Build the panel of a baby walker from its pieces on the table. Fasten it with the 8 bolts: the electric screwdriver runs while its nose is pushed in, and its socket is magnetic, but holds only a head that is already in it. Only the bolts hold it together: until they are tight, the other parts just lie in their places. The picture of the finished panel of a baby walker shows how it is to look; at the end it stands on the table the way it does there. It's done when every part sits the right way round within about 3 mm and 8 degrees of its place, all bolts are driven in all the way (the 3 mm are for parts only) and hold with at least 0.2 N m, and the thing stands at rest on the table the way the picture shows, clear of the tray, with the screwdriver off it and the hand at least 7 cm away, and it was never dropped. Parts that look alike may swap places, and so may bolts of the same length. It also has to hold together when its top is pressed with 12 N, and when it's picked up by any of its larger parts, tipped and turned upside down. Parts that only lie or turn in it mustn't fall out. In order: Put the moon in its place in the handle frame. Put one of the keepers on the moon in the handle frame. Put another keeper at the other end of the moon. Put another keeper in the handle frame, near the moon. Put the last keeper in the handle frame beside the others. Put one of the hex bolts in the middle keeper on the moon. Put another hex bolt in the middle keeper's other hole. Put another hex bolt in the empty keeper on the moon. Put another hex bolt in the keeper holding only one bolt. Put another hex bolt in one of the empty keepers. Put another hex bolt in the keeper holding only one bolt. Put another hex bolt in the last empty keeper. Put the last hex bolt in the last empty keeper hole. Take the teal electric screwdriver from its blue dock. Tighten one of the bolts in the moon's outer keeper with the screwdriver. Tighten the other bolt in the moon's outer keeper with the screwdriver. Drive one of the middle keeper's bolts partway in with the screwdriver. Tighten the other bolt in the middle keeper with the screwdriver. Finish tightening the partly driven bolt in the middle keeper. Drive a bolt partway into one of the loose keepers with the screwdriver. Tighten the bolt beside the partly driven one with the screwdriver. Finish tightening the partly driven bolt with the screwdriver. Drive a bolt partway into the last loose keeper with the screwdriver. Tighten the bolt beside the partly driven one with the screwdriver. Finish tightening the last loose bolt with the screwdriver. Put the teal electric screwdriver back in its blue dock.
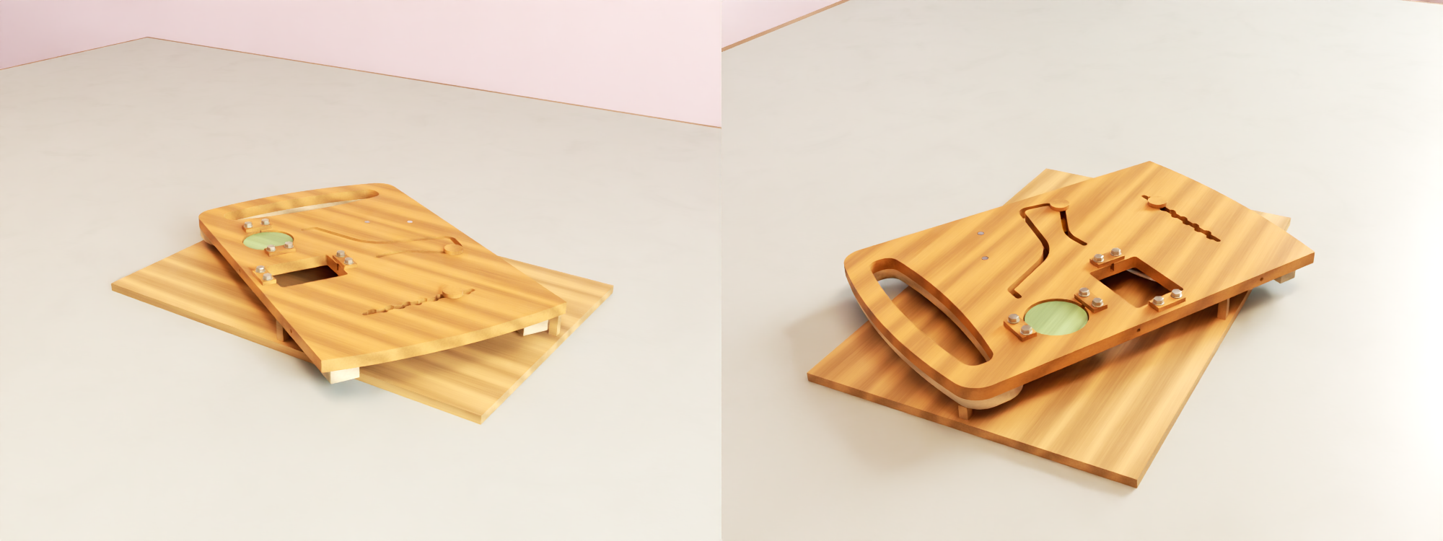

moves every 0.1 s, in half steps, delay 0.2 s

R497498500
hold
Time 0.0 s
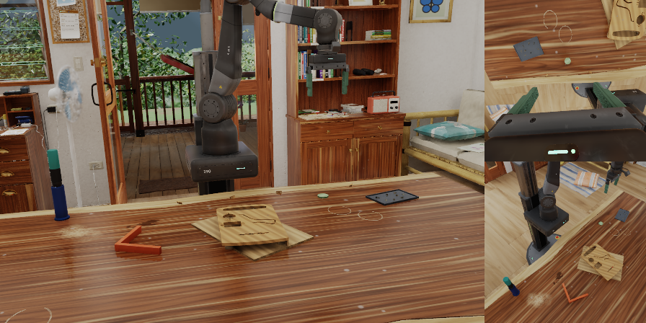C515 R569544621500600499402500480110e498453670

R498500501
R498500501
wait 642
B499504500
B495513500
B489525500
B484537500
B481547500
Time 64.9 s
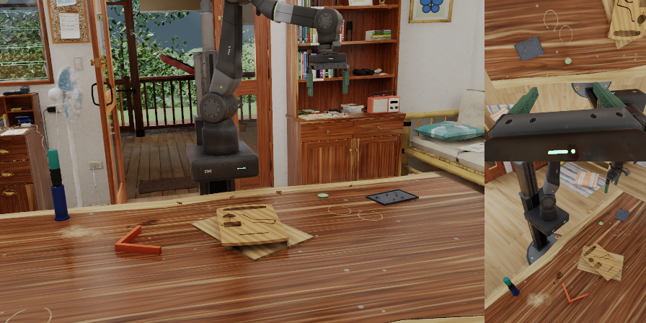C515 R571544621500600500402500480110e500453671

B478553500
B476556501
B476557501
B478554500
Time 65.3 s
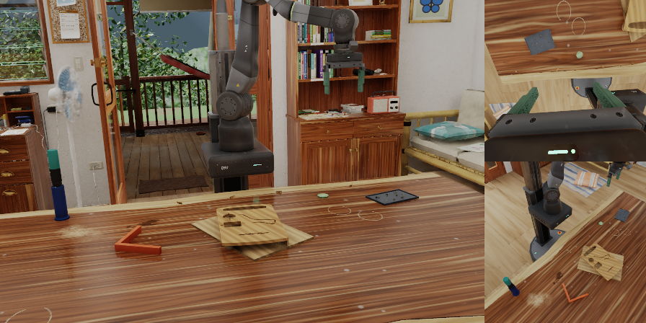C515 R588544633500600500402500480110e517453683

B480549500
B483540500
B488529500
B493517500
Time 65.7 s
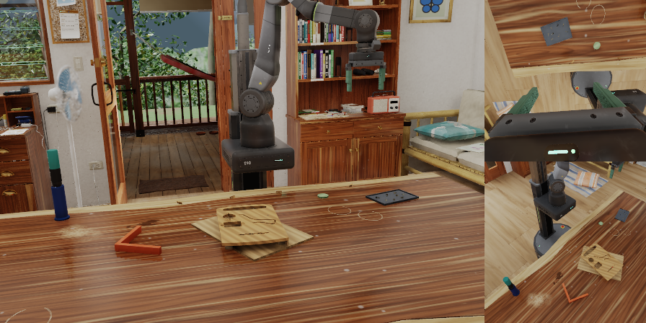C515 R610544648500600499402500480110e538453697

hold
hold
hold
hold
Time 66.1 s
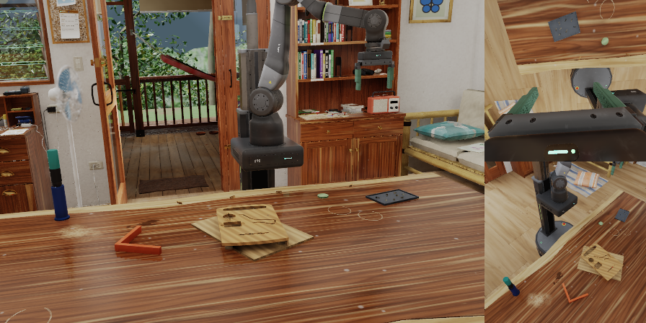C515 R617544653500600499402500480110e546453702

hold
hold
hold
hold
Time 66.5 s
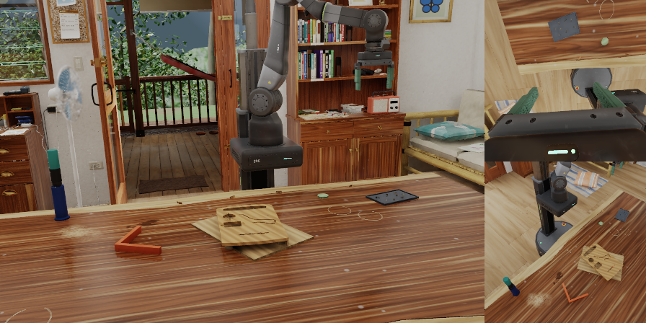C515 R617544653500600499402500480110e546453702

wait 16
R497502500
R497512500e500512500
R498526501e500528500
R498538501e498542501
R498548501e498552501
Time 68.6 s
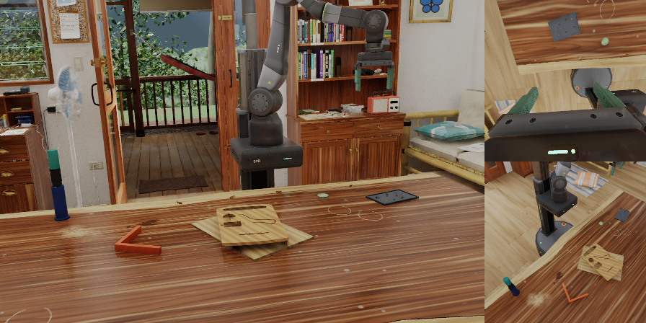C515 R617545653500600499402500480110e546454702

R497556500e498560501
R497562500e498568501
R497564500e497576502
R498562501e494582502
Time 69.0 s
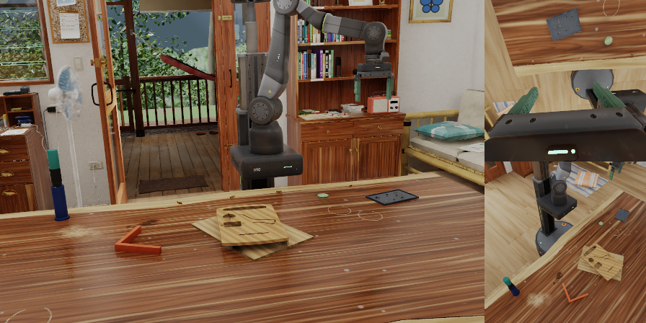C515 R617556653500600499402500480110e546463702

R500556500e491584504
R497546500e489582505
R497536500e486574505
R497522500e487560507
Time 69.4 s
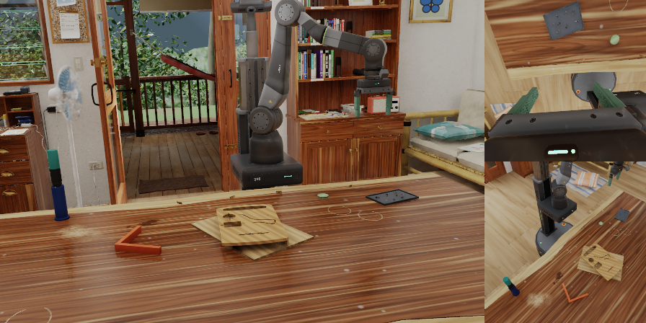C515 R617570653500600499402500480110e548474701

Re489542505
hold
R498498501
hold
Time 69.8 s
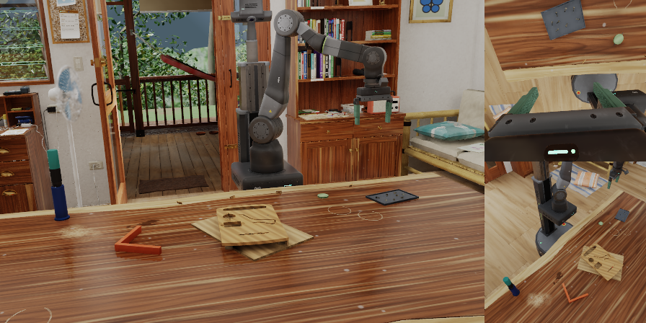C515 R617575653500600499402500480110e546483702

hold
hold
hold
hold
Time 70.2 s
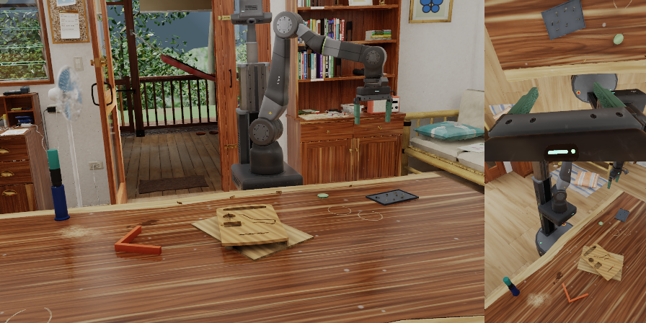C515 R617575653500600499402500480110e546484702

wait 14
R497500500
R488506494500504500500
R476514487500508500460
R460524475500512500460
R444532464500518500460
R435538458500520500500
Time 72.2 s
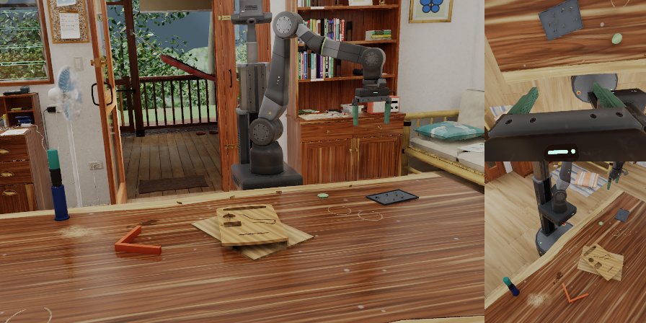C515 R615577651500600500401500483110e545484702

R430544457500522500460
R430546457500522500464
R432546457497522500500
R435548458497522500500
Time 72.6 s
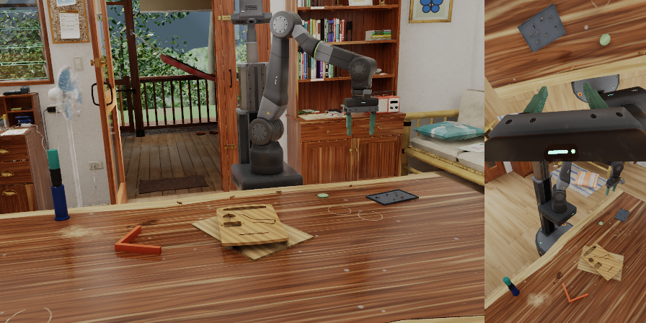C515 R602585643500600500400500497067e543483699

R434552459500522500500
R434554459500522500500
R436554462498522501500
R437554464498520501500
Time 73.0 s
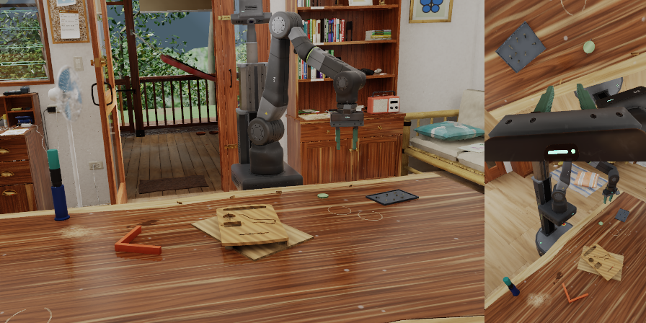C515 R588596633501600500401501514045e543484694

R438556461498520501500
R440558464500520500500
R447558467500518500500
R462558478498512501500
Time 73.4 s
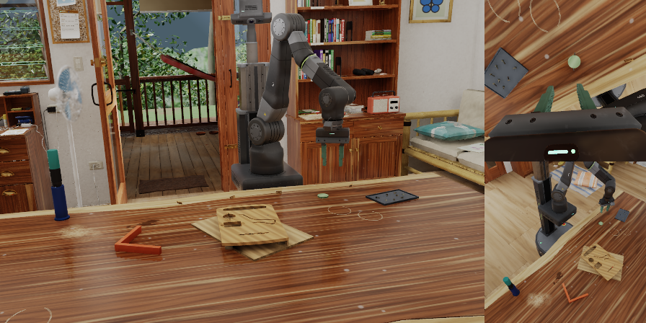C515 R574608625500600500404500529045e544486686

R479558488
R492546496
R497530500
R500514503
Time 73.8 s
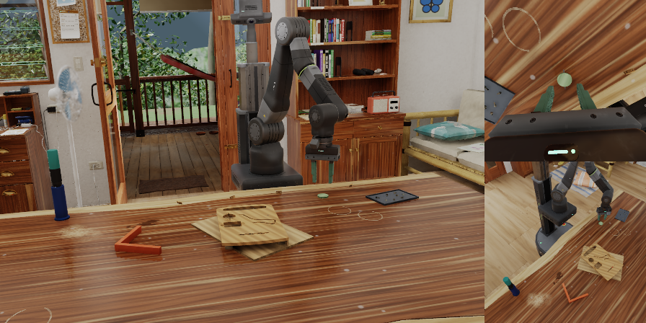C515 R566621619500600500408500538045e547491675

hold
hold
hold
hold
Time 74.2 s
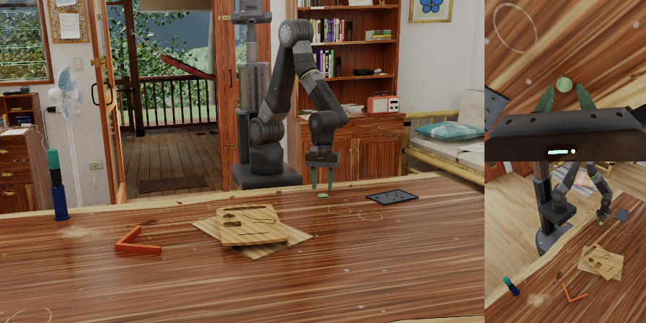C515 R566625619500600499407500538045e549492672

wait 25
R500506500
R503516500
R502522503
R502520503
R500516503
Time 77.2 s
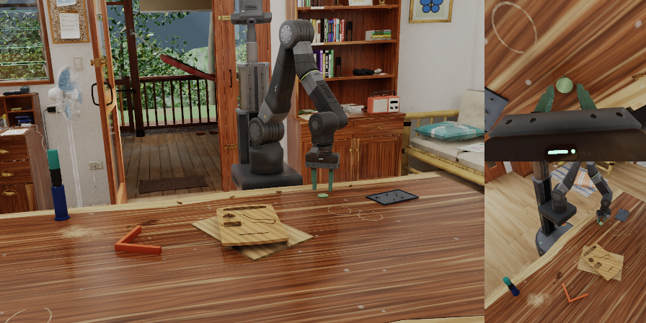C515 R566627619500600499407500538045e550493671

R500514503
R500510503
hold
hold
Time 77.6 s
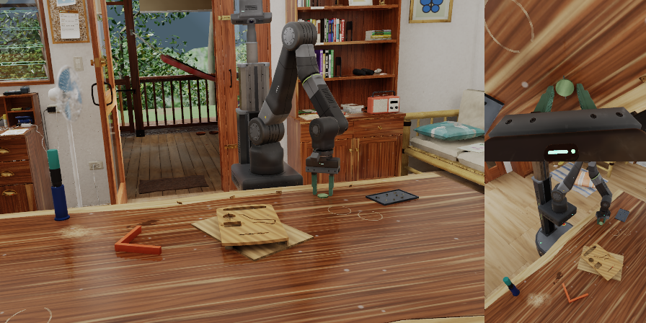C515 R566631619500600499407500538045e552495668

R498498501500502500497
R500498500500502500508
hold
hold
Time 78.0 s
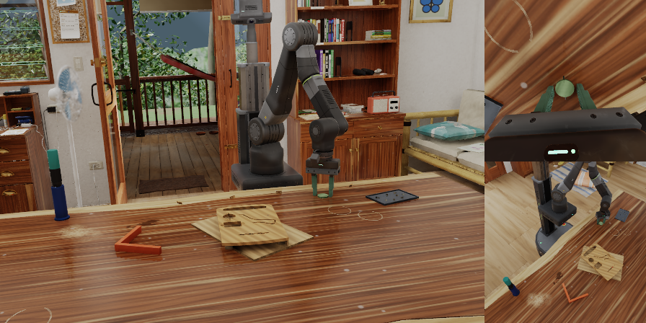C515 R566632620500600499408500539045e553495668

R498500501500500500497
hold
R498498501
R498498501500500500496
R498498501500500500508
R498500501500500500497
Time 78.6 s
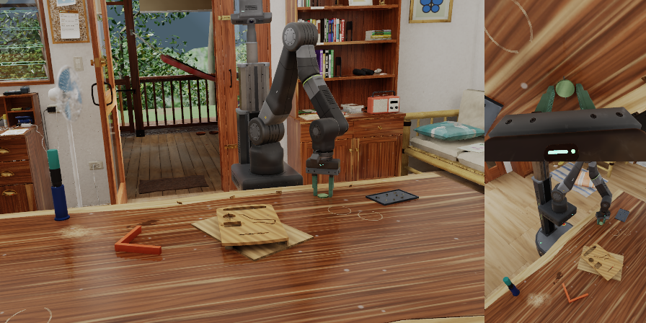C515 R566632619500600499408500539043e553495668

hold
hold
hold
hold
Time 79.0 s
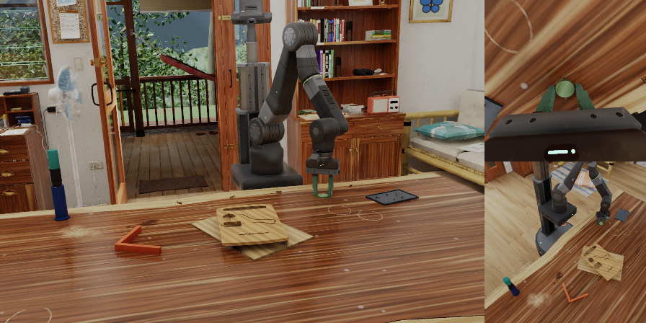C515 R566632619500600500408500539037e553495668

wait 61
R498496501
R500484503
R498468501
R495444496499498498500
R487426492
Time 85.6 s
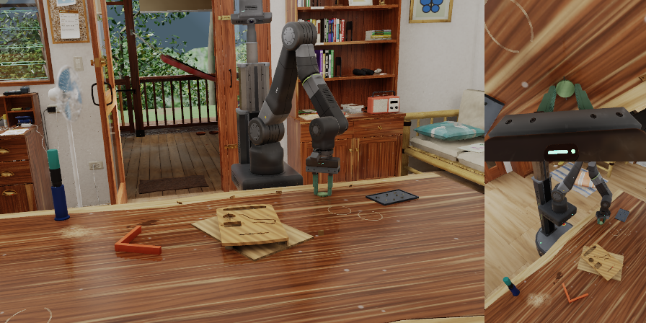C515 R566629620500600499408500539038e551494670

R466432477500494500500
R445450458500490500500
R430470447500486500500
R423482447500486500500
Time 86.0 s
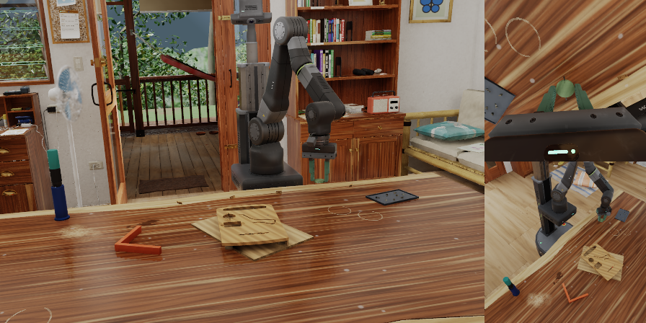C515 R561616616500600499406501535038e545490676

R422488446500486500500
R422490443500486500500
R424490442498486501500
R425492443498486501500
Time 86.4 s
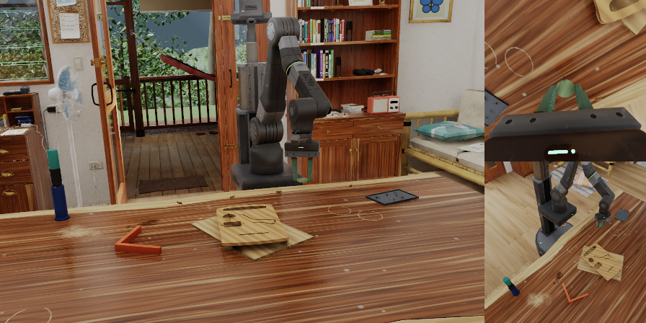C515 R545612604501600499403501525038e538490672

R422494446498486501500
R419496445500486500500
R422498446500486500500
R424500446498486501500
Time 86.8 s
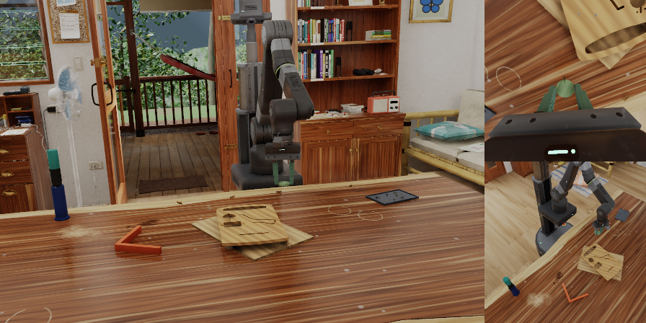C515 R526611589501600499401501514038e530494661

R423500447498486501500
R420500447498486501500
R420504447498486501500
R419508445498486501500
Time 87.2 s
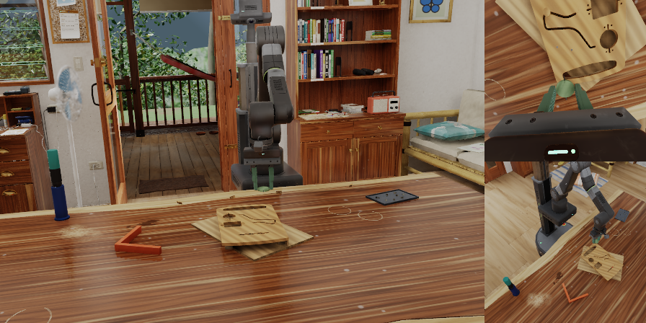C515 R511611579501600499400501504038e525498654

R419510445500486500500
R423510447500486500500
R438516458497488500500
R456524470497492500500
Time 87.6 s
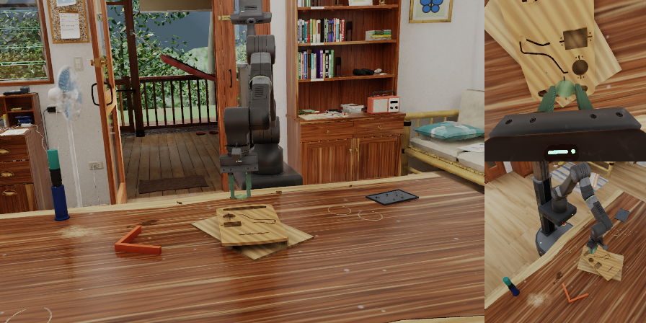C515 R493613567501600500400501493038e517506644

R478526484
R492524496
R501516502
R501508502
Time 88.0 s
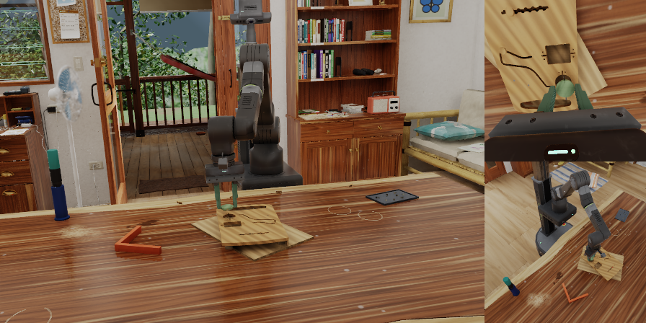C515 R485618561502600499401502488038e511513637

R503504500
R503504500
R504502502500498500500
R502502503
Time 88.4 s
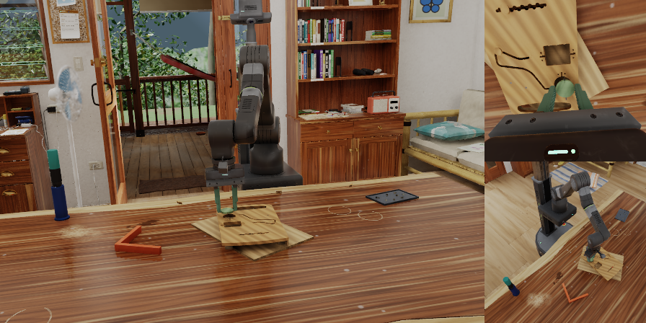C515 R485621561502600499401502488038e511514636

hold
hold
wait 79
R503502500
R507508500
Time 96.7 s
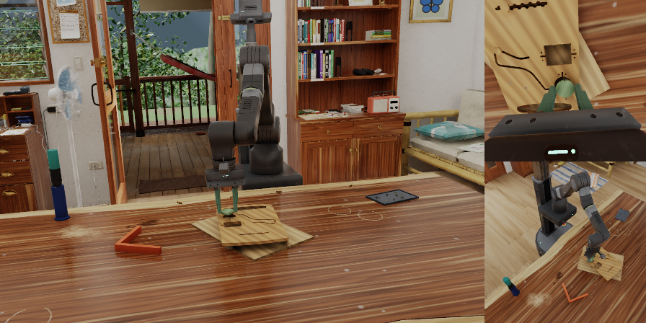C515 R485621561502600499401502488038e511514635

R507512500
R506510501
R503506500
R501504502
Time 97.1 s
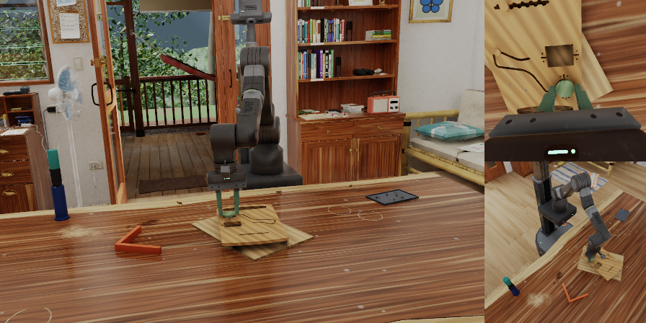C515 R486624560502600499401502488038e511515635

hold
hold
hold
hold
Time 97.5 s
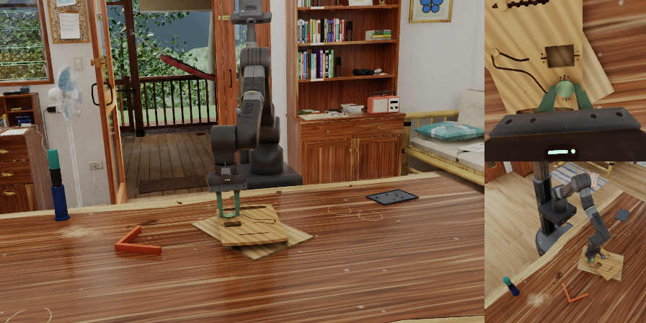C515 R486624560502600499401502488038e511515634

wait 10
R501500502
hold
hold
hold
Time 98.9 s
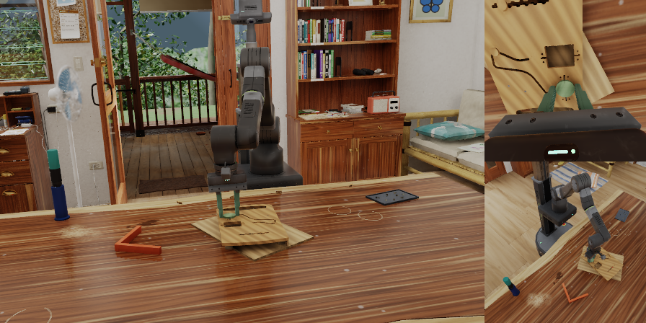C515 R486624560502600499401502488038e511515634

hold
hold
hold
hold
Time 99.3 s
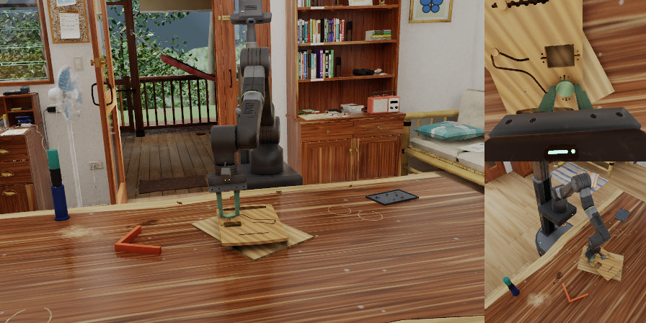C515 R486625560502600499401502488038e511515634

hold
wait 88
R501498504
hold
hold
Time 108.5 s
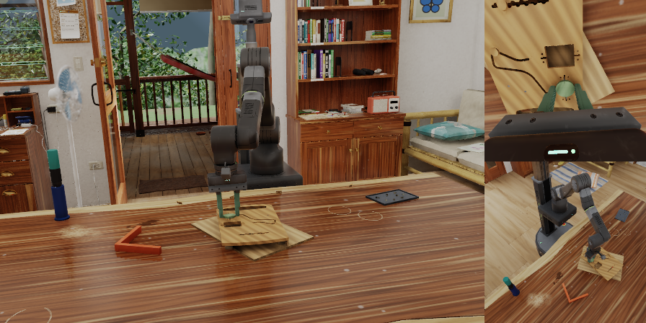C515 R486625560502600499401502488038e511515634

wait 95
R500500500
hold
R501498502
hold
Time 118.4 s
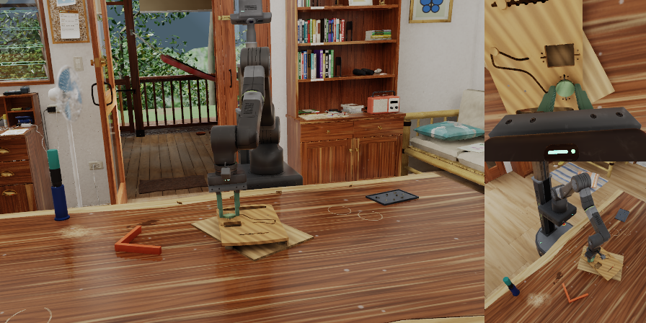C515 R486625560502600499401502488038e511515634

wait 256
R501498504
hold
hold
hold
hold
hold
hold
hold
hold
hold
hold
hold
hold
hold
hold
hold
hold
hold
hold
hold
hold
hold
hold
hold
hold
hold
hold
hold
hold
hold
hold
hold
hold
hold
hold
hold
hold
hold
hold
hold
hold
hold
hold
hold
hold
hold
R501498502500500500505
hold
hold
hold
hold
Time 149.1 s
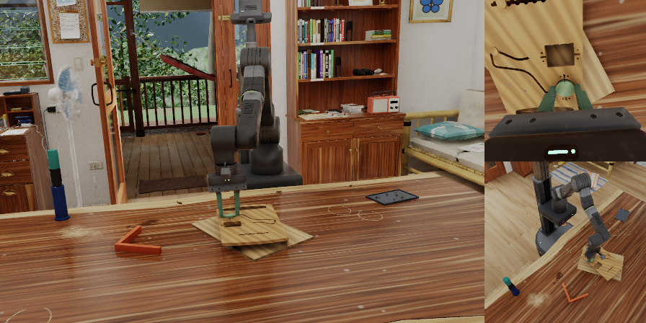C515 R486625561502600499401502488038e511515634

hold
R501490502
R502476503500500503500
R502466503
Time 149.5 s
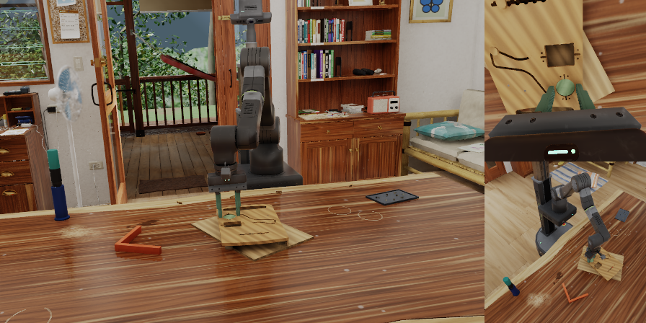C515 R486625561502600499401502488043e511515634

R502468503500500503500
R501478502500500503500
R501488502
hold
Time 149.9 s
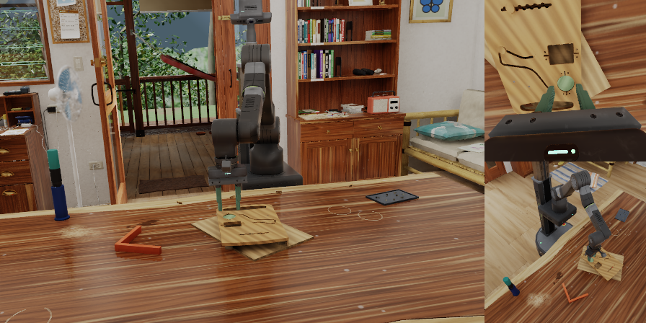C515 R486619561500600498401500488043e512513637

hold
hold
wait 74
R503498508500494500500
R509496516498484501500
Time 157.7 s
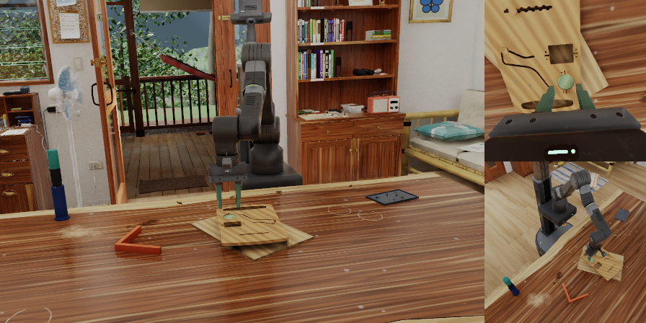C515 R486618561500600498401499488043e512512637

R518494529497468500500
R527490545496452498500
R531490554496440498486
R534490554496436498500
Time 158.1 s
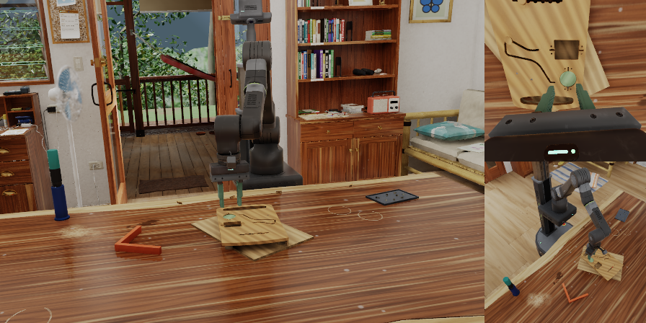C515 R488618564500600498403499475043e513510640

R534490554496434498500
R534488554496434498500
R535486556498434497500
R535486556498434497500
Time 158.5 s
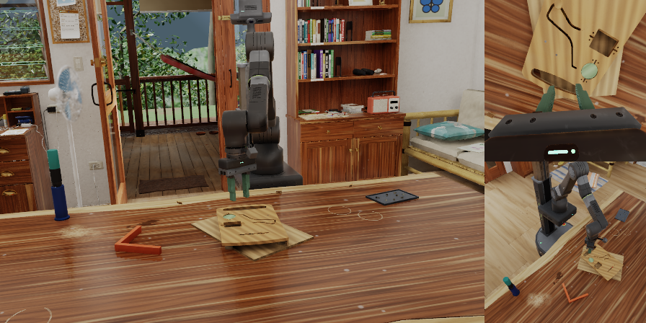C515 R495616575503600495425499434030e516502649

R534488554499434496500
R532490555500434497500
R532492555500434497500
R534494557499434496500
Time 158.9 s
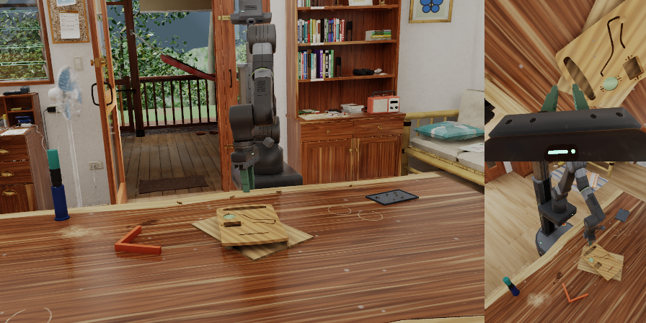C515 R503613588508600496472499404029e519495660

R534496557501434494500
R532500558502434496500
R532502558502434496500
R532502558502434496500
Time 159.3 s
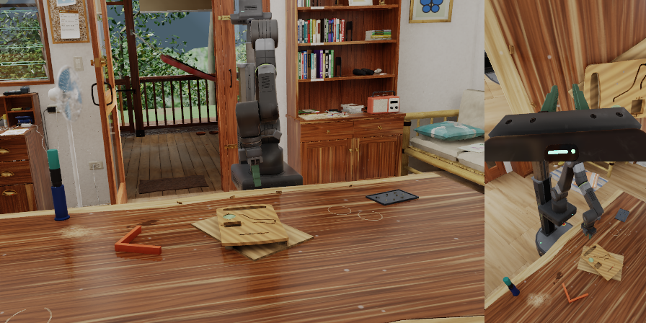C515 R509612599511599500515499401029e521492665

R533504560502434496500
R535506559502434496500
R534506557502434496500
R531504557505434497500
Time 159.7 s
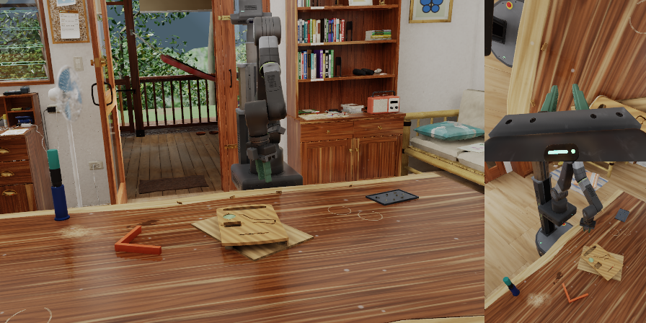C515 R516613611511599508560499420029e524489671

R531506557506436498500
R532512555504436499500
R525526546503448498500
R515546528502470499500
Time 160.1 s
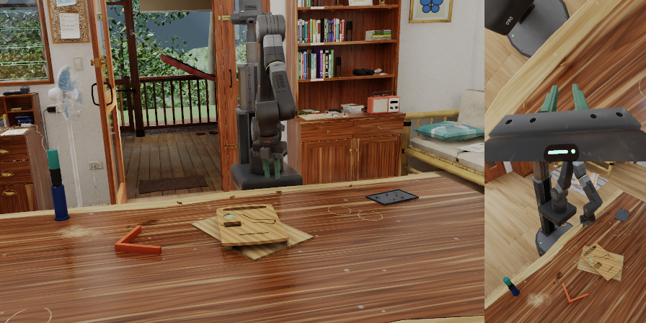C515 R523615623507599515591500459029e527487675

R507552513502488499500
R503540505500496500500
R500522503
R500508503
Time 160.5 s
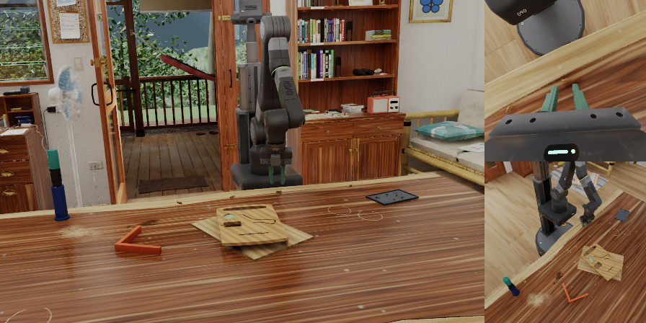C515 R527623630503598518599500484029e531489672

hold
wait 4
R500500500
hold
hold
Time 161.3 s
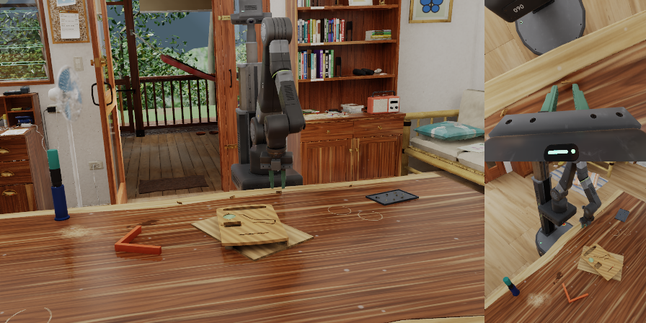C515 R527626630503598518599500484029e532490669

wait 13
R501502502
R501510502
R502518503
R501518502
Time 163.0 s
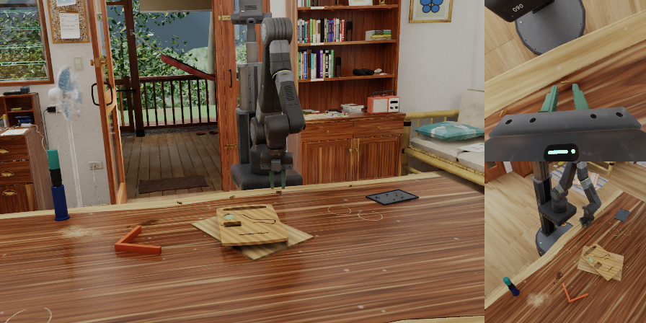C515 R528627630503598518599500484029e532490669

R501514502
R501512502
R500510500
R500506500
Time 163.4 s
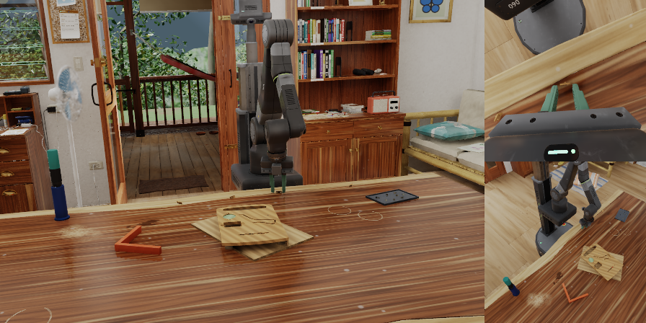C515 R528631630503598518599500484029e533492665

hold
hold
R500498503500500500489
hold
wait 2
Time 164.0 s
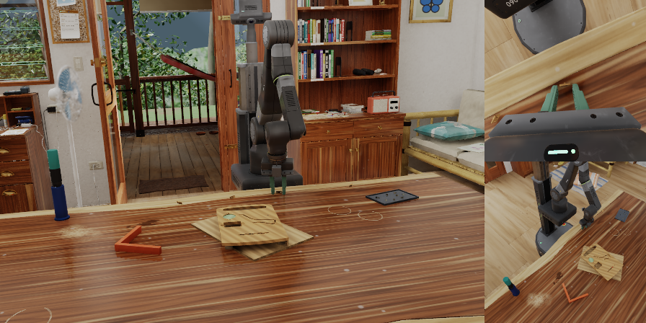C515 R528632630503598518599500484029e533493664

hold
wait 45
R500492500
R500476500
R502452499499502498500
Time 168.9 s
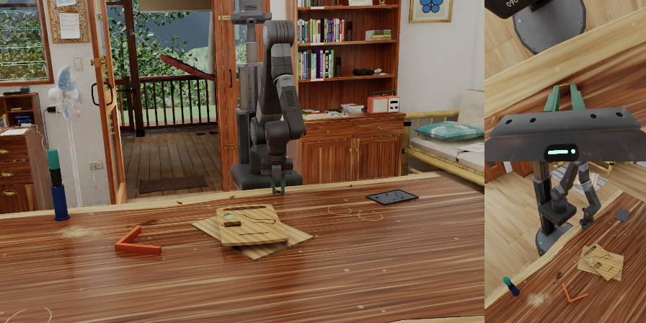C515 R528632630503598518599500484021e533493664

R501430494499508498500
R496428488496522501500
R489448481492544503500
R485472476491560504500
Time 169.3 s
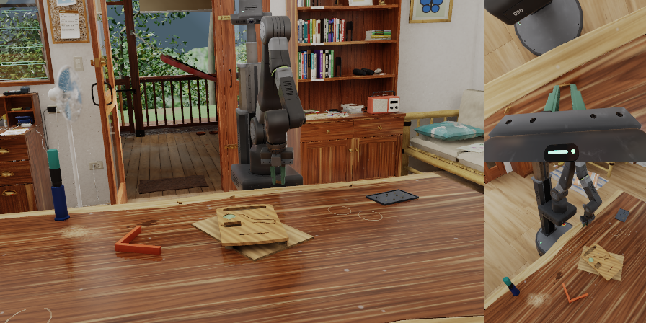C515 R528620629504598517598499480021e531489673

R485488472491564504500
R485494472490564507500
R486496473491564509500
R486496473491562509500
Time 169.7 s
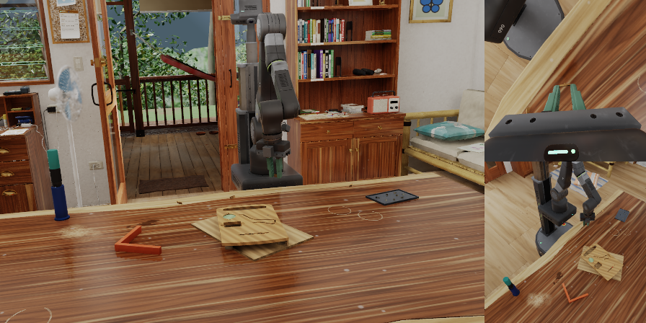C515 R525615623507599508580499440021e528486679

R483496473493562510500
R483496473495564511500
R485496472495564511500
R486496471497564512500
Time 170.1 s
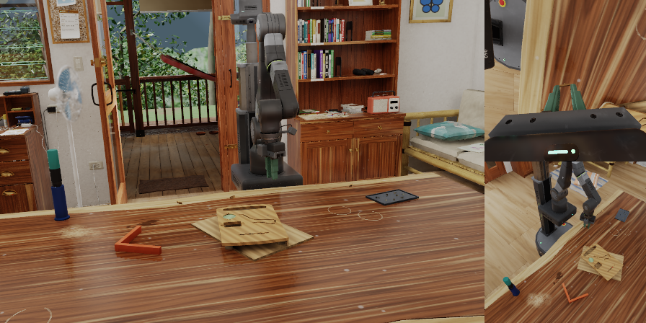C515 R521614617502600500544499410021e527486679

R486496473499564513500
R485496472499564513500
R485496472501564512500
R484496474503564510500
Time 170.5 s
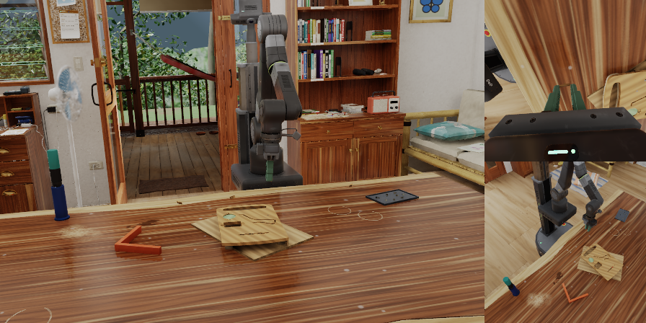C515 R518613611493600500497499400021e528487675

R484494474504564512500
R483496473505564511500
R483496473507564510500
R483496473509564509500
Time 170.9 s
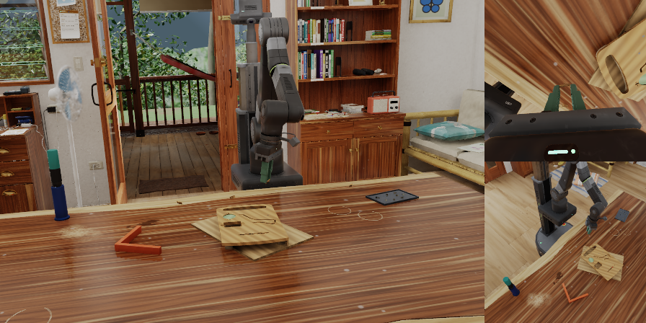C515 R515612605486599507451499413021e529490668

R483496473509564509500
R483496473510564507500
R483496473511564505500
R485496472511564505500
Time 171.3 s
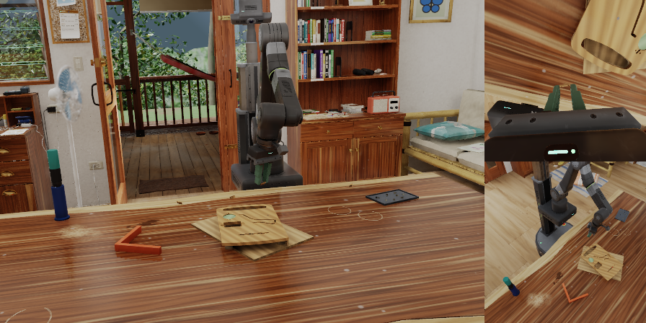C515 R511611598487597522413500451021e528497656

R486498473511564502500
R487498475513562501500
R486500473512562499500
R486500473512564499500
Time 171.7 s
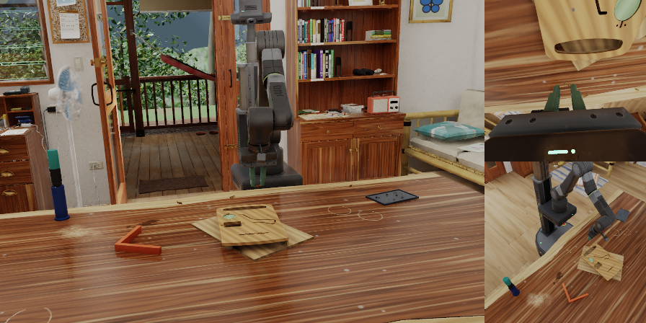C515 R508611593498594533400500491021e524502649

R486500473512564496500
R486500473511564495500
R485500476511564495500
R485500476510564493500
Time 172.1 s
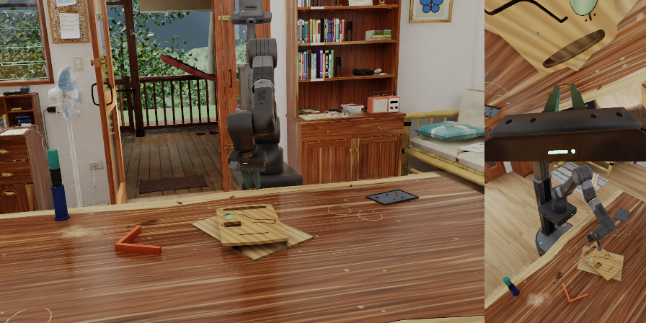C515 R504611585519590538410501544021e516510639

R486500473509564491500
R486500473509564491500
R486500471506562491500
R486500471505562489500
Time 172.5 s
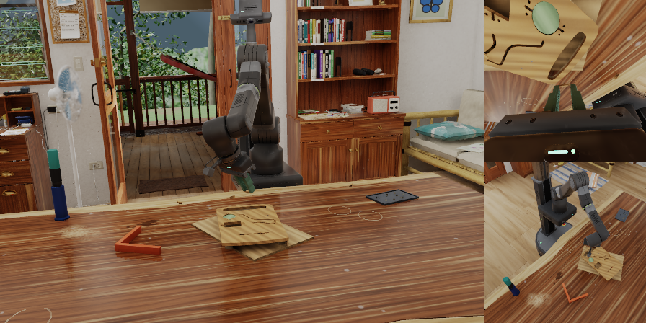C515 R502612580539587532436500577021e509513637

R486502473505564489500
R487502475502564489500
R489500474501564487500
R487500472501564487500
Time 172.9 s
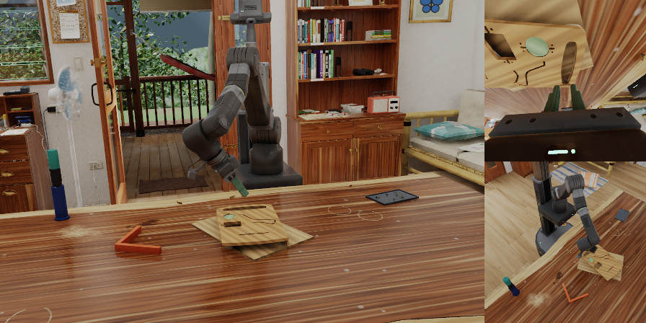C515 R498612573556582512479500598021e501514637

R486500473499564488500
R484500474497564490500
R486500473496564491500
R485500472494564492500
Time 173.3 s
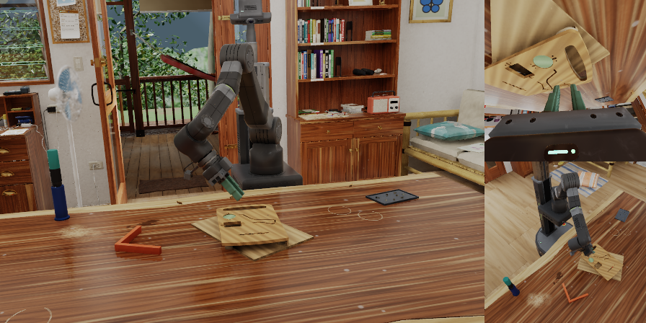C515 R495613567563576483526499596021e496512641

R486500473493564490500
R487500475491564491500
R487500475493564493500
R487500475491564494500
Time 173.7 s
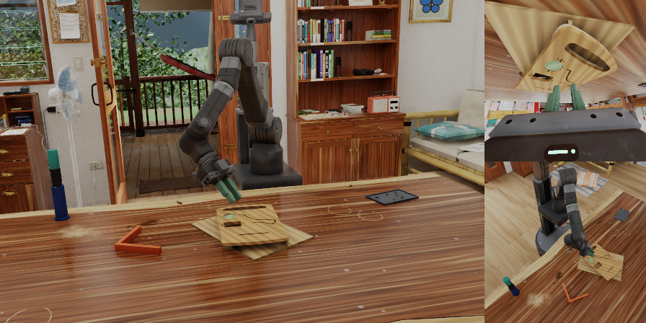C515 R491613561553570452568499573021e495507647

R485500476489564495500
R486506478490558497500
R490516480493546497500
R493524487494530499500
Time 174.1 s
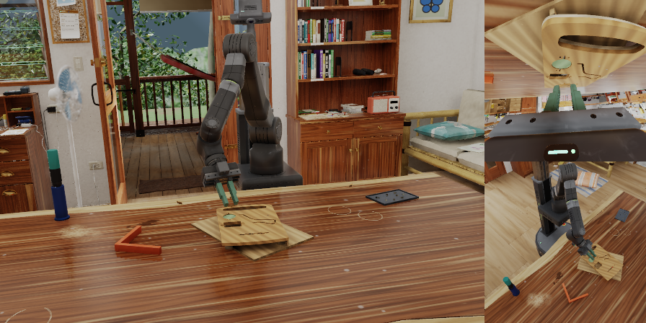C515 R488614555527564428594499534021e499503651

R498526497497514500500
R501520502
R501512502
R501506502
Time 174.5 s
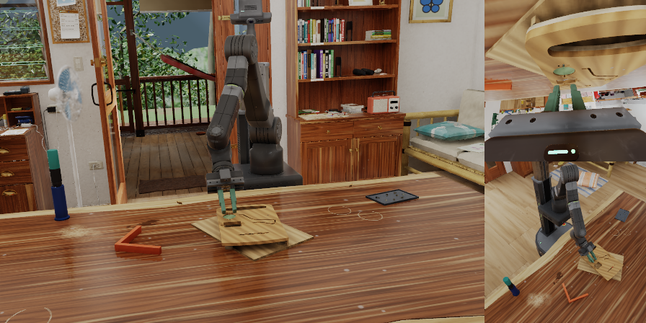C515 R487620553513562422599498515021e499505648

R501502502
R503500500
R503500500
hold
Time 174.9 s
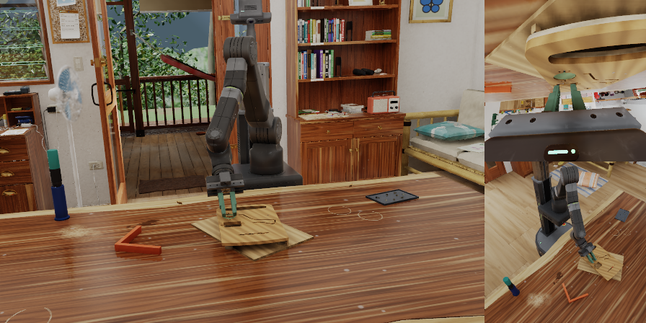C515 R486621553513562422599498515021e499506647

R501500502
hold
hold
hold
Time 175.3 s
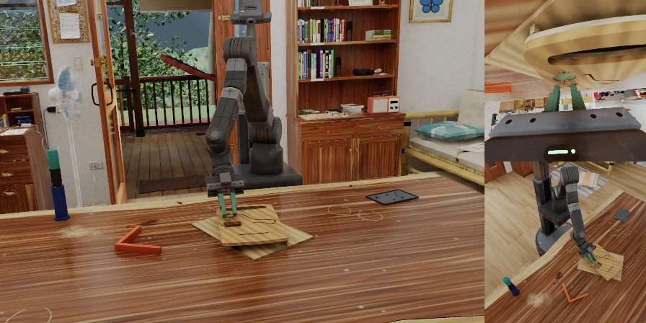C515 R487621552513562422599498515021e499506647

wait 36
R501500502
R503502500
R503502500
R502502503
R501502502
R501502502
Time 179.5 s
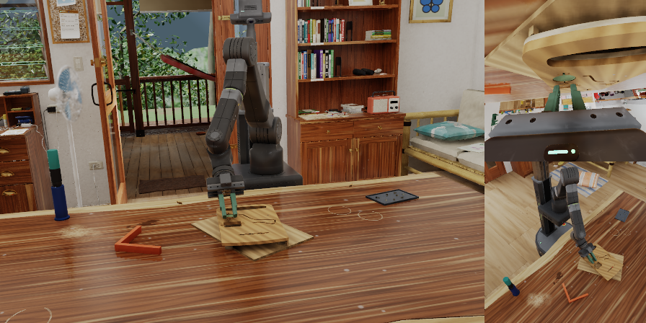C515 R487622552513562422599498515021e499507646

hold
R501500502
hold
hold
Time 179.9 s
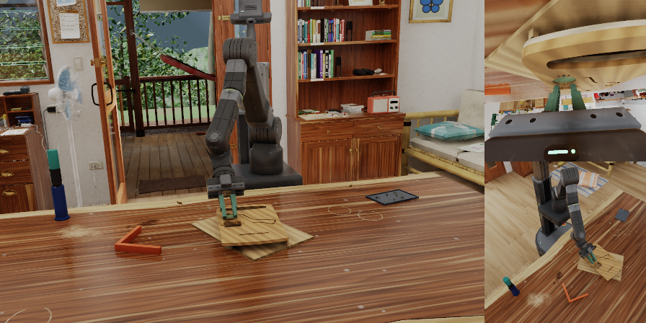C515 R487623552513562422599498515021e498507646

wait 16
R501500502500500500515
R501500502500500500505
hold
hold
hold
hold
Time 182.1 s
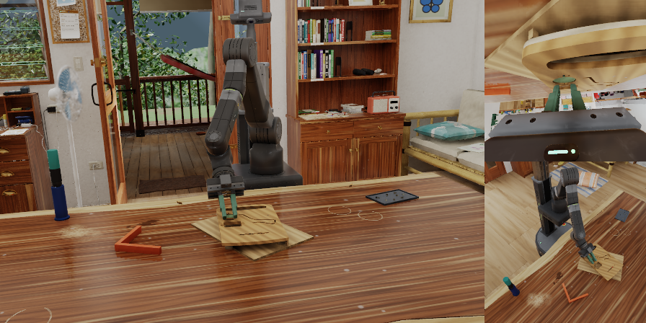C515 R487623552513561422599498515026e498507646

R502492503501500502506
R500476507500500503500
R500466510
R499466513500502503500
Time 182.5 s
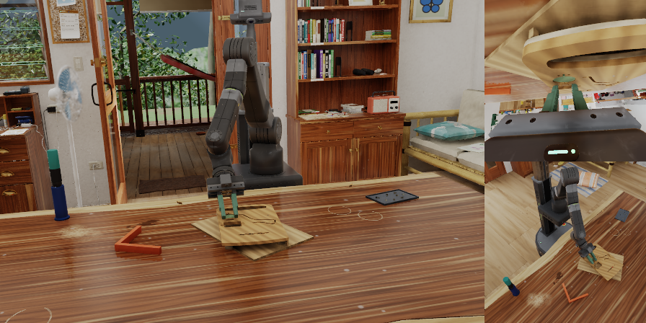C515 R487622552513562423599499515026e499507646

R500478510
R500488507500500503500
hold
R501498502
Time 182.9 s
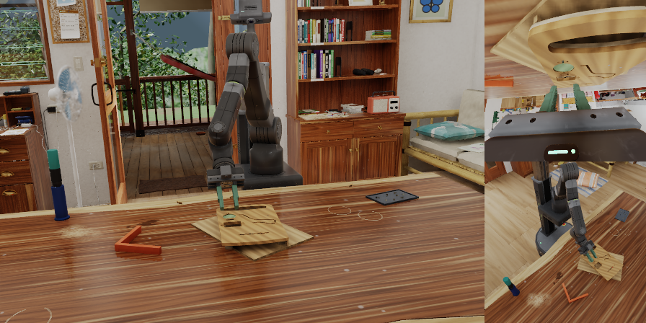C515 R487616554511562422599500515032e501503651

hold
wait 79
R502496506502498499500
R501494522508494501500
R501492539517490503497
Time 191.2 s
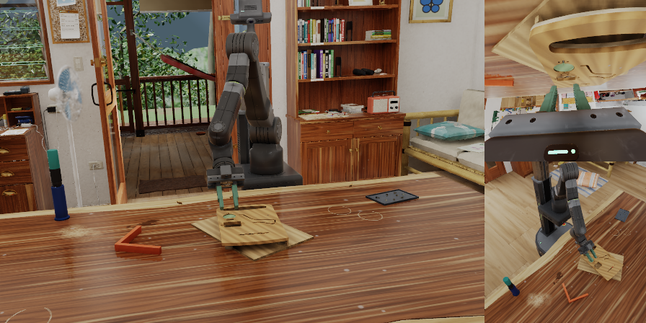C515 R486616554511562422599501515032e501503651

R501490563529484506507
R499488582537480510500
R500486593542478514500
R504490598545476515500
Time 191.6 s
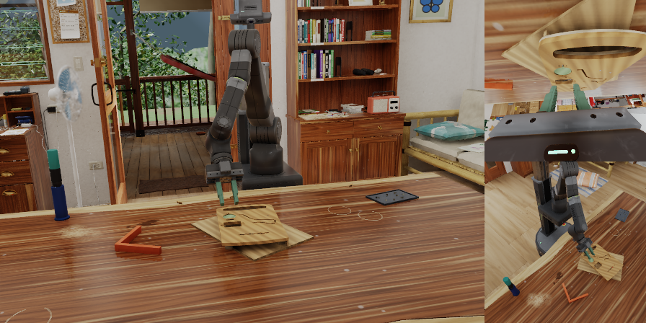C515 R486614564517573434597500525032e505497658

R503494601544474517500
R503496601544474520500
R502500599542476521500
R501504600541476522500
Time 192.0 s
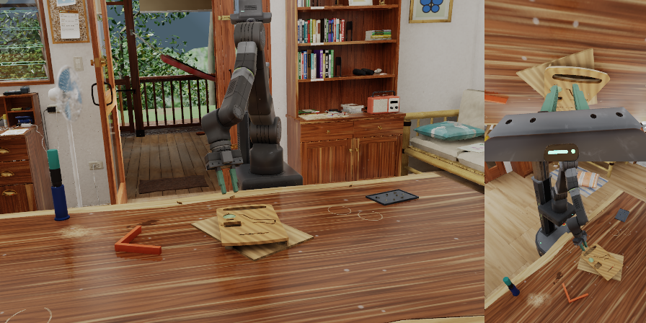C515 R487613582517590460592501540029e508493664

R502506599540474525500
R504506598539474526500
R506514591537476528500
R506524580532478524500
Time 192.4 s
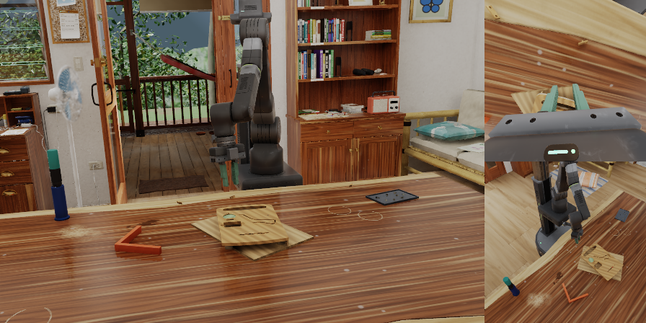C515 R487614603505599490583501556029e513490669

R505538551522486516500
R501548526509492509500
R503544510
R502528506500500500500
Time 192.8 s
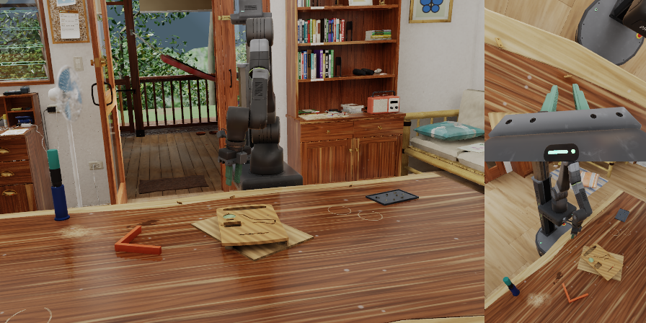C515 R488619619488599512573500568029e517491668

R501514504
hold
R501498502500500500500
hold
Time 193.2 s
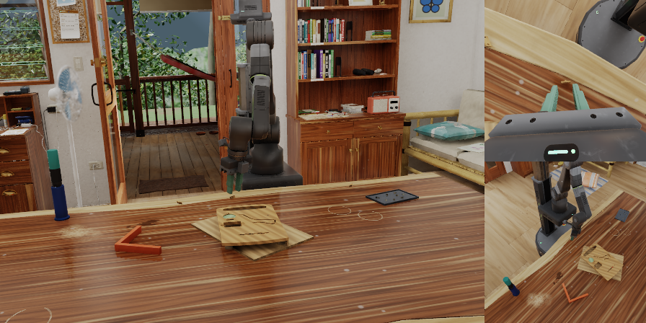C515 R488626621487598513572500569029e517493663

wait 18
R500500500
R501510502
R502518503
R502520503
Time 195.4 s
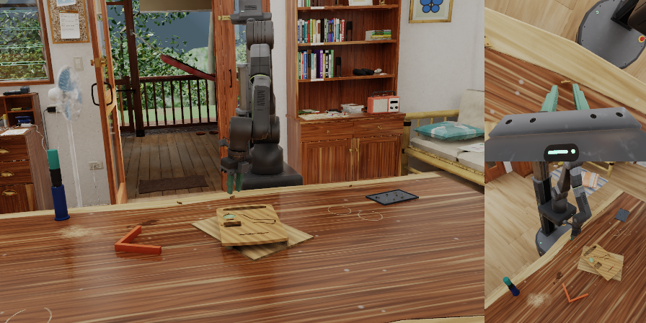C515 R488626621487598513572500569029e517493662

R502518503
R500514503
R500512503
hold
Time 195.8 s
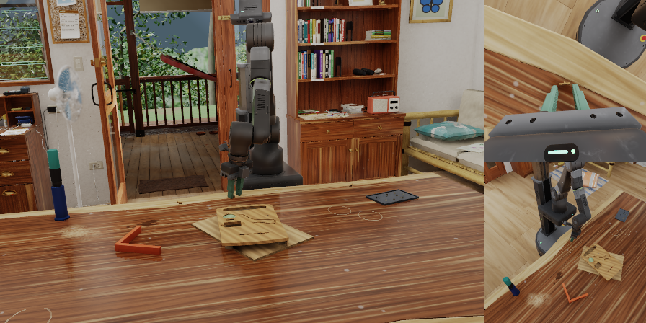C515 R488631621487598513572500569029e517495659

R501502502
R501500502500500500489
hold
hold
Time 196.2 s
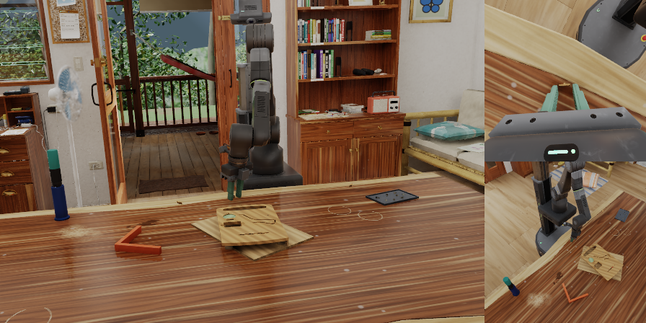C515 R488632621487598513572500569029e517496658

hold
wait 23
R501494502
R501478502
R502460499
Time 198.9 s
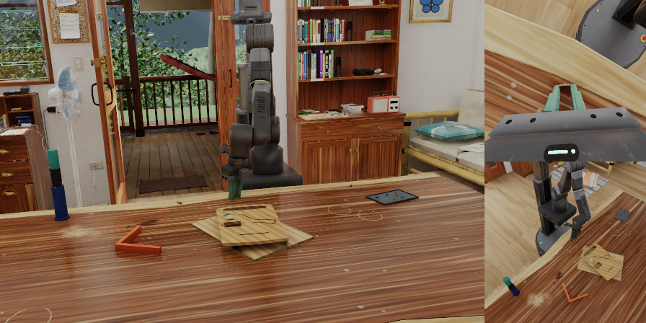C515 R488632621487598513572500569021e517496658

R500436493496502498500
R498426477491508491500
R497438451479518481500
R495458425469524473500
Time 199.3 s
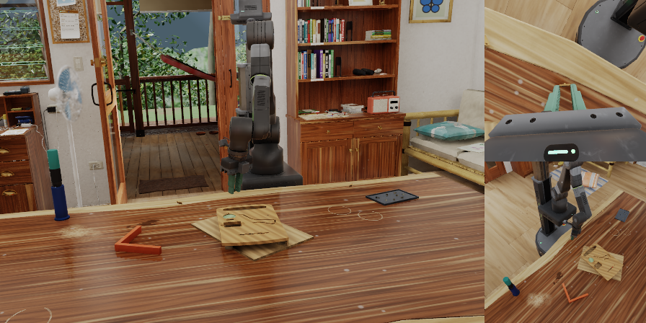C515 R488624620488598512573501569021e517492664

R496476412460528472500
R498488408456530473500
R497492406453530472500
R496494405451530476500
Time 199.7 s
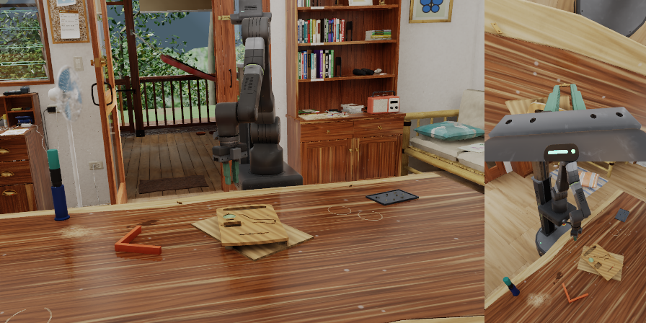C515 R487614606505600492583500556021e513490670

R496498405450532479500
R497500406450532482500
R497504416452528485500
R497504424455526488500
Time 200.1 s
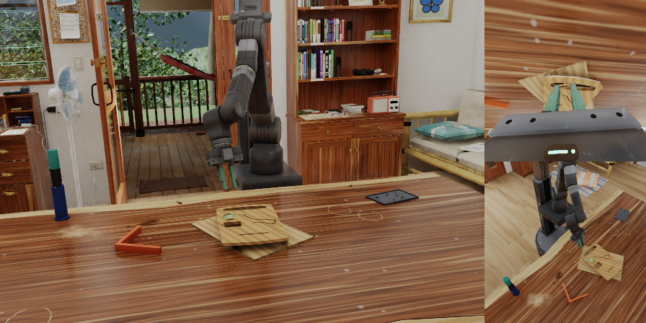C515 R486613585517588456594500535021e508492666

R499514437463522492500
R499526451470518497500
R501530470482510498500
R499526491
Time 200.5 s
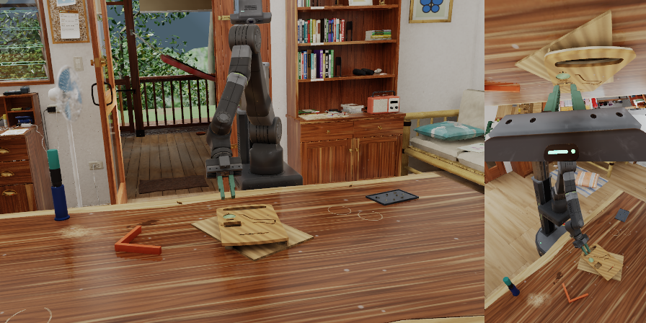C515 R485614568512568428599500516021e503497659

R501518502499500498500
R502510503
R502504503
R503502505
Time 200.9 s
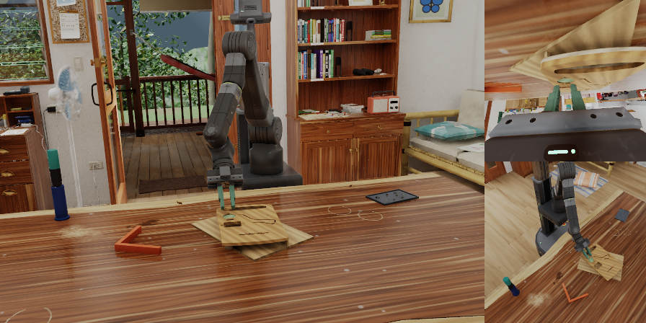C515 R485620564509562422599500512021e498502653

R503502505
R502502503
hold
R502500503
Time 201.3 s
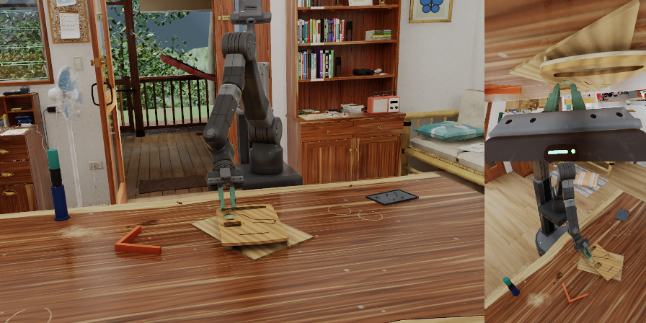C515 R485621564509562422599500512021e498502653

hold
hold
hold
hold
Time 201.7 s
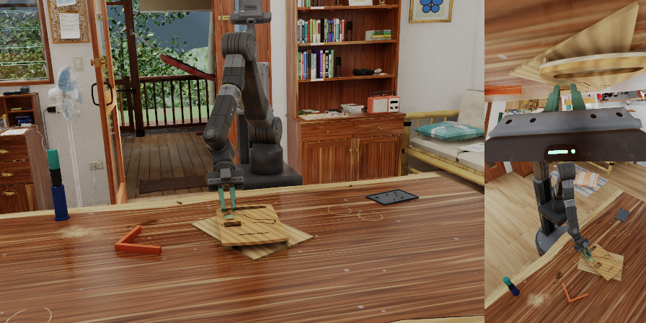C515 R486621565509562422599500512021e497502653

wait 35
R501500502
R501502502
R501502502
hold
R501502502
hold
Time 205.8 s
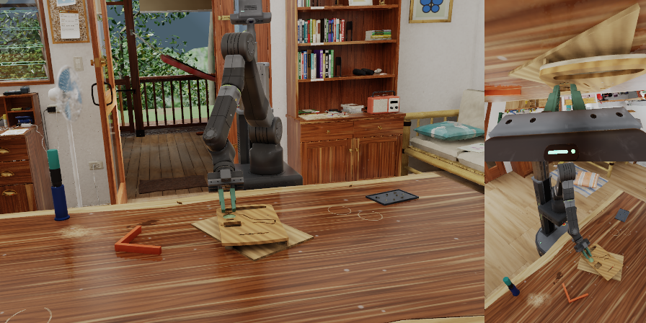C515 R485622565509562422599500512021e497502653

R500502503
hold
hold
hold
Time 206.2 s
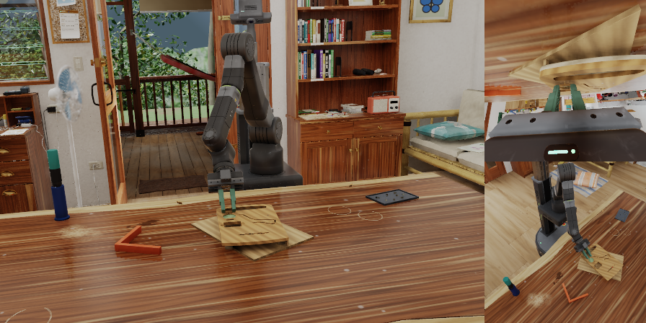C515 R485622565510562422599499512021e497503652

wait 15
R501498502500500500514
R501498502500500500505
hold
hold
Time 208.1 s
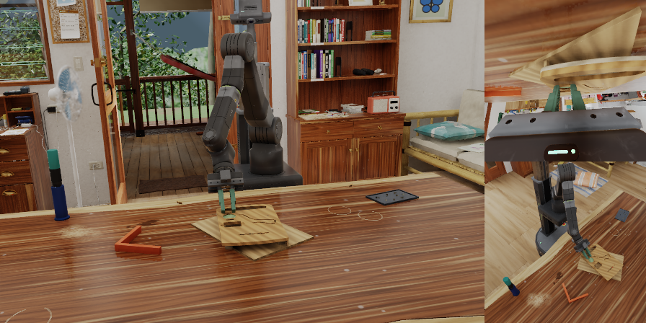C515 R485623565509562422599500512021e497503652

R501498502498500501505
R502488506
R501472509
R501464512
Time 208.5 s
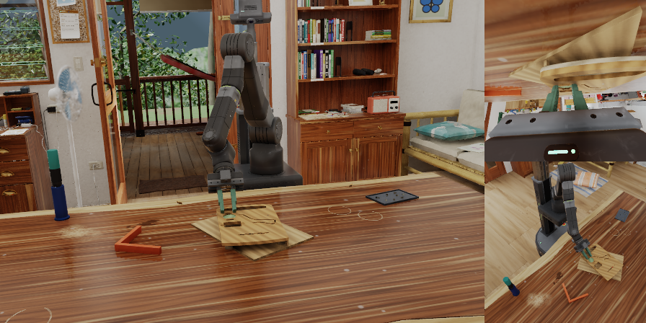C515 R485623565509562422599500512026e497503652

R499468513
R500480510
R501490504
hold
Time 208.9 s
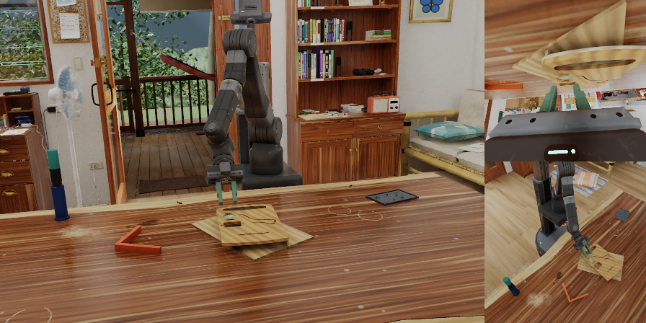C515 R485616567509562422599500512032e499499657

hold
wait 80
R506498505501494502500
R515496511504484502500
R530494521507470503500
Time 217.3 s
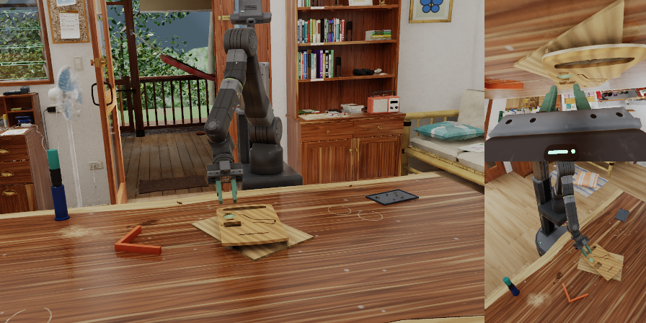C515 R485616567509562422599500512032e499498658

R544494530512456503500
R552494539513446505496
R559494544515442507500
R560492546514438510500
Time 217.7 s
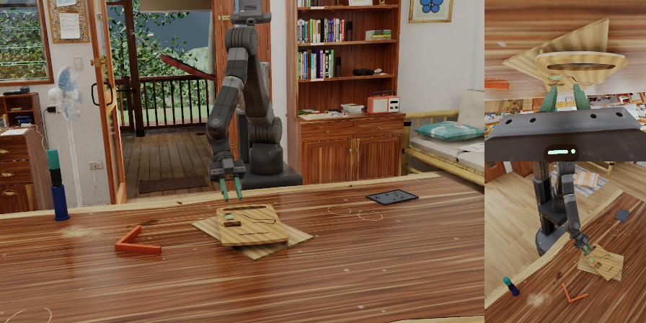C515 R492615572527567431593501537032e501497660

R561490545513438511506
R560490543511438512500
R561490545510438515500
R559490544510438515500
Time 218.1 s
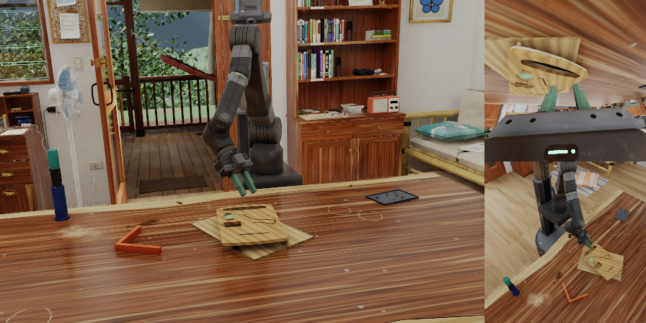C515 R503614580546575452571501570032e504496660

R557492545508438514500
R557492545506438515500
R558490542502438516500
R559488541500438517500
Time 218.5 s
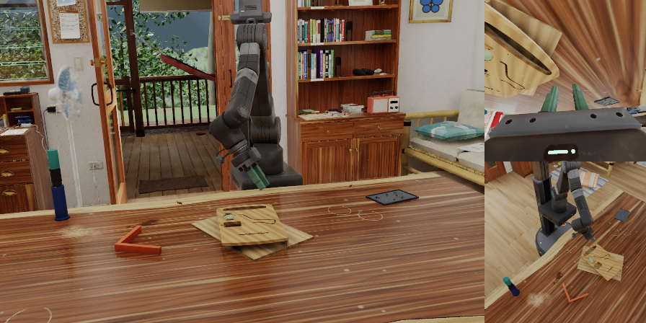C515 R516612589553583481532501595028e511495660

R559488541500440517500
R558490542499440516500
R556494544496438515500
R559496544493438515500
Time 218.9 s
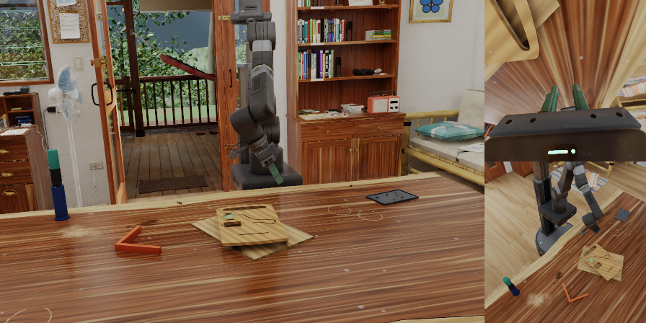C515 R529610598545589505486501599028e520494661

R559498544492440516500
R558500542490440514500
R556502544489438513500
R555504542487438509500
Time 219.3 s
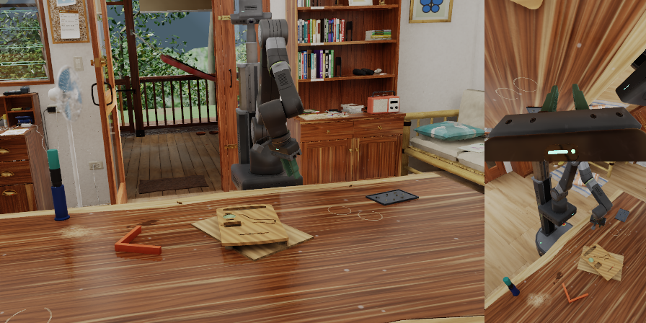C515 R541609607528594518443501582028e530492666

R555506542486440508500
R556506544486440508500
R557506545485440506500
R557508545484440504500
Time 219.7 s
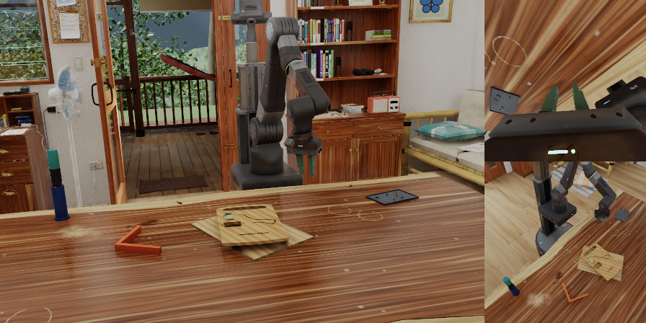C515 R554610616511598518412501548028e538490673

R556508544484440502500
R556506541484440499500
R556504541483438497500
R558504542482438496500
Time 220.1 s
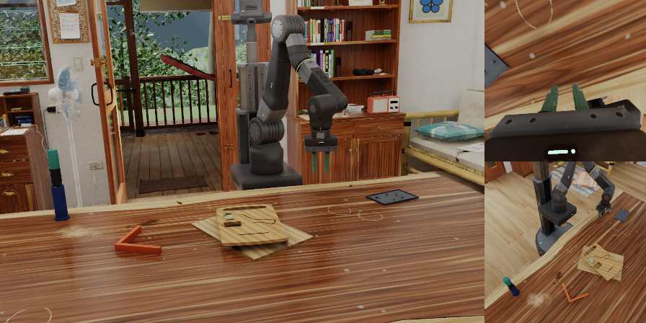C515 R566612626501600509400500504028e544488681

R556506544484440494500
R558508542487440492500
R558506542487440489500
R558510542487440489500
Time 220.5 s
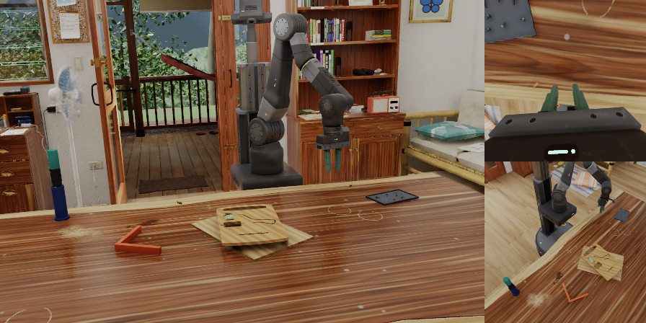C515 R579614635502600496409500458028e546486689

R555516542489442488500
R542530534492454489500
R523544518497474492500
R507548507500490497500
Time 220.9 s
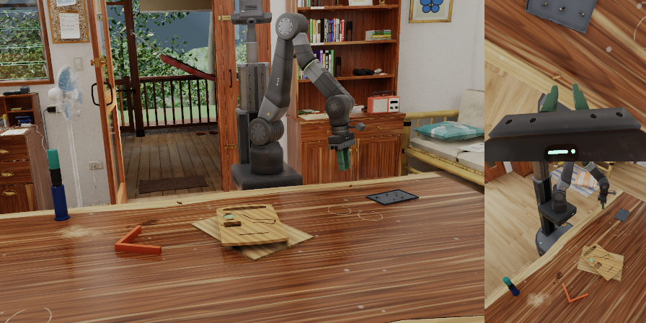C515 R592616644512599490437500423028e549486694

R501536502
R500520500499500498500
hold
hold
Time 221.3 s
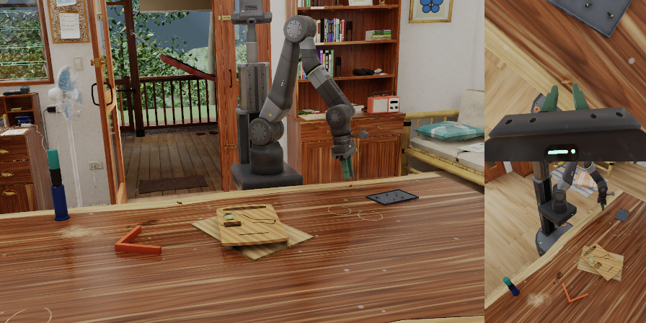C515 R595625647516598490447500415028e556489690

hold
hold
hold
hold
R498500501
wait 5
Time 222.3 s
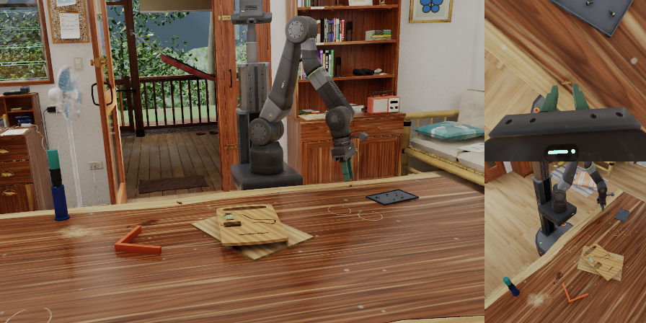C515 R595626646517598489446500416028e557489690

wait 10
R497500500
R497510500
R496518498
R496520498
R497516500
R500512500
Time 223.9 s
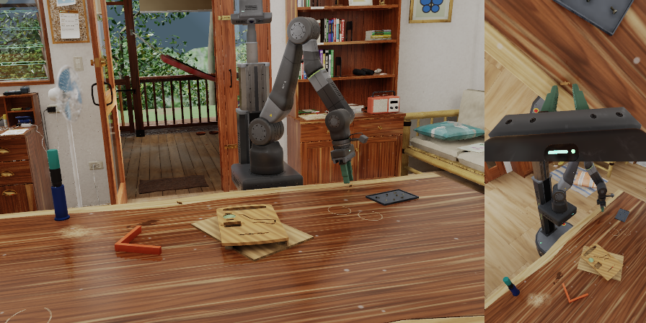C515 R595629646517598489446500416028e559490689

R500510500
hold
hold
R498500501500500500490
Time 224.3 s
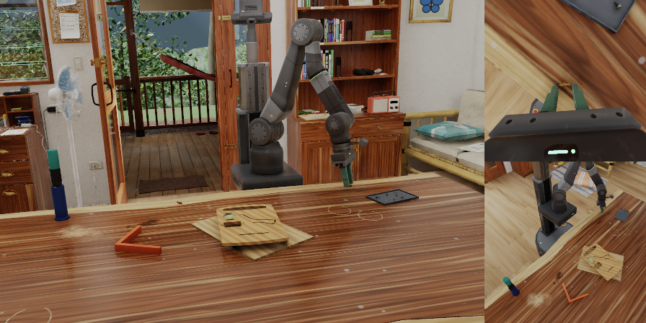C515 R595632646517598489446500416028e561491687

hold
hold
hold
hold
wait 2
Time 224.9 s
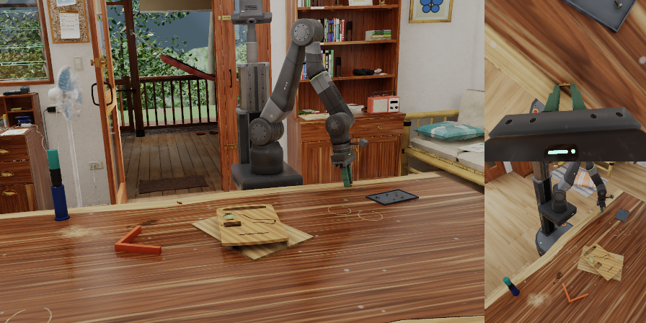C515 R595632646517598489446500416021e562492686

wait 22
R498492501
R498476501
R496456498
R493434493501498502500
R480426482503496505500
R460440462507492510500
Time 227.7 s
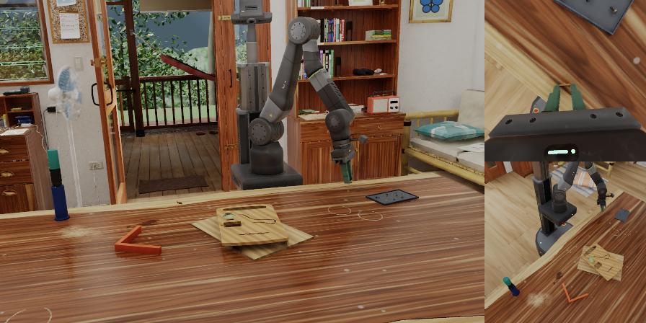C515 R595627646517598489446500416021e557489689

R443460445509490516500
R435476433510488517500
R431486431510486520500
R429490432510486520500
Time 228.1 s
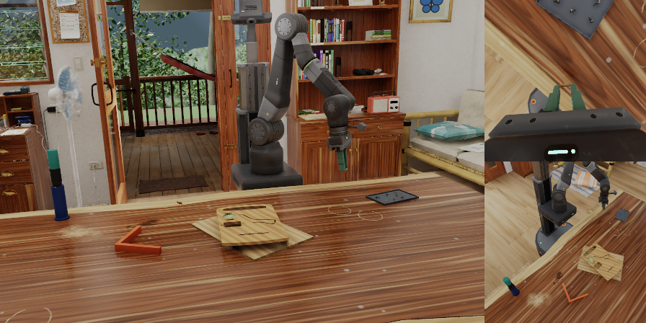C515 R587614638510599494451500413021e547486691

R429492435508486521500
R431492434508486521500
R432492433508486521500
R431492431505488521500
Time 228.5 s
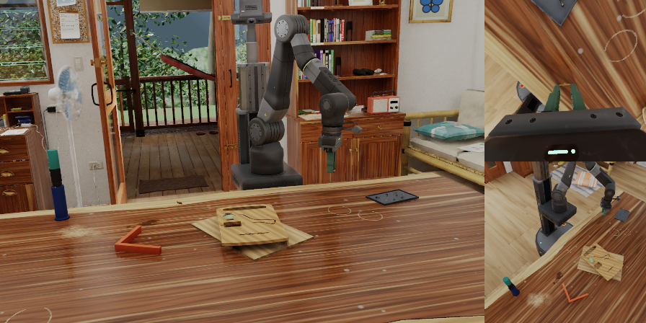C515 R572611624496600502460500408021e547488682

R431494431505486521500
R433496430506486523500
R433500427506486523500
R433500427504486522500
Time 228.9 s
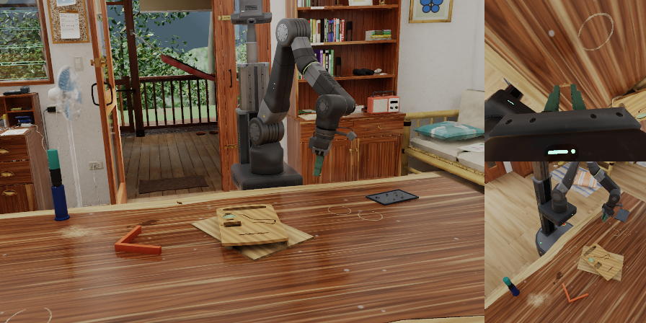C515 R557610609481598506470500405021e547492672

R431500429504486522500
R431500431504486522500
R431502431502486520500
R431502434501486522500
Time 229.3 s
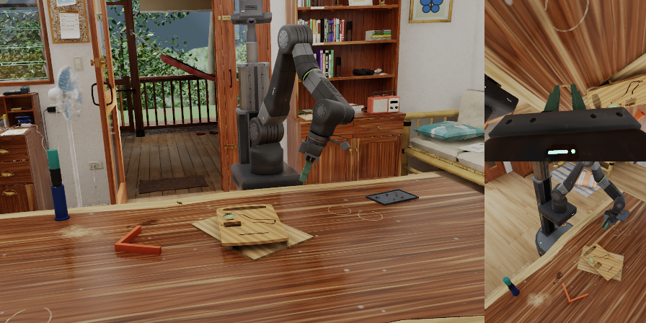C515 R543609593465593508479500402021e547498659

R431504434501486522500
R432508433502486523500
R432510433501486522500
R431510431499484523500
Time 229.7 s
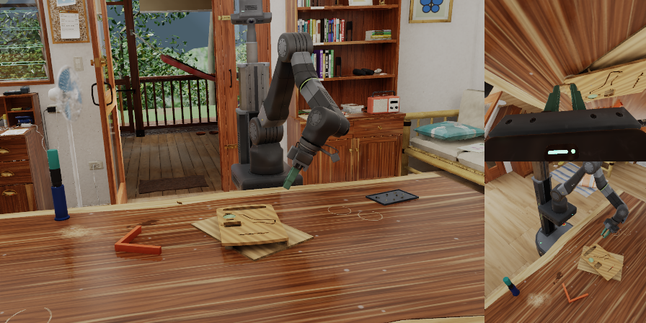C515 R528610579450587505489500401021e546505648

R431508431499484523500
R433508430499486523500
R433508430498486521500
R435508433498484521500
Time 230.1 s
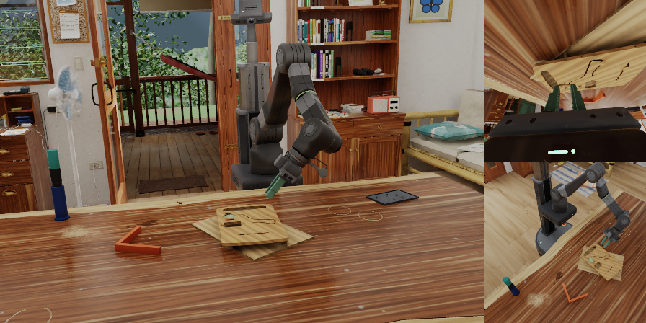C515 R513612564437577500500500400021e543514637

R439512443497486520500
R453522455496488515500
R469530471497492510500
R487530485499496506500
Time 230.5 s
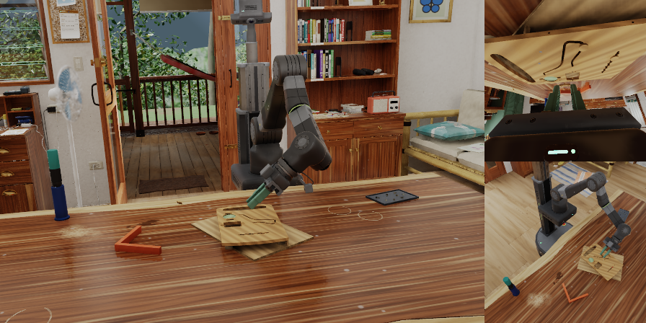C515 R499613549426567493509500400021e539523628

R498524497
R501514502
R501506502
R501504502
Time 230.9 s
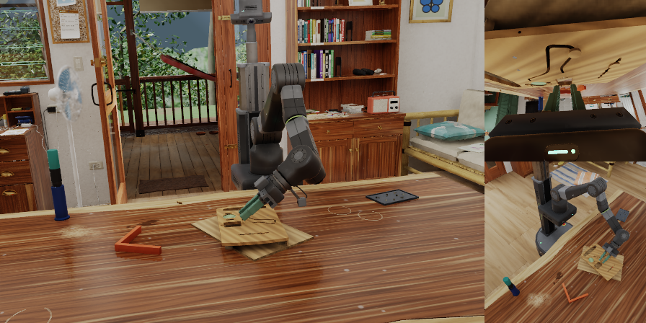C515 R495620545423563490513500401021e537529624

hold
R501502502
hold
R501500502
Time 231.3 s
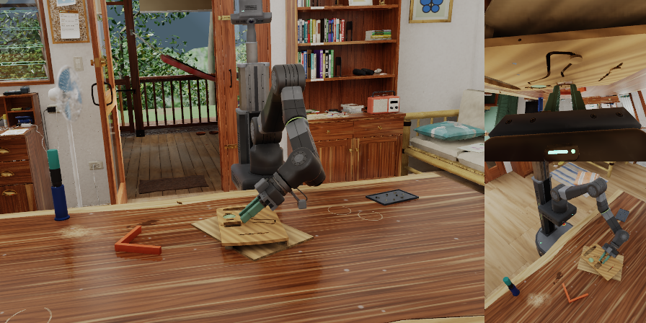C515 R495621545423563490513500401021e537530624

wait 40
R500500503
R497502502
R495502503
R497502502
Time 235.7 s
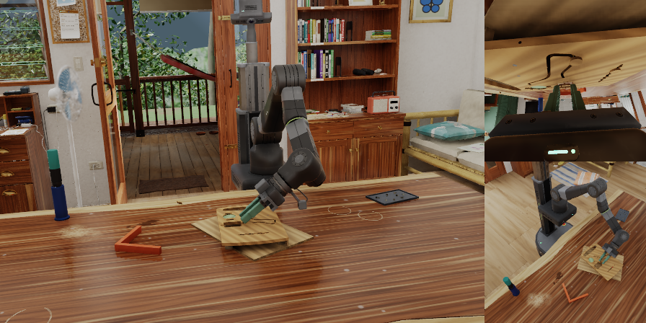C515 R495621545423563490513500401021e537530623

R498502501
R501502502
R501502502
hold
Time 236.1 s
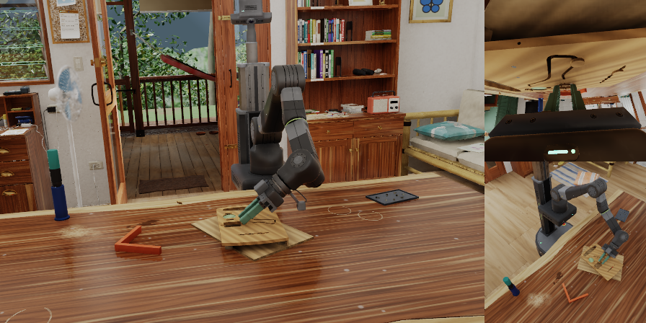C515 R494622545423563490513500401021e537530623

R501500502
hold
hold
hold
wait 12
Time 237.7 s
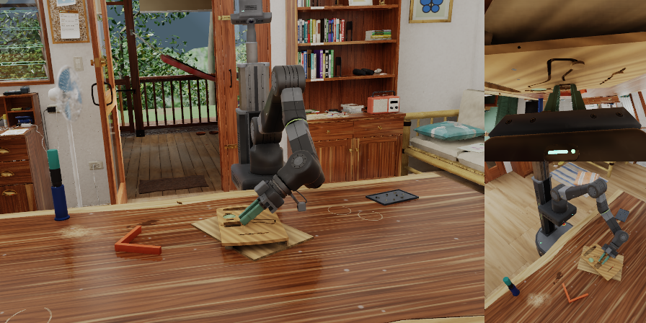C515 R495623545423563490513500401021e537531623

hold
hold
R500500503500500500505
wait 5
R501494502500500500506
R506478501
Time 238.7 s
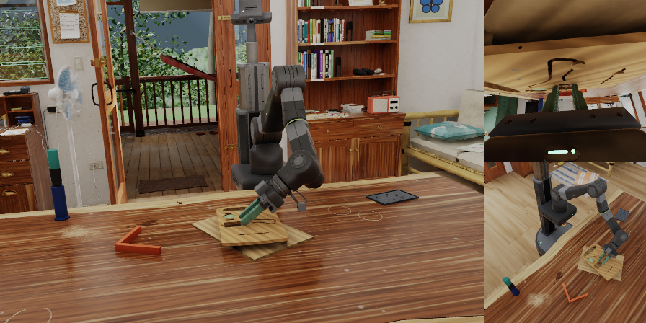C515 R495623546423563490513500401026e537531623

R511466502497500500500
R511466505
R508474504
hold
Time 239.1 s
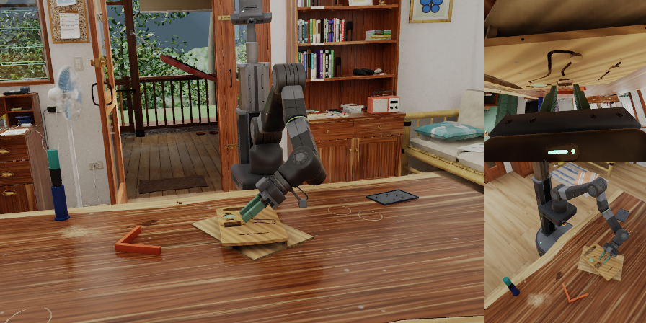C515 R496619545423563489513499401032e538528624

R501496502
hold
hold
hold
hold
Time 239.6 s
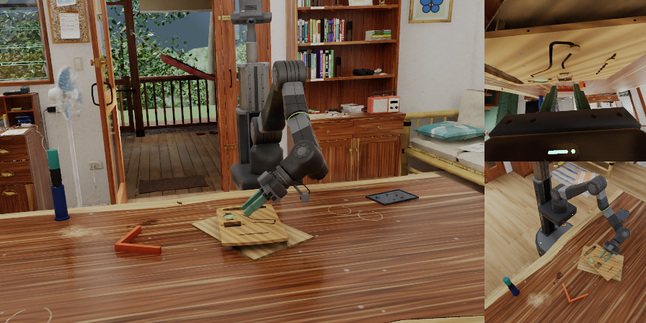C515 R497616546423563489513499401032e538527626

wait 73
R496498505500504497500
R489496515501514494500
R478494528499526488500
R465492544499540481500
R456488556498552477496
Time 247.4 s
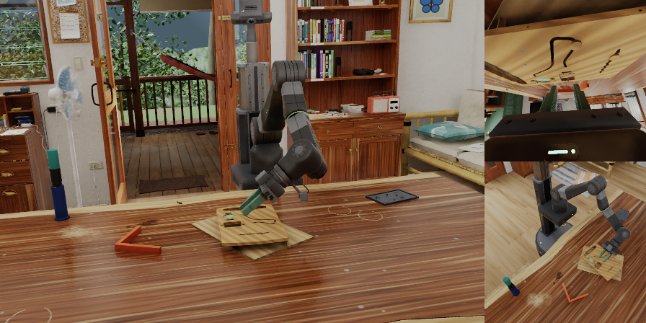C515 R496616548424565495506499400032e538527626

R453488561496558474500
R454490563493558473500
R453490565489560474506
R453490568487560475500
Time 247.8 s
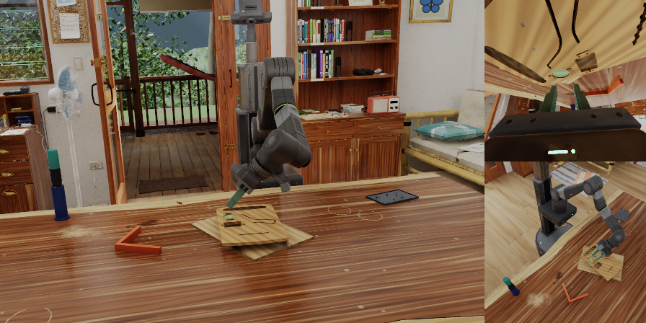C515 R486614559440578519468499405032e530524627

R452490567485560476500
R452490564482560478500
R454490563480560482500
R454494563477558485500
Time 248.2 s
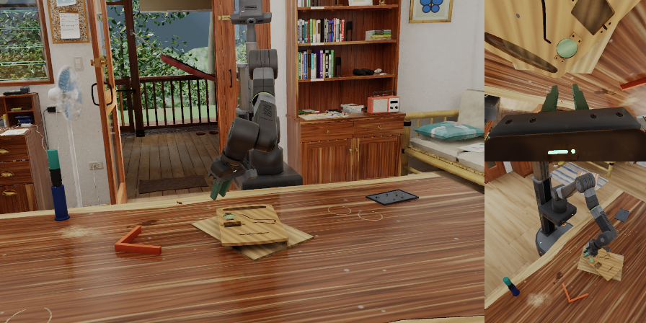C515 R475612573468590531429499429028e518517632

R453498561476558487500
R453500561476560490500
R454504563474560491500
R452506564472558495500
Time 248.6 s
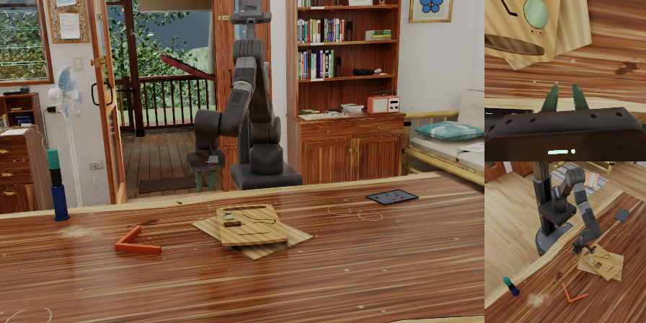C515 R465612586491597524406499467028e506508642

R451506562473558500500
R451504562472558503500
R454504563474560504500
R455506564474558509500
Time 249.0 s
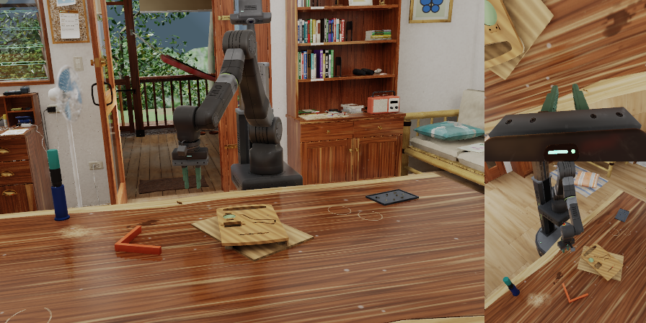C515 R453614601500600502401500516028e497499658

R455514561477556512500
R461524552481548511500
R476542532489530508500
R492548513495514503500
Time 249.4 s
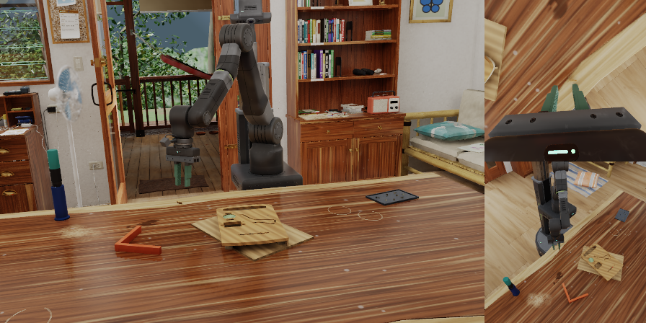C515 R444616613492599487414500552028e496494667

R500540503
R501526502
hold
R501502502
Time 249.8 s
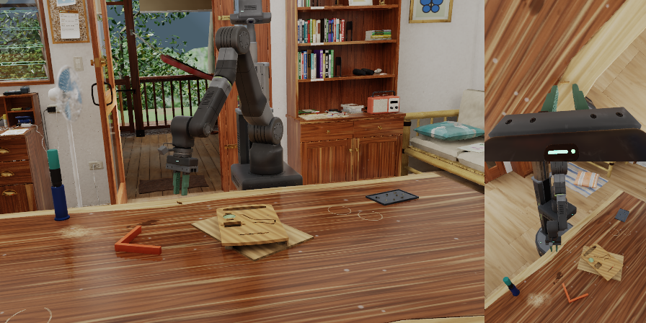C515 R442625615489598485420500560028e493496665

hold
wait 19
R503502500
R503510500
R504518502
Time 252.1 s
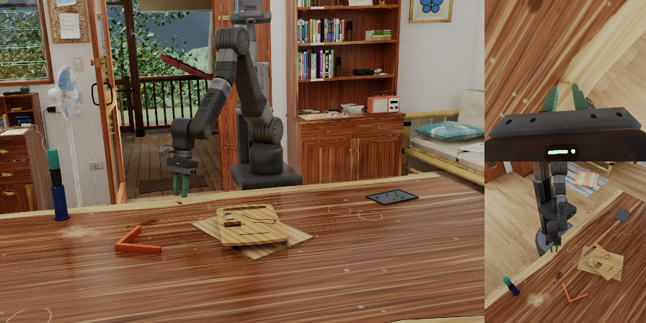C515 R442626615489598485420500560028e492497664

R504518502
R503514500
R501512502
R501510502
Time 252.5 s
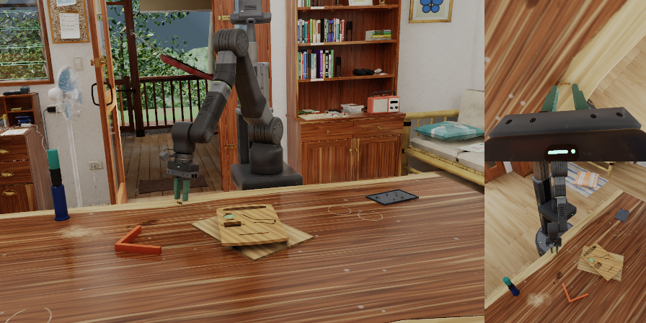C515 R442630615489598485420500560028e491499662

R501504502
hold
R501498502498500501490
hold
hold
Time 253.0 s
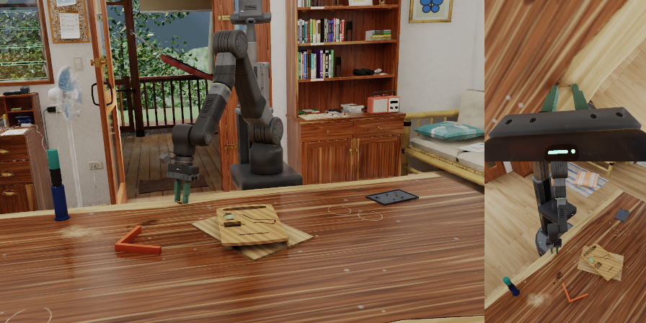C515 R442632615489598485420500560028e490500660

hold
hold
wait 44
R501490502
R501474502
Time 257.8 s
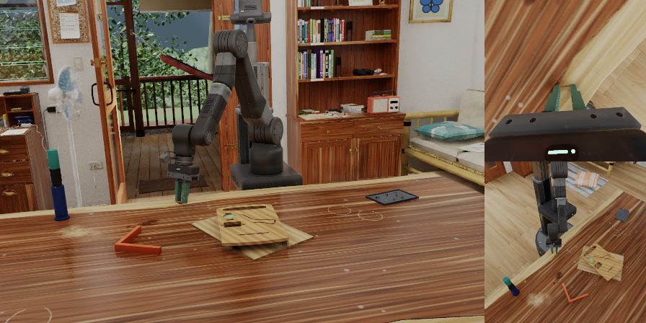C515 R442632615488598484420500560021e490500661

R503454500502498499500
R504432495503494498500
R512428482508482497500
R523442464514462492500
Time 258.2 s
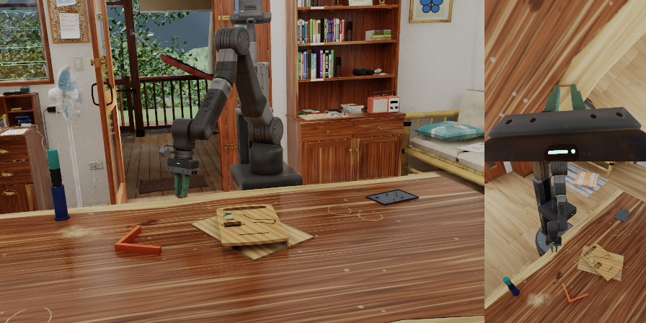C515 R442625615489598485419500559021e492497664

R533464447522448489500
R535480438526444491500
R533490437527442493500
R533494437526442496500
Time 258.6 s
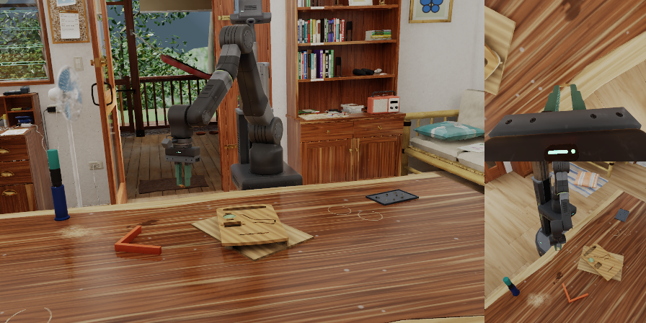C515 R447614606497600495405499533021e496496664

R533494439526442499500
R533494439526444501500
R533494439526444506500
R533494439526442509500
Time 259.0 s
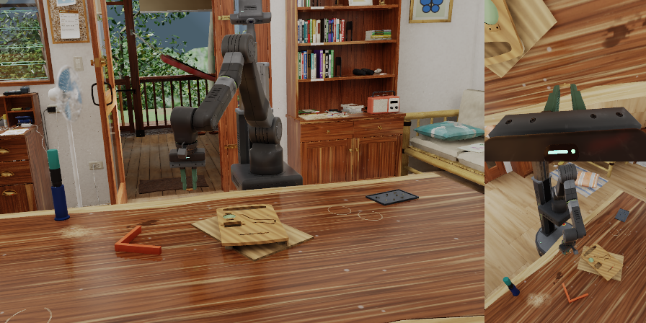C515 R454613592497599515401499489021e498504651

R533494439524442510500
R533496439524442513500
R534498441522442516500
R531500441518442519500
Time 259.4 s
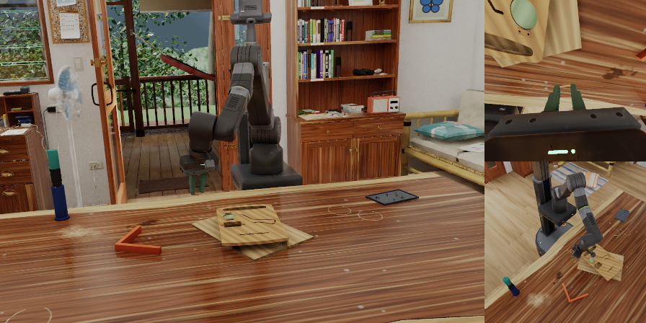C515 R461612579481594530415499448021e504513637

R531500441517444520500
R533502439515444521500
R536502440512442523500
R536502440509442526500
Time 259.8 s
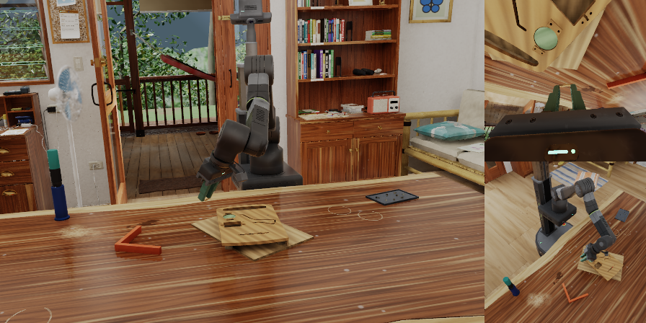C515 R468612565456585529444500417021e514522628

R534504441507442527500
R534506441504442526500
R530510446502448523500
R522520459498458518500
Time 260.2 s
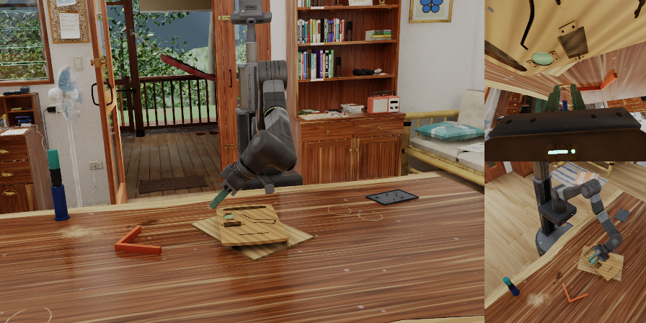C515 R476613552431572510485500401021e524526625

R511530475498472511500
R506528491499488506500
R500520500
R500512503
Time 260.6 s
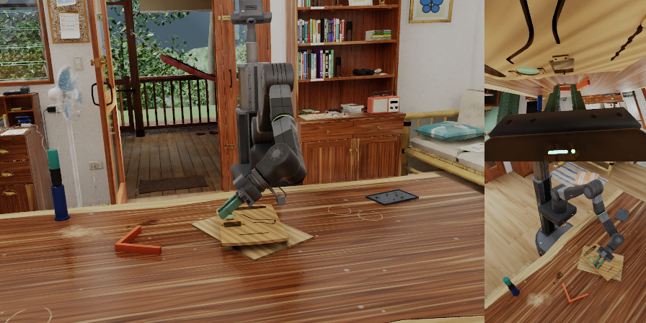C515 R480618544423563491512500401021e529528623

R500506503
R500504503
hold
R500502503
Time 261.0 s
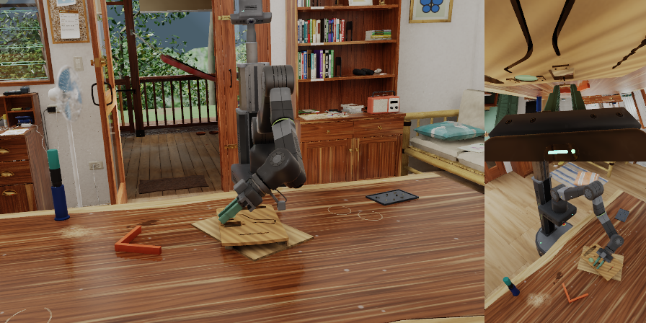C515 R480620544423563491512500401021e529530622

R500500503
R498500501
hold
hold
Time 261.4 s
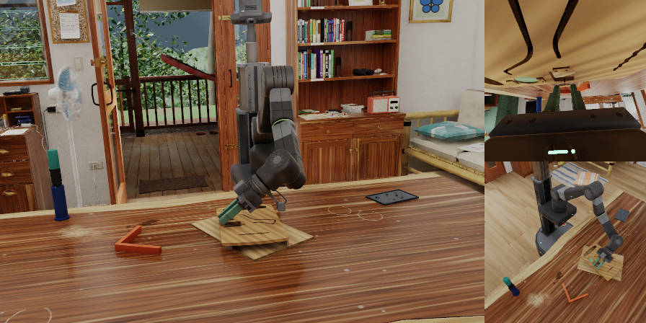C515 R480621544423563491512500401021e529531622

R500498503
hold
hold
R501498502
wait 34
R501500502
hold
R501502502
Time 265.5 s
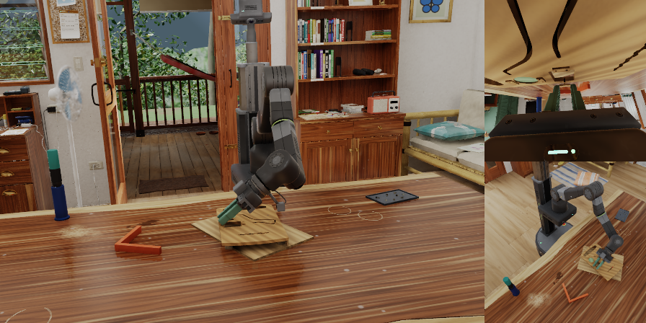C515 R480621544423563491511500401021e529531622

hold
R498502501
R498502501
hold
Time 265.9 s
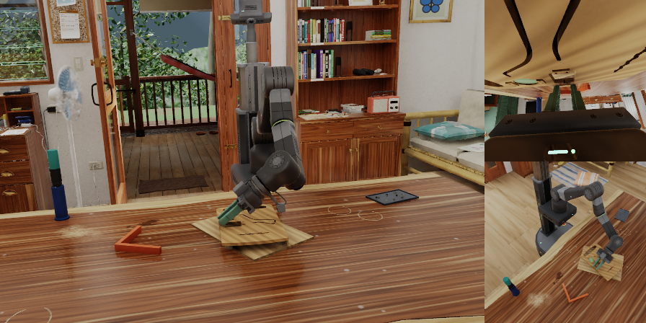C515 R480622544423563491511500401021e529531622

R501502502
hold
hold
hold
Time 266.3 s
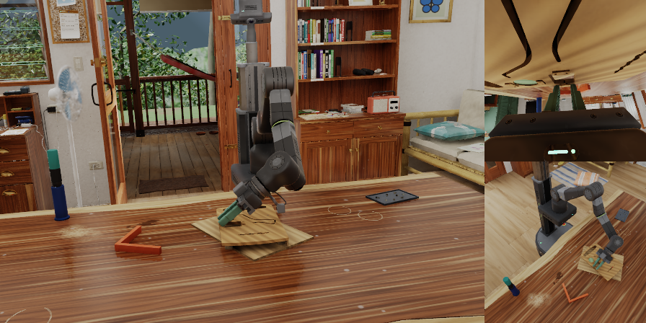C515 R480622544423563491511500401021e529531621

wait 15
R500500503
hold
hold
hold
hold
R500502503
hold
hold
hold
hold
hold
hold
hold
hold
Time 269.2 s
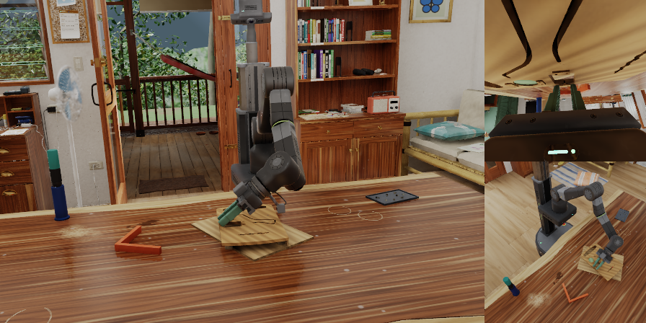C515 R480622544423563491512500401021e529531621

hold
hold
hold
hold
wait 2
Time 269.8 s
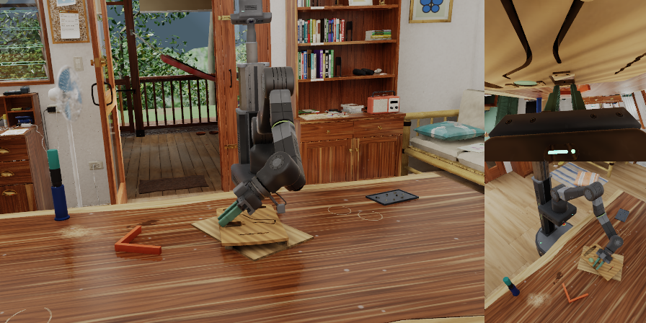C515 R480623544423563491511500401021e529532621

hold
hold
hold
hold
R498498501500500500514
R498498501500500500505
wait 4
R504490502498500501506
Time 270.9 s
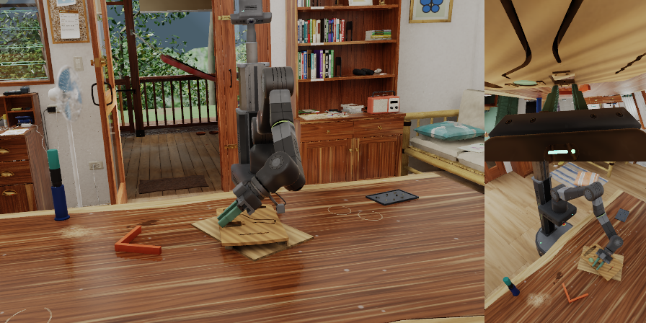C515 R479623544423563491511500401026e529532621

R510476503
R512466503
R511468502
R508480501
R504490502
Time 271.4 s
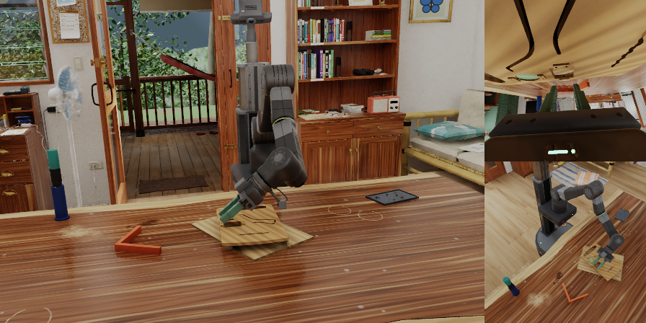C515 R481619544422562491511499401032e529529623

hold
hold
hold
hold
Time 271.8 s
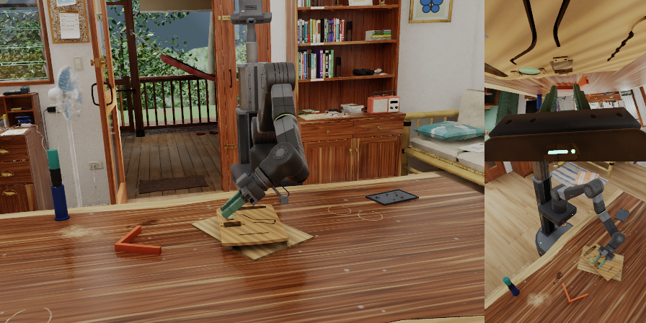C515 R482616544423563491511499401032e530528624

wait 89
R513496508500504497500
R529494516500510493478
R550490525499520488500
R569490534500528486500
R581488541500532483500
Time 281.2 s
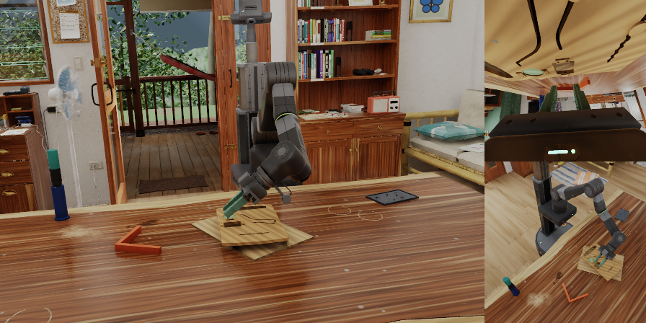C515 R485616545424564493508499400032e531527624

R586484544499536481500
R587484546499536481500
R587484546496536481500
R587486546494536482500
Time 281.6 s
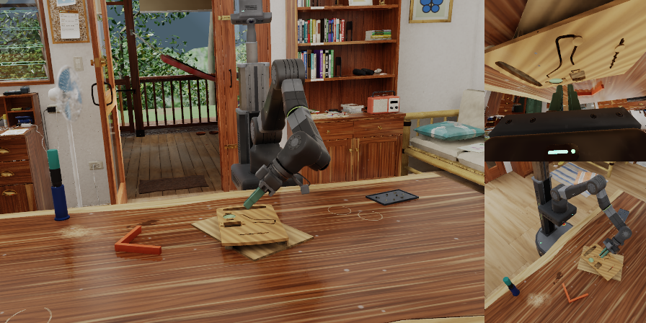C515 R501613553433573509485499401010e538525627

R587486546494536482500
R585488547493536483500
R584488548492536481500
R583486547490538483500
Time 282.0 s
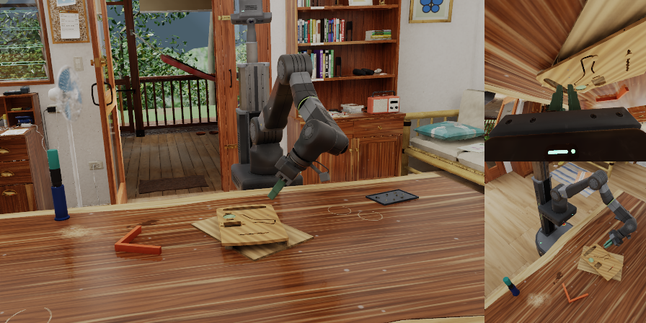C515 R520611563447582522460499408010e544521631

R584488545488538484500
R586490544488536484500
R587490546488536487500
R585492547486536488500
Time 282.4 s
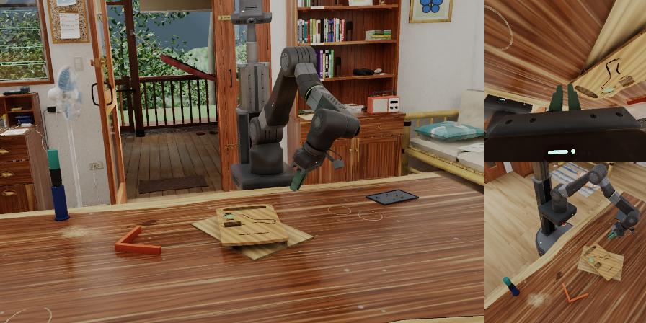C515 R538609573465589527437498423010e548515638

R585494547485536486500
R584500548485536486500
R583506547485536489500
R584508545484536492500
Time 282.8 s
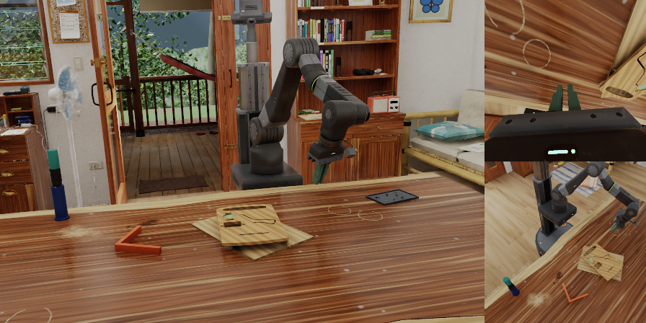C515 R557607582481595525418499442010e551508647

R585508543483534493500
R585506543483534493500
R583506544483536493500
R583506544481536494500
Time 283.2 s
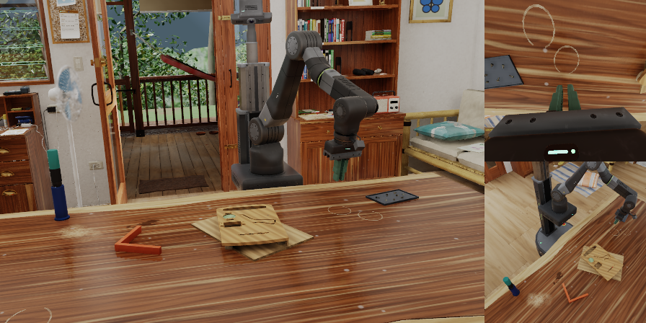C515 R576609592493598517406499466010e555502657

R581506545480534497500
R581506545482534498500
R583508547482536498500
R583508547482536498500
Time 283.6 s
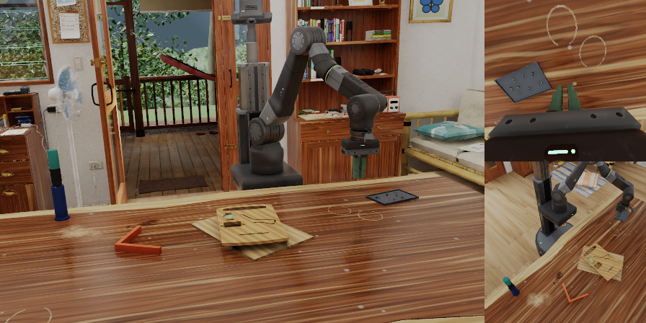C515 R594611601499600504400499492010e560499666

R581506545481534501500
R570512539484528502500
R555520532488522501500
R533524518493514500500
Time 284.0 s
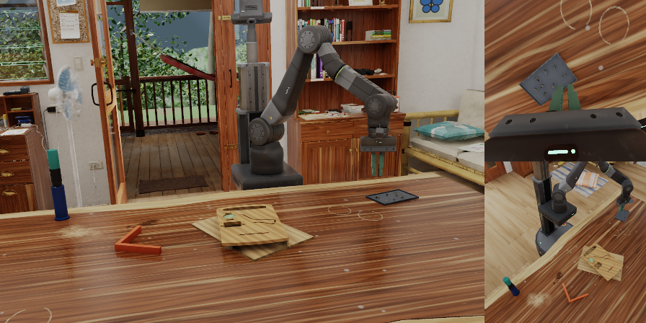C515 R613613611498600490402500518010e568499675

R512524506
R498516501500502500500
hold
R497498500
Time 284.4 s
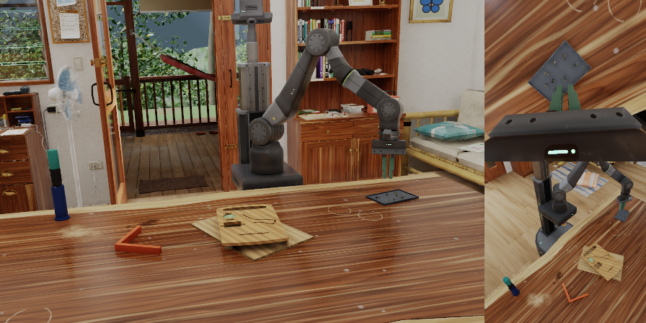C515 R621618615496599485404500529010e575501677

hold
hold
hold
hold
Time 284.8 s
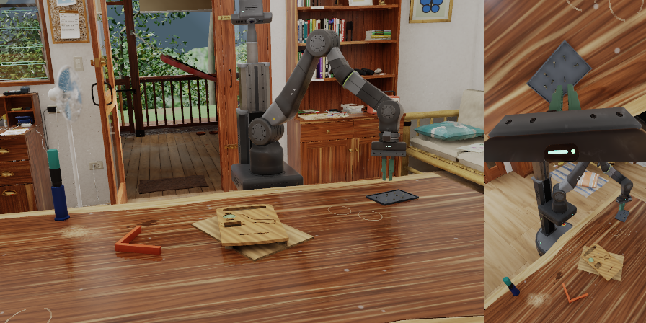C515 R621619615495599485404500529010e575502676

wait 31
R498502501
R498516501
R498530501
R499542498
R499544498
R497536500
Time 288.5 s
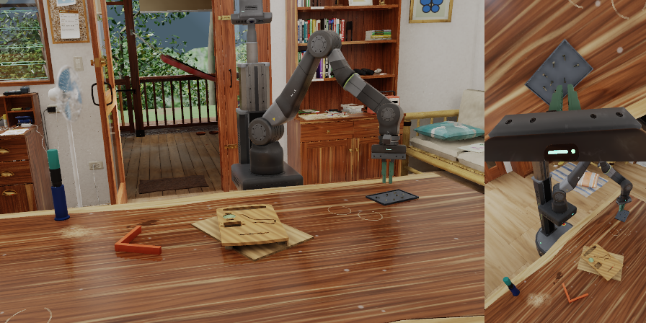C515 R621622615495599485404500529010e577503675

R496526501
R498516501
R498510501
R498504501
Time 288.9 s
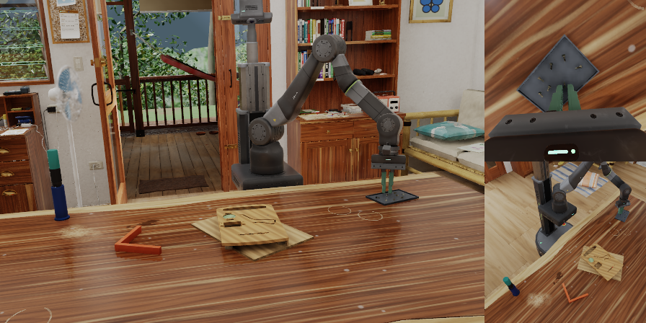C515 R621630615495599485404500529010e580507672

R497502502
R497502502500500500491
hold
hold
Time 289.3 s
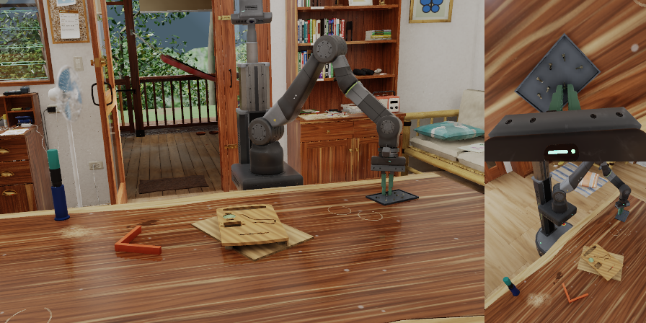C515 R621631615496599485404500529009e581508672

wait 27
R498502501
R498490501
R498474501
R492446496502498499500
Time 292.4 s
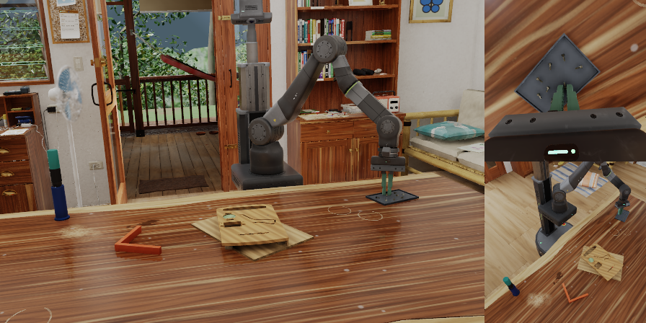C515 R621631615495599485404500529006e581508672

R483426493503496498500
R461428484509488496500
R438446475515480497500
R421468468520476498500
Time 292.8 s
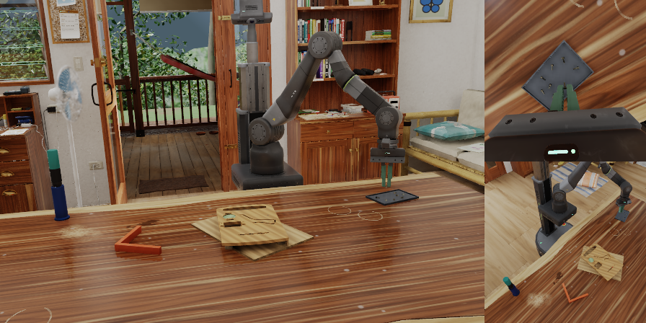C515 R619622614497599486404501528006e575503674

R416482465523476498500
R413488461523474498500
R414488463523474498500
R413486464523474501500
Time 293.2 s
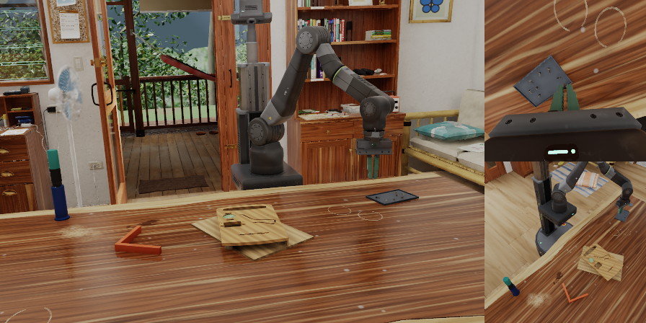C515 R604613607500600500401500512006e564499670

R413486464523474501500
R411488465522474504500
R411490465522472504500
R410490464522472504500
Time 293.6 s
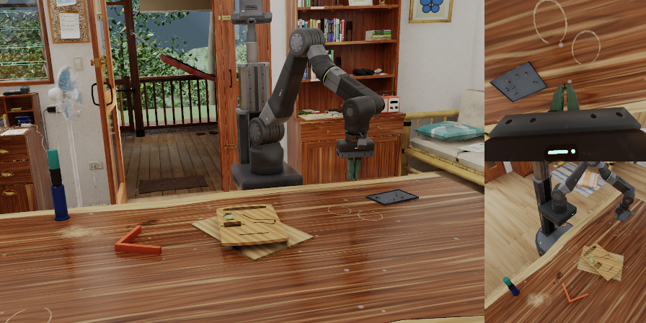C515 R585611599499599517400500492006e557501660

R412492463522474506500
R413494464521474509500
R416494465521474509500
R414494466521474509500
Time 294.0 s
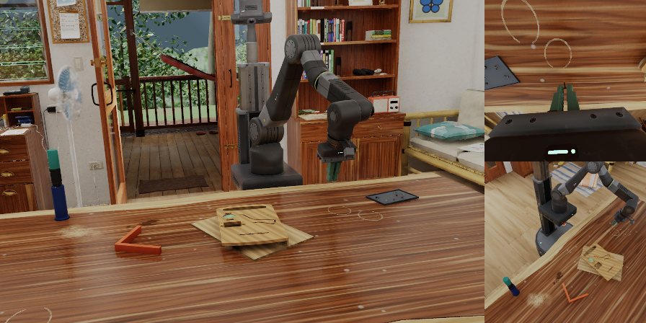C515 R566609591491594532404500472006e552507649

R412496467520472510500
R412498467518472512500
R414500466519474513500
R413502461519474513500
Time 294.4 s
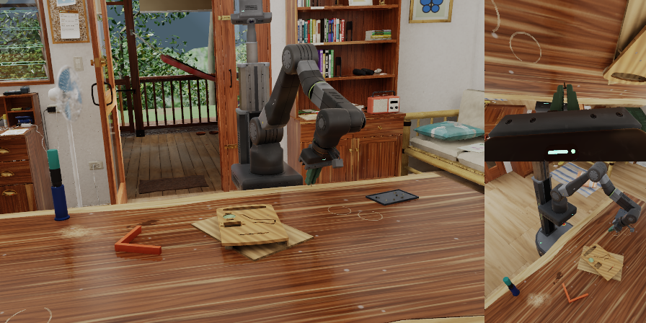C515 R547608583477587543412500453006e549515638

R414502459518472514500
R413502461516472516500
R414506463517472517500
R414508463516472518500
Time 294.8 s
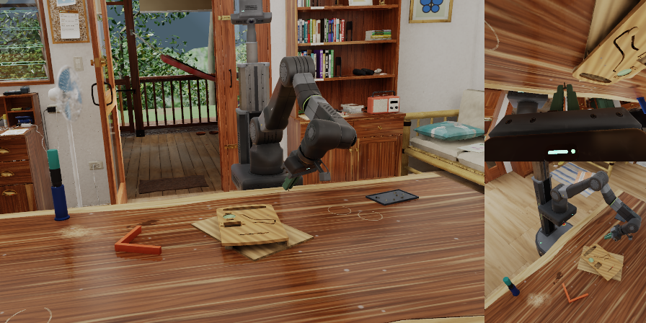C515 R528608574460577549423500437006e545525629

R414508463514472519500
R414506463513472518500
R413508461511472519500
R412508463511472519500
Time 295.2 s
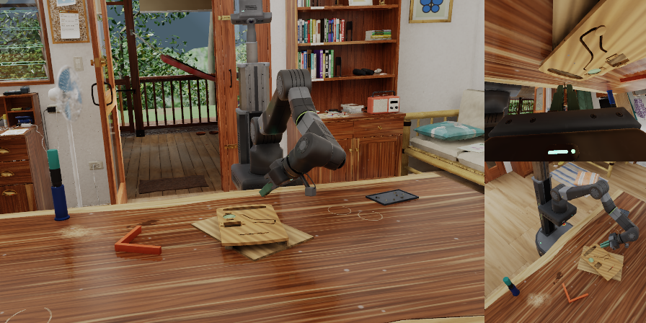C515 R509610566441565548437500422006e541535621

R416508465510472520500
R432516470507478517500
R452528481505484514500
R473530490503490508500
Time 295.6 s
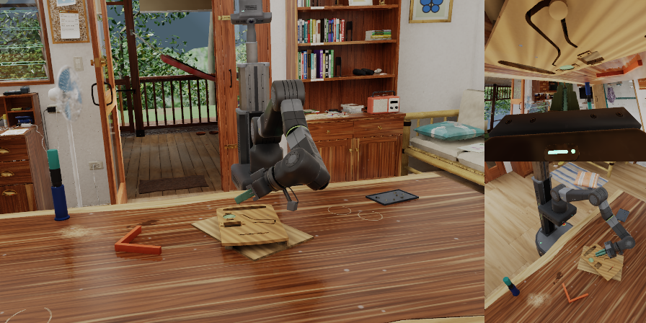C515 R491612557424552540453500411006e535543616

R492526499500496503500
R500516500
R501510502
R501506502
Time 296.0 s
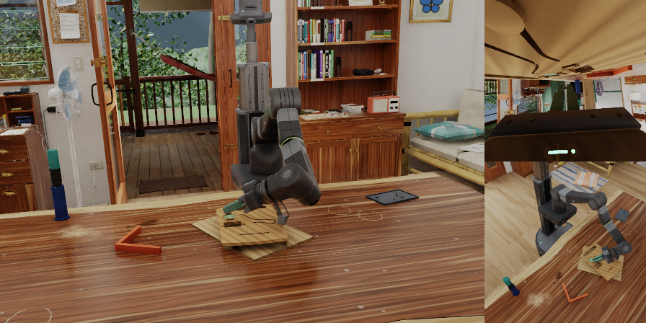C515 R484618554418545535460500408006e533548613

hold
R501502502
R500500503
hold
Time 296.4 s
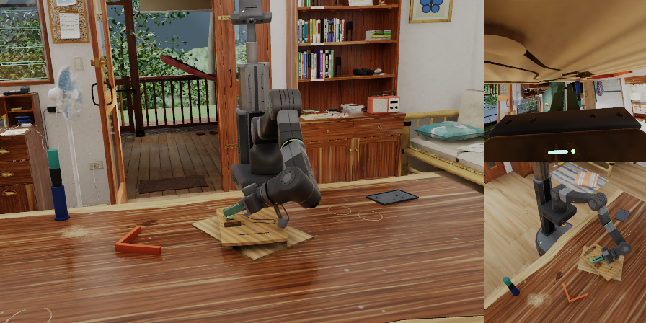C515 R484619554418546535460500408006e533549613

R500498503
hold
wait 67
R500502500
R500504500
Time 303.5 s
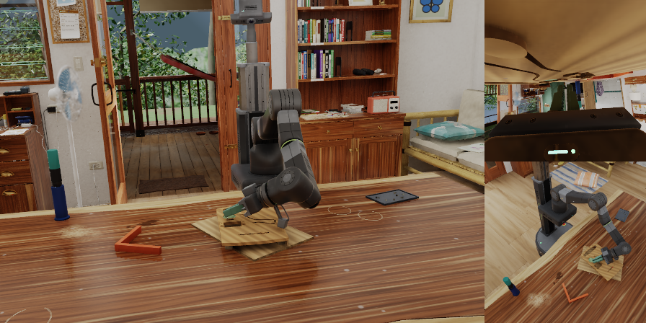C515 R484620555418546535460500408006e533549613

R501506502
hold
R501502502
hold
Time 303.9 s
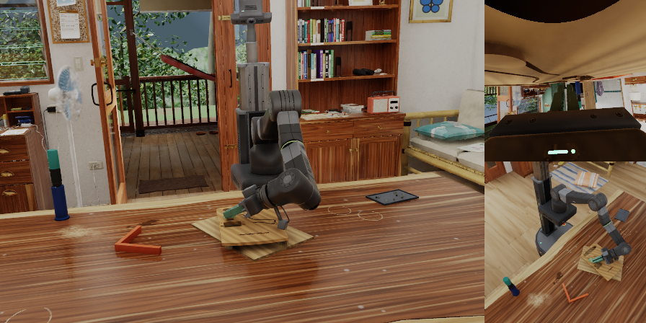C515 R484621554418546535460500408006e533550613

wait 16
R500500503
hold
R501500502
R501500502
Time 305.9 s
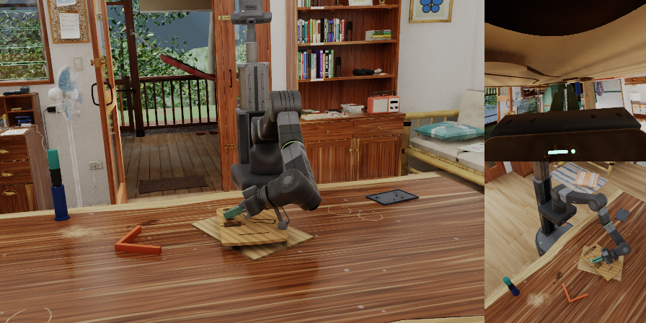C515 R484621554418546535460500408006e533550613

hold
hold
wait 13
R500498503500500500514
R500498503500500500505
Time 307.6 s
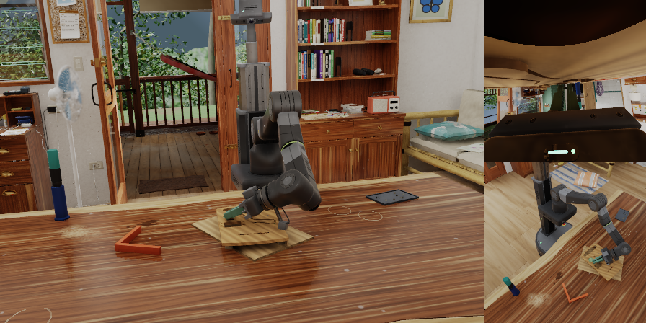C515 R484622554418546535460500408006e533550612

hold
hold
hold
hold
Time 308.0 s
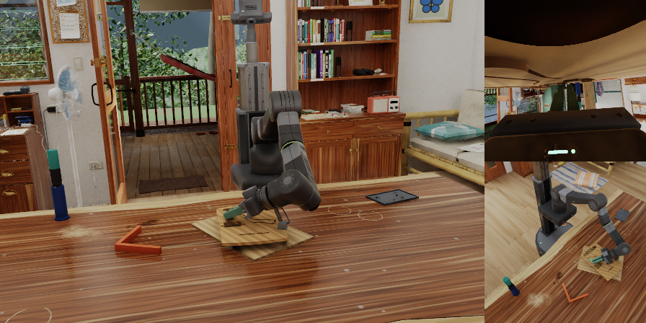C515 R484622554418546535460500408010e533550613

R503496500
R506488498
R509480496500500500521
R508472497
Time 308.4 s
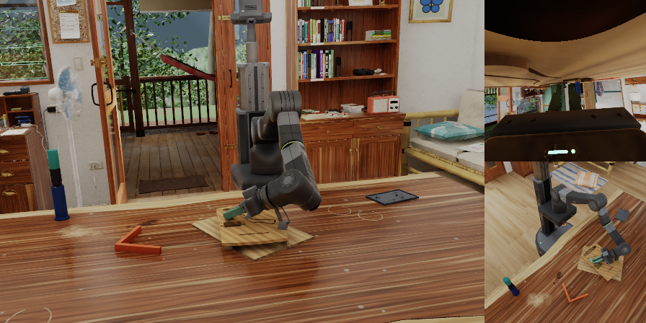C515 R484621554418546535460500408011e533550613

R504468499
R503472500
R503482500
R501490502
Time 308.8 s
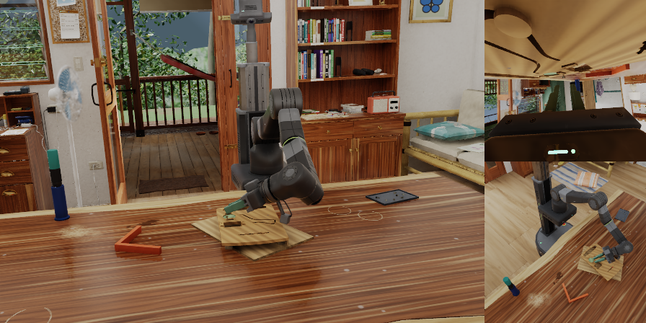C515 R485615553418546535460500408030e534548613

hold
hold
hold
hold
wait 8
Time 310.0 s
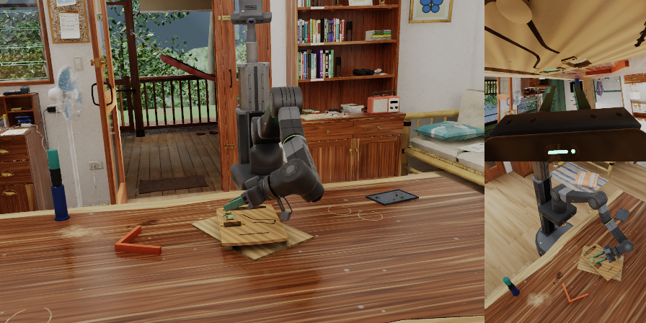C515 R486614553418546535460500408032e534547614

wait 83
R508498504499496498500
R520496508498490494500
R542492514495484489478
R564490523494476485500
R580488529495468479500
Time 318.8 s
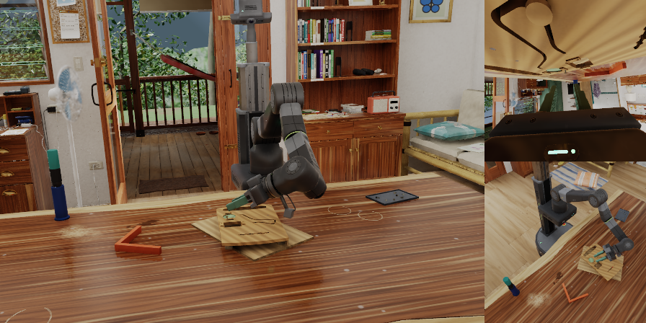C515 R489614554418548531465500406032e535544615

R587490531495464476500
R588490533496464474500
R589490532497464472500
R589490532499464474500
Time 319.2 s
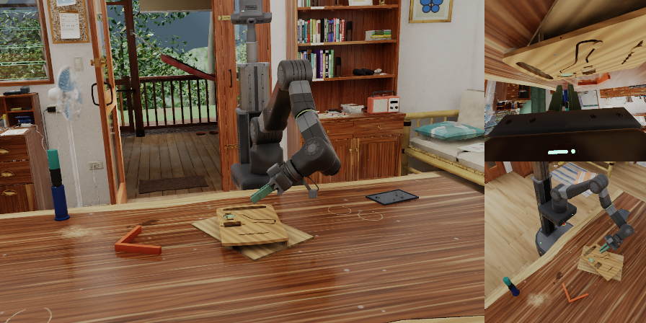C515 R508612561423563506492500400010e545522631

R589492532501464474500
R588492533504464475500
R588490533506464474500
R586490534507464475500
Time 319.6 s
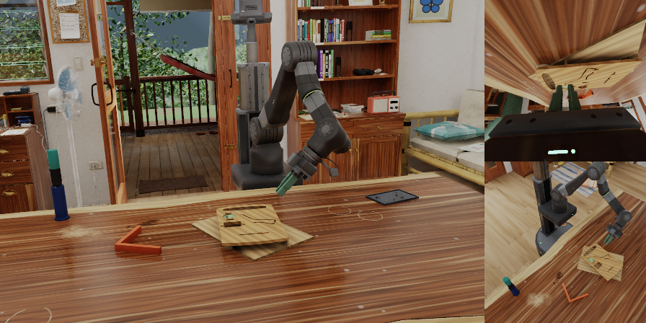C515 R525610567435575489516499401010e549512642

R583490534507464475500
R585492533510464476500
R588496533513464476500
R589502532514464478500
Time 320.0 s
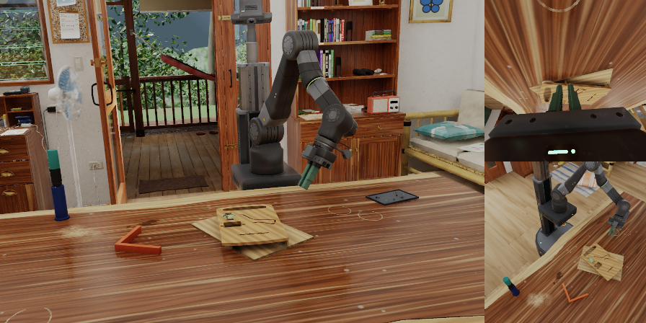C515 R544608574454586478542499409010e551503654

R591508531515464480500
R590510529515464480500
R588512530518464480500
R585510533519464482500
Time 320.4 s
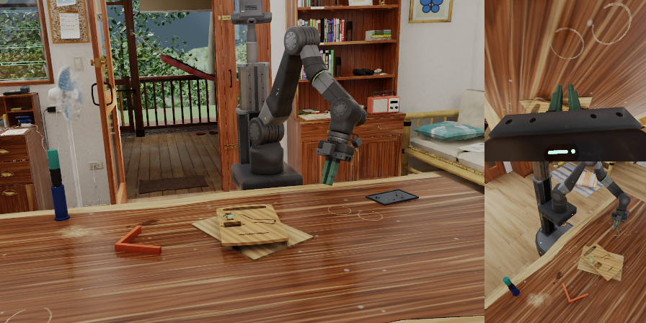C515 R564609580474594477565500424010e554499661

R586510534520464483500
R584508535521464485500
R583508534522464486500
R585508533523464488500
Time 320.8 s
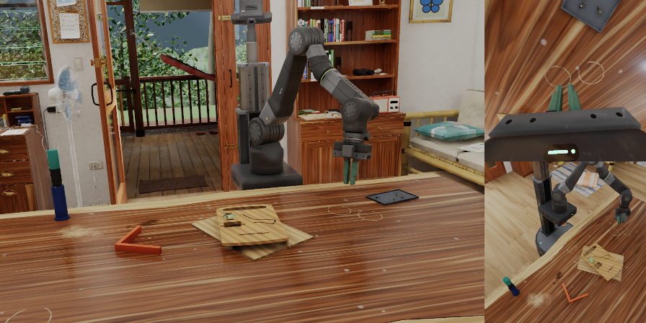C515 R586612588493599488585499447010e559500663

R588508533522464489500
R588510533523464491500
R582516532524466493500
R565528525520472493500
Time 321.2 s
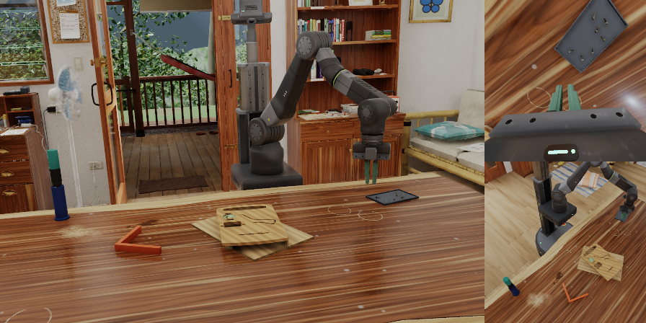C515 R602614594501600501595500469010e564503662

R538540515512482496500
R516542508
R504534502502498499500
R498522501
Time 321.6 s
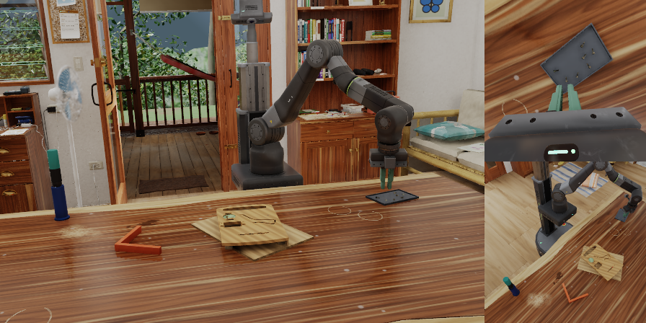C515 R615622598502599514599500487010e574512657

R496510501
hold
hold
hold
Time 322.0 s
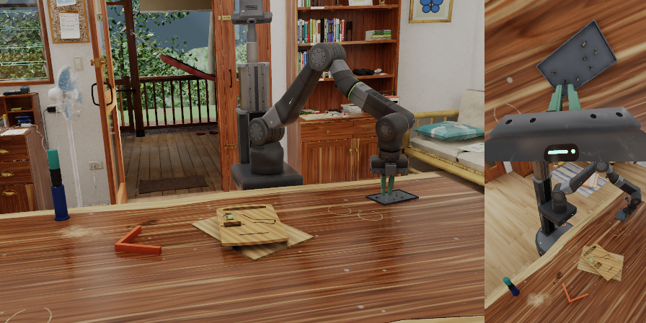C515 R615626599503599514599499487010e575514656

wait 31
R498500501
R500510500
R500518500
R500520500
R498518501
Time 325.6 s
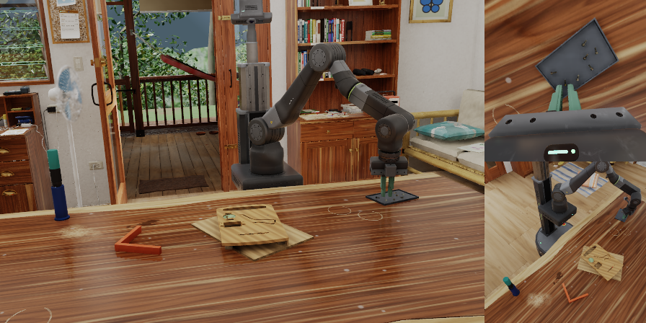C515 R615627598503599514599499487010e575514655

R498514501
R498510501
hold
hold
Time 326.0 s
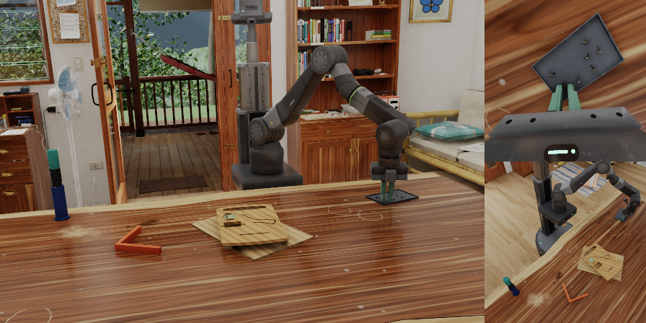C515 R615631598503599514599499487010e576516654

R498500501500500500490
hold
hold
hold
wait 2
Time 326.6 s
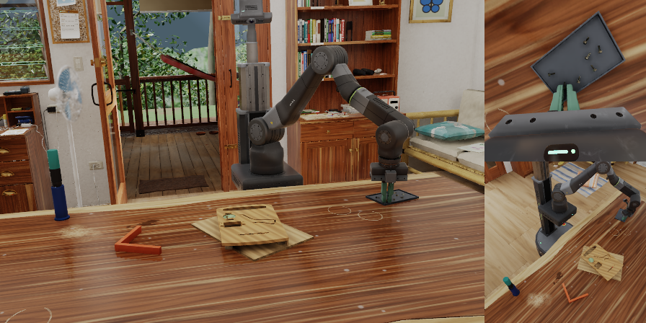C515 R615631598503599514599499487007e577517654

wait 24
R498498501
R498486501
R496468501
R489440498497502500500
R479418495496502501500
R456426487490504503500
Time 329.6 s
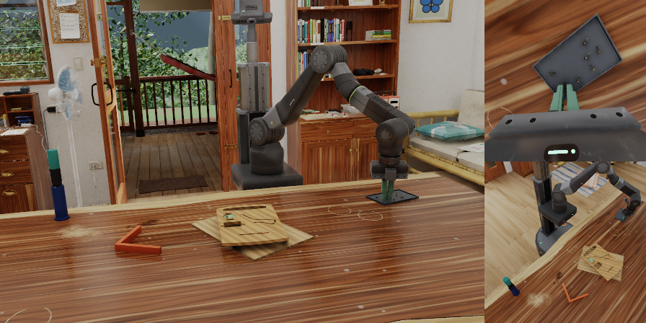C515 R615629598503599514599499487006e576515654

R431452476481508504500
R415472470476512505500
R406482469475512506500
R406488469473510507500
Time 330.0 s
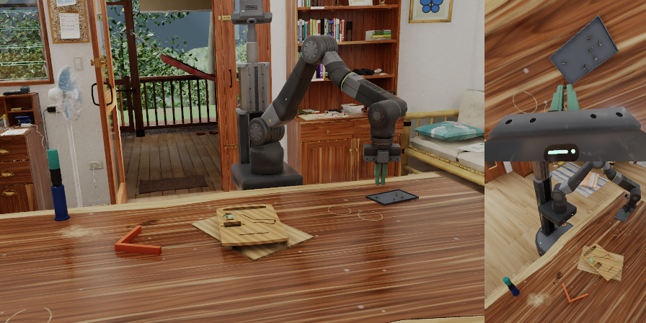C515 R606615595502600506599499483006e568506660

R405490470473510507500
R406488472473512507500
R407488470473512507500
R408490468474512509500
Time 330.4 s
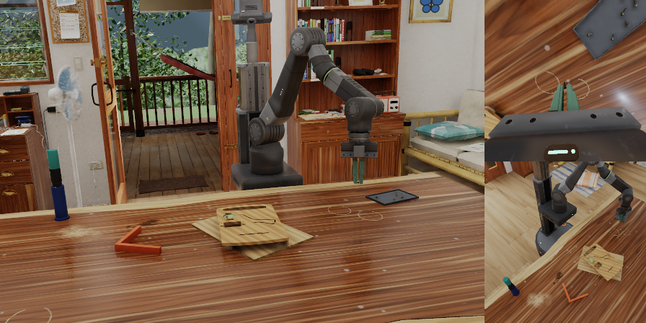C515 R586612588497599487597499475006e558499664

R404490466474512509500
R405492467474512509500
R406494469475512510500
R408496468474510511500
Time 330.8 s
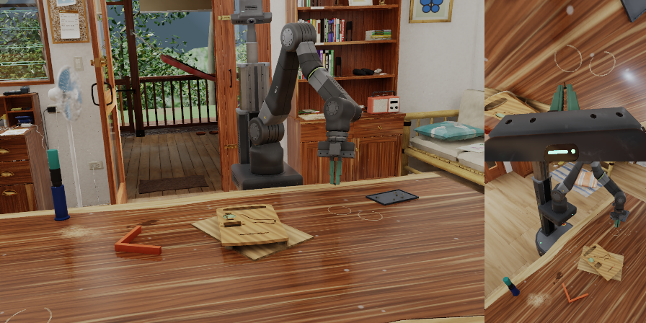C515 R563609580489594467594499466006e548495666

R407496466474510511500
R408496468475512513500
R409496469475512513500
R407500470477512512500
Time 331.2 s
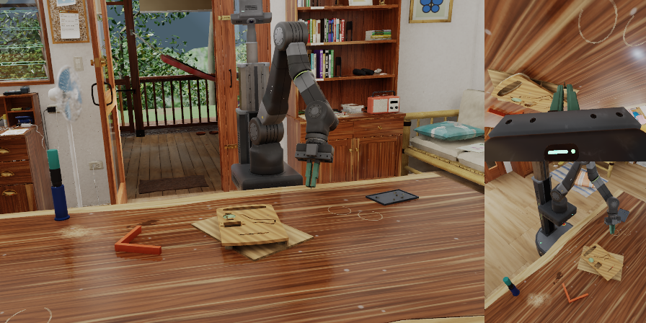C515 R546608573480586454591499459006e543494664

R406504472477512512500
R406506469475510513500
R406504469475510513500
R406504469478510514500
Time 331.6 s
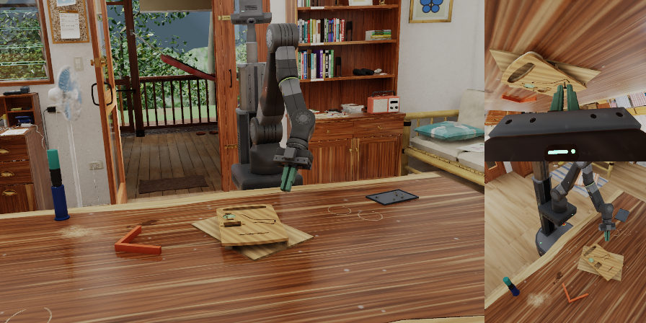C515 R523609566466573441587500450006e532497656

R406504469476510515500
R408506468476512515500
R413506469479512515500
R428512475482508513500
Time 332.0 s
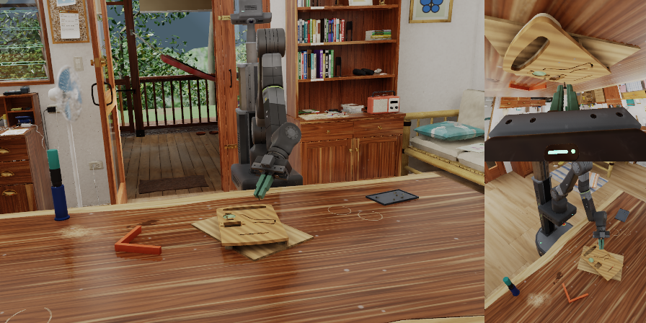C515 R505610560456561434583500444006e524501650

R446524482485506510500
R469530491
R490530497
R498518501
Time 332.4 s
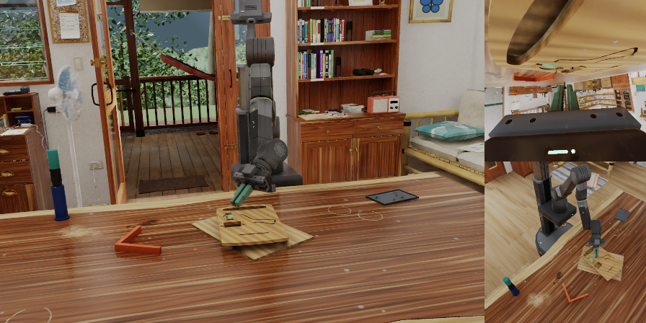C515 R489614554446547430579499438006e515508641

R501508502
R501504502
R501502502
R501500502
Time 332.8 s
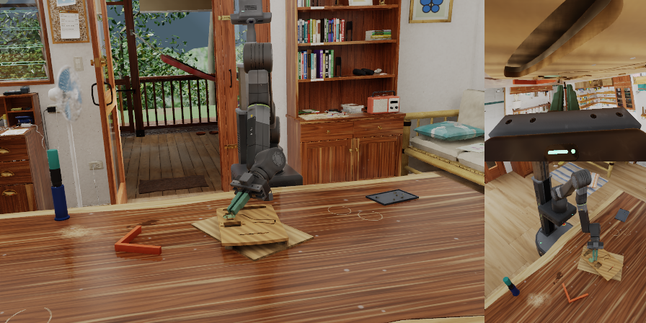C515 R487619553445546430579499438006e514512637

R501500502
hold
R501500502
hold
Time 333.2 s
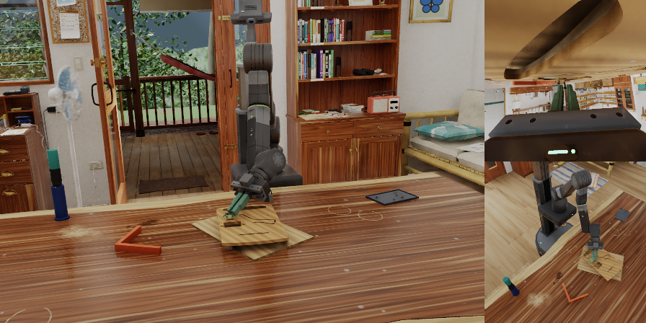C515 R488620553445546430579499438006e514512637

hold
hold
hold
R500498503
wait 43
R501502502
R501504502
R501504502
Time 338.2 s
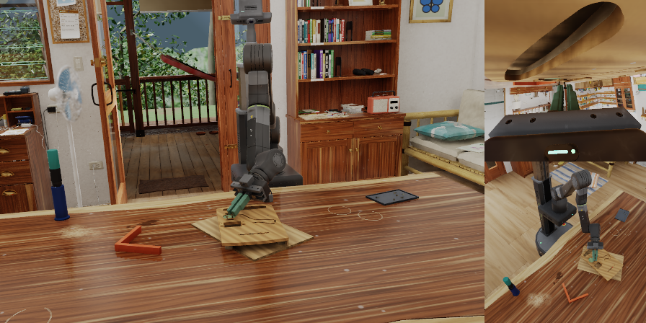C515 R488620553445546430579499438006e514513637

hold
hold
hold
hold
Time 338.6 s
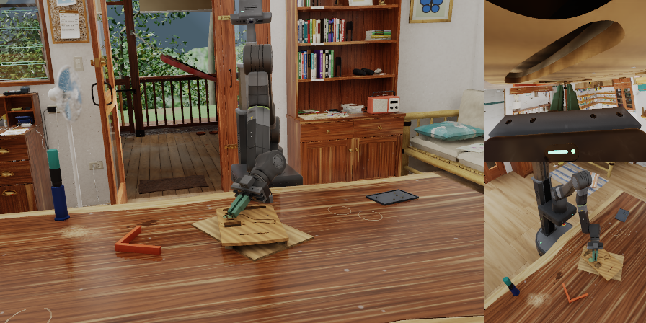C515 R488621553445546430579499438006e514513636

hold
hold
hold
hold
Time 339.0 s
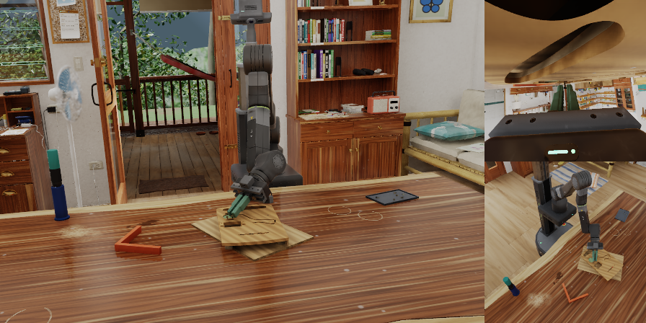C515 R488621553445546430579499438006e514513636

hold
hold
hold
hold
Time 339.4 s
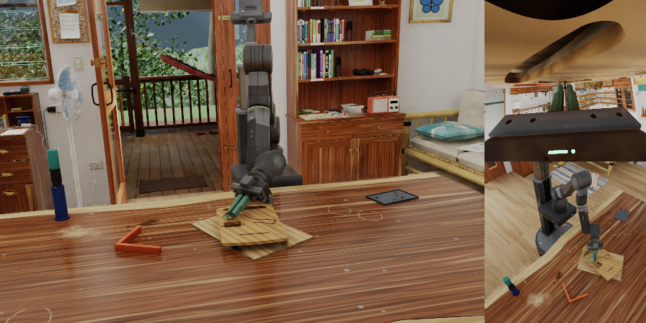C515 R488621553445546430579499438006e514513636

hold
hold
hold
hold
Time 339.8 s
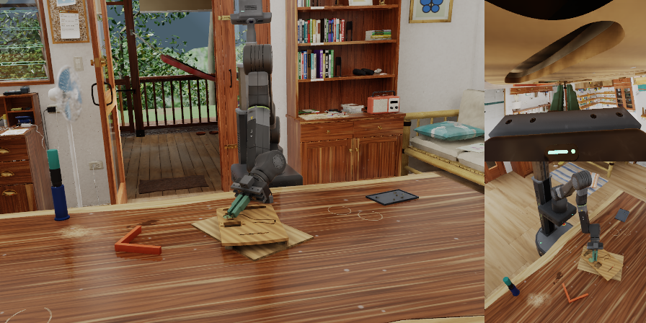C515 R488621553445546430579499438006e514513636

hold
hold
hold
R498500501
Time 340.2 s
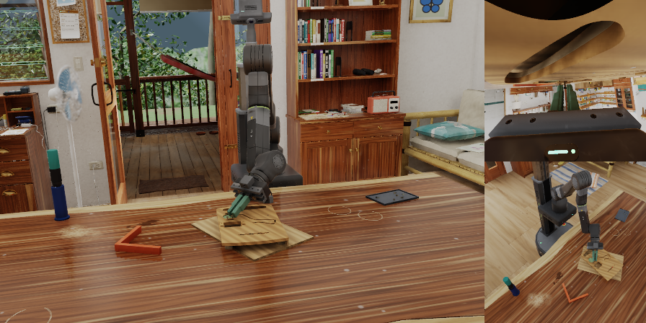C515 R488621553445546430579499438006e514513636

R498502501
R501502502
R501502502
hold
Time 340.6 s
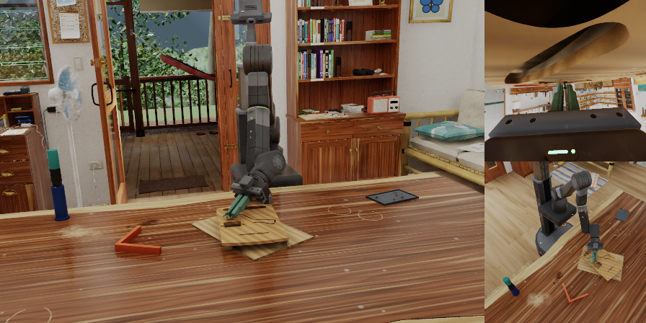C515 R487621553445546430579499438006e513513636

hold
hold
hold
hold
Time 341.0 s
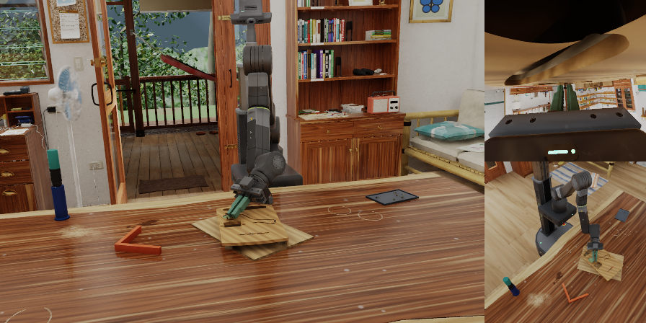C515 R487622553445546430579499438006e513514635

hold
hold
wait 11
R500498503498500501514
R500498503498500501505
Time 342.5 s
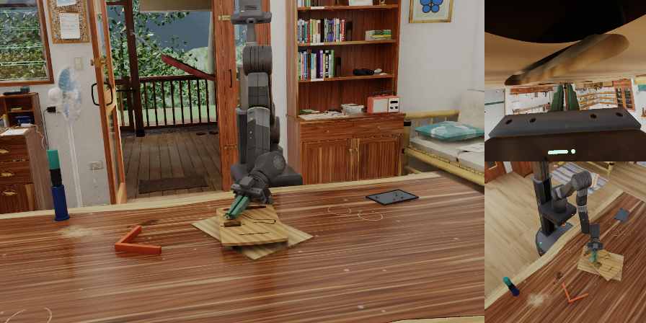C515 R487622553445546430579499438006e513514635

hold
hold
hold
hold
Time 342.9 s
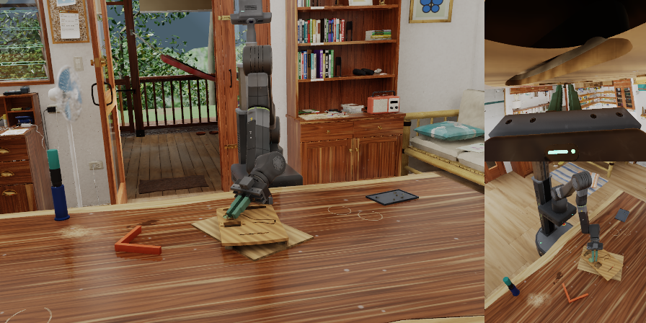C515 R487622553445545430579499438011e513514635

R502494503
R506486508
R508476511500500500521
R507468510
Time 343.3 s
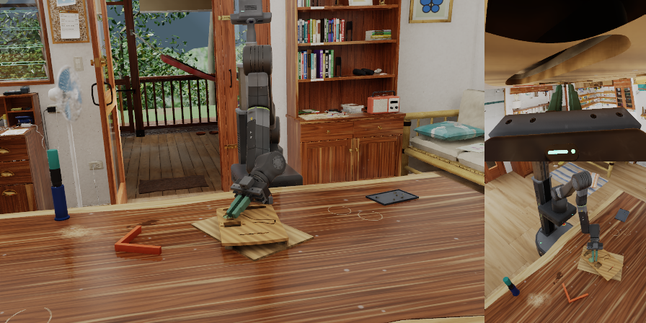C515 R488621553445545430579499438011e513514635

R505468506501500502500
R502476503
R501484502
hold
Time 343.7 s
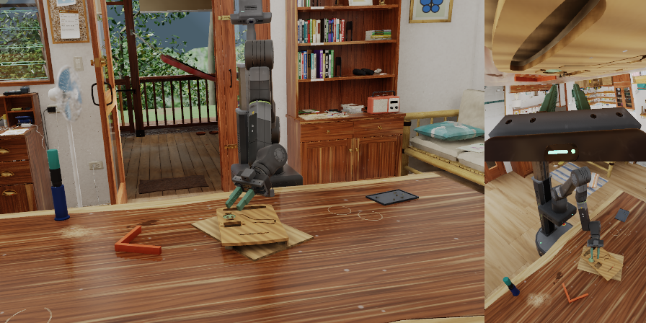C515 R489615555445546430579500438032e515509640

hold
hold
hold
hold
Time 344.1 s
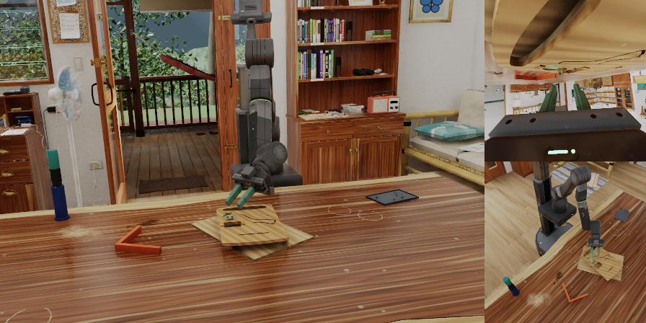C515 R489614555445546430579500438032e515508641

hold
hold
hold
hold
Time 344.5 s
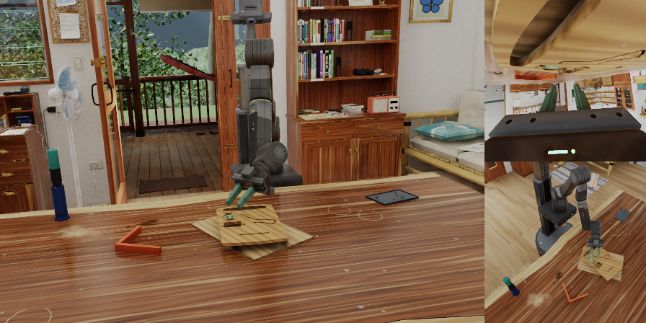C515 R489614555445546430579500438032e515508641

hold
hold
hold
hold
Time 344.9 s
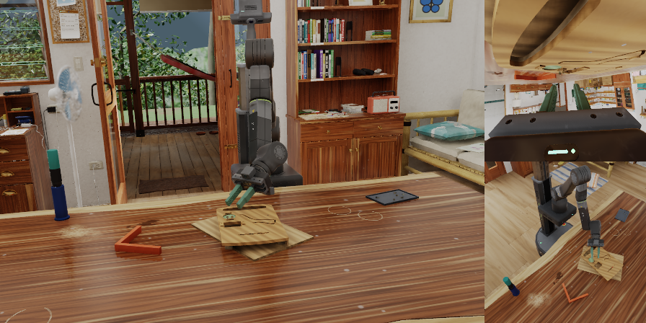C515 R489614555445546430579500438032e515508641

hold
hold
hold
hold
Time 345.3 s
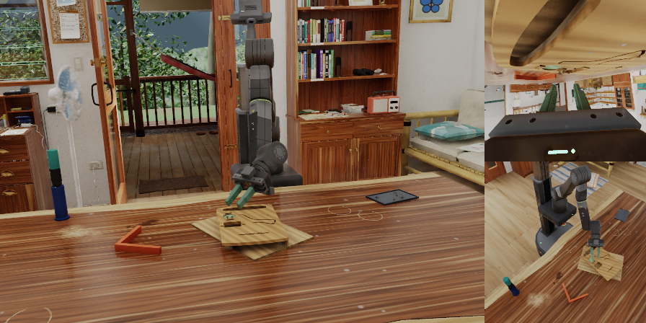C515 R489614555445546430579500438032e515508641

hold
hold
hold
hold
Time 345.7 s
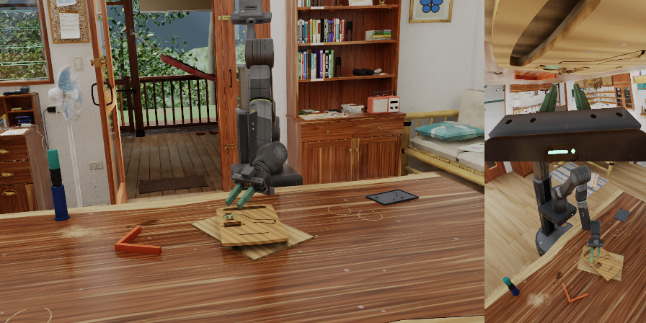C515 R489614555445546430579500438032e515508641

hold
hold
hold
hold
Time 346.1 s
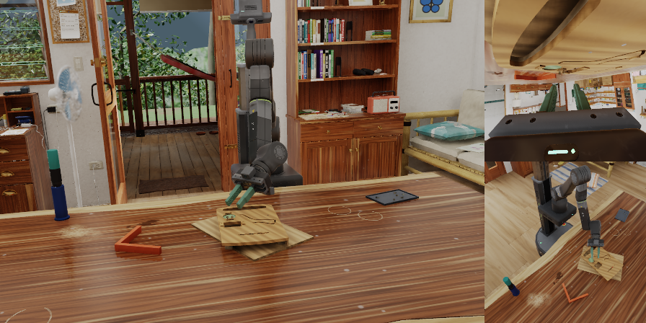C515 R489614555445546430579500438032e515508641

hold
hold
hold
hold
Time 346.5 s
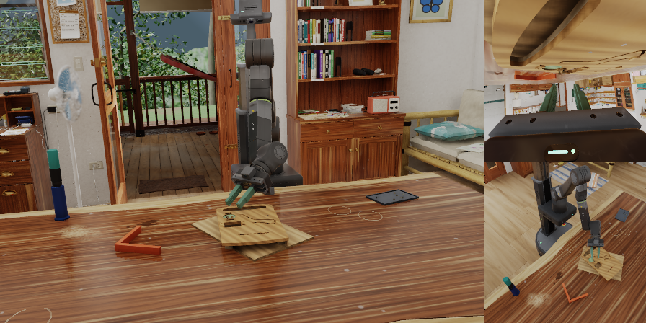C515 R489614555445545430579500438032e515508641

hold
hold
hold
hold
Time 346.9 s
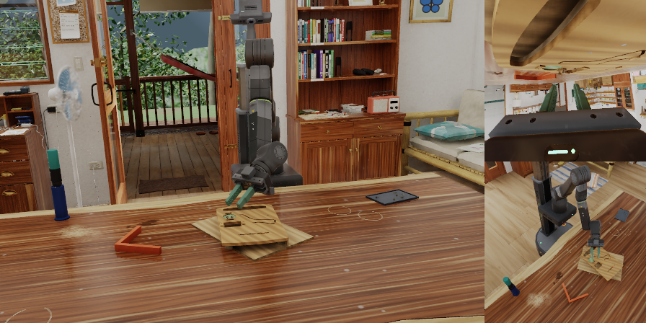C515 R489614555445545430579500438032e515508641

hold
hold
hold
hold
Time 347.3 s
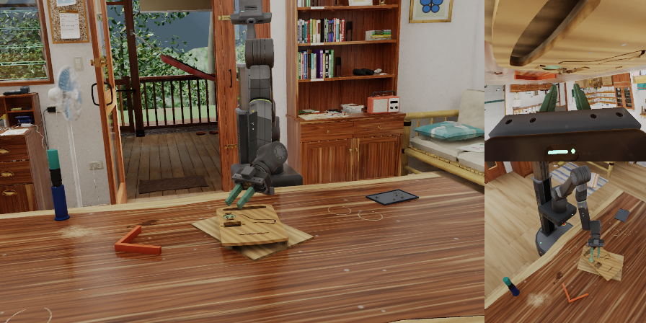C515 R489614555445545430579500438032e515508641

hold
hold
hold
hold
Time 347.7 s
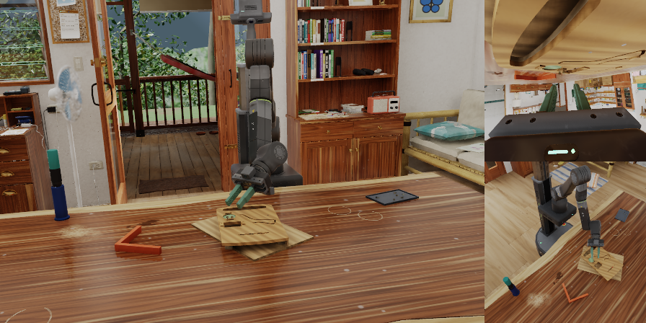C515 R489614555445545430579500438032e515508641

hold
hold
hold
hold
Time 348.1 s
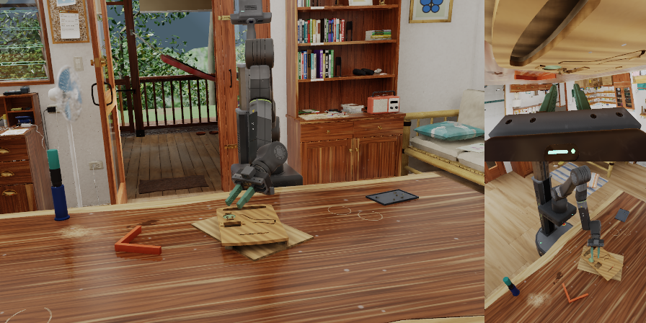C515 R489614555445545430579500438032e515508641

hold
hold
hold
hold
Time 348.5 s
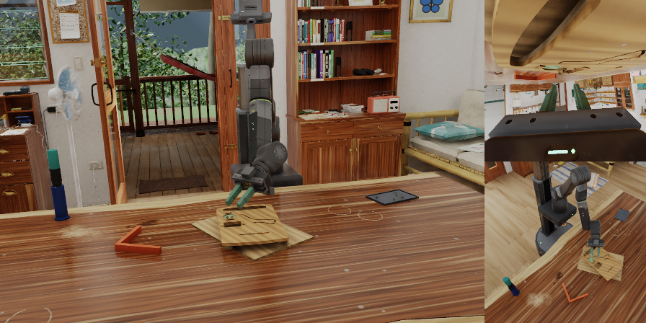C515 R489614555445545430579500438032e515508641

hold
hold
hold
hold
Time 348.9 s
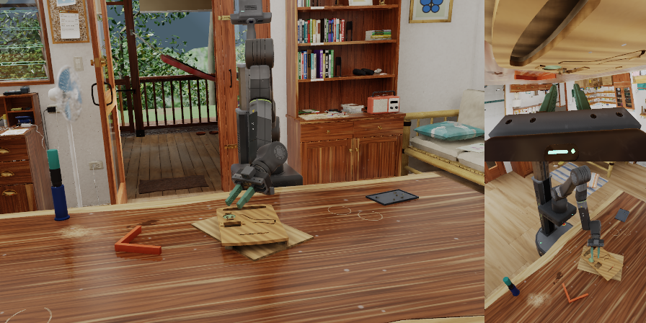C515 R489614555445546430579500438032e515508641

hold
hold
hold
hold
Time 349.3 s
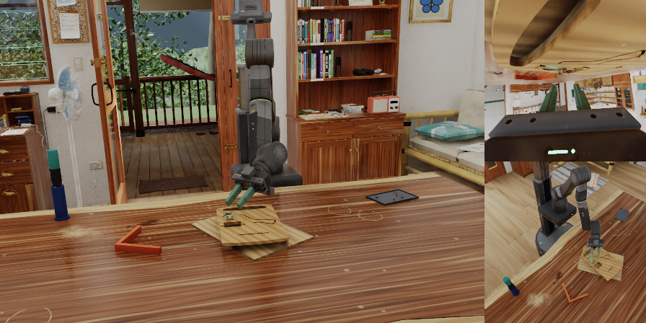C515 R489614555445545430579500438032e515508641

hold
hold
hold
hold
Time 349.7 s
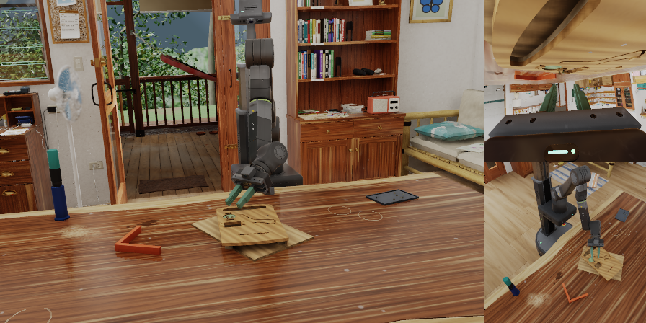C515 R489614555445545430579500438032e515508641

hold
hold
hold
hold
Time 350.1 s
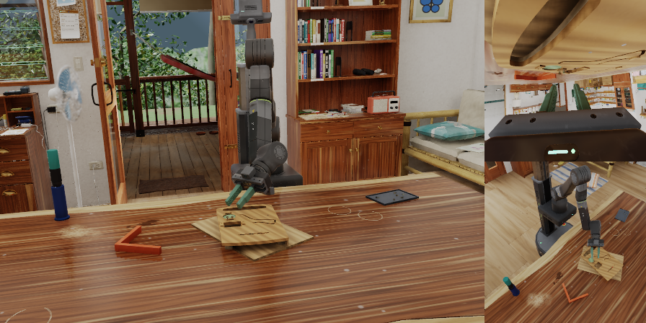C515 R489614555445545430579500438032e515508641

hold
hold
hold
hold
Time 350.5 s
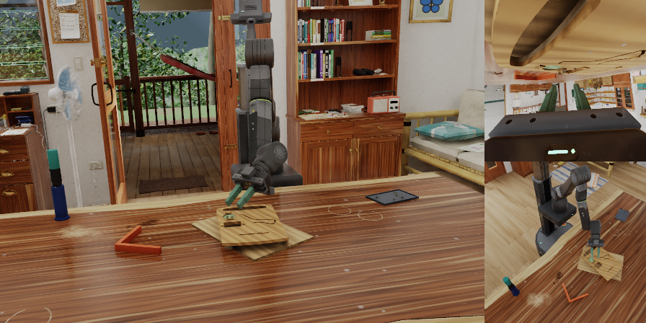C515 R489614555445546430579500438032e515508641

hold
hold
hold
hold
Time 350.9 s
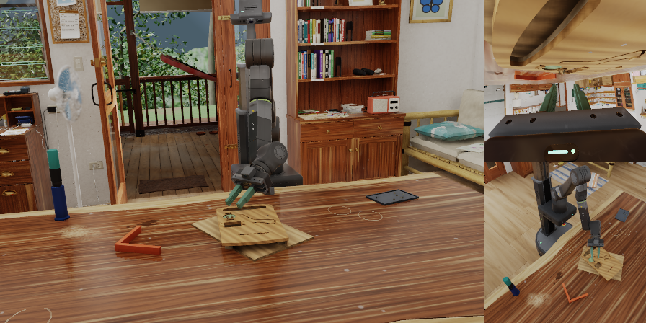C515 R489614555445545430579500438032e515508641

hold
hold
hold
hold
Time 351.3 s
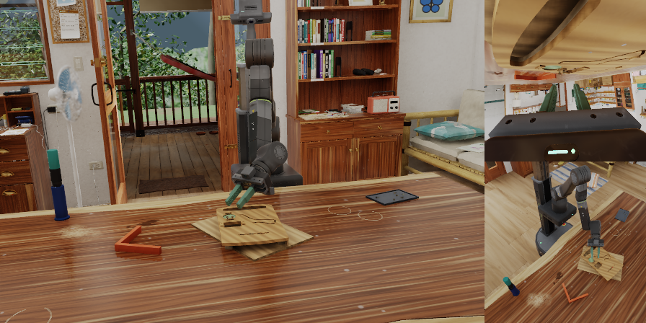C515 R489614555445545430579500438032e515508641

hold
hold
hold
hold
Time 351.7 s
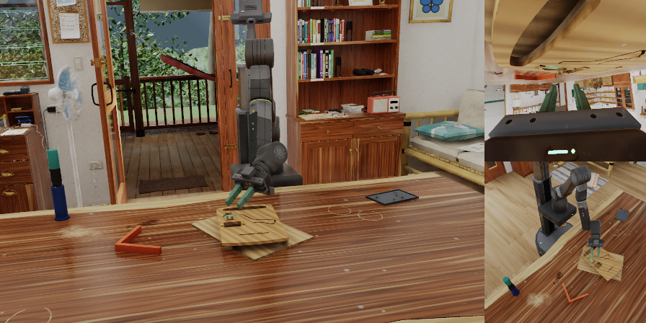C515 R489614555445545430579500438032e515508641

hold
hold
hold
hold
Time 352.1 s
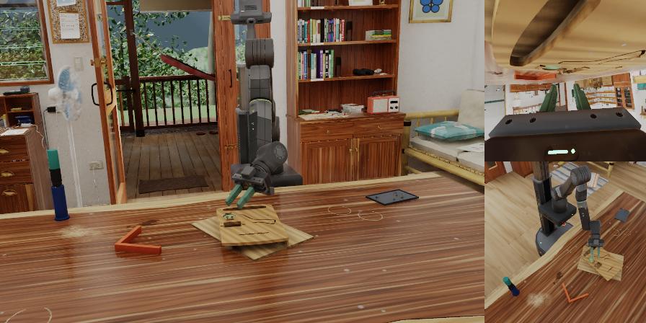C515 R489614555445546430579500438032e515508641

hold
hold
hold
hold
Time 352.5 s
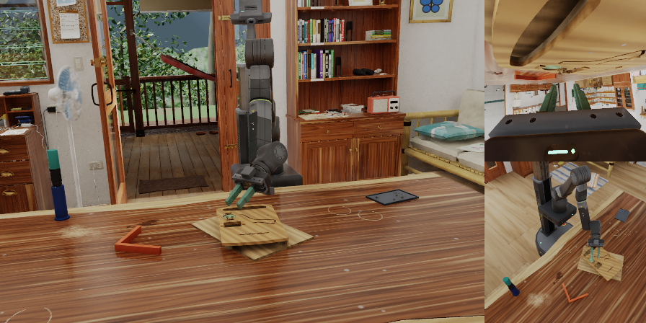C515 R489614555445545430579500438032e515508641

R502498503
R515496507503498498500
R534496513506494495478
R557492521511486492500
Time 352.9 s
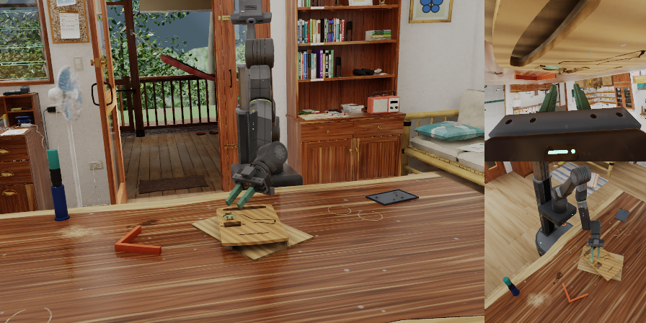C515 R489614555445546430579500438032e515508641

R575492525516482488500
R585488530518482487500
R589490532519480489500
R591492534519480489500
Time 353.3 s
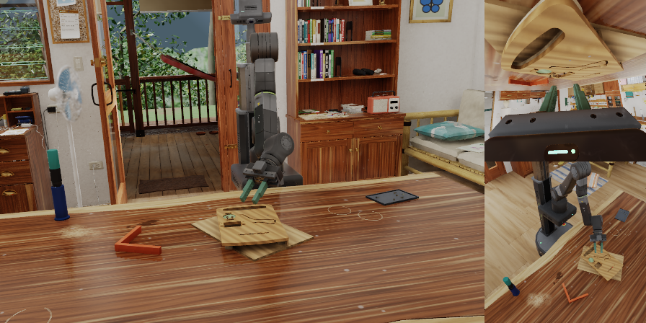C515 R505612560457558430585500448014e521502649

R591492534522480489500
R592488532522480489500
R589486532520480490500
R588488533521480492500
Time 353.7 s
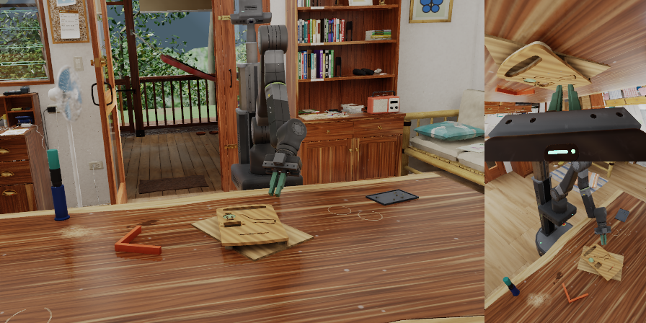C515 R522611566471569434592500460010e527497655

R589490532523480494500
R592490532523480494500
R592492532524480495500
R592494535524480495500
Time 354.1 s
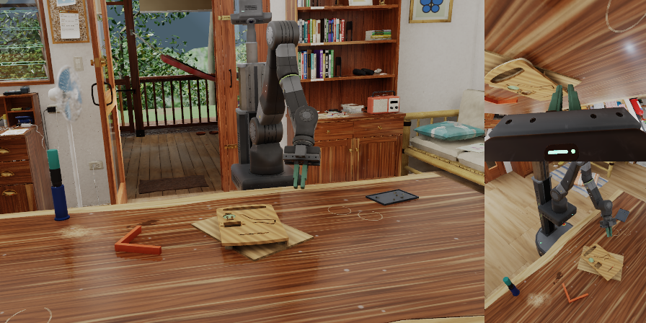C515 R542608572485580442597500474010e537493664

R590498536524480495500
R589500535525480497500
R589502535525480497500
R588506533523480498500
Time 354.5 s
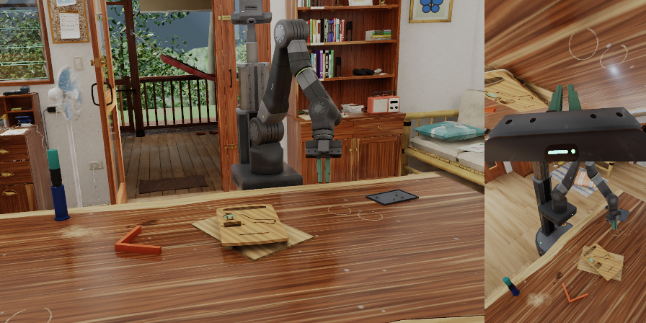C515 R564607580496590457600500491010e547493670

R587510531524480500500
R587512531524480500500
R587510531523480501500
R588508533524480503500
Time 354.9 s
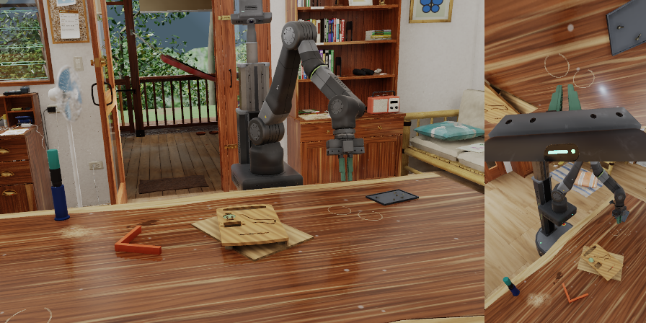C515 R581609586501596471600500504010e552494670

R588508533524480503500
R587510531522480504500
R585510533522480504500
R588510533522480504500
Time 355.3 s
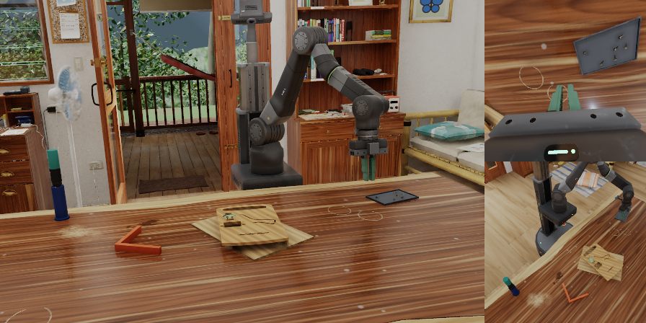C515 R601611593502599488598500519010e562499667

R587512531522480506500
R585516533522480506500
R581520531519482506500
R557534521513488505500
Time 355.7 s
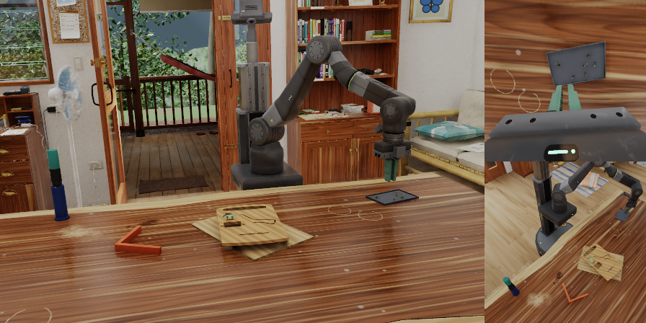C515 R620614600497600505594501534010e574508663

R527546510507494503500
R508542504
R500528503
R497512502
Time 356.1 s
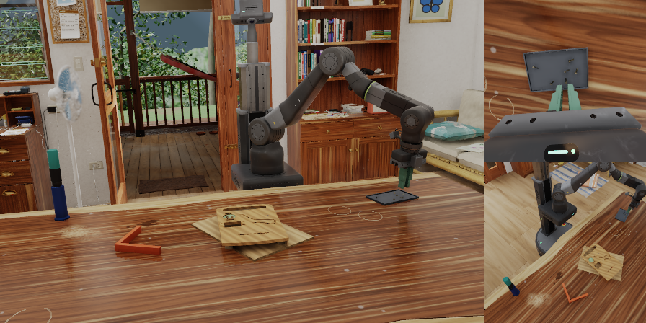C515 R631623604493599513591501542010e584518660

hold
R497498500
hold
hold
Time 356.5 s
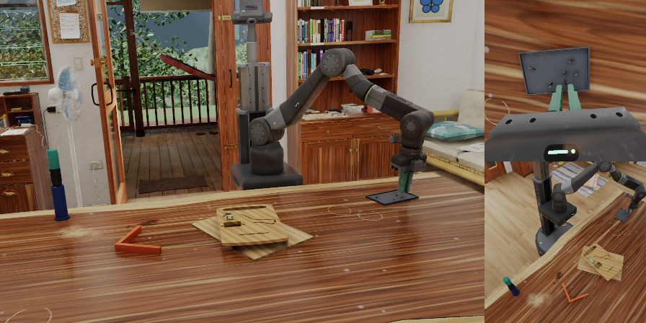C515 R631625604494599513591501542010e585519659

hold
hold
hold
hold
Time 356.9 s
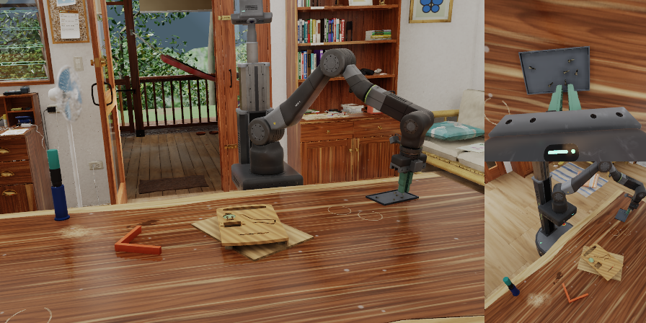C515 R631625604494599513591500541010e585519659

hold
hold
hold
hold
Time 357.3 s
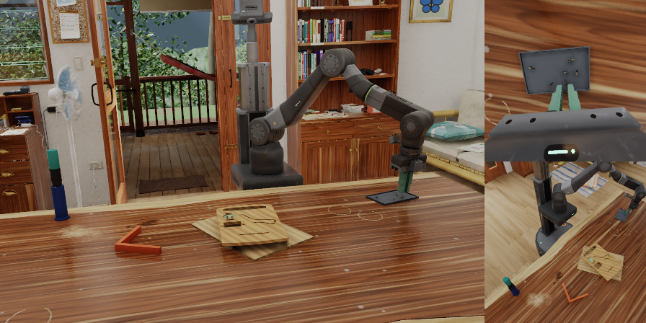C515 R631625604494599513591500541010e585519659

hold
hold
hold
hold
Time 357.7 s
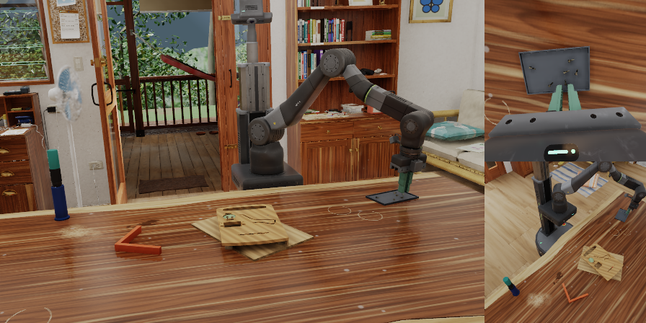C515 R631625604494599513591500541010e585519659

hold
hold
hold
hold
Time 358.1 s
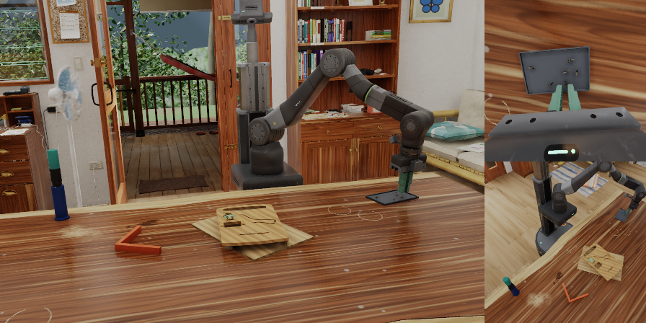C515 R631625604494599513591500541010e585519659

hold
hold
hold
hold
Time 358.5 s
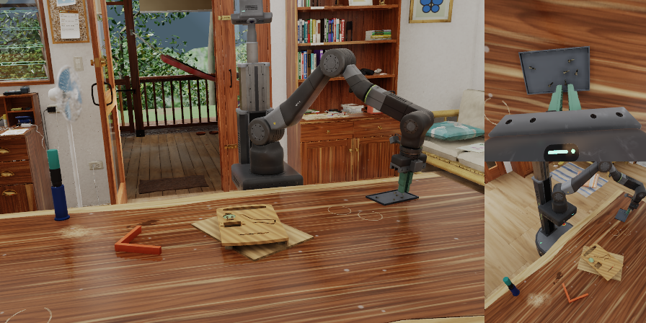C515 R631625604494599513591500541010e585519659

hold
hold
hold
hold
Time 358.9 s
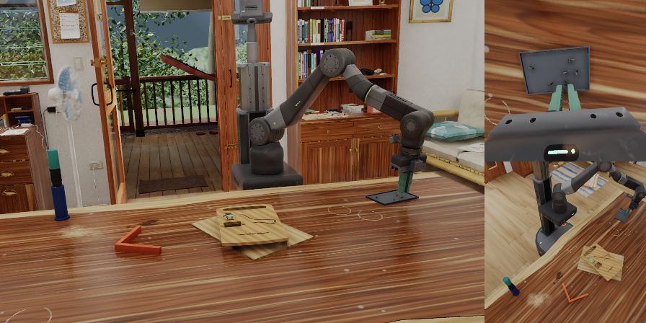C515 R631625604494599513591500541010e585519659

hold
hold
hold
hold
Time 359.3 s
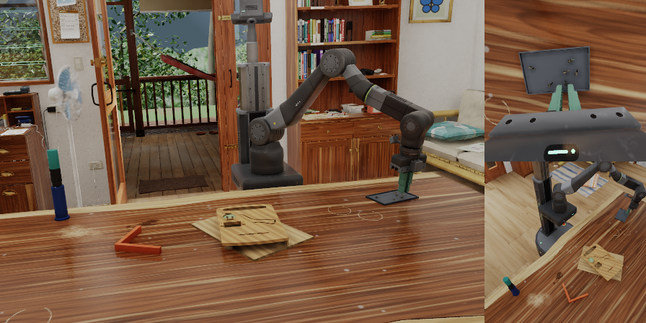C515 R631625604494599513591500541010e585519659

hold
hold
hold
hold
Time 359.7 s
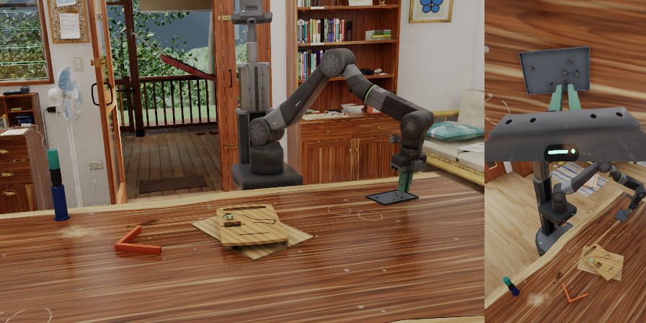C515 R631625604494599513591500541010e585519659

hold
hold
hold
hold
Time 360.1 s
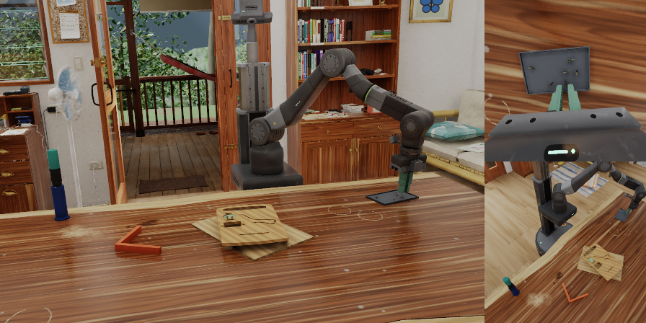C515 R631625604494599513591500541010e585519659

hold
hold
hold
hold
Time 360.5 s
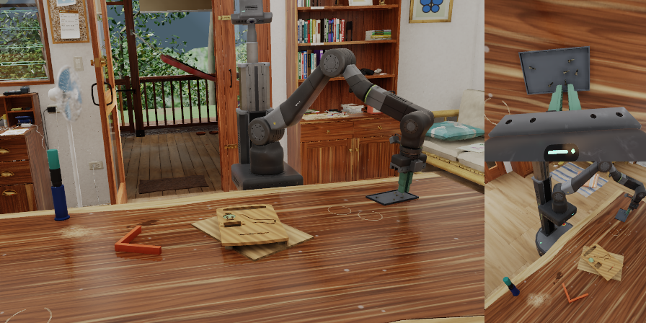C515 R631625604494599513591500541010e585519659

hold
hold
hold
hold
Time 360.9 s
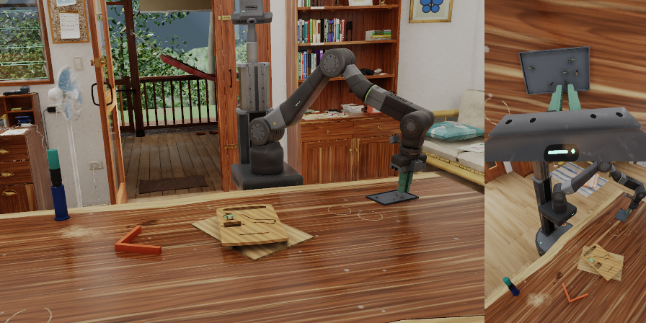C515 R631625604494599513591500541010e585519659

hold
hold
R498500501
R500508503
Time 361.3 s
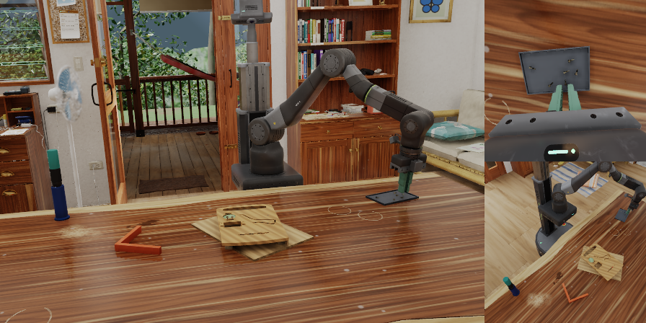C515 R631625604494599513591500541010e585519659

R501518502
R501522502
R498518501
R497514502
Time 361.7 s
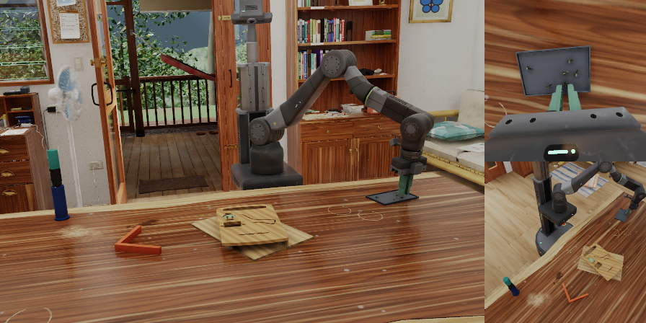C515 R631628604494599513591501541010e586521659

R498512501
hold
hold
R498502501500500500490
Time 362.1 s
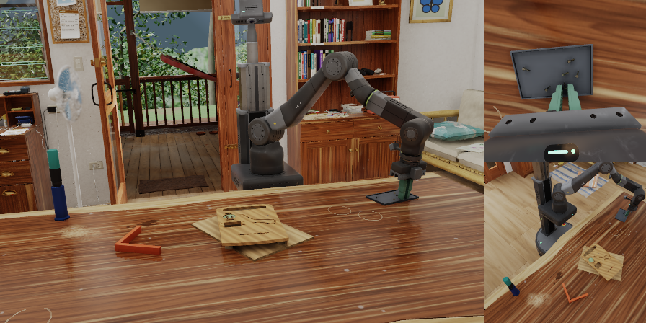C515 R631631604494599513591500541010e587522658

hold
hold
hold
hold
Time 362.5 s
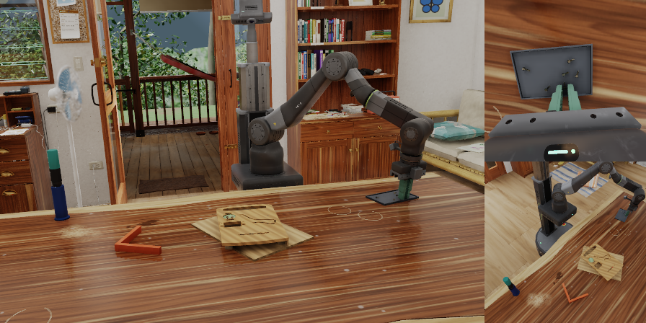C515 R631631604494599513591500541010e587522658

hold
hold
hold
hold
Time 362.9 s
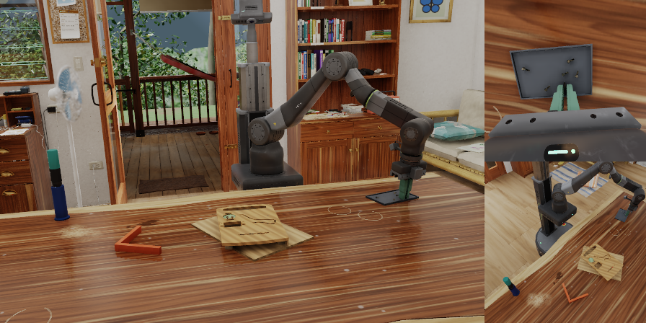C515 R631631604494599513591500542006e587522658

hold
hold
hold
hold
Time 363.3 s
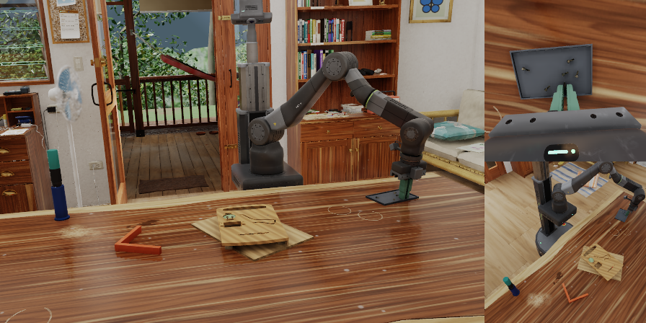C515 R631631604494599513591500542006e587522658

hold
hold
hold
hold
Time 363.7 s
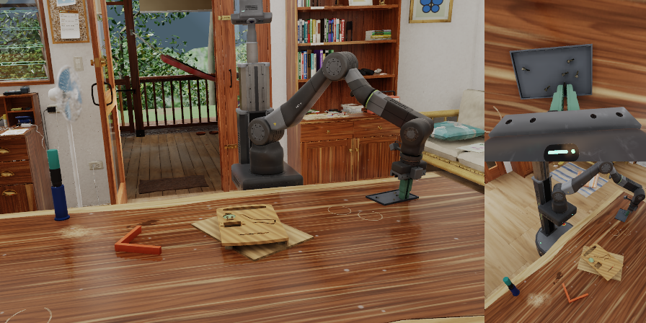C515 R631631604494599513591500542006e587522658

hold
hold
hold
hold
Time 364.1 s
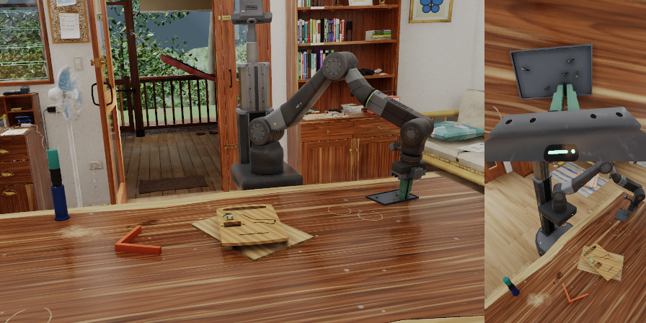C515 R631631604494599513591500542006e587522658

hold
hold
hold
hold
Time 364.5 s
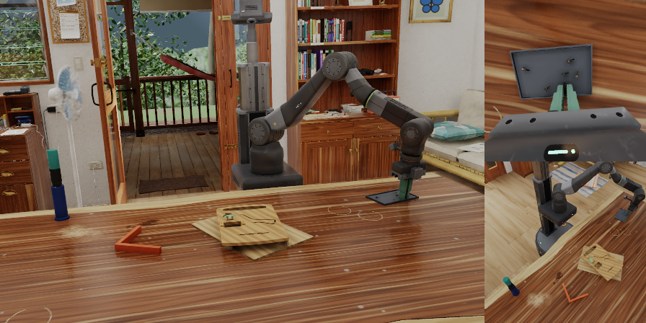C515 R631631604494599513591500542006e587522658

hold
hold
hold
hold
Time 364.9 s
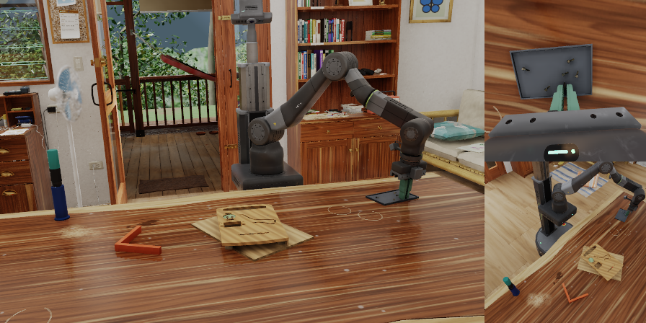C515 R631631604494599513591500542006e587522658

hold
hold
hold
R498500501
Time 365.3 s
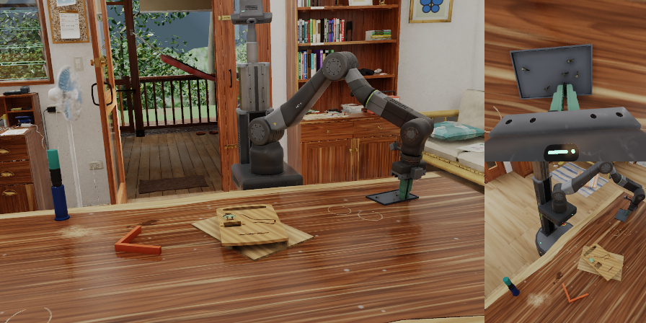C515 R631631604494599513591500542006e587522658

R498490501
R498476501
R493450500499500498500
R484426499498502497500
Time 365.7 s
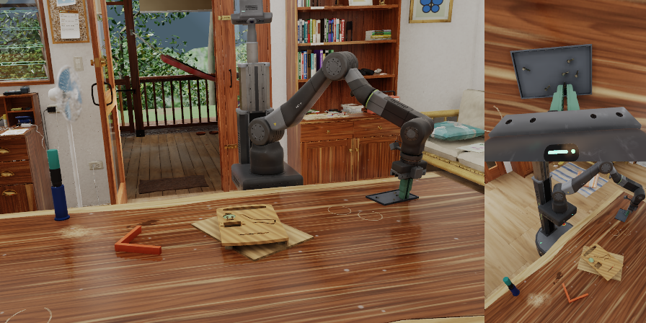C515 R631630604494599513591501541006e587522658

R461426491492508496500
R436446482487514495500
R416466479481518494500
R408480478478520494500
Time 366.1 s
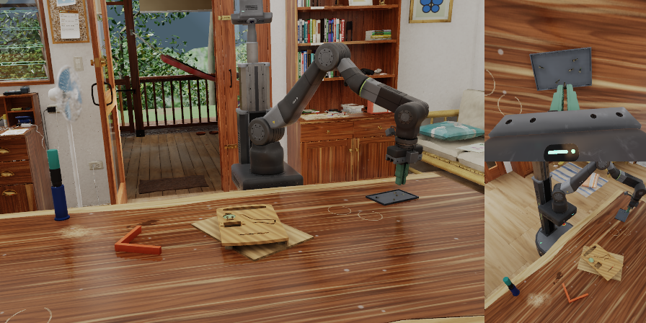C515 R626617602497600509593500538006e581514661

R406484479478522494500
R406484479478522494500
R406484479478522496500
R406486479476522497500
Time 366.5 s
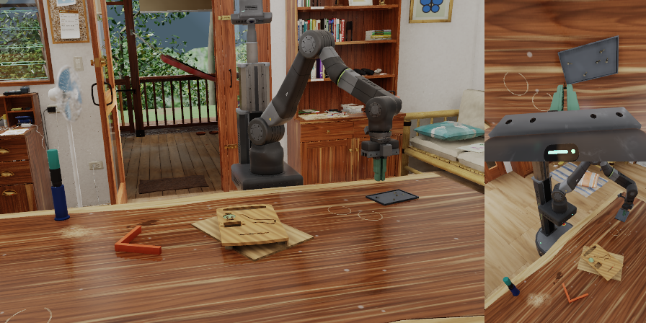C515 R606613597502600494597499523006e567503666

R406486476477522499500
R406486476477520499500
R405490477477520499500
R403492478476522500500
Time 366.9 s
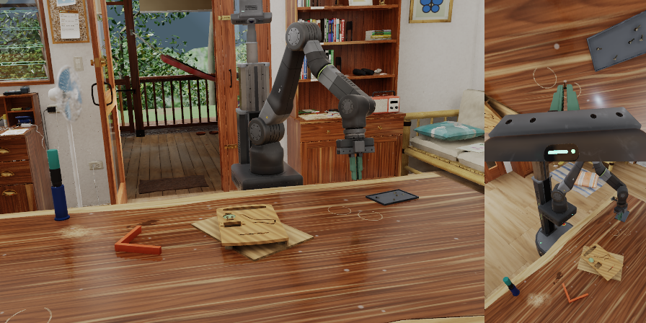C515 R586610592502597477600500507006e556495670

R403492478477522502500
R406492479477522502500
R405496477476522505500
R404498476476522505500
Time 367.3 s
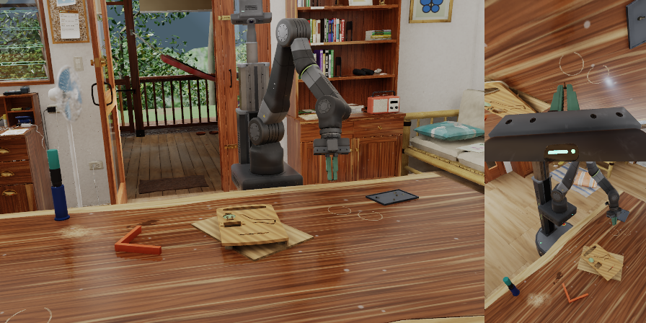C515 R563608586496591459599499489006e545491673

R405498474476522505500
R405496474477522506500
R405500474477522506500
R403502474476522507500
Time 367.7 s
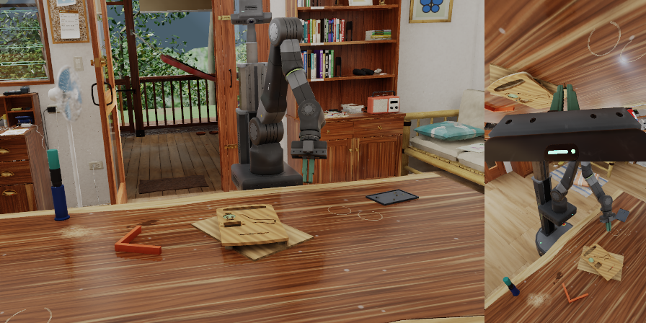C515 R545608581487584447597500475006e540490671

R404506476477520509500
R406504476479520508500
R409504476480522510500
R410504478478522511500
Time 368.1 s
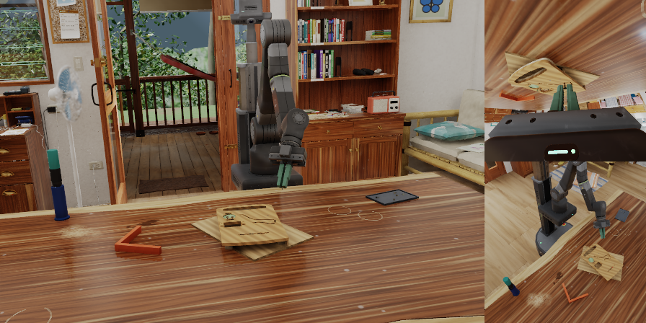C515 R524609576473574438592500460006e531492665

R411504475479522512500
R410502474481522514500
R409504476481522514500
R408506478481520514500
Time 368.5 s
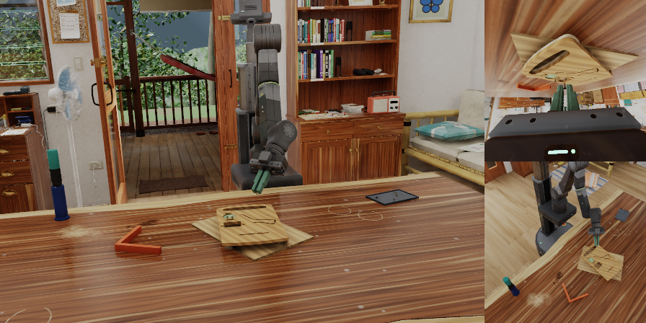C515 R504610570457561434584500445006e523496657

R418514482485518513500
R439526487490514510500
R465532493492508506500
R487530499
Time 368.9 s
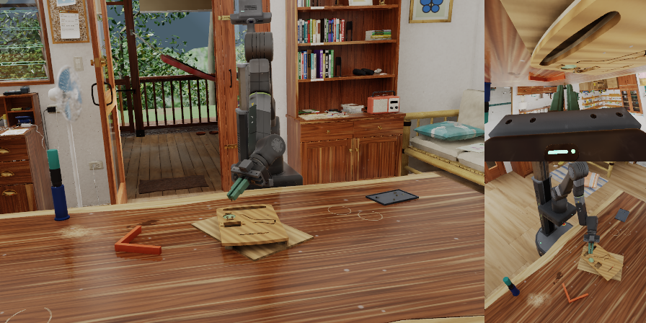C515 R484614565441548435574500433006e514505645

R500520503
R501510502
R501504502
R500504503
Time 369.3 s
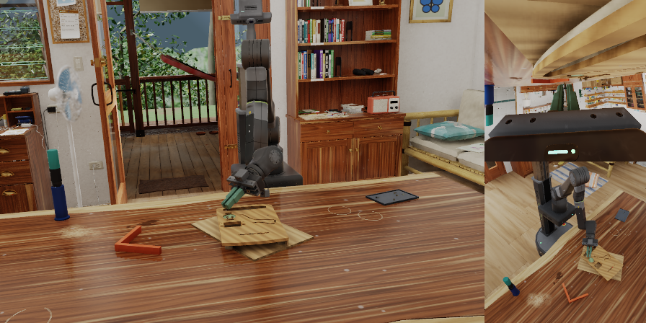C515 R483619565440546435573499432006e512509640

hold
R501502502
hold
R501500502
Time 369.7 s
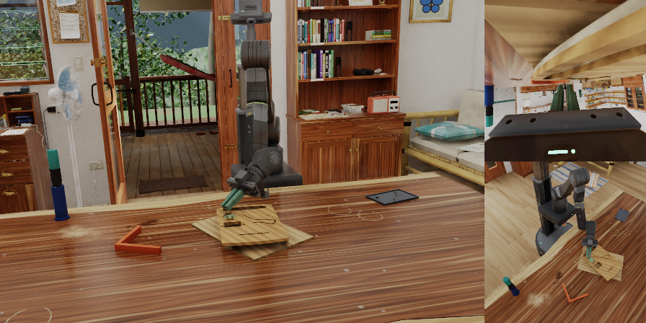C515 R482620565440546435573500432006e512510640

R500500503
hold
hold
hold
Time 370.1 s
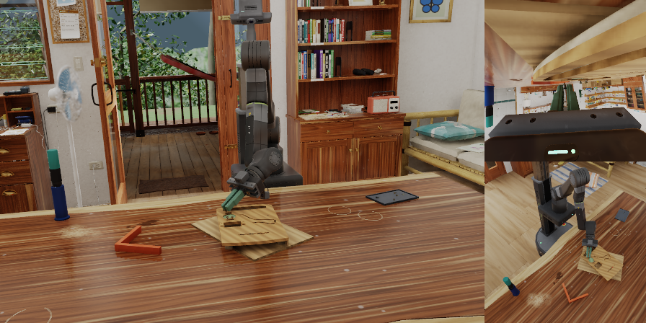C515 R482620565440546435573500432006e512510639

hold
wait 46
R501502502
R501504502
R498504501
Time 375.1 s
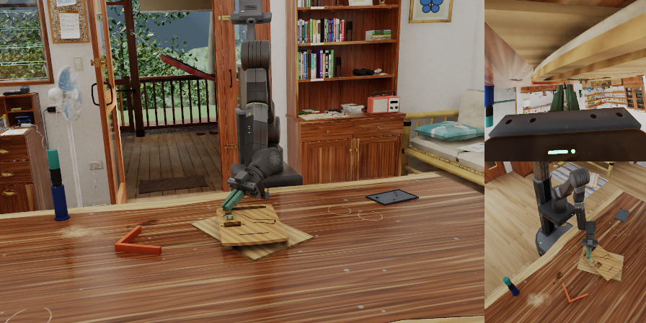C515 R483620565440546435573500432006e512510639

hold
hold
hold
hold
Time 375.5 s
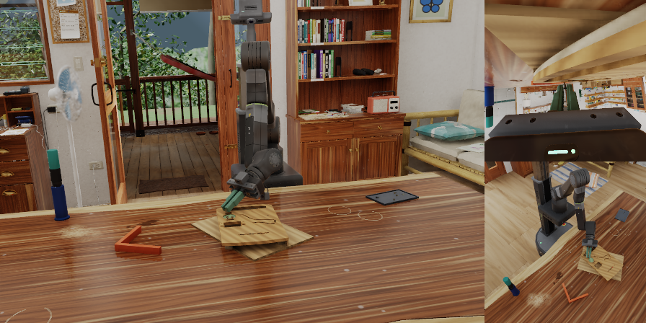C515 R482621565440546434573499432006e512511639

hold
hold
hold
hold
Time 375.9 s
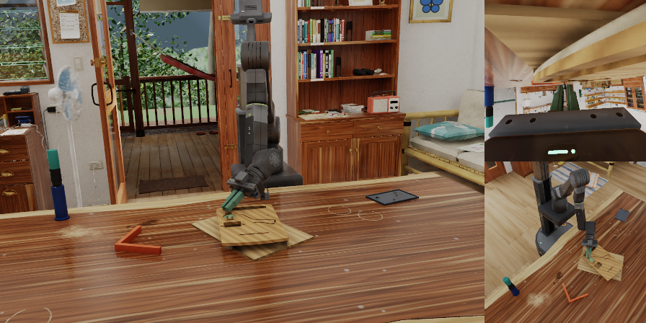C515 R482621565440546434573499432006e512511639

hold
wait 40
R501498502
hold
R500498503
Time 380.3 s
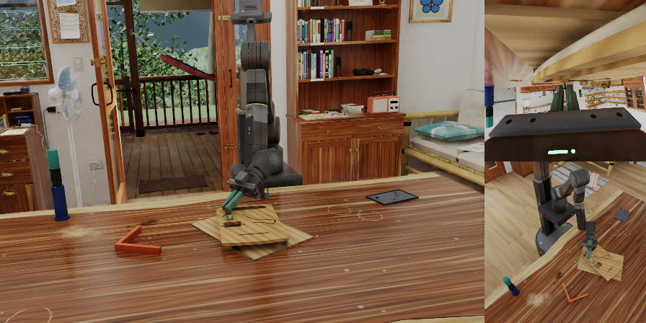C515 R482621565440546435573499432006e512511639

hold
R501500504
R501502502
hold
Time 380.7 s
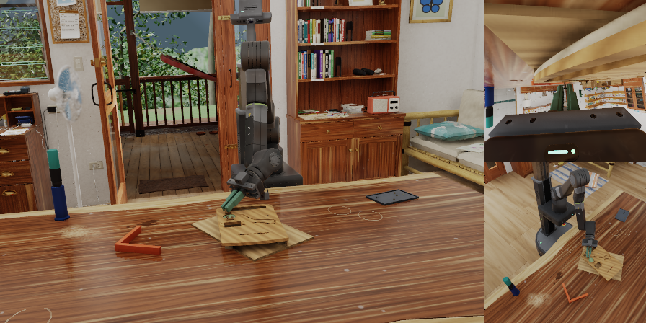C515 R482621565440546435573499432006e512510639

hold
R500498503
hold
hold
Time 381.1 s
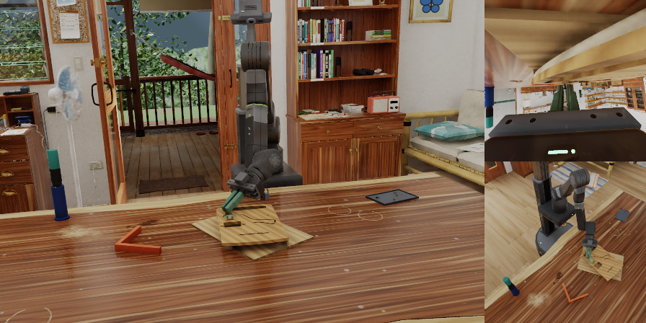C515 R482621565440546435573500432006e512511639

hold
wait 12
R502500503
hold
hold
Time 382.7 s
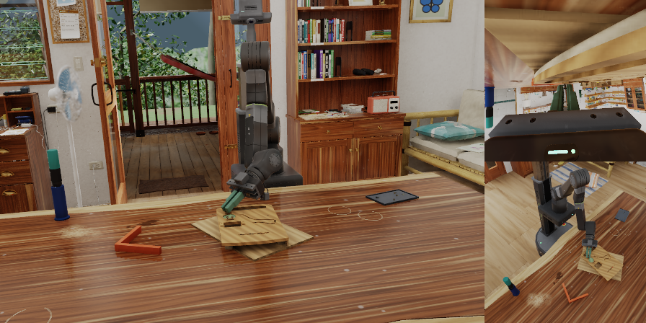C515 R482621565440546435573499432006e512511639

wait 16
R501498502500500500515
R501498502500500500505
hold
hold
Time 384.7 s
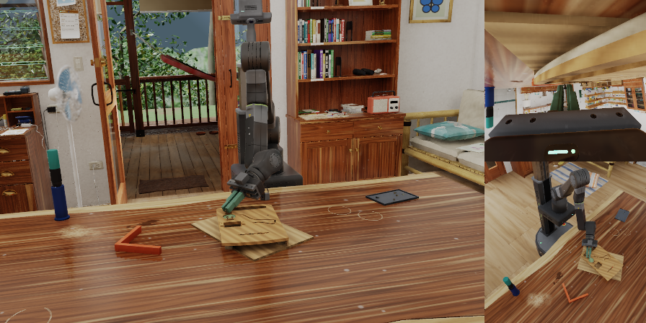C515 R483622565440546435573500432006e512511638

hold
R505490506
R507482510500500500521
R509472509
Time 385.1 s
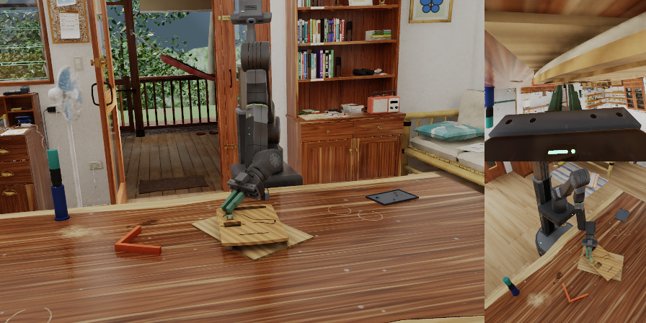C515 R483621565440546435573500432011e512511639

R506468505
R503472505
R502480503501500502500
hold
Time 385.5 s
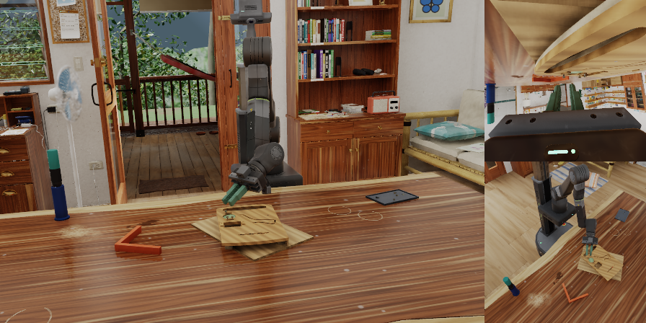C515 R484616567440546435573500432028e514507643

hold
R501498502
hold
hold
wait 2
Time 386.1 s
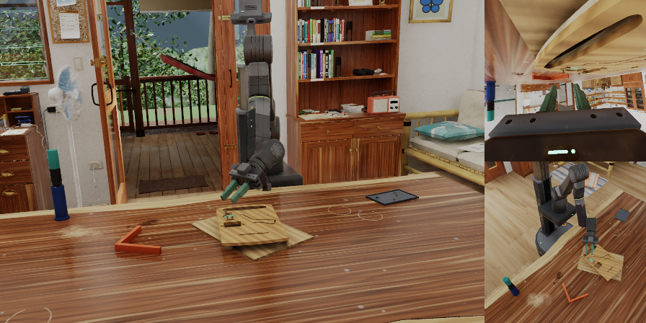C515 R484614567440546435573500432032e514505644

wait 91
R502498503
R515496507502500496500
R534494513505502494478
R558490520510502490500
R578488523515502487500
R587488529517502486500
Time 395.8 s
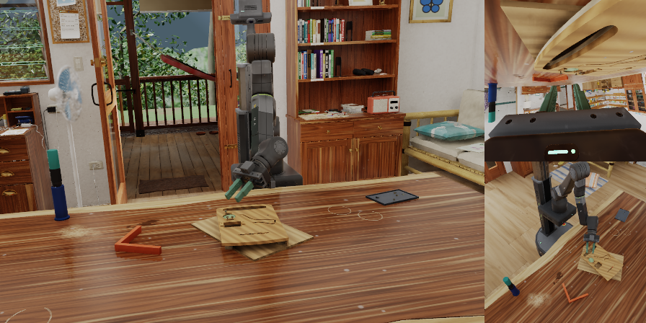C515 R489614568441550437573500432032e517504646

R592490532516502484500
R594490531516502484500
R593490530517502486500
R590490529518502484500
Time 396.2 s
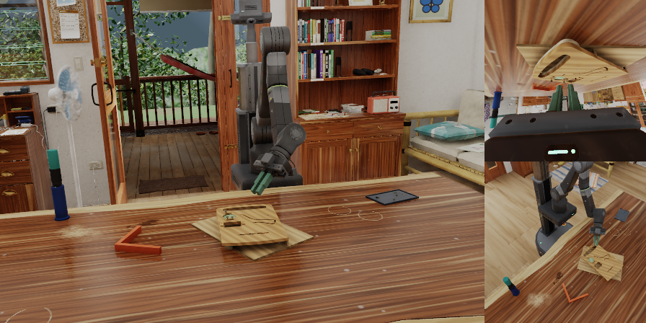C515 R508611574447563444572500431010e529499654

R590492529517502483500
R587492529517502483500
R587492529516502484500
R589492527516502484500
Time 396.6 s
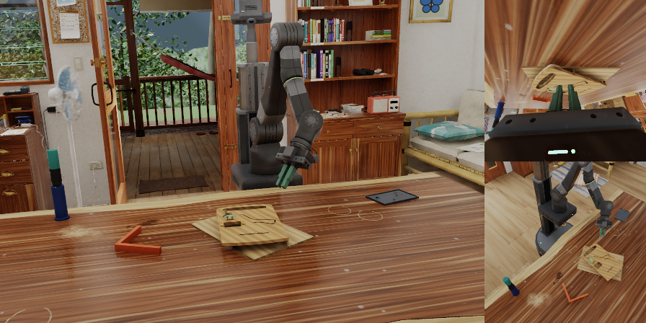C515 R528609580454575453572500430010e540495662

R591492528517502483500
R593494530517502483500
R591498531517502483500
R590502529517502483500
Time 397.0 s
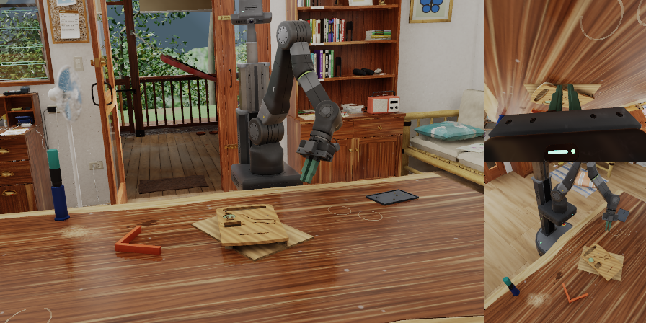C515 R548608586464586463571500429010e547494668

R589504527517502483500
R587506529516502484500
R587508529516502484500
R587510529517502483500
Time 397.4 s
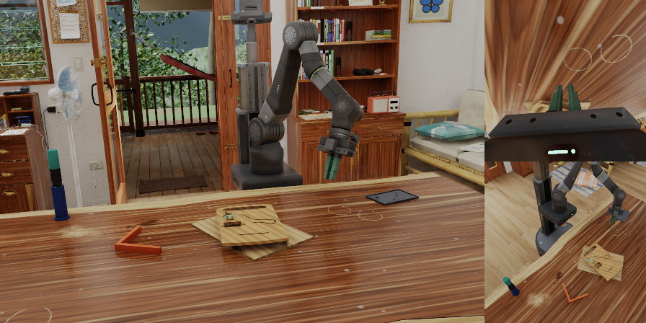C515 R568608592474593474570500429010e553494670

R587510529517502483500
R590510529516502481500
R590510529516502481500
R591508528514502482500
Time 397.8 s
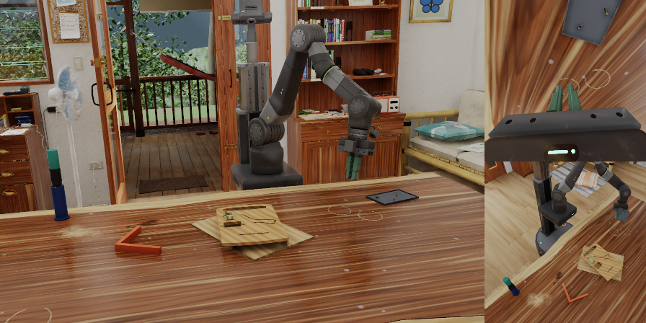C515 R588611598486598486569500428010e560497670

R590508529516500484500
R588510530517500483500
R587510529516502481500
R586512527514502482500
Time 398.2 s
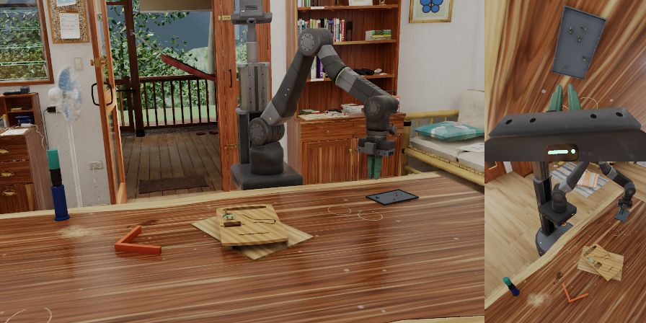C515 R608613605498600498569500427010e567501669

R579520524514502485500
R550536515509502489500
R522546506
R504540502502500496500
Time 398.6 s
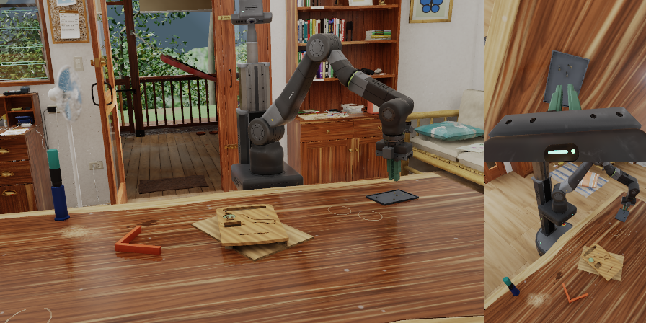C515 R626618610509599508568500426010e574506667

R498526501
R496512501
hold
hold
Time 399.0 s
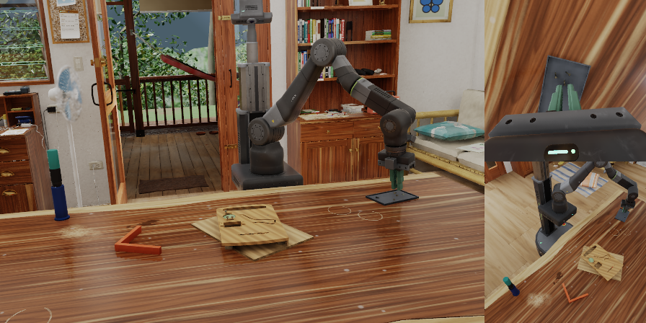C515 R627625610511599510568500426010e578510664

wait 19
R498500501
R498508501
R497518502
R497520502
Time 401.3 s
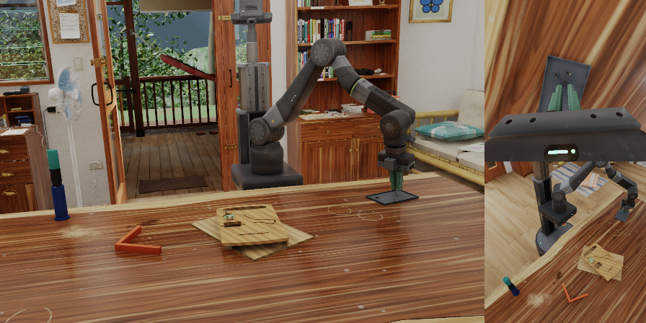C515 R627626610511599510567500426010e578510664

R498518501
R498514501
R498510501
R498504501
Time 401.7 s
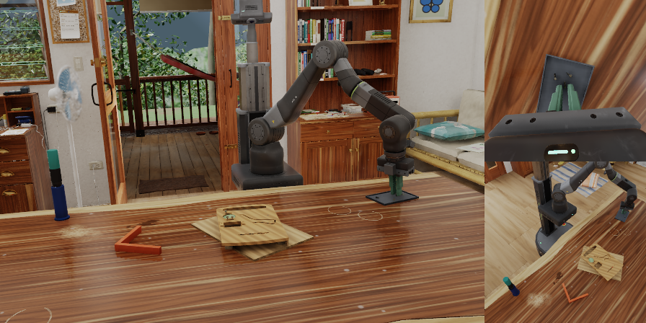C515 R627630610511599510567500426010e579512662

hold
R498498501500500500490
hold
hold
hold
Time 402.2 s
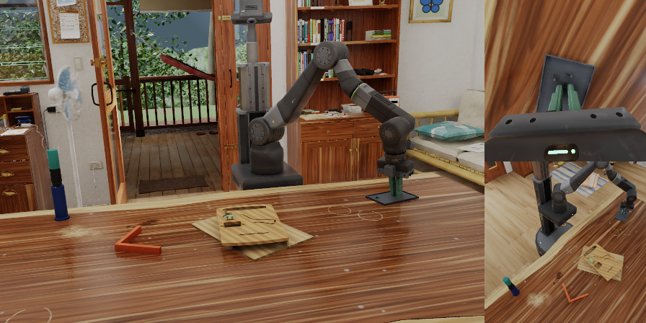C515 R627631610511599510567500426010e580513662

hold
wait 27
R498488501
R497472502
R493448500498500501500
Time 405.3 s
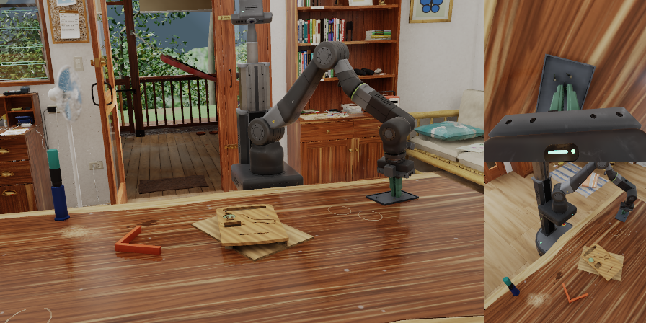C515 R627631610511599510567500426006e580513662

R486428498497500502500
R466428490495500506500
R438444483491500511500
R421464476486500515500
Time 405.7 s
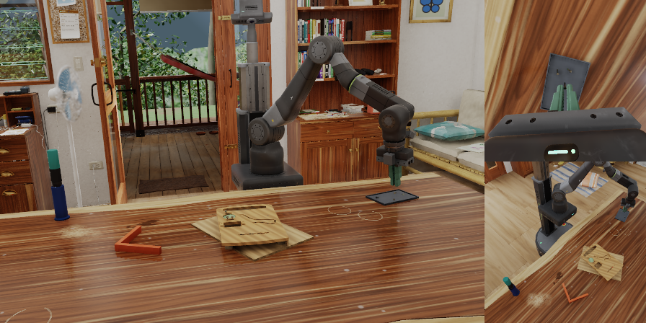C515 R624618609509599508567499426006e574506666

R413480474484500516500
R410488474483500517500
R407488470484500519500
R407486473484500519500
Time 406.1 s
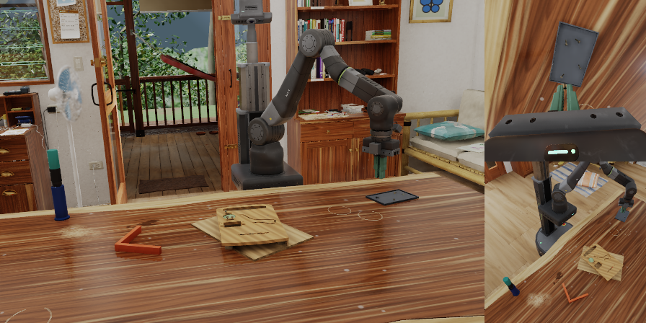C515 R608613604499600498567499426006e568502668

R406486476484500519500
R409488476483500517500
R411488473483500517500
R410490471484502516500
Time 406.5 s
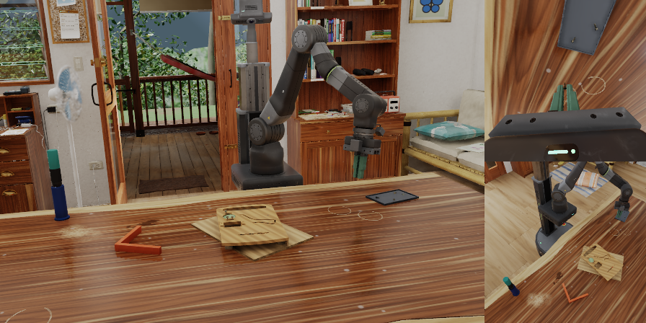C515 R589610598486598487568500426006e561498670

R407490473486502518500
R405492474484500519500
R407494473484500519500
R407496473483500517500
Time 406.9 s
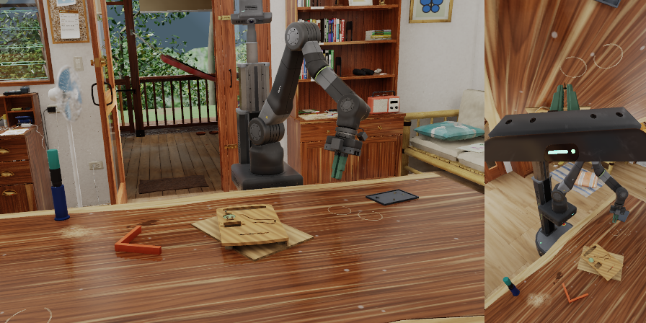C515 R569608592474594476567500426006e555495670

R410498474483500517500
R410500474483500517500
R410500474484500519500
R408502475484500519500
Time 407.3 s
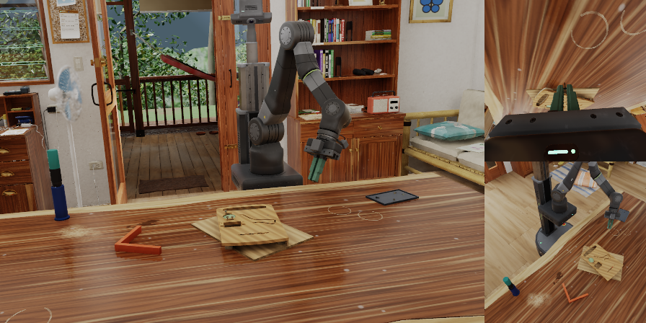C515 R549608586462586465567499426006e550494668

R408502475483500517500
R408504475484500516500
R408504475484500516500
R410506474483500517500
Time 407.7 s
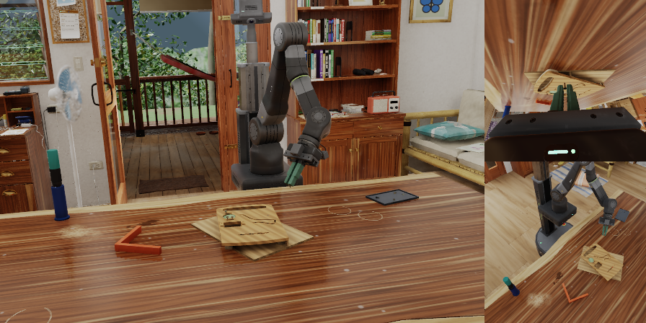C515 R530608580452576456567500426006e544495663

R413506474483500517500
R413508474484500519500
R411506473484500519500
R411506473484500516500
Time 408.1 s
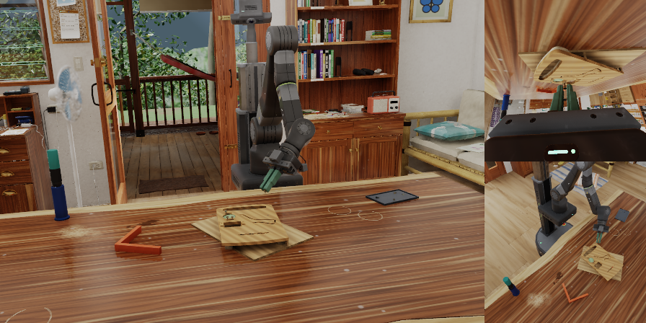C515 R510610574443564448567500426006e535498656

R414506473484500516500
R430514479486500515500
R450528485491500511500
R473532493495500506500
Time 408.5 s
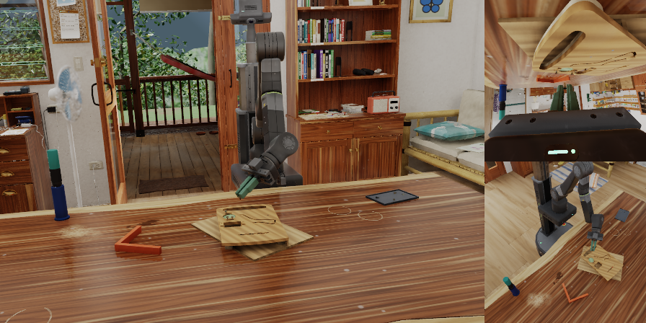C515 R491612568435550442566500425006e524503647

R489528498
R497516502
R500508503
R501504502
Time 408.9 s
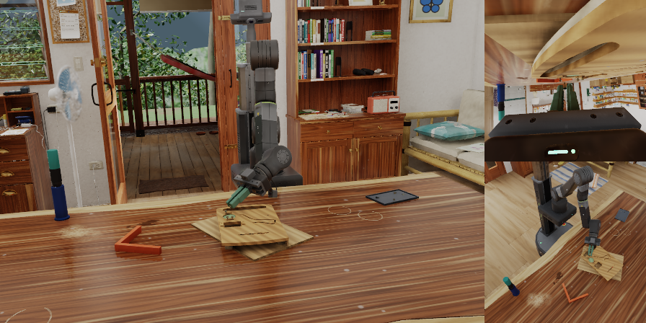C515 R486619566433545441566500425006e519510639

hold
R501500502
R501500502
hold
R500500503
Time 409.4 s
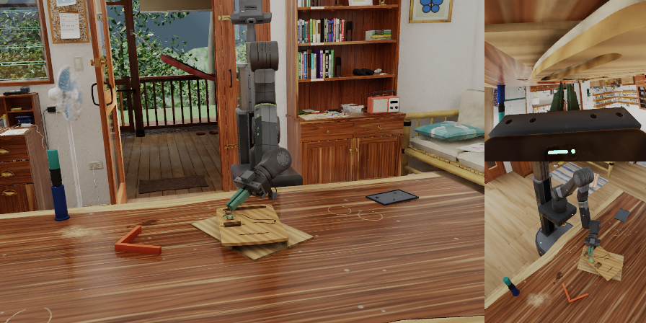C515 R486620566433545441566500425006e519511638

R500500503
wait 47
R501500502
R501502502
R501504502
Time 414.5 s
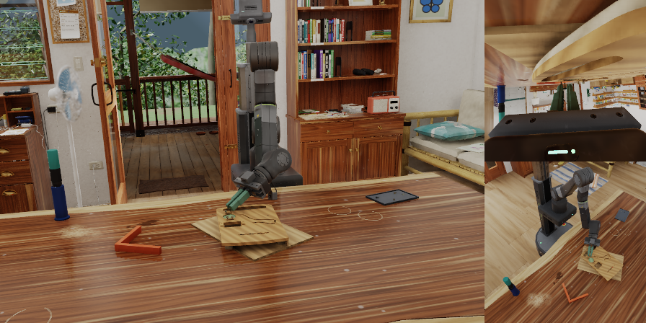C515 R486620566433545441566500425006e519511638

R500504503
hold
hold
hold
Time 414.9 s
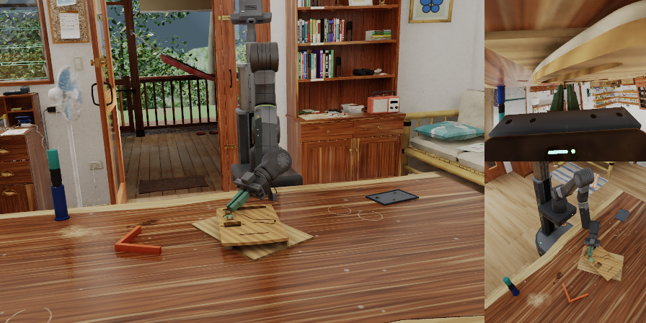C515 R486621566433545441566500425006e519512637

hold
hold
hold
hold
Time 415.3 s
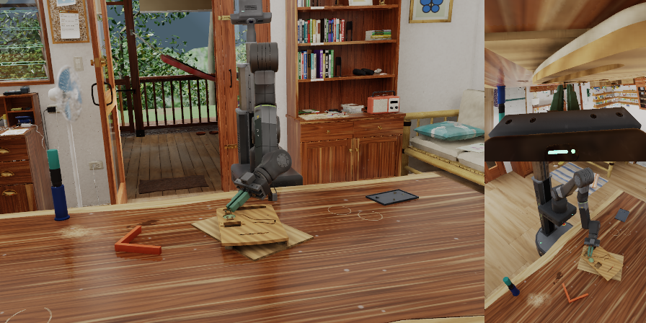C515 R486621566433545441566500425006e519512637

hold
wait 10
R501500502
hold
R501502502
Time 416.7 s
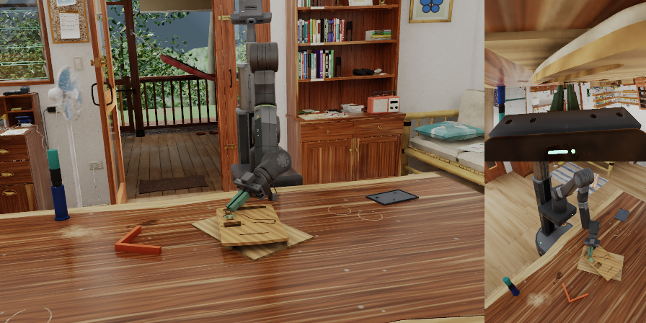C515 R486621566433545441566500425006e519512637

hold
hold
hold
hold
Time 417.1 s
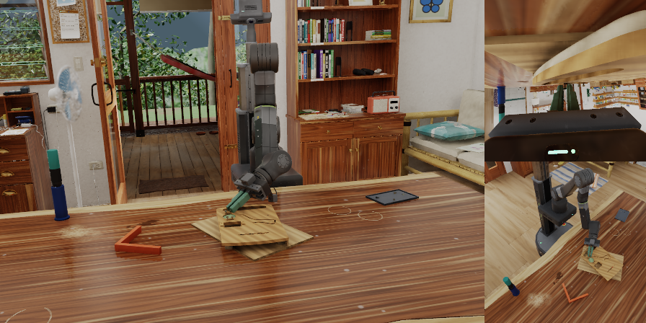C515 R486622566433545441566500425006e519512636

hold
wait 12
R500498500500500500514
R500498500500500500505
hold
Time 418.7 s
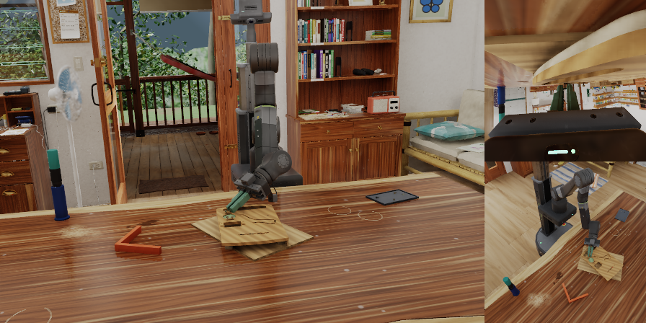C515 R486622566433545441566500425006e519512637

R500498503
hold
hold
R502496503
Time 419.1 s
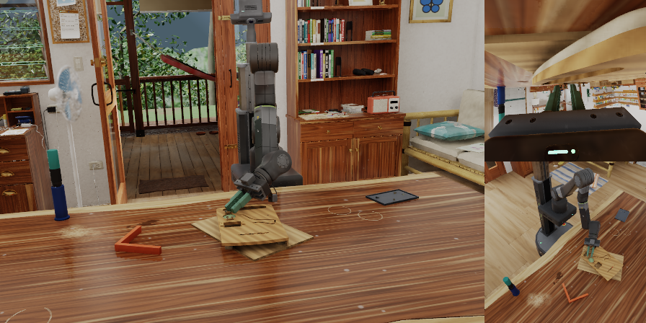C515 R486622566433545441566500425011e519512637

R507488507
R511480509500500500521
R509470509
R505466506
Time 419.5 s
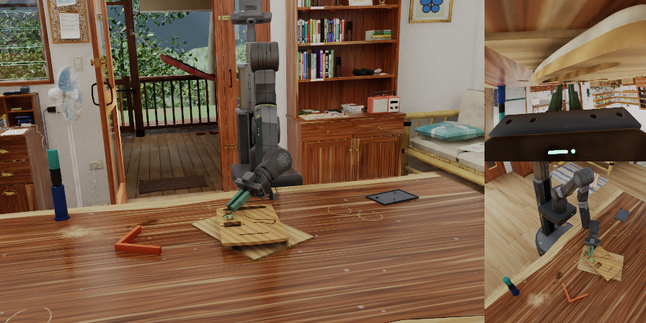C515 R487620567433545441566500425011e519511637

R502472503
R501482502
R501492502
hold
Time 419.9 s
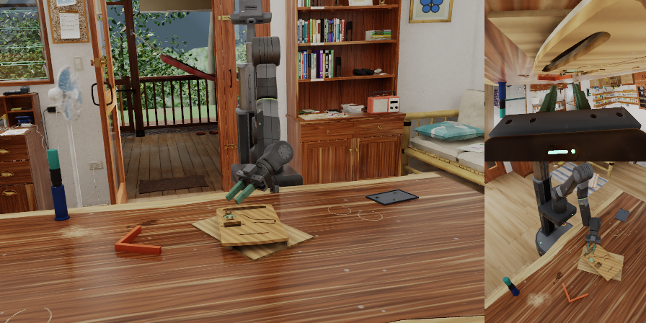C515 R488614567434546441566500425032e520507642

hold
hold
hold
hold
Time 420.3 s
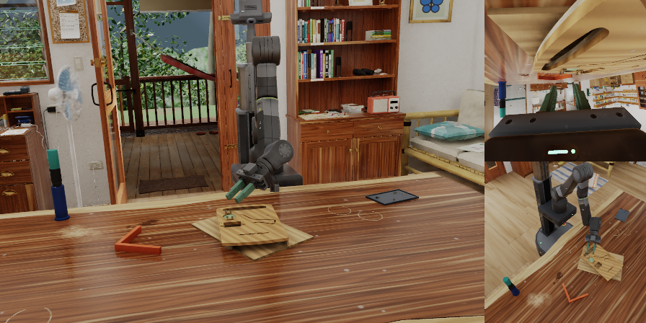C515 R488614567433546441566500425032e521507642

hold
hold
hold
hold
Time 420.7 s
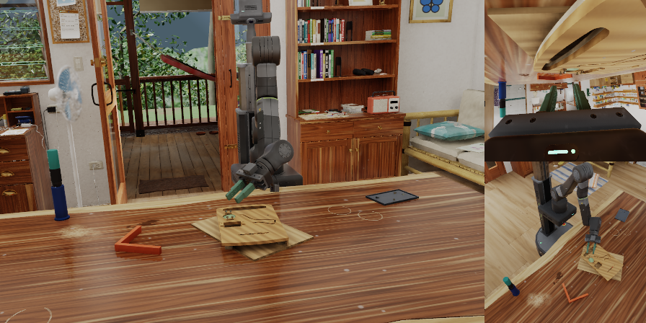C515 R488614567433546441566500425032e521507643

hold
hold
hold
hold
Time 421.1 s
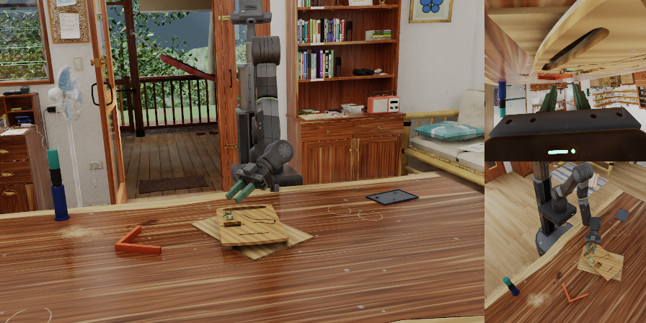C515 R488614567433546441566500425032e521507643

hold
hold
hold
hold
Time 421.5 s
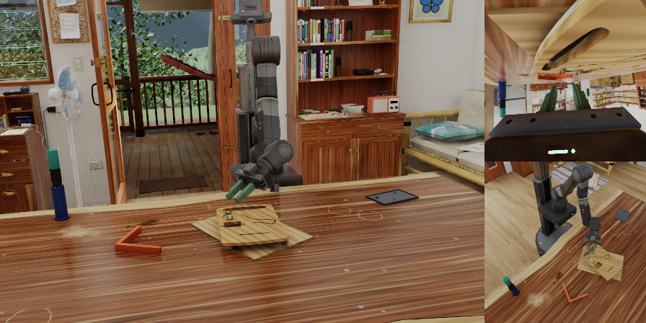C515 R488614567433546441566500425032e521507643

hold
hold
hold
hold
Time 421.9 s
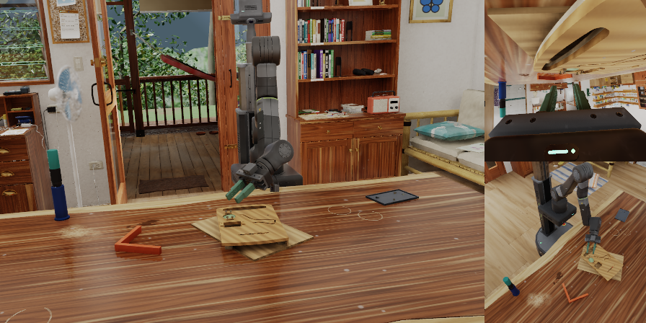C515 R488614567433546441566500425032e521507643

hold
hold
hold
hold
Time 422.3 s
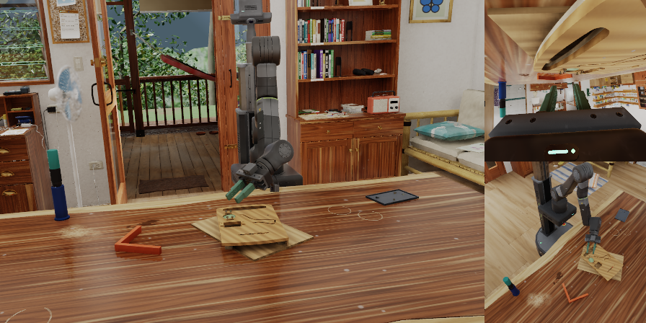C515 R488614567433546441566500425032e521507643

hold
hold
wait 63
R511496505502498499500
R526494509504494495478
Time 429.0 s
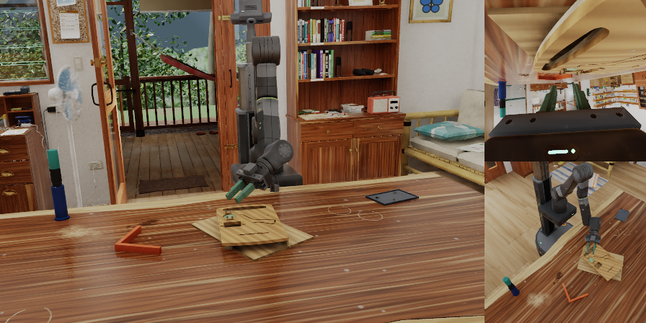C515 R488614567433546441566500425032e521507643

R548492515507492490500
R570492521511488487500
R586492527515484487500
R593494530517484486500
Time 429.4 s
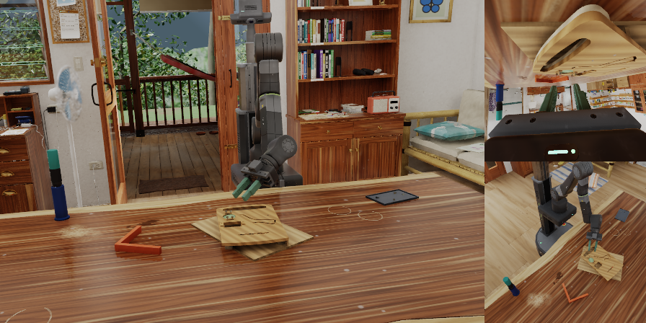C515 R495613569439551440570500428032e523504646

R594494528517484483500
R593492527518484484500
R591490528519484486500
R593490530519484486500
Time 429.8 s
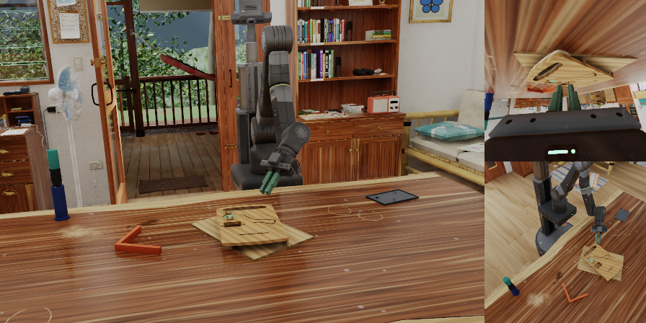C515 R515612575452565440578499437010e531498655

R591488528518484487500
R590490529518484487500
R590490529521484488500
R593490530521486488500
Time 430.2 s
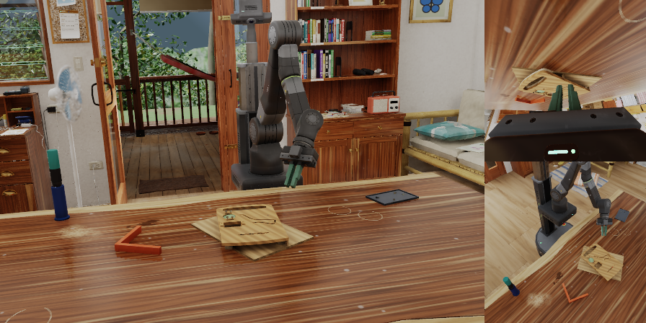C515 R535610581466576445585500447010e539493665

R594492531521486488500
R592496532522484489500
R591498531522484489500
R590502529521484492500
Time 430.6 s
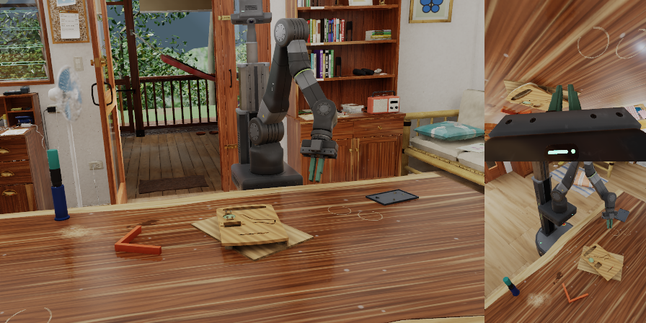C515 R558608588481587455591499459010e547491673

R589506527521484492500
R590508526523484491500
R590508526524484493500
R589508527523484494500
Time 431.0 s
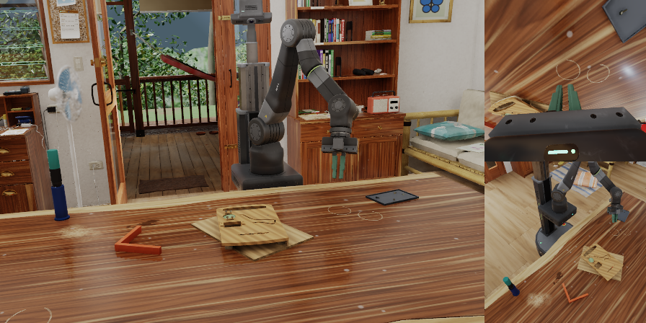C515 R578609594491594468595499470010e553493674

R589510527523484494500
R589510527523484494500
R589510527524484495500
R590508529524484495500
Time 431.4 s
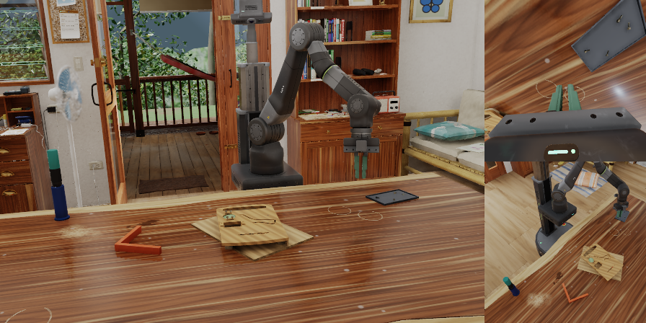C515 R595611599497598482598500480010e559496672

R590508529522484496500
R591508531522484496500
R588510530523486498500
R584514528523486498500
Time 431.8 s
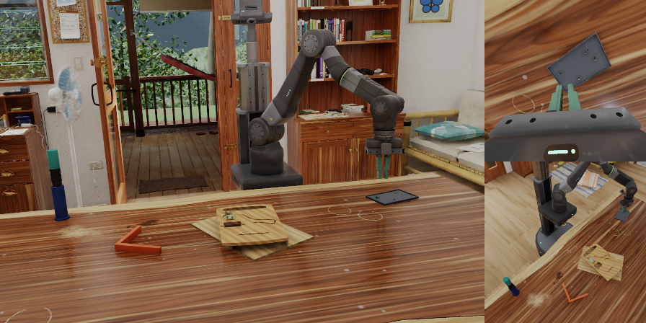C515 R615613605500600499600500492010e569502669

R567528521518488497500
R539544514509492499500
R517546507504498499500
R505534504502500499500
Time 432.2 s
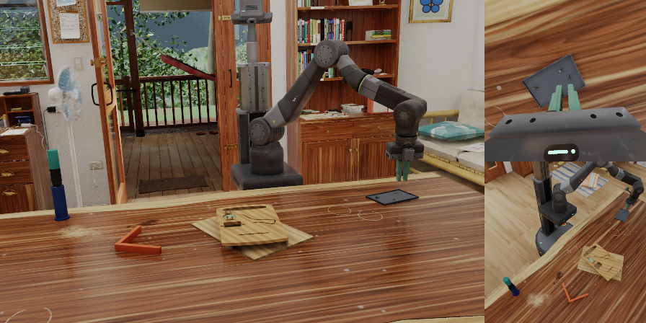C515 R632619610500599513600499502010e581511665

R498520501
hold
hold
hold
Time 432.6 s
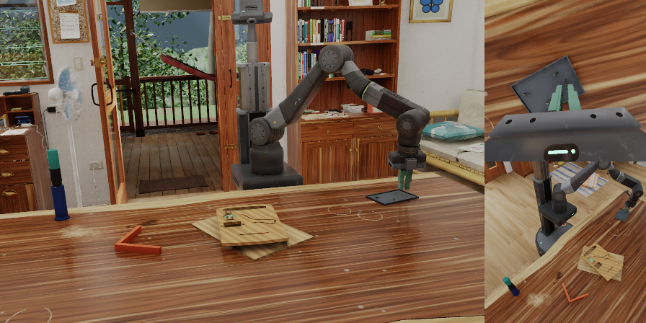C515 R633626611500599514600499503010e584516663

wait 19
R498506501
R500516503
R500520503
R500520503
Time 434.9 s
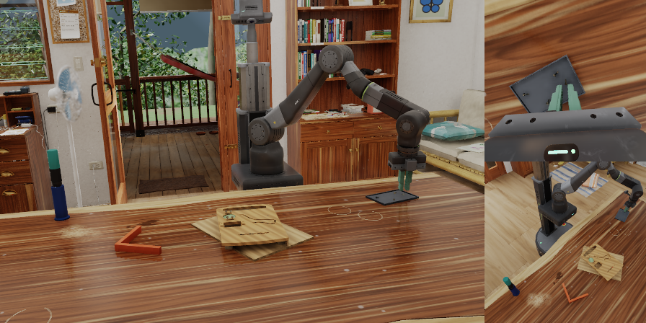C515 R634627611500599514600499502010e585516663

R500516503
R500512503
hold
hold
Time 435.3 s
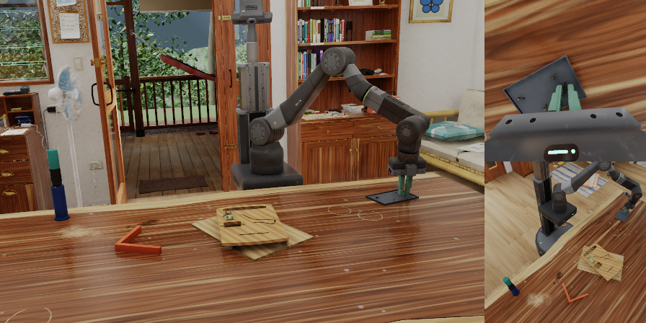C515 R634631611500599514600499503010e586518662

R498498501500500500490
hold
hold
hold
hold
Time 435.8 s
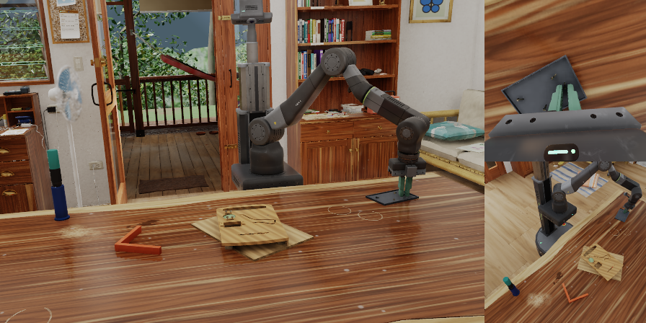C515 R634631611500599514600499503007e586519661

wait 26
R498490501
R498474501
R496454501
R489432498497500500500
R470428489493504500500
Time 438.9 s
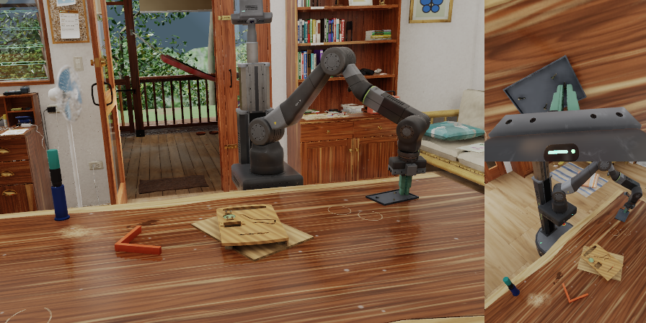C515 R634629611500599514600499502006e586518662

R444440476486508500500
R424460466480510500500
R414476459478510501500
R412484457477510502500
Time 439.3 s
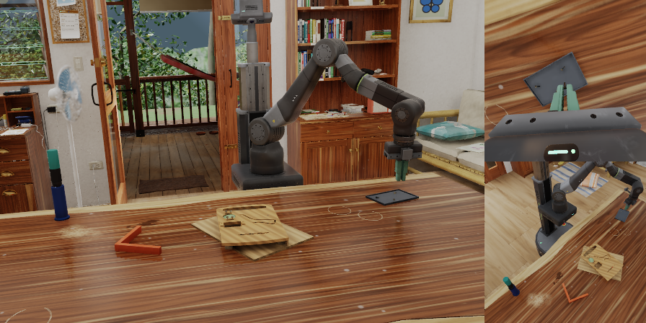C515 R626615608501600507600499499006e575507667

R414486456477512502500
R414486456477512502500
R412486457478510504500
R411488458476510505500
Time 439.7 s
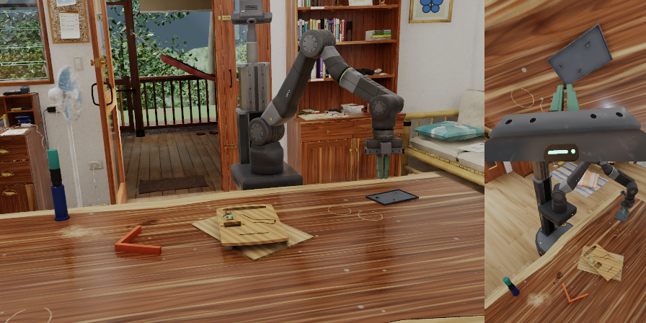C515 R609612599500600492600499492006e567501668

R409488459476512505500
R410488461476512505500
R412490460476510505500
R412492460476510505500
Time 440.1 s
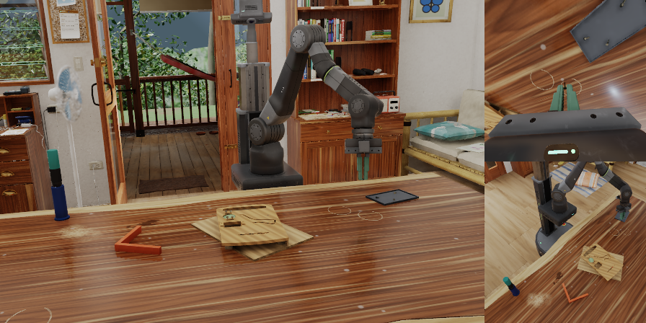C515 R591609589497597476599499484006e559497669

R411494458477512506500
R412494457477512506500
R412496457477512506500
R412498457476512507500
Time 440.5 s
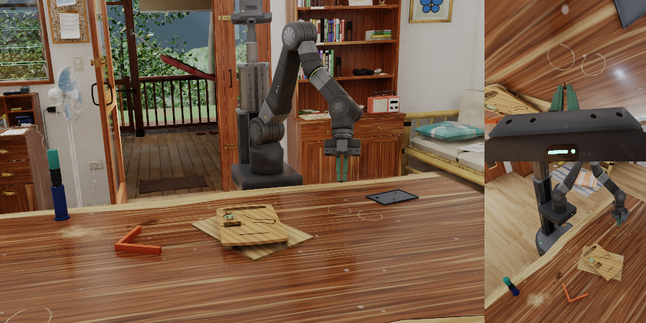C515 R572608580491591461597499476006e552495668

R412500457476512507500
R411500458479510508500
R409502459479510508500
R409502459477512509500
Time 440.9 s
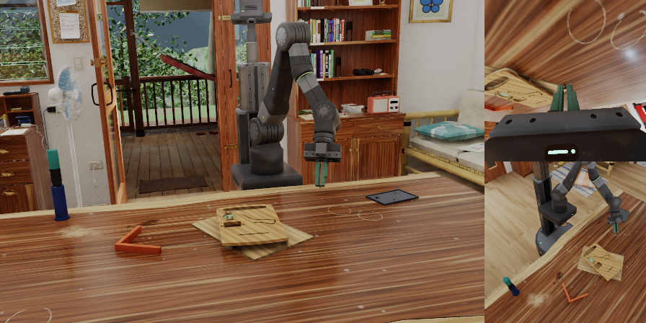C515 R553607571482583447594499467006e545495664

R410500461477512509500
R413502461480510510500
R415504460478510511500
R414506459478510511500
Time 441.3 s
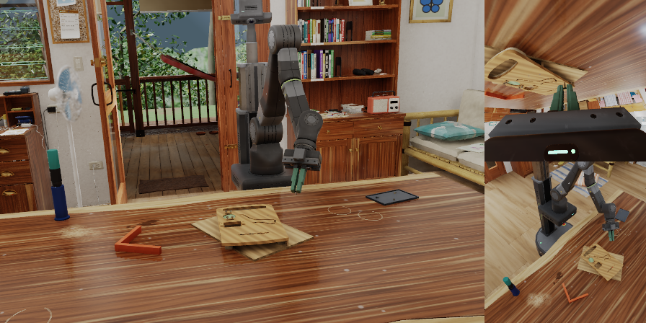C515 R533608562472573437591500459006e536498656

R412506457478510511500
R411506455478510511500
R413504454479510512500
R424510459483510510500
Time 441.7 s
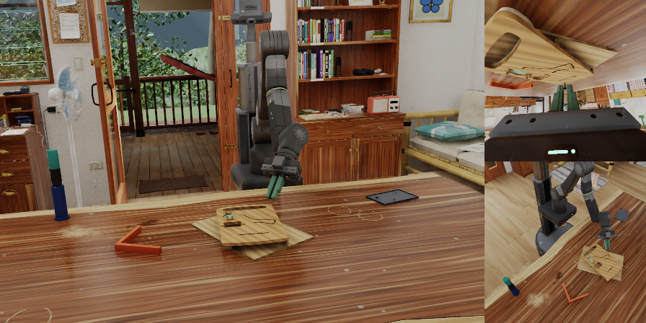C515 R514610552462560430588500452006e527503647

R445522471486508508500
R467530484492504506500
R484530494495502503500
R496522501
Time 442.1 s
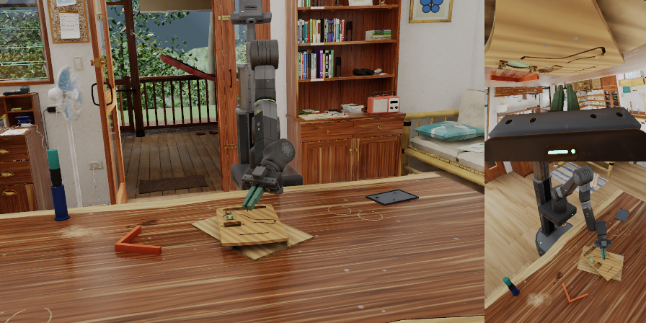C515 R498613544453548426584500446006e518511638

R501514504
R501506504
R501502502
R500500500
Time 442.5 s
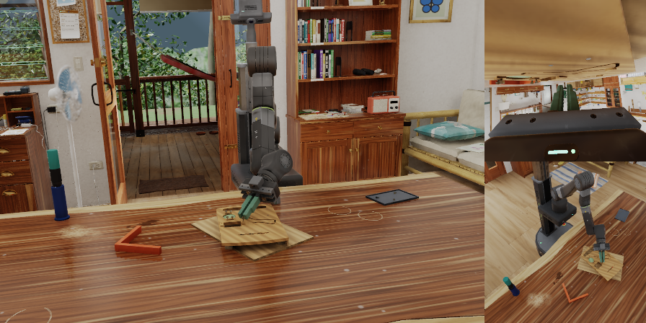C515 R496619543451545425584500445006e517515634

R501500502
R500500503
hold
hold
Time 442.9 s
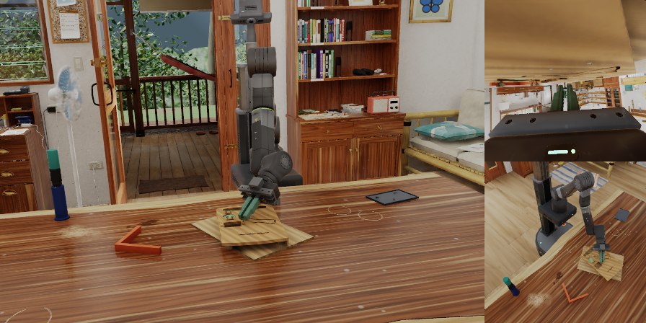C515 R496619543451545425584500445006e517515634

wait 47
R501500502
R501504502
R501506502
R501504502
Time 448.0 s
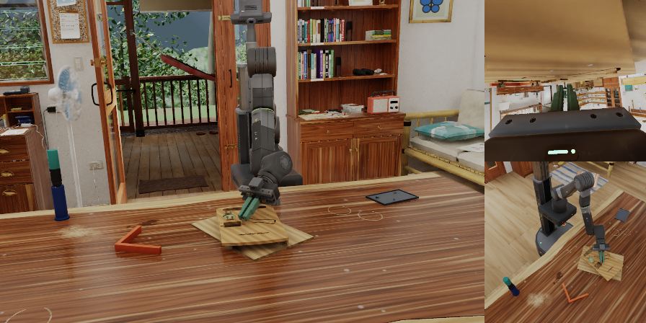C515 R496620543451545425584500445006e517516633

R501502502
hold
hold
hold
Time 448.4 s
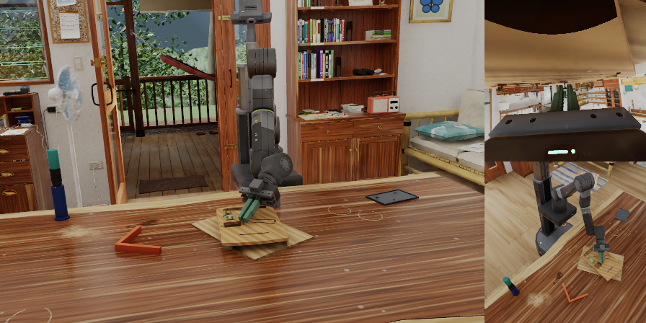C515 R496621543451545425584500445006e517516633

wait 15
R500500503
R500502503
hold
hold
hold
hold
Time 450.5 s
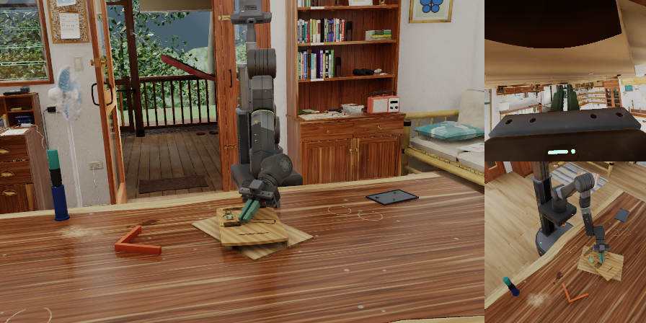C515 R496622543451545425584500445006e516517632

hold
hold
hold
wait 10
R501498502500500500514
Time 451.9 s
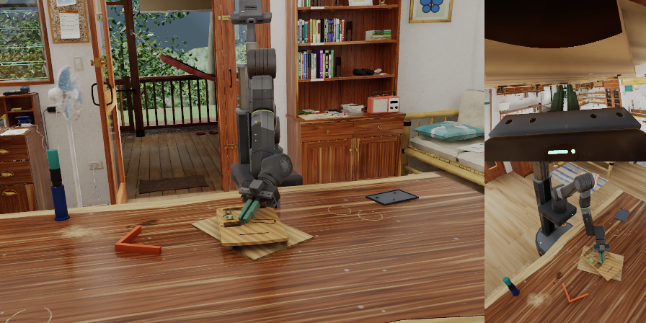C515 R496622543451545425584500445006e516517632

R501498502500500500505
hold
hold
hold
R503492505
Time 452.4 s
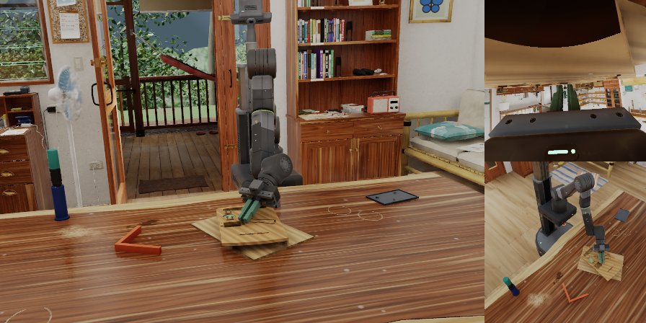C515 R496622543451546425584500445019e517517632

R505484511500500500521
R505474511
R505466506
R502468503
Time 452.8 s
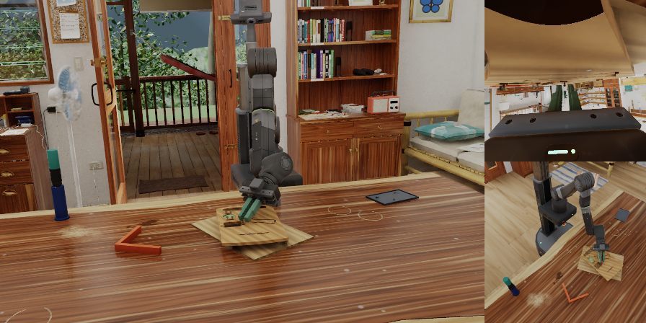C515 R496620544451546425584500445011e517515634

R502476503
R501486502
hold
hold
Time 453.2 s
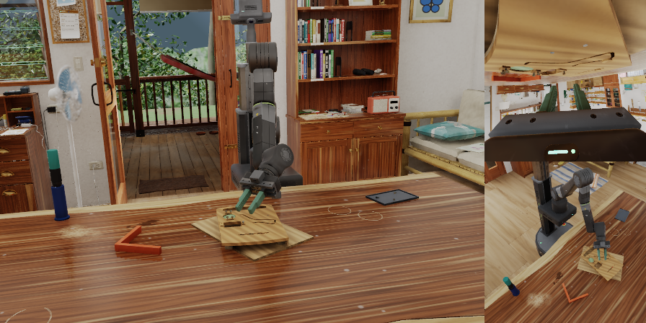C515 R497614545451546425584500445032e518511637

hold
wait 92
R506498505502500499500
R519498513503502498500
R536496523506502495478
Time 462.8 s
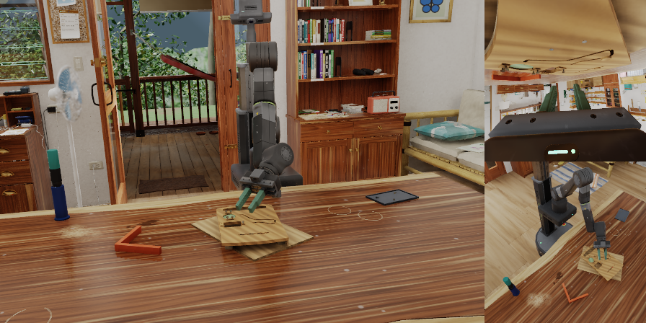C515 R497614544451546425584500445032e518511638

R556494534513502491500
R572492542516504488500
R581488545519504489500
R585488547519504489500
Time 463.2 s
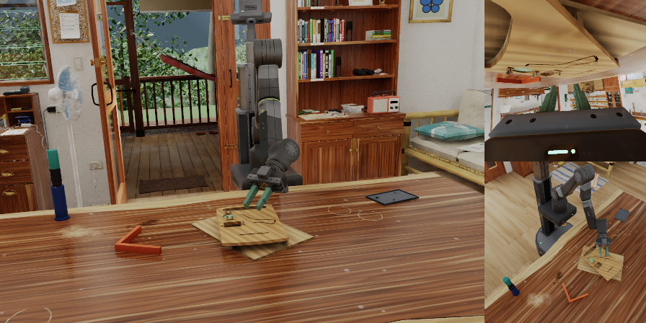C515 R504613549453552429583499444027e523508641

R585488547518506487500
R583490547519506486500
R581492548519506486500
R581490548519506486500
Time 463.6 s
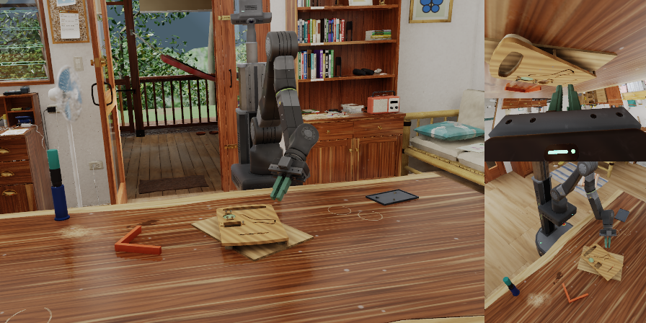C515 R522611558456565438581500442010e536502649

R583490547519506486500
R583490547518504484500
R581492548518504484500
R583490547517506486500
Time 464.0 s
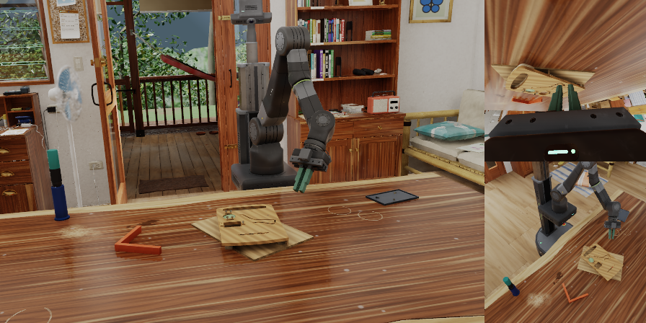C515 R541609568461577449579500439010e546499658

R584492545519506486500
R583498547519506486500
R584502548518504484500
R585506550518504484500
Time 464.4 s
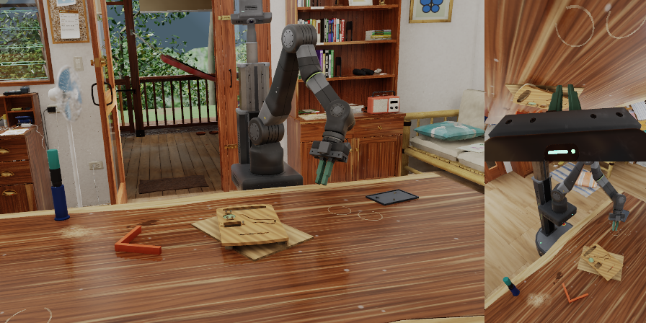C515 R559607578469587461577499436010e552497665

R582508549518506484500
R578510547517506483500
R578508547517504483500
R577508548518504484500
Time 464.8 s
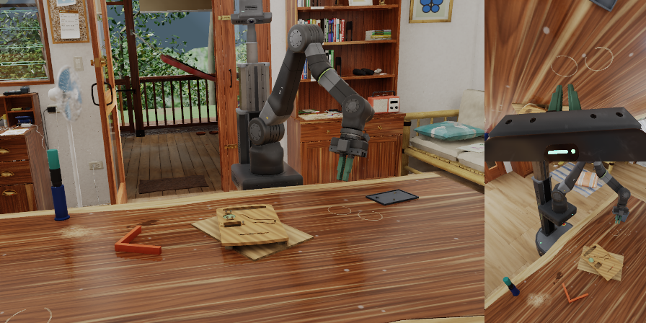C515 R577609588478594475575500434010e558497668

R578510547516506484500
R577510546516506484500
R577510548517504483500
R578510547517504483500
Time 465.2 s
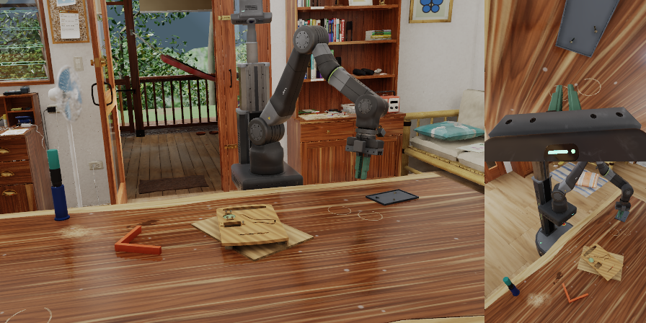C515 R595611599488598487572499431010e563499670

R579510544517504483500
R580510543517506483500
R578514543516506484500
R567520538514504485500
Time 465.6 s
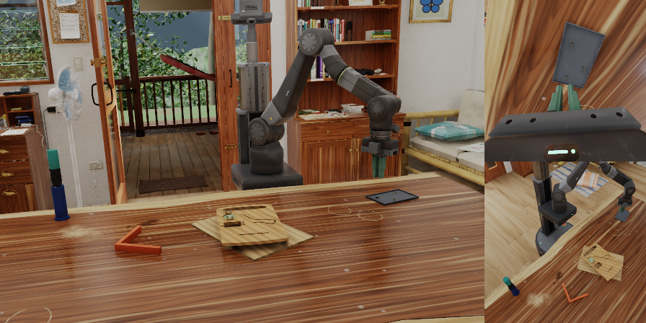C515 R612614609500600500570500429010e569501670

R543538526509502489500
R519548513
R505540506
R500522503
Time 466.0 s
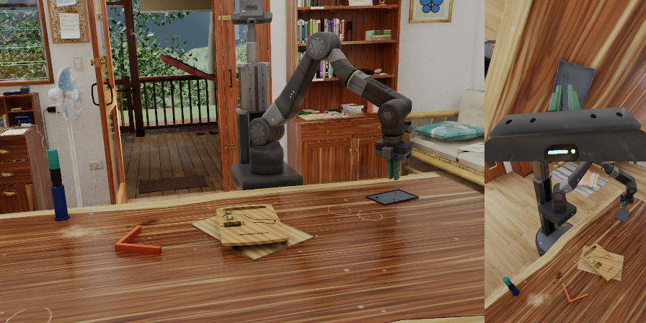C515 R627619616510599509568500427010e575505669

R496510501
hold
hold
hold
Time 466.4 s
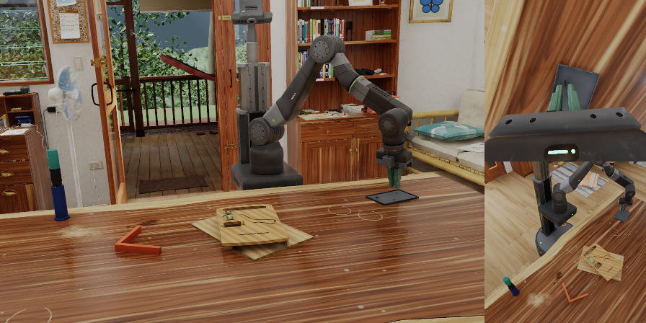C515 R628626617511599510568500427010e578508668

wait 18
R498502501
R498512501
R498520501
R498520501
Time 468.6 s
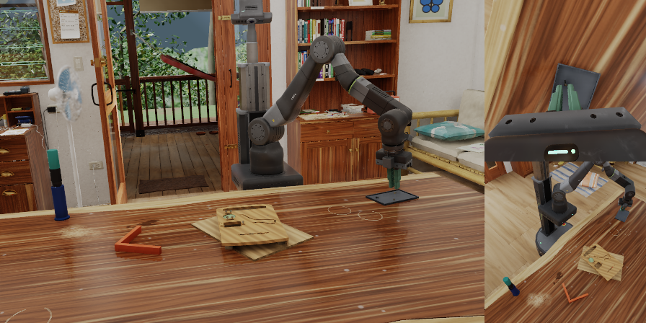C515 R628626617511599509568500427010e578508667

R496516501
R497512500
R498508501
hold
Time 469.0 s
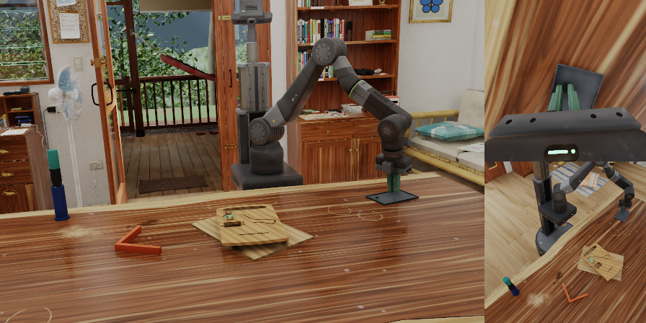C515 R627631617511599510568500427010e579510666

hold
R498500501502500499490
hold
hold
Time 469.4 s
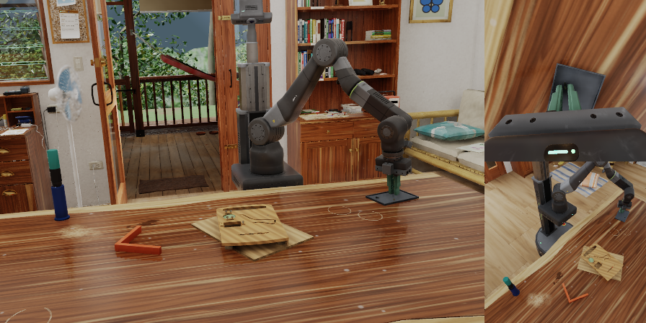C515 R627631617511599510568500427010e580510666

hold
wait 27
R498494501
R498478501
R494456499497500500500
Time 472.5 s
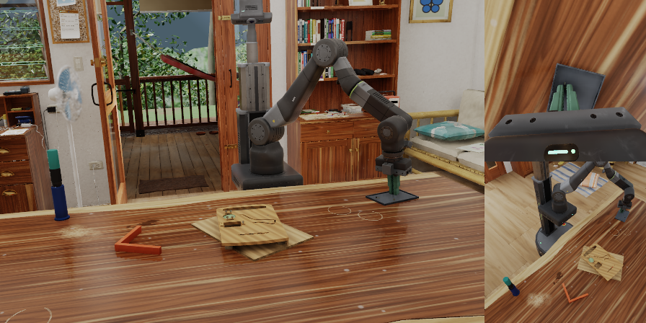C515 R627631617511599510568500427006e580510665

R487432495497500502500
R472426488496500505500
R449440477491498509500
R428460468488498514500
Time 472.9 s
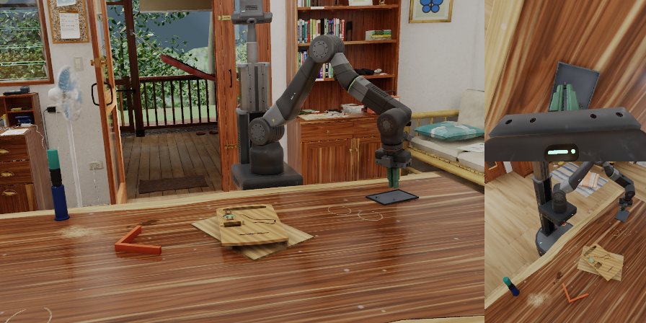C515 R626623616511599509568499427006e576506668

R420476461484498516500
R420486457484496516500
R419490455484496516500
R416488455483498517500
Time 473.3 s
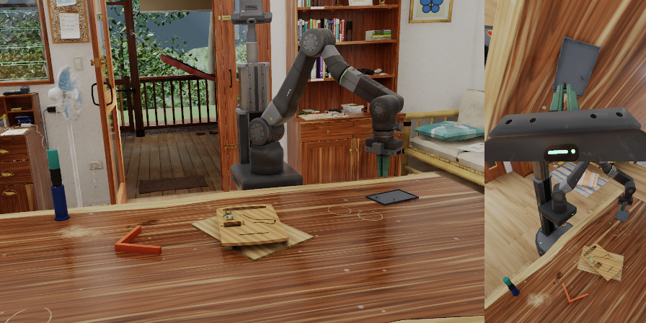C515 R613613610502600501569499428006e569501671

R415486453483498517500
R415486453483498517500
R413488454483498517500
R412488457483496517500
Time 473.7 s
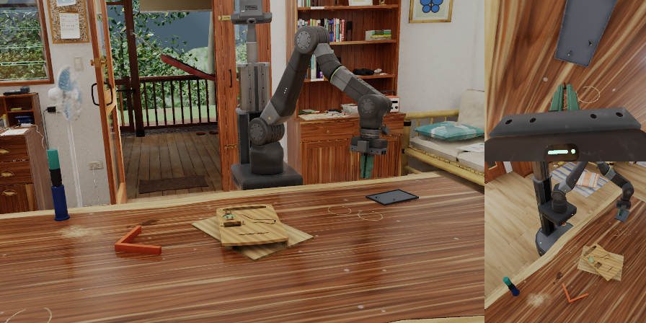C515 R595611599490599489571499429006e563499669

R412490457483496517500
R414492459482498516500
R415494457482498516500
R417494456482496516500
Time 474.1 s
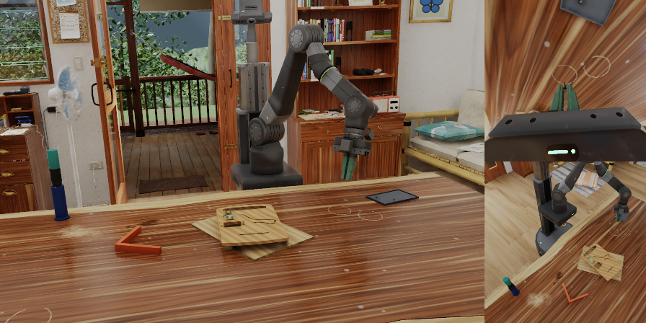C515 R577609589478595477572500431006e558497668

R417496456483496517500
R417498456482498516500
R415502457482498516500
R415502460482496516500
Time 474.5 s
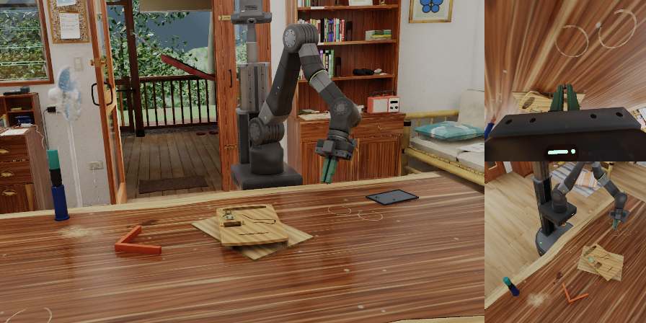C515 R559608580468588465574500433006e552497665

R415502460482496516500
R414502459482498516500
R414504459482498516500
R414506459482498516500
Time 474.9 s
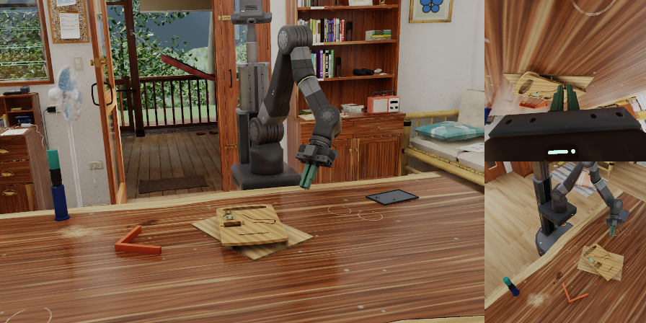C515 R541608570460579453575500434006e546498659

R415506457483496514500
R415506457482496513500
R415508457481496514500
R415508457482496516500
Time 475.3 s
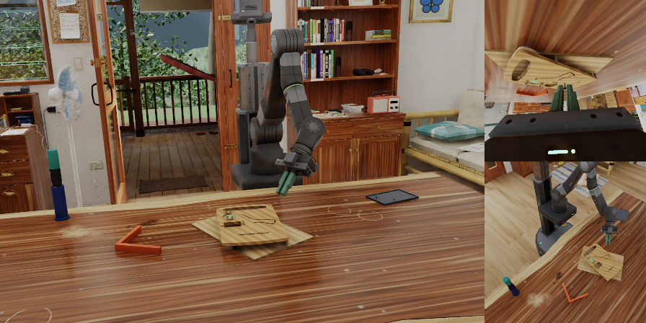C515 R522610561452567443576500436006e538501651

R418508458482496516500
R424510463482498513500
R443520472487498509500
R466528483492498506500
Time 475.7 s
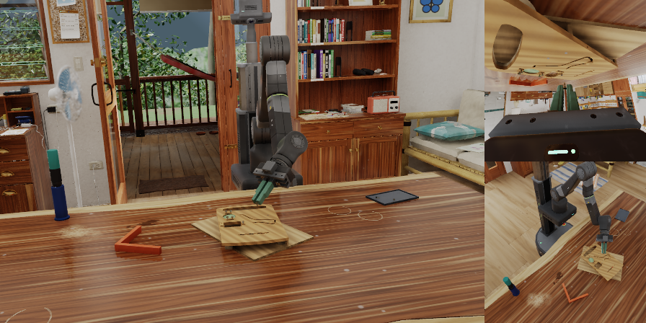C515 R504612551447554434578500437006e526507642

R486528490
R498522497
R501512502
R502506503
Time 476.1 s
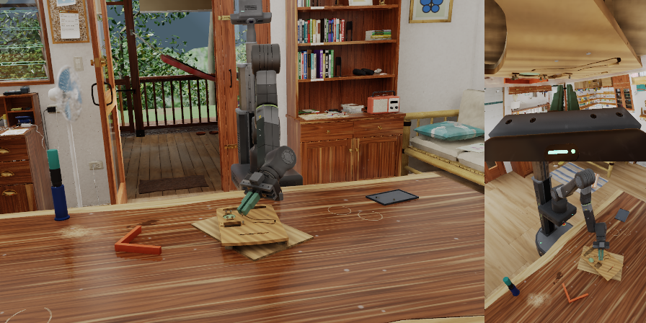C515 R495618546445546430578500438006e520514635

hold
R501502502
hold
hold
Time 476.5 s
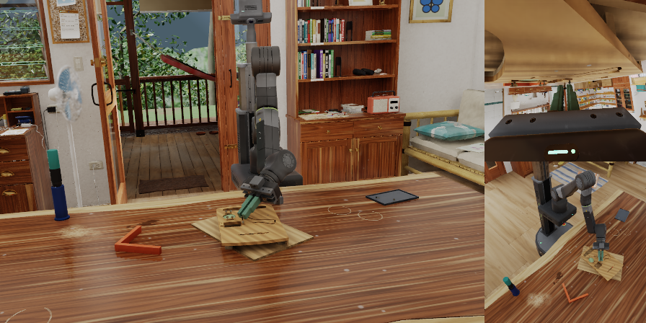C515 R495620546445547430578500438006e520515634

hold
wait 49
R501500502
R501502502
R501504502
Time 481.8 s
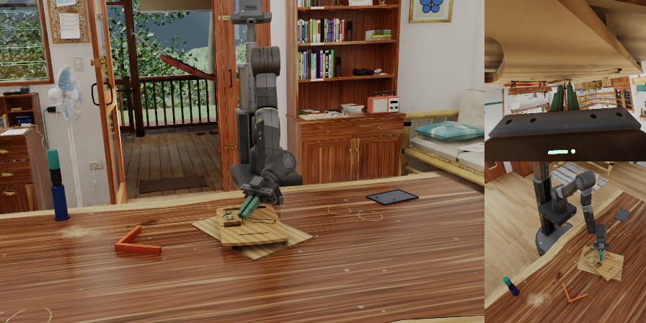C515 R495620546445547430578500438006e520515634

R501504502
hold
hold
hold
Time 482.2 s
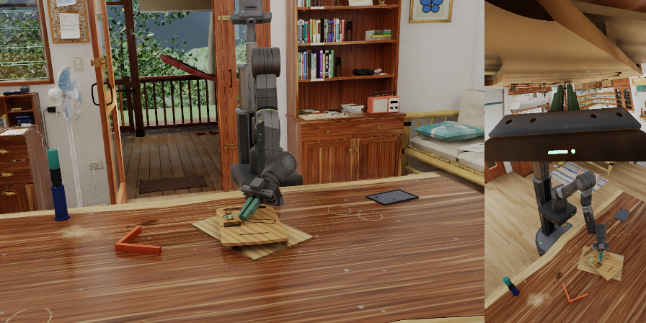C515 R495621546445547430578500438006e520516633

hold
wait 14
R500500503
R500502503
hold
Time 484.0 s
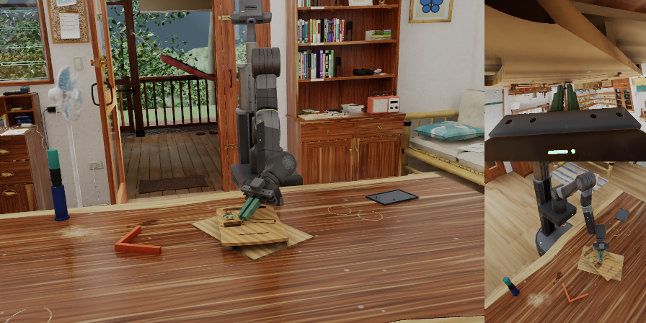C515 R495621546445547430578500438006e520516633

R501500502
hold
hold
hold
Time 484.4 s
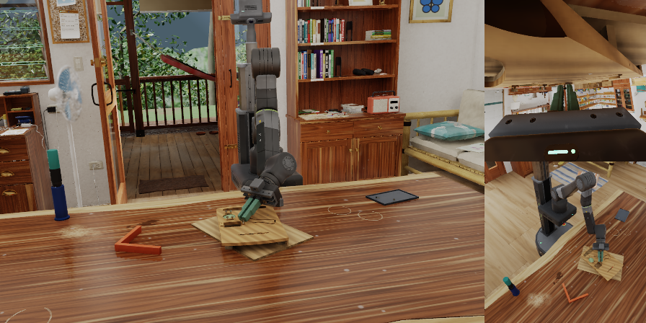C515 R495622546445547430578500438006e520516633

hold
hold
hold
hold
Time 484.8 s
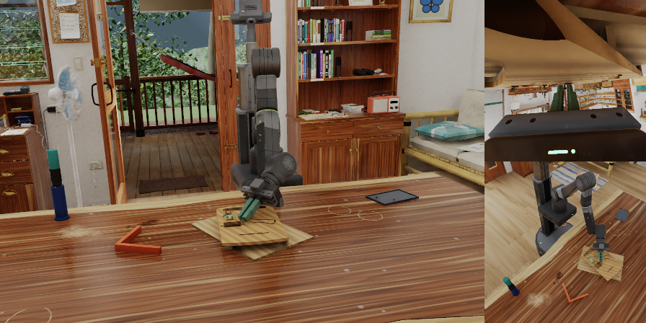C515 R495622546445547430578500438006e520516633

hold
hold
hold
hold
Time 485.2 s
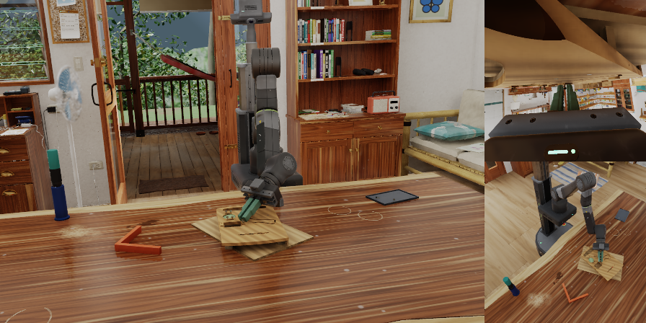C515 R495622546445547430578500438006e520516633

hold
hold
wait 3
R500498503498500501515
R500498503498500501505
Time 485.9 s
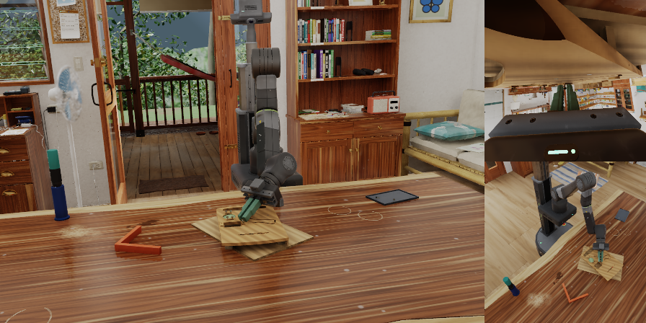C515 R495622546445547430578500438006e520516633

hold
hold
hold
hold
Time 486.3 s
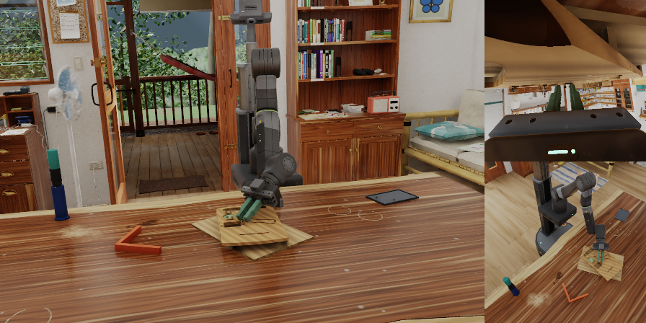C515 R495622547445546430578500438022e520516633

R501496502
R505488506
R507480510500500500521
R507470507
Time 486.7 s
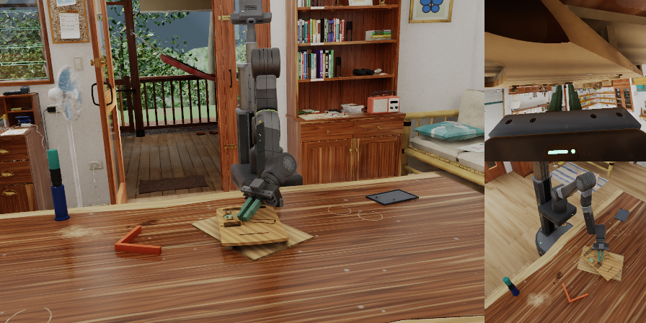C515 R495621547445546430578500438011e520516633

R505466504
R503472505
R501482504
hold
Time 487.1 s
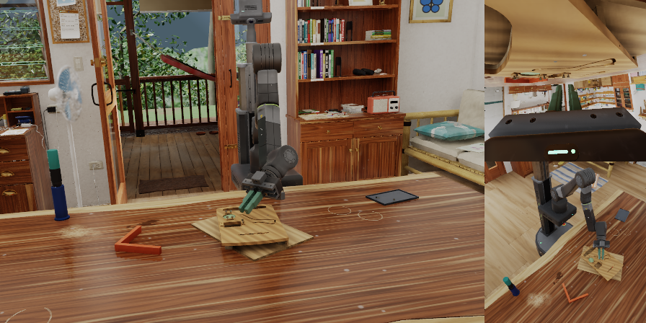C515 R497615548445546430579500438011e521512636

hold
hold
hold
hold
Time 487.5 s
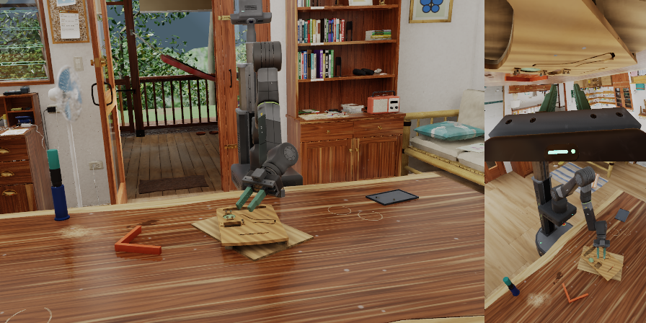C515 R497614548445546430578500438032e521511638

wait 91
R503496505502500499500
R518494512505504497500
R534492520508508494478
R557490531510512490500
R571490538513516488500
R582490542517520486500
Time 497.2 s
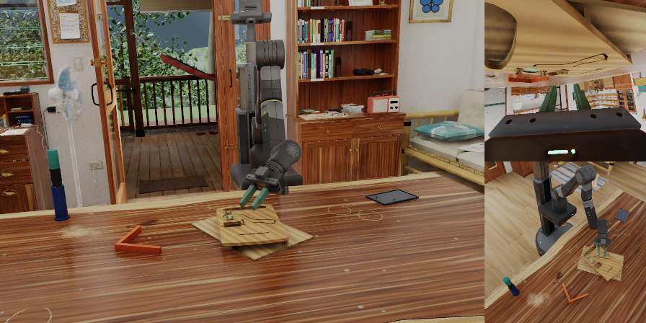C515 R500613550444550433577500436032e525509639

R585490543517520483500
R586492544516520481500
R584490545516520481500
R584492545516520481500
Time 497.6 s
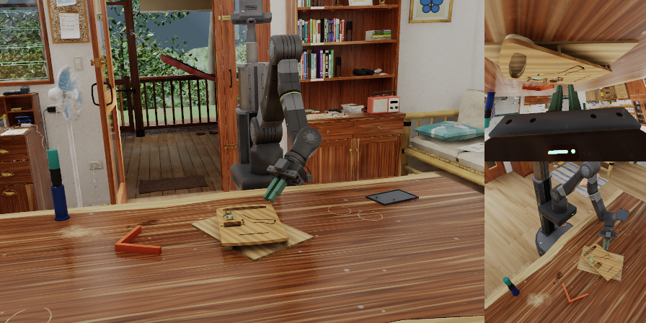C515 R517612558443562447568499427010e539505646

R584492545514520482500
R584490548513520481500
R582490549512522479500
R582492549512520479500
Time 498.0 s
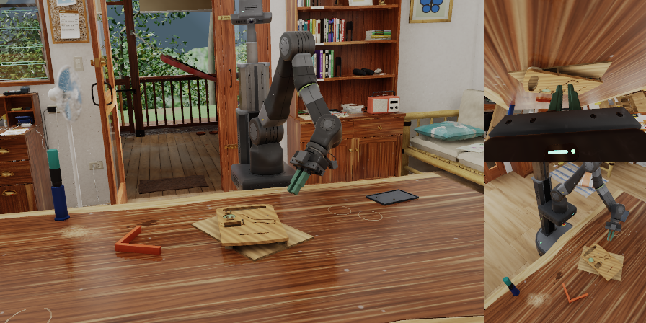C515 R535610568446575462557499417010e549503653

R584496545512520479500
R585500543511520477500
R586504541509520479500
R585506543509520479500
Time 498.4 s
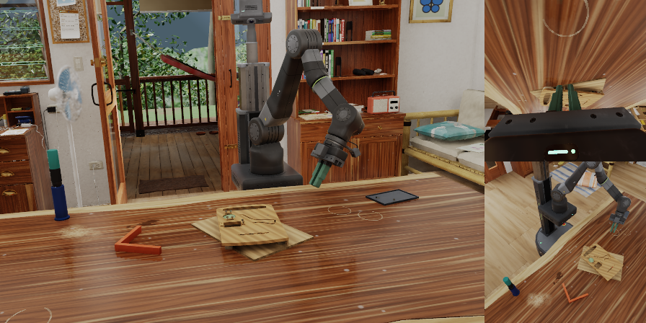C515 R554609578454586477544499410010e556502658

R581508545508520477500
R580508543507520475500
R580508543505520477500
R579510542505520477500
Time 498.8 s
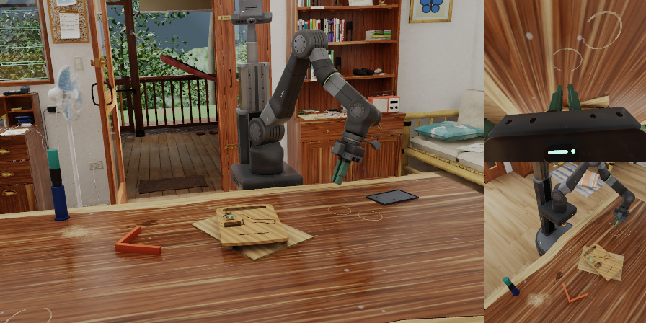C515 R572611588466593489530499405010e561502661

R580512543505520477500
R579510542504520475500
R579510542503520476500
R575514542501520477500
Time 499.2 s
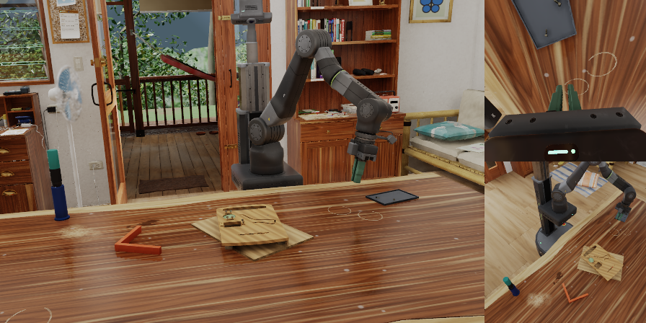C515 R593613598484599497514499401010e566502665

R565524539502516479500
R543538526502510486500
R521546512500504493500
R505540506
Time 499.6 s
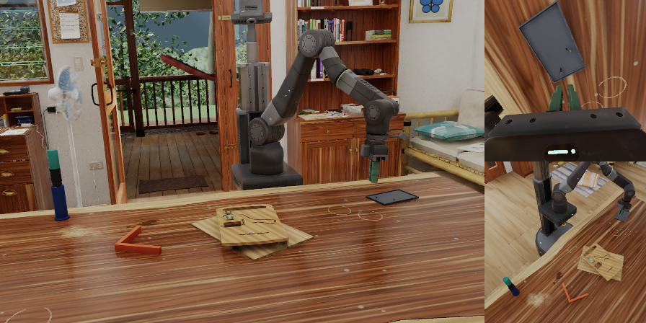C515 R607617606498600499501499400010e568502668

R498526504
hold
hold
hold
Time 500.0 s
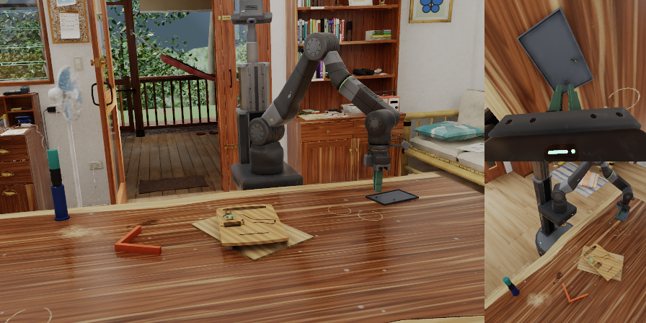C515 R610625607501600499500499400010e572505666

hold
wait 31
R498500501
R498508501
R500516500
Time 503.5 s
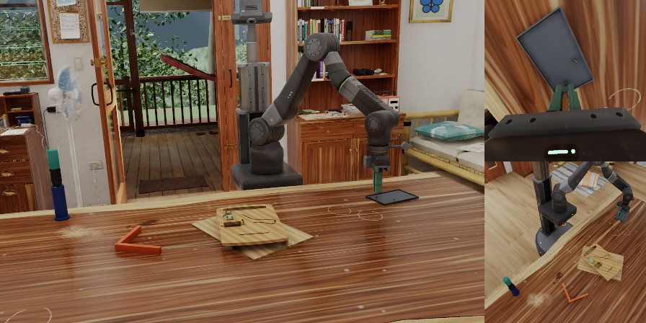C515 R610626607501600499500499400010e572505665

R500520500
R500518500
R498514501
R498512501
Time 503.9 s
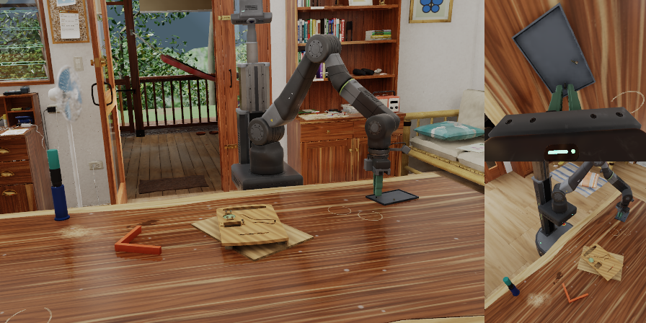C515 R610629607501600499500499400010e573507664

hold
hold
R498498501500500500497
hold
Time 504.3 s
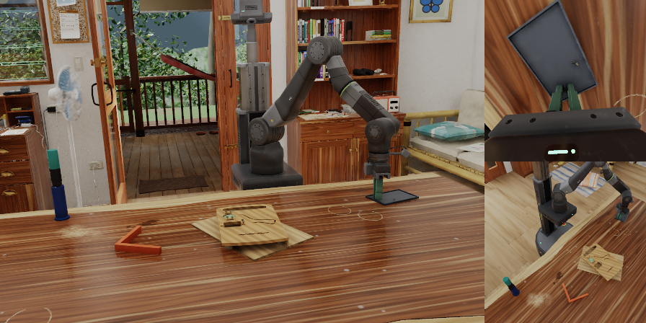C515 R610632607501600499500499400010e574508663

hold
hold
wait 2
R498498501500500500497
hold
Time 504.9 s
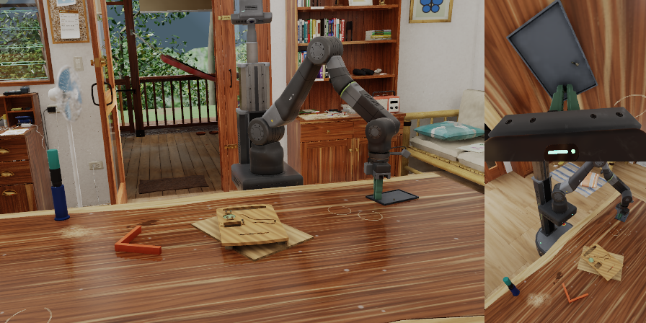C515 R610632607500600499500499400007e574508663

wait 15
R500494503
R501490504
R503490505
R506496505
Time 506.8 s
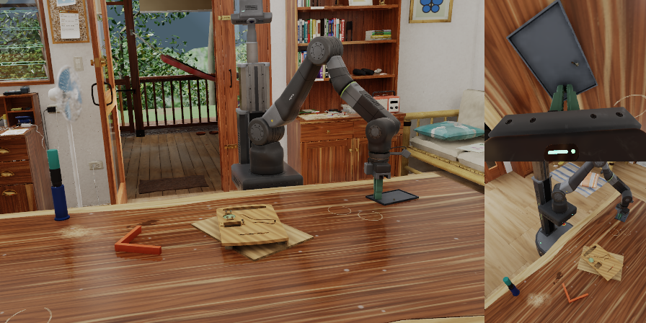C515 R610632607500600500500500400006e574508663

R506502505
R502506503500500500505
R500504503
hold
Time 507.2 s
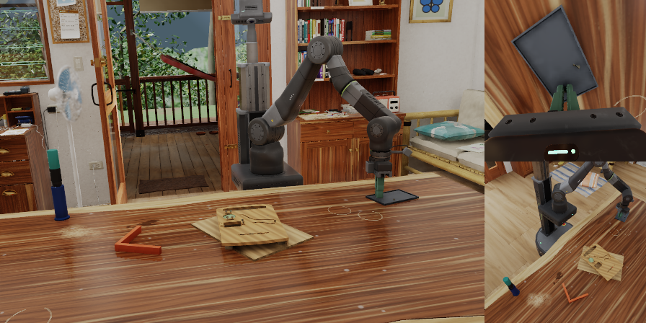C515 R612631608500600499500499400006e575508664

hold
hold
R498492501
R498482501
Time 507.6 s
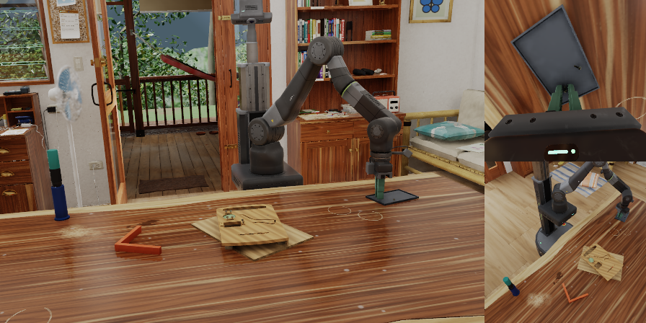C515 R612632608500600499500499400011e575508664

R494474502500502493500
R490472500499502481500
R487476499499500478500
R490484500500500483500
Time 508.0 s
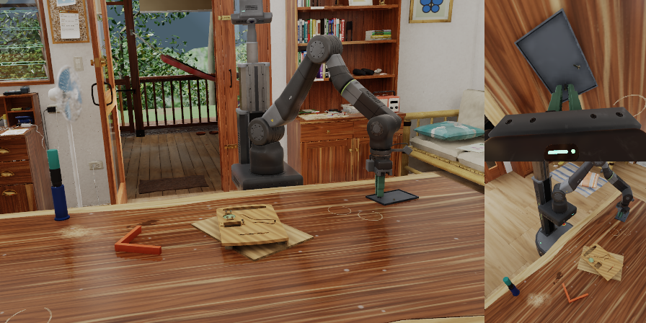C515 R611628608504600499499499400011e571505665

R496492501500500490500
hold
hold
hold
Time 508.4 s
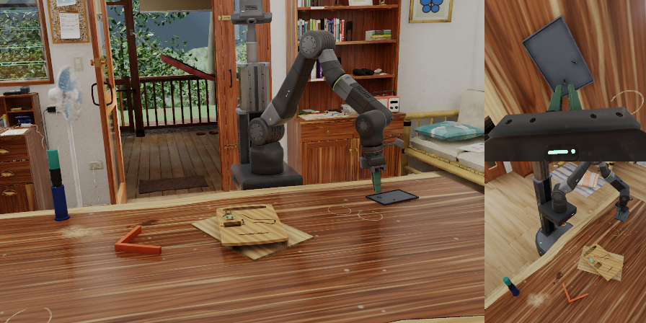C515 R610625608515599499499499400011e568503666

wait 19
R497506502
R498518504
R498522504
R500520503
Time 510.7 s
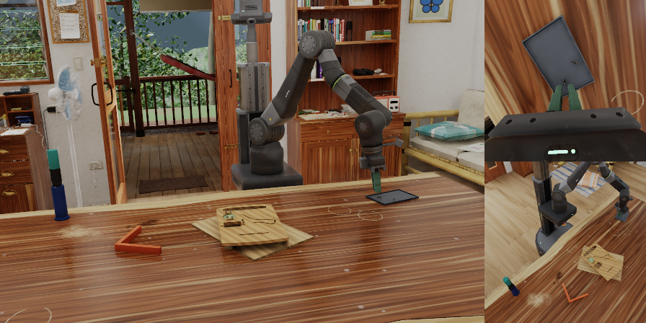C515 R610627608515599499499499400011e568503665

R498514501
R498512501
hold
hold
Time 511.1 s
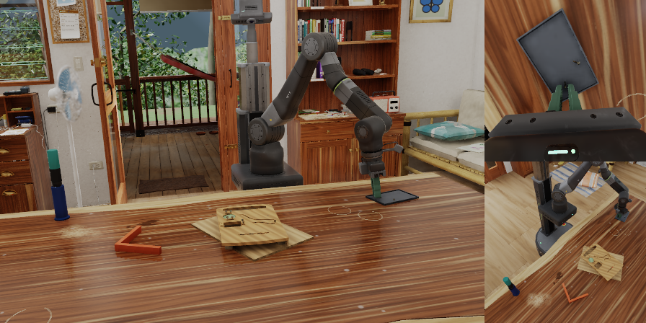C515 R610631608515599499499499400011e570505664

R498500501500500500489
hold
hold
hold
hold
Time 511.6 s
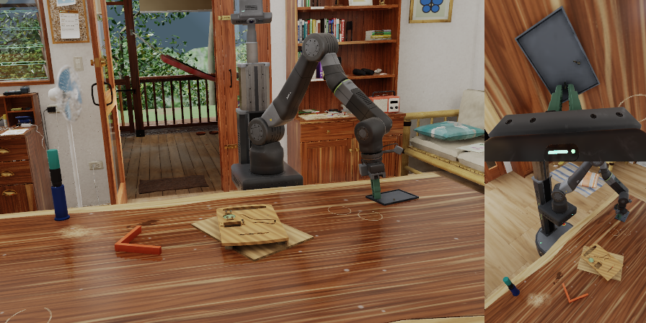C515 R610631608515599499499500400011e570505663

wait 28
R498496501
R498480501
R497458500
R490436497
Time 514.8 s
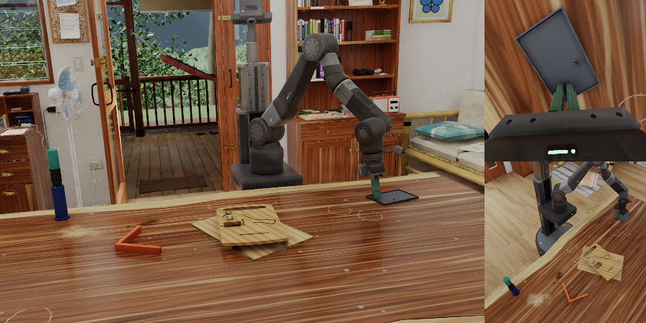C515 R610631608515599499499500400006e570505664

R477426492501500504500
R450436479500500514500
R428456468501502522500
R416474459501502522500
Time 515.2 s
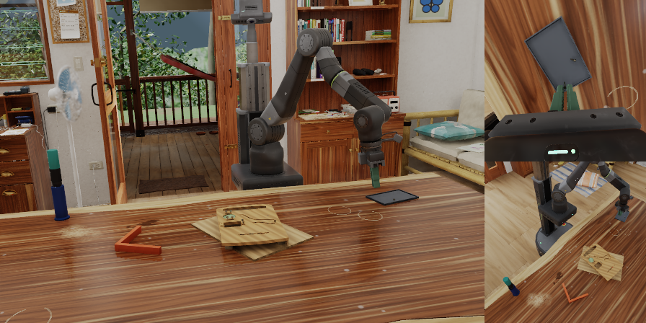C515 R608619607514599499499499400006e565500668

R412484457500500524500
R411486455500500524500
R411484455499502526500
R412486457499502526500
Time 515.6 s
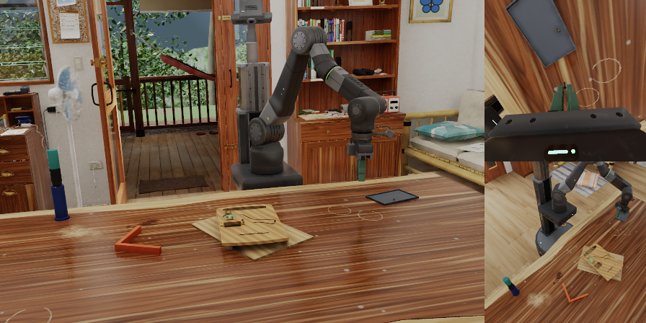C515 R591613599497600500498500400006e560499666

R414490459500500524500
R411490458500500524500
R408490458501502526500
R408490458500502527500
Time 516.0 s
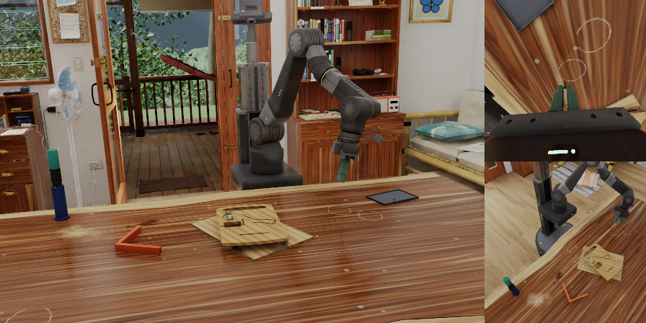C515 R573610589480598500498500400006e557501660

R410494456499500526500
R410494456500500524500
R411494455500500524500
R410496456500500524500
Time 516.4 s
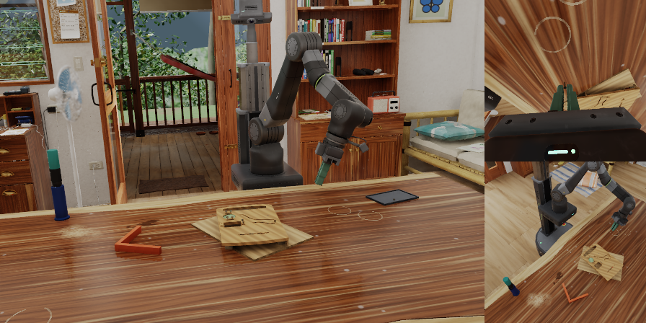C515 R553608580461592501497500400006e554505653

R410498456500500524500
R411500458500502524500
R412504457500502527500
R411506455500500527500
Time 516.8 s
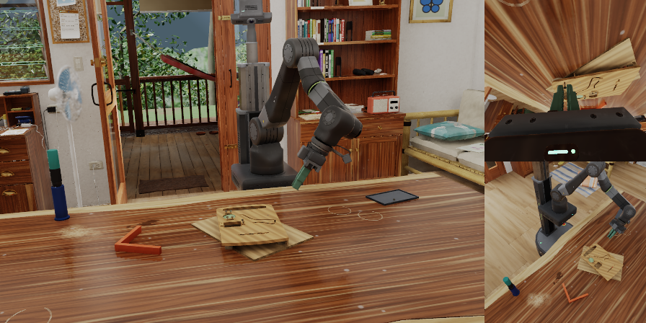C515 R533607570446584502496500400006e550510644

R410506456500500524500
R411504455500500524500
R413504454500500524500
R415506453500500524500
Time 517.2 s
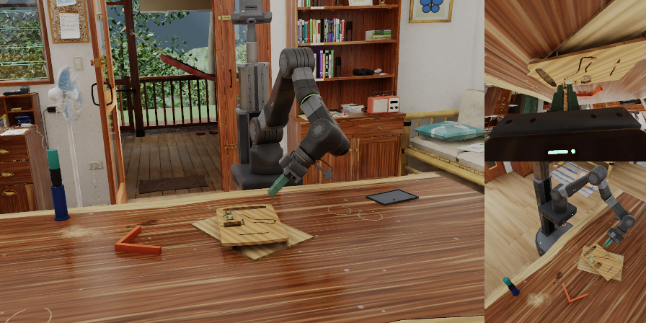C515 R514609560431572504495500400006e545518634

R414506456500500524500
R415506457500500524500
R418510461500500524500
R433520469500500520500
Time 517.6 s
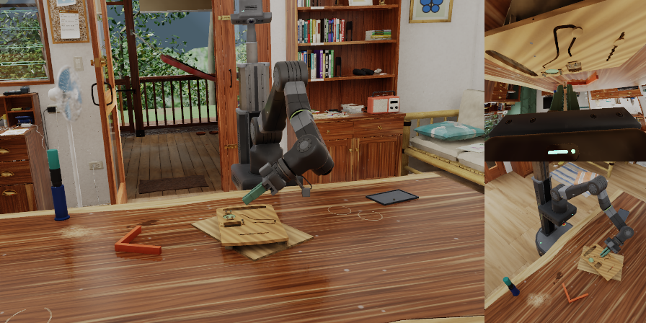C515 R495610550419559505494500400006e539529624

R453530479500500514500
R479530491
R494526499
R501514502
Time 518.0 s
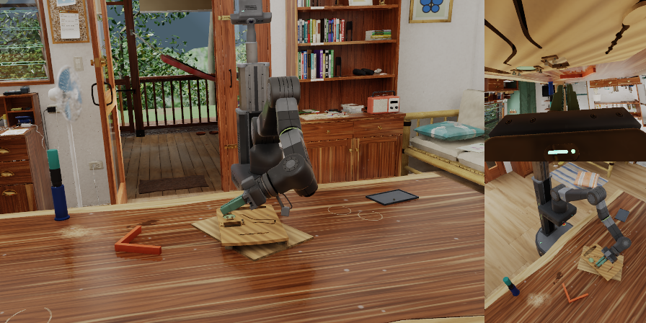C515 R481614542412547506494500400006e532540617

R501508502
R501504502
R502502503
R501500504
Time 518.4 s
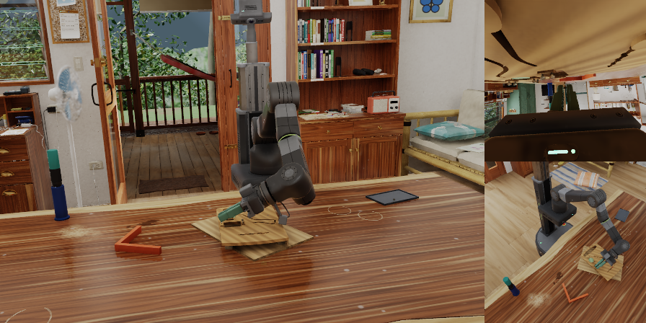C515 R480619542411546505494500400006e532543615

R500500503
hold
R500500503
hold
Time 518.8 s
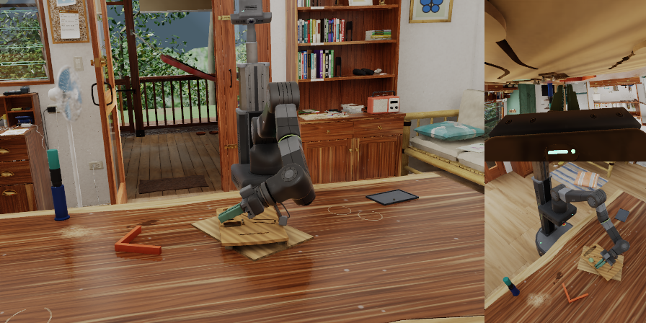C515 R480619542411546505494500400006e532543615

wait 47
R501500502
R501502502
R501504502
R501504502
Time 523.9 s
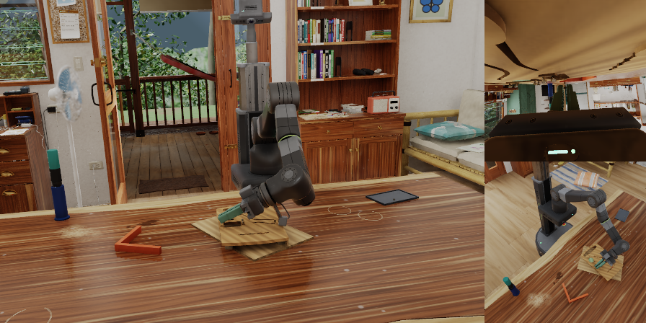C515 R480620542411546505494500400006e532544615

R501504502
hold
hold
hold
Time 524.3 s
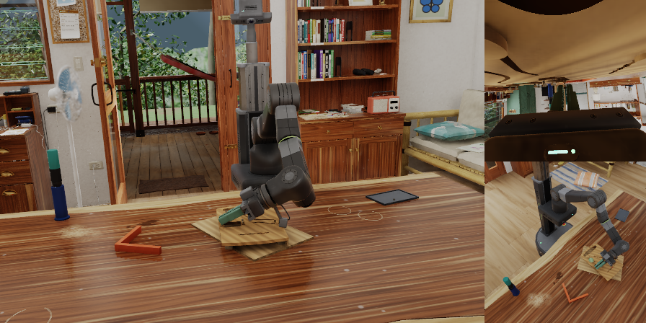C515 R480621542411546505494500400006e532544615

hold
hold
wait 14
R498500501
hold
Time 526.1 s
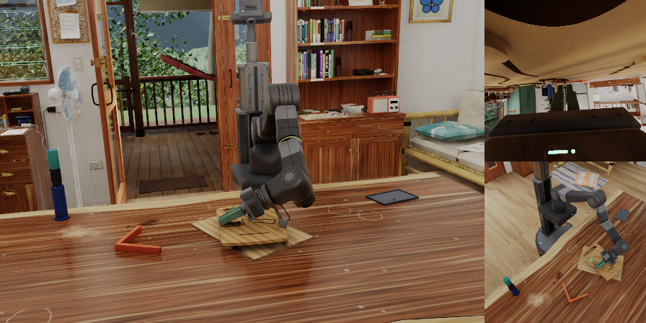C515 R480621542411546505494500400006e532544615

R500502503
hold
hold
hold
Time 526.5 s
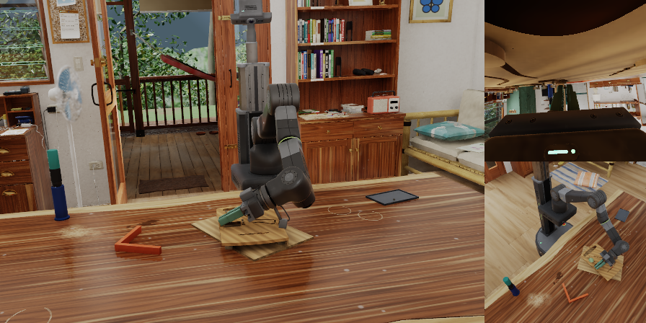C515 R480621542411546505494500400006e532545615

hold
hold
hold
hold
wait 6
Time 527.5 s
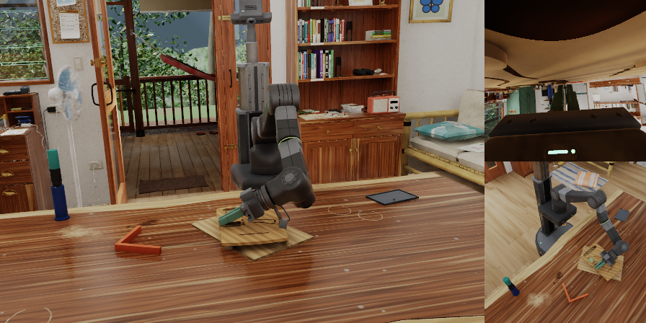C515 R480622542411546505494500400006e532545615

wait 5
R500498503500500500515
R500498503500500500505
hold
hold
hold
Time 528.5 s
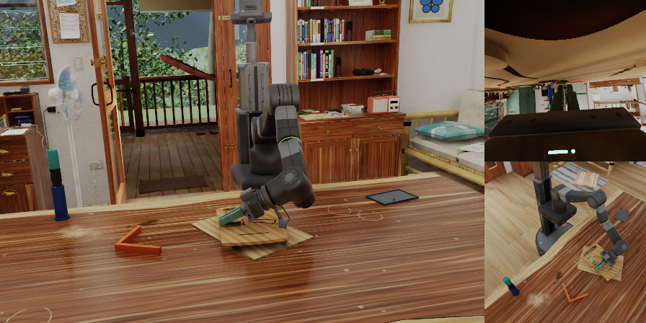C515 R480621542411546505494500400006e532544615

hold
R503498500
R507490500
R513480501500500500521
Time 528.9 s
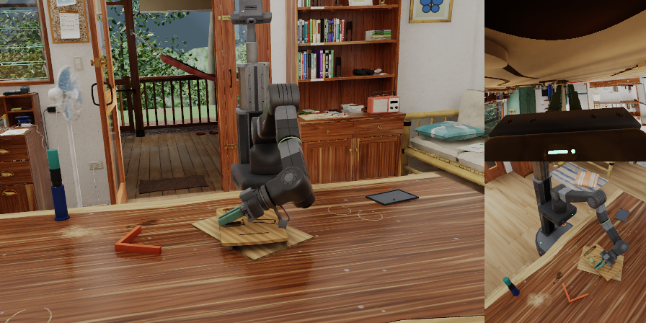C515 R480621542411546505494500400011e532544615

R511470502
R506466501
R503472500
R501482502
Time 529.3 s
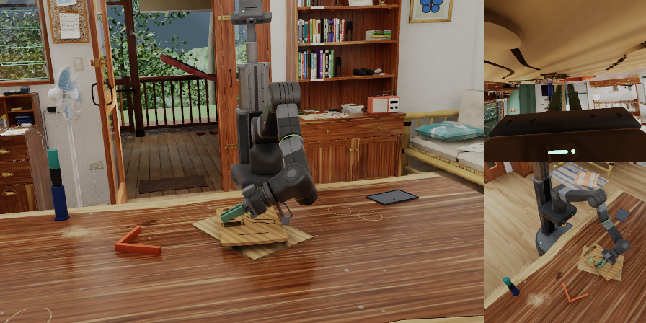C515 R482618542411546505494500400011e533543616

R501490502
hold
hold
hold
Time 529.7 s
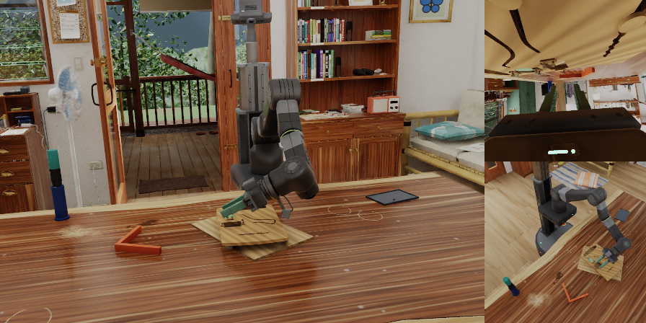C515 R482614542411546505494500400032e533541617

R500498503
hold
hold
hold
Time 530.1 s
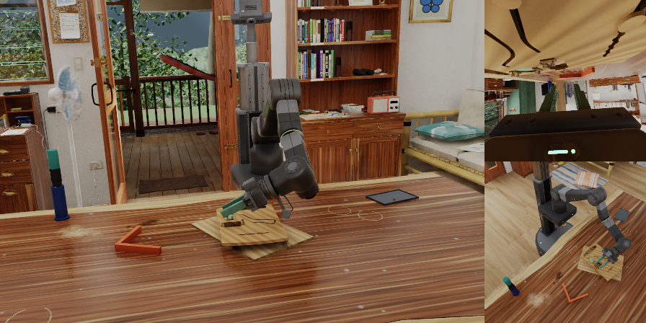C515 R482614542411546505494500400032e533541617

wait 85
R509496506499500498500
R524496513499502496500
R545494522499504491485
R564494531500506486500
R577492536499508481500
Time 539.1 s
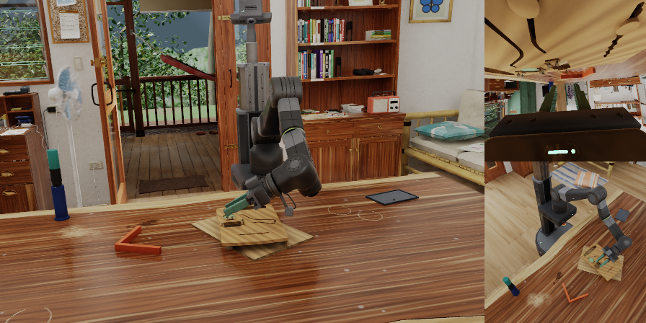C515 R485614544413548506493500400032e534539617

R584490538498510480500
R588490540498510480500
R588488540498510480500
R588488540498510480500
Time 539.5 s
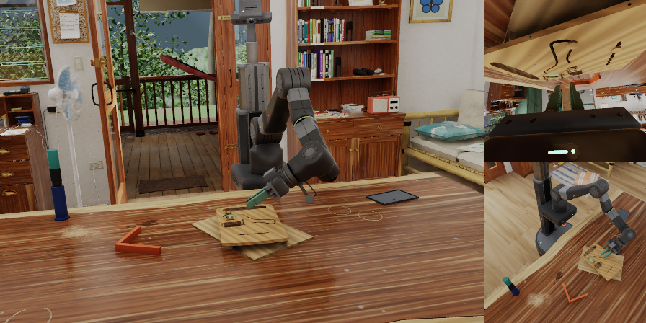C515 R502612551420560510487499401017e542532623

R589490542495510479500
R591488541495510479500
R591486541496510481500
R591488541496510481500
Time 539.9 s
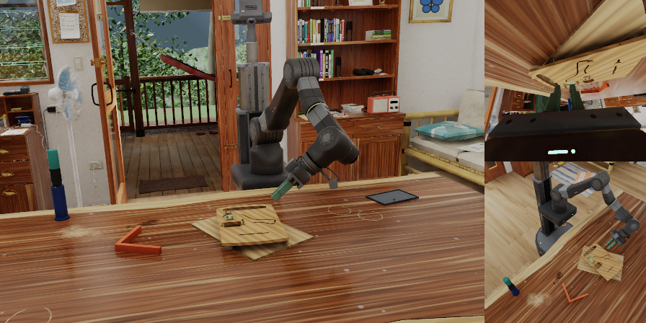C515 R524610561432573513479499402017e551523632

R589490542495510479500
R588490540495510479500
R588494537495510479500
R588500537495510479500
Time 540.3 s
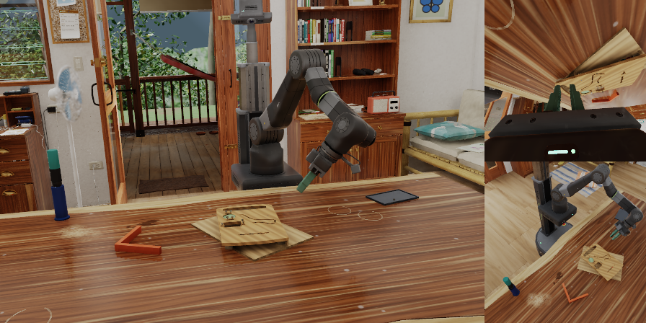C515 R542608568443581514473498404017e555519637

R588504540495508479500
R588506540493508480500
R585510540493510480500
R584510538493510480500
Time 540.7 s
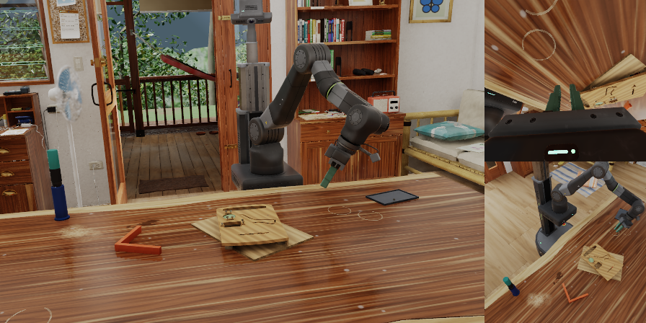C515 R561608577457589514467499406017e560514644

R584508541493510480500
R585508543493510480500
R584508541492508481500
R585508540492508481500
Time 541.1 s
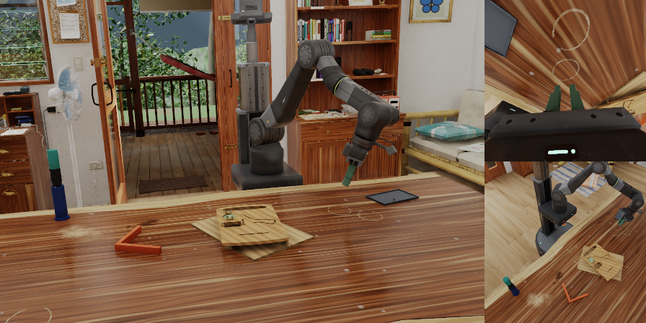C515 R580611585471595512460499408017e564511651

R587510539492510481500
R586508537490510480500
R585504540490508480500
R582506539492508481500
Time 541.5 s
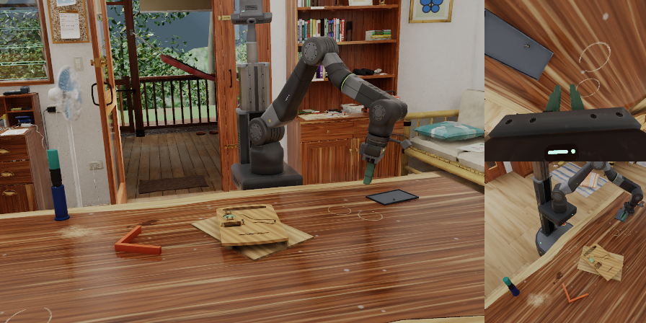C515 R599613594484598507454499411017e569508658

R582516535490508483500
R564530528492508486500
R537546518496504491500
R516548506
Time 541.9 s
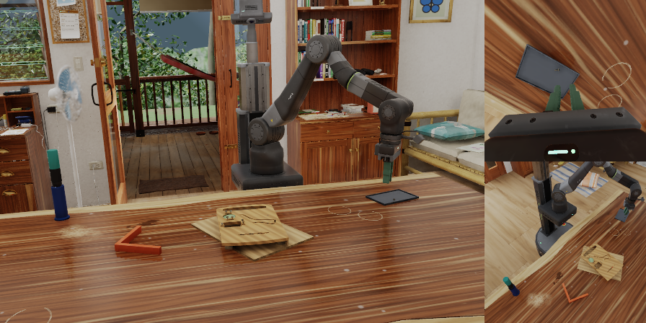C515 R617616601497600501448499414017e573507664

R504538502499500498500
R498522501
hold
hold
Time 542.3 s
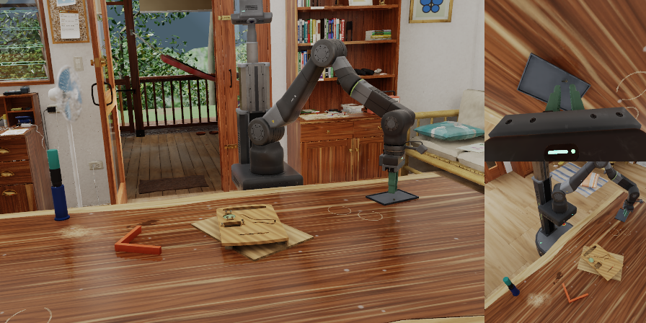C515 R621625603500600499447499415017e578511663

hold
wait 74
R498502501
R498510501500494500500
R498520501500488500500
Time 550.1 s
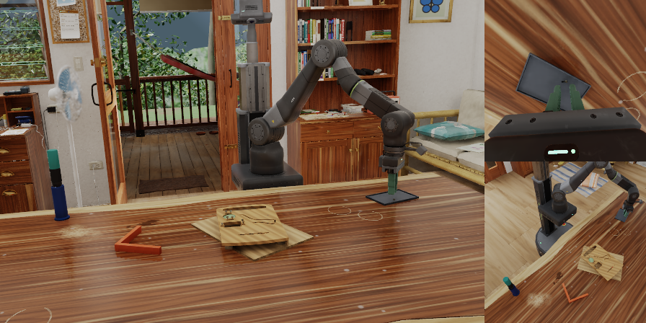C515 R621626603500600499447499415017e578511663

R498522501499488498500
R498518501
R498512501500498500500
R500508503
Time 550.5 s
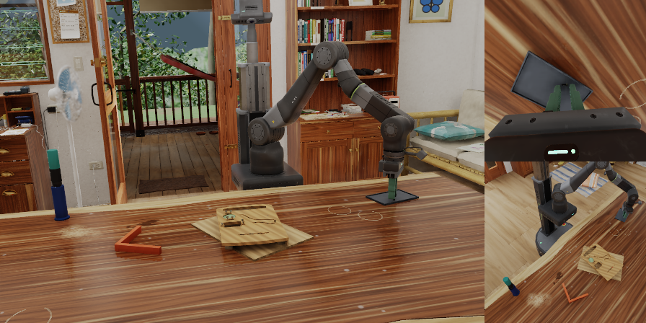C515 R621630603500600499453499412017e579513662

hold
R498500501
R498500501500500500493
hold
hold
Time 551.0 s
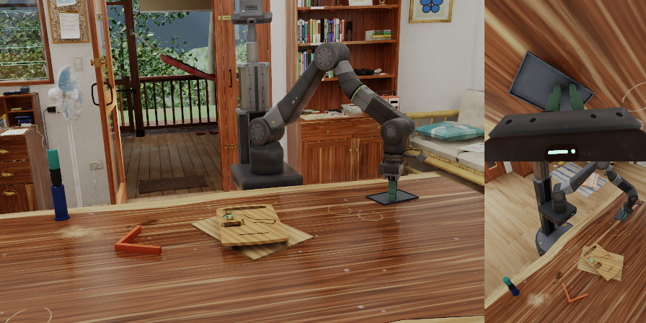C515 R621632603500600499454499411018e580514661

hold
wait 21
R497494502
R495490506
R493490510
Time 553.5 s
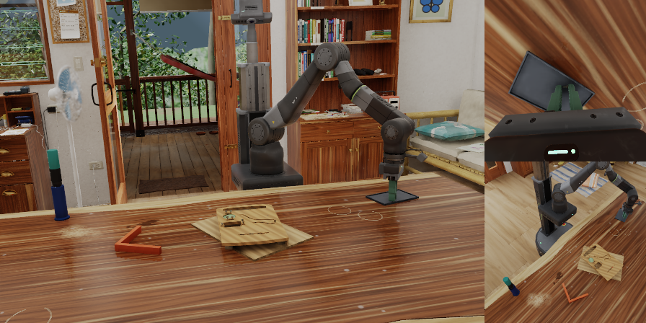C515 R621632603500600499454499411013e580514661

R494496512
R494502509
R498506504500500500505
hold
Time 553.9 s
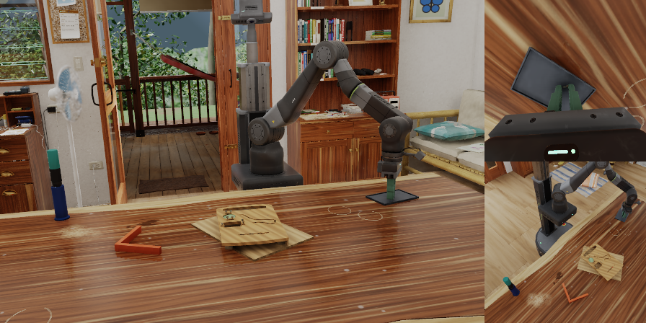C515 R620631605500600499454499411013e579512662

hold
hold
hold
hold
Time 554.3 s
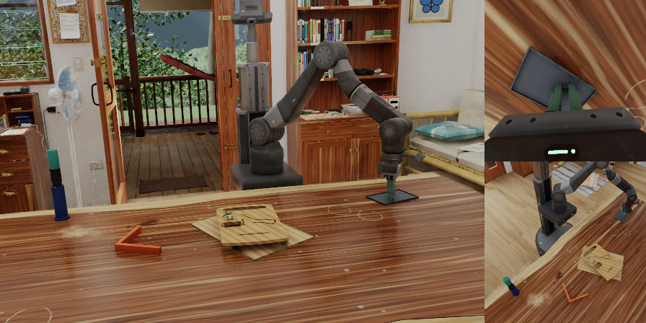C515 R620632605500600499454499411018e580513662

hold
R497488502
R497476502500496497500
R497476500499480496500
R498484497498462497500
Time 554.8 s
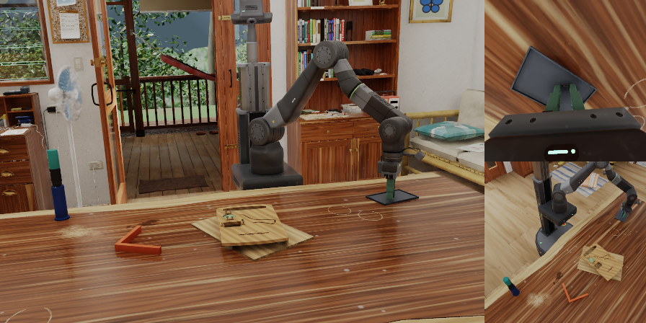C515 R620630605500600499454499411018e579512662

R499490498498448497500
R499494498499442496500
R498494497500440493500
R498494497500438493492
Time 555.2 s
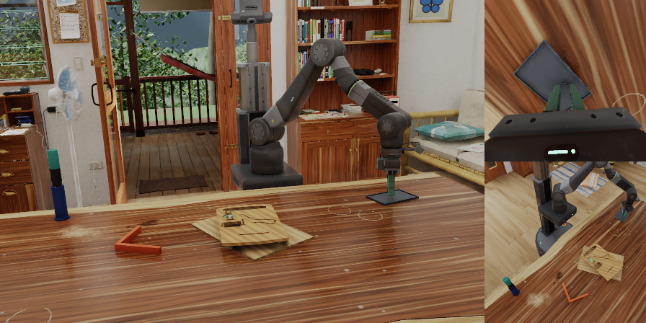C515 R620627604503600499483499401018e577510663

R499494498501438494500
R502494499501438494500
R500494497503438493500
R499494498504438495500
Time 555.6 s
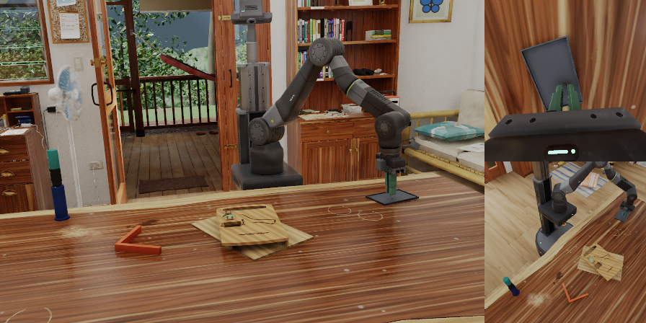C515 R620626603508600502534499406010e576510662

R499496498504438495500
R500496497502440496500
R499496498502448496500
R499496498503456498500
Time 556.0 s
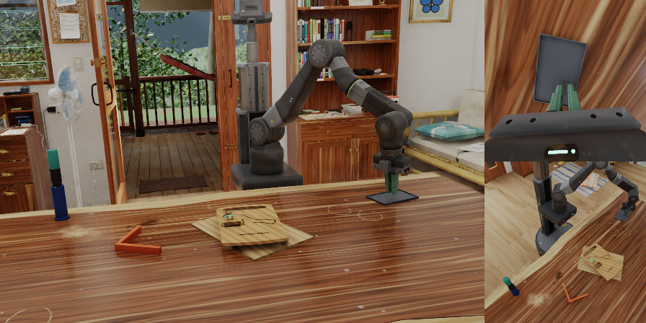C515 R621626602509599508569500427010e575511660

R497496500503466498500
R497498500502478499500
R497498502502490499500
hold
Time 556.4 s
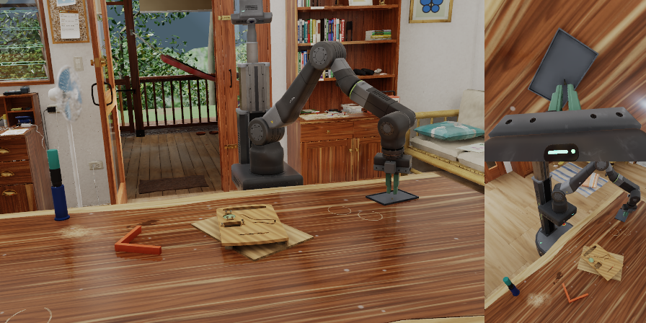C515 R621625602507599512587499451010e576513658

hold
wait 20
R498502501500498500500
R500514500497494500500
R500522500497492500500
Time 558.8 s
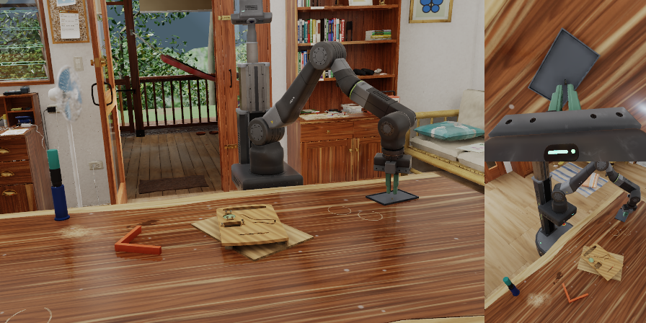C515 R621625602507599513588500453010e576513658

R500520503
R497516502500498500500
R497514502
R498510501
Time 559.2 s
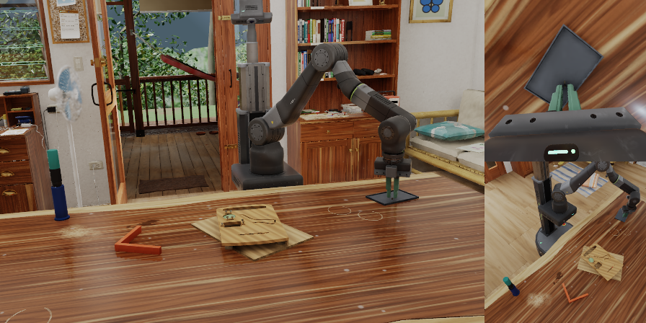C515 R621629602507599512590499457010e578515657

hold
R498500501500500500490
hold
hold
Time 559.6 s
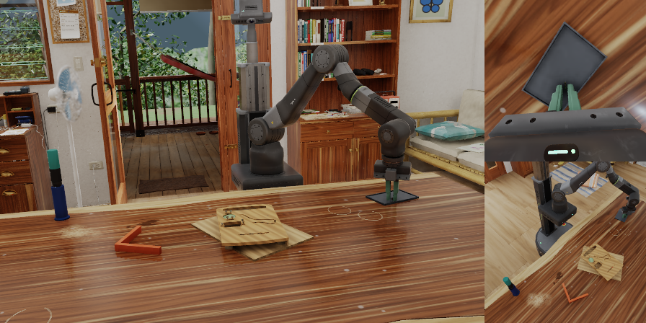C515 R621631602507599512590499457010e578516656

hold
hold
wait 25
R498486501
R498468501
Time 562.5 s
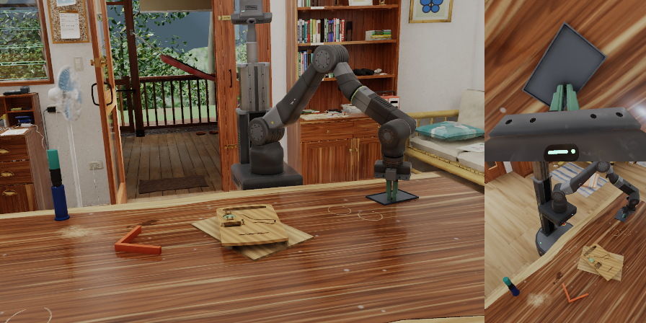C515 R621631602506599513590500457006e578516656

R492442499497500500500
R482424496496500501500
R461430486492500503500
R435450475486502508500
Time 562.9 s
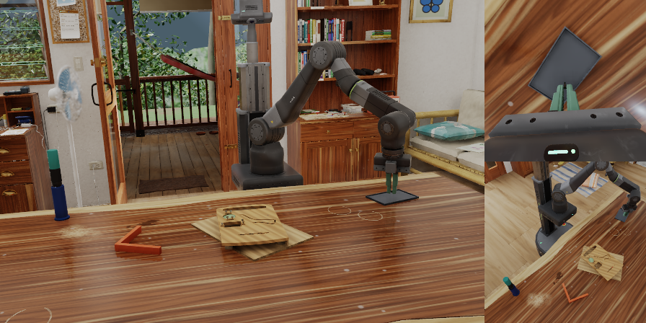C515 R620623602507599511590499457006e576512658

R419470467483502510500
R411482465480502510500
R408488465478504511500
R411486468478504511500
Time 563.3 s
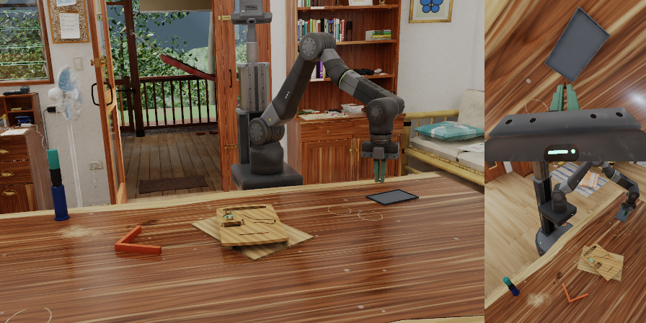C515 R603613595501600499590499456006e566503663

R411486468479502512500
R409488466479502512500
R410490464478502511500
R409490462478502511500
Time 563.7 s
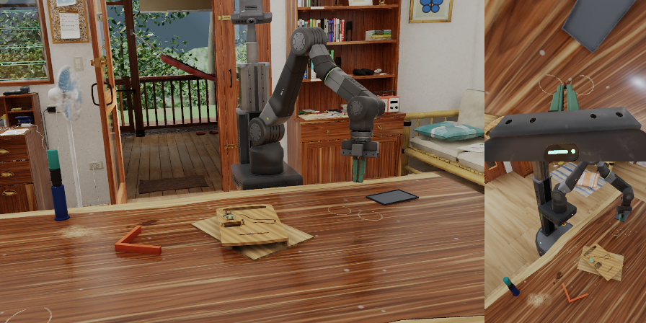C515 R586611588493599486589500455006e560500664

R407488463479502512500
R410488464481504511500
R410490464480504510500
R409492462478502511500
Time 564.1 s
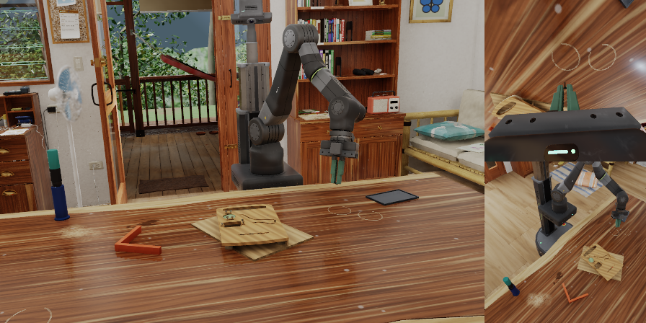C515 R567609580485595471588500453006e553497665

R410494464479502512500
R414498466479504512500
R412500467479502512500
R411498468479502512500
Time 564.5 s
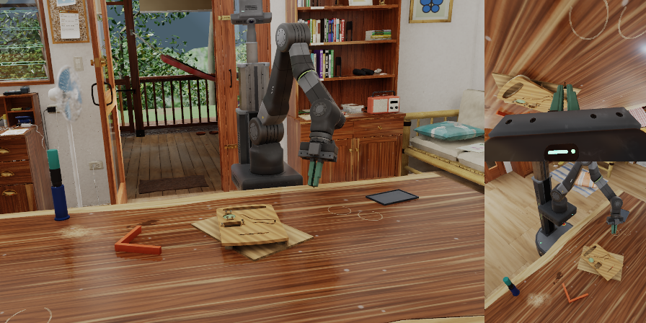C515 R548607571477588458587500451006e546496663

R409498466478502511500
R408502465478502511500
R407506466479502512500
R408508465479504512500
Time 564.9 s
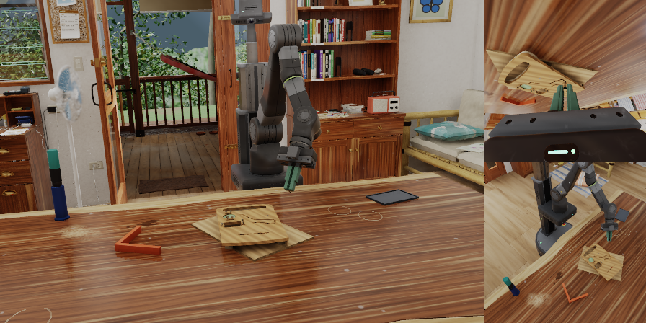C515 R528608564469578446586500450006e538497659

R413506464479502512500
R412506467479502512500
R412504467479502512500
R413506464479502512500
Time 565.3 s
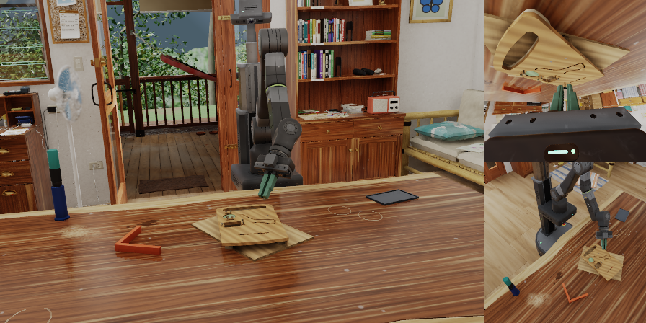C515 R509610556461567437585500448006e527500651

R414504463479502512500
R417504463479502512500
R430512471484500512500
R450524482489500508500
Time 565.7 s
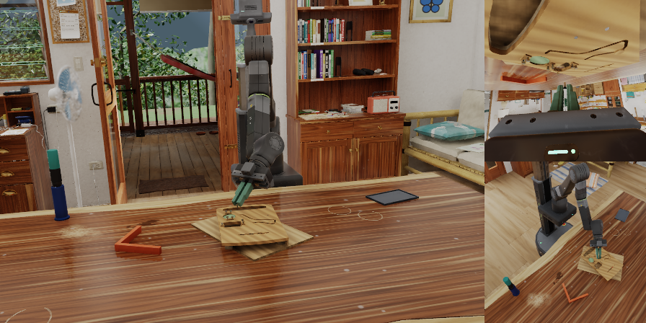C515 R489611548454553429584500446006e515506644

R474528491
R492524499
R500518503
R502510503
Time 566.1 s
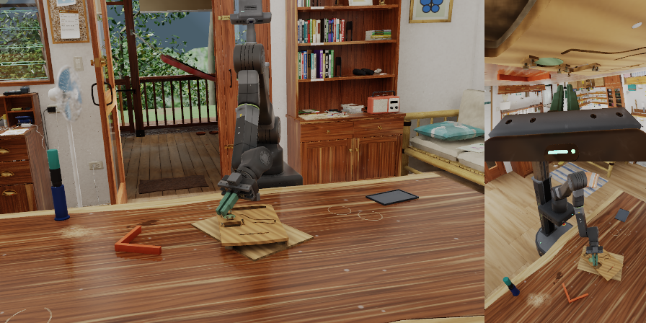C515 R480617544451546426584500445006e506513638

R502504503
R502502503
hold
R501500502
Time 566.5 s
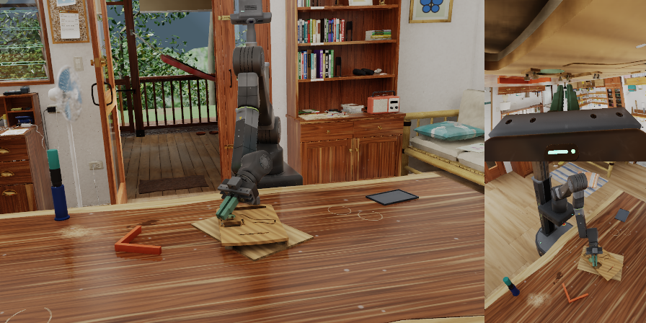C515 R480619545451546426584500445006e506514636

R501500502
R501500502
R501500502
hold
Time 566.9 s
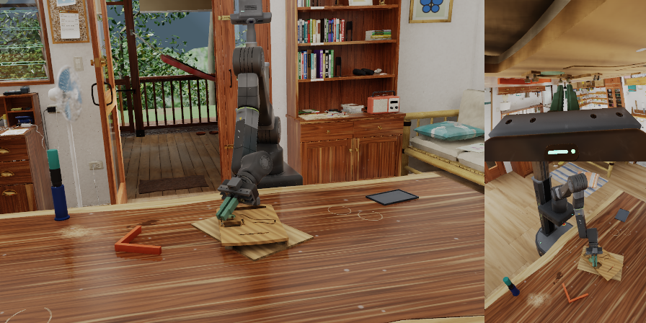C515 R480620545451546426584500445006e506515636

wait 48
R501502502
R501504502
R501504502
R501502502
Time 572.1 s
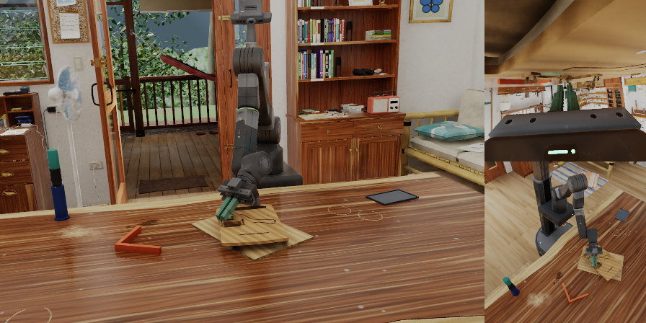C515 R480620545451546426584500445006e506515635

hold
hold
hold
hold
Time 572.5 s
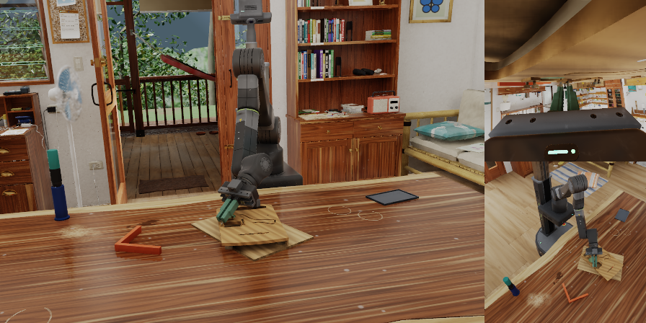C515 R480621545451546426584500445006e506516635

hold
hold
hold
hold
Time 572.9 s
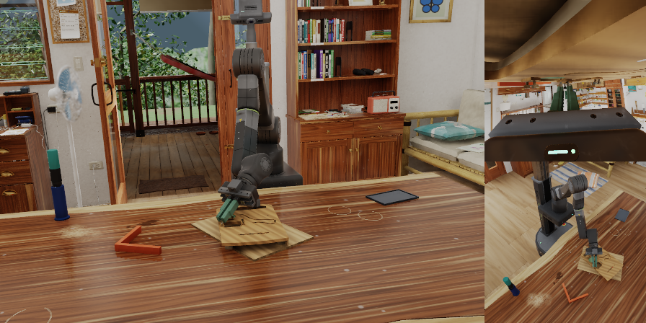C515 R480621545451546426584500445006e506516635

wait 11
R501500502
hold
R501500502
hold
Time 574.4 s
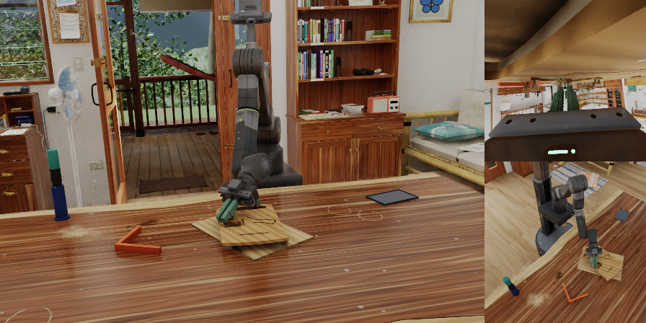C515 R480621545451546426584500445006e505516635

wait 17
R501498502498500501514
R501498502498500501505
hold
hold
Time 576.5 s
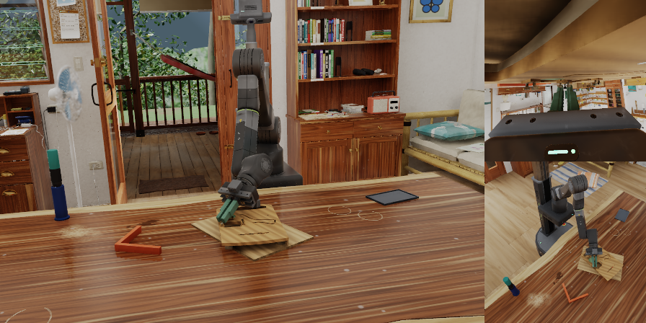C515 R480621544451545425584500445006e505516634

hold
hold
R502494503
R503488508
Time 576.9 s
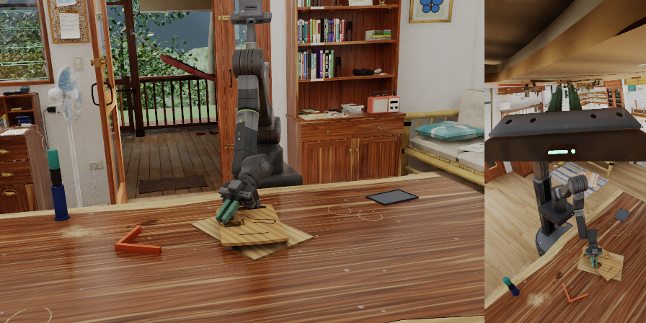C515 R480621544451545425584500445011e505516634

R505478511500500500521
R504468509
R505468506
R503474505
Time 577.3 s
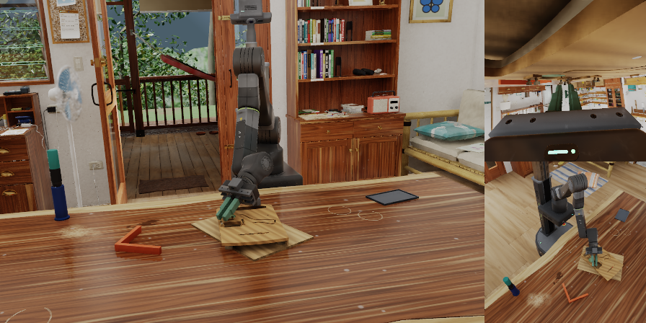C515 R481619546451545425584500445011e506514636

R502484503
R501492502
hold
hold
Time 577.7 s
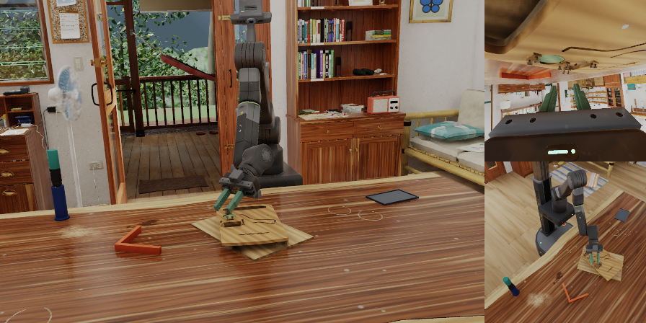C515 R481614546451545425584500445032e507511639

hold
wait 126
B502495500
B505485500
B508473500
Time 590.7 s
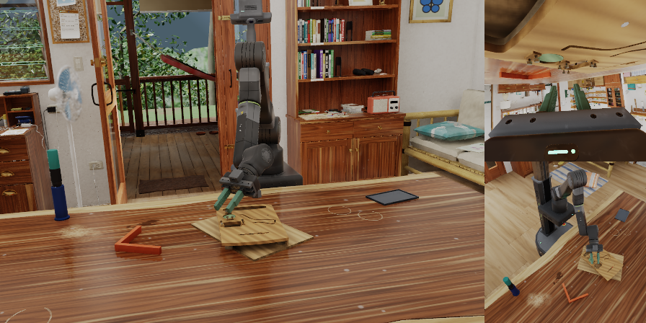C515 R481614546451545425584500445032e507511639

B511463500
B514454501
B516446501
B518441500
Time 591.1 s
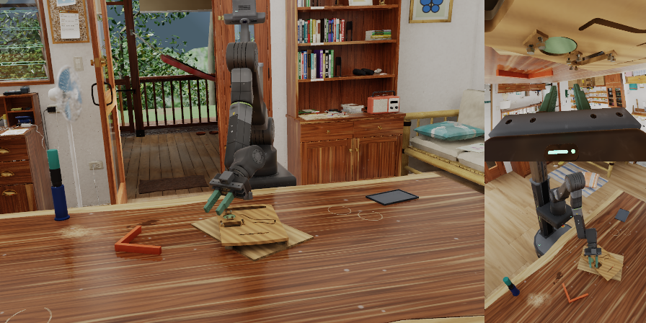C515 R470614540451545425584500445032e493511632

B519438500
B519438500
B519439501
B518443501
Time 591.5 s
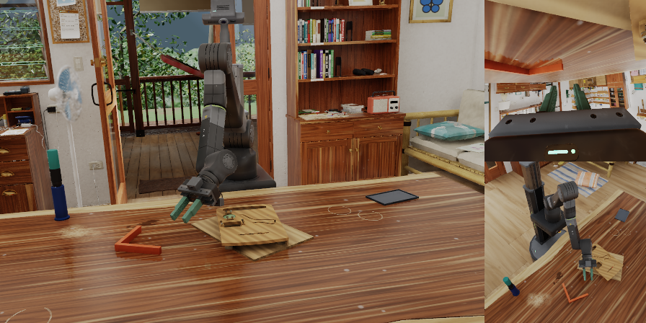C515 R449614529451545425584500445032e475511622

B516449500
B513457500
B510466500
B507476500
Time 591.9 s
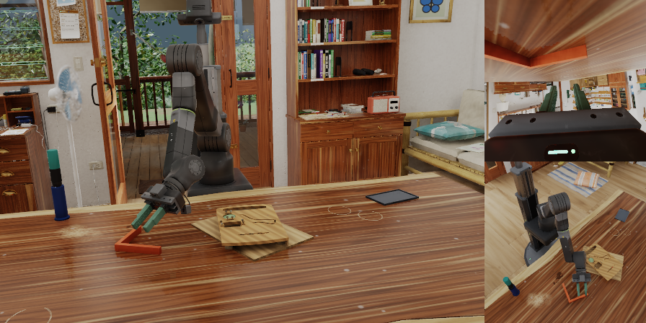C515 R427614516451545425584500446032e453511609

B504488500
hold
hold
hold
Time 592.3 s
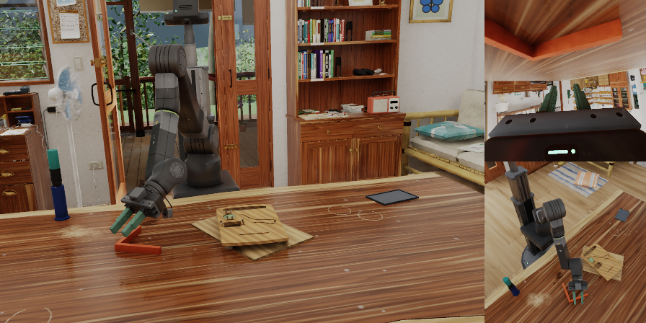C515 R416614510452545425584500446032e443511604

hold
hold
hold
hold
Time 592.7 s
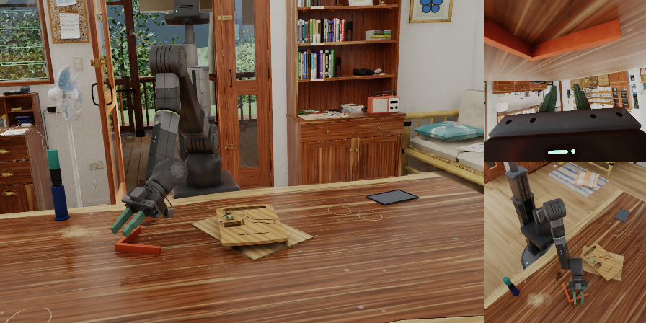C515 R417614511451545425584500446032e443511604

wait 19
R498496504500502500500
R490488514503508498500
R480478527508518494500
R467468543512528489500
R456464556517536486500
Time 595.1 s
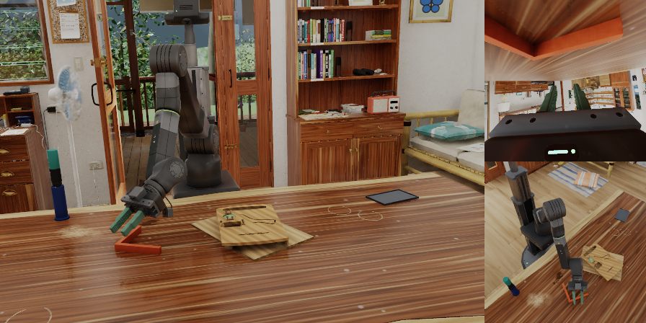C515 R416613512450546427583500444032e443510605

R449458563517540483500
R448454565516542481524
R445452564516544481500
R448454565515544480500
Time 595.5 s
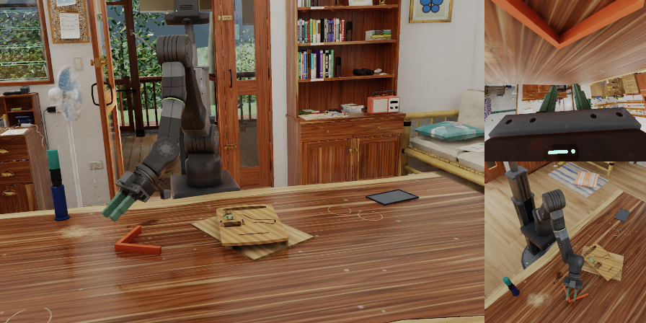C515 R407606522440559446567499425032e448503613

R449454566514544478500
R447454567511544477500
R445454567510544476500
R443452565506544474500
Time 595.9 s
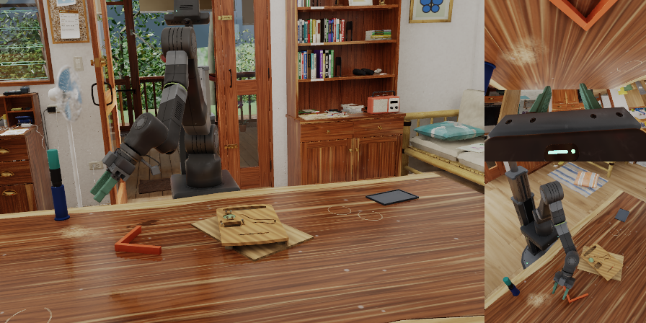C515 R395596535437573472540499408056e450497621

R445456567504544475500
R444460570503546473500
R444464570500546473500
R442466571499546474500
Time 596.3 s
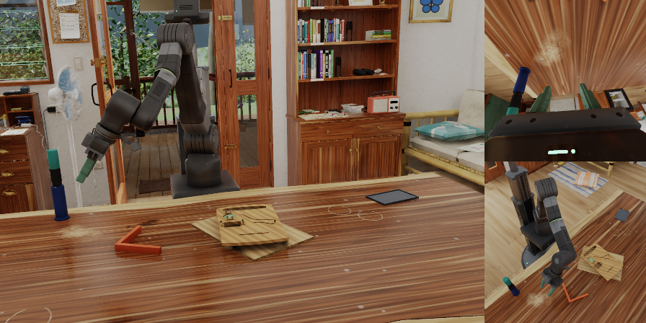C515 R383586549447585494509499400056e445494627

R441468569496546474500
R441468569494546475500
R442468571491546474500
R444466570490546475500
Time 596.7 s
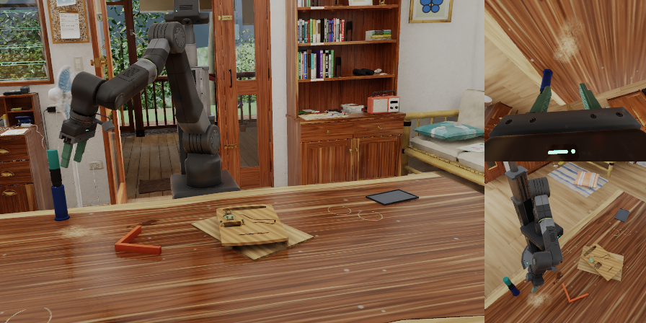C515 R369579565469595508471499404056e436493632

R443466568488544477500
R445468564488542479500
R453472558486536483500
R465478547489530488500
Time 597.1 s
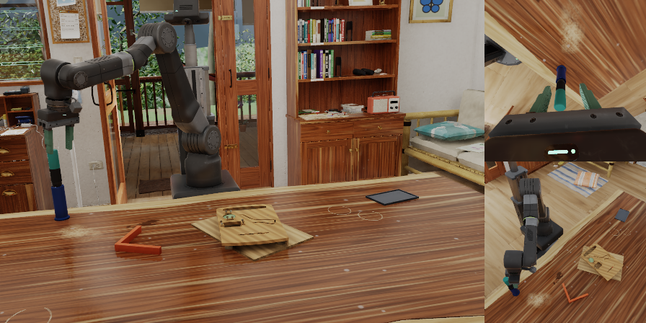C515 R357573578487599508444499417056e429493637

R476484532491520491500
R486490518495512494500
R494496509499506498500
hold
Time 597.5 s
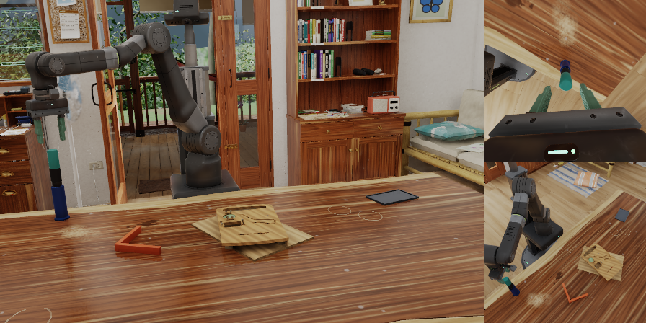C515 R349568588499600500427499432056e424492642

hold
hold
hold
hold
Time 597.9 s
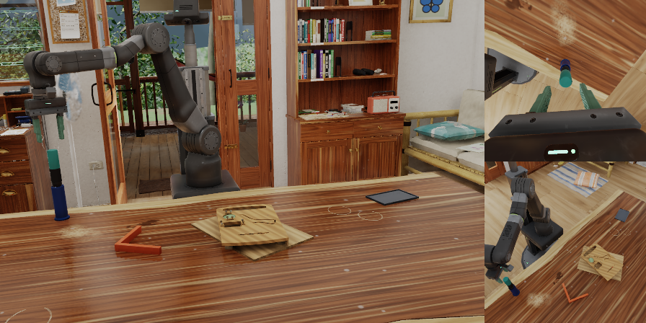C515 R348568589499600500425499434056e423492642

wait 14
R501500502
R503512500
R503528500
R503546500
R501560502
R501568502
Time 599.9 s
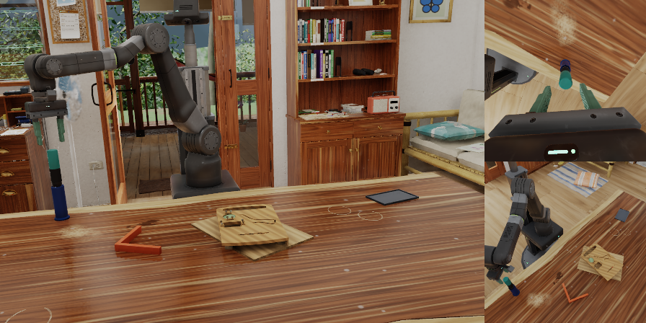C515 R348571589499600500425499434056e423493641

R500568503
R501564502
R502554503
R504540502
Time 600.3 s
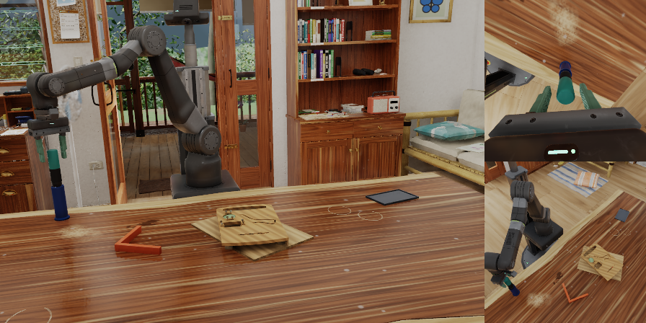C515 R348585589500600500425500434056e420495639

R503524500
R503510500
hold
hold
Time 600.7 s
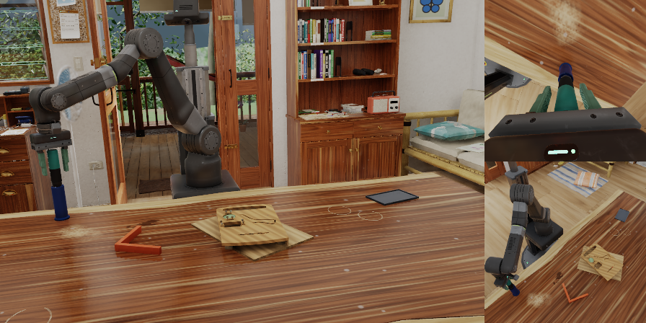C515 R348595590500600500425500434056e418497637

R501498502500500500460
R501498502500500500460
R500498500500500500460
hold
R503500500500500500460
R504500502500500500468
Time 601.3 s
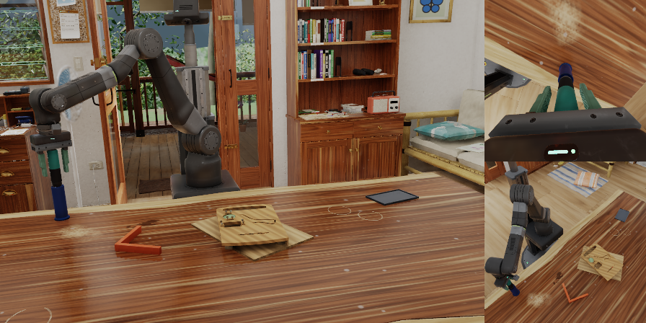C515 R348595589500600500425500434051e418497637

hold
hold
hold
hold
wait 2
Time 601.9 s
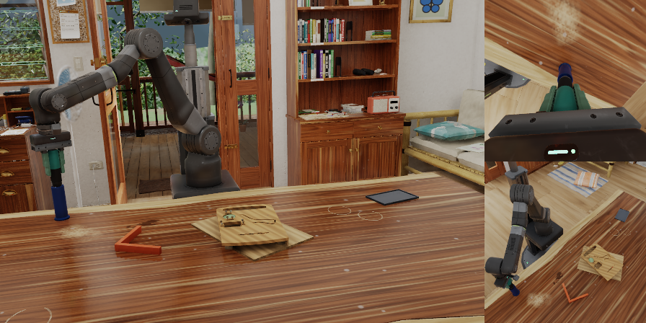C515 R348595589499600500425499434033e418497637

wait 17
R504498502
R504484502
R503464500
R501436502500500497500
R502414503
R502404503
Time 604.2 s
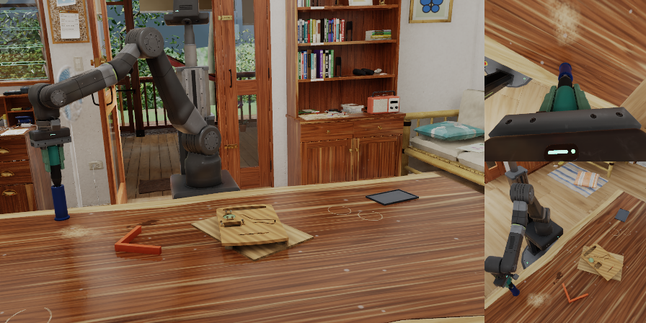C515 R348588589500600500425500434033e419495638

R506402501502500499500
R519410496
R539420492
R566446489502500499500
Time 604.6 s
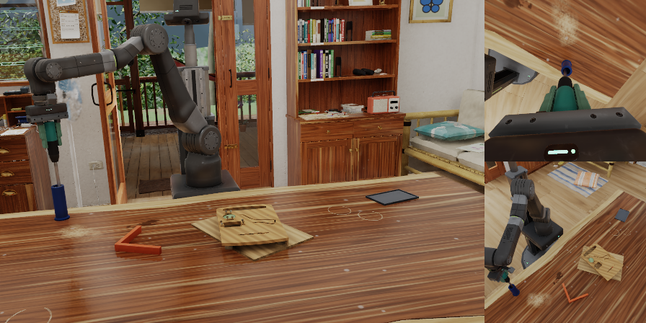C515 R349570589501600501425501434033e422493641

R583470485
R592488481502500499500
R595496478500500497500
R597500477500500497500
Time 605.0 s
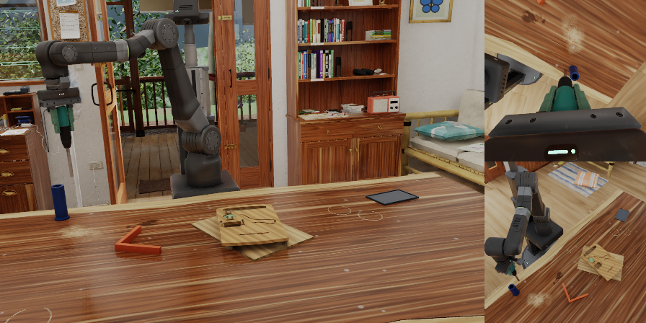C515 R363561586501600502425502434033e431489645

R597498477
R596496480502500499500
R596498483
R596500483500500497500
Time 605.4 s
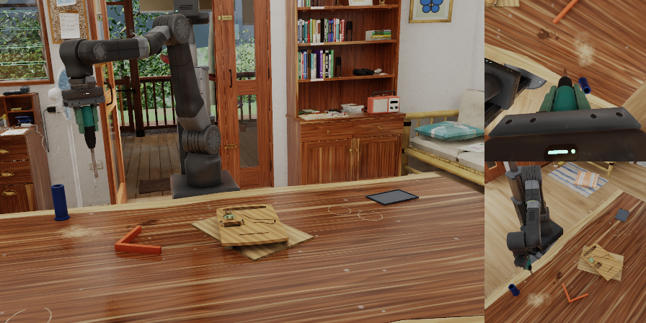C515 R384561581502600503425503434033e440486649

R598502482500500497500
R598504482502500499500
R598506482502500499500
R596508483
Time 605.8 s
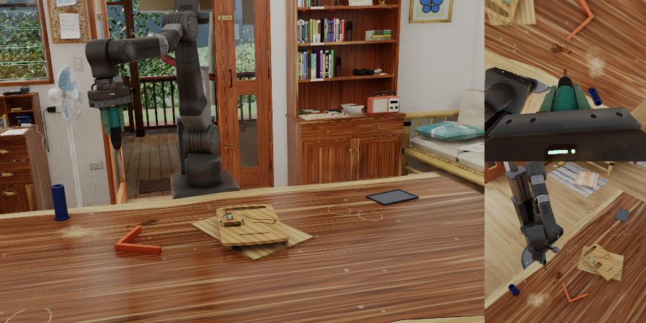C515 R408562576503600504425505434033e449484653

R597510484500500497500
R597512484
R598514482503500498500
R596518480
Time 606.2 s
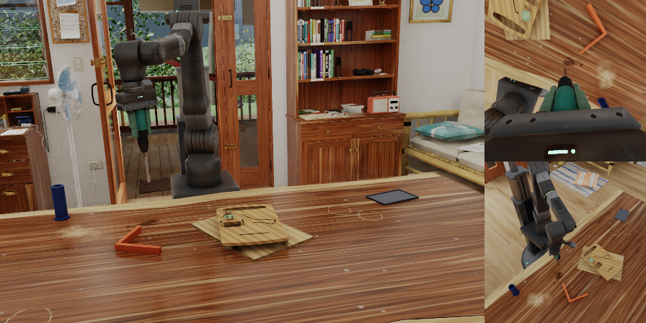C515 R426564573504600505425506434033e453483654

R595520481
R593518482500500497500
R592516481
R589516480
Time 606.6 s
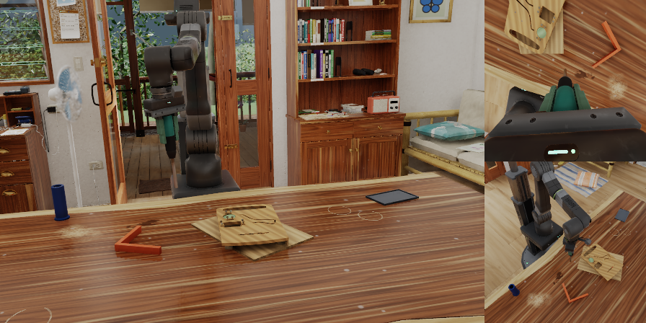C515 R447569569505600506425508434033e457483652

R590516482502500499500
R592514484
R590516482500500497500
R576524485500500497500
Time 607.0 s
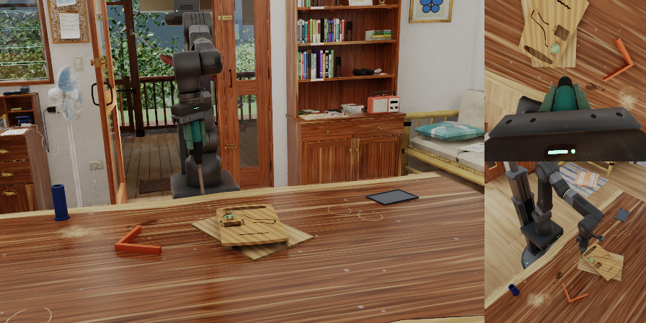C515 R467573564505600507425509434033e462485648

R552534490
R526534496500500497500
R506526501
R498512504
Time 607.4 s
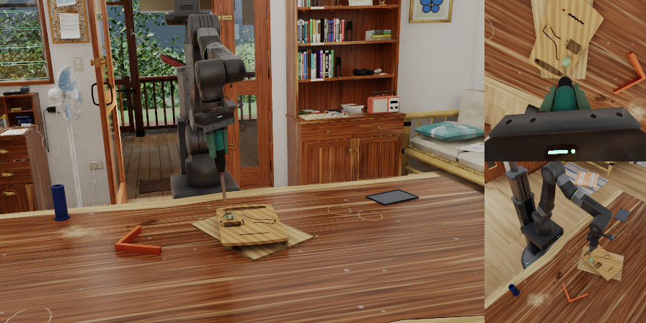C515 R481579561506599508425510434033e468487643

hold
R498498501502500499500
hold
R498496501500500500500
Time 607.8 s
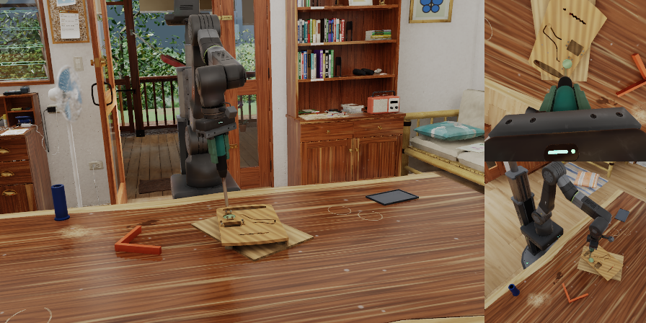C515 R482582561507599509425511434033e468488641

R501496502
hold
hold
hold
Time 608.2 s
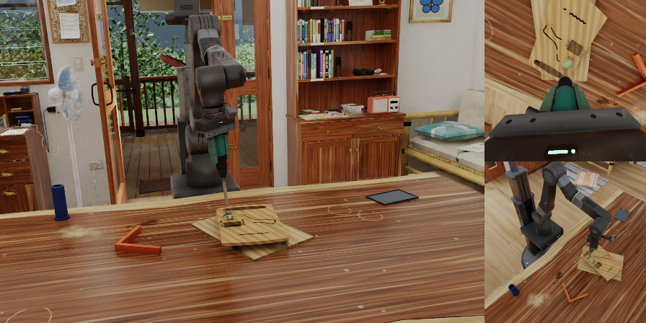C515 R482582561507599509425511435033e468488641

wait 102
R500498507498500501500
R502500516494500505500
R505504524489500508500
R507506530487500509500
R506508525490500510500
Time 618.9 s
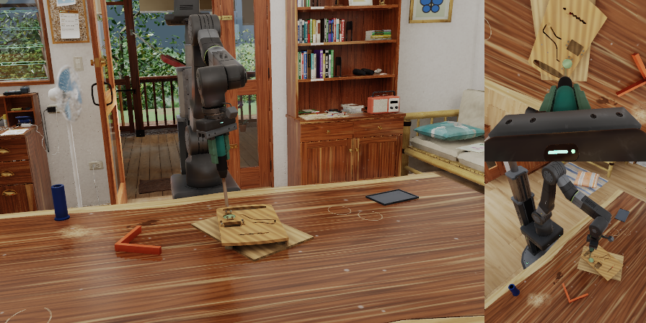C515 R482583562506600507425509434033e468487643

R502508513
R501508504498500501500
hold
hold
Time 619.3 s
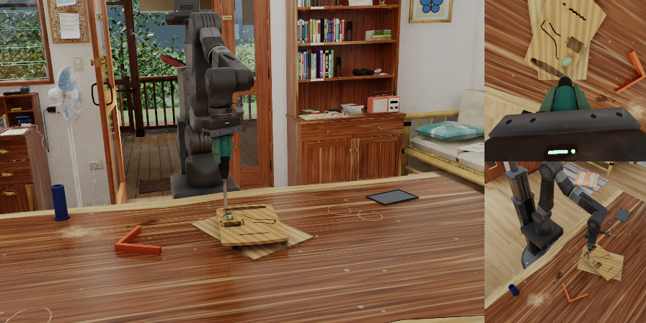C515 R483585567500600500425499434033e469485648

hold
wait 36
R498500501
R498504501
R498504501
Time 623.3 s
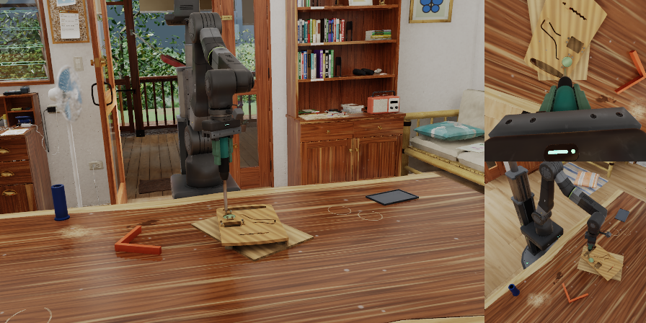C515 R483586567500600500425500434033e469485648

R498502501
hold
hold
hold
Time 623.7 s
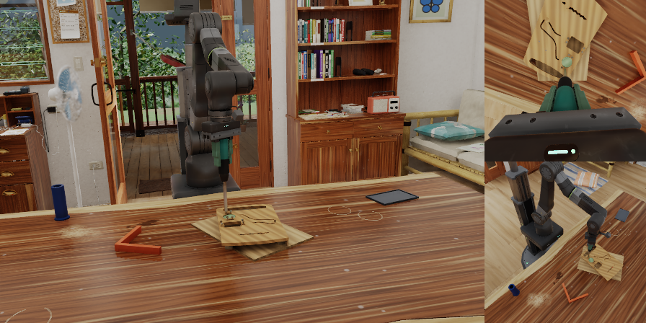C515 R483586567500600499425500434033e469485648

hold
hold
hold
hold
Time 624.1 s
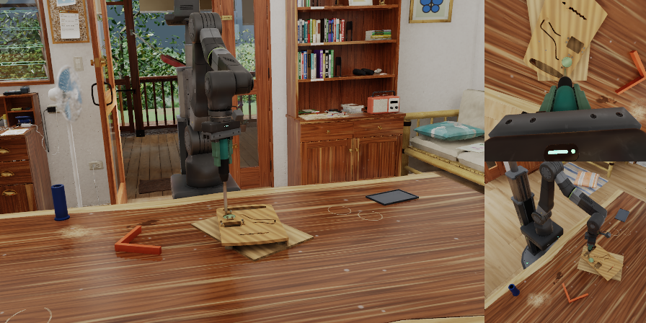C515 R483587567500600499425500434033e469485648

hold
hold
hold
hold
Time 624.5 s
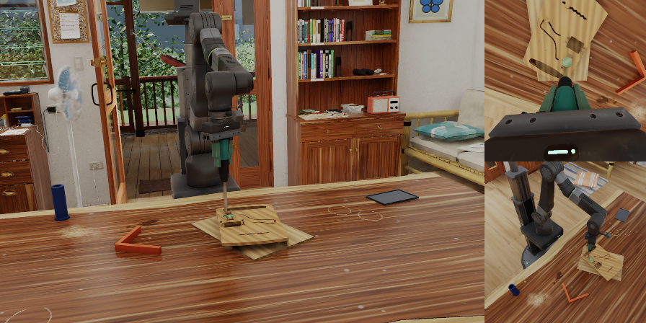C515 R483587567500600500425500434033e469485647

hold
hold
hold
hold
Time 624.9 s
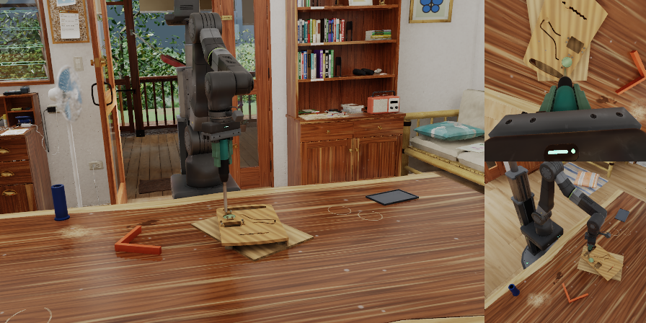C515 R483587567500600500425500434033e469485647

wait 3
R498498501
R498502501
R498504501
R498506501
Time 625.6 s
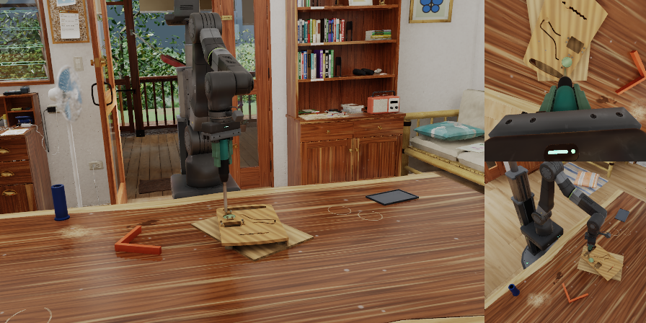C515 R483587567500600500425500434033e469485647

hold
R501506502
hold
hold
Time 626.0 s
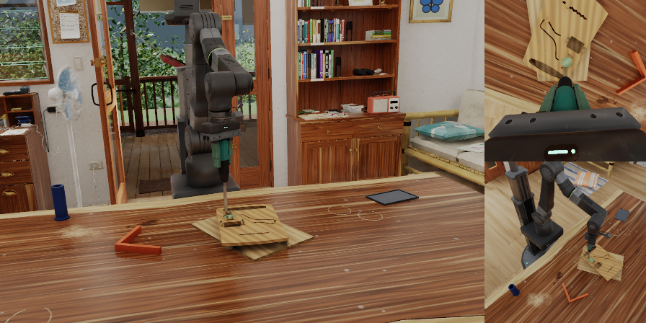C515 R483587567500600500425500434033e469486647

hold
hold
hold
hold
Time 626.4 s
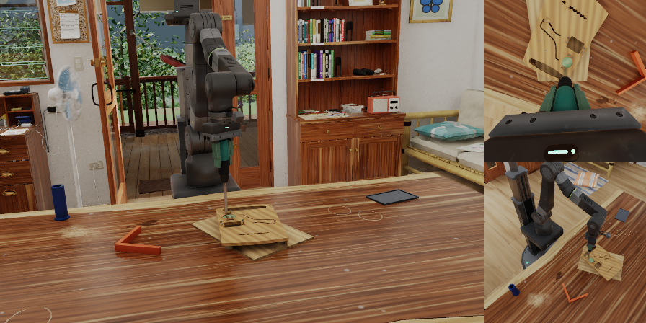C515 R483587567500600500425500434033e469486647

hold
hold
hold
hold
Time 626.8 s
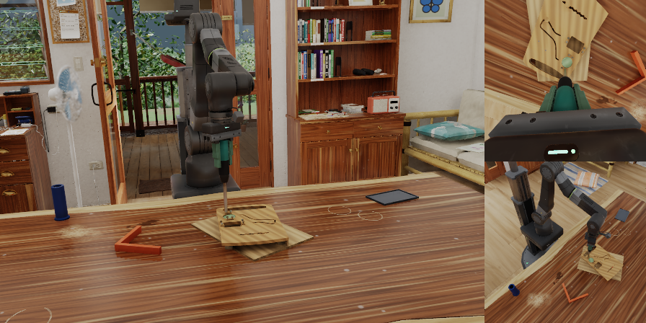C515 R483587567500600500425500434033e469486647

hold
hold
hold
hold
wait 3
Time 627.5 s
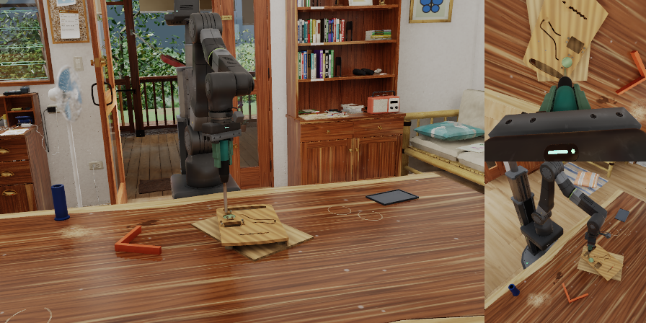C515 R483587567500600500425500434033e469486647

hold
hold
hold
hold
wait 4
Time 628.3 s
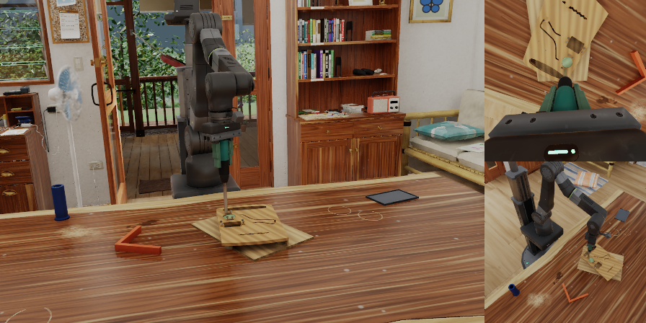C515 R483587567500600500425500434033e469486647

hold
hold
R498506501
hold
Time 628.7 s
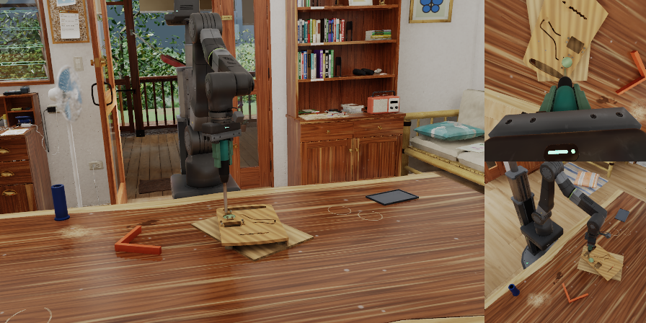C515 R483587567500600500425500434033e469486647

hold
hold
hold
hold
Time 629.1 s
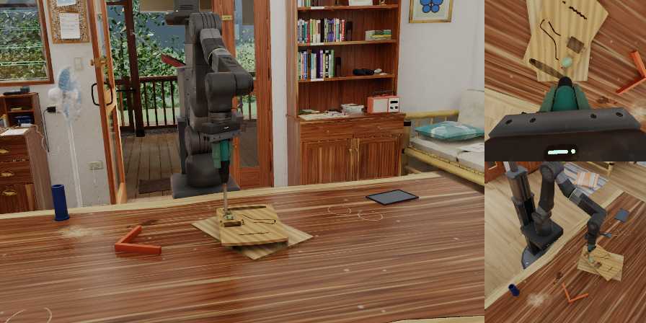C515 R483588567500600500425500434033e469486647

hold
hold
hold
hold
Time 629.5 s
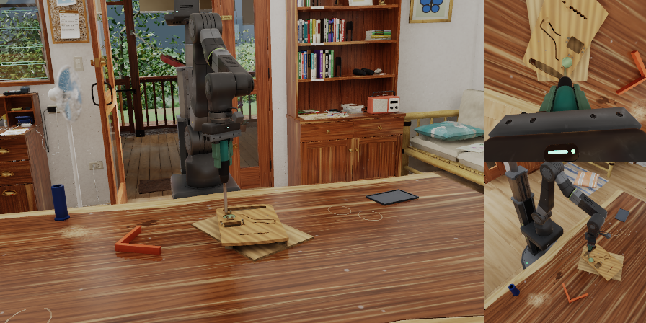C515 R483588567500600500425500434033e469486647

hold
hold
hold
hold
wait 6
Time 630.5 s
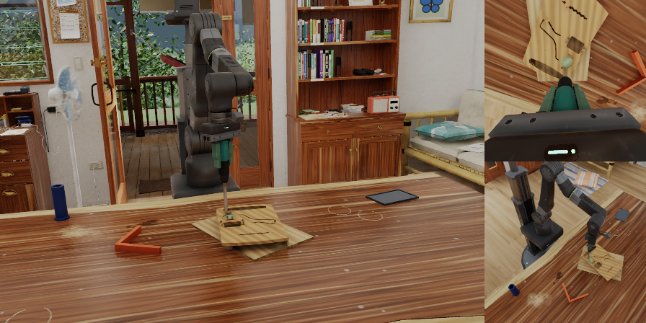C515 R483588567500600500425500434033e469486647

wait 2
R498502501
R498500501
R498498501498496501500
R498496501498492501500
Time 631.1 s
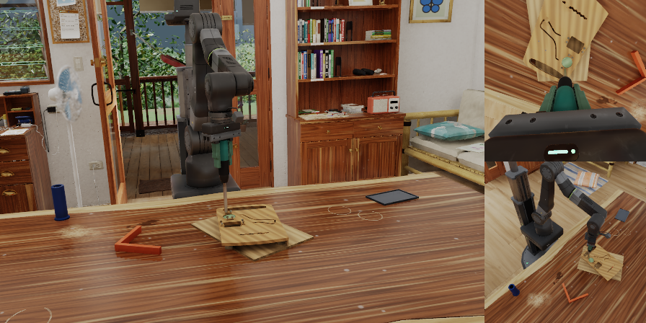C515 R483587567500600500425500434033e469486647

R498492501
R498488501
hold
R501492502
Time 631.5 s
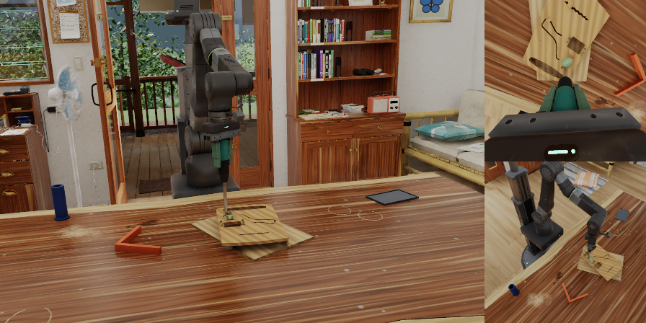C515 R483586567500600499427500431033e469485648

R501496502
hold
hold
hold
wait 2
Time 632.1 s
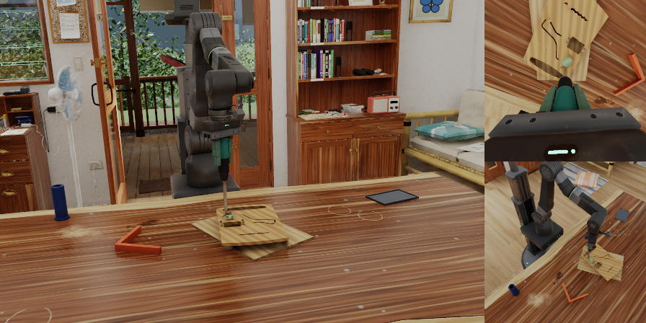C515 R483586567500600499427499431033e469485648

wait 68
R498494501
R500484500
R506478498503500500500
R516480491507500500500
R523488484510500500500
R523494484510500500500
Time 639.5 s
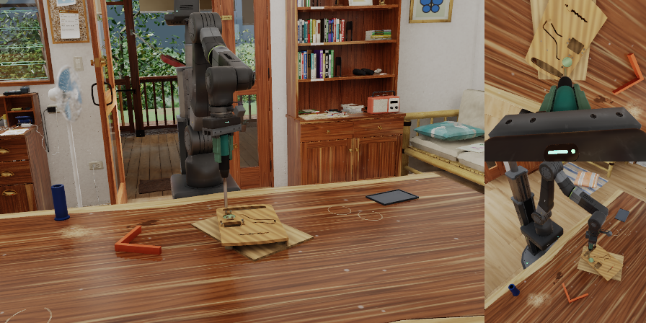C515 R484583566499600501427500431033e469485648

R516496488508500501500
hold
hold
R500498503
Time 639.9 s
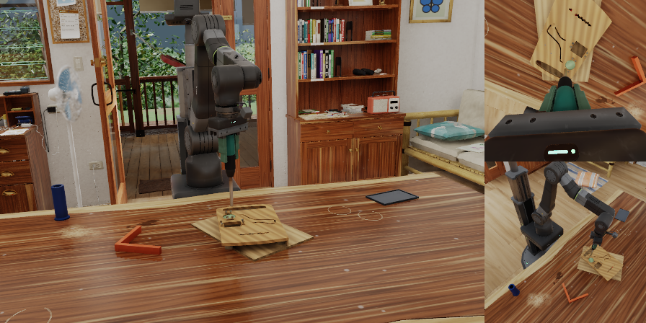C515 R488582563499600508427504432033e472488642

hold
hold
hold
hold
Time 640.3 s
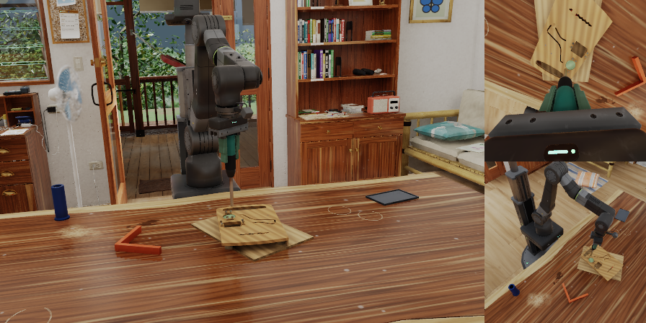C515 R488582563499600508427504432033e472488641

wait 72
R500496503500506500500
R500498503498514501500
R498498504500522503500
R498500504501526502500
R497502502501526502500
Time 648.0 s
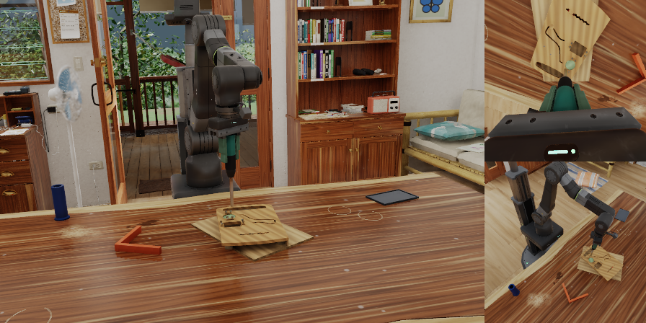C515 R488583563499600507422504437033e472488642

R497502502500526503500
R498500504500526503500
R500500503500528503500
R500500503500528503500
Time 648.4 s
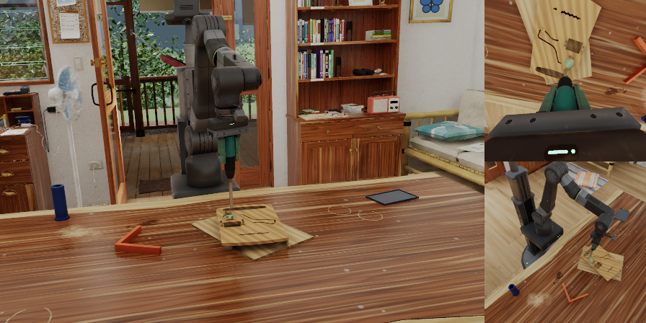C515 R488583563499600508411502454033e472488641

R498502504500526503500
R498504504501518502500
R498506504501512502500
R500504503
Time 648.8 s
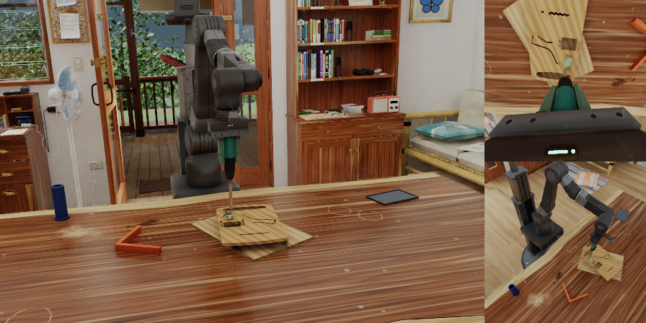C515 R488584564498600508404501472033e472488641

R500500503
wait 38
R498498501
R498502501
R498504501
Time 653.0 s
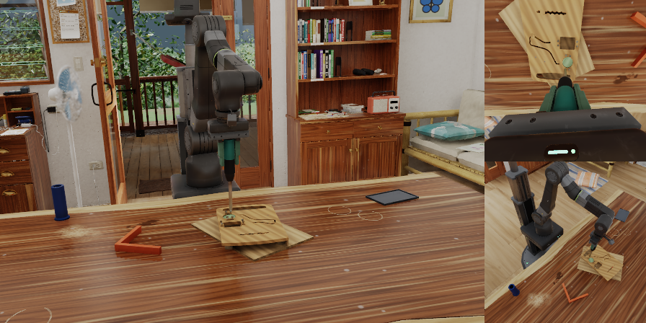C515 R488586564498600509403500475033e472488640

R498502501
hold
hold
hold
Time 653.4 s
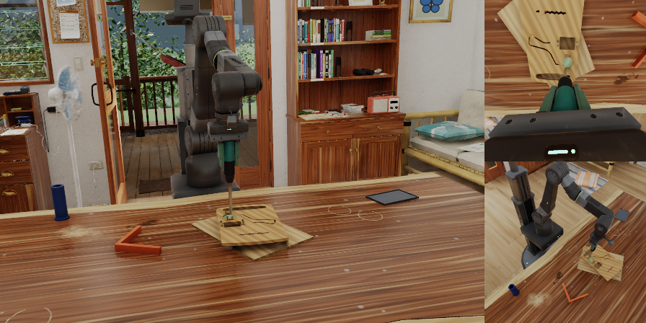C515 R488587564498600509403500475033e473488640

hold
hold
hold
hold
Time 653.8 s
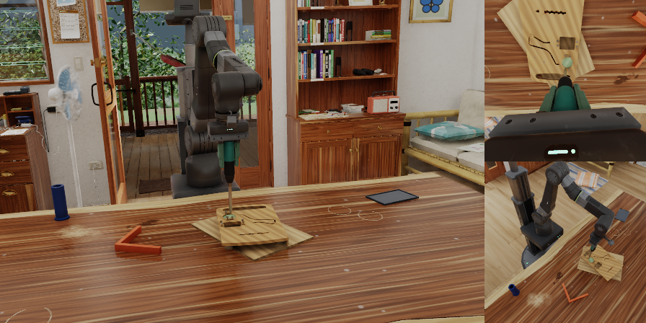C515 R488587564498600509403500475033e473489640

hold
hold
hold
hold
hold
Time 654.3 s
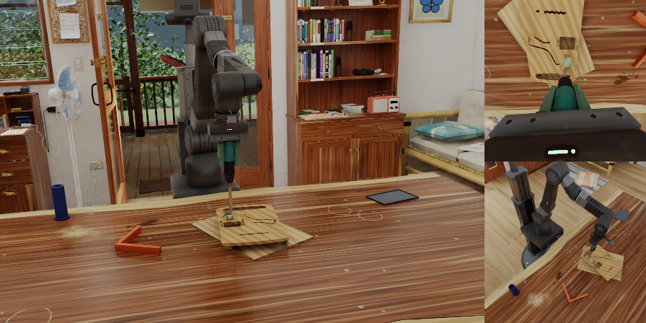C515 R488587564498600509403500475033e473489640

hold
hold
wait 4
R500498503497500500500
R499498506496500501500
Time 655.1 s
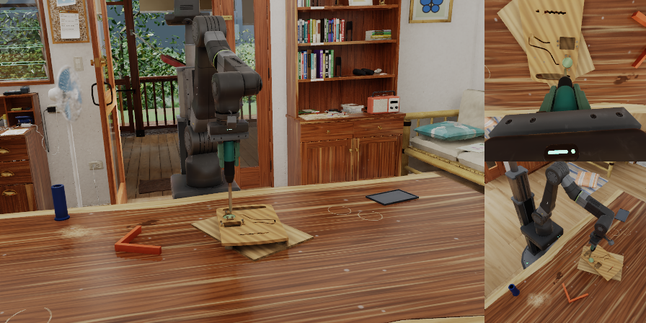C515 R488587564498600509403500475033e473489640

R499498508494500499500
R497498510493500497500
R497498510492500499500
R497498510492500499500
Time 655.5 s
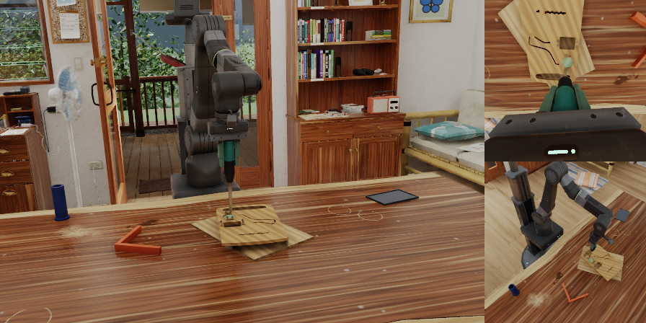C515 R487587565498600507403500475033e472488641

R497498510492500499500
R497498510492500499500
R497500510
hold
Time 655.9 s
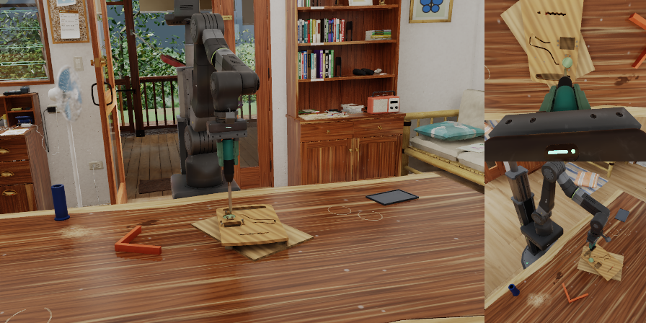C515 R487587567500600501403500475033e471486646

R500502503
R501506502
hold
R498504501
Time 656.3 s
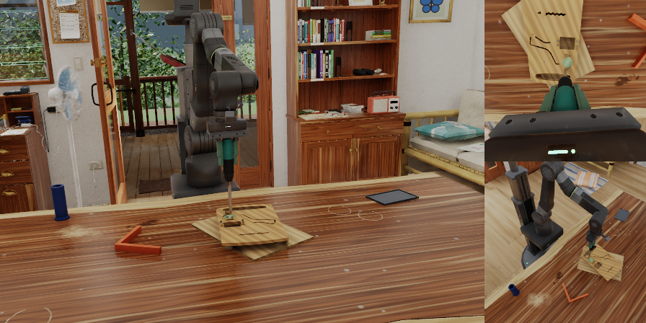C515 R487587567500600499403500475033e470486648

R498504501
R498506501
hold
hold
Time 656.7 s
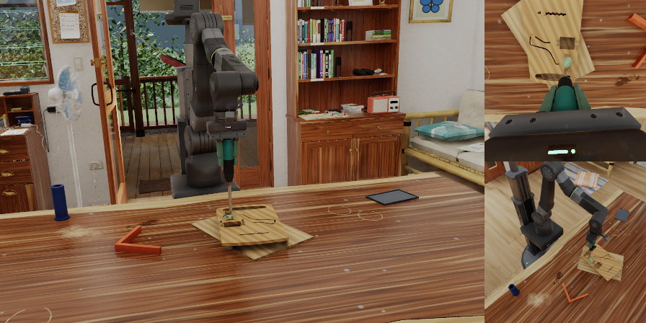C515 R487587567500600499403500475033e470486647

hold
R500506500
hold
hold
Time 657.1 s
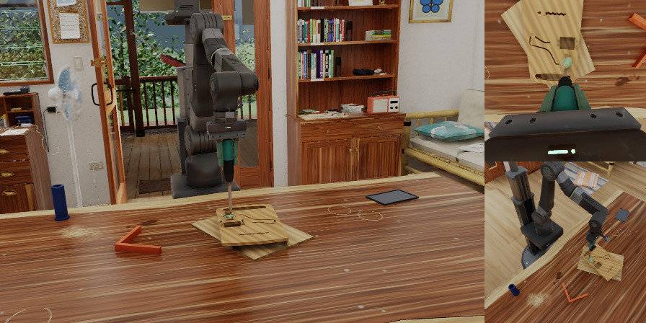C515 R487587567500600499403500475033e470486647

hold
R498504501
hold
hold
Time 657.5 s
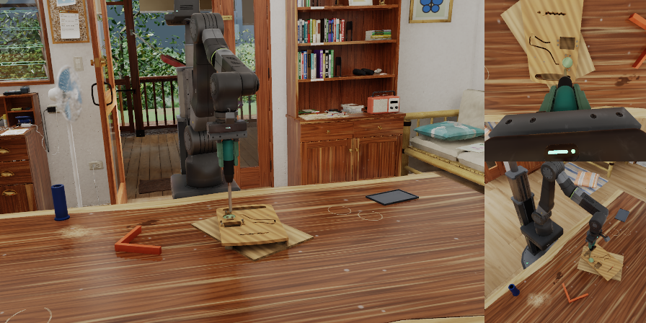C515 R487588567500600500403500475033e470486647

hold
R498506501
hold
hold
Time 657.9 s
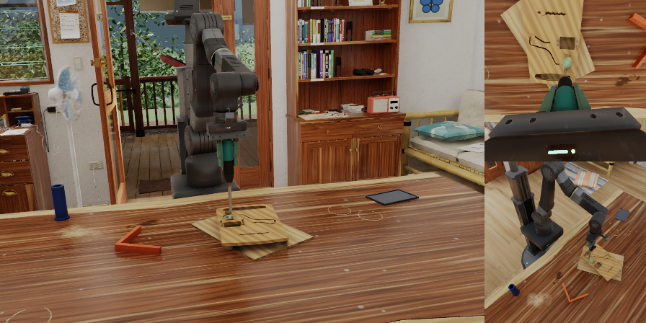C515 R487588567500600500403500475033e470486647

hold
hold
hold
R498506501
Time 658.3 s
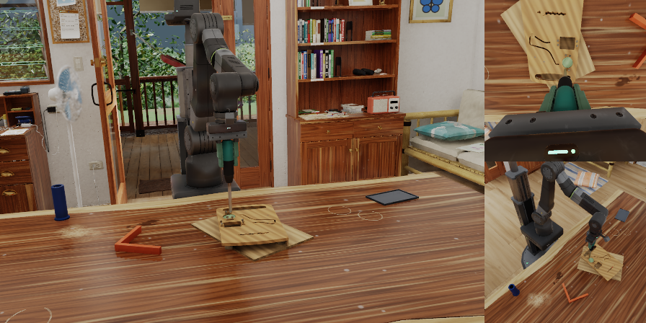C515 R487588567500600500403500475033e470486647

hold
hold
hold
hold
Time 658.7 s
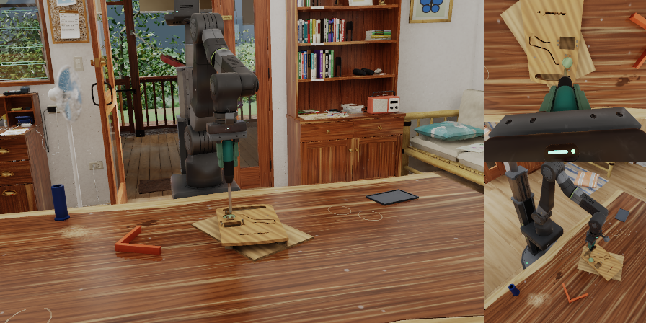C515 R487588567500600500403500475033e470486647

R498506501
hold
hold
hold
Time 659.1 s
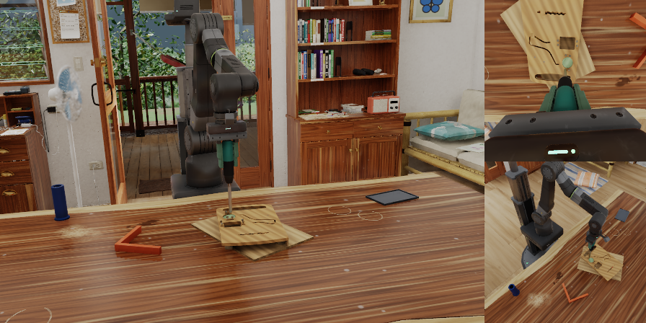C515 R487588567500600500403500475033e470486647

hold
R500500500
R500496500498500501500
R498496501498496501500
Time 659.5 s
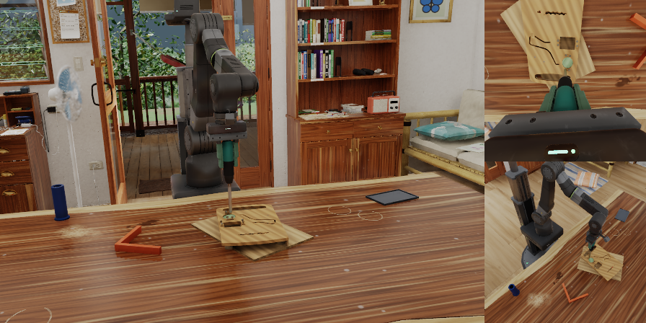C515 R487588567500600500403500475033e470486647

R498494501497494500500
R498490501
R500486500
hold
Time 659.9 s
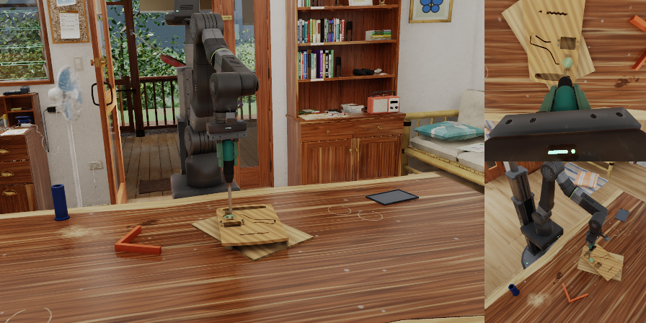C515 R487587567500600499404500472033e470486648

hold
hold
hold
hold
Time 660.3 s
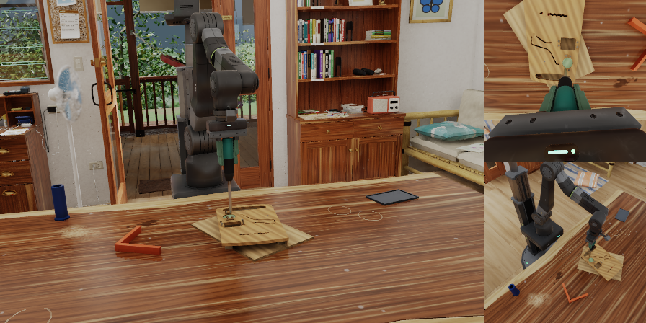C515 R487586567500600499404499472033e470485648

hold
hold
hold
hold
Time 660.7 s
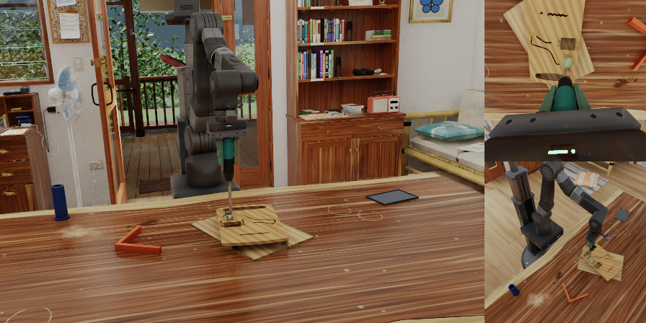C515 R487586567500600499404499472033e470485648

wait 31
R491492501503500500500
R483486500
R480492500
R484502502
R491504501
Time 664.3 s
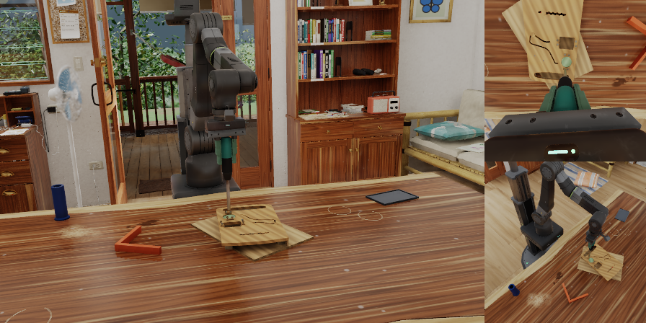C515 R485585567500600500404500472033e469485648

hold
hold
hold
hold
hold
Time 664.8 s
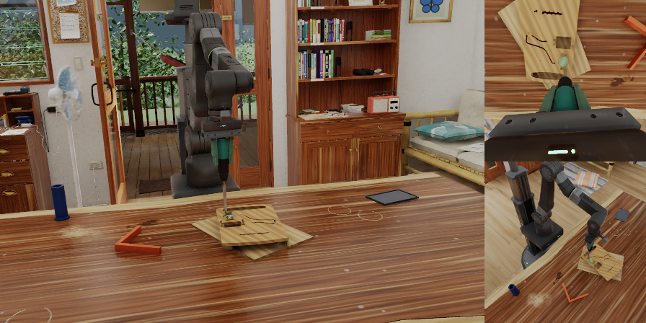C515 R483586567500600500404500472033e469485648

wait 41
R501500502
R501504502
R501504502
R498502501
R498506501
R500508503
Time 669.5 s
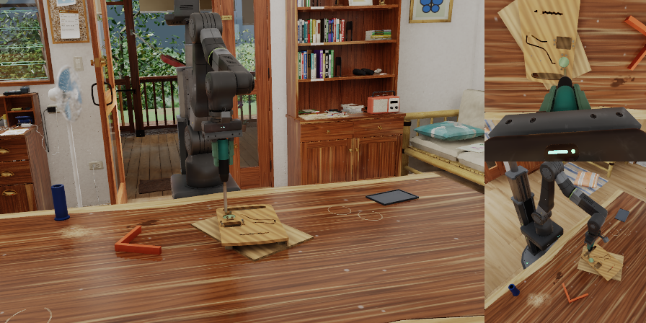C515 R483587567500600500404500472033e469486647

R501508502
R501508502
hold
R500506503
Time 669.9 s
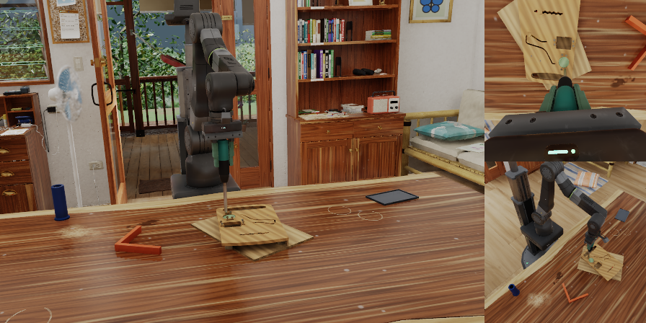C515 R483588567499600500404499472033e469486647

hold
hold
hold
hold
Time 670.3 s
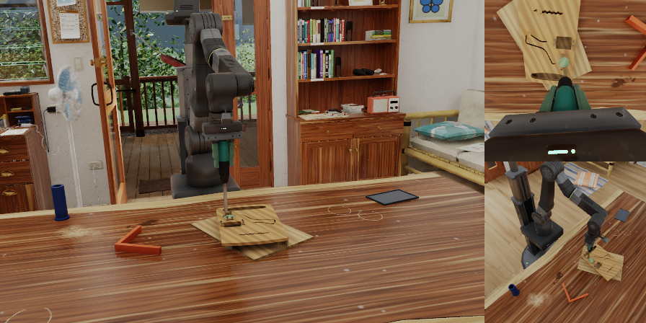C515 R483588567499600500404499472033e469486647

hold
R500506503
hold
hold
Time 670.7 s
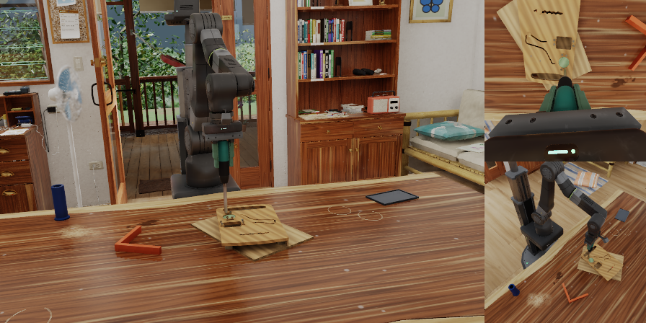C515 R483588567499600500404499472033e469486647

hold
R498506501
hold
R500506503
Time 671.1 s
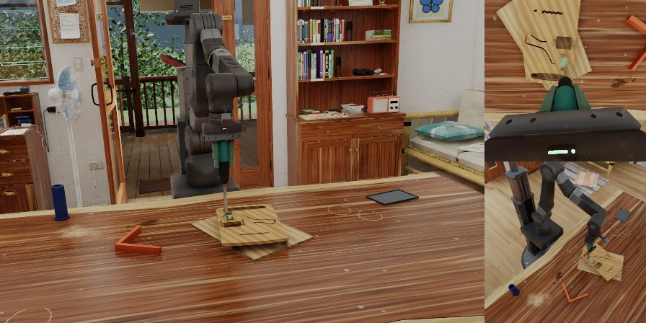C515 R483588567499600500404499472033e469486647

hold
hold
R501506502
hold
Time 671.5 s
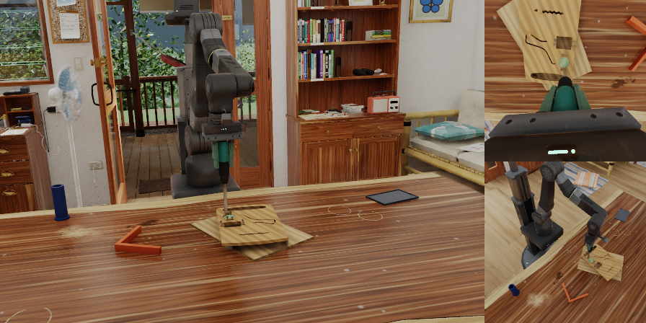C515 R483588567500600499404499471033e469486647

hold
hold
R500502503
R498498501502498499500
R498496501502496499500
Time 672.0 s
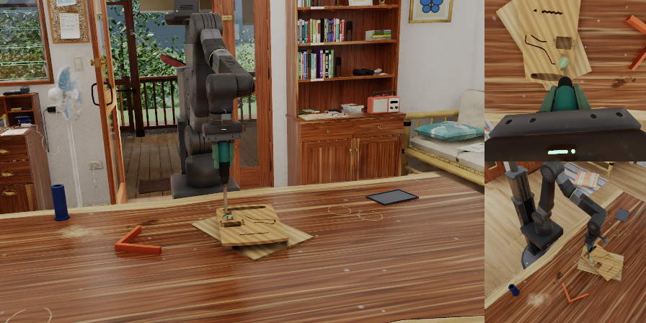C515 R483588567499600500404499472033e470486646

R500496503500494500500
R500492503
R500488503
hold
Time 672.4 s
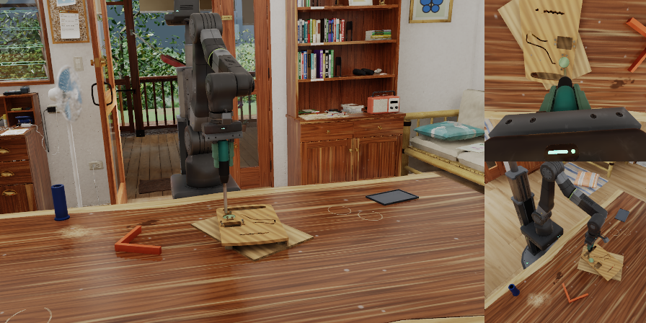C515 R483588567499600500405499469033e469486647

hold
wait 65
R498496501
R500488500
R499476498
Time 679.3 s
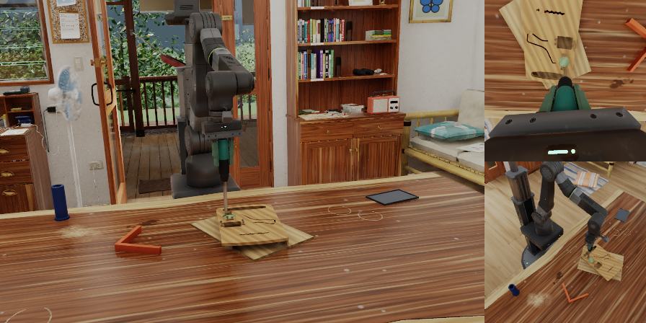C515 R483587567500600500405500469033e469486647

R493472487497500495500
R486480473491500487500
R484488464490500483500
R486494466491500484500
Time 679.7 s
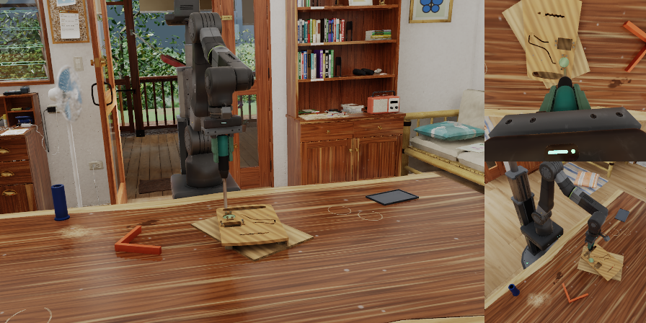C515 R483583565502600498405502469033e468485648

R489498474492500489500
R492498481491500491500
R496498491
hold
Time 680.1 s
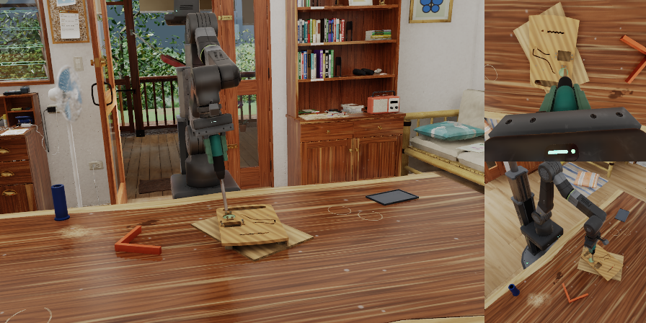C515 R480582558512599492405509469033e466486646

hold
hold
hold
hold
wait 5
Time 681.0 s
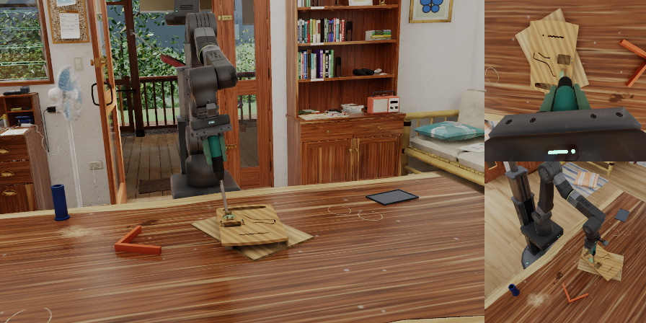C515 R479582557514599490406510468033e466486646

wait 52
R503498500500498500500
R508500497503494505500
R515502494507490513500
R520506490510486517500
R520506490509484516500
R515510494507488513500
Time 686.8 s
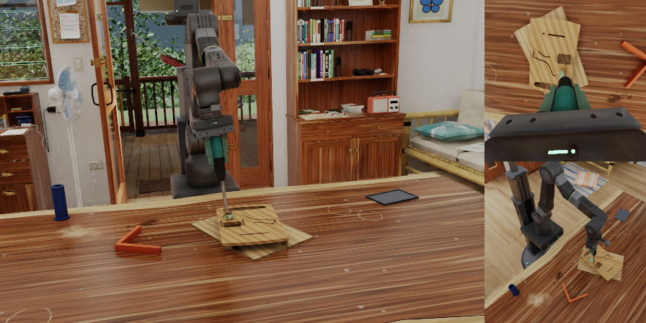C515 R482583555508600494407506464033e469487641

R510510500503494508500
hold
hold
hold
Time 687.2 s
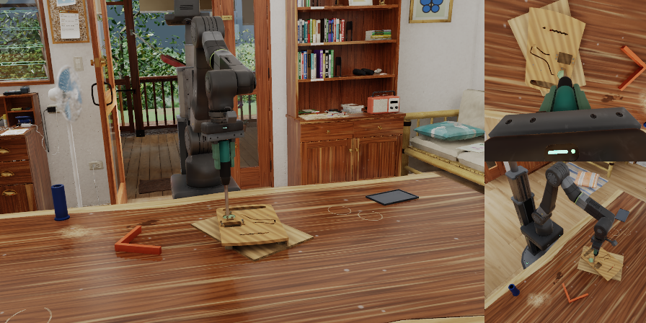C515 R485586554500600499410500457033e472489638

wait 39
R497496502
hold
hold
hold
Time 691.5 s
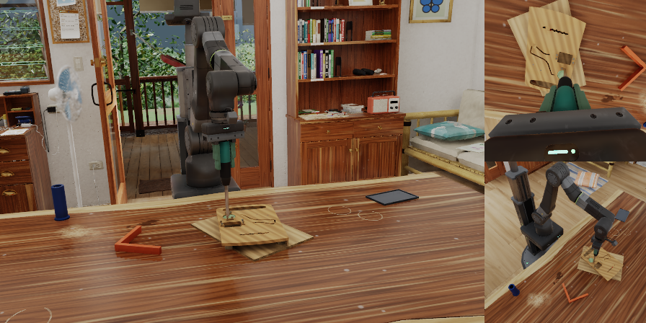C515 R485586554500600499410500457033e472489638

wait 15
R500500503
R500502503
R500502503
R500502503
hold
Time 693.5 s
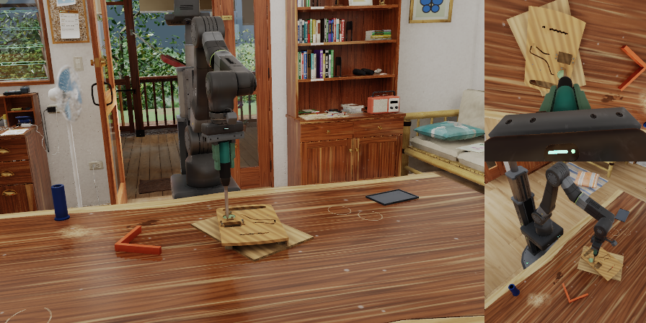C515 R485586554500600499410500457033e472489638

hold
hold
R500498503
hold
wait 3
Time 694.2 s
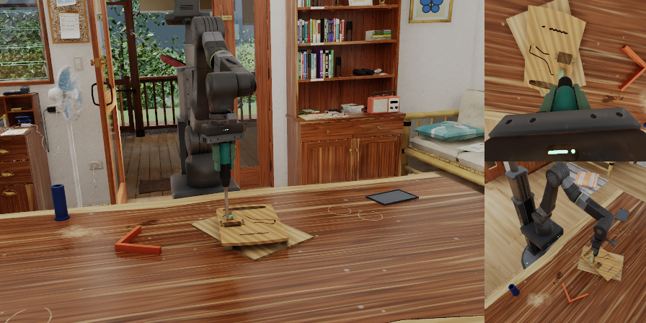C515 R485587554500600499410500457033e472489638

hold
hold
hold
hold
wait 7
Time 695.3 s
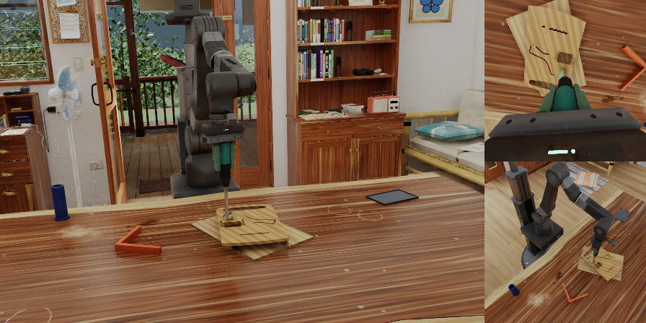C515 R485587554500600499410500457033e472489638

R500500503
R500504503
R500506503
R500506503502500499500
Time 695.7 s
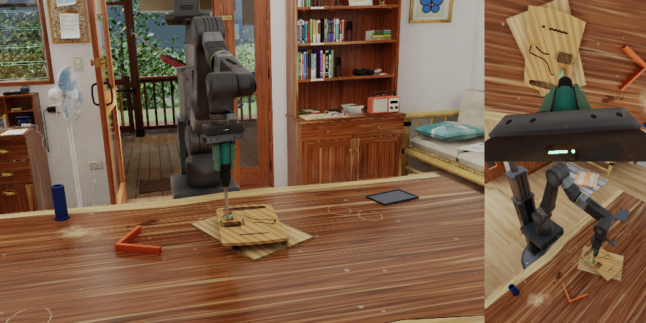C515 R485587554500600499410500457033e472489638

hold
R500506503
hold
hold
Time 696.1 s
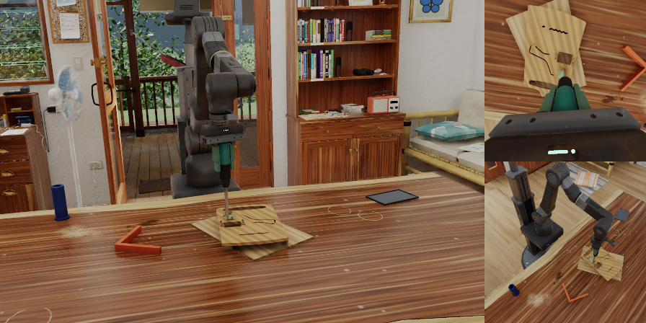C515 R485587554500600499410500457033e472489637

hold
R500506503
hold
hold
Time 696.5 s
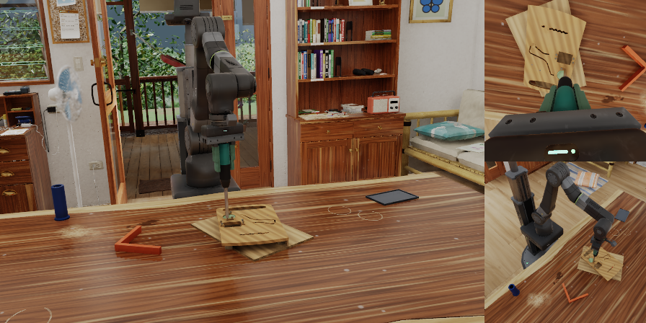C515 R485587554500600499410500457033e472489637

hold
hold
hold
hold
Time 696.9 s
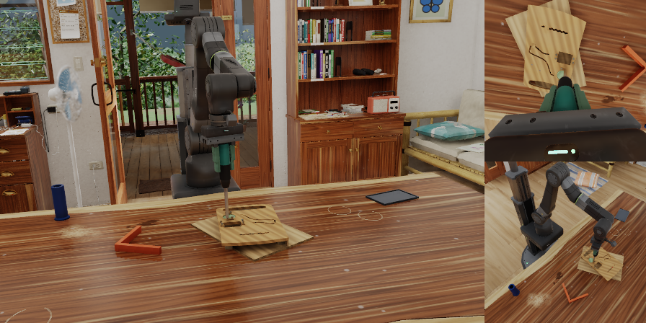C515 R484588554500600499410500457033e472489637

hold
hold
hold
hold
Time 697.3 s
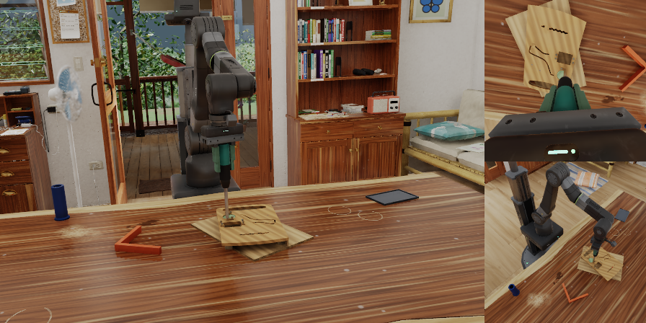C515 R484588554500600499410500457033e472489637

hold
hold
hold
hold
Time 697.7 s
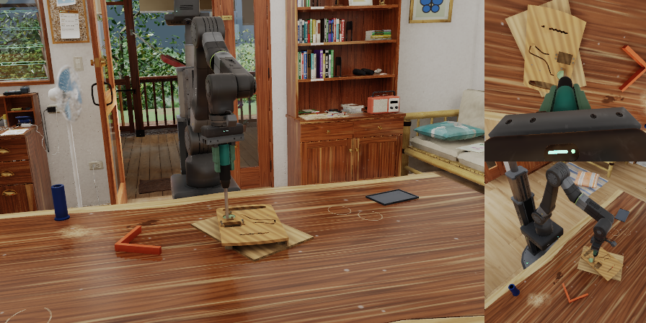C515 R484588554500600499410500457033e472489637

hold
hold
hold
hold
hold
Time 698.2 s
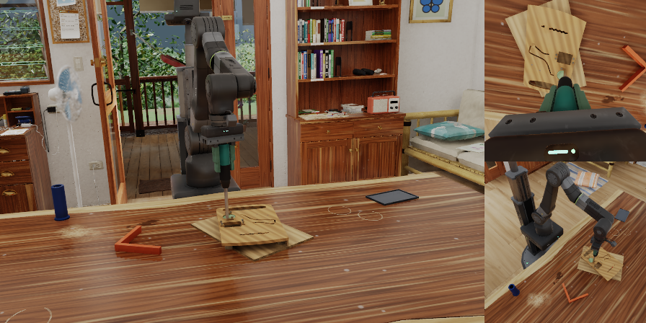C515 R484588554500600499410500457033e472489637

hold
R500502503
R500500503
R500498503502498499500
R500496503500494500500
R500492503500494500500
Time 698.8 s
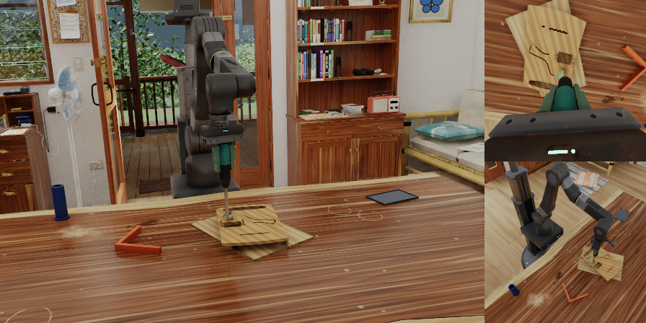C515 R484587554500600499410500457033e472489637

R500488503
hold
hold
hold
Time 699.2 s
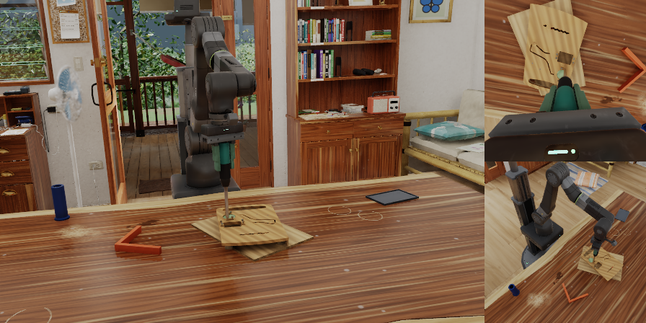C515 R485586555500600499411500454033e472489638

hold
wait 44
R498496501
R498488501
R501480502
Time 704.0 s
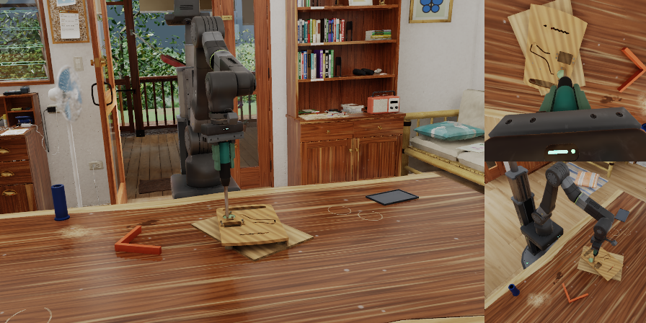C515 R484586555500600499411500454033e471489638

R514478495505500504500
R529480486510500507500
R532488482510500507500
R526494484506500505500
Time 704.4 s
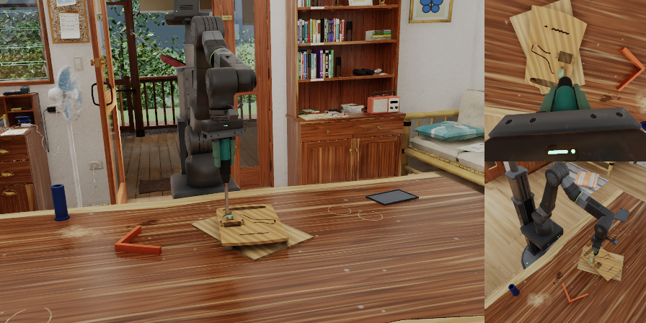C515 R485583554499600501411500454033e472489638

R514498492
R506498498501500502500
R498496501
hold
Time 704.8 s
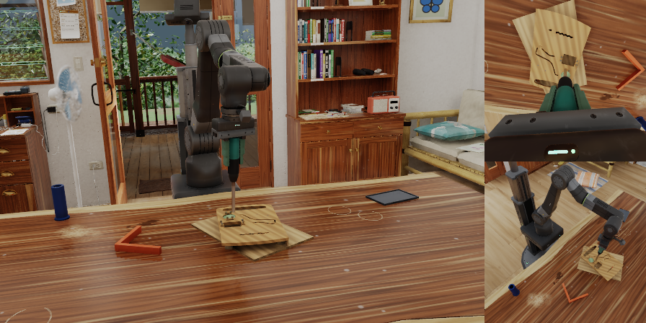C515 R491582551495600506411498454033e476493632

hold
hold
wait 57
R500498503500504500500
R500500503500512503500
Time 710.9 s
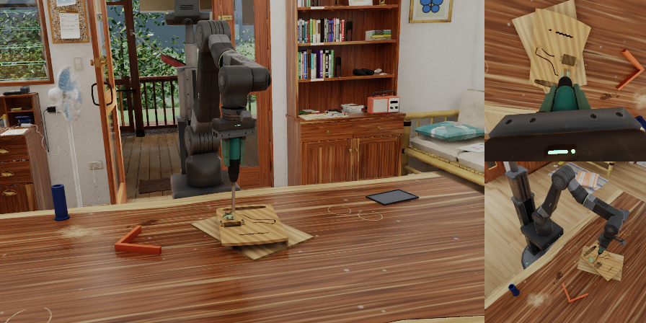C515 R491582550495600507411498454033e476493631

R499502506500520503500
R499502506500526503500
R499500506498528504500
R501502504498528504500
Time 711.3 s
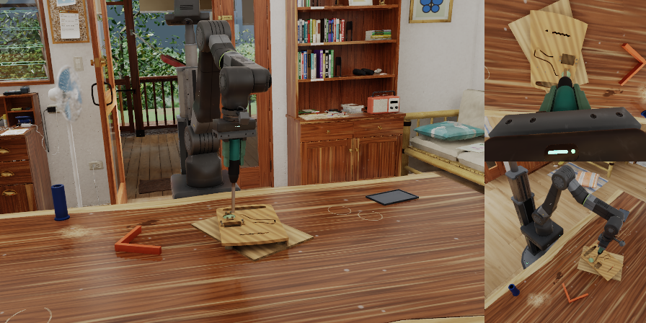C515 R491583551494600507406497467033e477493631

R501502504500528503500
R498502504500526503500
R498504504498520501500
R498508504498514501500
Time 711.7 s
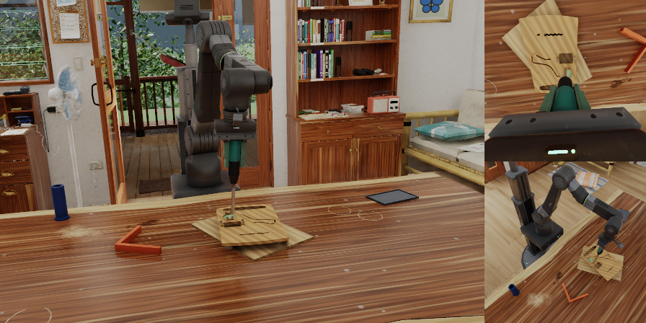C515 R491584551493599508401494485033e477493631

R498506501
hold
hold
hold
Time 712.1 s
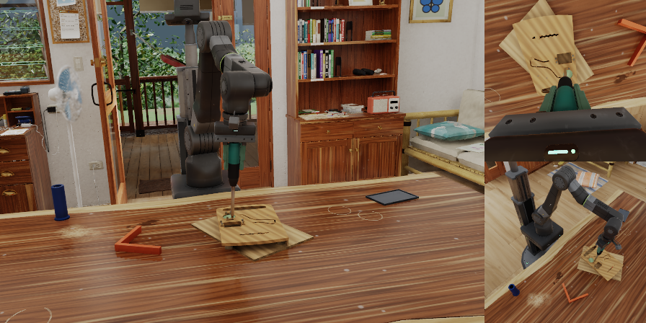C515 R491586552493599508400493493033e477493631

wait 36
R500498503
R498500501
R498502501
hold
R498500504
hold
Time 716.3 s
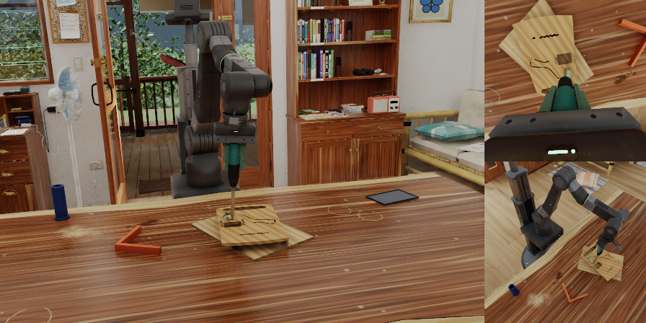C515 R491587552493599508400493493033e477493631

hold
hold
hold
hold
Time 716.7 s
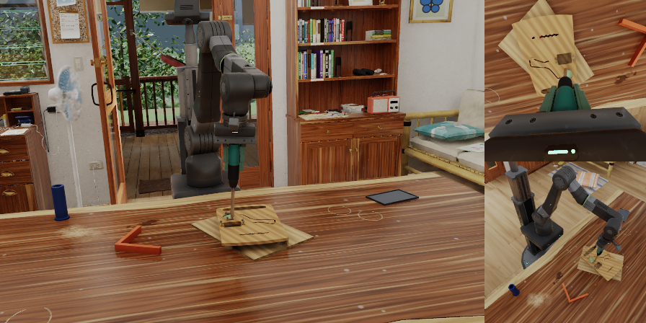C515 R491587552493599507400493493033e477493631

hold
hold
hold
hold
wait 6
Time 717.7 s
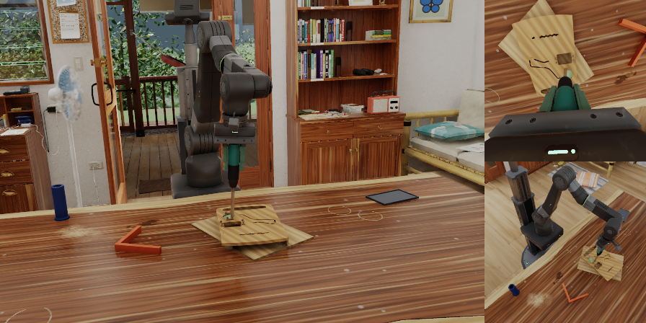C515 R491587552493599507400493493033e477493631

hold
hold
hold
R496496505499500498500
R495498506495500496500
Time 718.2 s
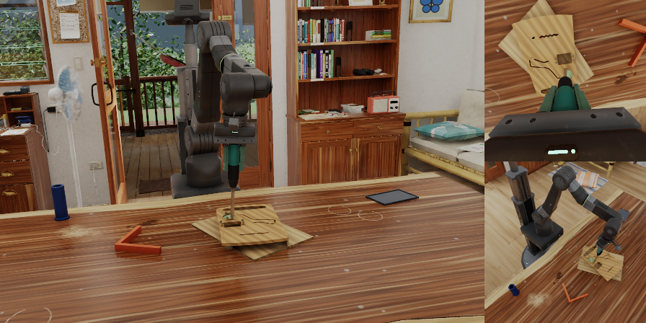C515 R491587552493599507400493493033e477493631

R493496510495502496500
R493496510495500496500
R494498509495500496500
R494496509495500496500
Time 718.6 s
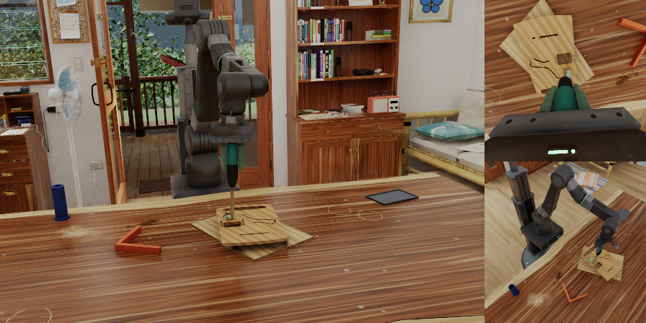C515 R490587553495600504400496494033e476492633

R493496510495500496500
R493496507497500495500
R496500505
R498502501
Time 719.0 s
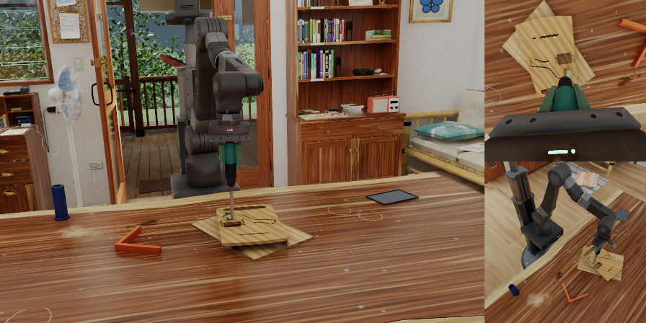C515 R489587555499600500400499494033e473490637

R500504503
R500506503500500500500
hold
hold
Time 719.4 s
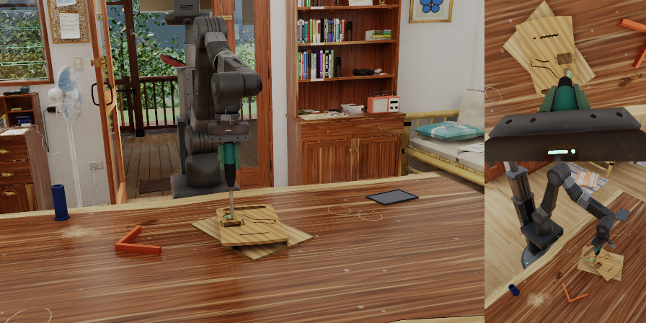C515 R488587555500600500400500494033e473490637

hold
hold
R498506501
hold
hold
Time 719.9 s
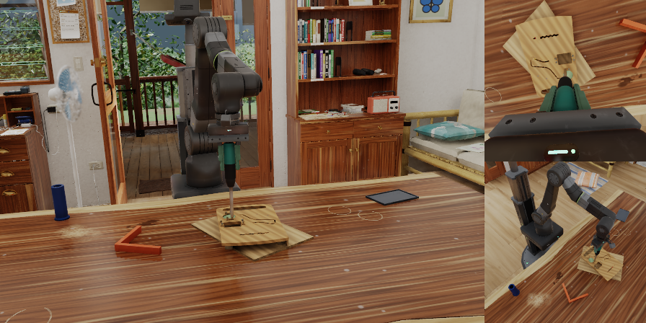C515 R489587555500600500400499494033e473490637

hold
hold
R498506504
hold
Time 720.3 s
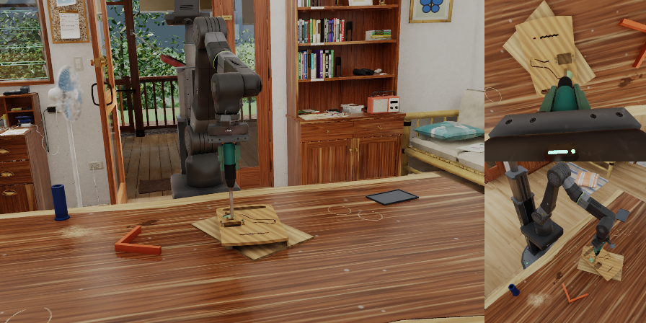C515 R488587555500600500400500494033e473490637

hold
R498504501
hold
hold
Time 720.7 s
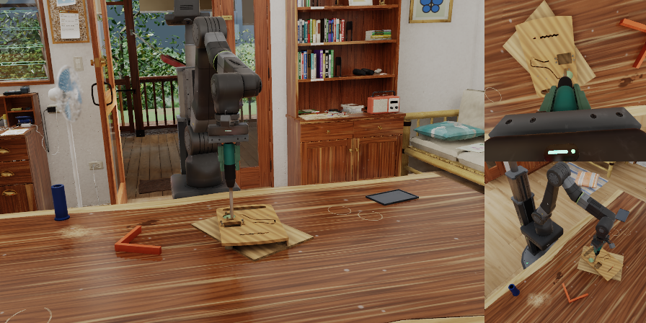C515 R488588555500600499400500493033e473490637

R500506503
hold
hold
hold
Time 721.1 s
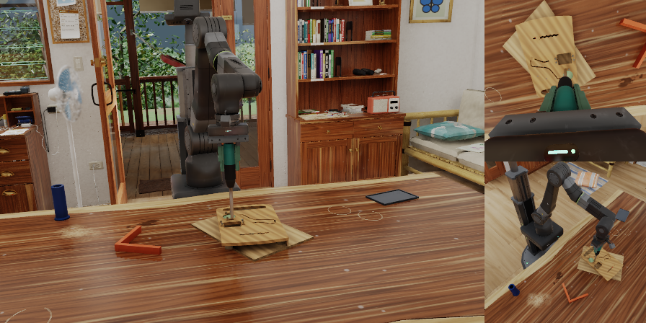C515 R488588555500600499400500494033e473490637

hold
R500506503
R500506500
R500506500
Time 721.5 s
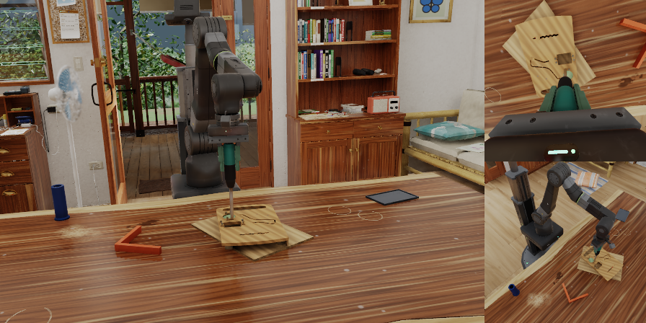C515 R488588555500600499400500494033e473490637

R500506503
hold
hold
hold
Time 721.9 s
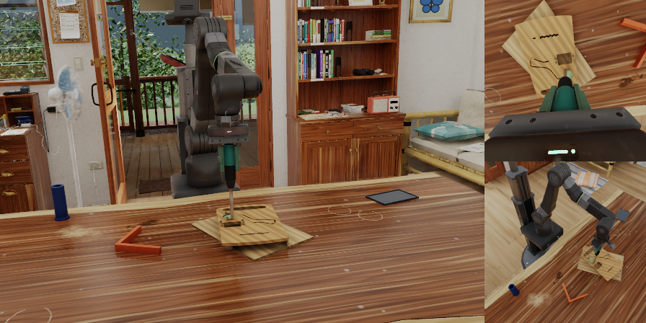C515 R488588555500600500400500494033e473490637

R498506501
hold
hold
R500502503
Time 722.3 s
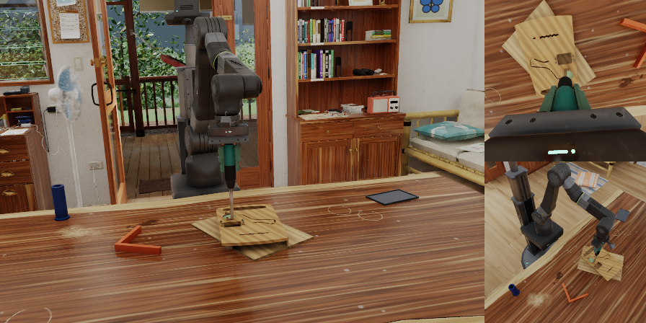C515 R488588555500600500400500493033e473490637

R500498503
R500496503500496500500
R500494503500492500500
R498490501
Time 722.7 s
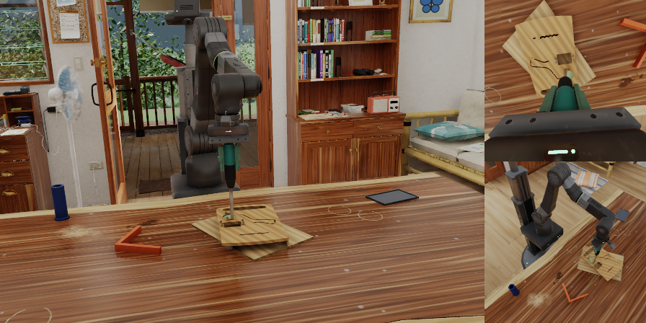C515 R488588555500600500400500493033e473490637

R498486501
R498486501
hold
hold
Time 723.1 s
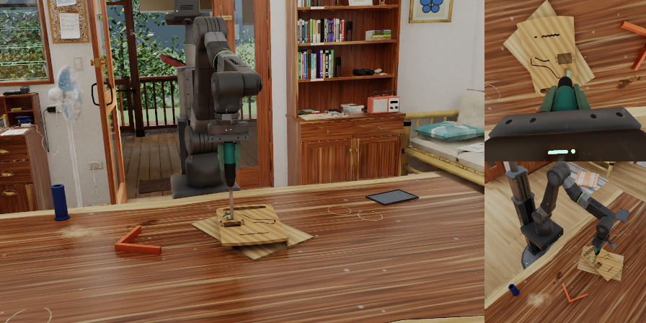C515 R488586555500600500401500490033e473490637

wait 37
R500488503
R501476502
R507474490505500504500
R511482477510500510500
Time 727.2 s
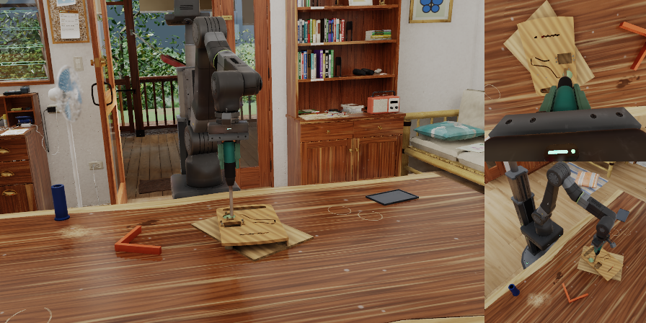C515 R488586555500600500400499490033e473489638

R513492476510500510500
R510496483507500507500
hold
R502498499
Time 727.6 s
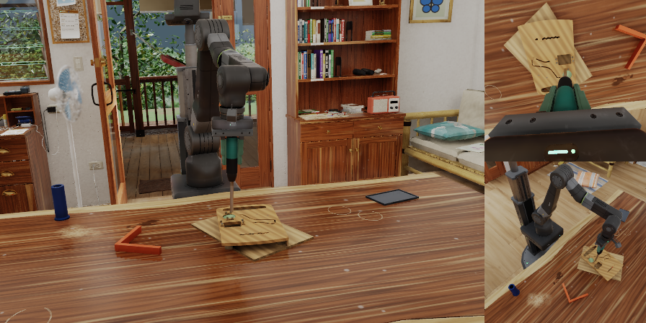C515 R490582551494600505401495490033e476492633

R500496503500500500500
hold
hold
hold
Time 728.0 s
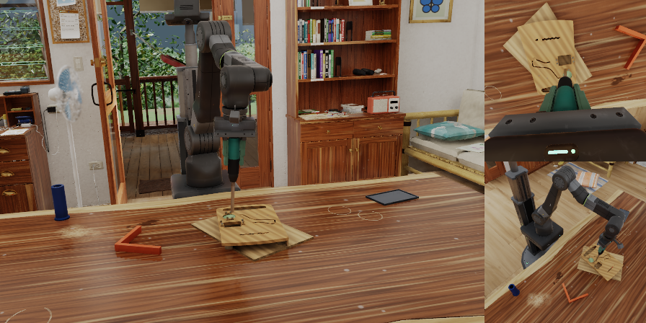C515 R491582550493599507401494490033e477493631

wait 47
R494500509495500496500
R486506522491500491500
R484510529490500490500
R486514522491500491500
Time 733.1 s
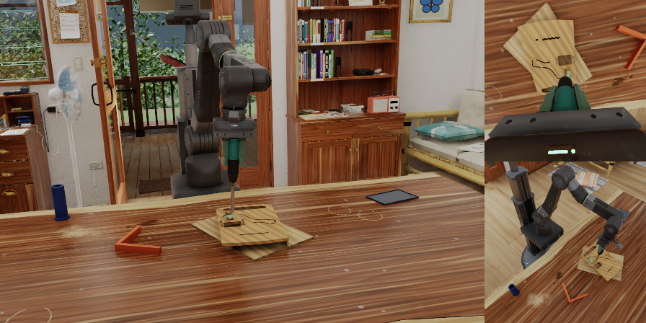C515 R490583552496600504401496490033e475491634

R492510513494500495500
hold
hold
hold
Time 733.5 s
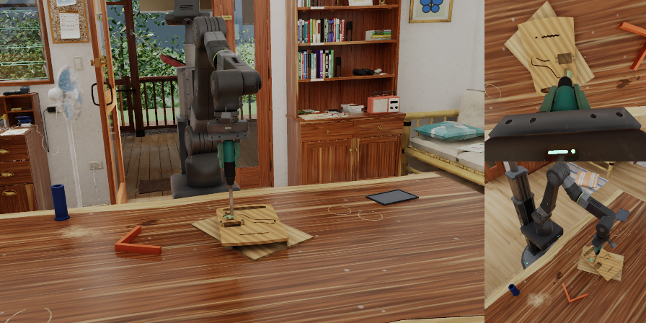C515 R488586555500600499400500490033e473489638

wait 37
R500498503
R500500503
R500502503
R500502503
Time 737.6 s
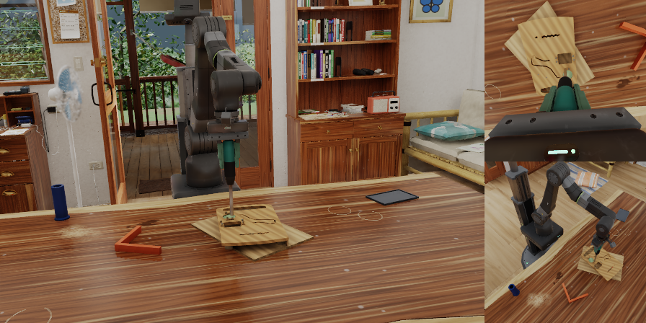C515 R488586555500600500400500490033e473489638

R500502503
hold
hold
hold
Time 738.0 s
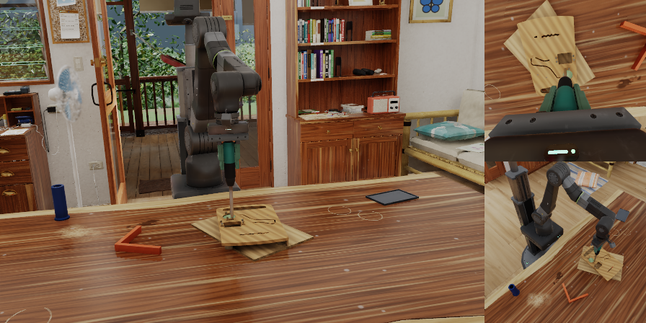C515 R488587555500600500400500490033e473489638

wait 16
R498498501
R498500501
R498502501
R500504503
R500504503
hold
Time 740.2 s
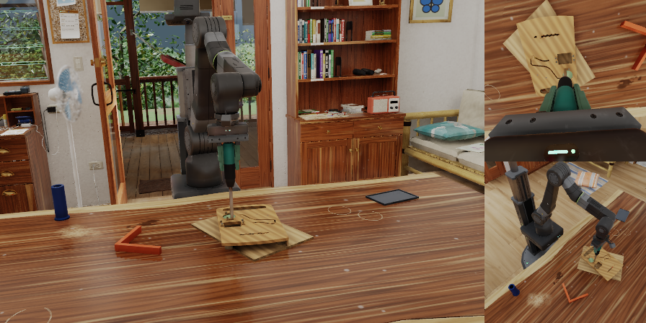C515 R488588555500600499400500490033e473490637

hold
R500502503
hold
hold
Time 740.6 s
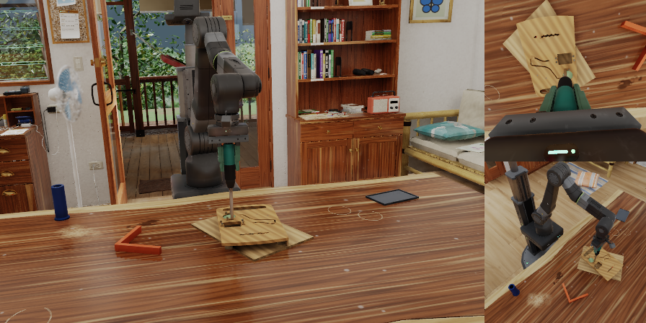C515 R488588555500600499400500490033e473490637

hold
hold
hold
R498502501
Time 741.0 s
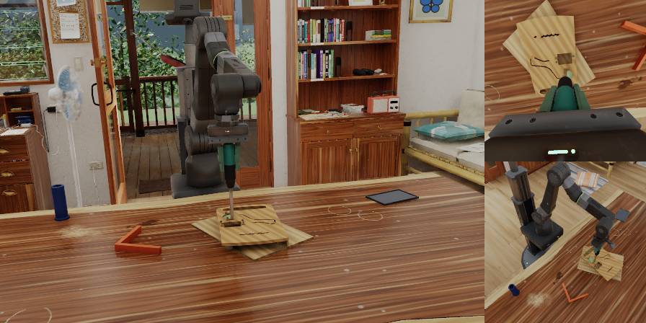C515 R488588555500600499400500490033e473490637

hold
R500504503
hold
hold
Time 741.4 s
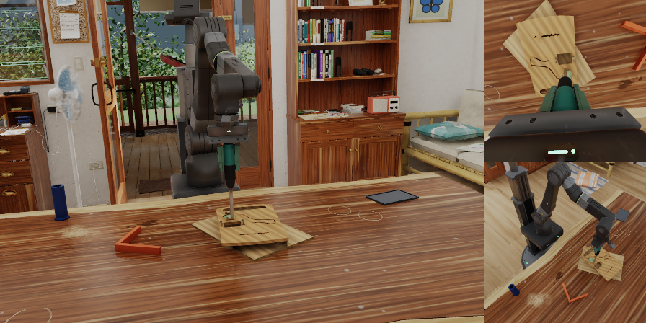C515 R488588555500600499400500490033e473490637

hold
hold
R500504503
hold
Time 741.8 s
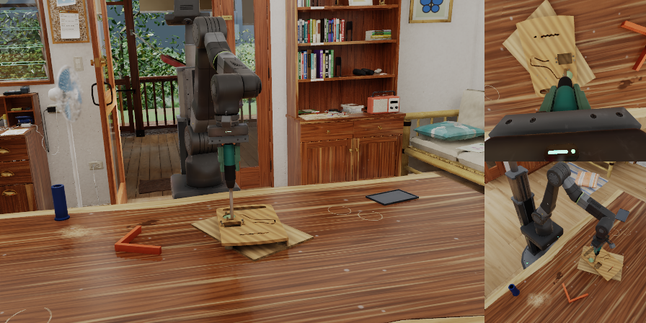C515 R488588555500600499400500490033e473490637

hold
R500504503
hold
R500506503
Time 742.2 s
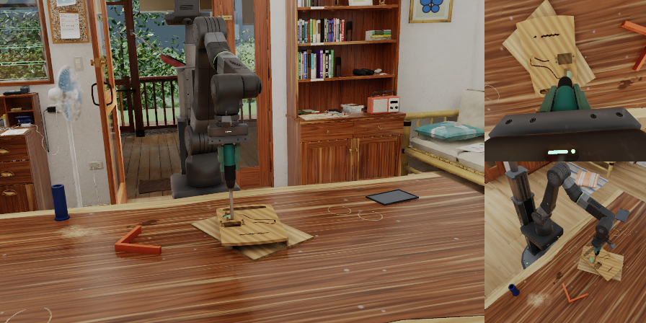C515 R488588555500600499400500490033e473490637

hold
hold
hold
hold
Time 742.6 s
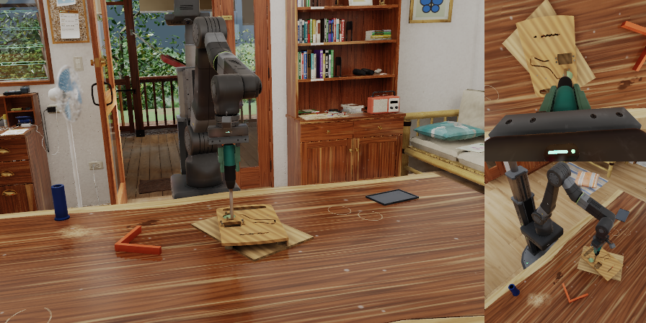C515 R488588555500600499401500490033e473490637

R498506501
hold
hold
hold
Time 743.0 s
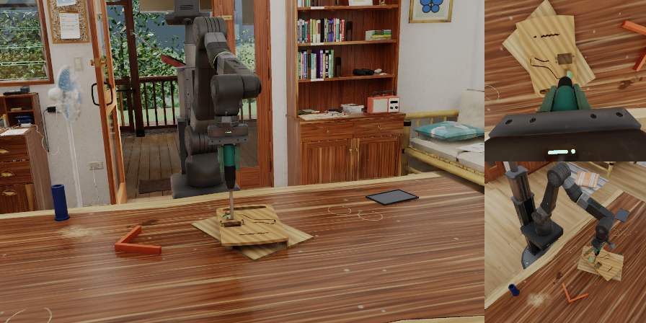C515 R488589555500600499401500490033e473490637

hold
R500502503
R500498503
R500496503500496500500
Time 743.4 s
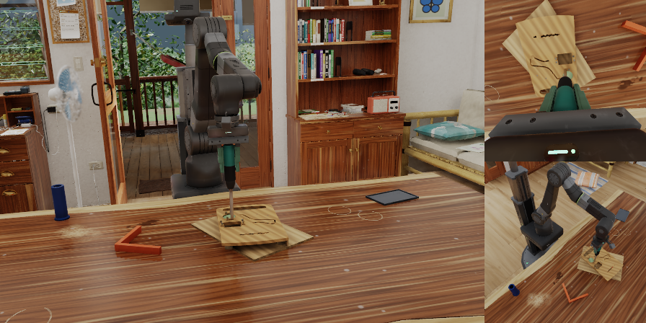C515 R488589555500600499400500490033e473490637

R500498503500492500500
R500496503
R500490503
hold
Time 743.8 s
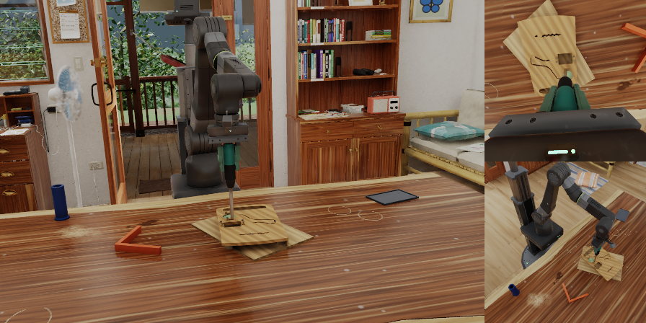C515 R488588555500600499401500487033e473490637

R498490504
hold
hold
hold
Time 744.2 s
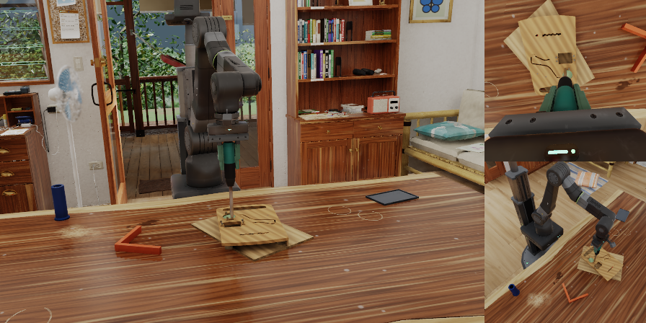C515 R488587555500600499401500487033e473489638

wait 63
R496494501
R487486499
R482488498
R484498499
R493504500
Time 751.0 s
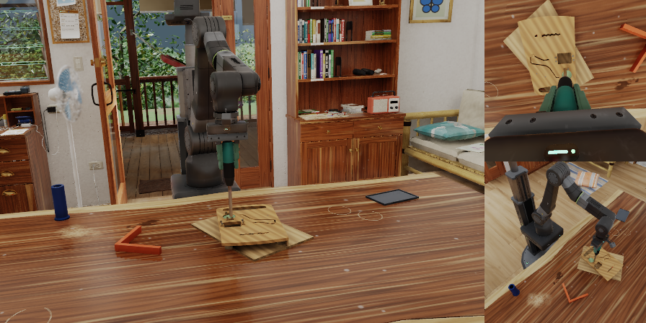C515 R487586555500600499401500487033e472489638

R497502502
hold
hold
hold
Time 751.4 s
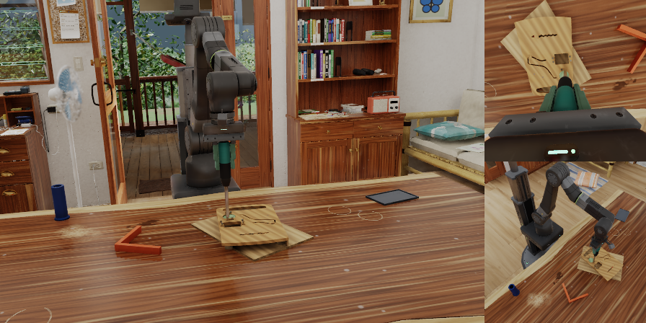C515 R485586555500600499401500487033e472489638

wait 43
R500498500
R500500500
R498502501
R498502501
R498504501
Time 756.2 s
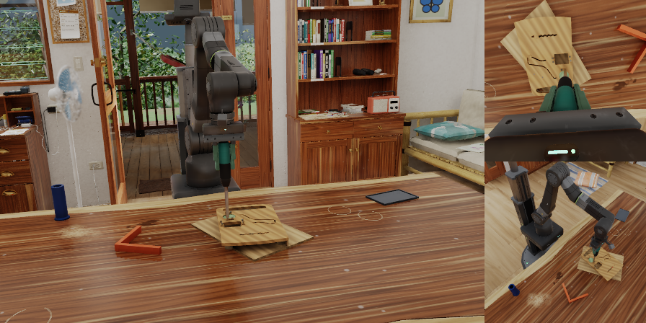C515 R485587554500600499401500487033e472489637

R498506501
R500508503
R500510503
hold
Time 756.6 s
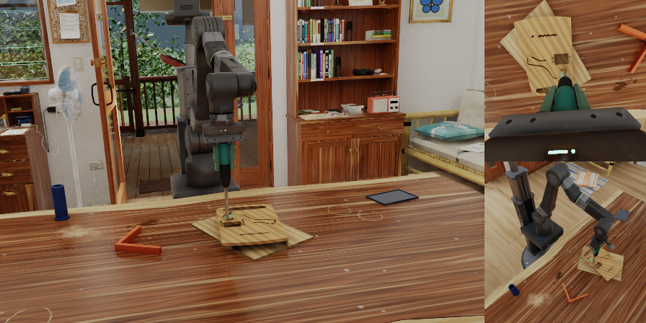C515 R485587554500600500401500487033e472489637

hold
hold
R500506503
hold
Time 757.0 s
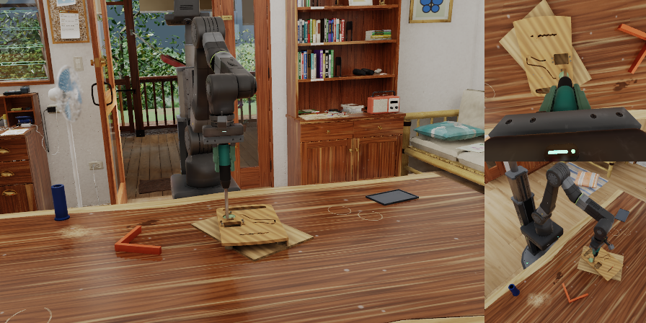C515 R485588554500600499401500487033e472490637

hold
hold
hold
R500506503
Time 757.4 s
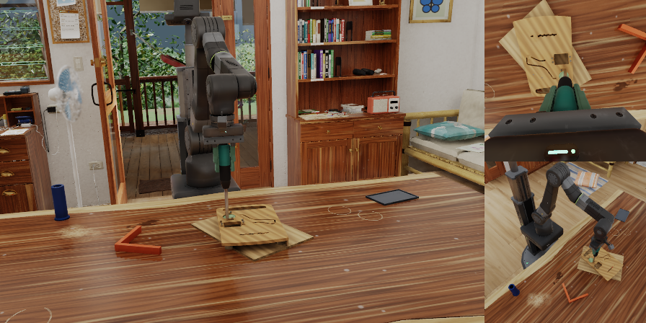C515 R485588555500600499401500487033e472490637

hold
hold
hold
hold
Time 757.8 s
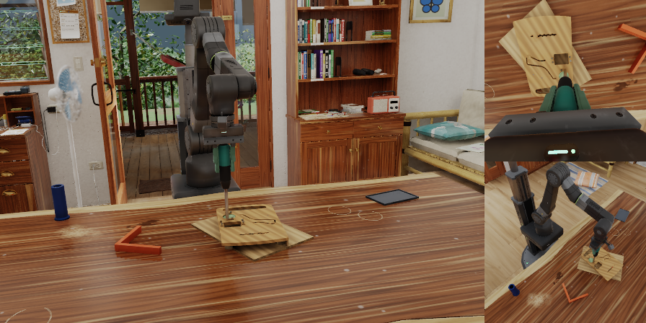C515 R485588555500600499401500487033e472490637

hold
R500506503
hold
hold
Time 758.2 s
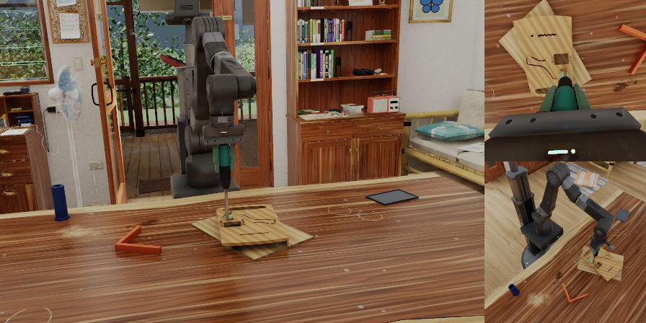C515 R485588554500600499401500486033e472490637

hold
hold
R498506501
R498504501
R500498503
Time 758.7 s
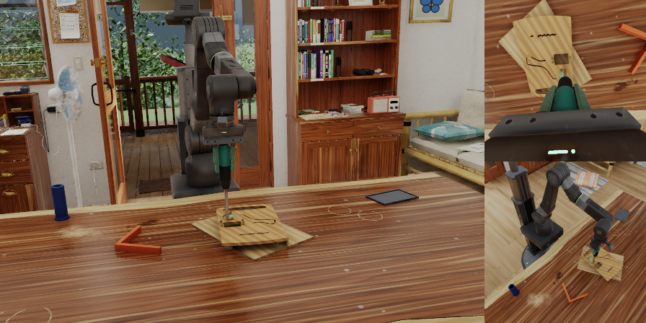C515 R485588555500600499401500486033e472490637

R500496503501498502500
R500496503501494502500
R500494503500494500500
R498488504500496500500
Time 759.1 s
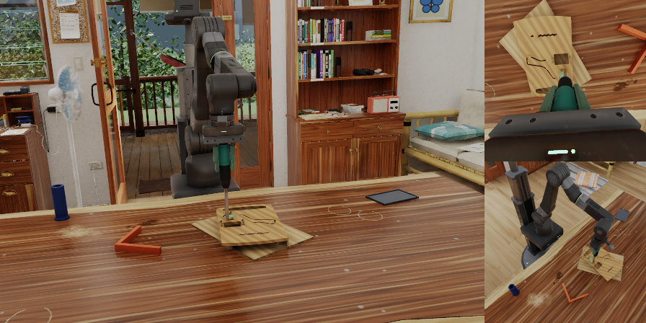C515 R485588554500600499401500486033e472490637

R500486503
hold
R498496501
hold
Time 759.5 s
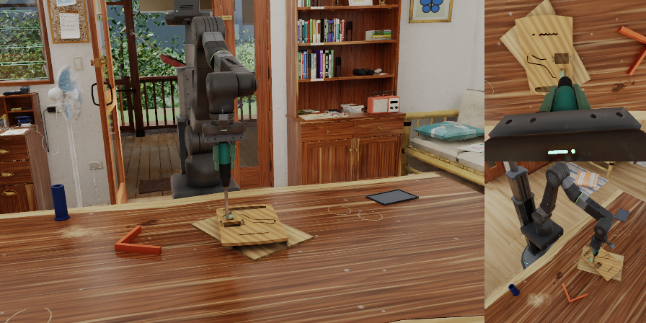C515 R485586555500600500401500483033e472489638

hold
hold
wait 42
R499488498
R495472494502500499500
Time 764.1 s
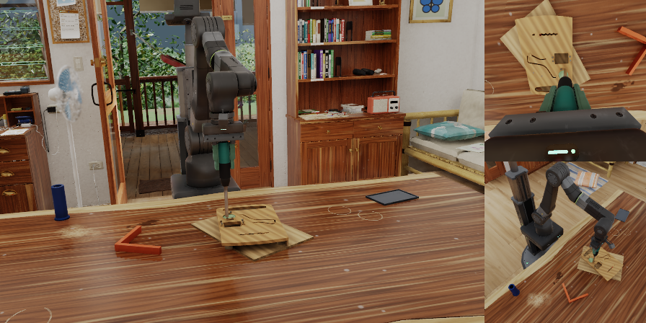C515 R485586555500600500401500483033e472489638

R485468476504500495500
R474480450507500490500
R471492442507500490500
R475498454507500493500
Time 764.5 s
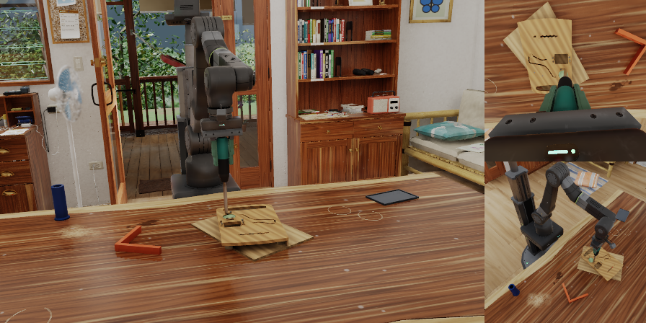C515 R483582552501600501401502483033e471490636

R485496476504500495500
R494496492
hold
hold
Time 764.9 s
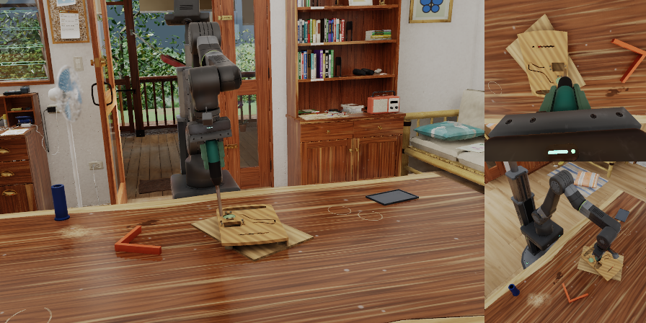C515 R478582542507600507402508483033e470494626

hold
hold
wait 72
R498498501499494498500
R498502504499488498500
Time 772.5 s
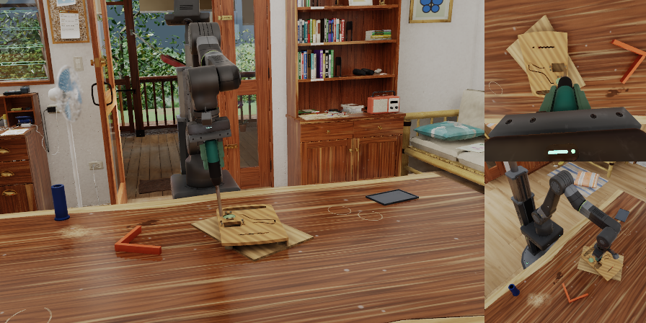C515 R478582542508600506402509483033e469494626

R496504505497482500500
R497502507496478498500
R496502508497476495500
R496504508498474497500
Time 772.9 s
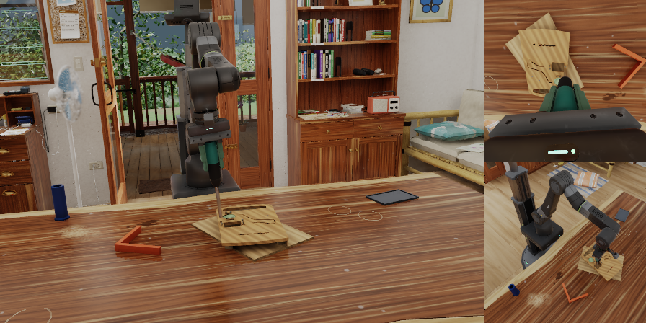C515 R478583542508600506404509473033e469494626

R496504508496474498500
R497504507496476498500
R496506505498482497500
R498508504499490498500
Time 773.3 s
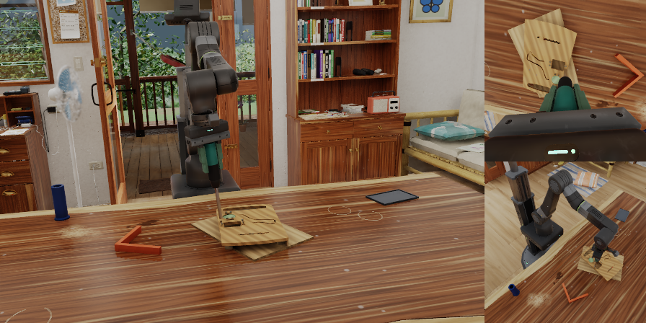C515 R477584544509599505412510453033e469493627

R500506503500496500500
R500500503
hold
R498496501
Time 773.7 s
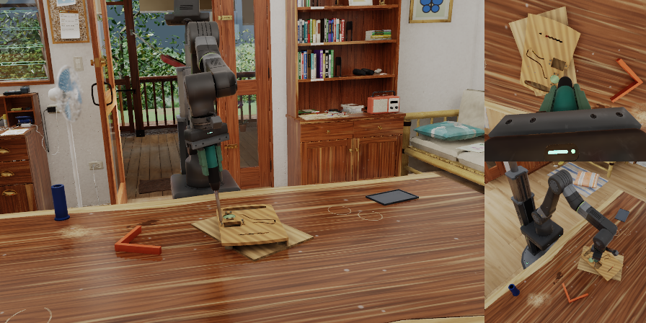C515 R477586544510599505415511449033e469494627

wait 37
R500498503
R500500503
R500500503
R500502503
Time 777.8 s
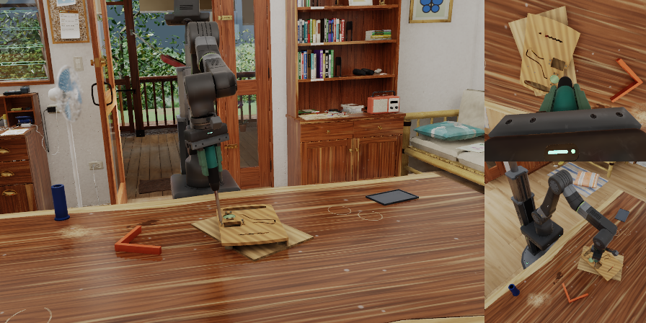C515 R477586544510599505415511449033e468494627

hold
R500498500
hold
hold
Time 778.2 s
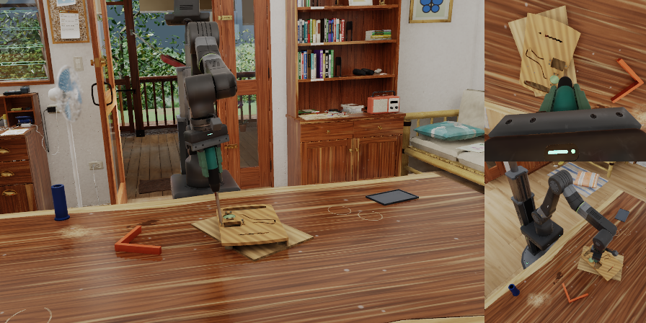C515 R477587544510599505415511449033e468494627

hold
hold
hold
R500498503498500501500
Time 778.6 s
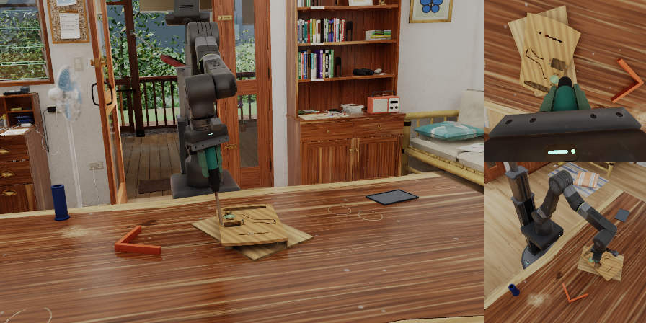C515 R477587544510599505415511449033e469494626

hold
hold
hold
hold
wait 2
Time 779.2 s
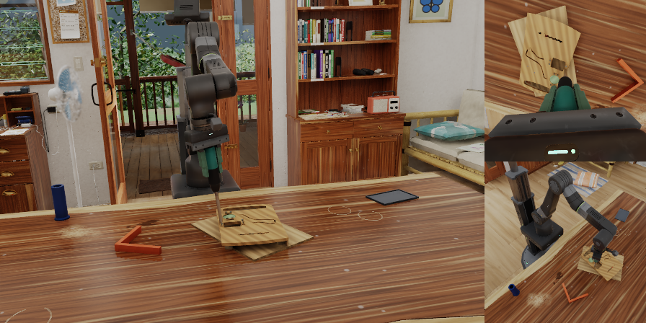C515 R477587544510599505415511449033e469494627

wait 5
R502498503497500502500
R506498505496500505500
R509500506496500508500
R509500506496500508500
R507500507495500506500
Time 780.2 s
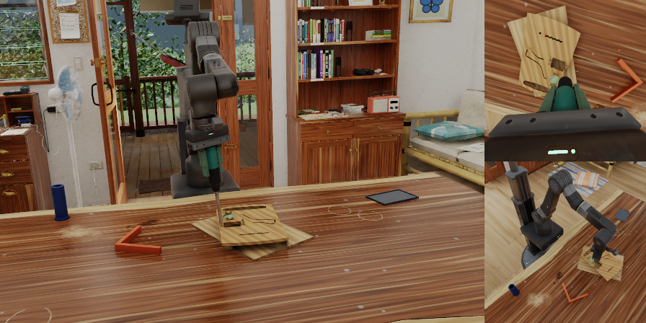C515 R478587544508600504415509449033e469493628

R507500507495500506500
R509500509495500506500
R509500509495500506500
R505502506
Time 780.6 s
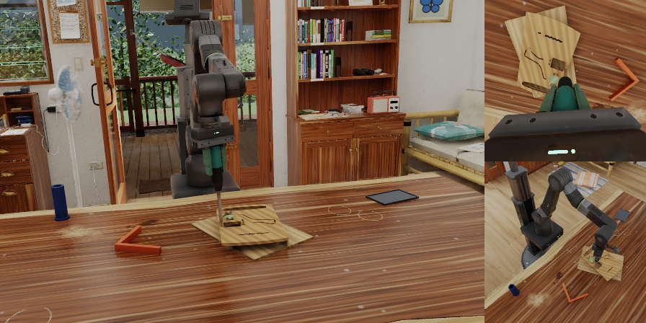C515 R480587546503600501414503449033e471493630

R502504503
R500506500
R500508500
R498508501500500500500
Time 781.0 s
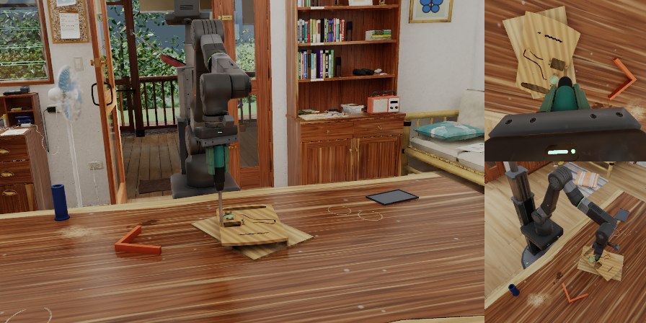C515 R481587546500600498414499449033e472492631

hold
hold
hold
R501504502
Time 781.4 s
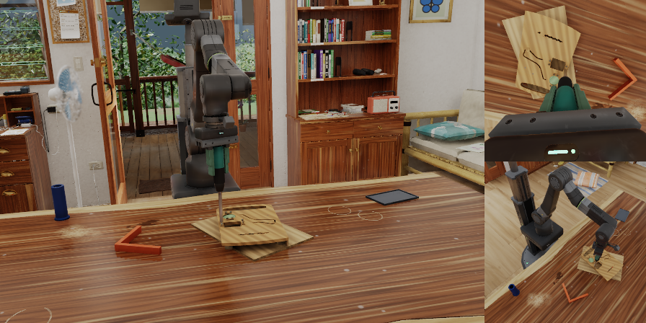C515 R481588546500600499414499448033e472492631

hold
hold
R498506501
hold
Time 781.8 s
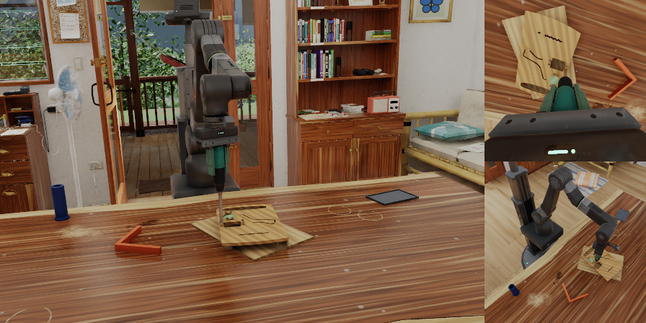C515 R481587546499600499414499448033e472492631

hold
hold
hold
hold
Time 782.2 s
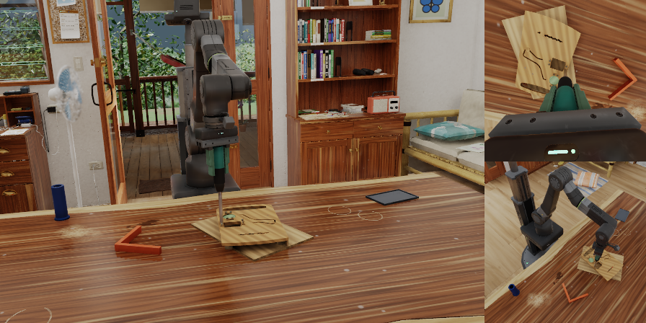C515 R481588546500600499414499448033e472492631

hold
hold
hold
hold
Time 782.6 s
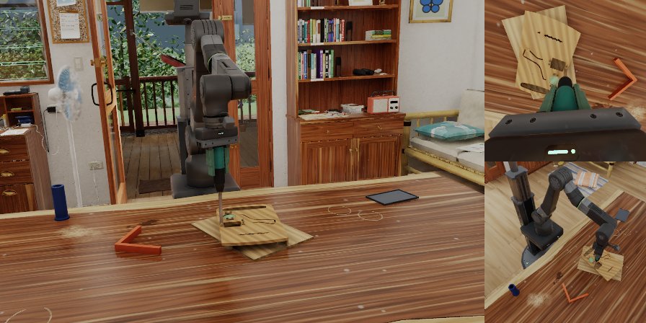C515 R481588546500600499414499448033e472492631

hold
hold
hold
hold
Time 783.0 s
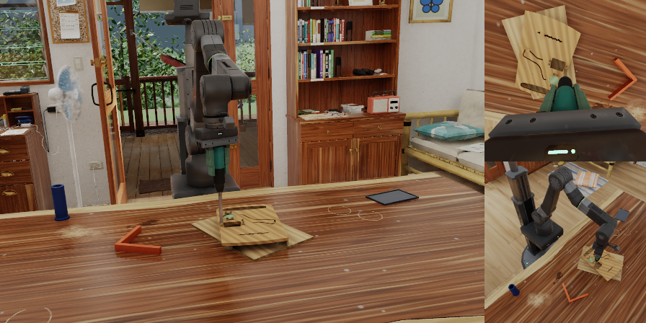C515 R481588546500600499414499448033e472492631

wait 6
R500502503
R498500501500498500500
R498498501500494500500
R500496500500494500500
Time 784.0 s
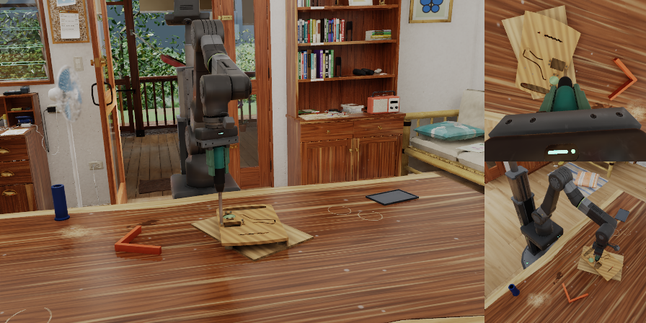C515 R481588546500600499414499448033e472492631

R501492502
R501488502
hold
hold
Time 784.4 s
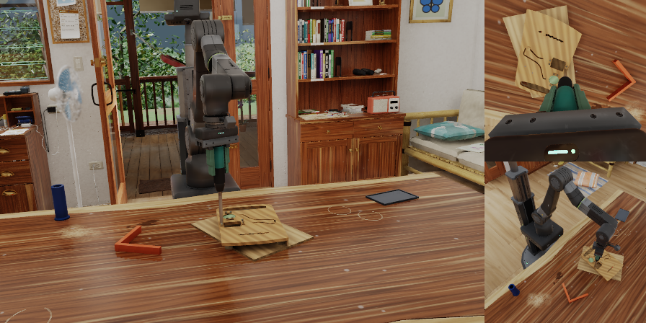C515 R481587546500600499416499446033e472492631

hold
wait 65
R500490503
R500480500
R506476491502500503500
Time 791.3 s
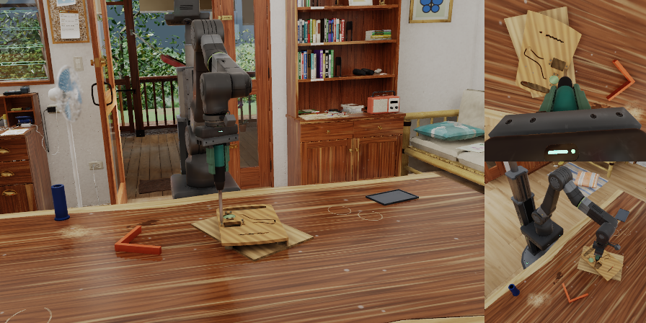C515 R481586546500600499416499446033e472492631

R515478477504500509500
R520486473504500509500
R516492478503500508500
R507496490
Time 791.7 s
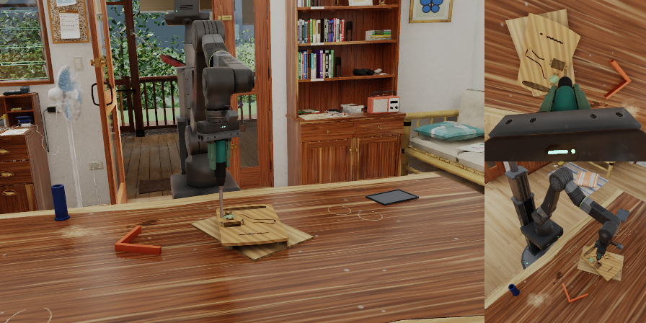C515 R482583544497600501416498446033e473493629

hold
hold
hold
hold
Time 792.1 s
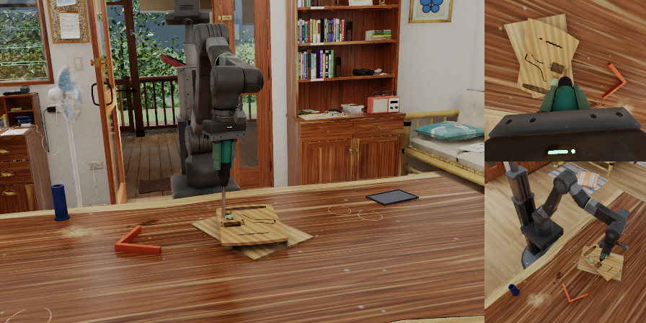C515 R485582540493600502416495446033e475495626

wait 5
R500496500
hold
hold
hold
hold
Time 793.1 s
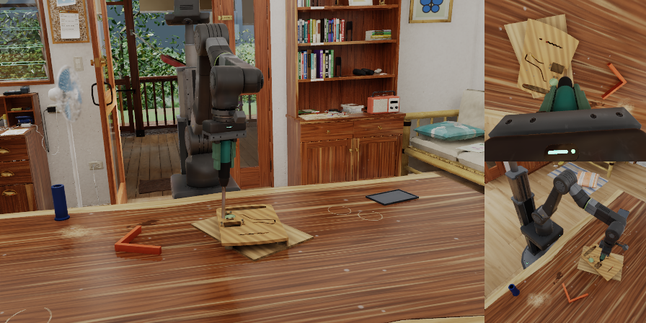C515 R485582540493600502416496446033e475496626

hold
hold
hold
hold
hold
hold
R500498503
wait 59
R498498504500506500500
R494498505497514500500
R492500506496520498500
R491502509497524495500
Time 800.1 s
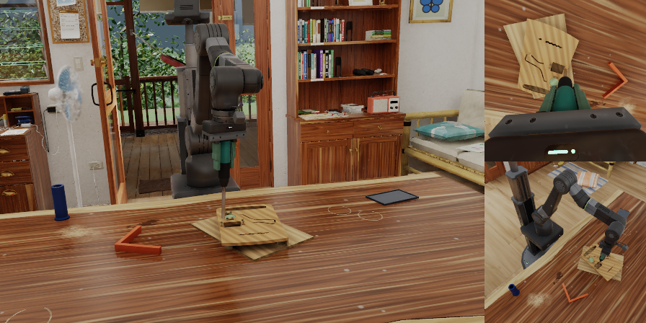C515 R485582541493600502414496448033e475495626

R491502509497526495500
R490502510498526497500
R491502509498526497500
R491502509498526497500
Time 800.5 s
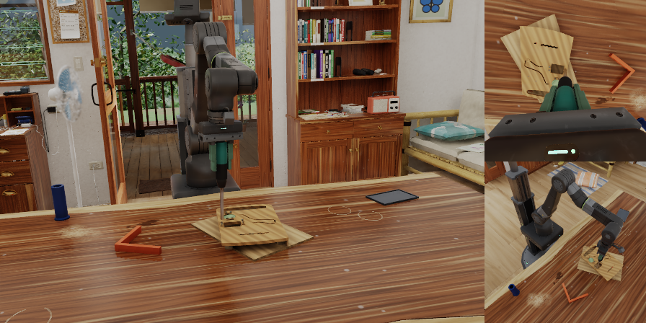C515 R483583542497600501406497465033e474494627

R493504507498518497500
R496508505499510498500
R498506504
hold
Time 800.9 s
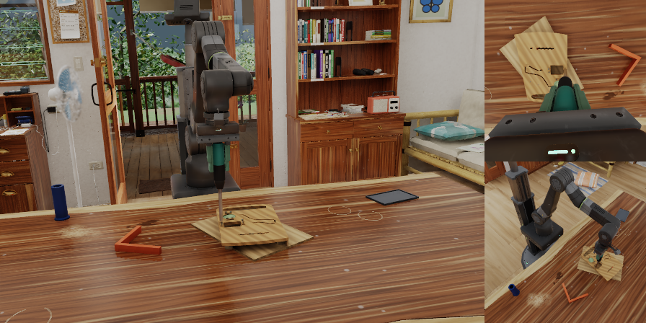C515 R481585543499600499402499480033e472493629

R498496501499500498500
hold
hold
R501498502
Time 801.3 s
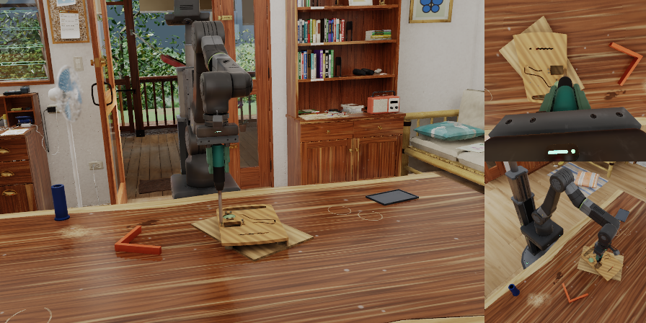C515 R481586543499600499402499481033e472493629

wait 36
R500500500
R500502500
R500502500
hold
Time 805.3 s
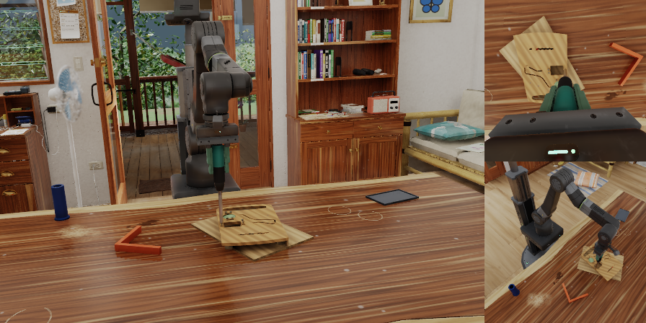C515 R481586543500600499402499481033e472493629

hold
hold
hold
hold
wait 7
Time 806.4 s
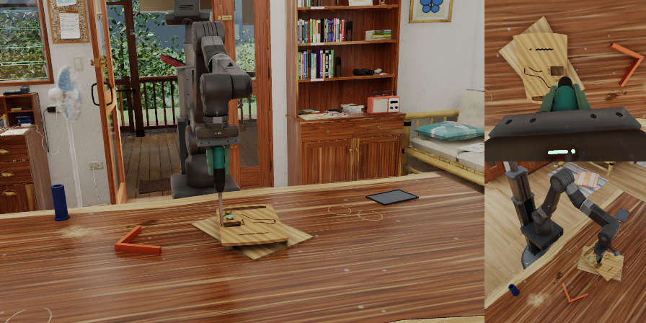C515 R481587543500600499402499481033e472494628

hold
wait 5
R501498502
R501502502
R500504503
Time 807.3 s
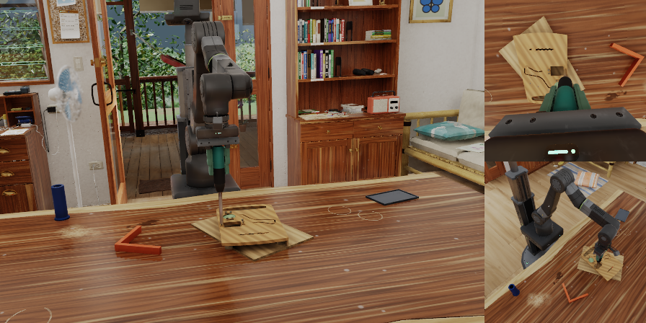C515 R481587543500600499402499481033e472494628

R500506503
R500508503
hold
R498504501
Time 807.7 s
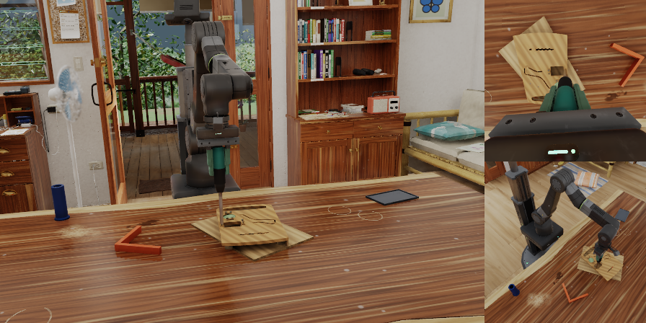C515 R481587543500600499402499481033e472494628

hold
hold
hold
R500506503
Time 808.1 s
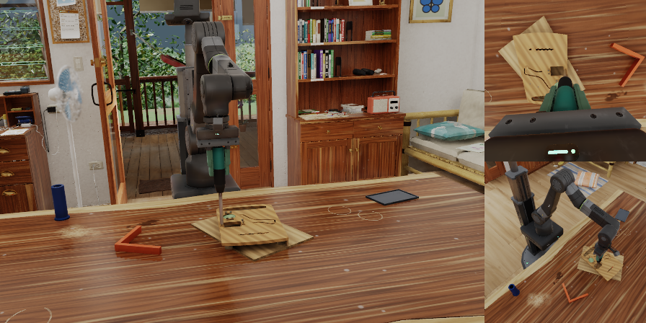C515 R481587543500600499402500481033e472494628

hold
hold
hold
hold
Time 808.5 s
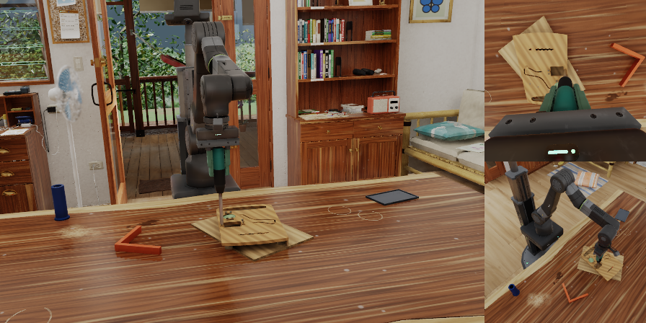C515 R481588543500600499402499481033e472494628

R500506503
hold
hold
hold
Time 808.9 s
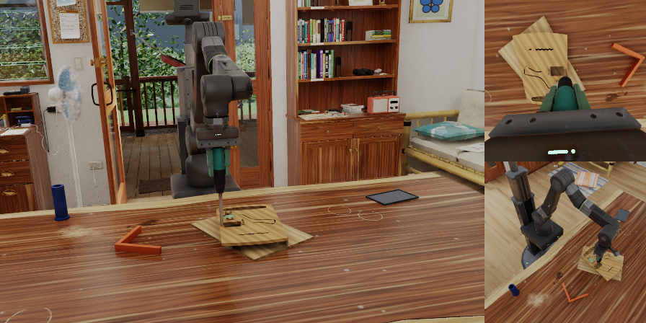C515 R481588543500600499402499481033e472494628

hold
hold
hold
R500506503
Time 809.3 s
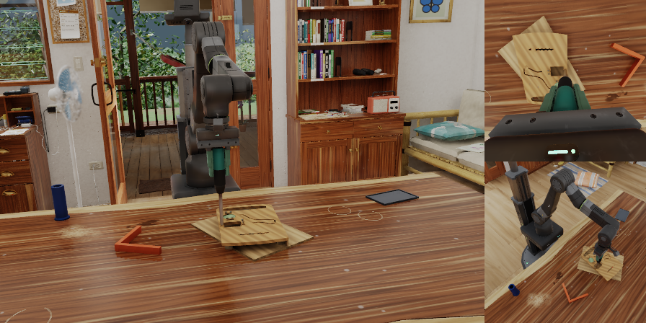C515 R481588543500600499402499481033e472494628

hold
R500506503
hold
hold
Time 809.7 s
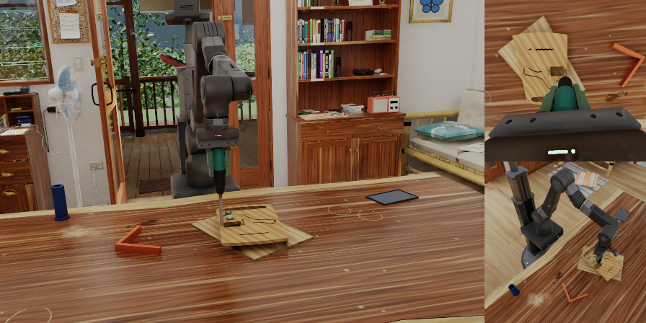C515 R481588543500600499402499481033e472494628

hold
R498506501
hold
hold
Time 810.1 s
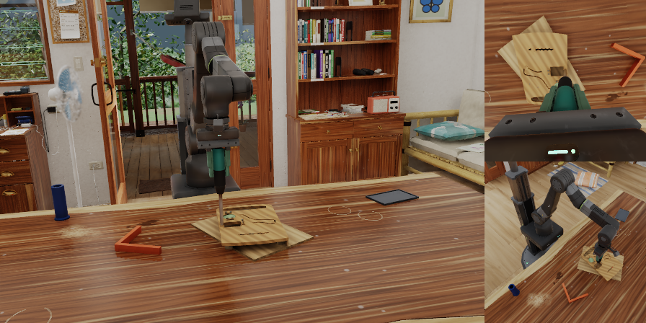C515 R481588543500600499402499481033e472494628

hold
hold
R501506502
hold
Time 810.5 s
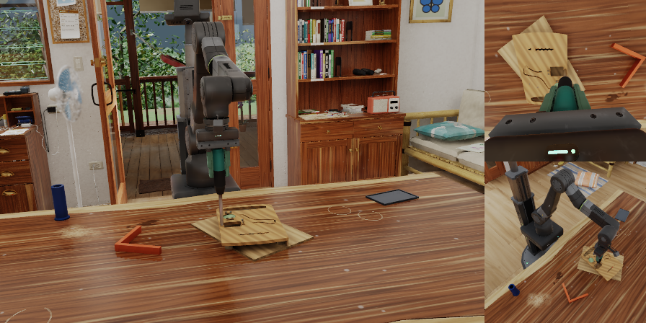C515 R481588543500600499402500480033e472494628

R500506500
R498504501
R498500501
R500496503
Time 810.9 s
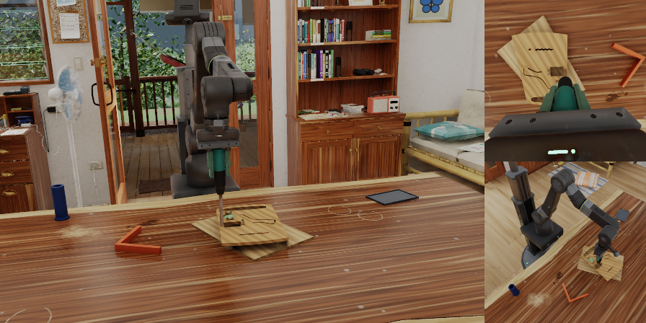C515 R481589543499600500402499481033e473494627

R500496503500496500500
R500496503500494500500
R500490503
R500488503500498500500
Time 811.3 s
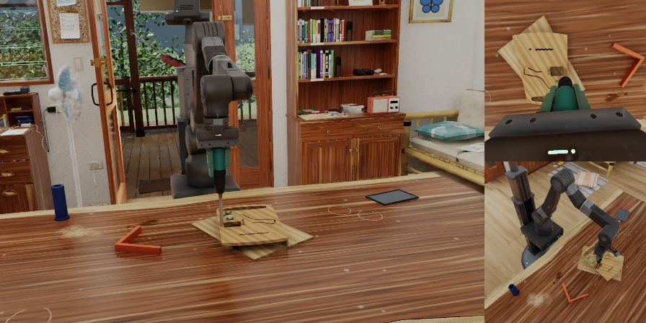C515 R481588543500600500402499480033e473494628

hold
hold
hold
hold
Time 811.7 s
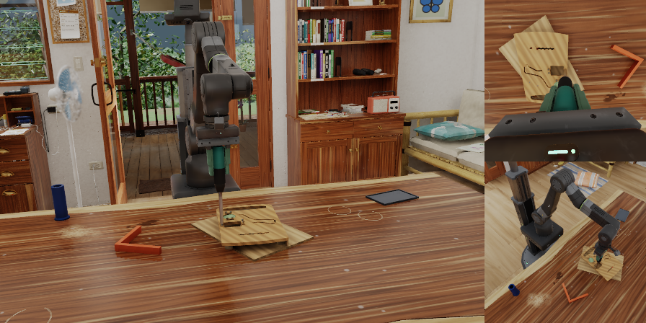C515 R481587543500600500402499478033e472494628

R498496501
hold
hold
hold
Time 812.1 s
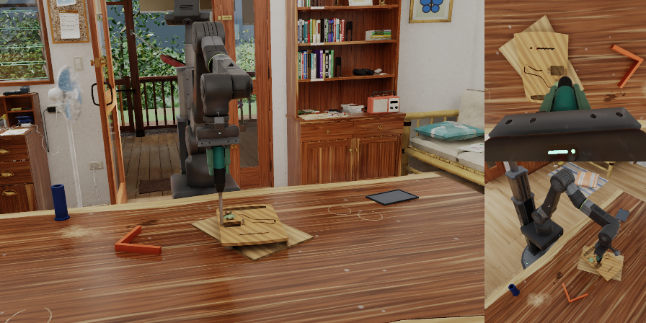C515 R481587543499600500402499478033e472494628

hold
hold
hold
hold
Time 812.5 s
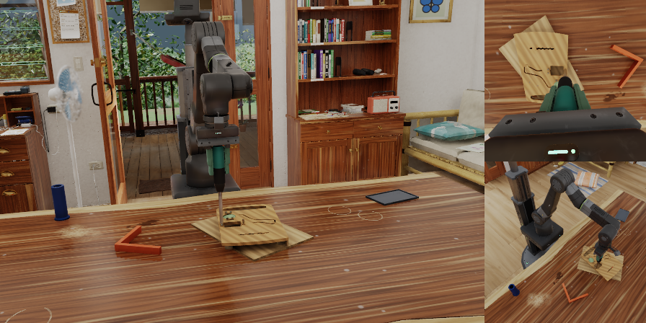C515 R481587543500600500402499478033e472494628

hold
hold
hold
hold
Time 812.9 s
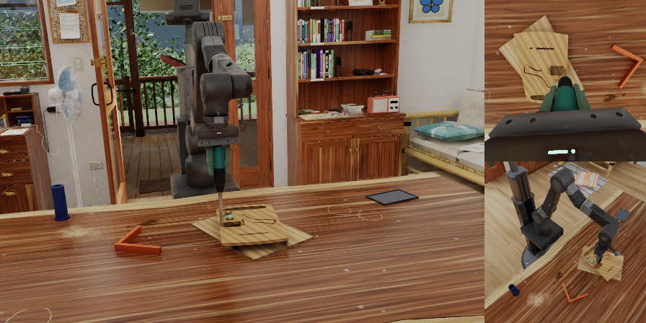C515 R481587543499600500402499478033e472494628

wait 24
R500496503
R500490510
R498486518
R497492520497500500500
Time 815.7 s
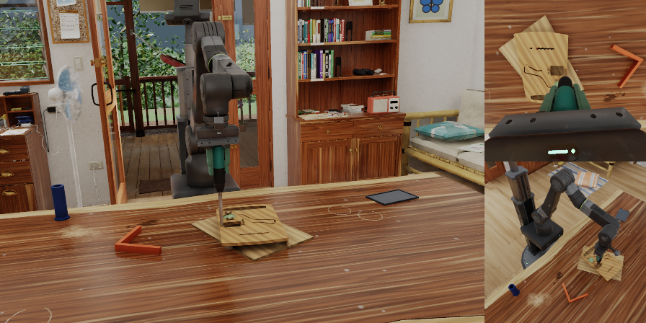C515 R481587543499600500402499478033e472494628

R498502514
R499506508500500500500
hold
hold
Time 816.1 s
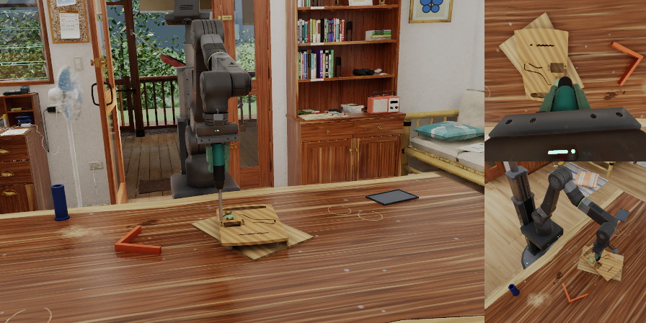C515 R481586546500600499402499478033e472492631

hold
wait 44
R501500504
R501502504
R500502503
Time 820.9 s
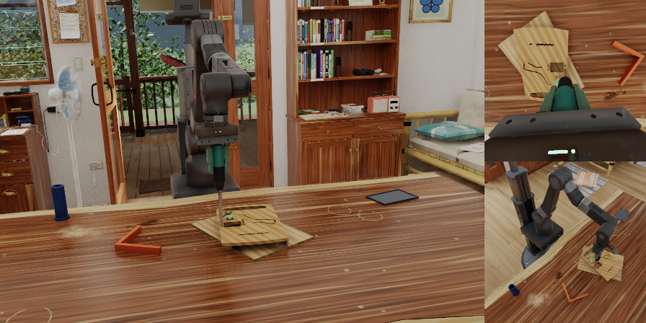C515 R481586546500600499402499478033e472492631

R498502501
R498506501
R498508501
R501508502
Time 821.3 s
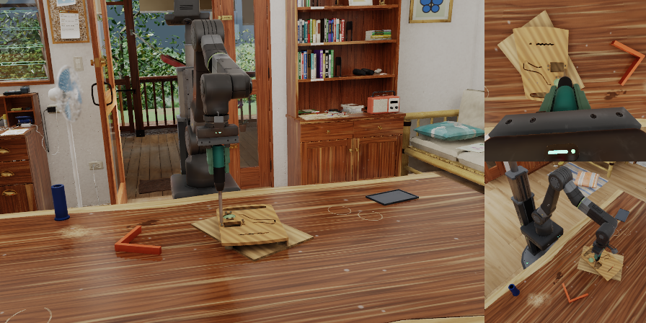C515 R481587546500600499402499478033e472492631

hold
R500506503
hold
hold
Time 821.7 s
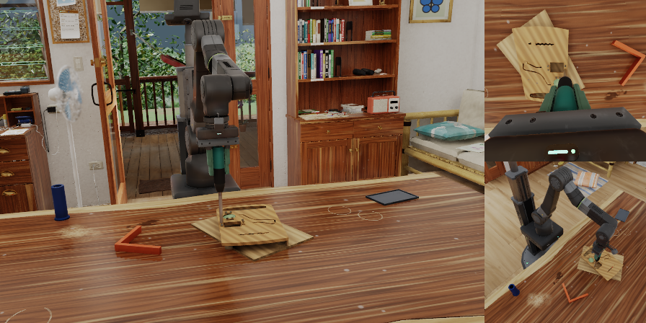C515 R481588546499600499402499478033e472492631

hold
R500506503
hold
hold
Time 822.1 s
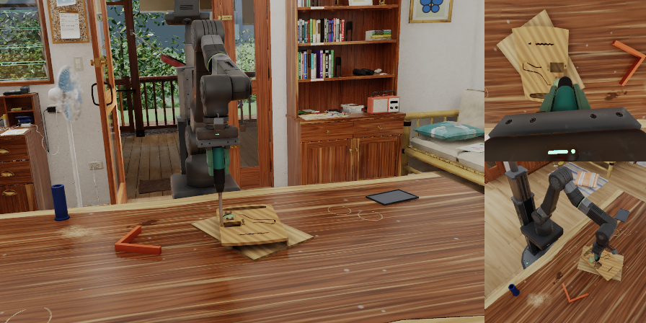C515 R481588546500600499402499478033e472492631

hold
hold
R500506503
hold
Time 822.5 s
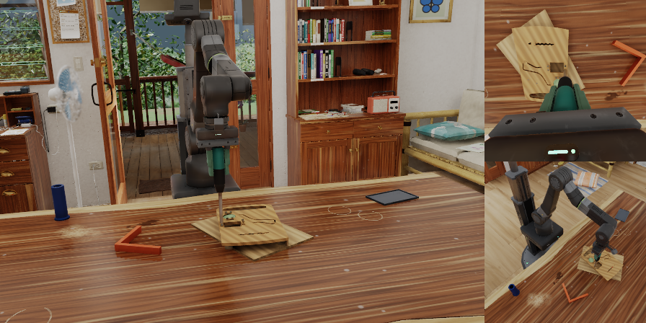C515 R481588546500600499402499478033e472492631

hold
hold
R500506503
hold
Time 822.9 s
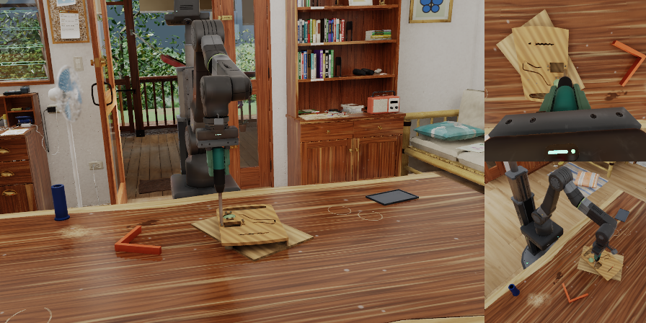C515 R481588546500600499403499477033e472492631

R500502503
R500498503
R500496503500498500500
R500496503500494500500
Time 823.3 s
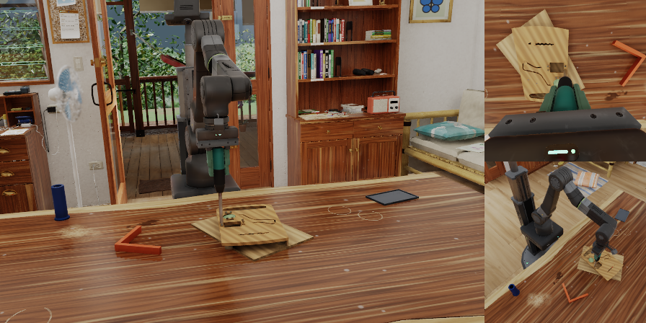C515 R481588546500600499402499478033e472492631

R500494503500494500500
R500488503
R500486503
hold
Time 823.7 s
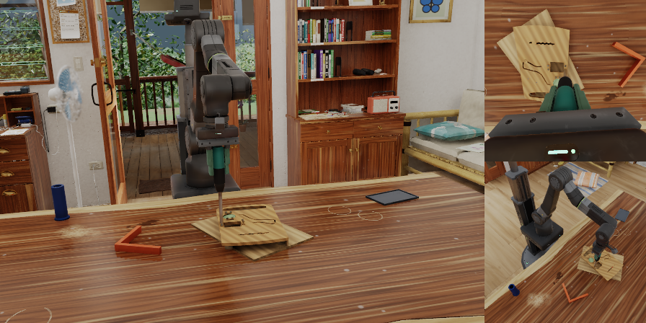C515 R481588546500600499403499475033e472492631

R500496500
hold
hold
hold
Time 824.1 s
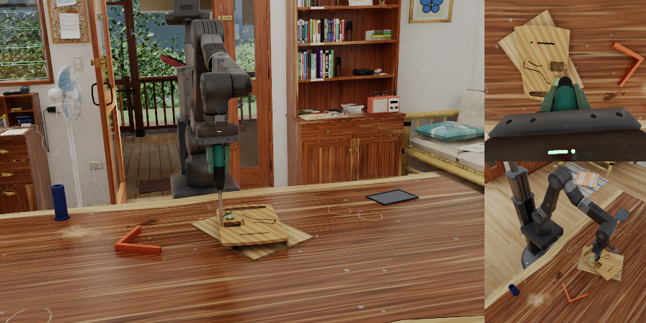C515 R481586546500600499403499475033e472492632

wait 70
R500494503
R501484502
R504472502
R521472505498500497500
R540482508498500494500
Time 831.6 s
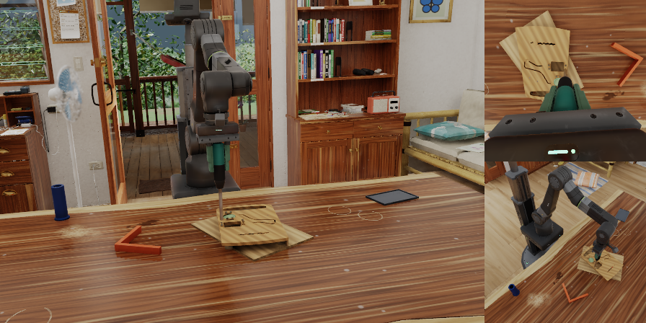C515 R481585546500600499403499475033e472492632

R549492509497500492500
R547496508495500494500
R535496507497500495500
R523498505499500496500
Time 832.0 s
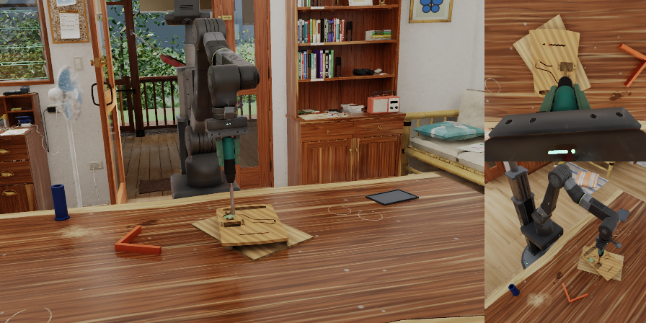C515 R490582548504600497403503475033e473491634

R511498502
hold
hold
hold
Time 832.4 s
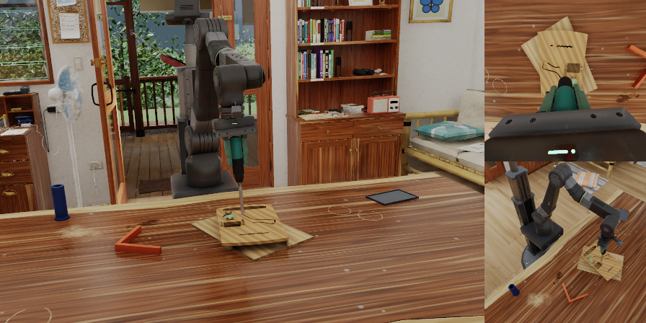C515 R494582548506600496403505475033e474491635

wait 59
R500498503500502500500
R500502503500510500500
R499506506500516500500
R500508507501522502500
R500508507501520502500
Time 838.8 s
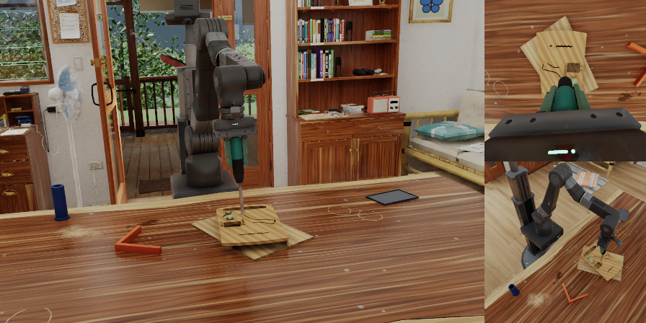C515 R494583548506600496402505480033e474491635

R499510506501514502500
R500508503
R500502503500502500500
hold
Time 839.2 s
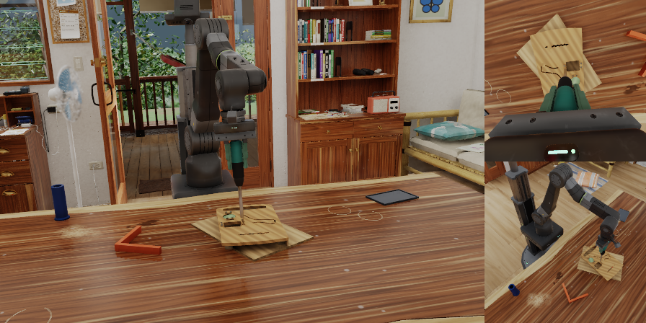C515 R494585549504600496400504492033e475491635

hold
hold
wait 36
R500500500
R500502500
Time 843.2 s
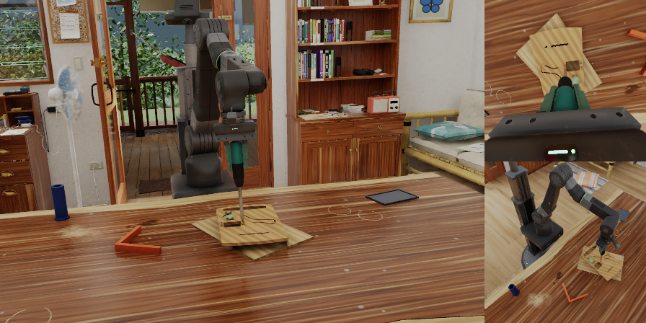C515 R494586549504600496400504492033e475491635

R500504503
R500502503
R500500503
hold
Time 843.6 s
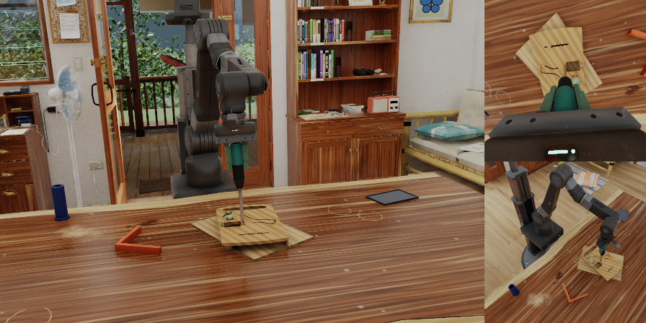C515 R494587549504600496400504492033e475491634

hold
hold
hold
hold
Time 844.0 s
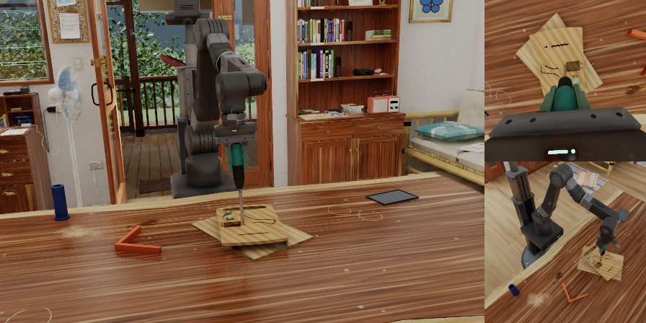C515 R494587549504600496400504492033e475491634

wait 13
R502498499501500502500
R503500498
R505498497502500503500
R506498498502500503500
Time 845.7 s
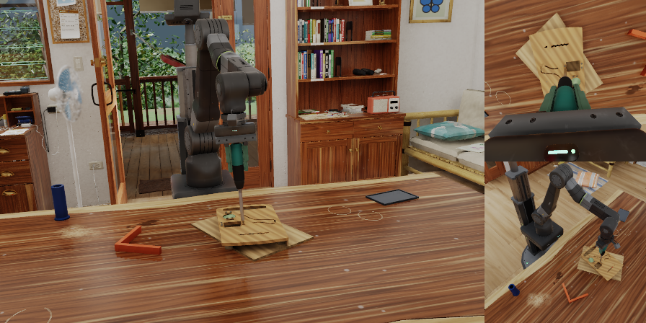C515 R495587549504600497400504492033e475491634

R506498498502500503500
R504500499502500503500
R503502500
R500504503
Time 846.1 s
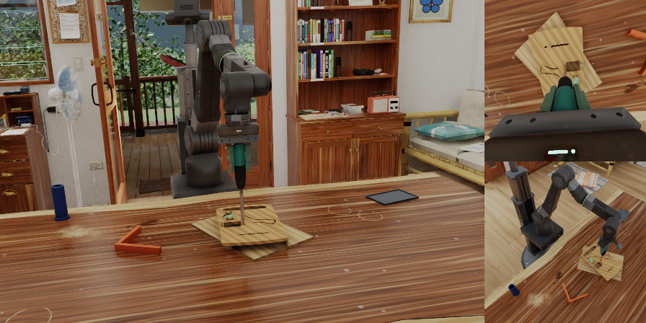C515 R496587548501600499400501493033e477493632

R500506503
R500508503
hold
hold
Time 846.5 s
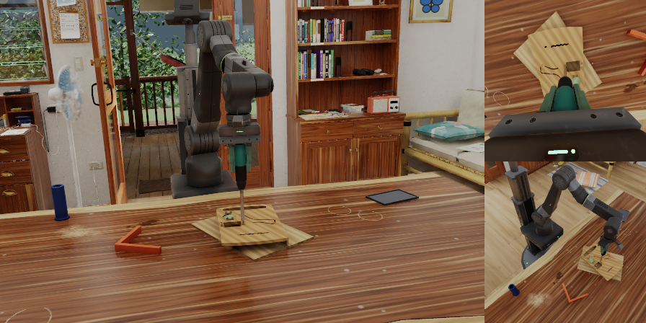C515 R496587548500600499400500493033e477493631

hold
R500506503
hold
hold
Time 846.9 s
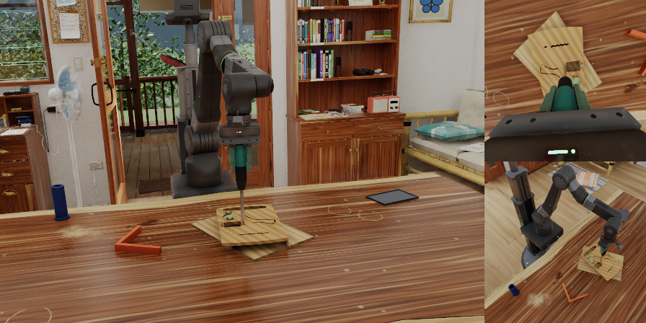C515 R496587548500600499400500493033e477493631

R501506502
hold
hold
hold
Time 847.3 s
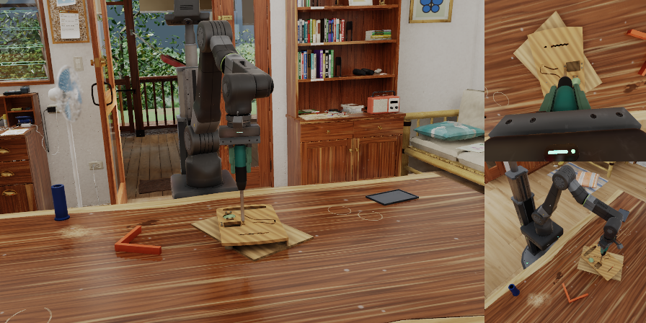C515 R496588548500600499400500493033e478493631

hold
hold
hold
R500504503
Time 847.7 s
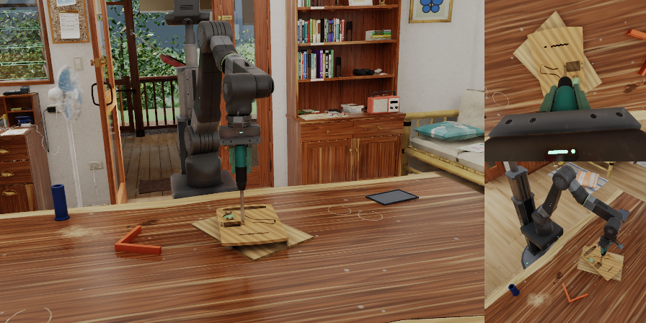C515 R496588548500600500400499493033e478493631

hold
hold
hold
hold
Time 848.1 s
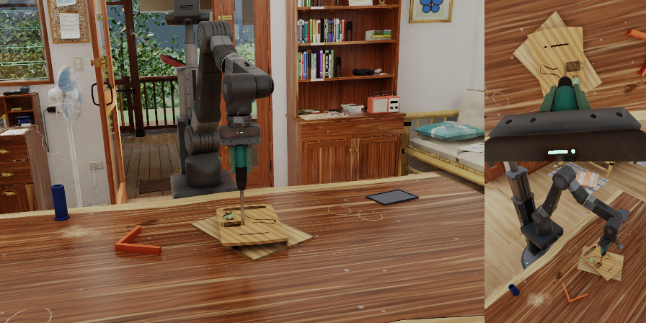C515 R496588548500600499400500492033e478493631

hold
hold
hold
hold
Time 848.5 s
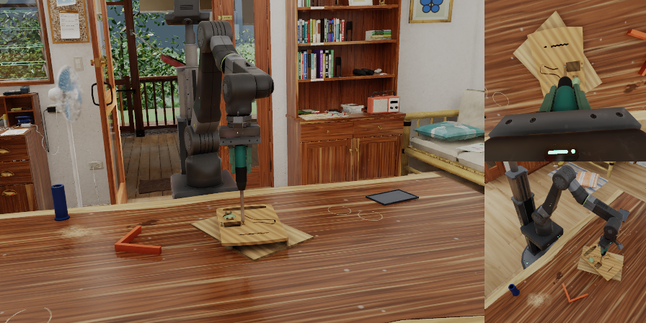C515 R496588548500600499400500493033e478493631

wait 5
R500500503
R500498503499498498500
R500496503499494498500
R500494503
R501490502
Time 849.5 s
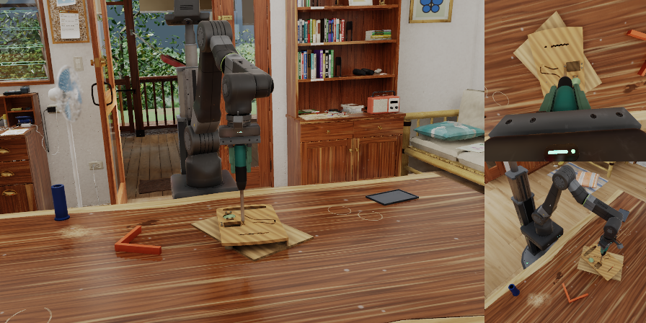C515 R496587548500600499400500491033e477493631

R500488503
hold
R498494501
R498498501500498500500
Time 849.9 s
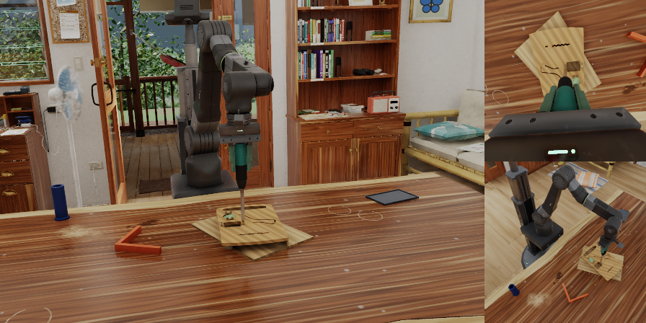C515 R496586548500600499401500490033e477493632

hold
hold
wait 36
R500494500
R500486500
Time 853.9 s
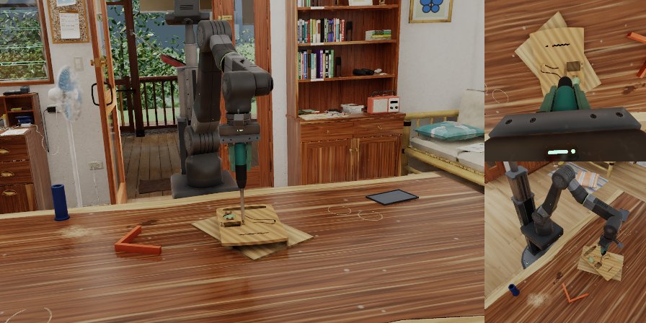C515 R496586548500600499401500489033e477493632

R498478497502500499500
R492476481505500494500
R487482465510500490500
R488492462510500490500
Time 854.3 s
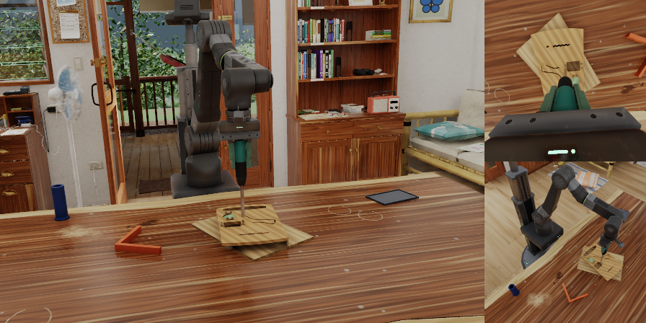C515 R496583547501600500401501489033e477493632

R490496473507500493500
R495496486
hold
hold
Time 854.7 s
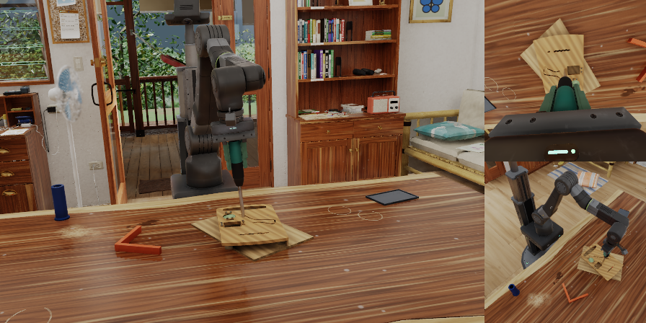C515 R494582540507600507401508489033e476497624

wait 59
R500496503500498500500
R501496504498490501500
R502498506497480500500
R501500509496474501500
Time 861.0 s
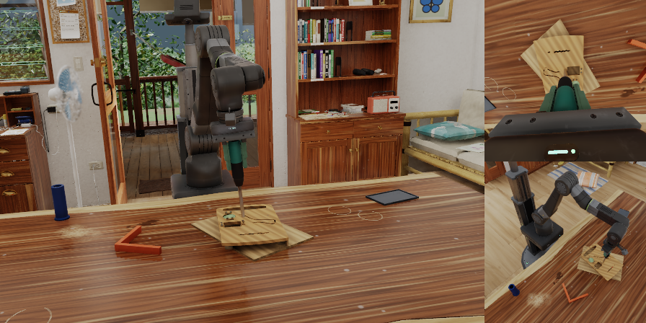C515 R494582540507600507401508488033e476497623

R501500509496472501500
R503498508496472501500
R501498509496472501500
R501498509497472502500
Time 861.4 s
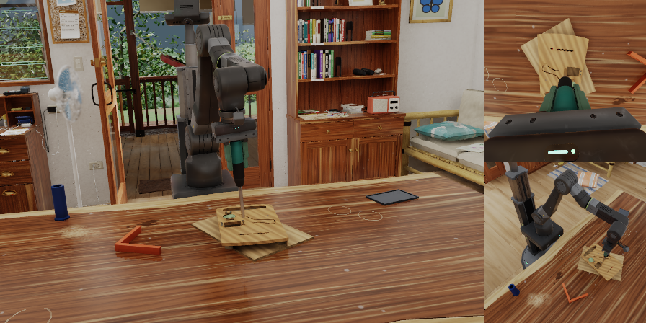C515 R495583541505600505405507469033e476496625

R503498508497472502500
R503500508496470501500
R501502509494470502500
R501500509495472503500
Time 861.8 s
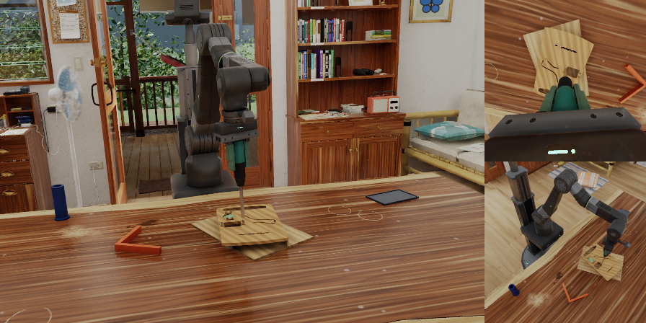C515 R495583543503600503414504449033e477495626

R503500508497472502500
R503500508497472502500
R502500506497476502500
R501504504498484501500
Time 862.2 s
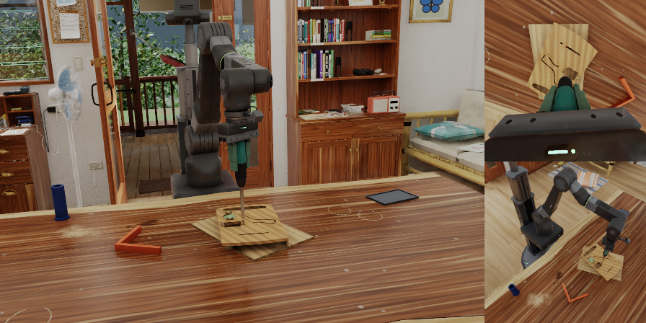C515 R496584544501600501427501432033e477494628

R501506504500490500500
hold
hold
hold
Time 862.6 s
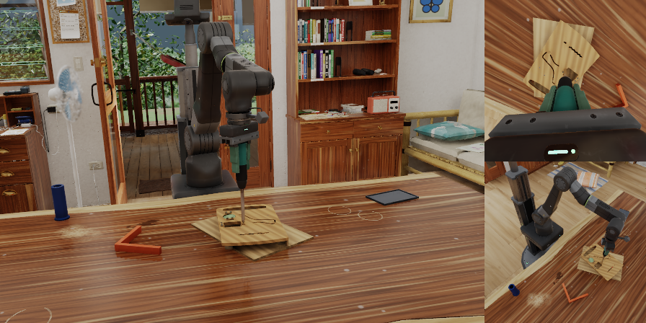C515 R496586545500600500435500424033e478494629

hold
hold
hold
R498498501
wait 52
R500500503
R500502503
R501502502
R501500502
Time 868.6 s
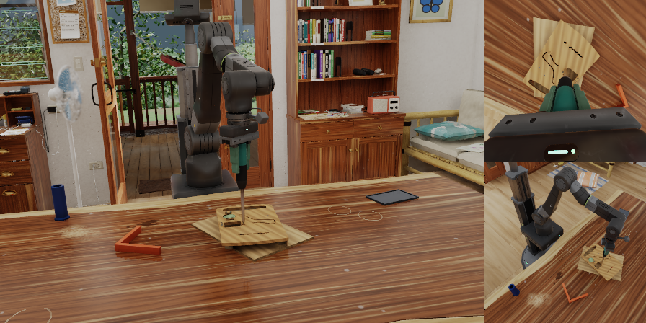C515 R496586545500600500435500424033e478494629

hold
hold
R500496503
hold
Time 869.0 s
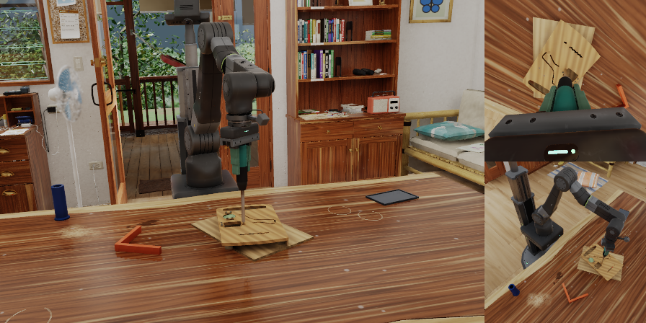C515 R496587545500600499435499424033e478494629

hold
hold
hold
hold
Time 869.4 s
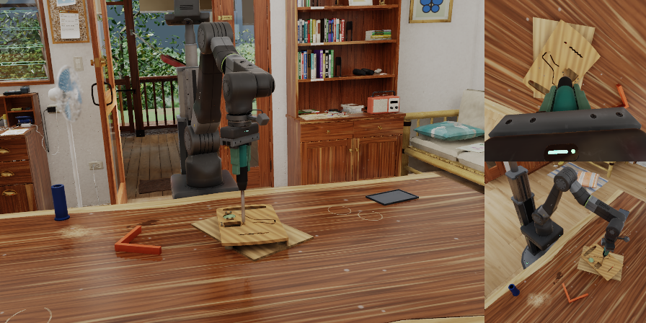C515 R496587545500600499435499424033e478494629

hold
hold
hold
hold
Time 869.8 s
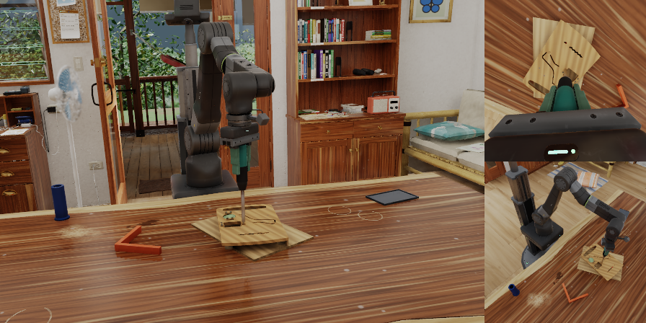C515 R496587545500600499435499424033e478494629

hold
hold
hold
hold
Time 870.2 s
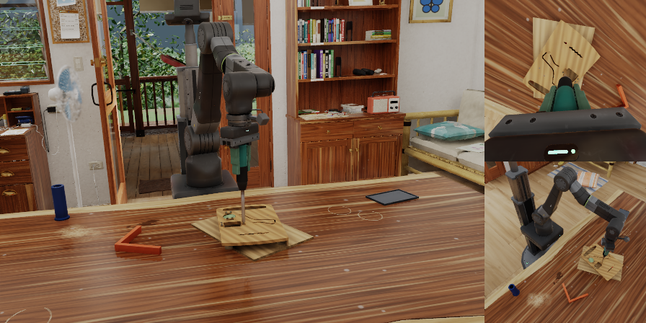C515 R496587545500600499435499424033e478494629

hold
hold
R498496501
R497498500
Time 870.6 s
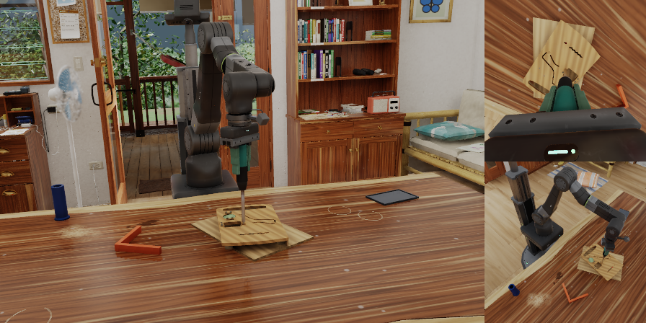C515 R496587545500600499435499424033e478494629

R497502500
R498504501
R498504501
R498506501
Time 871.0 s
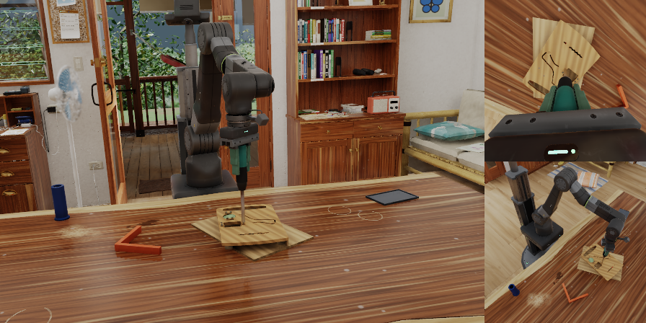C515 R496587544500600500435500424033e478495628

hold
hold
R500504503
hold
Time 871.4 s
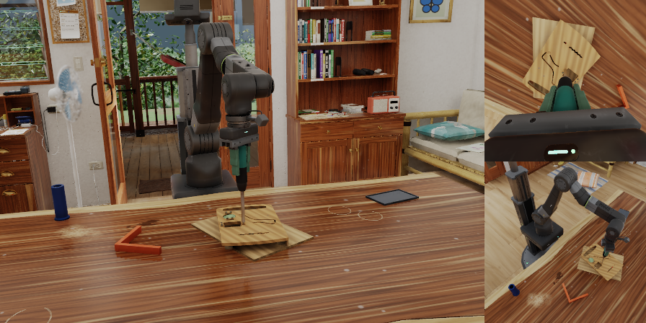C515 R496587544500600500435500424033e478495628

R498506501
hold
hold
hold
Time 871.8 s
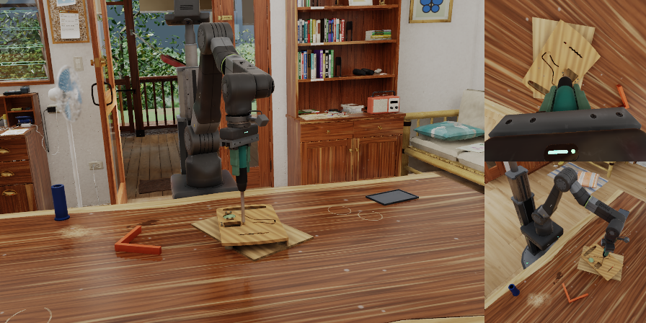C515 R496587544500600500435500424033e478495628

hold
hold
R500506503
hold
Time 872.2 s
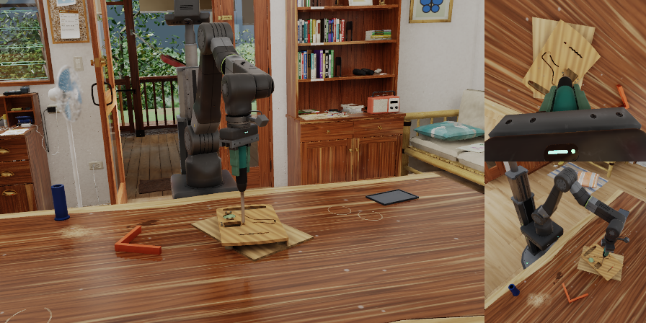C515 R496587544500600500435500424033e478495628

hold
hold
hold
R500506503
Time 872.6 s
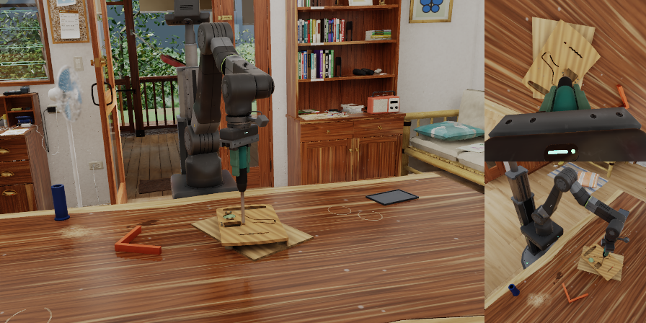C515 R496588544500600500435500424033e478495628

hold
R498506501
R498506501
hold
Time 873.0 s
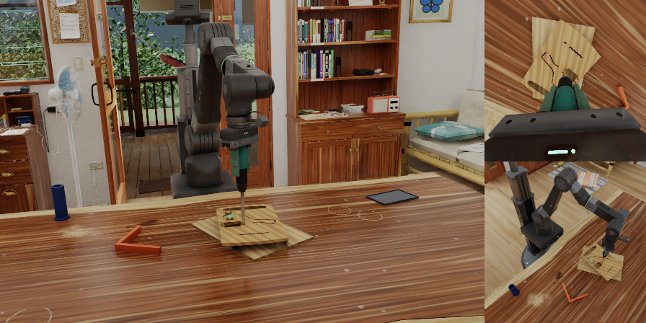C515 R496588544500600499435500424033e478495628

hold
R500506503
hold
hold
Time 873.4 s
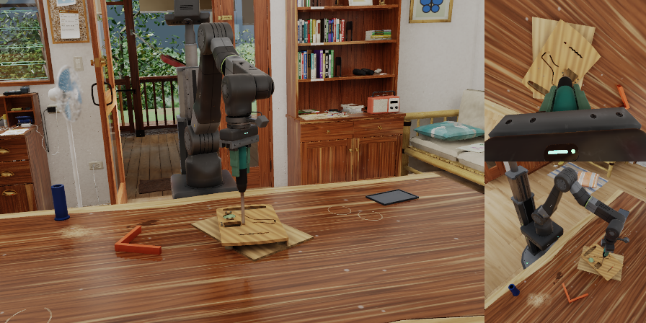C515 R496588544500600500435500424033e478495628

R498506501
hold
hold
R500506503
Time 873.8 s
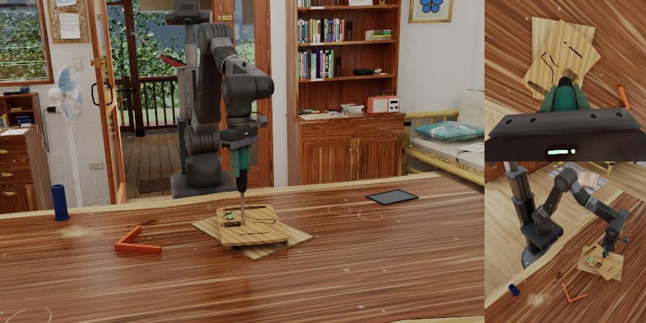C515 R496588544500600500435500424033e478495628

hold
hold
hold
hold
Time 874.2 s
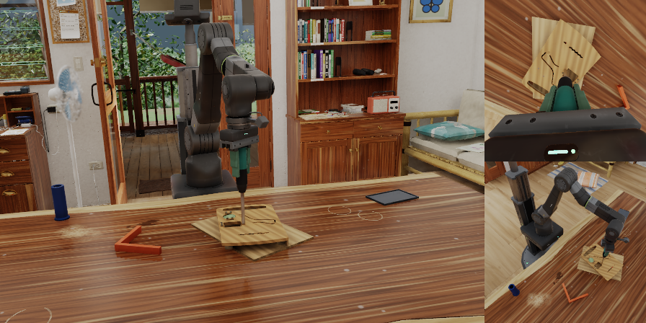C515 R496588544500600499435500424033e478495628

R498502501
R498498501500500500500
R498496501500496500500
R500496503500494500500
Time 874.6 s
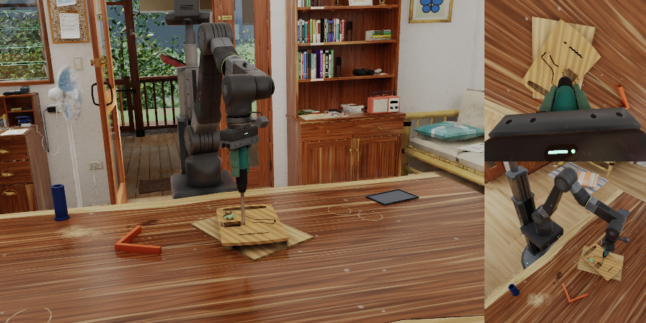C515 R496588544500600500435500424033e478495628

R500492503
R500488503500498500500
hold
hold
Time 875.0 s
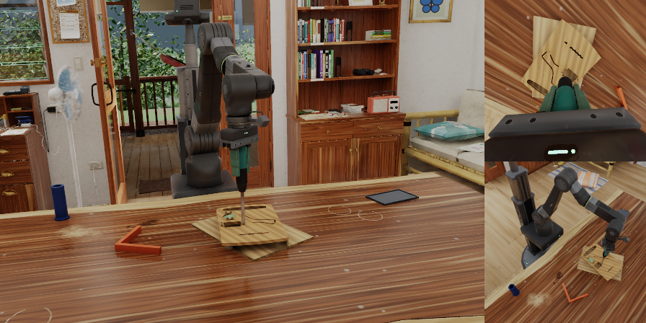C515 R496588544500600500438500422033e478495628

hold
hold
R498496501498500501500
hold
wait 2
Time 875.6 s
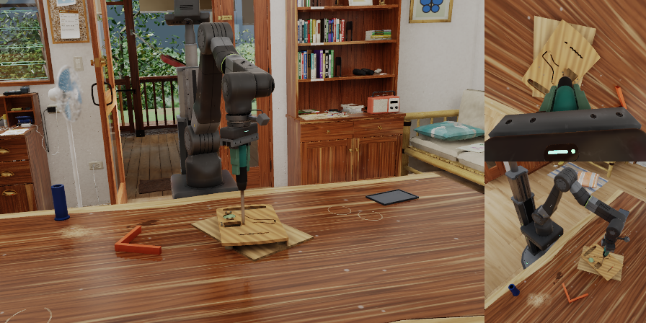C515 R496587544500600500438500422033e478495628

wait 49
R500496503
R498492511
R497486520
R497490520499500498500
R497502517
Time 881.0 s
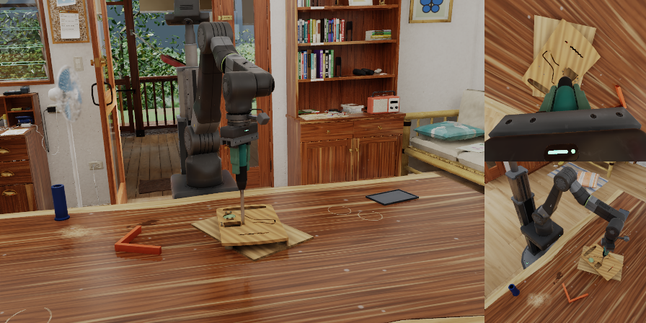C515 R496586545499600499438499422033e478494629

hold
hold
hold
hold
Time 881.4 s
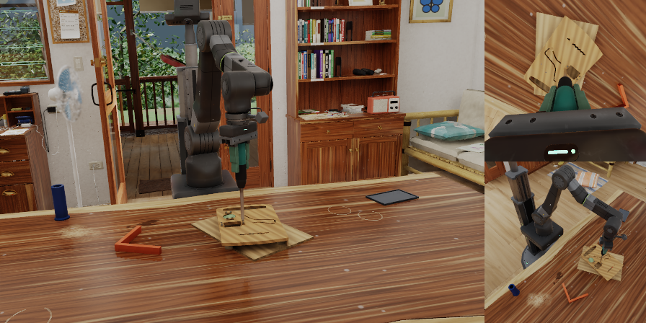C515 R496586548500600499438499422033e477493632

R500498503
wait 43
R498500501
R498502501
R498502501
R498502501
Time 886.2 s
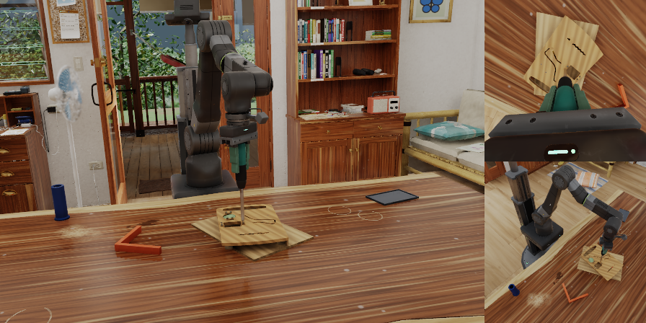C515 R496587548500600499438499422033e477493632

R500504503
R500506503
R498504501
R498506501
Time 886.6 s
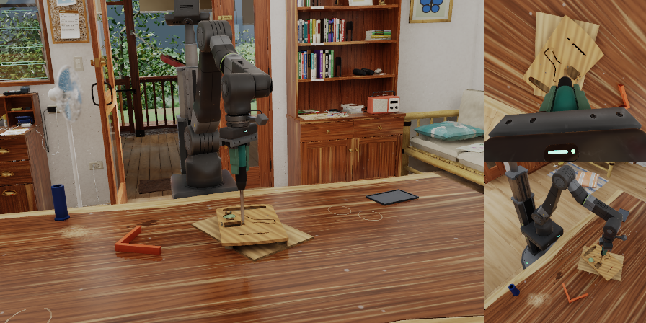C515 R496588548500600499438499422033e477493631

hold
hold
hold
R501504502
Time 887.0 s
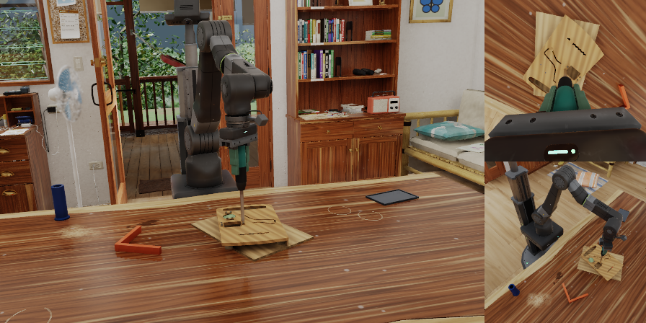C515 R496588548500600499438499422033e477493631

hold
hold
hold
R498504501
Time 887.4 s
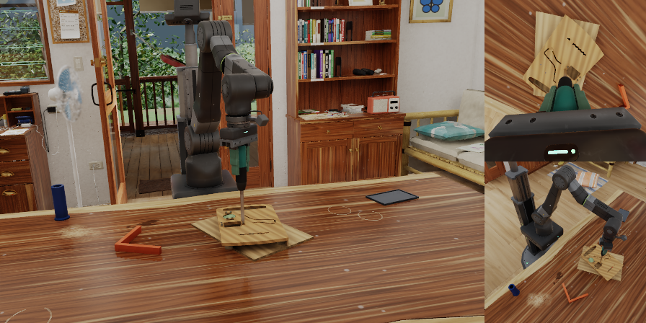C515 R496588548500600499438499422033e477493631

hold
hold
R500506503
hold
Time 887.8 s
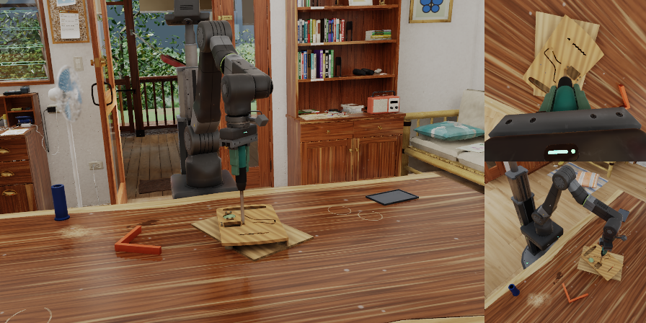C515 R496588548500600499438499422033e477493631

hold
hold
hold
R500506503
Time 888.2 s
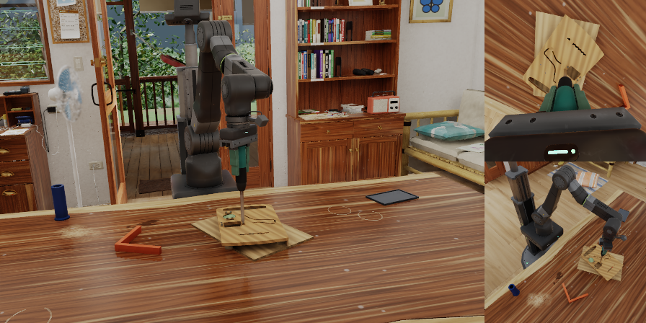C515 R496588548500600499438499422033e477493631

hold
hold
R498506501
hold
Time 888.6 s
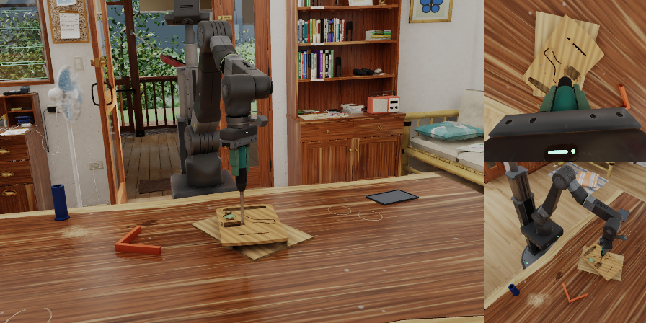C515 R496589548500600499438499422033e477493631

R500502503
R501496504
R500494503500496500500
R500494503500492500500
R500490503
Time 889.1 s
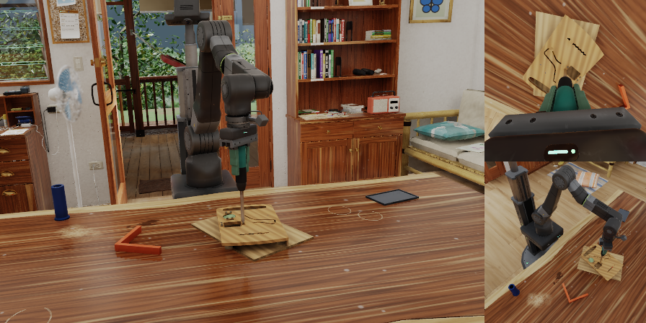C515 R496588548500600499438499422033e477493631

R500486503
hold
R498494501
hold
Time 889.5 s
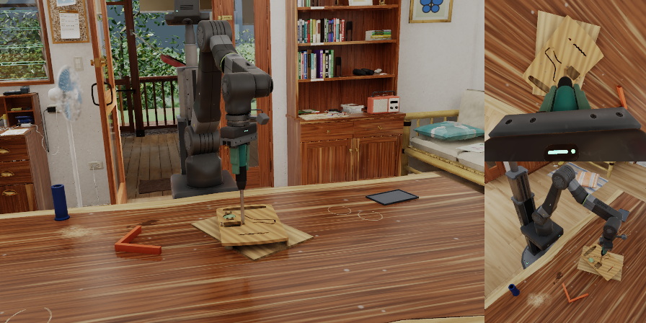C515 R496587548500600499441499419033e477493632

hold
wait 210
R498488501502500499500
R500482500
R500484500
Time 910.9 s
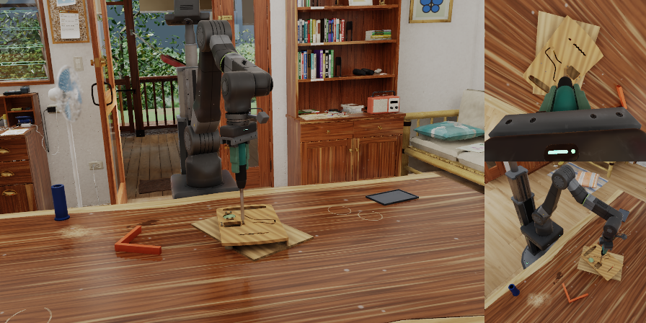C515 R496586548500600499441499419033e477493632

hold
hold
hold
hold
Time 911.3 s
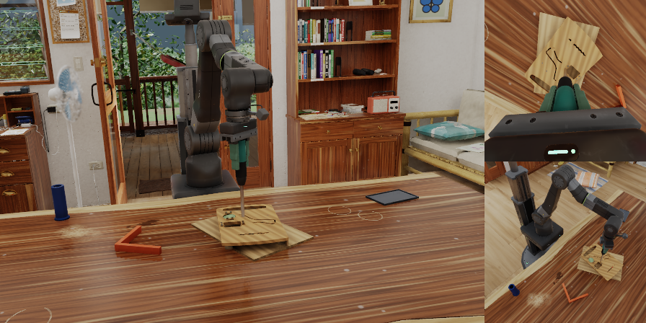C515 R496584548500600500441500419033e477492632

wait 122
R496498508500500503500
R488500518
R485500528501500504500
R481500536499500506500
R481500538497500507500
R480498541499500508500
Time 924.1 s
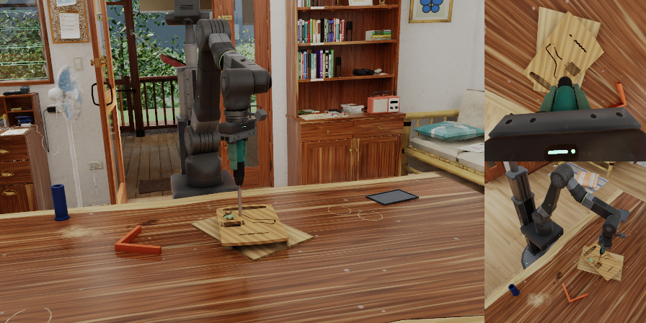C515 R494585551498600500441499419033e476491634

R482502537
R485508528501500504500
R488510518
R493512507500500503500
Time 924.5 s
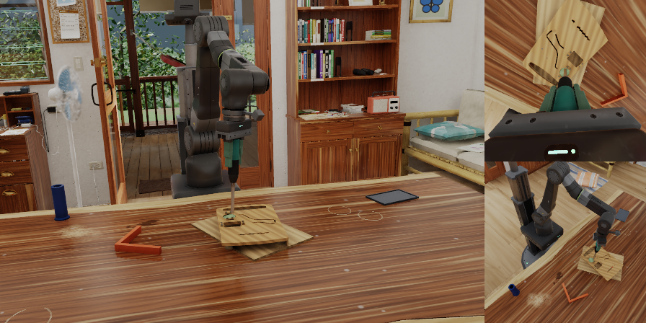C515 R490586559493600499441495419033e474488641

R497510502
R500504503
R500498503
hold
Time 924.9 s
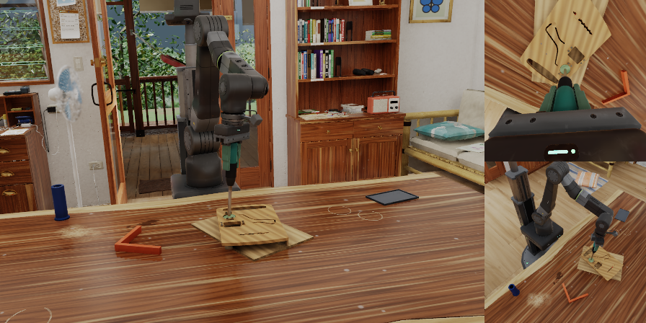C515 R489589561491600499441494419033e474488641

R498498501
hold
hold
R500498503
hold
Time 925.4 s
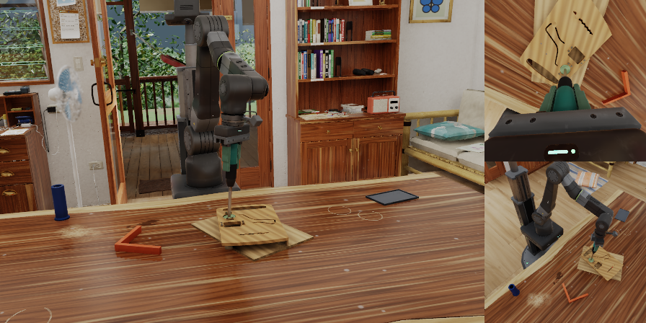C515 R489589561491600499441494419033e474488641

hold
hold
hold
hold
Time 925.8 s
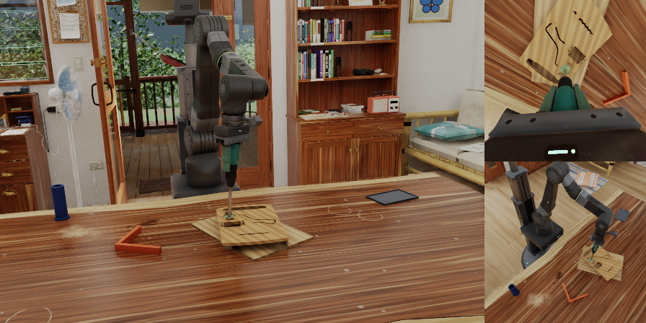C515 R489589561491600499441494419033e474488641

hold
hold
hold
hold
hold
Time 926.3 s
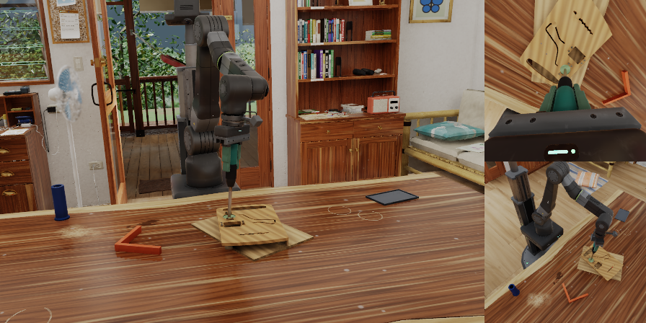C515 R489589561491600499441494419033e474488641

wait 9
R498496501
hold
R500494503
R500492503
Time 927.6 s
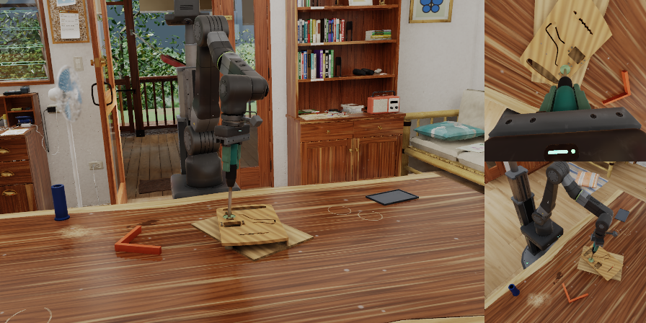C515 R489589561491600499441494419033e474488641

R498482504
R499474506499500498500
R502476516500500493500
R505484528502500489500
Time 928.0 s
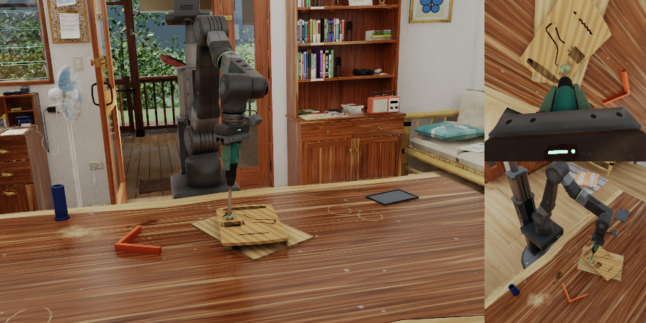C515 R488588561491600499441494419033e474488642

R504492529502500489500
R504496522500500493500
R501496512
R499496506502500499500
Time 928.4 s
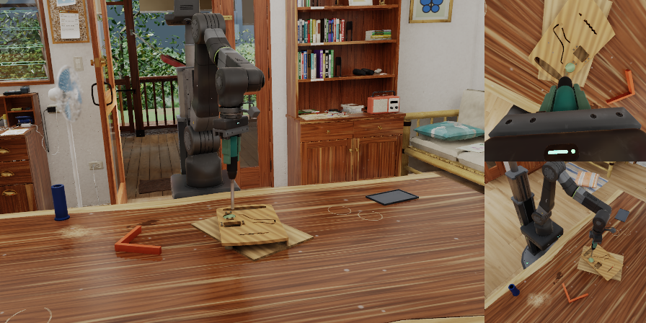C515 R489584566498600499441498419033e471486647

hold
hold
hold
hold
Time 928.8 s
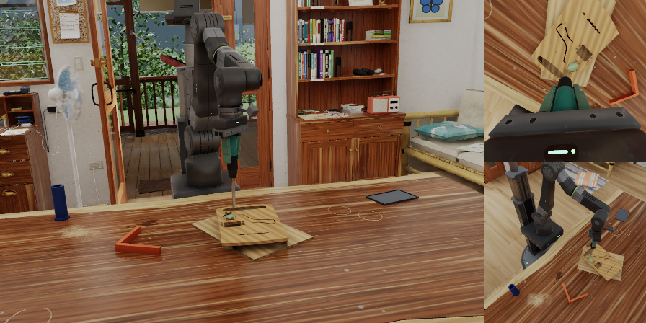C515 R489584567499600500441500419033e471486648

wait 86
R500498500498500501500
R504498492499500508500
R510502483497500517500
R514508478495500521500
R514512478495500521500
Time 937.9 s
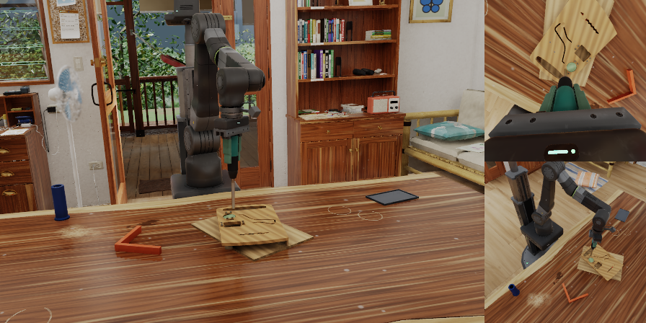C515 R490584566495600499441496419033e472486647

R508514487498500514500
R499514496
R497508502
R497502502
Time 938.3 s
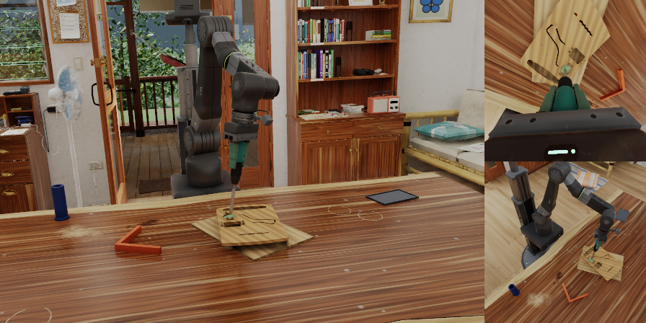C515 R493588562483598497442487420033e477489642

R498500501
R498500501
hold
hold
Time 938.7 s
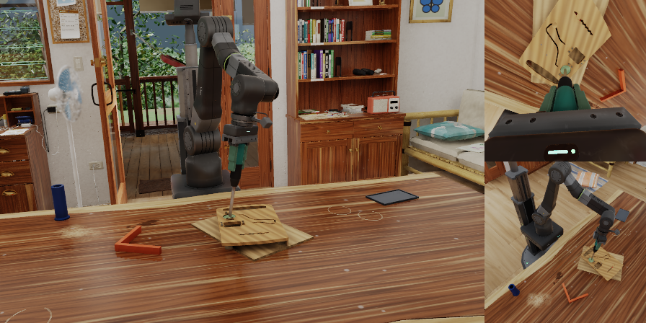C515 R492589562483598497442487420033e477489641

R498498501
R498500501
hold
hold
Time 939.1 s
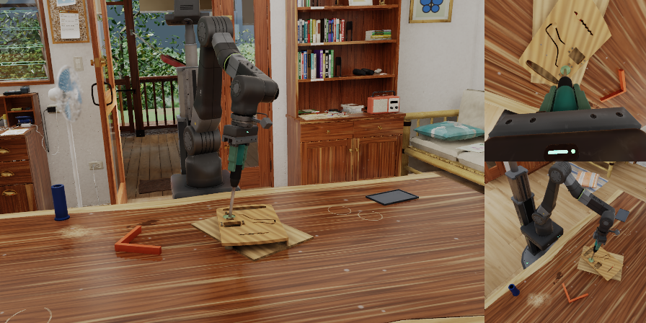C515 R492590562483598497442487420033e477489641

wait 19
R500496503
hold
R500494503
R498492501
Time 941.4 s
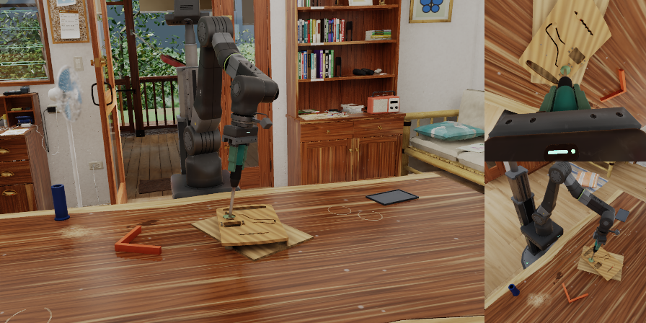C515 R492590562483598497442487420033e478489641

R498482504
R496472505500500497500
R493472515501500487500
R489484525502500479500
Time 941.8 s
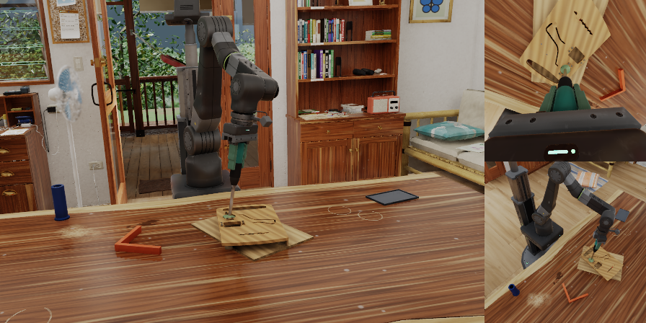C515 R492587562483599497442488420033e477489641

R485492528502500479500
R490496520502500482500
R494496512
R497498507500500497500
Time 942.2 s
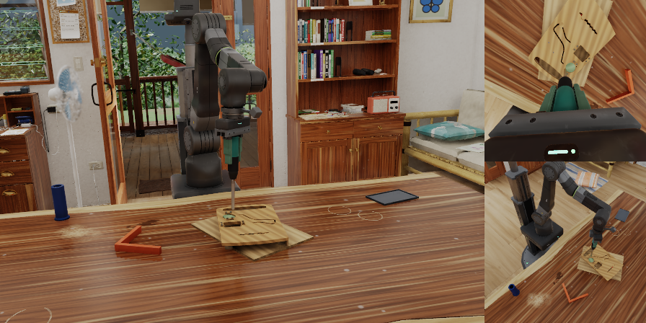C515 R490585566497600498441497420033e472486647

R500498503
hold
hold
hold
hold
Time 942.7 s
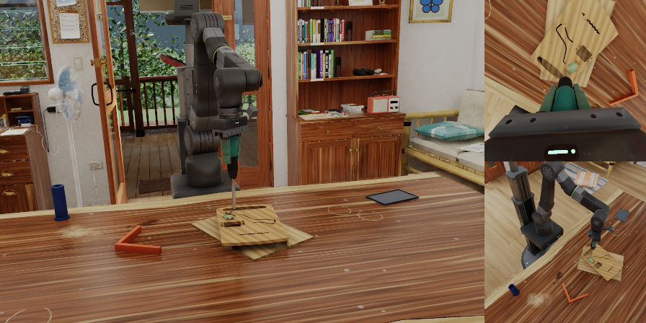C515 R489585567500600499441499419033e471485648

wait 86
R493498493500500497500
R482500481
R476504473500500497500
R475508471500500497500
R483512480500500497500
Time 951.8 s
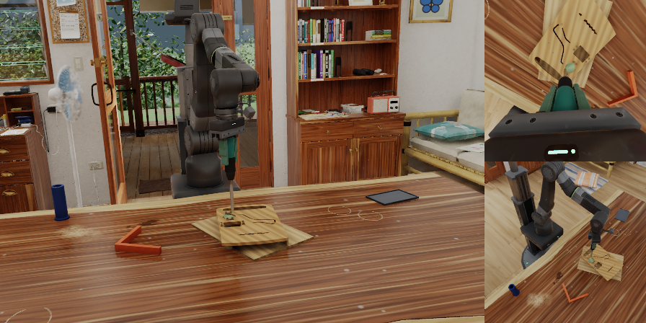C515 R487585564501600499441500419033e470486647

R493512493
R500508500
hold
R500500503
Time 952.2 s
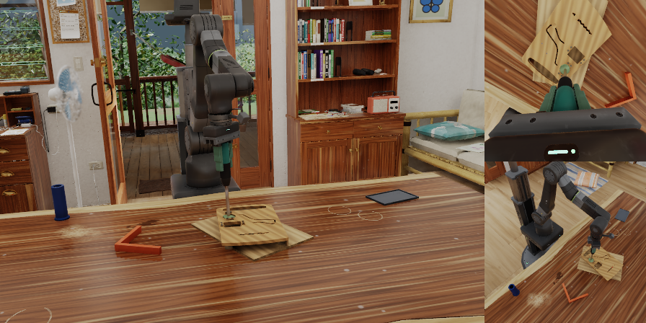C515 R484588561503600500441501419033e470487642

R500500503
hold
R500498503
hold
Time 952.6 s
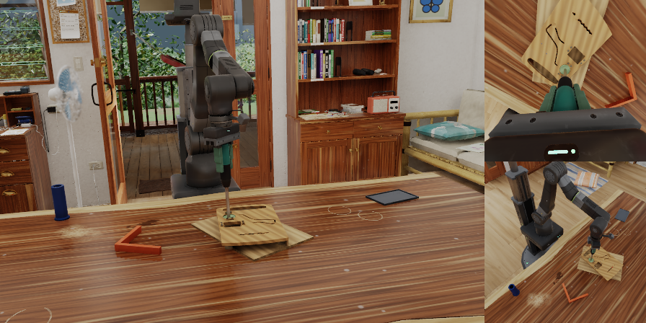C515 R484589561503600499441501419033e470488642

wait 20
R501496502
hold
R500494500
R498494501
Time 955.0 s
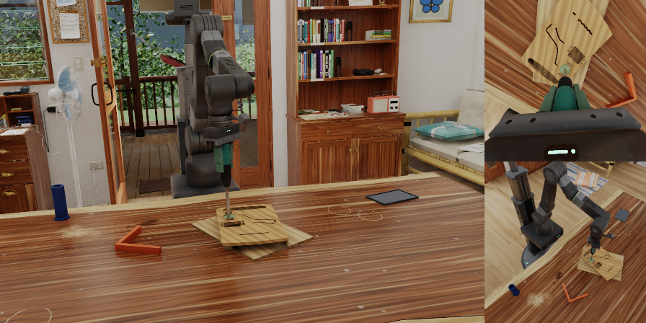C515 R484589561503600500441501419033e470488642

R500486503
R501474504
R509474516
R521484529500500503500
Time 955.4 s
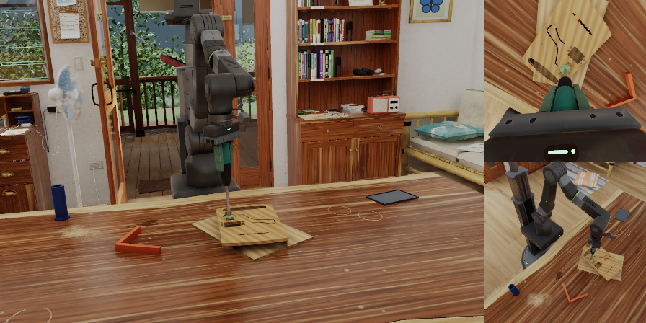C515 R485587561502600500441501419033e470487642

R523492532
R517494524500500503500
R509496516
hold
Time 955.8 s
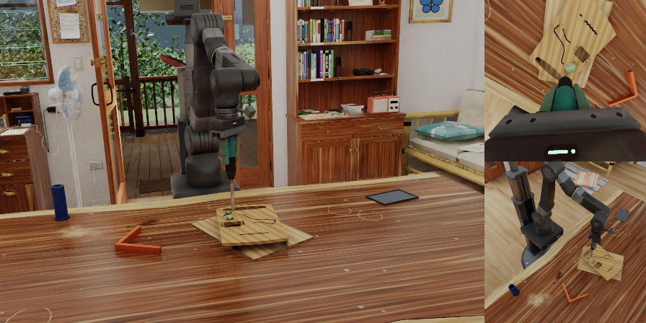C515 R489585566501600499441500419033e470486647

hold
hold
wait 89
R500484503
R498468504
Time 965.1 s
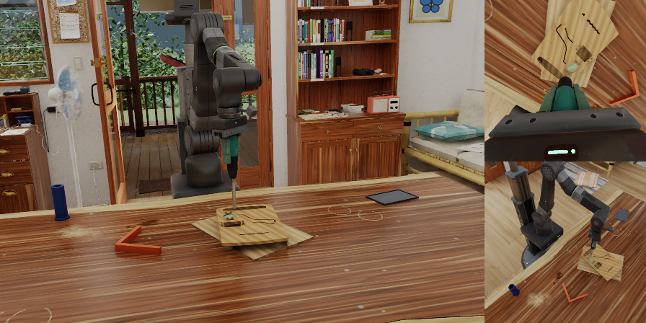C515 R489585567500600499441500419033e470485648

R477456506
R451452511500502500500
R428460512500504500500
R414470515
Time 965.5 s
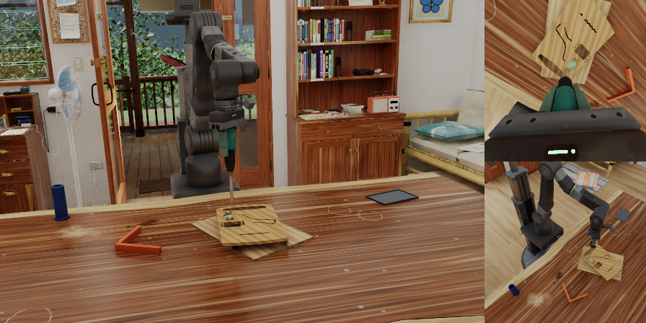C515 R486578568501600499441500420033e469485651

R408476516501504502500
R408476519
R410476518498504501500
R408476516498504501500
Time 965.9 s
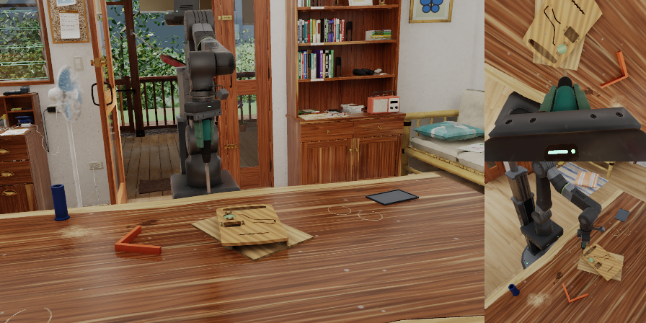C515 R468572571500600500438500421033e463483657

R407478515501504502500
R406478516501504502500
R407480515500504500500
R407480515498504501500
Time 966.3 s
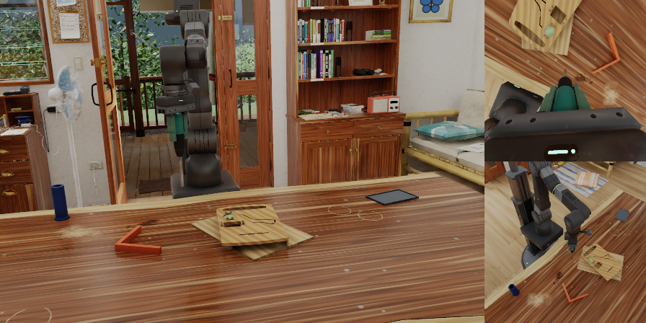C515 R448567574500600500436500423033e459482661

R407482515500504503500
R408482516501504502500
R408486516500504500500
R408488516498504501500
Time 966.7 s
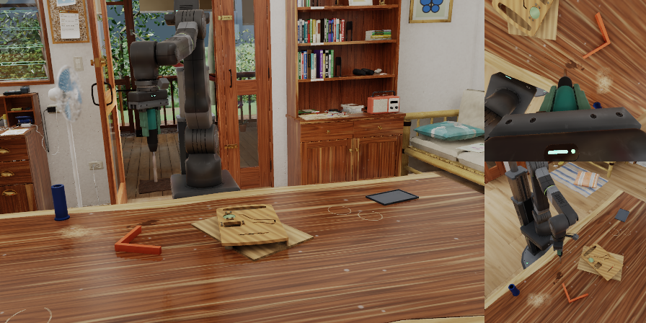C515 R427564577500600499434499425033e456482662

R410488518501504502500
R410488515501506502500
R409490514
R406494513500504503500
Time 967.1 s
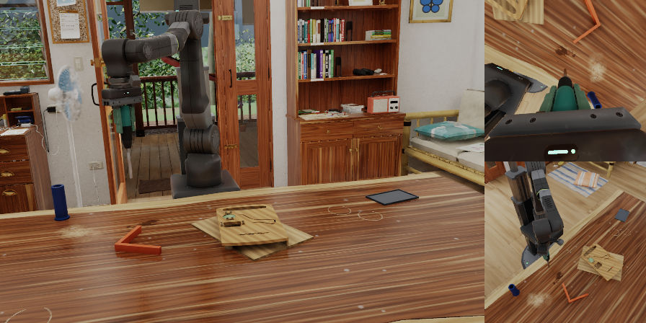C515 R407561581500600500431500427033e452482660

R405494512500504503500
R403496513500504500500
R404494514500504500500
R406494516500504500500
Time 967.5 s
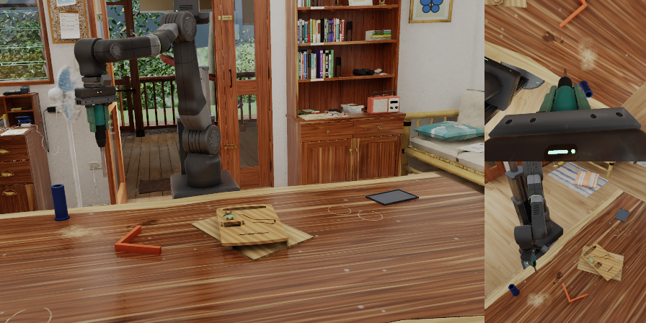C515 R387560583499600499429499429033e446484655

R410494515500504503500
R410498515500504503500
R410498515501504502500
R410500515500504500500
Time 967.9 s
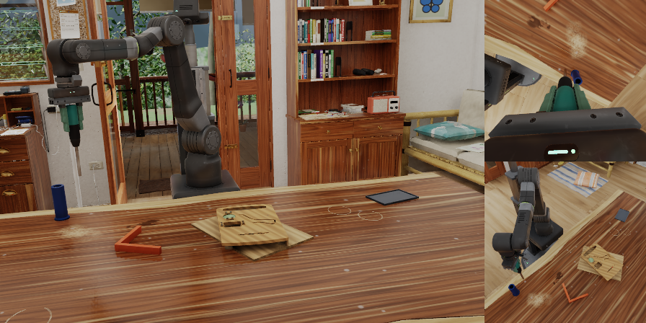C515 R366560586499600499427499432033e436487648

R433516513
R463536510498502501500
R486536505
R498528504
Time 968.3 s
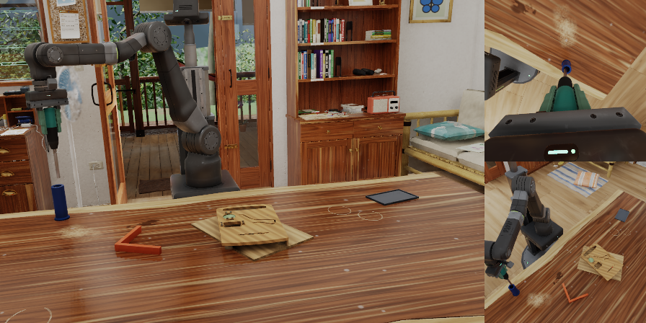C515 R349563589500600500426499433033e425491643

R501526502
R503532500
R504544502
R504556502
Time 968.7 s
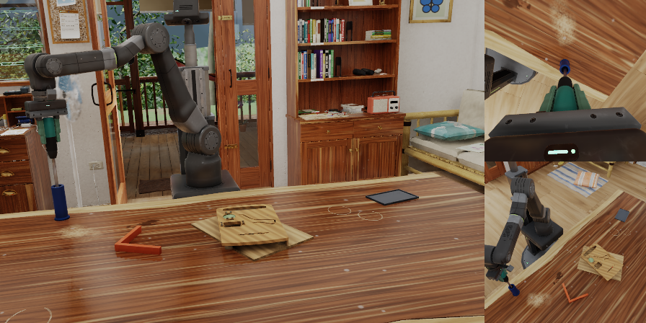C515 R348570589499600499425499434033e423492642

R504564502
R503566500
R503560500
R501552502
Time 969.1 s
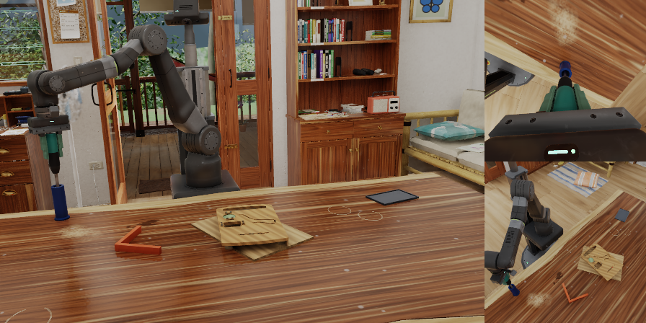C515 R348584590499600499425499434033e421494640

R501538502
R501524502
R503508500
R504502502
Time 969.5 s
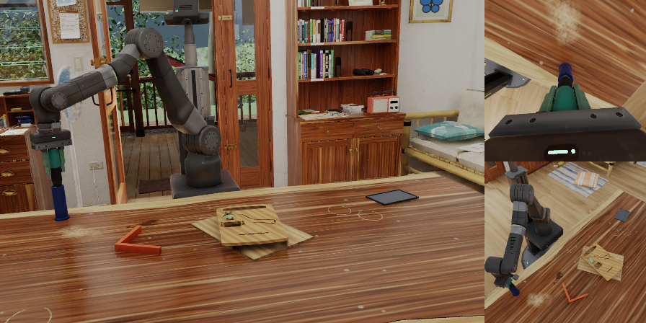C515 R348595589499600499425499434033e418496637

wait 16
R504504502502500499524
hold
hold
hold
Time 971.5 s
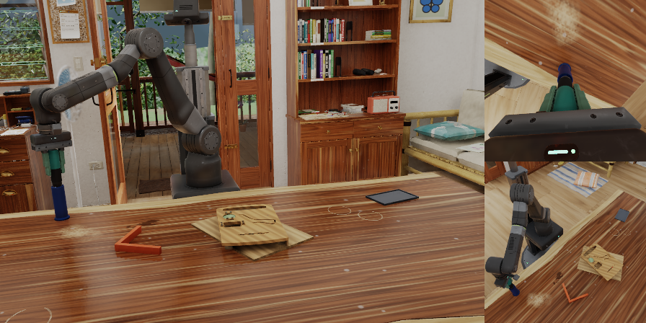C515 R348595589498600499425498434033e418496637

hold
R501498502
R501492502
R501480502
R501460502
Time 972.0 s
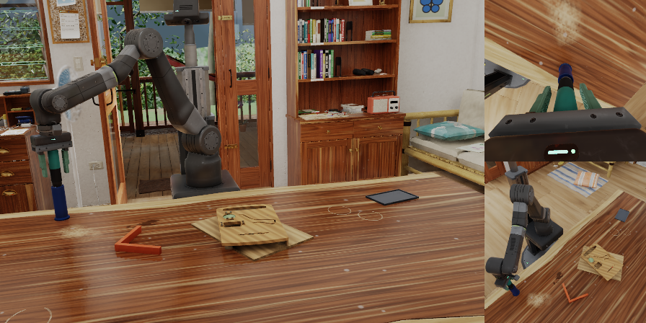C515 R348596589499600500425499434057e418497637

R501438502
R501424502
R501418502
R502422503
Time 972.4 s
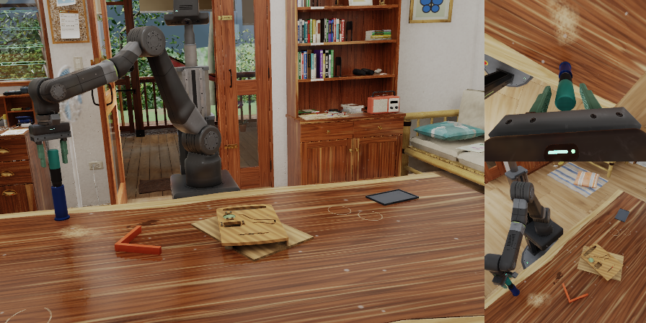C515 R348585590499600500425499434057e420495639

R502434503
R501448502
R501466502
R501480502
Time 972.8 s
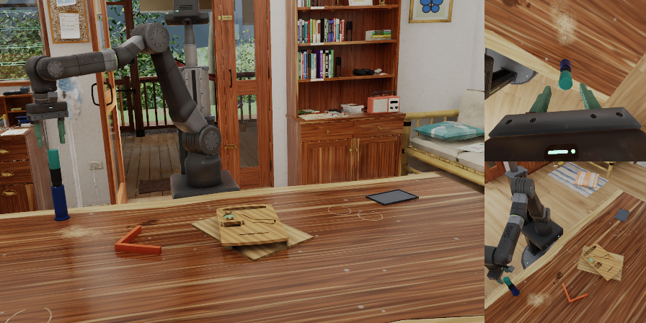C515 R348570590499600500425499434057e423492642

hold
hold
hold
hold
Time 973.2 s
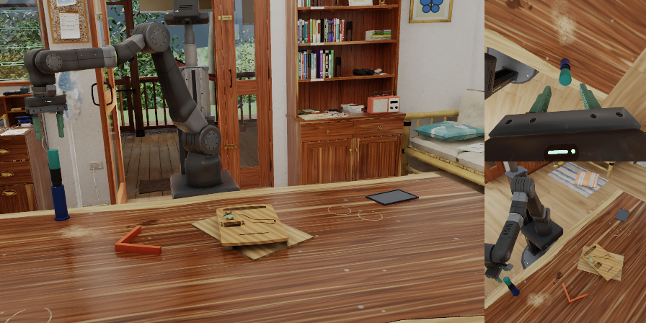C515 R348566590499600500425499434057e423492643

hold
hold
hold
hold
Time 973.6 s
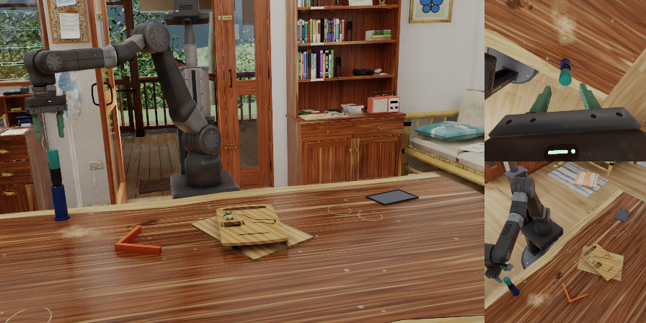C515 R348567590499600500425499434057e423492642

hold
hold
hold
hold
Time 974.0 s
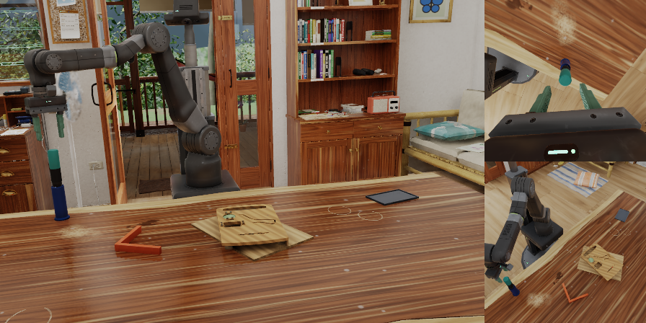C515 R348567590499600500425499434057e423492642

done
